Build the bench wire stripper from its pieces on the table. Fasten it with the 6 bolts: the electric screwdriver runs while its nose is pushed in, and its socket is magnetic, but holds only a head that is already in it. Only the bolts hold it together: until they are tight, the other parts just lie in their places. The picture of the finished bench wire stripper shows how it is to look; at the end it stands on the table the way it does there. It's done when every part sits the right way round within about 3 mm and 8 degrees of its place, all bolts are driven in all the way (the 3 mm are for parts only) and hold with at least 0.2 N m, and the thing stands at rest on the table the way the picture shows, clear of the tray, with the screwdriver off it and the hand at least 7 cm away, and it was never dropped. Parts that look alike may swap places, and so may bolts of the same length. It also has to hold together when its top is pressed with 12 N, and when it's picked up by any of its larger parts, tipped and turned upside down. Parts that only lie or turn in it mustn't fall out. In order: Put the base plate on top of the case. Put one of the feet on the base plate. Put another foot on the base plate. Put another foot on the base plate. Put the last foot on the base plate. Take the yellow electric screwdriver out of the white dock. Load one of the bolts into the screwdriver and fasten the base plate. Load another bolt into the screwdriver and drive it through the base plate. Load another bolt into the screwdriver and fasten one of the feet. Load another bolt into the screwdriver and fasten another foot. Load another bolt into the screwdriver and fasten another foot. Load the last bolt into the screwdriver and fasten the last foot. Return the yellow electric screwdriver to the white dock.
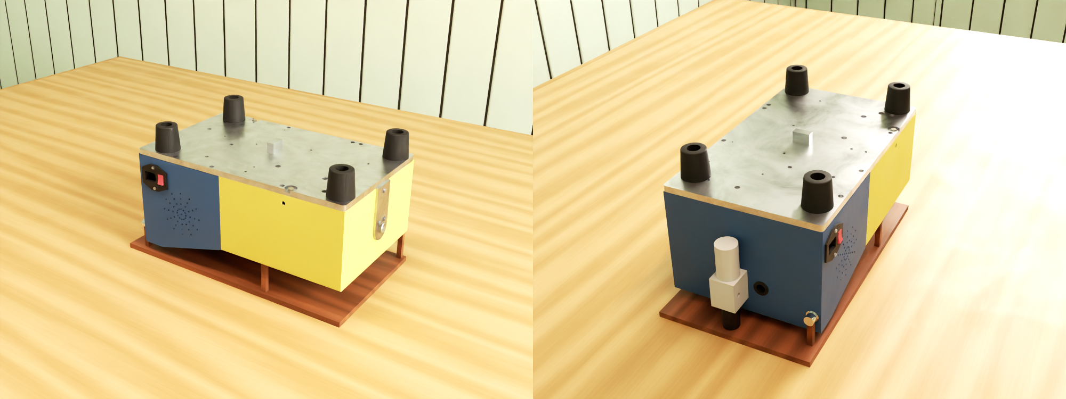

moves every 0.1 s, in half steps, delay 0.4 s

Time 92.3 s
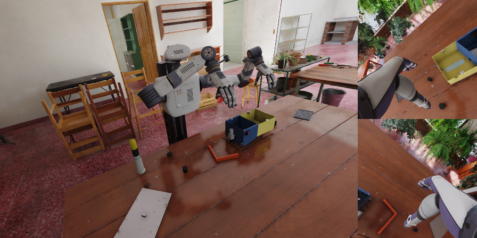C528 R543581443500600500548500412096t515488623i521606624m504606625r487607622l472604602e458565443 L625600529500600500452500588096t515512623i521394624m504394625r487393622l472396602e616612606

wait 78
R500498500 L500498500
R500488500 L500488500
R500476500e500476500 L500476500e500476500
R500462500e499460497 L500462500e499466497
R500452500e499448497 L500452500e500456496
R500446500e499444497 L500446500e498446499
R500436500e499436497 L500438500e498438499
R500430500e500428496 L500430500e498430499
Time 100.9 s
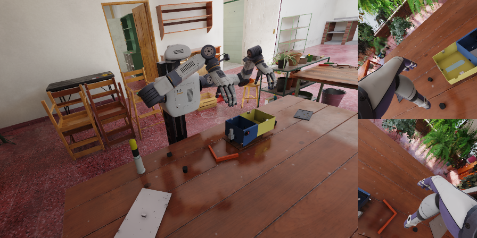C528 R543579443500600500548500412096t515488623i521606624m504606625r487607622l472604602e458564444 L625598528500600500452500588096t515512623i521394624m504394625r487393622l472396602e617609606

R500428500e500424494 L500426500e496428498
R499426502e502422490 L500426500e496428498
R500426500e501422487 L500426500e494428498
R500432500e501424483 L500432500e493434497
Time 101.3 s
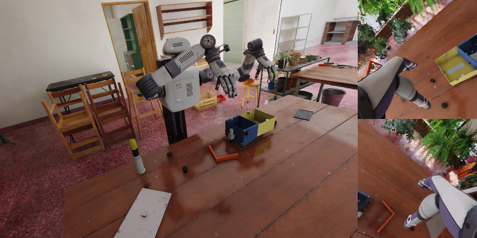C528 R543568443500600500548500412096t515488623i521606624m504606625r487607622l472604602e458552444 L625586528500600500452500588096t515512623i521394624m504394625r487393622l472396602e617598606

R500438500e502430479 L500438500e492440499
R500446500e502436475 L500446500e490448498
R500456500e503444473 L500456500e491458496
R500468500e503456473 L501468498e491472496
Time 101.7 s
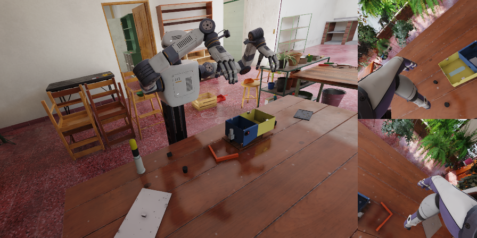C528 R543551443500600500548500412096t515488623i521606624m504606625r487607622l472604602e457535446 L626569529500600500452500588096t515512623i521394624m504394625r487393622l472396602e618579606

R501482498e502470475 L501482498e491482496
R501494498e501484477
L500500500e492500499
Re502498490
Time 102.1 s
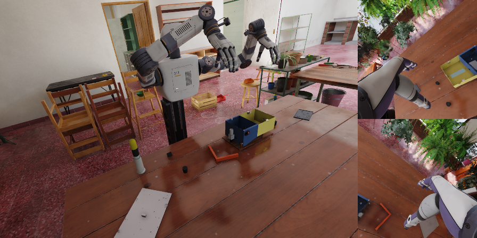C528 R543540443500600500548500412096t515488623i521606624m504606625r487607622l472604602e457525446 L625559529500600500452500588096t515512623i521394624m504394625r487393622l472396602e617570606

hold
hold
hold
E507489
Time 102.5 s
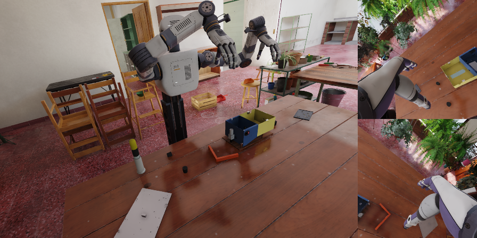C528 R543539443500600500548500412096t515488623i521606624m504606625r487607622l472604602e457522443 L626557528500600500452500588096t515512623i521394624m504394625r487393622l472396602e616569606

E518472
E526460
E523464
hold
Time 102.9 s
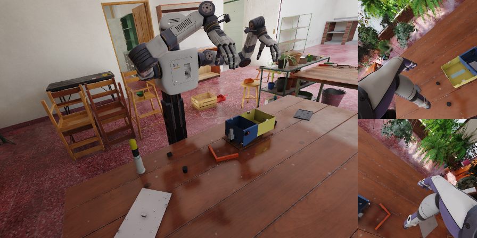C528 R543539443500600500548500412096t515488623i521606624m504606625r487607622l472604602e458523443 L626558529500600500452500588096t515512623i521394624m504394625r487393622l472396602e616569606

hold
hold
hold
hold
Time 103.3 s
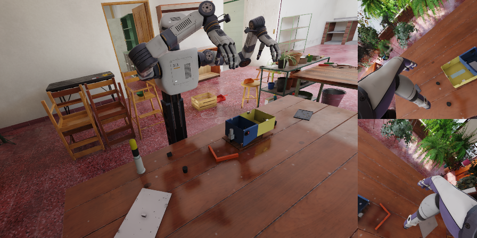C528 R543539443500600500548500412096t515488623i521606624m504606625r487607622l472604602e458523443 L625557529500600500452500588096t515512623i521394624m504394625r487393622l472396602e616569606

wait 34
R495504497503498499500
R486512492506498497500e474504493
R472522480513496493500e449508488
R459530471520494493500
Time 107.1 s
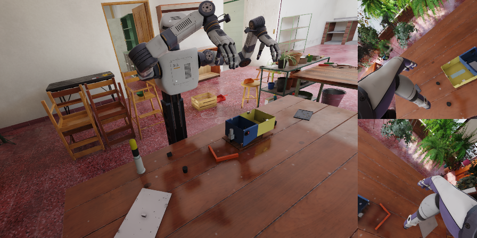C528 R543539443500600500548500412096t515488623i521606624m504606625r487607622l472604602e458523443 L625557529500600500452500588096t515512623i521394624m504394625r487393622l472396602e616569606

R447540464528490490500
R439548462532488488500
R433554456535486487500
R434552454535486487500
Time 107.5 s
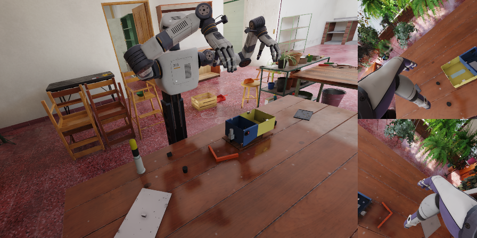C528 R539543440503600509551506414096t515488623i521606624m504606625r487607622l472604602e449526441 L626558529500600500452500588096t515512623i521394624m504394625r487393622l472396602e616569606

R436552454535488485500
R437554452535488485500
R437556456533488486500
R436558458529488489500
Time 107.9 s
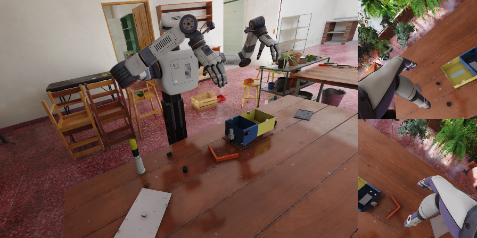C528 R528551434509595529559518421096t515488623i521606624m504606625r487607622l472604602e436536438 L625557528500600500452500588096t515512623i521394624m504394625r487393622l472396602e616569606

R433558468520492493500
R427558476
R423554490494502503500
R419554501480508507500
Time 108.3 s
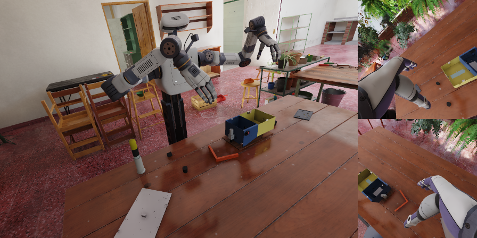C528 R514563425515583554568531434096t515488623i521606624m504606625r487607622l472604602e418553439 L625557528500600500452500588096t515512623i521394624m504394625r487393622l472396602e616569606

R417556509471512511500
R417560514467512514500
R417560514467512514500
R418560512467512514500
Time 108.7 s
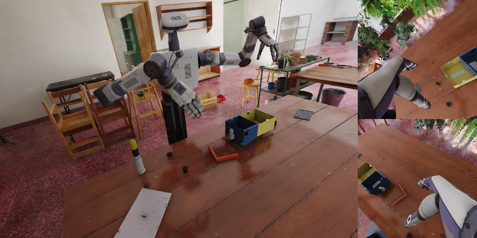C528 R500574421515583554569531434096t515488623i521606624m504606625r487607622l472604602e408558442 L625557528500600500452500588096t515512623i521394624m504394625r487393622l472396602e616569606

R418560512465514513500
R420562513465514515500
R425558511467512514500
R435550510473510512500
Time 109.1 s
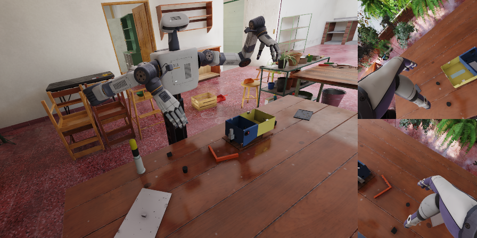C528 R481588423510595530559519421096t515488623i521606624m504606625r487607622l472604602e386559456 L625557529500600500452500588096t515512623i521394624m504394625r487393622l472396602e616569606

R451538505479508509500
R468526501487506507500
R482516499494502503500
R494506499497500501500
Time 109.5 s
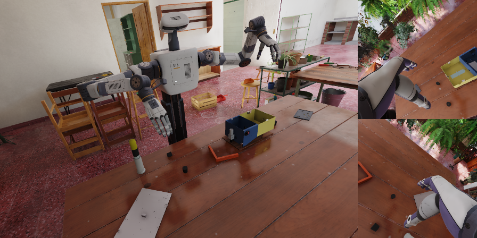C528 R467598424504600509551506414096t515488623i521606624m504606625r487607622l472604602e375557466 L625557529500600500452500588096t515512623i521394624m504394625r487393622l472396602e616569606

hold
hold
hold
B500499500
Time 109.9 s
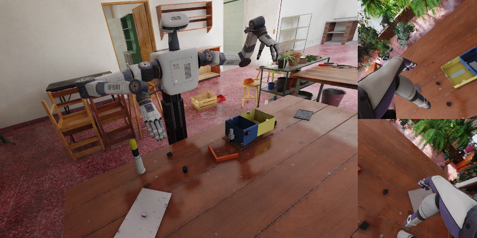C528 R461603425500600500548500412096t515488623i521606624m504606625r487607622l472604602e370555473 L625557529500600500452500588096t515512623i521394624m504394625r487393622l472396602e616569606

B500494500
B500487500
B500478500
B500470500
B500462499
B500455499
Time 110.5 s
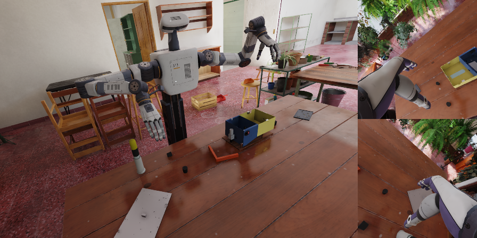C528 R459603424500600500548500412096t515488623i521606624m504606625r487607622l472604602e367555472 L624558528500600500452500588096t515512623i521394624m504394625r487393622l472396602e614569605

B501449500
B501444500
B500439500
B500435499
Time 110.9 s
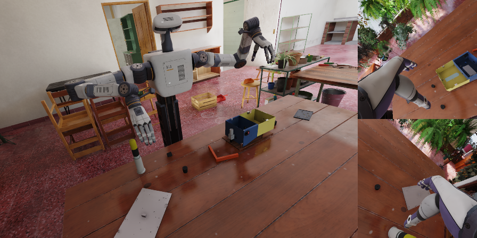C528 R445603416500600500548500412096t515488623i521606624m504606625r487607622l472604602e354555465 L610558520500600500452500588096t515512623i521394624m504394625r487393622l472396602e601569597

B500432499
B500428499
B501427500
B501426500
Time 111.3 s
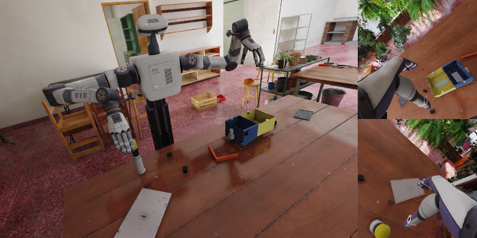C528 R423603404500600500548500412096t515488623i521606624m504606625r487607622l472604602e332555453 L588558508500600500452500588096t515512623i521394624m504394625r487393622l472396602e579569585

B500426499
B500428499
B501430499
B501433500
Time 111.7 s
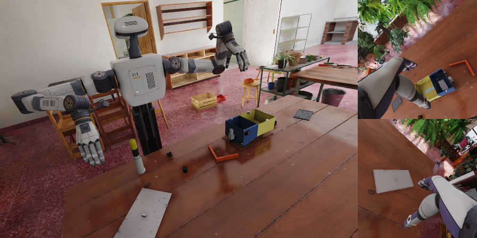C528 R400603391500600500548500412096t515488623i521606624m504606625r487607622l472604602e312555442 L565557494500600500452500588096t515512623i521394624m504394625r487393622l472396602e559569574

B501436500
B501441499
B500446499
B500452500
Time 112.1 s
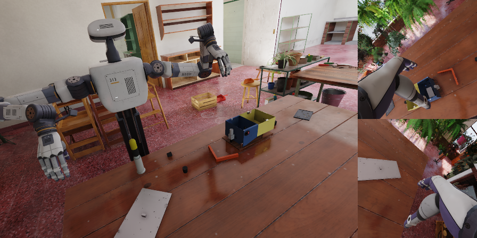C528 R372603377500600500548500412096t515488623i521606624m504606625r487607622l472604602e285555428 L538557480500600500453500588096t515512623i521394624m504394625r487393622l472396602e533569559

R503498504 B501459500
B501466500
B500474499
B500482500
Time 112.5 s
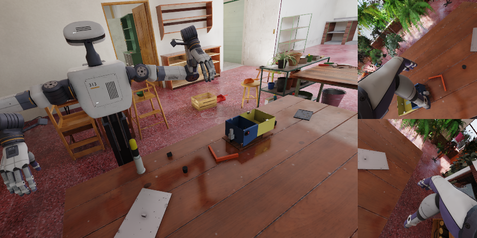C528 R351603365500600501547500412096t515488623i521606624m504606625r487607622l472604602e262555415 L516557467500600500453500588096t515512623i521394624m504394625r487393622l472396602e510569546

B500490500
hold
hold
hold
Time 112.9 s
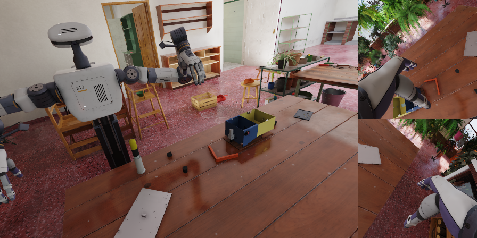C528 R338603358500600501547500412096t515488623i521606624m504606625r487607622l472604602e248555407 L504557460500600500453500588096t515512623i521394624m504394625r487393622l472396602e496569538

hold
hold
hold
hold
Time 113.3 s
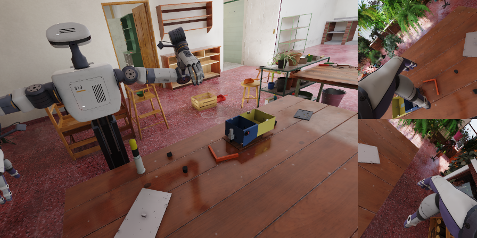C528 R338603358500600500547500412096t515488623i521606624m504606625r487607622l472604602e247555407 L504558460500600500453500588096t515512623i521394624m504394625r487393622l472396602e495569538

hold
hold
hold
hold
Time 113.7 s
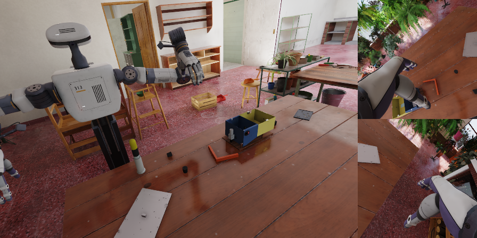C528 R338603358500600500547500412096t515488623i521606624m504606625r487607622l472604602e247555407 L504557460500600500453500588096t515512623i521394624m504394625r487393622l472396602e495569538

hold
hold
hold
hold
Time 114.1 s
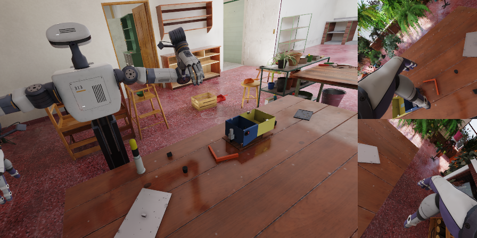C528 R338603358500600500547500412096t515488623i521606624m504606625r487607622l472604602e247555407 L504557460500600500453500588096t515512623i521394624m504394625r487393622l472396602e495569538

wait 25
Li498500500m500512501r500507501l500501500
Li496500500m500543488r500533498l502518507
Li495500500m501559464r502561474l505549500
Lm502545454r502555453l507563475
Li498500500m502521465r504532452l505545455
Lm501505485r502506471l503516461
Lm501502493r500501491l501501481
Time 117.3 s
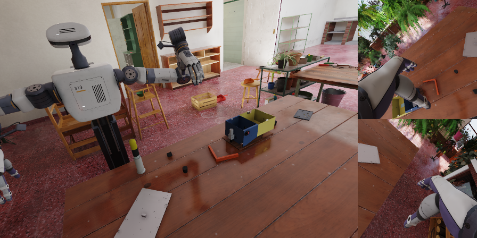C528 R338603358500600500547500412096t515488623i521606624m504606625r487607622l472604602e247555407 L504557460500600500453500588088t515512623i518395624m504423621r487415622l473406607e495569538

Lm500500495r500500494l501499493
Lt500491501i500509501l501500495
Lt500488501i500511501
Lt500486501i500513501
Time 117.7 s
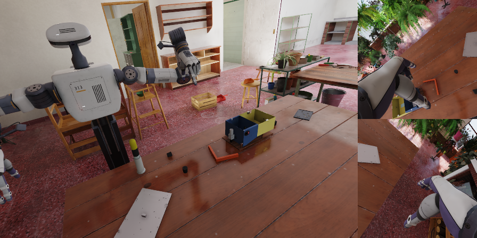C528 R338603358500600500547500412096t515488623i521606624m504606625r487607622l472604602e247555407 L504557460500600500453500588071t515512623i516395624m506457579r490459570l478461565e495569538

Lt500489497i499513491
Lt500489491i500514486
Lt501487483i501512483
Li501510490
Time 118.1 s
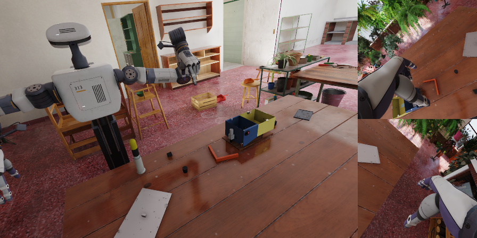C528 R338603358500600500547500412096t515488623i521606624m504606625r487607622l472604602e247555407 L504557460500600500453500588060t515505624i516403625m506456574r490460566l479461560e495569538

Lt500489490i501510496
Lt501490496i501506499
Li501505500
Lt500499499i501504498m500500499r500500499
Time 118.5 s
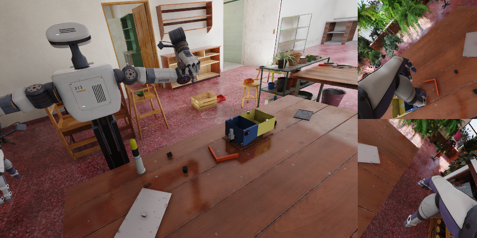C528 R338603358500600500547500412096t515488623i521606624m504606625r487607622l472604602e247555407 L504557460500600500453500588032t516487613i516422610m506456574r490460566l479461559e495569538

Lt500495498i502510496m500500497r500500497l500499498
Lt501488496i503516493l501500497
Lt501484495i502515494m500500497r500500497l501500497
Lt500503502i498492504m500500502r500500502l500500502
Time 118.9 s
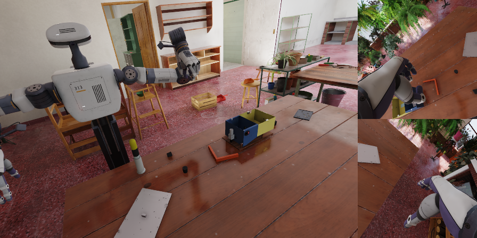C528 R338603358500600500547500412096t515488623i521606624m504606625r487607622l472604602e247555407 L504557460500600500453500588019t517477606i517430608m506456574r490460566l479461559e495569538

Lr500500502l500500502
hold
Lt500504501r500500501l500500501
Lm500500501
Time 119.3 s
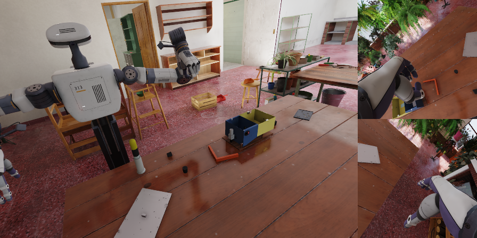C528 R338603358500600500547500412096t515488623i521606624m504606625r487607622l472604602e247555407 L504557460500600500453500588000t518464602i520446601m506456571r490460563l479461557e495569538

hold
hold
hold
hold
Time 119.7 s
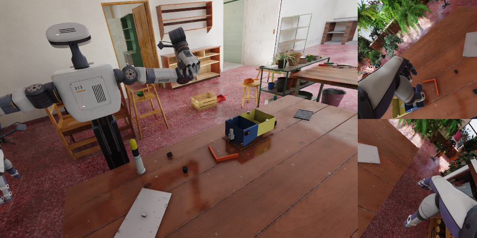C528 R338603358500600500547500412096t515488623i521606624m504606625r487607622l472604602e247555407 L504557460500600500453500588016t517475606i517431608m506457574r490460566l478461559e495569538

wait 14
L497502496499500502500
L494506490497500505500
L490512476493500508500e498498508
L483520459488502514500e497498510
L478528445482502520500
L473536431480502525500
L471542423476500528500
L468544421475502530500
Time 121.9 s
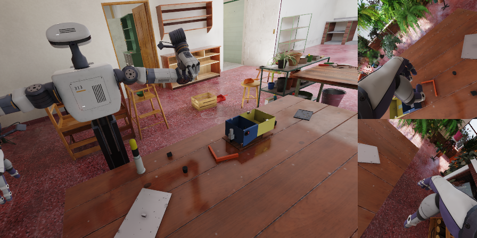C528 R338603358500600500547500412096t515488623i521606624m504606625r487607622l472604602e247555407 L503559458497600498453500588016t517475606i517431608m506457574r490460566l478461559e495569538

L465544422475502530500
L467542423475502530500
L466546420475500530500
L468546421476502528500
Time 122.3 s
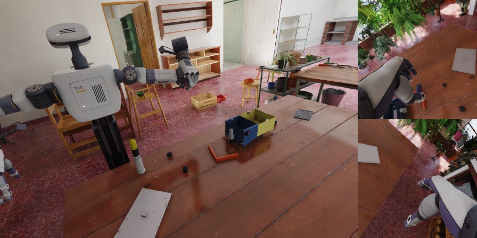C528 R338603358500600500547500412096t515488623i521606624m504606625r487607622l472604602e247555407 L496567442478596483453505588016t517475606i517431608m506457574r490460566l478461559e495576535

L468550424478504524500
L465554429483506516500
L463562434490510506500
L463566439496514495500
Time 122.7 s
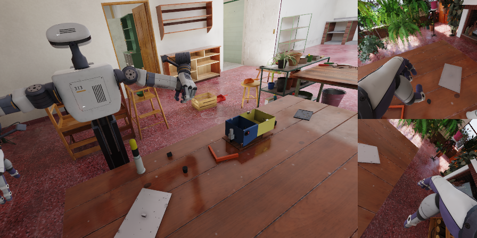C528 R338603358500600500547500412096t515488623i521606624m504606625r487607622l472604602e247555407 L489574428461587470453509588016t517475606i517431608m506457574r490460566l478461559e493585530

L459570441500518487500
L456572442504520480500
L455572444505520478500
L454572446507520479500
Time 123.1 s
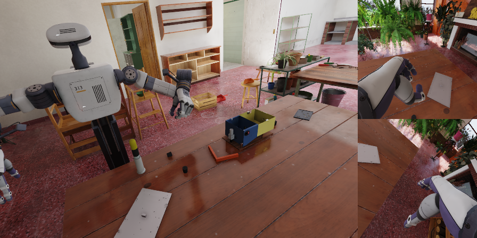C528 R338603358500600500547500412096t515488623i521606624m504606625r487607622l472604602e247555407 L480586411449578463457514589016t517475606i517431608m506457574r490460566l478461559e488599519

L455572449507520479500
L456572447506520476500
L456572447505520478500
L453574448505522478500
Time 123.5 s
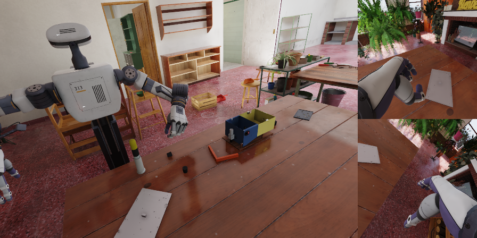C528 R338603358500600500547500412096t515488623i521606624m504606625r487607622l472604602e247555407 L472602400455585472473516595016t517475606i517431608m506457574r490460566l478461559e486604508

L451576448507522479500
L452574449507520479500
L454574446506520476500
L455576444506520476500
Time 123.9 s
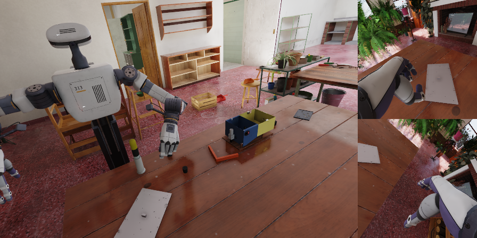C528 R338603358500600500547500412096t515488623i521606624m504606625r487607622l472604602e247555407 L464615391464591481487515598016t517475606i517431608m506457574r490460566l478461559e483607499

L455574444505520478500
L454574446505522478500
L459570450505520478500
L463562455506518480500
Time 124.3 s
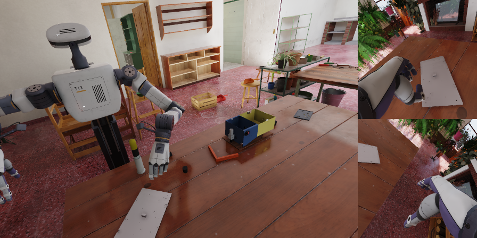C528 R338603358500600500547500412096t515488623i521606624m504606625r487607622l472604602e247555407 L454632379479597492507510599016t517475606i517431608m506457574r490460566l478461559e476611484

L471554462504514484500
L479536471501510489500
L486522483501506494500
L495508493
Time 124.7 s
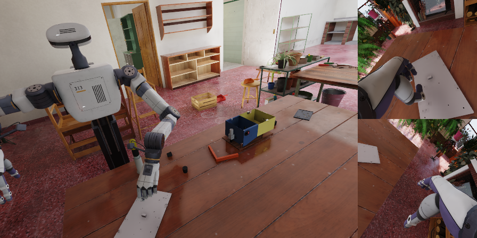C528 R338603358500600500547500412096t515488623i521606624m504606625r487607622l472604602e247555407 L447646369491600497521505598016t517475606i517431608m506457574r490460566l478461559e470611474

hold
hold
hold
hold
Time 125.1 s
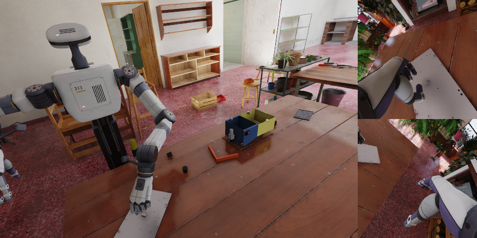C528 R338603358500600500547500412096t515488623i521606624m504606625r487607622l472604602e247555407 L442654363499600500529500596016t517475606i517431608m506457574r490460566l478461559e465611466

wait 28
L500504500
L498514499
L496530498
L496544498
L498550499499502497500
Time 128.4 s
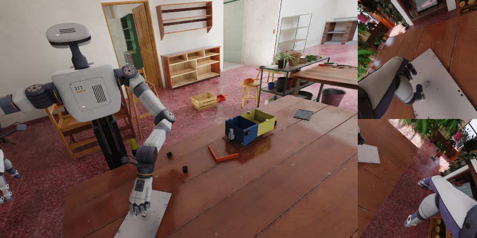C528 R338603358500600500547500412096t515488623i521606624m504606625r487607622l472604602e247555407 L442654363499600500529500596016t517475606i517431608m506457574r490460566l478461559e464611466

L500542500
L499532502500500500500
L499526502
L500520500
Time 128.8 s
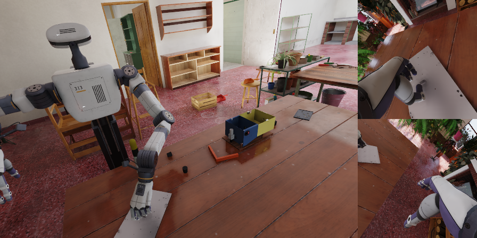C528 R338603358500600500547500412096t515488623i521606624m504606625r487607622l472604602e247555407 L442662363500600500529500596016t517475606i517431608m506457574r490460566l478461559e462613466

L502514501
L502508501
hold
hold
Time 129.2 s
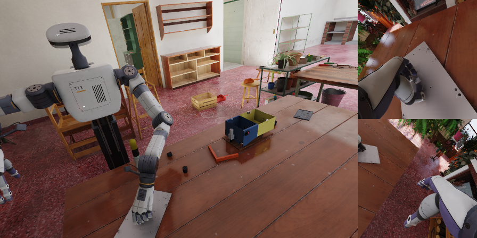C528 R338603358500600500547500412096t515488623i521606624m504606625r487607622l472604602e247555407 L441668363500600500529500596016t517475606i517431608m506457574r490460566l478461559e460614466

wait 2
Lt500497500i500503500
Lt500496499i501504499m500500499
Lt501490497i502510496m500500497r500499498l501500498
Lt502484494i503514493r500500497
Lt501488495i502511495m500500497r500500497l501500497
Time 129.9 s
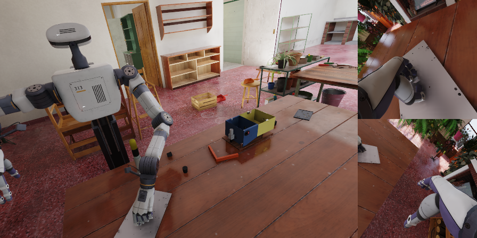C528 R338603358500600500547500412096t515488623i521606624m504606625r487607622l472604602e247555407 L442669363500600500529500596016t517475606i517431607m506457574r490460566l478461559e460615466

Lt501489496i501509497m500500497r500500497l501500497
Lt501492498i501508498m500500497r500500497
Lt501490496i502509496m500500497r500500497l500500498
Lt501490494i502510494m500500497r500500497l500500498
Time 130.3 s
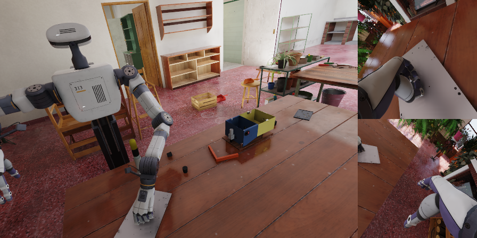C528 R338603358500600500547500412096t515488623i521606624m504606625r487607622l472604602e247555407 L442669363500600500529500596000t519463603i519442603m506457572r490460564l479461558e460615466

Lt501486492i502515492m500500497l500500498
L498504499t501486492m500500497r500499497l500499498
Lm500500497l500499498
Lt501485491m500499498
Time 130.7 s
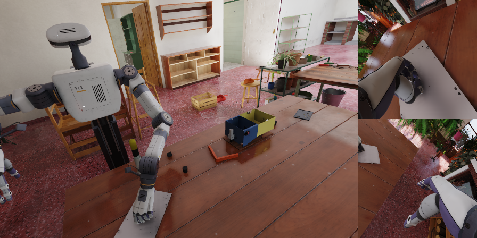C528 R338603358500600500547500412096t515488623i521606624m504606625r487607622l472604602e247555407 L442669363500600500529500596000t519462604i520442605m506456568r490460560l479461555e460614466

Li502515491m500499498r499499499l500499499
Lm500499499
Lr500498499l500499499
hold
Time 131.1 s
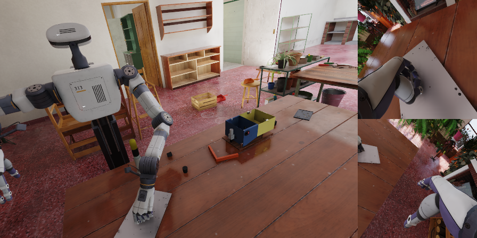C528 R338603358500600500547500412096t515488623i521606624m504606625r487607622l472604602e247555407 L442669363500600500529500596000t519462604i520443606m506456563r490459557l479460552e460614466

Lr500498499
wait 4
L500504500
L500502500
L500498500
L500494500
L500490500
L500486500t502483490i503517489
L500478500
L498472499t502482489i503518488
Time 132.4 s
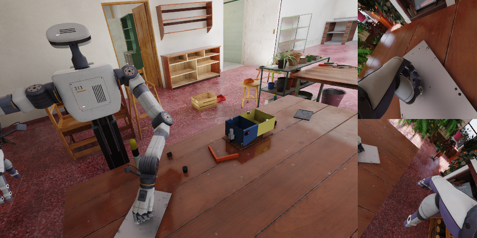C528 R338603358500600500547500412096t515488623i521606624m504606625r487607622l472604602e247555407 L442668363500600500529500596000t519462605i520443606m506455563r490457556l478459551e460614466

L500468500
L500472500
L500480500i504518486
L499490502
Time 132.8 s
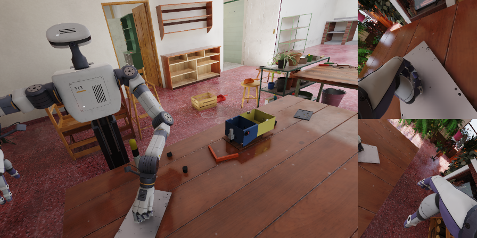C528 R338603357500600500547500412096t515488623i521606624m504606625r487607622l472604602e247555407 L442667363500600501529499596000t518462606i519443608m506455563r490457556l478459551e461614467

hold
hold
hold
hold
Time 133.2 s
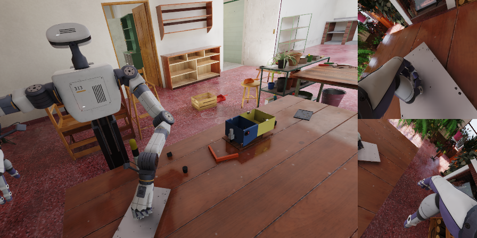C528 R338603357500600500547500412096t515488623i521606624m504606625r487607622l472604602e247555407 L442663363500600500529500596000t518462606i519444608m506455563r490457556l478459551e462613467

hold
hold
hold
hold
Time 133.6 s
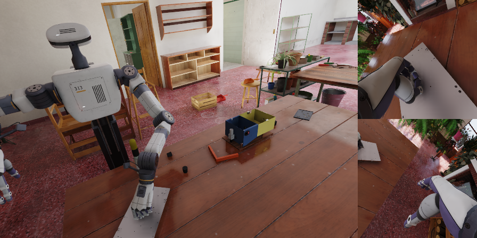C528 R338603357500600500547500412096t515488623i521606624m504606625r487607622l472604602e247555407 L442663363500600500529500596000t518462606i519444608m506455563r490457556l478459551e462613467

hold
hold
hold
hold
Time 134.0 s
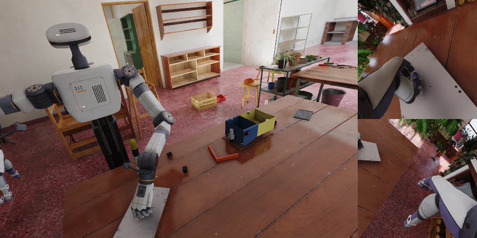C528 R338603357500600500547500412096t515488623i521606624m504606625r487607622l472604602e247555407 L442663363500600500529500596000t518462606i519444608m506455563r490457556l478459551e462613467

hold
Li504518485
hold
hold
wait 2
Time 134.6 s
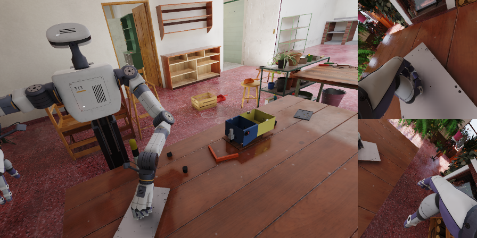C528 R338603357500600500547500412096t515488623i521606624m504606625r487607622l472604602e247555407 L442663363500600500529500596000t518462606i519444608m506455563r490457556l478459551e462613467

hold
hold
Lt502482489i504518485
hold
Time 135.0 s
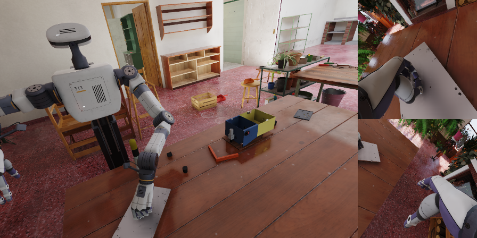C528 R338603357500600500547500412096t515488623i521606624m504606625r487607622l472604602e247555407 L442663363500600500529500596000t518462606i519444608m506455563r490457556l478459551e462613467

hold
hold
hold
hold
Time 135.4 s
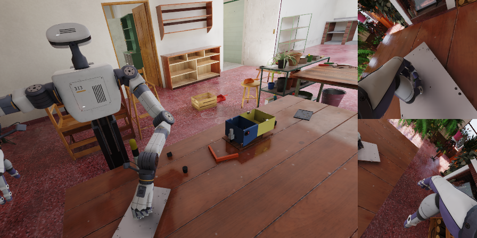C528 R338603357500600500547500412096t515488623i521606624m504606625r487607622l472604602e247555407 L442663363500600500529500596000t518462607i519444608m506455563r490457556l478459551e462613467

hold
hold
hold
L498492499
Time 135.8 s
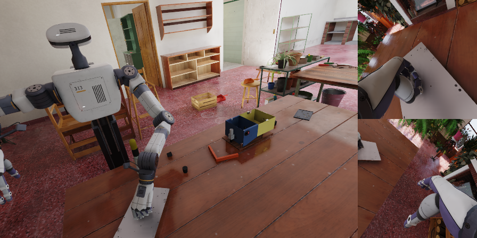C528 R338603357500600500547500412096t515488623i521606624m504606625r487607622l472604602e247555407 L442663363500600500529500596000t518462607i518444608m506455563r490457556l478459551e462613467

L498488499
L498476499
L500462500
L501444503t501482488
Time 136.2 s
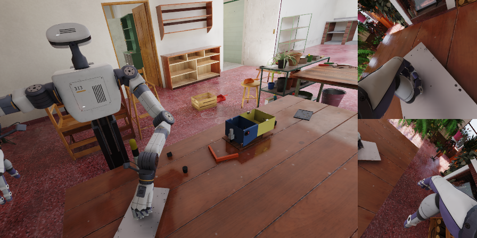C528 R338603357500600500547500412096t515488623i521606624m504606625r487607622l472604602e247555407 L442663363500600500529500596000t518462607i518444608m506455563r490457556l478459551e462613467

L501430503
L499416502
L497406501
L496400500
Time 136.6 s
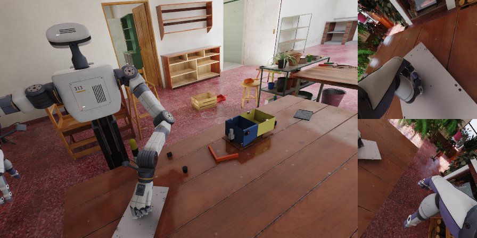C528 R338603357500600500547500412096t515488623i521606624m504606625r487607622l472604602e247555407 L442658363500600500529500596000t518462607i518444608m506455563r490457556l478459551e464612466

L498398499
L500404500
L504416502
L504438502
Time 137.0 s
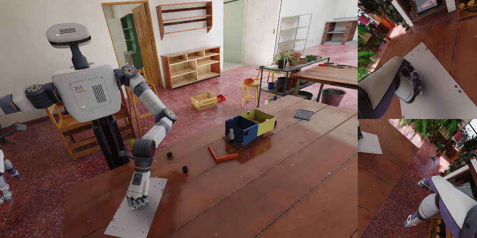C528 R338603357500600500547500412096t515488623i521606624m504606625r487607622l472604602e247555407 L442641363500600500529500596000t518462607i518444608m506455563r490457556l478459551e467607464

L502456501
L498474499
L498484499i505518484
hold
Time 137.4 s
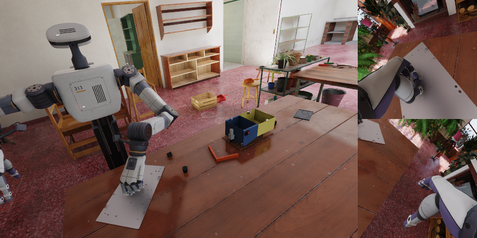C528 R338603357500600500547500412096t515488623i521606624m504606625r487607622l472604602e247555407 L442625363500600500529500596000t518462607i518444608m506455563r490457556l478459551e469602461

hold
hold
B500501500
L499496502 B500505500
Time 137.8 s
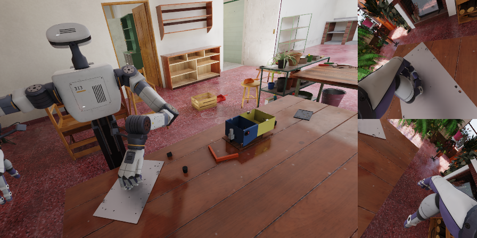C528 R338603357500600500547500412096t515488623i521606624m504606625r487607622l472604602e247555407 L442620363500600500529499596000t518462607i518444608m506455563r490457556l478459551e470600460

B500512500
B500520500
B500527501
B499535501
B499541501
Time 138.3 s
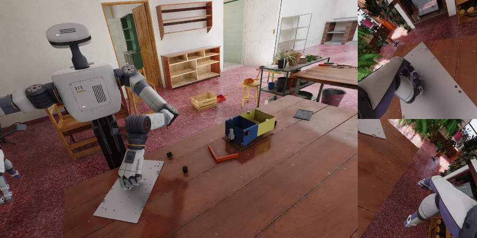C528 R339603358500600501547500412096t515488623i521606624m504606625r487607622l472604602e249555408 L442620364500600501529499596000t518462607i518444608m506455563r490457556l478459551e472600461

B500548500
B500553501
B499559501
B499563501
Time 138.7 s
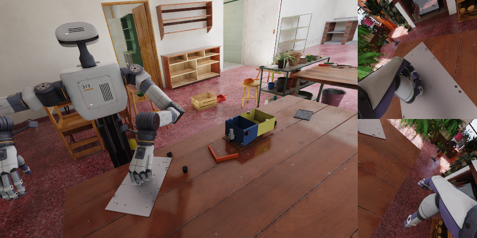C528 R348603363500600501548500412096t515488623i521606624m504606625r487607622l472604602e257555412 L452620369500600501529499596000t518462607i518444608m506455563r490457556l478459551e480600465

B500567501
B500570501
B499573501
Lt501483489 B499574501
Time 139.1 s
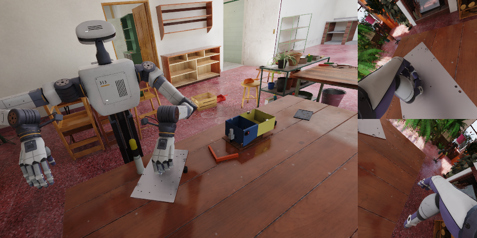C528 R368603373500600501548500412096t515488623i521606624m504606625r487607622l472604602e277555423 L471620379500600501529499596000t518462607i518444608m506455563r490457556l478459551e499600476

B500574501
B500574501
B500573501
B500571501
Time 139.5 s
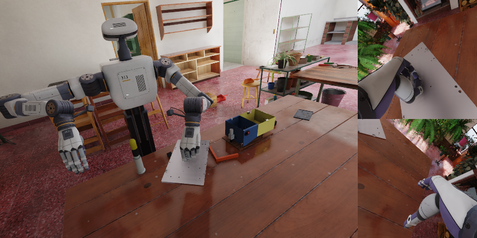C528 R397603389500600501548500412096t515488623i521606624m504606625r487607622l472604602e309555440 L501620396500600501529499596000t518462607i519444608m506455563r490457556l478459551e532600494

B499569501
B499566501
B500561501
B501557501
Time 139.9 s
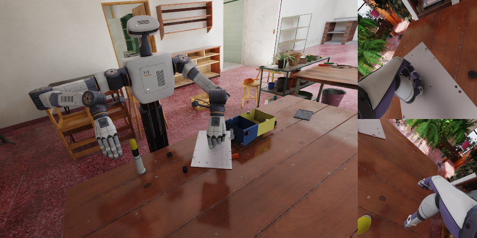C528 R422603402500600500548500412096t515488623i521606624m504606625r487607622l472604602e330555451 L525620409500600500528500596000t518462607i519444608m506455563r490457556l478459551e552600506

B500552501
B500546501
B500539501
B500533501
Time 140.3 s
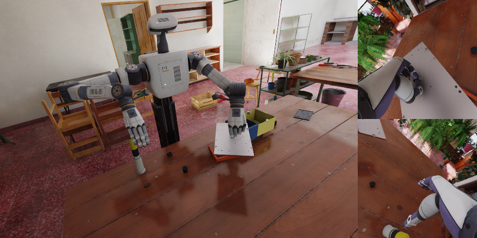C528 R447603417500600500549500413096t515488623i521606624m504606625r487607622l472604602e355555464 L550620424500600500528500596000t518462607i519444608m506455563r490457556l478459551e577600520

B500526500
B500518500
B500510500
hold
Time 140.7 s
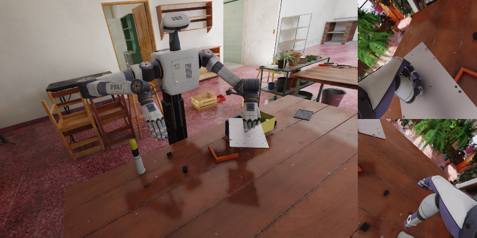C528 R464603426500600500549500413096t515488623i521606624m504606625r487607622l472604602e372555474 L568620433500600500528500596000t518462607i519444608m506455563r490457556l478459551e594600530

hold
hold
hold
hold
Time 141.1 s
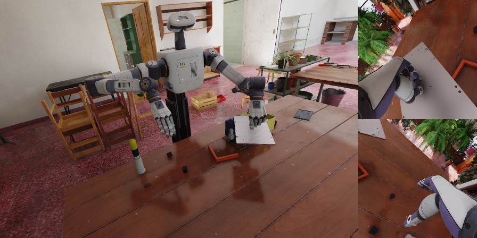C528 R472603430500600500549500413096t515488623i521606624m504606625r487607622l472604602e380555478 L575620437500600500528500596000t518462607i519444608m506455563r490457556l478459551e602600534

hold
hold
Li505519484
hold
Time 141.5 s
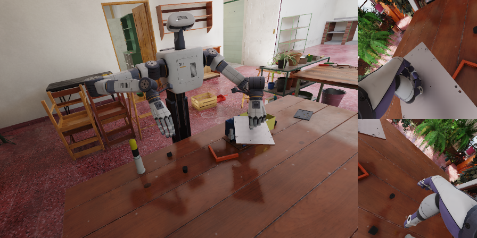C528 R471603429500600500549500413096t515488623i521606624m504606625r487607622l472604602e380555478 L575620437500600501528499596000t518462607i519444608m506455563r490457556l478459551e602600534

hold
hold
hold
hold
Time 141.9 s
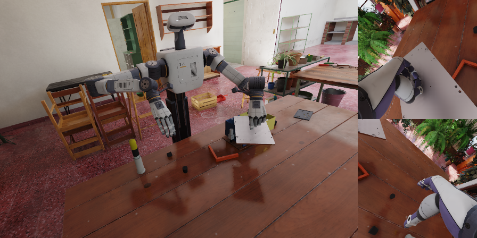C528 R471603430500600500549500413096t515488623i521606624m504606625r487607622l472604602e380555478 L575620437500600500528500596000t518462607i519444608m506455563r490457556l478459551e602600534

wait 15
Li505519483
hold
hold
hold
hold
hold
hold
hold
hold
hold
hold
hold
hold
hold
hold
L500494504500502500500
L502494513500506500500
L508496527500512500500
L515498543500518500500
L523498557500526500500
L528498568500532500500
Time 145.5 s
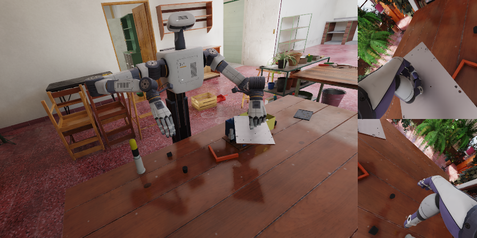C528 R471603430500600500549500413096t515488623i521606624m504606625r487607622l472604602e380555478 L575620437500600501528499596000t518462607i519444608m506455563r490457556l478459551e602600534

L530498577500536500500
L529496578500538500500
L530494577500538500500
L530494577501538503500
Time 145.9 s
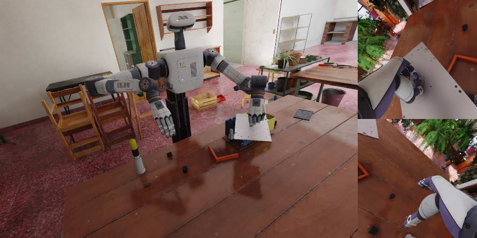C528 R471603430500600500549500413096t515488623i521606624m504606625r487607622l472604602e380555478 L578620447500600500542499591000t518462607i519444608m506455563r490457556l478459551e608601543

L532498578502536501500
L532498578502536501500
L529498578502536501500
L527500575500536500500
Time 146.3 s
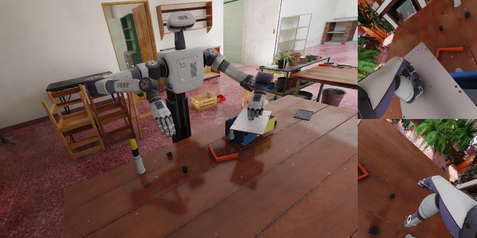C528 R472603430500600500549500413096t515488623i521606624m504606625r487607622l472604602e380555478 L584620460501600500562500579000t518462607i519444608m506455563r490457556l478459551e613601552

L523504570500534500500
L519508561502530501500
L513514546502522501500
L509520528502514501500
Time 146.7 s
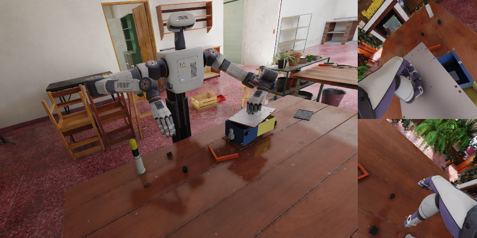C528 R472603430500600500549500413096t515488623i521606624m504606625r487607622l472604602e380555478 L591621478500600500581500558000t518462607i519444608m506455563r490457556l478459551e619599567

L506524517
L503524506
L501520503
L497514501
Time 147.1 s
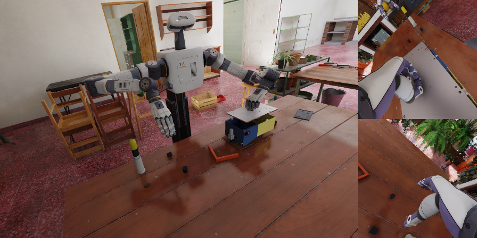C528 R472603430500600500549500413096t515488623i521606624m504606625r487607622l472604602e380555478 L594623488500600500590500543000t518462607i519444608m506455563r490457556l478459551e620598573

L499506502
hold
hold
hold
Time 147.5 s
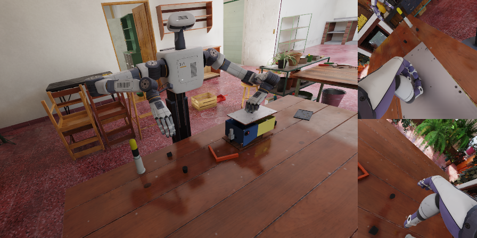C528 R471603430500600500549500413096t515488623i521606624m504606625r487607622l472604602e380555478 L595629490499600500592501540000t518462607i519444608m506455563r490457556l478459551e620599575

hold
hold
hold
hold
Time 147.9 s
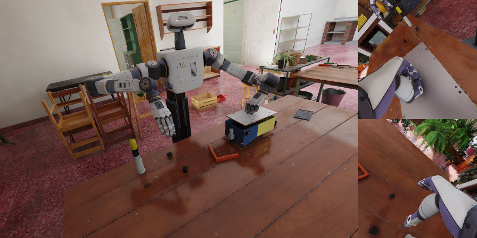C528 R472603430500600500549500413096t515488623i521606624m504606625r487607622l472604602e380555478 L595630490499600500591500540000t518462607i519444608m506455563r490457556l478459551e619600575

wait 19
L498498499
L497502498
L495506497t500483489
L492508498500498500500
L492510498
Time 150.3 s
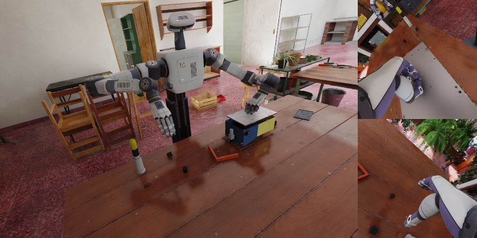C528 R471603430500600500549500413096t515488623i521606624m504606625r487607622l472604602e380555478 L595630490499600500591500540000t518462607i519444608m506455563r490457556l478459551e619600575

L492510498498498499500
L494508499
L495506502
L497504501
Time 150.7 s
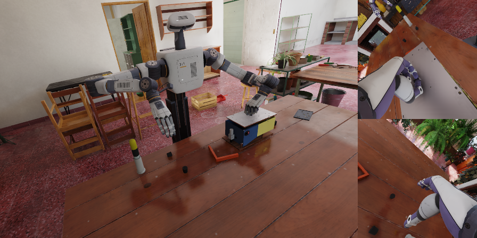C528 R471603430500600500549500413096t515488623i521606624m504606625r487607622l472604602e380555478 L594633490499600501591500541000t518462607i519444608m506455563r490457556l478459551e619601575

L499504502
L500504500
L500502500t502483489
L500500500
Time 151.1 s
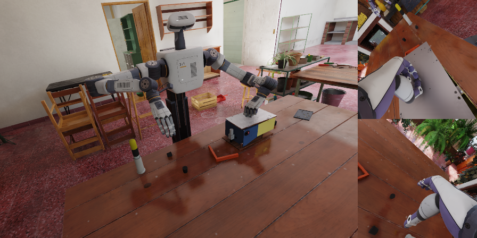C528 R471603430500600500549500413096t515488623i521606624m504606625r487607622l472604602e380555478 L593635490500600500591500542000t517462607i519444608m506455563r490457556l478459551e618602576

hold
hold
hold
hold
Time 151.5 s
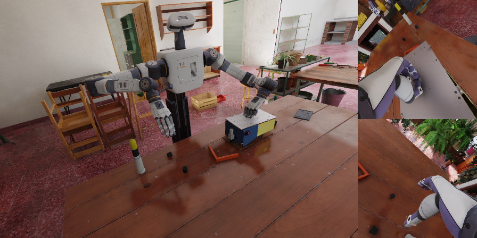C528 R471603430500600500549500413096t515488623i521606624m504606625r487607622l472604602e380555478 L593636490500600500591500542000t517462607i519444608m506455563r490457556l478459551e618602576

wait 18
Li505518484
hold
hold
hold
L500498500
L500496500t503482489
L500492500
L500486500500498500500
L498482499500496500500
L497484501500492500500
L499490502500490500500
L499494502500488500500
L499496502500490500500
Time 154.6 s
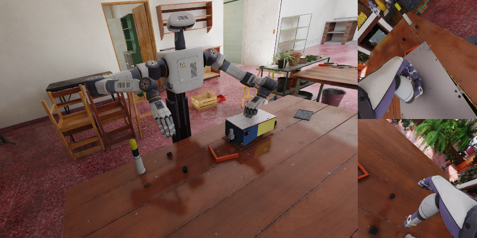C528 R472603430500600500549500413096t515488623i521606624m504606625r487607622l472604602e380555478 L593635490500600500591500542000t517463607i519444607m506455563r490457556l478459551e618602576

L499500502500492500500
L500502500498494499500
L500504500
L497506501i504518485
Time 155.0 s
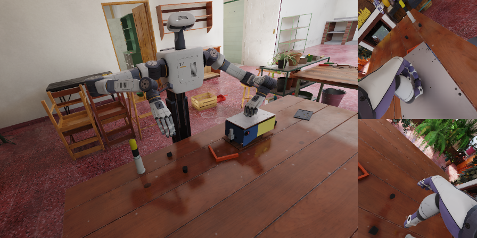C528 R472603430500600500549500413096t515488623i521606624m504606625r487607622l472604602e380555478 L593634490499600500587500549000t517463607i519444607m506455563r490457556l478459551e618602578

L497506501
L498504499
hold
hold
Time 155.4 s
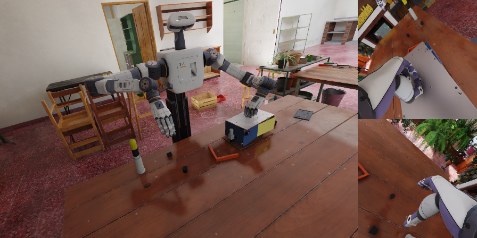C528 R471603430500600500549500413096t515488623i521606624m504606625r487607622l472604602e380555478 L593635490500600500586500552000t518463607i519444607m506455563r490457556l478459551e618602579

hold
hold
hold
hold
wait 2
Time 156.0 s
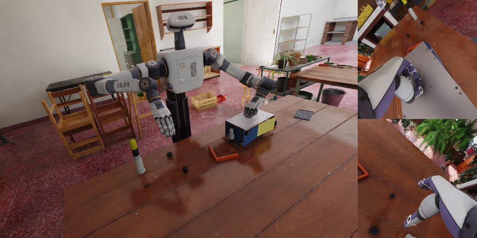C528 R471603430500600500549500413096t515488623i521606624m504606625r487607622l472604602e380555478 L593635490500600499586500552000t518463607i519444607m506455563r490457556l478459551e618602579

hold
hold
hold
hold
Li504517486
hold
Lt502481488
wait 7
L502500501
L502496501
L502490501
L500488500500504500500
L500486500500508500500
L498490499500510500500
L499492497500510500500t502481487i504517487
L499496497500508500500
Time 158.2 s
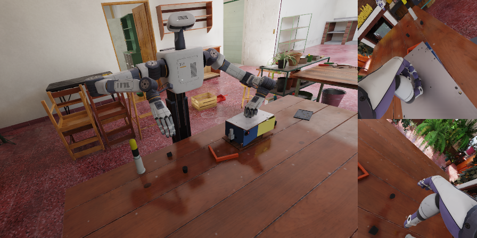C528 R471603430500600500549500413096t515488623i521606624m504606625r487607622l472604602e380555478 L593635490500600500586500551000t518463607i519444607m506455563r490457556l478459551e618602579

L500500500500506500500
L501504503
L500504500
L500504500
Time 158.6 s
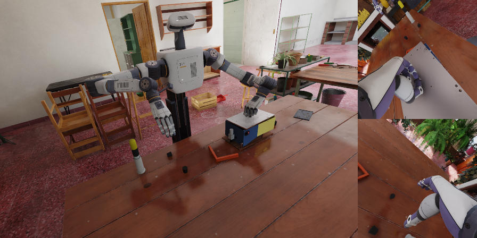C528 R471603430500600500549500413096t515488623i521606624m504606625r487607622l472604602e380555478 L593634489500600500589500545000t518463608i519444607m506455563r490457556l478459551e618602577

L497504501
L499506502
hold
hold
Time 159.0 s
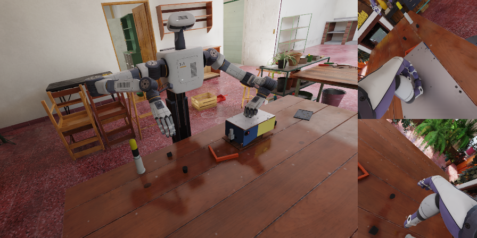C528 R471603430500600500549500413096t515488623i521606624m504606625r487607622l472604602e380555478 L593635489500600500590500544000t518463607i519444607m506455563r490457556l478459551e618602576

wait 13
Li504517488
hold
hold
hold
Lt503481487
hold
hold
hold
hold
hold
hold
L499504502t502484490i503514491
L496504503t501487491i502512492
L495502504t501488493i502510494
L495502504t500490493i501509494
L495500504t500491494i500508494
L495500502t502491495i502508495
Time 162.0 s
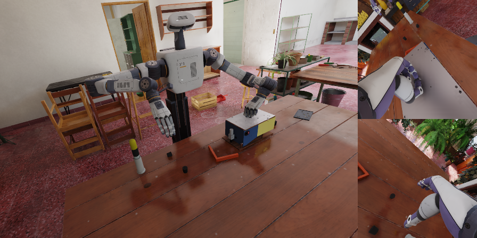C528 R471603430500600500549500413096t515488623i521606624m504606625r487607622l472604602e380555478 L593635489500600500590500544000t518463607i519444607m506455563r490457556l478459551e618602576

L497500501
L502500501t501492496i501507496
L504500500
L505500498
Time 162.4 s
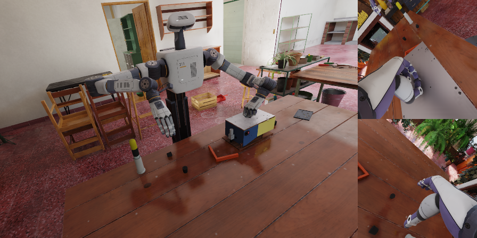C528 R471603430500600500549500413096t515488623i521606624m504606625r487607622l472604602e380555478 L592636490500600500590500544000t517463607i519444607m506455563r490457556l478459551e618602577

L509500496
L509502496
L505500496
L499500497i501506497
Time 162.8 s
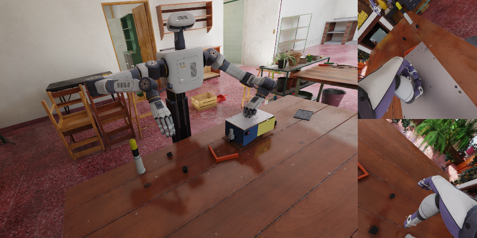C528 R471603430500600500549500413096t515488623i521606624m504606625r487607622l472604602e380555478 L593636490500600500590500544000t518463607i519444607m506455563r490457556l478459551e618602577

L497500498
L496500500
L494500503
L491500504
L491500504
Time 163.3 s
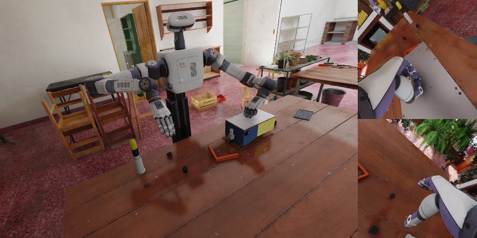C528 R471603430500600500549500413096t515488623i521606624m504606625r487607622l472604602e380555478 L593636490500600500590500544000t518462607i519444607m506455563r490457555l478458551e618602576

hold
hold
hold
hold
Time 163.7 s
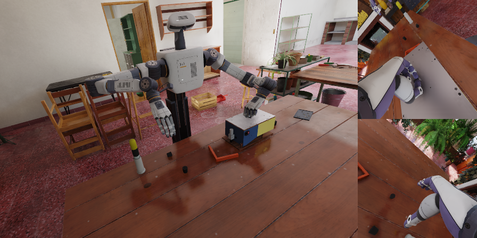C528 R472603430500600500549500413096t515488623i521606624m504606625r487607622l472604602e380555478 L593636490500600500590500544000t517463607i519444607m506455563r490457555l478458551e618602577

hold
hold
hold
hold
hold
Lt503491495
Li501505498
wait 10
Li501504498
L494504503t501496498i500502499
Lt500501500i500499500
Lt500503500i500498500
Lt500505501i499495500
Li499495500
Lt500503500
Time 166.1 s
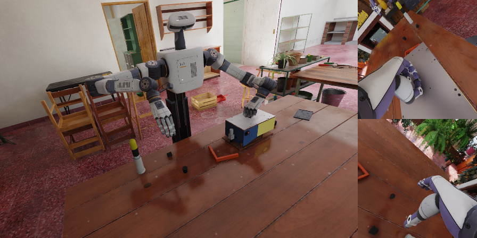C528 R472603430500600500549500413096t515488623i521606624m504606625r487607622l472604602e380555478 L592636490500600500590500544000t517464607i519445607m506455563r490457555l478458551e618602577

Lt501500499i500498500m500501504r500501502l500501501
Lt501500499i500498500m500500506r500502506l500502505
Lt500506500i499492500m500500506r500501506
Lm500500506r500501505l500501505
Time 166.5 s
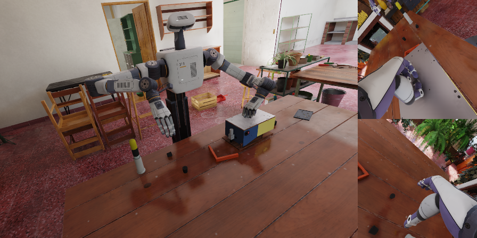C528 R471603430500600500549500413096t515488623i521606624m504606625r487607622l472604602e380555478 L592636490500600500590500544006t517468608i518440607m506455563r490457555l478458551e618603577

Lm500501505r500501505l501501504
Lt500502499m500501504l501500504
L500498500r500501503
L500496500m500500501l500500501
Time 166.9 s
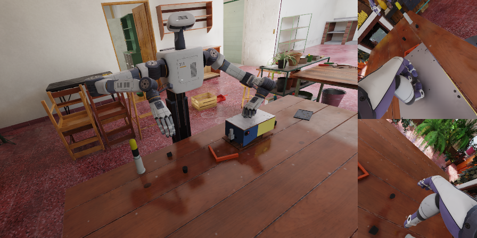C528 R471603430500600500549500413096t515488623i521606624m504606625r487607622l472604602e380555478 L592636490500600500590500544013t517473607i517433607m506456570r490458562l478461556e618603577

L500488500
L500480500
L500472500
L500464500
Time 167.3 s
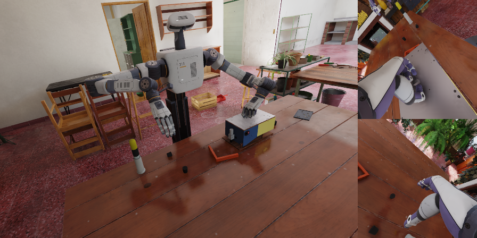C528 R471603430500600500549500413096t515488623i521606624m504606625r487607622l472604602e380555478 L592636490500600500590500544016t517475606i517431607m506457574r490460566l479461559e618602577

L500460500
L500458500
L498470499
L498486499
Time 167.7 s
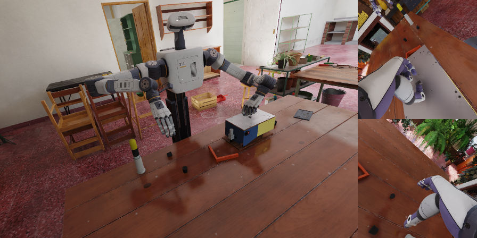C528 R471603430500600500549500413096t515488623i521606624m504606625r487607622l472604602e380555478 L592631490500600500590500544016t517475606i517431607m506457574r490460566l479461559e618601577

hold
hold
hold
hold
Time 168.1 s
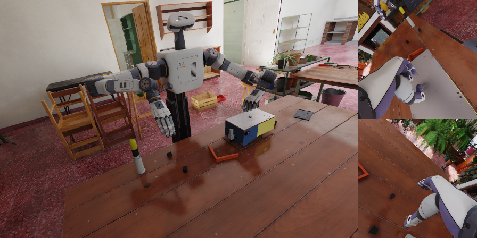C528 R471603430500600500549500413096t515488623i521606624m504606625r487607622l472604602e380555478 L592624490500600500590500544016t517475606i517431607m506457574r490460566l479461559e620599575

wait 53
L500498500
L502492501
L502486501
L500480500
L500476500
L500476500
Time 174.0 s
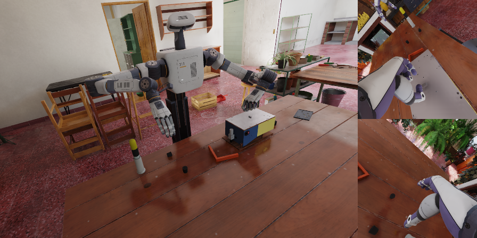C528 R471603430500600500549500413096t515488623i521606624m504606625r487607622l472604602e380555478 L592624490500600500590500544016t517475606i517431607m506457574r490460566l479461559e620599575

L500480500
hold
hold
hold
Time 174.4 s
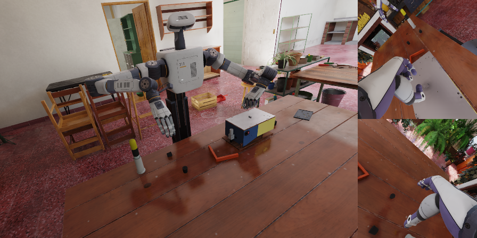C528 R471603430500600500549500413096t515488623i521606624m504606625r487607622l472604602e380555478 L592620490500600500590500544016t517475606i517431607m506457574r490460566l479461559e621598574

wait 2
B500504500
B500515500
B500530500
B500544500
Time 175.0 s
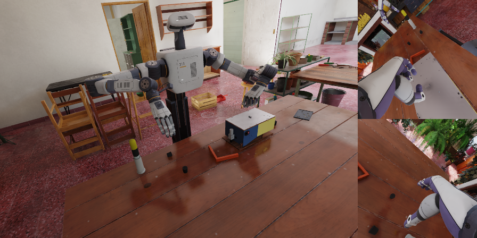C528 R471603430500600500549500413096t515488623i521606624m504606625r487607622l472604602e380555478 L592618490500600500590500544016t517475606i517431607m506457574r490460566l479461559e621597573

B501554500
B501560500
B500561501
B500559501
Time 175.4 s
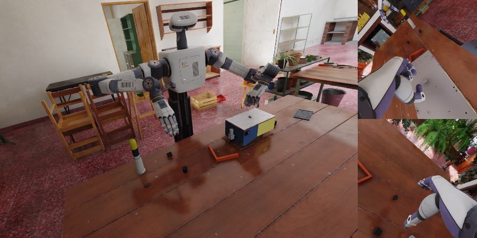C528 R477604433501600501549500413096t515488623i521606624m504606625r487607622l472604602e385555481 L598618494500600500590499544016t517475606i517431607m506457574r490460566l479461559e626597576

B500552500
B500542500
B500528500
B500513500
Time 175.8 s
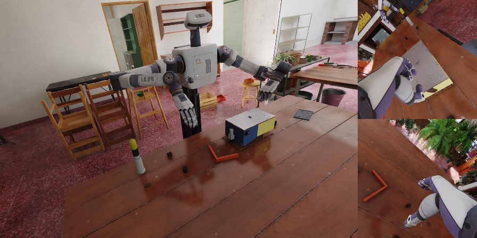C528 R503603447500600500549500413096t515488623i521606624m504606625r487607622l472604602e411555495 L624618508500600500590500544016t517475606i517431607m506457574r490460566l479461559e652597591

hold
hold
hold
hold
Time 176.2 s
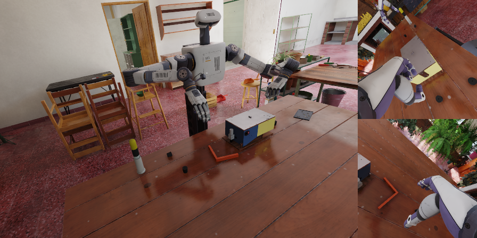C528 R516603454500600500549500413096t515488623i521606624m504606625r487607622l472604602e422555501 L636618515499600500590501544016t517475606i517431607m506457574r490460566l479461559e663597597

hold
hold
hold
hold
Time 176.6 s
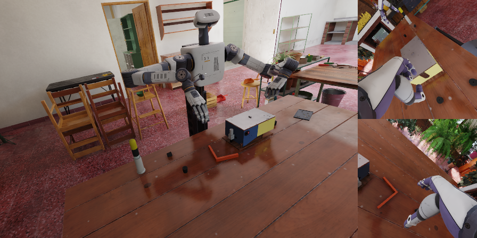C528 R514603453500600500549500413096t515488623i521606624m504606625r487607622l472604602e422555501 L634618514500600500590500544016t517475606i517431607m506457574r490460566l479461559e663597597

hold
hold
hold
hold
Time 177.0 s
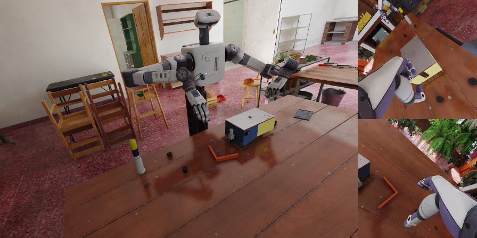C528 R514603453500600500549500413096t515488623i521606624m504606625r487607622l472604602e423555501 L635618514500600500590500544016t517475606i517431607m506457574r490460566l479461559e664597597

hold
hold
hold
hold
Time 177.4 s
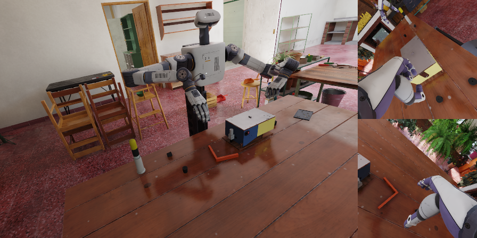C528 R514603453500600500549500413096t515488623i521606624m504606625r487607622l472604602e423555501 L635618514500600500590500544016t517475606i517431607m506457574r490460566l479461559e664597597

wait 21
Lt500501503i499498504
Lt501508511i498489513
Lt501521517i498475517
Lt501530514i499468511
Lt500528507i501479504
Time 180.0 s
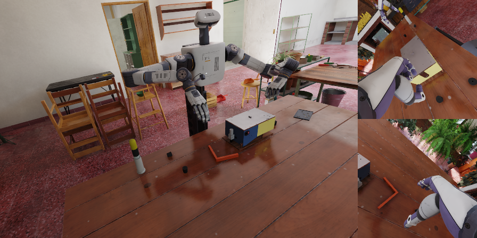C528 R514603453500600500549500413096t515488623i521606624m504606625r487607622l472604602e423555501 L635618514500600500590500544016t517475606i517431608m506457574r490460566l479461559e664597597

Lt499517500i501489499
Lt497507499i500496499
Lt497503499
hold
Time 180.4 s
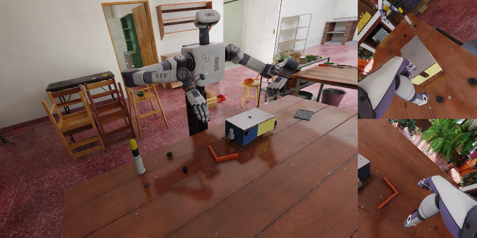C528 R514603453500600500549500413096t515488623i521606624m504606625r487607622l472604602e423555501 L635618514500600500590500544062t518504624i515398625m506457574r490460566l479461559e664597597

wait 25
L504500500498498499500
L512498502496496495500
L524498507492492493500t500489501i500511502
L537498512488488489500
L545504514481486485500t500486501i500513501
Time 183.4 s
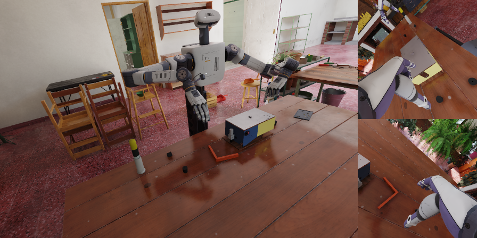C528 R514603453500600500549500413096t515488623i521606624m504606625r487607622l472604602e423555501 L635618514500600500590500544072t515512623i515394624m506457574r490460566l479461559e664597598

L542516515475488484500t500488500i500511500
L530534517471492482500t500488500i500511500
L514552519470496481500t500488500i500511500
L498566520467502481500t500495500i500503500
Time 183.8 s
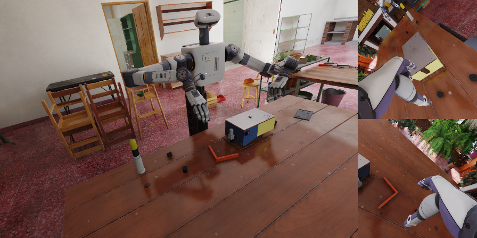C528 R514603453500600500549500413096t515488623i521606624m504606625r487607622l472604602e423555501 L639618515505600495587498549059t515504624i515403626m506457574r490460566l479461559e665596602

L487576518465506480500t501485499i501514499m500500498r500500498l500500498
L483580518465508480500t502473495i503527495m500500497r500500497l500500497
L483582518464508482500t503464490i504535490m500500497
L484578516466506483500t499509501i499491501m500500502r500500502l500500502
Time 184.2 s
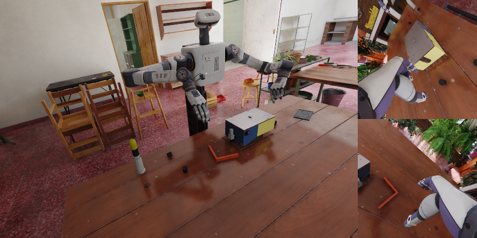C528 R514603453500600500549500413096t515488623i521606624m504606625r487607622l472604602e423555501 L646624518518596477584498555038t515490624i515417626m506457574r490460566l479461559e664595618

L486570513469506485500m500500502r500500502l500500502
L490556510477504487500i497477505m500500502r500500502
L495540509484502491500m500500501r500500501l500500501
L497522505491502495500
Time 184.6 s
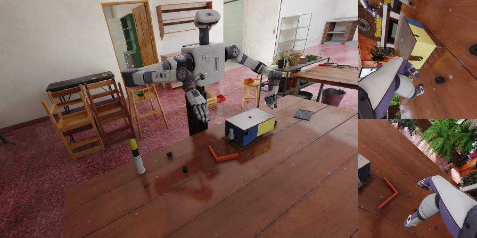C528 R514603453500600500549500413096t515488623i521606624m504606625r487607622l472604602e423555501 L643642521529582451586500550000t517459619i518447620m506457571r490460563l479461557e657597636

L499508502
hold
hold
hold
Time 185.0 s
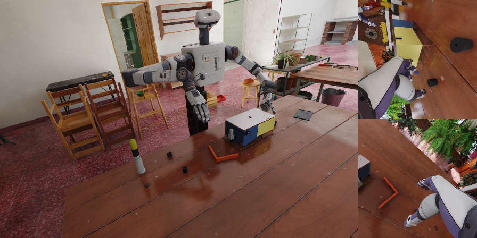C528 R514603453500600500549500413096t515488623i521606624m504606625r487607622l472604602e423555501 L642651522534571439588500548030t515485625i515422626m506457574r490460566l479461559e653599641

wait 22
L501502498
L503512495
L506522490
L509536484
L512542479
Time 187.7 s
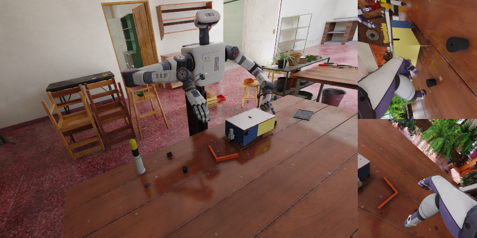C528 R514603453500600500549500413096t515488623i521606624m504606625r487607622l472604602e423555501 L642652522534571438588500548031t515485625i515422626m506457574r490460566l479461560e653599641

L510540478
L509532480t500498500i500501500
L509526484
L507520488t500493500i500506500
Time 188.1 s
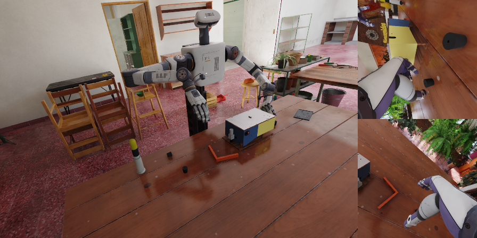C528 R514603453500600500549500413096t515488623i521606624m504606625r487607622l472604602e423555501 L643656520534571438588500548031t515485625i515422626m506457574r490460566l479461560e652602639

L504514493t500488500i500512500
L502506497t500488500i500513500
Lt500498499i500503499
Lt501494498i501507498m500500499r500500499l500500499
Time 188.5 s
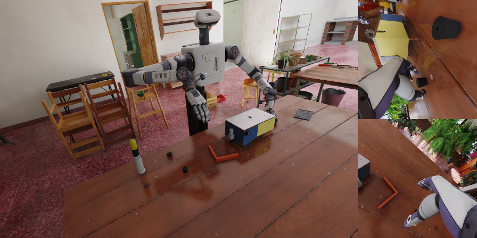C528 R514603453500600500549500413096t515488623i521606624m504606625r487607622l472604602e423555501 L645663516533571438588500548029t515484625i515423626m506457574r490460566l479461560e650607634

Lt501490497i502511497m500500497r500500497l500500497
Lt501488498i501512498l501500497
Lm500500497r500500497
Lm500500497r500500497l501499497
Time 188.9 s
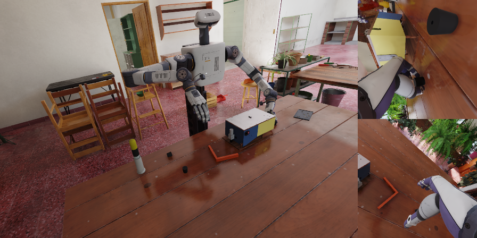C528 R514603453500600500549500413096t515488623i521606624m504606625r487607622l472604602e423555501 L645665515533571438588500548014t515474624i515433625m506457574r490460566l479461560e650608633

Li502510497m500500497
Lm500500497r500500497
Lm500500497r500499497l500500498
Lm500500497l500500498
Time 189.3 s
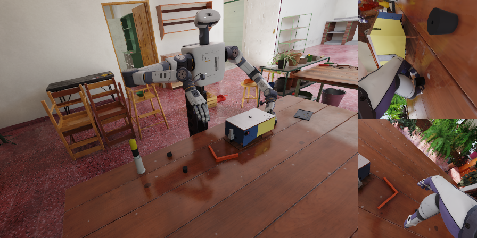C528 R514603453500600500549500413096t515488623i521606624m504606625r487607622l472604602e423555501 L645665515533571438588500548010t515472624i515436625m507457570r490460563l480461556e650608633

Lm500500497r500499497
L502496501m500500497l500499499
L502492501m500499498r500499498
L503488499505500503500l500499499
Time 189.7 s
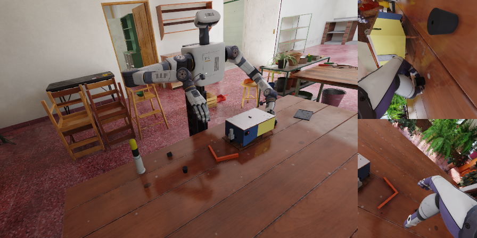C528 R514603453500600500549500413096t515488623i521606624m504606625r487607622l472604602e423555501 L645665515533571438588500548011t515472624i516436625m507457567r490459559l479460553e650608633

L503486499514500508500m500499499r499499499l499499499
L504486497523500513500r499499499
L502492497530500517500
L503496495535500520500
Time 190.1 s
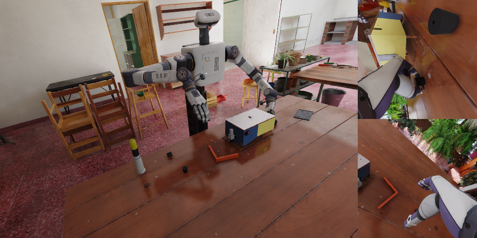C528 R514603453500600500549500413096t515488623i521606624m504606625r487607622l472604602e423555501 L646664515533571438588500548011t515472624i516436625m507456563r490459557l479459552e650607633

L504496493537500521500
L504496493536500518500
L502496492536500518500
L504498493536500518500
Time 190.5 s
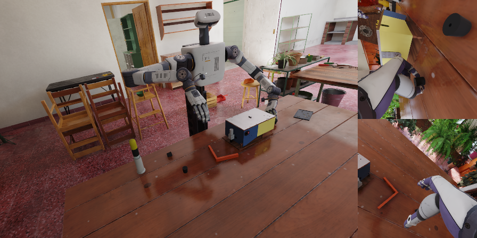C528 R514603453500600500549500413096t515488623i521606624m504606625r487607622l472604602e423555501 L646662515526583451588500548011t515472624i516436625m507455563r489457556l478458551e654606626

L504498493535500520500
L504500493535500520500
L502498492537500521500
L501500494537500521500
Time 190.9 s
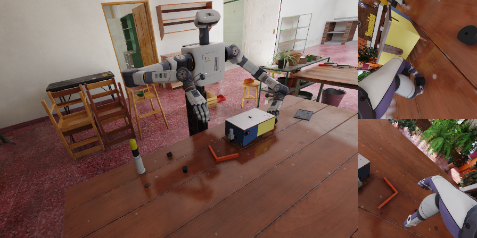C528 R514603453500600500549500413096t515488623i521606624m504606625r487607622l472604602e423555501 L646662515516594471588500548011t515472624i516436625m507455563r489457556l478458551e656606618

L502500492536500518500
L503502495536500518500
L504500493536500518500
L504502493535500520500
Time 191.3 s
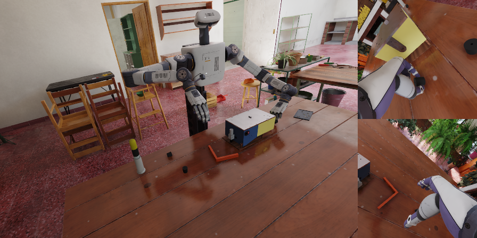C528 R514603453500600500549500413096t515488623i521606624m504606625r487607622l472604602e423555501 L646662515502600496588500548011t515472624i516436625m507455563r489457556l478458551e657607605

L502502492535500520500
L503504495536500518500
L504504493536500518500
L504504493534500517500
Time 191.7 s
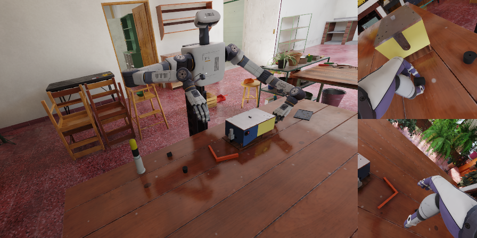C528 R514603453500600500549500413096t515488623i521606624m504606625r487607622l472604602e423555501 L646662514487596524588500548011t515472624i516436625m507455563r489457556l478458551e656606587

L503506495529500514500
L501510498522500510500
L500512500512500507500
L500512500t501494499i501505499
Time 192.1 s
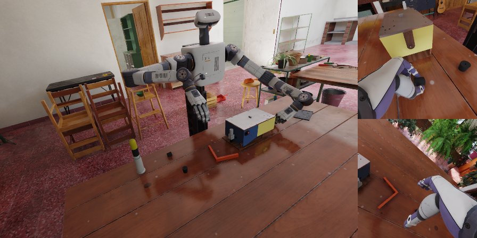C528 R514603453500600500549500413096t515488623i521606624m504606625r487607622l472604602e423555501 L647662514476587544588500548011t515472624i516436625m507455563r489457556l478458551e652604574

L500508500t500499500i500501500
L500504500t500502500i500498500
Lt500504500i500496500
Lt500506500i500494500m500501502r500501502l500500501
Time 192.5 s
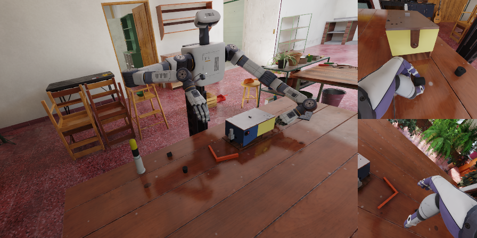C528 R514603453500600500549500413096t515488623i521606624m504606625r487607622l472604602e423555501 L646663514468576557588500548011t515472624i516436625m507455563r489457556l478458551e647600560

Li499494500m500501506r500501504l501501504
Lt500503500l501503504
Lm500500506r500501506l501502505
Lt500502500i500497500m500500506l500500503
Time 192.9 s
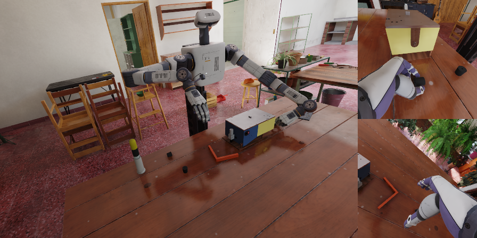C528 R514603453500600500549500413096t515488623i521606624m504606625r487607622l472604602e423555501 L647664514468576557588500548016t515475624i516433625m507455563r489457556l478458551e646599558

Lr500501505l500500503
Lm500500503
Ll500500502
hold
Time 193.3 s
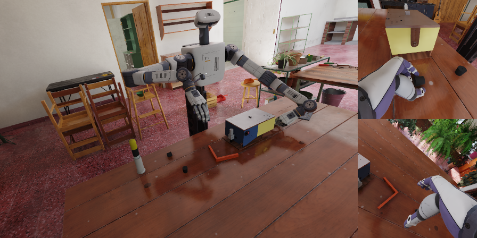C528 R514603453500600500549500413096t515488623i521606624m504606625r487607622l472604602e423555501 L647664514468576557588500548022t515479624i515428625m507456570r490459562l479461556e646599558

Lm500500501
Ll501500501
hold
hold
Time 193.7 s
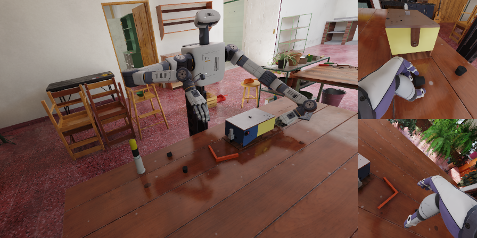C528 R514603453500600500549500413096t515488623i521606624m504606625r487607622l472604602e423555501 L647664514468576557588500548024t515480624i515425625m507457573r490460565l478461559e646599558

hold
L500500500495500497500
L500500500488500493500
L500498504479500488500
L497496505472500484500
L496496507467500481500
L497496505467500481500
L499498506466500483500
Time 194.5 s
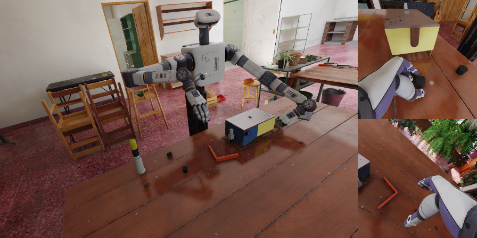C528 R514603453500600500549500413096t515488623i521606624m504606625r487607622l472604602e423555501 L647665514471580553588500548024t515480624i515425625m507457574r490460566l479461560e649602566

L499498506466500483500
L498500508466500483500
L496498507466500483500
L496500507466500483500
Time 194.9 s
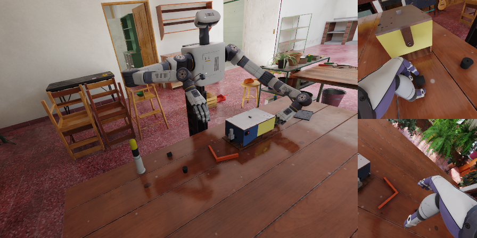C528 R514603454500600500549500413096t515488623i521606624m504606625r487607622l472604602e423555501 L646664514483593533588499548024t515480624i515425625m507457574r490460566l479461560e654606584

L497500505467500481500e508498567
L496502507467498481500
L496502507467500481500
L496502507466500483500
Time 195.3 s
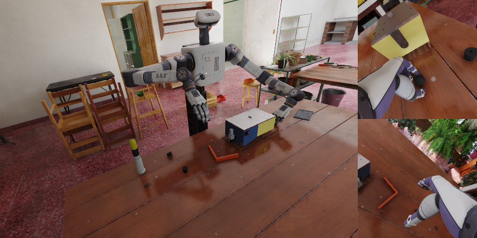C528 R514603453500600500549500413096t515488623i521606624m504606625r487607622l472604602e423555501 L646664514493599513588500548024t515480624i515425625m507457574r490460566l479461560e656608595

L497502505466500483500
L496502507466500483500
L499502506467500481500
L496502507467500481500
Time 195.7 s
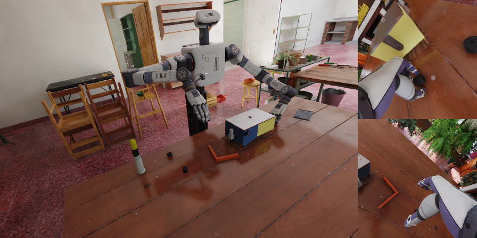C528 R514603453500600500549500413096t515488623i521606624m504606625r487607622l472604602e423555501 L646665515508599487588499548024t515480624i515425625m507457574r490460566l479461560e657607611

L497502505467500481500
L497504505467500481500
L497504505467500481500i500501500
L497504505469500482500
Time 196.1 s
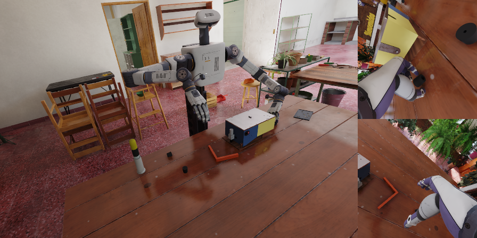C528 R514603453500600500549500413096t515488623i521606624m504606625r487607622l472604602e423555501 L646665515518592467588500548024t515480624i515425625m507457574r490460566l479461560e655607620

L500504504474500485500t500496500i500504500
L499504502483500490500t500495500i500506500
L499502502491500495500t501494499i501505499m500500499l500500499
Lt501490498i501509498m500500497r500500497l500500497
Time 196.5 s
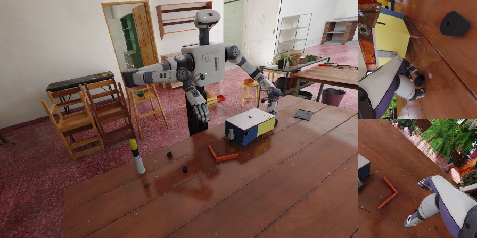C528 R514603453500600500549500413096t515488623i521606624m504606625r487607622l472604602e423555501 L646665515530579447588500548024t515480624i515426625m507457574r490460566l479461560e652607630

L500500500t501488498i501511498
Lm500500497r500500497
Lm500500497r500500497l501500498
Lt500491498i501509498m500500497l501499498
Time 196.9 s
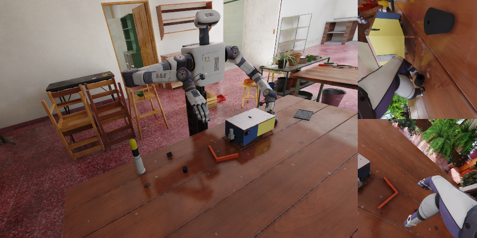C528 R514603453500600500549500413096t515488623i521606624m504606625r487607622l472604602e423555501 L646665515536569437587499549017t515476624i515431625m507457574r490460566l479461560e650608634

Lt500490498i501510498m500500497r500500497l501499498
Lm500500497r500499497l500500498
Li501510497m500500497l500500498
Lt501490497m500500497r500499497l500500498
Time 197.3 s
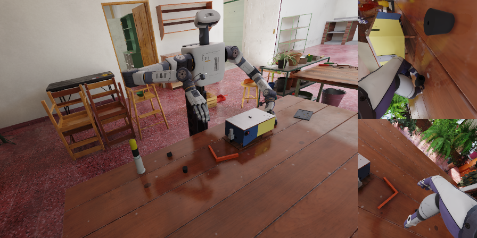C528 R514603454500600500549500413096t515488623i521606624m504606625r487607622l472604602e423555501 L646665516536569436587500549010t515471624i516435625m507457569r490460561l479460555e650607634

Lm500500497l500499498
Lm500499498r500499498
Ll500499499
Lm500499499r500499499l500499499
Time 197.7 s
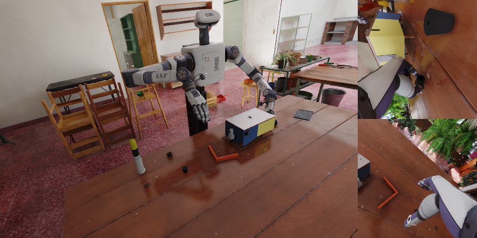C528 R514603453500600500549500413096t515488623i521606624m504606625r487607622l472604602e423555501 L646665516536569437587499548010t515471624i515435625m507456565r490459558l479460553e650607634

Lr500499499
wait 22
L500498500
L500494500
L500486500
L500474500503500504500
L501466498505498507500
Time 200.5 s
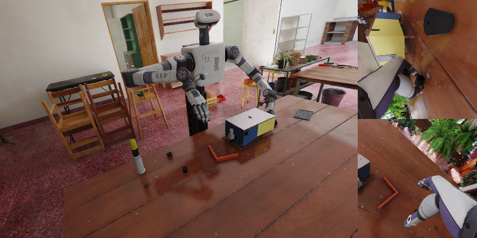C528 R514603453500600500549500413096t515488623i521606624m504606625r487607622l472604602e423555501 L646665515536569437587500549011t515471624i515435625m507455563r490457556l478458551e650607634

L500460496511496513500
L498460492517494519500
L499458490523494524500
L500462491526492528500
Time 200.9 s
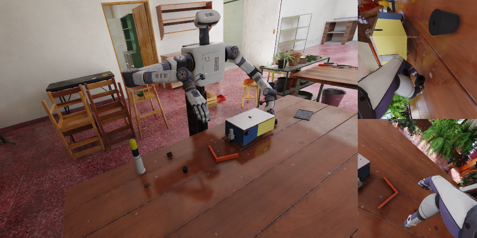C528 R514603453500600500549500413096t515488623i521606624m504606625r487607622l472604602e423555501 L646662516535569437587500549011t515471624i515435625m507455563r490457556l478458551e651606634

L501464489526492528500
L501466489526492531500
L499466490526492531500
L497466489527492529500
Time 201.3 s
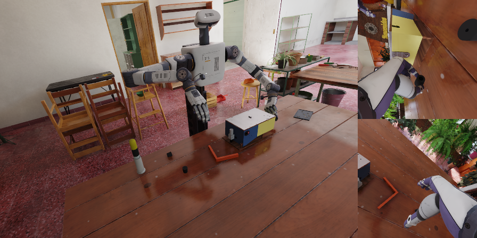C528 R514603453500600500549500413096t515488623i521606624m504606625r487607622l472604602e423555501 L645654515528580446585505552011t515471624i515435625m507455563r490457556l478458551e654604631

L497466489526492528500
L499468490526492528500
L500468491527490529500
L501468489527490529500
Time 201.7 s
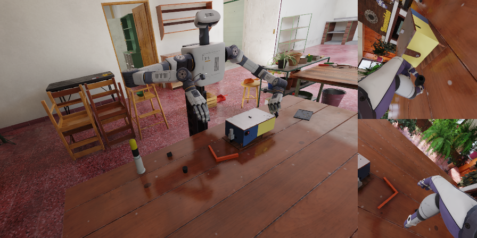C528 R514603453500600500549500413096t515488623i521606624m504606625r487607622l472604602e423555501 L645647513510593466579513559011t515471624i515435625m507455563r490457556l478458551e658603622

L500468488526492528500
L499470490526492528500
L497470489526492528500
L496470486527492529500
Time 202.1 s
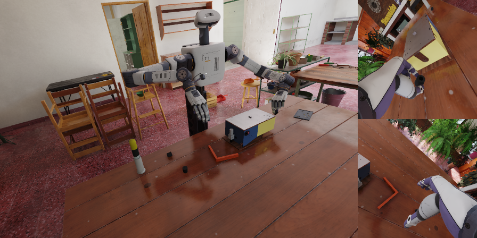C528 R514603453500600500549500413096t515488623i521606624m504606625r487607622l472604602e423555501 L644640512492598484572517567011t515471624i515435625m507455563r490457556l478458551e660602613

L489470478528492527500
L482470467529492526500
L473472455529494526500
L466474446530494524500
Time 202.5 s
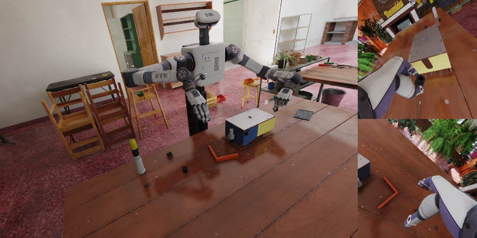C528 R514603453500600500549500413096t515488623i521606624m504606625r487607622l472604602e423555501 L643634510473596501565518574011t515471624i515435625m507455563r490457556l478458551e661602604

L462476442533494523500
L461478439531494522500
L464484445528494520500
L468490455524494518500
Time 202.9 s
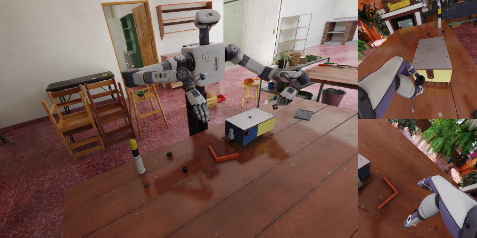C528 R514603454500600500549500413096t515488623i521606624m504606625r487607622l472604602e423555501 L638628504455588518558513580011t515471624i515435625m507455563r490457556l478458551e660601589

L477504467518496513500
L486516476511496509500
L493526487506498506500
L498528495t500490498
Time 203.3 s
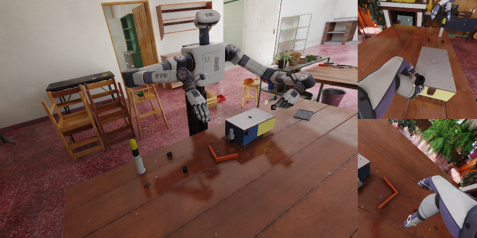C528 R514603453500600500549500413096t515488623i521606624m504606625r487607622l472604602e423555501 L630623493442574533553504584011t515471624i515435625m507455563r490457556l478458551e655600573

L500524500
L500516500
hold
Lt501490497
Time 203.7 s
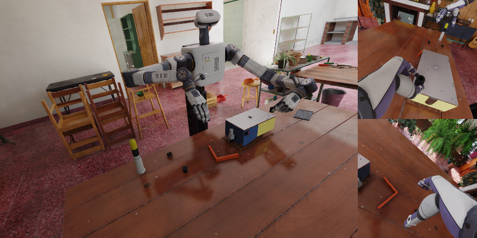C528 R514603453500600500549500413096t515488623i521606624m504606625r487607622l472604602e423555501 L627626489436567538552501586011t515471624i515435625m507455563r490457556l478458551e652601569

hold
hold
hold
hold
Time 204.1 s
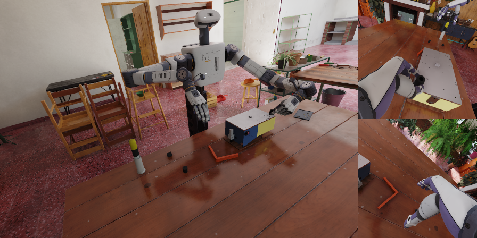C528 R514603453500600500549500413096t515488623i521606624m504606625r487607622l472604602e423555501 L627629489437567538552501586011t514471624i515435625m507455563r490457556l478458551e652601569

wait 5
Lt502490498
hold
hold
L500502500
L502504501
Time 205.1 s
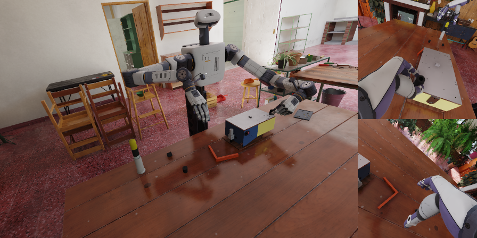C528 R514603453500600500549500413096t515488623i521606624m504606625r487607622l472604602e423555501 L627629489437567538552501586011t514471624i515435625m507455563r490457556l478458551e652601569

L502506501
L502508501
L502508501
L502508501
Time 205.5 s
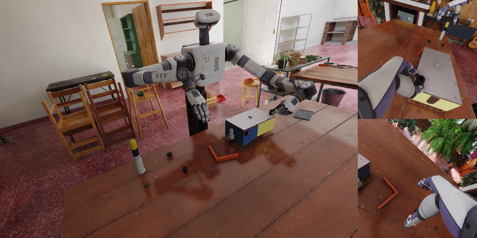C528 R514603453500600500549500413096t515488623i521606624m504606625r487607622l472604602e423555501 L627629489437568538552501586011t515471624i515435625m507455563r490457556l478458551e652601569

hold
Lt500490497
Lt500492498i501508498
Lt500497499i500503499
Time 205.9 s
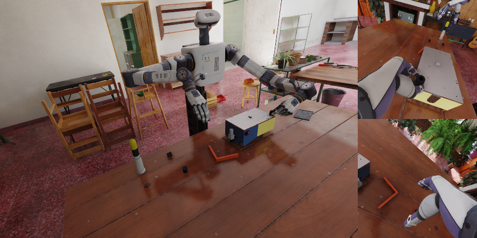C528 R514603453500600500549500413096t515488623i521606624m504606625r487607622l472604602e423555501 L627631489437567538552501586011t515471624i515435625m507455563r490457556l478458551e651602569

Lt500501500i500499500
Lt500502500i500498500
Lt500501500i500499500
Lt501502500i500498500
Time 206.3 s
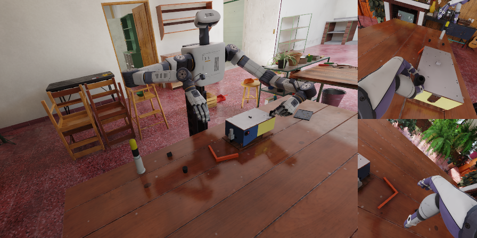C528 R514603453500600500549500413096t515488623i521606624m504606625r487607622l472604602e423555501 L627631489437567538552501586011t515471624i515435625m507455563r490457556l478458551e651602569

Lt501504500i500497500
Lt500505500i500497500m500500501
Lm500501505r500502504l500502504
Li500498500m500502507r500503506
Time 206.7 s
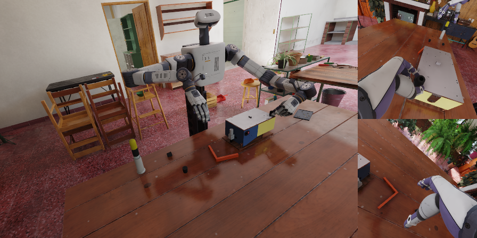C528 R514603453500600500549500413096t515488623i521606624m504606625r487607622l472604602e423555501 L627631489437567538552501586014t514473624i515433625m507455563r490457556l478458551e651602569

Lt500502500i500497500m499501507r500502508l500501505
Lm499500506l500501505
Lr500500504
hold
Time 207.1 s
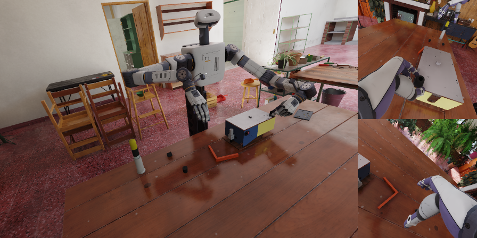C528 R514603453500600500549500413096t515488623i521606624m504606625r487607622l472604602e423555501 L627631489437567538552501586020t515478624i515430625m507456566r490459558l478459553e651602569

Lm500500502l501500501
Lr500500501
hold
Ll500500501
hold
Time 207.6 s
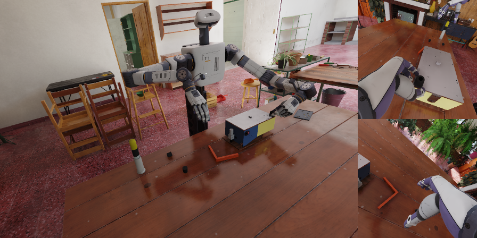C528 R514603453500600500549500413096t515488623i521606624m504606625r487607622l472604602e423555501 L627631489437567538552501586022t515479624i515427625m506457574r490460565l479461559e651602569

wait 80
L501498498
L504492497t500502500i500498500
L510480494t500504500i500496500
L516466493t500502500i500498500
L518454492t500504500i500497500
L517446494497502498500
L514448503490506497500
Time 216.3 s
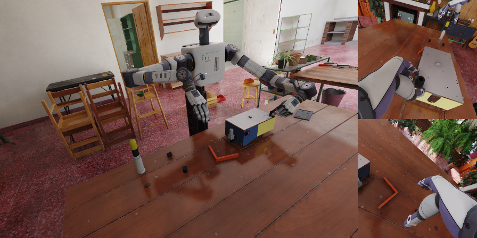C528 R514603453500600500549500413096t515488623i521606624m504606625r487607622l472604602e423555501 L628630489437567538552501586024t515480624i515426625m506457574r490460566l479461560e651601568

L512458516484508496500
L507476529478512494500e520498534
L501492539473514492500
L498500545468516491500
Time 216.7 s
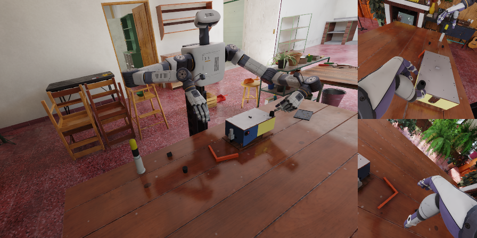C528 R514603453500600500549500413096t515488623i521606624m504606625r487607622l472604602e423555501 L632619488438569537553503585030t514484624i515422625m506457574r490460566l479461560e654597567

L497504546468516491500
L499504547467516493500
L498506549467516493500
L498508549468518491500
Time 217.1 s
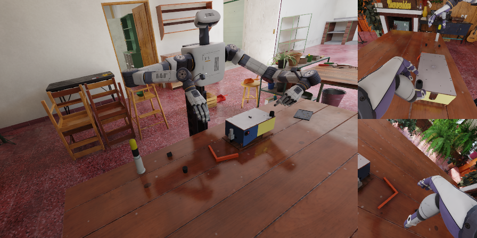C528 R514603453500600500549500413096t515488623i521606624m504606625r487607622l472604602e423555501 L632617493444577530560513579030t514485624i515422625m506457574r490460566l479461560e657597572

L498508549468518491500
L498506549468516491500
L498506549468516491500
L498510549469514490500
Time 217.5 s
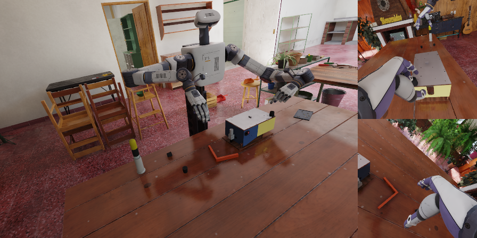C528 R514603453500600500549500413096t515488623i521606624m504606625r487607622l472604602e423555501 L632618504453587515571527565030t514485624i515422625m506457574r490460566l479461560e659602587

L497516551471510486500
L491522552471506482500
L488530553473502478500
L486536554475498475500
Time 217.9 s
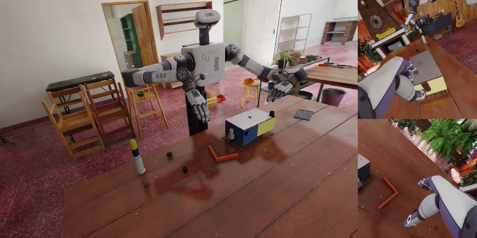C528 R514603453500600500549500413096t515488623i521606624m504606625r487607622l472604602e423555501 L632620513460592499579535549030t514485624i515422625m506457574r490460566l479461560e660604600

L485542556476494473500
L482544556476492473500
L482544556476492473500
L485544556477492471500e481458599
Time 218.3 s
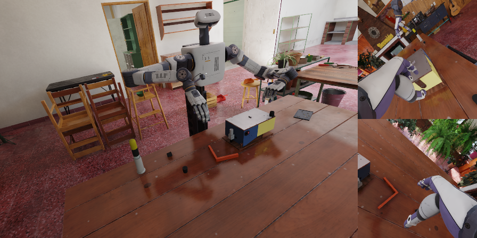C528 R514603453500600500549500413096t515488623i521606624m504606625r487607622l472604602e423555501 L631625522472595484585532542030t515485624i515422625m506457574r490460566l479461560e659604613

L485544556477492471500
L485546556477492471500
L483546555476494473500
L483546555476494473500
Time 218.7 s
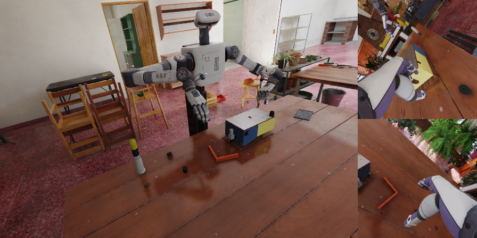C528 R514603453500600500549500413096t515488623i521606624m504606625r487607622l472604602e423555501 L628635534495594465588521542030t515485624i515422625m506457574r490460566l479461560e655598639

L483546555476492473500
L485544551478492474500
L487538548481494476500
L491528536486494481500
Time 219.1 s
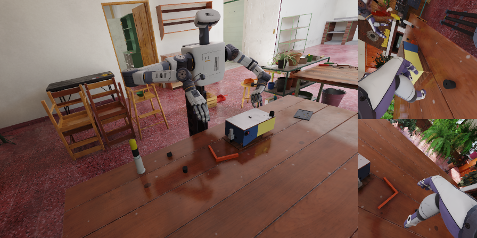C528 R514603453500600500549500413096t515488623i521606624m504606625r487607622l472604602e423555501 L626644544515585450589510544030t515485624i515422625m506457574r490460566l479461560e647591657

L492520526490496485500
L495512513495498493500
hold
hold
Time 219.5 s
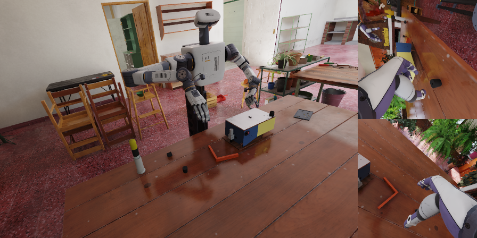C528 R514603454500600500549500413096t515488623i521606624m504606625r487607622l472604602e423555501 L624650553529575440588503547030t515485624i515422625m506457574r490460566l479461560e636590667

hold
hold
hold
hold
hold
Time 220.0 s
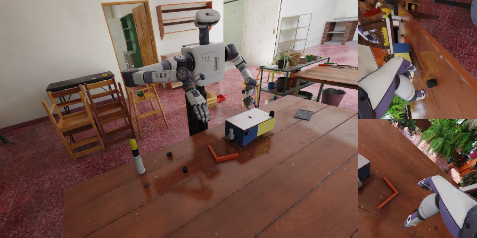C528 R514603453500600500549500413096t515488623i521606624m504606625r487607622l472604602e423555501 L623652555534571438588500548030t515485624i515422625m506457574r490460566l479461560e631589671

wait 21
L503504499e497506501
L506516497
L510528494
L512538491
L512542486
L511536485
L510528487t500496500i500502500
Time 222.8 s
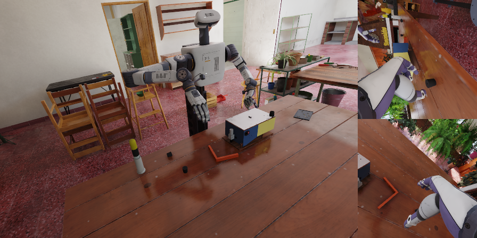C528 R514603453500600500549500413096t515488623i521606624m504606625r487607622l472604602e423555501 L624654554534571438588500548030t515485624i515422625m506457574r490460566l479461560e631590671

L509522489t501492500i501507500m500500498r500499498l500500498
L506516490t501488499i501511499m500500497r500500497l500500497
Lt500502500i500499500m500500501r500500501l500501500
Lm500500502r500500502l500500501
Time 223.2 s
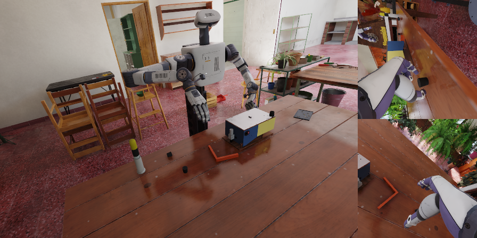C528 R514603453500600500549500413096t515488623i521606624m504606625r487607622l472604602e423555501 L627662551534571438588500548029t515484624i515422625m506457574r490460566l479461560e634595666

Ll500500502
Lt500490500i500510500
Li499511500
L501502498t500489500i500511500
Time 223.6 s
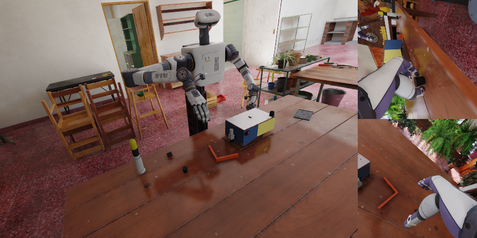C528 R514603453500600500549500413096t515488623i521606624m504606625r487607622l472604602e423555501 L627664550534571438588500548024t515480624i516426625m506457574r490460566l479461559e634596664

Lt500497499i500502499m500500499r500500499
Lt501494498i501506498m500500497r500500497l500500498
Lt501490497i501509497
Li501509498m500500497r500500497l501500497
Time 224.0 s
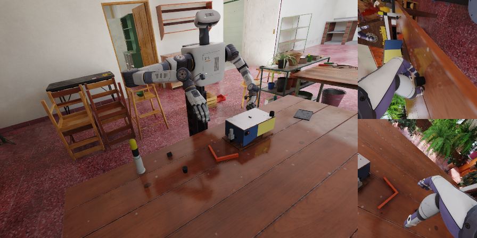C528 R514603453500600500549500413096t515488623i521606624m504606625r487607622l472604602e423555501 L627664550534571438588500548013t515473624i515433625m506457574r490460566l479461560e634596664

Lm500500497r500500497l501499497
Lm500500497
Lm500500497r500500497l500500498
Lt501491498i501509498m500500497r500500497l500500498
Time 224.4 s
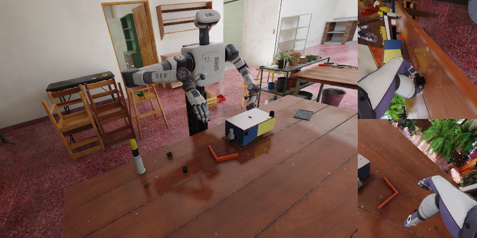C528 R514603453500600500549500413096t515488623i521606624m504606625r487607622l472604602e423555501 L627665550534571438588500548010t515471623i515435624m506457571r490460563l479461558e634597664

Lm500500497l500500498
Lm500500497r500499497l500499498
Lt501490498m500500497l500499498
hold
Lm500499498r500499499l500499499
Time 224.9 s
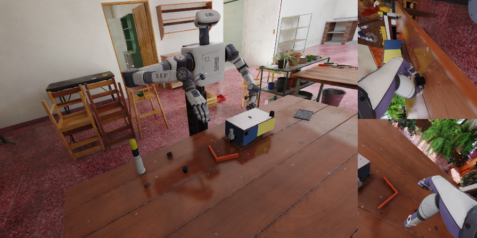C528 R514603453500600500549500413096t515488623i521606624m504606625r487607622l472604602e423555501 L627665550534571438588500548010t515471624i515435625m506457568r490460560l479460555e634597664

Ll500499499
L500500500m500499499
L500496500r499499499
L500492500502500501500
L501488498509500505500
L500488496519500511500
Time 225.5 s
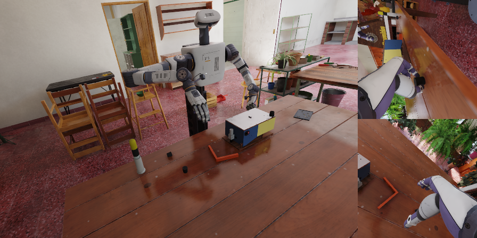C528 R514603453500600500549500413096t515488623i521606624m504606625r487607622l472604602e423555501 L627665550534571438588500548010t515470624i515435625m506456563r490458557l479458551e634597664

L501490494528500516500
L503494495531500518500
L503496495535500520500
L503498495535500520500
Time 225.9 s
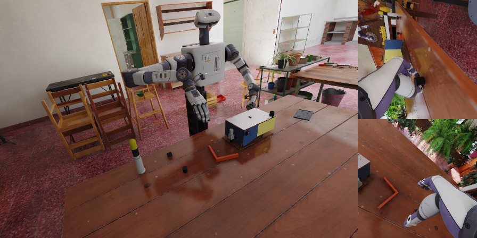C528 R514603453500600500549500413096t515488623i521606624m504606625r487607622l472604602e423555501 L627663550533573440588500548010t515470624i515435625m506455563r490457556l478458551e634596664

L504496493535500520500e533516450
L504496493535500520500i502510498
L504496493535500520500
L503498495535500520500i502510497
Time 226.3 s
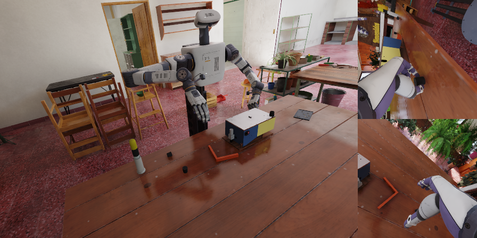C528 R514603453500600500549500413096t515488623i521606624m504606625r487607622l472604602e423555501 L627662550522589460588500548010t515470624i515435625m506455563r490457556l478458551e642599655

L501500494535500520500
L502500492535500520500
L504500493535500520500
L504500493535500520500
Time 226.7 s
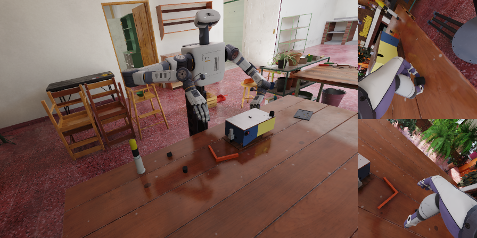C528 R514603453500600500549500413096t515488623i521606624m504606625r487607622l472604602e423555501 L628662549511597480588500548010t515470624i516435625m506455563r490457556l478458551e647602648

L504500493535500520500
L504500493536500518500
L504502493536500518500
L504502493535500520500
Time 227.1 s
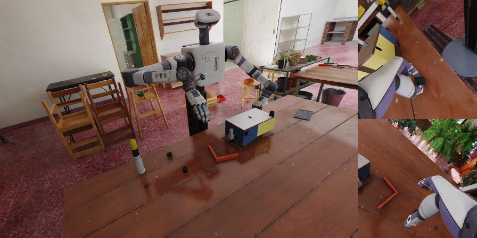C528 R514603453500600500549500413096t515488623i521606624m504606625r487607622l472604602e423555501 L628662549495600508588501548010t515470624i516435625m506455563r490457556l478458551e651607633

L504502493535500520500
L503504495536500518500
L503506495532500516500
L501508494526500515500
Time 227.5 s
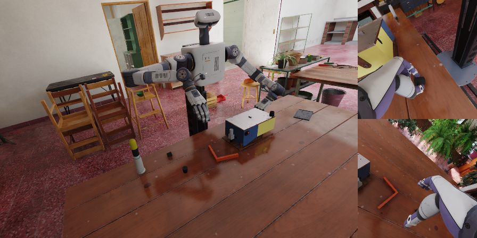C528 R514603453500600500549500413096t515488623i521606624m504606625r487607622l472604602e423555501 L628662549484594529588500548010t515470624i516435625m506455563r490457556l478458551e652610623

L502510497516500509500i501509498
L500514500507500504500t501492498i500508498
L499512502t500497499i500503499
Lt500501500i501500500
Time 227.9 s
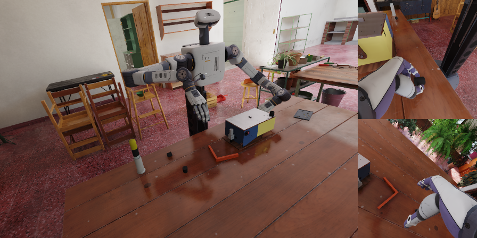C528 R514603453500600500549500413096t515488623i521606624m504606625r487607622l472604602e423555501 L628662548472582551588500548010t515470624i516435625m506455563r490457556l478458551e651613612

Lt500503500i501498500
Lt500504500i500496500
Lt500504500i500496500
Lt500504500m500500501r500500501l500500501
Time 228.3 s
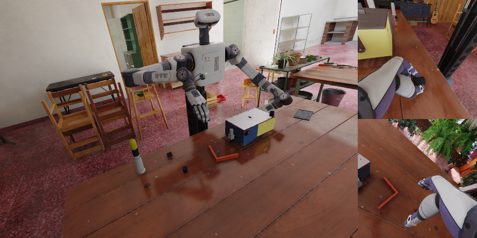C528 R514603453500600500549500413096t515488623i521606624m504606625r487607622l472604602e423555501 L628664548468576557588500548011t515471624i515435625m506455563r490457556l478458551e650614607

Lt500503500i500498500m500501505r500500503l501502503
Lt500505500i499496500m500502507r500501503l501503504
Lm500502508r500502507l501502505
Lm500500506l500501504
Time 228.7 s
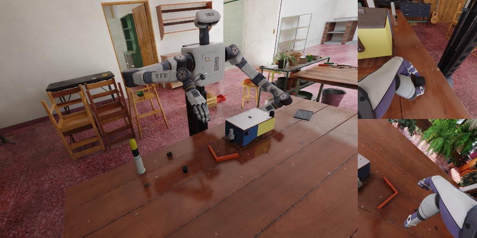C528 R514603453500600500549500413096t515488623i521606624m504606625r487607622l472604602e423555501 L628665548469576556588500548017t515475624i516430625m506455563r490457556l478458551e650615608

Lm500499504r500500504l500500503
Lr500500502
Lm500500502r500500502l500500502
Lm500500501
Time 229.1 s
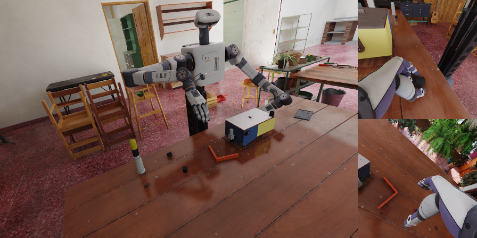C528 R514603453500600500549500413096t515488623i521606624m504606625r487607622l472604602e423555501 L628665548469576556588500548022t515479624i515427625m506457570r490459560l479461555e650615608

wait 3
L500500500498500499500
L499500502493500496500
L499498502484500491500
L498498503476500486500
L497498505470500483500
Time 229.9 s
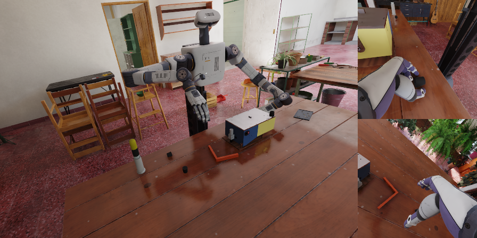C528 R514603453500600500549500413096t515488623i521606624m504606625r487607622l472604602e423555501 L628665548469576556588500548024t515481624i515426625m506457574r490460566l479461559e650614608

L496496507467500481500
L496496507467500481500
L497498505466500483500
L497498505466500483500
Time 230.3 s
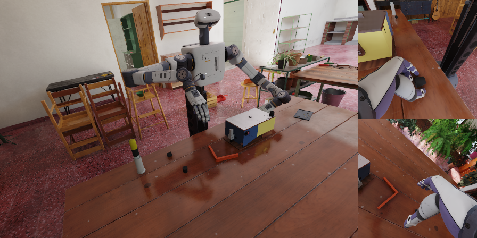C528 R514603453500600500549500413096t515488623i521606624m504606625r487607622l472604602e423555501 L628665548475585546588500548024t515481624i515426625m506457574r490460566l479461559e651613615

L497498505467500481500
L496498507467500481500
L496500507467500481500
L498500508467500481500
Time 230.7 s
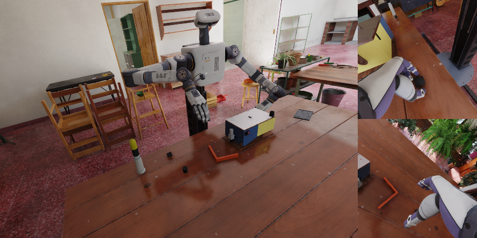C528 R514603453500600500549500413096t515488623i521606624m504606625r487607622l472604602e423555501 L628665549485595528588500548024t515481624i515426625m506457574r490460566l479461559e651610624

L498500508466500483500e484482557
L496500507466500483500
L496502507467500481500
L497502505467500481500
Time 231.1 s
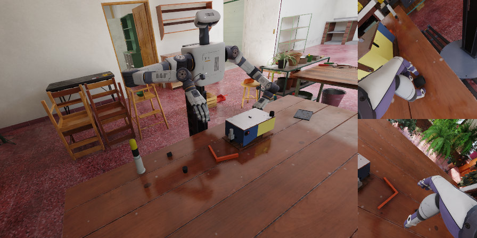C528 R514603453500600500549500413096t515488623i521606624m504606625r487607622l472604602e423555501 L628664549499600502588500548024t515481624i515426625m506457574r490460566l479461559e650605638

L497504505467500481500
L497504505467500481500
L497504505467500481500
L494502506466500483500
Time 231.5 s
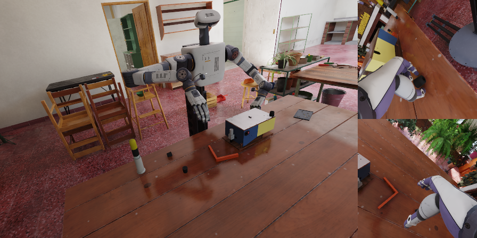C528 R514603453500600500549500413096t515488623i521606624m504606625r487607622l472604602e423555501 L628664549512597478588500548024t515481624i515426625m506457574r490460566l479461559e646601650

L497502505467500481500
L497504505469500482500t500499500i500501500e471488532
L498504503470500483500t500494500i500505500m500500499r500500499l500500499
L498504503477500487500t501492499i501508499m500500497r500500497l501500497
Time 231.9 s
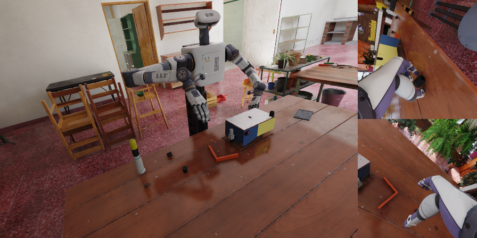C528 R514603453500600500549500413096t515488623i521606624m504606625r487607622l472604602e423555501 L627665549524587456588500548024t515481624i515426625m506457574r490460566l479461559e640598659

L501504503486500492500t500489498i501510498
Lt500490498i501510498m500500497r500500497l501499497
L499500502t500492499m500500497r500500497l501500498
Li501507499m500500497l500500498e494504503
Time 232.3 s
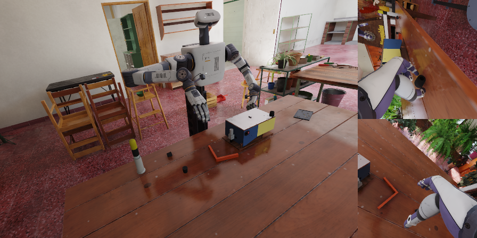C528 R514603453500600500549500413096t515488623i521606624m504606625r487607622l472604602e423555501 L627665550533572439588500548020t515478624i515429625m506457574r490459565l479461559e636595663

Lt501493499i501507499m500500497r500500497l500500498
Lt501492498i501508498m500500497l500500498
Lt501491498i501509498m500500497r500499497l500499498
Lm500500497r500499497l500499498
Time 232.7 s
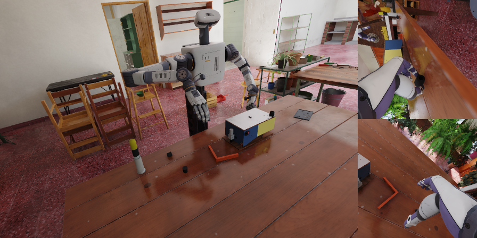C528 R514603453500600500549500413096t515488623i521606624m504606625r487607622l472604602e423555501 L627665550535569436587500548011t515471623i516434624m507457570r490459562l479460556e637594664

hold
Lm500499498r500499498l500499499
Ll500499499
Lm500499499r500499499
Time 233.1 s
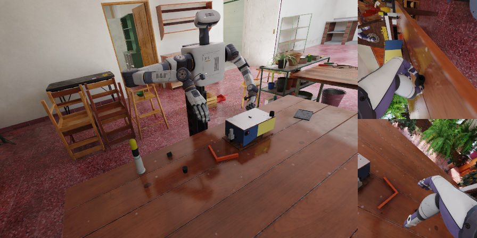C528 R514603453500600500549500413096t515488623i521606624m504606625r487607622l472604602e423555501 L627665550535569436588500548010t515471624i516435624m507457566r490459559l479460553e636595664

Lm500499499r500499499
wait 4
Lt502491498
hold
hold
Lt501491498
hold
hold
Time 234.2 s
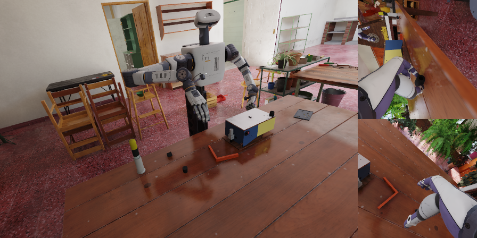C528 R514603453500600500549500413096t515488623i521606624m504606625r487607622l472604602e423555501 L627665550535569436588500548011t515471624i516435625m507455563r490457556l478459551e636595664

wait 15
L501498498
L501490498
L501478498502500501500
L499466497504498505500
L496456491507496508500
L494448485512494516500
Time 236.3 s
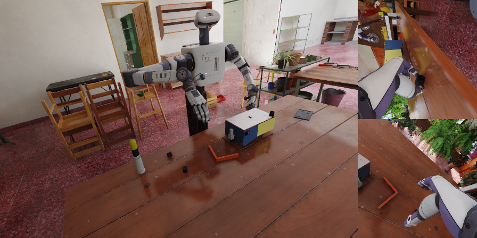C528 R514603453500600500549500413096t515488623i521606624m504606625r487607622l472604602e423555501 L627665550535569436588500548011t516471624i516435625m507455563r490457556l478459551e636595664

L493442480516490520500
L493442475520488525500
L492442473522488526500e515530465
L492442470523488529500
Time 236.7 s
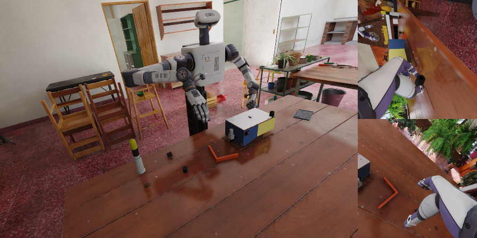C528 R514603453500600500549500413096t515488623i521606624m504606625r487607622l472604602e423555501 L627658549534571438587502549011t516471624i516435625m507455563r490457556l478459551e635594665

L492442470523486529500
L492444470523486529500t501490498i501510498
L492446470523488529500
L492446470523488529500
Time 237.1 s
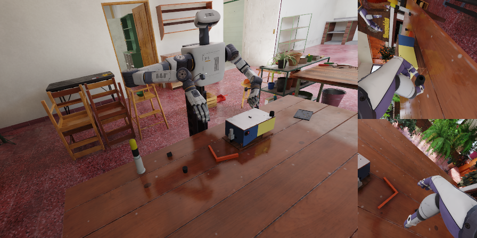C528 R514603453500600500549500413096t515488623i521606624m504606625r487607622l472604602e423555501 L625646544524585453581509557011t516471624i516435625m507455563r490457556l478459551e638600659

L492446470523488529500
L492448470523486529500
L494452469523486529500
L495462472523488529500
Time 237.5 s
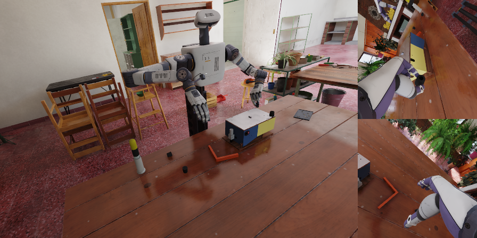C528 R514603453500600500549500413096t515488623i521606624m504606625r487607622l472604602e423555501 L622635539509595469573515566011t516471624i516435625m507455563r490457556l478459551e647602646

L493474471523488529500
L493486471523488529500
L493492471523486529500
L495496472523486529500e494522453
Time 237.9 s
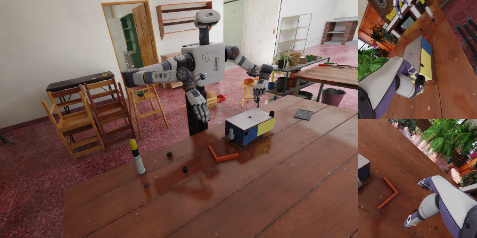C528 R514603453500600500549500413096t515488623i521606624m504606625r487607622l472604602e423555501 L621626534494598483564517575011t516471624i515435625m507455563r490457556l478459551e652604636

L495498472521486528500
L493500471521488528500
L492500473521488528500
L492500473523488529500
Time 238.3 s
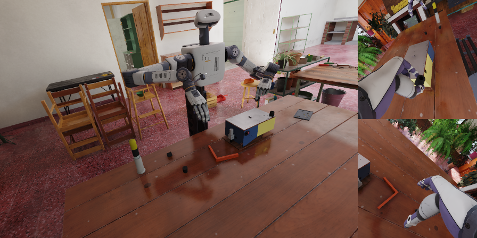C528 R514603453500600500549500413096t515488623i521606624m504606625r487607622l472604602e423555501 L619622529475597498554516582011t516471624i515435625m507455563r490457556l478459551e655607625

L493500475524486527500
L492500473523486529500
L493504475520488525500
L494510478517490523500
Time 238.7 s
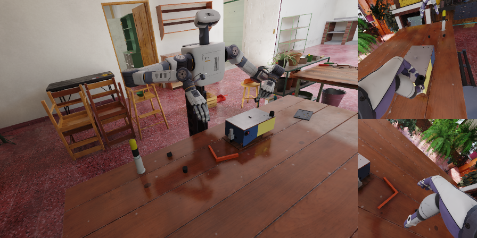C528 R514603453500600500549500413096t515488623i521606624m504606625r487607622l472604602e423555501 L616621524455589509544512589011t516471624i515435625m507455563r490457556l478459551e653610616

L494516483514492519500
L494524485511494513500
L499528490508496507500
L498530495
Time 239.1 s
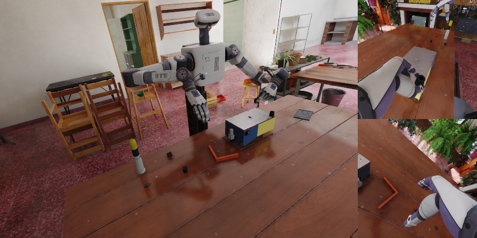C528 R514603453500600500549500413096t515488623i521606624m504606625r487607622l472604602e423555501 L614621519438576518534505594011t516471624i515435625m507455563r490457556l478459551e652613610

L499528497
L500520500
L502512501
hold
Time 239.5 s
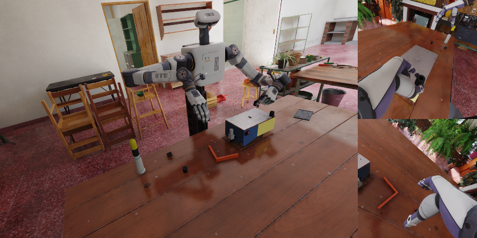C528 R514603453500600500549500413096t515488623i521606624m504606625r487607622l472604602e423555501 L613626516429568521529500596011t516471624i515435625m507455563r490457556l478459551e649616607

hold
hold
hold
hold
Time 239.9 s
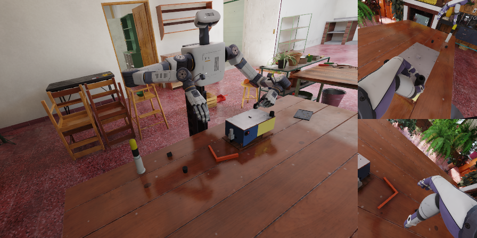C528 R514603453500600500549500413096t515488623i521606624m504606625r487607622l472604602e423555501 L613629516429568521529500596011t516471624i515435625m507455563r490457556l478459551e648616607

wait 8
Lt500491497
L502502501498500503500
L503504502497500505500
L503508504494500506500t501491498
L503510504494500506500
L502510501
hold
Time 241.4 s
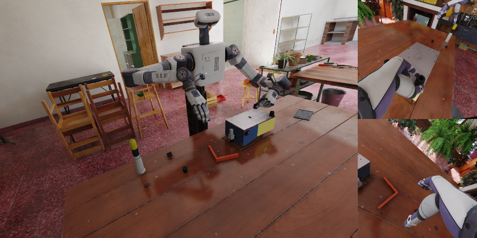C528 R514603453500600500549500413096t515488623i521606624m504606625r487607622l472604602e423555501 L613629516429567521529501596011t515471624i515435625m507455563r490457556l478459551e648617608

L500502500
L500502500
Lt500496499i500504499
Lt500501500i500499500
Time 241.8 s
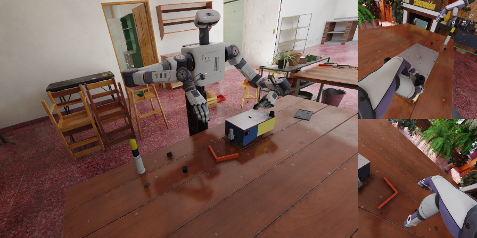C528 R514603454500600500549500413096t515488623i521606624m504606625r487607622l472604602e423555501 L614631516427565519529505596011t515471624i516435625m507455563r490457556l478459551e647618609

Lt500502500i500498500
Lt499500500i501500500
Lt500502500i500499500
Lt500504500i500496500
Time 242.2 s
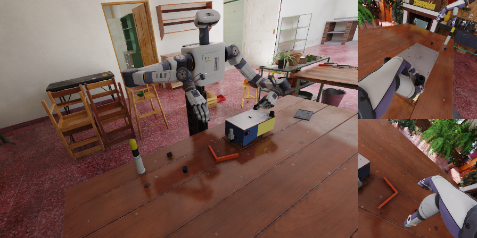C528 R514603453500600500549500413096t515488623i521606624m504606625r487607622l472604602e423555501 L614632516427565519529505596011t515471624i515435625m507455563r490457556l478459551e646618609

Lt500505500
Lm500501502r500501502l500501501
Lm500501506r500501504l500501503
Lt500501500i500499500m500502507l500501503
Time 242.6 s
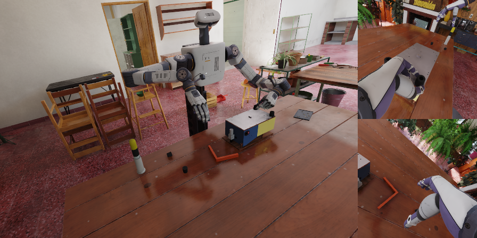C528 R514603453500600500549500413096t515488623i521606624m504606625r487607622l472604602e423555501 L614632516427565519529505596014t515473624i516433625m507455563r490457556l478459551e646618609

Lt500502500i500498500m500501507r500501506l501501505
Lm500500506l500501504
Li500498500r500500504l500500503
Lr500500502l500500502
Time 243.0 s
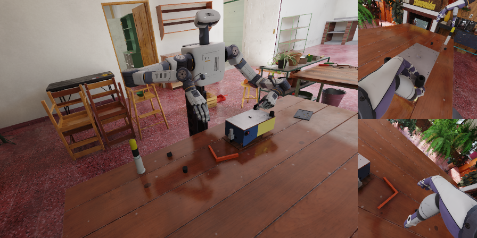C528 R514603453500600500549500413096t515488623i521606624m504606625r487607622l472604602e423555501 L614632516427565519529505596020t515478624i515429625m507456565r490458558l478459552e646618609

Lr500500503l501501502
Lr500501502l501501502
Lm500500501
hold
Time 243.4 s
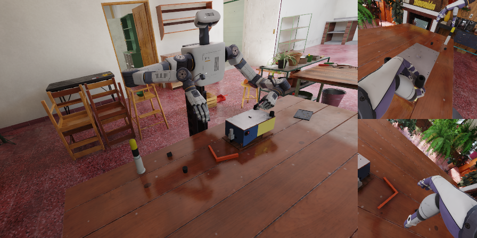C528 R514603453500600500549500413096t515488623i521606624m504606625r487607622l472604602e423555501 L614632516427565519529505596022t515479624i515427625m507456573r490459564l478460557e646618609

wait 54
L503496499
L507490499t500504500i499496500
L514476496
L518466496t500504500
L524452498t500503500i500498500
L531444499497500496500
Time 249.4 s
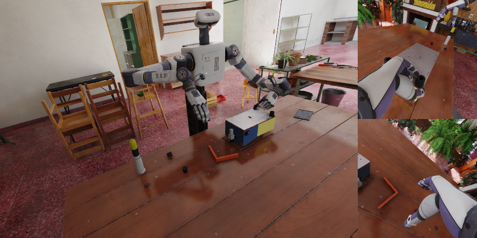C528 R514603453500600500549500413096t515488623i521606624m504606625r487607622l472604602e423555501 L614631516427565519529505596023t515479624i515427625m507456574r490460566l479461559e646618609

L536444504497502489500
L542446512494506483500
L548458520490508476500
L553470525488508473500
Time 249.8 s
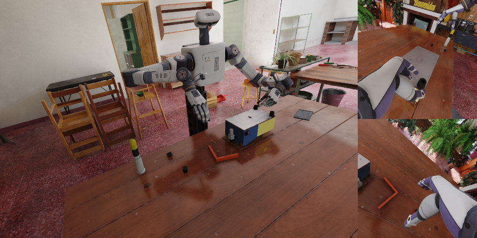C528 R514603453500600500549500413096t515488623i521606624m504606625r487607622l472604602e423555501 L618623516427565519529505596029t515484624i515422625m507456574r490460566l479461559e650614607

L555478529488508468500
L554480530488510468500
L555480529489510466500
L556482527487510465500
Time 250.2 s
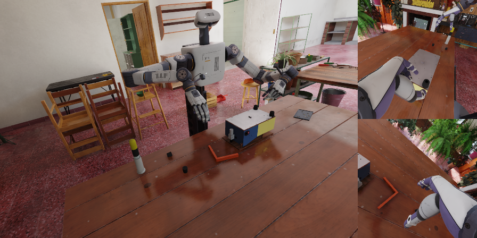C528 R514603453500600500549500413096t515488623i521606624m504606625r487607622l472604602e423555501 L626615518435574518532506594030t515485624i515422625m507456574r490460566l479461559e655609607

L555482529486510467500
L556480531486510467500
L556478531488508468500
L556478531489508466500
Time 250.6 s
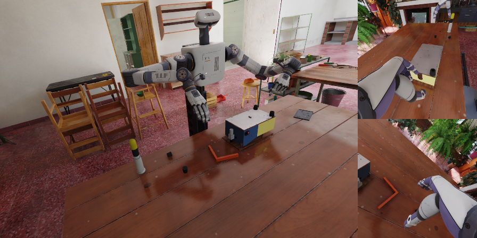C528 R514603453500600500549500413096t515488623i521606624m504606625r487607622l472604602e423555501 L640610524457589514540505591030t515485624i515422625m507456574r490460566l479461559e661600613

L551482528490508469500
L545484523490508474500
L531488518493506480500
L521492512494504485500
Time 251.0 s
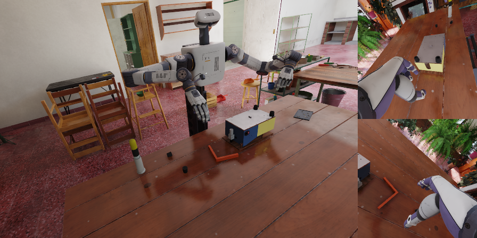C528 R514603453500600500549500413096t515488623i521606624m504606625r487607622l472604602e423555501 L652606530480598507547504588030t515485624i515422625m507456574r490460566l479461559e664593621

L510496506
hold
hold
hold
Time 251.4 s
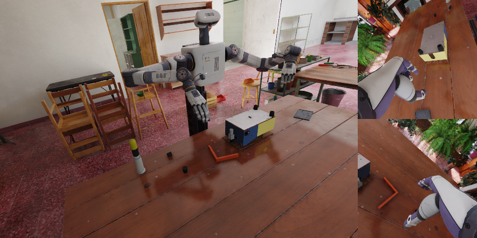C528 R514603454500600500549500413096t515488623i521606624m504606625r487607622l472604602e423555501 L661604534497600501552500586030t515485624i515422625m507456574r490460566l479461559e665589626

hold
B500503500
B500515500
B501531500
B501545500
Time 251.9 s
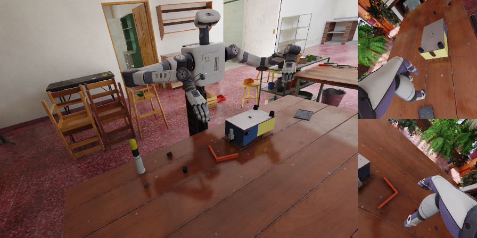C528 R514603453500600500549500413096t515488623i521606624m504606625r487607622l472604602e423555501 L662603535499600500552500585030t515485624i515422625m507456574r490460566l479461559e665589626

B500550500
B500545500
B500533499
B500515499
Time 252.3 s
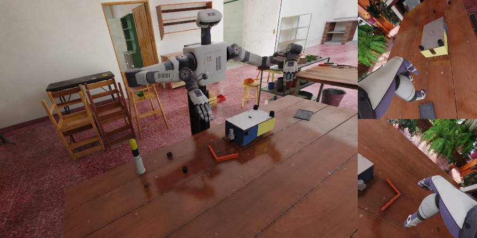C528 R520604457501600501549500413096t515488623i521606624m504606625r487607622l472604602e428555504 L668603538500600500552500585030t515485624i515422625m507456574r490460566l479461559e670589629

hold
hold
hold
hold
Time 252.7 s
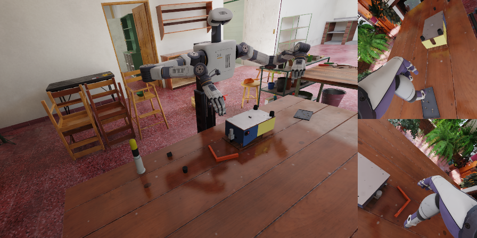C528 R538603467500600500549500413096t515488623i521606624m504606625r487607622l472604602e444555513 L685604548499600500552501585030t515485624i515422625m507456574r490460566l479461559e687589638

hold
hold
L498500499
hold
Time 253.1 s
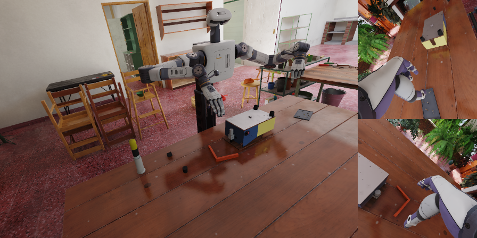C528 R536603465500600500549500413096t515488623i521606624m504606625r487607622l472604602e444555513 L683603546499600500552500585030t515485624i515422625m507456574r490460566l479461559e687589638

hold
hold
hold
hold
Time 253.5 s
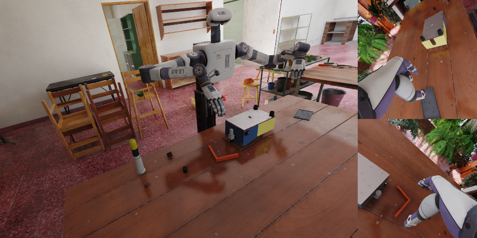C528 R536603465500600500549500413096t515488623i521606624m504606625r487607622l472604602e444555513 L683603546499600500552500585030t515485624i515422625m507456574r490460566l479461559e687589638

hold
hold
hold
hold
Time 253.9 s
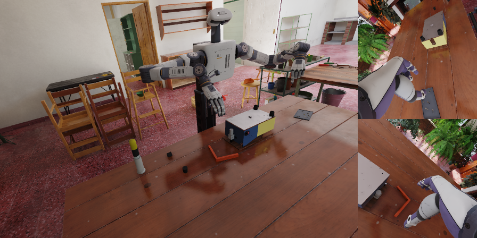C528 R536603466500600500549500413096t515488623i521606624m504606625r487607622l472604602e444555513 L684603547499600500552500585030t515485624i515422625m507456574r490460566l479461559e687589638

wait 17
Ri499500500m500492500r500498500
Ri497500500m500470494r500475500l501490505
Ri495500500m501447474r501445484l504460505
Ri495500500m502448453r502440459l507438484
Rm502469457r502461446l506447457
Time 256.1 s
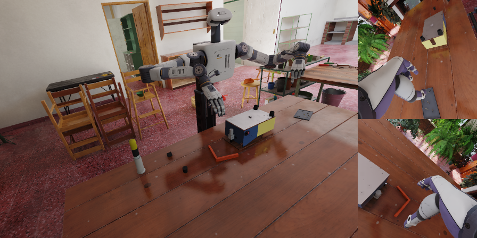C528 R536603466500600500549500413096t515488623i521606624m504606625r487607622l472604602e444555513 L684603547499600500552500585030t515485624i515422625m507456574r490460566l479461559e687589638

Rl503474456
Rl500497472
Rm500500498l500501493
Rm500500499l501500498
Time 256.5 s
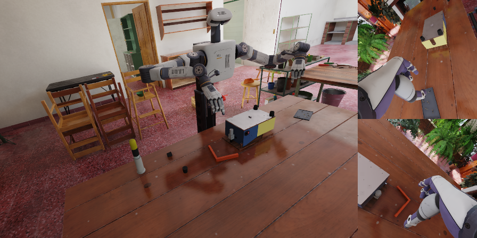C528 R536603466500600500549500413074t515488623i516605624m505548590r489545595l477551599e444555513 L684603547499600500552500585030t515485624i515422625m507456574r490460566l479461559e687589638

Rl501500498
Rl501500498
hold
Rl500501499
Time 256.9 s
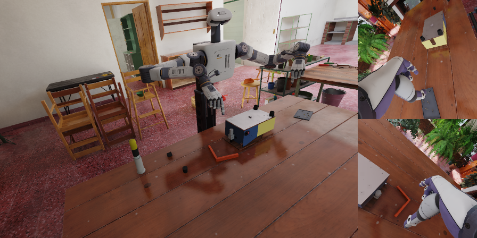C528 R536603466500600500549500413072t515488623i515605624m506544575r490540567l479538562e444555513 L684603547499600500552500585030t515485624i515422625m507456574r490460566l479461559e687589638

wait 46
R502500501501500498500
R511500501504502493500
R525498505507504483500
R542494507513508473500
R558490512520512461500
R571482517527514451500
R582472518535518442500
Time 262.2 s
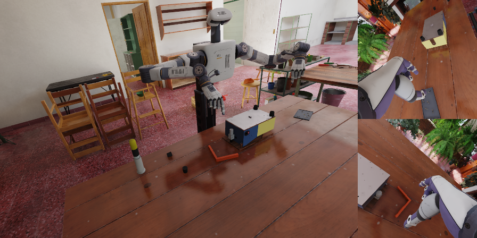C528 R538603466503600502548500412072t515488623i515605624m506544575r490540567l479539560e445555513 L684603547499600500552500585030t515485624i515422625m507456574r490460566l479461559e687589638

R589460518542522434500
R592446515550524427500e513502485
R591430510560526421500 Le500500500
R584414501569528417500e515500481
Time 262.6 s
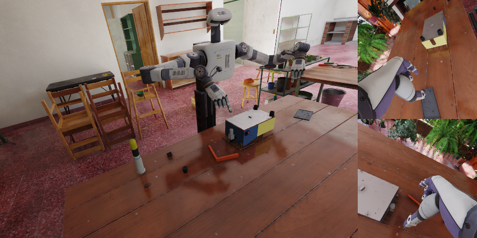C528 R551600469532593516541501409072t515488623i515605624m506544575r490540567l479539560e446557511 L684603547499600500552500585030t515485624i515422625m507456574r490460566l479461559e687589638

R571404492575528416500 Le501506498
R557392477580528414500e516492479
R541394463588526412500
R524388445588526412500e520490477
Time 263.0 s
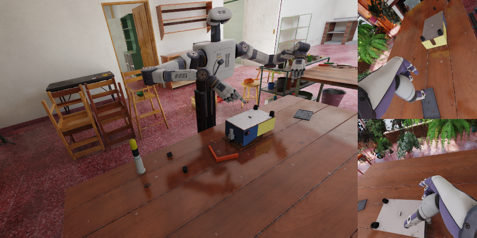C528 R569589472572562533530515406072t515488623i515605624m506544575r490540567l479539560e449558508 L684603547499600500552500585030t515485624i515422625m507456574r490460566l479461559e687588638

R504404436589522415500e522498478 Le503506499
R486412426587518414500e521496479
R472428418582516415500e521502479 Le505512496
R464442418575512418500e520498481
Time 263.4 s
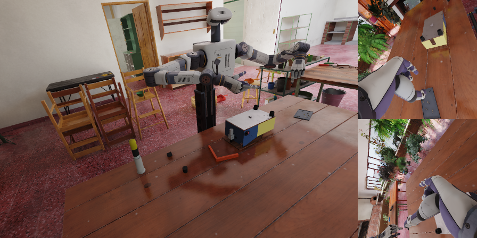C528 R583562467594480528534553422072t515488623i515605624m506544575r490540567l479539560e454558503 L684603547499600500552500585030t515485624i515422625m507456574r490460566l479461559e687588639

R455460420572510421500e520500481
R451470427563510425500e519496483
R450484433552510433500e518496485
R453492441543508439500
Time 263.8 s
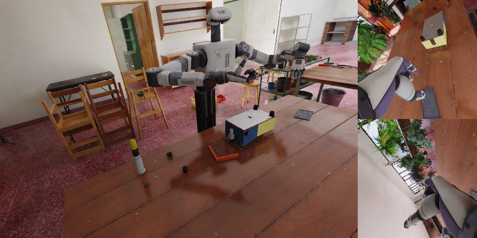C528 R580544452571429493558563449072t515488623i515605624m506544575r490540567l479539560e457557499 L684603547499600500552500585030t515485624i515422625m507456574r490460566l479461559e687588638

R459498454536506449500e513496489
R465502464529506457500
R472500473520504468500e508494493
R483504481513504477500
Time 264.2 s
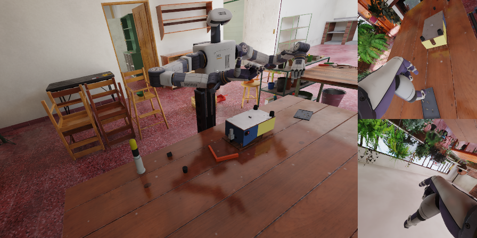C528 R567537434521416450587540470072t515488623i515605624m506544575r490540567l479539560e461557495 L684603547499600500552500585030t515485624i515422625m507456574r490460566l479461559e687589638

R491502491507502488500
R497502498
hold
hold
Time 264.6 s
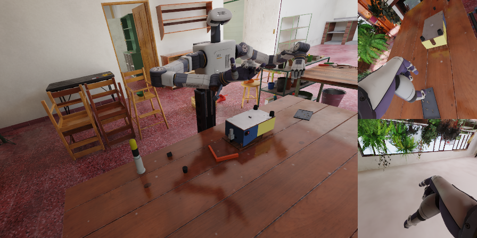C528 R560537427499424435594521473072t515488623i515605624m506544575r490540567l479539560e463557494 L684603547499600500552500585030t515485624i515422625m507456574r490460566l479461559e687589638

hold
hold
hold
hold
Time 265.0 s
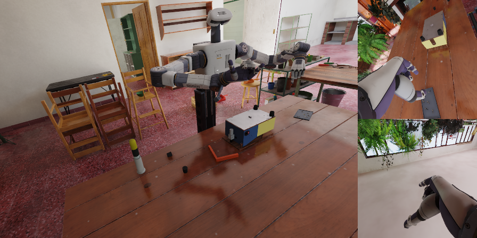C528 R559538425494426433595517472072t515488623i515605624m506544575r490540567l479539560e463557494 L684603547499600500552500585030t515485624i515422625m507456574r490460566l479461559e687589638

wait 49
R498502499
R497508498500504496500
R492520498503508490500t500502501i500499501
R485534498504512484500
R478546499506518481500t500503501i500497501
R473556499507522474500
R470562497509524471500t500504501i500498501r500500499e531524481
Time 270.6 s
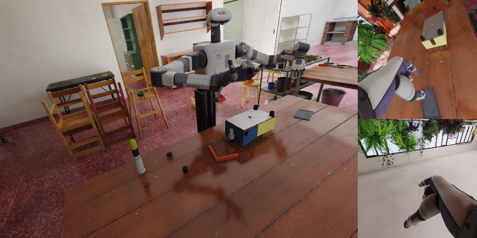C528 R558538425493426433594516472072t515488623i515605624m506544575r490540567l479539560e463557494 L684603547499600500552500585030t515485624i515422625m507456574r490460566l479461559e687589638

R468566496508524470500t500502500i499500500
R467564498508526470500t500502500i500499500
R465564497510526469500t500509502i500491502m500500498r500500499l500500499
R465562497510526469500t500518503i501482503m500500497r500500497l501500497
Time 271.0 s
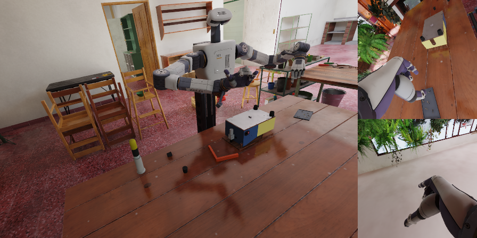C528 R553547425475431432592505461067t515491624i515601625m506544575r490540567l479539560e467561492 L683603547499600500552500585030t515485624i515422625m507456574r490460566l479461559e687589638

R467562493508526470500t500525502i501476502m500500497
R470562492508524470500m500500497r500500497
R471562491509524471500t501524498i501477498m500500497r500500497l501500498
R469562494509526471500t500490498i499510498m500500503r500500502l500500502e533528494
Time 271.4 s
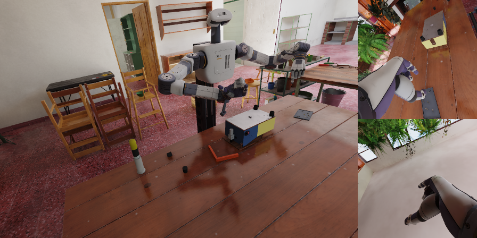C528 R546561424450443435583489446062t515495625i515598626m506544574r490540566l478539559e473567488 L684603547499600500552500585030t515485624i515422625m507456574r490460566l479461559e687590638

R470560497508526470500t500479498i499521498m500499503r500500502l500500502
R468558496509524468500t499497498i499503498
R466558495510524469500t500497499i500502499m500500502r500500502l500500502
R464558494510524469500t500494499i500506499
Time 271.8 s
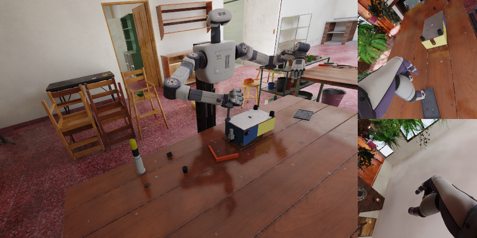C528 R538574423429460442569477431022t515521627i516572628m506544570r490540562l479540556e479575487 L684603547499600500552500585030t515485624i515422625m507456574r490460566l479461559e687590638

R467560493509524471500m500501501
R468562491509526471500t500495499i500504499
R465562492509526471500t500499500i500501500e519522504
R464560491508524470500t500503500i500499500
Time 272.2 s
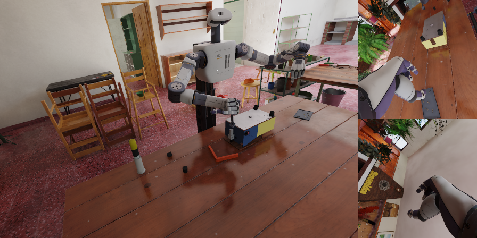C528 R530589422412483456547469418034t515513625i515580626m506543574r490540565l479539559e486582487 L684603547499600500552500585030t515485624i515422625m507456574r490460566l479461559e687589638

R462560490508524470500t500501500i500499500
R463560493510524469500t500503500
R462560495510524469500t500512500i501488500m500500498r500501498l500500499
R464560494508524470500t501522499i502479499m500500497r500500497l501500497
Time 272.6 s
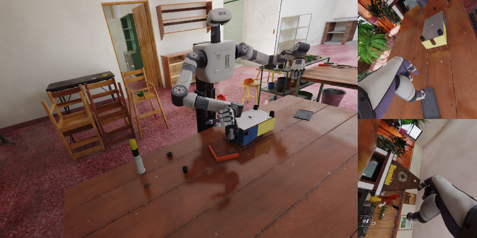C528 R523600421405502470528467410047t515504624i515589625m506544574r490540566l478539560e489586487 L684603547499600500552500585030t515485624i515422625m507456574r490460566l479461559e687589638

R464562491508524470500t501530496i502471496m500500497r500500497
R464564491510524469500t499495500i499505500m500500502r500500502l500500501
R462562490509524471500t499485501r500500502l500500502
R462564490508524470500t499483502i498516502m500500502e505510503
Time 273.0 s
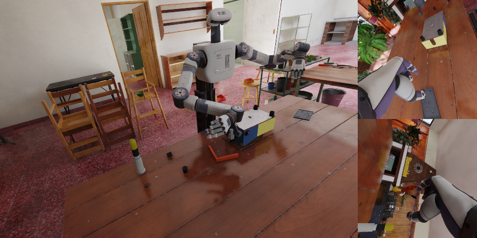C528 R515615421404526490502469405037t515512624i515582626m506544573r490540565l478539559e491592489 L684603547499600500552500585030t515485624i515422625m507456574r490460566l479461559e687589638

R459564491508524470500t500494500i500505500r500500501
R460562494508524470500t500501500i500499500
R461562496509524471500
R463558496509522471500t500504500
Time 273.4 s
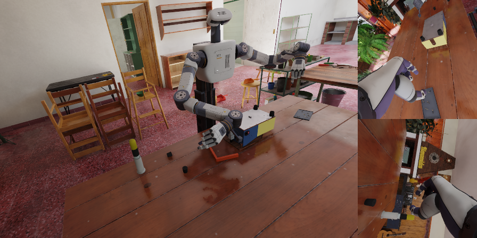C528 R507629419411546509479478405032t515515625i515580626m506544574r490540565l479539559e493595491 L684603547499600500552500585030t515485624i515422625m507456574r490460566l479461559e687589638

R466552495507520472500t501510499i501493499m500500499r500500499l500500499
R471544495506516478500t501516497i501486498m500500497r500500497l500500497
R478532494503512486500t500499500i500499500m500500501r500501500l500500501
R489518496502508492500t499493501r500500501l500500501
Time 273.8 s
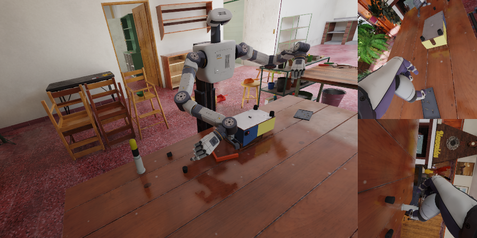C528 R500641419424560524461488409034t515513625i515581626m506544574r490540566l479539559e493597491 L684603547499600500552500585030t515485624i515422625m507456574r490460566l479461559e687589638

R497506498500504496500m500500502
R500502500
hold
Rl501500500
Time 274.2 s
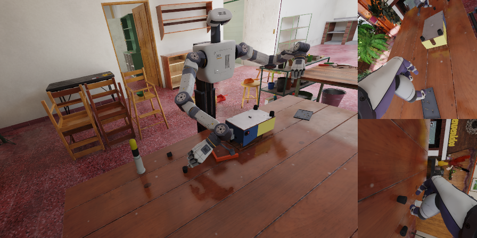C528 R495651418438569536449499414018t516525623i516571624m506544572r490540564l478539558e495598491 L683603547499600500552500585030t515485624i515422625m507456574r490460566l479461559e687589638

hold
hold
hold
hold
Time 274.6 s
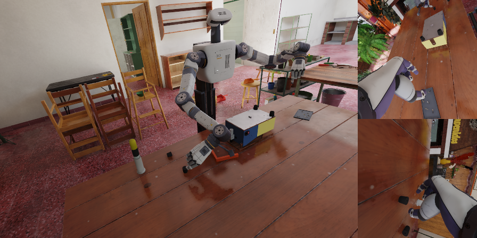C528 R495651418440571537448500415031t515515625i515578625m506544574r490540566l478539559e495598491 L684603547499600500552500585030t515485624i515422625m507456574r490460566l479461559e687589638

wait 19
R497508501
R493518501
R485532503
R482540504500498500500
R478542506
R482536508t500501500i500499500
R482528511
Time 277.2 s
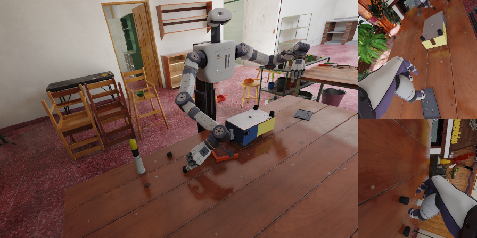C528 R494654418440571537448500415031t515515625i515578625m506544574r490540566l479539559e495599492 L684603547499600500552500585030t515485624i515422625m507456574r490460566l479461559e687589638

R485520510498500499500
R489514508
hold
hold
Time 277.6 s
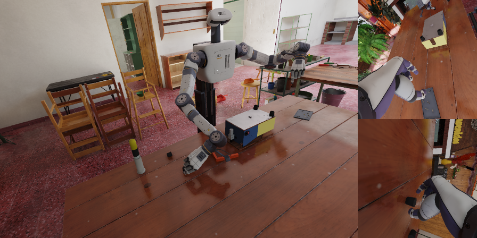C528 R490661420439570537449501414031t515515625i515578625m506544574r490540566l479539559e495601493 L684603547499600500552500585030t515485624i515422625m507456574r490460566l479461559e687589638

Rt500502500i500499500
Rt500512500i500488500
R500502500t500512500
Rt500512500i500489500
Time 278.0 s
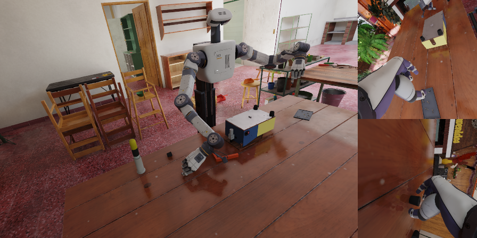C528 R488664421440571536448500414030t515516625i515577625m506544574r490540566l479539559e493602495 L683603547499600500552500585030t515485624i515422625m507456574r490460566l479461559e687589638

Rt500505499i500495499m500500499
Rt501508498i501492498m500500497r500500498l500500498
Rt501511497i502489497r500500497
Rm500500497l501500497
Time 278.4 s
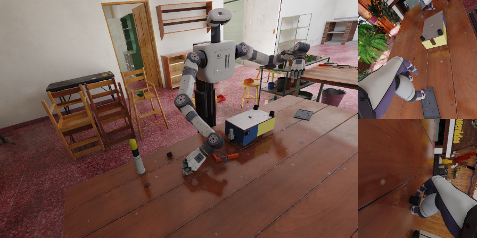C528 R488664421440571536448500414015t515526625i515567626m506544574r490540566l479539559e493602495 L684603547499600500552500585030t515485624i515422625m507456574r490460566l479461559e687589638

Rt501511497i501489497m500500497r500500497
Rm500500497r500500497l501501498
Rm500500497l500500498
Rm500500497r500500497l500500498
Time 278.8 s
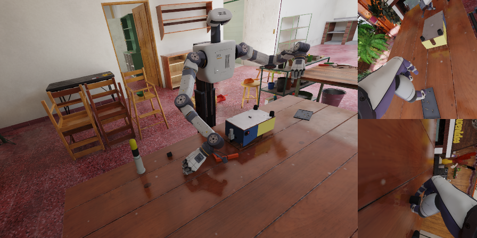C528 R488664421440571536449500414011t515529624i516565625m506544572r490540564l479539558e493602495 L684603547499600500552500585030t515485624i515422625m507456574r490460566l479461559e687589638

Rm500500497l500500498
Rm500500497r500501497l500501498
Rm500500497l500501498
Rl500501498
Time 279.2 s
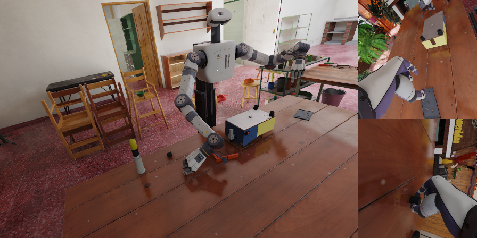C528 R488664421440571536449500414011t515529624i515564625m507544568r490540561l479540555e493602495 L684603547499600500552500585030t515485624i515422625m507456574r490460566l479461559e687589638

Ri502489497m500501498r500501498
Rl500501499
Rr499501499
R500496500r499502499
R499490502497500496500
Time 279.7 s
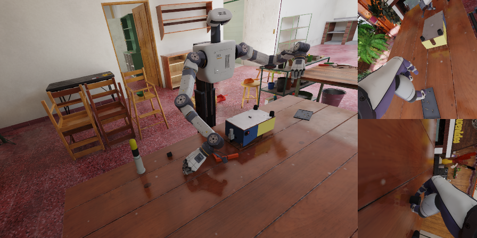C528 R488664421440571536449500414011t515529624i515565625m507544564r490541558l479541552e493602495 L684603547499600500552500585030t515485624i515422625m507456574r490460566l479461559e687589638

R497488501493500487500
R496490503488500480500
R494492503483500472500e438490520
R495496504481500469500
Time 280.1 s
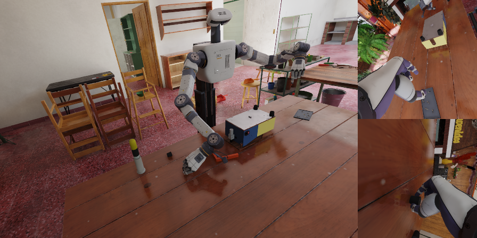C528 R488664421440571536449500414011t515529624i515565625m507545563r490542556l478542551e493602495 L684603547499600500552500585030t515485624i515422625m507456574r490460566l479461559e687589638

R494496503480502466500
R494496503479502463500
R494496503478500465500
R494496503480500466500
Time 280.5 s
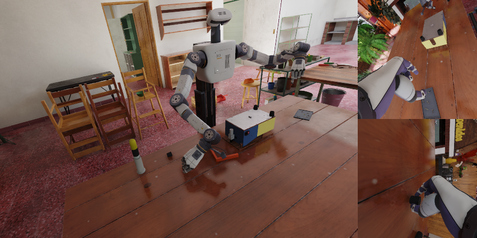C528 R488662421451582529449500414011t515529624i515565625m507545563r490543556l478542551e481600499 L684603547499600500552500585030t515485624i515422625m507456574r490460566l479461559e687589638

R494498503480500466500
R494498503480500466500
R494500503478500465500
R494498503478500465500
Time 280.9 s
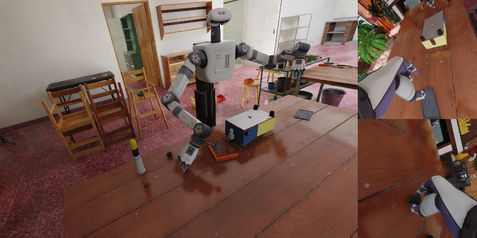C528 R487662421471594518448500414011t515529624i515565625m507545563r490543556l478542551e471599504 L684603547499600500552500585030t515485624i515422625m507456574r490460566l479461559e687589638

R493500505480500466500e452470533
R493500505480500466500
R494502503480500466500
R495502504480500466500
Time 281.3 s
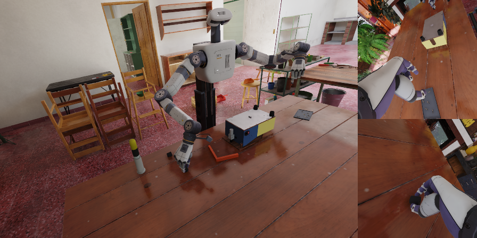C528 R487662421497600502448500414011t515529624i515565625m507545563r490543556l478542551e458595513 L684603547499600500552500585030t515485624i515422625m507456574r490460566l479461559e687589638

R493502505480500466500
R493502505478500465500
R494502503478500465500
R494504503480500466500
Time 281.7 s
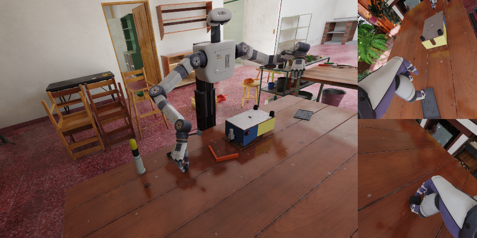C528 R487662422518598489448500414011t515529624i515565625m507545563r490543556l478542551e452590518 L684603547499600500552500585030t515485624i515422625m507456574r490460566l479461559e687589638

R494506503483500470500
R496510503484500475500
R499512502490500485500
R498514499495500493500t501508498i501492498
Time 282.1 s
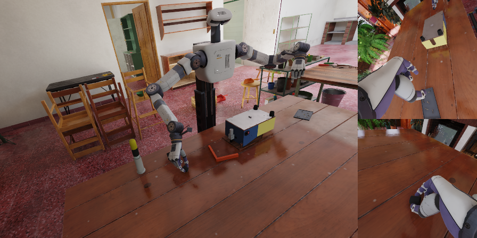C528 R486662422541588476448500414011t515529624i515565625m507545563r490543556l478542551e447589525 L684603547499600500552500585030t515485624i515422625m507456574r490460566l479461559e687589638

R499510497t500503499i500497499
Rt500499500i500501500
R502504501t500498500i500502500
Rt500499500
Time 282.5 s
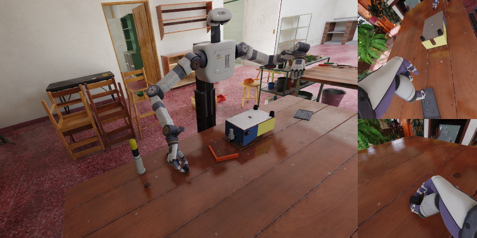C528 R486664422556576467449500414011t515529624i515565625m507545563r490543556l478542551e447594530 L683603547499600500552500585030t515485624i515422625m507456574r490460566l479461559e687589638

Rt500498500i500503500
Rt500495500i500505500m500499503r500499502l500499501
Rm500499507r501497503l500500503
Rm500498507r500498506l500499504
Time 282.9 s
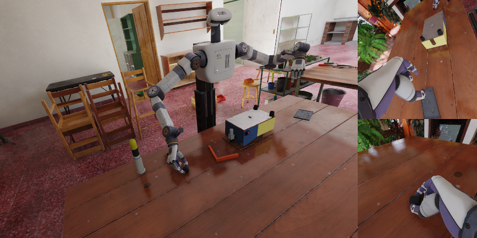C528 R486665422556576467449500414014t515527624i515566625m507545563r490543556l478542551e447595530 L684603547499600500552500585030t515485624i515422625m507456574r490460566l479461559e687589638

Rm500499507r500499504l501497504
Rt500497500i500503500m500500505l501498505
Rr500501504
hold
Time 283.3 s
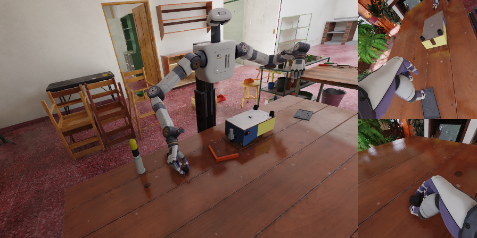C528 R486665422556576467448500414020t515523624i515571625m507544567r490541558l478541553e447595530 L684603547499600500552500585030t515485624i515422625m507456574r490460566l479461559e687589638

Rr500500502l500500502
Rr500500502
Rr500499501
hold
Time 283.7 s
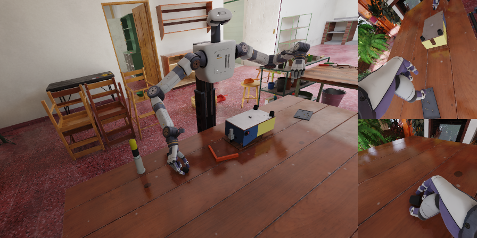C528 R486665422556576467448500414023t515520624i515574625m507543573r490541562l479539558e447595530 L684603547499600500552500585030t515485624i515422625m507456574r490460566l479461559e687589638

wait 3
R500500500503500504500
R501498498506500510500
R504496497511500518500
R504496497514500524500
R504496497517500530500
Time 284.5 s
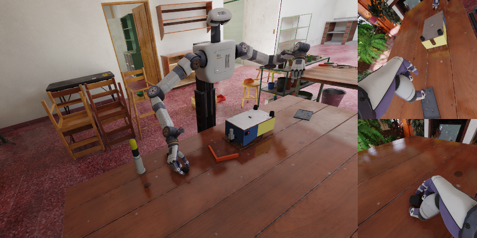C528 R486665422555576467448500414025t515519624i515574625m507543574r490540566l478539560e447595530 L684603547499600500552500585030t515485624i515422625m507456574r490460566l479461559e687589638

R505498498521500532500
R505496496520500534500
R506498497520500534500
R506498497521500532500
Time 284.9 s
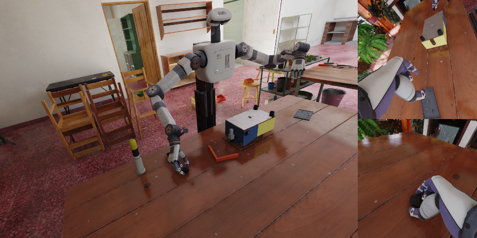C528 R486665422543587475448500414025t515519624i515574625m507543574r490540566l478539560e447592526 L684603547499600500552500585030t515485624i515422625m507456574r490460566l479461559e687589638

R506498497521500532500
R506498497519500531500
R506500497518500533500
R506500497520500534500
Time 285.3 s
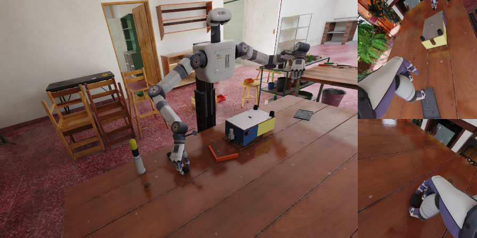C528 R487665422521597488448500414025t515519624i515574625m507543574r490540566l478539560e452592519 L684603547499600500552500585030t515485624i515422625m507456574r490460566l479461559e687589638

R507500495520500534500
R507500495521500532500
R506502497521500532500
R506502497520500534500
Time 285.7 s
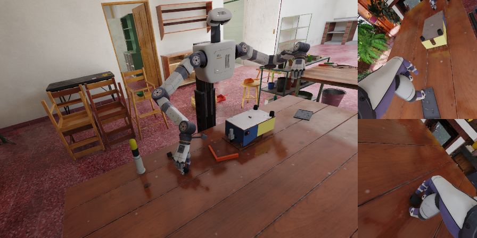C528 R487665422498600501448500414025t515519624i515574625m507543574r490540566l478539560e459595512 L683603547499600500552500585030t515485624i515422625m507456574r490460566l479461559e687589638

R506502497518500533500
R506502497518500533500
R506502497518500533500
R506504497520500534500
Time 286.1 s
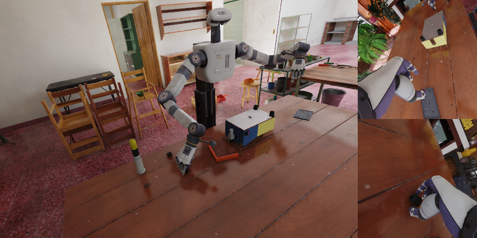C528 R487665422475596516448501414025t515519624i515574625m507543574r490540566l478539560e470599505 L684603547499600500552500585030t515485624i515422625m507456574r490460566l479461559e687589638

R505504496521500532500
R505504496519500531500i500499500
R505504498516500529500
R504502500512500523500t500510500i500490500
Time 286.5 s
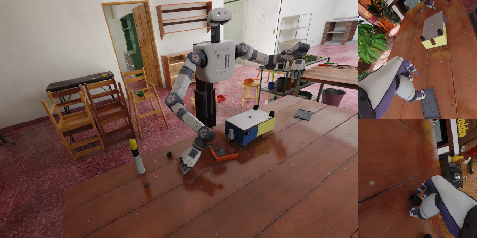C528 R488665421456586526448500415025t515519624i515574625m507543574r490540566l478539560e479601501 L684603547499600500552500585030t515485624i515422625m507456574r490460566l479461559e687589638

Rt500503500i500497500
R498500499503500504500t501508499i501493499m500500498r500500498l501500498
Rt501512497i501489497m500500497r500500497l501500497
Rm500500497r500500497
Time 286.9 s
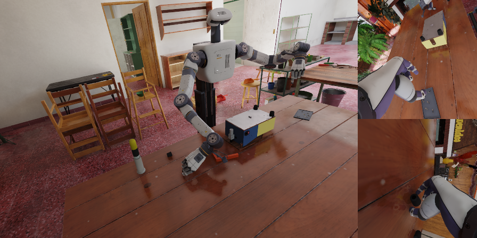C528 R488665421439570537448500415022t515521624i515572625m507543574r490540566l478539560e495602494 L684603547499600500552500585030t515485624i515422625m507456574r490460566l479461559e687589638

Rm500500497r500500497l501500497
Rm500500497r500500497
Rm500500497l501500498
R500500500i501491498m500500497r500500497l500500498
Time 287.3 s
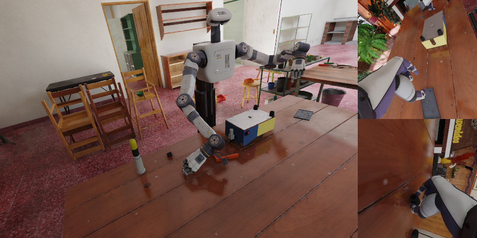C528 R488665421438568538448500415011t516528623i516565624m507543571r490540563l479539557e496602494 L683603547499600500552500585030t515485624i515422625m507456574r490460566l479461559e687589638

Rm500500497l500500498
Rm500500497r500501497l500500498
Rt500509498m500500497l500501498
Rm500501498
Rm500501498r500501499
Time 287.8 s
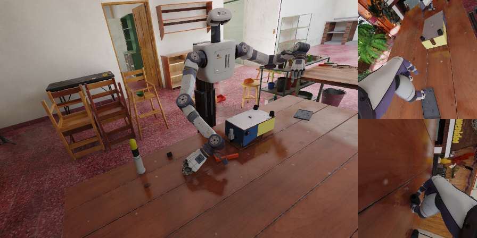C528 R488665421438568538448500415011t515529623i515565624m507544567r490540560l479539554e496602494 L684603547499600500552500585030t515485624i515422625m507456574r490460566l479461559e687589638

Rl500501499
Rr499501499
Rr499501499l500501499
Rr499502499
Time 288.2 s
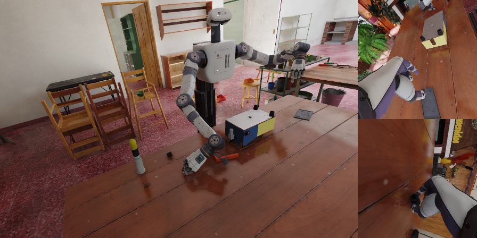C528 R488665421438568538448500415011t515529623i515565625m507544564r490541557l479540552e496602494 L684603547499600500552500585030t515485624i515422625m507456574r490460566l479461559e687589638

Rl500501500
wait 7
Ri502490498
hold
hold
hold
hold
hold
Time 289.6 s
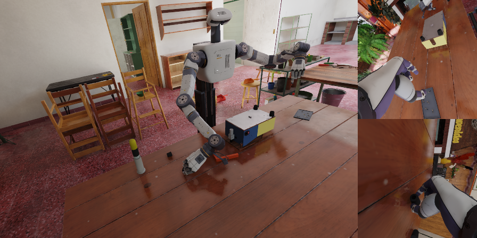C528 R488665421438568538448500415011t515529623i515565625m507545563r490543556l478542551e496602494 L684603547499600500552500585030t515485624i515422625m507456574r490460566l479461559e687589638

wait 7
R500494500
R500486500
R505476503499500497500
R513468510497500494500
R527462517493498487500e452488508
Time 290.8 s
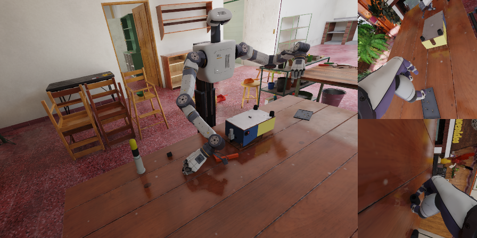C528 R488665421438568538448500415011t515529623i516565625m507545563r490543556l478542551e496602494 L684603547499600500552500585030t515485624i515422625m507456574r490460566l479461559e687589638

R539458524491496479500
R552460529489496471500
R564462533486498467500
R571464537486496464500
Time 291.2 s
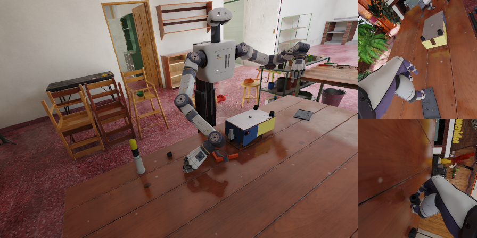C528 R490660422440571537448500414011t515529624i516565625m507545563r490543556l478542551e490600495 L684603547499600500552500585030t515485624i515422625m507456574r490460566l479461559e687589638

R571466537486496464500
R569466536486496464500
R569466536486496464500t501509498
R569466536487496463500
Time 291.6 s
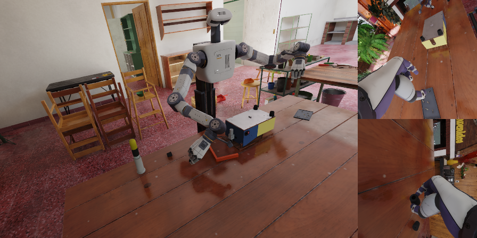C528 R500653427452583529451502413011t515529624i516565625m507545563r490543556l478542551e482599498 L683603547499600500552500585030t515485624i515422625m507456574r490460566l479461559e687589638

R567468535486496464500i501491497
R567472535486496464500e482506520
R568472538484496463500
R566472537484496463500
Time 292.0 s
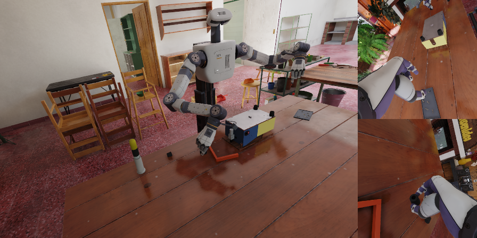C528 R517645435476596517455504411011t515528624i516565625m507545563r490543556l478542551e474601503 L684603547499600500552500585030t515485624i515422625m507456574r490460566l479461559e687589638

R565472536486496464500
R566472537486494464500
R569472536486494464500
R569472536486494464500e497518521
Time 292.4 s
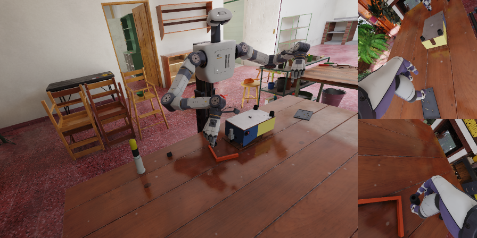C528 R530640442498600507459505409011t515528624i516564625m507545563r490543556l478542551e472602507 L684603547499600500552500585030t515485624i515422625m507456574r490460566l479461559e687589638

R567472535486496464500
R565472539486496464500
R567472540484496463500
R568472538484494463500
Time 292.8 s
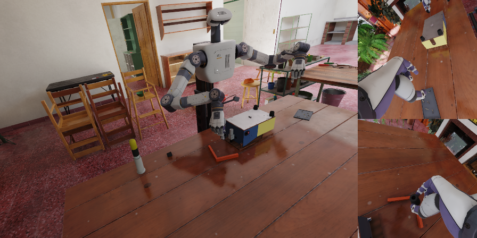C528 R545634449522597496463505407011t515528624i516564625m507545563r490543556l478542551e470606511 L684603547499600500552500585030t515485624i515422625m507456574r490460566l479461559e687589638

R570472539484494463500e514532528
R563478535486496467500
R557488530489496471500
R543502522492496477500
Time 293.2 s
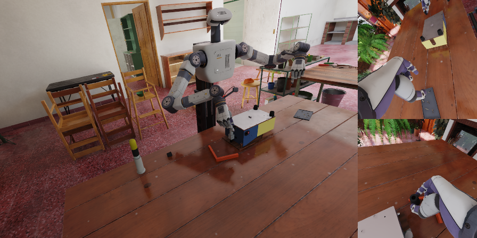C528 R561627457549586486468503405011t515528624i516564625m507545563r490543556l478542551e472613518 L684603547499600500552500585030t515485624i515422625m507456574r490460566l479461559e687589638

R531514515493498484500
R517524507496500491500
R507528504t502510498
R500524500
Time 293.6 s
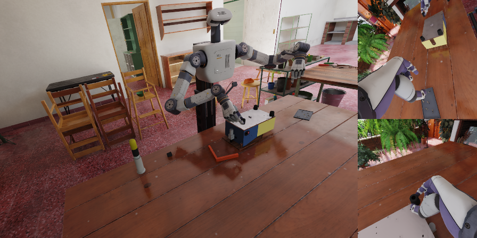C528 R574623464567572481471501404011t515528624i516564625m507545563r490543556l478542551e476619524 L684603547499600500552500585030t515485624i515422625m507456574r490460566l479461559e687589638

R499518502
R498510499t501509498
hold
hold
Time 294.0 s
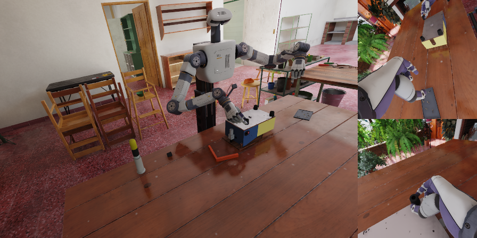C528 R577627465571568479472501404011t515528624i516564625m507545563r490543556l478542551e477622527 L684603547499600500552500585030t515485624i515422625m507456574r490460566l479461559e687589638

hold
hold
hold
hold
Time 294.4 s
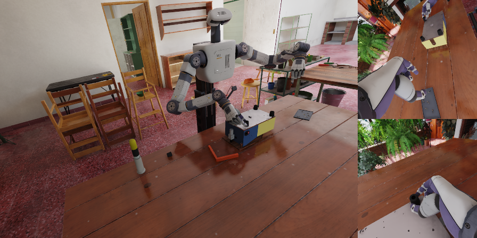C528 R577629465571567480472501404011t516529624i516564625m507545563r490543556l478542551e476622529 L684603547499600500552500585030t515485624i515422625m507456574r490460566l479461559e687589638

hold
hold
Rt500509498
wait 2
R499502502
R497504501
R496506500
R494508499
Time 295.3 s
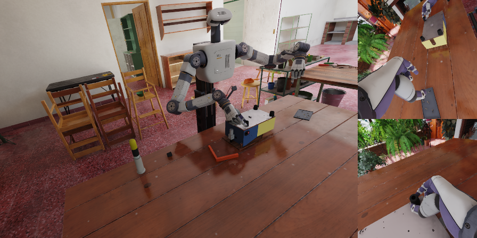C528 R577629465571567480472501404011t515528624i516564625m507545563r490543556l478542551e476622529 L684603547499600500552500585030t515485624i515422625m507456574r490460566l479461559e687589638

R496510500
R498508499
R500504500
Ri501492498
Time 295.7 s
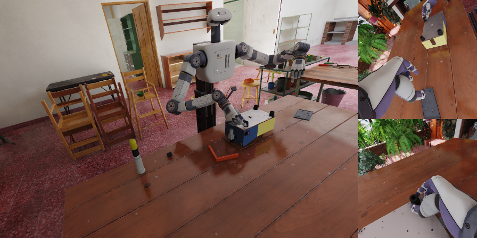C528 R576630465571567479472501404011t515528624i516564625m507545563r490543556l478542551e475622529 L684603547499600500552500585030t515485624i515422625m507456574r490460566l479461559e687589638

Rt500504499i500496499
Rt500499500i500501500
Rt500497500i500502500
Rt500496500i500504500
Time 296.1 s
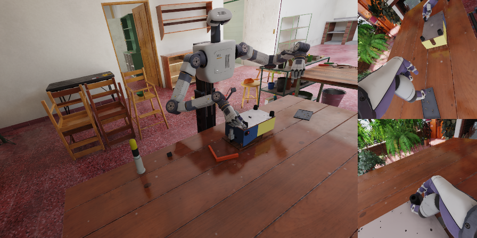C528 R576631465571568479472501404011t515528624i516564625m507545563r490543556l478542551e475622530 L684603547499600500552500585030t515485624i515422625m507456574r490460566l479461559e687589638

hold
Rt500497500m500500502r500499501l500499501
Ri500502500m500499506r500499502l500500503
Rt500498500r500498506l500499504
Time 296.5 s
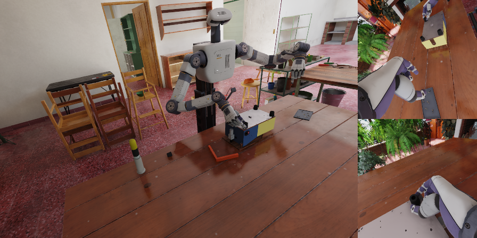C528 R576631465571567479472501404015t515526624i515567625m507545563r490543556l478542551e475622530 L684603547499600500552500585030t515485624i515422625m507456574r490460566l479461559e687589638

Rt500497500i500504500m499500506r500499504l501498506
Rm499500506r500499507
Rl501500502
Rm500500502r500499503l500500502
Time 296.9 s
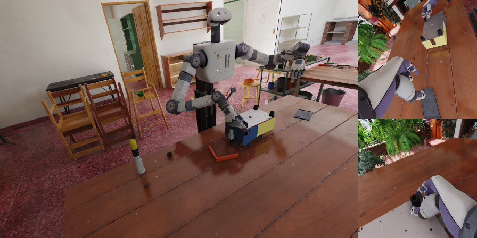C528 R576631465571567479472501404019t515523624i515570625m507544568r490542558l478541554e475622530 L684603547499600500552500585030t515485624i515422625m507456574r490460566l479461559e687589638

Rm500500502r500500502
hold
Rr500500501
Rl501499501
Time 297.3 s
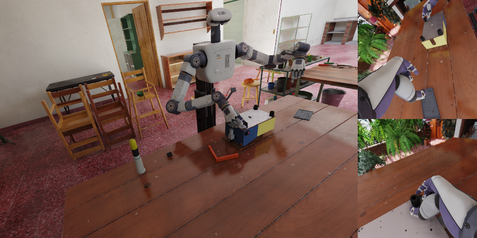C528 R576631465571567479472501404023t515521624i515574625m506543573r490541565l478540558e475622530 L684603547499600500552500585030t515485624i515422625m507456574r490460566l479461559e687589638

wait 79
R500498500
R497494501e492492493
R492482502t501496500i500504500
R485468506
R477458503t501495500i500504500
R468450500503500502500t500497500
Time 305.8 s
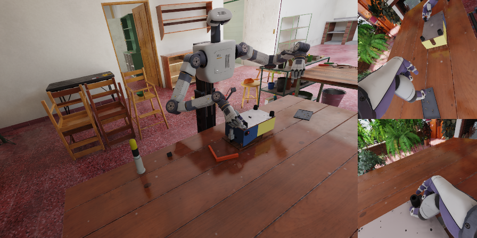C528 R576631465571567479472501404023t515521624i515574625m506543574r490540566l479539560e475622529 L684603547499600500552500585030t515485624i515422625m507456574r490460566l479461559e687589638

R457448492509500500500
R443458484515500502500
R429474476524500502500e435430477
R416490469530500503500
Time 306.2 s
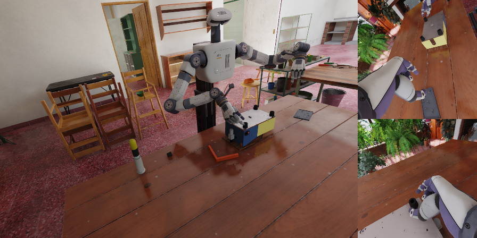C528 R571623466571568480472501404030t515516624i515578625m506543574r490540566l479539560e471618527 L684603547499600500552500585030t515485624i515422625m507456574r490460566l479461559e687589638

R409500463535500503500
R405506461535500503500
R403508460537502503500
R403510460537502503500
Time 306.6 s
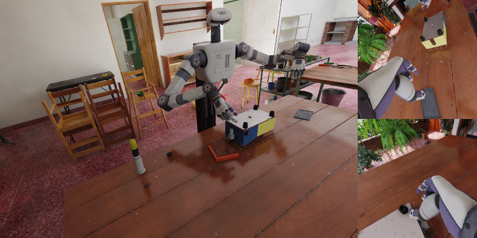C528 R558617461570571490471515405031t515515624i515578625m506543574r490540566l479539560e459605523 L684603547499600500552500585030t515485624i515422625m507456574r490460566l479461559e687589638

R405512461535500503500
R403514464529496502500
R403520473521494500500
R404528483508488498500
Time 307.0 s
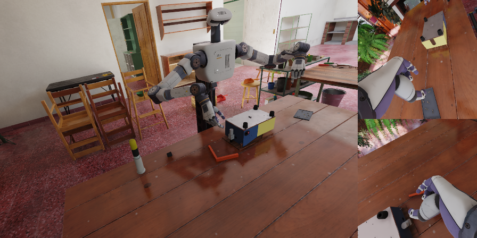C528 R540618455568573506470535411031t515515624i515578625m506543574r490540566l479539560e450593523 L684603547499600500552500585030t515485624i515422625m507456574r490460566l479461559e687589638

R405534493497484496500
R408540501485480494500
R408544506477476492500
R407548507475474491500
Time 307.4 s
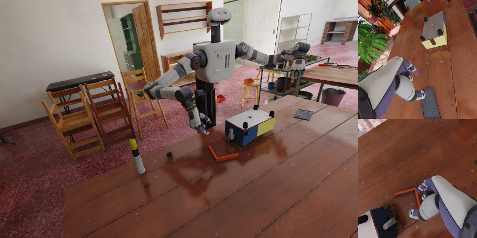C528 R521622449568571521473551418031t515515624i515578625m506543574r490540566l479539560e445585525 L684603547499600500552500585030t515485624i515422625m507456574r490460566l479461559e687589638

R408546508475474491500
R407546510475474491500
R407544510474474493500
R407544507474474493500
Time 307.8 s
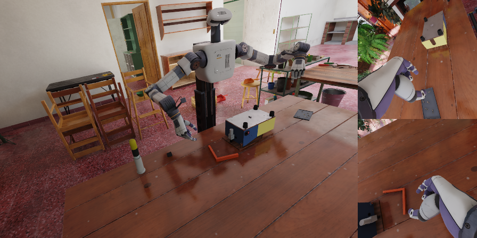C528 R502630449568569524488542410031t515515624i515578625m506543574r490540566l479539560e443593537 L684603547499600500552500585030t515485624i515422625m507456574r490460566l479461559e687589638

R408544506475476491500
R408546506474474490500
R414546507475474491500
R421540506479478493500
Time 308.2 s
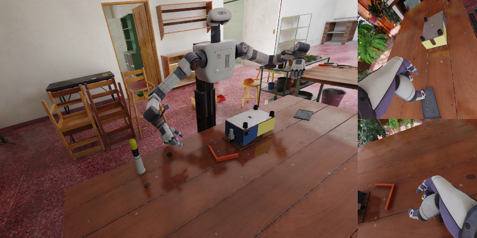C528 R483639451568569524507526404031t515515624i515578625m506543574r490540566l479539560e446601545 L684603547499600500552500585030t515485624i515422625m507456574r490460566l479461559e687589638

R433532506482482495500
R450522507488486498500
R470514504492492498500
R487506502
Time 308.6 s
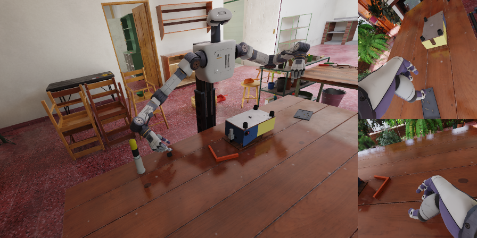C528 R464648452569568524525508404031t515515624i515578625m506543574r490540566l479539560e450605541 L683603547499600500552500585030t515485624i515422625m507456574r490460566l479461559e687589638

hold
hold
hold
hold
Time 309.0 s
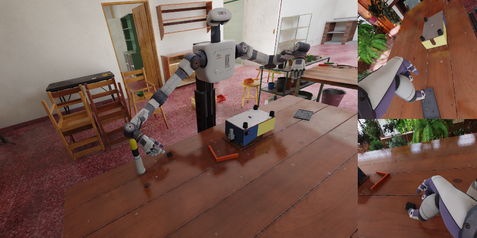C528 R455652453570568523533499406031t515515624i515578625m506543574r490540566l479539560e451602532 L684603547499600500552500585030t515485624i515422625m507456574r490460566l479461559e687589638

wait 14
R503508502
R507520504500498500500
R514534508502498501500
R517542510
R520542509
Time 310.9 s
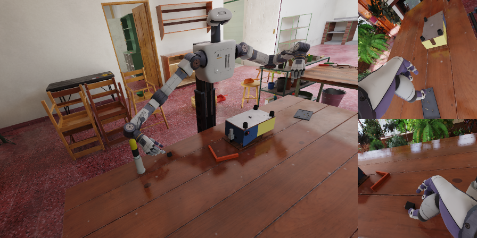C528 R455652453569568524533499406031t515515624i515578625m506543574r490540566l479539560e452602532 L684603547499600500552500585030t515485624i515422625m507456574r490460566l479461559e687589638

R519534506t500501500i500499500
R519528506t500505500i500496500m500500499r500500499l500500499
R515520506t500509500i500492500m500500497r500500497l500500498
R510512503t501511499i501490499l501500497
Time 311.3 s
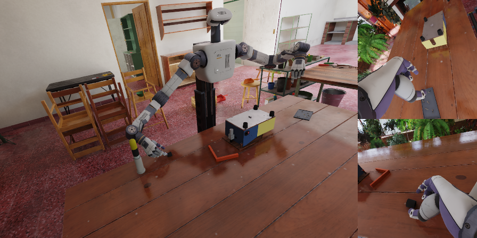C528 R458658454569568525534500406031t515515624i515578625m506543574r490540566l479539560e453605532 L684603547499600500552500585030t515485624i515422625m507456574r490460566l479461559e687589638

R503508502t500511499i501490499m500500497r500500497l501501497
Rt500510498i501491498m500500497r500500497
R500500500t500508499i500493499m500500497r500500497l501501497
Rt500507499i500493499m500500497r500500497
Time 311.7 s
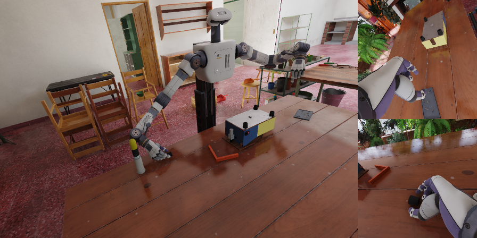C528 R461664456569568525534500406025t515519624i515575625m506543573r490540565l479539559e456608533 L684603547499600500552500585030t515485624i515422625m507456574r490460566l479461559e687589638

Rm500500497r500500497l500500498
Rt501507498i501492498m500500497r500501497l500500498
Rt501508498i501491498m500500497l500500498
Rt501509498m500500497r500501498l500501498
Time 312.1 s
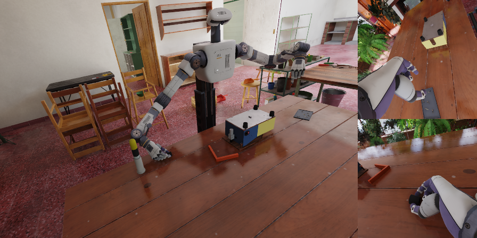C528 R462665456569568525534500406011t516529623i516566624m506543569r490540561l479540555e456608533 L684603547499600500552500585030t515485624i515422625m507456574r490460566l479461559e687589638

Rm500501498r500501498
Rm500501498
Rt500509498i501491498m500501499r500501499l500501499
Rr500501499
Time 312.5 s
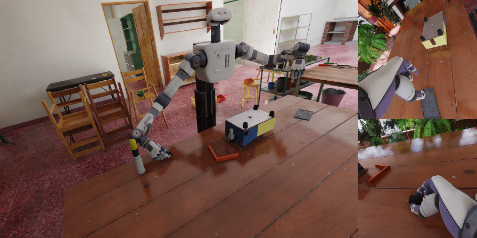C528 R462665456569568525534500406010t516529623i516565624m506544565r490541558l479540552e456608533 L684603547499600500552500585030t515485624i515422625m507456574r490460566l479461559e687589638

hold
Rr499501499
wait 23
R500500500
R500494500
R500486500499498502500
R505476503497496501500i502489498
R514470508493494501500
R526466510486488501500t500510498
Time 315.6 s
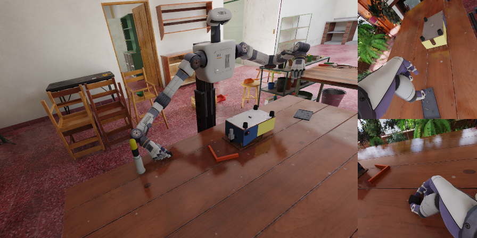C528 R462665456569568525534500406011t515530624i515565625m506545563r489543556l478542551e456608533 L684603547499600500552500585030t515485624i515422625m507456574r490460566l479461559e687589638

R536464513480484503500i501490497
R546470516476480502500e497512535
R553478520472476500500
R557480521469474501500t502511497
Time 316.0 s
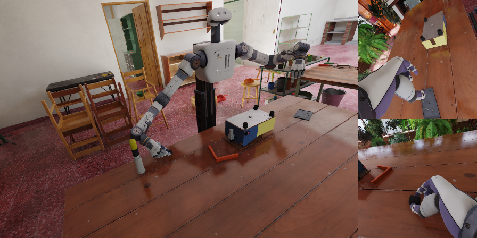C528 R464660457568570525537497407011t515529624i516564625m506545563r489543556l478542551e454609538 L684603547499600500552500585030t515485624i515422625m507456574r490460566l479461559e687589638

R556480522469474501500
R555480521471474502500
R555478521471474502500
R555476520469474501500
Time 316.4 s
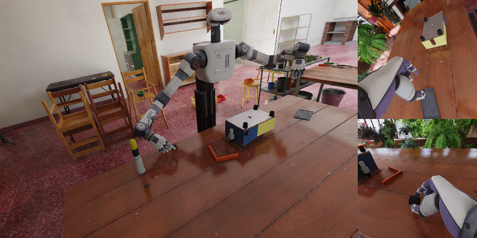C528 R473654460563575521550482416011t514529624i516564625m506545563r489543556l478542551e455612545 L684603547499600500552500585030t515485624i515422625m507456574r490460566l479461559e687589638

R553476520469474501500
R553476520469476501500
R555476521471476502500
R555478521471474502500e507508513
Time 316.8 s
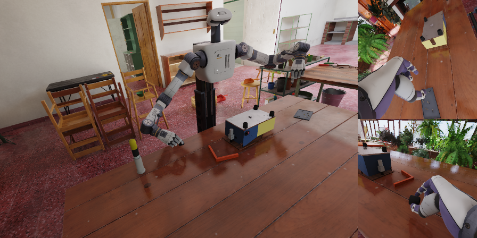C528 R483650464558580517564469430010t515529624i516564625m506545563r489543556l478542551e456614549 L684603547499600500552500585030t515485624i515422625m507456574r490460566l479461559e687589638

R555480521470474504500
R556482522469474501500
R555480524469474501500
R555480521471474502500t502510497
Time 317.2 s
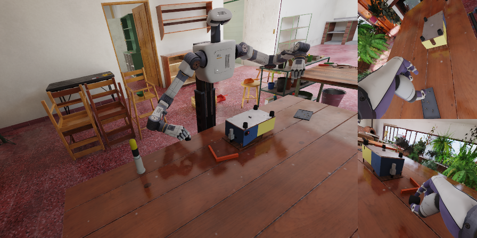C528 R495645468554584508576456453010t515529624i516564625m506545563r489543556l478542551e459618553 L684603547499600500552500585030t515485624i515422625m507456574r490460566l479461559e687589638

R555480520471474502500
R556480518469474501500
R554480519469474501500
R555480521469476503500
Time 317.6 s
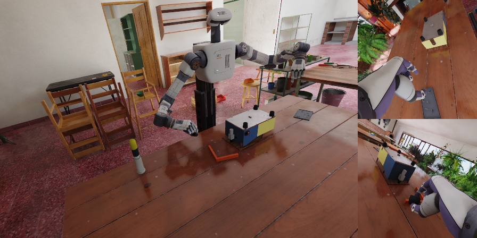C528 R505642472551586500583450475010t515529624i516564625m506545563r489543556l478542551e461619555 L684603547499600500552500585030t515485624i515422625m507456574r490460566l479461559e687589638

R553482520470476504500
R555482521471474502500
R554482519471474502500
R555482521469474501500
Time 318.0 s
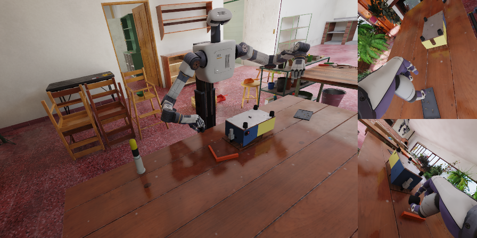C528 R518637476550586490586450504011t515529624i516564625m506545563r489543556l478542551e464622555 L684603547499600500552500585030t515485624i515422625m507456574r490460566l479461559e687589638

R555480521469474501500
R555480521471474502500
R555480521470476504500
R555480521470476504500
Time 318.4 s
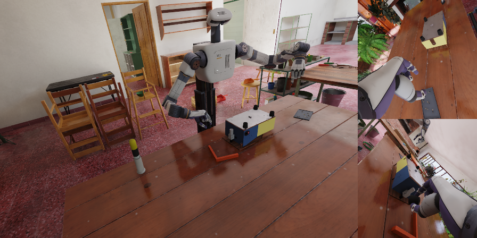C528 R529633480551584480585456530011t515529624i516564625m506545563r489543556l478542551e466623554 L684603547499600500552500585030t515485624i515422625m507456574r490460566l479461559e687589638

R553480520469474501500
R551480519469474501500
R550480521471474502500
R553480520471476502500
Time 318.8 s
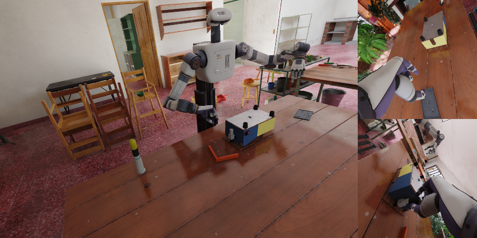C528 R540629484553580472578467553010t515529624i516564625m506545563r489543556l478542551e467624551 L684603547499600500552500585030t515485624i515422625m507456574r490460566l479461559e687589638

R555482521471474502500
R549488518473476503500
R541496516476480502500
R530506512481486501500
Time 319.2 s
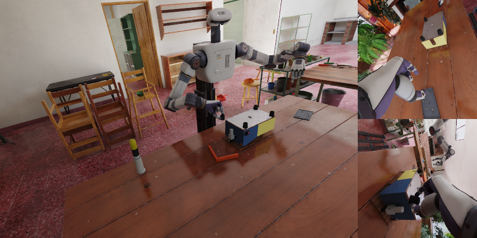C528 R551625488558574466567481572010t516529624i516564625m506545563r489543556l478542551e470624546 L684603547499600500552500585030t515485624i515422625m507456574r490460566l479461559e687589638

R520516509488490500500t500510498
R509524505
R503528502
R500524500t501510497
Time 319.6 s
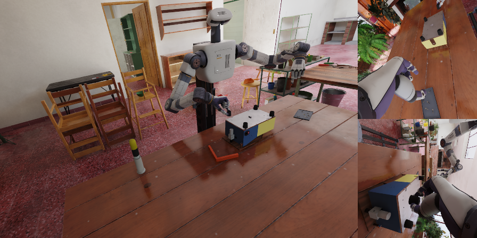C528 R560623491561569462556496583010t516529624i516564625m506545563r489543556l478542551e471624541 L684603547499600500552500585030t515485624i515422625m507456574r490460566l479461559e687589638

R500516500
R500508500
hold
hold
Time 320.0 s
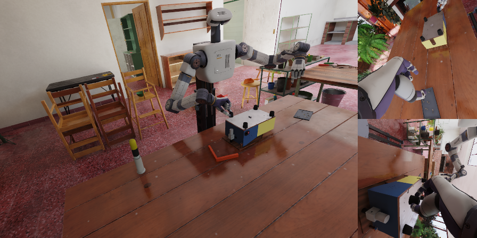C528 R563628493563567461552500585011t515529624i516564625m506545563r489543556l478542551e472625543 L684603547499600500552500585030t515485624i515422625m507456574r490460566l479461559e687589638

hold
hold
hold
hold
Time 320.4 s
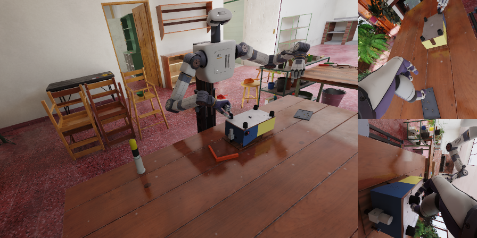C528 R563629493563567461553500585010t515529624i516564625m506545563r489543556l478542551e472625544 L684603547499600500552500585030t515485624i515422625m507456574r490460566l479461559e687589638

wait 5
R498500499
R498502499503500504500t502510498
R497506498506500506500
R499508497506500506500
R498510499504500505500t501510497
hold
R500504500t500506498i500494498
Rt499496501i499504501m500499502r500499502l500499502
Rt499490502i499510502m500499503r500499503
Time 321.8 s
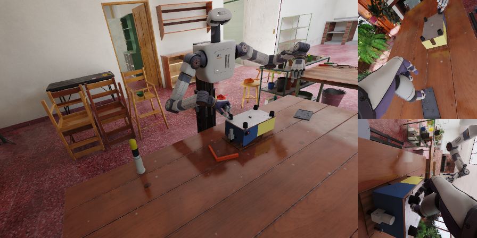C528 R562630492561570463553499585011t516529624i516564625m506545563r489543556l478542551e472625542 L684603547499600500552500585030t515485624i515422625m507456574r490460566l479461559e687589638

Ri499509502m500500506r500499505l500499504
Rm500500506r500499505l500499505
Rt500498500m500500506r500499506
Rt500496500i500504500m500500505r501499505l501499504
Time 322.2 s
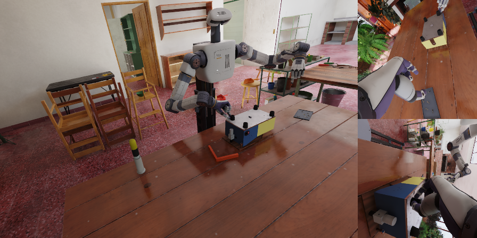C528 R562631492560571464552499585005t516533623i516561624m506544564r489542556l478541552e472625542 L684603547499600500552500585030t515485624i515422625m507456574r490460566l479461559e687589638

Rm500499503l501499503
Rm500500502
Rm500500501r500500501
Rt500498500i500502500
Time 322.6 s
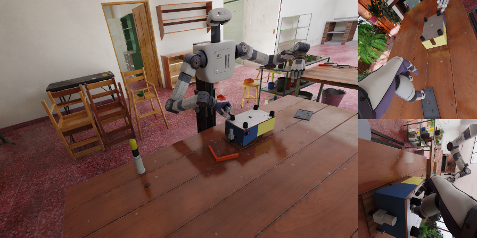C528 R562631492560571464552499585016t515525624i515568625m506544571r489541563l478540557e472625542 L683603547499600500552500585030t515485624i515422625m507456574r490460566l479461559e687589638

hold
hold
hold
hold
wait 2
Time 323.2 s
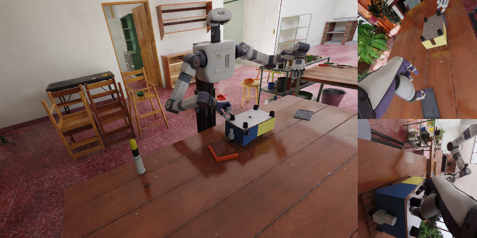C528 R562631492560571464552499585023t515521624i515573625m506544574r490541566l479539559e472625542 L684603547499600500552500585030t515485624i515422625m507456574r490460566l479461559e687589638

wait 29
R504500497
R507500495
R510500490
R511500488t500501500i500499500
R509502491
hold
R501500498
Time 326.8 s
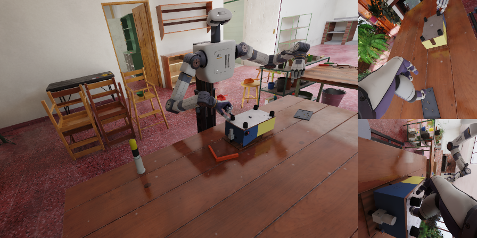C528 R563631491560571464552499585023t515521624i515573625m506544574r490541566l479539559e473625540 L684603547499600500552500585030t515485624i515422625m507456574r490460566l479461559e687589638

Rt500503500i500496500
Rt500505500i500495500
Ri500495500
Rt500504500i500495500
Rt500504500i500495500
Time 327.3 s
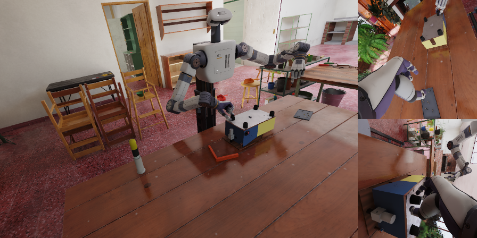C528 R565631490560571464552499585022t515521624i515572625m506544574r490541566l479539559e474625539 L684603547499600500552500585030t515485624i515422625m507456574r490460566l479461559e687589638

Rt500504500
R500500500t500504499i500495499
Rt500508498i501491497m500500497r500500497l500500498
Rt501511497i502488496
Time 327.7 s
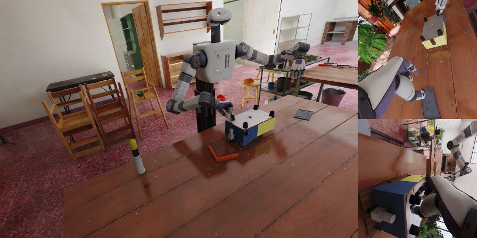C528 R565631490560571464552499585014t515527624i515566626m506544574r490540566l479539559e474625539 L684603547499600500552500585030t515485624i515422625m507456574r490460566l479461559e687589638

Rm500500497r500500497l501500497
Rt501512497m500500497r500500497l501501497
Rm500500497r500500497
Rm500500497r500500497l500500498
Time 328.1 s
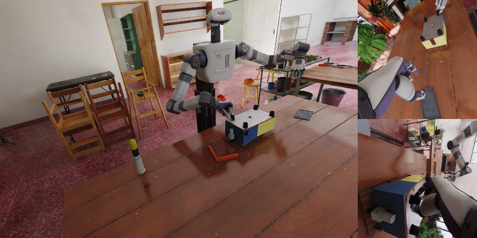C528 R565631490560571464552499585010t515529624i515563625m506544572r490541564l479539558e474625539 L684603547499600500552500585030t515485624i515422625m507456574r490460566l479461559e687589638

R497498501m500500497r500500497l500500498
R496498503m500500497l500500498
R493498505m500500497r500501497l500500498
R492500507m500500497l500501498
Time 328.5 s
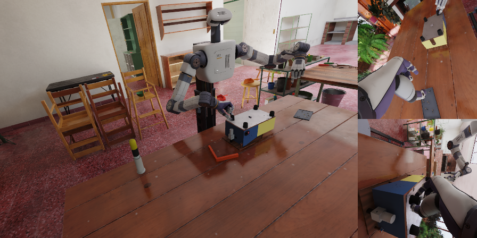C528 R565631490560571464552499585010t515529624i515563625m506544569r490541561l480540555e474625539 L684603547499600500552500585030t515485624i515422625m507456574r490460566l479461559e687589638

R492500507m500501498
R493500505m500501498r499501499
R494502503l500501499
Rt501511497r499501499
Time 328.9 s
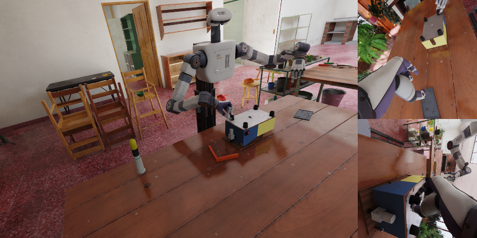C528 R564631491560571464553499585010t515529624i515563625m506544565r490541558l479540553e474625539 L684603547499600500552500585030t515485624i515422625m507456574r490460566l479461559e687589638

R499502502t501510498i501491498r500501499
Rt501508498i501493498
Rt500503499i500497499
Rt500497500i500502500r500499501
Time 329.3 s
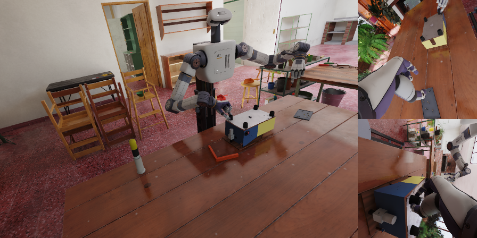C528 R562631492560571464552499585010t515529624i515563625m506545563r490542556l479541551e472625541 L684603547499600500552500585030t515485624i515422625m507456574r490460566l479461559e687589638

Rt500495500i500505500
hold
Rm500500501r500500501l500499501
Rt500496501i500505501m500499505r500499505l500498504
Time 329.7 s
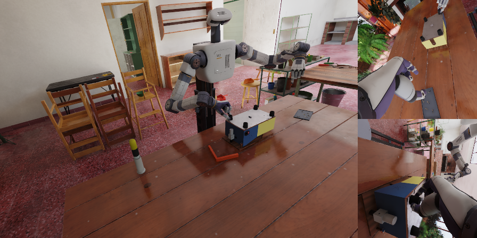C528 R562631492560571464552499585009t515530624i515562625m506545563r490543556l479541551e472625541 L684603547499600500552500585030t515485624i515422625m507456574r490460566l479461559e687589638

Ri500505501m500499506r500499505l500499505
Rt500497500m500500506r500498506l500499506
Rm500500506r500499505l500499505
Rm500500505r500500504
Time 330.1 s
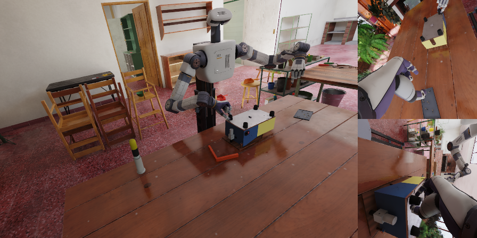C528 R562631492560571464552499585015t515526624i516566625m506545563r490542557l479541551e472625541 L684603547499600500552500585030t515485624i515422625m507456574r490460566l479461559e687589638

Rm500499504
Rt500498500i499502500m500500502l500500501
hold
hold
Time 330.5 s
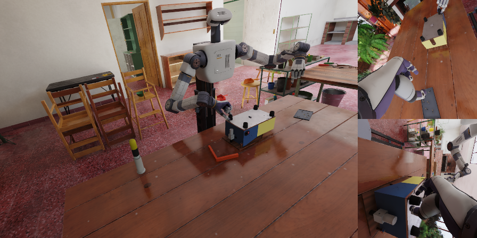C528 R562631492560571464552499585020t515523624i516571626m507544571r490540564l479539558e472625541 L684603547499600500552500585030t515485624i515422625m507456574r490460566l479461559e687589638

Ri500501500
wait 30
R501500498t500504500i500494500
hold
Rt500504500i500494500
Rt500503500i500494500
Rt500503500
Rt500503501
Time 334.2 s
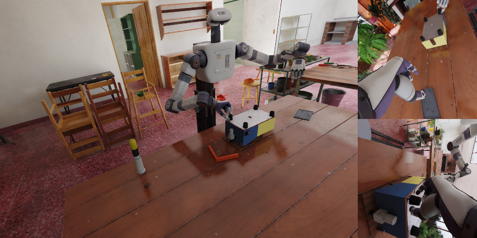C528 R562631492560571464552499585020t515523624i515571626m507544574r490540566l479539560e472625541 L684603547499600500552500585030t515485624i515422625m507456574r490460566l479461559e687589638

Rt500499500i500497499
Rt500504499i501493498l500500499
Rt501510497i502490497m500500497r500500497l500500498
Rt501513497i502488497l501500497
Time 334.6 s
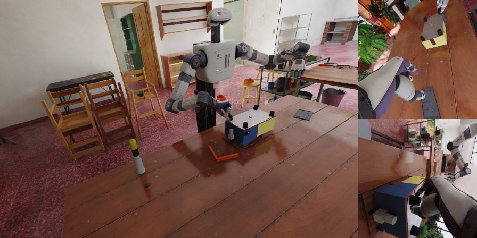C528 R562631492560571464552499585014t515526624i515565626m507544574r490540566l479539560e472625541 L684603547499600500552500585030t515485624i515422625m507456574r490460566l479461559e687589638

Rm500500497r500500497
Rm500500497r500500497l501501497
Rm500500497
Rt501510498m500500497r500500497l500500498
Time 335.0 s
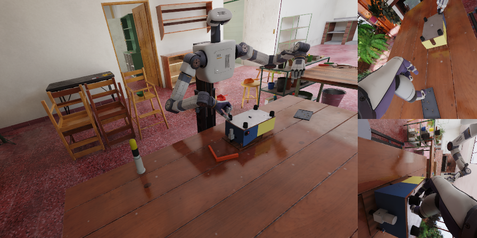C528 R562631492560571464552499585011t515527624i515561625m507544573r490540565l479539559e472625541 L684603547499600500552500585030t515485624i515422625m507456574r490460566l479461559e687589638

Rt501508498i501491497m500500497r500501497l500500498
R502500501t501507499i501492498m500500497l500500498
R503498502t501506499i501494499m500500497r500501498e508504502
R503500502t500506499m500501498r500501499l500501499
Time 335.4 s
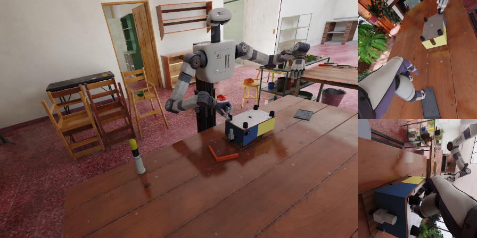C528 R562631492560571464552499585010t515528624i516561625m507544569r490540561l480540555e472625541 L684603547499600500552500585030t515485624i515422625m507456574r490460566l479461559e687589638

R503502502t500504499i501497499m500501500
Rt500503499i500498499m500500502r500500501l500501501
Rt500502500l500500501
Rt500501500i500499500m500499500
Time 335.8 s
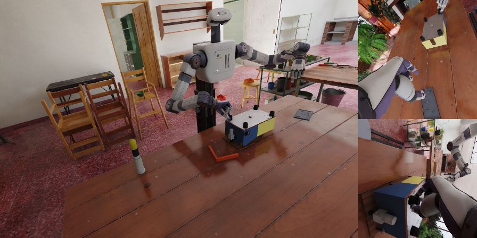C528 R563631492560571464552499585008t516529624i516559625m507544565r490542558l479540553e473625541 L683603547499600500552500585030t515485624i515422625m507456574r490460566l479461559e687589638

Rt500499500i500501500m500500498r500500499l500500499
Rt501497500i500503500l500500499
Rt501496500i500504500
hold
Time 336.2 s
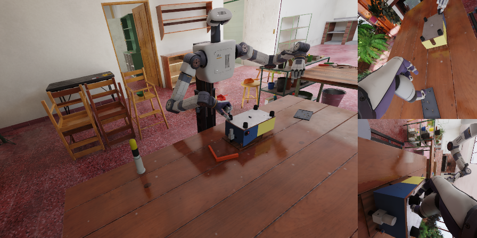C528 R563631492560571464552499585009t515528624i516560625m507544566r490542559l479540553e473625542 L684603547499600500552500585030t515485624i515422625m507456574r490460566l479461559e687589638

Rt499500500i500505500m500500503r500499502l500499502
Rt499502500m500500506r500499505l500499504
Rt499498500i499507500m500500506r500499506l500499505
Rm500500506r500500505l500500504
Rr500500503l500500503
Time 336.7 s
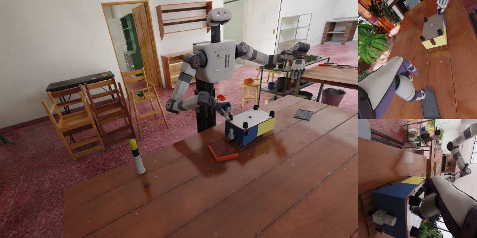C528 R563631492560571464552499585015t516524624i516563625m507544564r490542558l479540553e473625542 L684603547499600500552500585030t515485624i515422625m507456574r490460566l479461559e687589638

Rm500500503r500500502
Rt500498500i500502500
Ri500502500
hold
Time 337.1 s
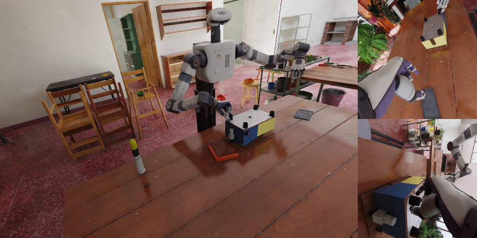C528 R563631492560571464552499585020t515523624i515570625m507544572r490541564l479539558e473625542 L684603547499600500552500585030t515485624i515422625m507456574r490460566l479461559e687589638

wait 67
R499496502
R496492503t500497500i500503500
R493484505
R490476506t500497500i500503500
R486464508t500496500i500503500
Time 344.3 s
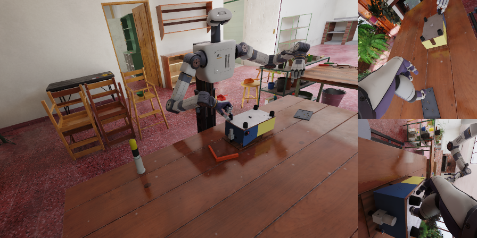C528 R563631492560571464552499585023t514521624i515573625m507544574r490540566l479539559e473625542 L684603547499600500552500585030t515485624i515422625m507456574r490460566l479461559e687589638

R483456509
R484452507
R489452508t501499500
R492462507
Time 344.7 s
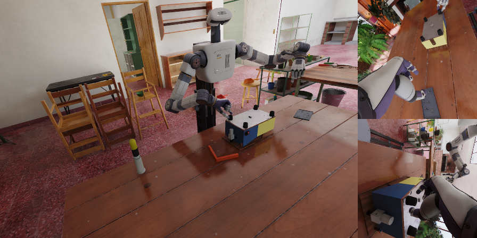C528 R561628493560571464553499585027t514518624i515576625m507544574r490540566l479539559e472624541 L684603547499600500552500585030t515485624i515422625m507456574r490460566l479461559e687589638

R493472505
R496486503
R499494502
hold
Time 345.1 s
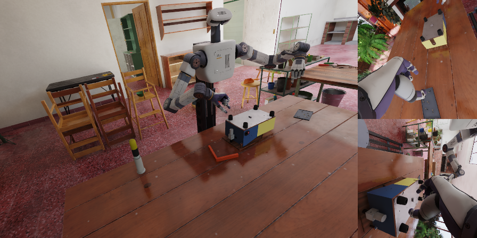C528 R558617495560571463552499585031t515515624i515578625m507544574r490540566l479539559e469621538 L684603547499600500552500585030t515485624i515422625m507456574r490460566l479461559e687589638

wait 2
B500498500
B500492500
B500482500
B500471500
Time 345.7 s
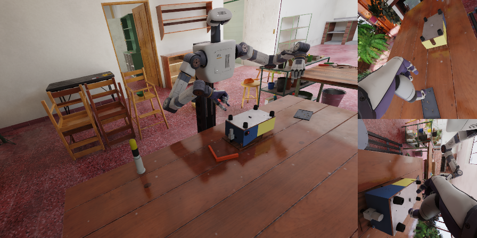C528 R558615495560571464552499585031t515515624i515578625m507544574r490540566l479539559e469621537 L684603547499600500552500585030t515485624i515422625m507456574r490460566l479461559e687589638

B500462500
B500453500
B499446500
B499439500
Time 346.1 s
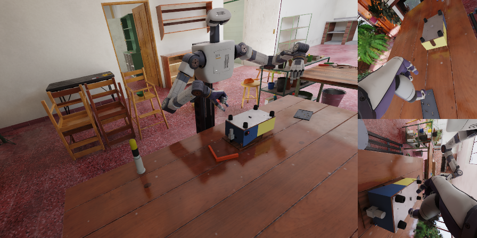C528 R554615494560571463552500585031t515515624i515578625m507544574r490540566l479539559e466621535 L680604545499600500552501585030t515485624i515422625m507456574r490460566l479461559e684589636

B500435500
B500431500
B500430501
B500431501
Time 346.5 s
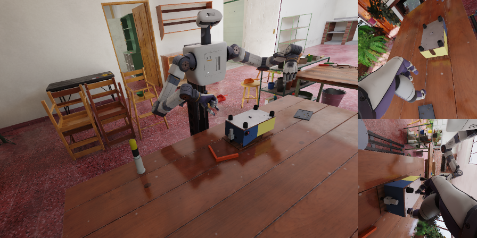C528 R536615484560571464552499585031t515515624i515578625m507544574r490540566l479539559e449621526 L662604535499600500552500585030t515485624i515422625m507456574r490460566l479461559e668589627

B500431500
B499433500
B499437500
R498500499 B500444500
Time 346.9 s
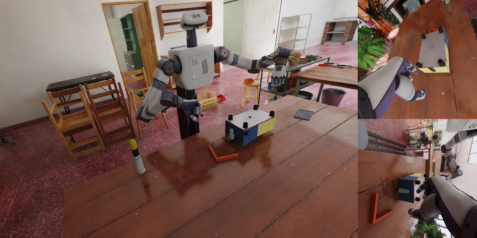C528 R510615469560571464552499585031t515515624i515578625m507544574r490540566l479539559e425621513 L636603520499600500552500585030t515485624i515422625m507456574r490460566l479461559e643589614

B500451500
B500459500
B500468500
B500478500
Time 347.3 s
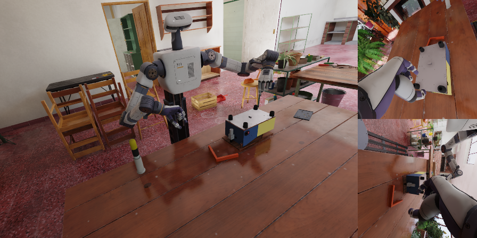C528 R486615456560571464552499585031t515515624i515578625m507544574r490540566l479539559e400621499 L612603507500600500552500585030t515485624i515422625m507456574r490460566l479461559e618589600

B500489500
hold
hold
hold
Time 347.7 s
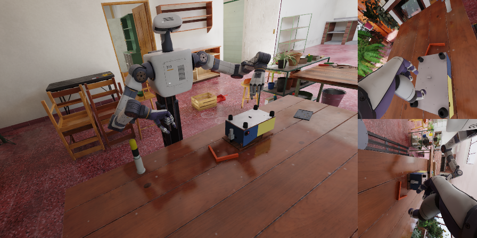C528 R471615447560571464552499585031t515515624i515578625m507544574r490540566l479539559e383621489 L597603499500600500552500585030t515485624i515422625m507456574r490460566l479461559e601589591

hold
hold
hold
hold
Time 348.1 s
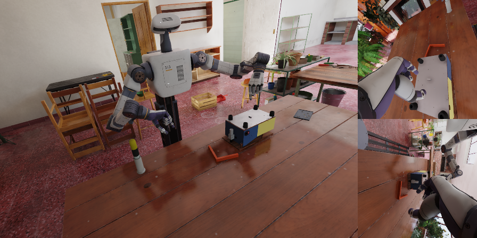C528 R471615447560571464552499585031t515515624i515578625m507544574r490540566l479539559e382621489 L597603499499600500552500585030t515485624i515422625m507456574r490460566l479461559e600589590

hold
hold
hold
hold
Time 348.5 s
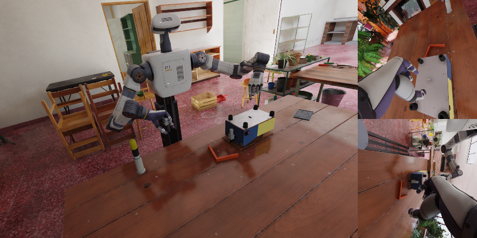C528 R471615447560571464552499585031t515515624i515578625m507544574r490540566l479539559e382621489 L597603499499600500552500585030t515485624i515422625m507456574r490460566l479461559e600589590

hold
hold
hold
Rt501501500i500502500
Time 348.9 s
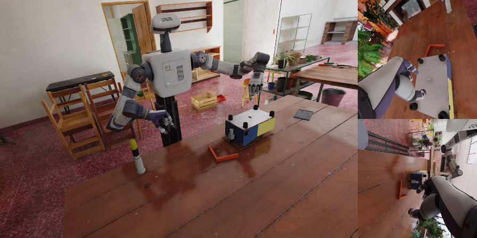C528 R471615447560571464552499585031t515515624i515578625m507544574r490540566l479539559e382621489 L597603499499600500552500585030t515485624i515422625m507456574r490460566l479461559e600589590

Rt516508501i502517499m499500510r500499503l500500501
Rt540528494i505535494m498515538r499502524l500498510
Rt551550478i513552482m497562550r495534552l495511534
Rt536563463i515548474m500604520r489587541l481549543
Rt514549467i512531476m501597485r488603504l472583514
Rt501527480i508514485m502550477r492575477l474569492
Rt499508494i504506491m501516485r497530477l489539477
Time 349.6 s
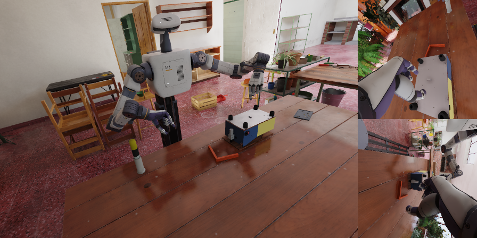C528 R471615447560571464552499585031t532523625i516595624m506544588r490539572l479538562e382621489 L597603499499600500552500585030t515485624i515422625m507456574r490460566l479461559e600589590

Rt498502499m500506493r499508490l498512487
Rt499501499
Rt499501499m500503497
hold
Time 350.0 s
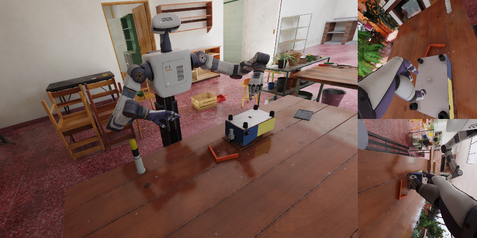C528 R471615447560571464552499585046t570586588i533643598m505652603r478644599l451616591e382621489 L597603499499600500552500585030t515485624i515422625m507456574r490460566l479461559e600589590

hold
hold
hold
hold
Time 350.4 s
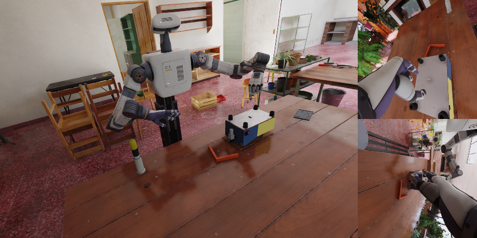C528 R471615447560571464552499585048t569587587i534644597m505657597r477645597l451624582e382621489 L597603499499600500552500585030t515485624i515422625m507456574r490460566l479461559e600589590

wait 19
R498500499504502500500
R495500497509504500500
R489498491515506502500
R485498487522508501500
R482498483529512502500
R479500481533514502500
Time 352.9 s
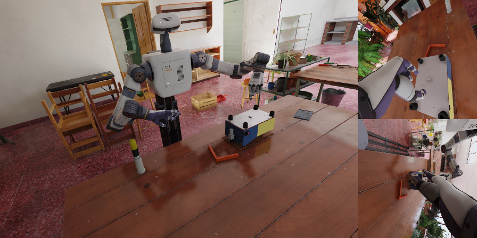C528 R471615447560572465553498585048t569587587i534644597m506657597r477645597l451624582e382621489 L597603499499600500552500585030t515485624i515422625m507456574r490460566l479461559e600589590

R477500480536514502500
R476500482536514502500
R476500482535514503500
R477502480536514504500
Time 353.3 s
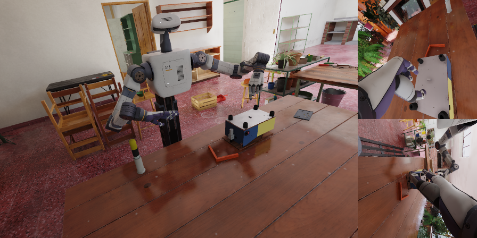C528 R468615445557577472558487581048t569587587i534644597m506657597r477645597l451624582e381620487 L597603499499600500552500585030t515485624i515422625m507456574r490460566l479461559e600589590

R477502480537516503500
R477502480536516502500
R477502480535514503500
R475502479535514503500
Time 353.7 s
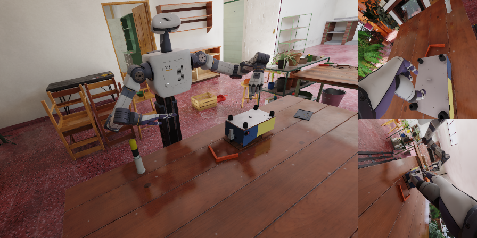C528 R463615442554583487565469569048t569587587i534644597m506657597r477645597l451624582e380619486 L597603499499600500552500585030t515485624i515422625m507456574r490460566l479461559e600589590

R474502481536514502500
R474502481536514502500
R477502480536514504500
R477502480535516503500
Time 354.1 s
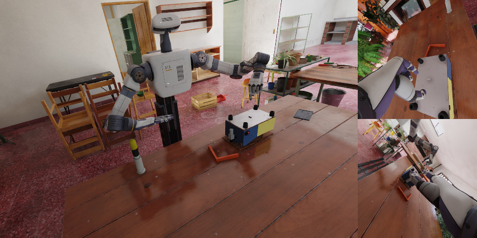C528 R458616438552585503573454551048t569587587i534644597m506657597r477645597l451624582e379617484 L597603499499600500552500585030t515485624i515422625m507456574r490460566l479461559e600589590

R476504482535516503500
R476504482536514502500
R476504482536514502500
R474504481536514502500
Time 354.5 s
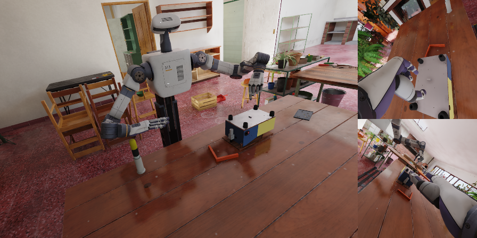C528 R453616435551583520578445531048t569587587i534644597m506657597r477645597l451624582e378616483 L597603499499600500552500585030t515485624i515422625m507456574r490460566l479461559e600589590

R474506481535514503500
R474506481537514504500
R474506481536514504500
R474504481536514504500
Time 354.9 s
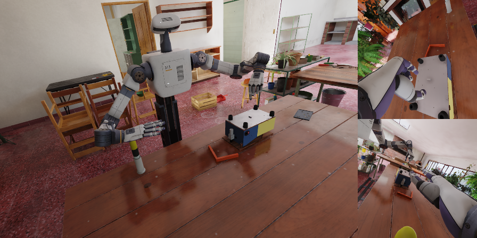C528 R447617431553576537581441504048t569587587i534644597m506657597r477645597l451624582e377614483 L597603499499600500552500585030t515485624i515422625m507456574r490460566l479461559e600589590

R474504481536514502500
R476506482536516502500
R476506482536516502500
R474506481535514503500
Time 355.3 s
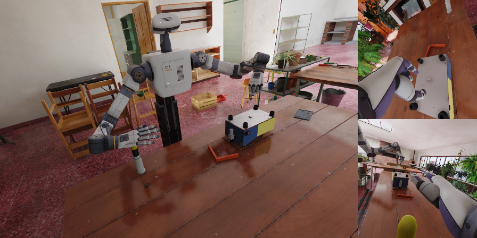C528 R442617428556567549582444484048t569587587i534644597m506657597r477645597l451624582e375613482 L597603499499600500552500585030t515485624i515422625m507456574r490460566l479461559e600589590

R474504481537514504500
R475506484535514503500
R477506485536514502500
R476506486536514502500
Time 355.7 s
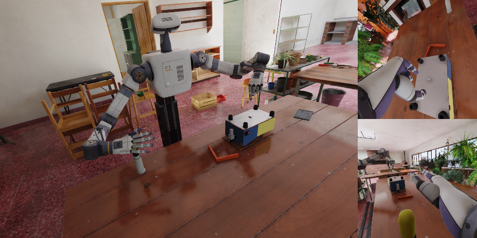C528 R438618425560554558579452462048t569587587i534644597m506657597r477645597l451624582e374612483 L597603499499600500552500585030t515485624i515422625m507456574r490460566l479461559e600589590

R474504485535514503500
R474504485535514503500
R475504484537516503500
R475504484536516502500
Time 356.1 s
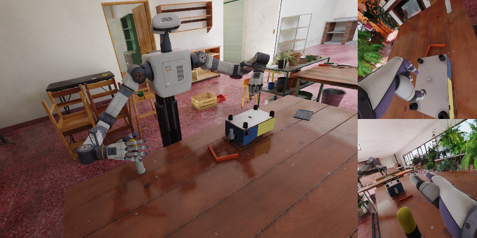C528 R432618421566538564575468442048t569587587i534644597m506657597r477645597l451624582e372610483 L597603499499600500552500585030t515485624i515422625m507456574r490460566l479461559e600589590

R477504485533512502500
R479504488529510502500
R484502491520508502500
R490502494512506502500
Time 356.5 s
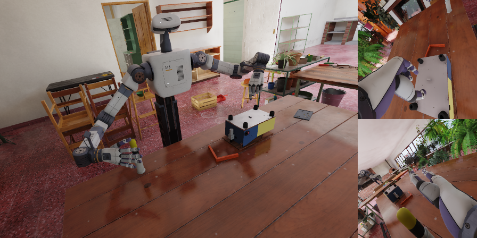C528 R427619418573522565568487428048t569587587i534644597m506657597r477645597l451624582e370609484 L597603499499600500552500585030t515485624i515422625m507456574r490460566l479461559e600589590

hold
R498500499
R500500500500500500500
hold
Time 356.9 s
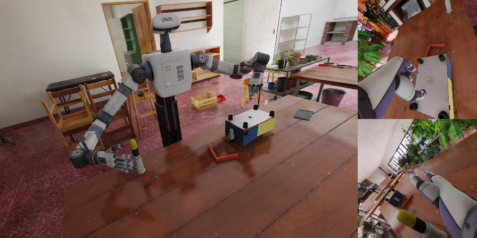C528 R423619415577512563563501422048t569587587i534644597m506657597r477645597l451624582e368607485 L597603499499600500552500585030t515485624i515422625m507456574r490460566l479461559e600589590

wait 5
R503500506
R508500514e492498514
R517500530
R526500547
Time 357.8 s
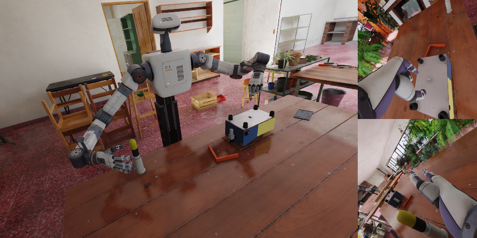C528 R423619415577511562563502422048t569587587i534644597m506657597r477645597l451624582e368607485 L597603499499600500552500585030t515485624i515422625m507456574r490460566l479461559e600589590

R534502558
R537502560
R536504559
R533504555
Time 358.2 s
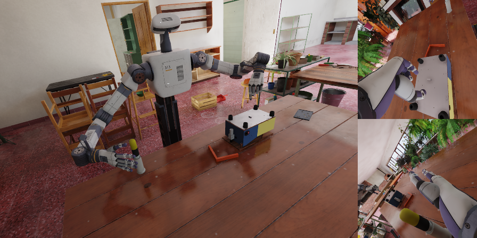C528 R426619421577511562563502422048t569587587i534644597m506657597r477645597l451624582e366608490 L597603499499600500552500585030t515485624i515422625m507456574r490460566l479461559e600589590

R528504548e494504543
R522502538
R515502531
R511500525
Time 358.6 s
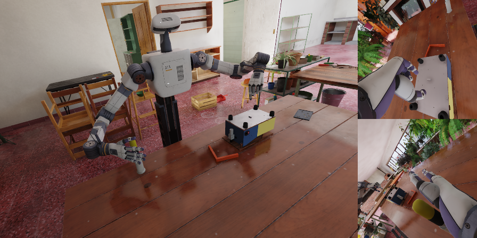C528 R433620433577511562563502422048t569587587i534644597m506657597r477645597l451624582e365610501 L597603499499600500552500585030t515485624i515422625m507456574r490460566l479461559e600589590

R510500519
R507500513
R502500508
hold
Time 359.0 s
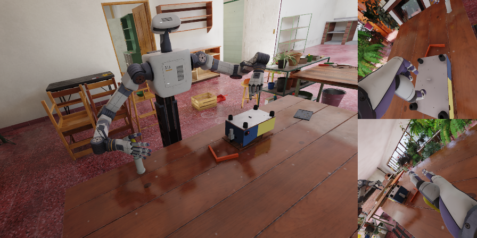C528 R437620439577511562563502422048t569587587i534644597m506657597r477645597l451624582e365610506 L597603499499600500552500585030t515485624i515422625m507456574r490460566l479461559e600589590

hold
hold
hold
Ri500500499r500502498
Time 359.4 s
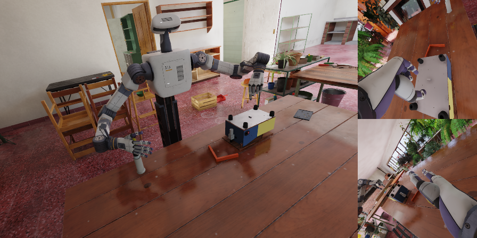C528 R438620441577511562562502422048t569587587i534644597m506657597r477645597l451624582e365611509 L597603499499600500552500585030t515485624i515422625m507456574r490460566l479461559e600589590

Rt497496505i496468521m500483517r500500499l500499501
Rt488489512i490420515m499430529r505459524l503484515
Rt474482515i487403477m499391499r511408514l516442522
Rt471483510i491433446m500405451r512397469l526417492
Rt478490505i497476452r508433440l523432461
Rt490497499m500490466l515470455
Rt497497499i500501493r500500480l504497472
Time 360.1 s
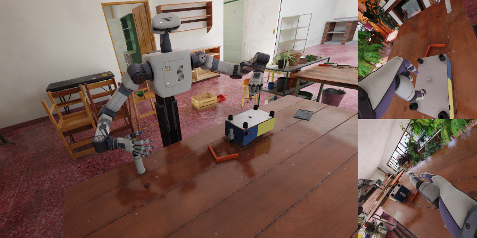C528 R438620441577511562563502422023t564584592i529609619m505635618r478638603l451621586e365611509 L597603499499600500552500585030t515485624i515422625m507456574r490460566l479461559e600589590

Rt499499500i500502495m500500496r500503488l500503483
Rt499497500m500500495r500504488l499504481
Ri500503495m501501494r499505489l500504482
Rt498497500i500503495m501501493r499505487l500505481
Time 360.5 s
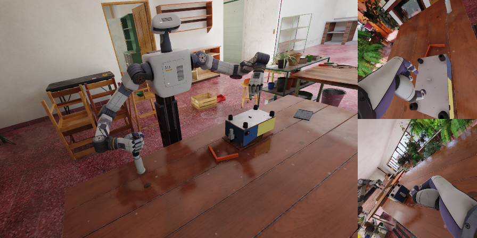C528 R438620441577511563563502422000t535568602i521540567m505539571r490535570l477536571e365611509 L597603499499600500552500585030t515485624i515422625m507456574r490460566l479461559e600589590

Ri500504494r499507487l501505481
Rt497498500m500501492r500507485l501505480
Rt497499500m500502492r500508486l501505480
Ri500505494m500502491r500509485l501505479
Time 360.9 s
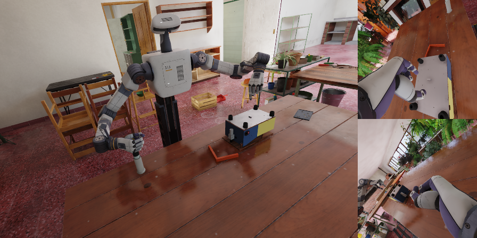C528 R438620441577511563563502422000t536566601i520540566m505538570r490534568l476535568e365611509 L597603499499600500552500585030t515485624i515422625m507456574r490460566l479461559e600589590

Rt498500501i500505493m500503490r499509485
Rr499509484l501505478
Rm500503490l501507479
Rt499501501i500506493m500504489r499509484l501507478
Rt499502500r499509483l501507477
Ri501506492m500505488r499509482
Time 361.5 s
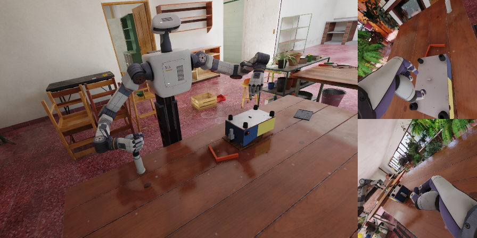C528 R438620441577511563563501423000t534563602i520540566m505538569r490534568l477534567e365611509 L597603499499600500552500585030t515485624i515422625m507456574r490460566l479461559e600589590

Ri501507492r499509483l501508478
Rt499502499r499509482l500508477
Rl500508478
Rt499502499i500507492m500505488l500508477
Rt499502499l501508479
Rm500505487r500509481l501508477
Rt499503499l501508479
Rl501508477
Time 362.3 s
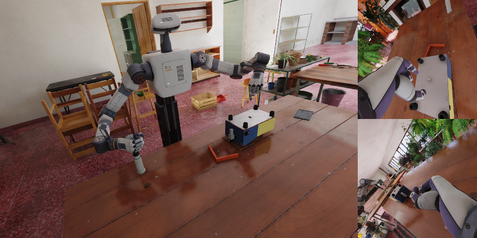C528 R438620441577510563563501423000t535565602i521540566m505538568r491533566l478533567e365611508 L597603499499600500552500585030t515485624i515422625m507456574r490460566l479461559e600589590

Rr499509481l501508479
Rl501508477
Ri500507491r499509480l501508478
Rl501508477
Rm500504487r499509480l501508479
Rl500508478
Rt499503498
Rm500504486r499509480
Rl500508479
R496498503l500508478
R496492503l500508479
R497482501l500507478
R497470501l500508479
R499454502l499508478
R499442502501502503500l500508479
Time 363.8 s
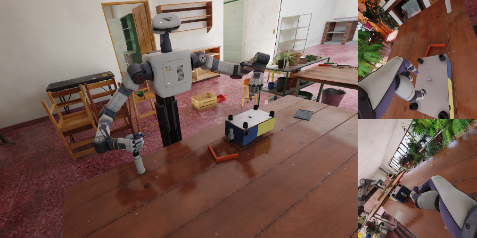C528 R438619441577510563563501423000t536565602i521540565m506538568r491533566l478533567e365611509 L597603498499600500552500585030t515485624i515422625m507456574r490460566l479461559e600589590

R498430499i499507491l499508478e480474495
R497422498t498502498l500508479
R498418499l500508478
R500422500l500508479
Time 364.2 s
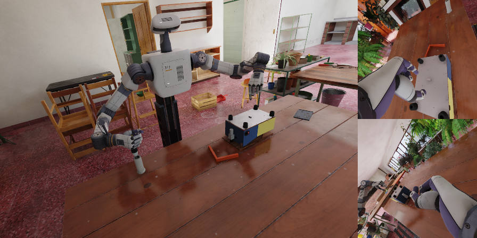C528 R438611441577511562563502422000t536566602i521540565m505538568r491532566l477532566e363609509 L597603499499600500552500585030t515485624i515422625m507456574r490460566l479461559e600589590

R506424501498500499500l500508478e486480483
R517430498496498495500l500508479
R537442496491496491500
R559454494487494486500
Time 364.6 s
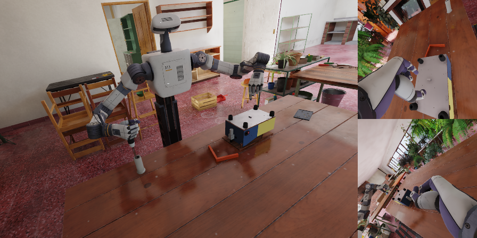C528 R437597441578511562562503422000t535566601i520540565m505538568r491532566l477532566e360605508 L597603499499600500552500585030t515485624i515422625m507456574r490460566l479461559e600589590

R583470491482492483500e526518446
R596482492481490480500t499501499
R603486492483490481500
R602484493486490488500
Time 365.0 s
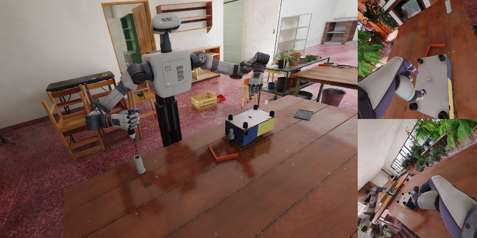C528 R442584441577510563564497423000t535566601i520540565m505538568r491532566l477532566e358602503 L597603499499600500552500585030t515485624i515422625m507456574r490460566l479461559e600589590

R600478497492490498500t499501500
R596470501502488508500e527476412
R595462503511488518500i500507490
R589458504516488525500
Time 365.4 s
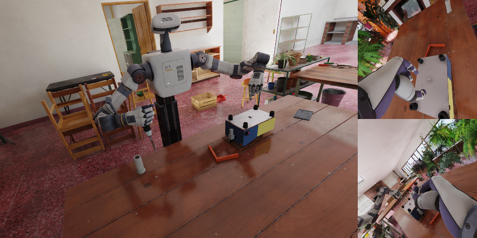C528 R462580439573507568568480429000t535566601i520540565m505538568r491532566l477532566e366607491 L597603499499600500552500585030t515485624i515422625m507456574r490460566l479461559e600589590

R578460505516490525500
R562468505513492521500
R545478502509494517500
R527486501505498512500t499502500
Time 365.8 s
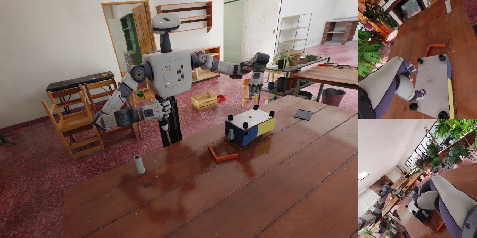C528 R481574440565509575576486436000t535565601i520540565m505538568r491532566l477532566e373605473 L597603499499600500552500585030t515485624i515422625m507456574r490460566l479461559e600589590

R512494500
hold
Rr500510480
hold
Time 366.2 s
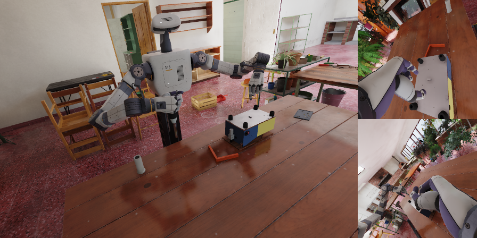C528 R493568441559510580580502441000t535565601i520540565m505538568r491532566l477532566e379597458 L597603499499600500552500585030t515485624i515422625m507456574r490460566l479461559e600589590

R500498500
Rt499502498 B500503500
B500509500
B500517500
B500524500
Rr499510480 B500530500
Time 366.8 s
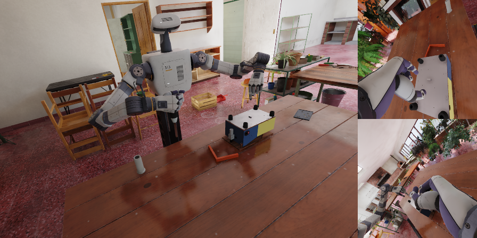C528 R493568441559510580580504440000t536565602i520540565m505538568r491532566l478532566e380596457 L597603499499600500552500585030t515485624i515422625m507456574r490460566l479461559e600589590

B500537500
B500543500
B500549500
B501554500
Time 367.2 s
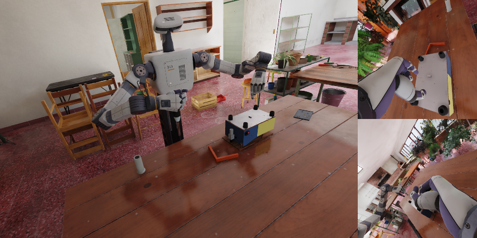C528 R500567444559510580580503440000t536566601i520540565m505538568r491532566l478532566e388596461 L603603502499600500552500585030t515485624i515422625m507456574r490460566l479461559e608589595

B501559500
B500564500
R501498503497498501500 B500567500
B500569500
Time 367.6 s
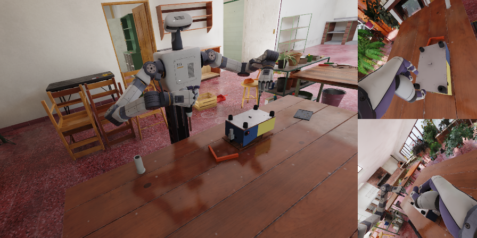C528 R516568453559510580580503440000t536566601i520540565m505538568r491532566l478532566e406596471 L619603511499600500552500585030t515485624i515422625m507456574r490460566l479461559e626589604

B500572499
B501574499
B501575500
R503500499 B500575500
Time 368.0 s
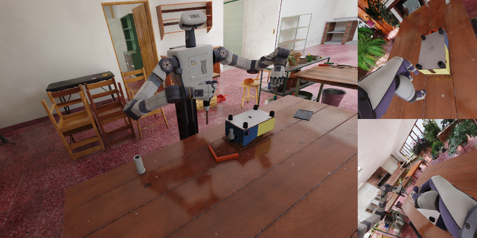C528 R537567465559510580580503440000t536566601i520540565m505538568r491532566l478532566e424596481 L640603523499600500552500585030t515485624i515422625m507456574r490460566l479461559e644589614

Rt498501499m500505487 B500575500
B500574500
B500571500
B501569500
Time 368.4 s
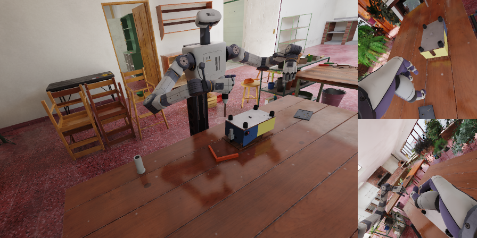C528 R567568481559511580580503441000t536566601i520540565m505538568r491532566l478532566e458596500 L671603539499600500552500585030t515485624i515422625m507456574r490460566l479461559e677589633

B501566500
B500563500
B500558500
Rt499501500 B500552500
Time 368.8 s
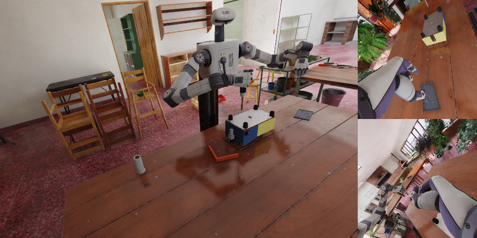C528 R591567495559511580580503441000t535565601i520540565m505538568r491532566l478532566e478596511 L694603553499600500552500585030t515485624i515422625m507456574r490460566l479461559e698589644

Rr498510481 B500547500
B500541500
B500536500
B500529500
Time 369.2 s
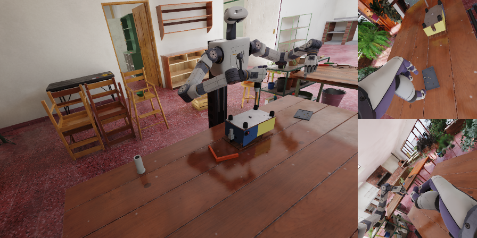C528 R615567508559511580580503441000t535565601i520540565m505538568r491532566l478532566e502596524 L718603566499600500552500585030t515485624i515422625m507456574r490460566l479461559e721589657

Rr499510481 B500522500
B500515500
B500507499
Rt499502500
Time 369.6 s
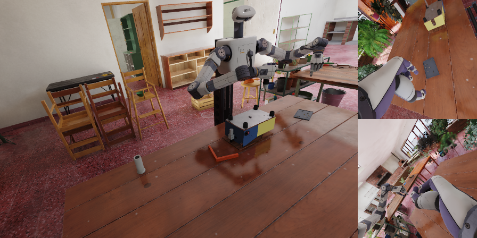C528 R632568517559511580580503441000t535565602i520540565m505538568r490532566l477532566e520596534 L735603575499600500552500585030t515485624i515422625m507456574r490460566l479461559e739589667

hold
Rt499502499
hold
hold
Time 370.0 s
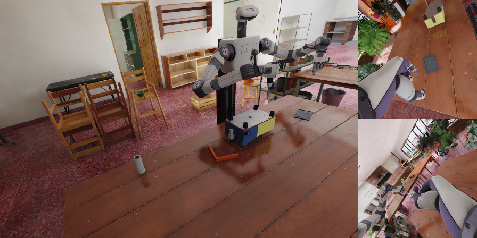C528 R636567520559511580580503441000t535565602i520540565m505538568r491532566l478532566e523596536 L740603578499600500552500585030t515485624i515422625m507456574r490460566l479461559e743589669

hold
Rr500510481
hold
hold
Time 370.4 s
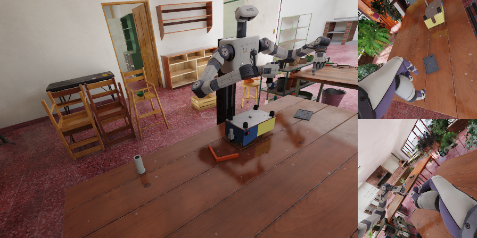C528 R635568519559511580580503440000t536565602i520540565m505538568r491532566l478532566e523596536 L739603577499600500552500585030t515485624i515422625m507456574r490460566l479461559e743589669

hold
hold
Rt499502498r499510481
hold
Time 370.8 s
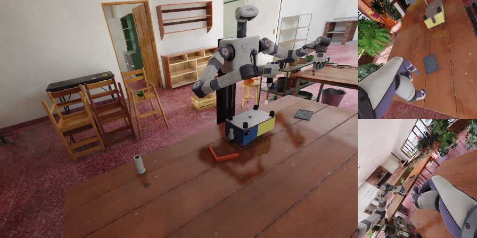C528 R635568520559511580580503440000t536565602i520540565m505538568r491532566l478532566e523596536 L739603577499600500552500585030t515485624i515422625m507456574r490460566l479461559e743589669

hold
hold
hold
hold
Rt498501500
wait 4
Rl501509479
hold
hold
hold
Rl500508479
hold
hold
Rl500508479
hold
Rt499501500
hold
hold
Rt499502499l499508479
hold
hold
Rl500509479
Ri499507490 Lt500501500i500498500
Rr498510481 Lt500507501i500492501
Lt500516501i500482501
Lt501522500i501477499
Rt499502498r499510481 Lt501521498i501481497
hold
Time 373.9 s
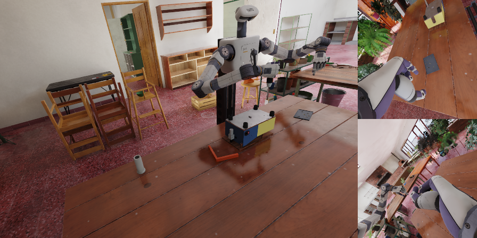C528 R636568520559511580580503441000t536565602i520540565m505538568r491532566l478532566e523596536 L739603577499600500552500585031t515485624i515421625m507456574r490460566l479461559e743589669

hold
hold
hold
Lt500491501i500509501
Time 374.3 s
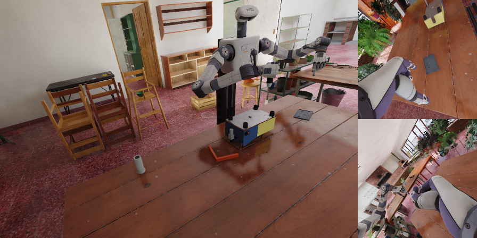C528 R636568520559511580580503441000t536565602i520540565m505538568r490532566l478532566e523596536 L739603577499600500552500585067t515509624i515397624m507456574r490460566l479461559e743589669

Lt500489501i500512501
Rt499501500 Lt500486500i500511500
Lt500489496
Rr500510481 Lt500488490i500508489
Lt500488484i500512482
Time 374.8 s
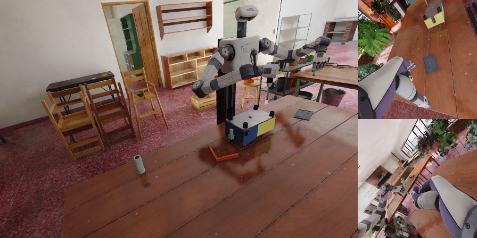C528 R636568520559511580580503440000t536566601i520540565m505538568r491532566l478532566e523596536 L739603577499600500552500585068t515510624i515398625m507456574r490460566l479461559e743589669

Lt500490486i500511484
Lt501489491i501509491
Lt501489497i501510498
Lt502488499i502512500
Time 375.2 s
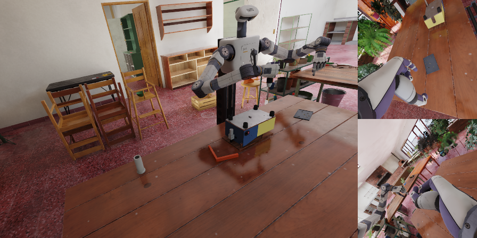C528 R636568520559511580580503440000t536565602i520540565m505538568r491532566l478532566e523596536 L739603577499600500552500585044t516493621i515412624m507456574r490460566l479461559e743589669

Lt501491500i502511500
Li501505500
Rr499510481 Li500504500
Rt498502499 Lt500501500i500502500
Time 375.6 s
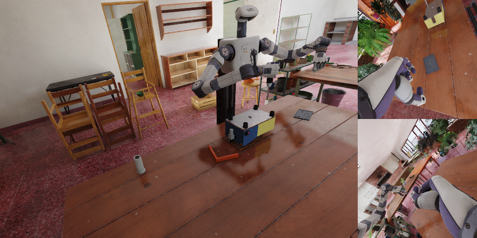C528 R636568520559511580580503440000t536565602i520540565m505538568r491532566l478532566e523596536 L739603577499600500552500585019t517477607i517429608m507456574r490460566l479461559e743589669

Ri500506490 Lt500500498i501508497m500500498r500499498l500500499
Lt501491495i503513493m500500497r500500497l500500497
Lt501486493i503514492m500500497r500500497
Lt500502502i499494503m500500502r500500502l500500501
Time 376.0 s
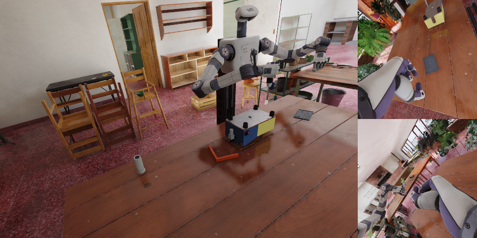C528 R636568520559511580580503440000t536565602i520540565m505538568r491532566l478532566e523596536 L739603577499600500552500585008t518470607i518437608m507456574r490460566l479461559e743589669

Lt499504503r500500502l500500502
Lt499506504
Lr500500501l500500501
Li499499500
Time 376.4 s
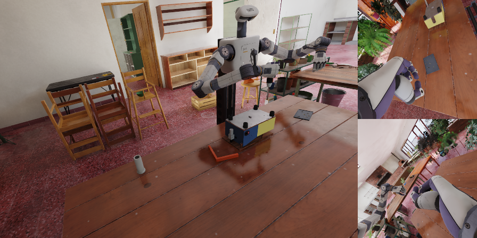C528 R636568520559511580580503440000t535565602i520540565m505538568r491532566l478532566e523596536 L739603577499600500552500585000t518462602i522450602m507456572r490460563l479461557e743589669

hold
hold
hold
hold
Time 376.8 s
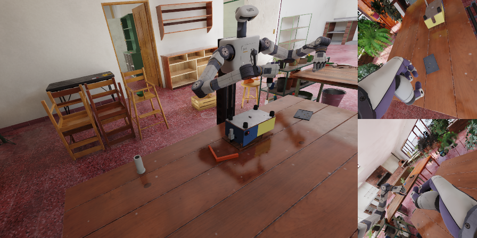C528 R636568520559511580580503440000t535565602i520540565m505538568r491532566l478532566e523596536 L739603577499600500552500585006t517468606i518438608m507456575r490460566l479461560e743589669

hold
hold
hold
hold
hold
hold
Ri500507490
hold
Rt499502499
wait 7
Rr499510482
hold
hold
hold
hold
hold
hold
R502504505497498501500 L498504499500498500500
R503512511493494501500 L497508496500494500500
R510526524487490499500 L493518492500486500500
R516540537480486496500m499505487 L488528489500480500500
R522552551475480495500 L484538484500474500500
R524560559470474497500 L483546481500470500500
R525566562468472496500m500505487 L482550479500466500500
R522568563466474495500 L480550478500466500500
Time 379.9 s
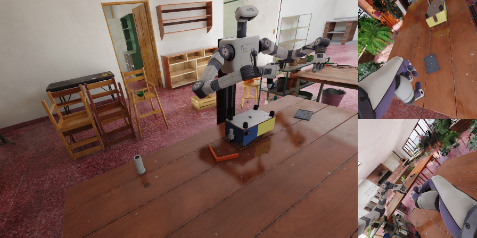C528 R636570522556514582582500443000t535565602i520540565m505538568r491532566l478532566e524598536 L739605576499600500548500588006t517468606i518438608m507456575r490460566l479461560e742590669

R524566564466474495500 L482548479498466499500
R525562566466474495500 L480546478498466499500
R527562567466474495500 L480548478500466500500
R526564569466474495500 L481548476500466500500
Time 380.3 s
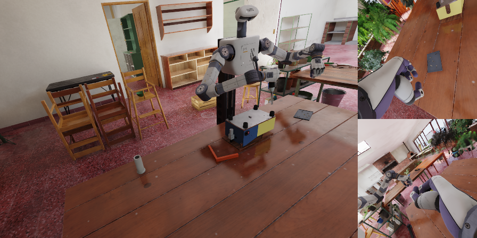C528 R641583533543528586590487459000t535565602i520540565m505538568r491532566l478532566e530605538 L735614573499600501529500596006t517468606i518438608m507456575r490460566l479461560e740594671

R525564566466474495500 L482548479500466500500
R524566568466472495500 L480546478499466497500
R522562567466474495500 L480546478499466497500
R522564567466474495500 L480548478500466500500
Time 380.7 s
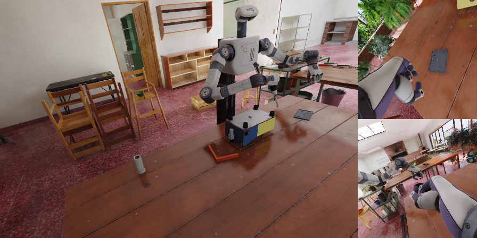C528 R646599548527548584595475483000t535565602i520540565m505538568r491532566l478532566e539612539 L731625567499600500502500600006t517468606i518438608m507456575r490460566l479461560e735602669

R520566566464474494500 L480550478500466500500
R522566567465474492500t499501498m500505487 L480548478500466500500
R524566568467474493500 L480548478501466498500
R528566568466474495500 L485548478501466498500
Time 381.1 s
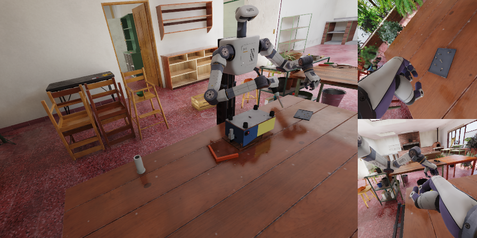C528 R650613562514565575595470508000t535565602i520540565m505538568r491532566l478532566e546616541 L727635563499600500478500598006t517468606i518438608m507456575r490460566l479461560e728612664

R527568567466474495500 L483548477498466499500
R524566568465474492500t499501500 L483548477498466499500
R519566568465474492500i500507491 L480548478501466498500
R519566568465474492500 L479548477501466498500
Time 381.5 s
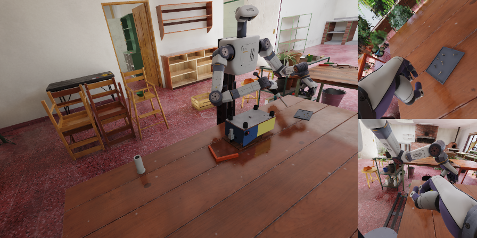C528 R654626574506578562591470529000t535565601i520540565m505538568r491532566l478532566e552620542 L724644559499600500458499591006t517468606i518438608m507456575r490460566l479461560e721619660

R518562563469474494500t499501500 L480544478500470500500
R516554557473478494500 L485538482500474500500
R514542545478484495500t499501500 L489528487500480500500
R509528530484490496500 L491518491501486498500
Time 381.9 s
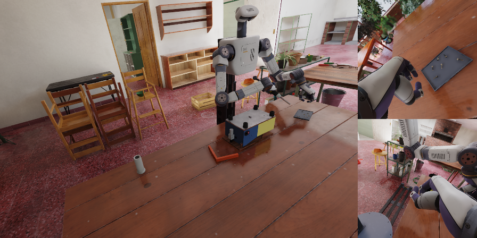C528 R659642589498591541581477554000t535565601i520540565m505538568r491532566l478531566e564624546 L720655553500600500435499576006t517468606i518438608m507456575r490460566l479461560e708629651

R505514516 L496510495501492498500
R502504505497498498500t499502500
hold
hold
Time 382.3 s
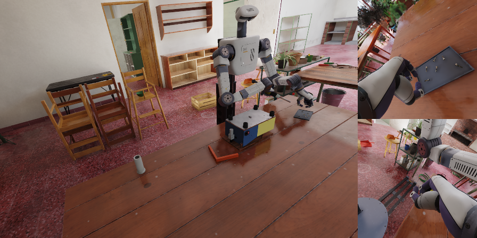C528 R662653598497596526572484568000t536565601i520540565m505538568r491532566l478531566e571626548 L717661550499600500424499565006t517468606i518438608m507456575r490460566l479461560e702632648

hold
R500498500499500497500
hold
hold
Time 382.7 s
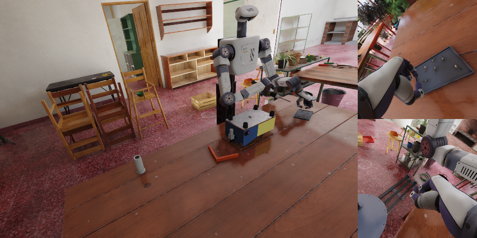C528 R663655600497597523570486570000t536565602i520540565m505538568r491532566l478531566e572627549 L717663549500600501422500562006t517468606i518438608m507456575r490460566l479461560e701632646

hold
Rt498502498
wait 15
Rt499501500
hold
hold
hold
hold
hold
L498502499
L497510496498498499500
Rt499502499 L496518495497496501500
L494526494499496502500
L496524495500496500500
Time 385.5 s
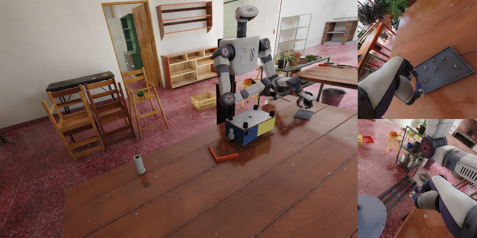C528 R663655600497597523570485570000t535565602i520540565m505538568r491532566l478531566e572627549 L716663549500600501422500562006t517468606i518438608m507456575r490460566l479461560e701632646

L497522498
L500514500
L500508500
L500504500
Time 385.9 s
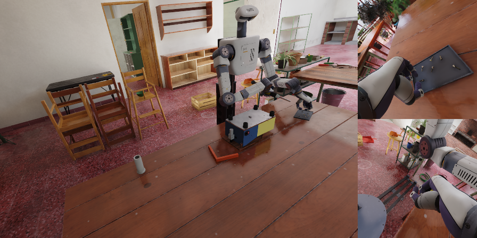C528 R663655600497597523570485570000t535565602i520540565m505538568r491532566l478531566e572627549 L716667548499600500420500560006t517468606i518438608m507456575r490460566l479461560e699633646

hold
Rt499502498
Rm501505487
hold
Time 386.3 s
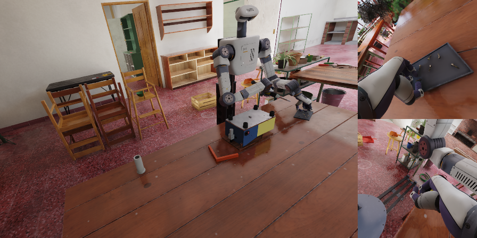C528 R663655600497597523570485570000t535565602i520540565m505538568r491532566l478531566e572627549 L716669548500600500420500560006t517468606i518438608m507456575r490460566l479461560e698633646

hold
Rm500505487r498510482
hold
Rt498501500
hold
Rr499510482
hold
Ri499507492
hold
Rm499505487
hold
hold
hold
Ri500507492m500505487
Rt499501500
hold
hold
hold
hold
Rt499502499
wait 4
Rt499502498
hold
Rr500510482 L500502500
hold
L500504500t500497500i500503500
Rr499510482 Lt500498499i500502499m500500499r500500499
Rm500505487 L499504502t501495498i501504498m500500497r500500497l500499498
Rt499501500 Lt501494497i501505497l501500497
Li501504499m500500497r500500497l501500497
Lm500500497r500500497l500500497
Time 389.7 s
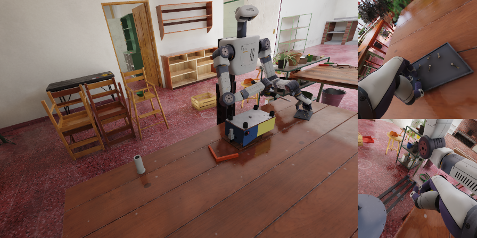C528 R663655600497597523570485570000t535566601i520540565m505538568r491532566l478531566e572627549 L716670548500600500420500560004t517467606i518439607m507456575r490460566l479461560e698633646

Lt500498500i500502500m500500497r500500497l500500497
L500500500t500498500i500502500m500500497r500500497
Lt500498500i500503500m500500497r500500497l500499498
Lt500497500m500500497l500499498
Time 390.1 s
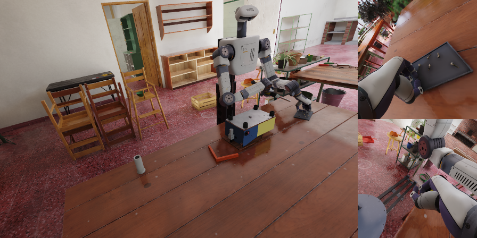C528 R663655600497597523570485570000t535565602i520540565m505538568r491532566l478531566e572627549 L715670548500600500420500560000t518461604i519444605m507456571r490460563l480461557e698633646

Lt500496499i500503499m500500497r500499498l500499498
Li500503499m500500497r500499498
Lt500498500i500502500m500500497r500499498l500499498
L500500500t500503502i500498502m500499499r499498499l500499500
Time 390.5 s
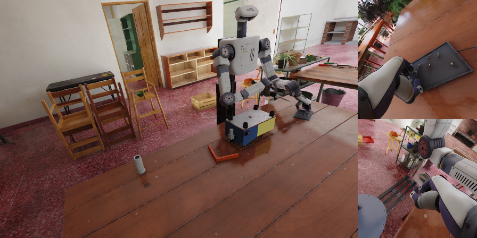C528 R663655600497597523570485570000t535565602i520540565m505538568r491532566l478531566e572627549 L715670548500600500420500560000t518461604i519446606m507456567r490460559l479460553e698633646

Lt500502501i500499501m499500504r499500503l500500503
Lt500499500i500501500m499500506r500500505l500501504
Lt500495498i500504499m500500503r500500503l500501502
Rr498510482 L501502498t500494497i500505498m500499499r500499499l500500499
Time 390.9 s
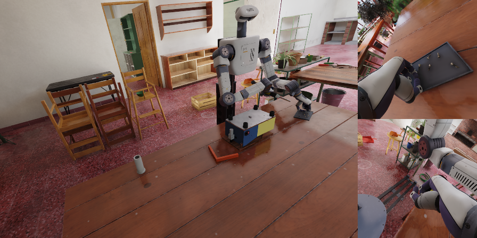C528 R663655600497597523570485570000t535565602i520540565m505538568r491532566l478531566e572627549 L715670548500600500420500560000t518459605i519446607m507456563r490459557l479459551e698633646

Li501505498m500500497
Lm500500497r500499497l500499498
Lm500500497l500499498
Rr499510482 Lm500499498r500499497
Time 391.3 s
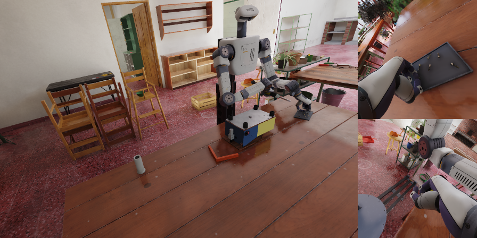C528 R663655600497597523570485570000t535565602i520540565m505538568r491532566l478531566e572627549 L715670548500600500420500560000t518460606i519446607m506456568r490458561l479460555e698633646

hold
Lm500499499
Lt501495498
hold
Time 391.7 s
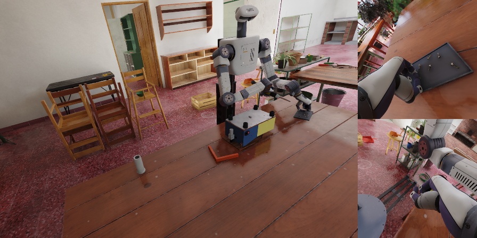C528 R663655600497597523570485570000t535565602i520540565m505538568r491532566l478531566e572627549 L716670548500600500420500560000t518460605i519447607m506456564r490457558l478459552e698633646

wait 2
L500500500e452516496
L500494500
L497488501
L500482500t500497499i500504498
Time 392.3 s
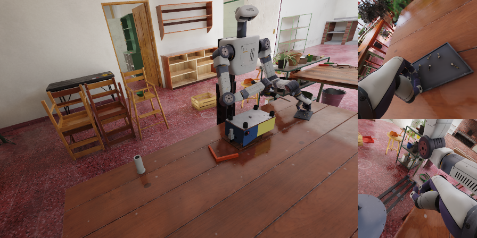C528 R663655600497597523570485570000t535565602i520540565m505538568r491532566l478531566e572627549 L716670548500600500420500560000t518459605i519447607m506455563r490457556l478459551e698633646

L500484500i501504497m500501501
Lt501496498i501505497
Lt501495498
hold
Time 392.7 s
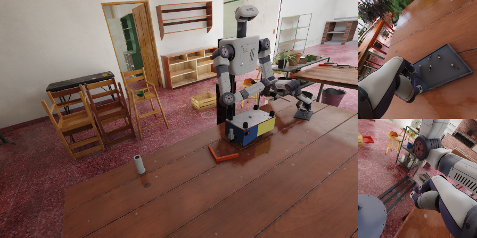C528 R663655600497597523570485570000t535565602i520540565m505538568r491532566l478531566e572627549 L715668548500600500420500560000t518459605i519447607m506455563r490457556l478459551e692635645

Lm500499499
hold
R501500498 L500494500500504500500
R504500497 L498486499497508501500
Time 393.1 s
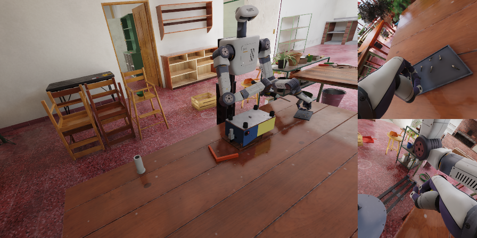C528 R663655600497597523570485570000t535565602i520540565m505538568r491532566l478531566e572627549 L715667548500600500420500560000t518459606i519447607m506456563r490457556l478459551e692635645

R507504495 L500476500495516502500
R509506491 L501468503492526502500
R513510489r500510482 L503462504486538504500
R517510486 L503458502484548505500
R518510485 L503454499481556505500
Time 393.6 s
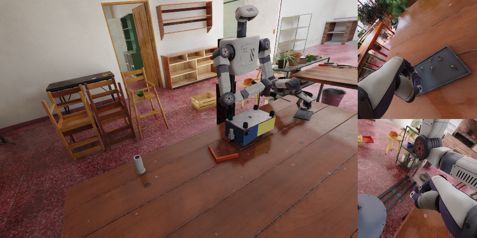C528 R663655600497597523570485570000t535565602i520540565m505538568r491532566l478531566e572627549 L715665548500600499422500563000t518459606i519447607m506455563r490457556l478459551e693635645

R518510485r499510482 L503452499481558505500
R518510485 L503454499481558505500
R518510485 L504456500480558507500
R519510483 L504464500480560507500
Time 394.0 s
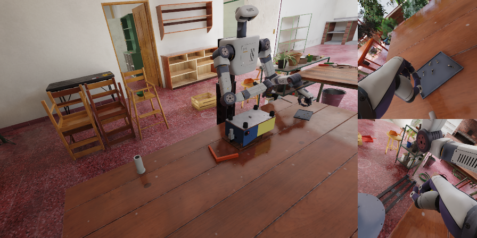C528 R666657597497597523570485570000t535565602i520540565m505538568r491532566l478531566e574626549 L715657548496599490443506582000t518459606i519447607m506455563r490457556l478459551e701632652

R519510483 L504476500479558509500
R517510482 L508492498480558512500
R516510484 L512510495479556513500e534470489
R515508485 L515528494479556513500
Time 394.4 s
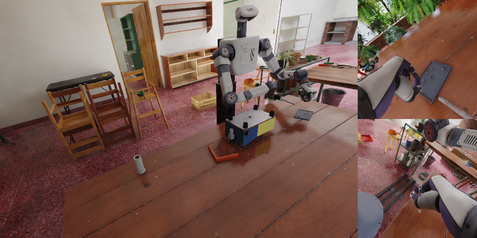C528 R670660594497597523570485570000t535565602i520540565m505538568r491532566l478531566e576626549 L716648547486597481479516597000t518459606i519447607m506455563r490457556l478459551e716623661

R514506487 L513542493480556516500
R513506489 L512546491479556518500
R510504490 L510548487477556517500
R510502490i500507491 L507546488478554515500i501506497
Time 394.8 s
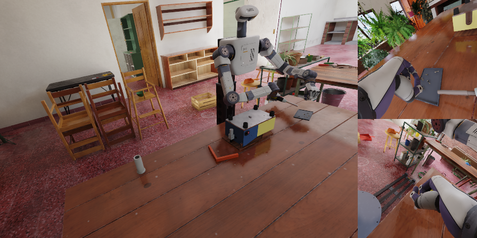C528 R673662591497597523570485570000t535565602i520540565m505538568r491532566l478531566e579626548 L717647547471593476517530594000t518459606i519447607m506455563r490457556l478459551e728612662

R509502491 L504546489481554514500t500496498
R510502494 L502538492483546514500
R507502495 L500528496487538511500i501505496
R507500495r498510482 L499518502492526507500
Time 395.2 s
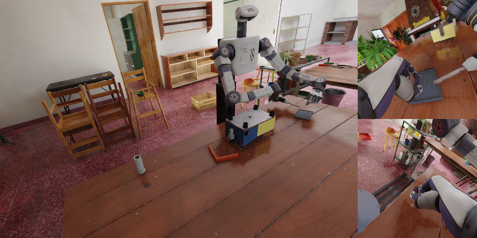C528 R676664588497597523570485570000t535565602i520540565m505538568r491532566l478531566e582625548 L718657545449583479549549572000t518459606i519447607m506455563r490457556l478459551e725617643

L495508504496514503500
R503498499 L497504505498506499500t500495497i501506496
L498502503i501506497
Rr499510482
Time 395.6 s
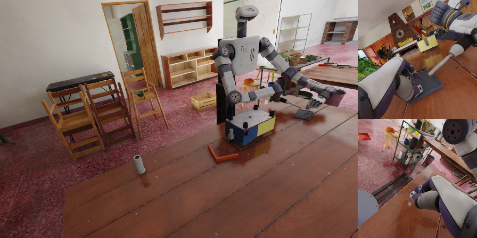C528 R678664587497597523570485570000t535565602i520540565m505538568r491532566l478531566e583625548 L718663544438577485561560553000t518459606i519447607m506455562r490457556l478459551e723615626

hold
hold
hold
hold
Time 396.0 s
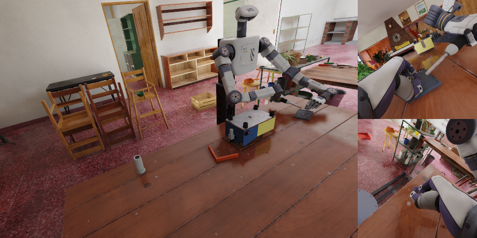C528 R678664587497597523570485570000t535565602i520540565m505538568r491532566l478531566e584625548 L718663545437576487563561549000t518459606i519447607m506455562r490457556l478459551e723613621

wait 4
L499500502
L491500511
L484500521502500501500
L487498520
L493496512
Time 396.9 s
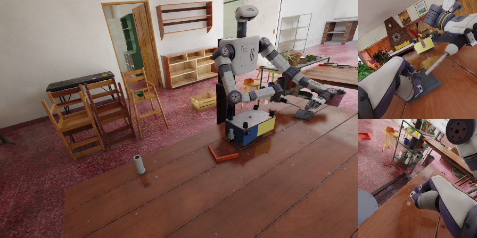C528 R678664587497597523570485570000t535565602i520540565m505538568r491532566l478531566e584625548 L717664545437576487563560549000t518459606i519448607m506455562r490457556l478459551e723614621

L495498504
L496500503
hold
hold
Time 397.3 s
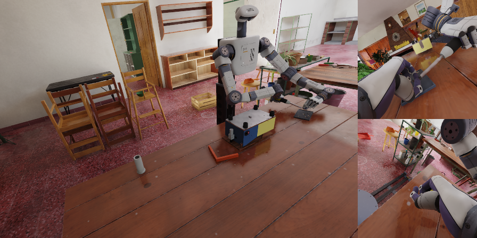C528 R678664587497597523570485570000t535565602i520540565m505538568r491532566l478531566e584625548 L715663548437576487563560549000t518459606i519448607m506455562r490457556l478459551e722616627

hold
hold
hold
hold
L499498502
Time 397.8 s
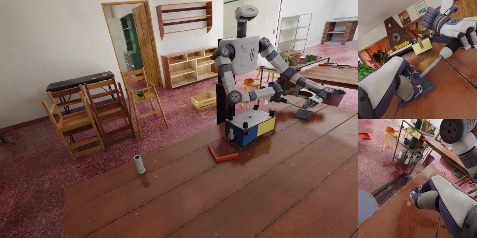C528 R678664587497597523570485570000t535565602i520540565m505538568r491532566l478531566e584625548 L715663548437576487563560550000t518459606i519448607m506455562r490457556l478459551e722616628

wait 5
Rt498501499
Lt501494497
Ri500507492
hold
hold
Rr500510482 L498500499
L498500499498498499500
Rt499502500 L497498496
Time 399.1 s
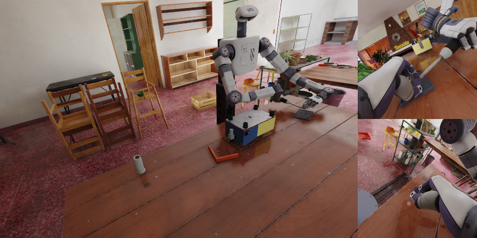C528 R678664587498597523570485570000t535565601i520540565m505538568r491532566l478531566e584625548 L715663548437576487563560549000t517459606i519447607m506455562r490457556l478459551e722616628

hold
R500498500498500499500r499510482 L497496496
hold
R501500498 L497498496
L500498496
R500498500 L500496496i501505497
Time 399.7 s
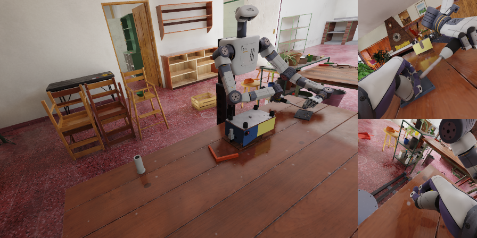C528 R678664587498597523570485570000t535565602i520540565m505538568r491532566l478531566e584625548 L714663548437576486562560550000t518459606i519447607m506455562r490457556l478459551e722617628

Rt499502498 L497498496t501496497i501504497m500500501
R500500500 L498498499503496502500r500500501
L499500502507492504500m500501501
L502502505511484504500
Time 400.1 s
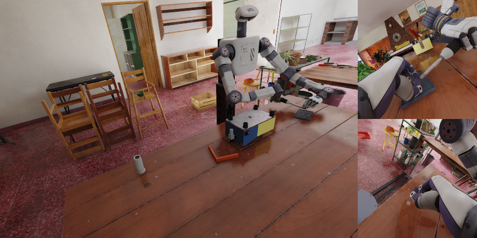C528 R678665587498597522570485570000t535565602i520540565m505538568r491532566l478531566e584625548 L714663547437576486562560550000t518459606i519448607m506455562r490457556l478459551e722616628

Rr498510482 L502504505515480506500t501496498i501503498m500501501r500501501l501500501
L503504506518476508500m500500502
L503504506519476506500m500500503r500501502l500501502
L502504505524486495500l500501502
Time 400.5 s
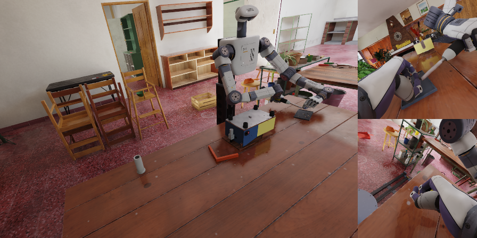C528 R678665587498597522570485570000t535566601i520540565m505538568r491532566l478531566e584625548 L714662547436576486560560554000t518460606i519448607m506455563r490457557l478459551e722617630

L499502502526500482500
L498498499528508474500i500503498
L498498499528510474500
Rt499501500 L499498497529510473500
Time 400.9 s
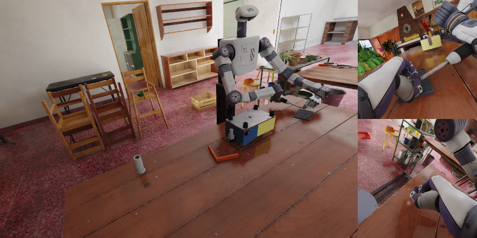C528 R678665587498597522570485570000t535566601i520540565m505538568r491532566l478531566e584625548 L715663548435575486549555568000t518459606i520448607m506456565r490458558l479459552e721619635

L499500497530512475500i501504498
R501498498 L499498497530512475500t501495498i501505498m500500499r500500499l500499499
Rr499510482 L499498497528512474500t501494497i501505497m500500498r500499498
R501498498 L497500498529512473500i500506496m500500497l500499498
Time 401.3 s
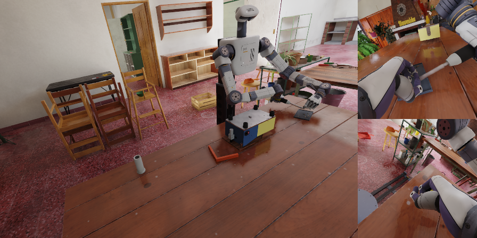C528 R678665587497597523570486570000t535566601i520540565m505538568r491532566l478531566e584624548 L715664549449586505558530575000t518459606i519447607m506456567r490458559l478460554e726614634

L497502498529510473500r500499498
L497502498528510474500m500499498
L497500496530512475500l500500499e504474452
R503498499 L497498498531512474500
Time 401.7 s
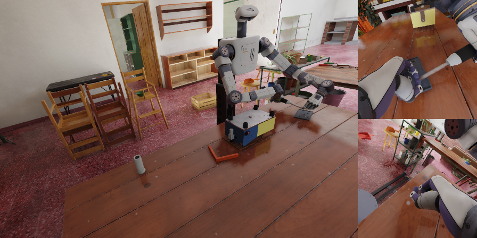C528 R678665587497597523570486570000t535565602i520540565m505538568r491532566l478531566e584624548 L715664549464590525567507574000t518459606i520447608m506456566r490458558l478459553e728611629

L497498498529512473500
Ri500507491 L496500500528512474500
L496502500528510474500
R498498499t499501499 L497502501521508482500
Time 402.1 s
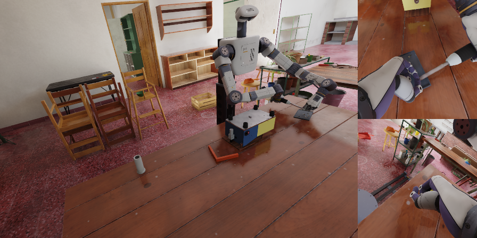C528 R678665587497597523570486570000t535565602i520540565m505538568r491532566l478531566e584625548 L716664549483587545571479567000t518459606i519447607m506455563r490457557l478459552e729606620

Li501505497
R501498498 Lr499500499
hold
hold
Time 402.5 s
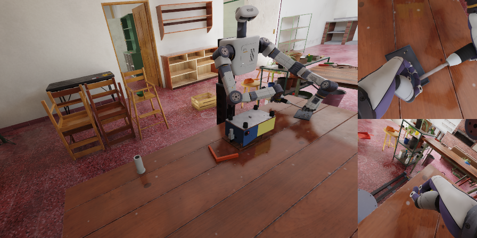C528 R679665587498597523570486570000t535565602i520540565m505538568r491532566l478531566e584625548 L716664550503578563570453555000t518459606i519447607m506455563r490457556l478459551e727602610

R500498500t499502499 L497500501
hold
Lt501496498i501503498
R501498498 Lt500499500i500501500
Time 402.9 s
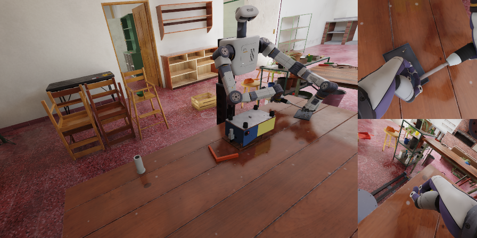C528 R679665587497597523570486570000t535565602i520540565m505538568r491532566l478531566e584625548 L716663550506575566569449551000t518459606i519447607m506455563r489457556l478459551e726602607

Rr499510483 Lt500502500i500498500
Lt500503500
Li500498500
hold
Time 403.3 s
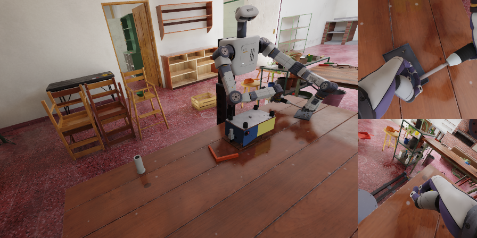C528 R678665587498597523570485570000t535565601i520540565m505538568r491532566l478531566e584625548 L716663550506575566569449551000t518459606i519447607m506455563r489457556l478459551e726602607

Lt500503500i499496500
L498500499t500503500i499495500
R499498502 L499498497t500505500i499493500m500501503r500501502l500500501
Li499496500m500501506r501503503l501503503
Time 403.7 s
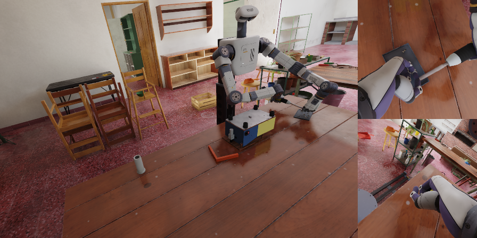C528 R679665587498597523570485570000t535565601i520540565m505538568r491532566l478531566e584625548 L716664550506575566569449551000t518461606i519445607m506455563r489457556l478459551e726602607

R498498503l499509479 L502496497r501502506l501502505
R496498503 L504498493m500500506r500501504l501501503
R495496504 L507498488m500500505l501500502
R494496503 L509498484m500501504r500499504l500500502
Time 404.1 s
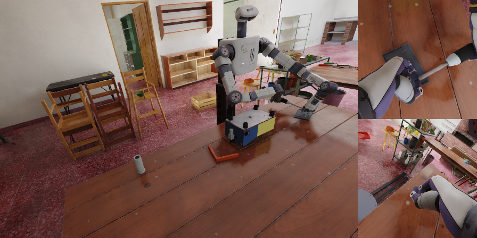C528 R679665586498597523570486570000t535565601i520540565m505538568r491532566l478531566e584625548 L716664550506575566569449551002t518465606i518440607m506455563r489457556l478459551e726602607

R493496505 L510498483m500501503
R493496505 L511496484m500500502l500500502
R495496504 L509496484r500500502l500500502
R496496503 L508496486r500501501
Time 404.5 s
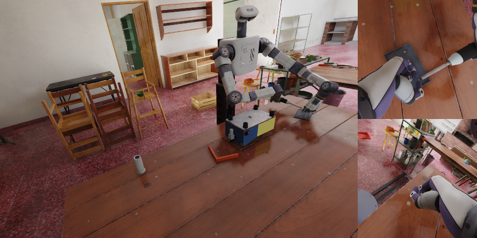C528 R678664587498597523570485570000t535565601i520540565m505538568r491532566l478531565e583625548 L717663548506575566569449551005t518467606i518438607m507456572r490460561l479461555e725601605

L505498491l500500502
R499498502 Ll501500501
Rt498501500 L501500498
hold
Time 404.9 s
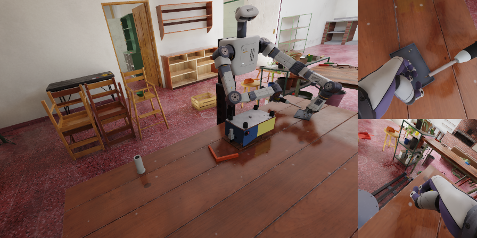C528 R677664588498597523570486570000t535565601i520540565m505538568r491532566l478531565e583625548 L719662545506575566569449551005t518468606i518438607m507457574r490459565l478461558e724599602

hold
Rm499505487l500509479
hold
hold
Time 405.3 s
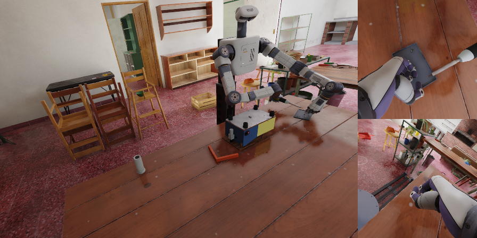C528 R676664588498597523570486570000t535565602i520540565m505538568r491532566l478531565e582625548 L719662543506575566569449551005t518467606i518438607m507456574r490460566l479461559e723599600

hold
hold
hold
hold
Rt499502499
hold
hold
Rm500505487
hold
hold
hold
hold
hold
hold
Rt499502498
Rr499510482
hold
hold
hold
Rt499501500
hold
hold
hold
hold
hold
hold
hold
hold
Rm500505488
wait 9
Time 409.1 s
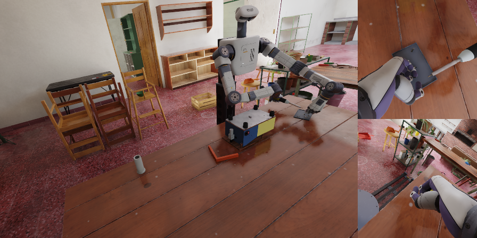C528 R677664588498597523570485570000t535565602i520540565m505538568r491532566l478531565e582625548 L719662543506575566569449551005t518467606i518438607m507456574r490460566l479461559e723599600

Rt499501500
hold
Rr499510483
hold
Rt499501499m500505487
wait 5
R499496502
R495490504
R491480504500502500500
R485466503502504501500 L500498500
R477450496503508502500t499502499 L500496500
R469436485507514504500
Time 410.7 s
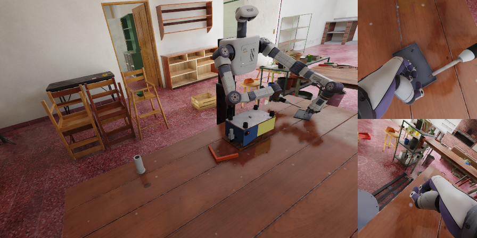C528 R676664588498597523570485570000t535565602i520540565m506538568r491532566l478531565e582625548 L719662543506575566569449551005t518467606i518438607m507456574r490460566l479461559e723599600

R465426472512520507500 L499496497
R463418459516526511500 L499496497
R462416454518528512500 L499496497
R461412451518530512500 L501496498
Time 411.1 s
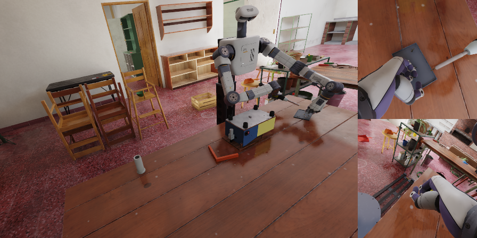C528 R672654588497597526574485565000t535565602i520540565m506538568r491532566l478531565e578624546 L720662543506575566569449551005t518467606i518438607m507456574r490460566l479461559e723598600

R457414453520530513500
R457414453520532513500 L500496500
R458416452520532513500 L500496500
R458414452518530512500
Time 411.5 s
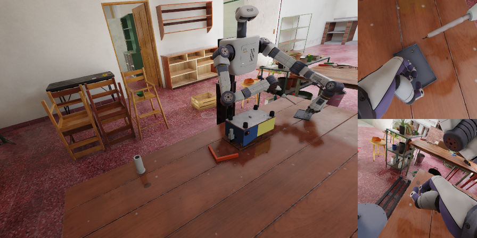C528 R665639581496593537585484550000t535565602i520540565m506538568r491532566l478531565e571622542 L719661543506575566569449551005t518467606i518438607m507456574r490460566l479461559e723598600

R458414452518530512500 L501496498
R460414453518530512500
R460414453520530513500
R457414453520530513500 L500498500
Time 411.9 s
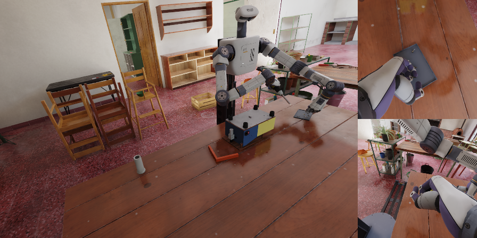C528 R656622572497586551595487527000t535565602i520540565m506538568r491532566l478531565e561617537 L720660543506575566569449551005t518467606i518438607m507456574r490460566l479461559e723598600

R454416451519530511500l499509479 L501496498
R451420452519528511500
R447428447521528507500r498510483 L498496499
R440438444521530503500
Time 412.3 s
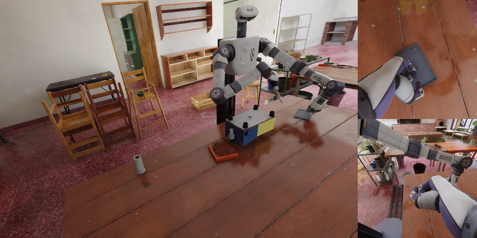C528 R648604562503577563600493504000t535565602i520540565m506538568r491532566l478531565e552611532 L720660543506575566569449551005t518467606i518438607m507456574r490460566l479461559e723598599

R430454440520530497500e412476531 L500496500
R419466439521528491500
R415478439523526488500 L499496497
R412482435523528488500
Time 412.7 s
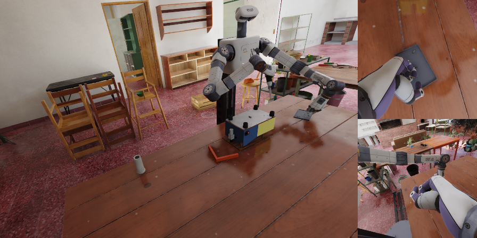C528 R638588552513567573598500482000t535565602i520540565m506538568r491532566l478531565e541603529 L720659542506575566569449551005t518467606i518438607m507456574r490460566l479461559e723597599

R413484433521528487500t498501499l500510479e427490574 L501498498
R413482433521528487500r499510483 L501498498
R415482434521528487500 L501496498
R415480434521528487500
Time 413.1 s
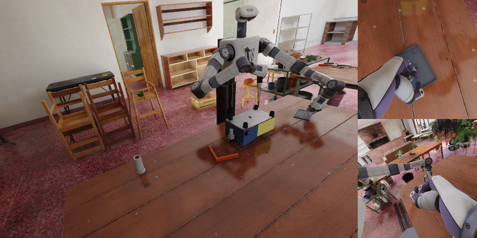C528 R621581538535551578592499460000t535565602i520540565m506538568r491532565l478531565e517597543 L720659542506575566569449551005t518467606i518438607m507456574r490460566l479461559e723597599

R417480435521528487500t499501500 L500496500
R415482434522528485500
R418488438521526487500 L501498498
R427496446520524488500i500507492 L501496498
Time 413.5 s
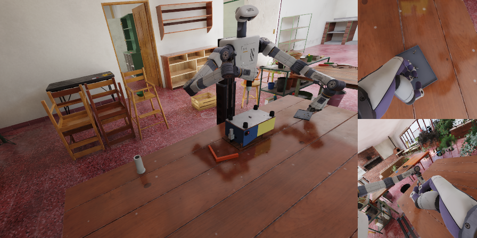C528 R604576525556534576581498442000t535565601i520540565m506538567r491532565l478531565e508599557 L720658541506575566569449551005t518467606i518438607m507456574r490460566l479461559e723596598

R443506454517520491500
R457522467513514493500 L500496500
R472534480506508497500 L500496500
R489540491503504499500m499505488 L501498498
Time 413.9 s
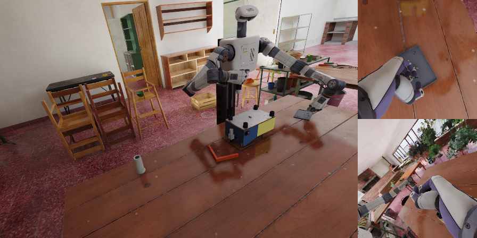C528 R588572512572517567568500427000t535565602i520540565m506538567r491532565l478531565e507603564 L720658541506575566569449551005t518467606i518438607m507456574r490460566l479461559e723596598

R497536496 L501498498
R501526498
R500516500
Rl499509479 L500500500
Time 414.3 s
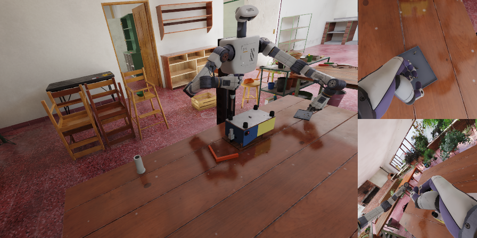C528 R582577507577510563563503422000t535565602i520540565m506538567r491532565l478531565e508606568 L720657541506575566569449551005t518467606i518438607m507456574r490460566l479461559e723596598

hold
Rm500505488
hold
R500498500498500503500
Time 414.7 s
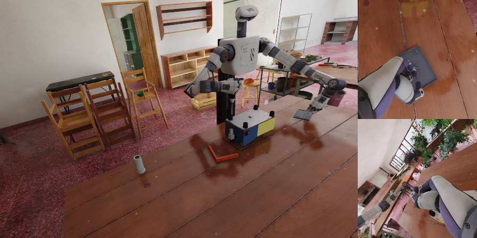C528 R582582507577510562563503422000t535565602i520540565m505538568r491532565l478531565e509608570 L720657541506575566569449551005t518467606i518438607m507456574r490460566l479461559e723596598

Rr499511483
Rt500502499
hold
hold
Rl500510479
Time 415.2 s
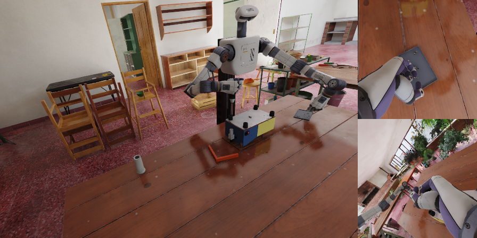C528 R582582506577511562562503422000t535565602i520540565m505538568r491532565l478530565e509608569 L720657541506575566569449551005t518467606i518438607m507456574r490460566l479461559e723596598

hold
hold
Rt499501499
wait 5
R503500502m500505488
R504500505497500501500
R504504505
R503508502497500501500t498501500
R502510501
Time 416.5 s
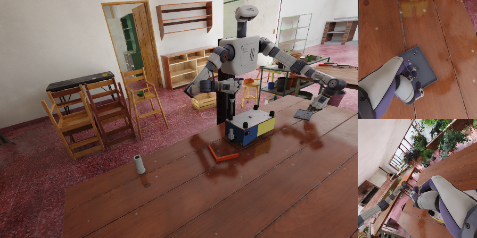C528 R582582506577511562563503422000t535566601i520540565m505538568r491532565l478531565e509608569 L720657541506575566569449551005t518467606i518438607m507456574r490460566l479461559e723596598

R500510500
R502508501
R503506504
R503502502
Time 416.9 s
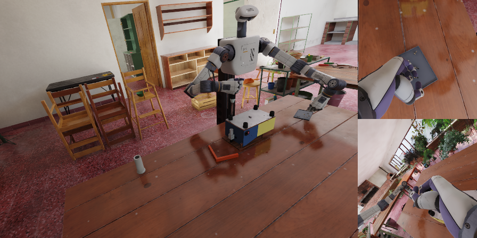C528 R582583507577511562563502422000t535565601i520540565m505538568r491532565l478531565e510609570 L720657541506575566569449551005t518467606i518438607m507456574r490460566l479461559e723596598

R504500497
R502500497l499509479
R497500501
R494500506
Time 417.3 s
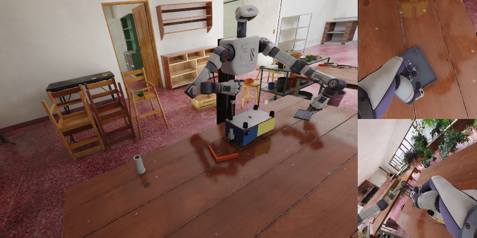C528 R583585507577511562563502422000t535565602i520540565m505538568r491532565l478531565e510610571 L720657541506575566569449551005t518467606i518438607m507456574r490460566l479461559e723596598

R494500506499500502500
hold
R502500497
R506500494
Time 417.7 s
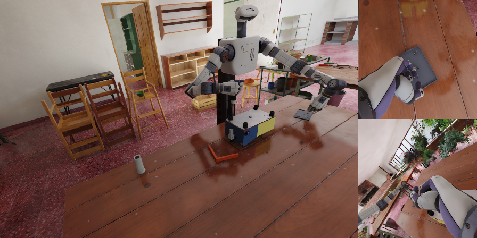C528 R583585507577511562563502422000t535565602i520540565m505538568r491532565l478530565e510610571 L720657541506575566569449551005t518467606i518438607m507456574r490460566l479461559e723596598

R505500491
R502500497t499501500
R496498503l500510479
R494498506
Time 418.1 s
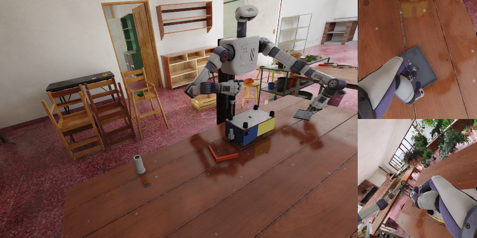C528 R583585507577512562563502422000t535565602i520540565m505538568r491532565l478530565e510609570 L720657541506575566569449551005t518467606i518438607m507456574r490460566l479461559e723596598

R493498508t499501499
R498498503
R501500498
R504500493
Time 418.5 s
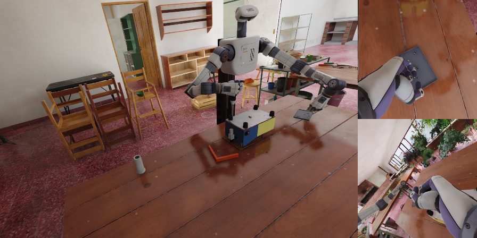C528 R582585507577512562562502422000t535565602i520540565m505538568r491532565l478530565e510610571 L720657541506575566569449551005t518467606i518438607m507456574r490460566l479461559e723596598

R505502491
R502502497e495494497
R496500503
R493500508
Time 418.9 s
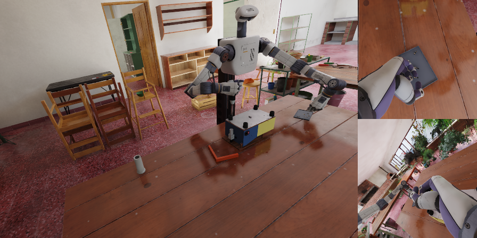C528 R582585507577512562563502422000t535565602i520540565m505538568r491532565l478531565e510610571 L720657541506575566569449551005t518467606i518438607m507456574r490460566l479461559e723596598

R495500509
R498500503t500502499
R503500499l499510479
R505500496
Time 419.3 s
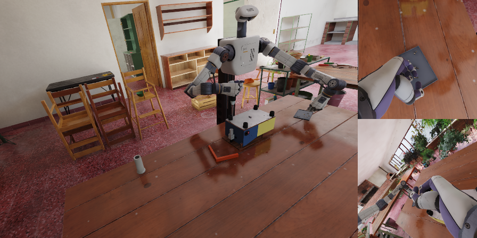C528 R582586507577511562563502422000t535565602i520540565m505538567r491532565l478530565e510609570 L720657541506575566569449551005t518467606i518438607m507456574r490460566l479461559e723596598

hold
hold
R499498502t499501499
hold
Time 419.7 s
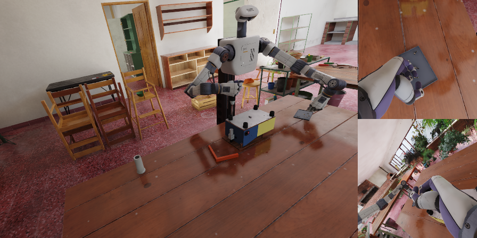C528 R582586507577511562563501422000t535565602i520540565m505538568r491532565l478530565e510610571 L720657541506575566569449551005t518467606i518438607m507456574r490460566l479461559e723596598

R499498502
Ri501507492
hold
hold
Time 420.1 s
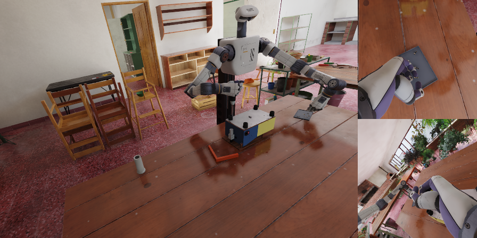C528 R582586507577511562563502422000t536566602i520540565m505538568r491532565l478530565e510609571 L720657541506575566569449551005t518467606i518438607m507456574r490460566l479461559e723596598

hold
hold
R503500499
R501502498
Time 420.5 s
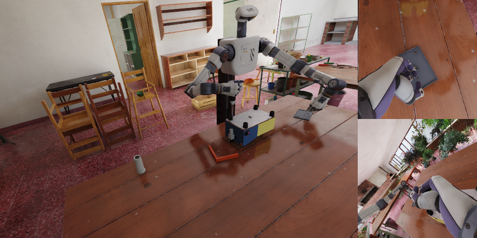C528 R582586507577511562563502422000t535565601i520540565m505538567r491532565l478530565e510609571 L720657541506575566569449551005t518467606i518438607m507456574r490460566l479461559e723596598

R500504500
R499504502t498501500i500507492
R499504502i500506492
R500504500
R500504500
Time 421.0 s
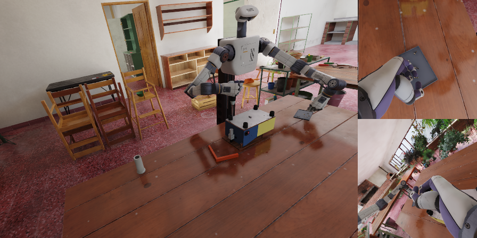C528 R583586507577512562563502422000t535566601i521540565m506538567r491532565l478530565e510609571 L720657541506575566569449551005t518467606i518438607m507456574r490460566l479461559e723596598

hold
R500500500
hold
Rt499501499
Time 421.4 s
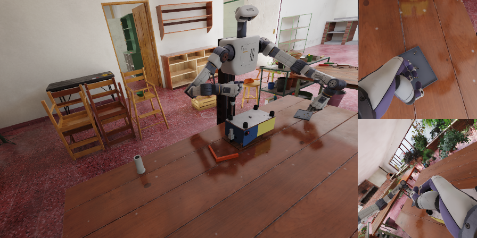C528 R583587507577512562563502422000t535565602i520540565m506538567r491532565l478530565e510610571 L720657541506575566569449551005t518467606i518438607m507456574r490460566l479461559e723596598

Rr499511484
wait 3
R500500500
R502504501
R503504502
R503506502
R503506502
R503506502
R503504502
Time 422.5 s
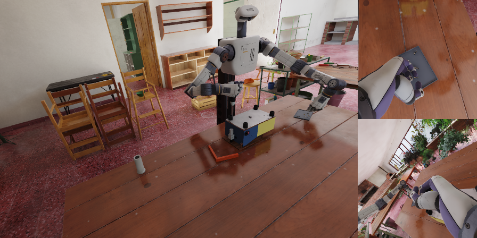C528 R583587507577512562563502422000t535565601i520540565m506538567r491532565l478530565e510610571 L720657541506575566569449551005t518467606i518438607m507456574r490460566l479461559e723596598

R504504500r498511484
R504506500
hold
Rl500510479
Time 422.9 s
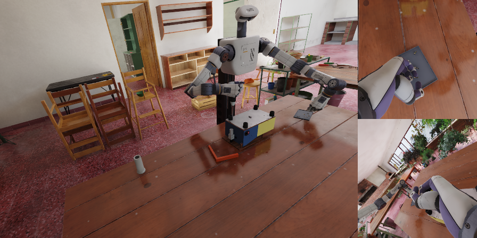C528 R583588508577513562563502422000t535565601i520540565m506538568r491532565l478530565e510610571 L720657541506575566569449551005t518467606i518438607m507456574r490460566l479461559e723596598

R500506500
Rt500501500
R500506500
hold
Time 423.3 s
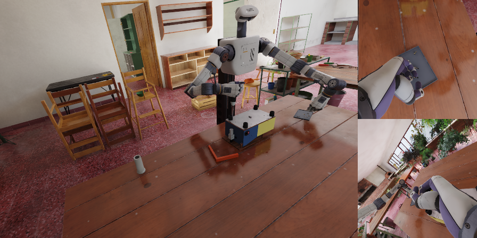C528 R584588508577514562562502422000t535565601i520540565m506538568r491532565l478530565e510610571 L720657541506575566569449551005t518467606i518438607m507456574r490460566l479461559e723596598

R501508498
Rl499510479
hold
hold
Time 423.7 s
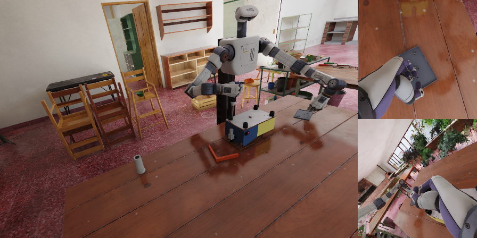C528 R584588508577514562562502422000t535565602i520540565m506538568r491532565l479530565e510610571 L720657541506575566569449551005t518467606i518438607m507456574r490460566l479461559e723596598

hold
Rt499502499
Re545544502
R500506500
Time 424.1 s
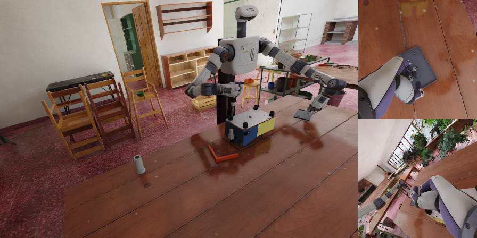C528 R584588508577514562562502422000t536565602i520540565m506538568r491532565l479530565e510610571 L720657541506575566569449551005t518467606i518438607m507456574r490460566l479461559e723596598

hold
R500508500
R500508500t498501499
hold
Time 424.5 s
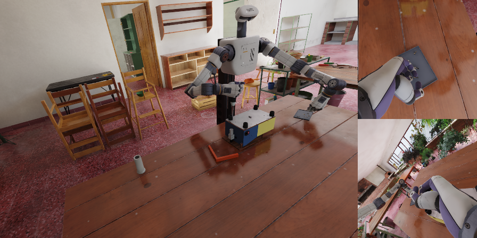C528 R584589508577514562562502422000t536565602i520540565m506538567r491532565l479530565e512612571 L720657541506575566569449551005t518467606i518438607m507456574r490460566l479461559e723596598

hold
Rr499511484
R500508500
hold
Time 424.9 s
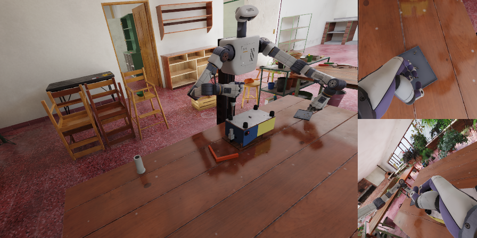C528 R584589508577514562562502422000t535566602i520540565m506538568r491532565l479530565e515615571 L720657541506575566569449551005t518467606i518438607m507456574r490460566l479461559e723596598

hold
hold
hold
hold
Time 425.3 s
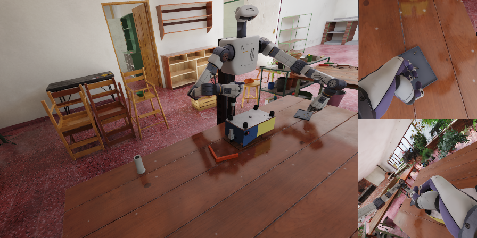C528 R584589508577514562562502422000t535565601i520540565m506538568r491532565l479530565e515615571 L720657541506575566569449551005t518467606i518438607m507456574r490460566l479461559e723596598

R501508498
hold
Rm499505487
R500506500t499501500
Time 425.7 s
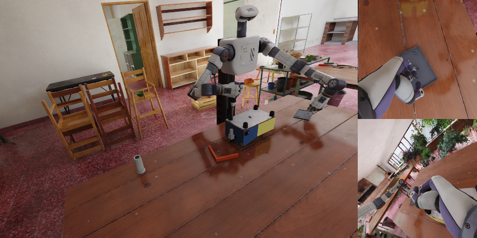C528 R584589508577514562563502422000t535565601i520540565m506538568r491532565l479530565e515615571 L720657541506575566569449551005t518467606i518438607m507456574r490460566l479461559e723596598

hold
R500508500
Ri499506492
hold
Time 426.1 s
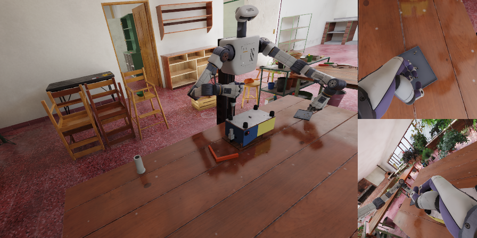C528 R584589508577514562562502422000t535565601i520540565m505538567r491532565l479530565e515615571 L720657541506575566569449551005t518467606i518438607m507456574r490460566l479461559e723596598

hold
hold
Rm500505487
hold
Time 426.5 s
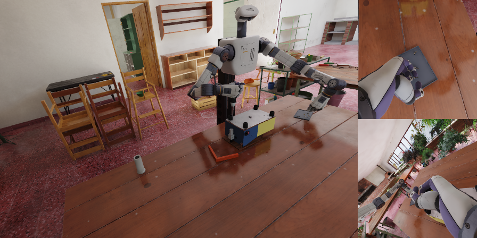C528 R584590508577514562562502422000t535565602i520540565m505538567r491532565l479530565e515615571 L720657541506575566569449551005t518467606i518438607m507456574r490460566l479461559e723596598

R500508500t499502499
hold
hold
hold
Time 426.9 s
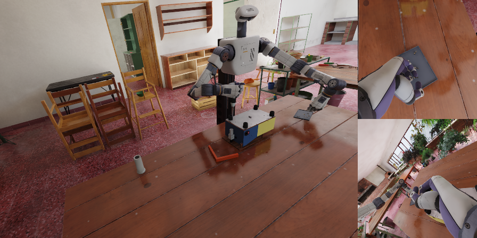C528 R584590508577514562562502422000t535565602i520540565m505538567r491532565l479530565e515615571 L720657541506575566569449551005t518467606i518438607m507456574r490460566l479461559e723596598

R501506498
R501502498m500505488
R500498500t499501498
R500492500
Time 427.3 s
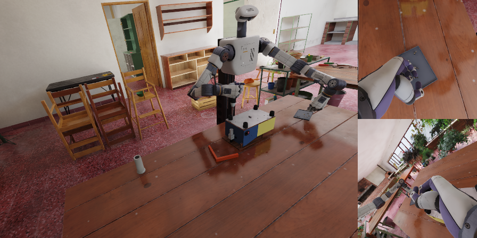C528 R584590508577515562563502422000t535565602i520540565m505538567r491532565l479530564e515615571 L720657541506575566569449551005t518467606i518438607m507456574r490460566l479461559e723596598

R500488500i500506492
R501480498
R502470501t499501500
R503460504
R502452501
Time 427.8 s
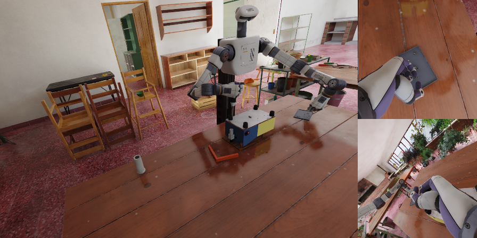C528 R584589508577514562563502422000t535565601i520540565m505538568r491532565l478530564e515615571 L720657541506575566569449551005t518467606i518438607m507456574r490460566l479461559e723596598

R500454500
R498464499
R500478500
hold
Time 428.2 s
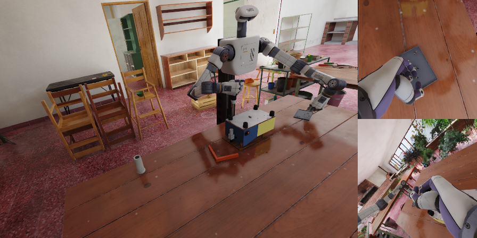C528 R584583508577512562563502422000t535565601i520540565m505538567r491532565l478530564e514613568 L720657541506575566569449551005t518467606i518438607m507456574r490460566l479461559e723596598

Rt500501500
hold
hold
hold
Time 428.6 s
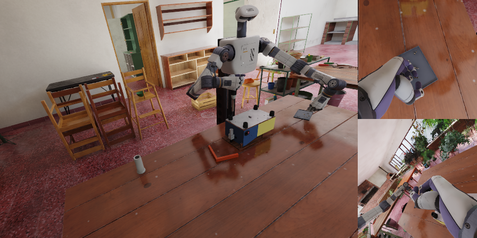C528 R584576507577512562563502422000t535565601i520540565m505538567r491532565l478530564e513611566 L720657541506575566569449551005t518467606i518438607m507456574r490460566l479461559e723596598

hold
Rt499502500
hold
hold
hold
hold
Rt498502498
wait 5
Rt499501499
hold
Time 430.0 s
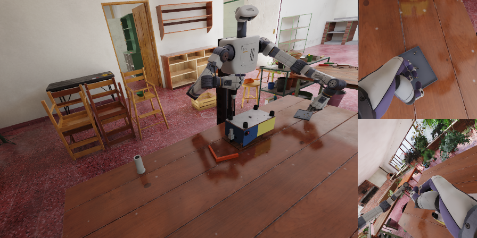C528 R584576507577512562563502422000t535565602i520540565m505538567r491532565l479530565e513611567 L720657541506575566569449551005t518467606i518438607m507456574r490460566l479461559e723596598

hold
hold
hold
hold
hold
hold
Rl500511480
hold
hold
hold
hold
hold
Rl499510480
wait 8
Rt499500500
hold
hold
hold
hold
hold
Rt499501499
hold
hold
hold
hold
Rt500501500
hold
hold
hold
Rt499502500
hold
R504498505496498503500 L500500500500498500500
R513498510494496503500 L500500500498494499500
R527496517490492506500 L499500502496488495500
R543492529484488507500t499502498r498511484 L499502502495480493500
R558488539478484511500 L497504501494474490500
R572486547474480513500 L497504501491468488500
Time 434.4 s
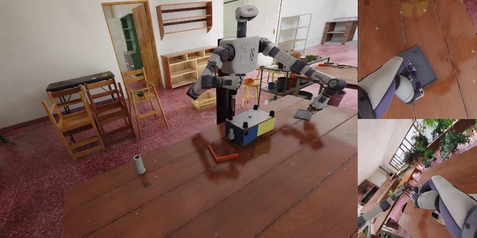C528 R585576508576513563564501423000t536565603i520540565m505538567r491532565l479530565e514611566 L720657541505575566568449553005t518467606i518438607m507456574r490460566l479461559e723596598

R578486548472478514500e500474454 L496502503489464487500
R580488549472476514500 L498502503489462487500
R581488552472478514500t498501499 L496502503491464488500
R581486552472478514500 L496504503491464488500
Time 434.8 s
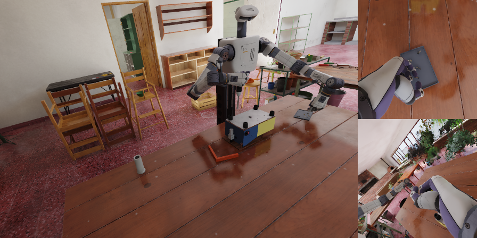C528 R594575514570524568570496429000t535566602i520540565m505538567r491532565l479530564e514611563 L719657541501577564557447563005t518467606i518438607m507456574r490460566l479461559e726598602

R582486550472478514500 L495504502491464488500
R580486549470478513500i501506492 L496504503489462487500
R576494549471476511500l499510480 L495502502489464487500
R567506549472474509500 L495502504491464488500
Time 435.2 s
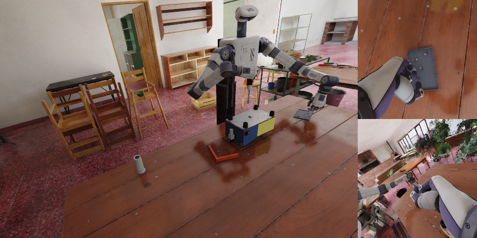C528 R610574525555543572582491443000t535566601i520540565m505538567r491532565l479530564e515605553 L718658541492582557534448579005t518467607i518438607m507456574r490460566l479461559e729601612

R552524543475470504500r499511484 L494502503491464488500
R536544538475466500500 L494504503489464487500
R523562533475464495500 L494504503489464487500
R515574531477462492500 L494504503491464488500
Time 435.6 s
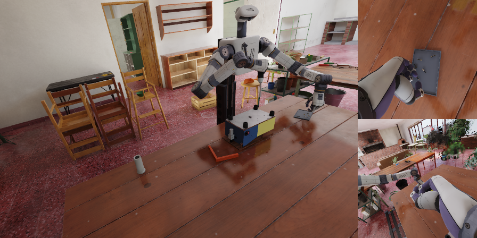C528 R626574536536563569592489463000t535566601i521540565m506538567r491531565l479530564e526598535 L717659541486587547504453588005t518467607i518438607m507456574r490460566l479461559e731604621

R510582531480460491500t499501500i500506492 L495502502491464488500
R508584532480458491500 L494504503492464486500
R507582533477458492500 L494504503492464486500
R507580533477458492500 L493504505491464488500
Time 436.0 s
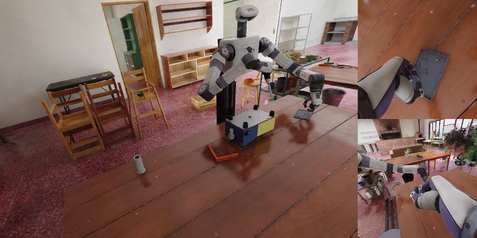C528 R631584543522572566597483486000t535566601i521540565m506538567r491532565l479530564e533602533 L716660541483591538480459589005t518467607i518438607m507456574r490460566l479461559e732606626

R507578533478460490500 L494502503489464487500e491512509
R507578533480460491500 L492504502489464487500
R508580534478458490500 L492504502492464486500
R510580535477458492500 L492504502491464488500
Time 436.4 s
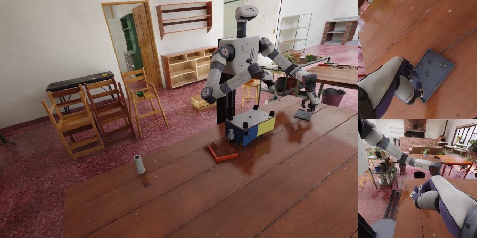C528 R633604550507581559595476522000t535565602i520540565m506538567r491532565l479530564e540611538 L714661541483595526451469582005t518467607i518438607m507456574r490460566l479461559e729610630

R510578535478460490500 L495502502491464488500
R510578535478458490500 L492504502491464488500
R507578536478458490500 L492504502492464486500
R506576535478460490500 L492504502492464486500
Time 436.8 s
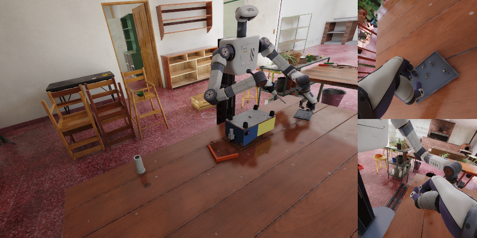C528 R634619556498587550584475548000t535565602i520540565m506538567r491532565l479530564e544615540 L713661541486598517432479570005t518467607i518438607m507456574r490460566l479461559e727613631

R504574534480462491500l500511480e524520518 L492504502492466486500
R506566531482466492500t499501499 L494502503492470489500
R504552525486472492500m499506489 L495502502493476492500
R504534518490480494500 L496502503497482494500
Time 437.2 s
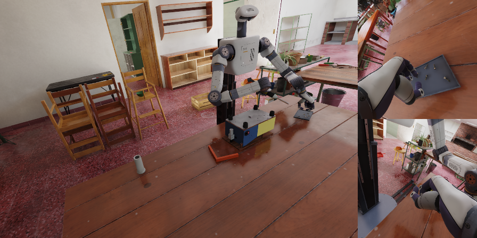C528 R635638564490594533562480576000t535565602i520540565m506538567r491532565l479530564e551620543 L712662541493600506413491548005t518467607i518438607m507456574r490460566l479461559e721618629

R501518510493490496500l499510480 L497502501497490496500
hold
hold
R500498500499500497500t500501499
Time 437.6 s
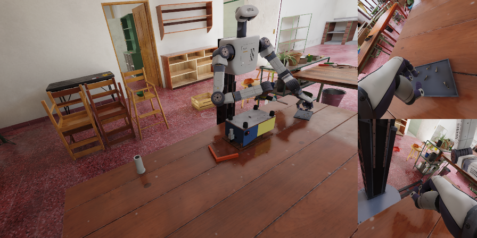C528 R636648568489597523546485588000t535565602i520541565m505538567r491532565l479530564e555622545 L711663541498600501406498533005t518467607i518438607m507456574r490460566l479461559e717620628

hold
R500498500499500497500
Rl499510480
hold
Rt499501500
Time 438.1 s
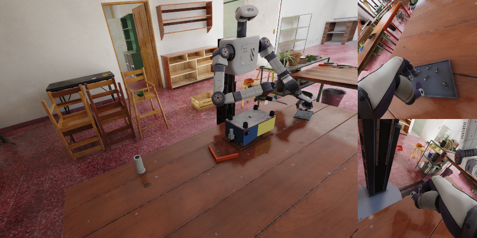C528 R636650569489597521543486589000t535565601i520541565m505538567r491532565l479530564e556622545 L711663541499600500405500531005t518467607i518438607m507456574r490460566l479461559e716621628

Rm500505488
hold
hold
R500498500499500497500
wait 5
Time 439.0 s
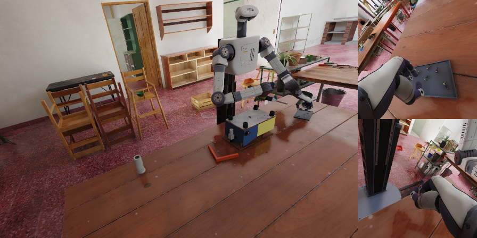C528 R636650569490597521543485589000t535565602i520540565m505538567r491532565l479530564e555622545 L711663541499600500405500531005t518467607i518438607m507456574r490460566l479461559e716621628

hold
hold
hold
hold
hold
Rr498511484
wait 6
Rt498501500
hold
L501502498
L499508493501500498500
Rt499501499 L498516487e498498487
L497522485500502500500
Rr499511484 L499524486500502500500
L498522492
L497516496
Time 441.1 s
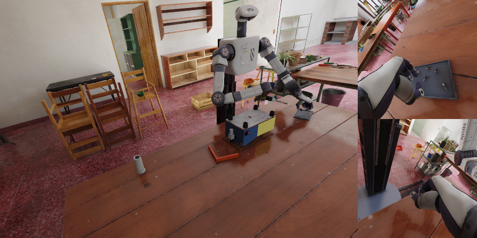C528 R636650569490597521543485589000t535565602i520540565m505538567r491531565l479530564e555622545 L711664540500600500405500531005t518467607i518438607m507456574r490460566l479461559e715621626

L500512500
hold
L500502500
hold
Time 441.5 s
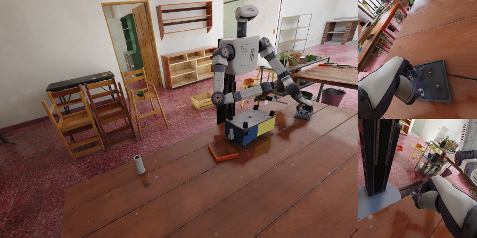C528 R636650569490597521543485589000t535565602i520540565m505538567r491532565l479530564e555623545 L710668538500600500405500532005t518467607i518438607m507456574r490460566l479461559e714621625

hold
hold
hold
Rt500501499
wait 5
Rt499501500i499506492
hold
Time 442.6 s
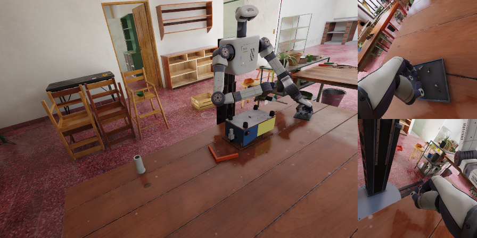C528 R636650569490597521543485589000t535565602i520540565m506538567r491532565l479530564e555623545 L710670538500600500405500532005t518467606i518438607m507456574r490460566l479461559e714622625

hold
hold
Rm500505487
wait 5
Ri500506492
hold
hold
hold
hold
Rm500505488r498511484 L500502500
hold
L500504500
Lt500499499i500501500
Lt500497498i500503499m500500498r500500499l500500499
Lt500494497i501505498m500500497r500500497l500500497
Rt499502499 L499504502i501505498m500500497
Lt500496499m500500497r500500497l501500497
L500498500i500502500m500500497r500500497l501499498
Lt500498500i500502500m500500497r500500497l501499498
Lt500498500i500502500m500500497r500500497l500500498
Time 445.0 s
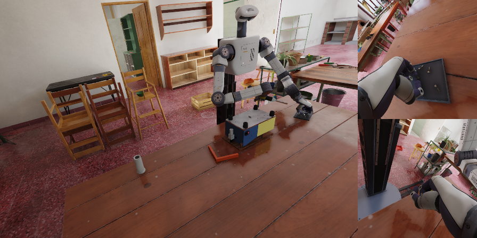C528 R636650569490597521543485589000t535565602i520540565m506538567r491532565l479530564e555623545 L710670538500600500405500532000t518463604i519442605m507456571r490460563l479461557e714622625

L500500500i500502500m500500497r500500497l500500498
Lt500497500i500502500m500500497l500500498
Lt500500501i500500501m500500497r500499497l500499498
Rr499511485 L500500500t500503502i500497502m500499499r499498499l500499499
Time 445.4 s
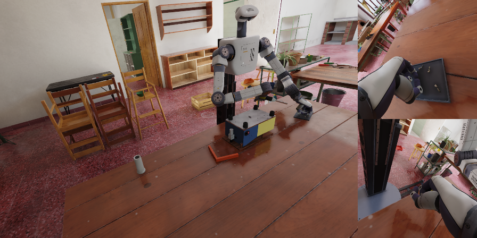C528 R636650569490597521543485589000t535566602i520540565m506538567r491531565l479530564e555623545 L710670538500600500405500532000t518460604i519445605m507456568r490460560l479460554e714622625

Rm499505488 Lt500502501i500498501m500500501r500499501l500500501
Rt498501499 Li500499500m500500503r500500502
L500502500t500496501i500503502m499501510r500501508l500502507
hold
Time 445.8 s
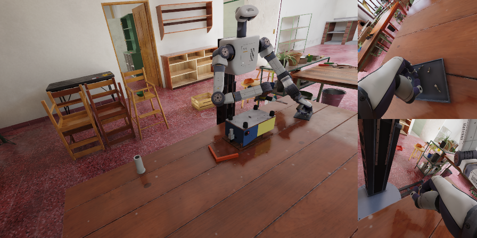C528 R636650569490597521543485589000t535566602i520540565m506538567r491532565l479530564e555622545 L710670538500600500405500532000t518460605i519445606m507456564r491459557l479460552e714622625

Rt499501499 L500504500
Lt500501500i499500500
Rm500505488 L497506501t500498498i500502498m500499499
L499504502t501496497i501504497m500500497r500500497l501499498
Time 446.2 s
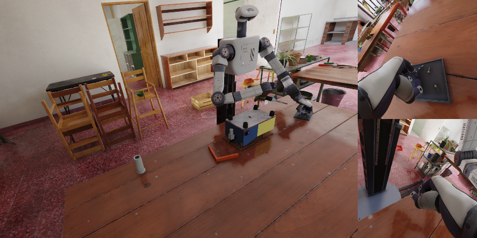C528 R636650569490597521543485589000t534565601i520540565m505538567r491532565l479530564e555622545 L711670538500600500405500531000t518459606i519445608m506457573r490460564l479461558e714622625

hold
Rt499501500 L499502502m500500497r500500497l501500497
Lt500496498m500500497r500500497l500500498
Lt500497498i500503499m500500497l500500498
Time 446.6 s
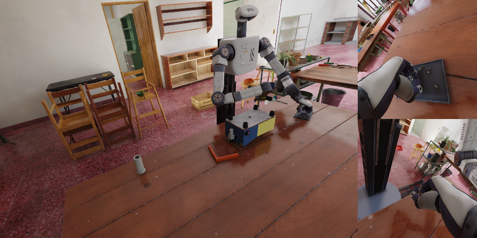C528 R636650569490597521543485589000t534565601i520540565m505538567r491532565l479530564e555623545 L710670538500600500405500531000t518459606i519446607m506456574r490460565l479461559e714622625

Lm500500497r500499497l500499498
hold
Ll500499499
hold
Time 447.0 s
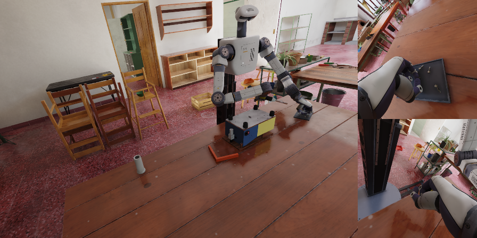C528 R636650569490597521543485589000t535565602i520540565m505538567r491532565l479530564e555623545 L710670538500600500405500532000t518459606i519446607m506457570r490460561l479461556e714622625

Rt500501499 L500498500
L500492500
L502484501
L502480501
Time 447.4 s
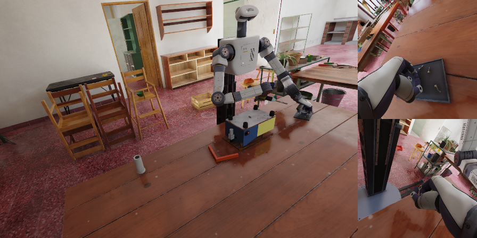C528 R636650569490597521543485589000t535565602i520540565m505538567r491532565l479530564e555623545 L710670538500600500405500532000t518459606i519446607m506456567r490459559l479459554e714622625

Rt499501500 L500484500i501503498m500499499
L500492500t500496498i501504498m500499498r500499499l500500499
Rl500511480 Lt500495498i501505498m500499498r500499498l500499498
Lm500500497
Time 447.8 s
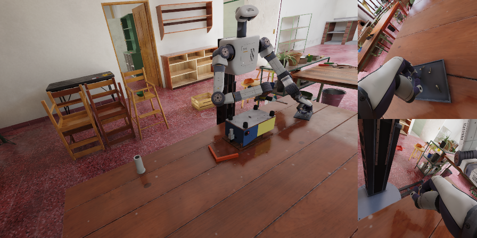C528 R636650569490597521543485589000t535565601i520540565m505538567r491532565l479530564e555623545 L710667538500600500405500532000t518459606i519446607m506457567r490459559l479459554e714621625

Li501505497r499499498l500499498
L500498500t500495497m500500498
R503500499 L503492499499504502500
R506502497r498511484l499510480 L505484498498508503500
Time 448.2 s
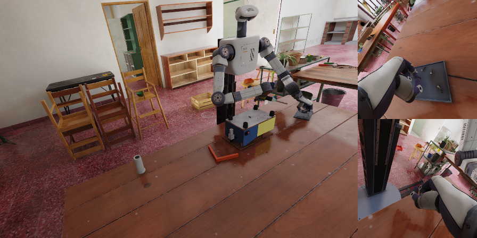C528 R636650569490597521543485589000t535565602i520541565m505538567r491532565l479530564e555623545 L710666538500600500405500532000t518459606i519446608m506455565r490458558l479459552e714621625

R515506494 L515472497496518507500r500500499
R520508493 L524460495492528510500
R523510492 L535452494489538515500
R524512490 L541448496488548518500
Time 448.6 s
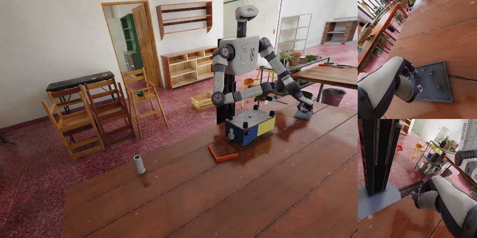C528 R637650569490597521543485589000t535565602i520541565m505538567r491532565l479530564e556623545 L711665538499600500406499534000t518459606i520446608m506455563r490457557l478458551e716621625

R526512490t499502499 L545444493487552520500e568448551
R526512490 L544442490487552520500
R527512488 L543444489488552521500
R529512489l499510480 L543446489486554522500
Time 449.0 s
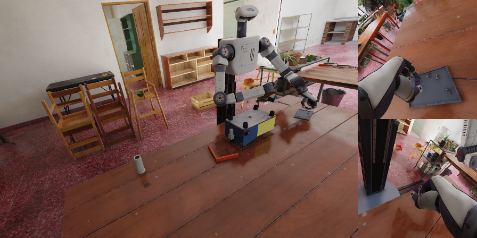C528 R641653567490597521543485589000t535565602i520540565m505538567r491532565l479530564e560623545 L717656536489599495418494557000t518459606i520446608m506455563r490457556l478458551e725615633

R529514489 L543448489486554522500
R531514490t499501499 L539454492484552521500
R530514487 L527470492480550516500
R528512486 L515492494475546511500
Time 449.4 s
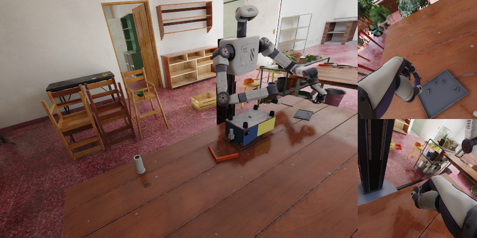C528 R647656565490597521543485589000t535566602i520540565m505538567r491532565l479530564e566623544 L725645534473596494446490583000t518459606i520446608m506455563r490457556l478458551e736604640

R527512488 L497520496468544508500
R529512489 L484540500462542502500
R529510489 L474554502461542501500
R526508490 L475558500459540500500
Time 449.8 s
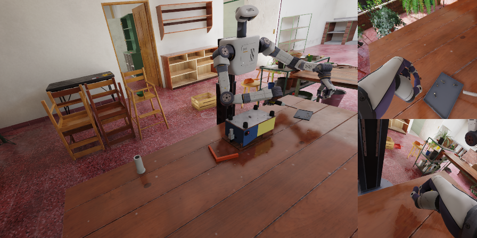C528 R652659563490597521543485589000t535565602i520540565m505538567r491532565l479530564e570623544 L730638533461592494475496597000t518459606i520446608m506455563r490457556l478458551e740599642

R524508490 L471560498457540499500
R521508491 L471560498457540499500
R518506492r499511485 L469556499459540500500
R515504494 L469554499462538499500
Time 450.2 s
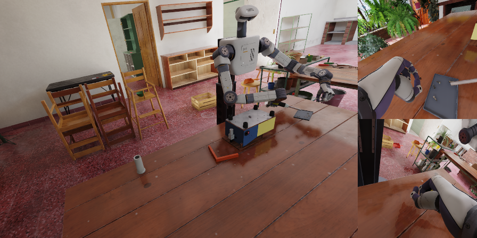C528 R659661560490597521543485589000t535565601i520540565m505538567r491532565l479530564e578623544 L726647532455587481508525597000t518459606i520446608m506455563r490457556l478458551e734607643

R514502496 L468546500467532498500
R514502496 L471534502473524499500
R509500496 L480520503482514499500
R505500498 L486510504492508498500
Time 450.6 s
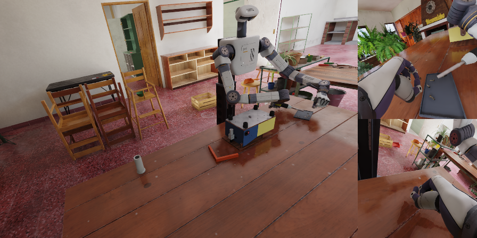C528 R662663559490597521543485589000t535565601i520540565m505538567r491532565l479530564e581622544 L720657531449581471529548583000t518459606i520446608m506455563r490457556l478458551e726615639

L494504503498504499500
hold
hold
Lt501495498
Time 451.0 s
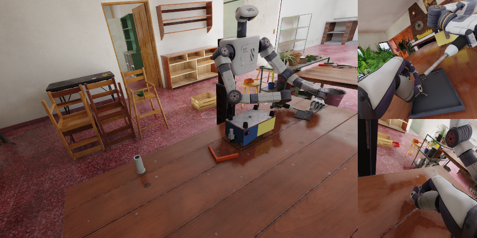C528 R664664558490597521543485589000t535565601i520541565m505538567r491532565l479530564e584622543 L715663531445576465541561568000t518459606i520446608m506455563r490457556l478458551e719620632

hold
R500498500498500499500
hold
L496498500
L487496502
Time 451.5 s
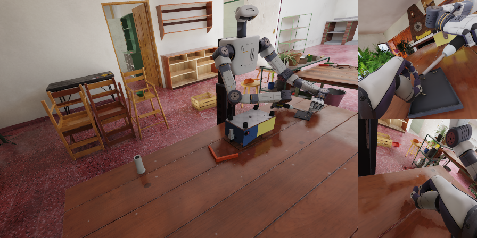C528 R664664558490597521543485589000t535565601i520541565m505538567r491532565l479530564e584622544 L715663532445576466542561568000t518459606i520446608m506455563r490457556l478458551e719620631

L484496505
L486496504
L494496503
L496498503
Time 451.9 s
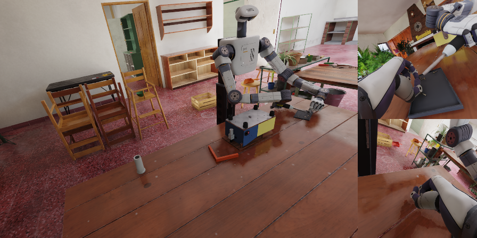C528 R664664558490597520543486589000t535565601i520541565m505538567r491532565l479530564e584622543 L714663532445576466542561568000t518458606i520446608m506455563r490457556l478458551e719620632

Rt499501500 L496498503
Li500506496
hold
hold
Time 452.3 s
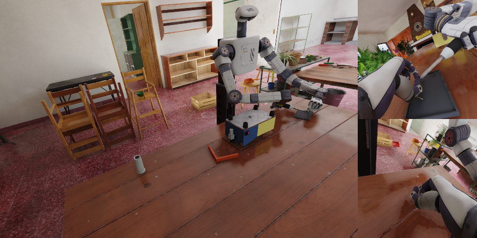C528 R664664558490597520543486589000t535565601i520540565m505538567r491532565l479530564e584622543 L712662532445576466542561568000t518458606i520446608m506455563r490457556l478458551e719621634

hold
hold
hold
Rm500505489
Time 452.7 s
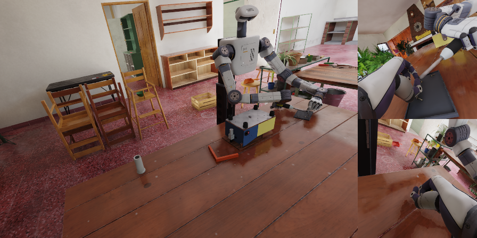C528 R664664558490597520543486589000t535565602i520541565m505538567r491532565l479530564e584622543 L711662532445576466542561568000t518459606i519446608m506455563r490457556l478458551e719621634

hold
Ri499506492
R503498499
hold
Rt498501499
hold
Rr498511484
Rt499501499
hold
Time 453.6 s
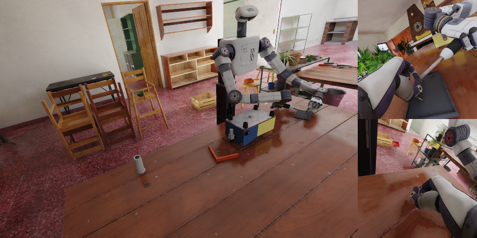C528 R665664558490597520543486589000t534565602i520540565m506538567r491532565l479530564e584622543 L712662532445576466542561568000t517459606i519446608m506455563r490457556l478458551e719621634

hold
L498502499
L497502498499500497500
L497502498t501496498
hold
Rm499505488 L497500498
L497498496
hold
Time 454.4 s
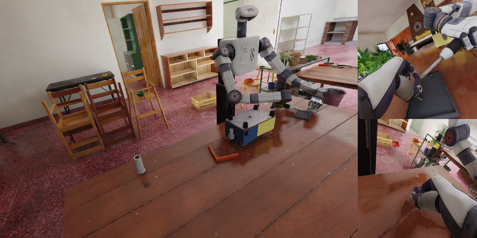C528 R665664558490597520543486589000t534565601i520540565m506538567r491531565l479530564e584622543 L712662532446577466542560568000t517459606i519446608m506455563r490457556l478458551e719621634

Ri500506492 L497498496
Rt500501500 L497498496
L497496496502500501500
L498498499503496504500
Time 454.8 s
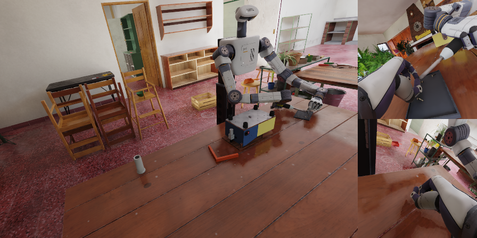C528 R665664558490597520543486589000t534565601i520541565m505538567r491531565l479530564e584622543 L711662532446577466542560568000t517459606i519446608m506455563r490457556l478458551e719621634

R502500501 L499500502506490506500
R502500501r499511485 L500502504511482509500
Rm500505488l500511480 L502502505514478512500
Rt499502499 L501504507516476513500
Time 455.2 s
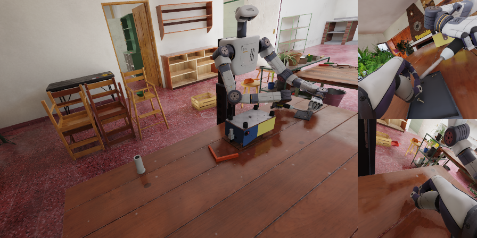C528 R665664558491597520544486589000t535565602i520541565m505538567r491531565l479530564e584622544 L711662531445576466541560569000t517459606i519447608m506455563r490457556l478458551e719621633

L502504505517478510500t502496498e505498532
L499502502525490500500
L498500499532502492500
L497498498535510487500
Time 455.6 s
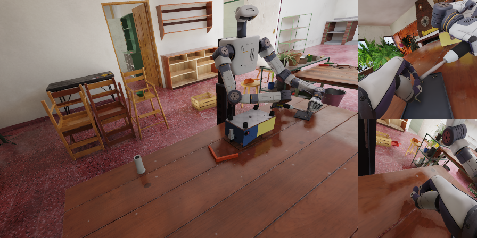C528 R665664558491597520543486589000t535565602i520541565m505538567r491532565l479530564e584622544 L712662532444575465527556578000t517459606i519446608m506455563r490457556l478458551e718622639

Rl499510480 L497498498537510486500
L497498498538512485500
Rt499501499 L498498499538512485500
L498498499537512484500
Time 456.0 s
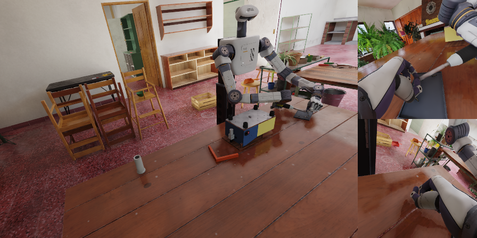C528 R665664558490597520543486589000t535566602i520541565m505538567r491532565l479530564e584621544 L712663532447581477525541587000t517459606i519447608m506455563r490457556l478458551e722619640

L497500498537510484500
Rl499510480 L497498498536510485500
L497498498537512486500
L497500496538512485500
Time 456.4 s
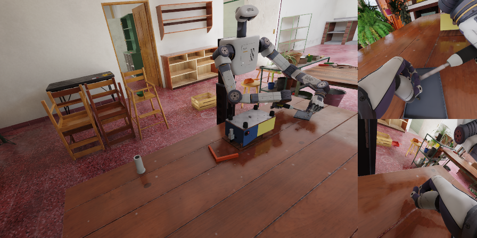C528 R665664558490597520543486589000t535565602i520541565m505538567r491532565l479530564e584621544 L712663533454589504536515592000t518459606i519447607m506455563r490457556l478458551e728612632

L497500496538512485500
L497502496537512484500
L497502498536512485500
L497502498536512485500
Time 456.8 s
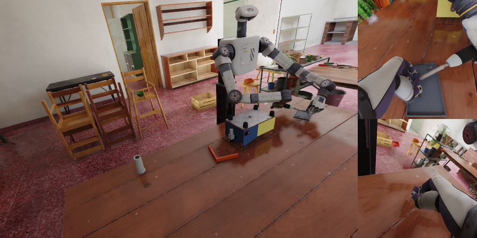C528 R665664558490597520543486589000t535565602i520541565m505538567r491532565l479530564e584621544 L712663534466588533543484589000t518459606i519447607m506455563r490457556l478458551e730604618

R501498498 L498502499535510487500
L498500499521508491500
hold
hold
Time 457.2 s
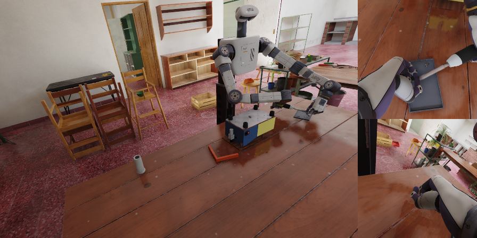C528 R665664558490597520543486589000t535565602i520541565m505538567r491532565l479530564e584621544 L712663534478579557547458577000t518459606i519447607m506455563r490457556l478458551e725599603

R502498501 L499500502500500500500
hold
hold
hold
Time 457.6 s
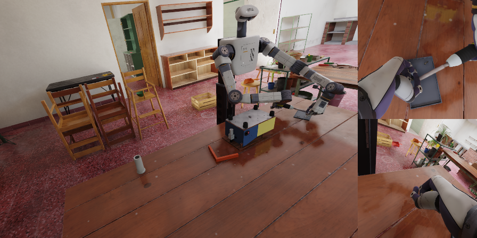C528 R665664557490597520543486589000t535565602i520541565m505538567r491532565l479530564e584621544 L712663534483574565548449571000t518459606i519447607m506455563r490457556l478458551e722596597

Rr498511484 Lt501498499i501503498
Lt501500500i500501500
Lt500502500i500498500
hold
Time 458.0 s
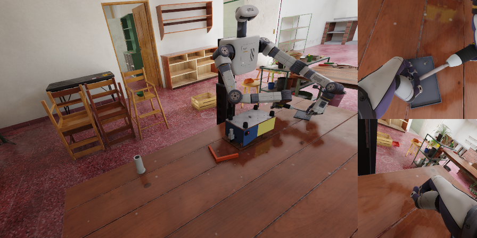C528 R665664558490597520543486589000t535565602i520541565m505538567r491532565l479530564e584621544 L712663534484574565548449571000t518459606i519447607m506455563r490457556l478458551e722596597

hold
hold
L499500502t500504500i499496500
L499498502t501505500
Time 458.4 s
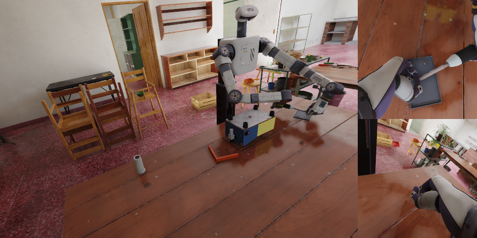C528 R665664558490597520543486589000t535565602i520541565m505538567r491531565l479530564e584621544 L712663534483574565548449571000t517460606i519445607m506455563r490457556l478458551e722596597

Lm500500501r500500501
Lm500501504r500500503l501502502
R499498502 Lt500502500i500497500m500500506r500501504l501502503
L503498499m500500506r500503504l501502506
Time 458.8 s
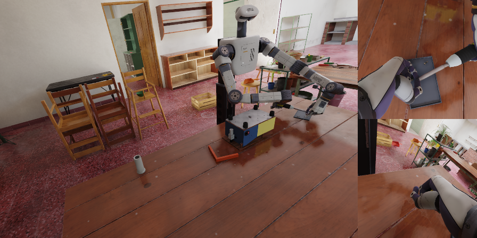C528 R665664558490597520543486589000t535565602i520541565m505538567r491531565l479530564e584621544 L712663534483574565548449571000t517463606i519443607m506455563r490457556l478458551e722596597

R496496503 L504498497r500502505
R495496502 L506498494t500501501m500499503r500500504
R495496502 L509498491m500500502r500500504l500500502
R495496502 L516498488m500500502r500500502l500500502
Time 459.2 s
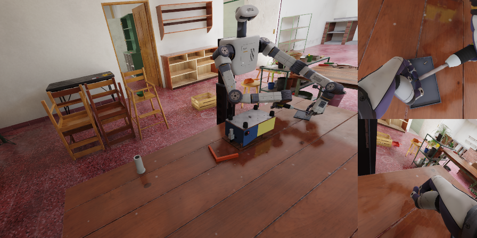C528 R665664558490597520543486589000t535565602i520541565m505538567r491531565l479530564e585621544 L712663534483574565548449571004t518467606i518439607m506456568r490459560l479460554e722596597

R494496503 L518498487m500500502r500500502
R492496502 L518498487m500500502
R492496502 L513496489r500500501
L510494490
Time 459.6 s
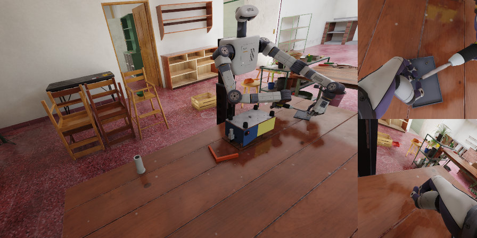C528 R664664558490597520543486589000t535565602i520541565m505538567r491531565l479530564e583621544 L714662533483574565548449571006t518468607i518438607m506456571r490460565l479461558e721595595

R497498501t499500500r499511485 L506496494m500501501
hold
hold
hold
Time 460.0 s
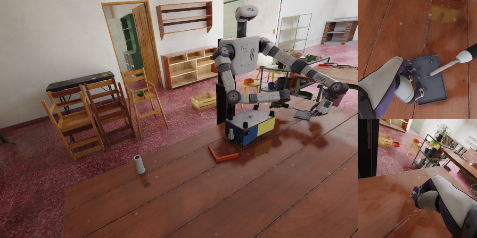C528 R663663559490597520543486589000t535565602i520541565m505538567r491531565l479530564e582622544 L717662530483574565548449571006t518468607i518438607m506456573r490460566l479461559e718592590

hold
hold
Rt499501499
hold
hold
Rt499501500
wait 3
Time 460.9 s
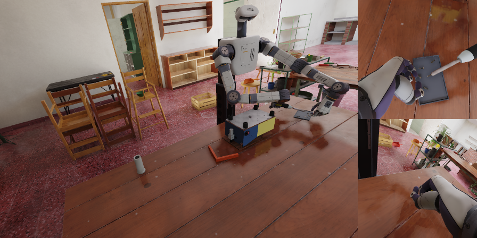C528 R662663559490597520543486589000t535565601i520541565m505538567r491532565l479530564e582622544 L718661530483574565548449571005t518468607i518438607m506457574r490460566l479461559e718592590

hold
hold
hold
Rt500502499
hold
hold
hold
hold
Rt499501499
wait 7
Rr498511484
hold
hold
hold
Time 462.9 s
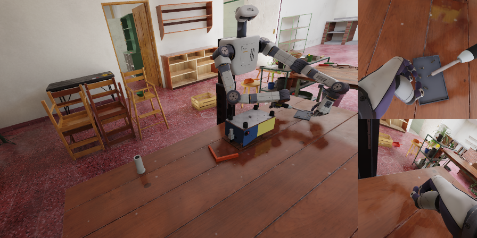C528 R662663559490597520543486589000t535566601i520541565m505538567r491532565l479530564e582622544 L718661530483574565548449571005t518468607i518438607m506457574r490460566l479461559e718592590

hold
hold
Rt498501500
hold
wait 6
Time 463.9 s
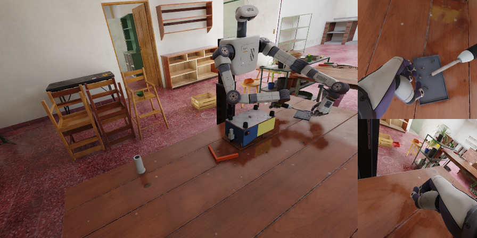C528 R662663559490597520543486589000t534565602i520541565m505538567r491531565l479530564e582622544 L718661530483574565548449571005t518468607i518438607m506457574r490460566l479461559e718592590

Rt499501499
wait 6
Rt500501500r499511485
hold
hold
hold
R500496500t499502499i499506491
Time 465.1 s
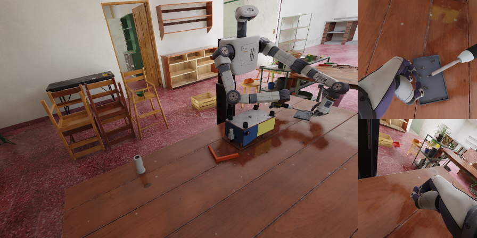C528 R662663559490597520543486589000t534565602i520541565m505538567r491531565l479530564e582622544 L718661530483574565548449571005t518468607i518438607m506457574r490460566l479461559e718592590

R497492501
R494484503 L500498500
R488474500500502500500 L501498498
R486464497503504502500
R482452488510510503500t499501498 L499498497
R479444477515514506500 L498496499
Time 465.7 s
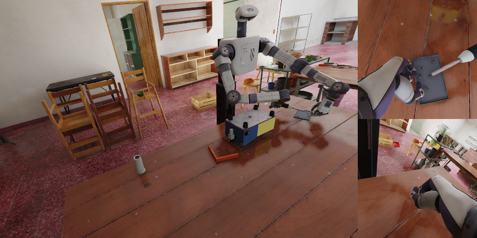C528 R662662559490597520543486589000t535565602i520541565m505538567r491532565l479530564e581622543 L718661530483574565548449571005t518468607i518438607m506457574r490460566l479461559e718592590

R475438463518520508500 L500496500
R475436454523522513500 L500498500
R476434448524526514500t499501500 L501498498
R476434448527526513500 L501496498
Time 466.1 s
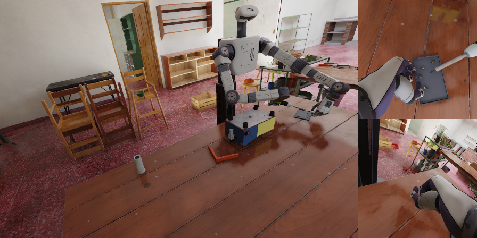C528 R659655557489596525547483586000t535565601i520541565m505538567r491532565l479530564e577621541 L718661530483575565548449571005t518468607i518438607m506457574r490460566l479461559e718591589

R474436449527526513500 L501496498
R474434451526524515500 L500496500
R474434449524526514500 L500496500
R474434449524526514500 L502496501
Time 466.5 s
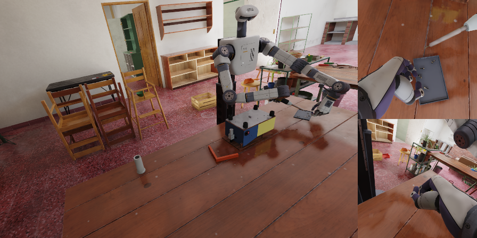C528 R654643550486590541560475576000t535566601i520541565m505538567r491532565l479530564e575619538 L718660530483575565548449571005t518468607i518438607m506457574r490460566l479461559e718591589

R472436448527526513500 L501496498
R475438447527524513500 L501496498
R472438448524524514500 L501496498
R473438450524526514500 L501496498
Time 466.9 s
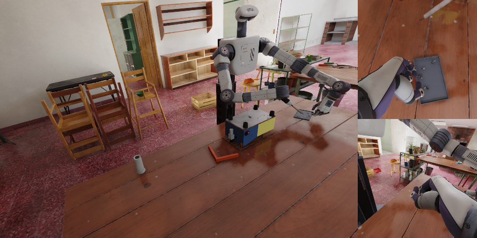C528 R649629540487579559576469558000t535565601i520541565m505538567r491532565l479530564e571616535 L718660529483575565548449571005t518468607i518438607m506457574r490460566l479461559e718591589

R472438452524526514500t500501500 L501496498
R470438451526526515500 L500496500
R473438450526526515500 L500496500
R475440450524526514500i500506491 L501496498
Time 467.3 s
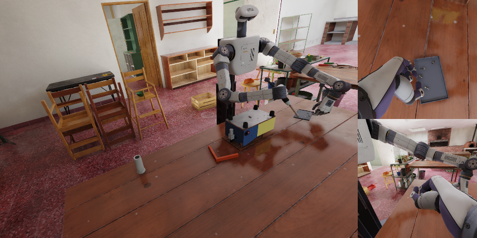C528 R643614529493563577589469534000t535565601i520541565m505538567r491532565l479530564e565612531 L718659529483574565548449571005t518468607i518438607m506457574r490460566l479461559e718590589

R477438451525526512500
R474438451525524512500 L501496498
R471436454524524514500 L500496500
R469436453524526514500t499502499 L503494499
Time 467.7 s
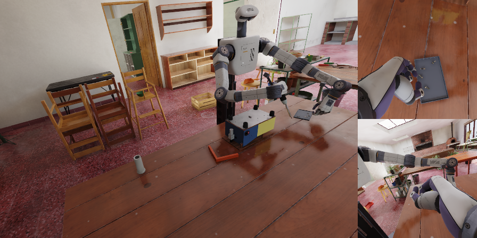C528 R638601519503547588596474511000t535565602i520541565m505538567r491532565l479530564e559608529 L718658529483574565548449571005t518468607i518438607m506457574r490460566l479461559e718590588

R471436454526526515500
R473438453526526515500 L501496498
R474444456523524513500r498511485 L501496498
R476456461519522511500 L501496498
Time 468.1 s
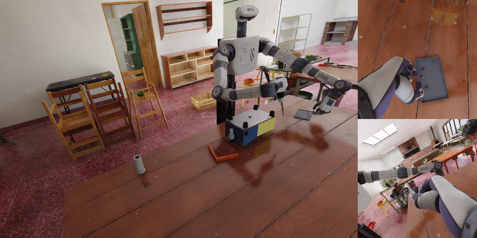C528 R633588509515530594598483489000t535565602i520541565m505538567r491532565l479530564e553604527 L719658528483574565548449571005t518468607i518438607m506457574r490460566l479461559e717589588

R482482471516516509500 L500496500
R489506483510510506500
R496528491505506503500t499501499m500505488 L502498501
R499536497501502503500 L503498499
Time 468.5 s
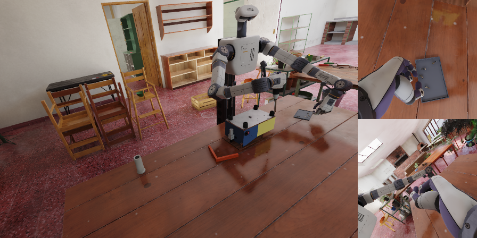C528 R628577501528517594596495472000t535566602i520541565m505538567r491532565l479530564e549601525 L719657528483574565548449571005t518468607i518438607m506457574r490460566l479461559e717589588

R500532500
R499524502 L498498499
R499512502
hold
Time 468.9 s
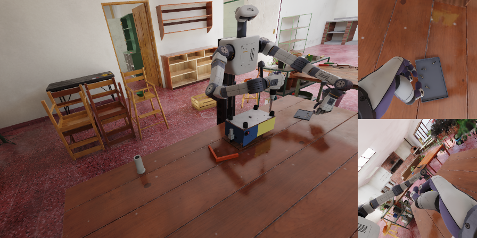C528 R626576496536510593593502464000t535566602i520541565m505538567r491531565l479530564e545600526 L719656528483574565548449571005t518468607i518438607m506457574r490460566l479461559e718589588

Ri500506492
hold
R500498500499500502500
hold
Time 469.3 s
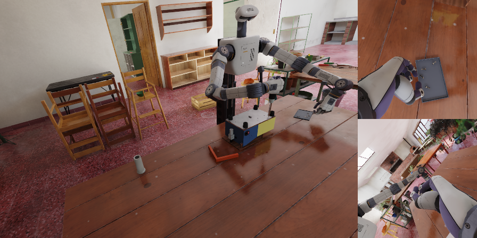C528 R626582496536510593593503464000t535565602i520541565m506538567r491531565l479530564e545602528 L719656528483574565548449571005t518468607i518438607m506457574r490460566l479461559e717589587

hold
hold
hold
hold
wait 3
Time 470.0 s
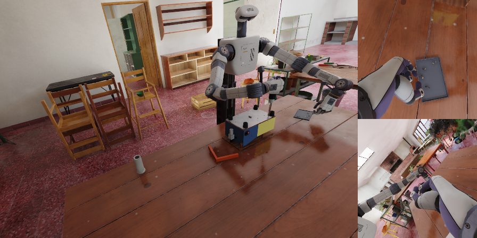C528 R626582496536510593593503464000t535565602i520541565m506538567r491531565l479530564e545602527 L719656528483574565548449571005t518468607i518438607m506457574r490460566l479461559e717589587

hold
hold
hold
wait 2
Ri501506492r499511484
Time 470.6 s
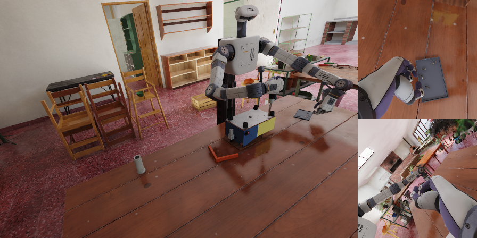C528 R626582496536510593593503464000t535565602i520541565m506538567r491531565l479530564e545602527 L719656528483574565548449571005t518468607i518438607m506457574r490460566l479461559e717589587

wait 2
R499498502497500501500
R494498506497500498500
R487500511494500494500
R490504510t498500500
R495506504 L500498500
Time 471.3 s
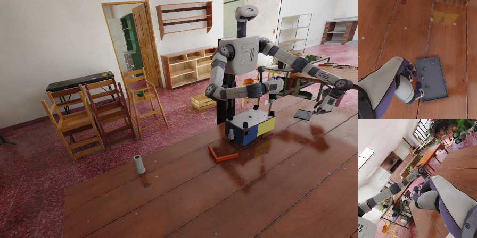C528 R626582496536510593593503464000t535565602i521541565m506538567r491531565l479530564e545602527 L719656528483574565548449571005t518468607i518438607m506457574r490460566l479461559e717589587

R500508500
R500510500t499501500
R501508503r498511485
R501504503
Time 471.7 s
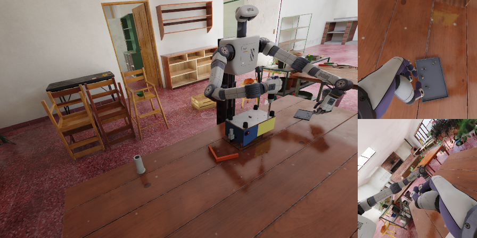C528 R624582498536511593593500464000t535565602i521541565m506538567r491531565l479530564e544603529 L719656528483574565548449571005t518468607i518438607m506457574r490460566l479461559e717589587

R503502502
R504500500
Rt499502499i500506492
R497500501
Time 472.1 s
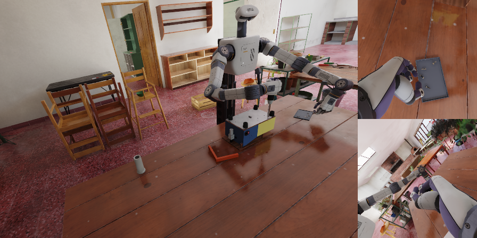C528 R624584498536511593593500464000t534565602i521541565m506538567r491531565l479530564e544604530 L719656528483574565548449571005t518468607i518438607m506457574r490460566l479461559e717588587

R493500501
R490500501t500501499
R496500500
R504500497
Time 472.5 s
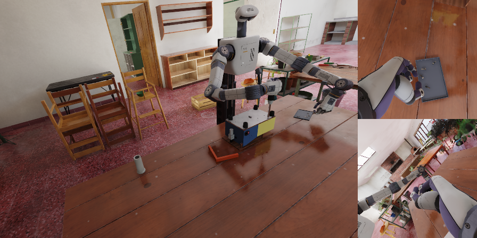C528 R625584498536511593593500464000t534565602i520541565m506538567r491531565l479530564e544604529 L719656528483574565548449571005t518468607i518438607m506457574r490460566l479461559e717588587

R507500495t499501499
R506500497
hold
R496500503 L500500500
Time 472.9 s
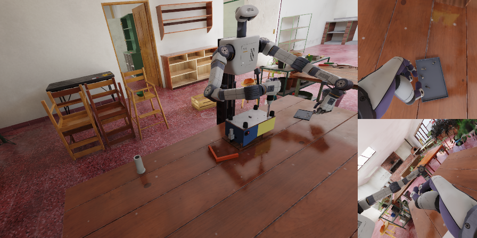C528 R624585498536511593593500464000t535565602i520541565m506538567r491531565l479530564e543604530 L719656528483575565548449571005t518468607i518438607m506457574r490460566l479461559e717588587

R491498504m499505488
R491498504
R497498501
R504500497t499502499
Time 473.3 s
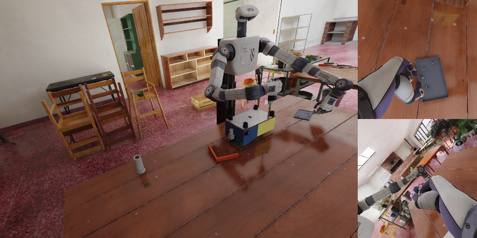C528 R625585498536511593593500464000t535565602i520541565m506538567r491531565l479530564e544604529 L719656528483574565548449571005t518468607i518438607m506457574r490460566l479461559e717588587

R507500495
R506498497
R502498501
R496500503r499511485l499511480
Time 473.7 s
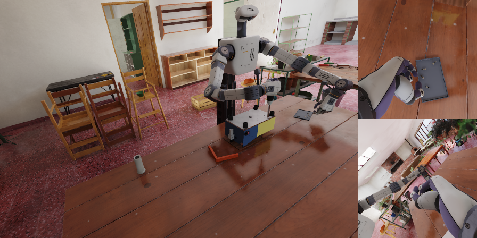C528 R624585498536511593593499464000t535565602i520541565m505538567r491531565l479530564e544604530 L719656528483574565548449571005t518468607i518438607m506457574r490460566l479461559e717588587

R494502503
R494502503
R497500501
R501500498m500505488
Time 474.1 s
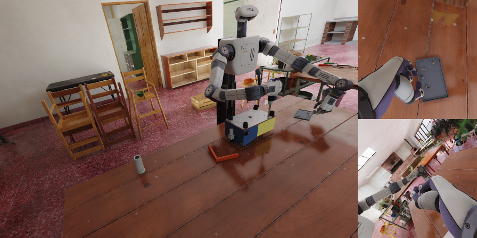C528 R624585497536511593593500464000t535566602i520541565m505538567r491531565l479530564e544604529 L719656528483574565548449571005t518468607i518438607m506457574r490460566l479461559e717588587

R503500499
R503500499
Rt500501499
R500500500
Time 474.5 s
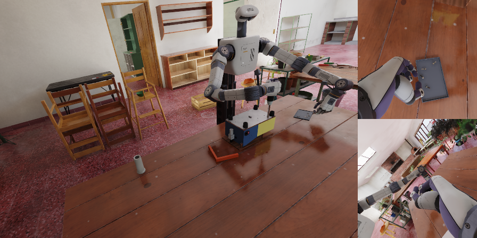C528 R624585498536511593593499464000t535566602i520541565m505538567r491532565l479530564e544604530 L719656528483574565548449571005t518468607i518438607m506457574r490460566l479461559e717588587

R497500501
hold
Rt499501500
hold
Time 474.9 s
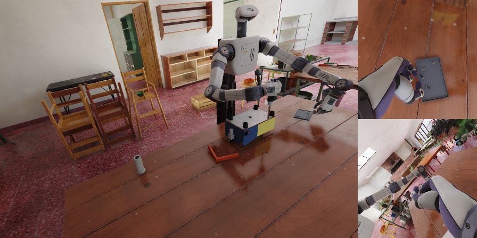C528 R624586498536511593593500464000t535566601i520541565m505538567r491532565l479530564e544604530 L719656528483574565548449571005t518468607i518438607m506457574r490460566l479461559e717588587

hold
R502498501
R504498500
hold
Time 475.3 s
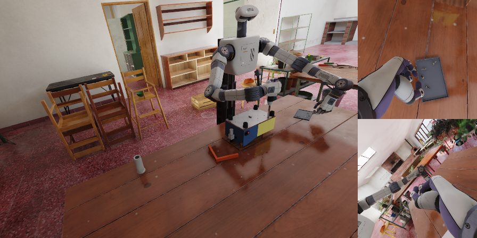C528 R624586498536511593593499464000t535565602i520541565m505538567r491532565l479530564e544604530 L719656528483574565548449571005t518468607i518438607m506457574r490460566l479461559e717588587

R502500501
R501502503
R499504502
R500504500
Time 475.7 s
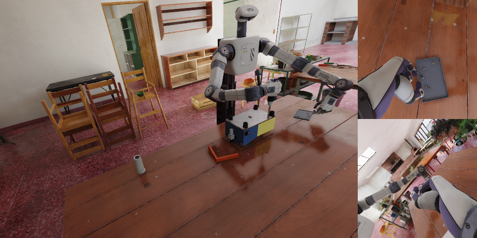C528 R624586498536511593593500464000t535565602i520541565m505538567r491532565l479530564e544604530 L719656528483574565548449571005t518468607i518438607m506457574r490460566l479461559e717588587

R502504501
Rt499501499
hold
hold
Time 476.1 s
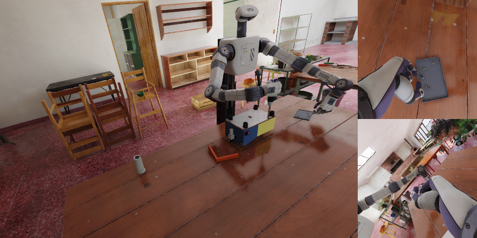C528 R624586498536511593593500464000t535565602i520541565m505538567r491532565l479530564e544604530 L719656528483574565548449571005t518468607i518438607m506457574r490460566l479461559e717588587

Rr498511485
hold
R500500500
R500504500
R501508503
R501510503
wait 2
R500506500
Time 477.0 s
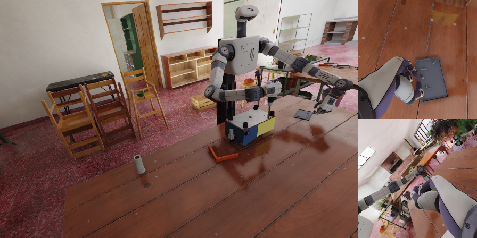C528 R625587498536511593593500464000t535565602i520541565m505538567r491531565l479529564e544605530 L719656528483575565548449571005t518468607i518438607m506457574r490460566l479461559e717588587

R500508500
R500508500
R500508500
hold
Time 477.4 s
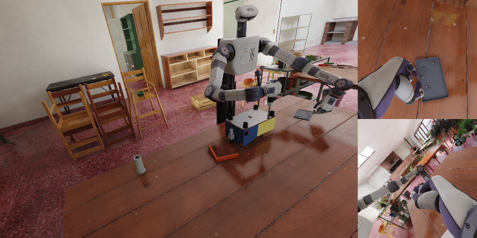C528 R625587498536512592593500464000t535565602i520541565m505538567r491531565l479529564e544605530 L719656528483575565548449571005t518468607i518438607m506457574r490460566l479461559e717588587

R501508498l498511480
hold
R501508498
R500508500
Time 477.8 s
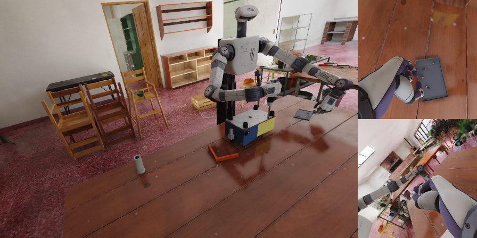C528 R625588499536513592593499464000t535565602i520541565m505538567r491531565l479529564e544605530 L719656528483575565548449571005t518468607i518438607m506457574r490460566l479461559e717588587

hold
R501508498
R501508498
hold
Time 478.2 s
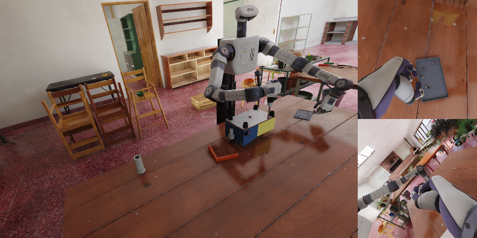C528 R625588499536513592593500464000t535565602i520541565m505538567r491531565l479529564e544605530 L719656528483575565548449571005t518468607i518438607m506457574r490460566l479461559e717588587

Rl499511480
hold
Rt499501500e527526513
hold
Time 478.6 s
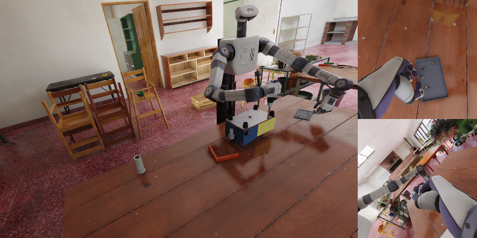C528 R625588499536513592593500464000t535565602i520541565m505538567r491531565l479529564e544605530 L719656528483575565548449571005t518468607i518438607m506457574r490460566l479461559e717588587

R501510498
hold
hold
R500508500
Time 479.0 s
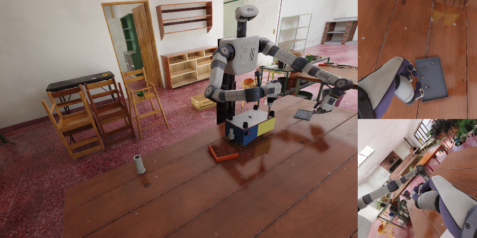C528 R625588499536513592593499464000t535565602i520541565m505538567r491531565l479529564e546606531 L719656528483575565548449571005t518468607i518438607m506457574r490460566l479461559e717588587

hold
R501510498r499511485
hold
Rt499502499
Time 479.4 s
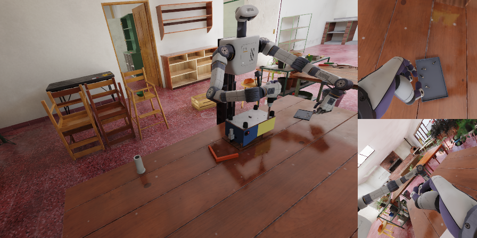C528 R625588499536513592593499464000t535565602i520541565m505538567r491531565l479529564e547608531 L719656528483575565548449571005t518468607i518438607m506457574r490460566l479461559e717588587

hold
Rl499511481
hold
R500508500
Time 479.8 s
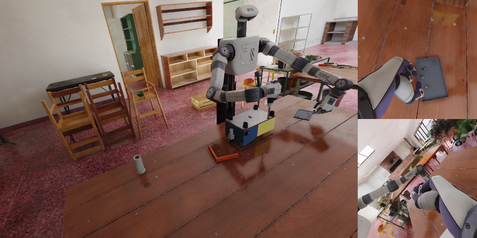C528 R625589499536513592593499464000t535565602i521541565m505538567r491532565l479529564e547608531 L719656528483575565548449571005t518468607i518438607m506457574r490460566l479461559e717588587

R500510500
hold
R501508498l498511481
Rt499501498
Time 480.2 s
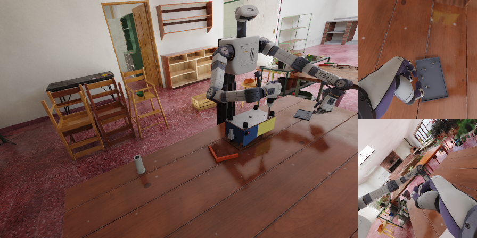C528 R625589499536513592593499464000t535565602i521541565m505538567r491532565l479529564e547608532 L719656528483575565548449571005t518468607i518438607m506457574r490460566l479461559e717588587

R501508498
hold
R501510498
Rt499501500r498511485
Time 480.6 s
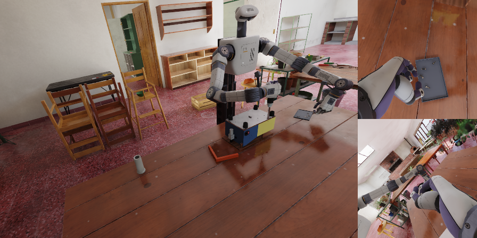C528 R625589499536513592593499464000t535566602i521541565m505538567r491532565l479529564e547608532 L719656528483575565548449571005t518468607i518438607m506457574r490460566l479461559e717588587

hold
hold
hold
Rl499511481
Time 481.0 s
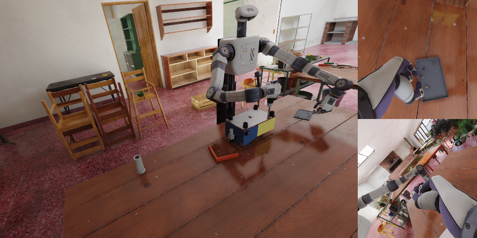C528 R625589499536513592593499464000t535566601i521541565m505538567r491532565l479529564e547608532 L719656528483575565548449571005t518468607i518438607m506457574r490460566l479461559e717588587

Rt499501500
hold
R501510498
hold
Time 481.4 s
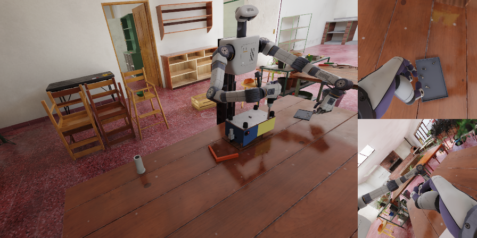C528 R625589499536513592593500464000t535565601i521541565m505538567r491531565l479529564e548608532 L719656528483575565548449571005t518468607i518438607m506457574r490460566l479461559e717588587

hold
R501506498i499506492
R500502500
R499496497
R499492497
R501486498
R500476500
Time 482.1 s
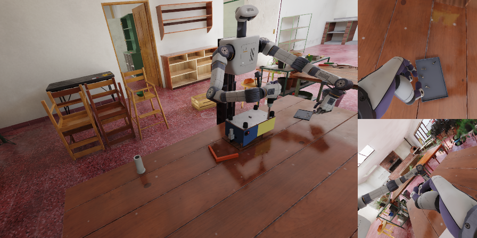C528 R625589499536513592593500464000t535565602i520541565m505538567r491531565l479529564e548608532 L719656528483575565548449571005t518468607i518438607m506457574r490460566l479461559e717588587

R501462503
R500456504
R499454502l498511481
R498460499t500502499
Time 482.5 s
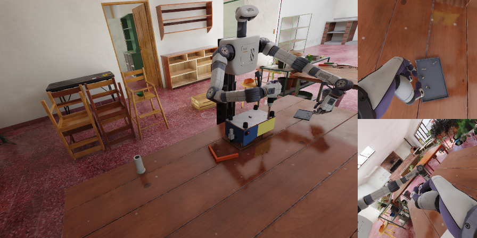C528 R625587498536511593593500464000t534565602i520541565m505538567r491531565l479529564e548608531 L719656527483574565548449571005t518468607i518438607m506457574r490460566l479461559e717588587

R498472499
R499486502l499511481
hold
Ri500506491
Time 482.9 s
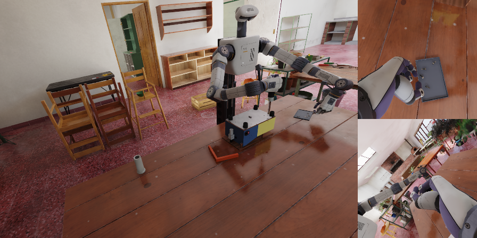C528 R625578499536511593593500464000t535565602i520541565m505538567r491531565l479529564e548605529 L719656528483574565548449571005t518468607i518438607m506457574r490460566l479461559e717588587

Rt499501499
hold
hold
hold
hold
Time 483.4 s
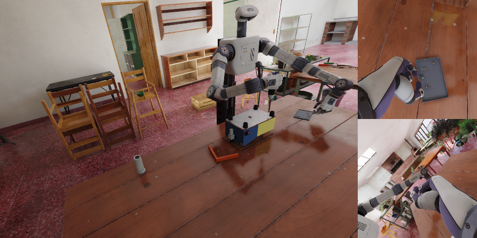C528 R625576499536511593593500464000t535566602i520541565m505538567r491531565l479529564e548605529 L719656528483574565548449571005t518468607i518438607m506457574r490460566l479461559e717588587

hold
hold
R500498500
Rm500505488
hold
hold
hold
hold
hold
Rr499511485
hold
Rl499511481
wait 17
Rt499500500
hold
hold
hold
hold
Rt499501499
hold
hold
hold
hold
hold
Rt500501500
hold
Rr498511485
Rt499502500
Rl499511482
hold
hold
Rt499502498
hold
R502500501497500501500i501505491
R506504506493498501500 L500502500498500499500
R513510514487494502500 L499502497497500498500
R522520526478490502500t499501499 L497504496492500498500
R533530535469486503500 L495506493489500496500
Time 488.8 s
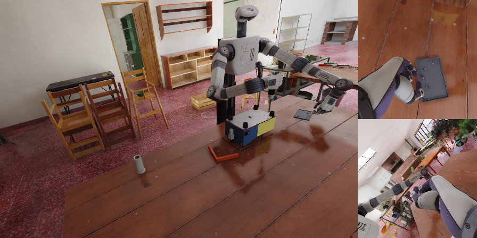C528 R625576499536511593593500464000t535566602i520541565m505538567r491531565l479530564e548605529 L719656528483574565548449571005t518468607i518438607m506457574r490460566l479461559e717588587

R544540545460482503500 L495510493485502494500
R549546552454478504500 L494510490483502493500
R549550560451476505500 L492510489482502492500e521512528
R549548560451476505500i500506491l498511481 L493508487482502492500
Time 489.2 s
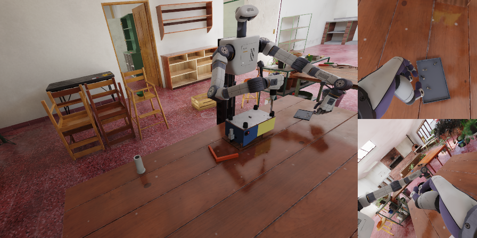C528 R628580502531521593595497469000t535566602i521541565m506538567r491531565l479530564e549605528 L719657527484577562547451573005t518468607i518438607m506457574r490460566l479461559e718589589

R551548560452478503500 L492510489482502492500
R552550559452478503500 L492512489483500493500
R548554561453476501500 L492510489482500495500
R544556561457472499500 L492510489481502494500
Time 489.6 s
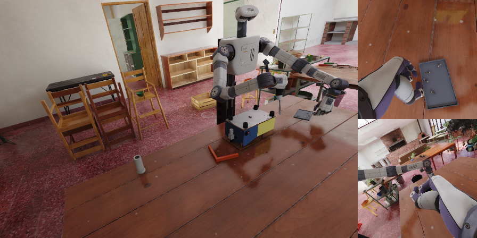C528 R638592514514553584599492488000t535565602i521541565m506538567r491531565l479529564e556606528 L718659524491585551546458578005t518468607i518438607m506457574r490460566l479461559e723593595

R533564560464468494500 L493510492482502492500
R524572559471464491500 L492508493482502495500
R513578560477460487500 L492506498481502496500
R507580561479456484500i500506492 L494504503481502496500
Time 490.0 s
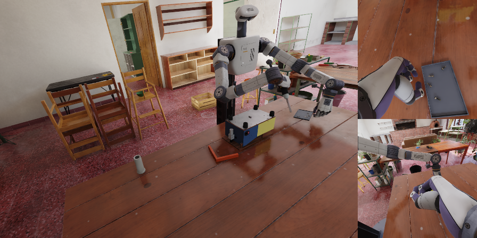C528 R647604526501576565599492508000t535565602i521541565m506538567r491531565l479529564e561608528 L716662521495591540545466583005t518468607i518438607m506457574r490460566l479461559e725596600

R504580562482456483500 L494502510480502498500
R504578562484456484500 L494500515481504501500
R503578561484454484500 L493500517481504501500
R502578558484454484500 L493498517481504501500
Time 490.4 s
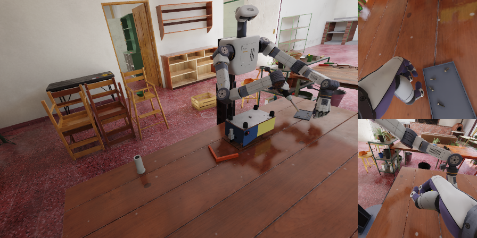C528 R650618536492585552594488533000t535565602i521541565m506538567r491531565l479529564e564612531 L715663520498595530545474586005t518468607i518438607m506457574r490460566l479461559e726598604

R502578558482454483500 L493498517482504499500
R503576561484456484500 L493498517482504499500
R502570558485460485500l499511481 L494500515484504500500
R502562549487466486500 L496500511486504501500
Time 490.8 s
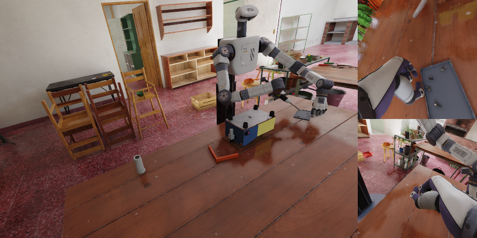C528 R651635548488591539576484563000t535565602i521541565m506538567r491531565l479529564e567617537 L714663522500599517547485587005t518468607i518438607m506457574r490460566l479461559e730601613

R501544535490474490500r499511485 L498500508490502501500e509500521
R502528522493484492500 L497498505493502501500
R500512509496492495500
hold
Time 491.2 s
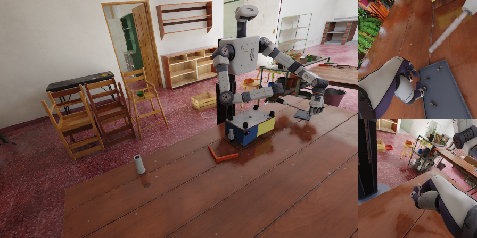C528 R652653561488596524550485585000t535565602i521541565m506538567r491531565l479529564e570622543 L712663525500600504549497587005t518468607i518438607m506457574r490460566l479461559e732604623

R500498500
R500498500499500497500
hold
hold
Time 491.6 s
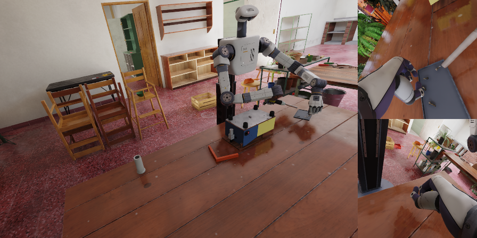C528 R652657563489597521543486589000t535565602i521541565m506538567r491532565l479529564e571623544 L712663525500600500550500587005t518468607i518438607m506457574r490460566l479461559e733603625

Rt500501499
hold
Rm499505488
hold
hold
Rt499500500
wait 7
Ri499506492r498511485
Rt499501500
hold
Rm500505488
Rl498511482
hold
hold
Rt500502499
L499502502
L496506503500498500500
Ri500506492 L492514502
Rt499501499l499511481 L486520504498496499500
L486524504
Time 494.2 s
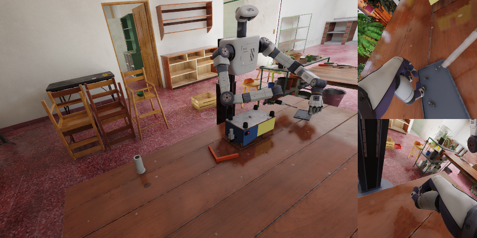C528 R652657563489597521542486589000t535565602i520541565m505538567r491531565l479529564e571623544 L712663525500600501550500587005t518468607i518438607m506457574r490460566l479461559e733604625

L489522503
Rt499501499 L495518502500498500500
L498512499
L500508500
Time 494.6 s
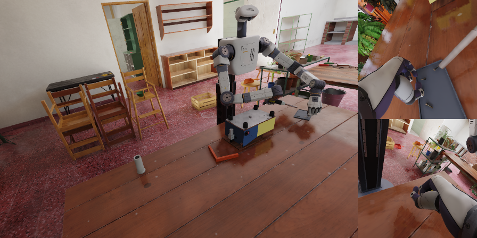C528 R652657563489597521542486589000t535566602i520541565m505538567r491531565l479529564e571623544 L711665526500600500549500587005t518468607i518438607m506457574r490460566l479461559e733605626

hold
hold
hold
hold
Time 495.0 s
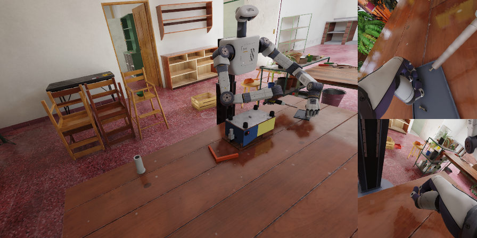C528 R652657563489597521542486589000t535565601i520541565m505538567r491531565l479529564e571623544 L709669526500600500547500588005t518468607i518438607m506457574r490460566l479461559e731606626

Lt499500500
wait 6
Rm500505488
Rt499501500
hold
hold
hold
Rr499511484
hold
hold
hold
hold
hold
Rt499501499
hold
L500502500
hold
Lt501499499
Lt501497498i500503499m500500499r500500499l500500499
Lt501494497i501505498m500500497r500500497l500500497
Rr498511485 Li501505498
Lt500496499i500504499m500500497r500500497l501500497
Lm500500497r500500497l501499498
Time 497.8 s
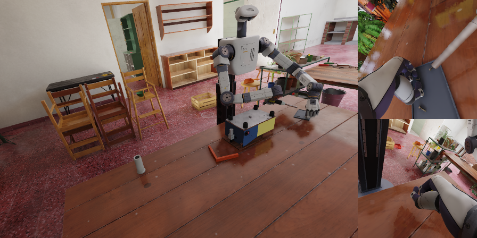C528 R652657563489597521542486589000t535565602i520541565m506538567r491531565l479529564e571623544 L709670526500600500547500588004t517467606i518438607m506457574r490460566l479461559e731607626

Lt500498500i500502500m500500497l501499498
Lt500498500i500502500m500500497r500500497l500500498
Li500502500m500500497l500500498
Rt500501499 Lt500497500i500503500m500500497r500499497l500500498
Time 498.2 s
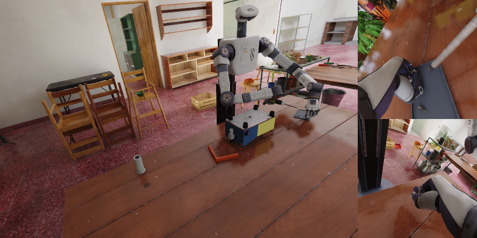C528 R652657563489597521542486589000t535565602i520541565m506538567r491531565l479529564e571623544 L709670526500600500547500588000t518461604i519444605m506457570r490460562l479461556e731607626

Lt500499500i500501500m500500497r500499497l500499498
Lt499502502i499497502m500499498r500499499l500499499
L500500500t500502501i500498501m500499501r500499501l500500501
Lt500501500i500499500m500500502r500500501
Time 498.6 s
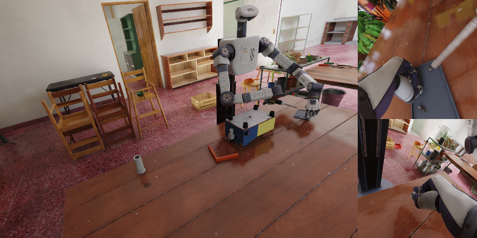C528 R652657563489597521542486589000t535565602i520541565m506538567r491531565l479529564e571623544 L709670526500600500547500588000t518460604i519445606m506457567r490460559l479460553e731607626

Rr499511485 Lt500496501i500503501m500500510r500501508l500502507
L500502500t500496501
Rt499501500 Li500504501
Lt500500499i500500499
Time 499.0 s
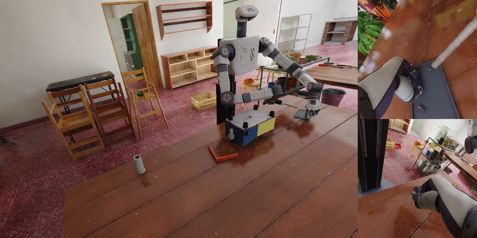C528 R652657563489597521542486589000t535565601i520541565m506538567r491531565l479529564e571623544 L709670526500600500547500588000t518461606i519444607m506456565r490459558l479459553e731607626

Lt500498497i500502498m500500499r500500499
L501502503t501495496i501504497m500500497r500500497l501500497
Li501505498
Li501504499m500500497r500500497
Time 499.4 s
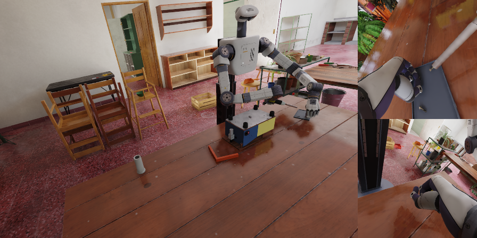C528 R652657563490597521542486589000t535565602i520541565m506538567r491532565l479529564e571623544 L709670526500600500547500588000t518459607i519446608m506456574r490460566l478461559e731607626

L500502500m500500497r500500497l501499498
Lt500496498m500500497l500499498
Lt500498499i500502499m500500497r500500497l500500498
Rr498511485 Lm500500497r500499498l500499498
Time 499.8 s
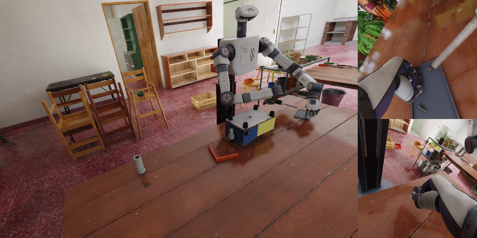C528 R652657563489597521542486589000t535565602i520541565m506538567r491532565l479529564e571623544 L709670526500600500547500588000t518459606i519446607m507456571r490460563l479461557e731607626

Ri499506492 Ll500499499
Lm500500499e482522504
L500498500
L499492502t500497499i500503499
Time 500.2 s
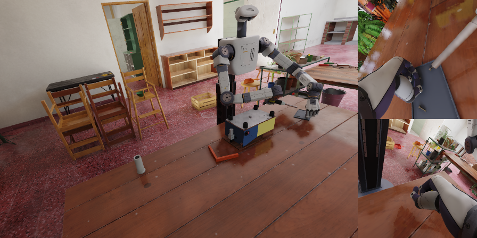C528 R652657563489597521542486589000t535565602i520541565m506538567r491532565l479529564e571623544 L709670526500600500547500588000t518459606i519446607m507456568r490460560l479461554e731607626

L500484500t500496498i500503498
Rt499501499 L500480500i501504498m500499499r499499499l500500499
L500484500t501495497i501505497m500499498l500499499
Lr500499498l500499498
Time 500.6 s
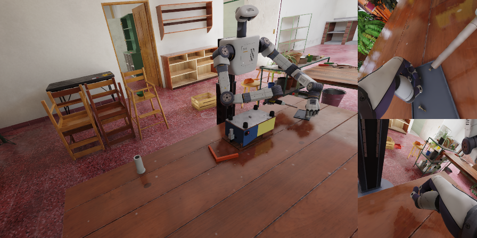C528 R652657563489597521542486589000t535565602i520541565m506538567r491531565l479529564e571623544 L709669526500600500548500588000t518459606i519446607m507456566r490459559l479459553e729609627

Rm499505488 Lm500500498r500499498
hold
hold
Lm500500499r500499499
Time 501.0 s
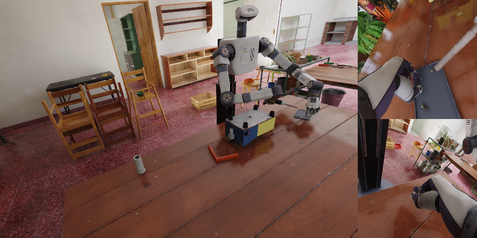C528 R652657563489597521542486589000t535565602i520541565m506538567r491531565l479529564e571623544 L709666526500600500547500588000t518459606i519446607m507455565r490458558l478459552e730608627

R503500499 L501494498497502501500
R506504497 L503486499495504504500
R514508496 L508472502488508509500
R520510493m500505488r499511485 L513462505481512514500
R525514491 L520454504473518519500
R529516489 L524450502466522524500
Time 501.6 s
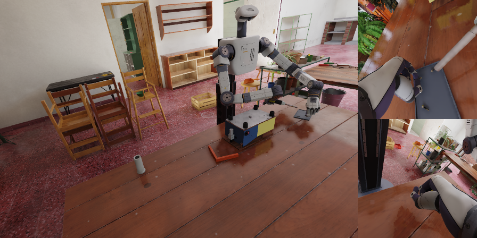C528 R652657563489597521542486589000t535565602i520541565m505538567r491531565l479529564e571623544 L709666526500600499548501588000t518459606i519446607m507455563r490457556l478458551e730608627

R528516491 L526462503465522531500
R526514490 L525482509469518535500t500495498
R524512490 L519510515476510539500
R521508491 L512534520484504541500
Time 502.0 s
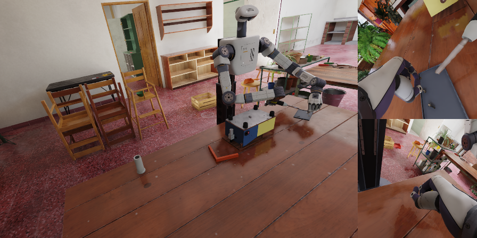C528 R655659562489597521542486589000t535565602i520541565m505538567r491532565l479529564e575623544 L711659526490599488554516582000t518459606i519446607m507455563r490457556l478458551e732607632

R517504494 L504548521492500539500
R515502494 L501546519498498533500
R510502494t500501500 L497534514502498522500
R506500497 L494520510502500513500i501506496
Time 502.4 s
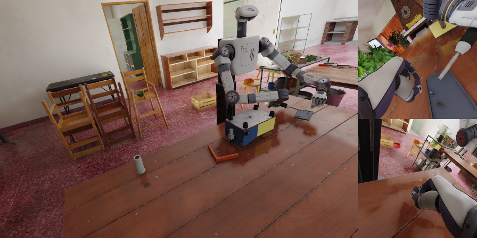C528 R661662560489597521542486589000t535565602i520541565m505538567r491532565l479529564e580622544 L715654527466589469556546569000t518459606i519446607m507455563r490457556l478458551e729612634

L497506505
R502498501
Ri500506492
hold
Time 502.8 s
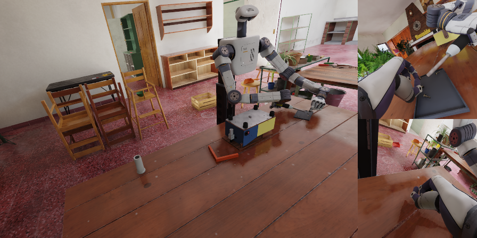C528 R664664559489597521542486589000t535565602i520541565m505538567r491532565l479529564e584622544 L715662531446577466543560568000t518459606i519446608m507455563r490457556l478458551e722618632

hold
Rt499501499m500505488
hold
L495500504
L488502509500498500500
L485502510
R500498500r498511485 L489500508
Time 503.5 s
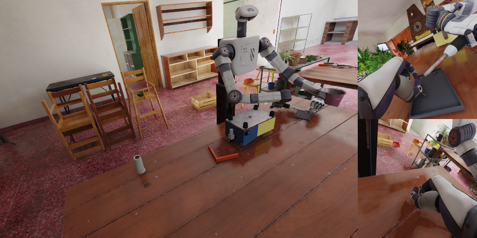C528 R664664559489597521542486589000t535565602i520541565m506538567r491532565l479529564e584622544 L715663531445576466542560568000t518459606i519446608m507455563r490457556l478458551e722618632

L494498503
hold
L496500503
hold
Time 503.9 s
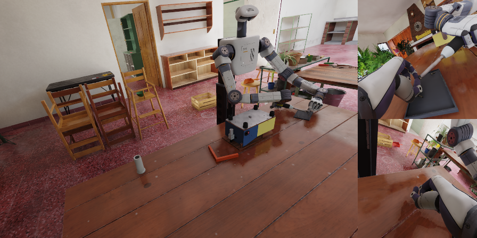C528 R664664559489597521542486589000t535565602i520541565m506538567r491532565l479529564e584622544 L712663533445576466541560568000t518459606i519446608m507455563r490457556l478458551e721619634

hold
hold
hold
hold
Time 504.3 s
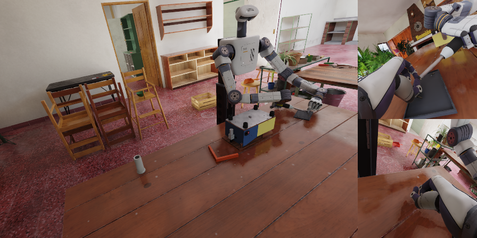C528 R664664559490597520542486590000t535565602i520541565m506538567r491531565l479529564e584622544 L712663533445576466541560568000t517459606i519446608m507455563r490457556l478458551e721619635

Lt502496498
hold
Rt499501499i500506493
hold
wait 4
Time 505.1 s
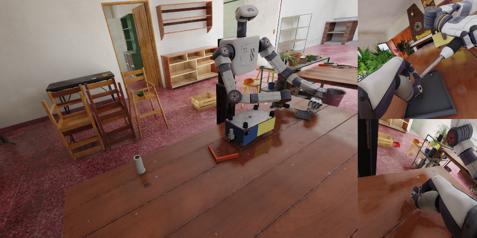C528 R664664559490597520542486590000t535565602i520541565m506538567r491531565l479529564e584622544 L712663533445576466541560568000t518459606i519446608m507455563r490457556l478458551e721619635

hold
hold
Rr499511485
hold
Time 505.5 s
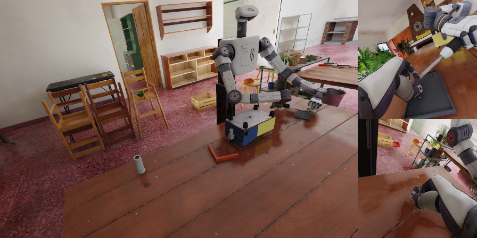C528 R664664559490597520542486590000t535565601i520541565m506538567r491531565l479529564e584622544 L712663533445576466541560568000t518459606i519446607m507455563r490457556l478458551e721619635

R503498499 L498498499
L497498496501502498500
L498496495
R500498500 L497498496500500500500
Ri500506492 L497498496
R500498500 L499498497
Rt500501500r498511485 L499496497
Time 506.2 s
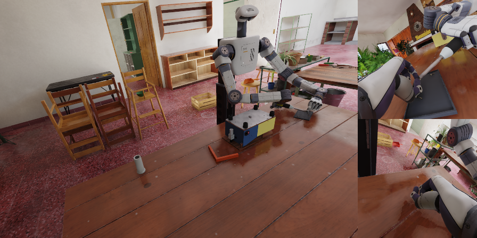C528 R665664559490597520542486589000t535565601i521541565m506538567r491532565l479529564e584622544 L712663533445577466542560568000t518459606i519446607m507455563r490457556l478458551e721619635

Rl499511482 L499498497
R502500501 L497498496
R502500501 L499498497502498501500
L500500500504494505500
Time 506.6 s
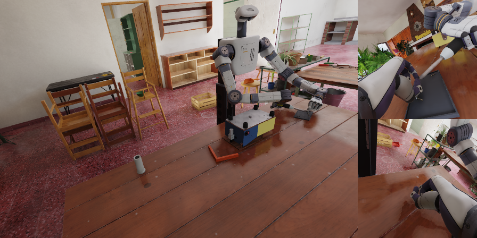C528 R665664558490597521543486589000t535565601i521541565m506538567r491532565l479529564e584622544 L711662532445576466542560568000t518459606i519447607m507455563r490457556l478458551e721619634

L501500503508488507500
L500502504511480509500t500495498
L502502505515476511500e504502534
R503498499m499505488l498511482 L500504504516476513500
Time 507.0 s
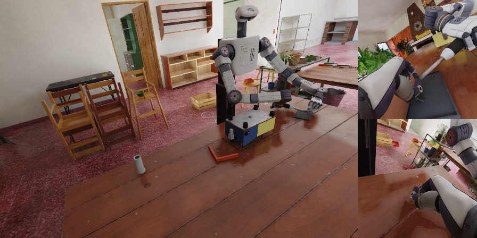C528 R665664558490597520543486589000t535565602i521541565m506538567r491531565l479530564e584622544 L711662532445576466541560569000t518459606i519447607m507455563r490457556l478458551e721619634

L501502503518482508500
Rt499501499 L497502501526496498500
L497500498534506489500
L497498496536510485500
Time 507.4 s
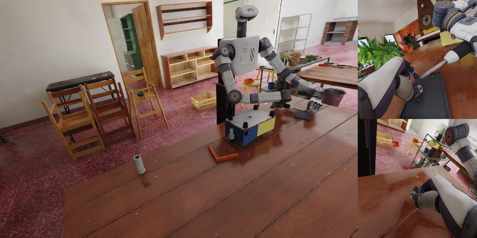C528 R665664558490597521543486589000t535565602i520541565m506538567r491532565l479530564e584622544 L712663532444576466527556579000t518459606i519447607m507455563r490457556l478458551e721619639

L498498499537512484500
Ri499506492m500505488 L498500499536512485500
L498498499538512485500
L498500499537510484500
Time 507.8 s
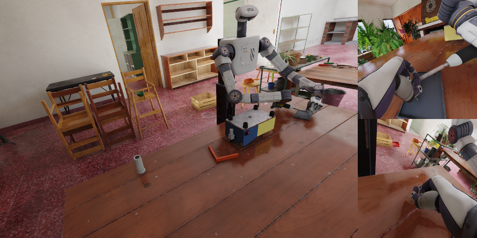C528 R665664558490597521543486589000t535566602i521541565m505538567r491532565l479529564e585621544 L712663533447582479526539589000t517459606i519446607m507455563r490457556l478458551e726616640

R501498498 L499500497537512484500
L497502498536512485500
L497500498537512486500t501497499i501505496
R503498499l499511481 L497500498537512486500i501504497m500500502r500501501l500500501
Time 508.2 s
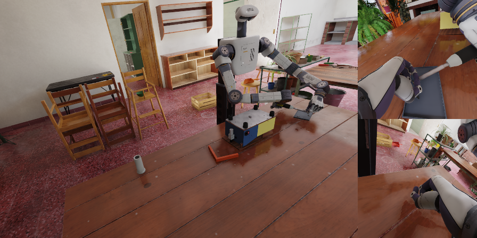C528 R665664558490597521543486589000t535566602i520541565m505538567r491532565l479530564e585621544 L712663534455589506536512593000t517459606i519446608m507455563r490457556l478458551e731608632

R503498499t499500500 L497500496536512485500
L497500498536512485500t501496499i501505496
L497500498537512484500i501506496
L495502497538512485500t501495498m500500499r500499499l500500499
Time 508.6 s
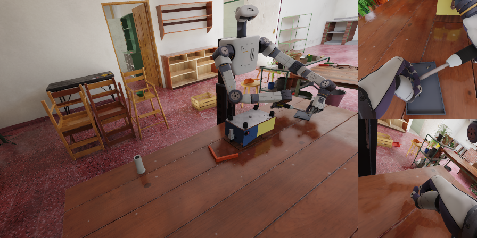C528 R665664558489597521542486589000t535566602i520541565m505538567r491532565l479530564e585621544 L712663534467588535544481588000t517459606i519446607m507455563r490457556l478458551e732601617

L497500498532510488500
hold
L497500501m500500499
Rt499501500i500506492l498511481 L497500501
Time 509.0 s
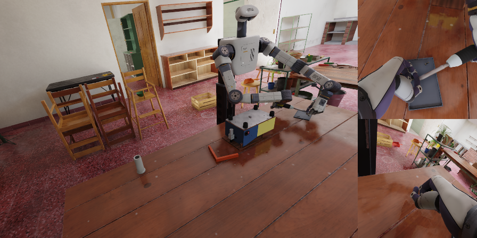C528 R665664558489597521542486589000t535565602i520541565m505538567r491532565l479530564e585621544 L713663535478580556546458578000t517459606i519446607m507455564r490458557l478458552e728597606

R500498500 L497502501
hold
hold
L497500501t501496498
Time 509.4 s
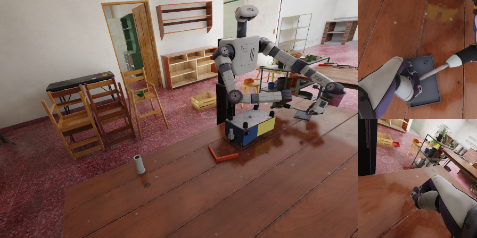C528 R665664558490597521542486589000t535565602i520541565m505538567r491532565l479530564e585621544 L713663535483574565547448572000t517459606i519446607m507455563r490457556l478458551e724594598

R503498499t499501499 Lt501498499i501502498
Rr499511485 L499498502t500501500i500499500
R503498499 Lt500502500i500498500
Lt500501500i500499500
R500498500l499511481 L497498501t500503500i499497500
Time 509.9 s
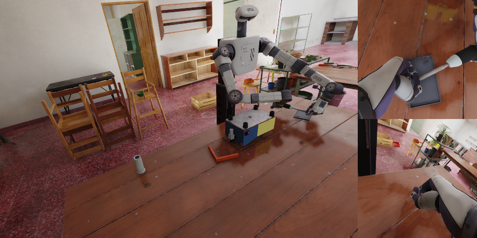C528 R665664558490597521542486589000t534565602i520541565m505538567r491532565l479529564e585621544 L712663535483574565547448572000t517459606i519446607m507455563r490457556l478458551e724595597

Rt500502499 Lt500504500i499496500
R498498499 L498496499t500507501i499493501m500501505r500502503l501502502
L502496497m500502507r500501503l501503503
R497498501r498511485 L506496494m500501509r500502507l500501504
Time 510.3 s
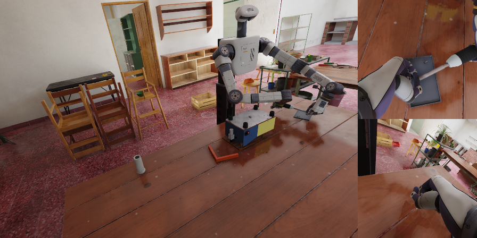C528 R665664558490597520542486589000t534565602i520541565m505538567r491532565l479529564e585621544 L713663535483574565547448572000t517460606i519445607m507455563r490457556l478458551e724594598

R495496502t499501499 L508498493i500499500l500501503
R492496502l498511481 L512498491i500501500m499499504r500500504
R492496502 L515498490r500500502l501500502
R494496503 L517498489r500500502l501500502
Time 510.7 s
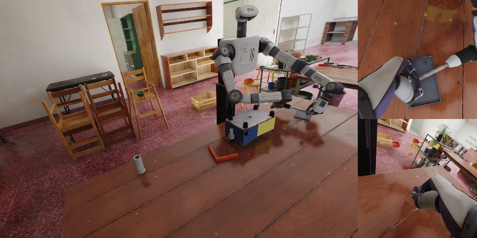C528 R665664558490597521542486589000t535566602i520541565m505538567r491532565l479530564e585621544 L713662534483574565547449572004t517467607i518438608m507457570r490459560l478461554e723594597

R494496503i500506491 L517496489m500500501
R494496503 L515496490t500500499l500500502
L509496491r500501501l500500502
L505498496
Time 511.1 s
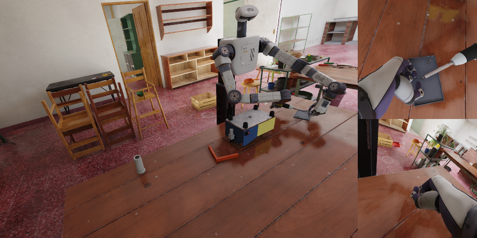C528 R664664559489597521542486589000t535566601i520541565m505538567r491532565l479529564e584622544 L715662533483574565547449572005t517468607i518438608m506457573r490459564l479461556e722593595

hold
R500498500
Rt499500500
hold
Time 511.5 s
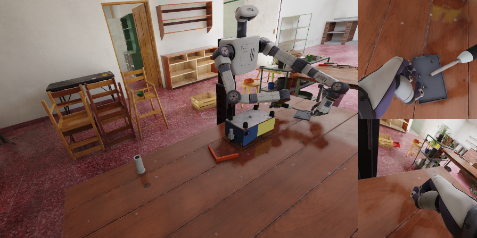C528 R663663559490597521542486589000t535566601i520541565m505538567r491532565l479529564e582622544 L718661531483574565547449572005t517467606i518438608m506457574r490460566l479461559e720591591

hold
hold
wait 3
Rt500501499
hold
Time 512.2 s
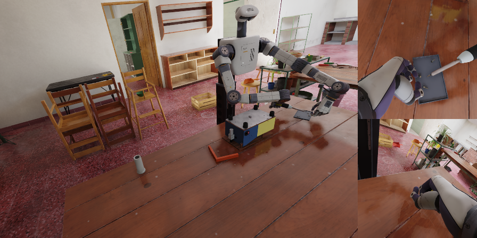C528 R663663559489597521542486589000t534565602i520541565m505538567r491531565l479529564e582622544 L718661531483574565547449572005t517467606i518438608m506457574r490460566l479461559e719591591

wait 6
Rl499511481
hold
hold
hold
Rt499502500
hold
hold
hold
hold
Rl498511481
Rt499501499
hold
hold
hold
Rt499501499r499511485
hold
hold
hold
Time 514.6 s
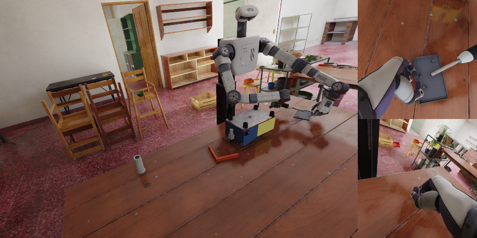C528 R663663559489597521542486589000t534565602i520541565m505538567r491532565l479529564e582622544 L718661531483574565547449572005t517467606i518438608m506457574r490460566l479461559e719591591

hold
Rm499505488
hold
Ri499506491
Rr498511485
hold
Rt500501499
Rm500505488
hold
hold
Rt499501499
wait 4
Rl499511481
hold
hold
R497494501i500505491
R494488503
R489476503499502497500r499511485 L501498498
R483464502501504498500
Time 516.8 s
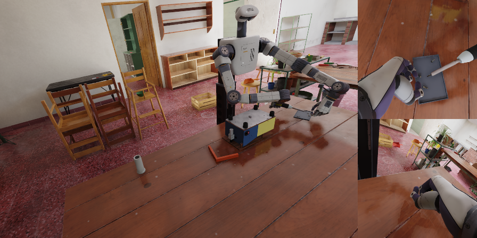C528 R663663559489597521542486589000t535566601i520541565m505538567r491532565l479530564e582622544 L718661531483574565547449572005t517467606i518438608m506457574r490460566l479461559e719591591

R472448496504510500500t499500500 L499496497
R461434492508518502500
R456424485511524501500 L501496498
R451416477513530501500t500501500
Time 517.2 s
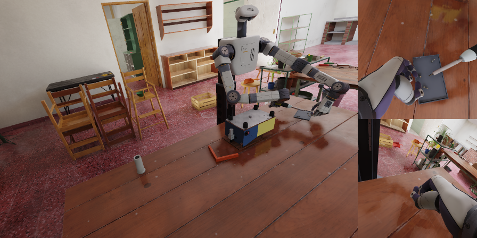C528 R661661560490597521543486589000t535566601i520541565m505538567r491531565l479530564e581622544 L718661531483574565547449572005t517467606i518438608m506457574r490460566l479461559e719591590

R450414474515532502500 L501496498
R450416474517534503500 L500496500
R450416474516534504500 L501496498
R448416474516534504500 L501496498
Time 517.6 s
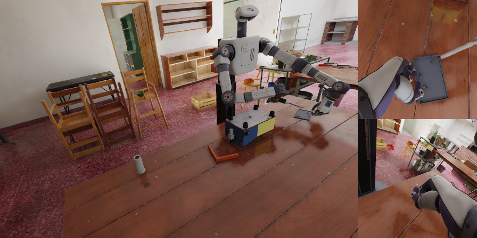C528 R655649558491596527553482583000t534565602i520541565m505538567r491532565l479530564e572622542 L718661530483574565547449572005t517467606i518438608m506457574r490460566l479461559e719590590

R449416472517534503500r498511485
R449416472517534503500m500505488 L501498498
R448416473516534504500e443480500 L503498499
R446416474514534503500 L502496501
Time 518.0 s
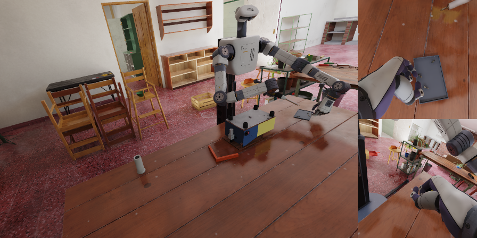C528 R645631553497592539571475566000t535565602i520541565m505538567r491532565l479530564e558620541 L718660530483574565547449572005t517467606i518438608m506457574r490460566l479461559e719590590

R444414473514534503500 L502496501
R448412471515534502500l498511481 L501496498
R448416471517532503500
R448418471517532503500i500506492
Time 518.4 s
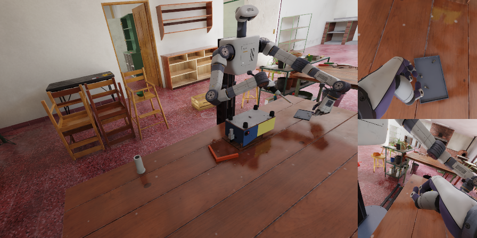C528 R634614548506587549585470543000t535565602i520541565m506538567r491531565l479529564e545616540 L719660529483574565547449572005t517467606i518438608m506457574r490460566l479461559e719589589

R448424471519532504500t499502499 L500498500
R448432471519530504500
R446450465523526504500 L500496500
R447466459527522501500 L500496500
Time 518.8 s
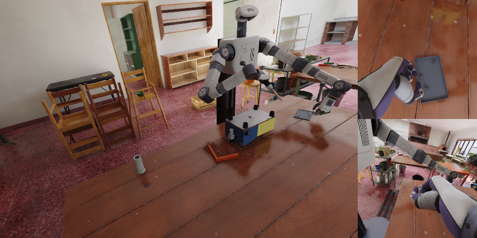C528 R622594542518580557594469514000t535565602i520541565m506538567r491531565l479529564e529607541 L719659529483574565547449572005t517467606i518438608m506457574r490460566l479461559e719589589

R448478453531520499500
R448484450532520500500 L501498498
R450488449531518501500 L501498498
R452488450530518500500
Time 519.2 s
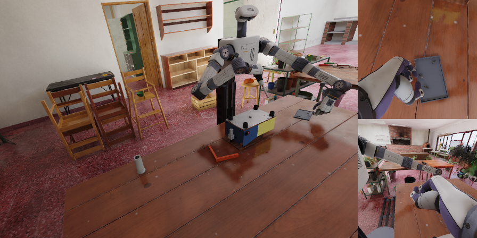C528 R613582537528573563595470492000t535566602i520541565m506538567r491531565l479529564e521602543 L719658529483574565547449572005t517467606i518438608m506457574r490460566l479461559e719589589

R453486453531518499500 L500498500
R452486455531518499500 L503498499
R450486454532518500500t499501499 L503496499
R449488456531520501500 L501496498
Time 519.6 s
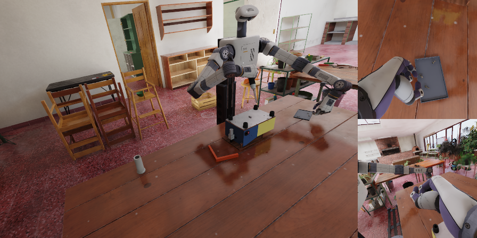C528 R602578526539555574592475470000t535566602i520541565m506538567r491531565l479529564e514601550 L719658529483574565547449572005t517467606i518438608m506457574r490460566l479461559e719589589

R446488456531520501500 L498496499
R445486458532518500500 L500496500
R449488460531516499500l499511481 L500496500
R457494462525516500500 L502496501
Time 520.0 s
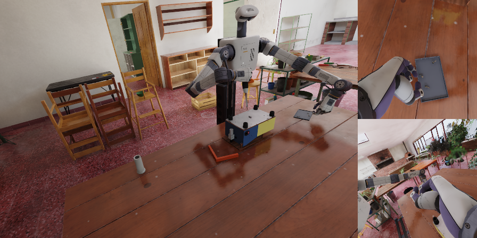C528 R593575517549538578587481455000t535566602i520541565m506538567r491531565l479529564e512600552 L719657529483574565547449572005t517467606i518438608m506457574r490460566l479461559e719588588

R466504470521514500500 L500496500
R476510477516510500500 L503498499
R486514488509506500500
R494512494r499511485
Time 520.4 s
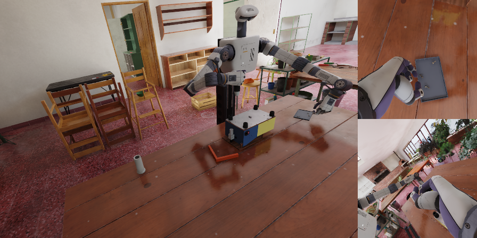C528 R583572508560519578580493440000t534566602i520541565m506538567r491531565l479529564e509599555 L719657528483574565547449572005t517467606i518438608m506457574r490460566l479461559e719588588

R498510499499500502500 L500498500
hold
R502500501
R502498501498500503500l498511481
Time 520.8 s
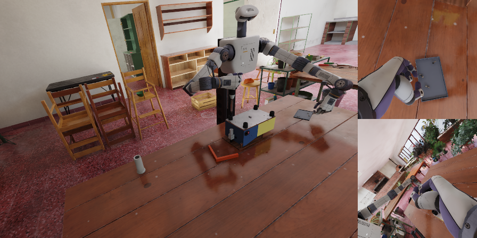C528 R578573503566510575575501434000t534566602i520541565m506538567r491531565l479529564e508599557 L719656528483574565547449572005t517467606i518438608m506457574r490460566l479461559e719588588

Rt500500499
hold
hold
hold
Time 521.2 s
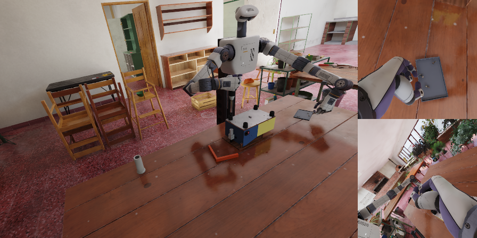C528 R577575503566510575575501434000t534566602i520541565m506538567r491532565l479529564e508600558 L719656528483574565547449572005t517467606i518438608m506457574r490460566l479461559e719588588

Rt499501500r498511485
Rm499505488
hold
Rt500501500
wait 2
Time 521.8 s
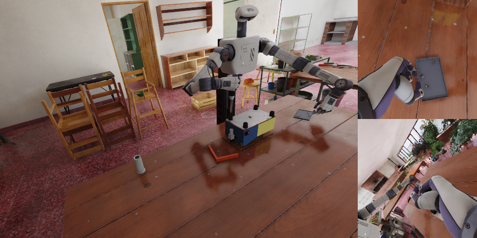C528 R577575503566511575575502434000t535565601i520541565m506538567r491532565l479529564e508599557 L719656528483574565547449572005t517467606i518438608m506457574r490460566l479461559e719588588

Rm500505488
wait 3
Rl499511481
hold
hold
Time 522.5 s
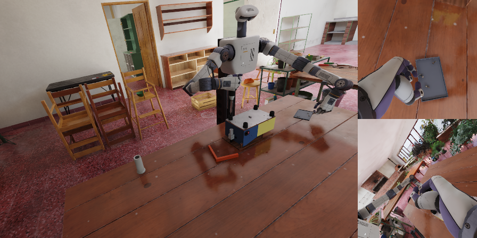C528 R577575503566511575575502434000t535565602i520541565m505538567r491531565l479529564e508599557 L719656528483574565547449572005t517467606i518438608m506457574r490460566l479461559e719588588

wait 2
R497500501
R494500503498500499500
R491502504497500498500
R495506504
R498510503
R501514503
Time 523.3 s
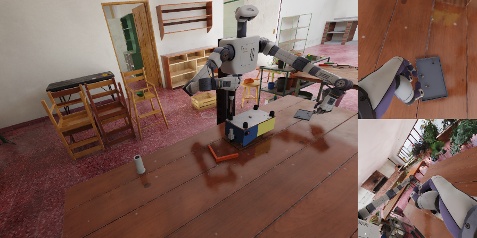C528 R577575503566510575575501434000t535565602i520541565m505538567r491531565l479529564e508600558 L719656528483574565547449572005t517467606i518438608m506457574r490460566l479461559e719588588

R500514500
R500516500l498511482
R502514501r499511485
R503512502
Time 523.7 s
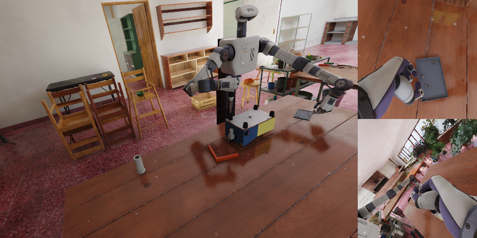C528 R576577504566510575575500434000t535565602i520541565m505538567r491531565l479529564e508601559 L719656528483574565547449572005t517467606i518438608m506457574r490460566l479461559e719588588

R504506500
R505502498
Rt499502499
R500500500
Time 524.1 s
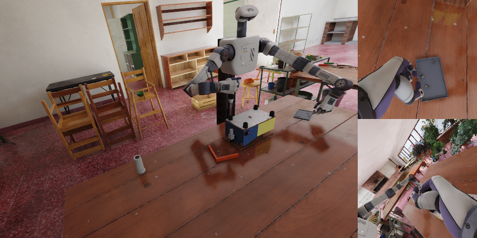C528 R576580504566510575575500434000t535565602i520541565m505538567r491532565l479529564e509602560 L719656528483574565547449572005t517467606i518438608m506457574r490460566l479461559e719588588

R496500503
R494500506m500505488
hold
R500502500t499501500
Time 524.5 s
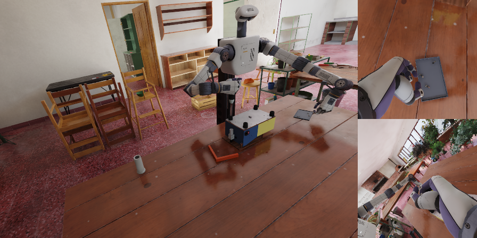C528 R577580504566511575575500434000t535566602i520541565m505538567r491532565l479529564e509602559 L719656528483574565547449572005t517467606i518438608m506457574r490460566l479461559e719588588

R503502495
R504502493
Rt499501499
R500500500l499511482
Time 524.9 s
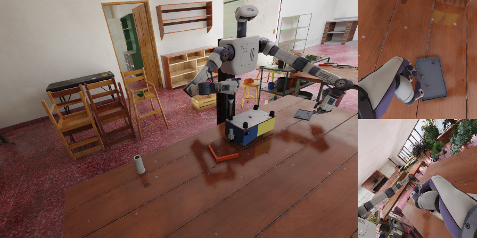C528 R576580504566511575575500434000t535566602i520541565m506538567r491532565l479529564e509603560 L719656528483574565547449572005t517467606i518438608m506457574r490460566l479461559e719588588

R495498504
R493498508
R494498506
R500500500
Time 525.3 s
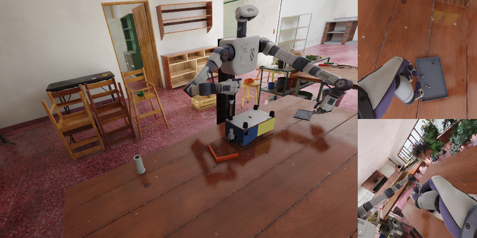C528 R577581503566511575575500434000t534565602i520541565m506538567r491532565l479529564e509602559 L719656528483574565547449572005t517467606i518438608m506457574r490460566l479461559e719588588

R504500493
R507500492r498511485l498511482
R506498494
R500500500
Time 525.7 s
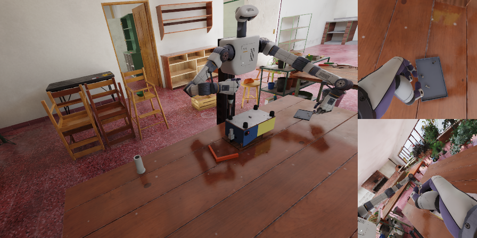C528 R576581504566511575575500434000t534565602i520541565m506538567r491532565l480530564e509603560 L719656528483574565547449572005t517467606i518438608m506457574r490460566l479461559e719588588

R495500504
R493502508
hold
R500498500t499501499
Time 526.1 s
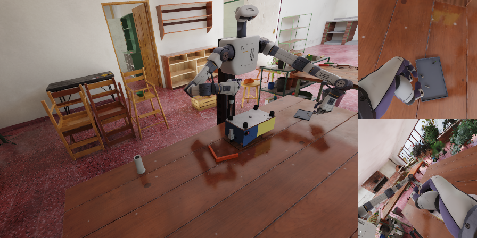C528 R577581503566510575575500434000t534565602i520541565m506538567r491532565l479529564e509603559 L719656528483574565547449572005t517467606i518438608m506457574r490460566l479461559e719588588

R504498497
R506498497i500506493
R506500497
R500500500
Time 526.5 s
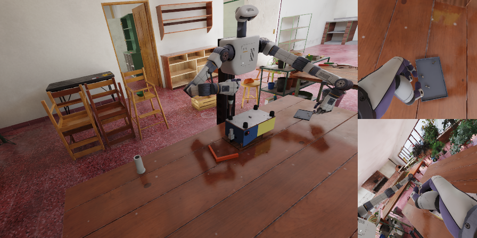C528 R576581504566510575575500434000t534565602i520541565m506538567r491531565l479529564e509603560 L719656528483574565547449572005t517467606i518438608m506457574r490460566l479461559e719588588

R496500503
R493498505
hold
R500498500
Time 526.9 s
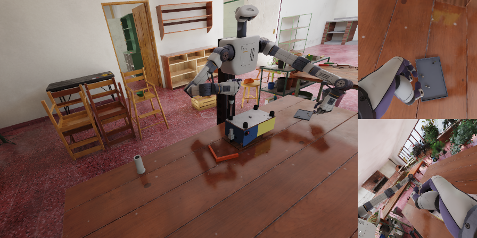C528 R577581503566510575575500434000t534565602i520541565m506538567r491532565l479529564e509603559 L719656528483574565547449572005t517467606i518438608m506457574r490460566l479461559e719588588

R504498497
R504500497
R503500499t500501499
hold
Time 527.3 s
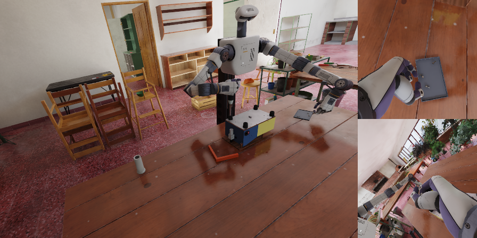C528 R576581504566510575575500434000t534565602i520541565m506538567r491532565l479529564e509603560 L719656528483574565547449572005t517467606i518438608m506457574r490460566l479461559e719588588

hold
Rm499505488
hold
Ri500506492
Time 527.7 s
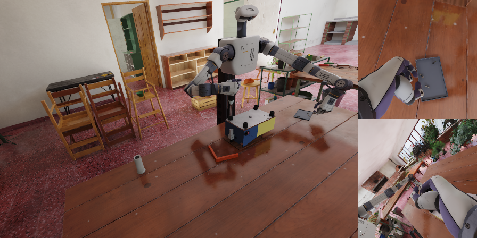C528 R576582503566510575575500434000t535566601i520541565m506538567r491532565l479529564e509603560 L719656528483574565547449572005t517467606i518438608m506457574r490460566l479461559e719588588

Rt499500500
R499500502
hold
R499502502m500505488
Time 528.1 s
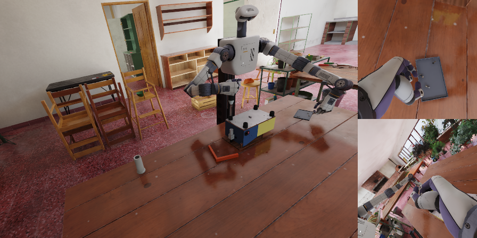C528 R577581503566510575575500434000t535566601i520541565m505538567r491532565l479529564e509603560 L719656528483574565547449572005t517467606i518438608m506457574r490460566l479461559e719588588

R500502500r499511486
R500502500
R500502500t500501500
R500502500
hold
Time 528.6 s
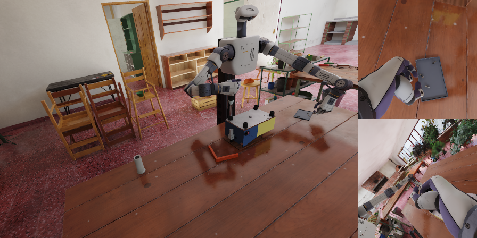C528 R576582503566510575575500434000t534565602i520541565m505538567r491532565l479529564e509603560 L719656528483574565547449572005t517467606i518438608m506457574r490460566l479461559e719588588

hold
hold
hold
Rr498511485
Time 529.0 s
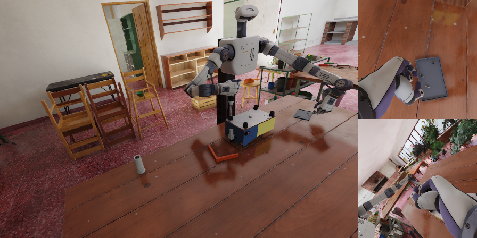C528 R576583503566510575575500434000t535565602i520541565m505538567r491532565l479529564e509603560 L719656528483574565547449572005t517467606i518438608m506457574r490460566l479461559e719588588

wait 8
R503502502
R505504503e496498503
R504504505
R503502504
R501502503t499501499 L500500500
R501504503
hold
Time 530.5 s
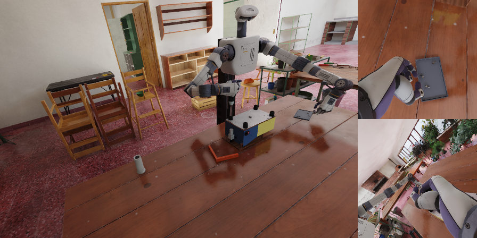C528 R577583504566510575575500434000t535565602i520541565m505538567r491532565l479529564e509603560 L719656528483574565547449572005t517467606i518438608m506457574r490460566l479461559e719588588

R502502501
R503502499
R502502497
hold
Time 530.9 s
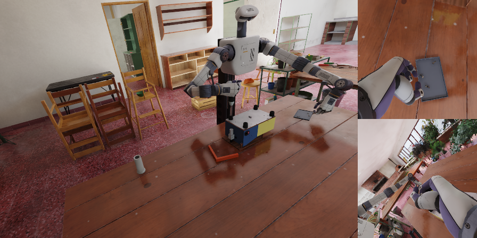C528 R577584504566511575575500434000t535565602i520541565m505538567r491532565l479529564e509604561 L719656528483574565547449572005t517467606i518438608m506457574r490460566l479461559e719588588

R498500499r499511485
R495500502
R494500503
hold
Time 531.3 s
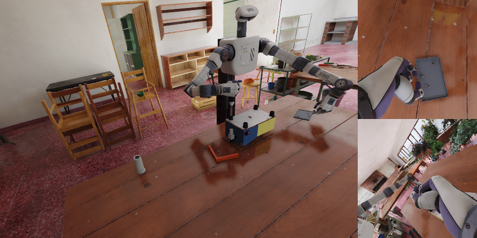C528 R578584504566511574575500434000t535565602i520541565m505538567r491532565l479529564e509603560 L719656528483574565547449572005t517467606i518438608m506457574r490460566l479461559e719588588

R501500498m500505488
R505500496
R505500496
R501500498
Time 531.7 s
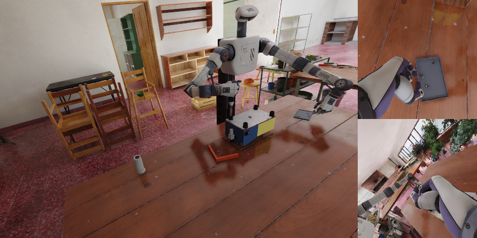C528 R577584504566511575575500434000t535565602i520541565m505538567r491532565l479530564e509604561 L719656528483574565547449572005t517467606i518438608m506457574r490460566l479461559e719588588

R497500501
R495500504r498511485
R495500504
R497500501
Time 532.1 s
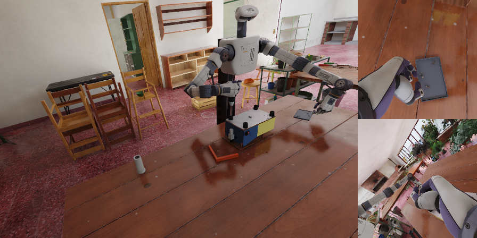C528 R577584504566511575575500434000t535565602i520541565m506538567r491532565l479529564e509604560 L719656528483574565547449572005t517467606i518438608m506457574r490460566l479461559e719588588

R502500497
R503500495
R504500493
R500500496
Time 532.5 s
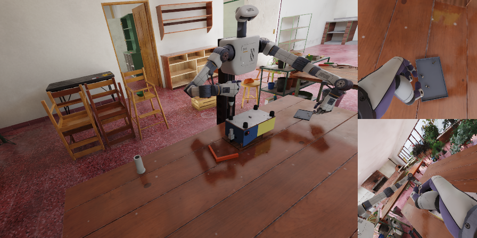C528 R577584504566511575575500434000t535565602i520541565m506538567r491532565l479529564e509604561 L719656528483574565547449572005t517467606i518438608m506457574r490460566l479461559e719588588

R497502501
R495502502
hold
hold
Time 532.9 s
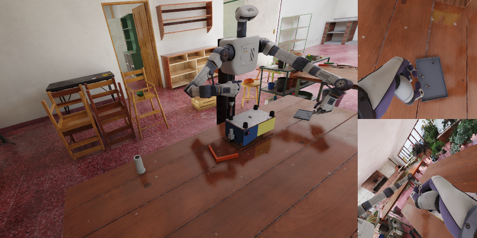C528 R577584503566511575575501434000t535565602i520541565m506538567r491532565l479529564e509604560 L719656528483574565547449572005t517467606i518438608m506457574r490460566l479461559e719588588

Rt500501500
hold
hold
hold
hold
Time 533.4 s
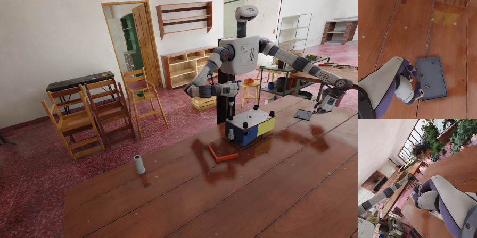C528 R577584504566511575575500434000t535565602i521541565m506538567r491532565l479529564e509604560 L719656528483574565547449572005t517467606i518438608m506457574r490460566l479461559e719588588

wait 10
R500504500t499500499
hold
R502506501
Rt499501499
R502506501
R502506501
R502506501
R502506501
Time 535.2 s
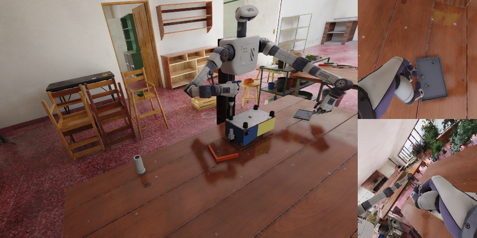C528 R577584504566511574575500434000t535565601i521541565m506538567r491532565l479529564e509604561 L719656528483574565547449572005t517467606i518438608m506457574r490460566l479461559e719588588

hold
Rm499505487
R500506500t500501500
hold
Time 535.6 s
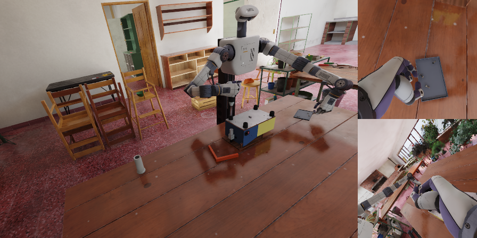C528 R577585504566512574575500434000t534565601i521541565m506538567r491532565l479529564e509604561 L719656528483574565547449572005t517467606i518438608m506457574r490460566l479461559e719588588

Rl499511482
R501506498
hold
R500506500
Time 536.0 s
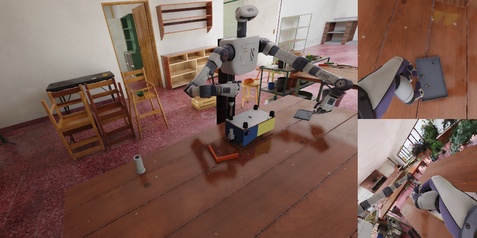C528 R578585504566512574575500434000t535565601i520541565m505538567r491532565l479529564e509604561 L719656528483574565547449572005t517467606i518438608m506457574r490460566l479461559e719588588

Rl498511482
Ri500506491
hold
hold
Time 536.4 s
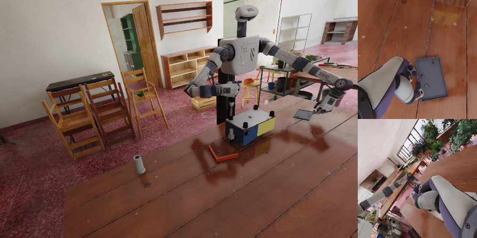C528 R578585504566512574575500434000t535565602i521541565m505538567r491532565l480530564e509604561 L719656528483574565547449572005t517467606i518438608m506457574r490460566l479461559e719588588

Re545546498
R500506500
Rm500505488r499511484
R501506498
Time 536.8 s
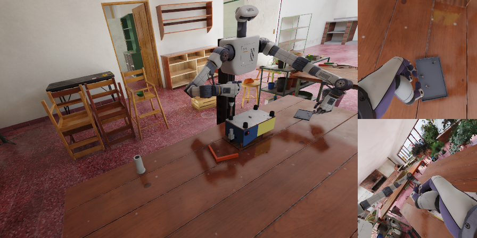C528 R578585505566513574575500434000t535565602i520541565m505538567r491532565l479529564e509604561 L719656528483574565547449572005t517467606i518438608m506457574r490460566l479461559e719588588

R500506500
R500508500
hold
hold
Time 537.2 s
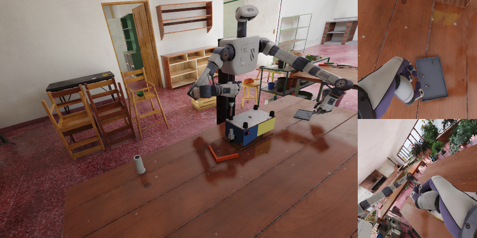C528 R578586504566513574575500434000t535565602i521541565m505538567r491531565l480529564e515609560 L719656528483574565547449572005t517467606i518438608m506457574r490460566l479461559e719588588

hold
Rr498511485
Rt499501500
R501508498
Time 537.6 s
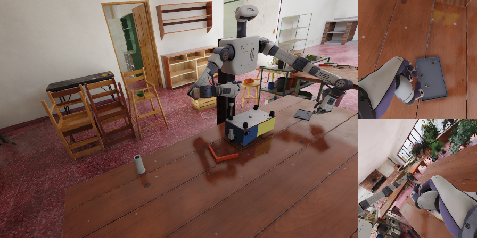C528 R578586505566513574575500434000t535565602i521541565m506538567r491531565l480529564e515610560 L719656528483574565547449572005t517467606i518438608m506457574r490460566l479461559e719588588

hold
hold
hold
hold
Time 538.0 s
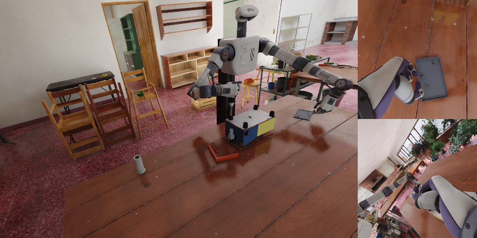C528 R578586504566513574575500434000t535565602i521541565m506538567r491531565l480529564e515610560 L719656528483574565547449572005t517467606i518438608m506457574r490460566l479461559e719588588

R500506500
Rt499501499
R500508500
hold
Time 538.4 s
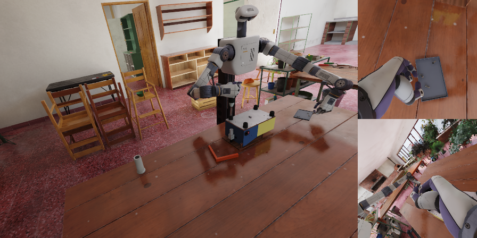C528 R578586504566513574575500434000t535565602i521541565m506538567r491531565l480529564e515610560 L719656528483574565547449572005t517467606i518438608m506457574r490460566l479461559e719588588

hold
hold
hold
hold
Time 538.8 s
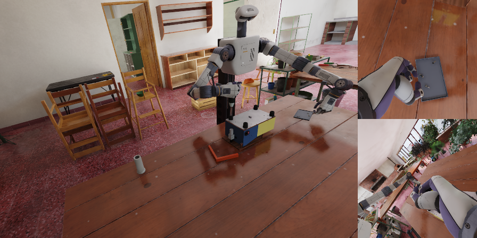C528 R578587505566513574575500434000t534565602i521541565m506538567r491531565l480529564e515610561 L719656528483574565547449572005t517467606i518438608m506457574r490460566l479461559e719588588

Rl498511483
hold
Rt500501499
R500508500
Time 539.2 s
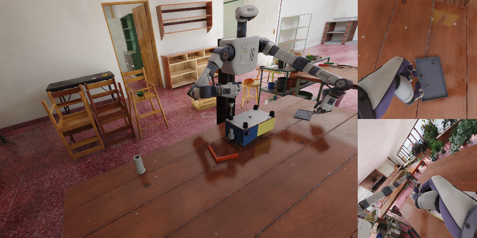C528 R578587505565513574575500434000t534565602i521541564m506538567r491531565l480529564e515610561 L719656528483574565547449572005t517467606i518438608m506457574r490460566l479461559e719588588

Ri499506492
hold
hold
R499506497
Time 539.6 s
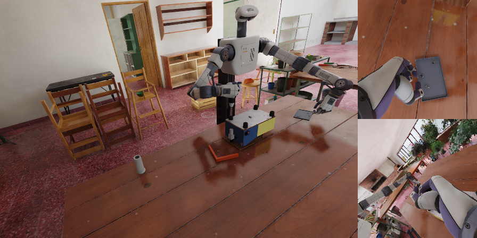C528 R578587505566513574575500434000t535565602i521541565m506538567r491531565l479529564e515610561 L719656528483574565547449572005t517467606i518438608m506457574r490460566l479461559e719588588

R499502497
R501496498
R501492498
R501488498
R500484500
R500474500
R501462503
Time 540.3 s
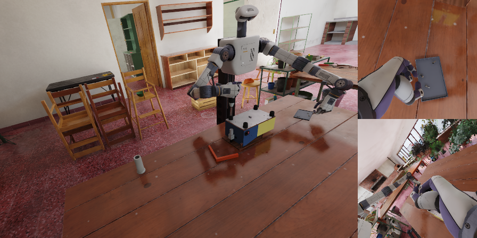C528 R578586504566513574575500434000t535565602i520541565m505538567r491531565l479530564e515609560 L719656528483574565547449572005t517467606i518438608m506457574r490460566l479461559e719588588

R501458503
R502464501
R500476500i500506492
R500488500
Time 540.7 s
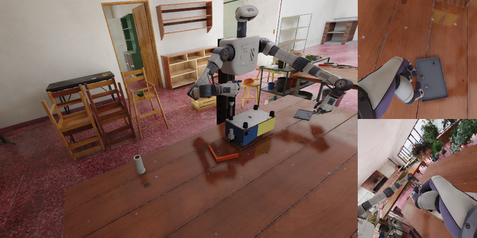C528 R578582504566511575575500434000t535565602i520541565m505538567r491531565l479529564e514608559 L719656528483574565547449572005t517467606i518438608m506457574r490460566l479461559e719588588

R499494502l499511482
hold
hold
hold
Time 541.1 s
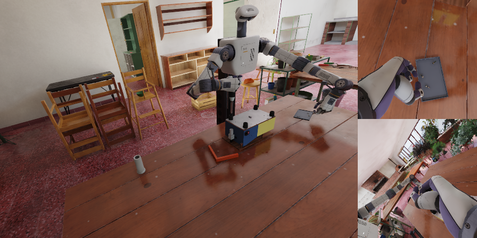C528 R578576504566511575575500434000t535565602i520541565m505538567r491531565l479529564e514607558 L719656528483574565547449572005t517467606i518438608m506457574r490460566l479461559e719588588

hold
hold
hold
Rt499501500l498511482
hold
hold
hold
hold
Rr499511486
hold
hold
hold
Rt499501499
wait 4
Rr498511485
hold
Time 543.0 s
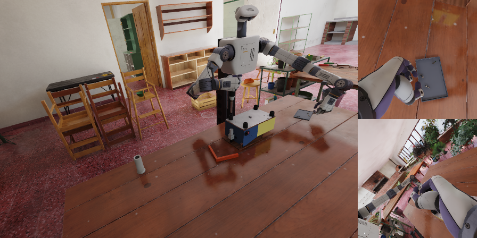C528 R578576504566510575575500434000t534565602i520541565m505538567r491532565l479529564e514607558 L719656528483574565547449572005t517467606i518438608m506457574r490460566l479461559e719588588

hold
hold
Ri500505491
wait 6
Rt500502499
hold
hold
Rr499511485
hold
hold
Rt499501499
hold
hold
Rl499511482
hold
hold
hold
Rr498511485
Rl498511482
hold
Ri500506492
hold
hold
hold
Rt500500499
hold
hold
hold
R502500501t499501500
R509500505495496504500 L501500503499498497500
R518500508492492507500 L501500503499492497500
R536502518487486511500t500501500 L502502505498484495500e533506532
R553506525483482514500 L501502507496478491500
R569508532478476520500 L501504510496472486500
R579508535474472522500 L500504512496466486500
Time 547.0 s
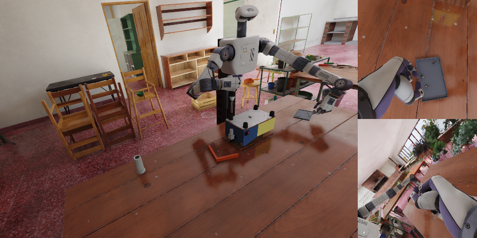C528 R579576505564513576577500436000t534565601i520541565m505538567r491532565l479529564e514606556 L719656528483575564545448573005t517467606i518438608m506457574r490460566l479461559e720588590

R583510540471470523500r499511485 L500504512494464485500
R585510541471470523500 L502504513494464485500
R584508542470470525500 L500502512494464485500
R586508543472470526500 L499502513494464485500
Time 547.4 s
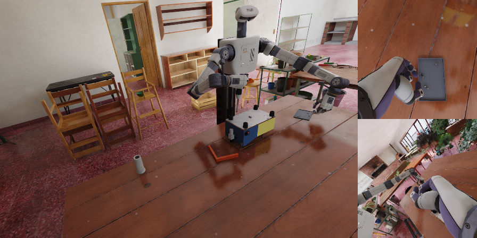C528 R590578510551528581585501447000t535565602i520541565m505538567r491532565l479529564e515604552 L719657529478577560529447580005t517467606i518438608m506457574r490460566l479461559e727590597

R586510543473472524500 L499504513494464485500
R586514543472472521500 L499504513494464485500
R583514544472470521500 L499504513495464484500
R580516545472470521500t499501500 L499504513495464484500
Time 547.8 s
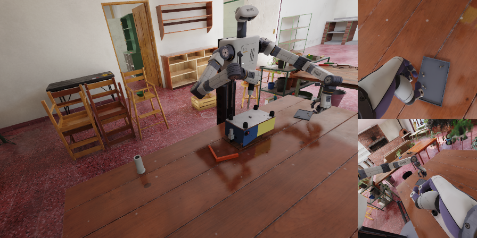C528 R606581519526550582594507466000t535565602i520541565m505538567r491532565l479530564e521599540 L719658531473582550502448586005t517468606i518438608m506457574r490460566l479461559e733591608

R572526543474470513500 L499504513496464486500
R562538541476468505500r498511485 L499504513496464486500e509498521
R547552542480466496500 L498502512495464484500
R536564543484462487500 L497502510495464484500
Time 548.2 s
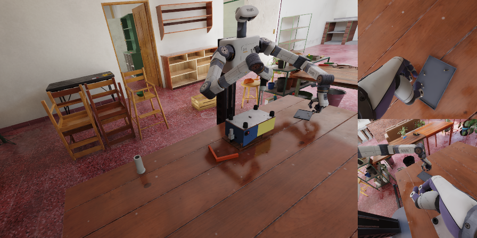C528 R622585527500566575597518484000t535565602i520541565m505538567r491532565l479530564e537597527 L719658534471587540475453585005t517468606i518438608m506457574r490460566l479461559e737592616

R528574541487462482500 L496504511495464484500
R523576540488462480500t499501499 L496504511494464485500
R522578538489462478500 L498504512494464485500
R521580537489460478500 L499502511495464484500
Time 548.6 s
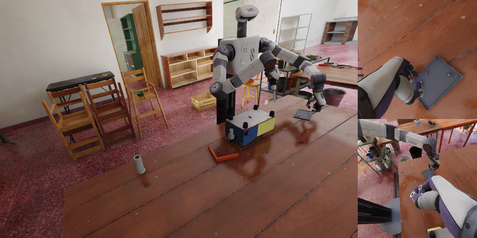C528 R634596537481577561598517508000t535565602i520541565m505538567r491532565l479530564e554600523 L719660536472592528446461575005t517468606i518438608m506457574r490460566l479461559e739593621

R520580534489460478500 L498504512497464485500
R522580535489462478500t500501499 L496504511497466485500
R522582538489462478500 L496504511495464484500e489510491
R524580539489460478500 L494504510495464484500
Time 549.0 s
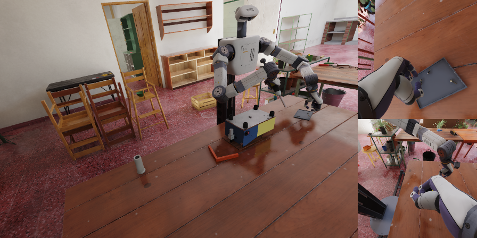C528 R638611543478583551595506531000t534565602i520541565m505538567r491532565l479530564e556607528 L718660538475595519428469562005t517468606i518438608m506457574r490460566l479461559e739594623

R523578540490460476500 L496506511494464485500
R523576540490460476500 L498506512496466486500
R522578542488460477500 L496504511495464484500
R522576539488460477500 L496504511495464484500
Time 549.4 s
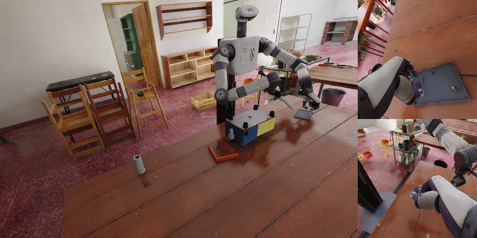C528 R643630551478590538580494560000t535565602i520541565m505538567r491532565l479530564e562615535 L718661540484598510410481539005t517468606i518438608m506457574r490460566l479461559e736597621

R519570536491464479500 L494506510496468486500
R516558529492470482500 L497504510498472487500
R511542522494478485500 L496504507499480490500
R506528515494486490500 L497502505498486495500e494502490
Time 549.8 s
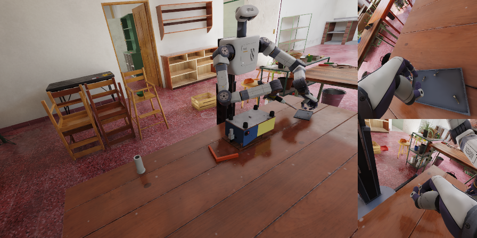C528 R648647559483595527559488580000t535565602i520541564m505538567r491532565l479530564e567620540 L718662542493600503402492516005t517468606i518438608m506457574r490460566l479461559e732602619

R503514506497494494500 L499500502499494497500
hold
R500498500499500497500
hold
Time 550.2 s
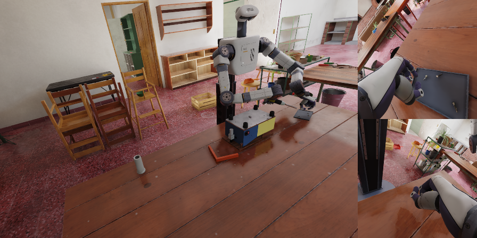C528 R651656563487597521544486589000t535565602i520541564m505538567r491532565l479530564e570622542 L717663543499600501400499501005t517468606i518438608m506457574r490460566l479461559e730604617

R500498500499500497500t499501499
hold
hold
hold
hold
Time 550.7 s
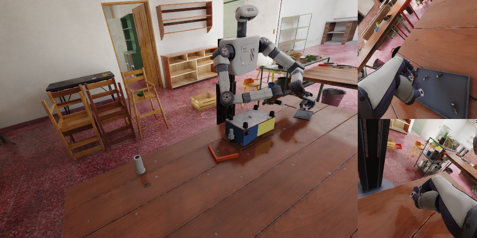C528 R651657564489597520542486590000t535565602i520541564m505538567r491532565l479530564e570622543 L717663543500600501400500499005t517468606i518438608m506457574r490460566l479461559e730604616

hold
hold
Rt500501500
R500498500499500497500
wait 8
Rr499511484
hold
Rt499501499
hold
hold
hold
hold
Rr498511485
hold
Rt499500500
L500502500500496500500
L500506496500488500500
L502512492500480500500
R500498500 L502516488500474500500
L502518488500474500500
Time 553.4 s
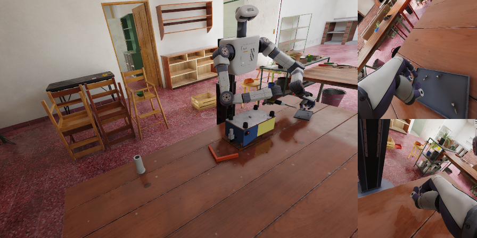C528 R651657564490597521542485590000t534565602i520541564m505538567r491531565l479530564e570622543 L717663543500600501400500499005t517468606i518438608m506457574r490460566l479461559e729604616

L502518488500476500500
L504518493500484500500
Rt500501499 L501514498
L500510500
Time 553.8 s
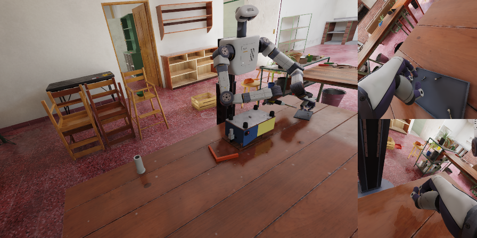C528 R651657564490597521542485590000t534565602i520541564m505538567r491531565l479530564e570622543 L718665542500600501401500487005t517468606i518438608m506457574r490460566l479461559e726606614

L498508499
hold
hold
hold
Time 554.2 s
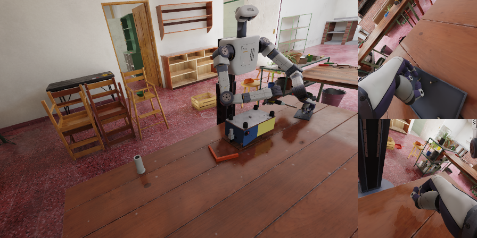C528 R651657564490597521542485590000t534565602i520541564m505538567r491531565l479530564e570622543 L718669540499600501403499476005t517468606i518438608m506457574r490460566l479461559e723607611

hold
hold
Rt500501500
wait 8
Li500499499
hold
hold
Li500500501
hold
Rr499511486
hold
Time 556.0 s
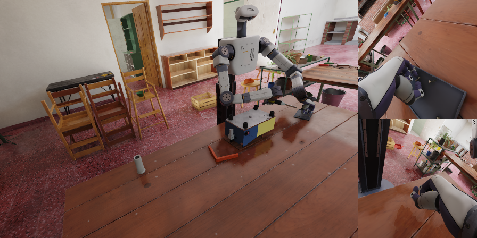C528 R651657564490597521542485590000t535565602i520541564m505538567r491531565l479530564e570622543 L718670540499600501403499476005t517467606i518438607m506457574r490460566l479461559e722608610

Rt499502499 Li500501500
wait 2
Rt499501499
hold
L500502500
Li499500500
L500504500
Rr498511485 Lt501499500i500501500
Lt501497499i501503499m500500499r500499498l500500499
L500504500500500500500t501494498i501505498m500500497r500500497l500500497
Li501505498m500500497l501500497
Lt500496498i500504499m500500497r500500497
Rt499500499 Lm500500497r500500497l501499498
Lt500499500i500501501m500500497l500500498
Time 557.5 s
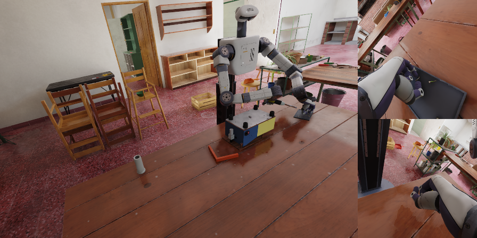C528 R651657564490597521542485590000t534566602i520541564m505538567r491532565l479530564e570622543 L718670540499600500403500476002t518466606i519440607m506457573r490460565l479461559e722608610

Lt500498500i500502500m500500497r500500497l500500498
Lt500498500i500502500m500500497r500500497l500500498
Rt500501500 L500502500t500497500i500503500m500500497l500499498
Lm500500497r499499498l500499498
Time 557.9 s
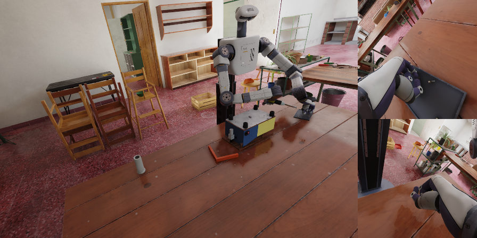C528 R651657564490597521542485590000t534565601i520541564m505538567r491532565l479530564e570622543 L718670540500600500403500476000t518461603i519445605m506457569r491460561l479460555e722608610

Lt500496499r499499498
Rt500501500 Li500503499m500499498l500499499
L500504500t500496498r500499499l500499499
Lm500499499
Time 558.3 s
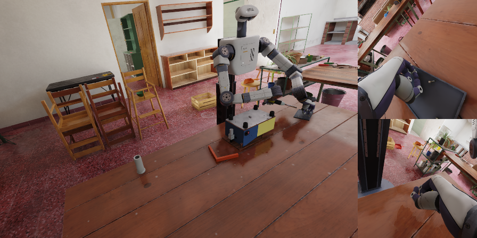C528 R651657564490597521542485590000t534565601i520541564m505538567r491532565l479530564e570622543 L718670540500600500403500476000t518460605i519446606m506457565r490460558l479460553e722608610

Lr500499499l500499499
Lr500499499
hold
Rl497511482 Lr500499499
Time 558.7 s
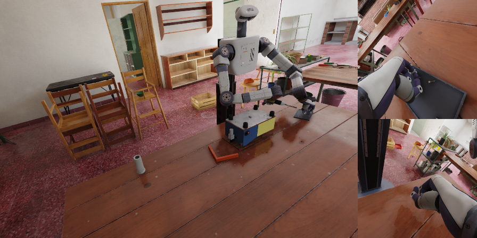C528 R651657564490597521542485590000t535565602i520541564m505538567r491532565l479530564e570622543 L718670540500600500403500476000t518460605i519446606m506455563r490458556l478458551e722608610

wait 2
Rl498511482 L500502500
L499496502
L499490502i501504499
L500484500
Rl498511482 L500482500
L500486500t501496498i501504498
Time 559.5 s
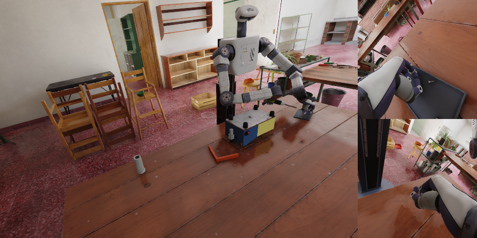C528 R651657564490597521542485590000t535565602i520541564m505538567r491532565l479529564e570622543 L718670540500600500403500476000t518459605i519446606m506455563r490457556l478458551e722608610

hold
hold
hold
hold
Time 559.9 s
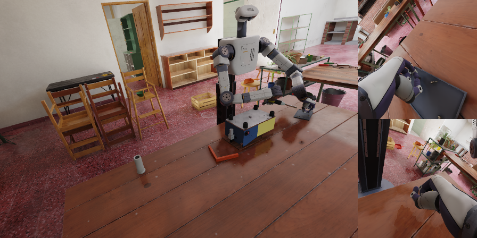C528 R651657564490597521542485590000t535565602i520541564m505538567r491532565l479529564e570622543 L718667540499600500403500476000t518459605i520446607m506455563r490457556l478458551e723607611

L500498500
Rt499501499l499511482 L498490499497504501500
R503500499 L498478499496508503500
R506502497 L498462499492518507500
R511502497 L498448499487528511500i500505498
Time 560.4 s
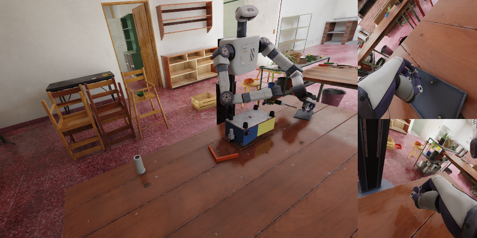C528 R651657564490597521542485590000t535565602i520541564m505538567r491532565l479529564e570622543 L718667540499600500403500476000t518459605i520446607m506455563r490457556l478458551e723607611

R511504497 L497436501481540517500
R512506495m499505488l498511482 L495430502478546520500t501495498e559462563
R512506495 L494426503475550520500
R512504495 L494428503475552520500
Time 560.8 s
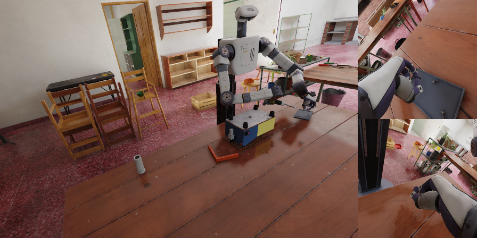C528 R652658564490597521542485590000t534566601i520541564m505538567r491532565l480530564e571622543 L717660540495600495401494488000t518459605i520446607m506455563r490457556l478458551e728605615

R512504495 L497428501474554522500
R513506493 L498430499474554522500
R514506496m500505488r498511486 L498428499476554523500
R514504496 L498426499476554523500
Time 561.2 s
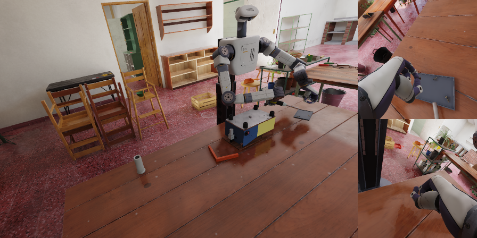C528 R654659563490597521542485590000t534566601i520541564m505538567r491532565l479530564e573622543 L716645540478596484405482524000t518459605i519447607m506455563r490457556l478458551e739597628

R514504496 L497426498474554522500
R513504493 L497430496474554522500
R512504495 L498440495473552519500e512468532
R510504494 L499456493472550517500
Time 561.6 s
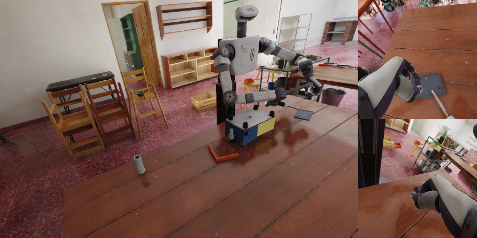C528 R657661562490597521542485590000t534566601i520541564m505538567r491532565l479530564e575622543 L714632539459589480421476557000t518459606i519447607m506455563r490457556l478458551e745591639

R509502496t499500500 L499488493468550508500
R509502496 L503522490463546500500
R508500498 L506556490459542491500
R506502497t500501500 L509580489456540485500
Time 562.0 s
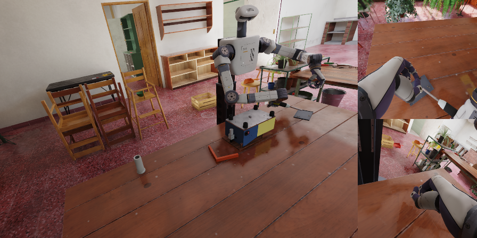C528 R659662561490597521542485590000t534566601i520541564m505538567r491532565l479530564e578622543 L713618539441579484451480585000t518459606i519447607m506455563r490457556l478458551e748583648

R506500497 L507594488455540482500
R506500497r499511485 L507598488453538481500
R506500497 L508596486454538479500
R506502497 L508598486454540479500
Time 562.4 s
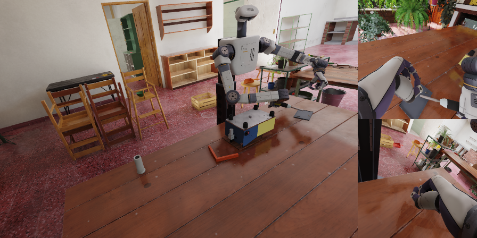C528 R661662560490597521542485590000t534565602i520541564m505538567r491532565l479530564e580621543 L713626537438576484485509598000t518459606i519447607m506455563r490457556l478458551e745589650

R508500498 L507592488454538479500
R509500496 L503588490456536480500
R508498498 L499574493464530482500
R505498498 L496556495473524487500
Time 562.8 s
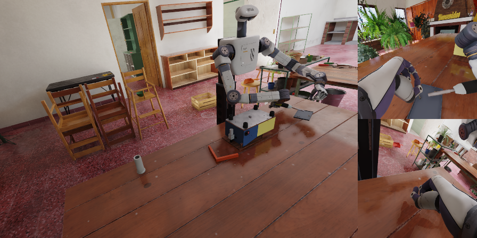C528 R662663559490597521542485590000t535565602i520541564m505538567r491532565l480530564e582621543 L715646533442578475514540591000t518459606i519447607m506455563r490457556l478458551e734607645

R503500499 L496536500483516490500
R501500498 L495516502490508494500
Rt500501499 L496506503
hold
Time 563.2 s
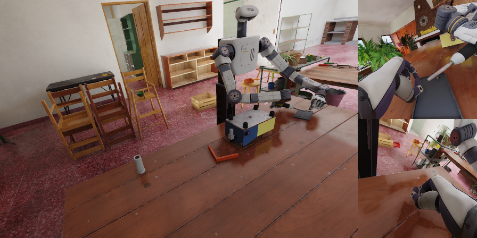C528 R664663559490597521542485590000t535565602i520541564m505538567r491532565l480530564e583621543 L716660531444576468536557574000t518459606i519447607m506455563r490457556l478458551e726615636

hold
Rt499501499
hold
hold
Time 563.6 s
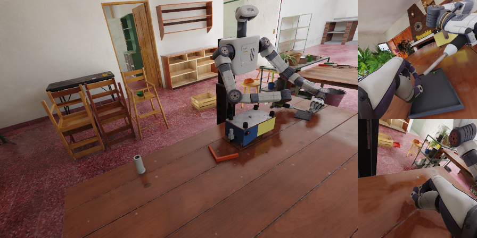C528 R664663559490597521542485590000t535565602i520541564m505538567r491532565l480530564e584621542 L715663532445576466541561568000t518459606i519447607m506455563r490457556l478458551e723617632

hold
Rr498511485l497511482
L494498503500502500500
L485496510
Rl498511482 L483496511
L487496507
L492498502e506498510
L496498503
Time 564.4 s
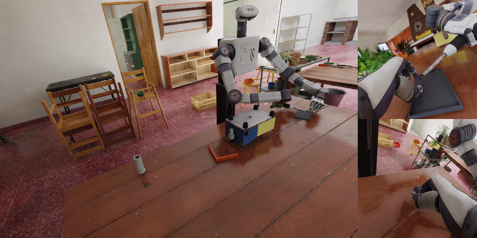C528 R664663559490597521542485590000t534565602i520541564m505538567r491532565l479529564e584621542 L714663532445576466542561568000t518459606i519447607m506455563r490457556l478458551e723617632

Li501505497
L497498501
Rl498511482
hold
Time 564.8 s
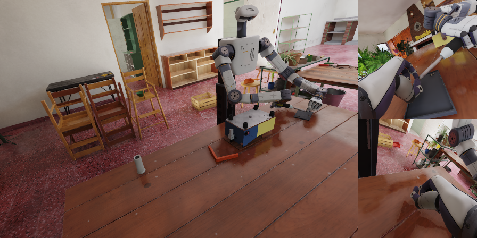C528 R664663559490597521542485590000t534565602i520541564m505538567r491532565l479529564e584621542 L712662533445576466542560568000t518459606i519447607m506455563r490457556l478458551e723617635

L499500502
Rl499511481
hold
hold
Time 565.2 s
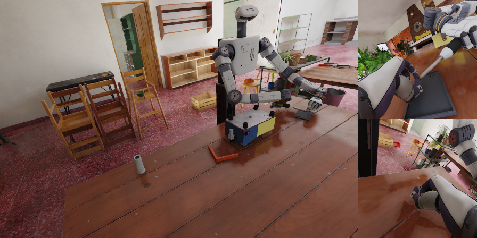C528 R664663559490597520542485590000t534565602i520541564m505538567r491532565l479529564e583621542 L712662533445576466542560568000t518459606i519447607m506455563r490457556l478458551e724617636

hold
hold
Rl498511482
R503498499
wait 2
R501498498
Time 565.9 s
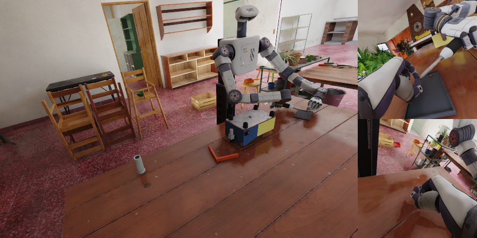C528 R664663559490597520541485590000t534565602i520541564m505538567r491532565l480530564e583621542 L712662533445576466542560568000t518459606i519447607m506455563r490457556l478458551e724617636

hold
hold
L498500499498500499500
L497500498
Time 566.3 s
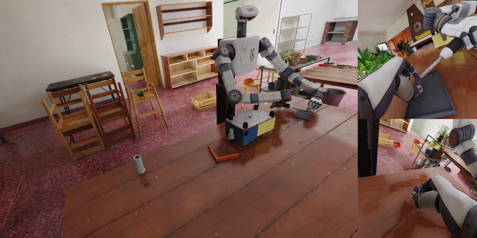C528 R664663559490597520541485590000t534565602i520541564m505538567r491532565l480530564e584621542 L712662533445576466542560568000t518459606i519447607m506455563r490457556l478458551e724617636

L497500498
L497498498
L497496496
L497496496
R503498499500500500500 L499498497
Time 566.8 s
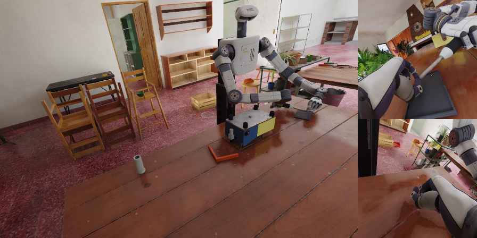C528 R664663559490597520542485590000t534565602i520541564m505538567r491532565l480530564e583621542 L712662533445576466542561567000t518459606i519447607m506455563r490457556l478458551e724617636

L499498497
L497498496
L497498496
L498498499502496501500
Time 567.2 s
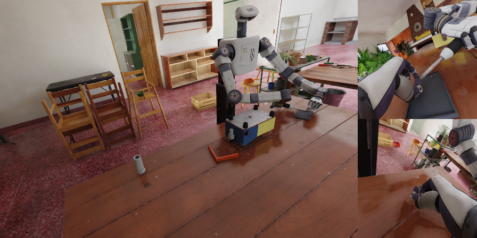C528 R664663559490597520542485590000t534565602i520541564m505538567r491532565l480529564e583621542 L711662532445576466542561567000t518459606i519447607m506455563r490457556l478458551e724617635

L499500502505492503500
L500502504510484508500
L500502504514478512500
L500504504516476513500
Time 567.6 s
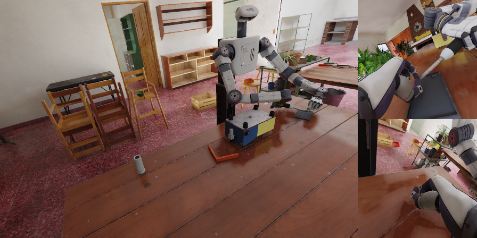C528 R664663558490597521542485589000t534565602i520541565m505538567r491532565l480529564e583621542 L711661532445576466542561567000t518459606i519447607m506455563r490457556l478458551e723617635

Rt500500501 L502504505516476511500
L500502504521486503500
Rr499511485 L500500500529498493500
R503498499t500501499 L499496497534508489500
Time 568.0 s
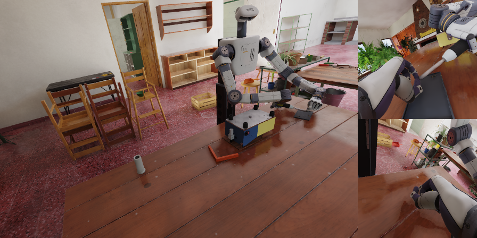C528 R664663558490597521542485589000t534565602i520541565m505538567r491532565l480529564e583621542 L711662532444575465530557576000t518460606i519447607m506455563r490457556l478458551e723618640

L499496497536510485500
L499496497536512485500
Rt499501499 L497500496536512485500
Rm500505488 L497500496537510486500
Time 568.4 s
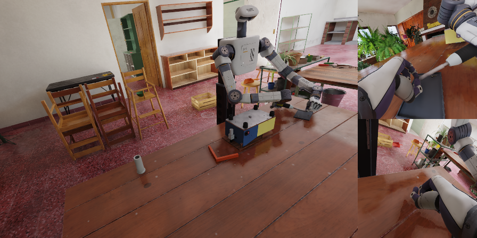C528 R664663559490597521542485590000t535565603i520541564m505538567r491532565l480529564e584621542 L711663533446581475525543587000t518459606i519447607m506455563r490457556l478458551e728614640

L498500499538510485500e517460445
R501498498r498511485 L498500499537512484500
L497500496537512484500
L497500496536512485500
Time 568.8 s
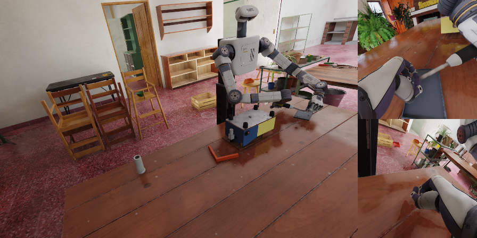C528 R665663559490597521542485590000t535565602i521541564m505538567r491532565l480529564e584621542 L712663534454589500535518592000t518459606i519447607m506455563r490457556l478458551e734606632

L497498496536512485500
L497498498538512485500
Rl497511482 L497500498538512485500
R503498499 L497502498536512485500
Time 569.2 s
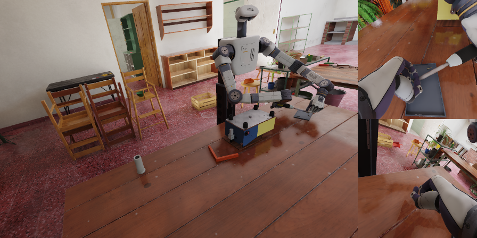C528 R665664558490597521542485590000t535565602i521541564m506538567r491532565l480530564e584621542 L712663534464589527542490590000t518459606i519447607m506455563r490457556l478458551e734599619

L497500498536512485500
R500498500t499501499l498511482 L497500498526508490500
R500498500 Lt502496498
hold
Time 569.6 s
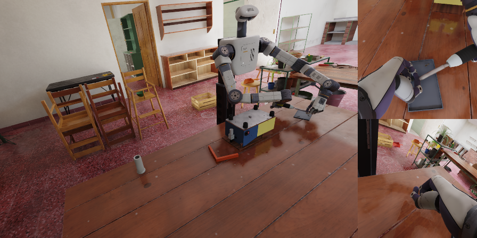C528 R665663558490597520542485590000t535565602i521541564m506538567r491532565l480529564e584621542 L712663535474583549546466582000t518459606i519447607m506455563r490457556l478458551e731596609

hold
hold
hold
hold
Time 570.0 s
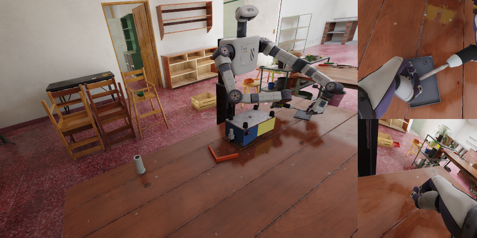C528 R665664558490597521542485590000t534565602i521541564m506538567r491532565l480529564e584621542 L712663535483575565547448572000t518459606i519447607m506455563r490457556l478458551e725593598

Lt501497499i500503498
Lt500499499i500501499
L499500502t500501500i500499500
Rl499511482 Lt500504500i500496500
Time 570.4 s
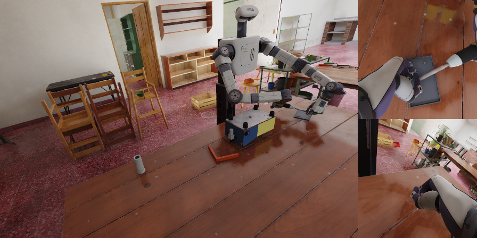C528 R665664558490597521542485590000t534565601i521541564m506538567r491532565l480529564e584621542 L712663535483575565547448572000t518459606i519447607m506455563r490457556l478458551e725593598

R500498500m499505488 Lt500505501i500495500
L497500501
Rl498511482 Lt500502500m500500501r500500501
Lm500501505r500502503l500501501
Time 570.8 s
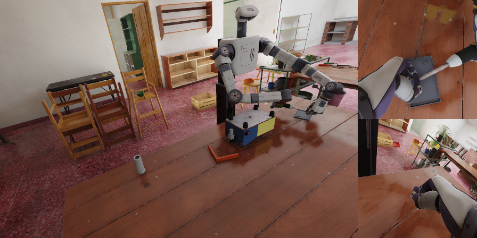C528 R665664558490597521542485590000t534565601i521541564m506538567r491532565l480529564e584621542 L712662535483575564547449572000t517460605i519446607m506455563r490457556l478458551e725593598

Lt500503500i499497500m500500506r500502506l501502505
R497498501 L501500498m500500506r500501504l500502504
Rm500505488 L504500497m500500506r500499505l501502506
R495498502 L506498494m500501504r500500505
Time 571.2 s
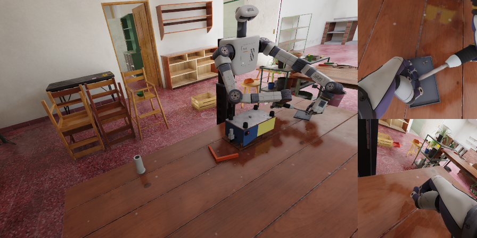C528 R665664558490597521542485590000t534565601i520541564m505538567r491532565l480530564e584621542 L712662535483575564547449572001t517464606i519442607m506455563r490458556l478458551e725593598

R495496502 L508498493t500501500m500501503l501500504
R494496503 L512498491m500500502r500501503l500500502
R494496503 L515498490
R494496503 L518498487
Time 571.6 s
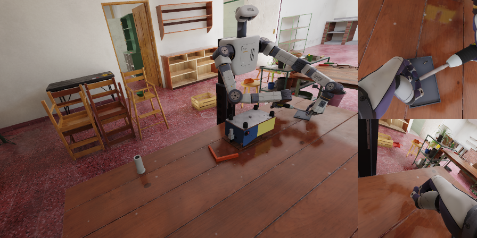C528 R664663559489597521542485590000t534565601i520541564m505538567r491532565l480529564e584621542 L712663535483575564547449572004t517467606i518439607m506456570r490459561l478460555e725593598

R494496503 L516498488
R495496502 L512498491
Rt500500501 L508496493
hold
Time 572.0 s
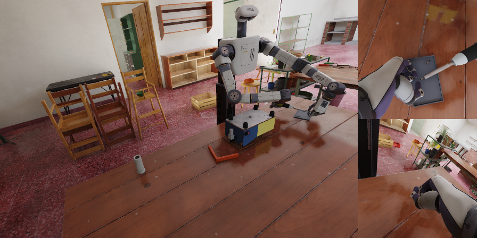C528 R663663559489597521542485590000t534565601i520541564m505538567r491532565l480530564e582621542 L715662533483575564547449572005t517468606i518439607m506457574r490460566l479461559e723591594

hold
Rt500500499
Rt500501499l498511482
hold
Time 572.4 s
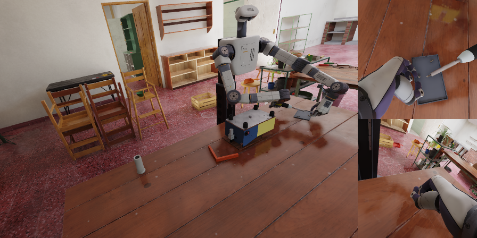C528 R662663559489597521542485590000t534565602i520541564m505538567r491532565l480530564e582621542 L717662531483575564547449572005t517468606i518439607m506457574r490460566l479461559e721590591

hold
Rt500501499
hold
hold
hold
hold
hold
Rt499501499
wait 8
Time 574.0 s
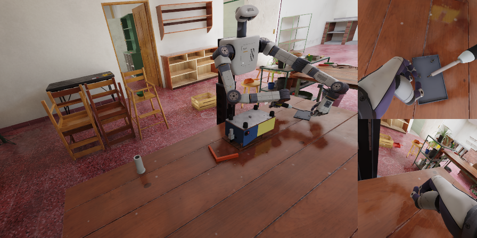C528 R662663559489597521542485590000t534565601i520541564m505538567r491532565l479529564e582621543 L718662531483575564547449572005t517468606i518439607m506457574r490460566l479461559e721590591

Rt499500500
hold
hold
Rt500501500
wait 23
Rt499501499
R499498502
R496492503
R494486503
R488474505500502500500 L501498498
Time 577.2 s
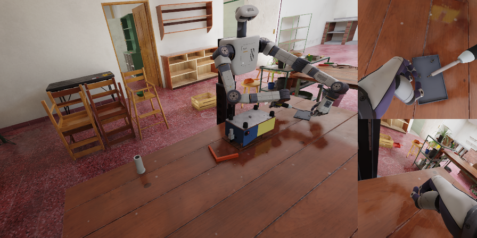C528 R662663559489597521542485590000t535565602i520541564m505538567r491532565l479529564e582621543 L718662531483575564547449572005t517468606i518439607m506457574r490460566l479461559e721590591

R483462506504504500500 L501496498
R477448508510508503500 L501496498
R475440509515514506500 L501496498
R472434509521520507500 L501496498
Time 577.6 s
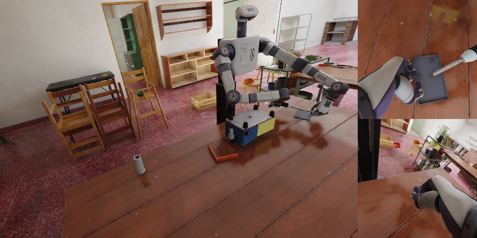C528 R661661560489597521542485590000t534565602i520541564m505538567r491532565l479529564e581621542 L718662531483575564547449572005t517468606i518439607m506457574r490460566l479461559e721590591

R470434509525522509500
R472434509526524510500 L500496500
R475434509528524511500 L501496498
R473434508528526511500 L501496498
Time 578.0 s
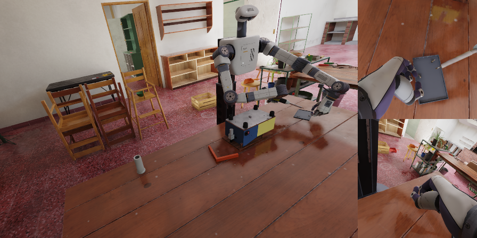C528 R657650562488595529549480585000t534565602i520541564m505538567r491532565l479529564e576621542 L718661530483575564547449572005t517468606i518439607m506457574r490460566l479461559e720590591

R471432507528526511500 L501496498
R470434509528524511500
R469434510528524511500 L501496498
R469436510528524511500 L501496498
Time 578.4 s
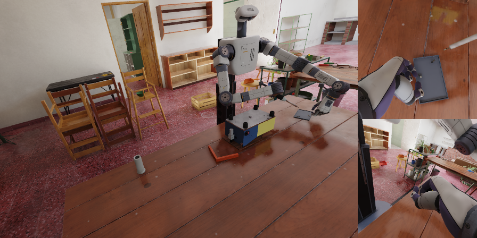C528 R651637565488586550565469570000t534565602i520541564m505538567r491532565l479529564e569622542 L718660530483575564547449572005t517468606i518439607m506457574r490460566l479461559e720589590

R469436510526526510500 L501494498
R470436504526524510500
R470436497528524511500 L501496498
R472438480527524513500 L501496498
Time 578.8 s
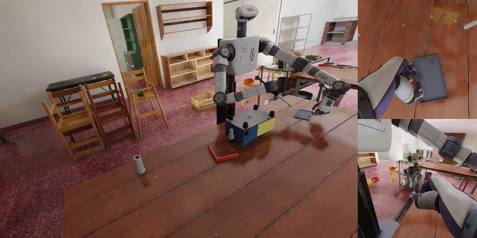C528 R645623567491573568578463550000t534565602i520541564m505538567r491532565l479529564e560623544 L718659530483575564547449572005t517468606i518439607m506457574r490460566l479461559e720589590

R469438465526524515500 L501496498
R471438449526524515500 L501496498
R472440443525524516500
R474442440525524516500 L499496497
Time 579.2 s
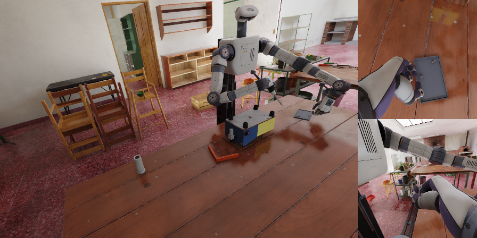C528 R638608567500556583590463525000t534565602i520541564m505538567r491532565l479529564e548622548 L719659529483575564547449572005t517468606i518439607m506457574r490460566l479461559e720588590

R471442438525524516500 L501496498
R468444439525524516500 L501496498
R467444440525522516500 L501496498
R469444441525522516500
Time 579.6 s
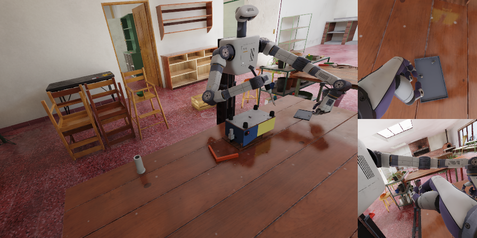C528 R634596558509542590595470505000t534565602i520541564m505538567r491532565l479529564e541619546 L719658529483575564547449572005t517468606i518439607m506457574r490460566l479461559e720588589

R469444441525524516500 L500496500
R469450444523522515500 L500496500
R471458449522520514500 L500496500
R478474462516516511500 L501496498
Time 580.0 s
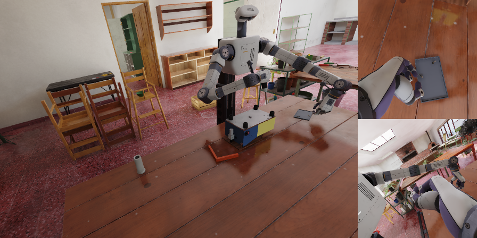C528 R627584545520526594597483484000t534565602i520541564m505538567r491532565l479529564e533612544 L719657529483575564547449572005t517468606i518439607m506457574r490460566l479461559e720587589

R485488473511512509500r499511485
R492502486507506504500 L500498500
R497508494t500500501l498511483
R500508500499500502500 L502500501
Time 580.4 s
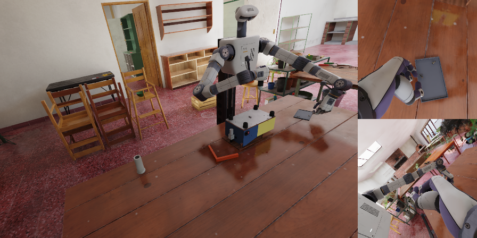C528 R622574534532513594595497468000t534565602i520541564m505538567r491532565l479529564e525606543 L719656528483575564547449572005t517468606i518439607m506457574r490460566l479461559e720587589

hold
Rt500501499
hold
hold
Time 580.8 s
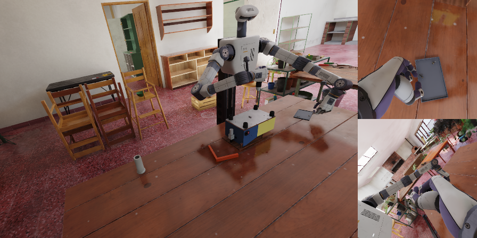C528 R621575531536509593593501464000t535565603i520541564m505538567r491532565l479530564e522604544 L719656528483575564547449572005t517468606i518439607m506457574r490460566l479461559e720587589

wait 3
Rt500501499
R500498500499500502500r498511485
hold
hold
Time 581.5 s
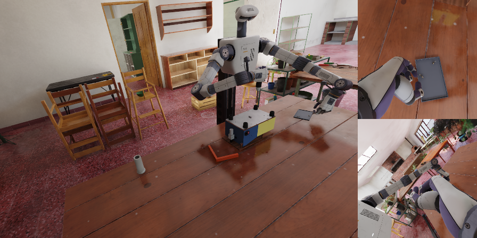C528 R621575531536510593593501464000t535565602i520541564m505538567r491532565l479530564e522604544 L719656528483575564547449572005t517468606i518439607m506457574r490460566l479461559e720587589

Rt499501499
hold
hold
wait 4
R498500503496500500500
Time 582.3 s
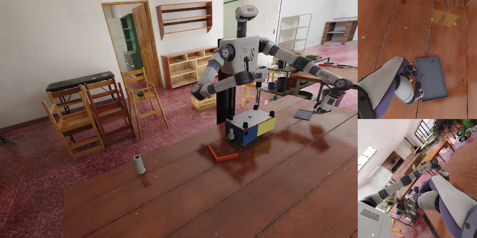C528 R621575531536510593593502464000t535566601i520541564m505538567r491532565l479530564e522604544 L719656528483575564547449572005t517468606i518439607m506457574r490460566l479461559e720587589

R494500510495500497500i501506492
R494502510
R496506507
R499512502
R500514500
R500514500
R502514501
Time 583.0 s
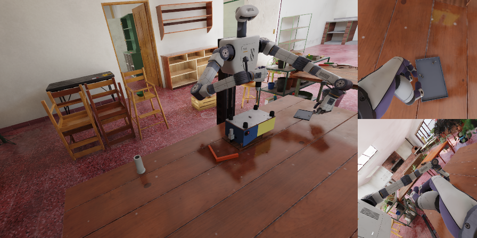C528 R620575533536511593593500464000t535566601i521541564m505538567r491532565l480530564e521604545 L719656528483575564547449572005t517468606i518439607m506457574r490460566l479461559e720587589

R501512503
R502508505
Rt499500500
R503500502
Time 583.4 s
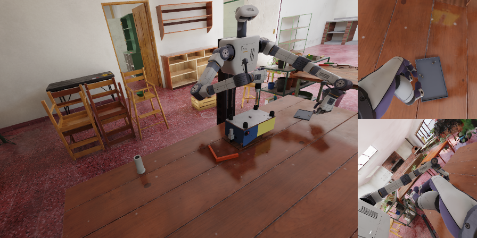C528 R620578533536510593593500464000t535566601i521541564m505538567r491532565l480530564e521605546 L719656528483575564547449572005t517468606i518439607m506457574r490460566l479461559e720587589

hold
R500500500
R495500502i500506492
R492500502
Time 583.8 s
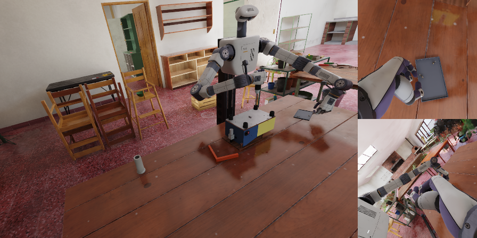C528 R620580534536510593593500464000t535565601i521541564m505538567r491532565l480530564e521606547 L719656528483575564547449572005t517468606i518439607m506457574r490460566l479461559e720587589

Rt500501500l499511482
R501500498
R506500497
R509498496
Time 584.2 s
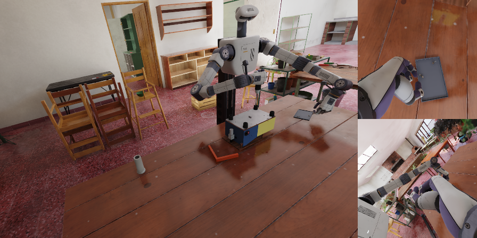C528 R620580534536511593593500464000t534565602i521541564m505538567r491532565l480530564e521606547 L719656528483575564547449572005t517468606i518439607m506457574r490460566l479461559e720587589

Rl498511483
R497498501498500499500
R492500502
R491500504 L499498502
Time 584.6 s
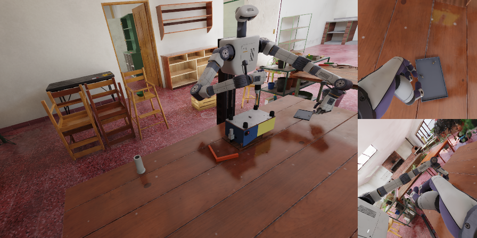C528 R620580533536511593593500464000t535565602i521541564m505538567r491532565l480530564e521606547 L719656528483575564547449572005t517468606i518439607m506457574r490460566l479461559e720587589

hold
R503500499
R506500497
R509500496r499511485
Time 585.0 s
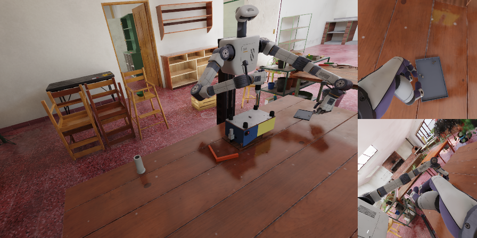C528 R620580533536511593593499464000t535565602i521541564m505538567r491532565l480530564e521606547 L719656528483575564547449572005t517468606i518439607m506457574r490460566l479461559e720587589

R504500497
R497500501
R494500503
R493500505l498511483
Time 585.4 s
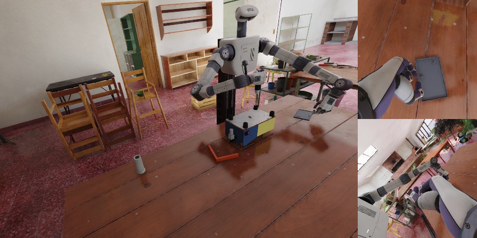C528 R620580533536511593593499464000t535565602i521541564m505538567r491532565l480530564e522606547 L719656528483575564547449572005t517468606i518439607m506457574r490460566l479461559e720587589

R495500502
R500500500t500501499
R504500497
R506500497
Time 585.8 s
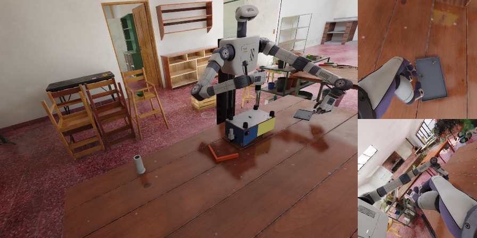C528 R620580533536511593593499464000t535565602i521541564m505538567r491532565l480530564e521606547 L719656528483575564547449572005t517468606i518439607m506457574r490460566l479461559e720587589

Rt499501499
R501500503
R495500504
R494500503
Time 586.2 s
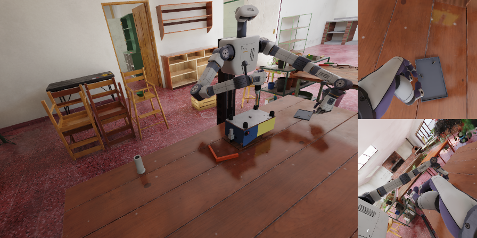C528 R620581533536511593593499464000t535565602i521541564m505538567r491532565l480530564e521606547 L719656528483575564547449572005t517468606i518439607m506457574r490460566l479461559e720587589

hold
R500498500
R503498499r498511485
R504498497
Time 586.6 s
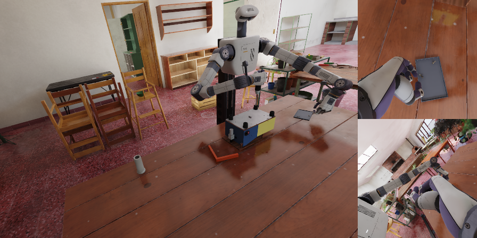C528 R620581533536511593593499464000t535566601i521541564m505538567r491532565l480530564e521606547 L719656528483575564547449572005t517468606i518439607m506457574r490460566l479461559e720587589

R503500499
R500500500
Rl497511483
hold
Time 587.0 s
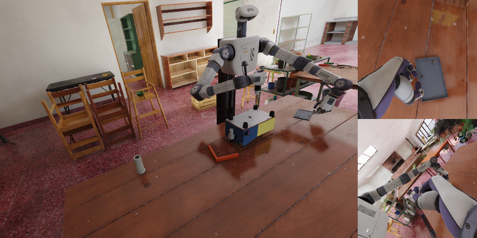C528 R620581533536511593593499464000t534566601i521541564m505538567r491532565l480530564e521606548 L719656528483575564547449572005t517468606i518439607m506457574r490460566l479461559e720587589

hold
Rl498511483
hold
R499500502
R499502502
R500502500
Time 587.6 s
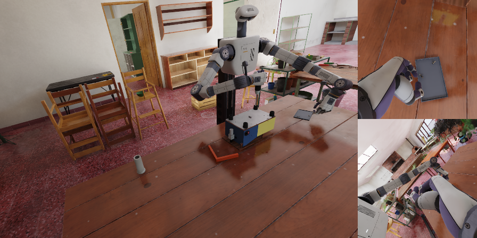C528 R620581533536511593593499464000t534566601i521541564m505538567r491532565l479529564e521606547 L719656528483575564547449572005t517468606i518439607m506457574r490460566l479461559e720587589

R500502500
R500502500
R500504500t499500500
hold
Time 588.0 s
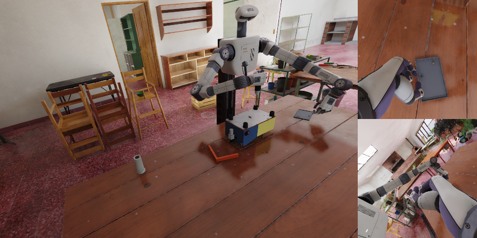C528 R620581533536511593593499464000t534566601i521541564m505538567r491532565l479529564e521606548 L719656528483575564547449572005t517468606i518439607m506457574r490460566l479461559e720587589

hold
Rl499511482
hold
hold
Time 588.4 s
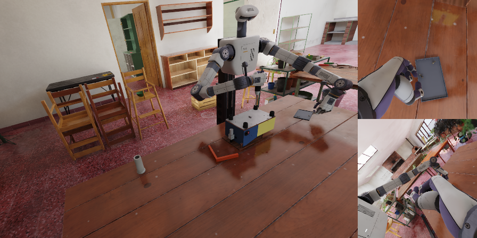C528 R620582533536511593593499464000t534565602i521541564m505538567r491532565l479529564e521607548 L719656528483575564547449572005t517468606i518439607m506457574r490460566l479461559e720587589

hold
hold
Rt500501500l498511483
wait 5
R501502503
R501504503
R501504503t500501499
R502504501
R502504501
R500504500
hold
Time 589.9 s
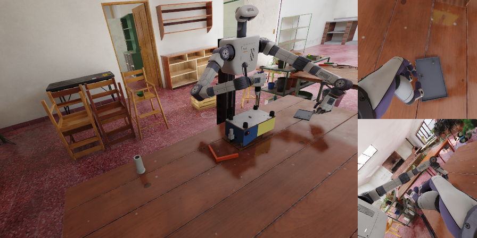C528 R620583533536511593593499464000t535565602i521541564m505538567r491532565l480530564e521607548 L719656528483575564547449572005t517468606i518439607m506457574r490460566l479461559e720587589

R500502500
R503502499
R505502498
hold
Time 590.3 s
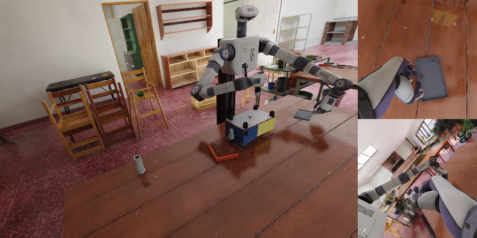C528 R620584533536511593593499464000t535565602i521541564m505538567r491532565l480530564e521607549 L719656528483575564547449572005t517468606i518439607m506457574r490460566l479461559e720587589

R498500499
R493500501l497511483
R490502501
R496502500
R504502497l498511483
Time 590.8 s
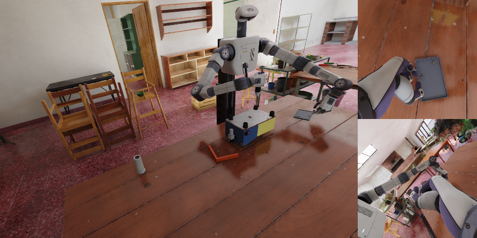C528 R621584533536511593593500464000t535565602i521541564m505538567r491532565l480530564e522607548 L719656528483575564547449572005t517468606i518439607m506457574r490460566l479461559e720587589

R507502495t499501499
R507502495
R502502497
R497500501
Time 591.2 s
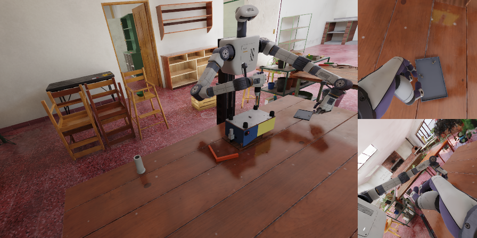C528 R619584533536512593593499464000t535565602i521541564m505538567r491532565l479530564e521607549 L719656528483575564547449572005t517468606i518439607m506457574r490460566l479461559e720587589

R493500501
R492500502
R497500501
R503500499r499511484l498511482
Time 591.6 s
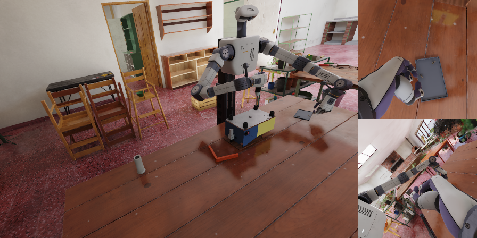C528 R620584533536511593593500464000t534566601i521541564m505538567r491532565l480530564e522607548 L719656528483575564547449572005t517468606i518439607m506457574r490460566l479461559e720587589

R506500497
R507500495t499500499
R502500497
R498500499
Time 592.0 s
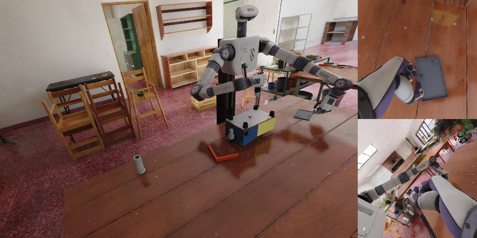C528 R619584533536511593593499464000t534566601i521541564m505538567r491532565l480530564e521607549 L719656528483575564547449572005t517468606i518439607m506457574r490460566l479461559e720587589

R496500500
Rt500500501r498511485
hold
hold
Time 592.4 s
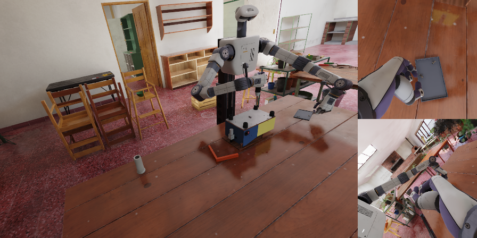C528 R620584533536511593593500464000t534565601i521541564m505538567r491532565l480530564e522607548 L719656528483575564547449572005t517468606i518439607m506457574r490460566l479461559e720587589

Rt500501500
hold
Ri499506492
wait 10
R500502500
R500504500t500501499l499511482
R500506500
R502506501
R502504501l498511482
R501504503
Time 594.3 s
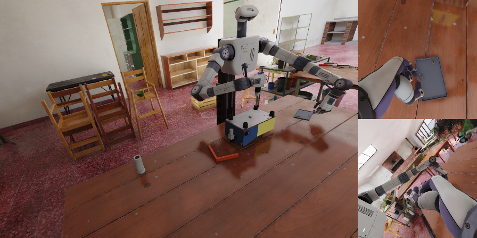C528 R620584533536511593593499464000t535565602i520541564m505538567r491532565l480530564e522607548 L719656528483575564547449572005t517468606i518439607m506457574r490460566l479461559e720587589

Rt499501499
R501506503
Ri500506492
hold
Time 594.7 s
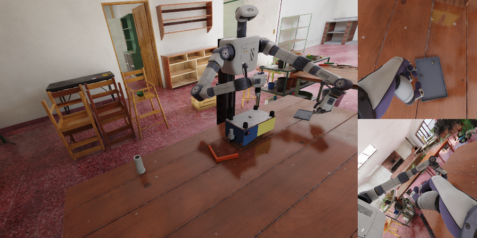C528 R620584533536512593593499464000t535565602i520541564m505538567r491532565l480530564e522608548 L719656528483575564547449572005t517468606i518439607m506457574r490460566l479461559e720587589

hold
hold
R501506498t500501500r499511486
hold
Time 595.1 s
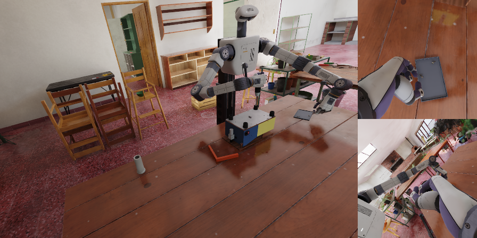C528 R620585534536513592593499464000t534566601i520541564m505538567r491532565l480530564e521608549 L719656529483575564547449572005t517468606i518439607m506457574r490460566l479461559e720587589

hold
hold
hold
hold
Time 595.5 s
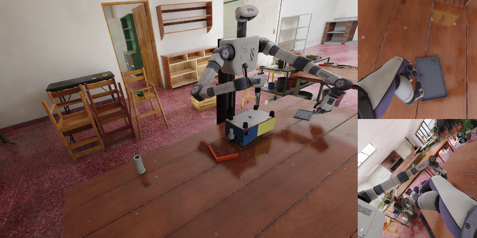C528 R620585534536513592593499464000t535566601i521541564m505538567r491532565l480530564e521608549 L719656529483575564547449572005t517468606i518439607m506457574r490460566l479461559e720587589

hold
hold
Rr498511486
R500504500e523530515
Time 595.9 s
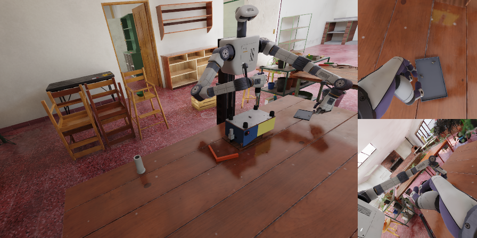C528 R620585534536513592593499464000t535566602i521541564m505538567r491532565l480530564e522608549 L719656528483575564547449572005t517468606i518439607m506457574r490460566l479461559e720587589

R500506500
hold
Rt499500500
R498506499
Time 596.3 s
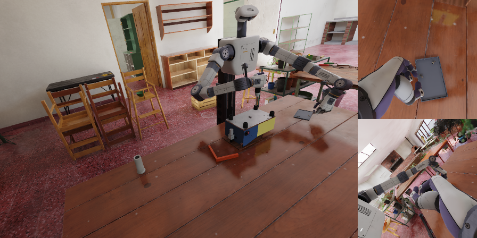C528 R620585534536513592593499464000t535566602i521541564m505538567r491532565l480530564e522608549 L719656528483575564547449572005t517468606i518439607m506457574r490460566l479461559e720587589

hold
Rl497511483
hold
R501506498t499501499
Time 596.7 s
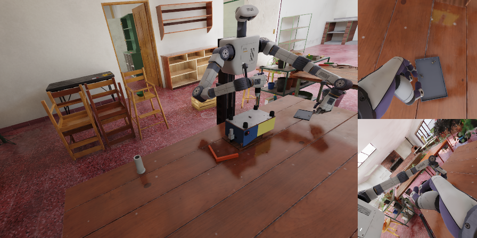C528 R620585534536513592593499464000t535565602i521541564m505538567r491532565l480530564e524611550 L719656529483575564547449572005t517468606i518439607m506457574r490460566l479461559e720587589

hold
Rr498511485l498511483
R500506500
hold
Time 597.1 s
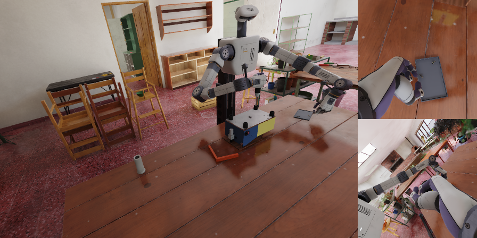C528 R620586534536513592593499464000t534565602i521541564m505538567r491532565l479530564e524611550 L719656529483575564547449572005t517468606i518439607m506457574r490460566l479461559e720587589

Ri499506492
hold
hold
R501506498
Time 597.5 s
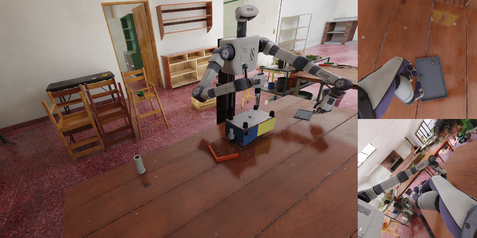C528 R620586534536513592593499464000t534565602i521541564m505538567r491532565l480530564e524611550 L719656529483575564547449572005t517468606i518439607m506457574r490460566l479461559e720587589

Rt500501499l498511482
hold
R498506499
Rt500501500
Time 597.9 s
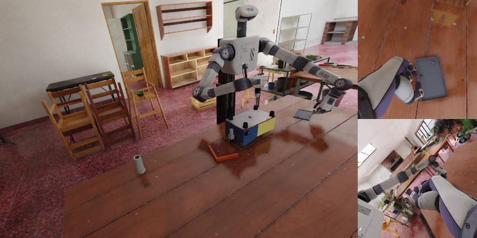C528 R620586534536513592593499464000t534565602i520541564m505538567r491532565l480530564e524611550 L719656529483575564547449572005t517468606i518439607m506457574r490460566l479461559e720587589

hold
hold
R501506498
hold
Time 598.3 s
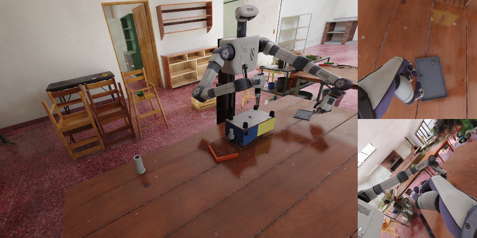C528 R620586534536513592593499464000t534566601i520541564m505538567r491532565l480530564e524611550 L719656529483575564547449572005t517468606i518439607m506457574r490460566l479461559e720587589

hold
hold
R500506500
hold
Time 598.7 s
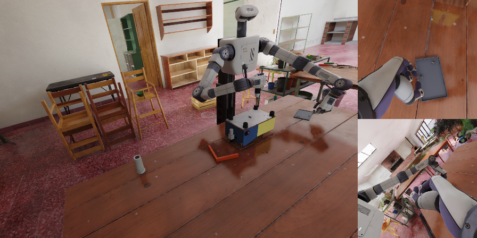C528 R620586534536513593593499464000t535565602i520541564m505538567r491531565l480529564e524611551 L719656529483575564547449572005t517468606i518439607m506457574r490460566l479461559e720587589

hold
Rt499500499r499511485
R500502500l499511483
R500496500i500506492
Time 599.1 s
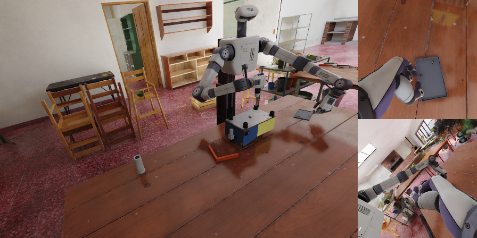C528 R620586534536513592593499464000t535565602i520541564m505538567r491532565l480529564e524611550 L719656529483575564547449572005t517468606i518439607m506457574r490460566l479461559e720587589

R498492499
R499488497
R501484498t500501500
R502476501l498511483
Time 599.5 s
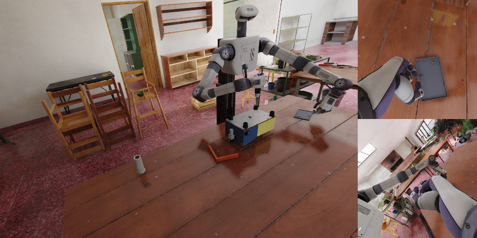C528 R620586534536513592593499464000t534565601i520541564m505538567r491532565l480530564e524611550 L719656528483575564547449572005t517468606i518439607m506457574r490460566l479461559e720587589

R501468503
R499460502
R499464502
R501472503
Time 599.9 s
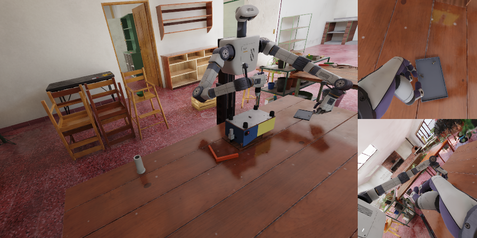C528 R620584533536511593593499464000t534565602i520541564m505538567r491532565l480530564e525611550 L719656528483575564547449572005t517468606i518439607m506457574r490460566l479461559e720587589

R502484501r498511486
R500494500
hold
hold
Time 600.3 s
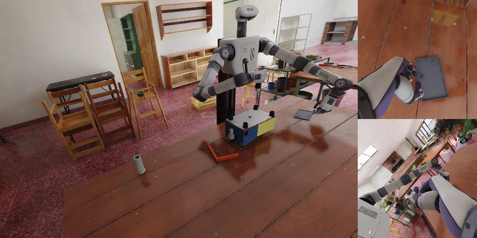C528 R620577534536511593593499464000t535565602i520541564m505538567r491532565l480530564e525609547 L719656528483575564547449572005t517468606i518439607m506457574r490460566l479461559e720587589

hold
L500500500
hold
hold
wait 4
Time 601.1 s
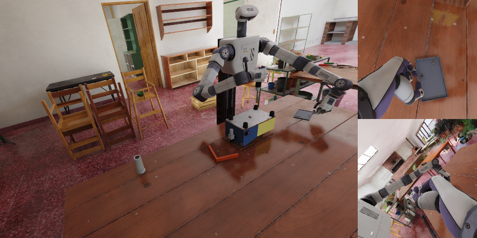C528 R620576534536511593593499464000t535565602i520541564m505538567r491532565l479529564e525608547 L719656528483575564547449572005t517468606i518439607m506457574r490460566l479461559e720587589

Rr499511485
hold
hold
hold
hold
hold
Rl497511483
hold
Rt500502499
Rl498511483
hold
hold
Rt499501500
hold
hold
hold
hold
hold
Rt499501499l498511483
hold
hold
hold
Rt500500499
hold
Rr498511485l499511482
Rt499501499
hold
hold
Rl498511483
hold
hold
Rt500501500
hold
hold
hold
Ri501505491
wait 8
Ri500506492
R502500501497500501500 L500500500500502500500
R511500501494500503500
R522500501486498504500 L498500499496504500500
R542500503476496505500 L497502501492508502500
R560502508468494508500 L497502501489512503500
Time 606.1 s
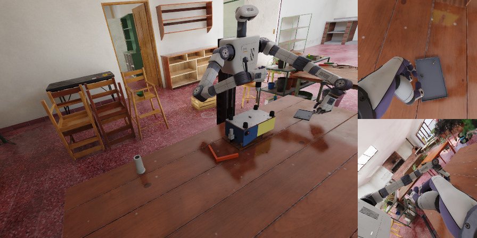C528 R620576534536511593593499464000t535565602i521541564m505538567r491532565l480530564e525608547 L719656528483575564547449572005t517468606i518439607m506457574r490460566l479461559e720587589

R576504512458494509500 L498504499485516503500
R582506514453494510500 L498504499483518502500
R588506515450494511500l497511483 L497504501483518502500
R589506517450492511500 L497504501483518502500
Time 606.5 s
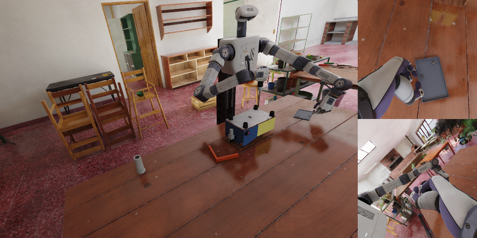C528 R625576534534519592594498465000t535565602i520541564m505538567r491532565l480530564e528608543 L719656528485576563550451571005t517468606i518439607m506457574r490460566l479461559e721587590

R582514518452490508500 L497504501482518504500
R569526520456486505500l498511483 L496504500484518505500e514502517
R551546524462478499500 L497504501482518504500
R534564526469470494500r499511485 L497504501483518502500
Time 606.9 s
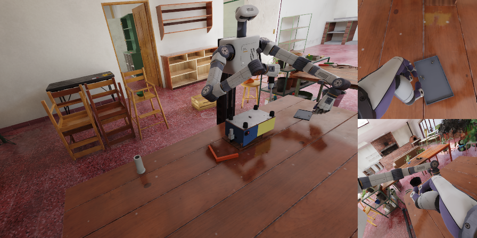C528 R643579536526551582596495472000t535565602i521541564m505538567r491532565l479529564e546602528 L718657528492584554560461569005t517468606i518439607m506457574r490460566l479461559e724589594

R518580529475464491500t500501499 L497504501483518502500
R508590532478460490500 L496504500484518505500
R500592532479456488500 L496504500484518505500
R497592530480456487500 L496504500482518504500
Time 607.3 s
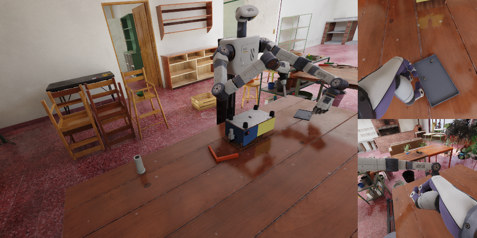C528 R655585540517571568598491485000t535565602i521541564m505538567r491532565l479530564e556601524 L718658527496589546569469566005t517468606i518439607m506457574r490460566l479461559e726590597

R497592530480456487500 L497504501483518502500
R498592529479456488500 L497504501483518502500
R501592528479456488500 L498504499483520502500
R502592526479456488500l498511482 L498506499482520504500
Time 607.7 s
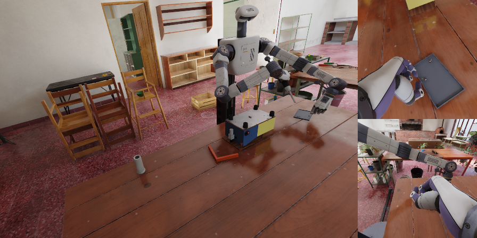C528 R657603546504580560598484514000t535565601i521541564m505538567r491532565l480530564e561607528 L717659527499594535578479559005t517468606i518439607m506457574r490460566l479461559e728592600

R503594531480456487500 L497506501482518504500
R503596531480456487500 L497506501482518504500
R500594532480456487500 L497504501483518502500
R498588529480456487500 L496504500485518503500
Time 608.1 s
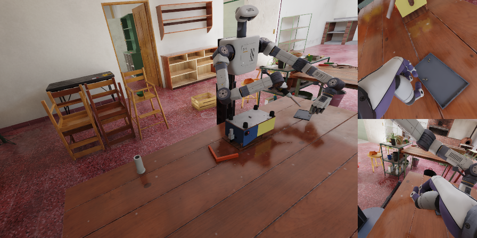C528 R656626552494588547584479549000t535565601i521541564m505538567r491532565l480530564e565614533 L717661526502598522586488549005t517468606i518439607m506457574r490460566l479461559e729594603

R498580524482460488500 L497504501485516503500
R498566520485466489500 L497504501487514502500
R498548515488476493500 L499502502490510501500
R500530512491484495500 L500500500495506502500
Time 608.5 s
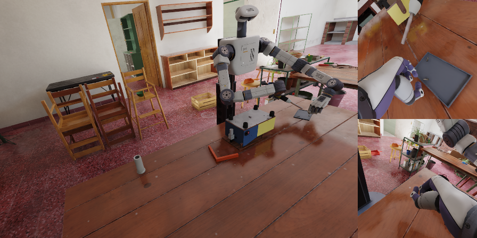C528 R656645558489594533563481575000t535565601i521541564m505538567r491532565l480530564e571617536 L716662526501600509592495539005t517468606i518439607m506457574r490460566l479461559e729596605

R502514505 L500500500497504501500
R500502500497498496500t499500500l499511482
Rr498511486
R500498500
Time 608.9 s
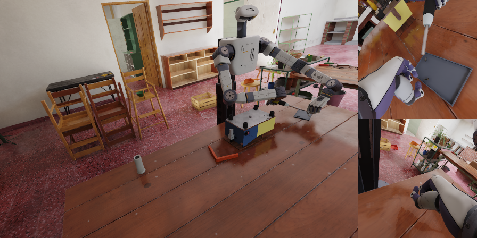C528 R656658561488597522544485589000t535565601i521541564m505538567r491532565l480530564e574619538 L716663525500600501595499531005t517468606i518439607m506457574r490460566l479461559e729597607

R500498500499500497500
Rl498511483
R500498500
hold
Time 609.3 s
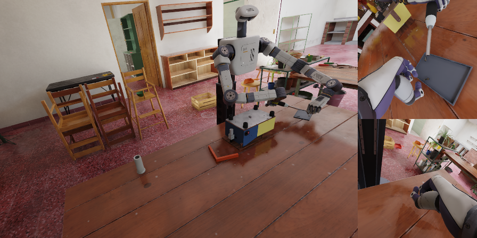C528 R656660561489597521542486590000t534565602i521541564m505538567r491532565l480530564e574619538 L716663525500600500596500529005t517468606i518439607m506457574r490460566l479461559e729597607

Rt500501500
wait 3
Rl498511483
hold
Rr498511485
Rt499501499
hold
hold
Rl497511483
hold
hold
Rl498511483 L498506503500498500500
L496512507500496500500
L492520514500494500500
L491524516499494502500
Rt500501499 L493524512
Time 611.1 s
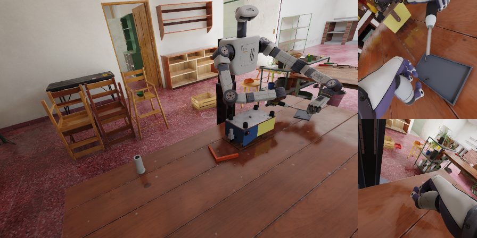C528 R656660561489597521542485590000t534565602i521541564m505538567r491532565l479530564e574619538 L716663525500600500595500530005t517468606i518439607m506457574r490460566l479461559e729597607

L497520505
L498512499
L498508499
Ri500506493 L500504500
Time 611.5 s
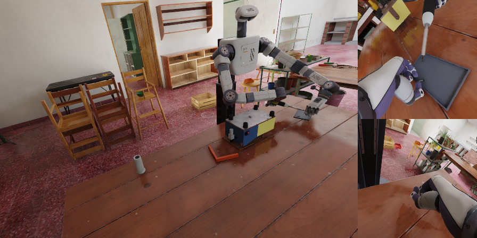C528 R656660561489597521542485590000t534565602i521541564m505538567r491532565l480530564e574619538 L714668528499600500594501533005t517468606i518439607m506457574r490460566l479461559e729600610

Lt500500501
Rr499511485
hold
hold
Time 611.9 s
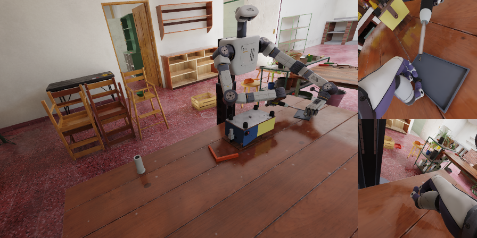C528 R656660561489597521542485590000t535566601i521541564m505538567r491532565l480530564e574619538 L714669528499600500594501533005t517468606i518439607m506457574r490460566l479461559e729600610

hold
Lt501501501
hold
Rl498511482 Lt501502502
Lt500502502
Rt499500500
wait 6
Rt500501500r498511485
hold
Rm499505488 Lt500502502
hold
hold
hold
L501502503
Rt500501499m500505488l499511483
L499502502t500500499
L497502501t500497498i500503499m500500499r500500499l500500499
L495502502t501495497i501504498m500500497r500500497l501500497
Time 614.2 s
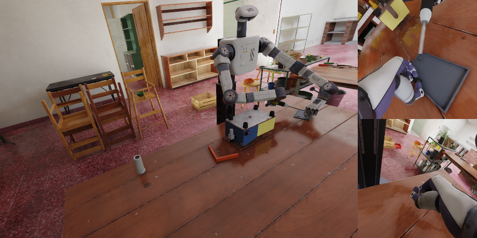C528 R656660561489597521542485590000t534565602i521541564m505538567r491532565l480530564e574619538 L714669528500600500594501533005t518468607i518439607m506457574r490460566l479461559e729600610

Rl498511483 L493502501t501494498i501505498
L495500502t501495498m500500497r500500497l501499497
L495500502t500497499i500503499m500500497r500500497l500500497
L495500502t500498500i500502500m500500497r500500497l500500498
L493502501t500498500i500502500m500500497r500500497l500500498
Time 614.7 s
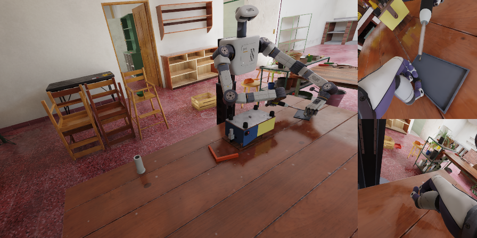C528 R656660561489597521542485590000t535565602i521541564m505539567r491532565l480530564e574619538 L714669528499600500594501533001t518464605i519441606m506457572r490460564l479461557e729601610

Rt499500499 Lt499504503i499497503m500500506r499499504l500500504
Lt499506503i499496503
Ri500506492 Lt499507504
Lt500502501r500500502l500500502
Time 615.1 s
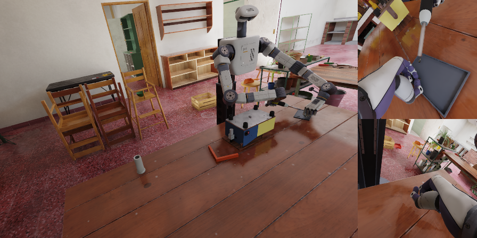C528 R656660561489597521542485590000t535565602i521541564m505539567r491532565l480530564e574619538 L712669528499600500594501533000t518460604i519445605m507457568r490460561l479461554e729601611

L498500499t500499499i500502499
L498502499t501495498i501504498m500500498r500500499l500500499
Rl497511483 L500502500t500494497i501505497m500500497r500500497l500500497
Rt500501500 Lt501494497i501505497m500500497l501500497
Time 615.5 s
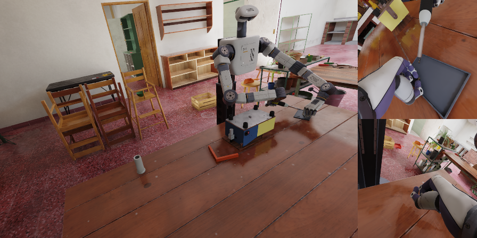C528 R656660561489597521542485590000t534565601i521541564m505539567r491532565l480530564e574619538 L712669528499600500594501533002t517466607i518441608m507457574r490459565l479461558e729601611

Lt500496498m500500497r500500497l501499497
Rl498511483 Li500502500m500500497r500500497
Lm500500497l500499498
Lt500498500i500503500m500500497r500499497l500500498
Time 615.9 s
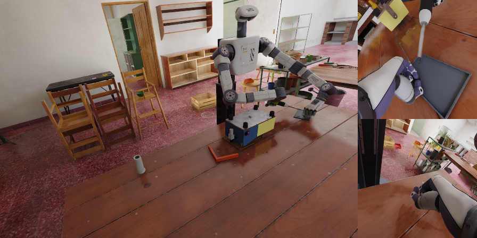C528 R656660561489597521542485590000t534565601i521541564m505538567r491532565l479530564e574619538 L712670528499600500594501533000t518461605i519445606m507457572r490459563l479461557e728601610

L500502500i500502500m500500497l500500498
Lt500499501r500499498l500499499
Lm500499499
Ll500500501
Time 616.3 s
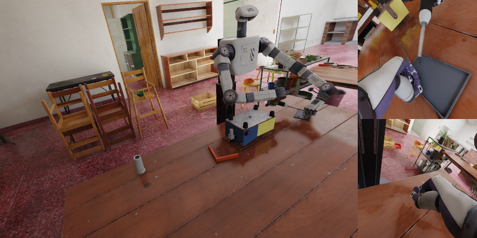C528 R656660561489597521542485590000t535565602i521541564m505538567r491532565l480530564e574619538 L712670528499600500594501533000t518459604i519446606m507457568r490459560l479460554e728601610

Lr500500501
Lt500498499m500500501
hold
hold
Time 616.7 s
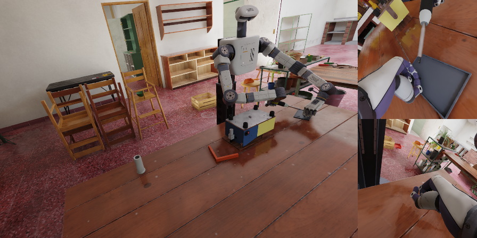C528 R656660561489597521542485590000t535565602i521541564m505538567r491532565l480530564e574619538 L712669528499600500594501533000t518459605i519446607m507456566r490458558l478459553e728601610

hold
L499502502
L499496502
L499490502
L499484502i500502499
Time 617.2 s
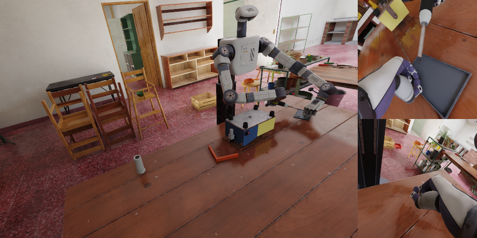C528 R656660561489597521542485590000t535565602i521541564m505538567r491532565l480530564e574619538 L712669528499600500594501533000t518459604i519446607m507456567r490458559l478460554e728601610

L500480500t500498500i500503499
Rl499511483 L500500500t501497499i501503499m500500499r500499499l500500499
Lt501496499i501504499m500499498r500499498l500499499
Li501504498m500500497l500499498
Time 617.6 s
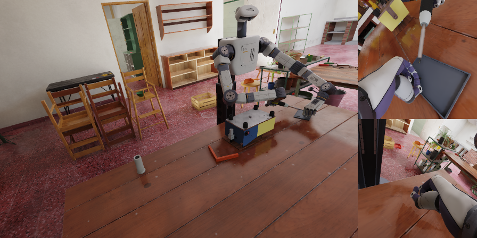C528 R656660561489597521542485590000t535565602i521541564m505538567r491532565l480530564e574619538 L712669528499600500594501533000t518459604i519447607m507456567r490458559l478460554e729601611

Rm500505488 Lt500495498m500499498r500499498
Rl498511482 Li500505498m500500498
Ll500500499
L500494500i501505497r500500499
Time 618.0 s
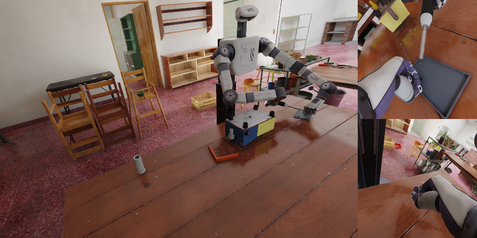C528 R656660561489597521542485590000t535565602i521541564m505539567r491532565l480530564e574619538 L712668529499600500594501533000t518459605i520447607m507456566r490458558l478459553e729601611

Rl498511483 L500486500t501494497i501505497
L500486500
L500492500
hold
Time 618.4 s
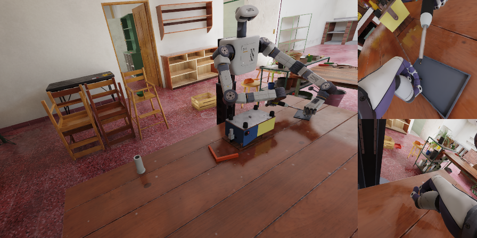C528 R656660561489597521542485590000t535565602i521541564m506539567r491532565l480530564e574619538 L712668528499600500594501533000t517459606i519447608m507455563r490457556l478459551e729601611

hold
hold
Lt501495497
Lt500499499i500501499m500500502r500501502l501500501
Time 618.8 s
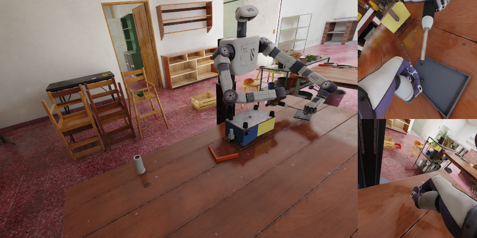C528 R656660561489597521542485590000t535565602i521541564m506539567r491532565l480530564e574619538 L712666528499600500594501533000t517459606i519447608m507455563r490457556l478459551e730600611

Lt500505500i499495500m500501505r500501504l501501503
Lt500509502i499491500m499501510r500502509l500501505
Ll500501504
Rl497511483 Lt500505500
Lm500500502l500500502
Lt500501499r500500501
Rl498511483 Lm500500501l500500502
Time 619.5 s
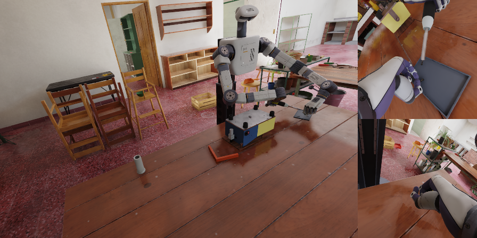C528 R656660561489597521542485590000t535565602i521541564m506539567r491532565l480530564e574619538 L712666528499600500594501533000t517462606i519443607m507457568r490459560l478460554e730600611

hold
hold
Ll501501502
hold
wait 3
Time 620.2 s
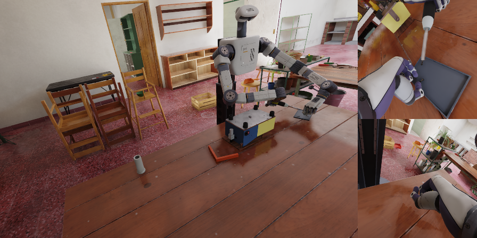C528 R656660561489597521542485590000t535565602i521541564m506539567r491532565l480530564e574619538 L712666528499600500594501533005t517468606i518438608m506457574r490459566l478461559e730600611

hold
Rr499511486
hold
hold
hold
hold
hold
hold
Rm499505488
hold
hold
Rr498511485l498511482
hold
hold
Rm500505488
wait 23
L504494497
L507488495
L514486492
Rl499511483 L517488491
L517490489
L517494491
Rl498511483 L510496494
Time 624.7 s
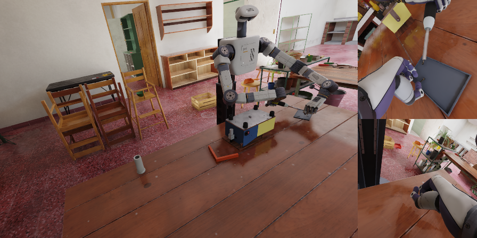C528 R656660561489597521542485590000t535565602i521541564m505539567r491532565l480530564e574619538 L713664527499600500594501533005t517468606i518438608m506457574r490459566l479461560e730599611

hold
hold
L500500500
hold
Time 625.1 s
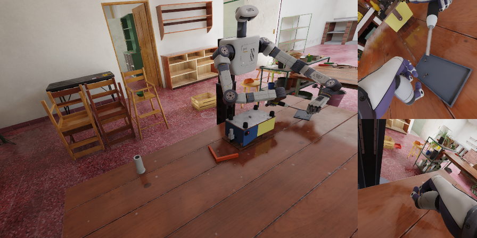C528 R656660561489597521542485590000t535565602i521541564m505539567r491532565l480530564e574619538 L716663526499600500594501533005t517468606i518438608m506457574r490459566l479461560e730598609

hold
hold
hold
hold
hold
hold
Rl497511483
hold
hold
Rl498511483
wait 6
L497502501501498498500
L491508504501494498500
L486514508500490500500
L481522514500488500500
L481524514500486500500
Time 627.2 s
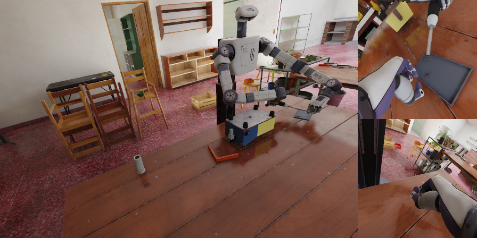C528 R656660561489597521542485590000t535565602i521541564m505539567r491532565l480530564e574619538 L716662526499600500594501533005t517468606i518438608m506457574r490459566l479461560e730598608

L487524511
L495518504500496500500
L497512501
L497508501
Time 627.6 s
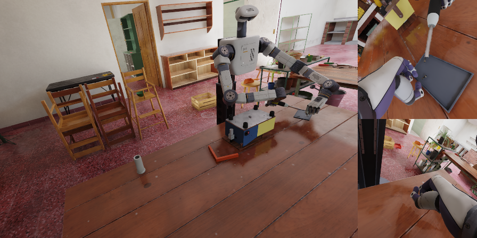C528 R656660561489597521542485590000t535565602i521541564m505539567r491532565l480530564e574619538 L714665527500600500592500539005t517468606i518438608m506457574r490459566l479461560e730600611

Rl498511483
hold
hold
hold
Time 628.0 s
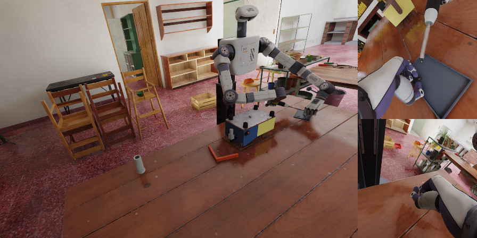C528 R656660561489597521542485590000t535565602i521541564m505539567r491532565l480530564e574619538 L712669528500600501590500543005t517468606i518438608m506457574r490459566l479461560e730602614

hold
hold
hold
hold
hold
hold
Ri499505492
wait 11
Ri500505492
hold
hold
hold
hold
hold
L500502500
Lt500499500i500501500
hold
L500502500t501496499i501504499m500500498r500500498l500500498
Lt501494498i501506498m500500497r500500497l501500497
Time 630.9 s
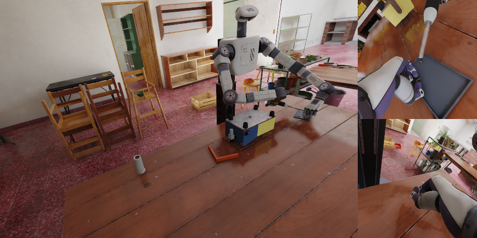C528 R656660561489597521542485590000t535565602i521541564m505539567r491532565l480530564e574619538 L712670528500600501590500543005t517468606i518438608m506457574r490459566l479461560e729602614

Lm500500497
Lt500496498i500504498m500500497r500500497l501499497
Lt500497499m500500497r500500497
Lt500499500i500501500m500500497l500500498
L500502500t500498500i500502500m500500497r500500497l500500498
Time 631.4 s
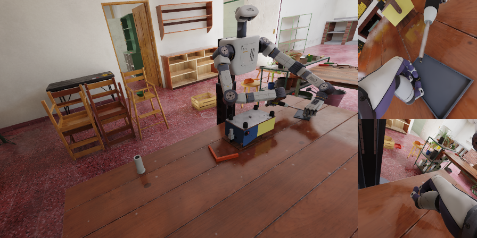C528 R656660561489597521542485590000t535565602i521541564m505539567r491532565l480530564e574619538 L712670528500600501590500543000t518463605i519443606m506457572r490459564l479461558e729602613

Lm500500497l500500498
L500500500t500497499i500503499m500500497r500499497l500499498
Lt500496499m500500497l500499498
Rr499511485 Lm500499498r499499498
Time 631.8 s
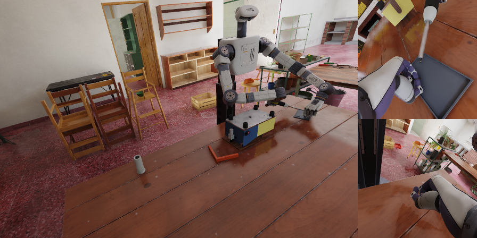C528 R656660561489597521542485590000t535565602i521541564m505539567r491532565l480530564e574619538 L712670528500600501590500543000t518460604i519445605m506457568r490460561l479460555e729602613

L500502500i500504499m500499498r499499498l500499498
Li501504499m500499499
Lm500499499r500499499l500499499
Lt501495498r500499499
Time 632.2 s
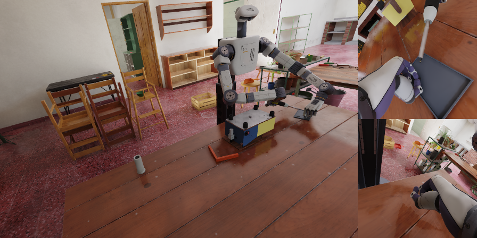C528 R656660561489597521542485590000t535565602i521541564m505539567r491532565l480530564e574619538 L712670528500600501590500543000t518460605i519446606m506457565r491459558l479459553e729602613

hold
Lt500498499i500502500m500500501r500500501l500500501
L499502502m500501503r500500502l501501502
Lr500501503
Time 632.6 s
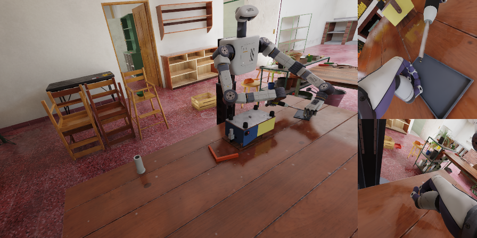C528 R656660561489597521542485590000t535565602i521541564m505539567r491532565l480530564e574619538 L712670528500600500590500543000t518460605i519446606m506455563r490458556l478458551e729602613

Lt500497499m500501503l501501502
L500500500
L502494501r500500501
L502488501
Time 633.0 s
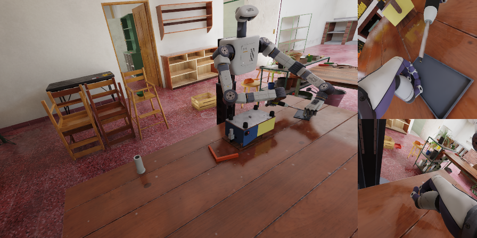C528 R656660561489597521542485590000t535565602i521541564m505539567r491532565l480530564e574619538 L712670528500600500590500543000t518460605i519446607m506455564r490458557l478458552e729602613

L502482501i500503499
Rr498511485 L498482499t500496498i500504498
Lm500499499r500499499l500500499
Ri500506492 L500496500t501495497i501505497m500499498r500499498
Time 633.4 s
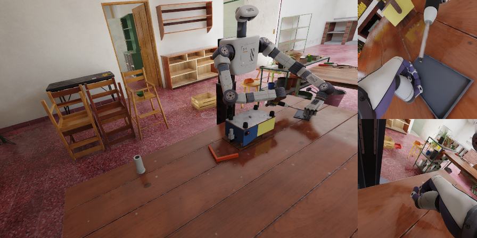C528 R656660561489597521542485590000t535565602i521541564m505539567r491532565l480530564e574619538 L712669528500600501590500543000t518459605i519446607m506456566r490459559l479459553e730602614

Ll500499498
Lm500500498r500499498
Lm500500498
L499498502499498502500
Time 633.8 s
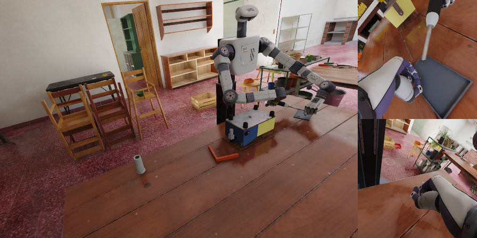C528 R656660561489597521542485590000t535565602i521541564m505539567r491532565l480530564e574619538 L712667528500600501590500543000t518459605i519446607m506456566r490458559l479459553e730601614

R503500499 L499492502498498503500r499500499l500500499
R508504498 L501488507498496512500
R514506496 L501484514495492522500
R516506495 L505484524492486535500
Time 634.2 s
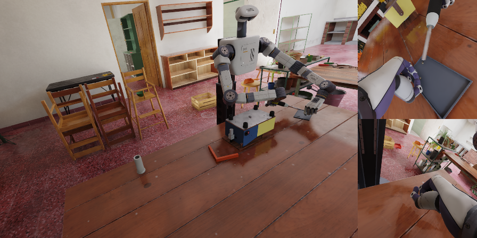C528 R656660561489597521542485590000t535565602i521541564m505539567r491532565l480530564e574619538 L712666528500600501590500543000t518459605i519447607m506455564r490457557l478458552e730601614

R516506495 L506484526489482544500
R516506495 L509488528488480550500
R516504495 L510492524487478552500
R515502494 L513500514487472548500
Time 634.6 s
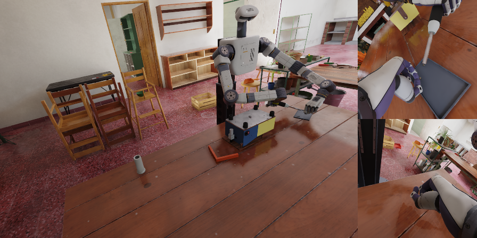C528 R658661561489597521542485590000t535565602i521541564m505539567r491532565l480530564e577619539 L712664530489599497588511546000t518459605i519447607m506455563r489457556l478458551e732603619

R512504495 L514508503488468542500
R512502495 L511512492491466532500
R512502495 L511512485495470522500
R509500496 L505510487497476514500e489514512
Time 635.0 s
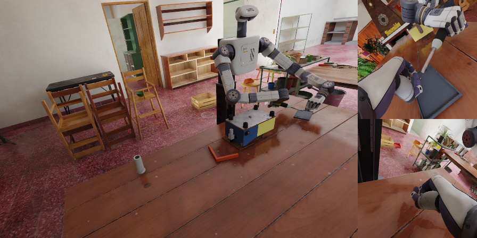C528 R661662560489597521542485590000t535565602i521541564m505539567r491532565l480530564e579619539 L712661534461591487574539555000t518459606i519447607m506455563r489457556l478458551e730608626

R504500497 L500506491496486507500
R501500498 L497504498499492502500
hold
hold
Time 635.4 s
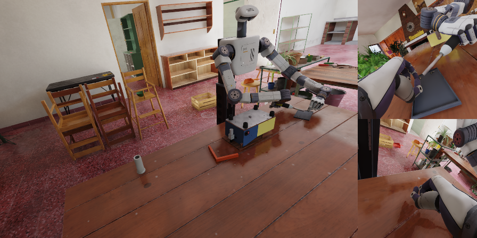C528 R664663559489597521542485590000t535565602i521541564m505539567r491532565l480530564e583618539 L715662532445578469546559566000t518459606i519447607m506455563r489457556l478458551e725615631

L500498500
hold
hold
hold
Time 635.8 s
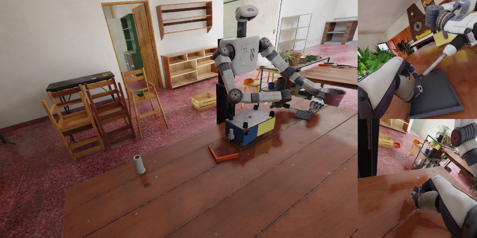C528 R664663558489597521542485590000t535565602i521541564m505539567r491532565l480530564e583618539 L714663532445576466542560568000t518459606i519447607m506455563r489457556l478458551e725615633

hold
L499500502
L493500505
L487500507499500502500
L487500507
Rl498511482 L492498507
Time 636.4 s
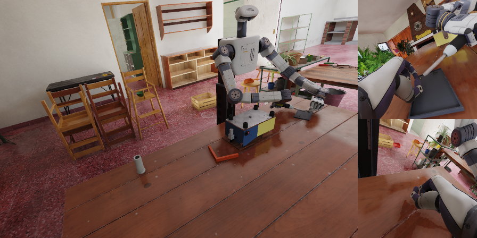C528 R664663559489597521542485590000t535565602i521541564m505539567r491532565l480530564e583618539 L714663531445577466542560568000t518459606i519447607m506455563r489457556l478458551e725615633

L494498503
L495498502
hold
hold
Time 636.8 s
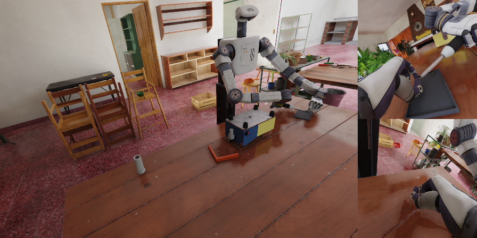C528 R664663559489597521542485590000t535565602i521541564m505539567r491532565l480530564e583618539 L712663533445576466541561568000t518459606i519447607m506455563r489457556l478458551e724616635

hold
hold
hold
hold
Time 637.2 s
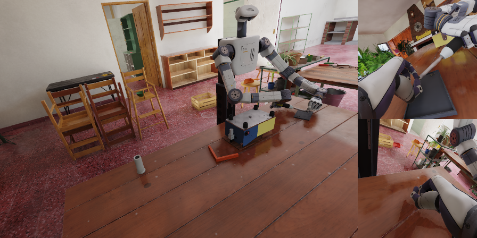C528 R664663559490597521542485590000t535565602i521541564m505539567r491532565l480530564e583618539 L712663533445576466541561568000t518459606i519447607m506455563r489457556l478458551e724616636

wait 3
R503498499
hold
Li501505497
R500498500
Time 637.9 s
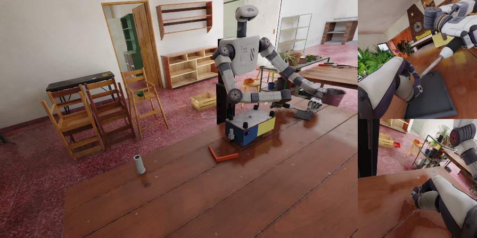C528 R664663559490597521542485590000t535565602i521541564m505539567r491532565l480530564e583618539 L712663533445576466541561568000t518459606i519447607m506455563r489457556l478458551e724616636

hold
hold
hold
hold
hold
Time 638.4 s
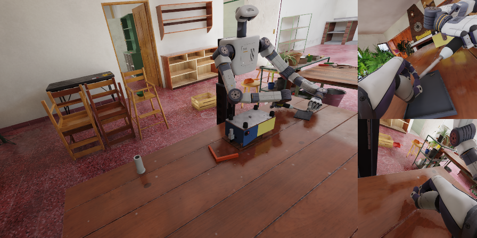C528 R664663559490597521542485590000t535565602i521541564m505539567r491532565l480530564e583618539 L712663533445576466541561568000t518459605i519447607m506455563r489457556l478458551e724616636

L499500497501502498500
L499498497
R503498499 L497498496
L499498497
L499498497
Rl498511483 L497498496
L497498496
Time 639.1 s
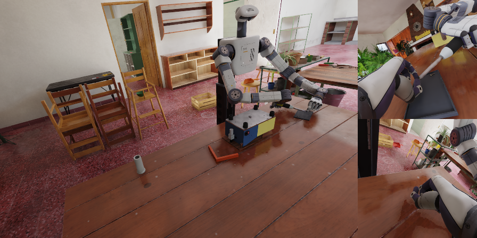C528 R664663558489597521542485590000t535565602i521541564m505538567r491532565l480530564e583618539 L711662532445576467542560568000t518459605i519447607m506455563r489457556l478458551e725616635

L498498495
R502500501
L501498498503494502500
L502500501506490506500
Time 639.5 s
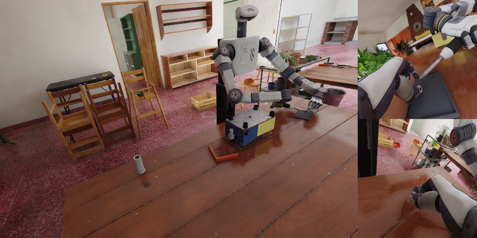C528 R664663558490597521542485590000t535565602i521541564m505539567r491532565l480530564e583618539 L711662532445576467542560568000t518459605i519447607m506455563r489457556l478458551e725616634

R500498500 L500500504509484509500
L500502504512478511500
L501502507516476513500
R503500499 L502504505516478511500
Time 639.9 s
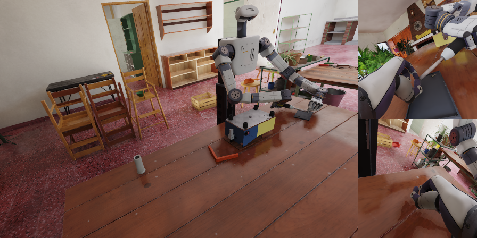C528 R664663558490597521543485589000t535565602i521541564m505539567r491532565l480530564e583618539 L711662531445576467540559570000t518460605i519447607m506455563r489457556l478458551e725616634

L501504503522488501500
L497502501530502491500
L497498498535510487500
L497498498537512486500
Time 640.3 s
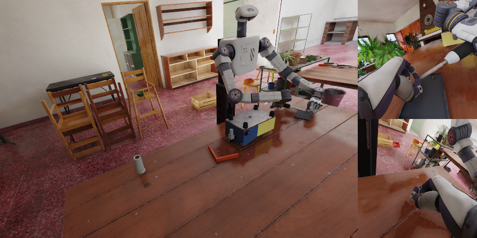C528 R664663558490597521542485590000t535565602i521541564m505539567r491532565l480530564e583618539 L711662532444575465525555580000t518460605i519447607m506455563r489457556l478458551e724617640

L497500498537510484500e535452458
L497500498537512484500
L498500499536512485500
L499498497537512486500
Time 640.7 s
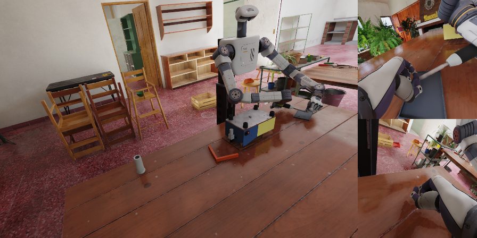C528 R665664558490597521542485590000t535565602i521541564m505539567r491532565l480530564e583618539 L712663533447583483528536589000t518459605i519447607m506455563r489457556l478458551e730612639

L499498497538512485500
Ri499506493 L499498497537512484500
L498500499536510485500
L497500498536510485500
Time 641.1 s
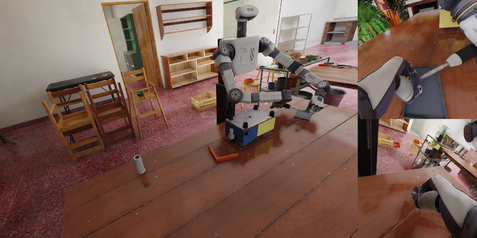C528 R665664558489597521542485590000t535565602i521541564m505539567r491532565l480530564e583618539 L712664534457590512538506592000t518459605i519447607m506455563r489457556l478458551e735602627

R503498499 L497500498536512485500
L497500496538512485500
L495502497537512486500
L495502497535512487500
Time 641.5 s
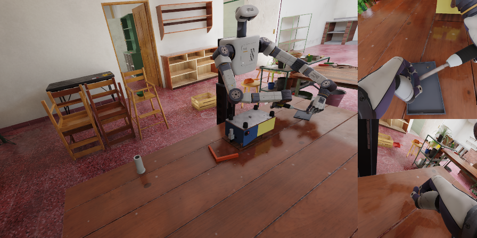C528 R665664558489597521542485590000t535565602i520541564m505539567r491532565l480530564e584618539 L712663534468587538544478587000t518459605i519447607m506455563r489457556l478458551e734596614

L496500500524510490500
hold
hold
hold
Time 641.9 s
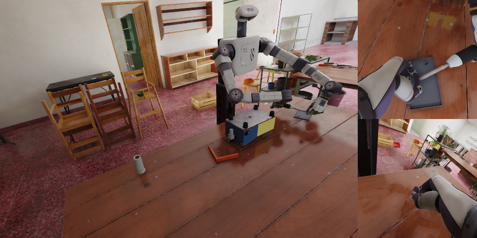C528 R665664558489597521542485590000t535565602i520541564m505539567r491532565l480530564e584618539 L712663535480577561547453575000t517459605i519447607m506455563r489457556l478458551e727592599

R500498500
Ri500506492
R501498498
Lt501497499i500503499
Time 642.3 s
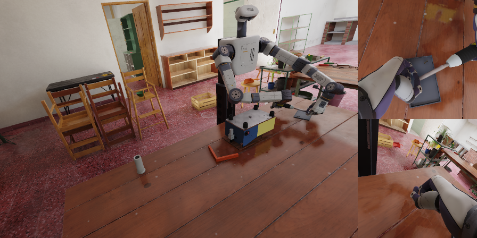C528 R665664558490597521542485590000t535565602i520541564m505539567r491532565l480530564e584618539 L713663535483574565547448571000t517459605i519447607m506455563r489457556l478458551e725591596

Lt500499500i500501500
R502498501 L497500498t500502500i500498500
Lt500505500i499496500
L496498500
R500498500 L497498501
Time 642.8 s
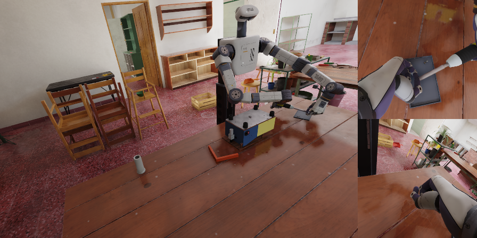C528 R665664558490597521542485590000t535565602i521541564m505539567r491532565l480530564e584618539 L713663535483574565547448571000t517460606i519447607m506455563r489457556l478458551e725591596

Li500498500m500500501
hold
Lt500503500i499496500m500501505r500501502l500501504
L501500498m500500506r500502506l500501503
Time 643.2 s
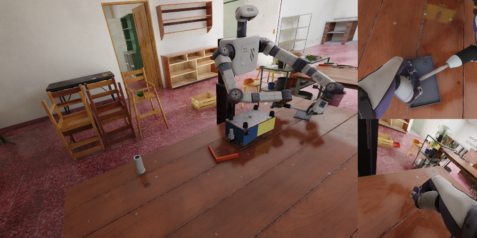C528 R665664558490597521542485590000t535565602i520541564m505539567r491532565l480530564e584618539 L712663535483574565548448571000t517464605i519443607m506455563r489457556l478458551e725591596

R497496501 L504498497t500503501m500500506r500501504l501502506
R495496502 L507498495m500500503l501500503
R494496503 L511498492m500500502r500500502l500500503
R494496503 L513498489m500500502l500500502
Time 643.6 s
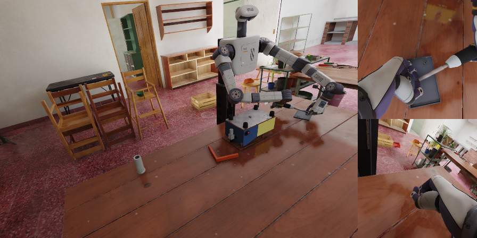C528 R665664558489597521542485590000t535565602i520541564m505539567r491532565l480530564e584618539 L712663535483574565548449571001t517465606i518441607m506456564r489457556l478459551e725591597

R492496502 L516498488m500500502
R492498502 L517498486m500500502r500500502
R494498503 L516496488m500500502l501500501
R496496503 L510494490m500500502r500500502
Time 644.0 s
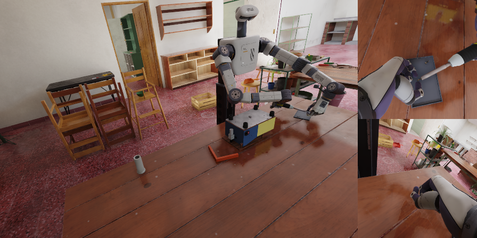C528 R664663559489597521542485590000t535565602i520541564m505539567r491532565l480530564e583618539 L713663534483574565548449571005t517468606i518438608m506456570r490459561l478460556e724591595

R497496501 L506496494r500500502
Lm500500501l500501501
Lr500501501
hold
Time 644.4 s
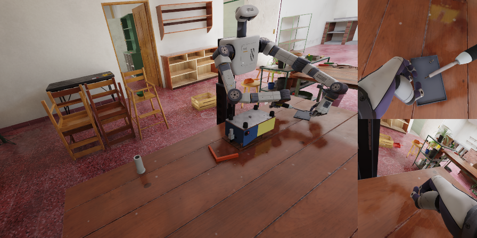C528 R663663559489597521542485590000t535565602i520541564m505539567r491532565l480530564e581618539 L717662531483574565548449571006t517468606i518438608m506456573r490459564l479460558e720589590

hold
hold
hold
hold
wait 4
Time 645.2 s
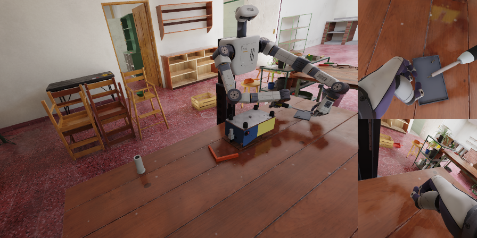C528 R662663559489597521542485590000t535565602i520541564m505539567r491532565l480530564e581618539 L717662530483574565548449571006t517468607i518438608m506456574r490460566l478461560e719589589

hold
hold
hold
hold
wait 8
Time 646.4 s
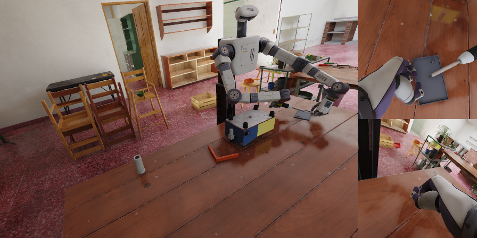C528 R662663559489597521542485590000t535565602i520541564m505539567r491532565l480530564e581618539 L717662530483574565548449571006t517468607i518438608m506456574r490460566l478461560e720589589

hold
hold
hold
Rr499511486
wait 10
Ri500505492
Rr498511485
hold
hold
hold
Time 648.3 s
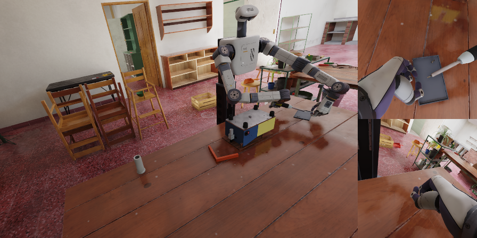C528 R662663559489597521542485590000t535565602i521541564m505539567r491532565l480530564e581618539 L717662530483574565548449571006t517468607i518438608m506456574r490460566l478461560e720589589

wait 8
R497496501
R495490502
R493480501
R489468499501504498500 L502498501
R487458490503508499500 L503496499
R484450480506516501500
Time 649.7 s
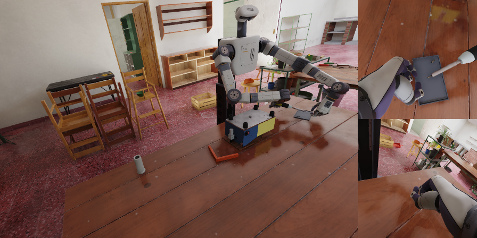C528 R662663559489597521542485590000t535565602i521541564m505539567r491532565l480530564e581618539 L717662530483574565548449571006t517468607i518438608m506456574r490460566l478461560e720589589

R487444470510522503500 L501496498
R488442459511528504500
R491442451514532503500 L501496498
R489442446514534503500 L501496498
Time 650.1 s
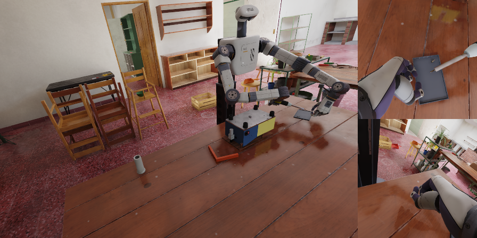C528 R660656558490597523545484588000t535565602i521541564m505539567r491532565l480530564e578618538 L718661530483574565548449571006t517468607i518438608m506456574r490460566l478461560e720588589

R489440446515534506500
R491440447513534505500 L498496499
R493442448513534505500 L500496500
R492442449514534503500 L501496498
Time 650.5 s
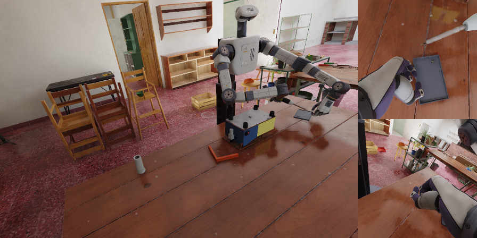C528 R657644550492594534563478575000t535565602i521541564m505539567r491532565l480530564e572616535 L718661530483574565548449571006t517468607i518438608m506456574r490460566l478461560e719588589

R490444449516534504500
R488444448515534506500 L501498498
R486444447513534505500 L503498499
R487442449513534505500 L501496498
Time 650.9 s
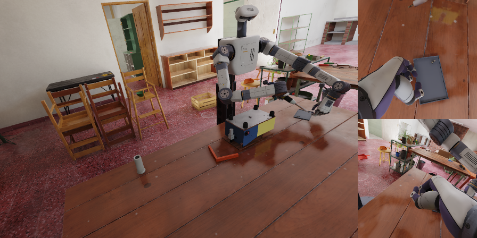C528 R656631538499589546581474552000t535565602i521541564m505539567r491532565l480530564e565612532 L718660530483574565548449571006t517468607i518438608m506456574r490460566l478461560e719588589

R484442450514534503500 L500496500
R478444449516532504500 L500496500
R467446448519530504500
R456450448521528503500 L501496498
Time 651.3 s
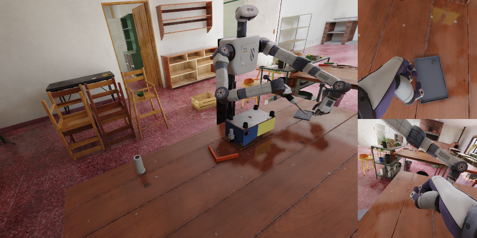C528 R654621529507584554591473531000t535565602i521541564m505539567r491532565l480530564e561610530 L718659529483574565548449571006t517468607i518438608m506456574r490460566l478461560e719587588

R442452447525526500500
R432454446528522499500 L501496498
R425454445531522499500
R425454445530520500500 L503498499
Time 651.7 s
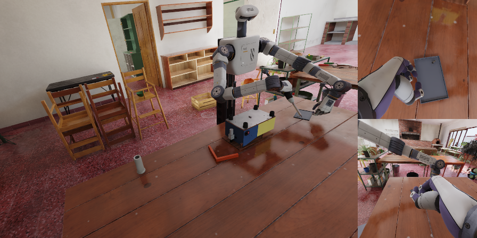C528 R649609519517576562596473506000t535565602i521541564m505539567r491532565l480530564e555607528 L719659529483574565548449571006t517468607i518438608m506456574r490460566l478461560e719587588

R426456447530520500500 L501498498
R425454449528522499500 L501496498
R423454450528522499500 L500496500
R422452447531522499500 L502496501
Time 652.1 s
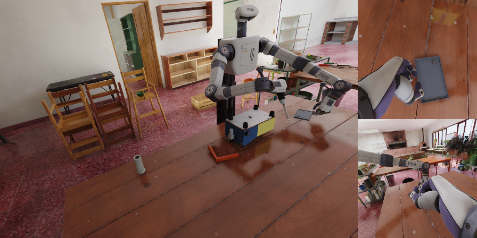C528 R635599508529562573595474484000t535565602i521541564m505539567r491532565l480530564e545604529 L719658529483574565548449571006t517468607i518438608m506456574r490460566l478461560e719587588

R425454449531520499500 L502496501
R426454447530520500500 L503496499
R428456448528520499500i500506493
R426454447530522500500 L501496498
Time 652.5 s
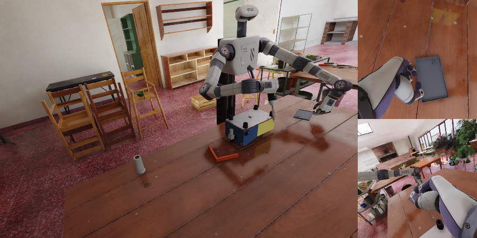C528 R620590498541545579591479465000t535565602i521541564m505539567r491532565l480530564e535600531 L719658528483574565548449571006t517468607i518438608m506456574r490460566l478461560e719586587

R430458449528522499500 L500496500
R435464452525520500500 L500496500
R446476461522516498500e477476501 L502498501
R463490472516510500500
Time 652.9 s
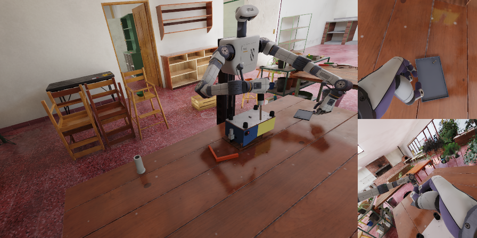C528 R606580487553527580584488448000t535565602i520541564m505539567r491532565l480530564e528596532 L719657528483574565548449571006t517468607i518438608m506456574r490460566l478461560e719586587

R476502482511508501500 L503498499
R488508493
R497508498 L500498500
R502504501
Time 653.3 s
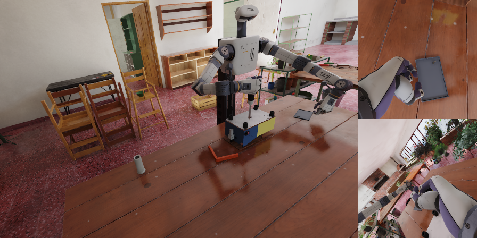C528 R593573477564511576576499435000t535565602i520542564m505539567r491532565l480530564e522590533 L720657528483574565548449571006t517468607i518438608m506456574r490460566l478461560e719586587

hold
hold
hold
R499498502498500503500
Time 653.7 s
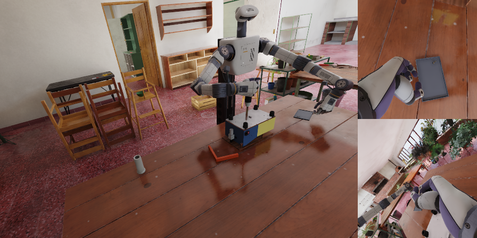C528 R591574476566509575575501434000t535565602i520541564m505539567r491532565l480530564e522590533 L720656528483574565548449571006t517468607i518438608m506456574r490460566l478461560e719586587

hold
R500498500499500502500 L500500500
hold
hold
hold
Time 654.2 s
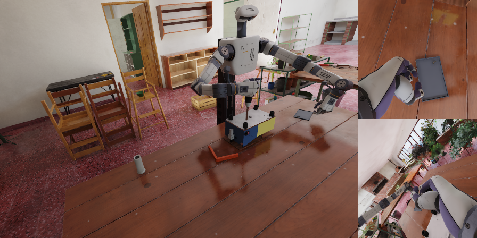C528 R591575476566510575575501434000t535565602i520541564m505539567r491532565l480530564e522590533 L720656528483574565548449571006t517468607i518438608m506456574r490460566l478461560e719586587

hold
hold
hold
hold
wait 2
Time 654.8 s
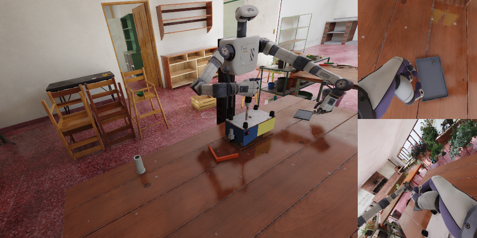C528 R591574476566510575575501434000t535565602i520541564m505539567r491532565l480530564e522590533 L720656528483574565548449571006t517468607i518438608m506456574r490460566l478461560e719586587

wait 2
R499498502
R496500507496500500500
R493500512494500499500
R494504510
R497510505497500501500r499511486
R499514502
R500516500
R500514500
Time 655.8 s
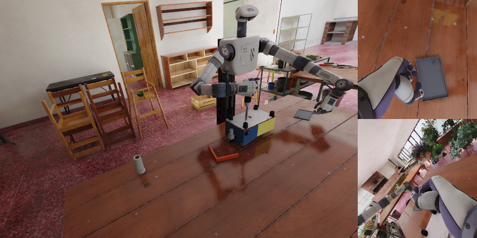C528 R590575477566511575575499434000t535565602i520542564m505539567r491532565l480530564e520591535 L720656528483574565548449571006t517468607i518438608m506456574r490460566l478461560e719586587

R499512502
R499510502
R502506501
R504504500
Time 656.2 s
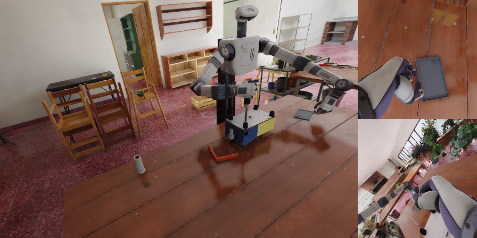C528 R590578477566511575575499434000t535565602i521542564m505539567r491532565l480530564e520592535 L720656528483574565548449571006t517468607i518438608m506456574r490460566l478461560e719586587

R505502498
R502500501
R496500503
R493498505
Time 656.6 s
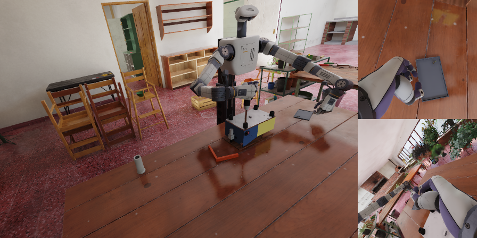C528 R591580478566511575575499434000t535565602i521542564m505539567r491532565l480530564e521593535 L720656528483574565548449571006t517468607i518438608m506456574r490460566l478461560e719586587

R493498505l497511483
R499498502r498511485
R504498497
R507500495l498511483
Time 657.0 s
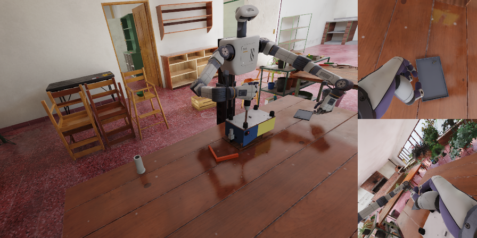C528 R590580478566511575575499434000t535565602i521542564m505539567r491532565l480530564e520593536 L720656528483574565548449571006t517468607i518438608m506456574r490460566l478461560e719586587

R505500496
R501498498
R496496503
R493498505
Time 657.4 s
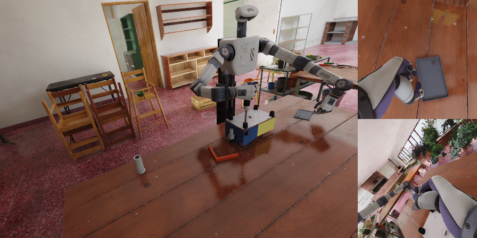C528 R590580478566511575575499434000t535565602i520542564m505539567r491532565l479530564e521593536 L720656528483574565548449571006t517468607i518438608m506456574r490460566l478461560e719586587

R493498505
R499498502
R504498497
R507500495
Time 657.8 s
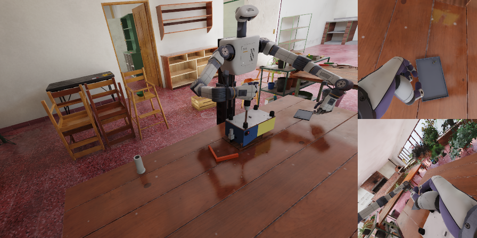C528 R590580478566511575575499434000t535565602i520542564m505539567r491532565l480530564e521593536 L720656528483574565548449571006t517468607i518438608m506456574r490460566l478461560e719586587

R507500495
R503500499
R496500503
R494500506
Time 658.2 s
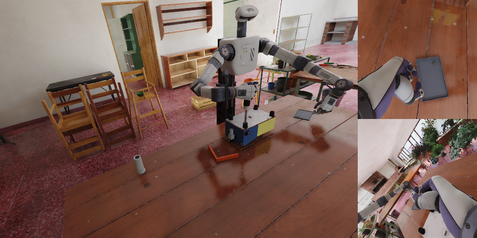C528 R590580477566511575575499434000t535565602i520542564m505539567r491532565l480530564e521593536 L720656528483574565548449571006t517468607i518438608m506456574r490460566l478461560e719586587

R494500506
R498500503
R503502499
R505500496
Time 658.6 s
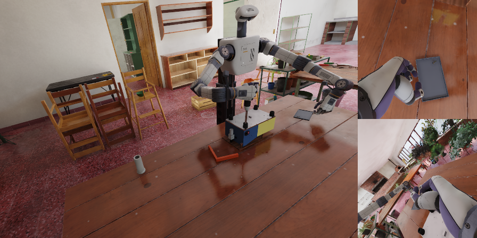C528 R590581477566511575575499434000t535565602i520542564m505539567r491532565l480530564e521593535 L720656528483574565548449571006t517468607i518438608m506456574r490460566l478461560e719586587

R506500494
R501498498
R498498503
R494498506
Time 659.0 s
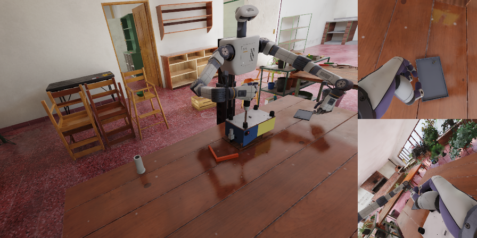C528 R590581478566511575575499434000t535565602i520542564m505539567r491532565l480530564e521593536 L720656528483574565548449571006t517468607i518438608m506456574r490460566l478461560e719586587

hold
Ri501505492
R503498499r499511485l499511483
hold
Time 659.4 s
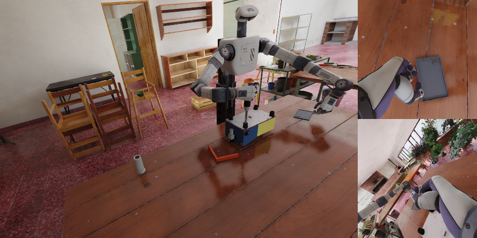C528 R590581477566511575575499434000t535565602i520542564m505539567r491532565l480530564e521593536 L720656528483574565548449571006t517468607i518438608m506456574r490460566l478461560e719586587

R503498499
R500500500
R499500502l498511483
hold
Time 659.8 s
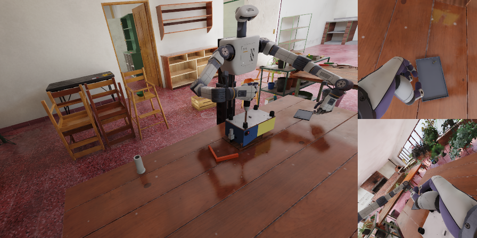C528 R590581477566511575575499434000t535565602i521541564m505539567r491532565l480530564e521593536 L720656528483574565548449571006t517468607i518438608m506456574r490460566l478461560e719586587

R499498502
hold
hold
Ri500506493l497511483
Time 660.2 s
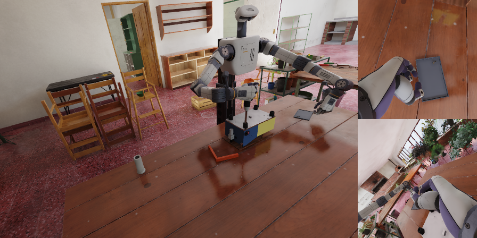C528 R590581477566511575575499434000t535565602i521541564m505539567r491532565l480530564e521593536 L720656528483574565548449571006t517468607i518438608m506456574r490460566l478461560e719586587

hold
R498500499
R498502499
R500502500
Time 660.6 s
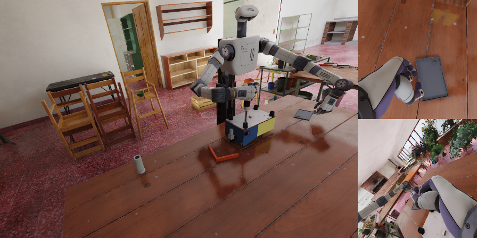C528 R590581478566511575575499434000t535565602i521541564m505539567r491532565l480530564e521593536 L720656528483574565548449571006t517468607i518438608m506456574r490460566l478461560e719586587

R502504501l498511483
R501504503
Rr498511485
R500504500
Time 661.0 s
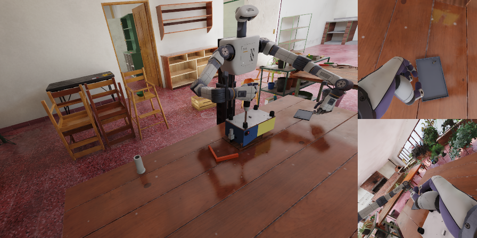C528 R590581477566511575575499434000t535565602i521542564m505539567r491532565l480530564e521593535 L720656528483574565548449571006t517468607i518438608m506456574r490460566l478461560e719586587

hold
hold
hold
R498502499
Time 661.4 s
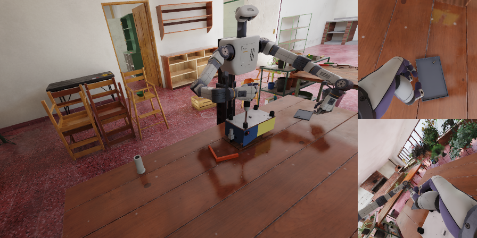C528 R590582478566512575575499434000t535565602i521542564m505539567r491532565l480530564e521593536 L720656528483574565548449571006t517468607i518438608m506456574r490460566l478461560e719586587

R498498499
R498494499
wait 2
R502498501
hold
R502500501
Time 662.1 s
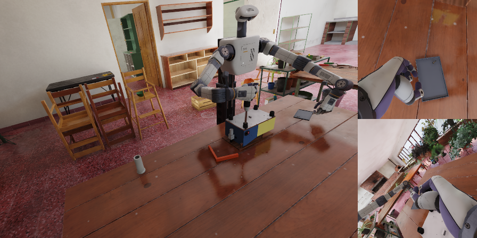C528 R590581478566512575575499434000t535565602i521542564m505539567r491532565l480530564e521593536 L720656528483574565548449571006t517468607i518438608m506456574r490460566l478461560e719586587

R500502500
hold
R500502500
hold
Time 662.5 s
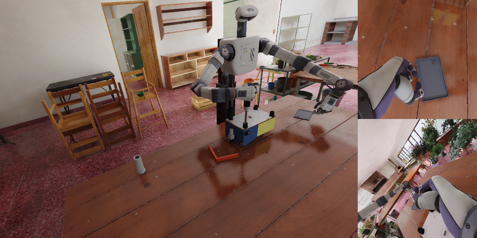C528 R590581478566511575575499434000t535565602i521542564m505539567r491532565l480530564e521593536 L720656528483574565548449571006t517468607i518438608m506456574r490460566l478461560e719586587

hold
hold
hold
hold
R500498500
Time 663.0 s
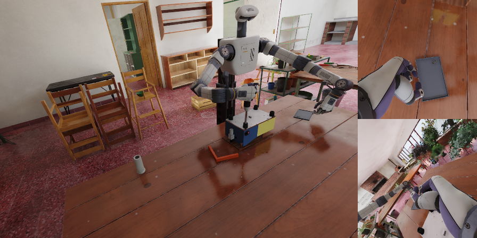C528 R591582478566512575575499434000t535565602i521542564m505539567r491532565l480530564e521593536 L720656528483574565548449571006t517468607i518438608m506456574r490460566l478461560e719586587

R500494500
hold
R499496502
R499500502
R499502502
R500502500m499505487
R500504500
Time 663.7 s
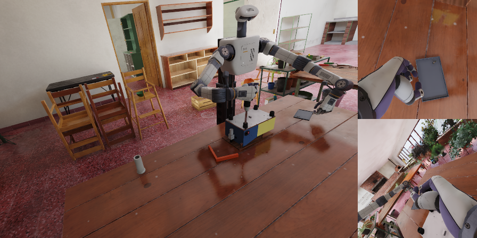C528 R590581477566511575575499434000t535565602i521542564m505539567r491532565l480530564e521593536 L720656528483574565548449571006t517468607i518438608m506456574r490460566l478461560e719586587

hold
hold
hold
hold
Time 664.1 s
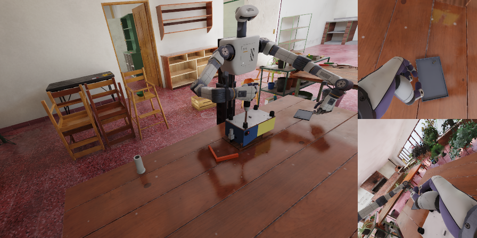C528 R590582478566511575575499434000t535565602i521542564m505539567r491532565l480530564e521594536 L720656528483574565548449571006t517468607i518438608m506456574r490460566l478461560e719586587

hold
R498500499m500505488
R499496497
R499494497
R500494500
hold
R499498502
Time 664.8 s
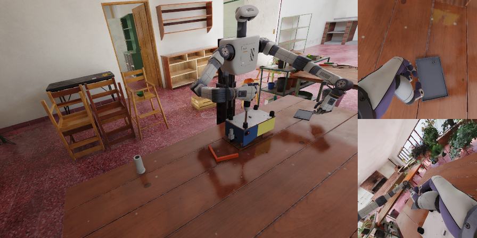C528 R590582478566512575575499434000t535565602i521542564m505539567r491532565l480530564e521594536 L720656528483574565548449571006t517468607i518438608m506456574r490460566l478461560e719586587

hold
R500502500
R500504500
R499504502
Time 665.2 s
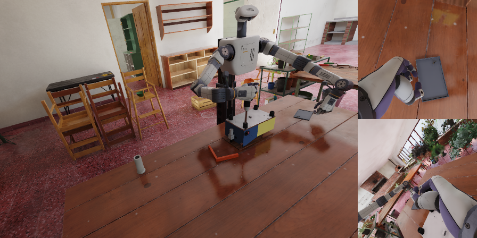C528 R590581478566511575575499434000t535565602i521542564m505539567r491532565l480530564e521593536 L720656528483574565548449571006t517468607i518438608m506456574r490460566l478461560e719586587

R499504502
R500504500
hold
Ri499506493
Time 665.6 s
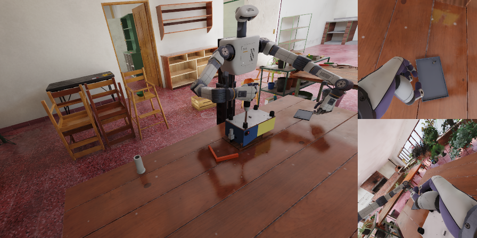C528 R590582477566511575575499434000t535565602i521542564m505539567r491532565l480530564e521594536 L720656528483574565548449571006t517468607i518438608m506456574r490460566l478461560e719586587

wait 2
R499498497
R499494497
R500494500
hold
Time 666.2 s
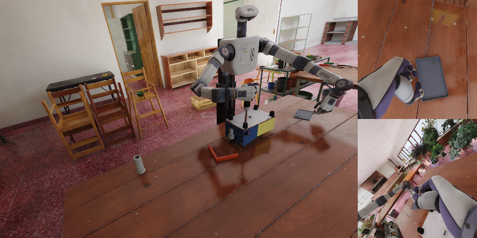C528 R590582478566512575575499434000t535565602i520542564m505539567r491532565l480530564e521594536 L720656528483574565548449571006t517468607i518438608m506456574r490460566l478461560e719586587

R501498503r499511486
R500500500
R500504500
R500504500i500505492
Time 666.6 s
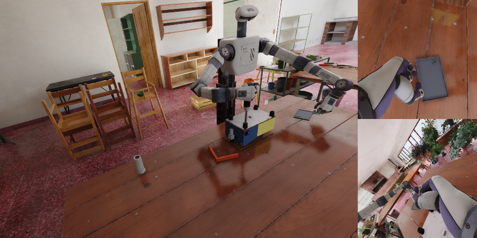C528 R590581477566511575575499434000t535565602i520542564m505539567r491532565l480530564e521594536 L720656528483574565548449571006t517468607i518438608m506456574r490460566l478461560e719586587

hold
R499504502
hold
hold
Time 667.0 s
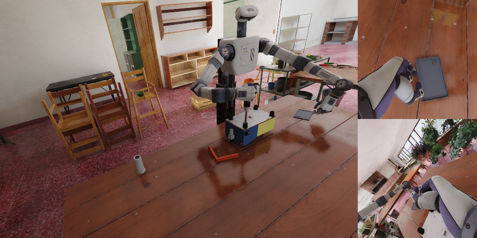C528 R590582478566511575575499434000t535565602i520542564m505539567r491532565l480530564e521594536 L720656528483574565548449571006t517468607i518438608m506456574r490460566l478461560e719586587

hold
R502498501
hold
hold
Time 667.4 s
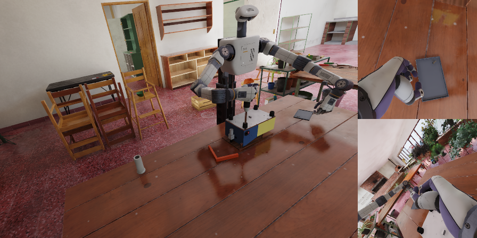C528 R590582478566511575575499434000t535565602i520542564m505539567r491532565l480530564e521594536 L720656528483574565548449571006t517468607i518438608m506456574r490460566l478461560e719586587

hold
Rm500505487
hold
Rr498511485
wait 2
R502500501
R504500500
R506502501
R506504501
hold
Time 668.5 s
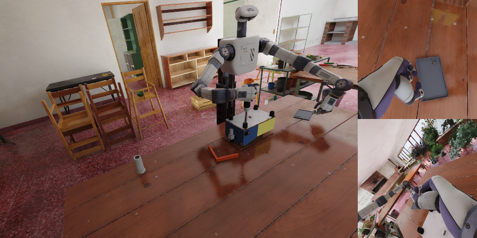C528 R590582478566511575575499434000t535565602i520542564m505539567r491532565l480530564e521594536 L720656528483574565548449571006t517468607i518438608m506456574r490460566l478461560e719586587

R502504501
hold
hold
R501500498
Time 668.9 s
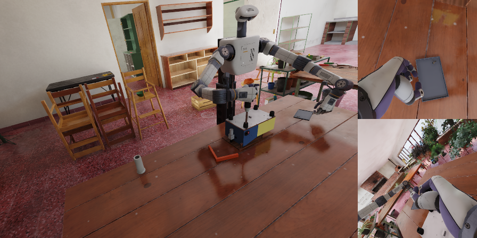C528 R592583478566511575575499434000t535565602i520542564m505539567r491532565l480530564e522595536 L720656528483574565548449571006t517468607i518438608m506456574r490460566l478461560e719586587

R502500497
hold
R497502501m500505488
R494502503
R493500505
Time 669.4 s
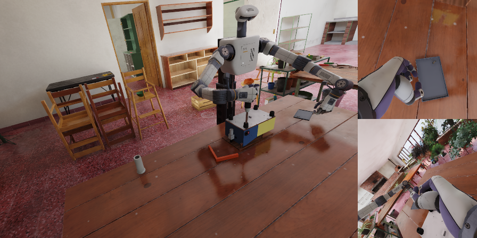C528 R592584478566512575575499434000t535565602i521542564m505539567r491532565l480530564e522595536 L720656528483574565548449571006t517468607i518438608m506456574r490460566l478461560e719586587

R497500501e493494501
R502500497
R506500494
R507500495
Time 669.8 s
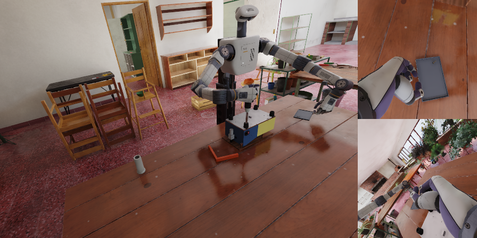C528 R591584478566512574575499434000t535565602i521541564m506539567r491532565l480530564e522595536 L720656528483574565548449571006t517468607i518438608m506456574r490460566l478461560e719586587

R504500497
R497500501
R494500503
R494500503
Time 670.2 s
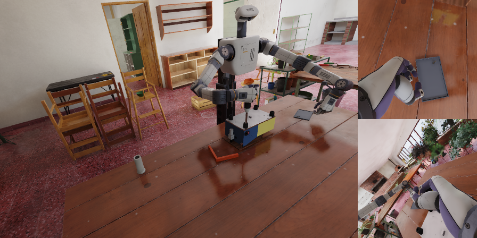C528 R592584477566512575575499434000t535565602i521542564m506539567r491532565l480530564e522594535 L720656528483574565548449571006t517468607i518438608m506456574r490460566l478461560e719586587

Ri500506493
R501500498
R504500497r499511485
R505500496
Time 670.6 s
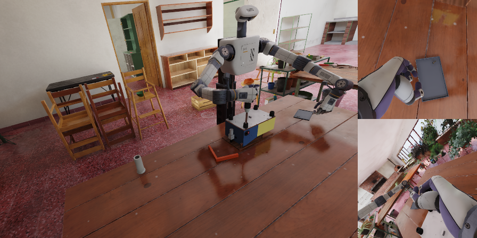C528 R591584477566512574575500434000t535565602i521541564m506539567r491532565l480530564e521594536 L720656528483574565548449571006t517468607i518438608m506456574r490460566l478461560e719586587

hold
R498500499
hold
R496500500
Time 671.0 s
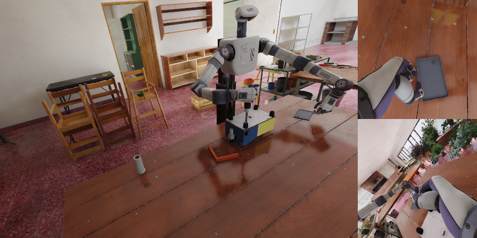C528 R591584477566511575575499434000t535565602i521542564m506539567r491532565l480530564e522594536 L720656528483574565548449571006t517468607i518438608m506456574r490460566l478461560e719586587

hold
hold
hold
hold
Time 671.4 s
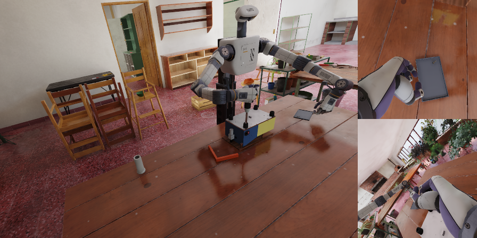C528 R591584477566511574575499434000t535565601i521542564m506539567r491532565l480530564e522594535 L720656528483574565548449571006t517468607i518438608m506456574r490460566l478461560e719586587

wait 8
Rm499505488
Rr498511485
hold
R500502500
R502506501
R501506503
R501506503
R502506501i500505492
R502508501
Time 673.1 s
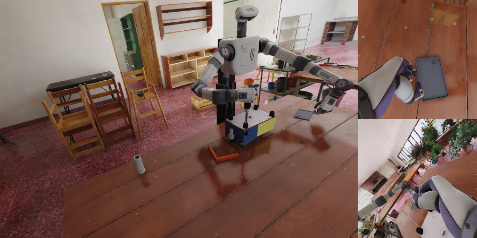C528 R591584477566511575575499434000t535565601i521542564m505539567r491532565l480530564e522594535 L720656528483574565548449571006t517468607i518438608m506456574r490460566l478461560e719586587

R501508503
R501506503
hold
R500506500
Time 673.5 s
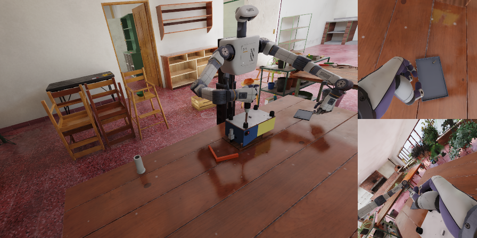C528 R591584478566512574575499434000t535565601i521542564m505539567r491532565l480530564e521594536 L720656528483574565548449571006t517468607i518438608m506456574r490460566l478461560e719586587

R500508500m500505488
hold
hold
R501508498
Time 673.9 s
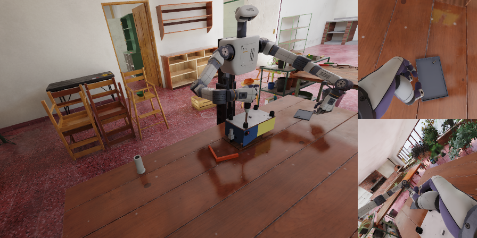C528 R591584478566513574575499434000t535565602i521542564m505539567r491532565l480530564e521594536 L720656528483574565548449571006t517468607i518438608m506456574r490460566l478461560e719586587

hold
hold
hold
hold
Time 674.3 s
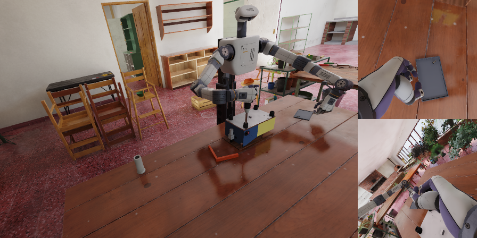C528 R591585478566513574575498434000t535565602i521542564m505539567r491532565l480530564e521594536 L720656528483574565548449571006t517468607i518438608m506456574r490460566l478461560e719586587

hold
hold
Re546550503
R500508500
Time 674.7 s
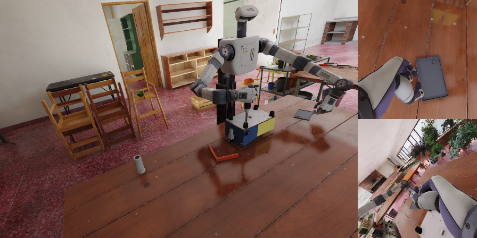C528 R592585478566513574575499434000t535565602i521542564m505539567r491532565l480530564e521594536 L720656528483574565548449571006t517468607i518438608m506456574r490460566l478461560e719586587

hold
hold
hold
R500508500
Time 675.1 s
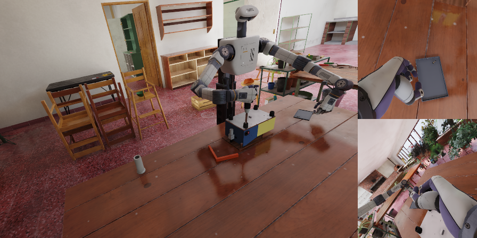C528 R591585478566513574575498434000t535565602i521542564m505539567r491532565l480530564e527600536 L720656528483574565548449571006t517468607i518438608m506456574r490460566l478461560e719586587

hold
R501508498
hold
R500508500
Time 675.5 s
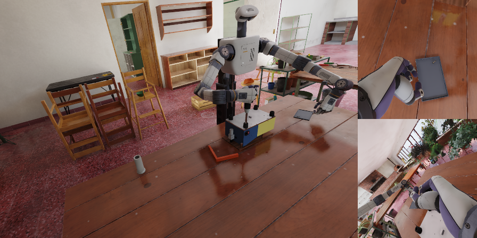C528 R591585478566513574575499434000t535565602i521541564m505539567r491532565l480530564e527600536 L720656528483574565548449571006t517468607i518438608m506456574r490460566l478461560e719586587

hold
Ri499506493
R501508498
hold
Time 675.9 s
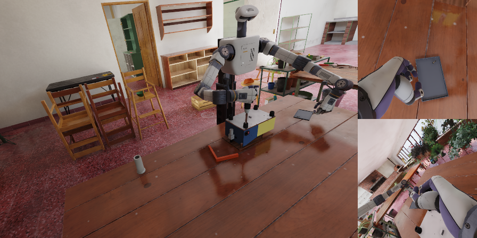C528 R592585478566513574575499434000t535565602i521542564m505539567r491532565l480530564e527600536 L720656528483574565548449571006t517468607i518438608m506456574r490460566l478461560e719586587

hold
R498508499
hold
hold
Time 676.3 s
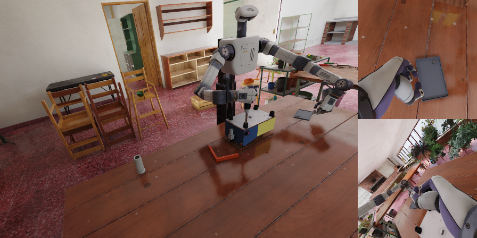C528 R592586478566513574575499434000t535565602i521542564m505539567r491532565l480530564e527600536 L720656528483574565548449571006t517468607i518438608m506456574r490460566l478461560e719586587

R501508498
hold
hold
R500508500
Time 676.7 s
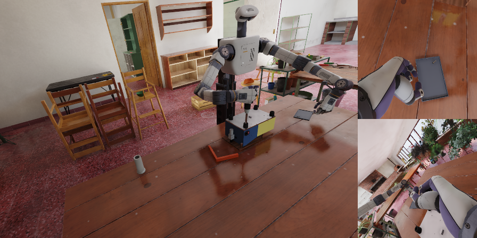C528 R591586478566513574575499434000t535565601i520542564m505539567r491532565l480530564e527600536 L720656528483574565548449571006t517468607i518438608m506456574r490460566l478461560e719586587

hold
hold
hold
R500508500
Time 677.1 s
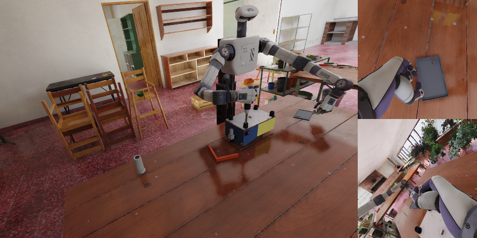C528 R592586478566513574575499434000t535565601i520542564m505539567r491532565l480530564e527601536 L720656528483574565548449571006t517468607i518438608m506456574r490460566l478461560e719586587

hold
R501508498
hold
hold
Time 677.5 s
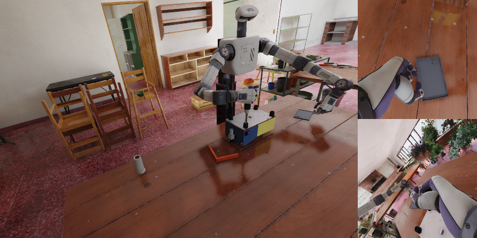C528 R591586478566513574575498434000t535565601i520541564m505539567r491532565l480530564e527601536 L720656528483574565548449571006t517468607i518438608m506456574r490460566l478461560e719586587

Rm500505487r499511486
hold
R500504500
R500498500i500505492
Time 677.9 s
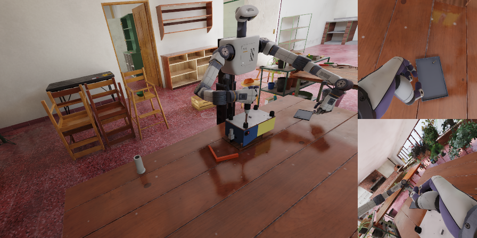C528 R592586478566513574575499434000t535565602i520542564m505539567r491532565l480530564e527601536 L720656528483574565548449571006t517468607i518438608m506456574r490460566l478461560e719586587

R501490498
R501482498
R500466500
R501452503
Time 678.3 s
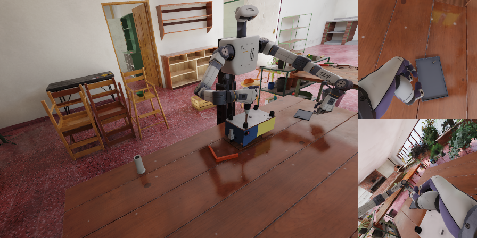C528 R592586478566514574575499434000t535565602i520542564m506539567r491532565l480530564e527600536 L720656528483574565548449571006t517468607i518438608m506456574r490460566l478461560e719586587

R503454504
R501466503
R500482500
hold
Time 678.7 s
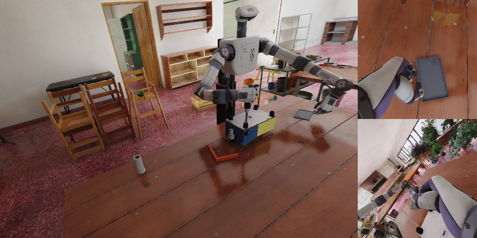C528 R591582478566512575575499434000t535565602i520542564m506539567r491532565l480530564e527599535 L720656528483574565548449571006t517468607i518438608m506456574r490460566l478461560e719586587

Rr498511486
R499498502
hold
hold
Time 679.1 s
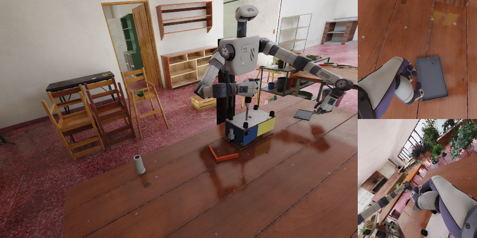C528 R592576478566511575575499434000t535565602i521542564m506539567r491532565l480530564e526598535 L720656528483574565548449571006t517468607i518438608m506456574r490460566l478461560e719586587

hold
hold
hold
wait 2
Rm499505488
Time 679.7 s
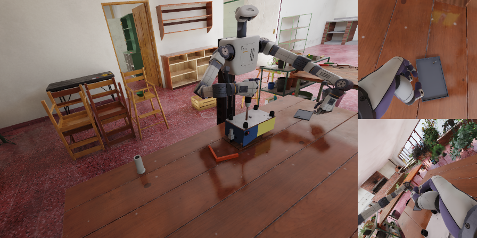C528 R592576478566511575575499434000t535565602i520542564m505539567r491532565l480530564e526598535 L720656528483574565548449571006t517468607i518438608m506456574r490460566l478461560e719586587

hold
hold
hold
hold
hold
hold
hold
Rr499511485
hold
Rm500505488
hold
hold
hold
hold
hold
hold
Rr498511485
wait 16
Rm500505487
hold
hold
hold
hold
hold
hold
hold
hold
hold
hold
hold
Rr499511485
R505498507496498503500 L498500503499504502500
R510498515491496504500 L497500505497508501500
R519496524485492506500 L495502509494516503500
R526494535481490505500 L496504511491522504500
R534494546476486507500 L491506516488530505500
R539494554472484509500 L490506517487534507500e519504520
R540494556471484511500 L491506520487536507500
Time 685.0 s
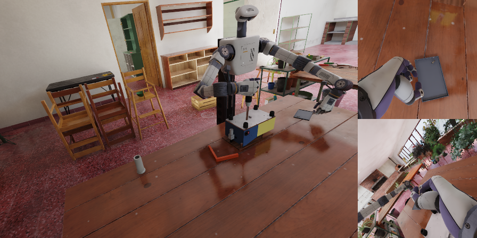C528 R593576481563516576577497436000t535565602i520542564m506539567r491532565l480530564e526598535 L719656529486575564552451569006t517468607i518438608m506456574r490460566l478461560e720586588

R539492554471484511500e497494498 L492504518487536507500
R539492554472484509500 L491506520487536507500
R540490556470484509500m500505488 L489504519487536507500
R542492560472484509500 L491504520487534507500
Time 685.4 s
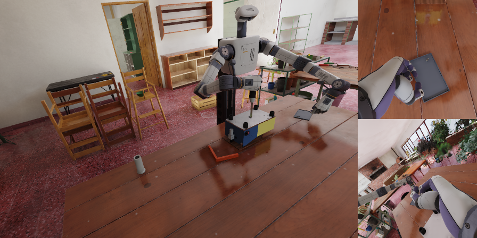C528 R601576491554533578583491446000t535565602i521542564m506539567r491532565l480530564e527599535 L718658532497581559569459559006t517468607i518438608m506456574r490460566l478461560e723587592

R544492561471484511500i501506493 L491504520487536507500
R545494559471484511500 L490506522486536508500
R544492557470484509500 L489506519486536508500
R541494557470484509500 L489506519487534507500
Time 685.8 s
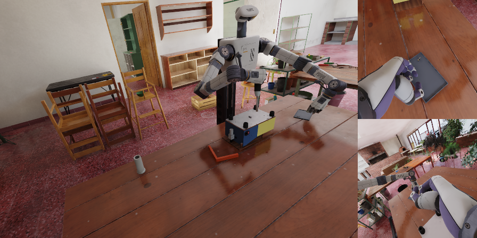C528 R607575501544549575589487456000t535565602i521542564m506539567r491532565l480530564e527598534 L716659535507585552582466545006t517468607i518438608m506456574r490460566l478461560e725589595

R540494559470484508500 L491506520487534507500
R540494559470484509500 L490506522487536507500
R541492557472484509500 L493506521487536507500
R542492556472484509500i500505493r498511486 L493506521487536507500
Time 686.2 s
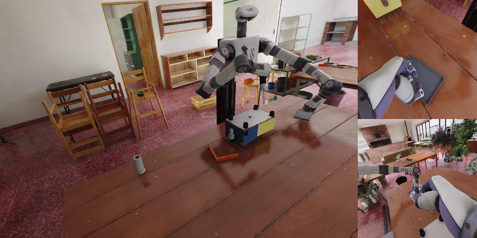C528 R616574513532566568594486469000t535565601i521542564m506539567r491532565l480530564e529597532 L715660538514590541593474526006t517468607i518438608m506456574r490460566l478461560e728590599

R542492556470484509500 L493508521487536507500e513500518
R541494557470484509500 L493506521487536507500
R540494559470484509500 L492506518487536507500
R539494561470484509500m499505488 L493506521487536507500
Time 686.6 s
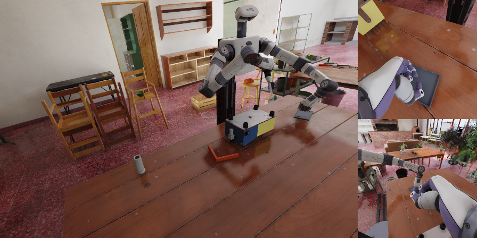C528 R625574526518581555598488485000t535565601i521542564m506539567r491532565l480530564e537594526 L713662543519595526598480501006t517468607i518438608m506456574r490460566l478461560e731592604

R537496562470484509500 L493506521487534507500
R537498562470484509500 L493506521486534508500
R534502558473482508500 L491508520486536508500
R528510552479480504500 L491506516487536507500
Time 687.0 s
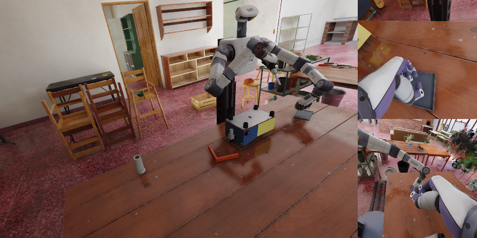C528 R633574537508592539600492498000t535565601i521542564m506539567r491532565l480530564e547590519 L711663546520597512596484477006t517468607i518438608m506456574r490460566l478461560e733593608

R519522545485476503500 L491506509491536504500
R511536534491472500500 L487502499495536504500
R503546527497470498500 L483500490500538504500
R497552521500468496500 L482498483503538504500
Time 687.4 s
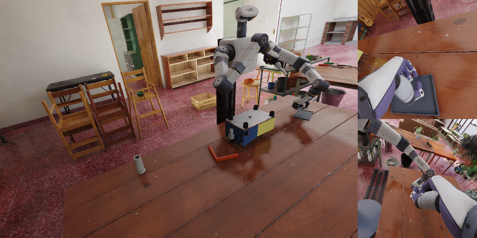C528 R639575548499597523599499512000t535565602i521542564m505539567r491532565l480530564e560586515 L710665550516599498588485455006t517468607i518438608m506456574r490460566l478461560e735593612

R493552521501466494500 L480496478504538505500e474490451
R493554521503466495500 L480496475505538503500
R495554522503468495500r498511485 L480496475505538503500
R495554522503468495500 L480496475505538503500
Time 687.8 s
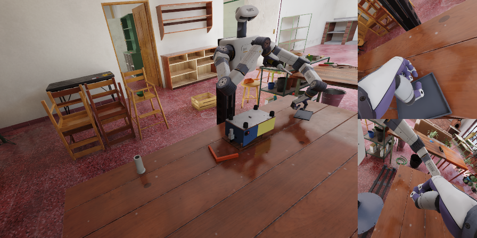C528 R641583554495598519595499530000t535565602i521542564m505539567r491532565l480530564e563589516 L707665549512599493576486436006t517468607i518438608m506456574r490460566l478461560e734594610

R495554522501466494500 L481496476505538503500
R495552522500466496500 L480496475506538501500
R495550522500468496500 L480498475506538501500
R494552524503468495500 L481496473505538503500
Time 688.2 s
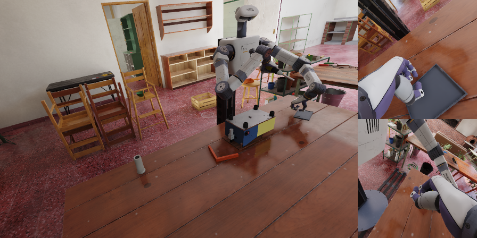C528 R639595559494598521584494554000t535565601i521542564m505539567r491532565l480530564e560600522 L702664543506600494554491416006t517468607i518438608m506456574r490460566l478461560e726592598

R495554522503466495500 L482496474503538502500
R495554522503466495500m500505488 L481496473503538502500
R495554522500468496500 L480496475505538503500
R493548521500470496500 L482496479505534503500
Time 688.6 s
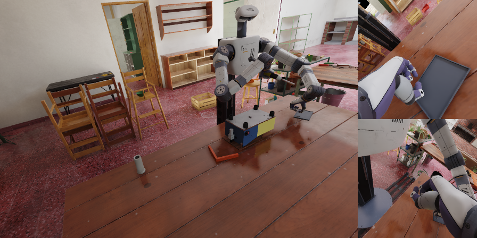C528 R638606563492597521569490572000t535565601i521542564m505539567r491532565l480530564e559606526 L698664538503600496529496404006t517468607i518438608m506456574r490460566l478461560e717591588

R495540518500474496500 L483496481503530502500
R496528511500482496500 L489498487503522499500
R496518507499490497500 L492498493503514499500
R498508503499494497500 L497500496500506500500
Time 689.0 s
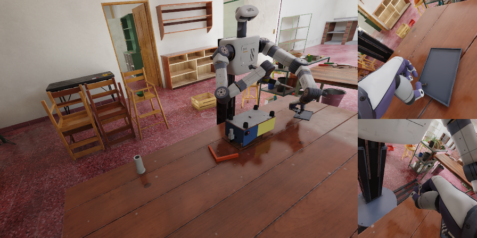C528 R637618568489597521550487586000t535565601i521542564m505539567r491532565l480530564e560610530 L694663533500600499503499400006t517468607i518438608m506456574r490460566l478461560e709589581

hold
L500500500
hold
hold
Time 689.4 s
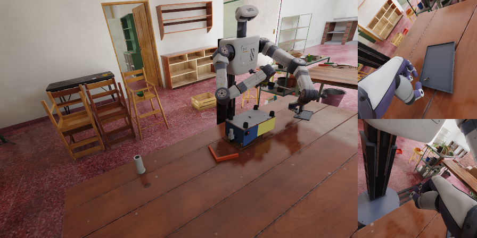C528 R636622570489597520542486590000t535565601i521542564m505539567r491532565l480530564e560612532 L692663531500600501492501400006t517468607i518438608m506456574r490460566l478461560e705588579

hold
R500498500499500497500
hold
hold
hold
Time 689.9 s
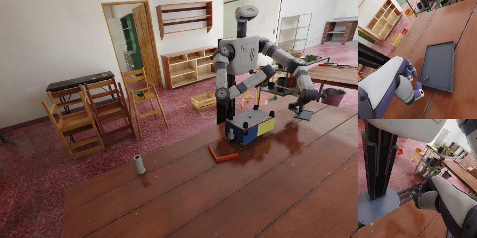C528 R636622570489597520541486590000t535565601i521542564m505539567r491532565l480530564e561612532 L692663531500600500492500400006t517468607i518438608m506456574r490460566l478461560e705588579

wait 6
Rr499511486
hold
hold
Ri499505493 L503506502500498500500
L508512502500496500500
L512520502500494500500
L515526502500492500500
L511526501
L504520500500496500500
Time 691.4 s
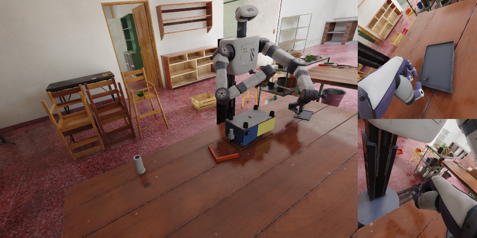C528 R636622570489597520541485590000t535565602i521542564m505539567r491532565l480530564e560612532 L693663531500600500493500400006t517468607i518438608m506456574r490460566l478461560e705588579

L500512500
L502508501
hold
hold
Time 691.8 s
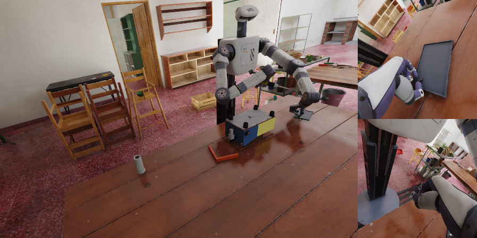C528 R636622570489597520541486590000t535565601i520542564m505539567r491532565l480530564e560612532 L695669531500600500497500400006t517468607i518438608m506456574r490460566l478461560e702591579

Lt501500501
Rl497511483
Rr498511485
hold
Lt501501502
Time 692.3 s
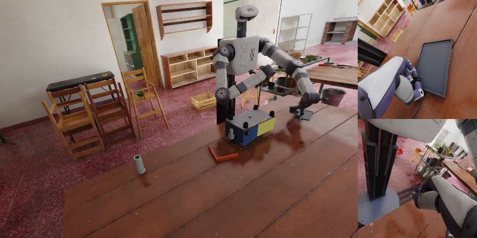C528 R636622570489597520541485590000t535565601i520542564m505539567r491532565l479530564e560612532 L695669531500600500498500400005t517467606i518438608m506456574r490460566l478461560e702591579

hold
hold
Rl498511483
Lt501501502
hold
Ri500505492
hold
hold
hold
Lt501502502
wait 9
Ri500506493
hold
Rl498511483 L502504501
Lt501503502
L502502501
Lt501499501i500503500
L503500502t500498499i500502499
L507502504t501495498i501504498m500500497r500500497l501499498
Rr499511486 L509502505t501494497i501505498
L508500502m500500497l501500497
L506498501t500496499m500500497r500500497l501500497
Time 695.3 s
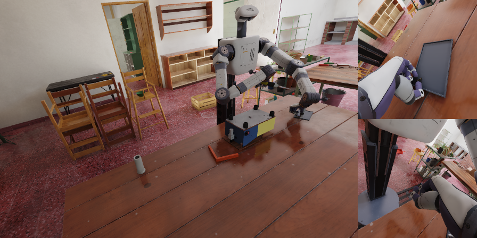C528 R636622570489597520541486590000t535565601i521542564m505539567r491532565l480530564e560612532 L695669531500600500498500400004t518467607i518439608m506456574r490460566l478461560e702591579

L506500501i500502499m500500497
Lt499504502i499497502m500501503r500500502l500500502
Lt499505503i499496503m500500505r500499504l500501503
Lt499506503i499495503
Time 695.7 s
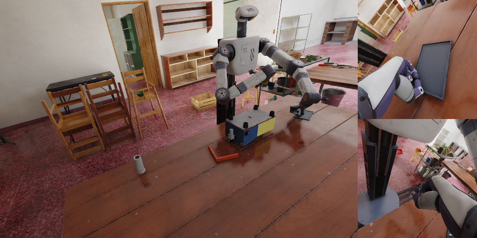C528 R636622570489597520541485590000t535565601i521542564m505539567r491532565l480530564e560612532 L697669532500600500498500400000t518462604i519444606m507456571r490460563l479460557e703591579

Lt500502501i500499501r500500502l500500502
Lt500497499i500503499l500499501
Lt501494497i501506497m500500497r500500498l500499498
Rm500505487 Lt501493497i501506497r500500497
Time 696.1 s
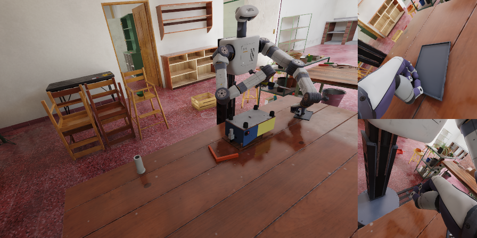C528 R636622570489597520541485590000t535565601i521542564m505539567r491532565l480530564e560612532 L698669532500600500498500400000t518463605i518443607m507457572r490460564l479461558e704591580

L500502500t501496498i501503498m500500497r500500497
Lt500497499i500503499m500500497r500500497l501499498
Lm500500497r500500497l501499498
L501500503t500498500i500503500m500500497l501499498
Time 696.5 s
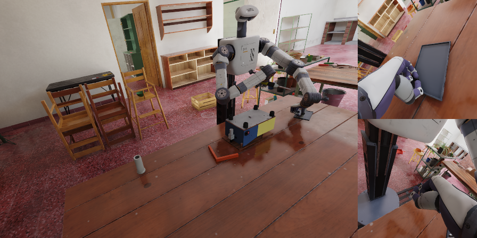C528 R636622570489597520541485590000t535565601i521542564m505539567r491532565l480530564e560612532 L698669532500600500498500400000t518463606i519443607m507456573r490460565l479461559e704591580

Lt500497499m500500497r500499497l500500498
Lt500496499m500500497l500500498
Li500503499m500500497r500499497l500500498
Rr498511485 Lm500500497l500499498
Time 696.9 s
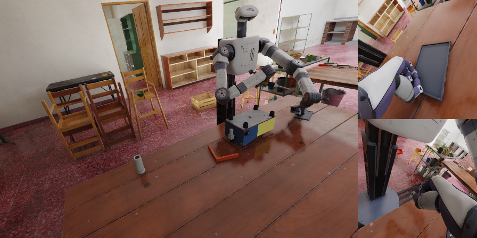C528 R636622570489597520541485590000t535565601i521542564m506539567r491532565l480530564e560612532 L697669532500600500498500400000t518459604i519447605m507456569r490460561l479460555e703591579

Lt500498500i500501500m500499499r500499498
Lm500499501r500499500l500500501e479548518
Re502506505 L500498500i500502500r500500501
L501494503t501497499i501503499r500500501l500500501
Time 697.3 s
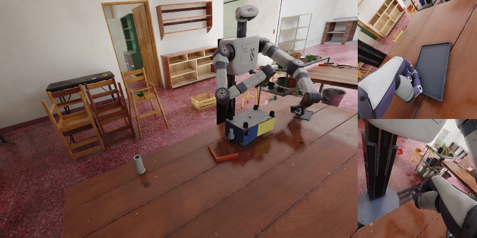C528 R636622570489597520541485590000t535565601i521542564m506539567r491532565l480530564e560612532 L698669532500600500498500400000t518459605i519448606m507456565r490459558l479459553e704591580

Rm499505488 L503486499t501496498i501504498e511496501
L500502500500500500500t501495498i501505498m500500499r500499499l500500499
Lm500500498r500499498l500500498
hold
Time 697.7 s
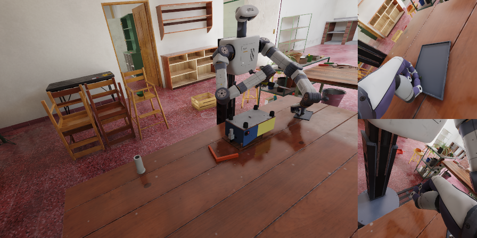C528 R636622570490597520541485590000t535565601i521542564m506539567r491532565l480530564e561613532 L697669532499600500498500400000t518459605i519447607m507455565r490458558l478459553e702597582

Ll500499499
Lt501494497
L500498500
L500486500
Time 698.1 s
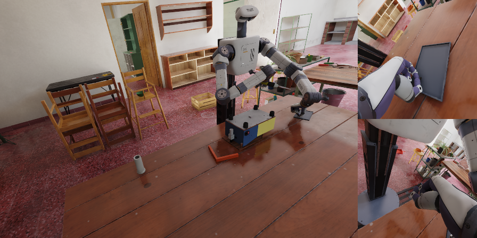C528 R636622570489597520541485590000t535565601i521542564m505539567r491532565l480530564e561613532 L698669532499600501498501400000t518459606i520448607m507455564r490457557l478459552e702596582

L500478500
L499482502i501505497
hold
hold
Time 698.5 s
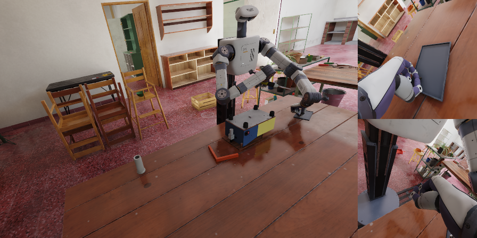C528 R636622570489597520541485590000t535565601i521542564m505539567r491532565l480530564e561613532 L697668532499600501498501400000t518458606i519448607m507455563r490457556l478458551e703596582

Rm500505488
L500500500
Lt500496497i500503498m500500501r500500501l500501501
Lt500502499i499498499m500501505r500502503
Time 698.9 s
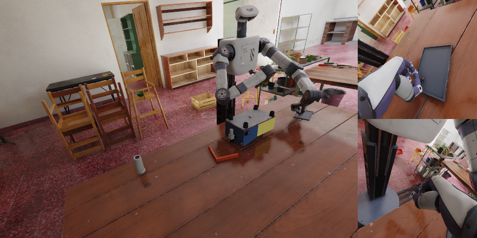C528 R636622570489597520541485590000t535565601i521542564m505539567r491532565l480530564e561613532 L697666532499600500498500400000t518458606i520448607m507455563r490457556l478458551e704596583

Lt500508502i499492501m499501509r500502505l501503505
Lt500509501i498491501m499499507r500502508l501501504
Li499493501m499500506l501501504
hold
Lm500500502r500500502l500500502
Lm500500501l500500502
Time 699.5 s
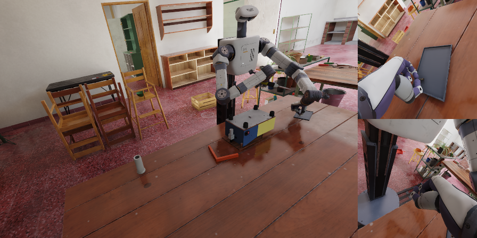C528 R636622570489597520541485590000t535565601i521542564m505539567r491532565l480530564e561613532 L697666532499600500498500400000t518463606i519443607m506457570r490459560l478460554e704595583

hold
Ll500500502
hold
hold
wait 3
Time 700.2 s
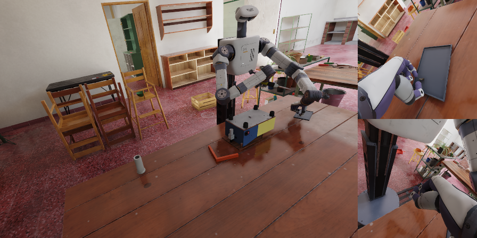C528 R636622570489597520541485590000t535565601i521542564m505539567r491532565l480530564e561613532 L697666532499600500498500400005t518468606i518438608m506456574r490460566l478461559e704595583

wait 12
Rr499511486
hold
hold
hold
hold
hold
hold
hold
hold
hold
hold
hold
Rm500505487
Rr498511485
hold
hold
hold
hold
hold
hold
hold
hold
L500498500e504492497
L500494500498498499500
L501488498497496498500t500504500i499496500e515488502
L501486498494490499500e524486506
L502486497489484499500t499507500i499494500e531482510
L504492497485476498500t499508501i499492500e537486516
L503498495482472499500t499506500i499494500e538488519
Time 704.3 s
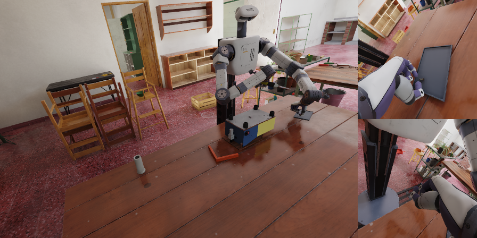C528 R636622570489597520541485590000t535565601i521542564m506539567r491532565l480530564e561613532 L697665532500600500498500400005t518468606i518438608m506456574r490460566l478460560e705594582

L503502495480470498500t499509501i499490500
L502504492480470498500t499505500i499494500
Rm500505488 L502504492479468500500t498511508i498488509
L502504492479468500500t499506504i499495503
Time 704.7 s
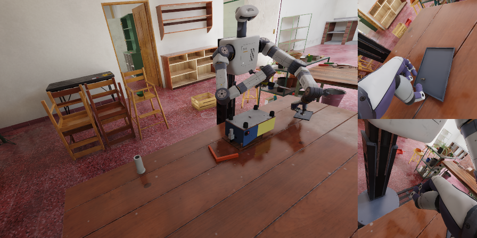C528 R636622570489597520541485590000t535565601i521542564m506539567r491532565l480530564e561613533 L698663531502600493509493401016t517475607i517432608m506456574r490460566l478460560e711592584

L503502495482468499500t500509510i500490513
L505502496485468498500t500506508i500496508
L506496494491466500500t499509511i500495510
Rr498511486 L505498496497466501500t502505507i500497505
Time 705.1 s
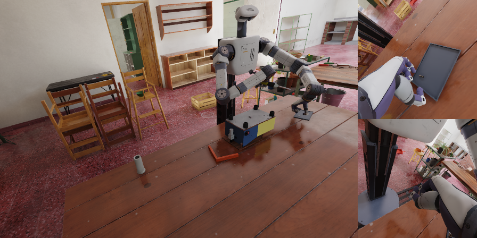C528 R636622570489597521541485590000t535565601i521542564m506539567r491532565l480530564e561613532 L699663529506597479532478408033t515485611i515419613m506456574r490460566l478460560e719593591

L504494493501464503500t503503504i500492504
L506494494503462502500t502501501i500492501
L506490494505464503500i500493500
Rm499505488 L507486495505464503500t499501500
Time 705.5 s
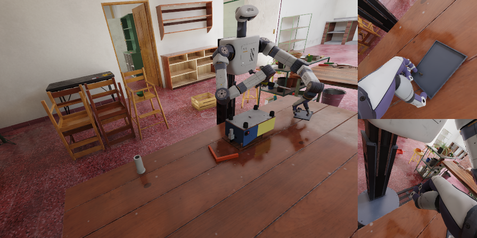C528 R636622570490597520541486590000t535565601i521542564m506539567r491532565l480530564e561613532 L700662528513595473552470420045t515496622i515414624m506456574r490460566l478460560e722594595

L507484495505462503500t498501500i500499500
R500498500 L509486496505462503500i500502500
L507486495505464503500i500503500e508494502
L507486495505464503500i500503499
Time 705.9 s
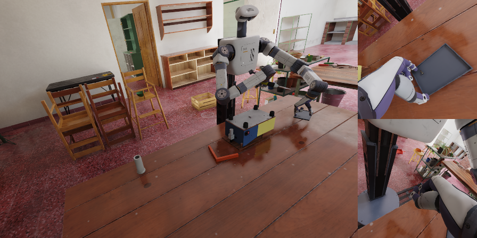C528 R636622570489597521541485590000t535565601i521542564m506539567r491532565l480530564e561613532 L701661527517596479569473433050t517497625i515407626m506456574r490460566l478460560e722594595

L507488495503468502500
L508492498503474504500
L506494497502480501500
L504494497502486501500
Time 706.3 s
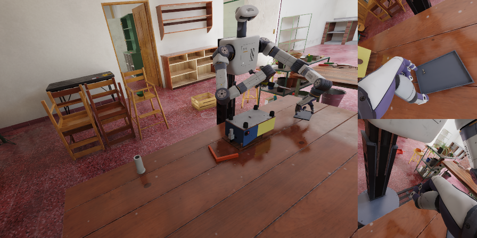C528 R636622570489597520541485590000t535565601i521542564m505539567r491532565l480530564e561613532 L703658526520597488585477453051t515498625i515408626m506456574r490460566l478460560e723594596

Rr499511485
Rm500505488
hold
hold
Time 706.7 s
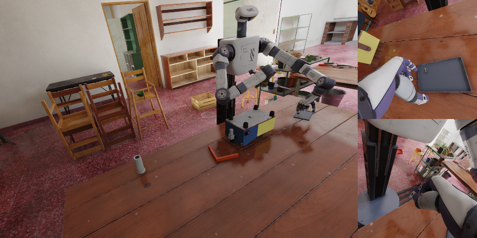C528 R636622570489597520541485590000t535565601i521542564m505539567r491532565l480530564e561613532 L704656526520598494593479470050t515498625i515409625m506456574r490460566l478460560e724594597

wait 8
Ri499505492
hold
hold
hold
hold
hold
hold
hold
Rr498511486
hold
hold
hold
hold
hold
hold
hold
Ri500505493
hold
Lt500497498i499506493
Lt500492492i500513482
Lt500488484i501511483
Lt501490484i502509489
Lt501490489i501510498
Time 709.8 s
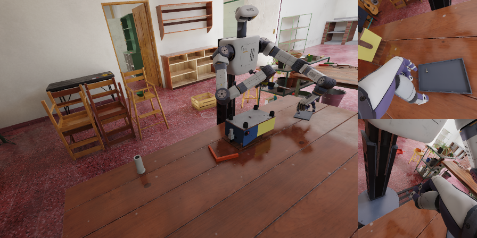C528 R636622570489597520541485590000t535565602i521542564m505539567r491532565l480530564e561613532 L704656525520598495594479472049t515497624i515411624m506456574r490460566l478460560e724594597

Lt501489495i501512500
Lt501490498i501512500
Lt501490500i501505500
Li501504500
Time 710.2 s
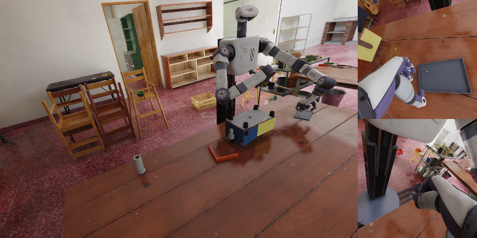C528 R636622570489597520541485590000t535565602i521542564m505539567r491532565l480530564e561613532 L704656525520598495594479472029t516485609i516424607m506456574r490460566l478460560e724594597

Li500502500
Lt500503499i500503499
Lt500498498i501508497m500500498r500500498l501500498
Rr499511485 Lt501490495i503513493m500500497r500500497
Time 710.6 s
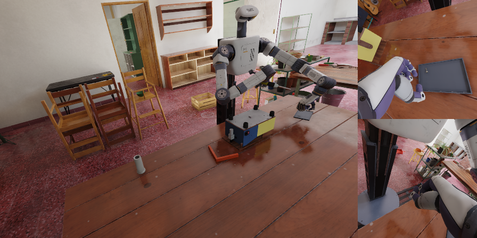C528 R636622570489597520541485590000t535565602i521542564m505539567r491532565l480530564e561613532 L704656525520598495594479472010t517472607i518436608m506456574r490460566l478460560e724594597

Lt501484493i503516491m500500497l501500497
Lt500502502i499494503m500500502r500500502l500501501
Lt499505503i498489506r500500502l500500502
Ll500500502
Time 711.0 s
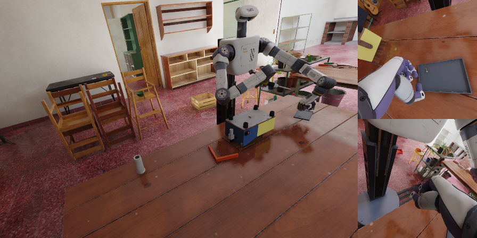C528 R636622570489597520541485590000t535565602i521542564m505539567r491532565l480530564e561613532 L704656525520598495594479472003t517468605i519444605m506456572r490460564l479460558e724594597

Lt500502501r500500501l500500501
Li499499500
Lt500500501
hold
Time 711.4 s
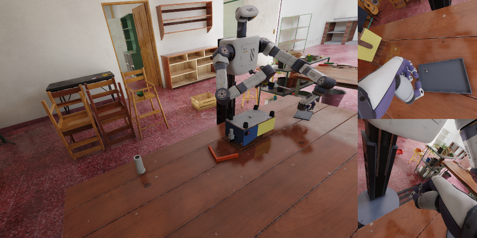C528 R636622570489597520541485590000t535565602i521542564m505539567r491532565l480530564e561613532 L704656525520598495594479472004t517467605i519440607m506456574r490460565l479461559e724594597

hold
hold
hold
hold
hold
hold
hold
hold
hold
hold
Rm500505487
hold
hold
Rr498511486
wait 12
Le508484498
Le515468494
Rm500505488 Le518460492
Le515462490
Ri500506493 Le514462492
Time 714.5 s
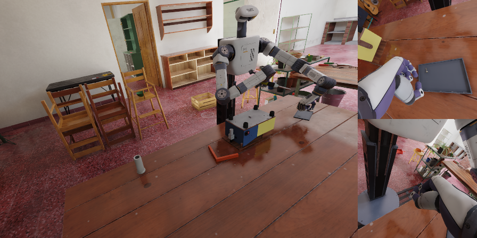C528 R636622570489597520541485590000t535565602i521542564m506539567r491532565l480530564e561613532 L704656525520598495594479472005t517468607i518439608m506456574r490460566l479461560e724594597

Le510460490
Le509462489
hold
hold
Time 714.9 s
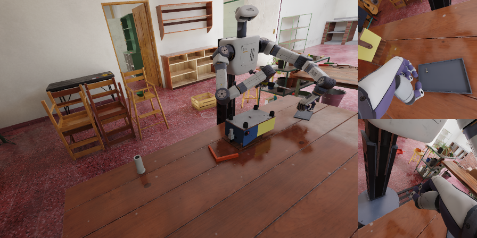C528 R636622570489597521541485590000t535565602i521542564m506539567r491532565l480530564e561613532 L704656525520598495594479472005t517468607i518439608m506456574r490460566l479461560e727587595

hold
hold
hold
hold
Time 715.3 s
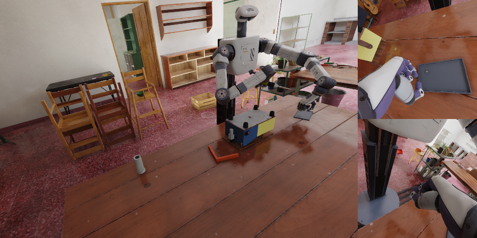C528 R636622570489597520541485590000t535565601i521542564m506539567r491532565l480530564e561613532 L704656525520598495594479473005t517468607i518439608m506456574r490460566l479461560e729580593

hold
Rm499505488 L502500501500494500500
L502498501500488500500
Rr499511485 L503496502501480498500
L503494502503474499500
L506494501503466499500
L506492501503462499500e516490516
L506492501502462497500
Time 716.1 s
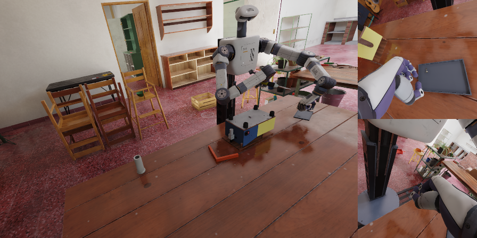C528 R636622570489597520541485590000t535565601i521542564m505539567r491532565l480530564e561613532 L705656526520598496595479478005t517468607i518439608m506456574r490460566l479461560e730580595

L506490501502460497500
L505492503501460498500
L506492501503460499500
L506492501503462499500
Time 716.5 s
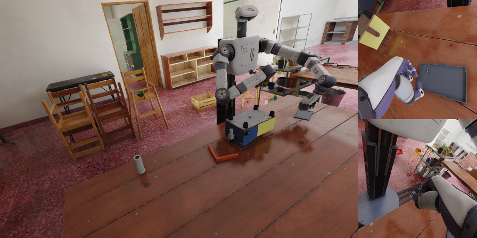C528 R636622570489597520541485590000t535565601i521542564m505539567r491532565l480530564e561613533 L706654526522598503598478501005t517468607i518439608m506456574r490460566l479461560e733578598

Rm500505488 L506492501501462498500
Rr498511485 L506492501501460498500e516486516
L506492501504460497500
L508492502504460497500
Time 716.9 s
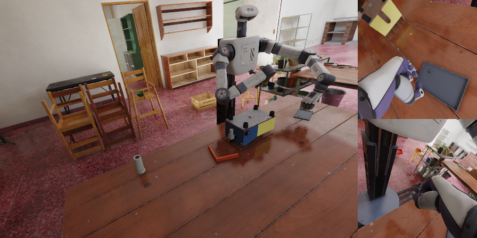C528 R636622570489597520541485590000t535565601i521542564m505539567r491532565l480530564e561613533 L707653527521597511593476527005t517468607i518439608m506456574r490460566l479461560e736577601

L506492501501460498500
L507492504501462498500
L507492504503460499500
L508492502504460497500
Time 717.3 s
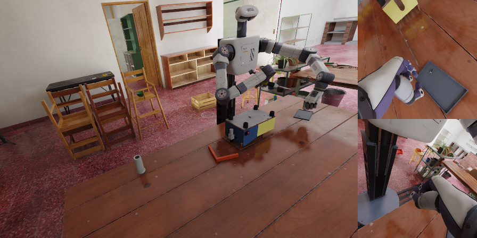C528 R636622570489597520541485590000t535565601i521542564m505539567r491532565l480530564e561613532 L708651527519596519582474552005t517468607i518439608m506456574r490460566l479461560e738575604

L506492501504460497500e510482508
L506492501501462498500
L508492502501462498500
L510492503504460497500
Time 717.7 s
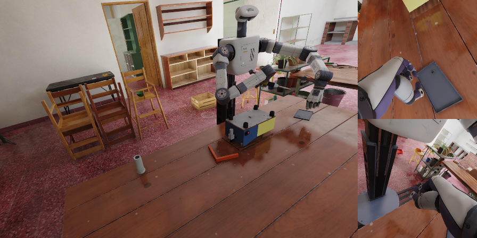C528 R636622570489597520541485590000t535565601i521542564m505539567r491532565l480530564e561613532 L709650528514596524566473570005t517468607i518439608m506456574r490460566l479461560e740574607

L508492502504460497500
L506492501501460498500
L506494501501462498500
L507494504504460497500
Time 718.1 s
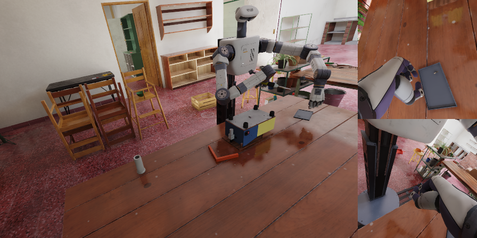C528 R636622570489597521541485590000t535565601i521542564m505539567r491532565l480530564e561613532 L711648529508595529541470586005t517468607i518439608m506456574r490460566l479461560e743570609

L509492505504460497500e502486501
L510492503504460497500
L508492502501462498500
L507494504503462499500
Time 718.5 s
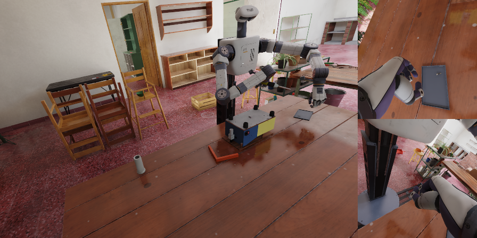C528 R636622570489597520541485590000t535565601i521542564m505539567r491532565l480530564e561613532 L712646529501595532519469593005t517468607i518439608m506456574r490460566l479461560e743569610

L507492504504460497500
L507492504504460497500
L504494505502460497500
L503496504500460496500e498492495
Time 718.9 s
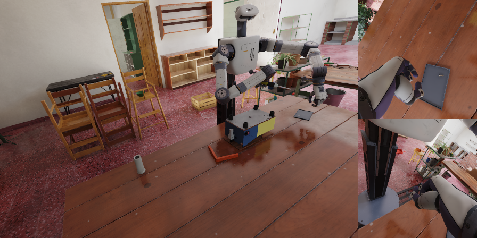C528 R636623570489597520541485590000t535565601i521542564m505539567r491532565l480530564e560612533 L713645530492594533488466593005t517468607i518439608m506456574r490460566l479461560e744567611

L497502505500462496500
L493508505501462494500
L490512506499462493500
L488512505499462490500
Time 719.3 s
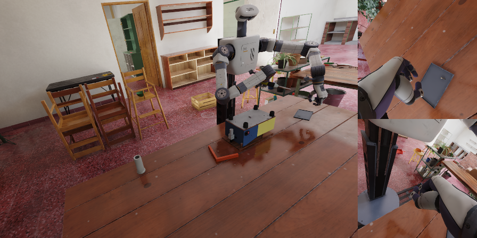C528 R636622570489597520541485590000t535565601i521542564m505539567r491532565l480530564e560612533 L715644531485594531462465585005t517468607i518439608m506456574r490460566l479461560e744566611

L485514506499462490500
L484514505500460491500
L486514504499460493500e486508476
L486514504500462491500
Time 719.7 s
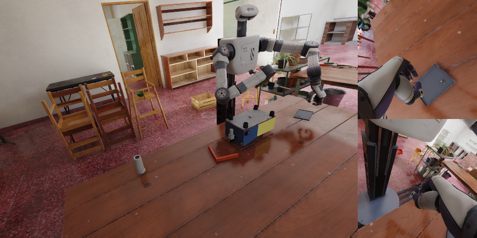C528 R636622570489597520541485590000t535565601i521542564m505539567r491532565l480530564e560612533 L713645531481594527441467574005t517468607i518439608m506456574r490460566l479461560e743567609

Rr499511486 L488514505499462490500
L484514505499462490500
L484516505499462493500
L485514503499462493500
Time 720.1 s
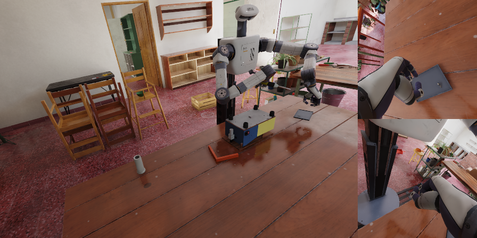C528 R636622570489597520541486590000t535565601i521542564m505539567r491532565l480530564e560612533 L710648532480596521421472555005t517468607i518439608m506456574r490460566l479461560e740569605

L485516506500462491500
L485514506499462490500e476514473
L485514506499462490500
L485514506500462491500
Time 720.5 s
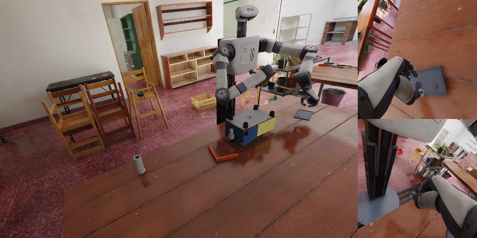C528 R636622570489597520541486590000t535565601i521542564m505539567r491532565l480530564e561613532 L707651533481597515407478529005t517468607i518439608m506456574r490460566l479461560e735574599

L485514506500460491500
Rr498511486 L484514505499462493500
L484514505498462492500
L484514505499462490500
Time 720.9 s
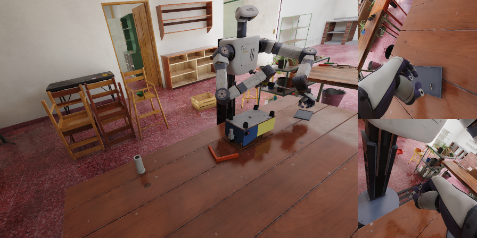C528 R636622570489597520541485590000t535565601i521542564m505539567r491532565l480530564e561613532 L704654534485598509401485502005t517468607i518439608m506456574r490460566l479461560e730577594

L484512505500462491500
L484514505500460491500e470516481
L484514505499462490500
L484514505499462490500
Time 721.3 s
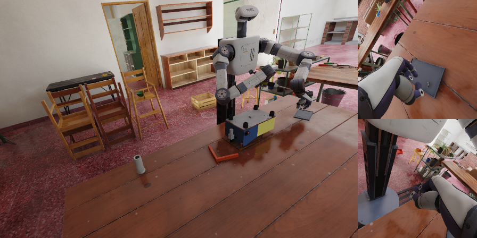C528 R636622570489597520541486590000t535565601i521542564m505539567r491532565l480530564e561613532 L702657534488599505403489478005t517468607i518439608m506456574r490460566l479461560e726581592

Rm500505487 L484514505499462493500
L487512502499466493500
L487510502498474495500
L492506502500480496500
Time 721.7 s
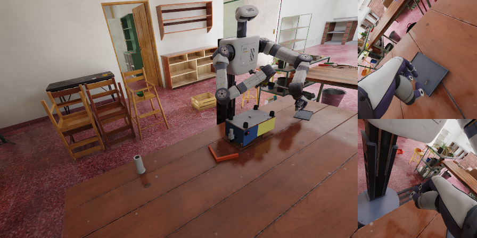C528 R636622570489597520541486590000t535565601i521542564m505539567r491532565l480530564e561613532 L698660535495600502413496450005t517468607i518439608m506456574r490460566l479461560e719586587

L495504502499488497500
hold
L500500500500498500500
hold
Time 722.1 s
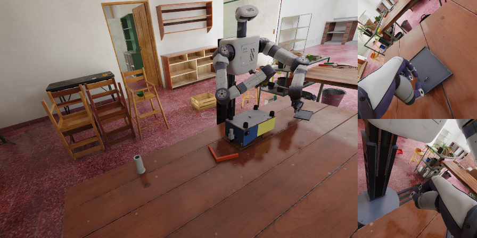C528 R636622570489597520541486590000t535565601i521542564m506539567r491532565l480530564e561613532 L696662536499600501427500432005t517468607i518439608m506456574r490460566l479461560e714590585

hold
hold
Rr498511485
hold
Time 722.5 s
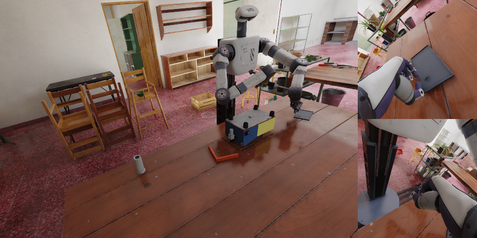C528 R636622570489597520541485590000t535565601i521542564m506539567r491532565l480530564e561613532 L695662536500600500429500429005t517468607i518439608m506456574r490460566l479461560e714590585

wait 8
Rm500505488
Rr499511485
hold
hold
hold
hold
L503504499500498500500
Rm499505488 L507512495498492499500
L511520492498486499500
L515526490500482500500
L514526492500484500500
L507522495
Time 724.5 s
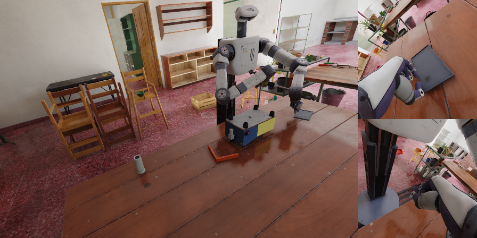C528 R636622570489597520541485590000t535565601i521542564m506539567r491532565l480530564e561613532 L696663536500600501430500429005t517468607i518439608m506456574r490460566l479461560e713590585

L501516498
L500510500
L500506500
hold
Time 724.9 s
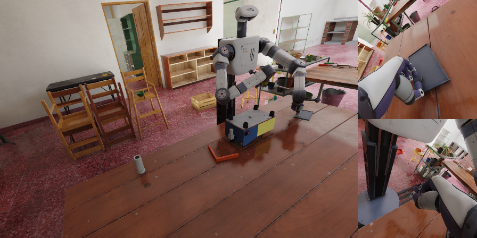C528 R636622570489597520541486590000t535565601i521542564m505539567r491532565l480530564e561613532 L699668534500600500439500421005t517468607i518439608m506456574r490460566l479461560e710593584

hold
hold
Rm500505488r498511486
Lt501501500
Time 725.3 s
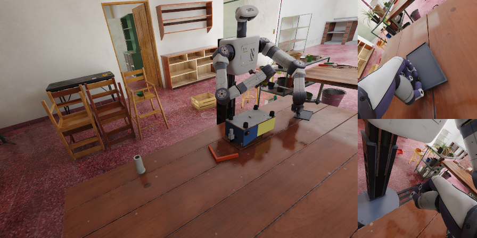C528 R636622570489597520541486590000t535565601i521542564m505539567r491532565l480530564e561613532 L699670533500600500439500421005t517467606i518439607m506456574r490460566l479461560e709593584

hold
Li500500501
hold
Li500499501
hold
hold
hold
Li499499501
Lt499501501
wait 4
Ri499505492
hold
hold
Li499498500
hold
Ri500505492
hold
Lt500500501
hold
Li499500500
Lt501500500i500501500
Lt500500499
hold
Li500501500
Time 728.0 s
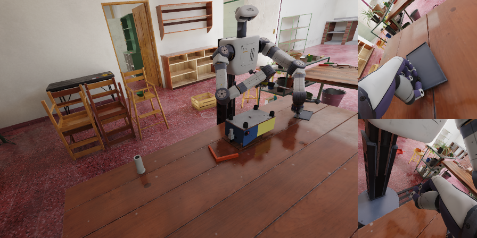C528 R636622570489597520541485590000t535565602i521542564m505539567r491532565l480530564e561613532 L698670533500600500439500421006t518468607i518438608m506456574r490460566l479461560e709593584

Rr499511485 Li500501500
Lt500499500
Lt501496499i501504499m500500498r500499498l500500499
Lt501494498i501506498m500500497r500500497l501500497
L500502500m500500497
L500502500t500496498i500504498m500500497r500500497
Lt500497499i500503499m500500497r500500497l500500497
L500502500t500498500i500501500m500500497
Lt500498500i500502500m500500497r499500497
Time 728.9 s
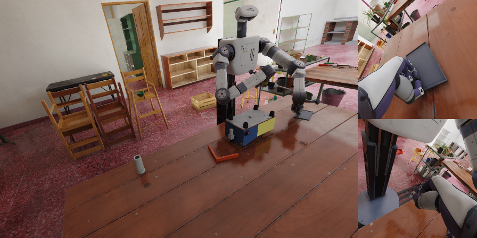C528 R636622570489597520541485590000t535565602i521542564m505539567r491532565l480530564e561613532 L698670533500600500439500421000t518463604i519443606m506457571r491460564l479461557e709593584

L500502500t500497500i500502500m500500497r499500497l500499498
L502504501i500503499m500500497l500499498
Ri500506493 Li500503500m500500497r500499498l500499498
Lt500499500i500502500m500499498r500499498
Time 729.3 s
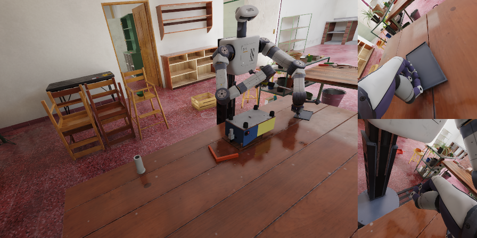C528 R636622570489597520541485590000t535565602i521542564m505539567r491532565l480530564e561613532 L698670533500600500439500421000t518460604i519445605m506457568r491460561l479461555e709594584

Lt500497499i500503499l500499499
Lm500499499r500499499l500499499
L500504500t500496498
Lr500498499l500499499
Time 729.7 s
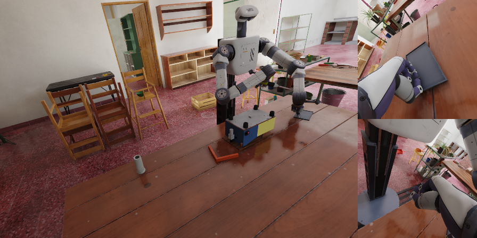C528 R636622570490597520541486590000t535565602i521542564m505539567r491532565l480530564e561613532 L699670533500600500439500421000t518460605i519446606m506456564r490460558l478460552e709594584

Li501503499
hold
Rr498511486
hold
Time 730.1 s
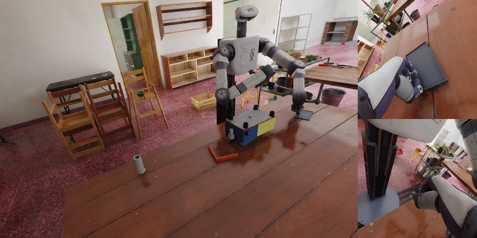C528 R636622570489597520541486590000t535565601i521542564m505539567r491532565l480530564e561613532 L699670533500600500439500421000t518460605i519446606m506455563r490459557l478459551e709594584

hold
L500502500
L500496500
L500490500i500504499
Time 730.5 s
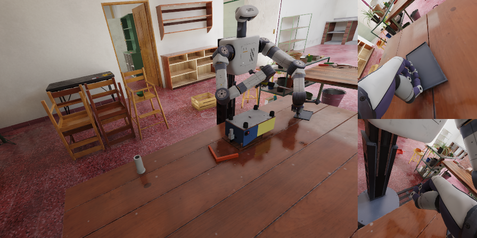C528 R636622570489597520541486590000t535565601i521542564m505539567r491532565l480530564e561613532 L699670533500600500439500421000t518459604i520446606m506455563r490457556l478458551e709594584

L500484500t500497500i500503499
L498482499t501496499i500504498
L498488499t501495498
Li501505498
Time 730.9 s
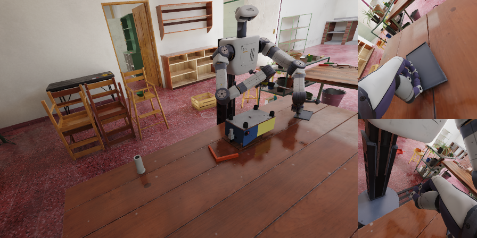C528 R636622570489597520541485590000t535565601i521542564m505539567r491532565l480530564e561613532 L698670534500600500439500421000t518459604i520446606m506455563r490457556l478458551e709594584

hold
hold
hold
R500500500 L500496500
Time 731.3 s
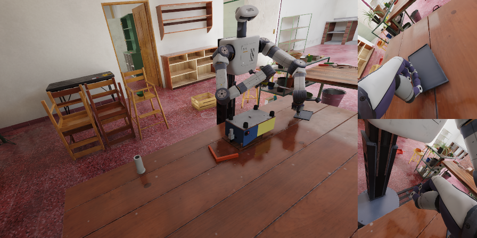C528 R636622570489597520541485590000t535565601i521542564m505539567r491532565l480530564e561613532 L698667533500600500439500421000t518459605i519446607m506455563r490457556l478458551e710592584

R503502499 L501488498501504503500
R505508498m500505487 L501478494501512507500
R508512498 L500470491502520513500
R511516497 L501462487504530521500
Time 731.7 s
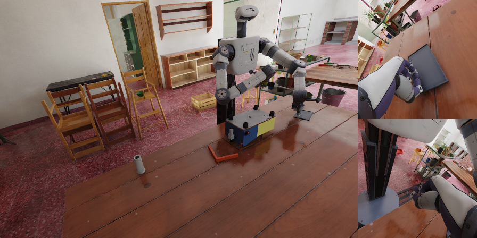C528 R636622570489597520541485590000t535565601i521542564m505539567r491532565l480530564e561613532 L698667533500600500439500421000t518459605i519447607m506455563r490457556l478458551e710592584

R513520493 L499456481506542526500
R515524494 L499454477506550531500
R515524494 L498456474508552532500
R515522497 L499458472508552532500e515462494
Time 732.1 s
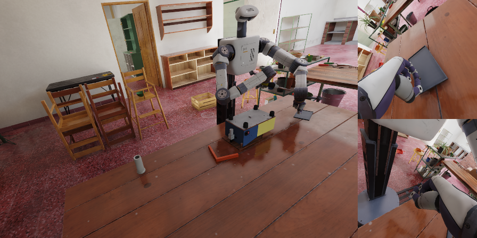C528 R637625569489597521541485590000t535565601i521542564m506539567r491532565l480530564e561613533 L698662532494600502431497428000t518459605i519447607m506455563r490457556l478458551e712590585

R516524495 L498458471507554533500
R517524494 L498456471507554533500
R516524493 L497458473507554533500
R516522493 L497458473507554533500
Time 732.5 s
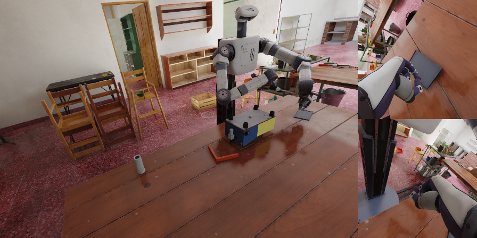C528 R640630568489597521541485590000t535565601i521542564m506539567r491532565l480530564e563615534 L697652527473595514411481458000t518459605i519447607m506455563r490457556l478458551e718582584

R515522494 L494460474508552532500
R515522494 L492460473508554532500
R515522494 L492460473507554533500
R516524493 L492460473505554532500
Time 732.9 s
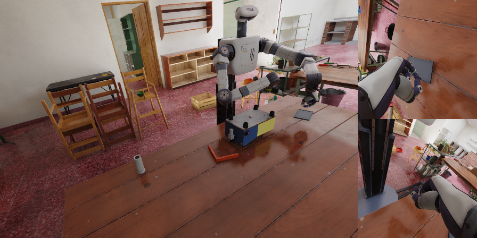C528 R643635567489597521541485590000t535565601i521542564m506539567r491532565l480530564e564615535 L696644523461587529408462488000t518459605i519447607m506455563r490457556l478458551e719578583

R515524494 L494460474505552532500i500505497
R515526494 L496470479501552528500
R516526493 L499480486491550525500
R517526491 L506496497479546521500e534498521
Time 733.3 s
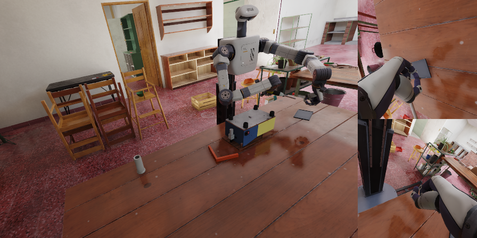C528 R646640566489597521541485590000t535565601i521542564m506539567r491532565l480530564e566616536 L695635518456575549421442518000t518459605i519447607m506455563r490457556l478458551e716574580

R517524494 L514514508467540518500
R516524495r499511485 L521526516457536515500
R516524495 L524534523451534514500
R515524494 L525534525449534513500
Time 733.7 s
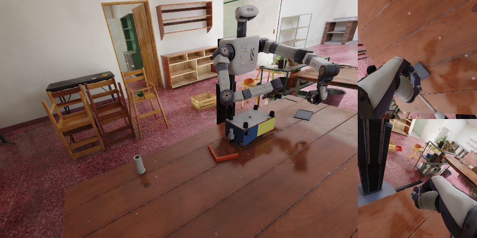C528 R650646564489597521541485590000t535565601i521542564m506539567r491532565l480530564e569617537 L694630514464570562447430548000t518459605i519447607m506455563r490457556l478458551e715571578

R515526494 L524538527449534513500
R516526495m499505488 L524538527448534515500
R516524495 L526540528448532515500
R516522495 L527540529447532514500e539538602
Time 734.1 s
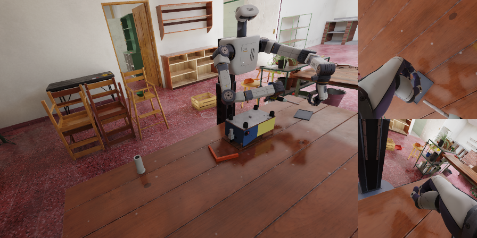C528 R653652563489597521541485590000t535565601i521542564m506539567r491532565l480530564e572618538 L699636517470584545470447579000t518459605i519447607m506455563r490457556l478458551e731577595

R515522494 L527542529447534514500
R515520494 L527540526448534515500
R515518494 L526538524451530514500
R515516494 L527538522452530512500
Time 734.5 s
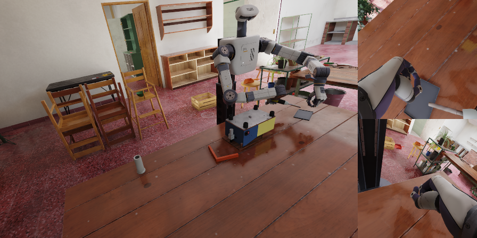C528 R656657562489597521541485590000t535565601i521542564m505539567r491532565l480530564e575619539 L704644522470593520495478597000t518459605i519447607m506455563r490457556l478458551e740585615

R513512493m500505488r498511486 L527538522453530510500e465580554
R513508493 L527540522453530510500e442598543
R513506493 L525544525452532512500
R514502496 L523542524452532512500
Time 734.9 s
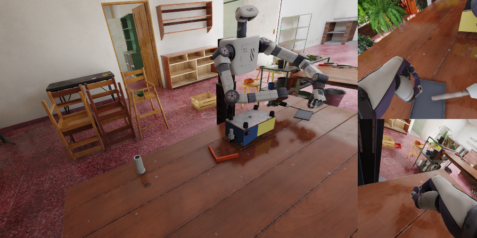C528 R660661561489597521541485590000t535565601i521542564m505539567r491532565l480530564e578620540 L709652526463593495519513597000t518459605i519447607m506455563r490457556l478458551e742594631

R512502495 L516536520457528511500
R510502494 L507526516467522509500
R506502497 L500514512479514504500
R504500500 L496504507490508501500
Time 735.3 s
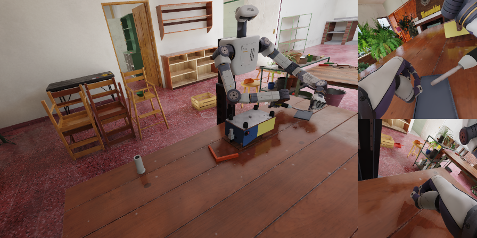C528 R662663560489597521541485590000t535565601i521542564m505539567r491532565l480530564e580619540 L714659529454585476534542584000t518459605i519447607m506455563r490457556l478458551e733608636

L495500504496502500500
hold
Ri499505493 L500500500500500500500
L500500500
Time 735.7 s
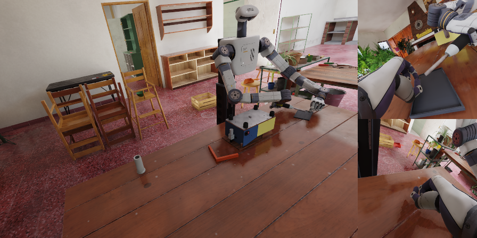C528 R664664559489597521541485590000t535565601i521542564m505539567r491532565l480530564e583619540 L715663532446577466541560569000t518459605i519447607m506455563r490457556l478458551e725615633

Lt502495498
hold
hold
L499500502
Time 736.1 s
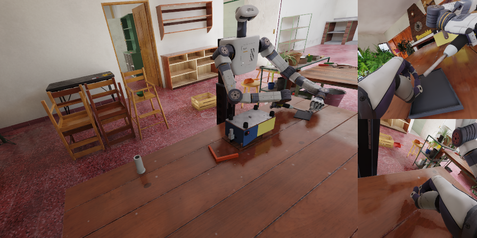C528 R664664559490597520541485590000t535565602i520542564m505539567r491532565l480530564e583619540 L715663532445576465542561568000t518459605i519447607m506455563r490457556l478458551e725615633

L493500505502502501500
L486500508
L486498508
L492498507
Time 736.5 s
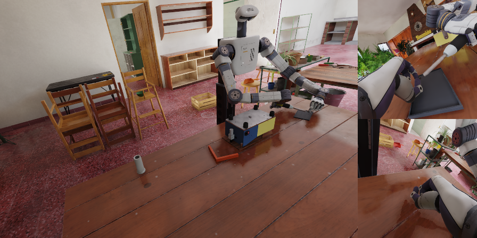C528 R664664559490597520541485590000t535565602i520542564m505539567r491532565l480530564e583619540 L715663532445576466542560568000t519459606i519447607m506455563r490457556l478458551e725615633

L496496503
L497498501t500495498
hold
Ri500505493 L497500501i501505497
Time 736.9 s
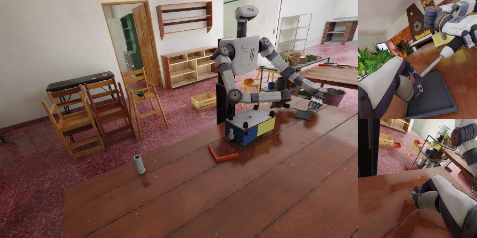C528 R664664559490597520541485590000t535565602i520542564m505539567r491532565l480530564e583619540 L712663533445576467542560568000t519459606i519447607m506455563r490457556l478458551e725616635

hold
Rr499511485 Lt501496497
hold
hold
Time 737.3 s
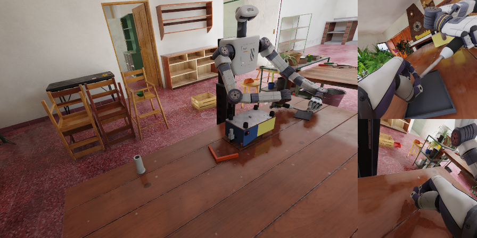C528 R664664559490597520541485590000t535565602i520542564m505539567r491532565l480530564e583619540 L712663533445576467542560568000t519459606i519447607m506455563r490457556l478458551e725616636

hold
hold
R503498499
hold
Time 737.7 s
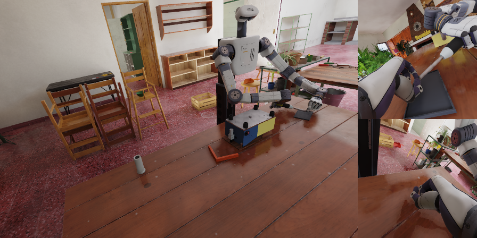C528 R664664559490597520541485590000t535565602i521542564m505539567r491532565l480530564e583619540 L712663533445576467542560568000t518459606i519447607m506455563r490457556l478458551e725616636

hold
R500498500
hold
Rr498511485
hold
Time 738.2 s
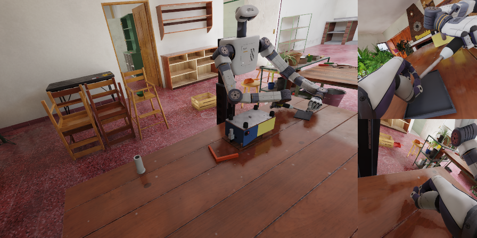C528 R664664559490597520541485590000t535565602i521542564m505539567r491532565l480530564e583619540 L712663533445576467542560568000t518459606i519447607m506455563r490457556l478458551e725616636

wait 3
R501498498 L498500499
hold
L499498497
L497498496
L498498495
R502498501
L499498497
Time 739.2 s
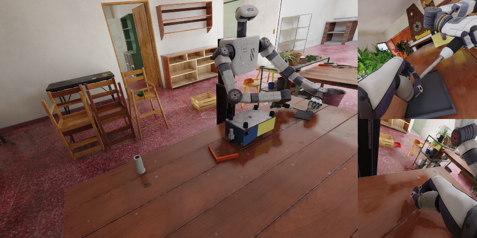C528 R664664559490597520541485590000t535565601i521542564m505539567r491532565l480530564e583619540 L712663533445576467542560568000t518459606i519447607m506455563r490457556l478458551e725616635

L499496497
L497496496
R501500498 L498498499501496503500
Rr498511486 L500500500504492505500
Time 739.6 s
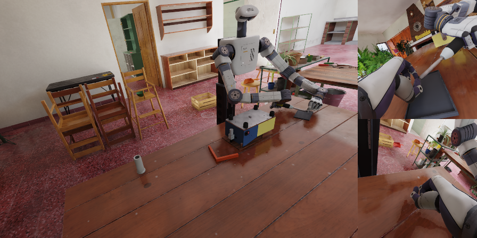C528 R664664559490597520541485590000t535565602i521542564m505539567r491532565l480530564e583619540 L712662533445576467542560568000t518459606i519447607m506455563r490457556l478458551e725616635

R502498501 L501502503510484508500
L500502504512480511500
L501502507514476512500
L501502507516476511500
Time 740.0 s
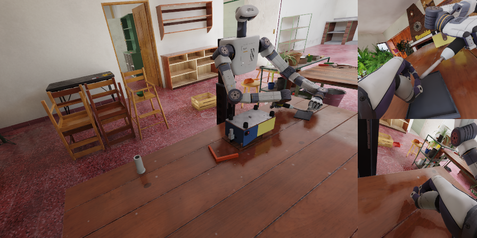C528 R664664559490597520542485590000t535565602i521542564m505539567r491532565l480530564e583619540 L712662532444576466540560569000t518460606i519447607m506455563r490457556l478458551e725616635

L499502506522484505500
R501500498 L497502501528498495500
R501500498500500500500 L497500498535508487500
L497498496538512485500
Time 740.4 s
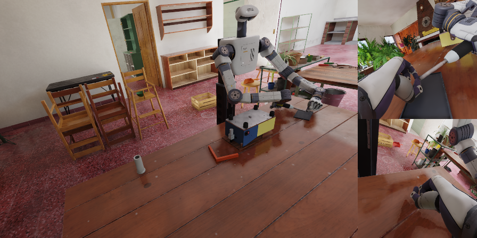C528 R664664559490597520542485590000t535565602i521542564m505539567r491532565l480530564e583619540 L712662533444575465528557577000t518460606i519447607m506455563r490457556l478458551e725617640

L497498498537512486500e537452459
L498498499536512485500
L498500499537512484500
L499500497537512484500
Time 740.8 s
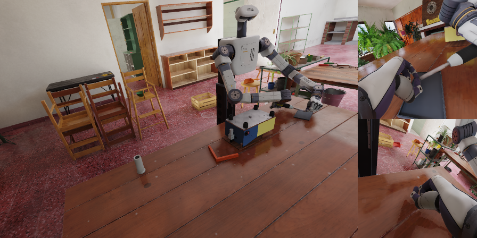C528 R664664559490597520541485590000t535565602i521542564m505539567r491532565l480530564e583619540 L712663533446581477525541588000t518460606i519447607m506455563r490457556l478458551e729612640

Rr499511486 L499500497538512485500
L498500499538512485500
L497498498537512484500
L497498498536512485500
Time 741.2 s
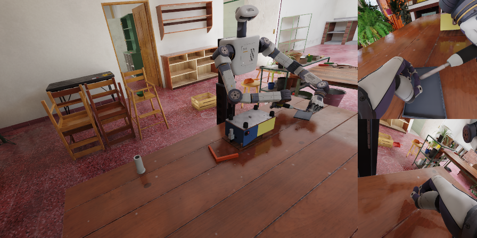C528 R664664559490597520541485590000t535565602i521542564m505539567r491532565l480530564e583619540 L712663534454589503535515592000t518460606i519447607m506455563r490457556l478458551e735604631

R503498499 L497498496538512485500
L497500496538512485500
R501498498 L497500498537512484500
L496502500536512485500
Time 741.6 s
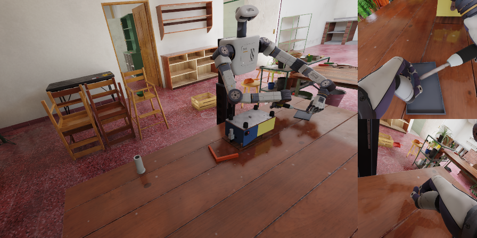C528 R664664559490597520541485590000t535565602i521542564m505539567r491532565l480530564e583619540 L712663535466588533543483589000t518460606i519447607m506455563r490457556l478458551e735596616

L497500498526508490500
hold
Li501504497
hold
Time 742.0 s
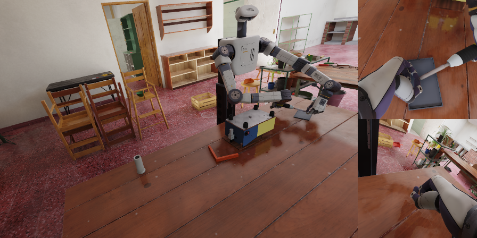C528 R664664559490597520541485590000t535565602i521542564m505539567r491532565l480530564e583619540 L713663535477581555547460579000t518460606i519447607m506455563r490457556l478458551e730593605

hold
R500498500
hold
L498500503494500503500
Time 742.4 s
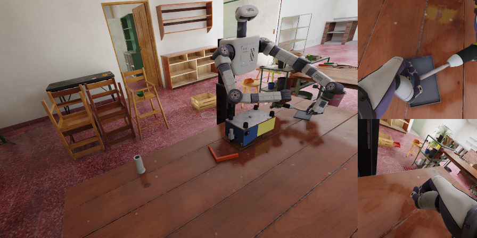C528 R664664559490597520541485590000t535565602i521542564m505539567r491532565l480530564e583619540 L713663535482574564547449572000t518460606i519447607m506455563r490457556l478458551e726591597

L499500506482496508500
L500498509470492513500
R503498499 L501498507464488515500t502495498e543516579
Rr498511485 L499498506462488515500
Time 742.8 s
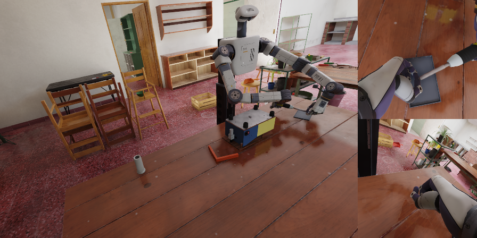C528 R664664559490597521541485590000t535565601i521542564m505539567r491532565l480530564e583619540 L713663535483575564547449572000t518459606i519447607m506455563r490457556l478458551e726592598

R501498498 L500500504462488515500
L500500504462488515500
L500502504462488515500
R500498500 L499502506462490515500
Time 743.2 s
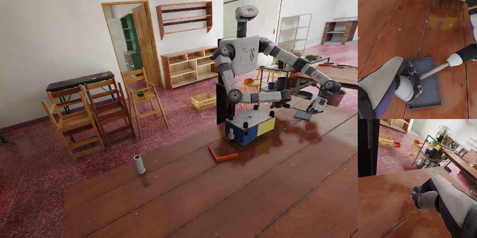C528 R664664559490597520541485590000t535565601i521542564m505539567r491532565l480530564e583619540 L713663535473584547545468583000t518459605i519447607m506455563r490457556l478458551e734595612

L499502506462490515500
R501498498 L502500505463488514500
L502500505464488515500
L502504505463488516500
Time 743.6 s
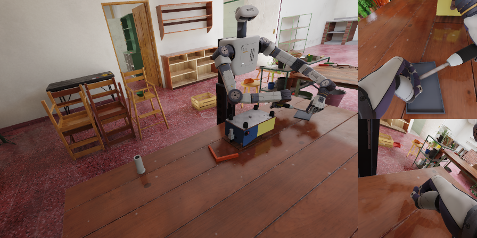C528 R664664559490597521541485590000t535565601i521542564m505539567r491532565l480530564e583619540 L712663535463589524541492591000t518459606i519447607m506455563r490457556l478458551e736599622

L499504506462488515500
L499504506463488514500
L500504504463488514500i501506497
L499504502468490512500
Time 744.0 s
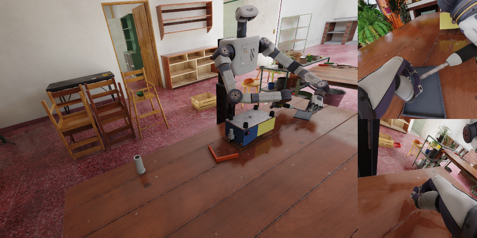C528 R664664559490597521541485590000t535565601i521542564m505539567r491532565l480530564e583619540 L712663534452587495532523592000t518459606i519446607m506455563r490457556l478458551e734607636

Rr498511486 L501504503
Li501505497
R503498499
hold
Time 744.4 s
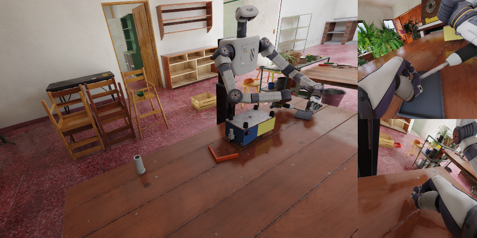C528 R664664559490597521541485590000t535565601i521542564m505539567r491532565l480530564e583619540 L712663534445579472523546586000t518459606i519446607m506455563r490457556l478458551e728614642

hold
Ri499506493
hold
Lt500498499i500502499
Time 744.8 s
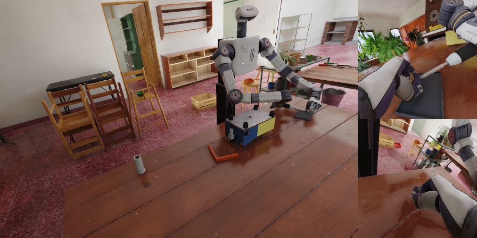C528 R664664559489597521541485590000t535565601i521542564m505539567r491532565l480530564e584619540 L712663534444575465520553583000t518459606i519447607m506455563r490457556l478458551e725617644

Lt500501500i500499500
Rl497510483 Lt500502500i500498500
L498500499t500501500i500499500
R500498500 L498498499t501503500i500498500
Rl498511483 Lt501504500i500497500
R497498501m500505487r499511486 L500496500t500508500i499493500m500501505r500500503l501502504
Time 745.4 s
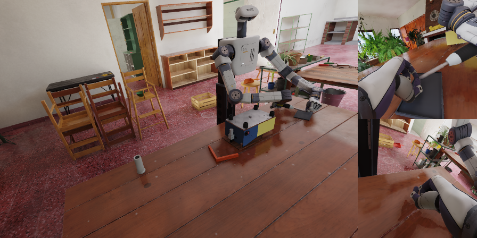C528 R664664559489597521541485590000t535565601i520542564m505539567r491532565l480530564e584619540 L712663534444575465520553583000t518460606i519446607m506455563r490457556l478458551e725617644

L503496499i498493500m500502507r500501504l500501503
R497498501 L507496499t499504501m500502508r500502507l501502506
R495496502 L513496498i500499501m500500506r500501504l500501503e506492494
R494496503 L515498497m500499504r500499503l500500503
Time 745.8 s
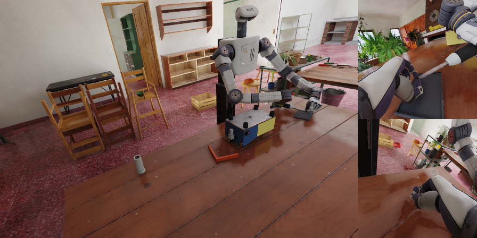C528 R664664559490597521541485590000t535565601i520542564m505539567r491532565l479530564e584619540 L712663534444575465520553583000t519463606i519443607m506455563r490457556l478458551e725617644

R494496503 L518498496m500499502r500500502l500500502
R494496503i500505493 L518498496i500501500m500499502
R494496503 L520496497m500500501
R494496503 L517496498r500500502l501500501
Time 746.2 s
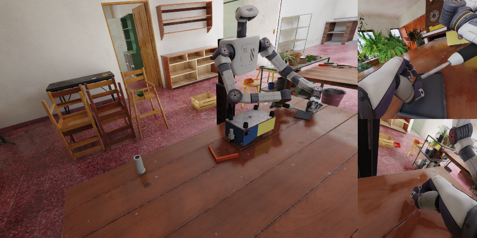C528 R663663559489597521541485590000t535565601i520542564m505539567r491532565l480530564e583619540 L714662533444575465520553583006t518468607i518437608m506457572r490459562l478460556e726616643

R495498502 L512498500r500500502
L507498499r500501501
Lr500501501l500501501
hold
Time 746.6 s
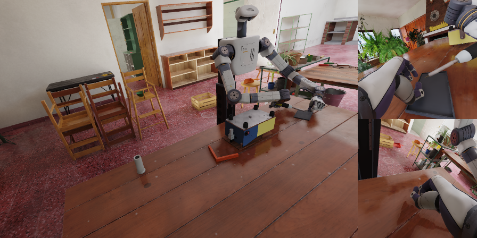C528 R662663560490597521541485590000t535565601i521542564m506539567r491532565l480530564e581619540 L717662533444575465520553583006t518468607i518438608m506457574r490459564l478460558e727615641

hold
Rl498511482
hold
hold
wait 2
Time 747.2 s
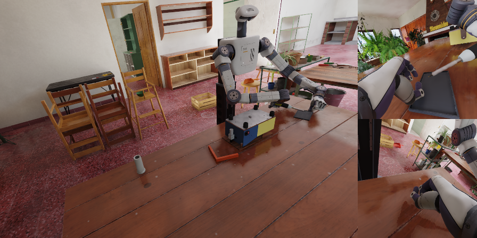C528 R662663560489597521541485590000t535565601i521542564m506539567r491532565l480530564e581620540 L719662533444575465520553583006t518468607i518438608m506457574r490460566l479461560e727615641

Rm499505488
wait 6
Rl498511483
hold
hold
Rm500505488
hold
hold
hold
hold
hold
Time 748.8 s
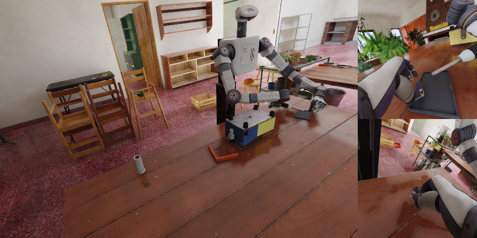C528 R662663560489597521541485590000t535565601i521542564m505539567r491532565l480530564e581620540 L719662533444575465520553583006t518468607i518438608m506457574r490460566l479461560e727615641

hold
Rr498511485
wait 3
R497492501
R495486502
R492474502501502498500 L502498501
R487462502503504499500
R486444497508508502500 L502496501
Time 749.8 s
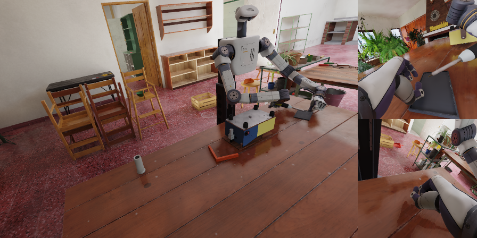C528 R662663560489597521541485590000t535565601i521542564m505539567r491532565l480530564e581620540 L719662533444575465520553583006t518468607i518438608m506457574r490460566l479461560e727615641

R484432491513512505500 L501496503
R490420485519516506500 L501496503
R494418483525520509500 L502498501
R496414479527522508500 L502498501
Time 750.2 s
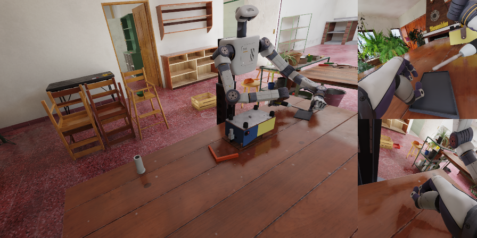C528 R660658560490597522543484589000t535565601i521542564m505539567r491532565l480530564e578619539 L719661533444575465520553583006t518468607i518438608m506457574r490460566l479461560e727615641

R494416478527524508500 L502496501
R494418478526524510500 L502496501
R496416479528524511500 L502496501
R496416482527522508500 L502496501
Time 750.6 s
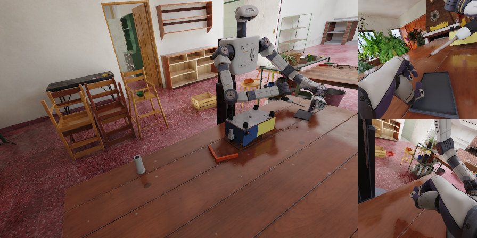C528 R658643558488593536553476581000t535565601i521542564m505539567r491532565l480530564e576617537 L719661533444575465520553583006t518468607i518438608m506457574r490460566l479461560e728614641

R495418481527522508500 L502496501
R490420476526522510500 L502496501
R487426470525522512500 L502496501499500502500
R483434461526522515500
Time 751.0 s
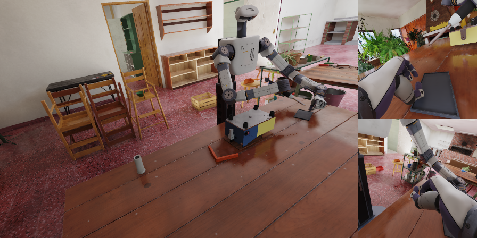C528 R657624554489581558569465563000t535565601i521542564m505539567r491532565l480530564e573615534 L719660533444575465520553583006t518468607i518438608m506457574r490460566l479461560e728614642

R478440453525522516500r499511486 L501498503
R474446444525520516500 L501496503
R470450440524520518500
R466452438524518518500 L502496501
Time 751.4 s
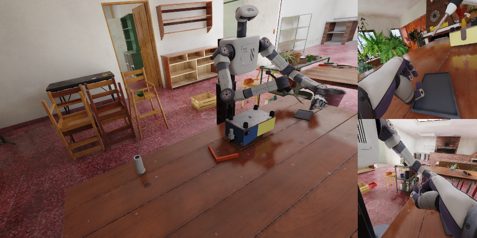C528 R655609550493570571579460546000t535565601i521542564m505539567r491532565l480530564e570614533 L720659533444575465519553582006t518468607i518438608m506457574r490460566l479461560e728614642

R463450438524518518500 L502496501
R465452439524518518500 L502494501
R465452439523520520500
R467454440525518521500 L502496501
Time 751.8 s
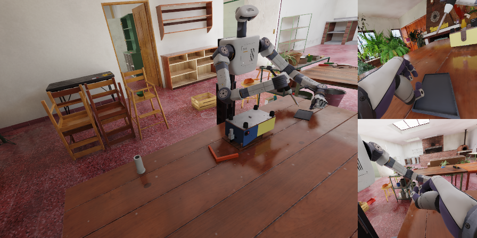C528 R650598540497554584590464526000t535565601i521542564m505539567r491532565l480530564e565611530 L720659534444575465519553582006t518468607i518438608m506457574r490460566l479461560e728614642

R468454439523518520500r498511486
R470454440523518520500 L502496501
R469454441524520518500 L502496501
R468460446523518517500 L502496501
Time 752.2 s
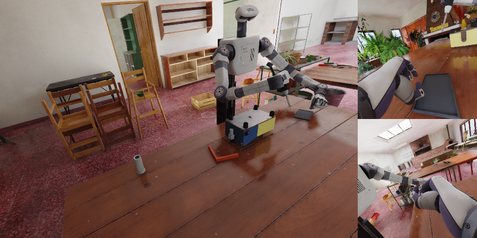C528 R643587528503538592596474508000t535565602i521542564m505539567r491532565l480530564e559606527 L721658534444575465519553582006t518468607i518438608m506457574r490460566l479461560e729613643

R470468451521516516500 L502496501
R478482462516512513500 L502496501
R485496473511508509500 L503498502
R492506486504504505500 L503498502
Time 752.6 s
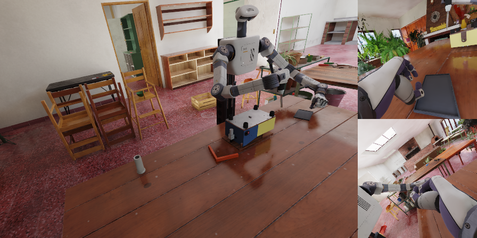C528 R637577515511521597599488491000t535565601i520542564m505539567r491532565l480530564e554601524 L721657534444575465519553582006t518468607i518438608m506457574r490460566l479461560e729613643

R497510494
R500508500
R502502501499500502500
hold
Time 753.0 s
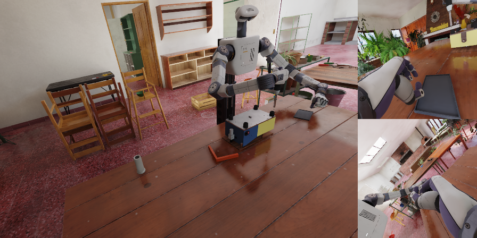C528 R632573507519509598598499481000t535565601i520542564m505539567r491532565l480530564e549598523 L721656534444575465519553582006t518468607i518438608m506457574r490460566l479461560e729613643

R499498502
R499498502497500501500
hold
hold
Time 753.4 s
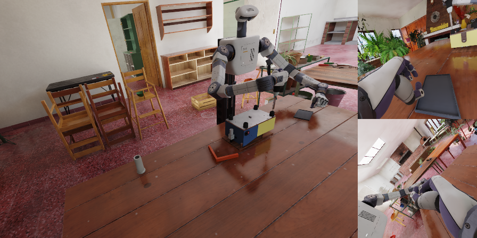C528 R632574506519509598598500481000t535565601i520542564m505539567r491532565l480530564e549598523 L721656534444575465519553582006t518468607i518438608m506457574r490460566l479461560e729613643

hold
hold
Rr499511486
hold
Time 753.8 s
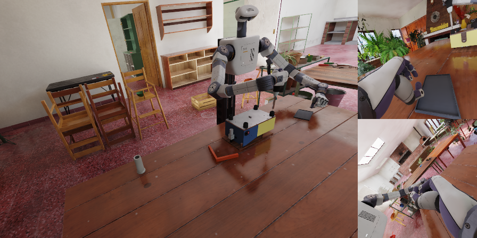C528 R632574506519510598598501481000t535565601i520542564m505539567r491532565l480530564e549598523 L721656534444575465519553582006t518468607i518438608m506457574r490460566l479461560e729613643

hold
hold
hold
Rl497511483
hold
hold
Ri501505493l498511483
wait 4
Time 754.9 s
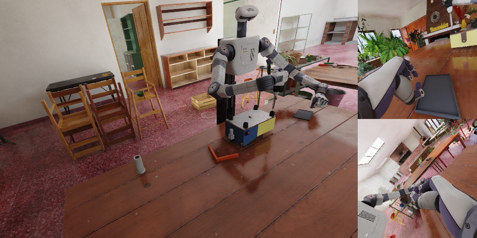C528 R632574506519510598598501481000t535565601i520542564m505539567r491532565l480530564e549598523 L721656534444575465519553582006t518468607i518438608m506457574r490460566l479461560e729613643

R496500503498500499500
R491500504495500497500
R491504504
R496508503
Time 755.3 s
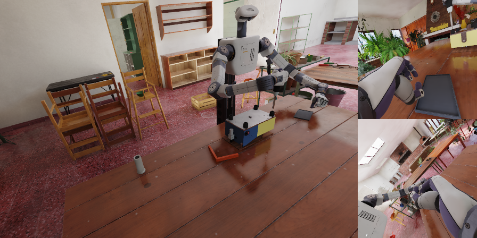C528 R632574506519510598598501481000t535565601i521542564m505539567r491532565l480530564e549598523 L721656534444575465519553582006t518468607i518438608m506457574r490460566l479461560e729613643

R499512502i500505493r498511486
R500514500
R500514500
R500512500
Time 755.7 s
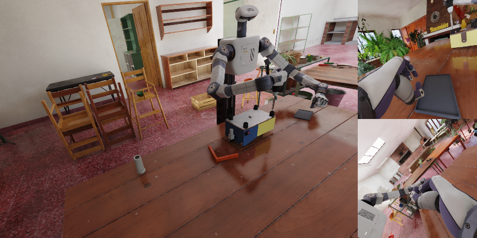C528 R631575507519511597598499481000t535565601i521542564m505539567r491532565l480530564e548598524 L721656534444575465519553582006t518468607i518438608m506457574r490460566l479461560e729613643

R501508503498500499500
R500506504
R503504504
R505502503
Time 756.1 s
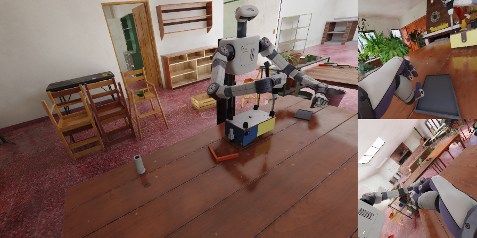C528 R631578507519511597598499481000t535565601i521542564m505539567r491532565l480530564e548600525 L721656534444575465519553582006t518468607i518438608m506457574r490460566l479461560e729613643

R504500500
R497498501
R491500500
R490500501
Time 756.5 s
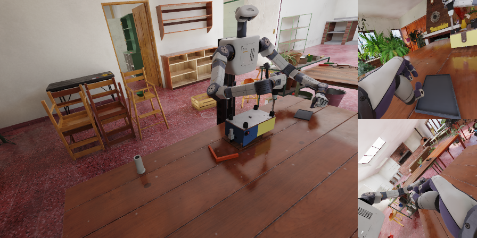C528 R631579507519511597598498481000t535565601i521542564m505539567r491532565l480530564e548600525 L721656534444575465519553582006t518468607i518438608m506457574r490460566l479461560e729613643

R496498500
R503498499
R508498498
R510500499
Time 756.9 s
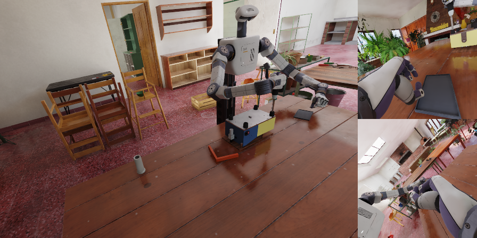C528 R630580507519511597598498481000t535565601i521542564m505539567r491532565l480530564e548601526 L721656534444575465519553582006t518468607i518438608m506457574r490460566l479461560e729613643

R504500500
R497500501m500505487
R492500502
R490500501
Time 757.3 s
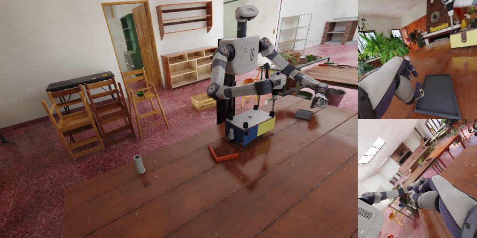C528 R631580507519511597598498481000t535565601i521542564m505539567r491532565l480530564e548601525 L721656534444575465519553582006t518468607i518438608m506457574r490460566l479461560e729613643

hold
R503498499
R509498500
R510500499l498511483
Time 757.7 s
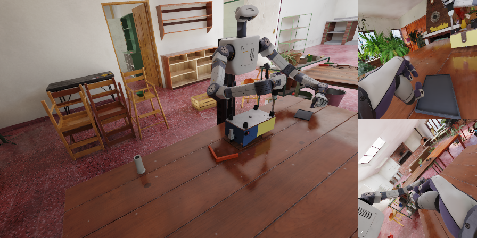C528 R630580507519511597598498481000t535565601i521542564m506539567r491532565l480530564e548601526 L721656534444575465519553582006t518468607i518438608m506457574r490460566l479461560e729613643

hold
R497500501
R492500502
R492500502
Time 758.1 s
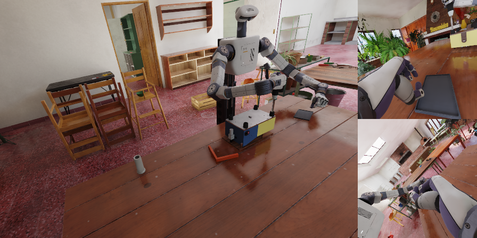C528 R631580507519511597598498481000t535565601i521542564m506539567r491532565l480530564e548601525 L721656534444575465519553582006t518468607i518438608m506457574r490460566l479461560e729613643

hold
R502500501
R505500498
R507500499
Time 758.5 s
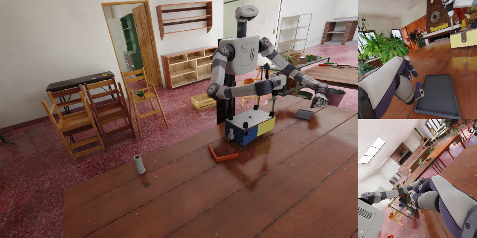C528 R630580507519511597598498481000t535565601i521542564m506539567r491532565l480530564e548601526 L721656534444575465519553582006t518468607i518438608m506457574r490460566l479461560e729613643

R503498499m500505488
R497498501
R495498502
R493500501
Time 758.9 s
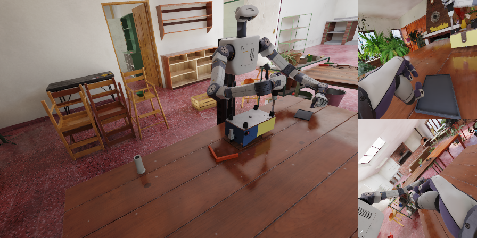C528 R631580507519511597598498481000t535565601i521542564m506539567r491532565l480530564e548601526 L721656534444575465519553582006t518468607i518438608m506457574r490460566l479461560e729613643

hold
R500500500
R504500500
R505500498
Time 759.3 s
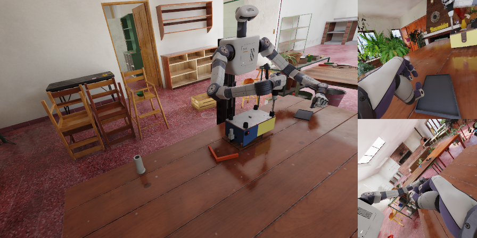C528 R630580507519511597598498481000t535565601i521542564m506539567r491532565l480530564e548601526 L721656534444575465519553582006t518468607i518438608m506457574r490460566l479461560e729613643

hold
R499498502
hold
hold
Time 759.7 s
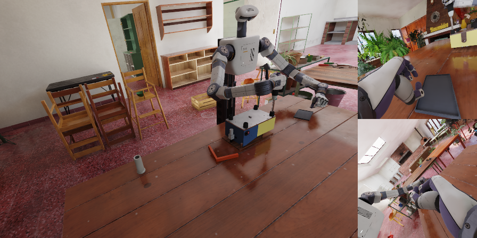C528 R631580507519511597598498481000t535565601i521542564m506539567r491532565l480530564e548601526 L721656534444575465519553582006t518468607i518438608m506457574r490460566l479461560e729613643

hold
Rm499505488
hold
R500498500i500506493
R500496500
R500494500
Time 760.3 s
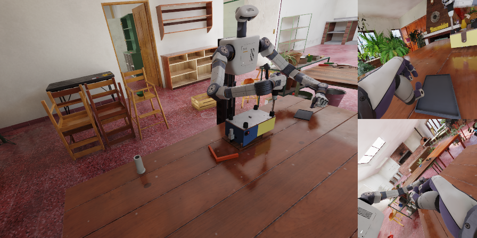C528 R631580507519511597598498481000t535565601i521542564m506539567r491532565l480530564e548601526 L721656534444575465519553582006t518468607i518438608m506457574r490460566l479461560e729613643

R501494503
hold
R501500503
R499502502r499511486
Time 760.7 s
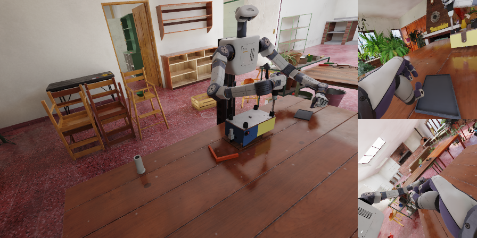C528 R631580507519511597598498481000t535565601i521542564m505539567r491532565l480530564e548601525 L721656534444575465519553582006t518468607i518438608m506457574r490460566l479461560e729613643

R496502503m500505488
hold
R500498500
R503498499
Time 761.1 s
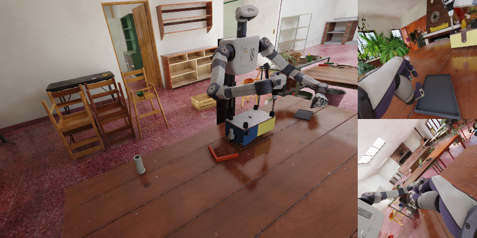C528 R631580508519511597598498481000t535565601i521542564m505539567r491532565l480530564e548601526 L721656534444575465519553582006t518468607i518438608m506457574r490460566l479461560e729613643

R505500498
hold
R500498500e495494497
R496498503
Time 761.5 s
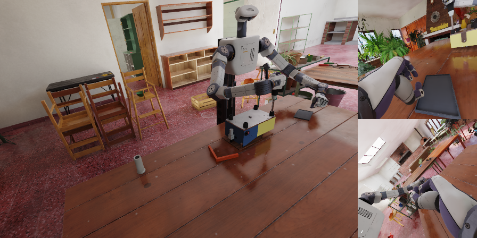C528 R631580508519511597598498481000t535565601i521542564m505539567r491532565l480530564e548601526 L721656534444575465519553582006t518468607i518438608m506457574r490460566l479461560e729613643

R495498502
Rl497511483
R500500500
R503500499
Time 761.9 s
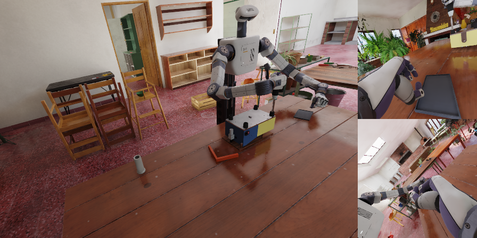C528 R631580507520511597598498481000t535565601i521542564m505539567r491532565l480530564e548601525 L721656534444575465519553582006t518468607i518438608m506457574r490460566l479461560e729613643

R505500498
hold
R500500500l498511483
R495500502
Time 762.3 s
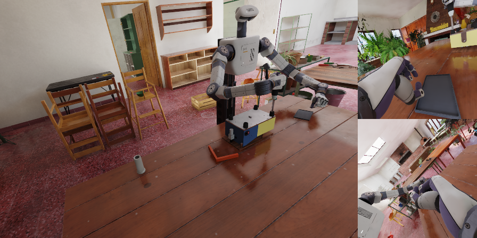C528 R631580507519511597598498481000t535565601i521542564m505539567r491532565l480530564e547600525 L721656534444575465519553582006t518468607i518438608m506457574r490460566l479461560e729613643

hold
R495500502
R499500502
R502500501
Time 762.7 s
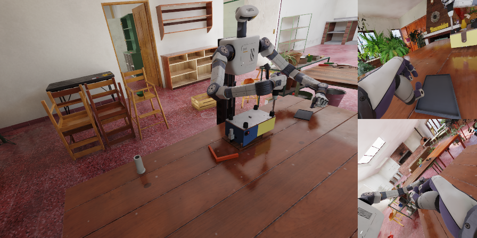C528 R631580507519511597598498481000t535565601i521542564m505539567r491532565l480530564e548600525 L721656534444575465519553582006t518468607i518438608m506457574r490460566l479461560e729613643

R504498500
hold
hold
R498500499
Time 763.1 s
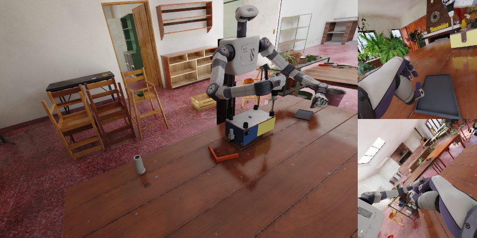C528 R630581507519511597598498481000t535565601i521542564m505539567r491532565l480530564e547601526 L721656534444575465519553582006t518468607i518438608m506457574r490460566l479461560e729613643

Rr498511486
R497498501
R499498502
hold
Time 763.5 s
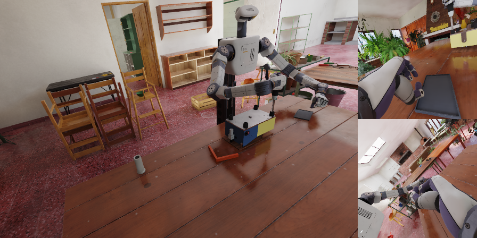C528 R631581507519511597598498481000t535565601i521542564m505539567r491532565l480530564e548601525 L721656534444575465519553582006t518468607i518438608m506457574r490460566l479461560e729613643

hold
hold
hold
hold
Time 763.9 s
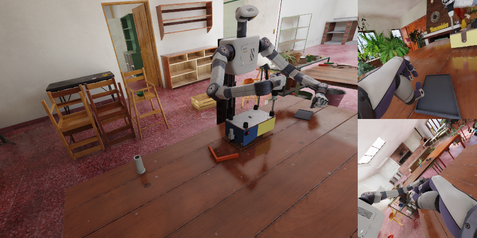C528 R630581507519511597598498481000t535565601i521542564m505539567r491532565l480530564e547601526 L721656534444575465519553582006t518468607i518438608m506457574r490460566l479461560e729613643

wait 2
R502502501
Rm500505487
R500504500
R500502500
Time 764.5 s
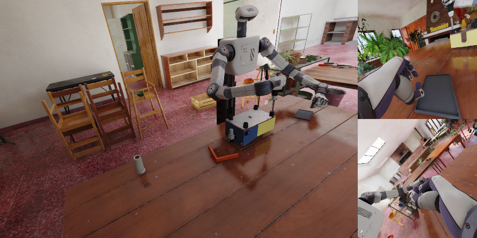C528 R630581507519511597598498481000t535565601i521542564m505539567r491532565l480530564e547601526 L721656534444575465519553582006t518468607i518438608m506457574r490460566l479461560e729613643

R499504502
hold
hold
hold
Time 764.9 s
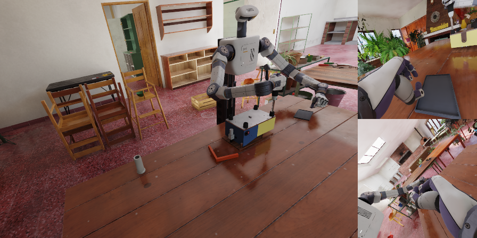C528 R631581507519511597598498481000t535565601i521542564m505539567r491532565l480530564e548601526 L721656534444575465519553582006t518468607i518438608m506457574r490460566l479461560e729613643

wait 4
Rm500505488
hold
hold
hold
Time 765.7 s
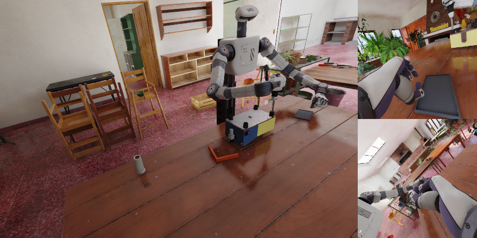C528 R631582507519511597598498481000t535565601i521542564m506539567r491532565l480530564e547601526 L721656534444575465519553582006t518468607i518438608m506457574r490460566l479461560e729613643

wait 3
Rr499511485
R502500501
R503502502
R503504502l498511483
R502504501
R500504500
R500504500
hold
R500500500
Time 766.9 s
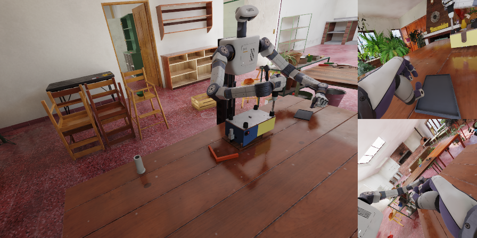C528 R631583508519511597598498481000t535565601i521542564m506539567r491532565l480530564e548601526 L721656534444575465519553582006t518468607i518438608m506457574r490460566l479461560e729613643

R501500498
hold
hold
R496500500r498511486
R493500501
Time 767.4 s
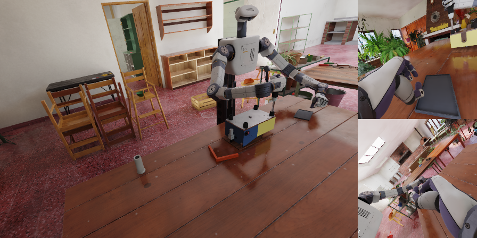C528 R631583508519511597598498481000t535565601i521542564m506539567r491532565l480530564e548602526 L721656534444575465519553582006t518468607i518438608m506457574r490460566l479461560e729613643

hold
R500500500
R505500498
R506498497
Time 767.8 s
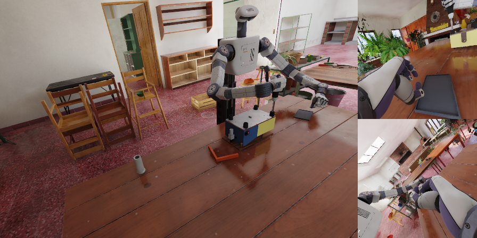C528 R631583507519511597598498481000t535565601i521542564m506539567r491532565l480530564e547602526 L721656534444575465519553582006t518468607i518438608m506457574r490460566l479461560e729613643

hold
R500498500
R495498502
R493498501
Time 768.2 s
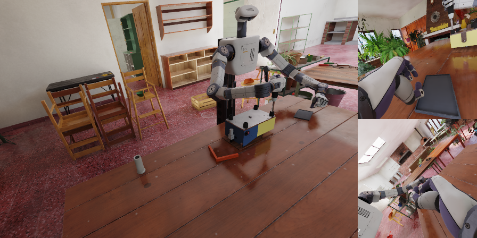C528 R631584507519511597598498481000t535565601i521542564m506539567r491532565l480530564e548602526 L721656534444575465519553582006t518468607i518438608m506457574r490460566l479461560e729613643

hold
R503500499
R505500498
R507500499
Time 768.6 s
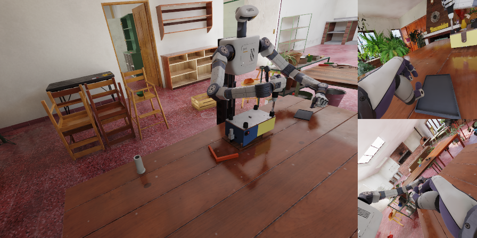C528 R631583507520511597598499480000t535565601i521542564m506539567r491532565l480530564e548601526 L721656534444575465519553582006t518468607i518438608m506457574r490460566l479461560e729613643

hold
R500500500m499505488
R496500500
hold
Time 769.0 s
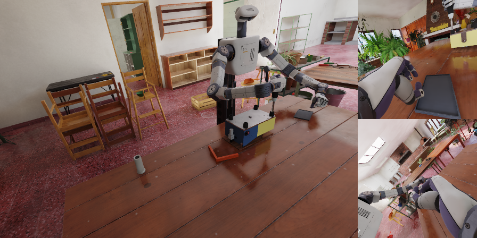C528 R631583507519511597598498481000t535565601i521542564m506539567r491532565l480530564e548601526 L721656534444575465519553582006t518468607i518438608m506457574r490460566l479461560e729613643

R498500499
Rr499511486
hold
hold
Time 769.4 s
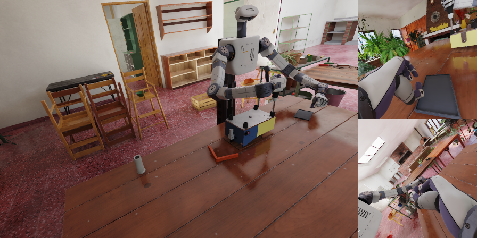C528 R631583507519511597598498481000t535565601i521542564m505539567r491532565l480530564e548601526 L721656534444575465519553582006t518468607i518438608m506457574r490460566l479461560e729613643

hold
hold
hold
hold
hold
Rm500505488
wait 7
R499500502
R499500506
R501500507r498511486
R501500507
R499500502
Rl497511484
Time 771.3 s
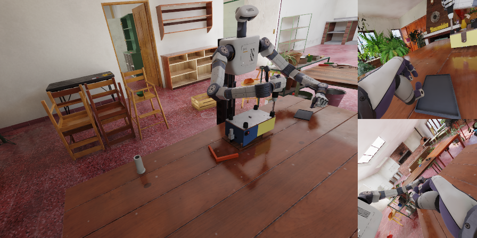C528 R631583507519512597598498481000t535565601i521542564m505539567r491532565l480530564e548601526 L721656534444575465519553582006t518468607i518438608m506457574r490460566l479461560e729613643

R496498500
R495498502
R498498499
R505498498
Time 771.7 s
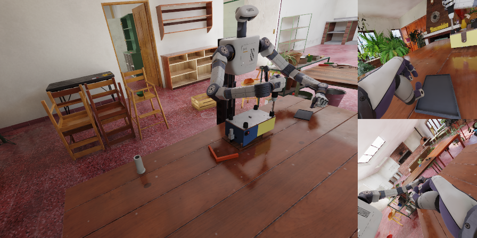C528 R631584508519512597598498481000t535565601i521542564m505539567r491532565l480530564e547602526 L721656534444575465519553582006t518468607i518438608m506457574r490460566l479461560e729613643

R508500498l498511483
hold
R497500501
R493500501
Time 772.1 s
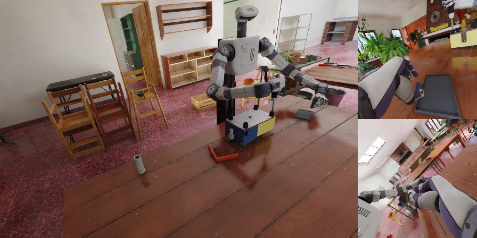C528 R630583508519511597598498481000t535565601i521542564m505539567r491532565l479530564e547602526 L721656534444575465519553582006t518468607i518438608m506457574r490460566l479461560e729613643

R493500501i500505493m500505487
hold
R500500500
R505500498
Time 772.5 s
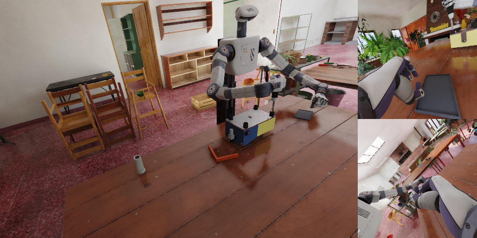C528 R631584507520511597598499480000t535565601i521542564m505539567r491532565l480530564e548602526 L721656534444575465519553582006t518468607i518438608m506457574r490460566l479461560e729613643

R508498498
hold
R499500497
R494500499
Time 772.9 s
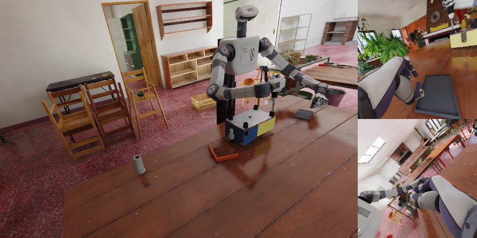C528 R630584507519511597598498481000t535565601i521542564m505539567r491532565l480530564e547602526 L721656534444575465519553582006t518468607i518438608m506457574r490460566l479461560e729613643

R491500500
hold
R500500500
R503500499
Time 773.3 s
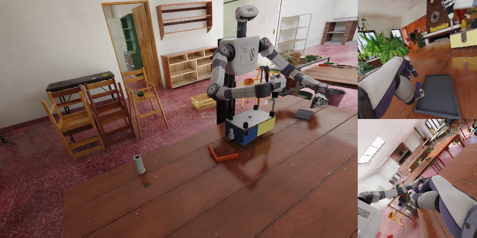C528 R631583507519511597598499481000t535565601i521542564m506539567r491532565l480530564e548602526 L721656534444575465519553582006t518468607i518438608m506457574r490460566l479461560e729613643

R504500497
Rl498510482
Rr499511485
hold
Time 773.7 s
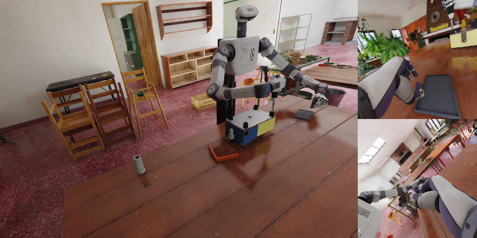C528 R630583507519511597598498481000t535565601i521542564m506539567r491532565l480530564e548602526 L721656534444575465519553582006t518468607i518438608m506457574r490460566l479461560e729613643

hold
hold
R498500499
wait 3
Rm500505488
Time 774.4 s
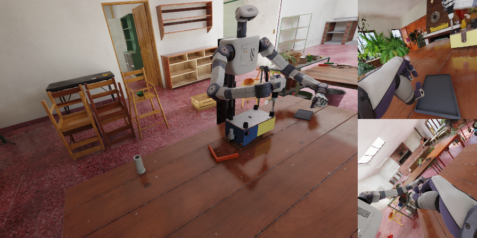C528 R631583507519511597598498481000t535565601i521542564m506539567r491532565l480530564e548602526 L721656534444575465519553582006t518468607i518438608m506457574r490460566l479461560e729613643

Ri499505493
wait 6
R500502500
R500506500m499505488
R501506503r498511486
hold
R500506500
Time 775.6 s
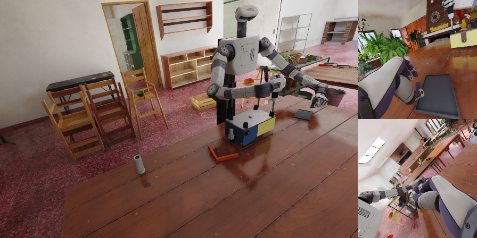C528 R630583507519511597598498481000t535565601i521542564m506539567r491532565l480530564e548602526 L721656534444575465519553582006t518468607i518438608m506457574r490460566l479461560e729613643

R500508500
R501506503
R501506503
R500506500502500501500
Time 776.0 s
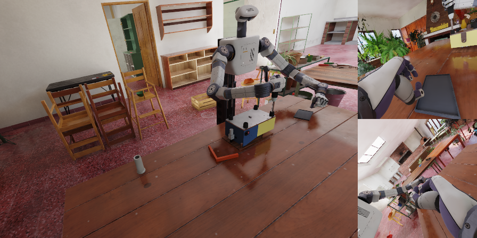C528 R631584508519512597598498481000t535565601i521542564m505539567r491532565l480530564e548602526 L721656534444575465519553582006t518468607i518438608m506457574r490460566l479461560e729613643

R500508500
Rm500505488
hold
hold
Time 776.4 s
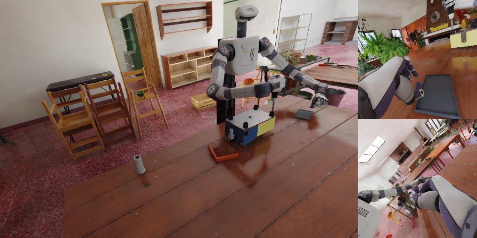C528 R631584508519512597598498481000t535565601i520542564m505539567r491532565l480530563e547602527 L721656534444575465519553582006t518468607i518438608m506457574r490460566l479461560e729613643

R501508498
Ri500505493
hold
hold
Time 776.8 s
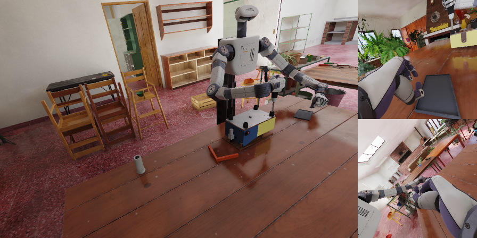C528 R631584508519513597598498481000t535565601i520542564m505539567r491532565l480530563e547602527 L721656534444575465519553582006t518468607i518438608m506457574r490460566l479461560e729613643

hold
hold
hold
hold
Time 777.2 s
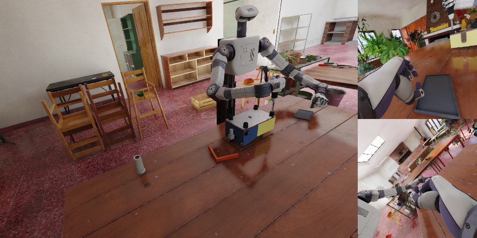C528 R631585508519513597598498481000t535565601i521542564m505539567r491532565l480530563e547602527 L721656534444575465519553582006t518468607i518438608m506457574r490460566l479461560e729613643

Re531534518
R500508500
Rr499511486
hold
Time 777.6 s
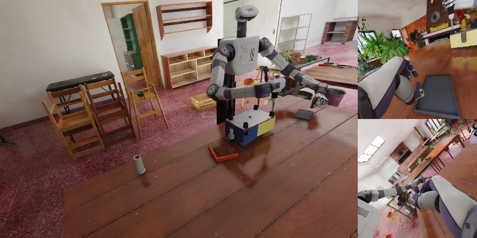C528 R631585508519513597598498481000t535565601i521542564m505539567r491532565l480530563e547602527 L721656534444575465519553582006t518468607i518438608m506457574r490460566l479461560e729613643

L498500499
R499508497
hold
hold
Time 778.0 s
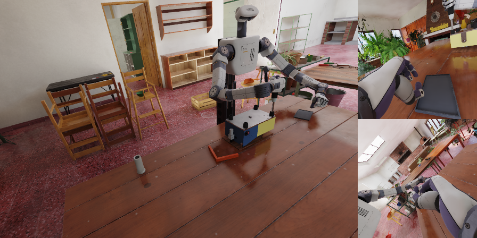C528 R631585508519513597598498481000t535565601i521542564m505539567r491532565l480530563e551606528 L722656534444575465519553582006t518468607i518438608m506457574r490460566l479461560e729613643

hold
R500508500
hold
hold
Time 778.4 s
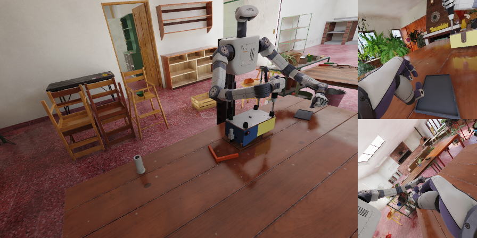C528 R631585508519513597598498481000t535565601i521542564m505539567r491532565l480530563e552606528 L721656534444575465519553582006t518468607i518438608m506457574r490460566l479461560e729613643

hold
R501508498
hold
Rl499511482
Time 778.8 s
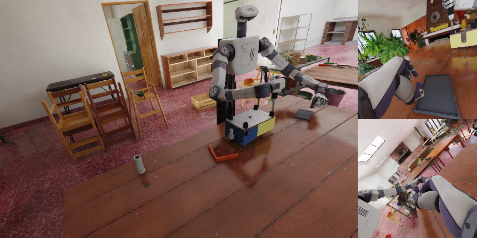C528 R631585508519513597598498481000t535565601i521542564m505539567r491532565l480530563e552606528 L721656534444575465519553582006t518468607i518438608m506457574r490460566l479461560e729613643

hold
hold
R498508499l498511482
Ri499505493
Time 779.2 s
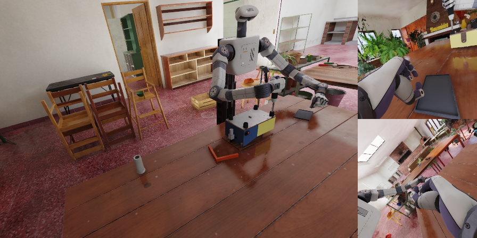C528 R631586508519513597598498481000t535565601i521542564m505539567r491532565l480530563e552606529 L721656534444575465519553582006t518468607i518438608m506457574r490460566l479461560e729613643

hold
Rr498511486
R501508498
hold
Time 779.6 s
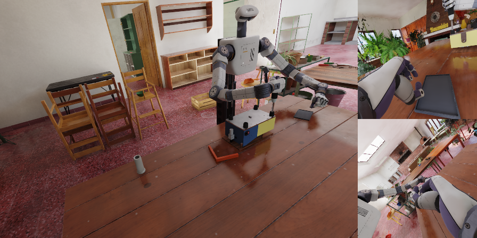C528 R631586508519513597598498481000t535565601i521542564m505539567r491532565l480530564e551606529 L721656534444575465519553582006t518468607i518438608m506457574r490460566l479461560e729613643

Rl498510482
hold
Rl497510482
R501508498
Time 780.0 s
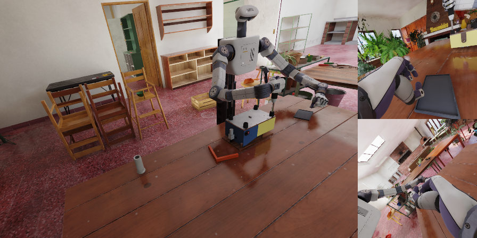C528 R631586508519513597598498481000t535565601i521542564m505539567r491532565l480530563e552606529 L721656534444575465519553582006t518468607i518438608m506457574r490460566l479461560e729613643

Rl498511483
hold
hold
R498504499
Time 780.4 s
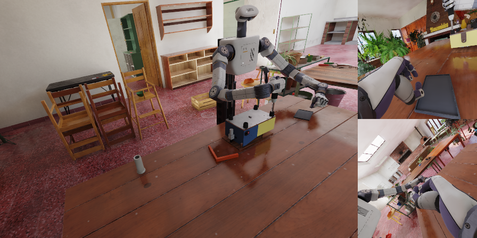C528 R631586508519513597598498481000t535565601i520542564m505539567r491532565l480530563e552606528 L721656534444575465519553582006t518468607i518438608m506457574r490460566l479461560e729613643

R498500499
R501494498
R501488498
R501484498
R500476500
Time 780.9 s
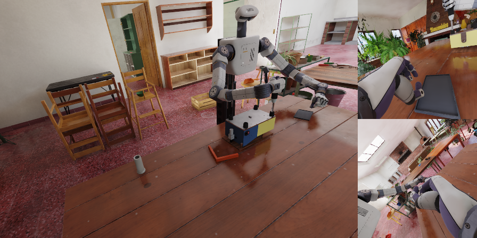C528 R631586508519513597598498481000t535565601i520542564m505539567r491532565l480530563e551606529 L721656534444575465519553582006t518468607i518438608m506457574r490460566l479461560e729613643

R500468504
R499460502
R500462500i500506493
R500470500m501505487
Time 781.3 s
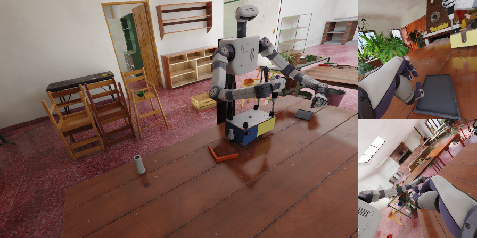C528 R631584508519511597598499481000t535565601i520542564m505539567r491532565l479530563e552606528 L721656534444575465519553582006t518468607i518438608m506457574r490460566l479461560e729613643

R499484502
R499492502
hold
hold
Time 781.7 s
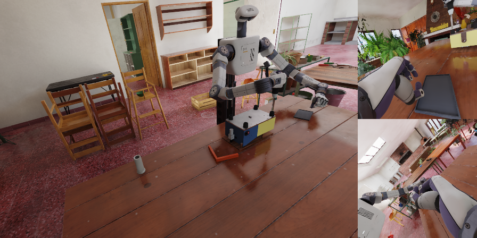C528 R631576508519511597598499481000t535565601i520542564m505539567r491532565l480530563e552604526 L721656534444575465519553582006t518468607i518438608m506457574r490460566l479461560e729613643

hold
Rm500505487
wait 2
Rr499511485
hold
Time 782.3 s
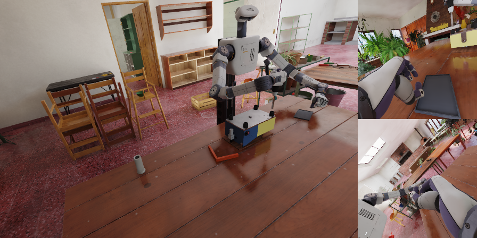C528 R631575508519511598598499481000t535565601i520542564m506539567r491532565l480530563e552603526 L721656534444575465519553582006t518468607i518438608m506457574r490460566l479461560e729613643

Rm499505488
hold
hold
hold
hold
hold
Ri501505493
hold
hold
Rr499511486
Rm500505487
hold
hold
hold
Ri500505493
Rr498511486
hold
hold
hold
hold
hold
hold
hold
hold
hold
Rm500505488
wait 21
Rm499505488
hold
R500498500 L501496503499500497500
L504490509497500496500
R500496500 L510484519495500493500
R500494500 L516478537491502488500e515484543
R500494500 L523474557487502482500
R499492502 L529472576483502477500
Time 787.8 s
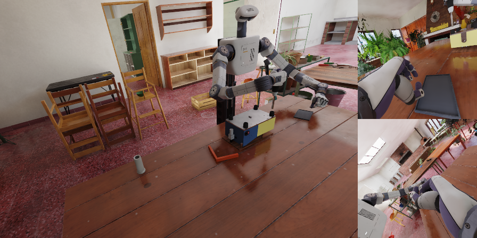C528 R631575508519511598598499481000t535565601i521542564m505539567r491532565l480530563e552603526 L721656534444575465520553582006t518468607i518438608m506457574r490460566l479461560e730612644

R499492502 L530472586479502472500
R499492502 L530472590477502471500
R500492500 L529476592477502471500e498466593
R500492500m500505487l498511484 L531476588479504472500
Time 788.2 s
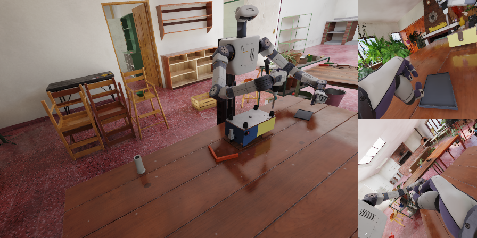C528 R631574508519511598598499481000t535565601i521542564m505539567r491532565l480530563e552603526 L725652541450577461525556579006t518468607i518438608m506457574r490460566l479461560e732610652

R500492500 L530472581485504473500
R499492502 L527464570493502476500
R499490502 L522454551503500479500
R500490500 L514444533516500484500
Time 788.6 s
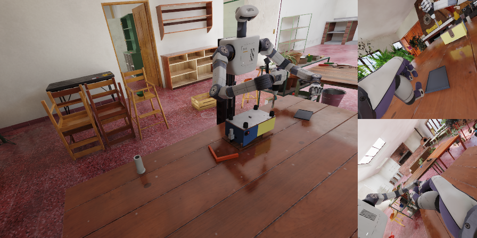C528 R631573508519511597598499481000t535565601i521542564m505539567r491532565l480530563e552602525 L732646561468579448539561569006t518468607i518438608m506457574r490460566l479461560e732602676

R501490498l498511483 L506434517526500487500e549382516
R500492500 L501430507532498488500
R500492500 L498426503534498489500
R499492502 L497426501535498490500
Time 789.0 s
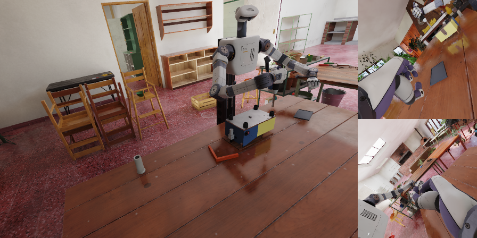C528 R630571508519511597598499481000t535565601i521542564m505539567r491532565l480530564e552602525 L738640573480581445549557566006t518468607i518438608m506457574r490460566l479461560e733593686

R499492502 L500426500535498490500
R502492501 L503428499535496490500
R502492501 L503434499533496491500
R502492501 L502440501530496491500
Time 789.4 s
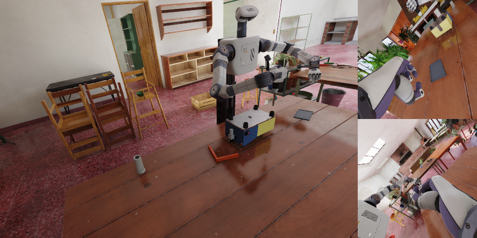C528 R631570508519511598598499481000t535565601i521542564m505539567r491532565l480530564e553602525 L739626576488592463553538576006t518468607i518438608m506457574r490460566l479461560e743568686

R500494500 L501450503526496494500
R498494499 L499462502519498495500
R500496500 L500476500511500497500
L500490500505500498500
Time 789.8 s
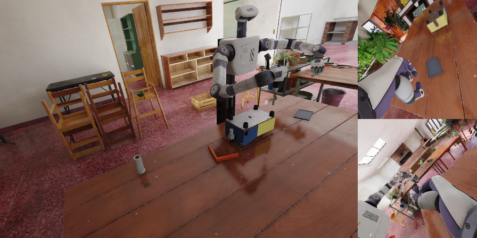C528 R631569508519511598598499481000t535565601i521542564m505539567r491532565l480530564e553601524 L739612577496599486553514583006t518468607i518438608m506457574r490460566l479461560e745564682

hold
Rm500505488
hold
hold
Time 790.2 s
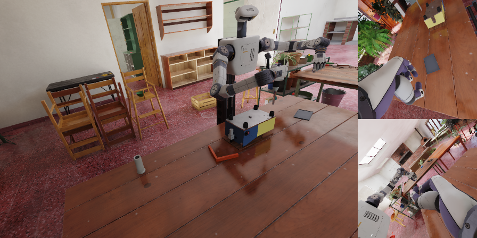C528 R631568508519511598598499481000t535565601i521542564m505539567r491532565l480530564e553601524 L739603577500600500552500585006t518468607i518438608m506457574r490460566l479461560e747570676

B500496500
B500489500
B500480500
B500472500
B500464500
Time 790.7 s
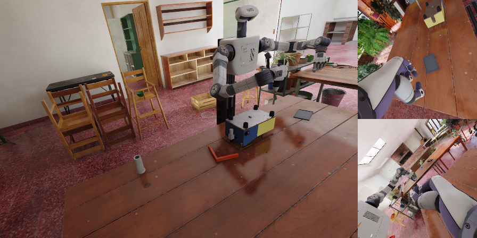C528 R631568508519511598598499481000t535565601i521542564m505539567r491532565l480530564e553601524 L739604577500600500552500585006t518468607i518438608m506457574r490460566l479461560e747570675

Rl498510483 B500457499
L497498501 B500451499
B500444500
B500439500
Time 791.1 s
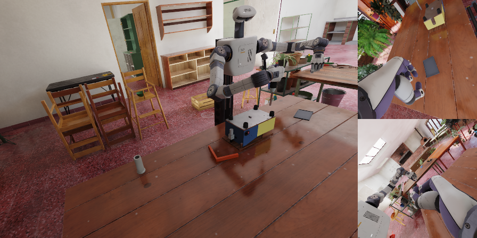C528 R621568502519511598598499481000t535565601i521542564m505539567r491532565l480530564e543601518 L730604572500600500552500585006t518468607i518438608m506457574r490460566l479461560e737570670

B500435499
B500432499
B500429500
B500427500
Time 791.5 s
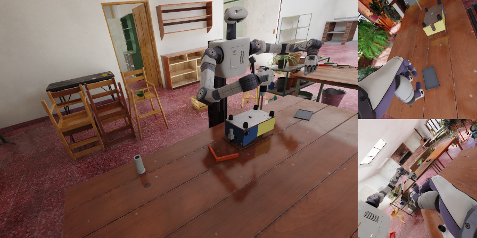C528 R604568493519511597598499481000t535565601i521542564m505539567r491532565l480530564e529601511 L713604563500600500552500585006t518468607i518438608m506457574r490460566l479461560e723570662

B500426499
B500426499
B500427499
B500430500
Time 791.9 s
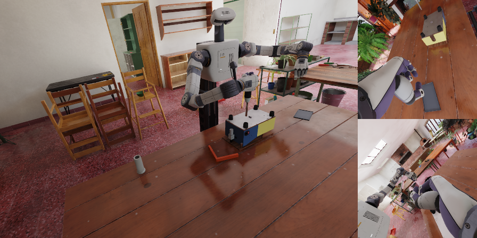C528 R575568477520511597598499480000t535565601i521542564m505539567r491532565l480530564e497601493 L684604546500600500552500585006t518468607i518438608m506457574r490460566l479461560e691570645

B500434500
B501437500
B501442499
B500448499
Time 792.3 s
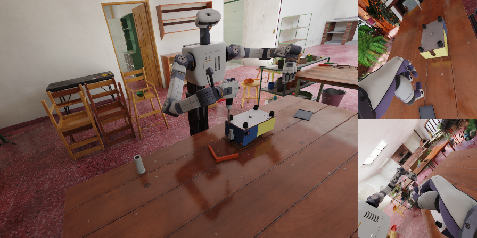C528 R551568464520511597598499480000t535565601i521542564m505539567r491532565l480530564e476601482 L660603533500600500553500585006t518468607i518438608m506457574r490460566l479461560e671570633

Rl498510482 B500454499
B500460500
Rr499511486 B500467500
B500475500
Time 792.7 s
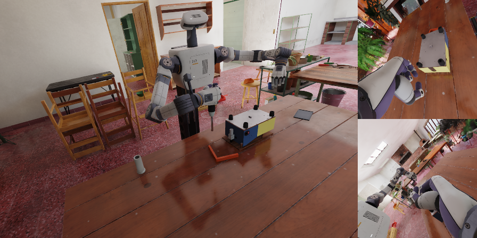C528 R526568450520511597598499480000t535565601i521542564m505539567r491532565l480530564e448601467 L635603519500600501553499585006t518468607i518438608m506457574r490460566l479461560e643570617

B500484500
B500492500
hold
hold
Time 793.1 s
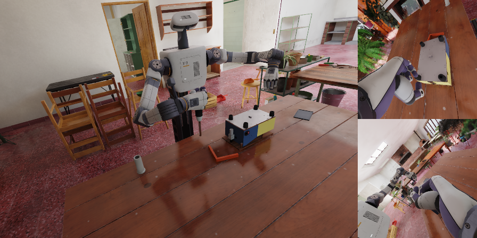C528 R514568443520511597598498480000t535565601i521542564m505539567r491532565l480530563e438601461 L623603512500600500553500585006t518468607i518438608m506457574r490460566l479461560e633570611

hold
hold
hold
hold
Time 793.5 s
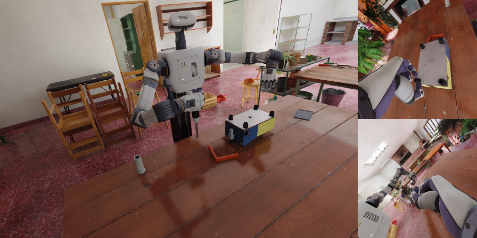C528 R511568442520511597598499480000t535565601i521542564m505539567r491532565l480530563e434601459 L620603511500600500553500585006t518468607i518438608m506457574r490460566l479461560e629570609

hold
hold
hold
hold
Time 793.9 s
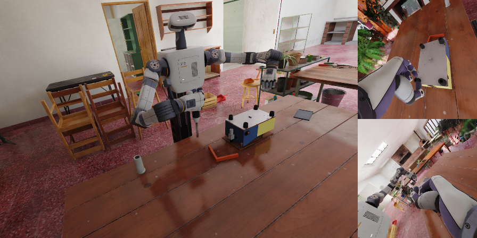C528 R511568442520511597598499480000t535565601i521542564m505539567r491532565l480530563e434601459 L620603511500600500553500585006t518468607i518438608m506457574r490460566l479461560e629570609

hold
hold
hold
hold
hold
hold
Rr498511486
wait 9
Rl498511483
hold
hold
hold
R491500500497504501500
R479504500497508501500
R455510498500514500500
R434516496500520500500
R413520496500528500500
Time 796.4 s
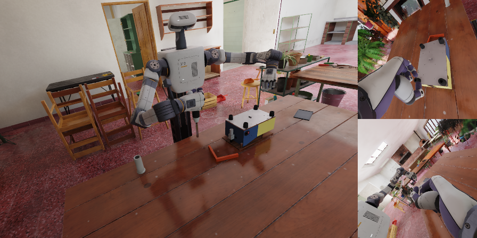C528 R511568442520511597598499480000t535565601i521542564m505539567r491532565l480530564e434601459 L620603511500600500553500585006t518468607i518438608m506457574r490460566l479461560e629570609

R402520496499532502500m499505487
R396520498499534502500
R399518497500534500500
R399520497500534500500
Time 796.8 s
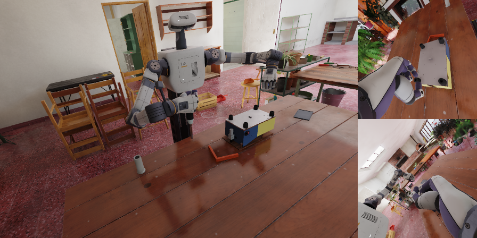C528 R504570441529510595596499471000t535565601i521542564m505539567r491532565l480530563e424603463 L621604511500600500553500585006t518468607i518438608m506457574r490460566l479461560e629570609

R398520499500534500500r499511486
R398522499499534502500
R398522499499534502500m500505487
R399524497499534502500
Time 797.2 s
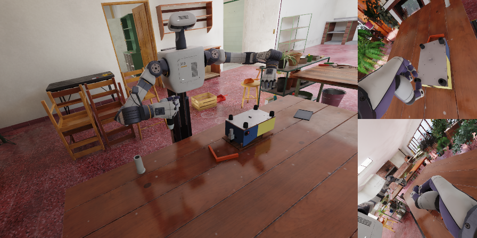C528 R484574440551510585586499449000t535565601i521542564m505539567r491532565l480530563e403604478 L620603511500600500553500585006t518468607i518438608m506457574r490460566l479461560e629570609

R403528497500532500500
R412532498500530500500
R425534495502526501500
R445534497500518500500
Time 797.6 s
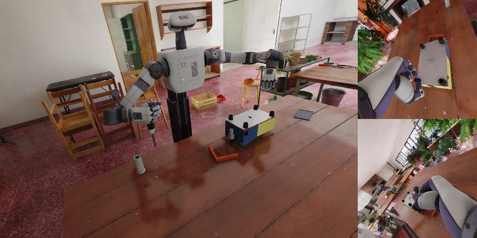C528 R464578439571510570570500429000t535565601i521542564m505539567r491532565l480530563e391605496 L620603511500600500553500585006t518468607i518438608m506457574r490460566l479461560e629570609

R464532499499512502500
R482526499
R495518502
R501510503
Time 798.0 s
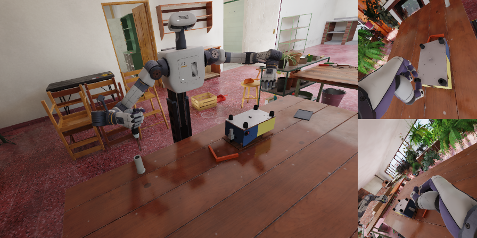C528 R445585437585510551551501414000t535565601i521542564m505539567r491532565l480530563e389610512 L620603511500600500553500585006t518468607i518438608m506457574r490460566l479461560e629570609

hold
R500500500
Rm500505488
hold
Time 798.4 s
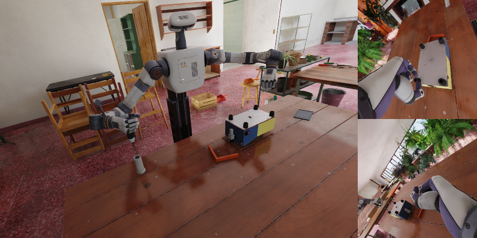C528 R441590437587510548548500412000t535565601i521542564m505539567r491532565l480530563e390611514 L620603511500600500553500585006t518468607i518438608m506457574r490460566l479461560e629570609

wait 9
Rr498511486
R499500502
R500502504
R500508509497500501500
R501512510495500502500
R501520510
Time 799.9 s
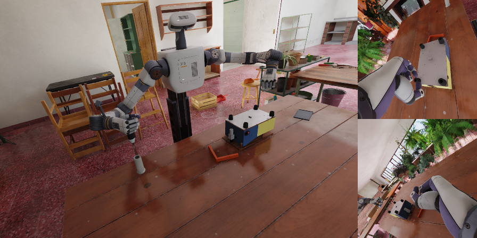C528 R441591437587510548548500412000t535565601i521542564m505539567r491532565l480530563e390611514 L620603511500600500553500585006t518468607i518438608m506457574r490460566l479461560e629570609

R502526505
R501536503e504506509
R499544502
R499554502
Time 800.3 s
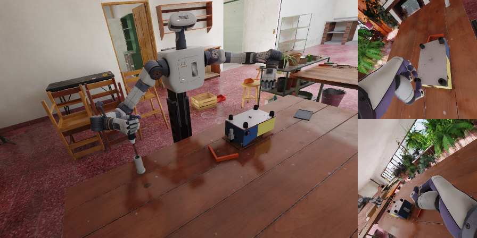C528 R441594439587511548548498412000t535565601i521542564m505539567r491532565l480530563e391613516 L620603511500600500553500585006t518468607i518438608m506457574r490460566l479461560e629570609

R502556501
R500554500
R500548500
R498540499
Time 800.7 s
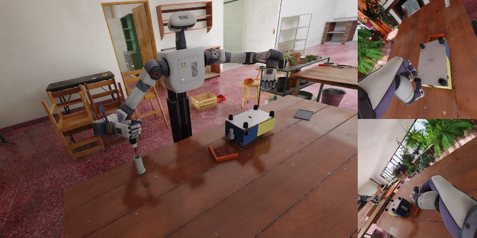C528 R441603440587511548548498412000t535565601i521542564m505539567r491532565l480530563e393615518 L620603511500600500553500585006t518468607i518438608m506457574r490460566l479461560e629570609

R498528499
R498520499
R500516500
R502512501
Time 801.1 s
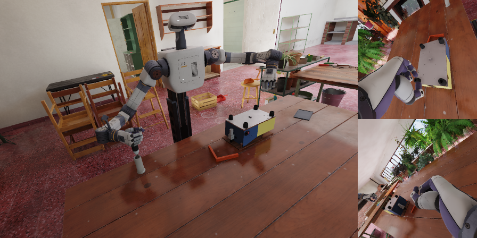C528 R441613439587511548548498412000t535565601i521542564m505539567r491532565l480530563e396617518 L620603511500600500553500585006t518468607i518438608m506457574r490460566l479461560e629570609

R502510501
R500510500
hold
Rr499511486
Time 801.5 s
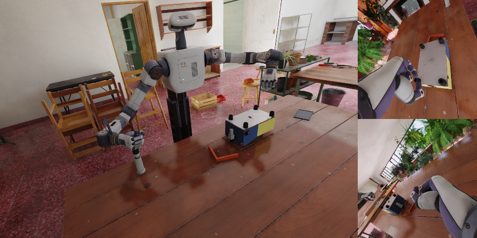C528 R441616439587511548548498412000t535565601i521542564m505539567r491532565l480530563e397618518 L620603511500600500553500585006t518468607i518438608m506457574r490460566l479461560e629570609

hold
hold
R498510499502500496500t500500501i500500501m500500498r499505494l498507492
Rt503501500i499498511m500499502r499505495
Rt514508498i502515544m499505532r499502509l499504496
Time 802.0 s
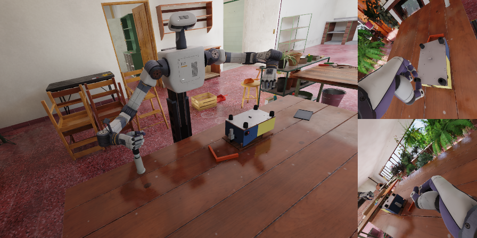C528 R441617439587513548548498412000t535565601i521542564m506539567r491532565l480530563e396618518 L621604511500600500553500585006t518468607i518438608m506457574r490460566l479461560e629570609

Rt526514493i508562554m499546558r497523544l497509518
Rt528518488i514601521m500605539r491574553l485541539
Rt520514487i511587490m501609503r487612516l473583522
Rt510510489m500570476r489593484l474580500
Rt504505493i501512488m500523481
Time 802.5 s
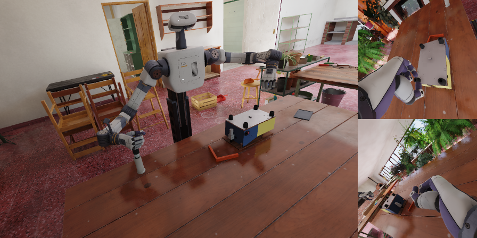C528 R441617440587513547548498412000t539567602i520540579m505537574r491533568l480532566e396618518 L621603512500600500553500585006t518468607i518438608m506457574r490460566l479461560e629570609

Rt500504497i501506492m500509489r498512488
Rt499502499m500506493l499506492
R499498497l499504495
R498496495t499500501i500501499
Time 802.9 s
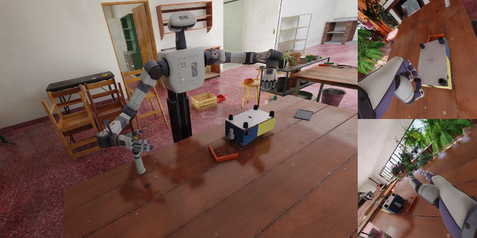C528 R441618439587512548548498412044t569585589i533640601m506648609r479636606l455606599e397618518 L620603511500600500553500585006t518468607i518438608m506457574r490460566l479461560e629570609

R492492489
R486488481
R472482471
R464474462e481474460
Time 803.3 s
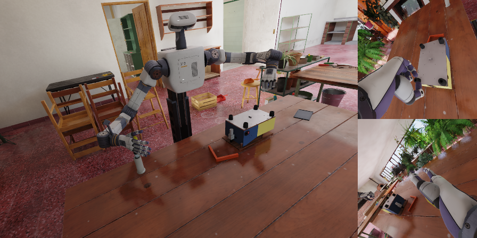C528 R441618439587511548548498412049t569588586i534646593m506657598r477648594l451623583e397618518 L621603511500600500553500585006t518468607i518438608m506457574r490460566l479461560e629570609

R459468459
R457464458
R465470465
R476478473
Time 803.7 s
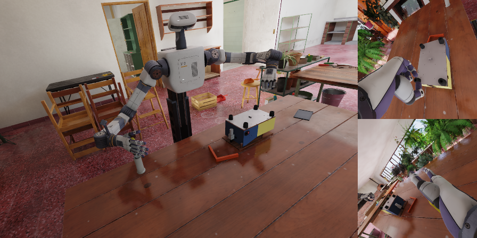C528 R438615436587511548548498412049t569588587i534646593m506657598r477648594l451624582e396617514 L621603511500600500553500585006t518468607i518438608m506457574r490460566l479461560e629570609

R488490484
R494496494
hold
hold
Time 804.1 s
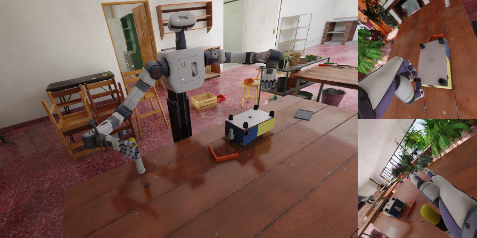C528 R429608427587511548548498412049t569588587i534646593m506657598r477648594l451624582e392610504 L620603511500600500553500585006t518468607i518438608m506457574r490460566l479461560e629570609

hold
hold
hold
hold
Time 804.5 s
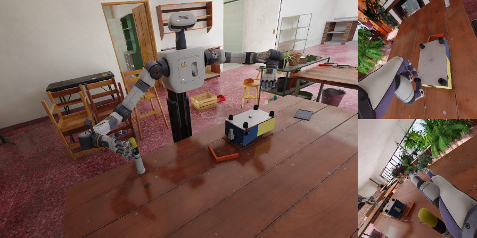C528 R428607425587511548548498412049t569588587i534646593m506657598r477648594l451624582e392609503 L620603511500600500553500585006t518468607i518438608m506457574r490460566l479461560e629570609

hold
hold
hold
hold
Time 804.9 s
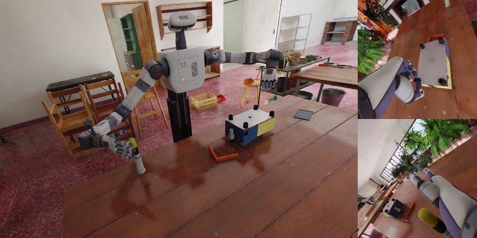C528 R428607425587511548548498412049t569588587i534646593m506657598r477648594l451624582e392609503 L620603511500600500553500585006t518468607i518438608m506457574r490460566l479461560e629570609

hold
hold
hold
hold
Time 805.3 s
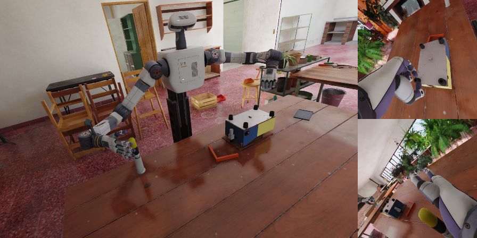C528 R428607425587511548548498412049t569588587i534646593m506657598r477648594l451624582e392609503 L620603511500600500553500585006t518468607i518438608m506457574r490460566l479461560e629570609

done
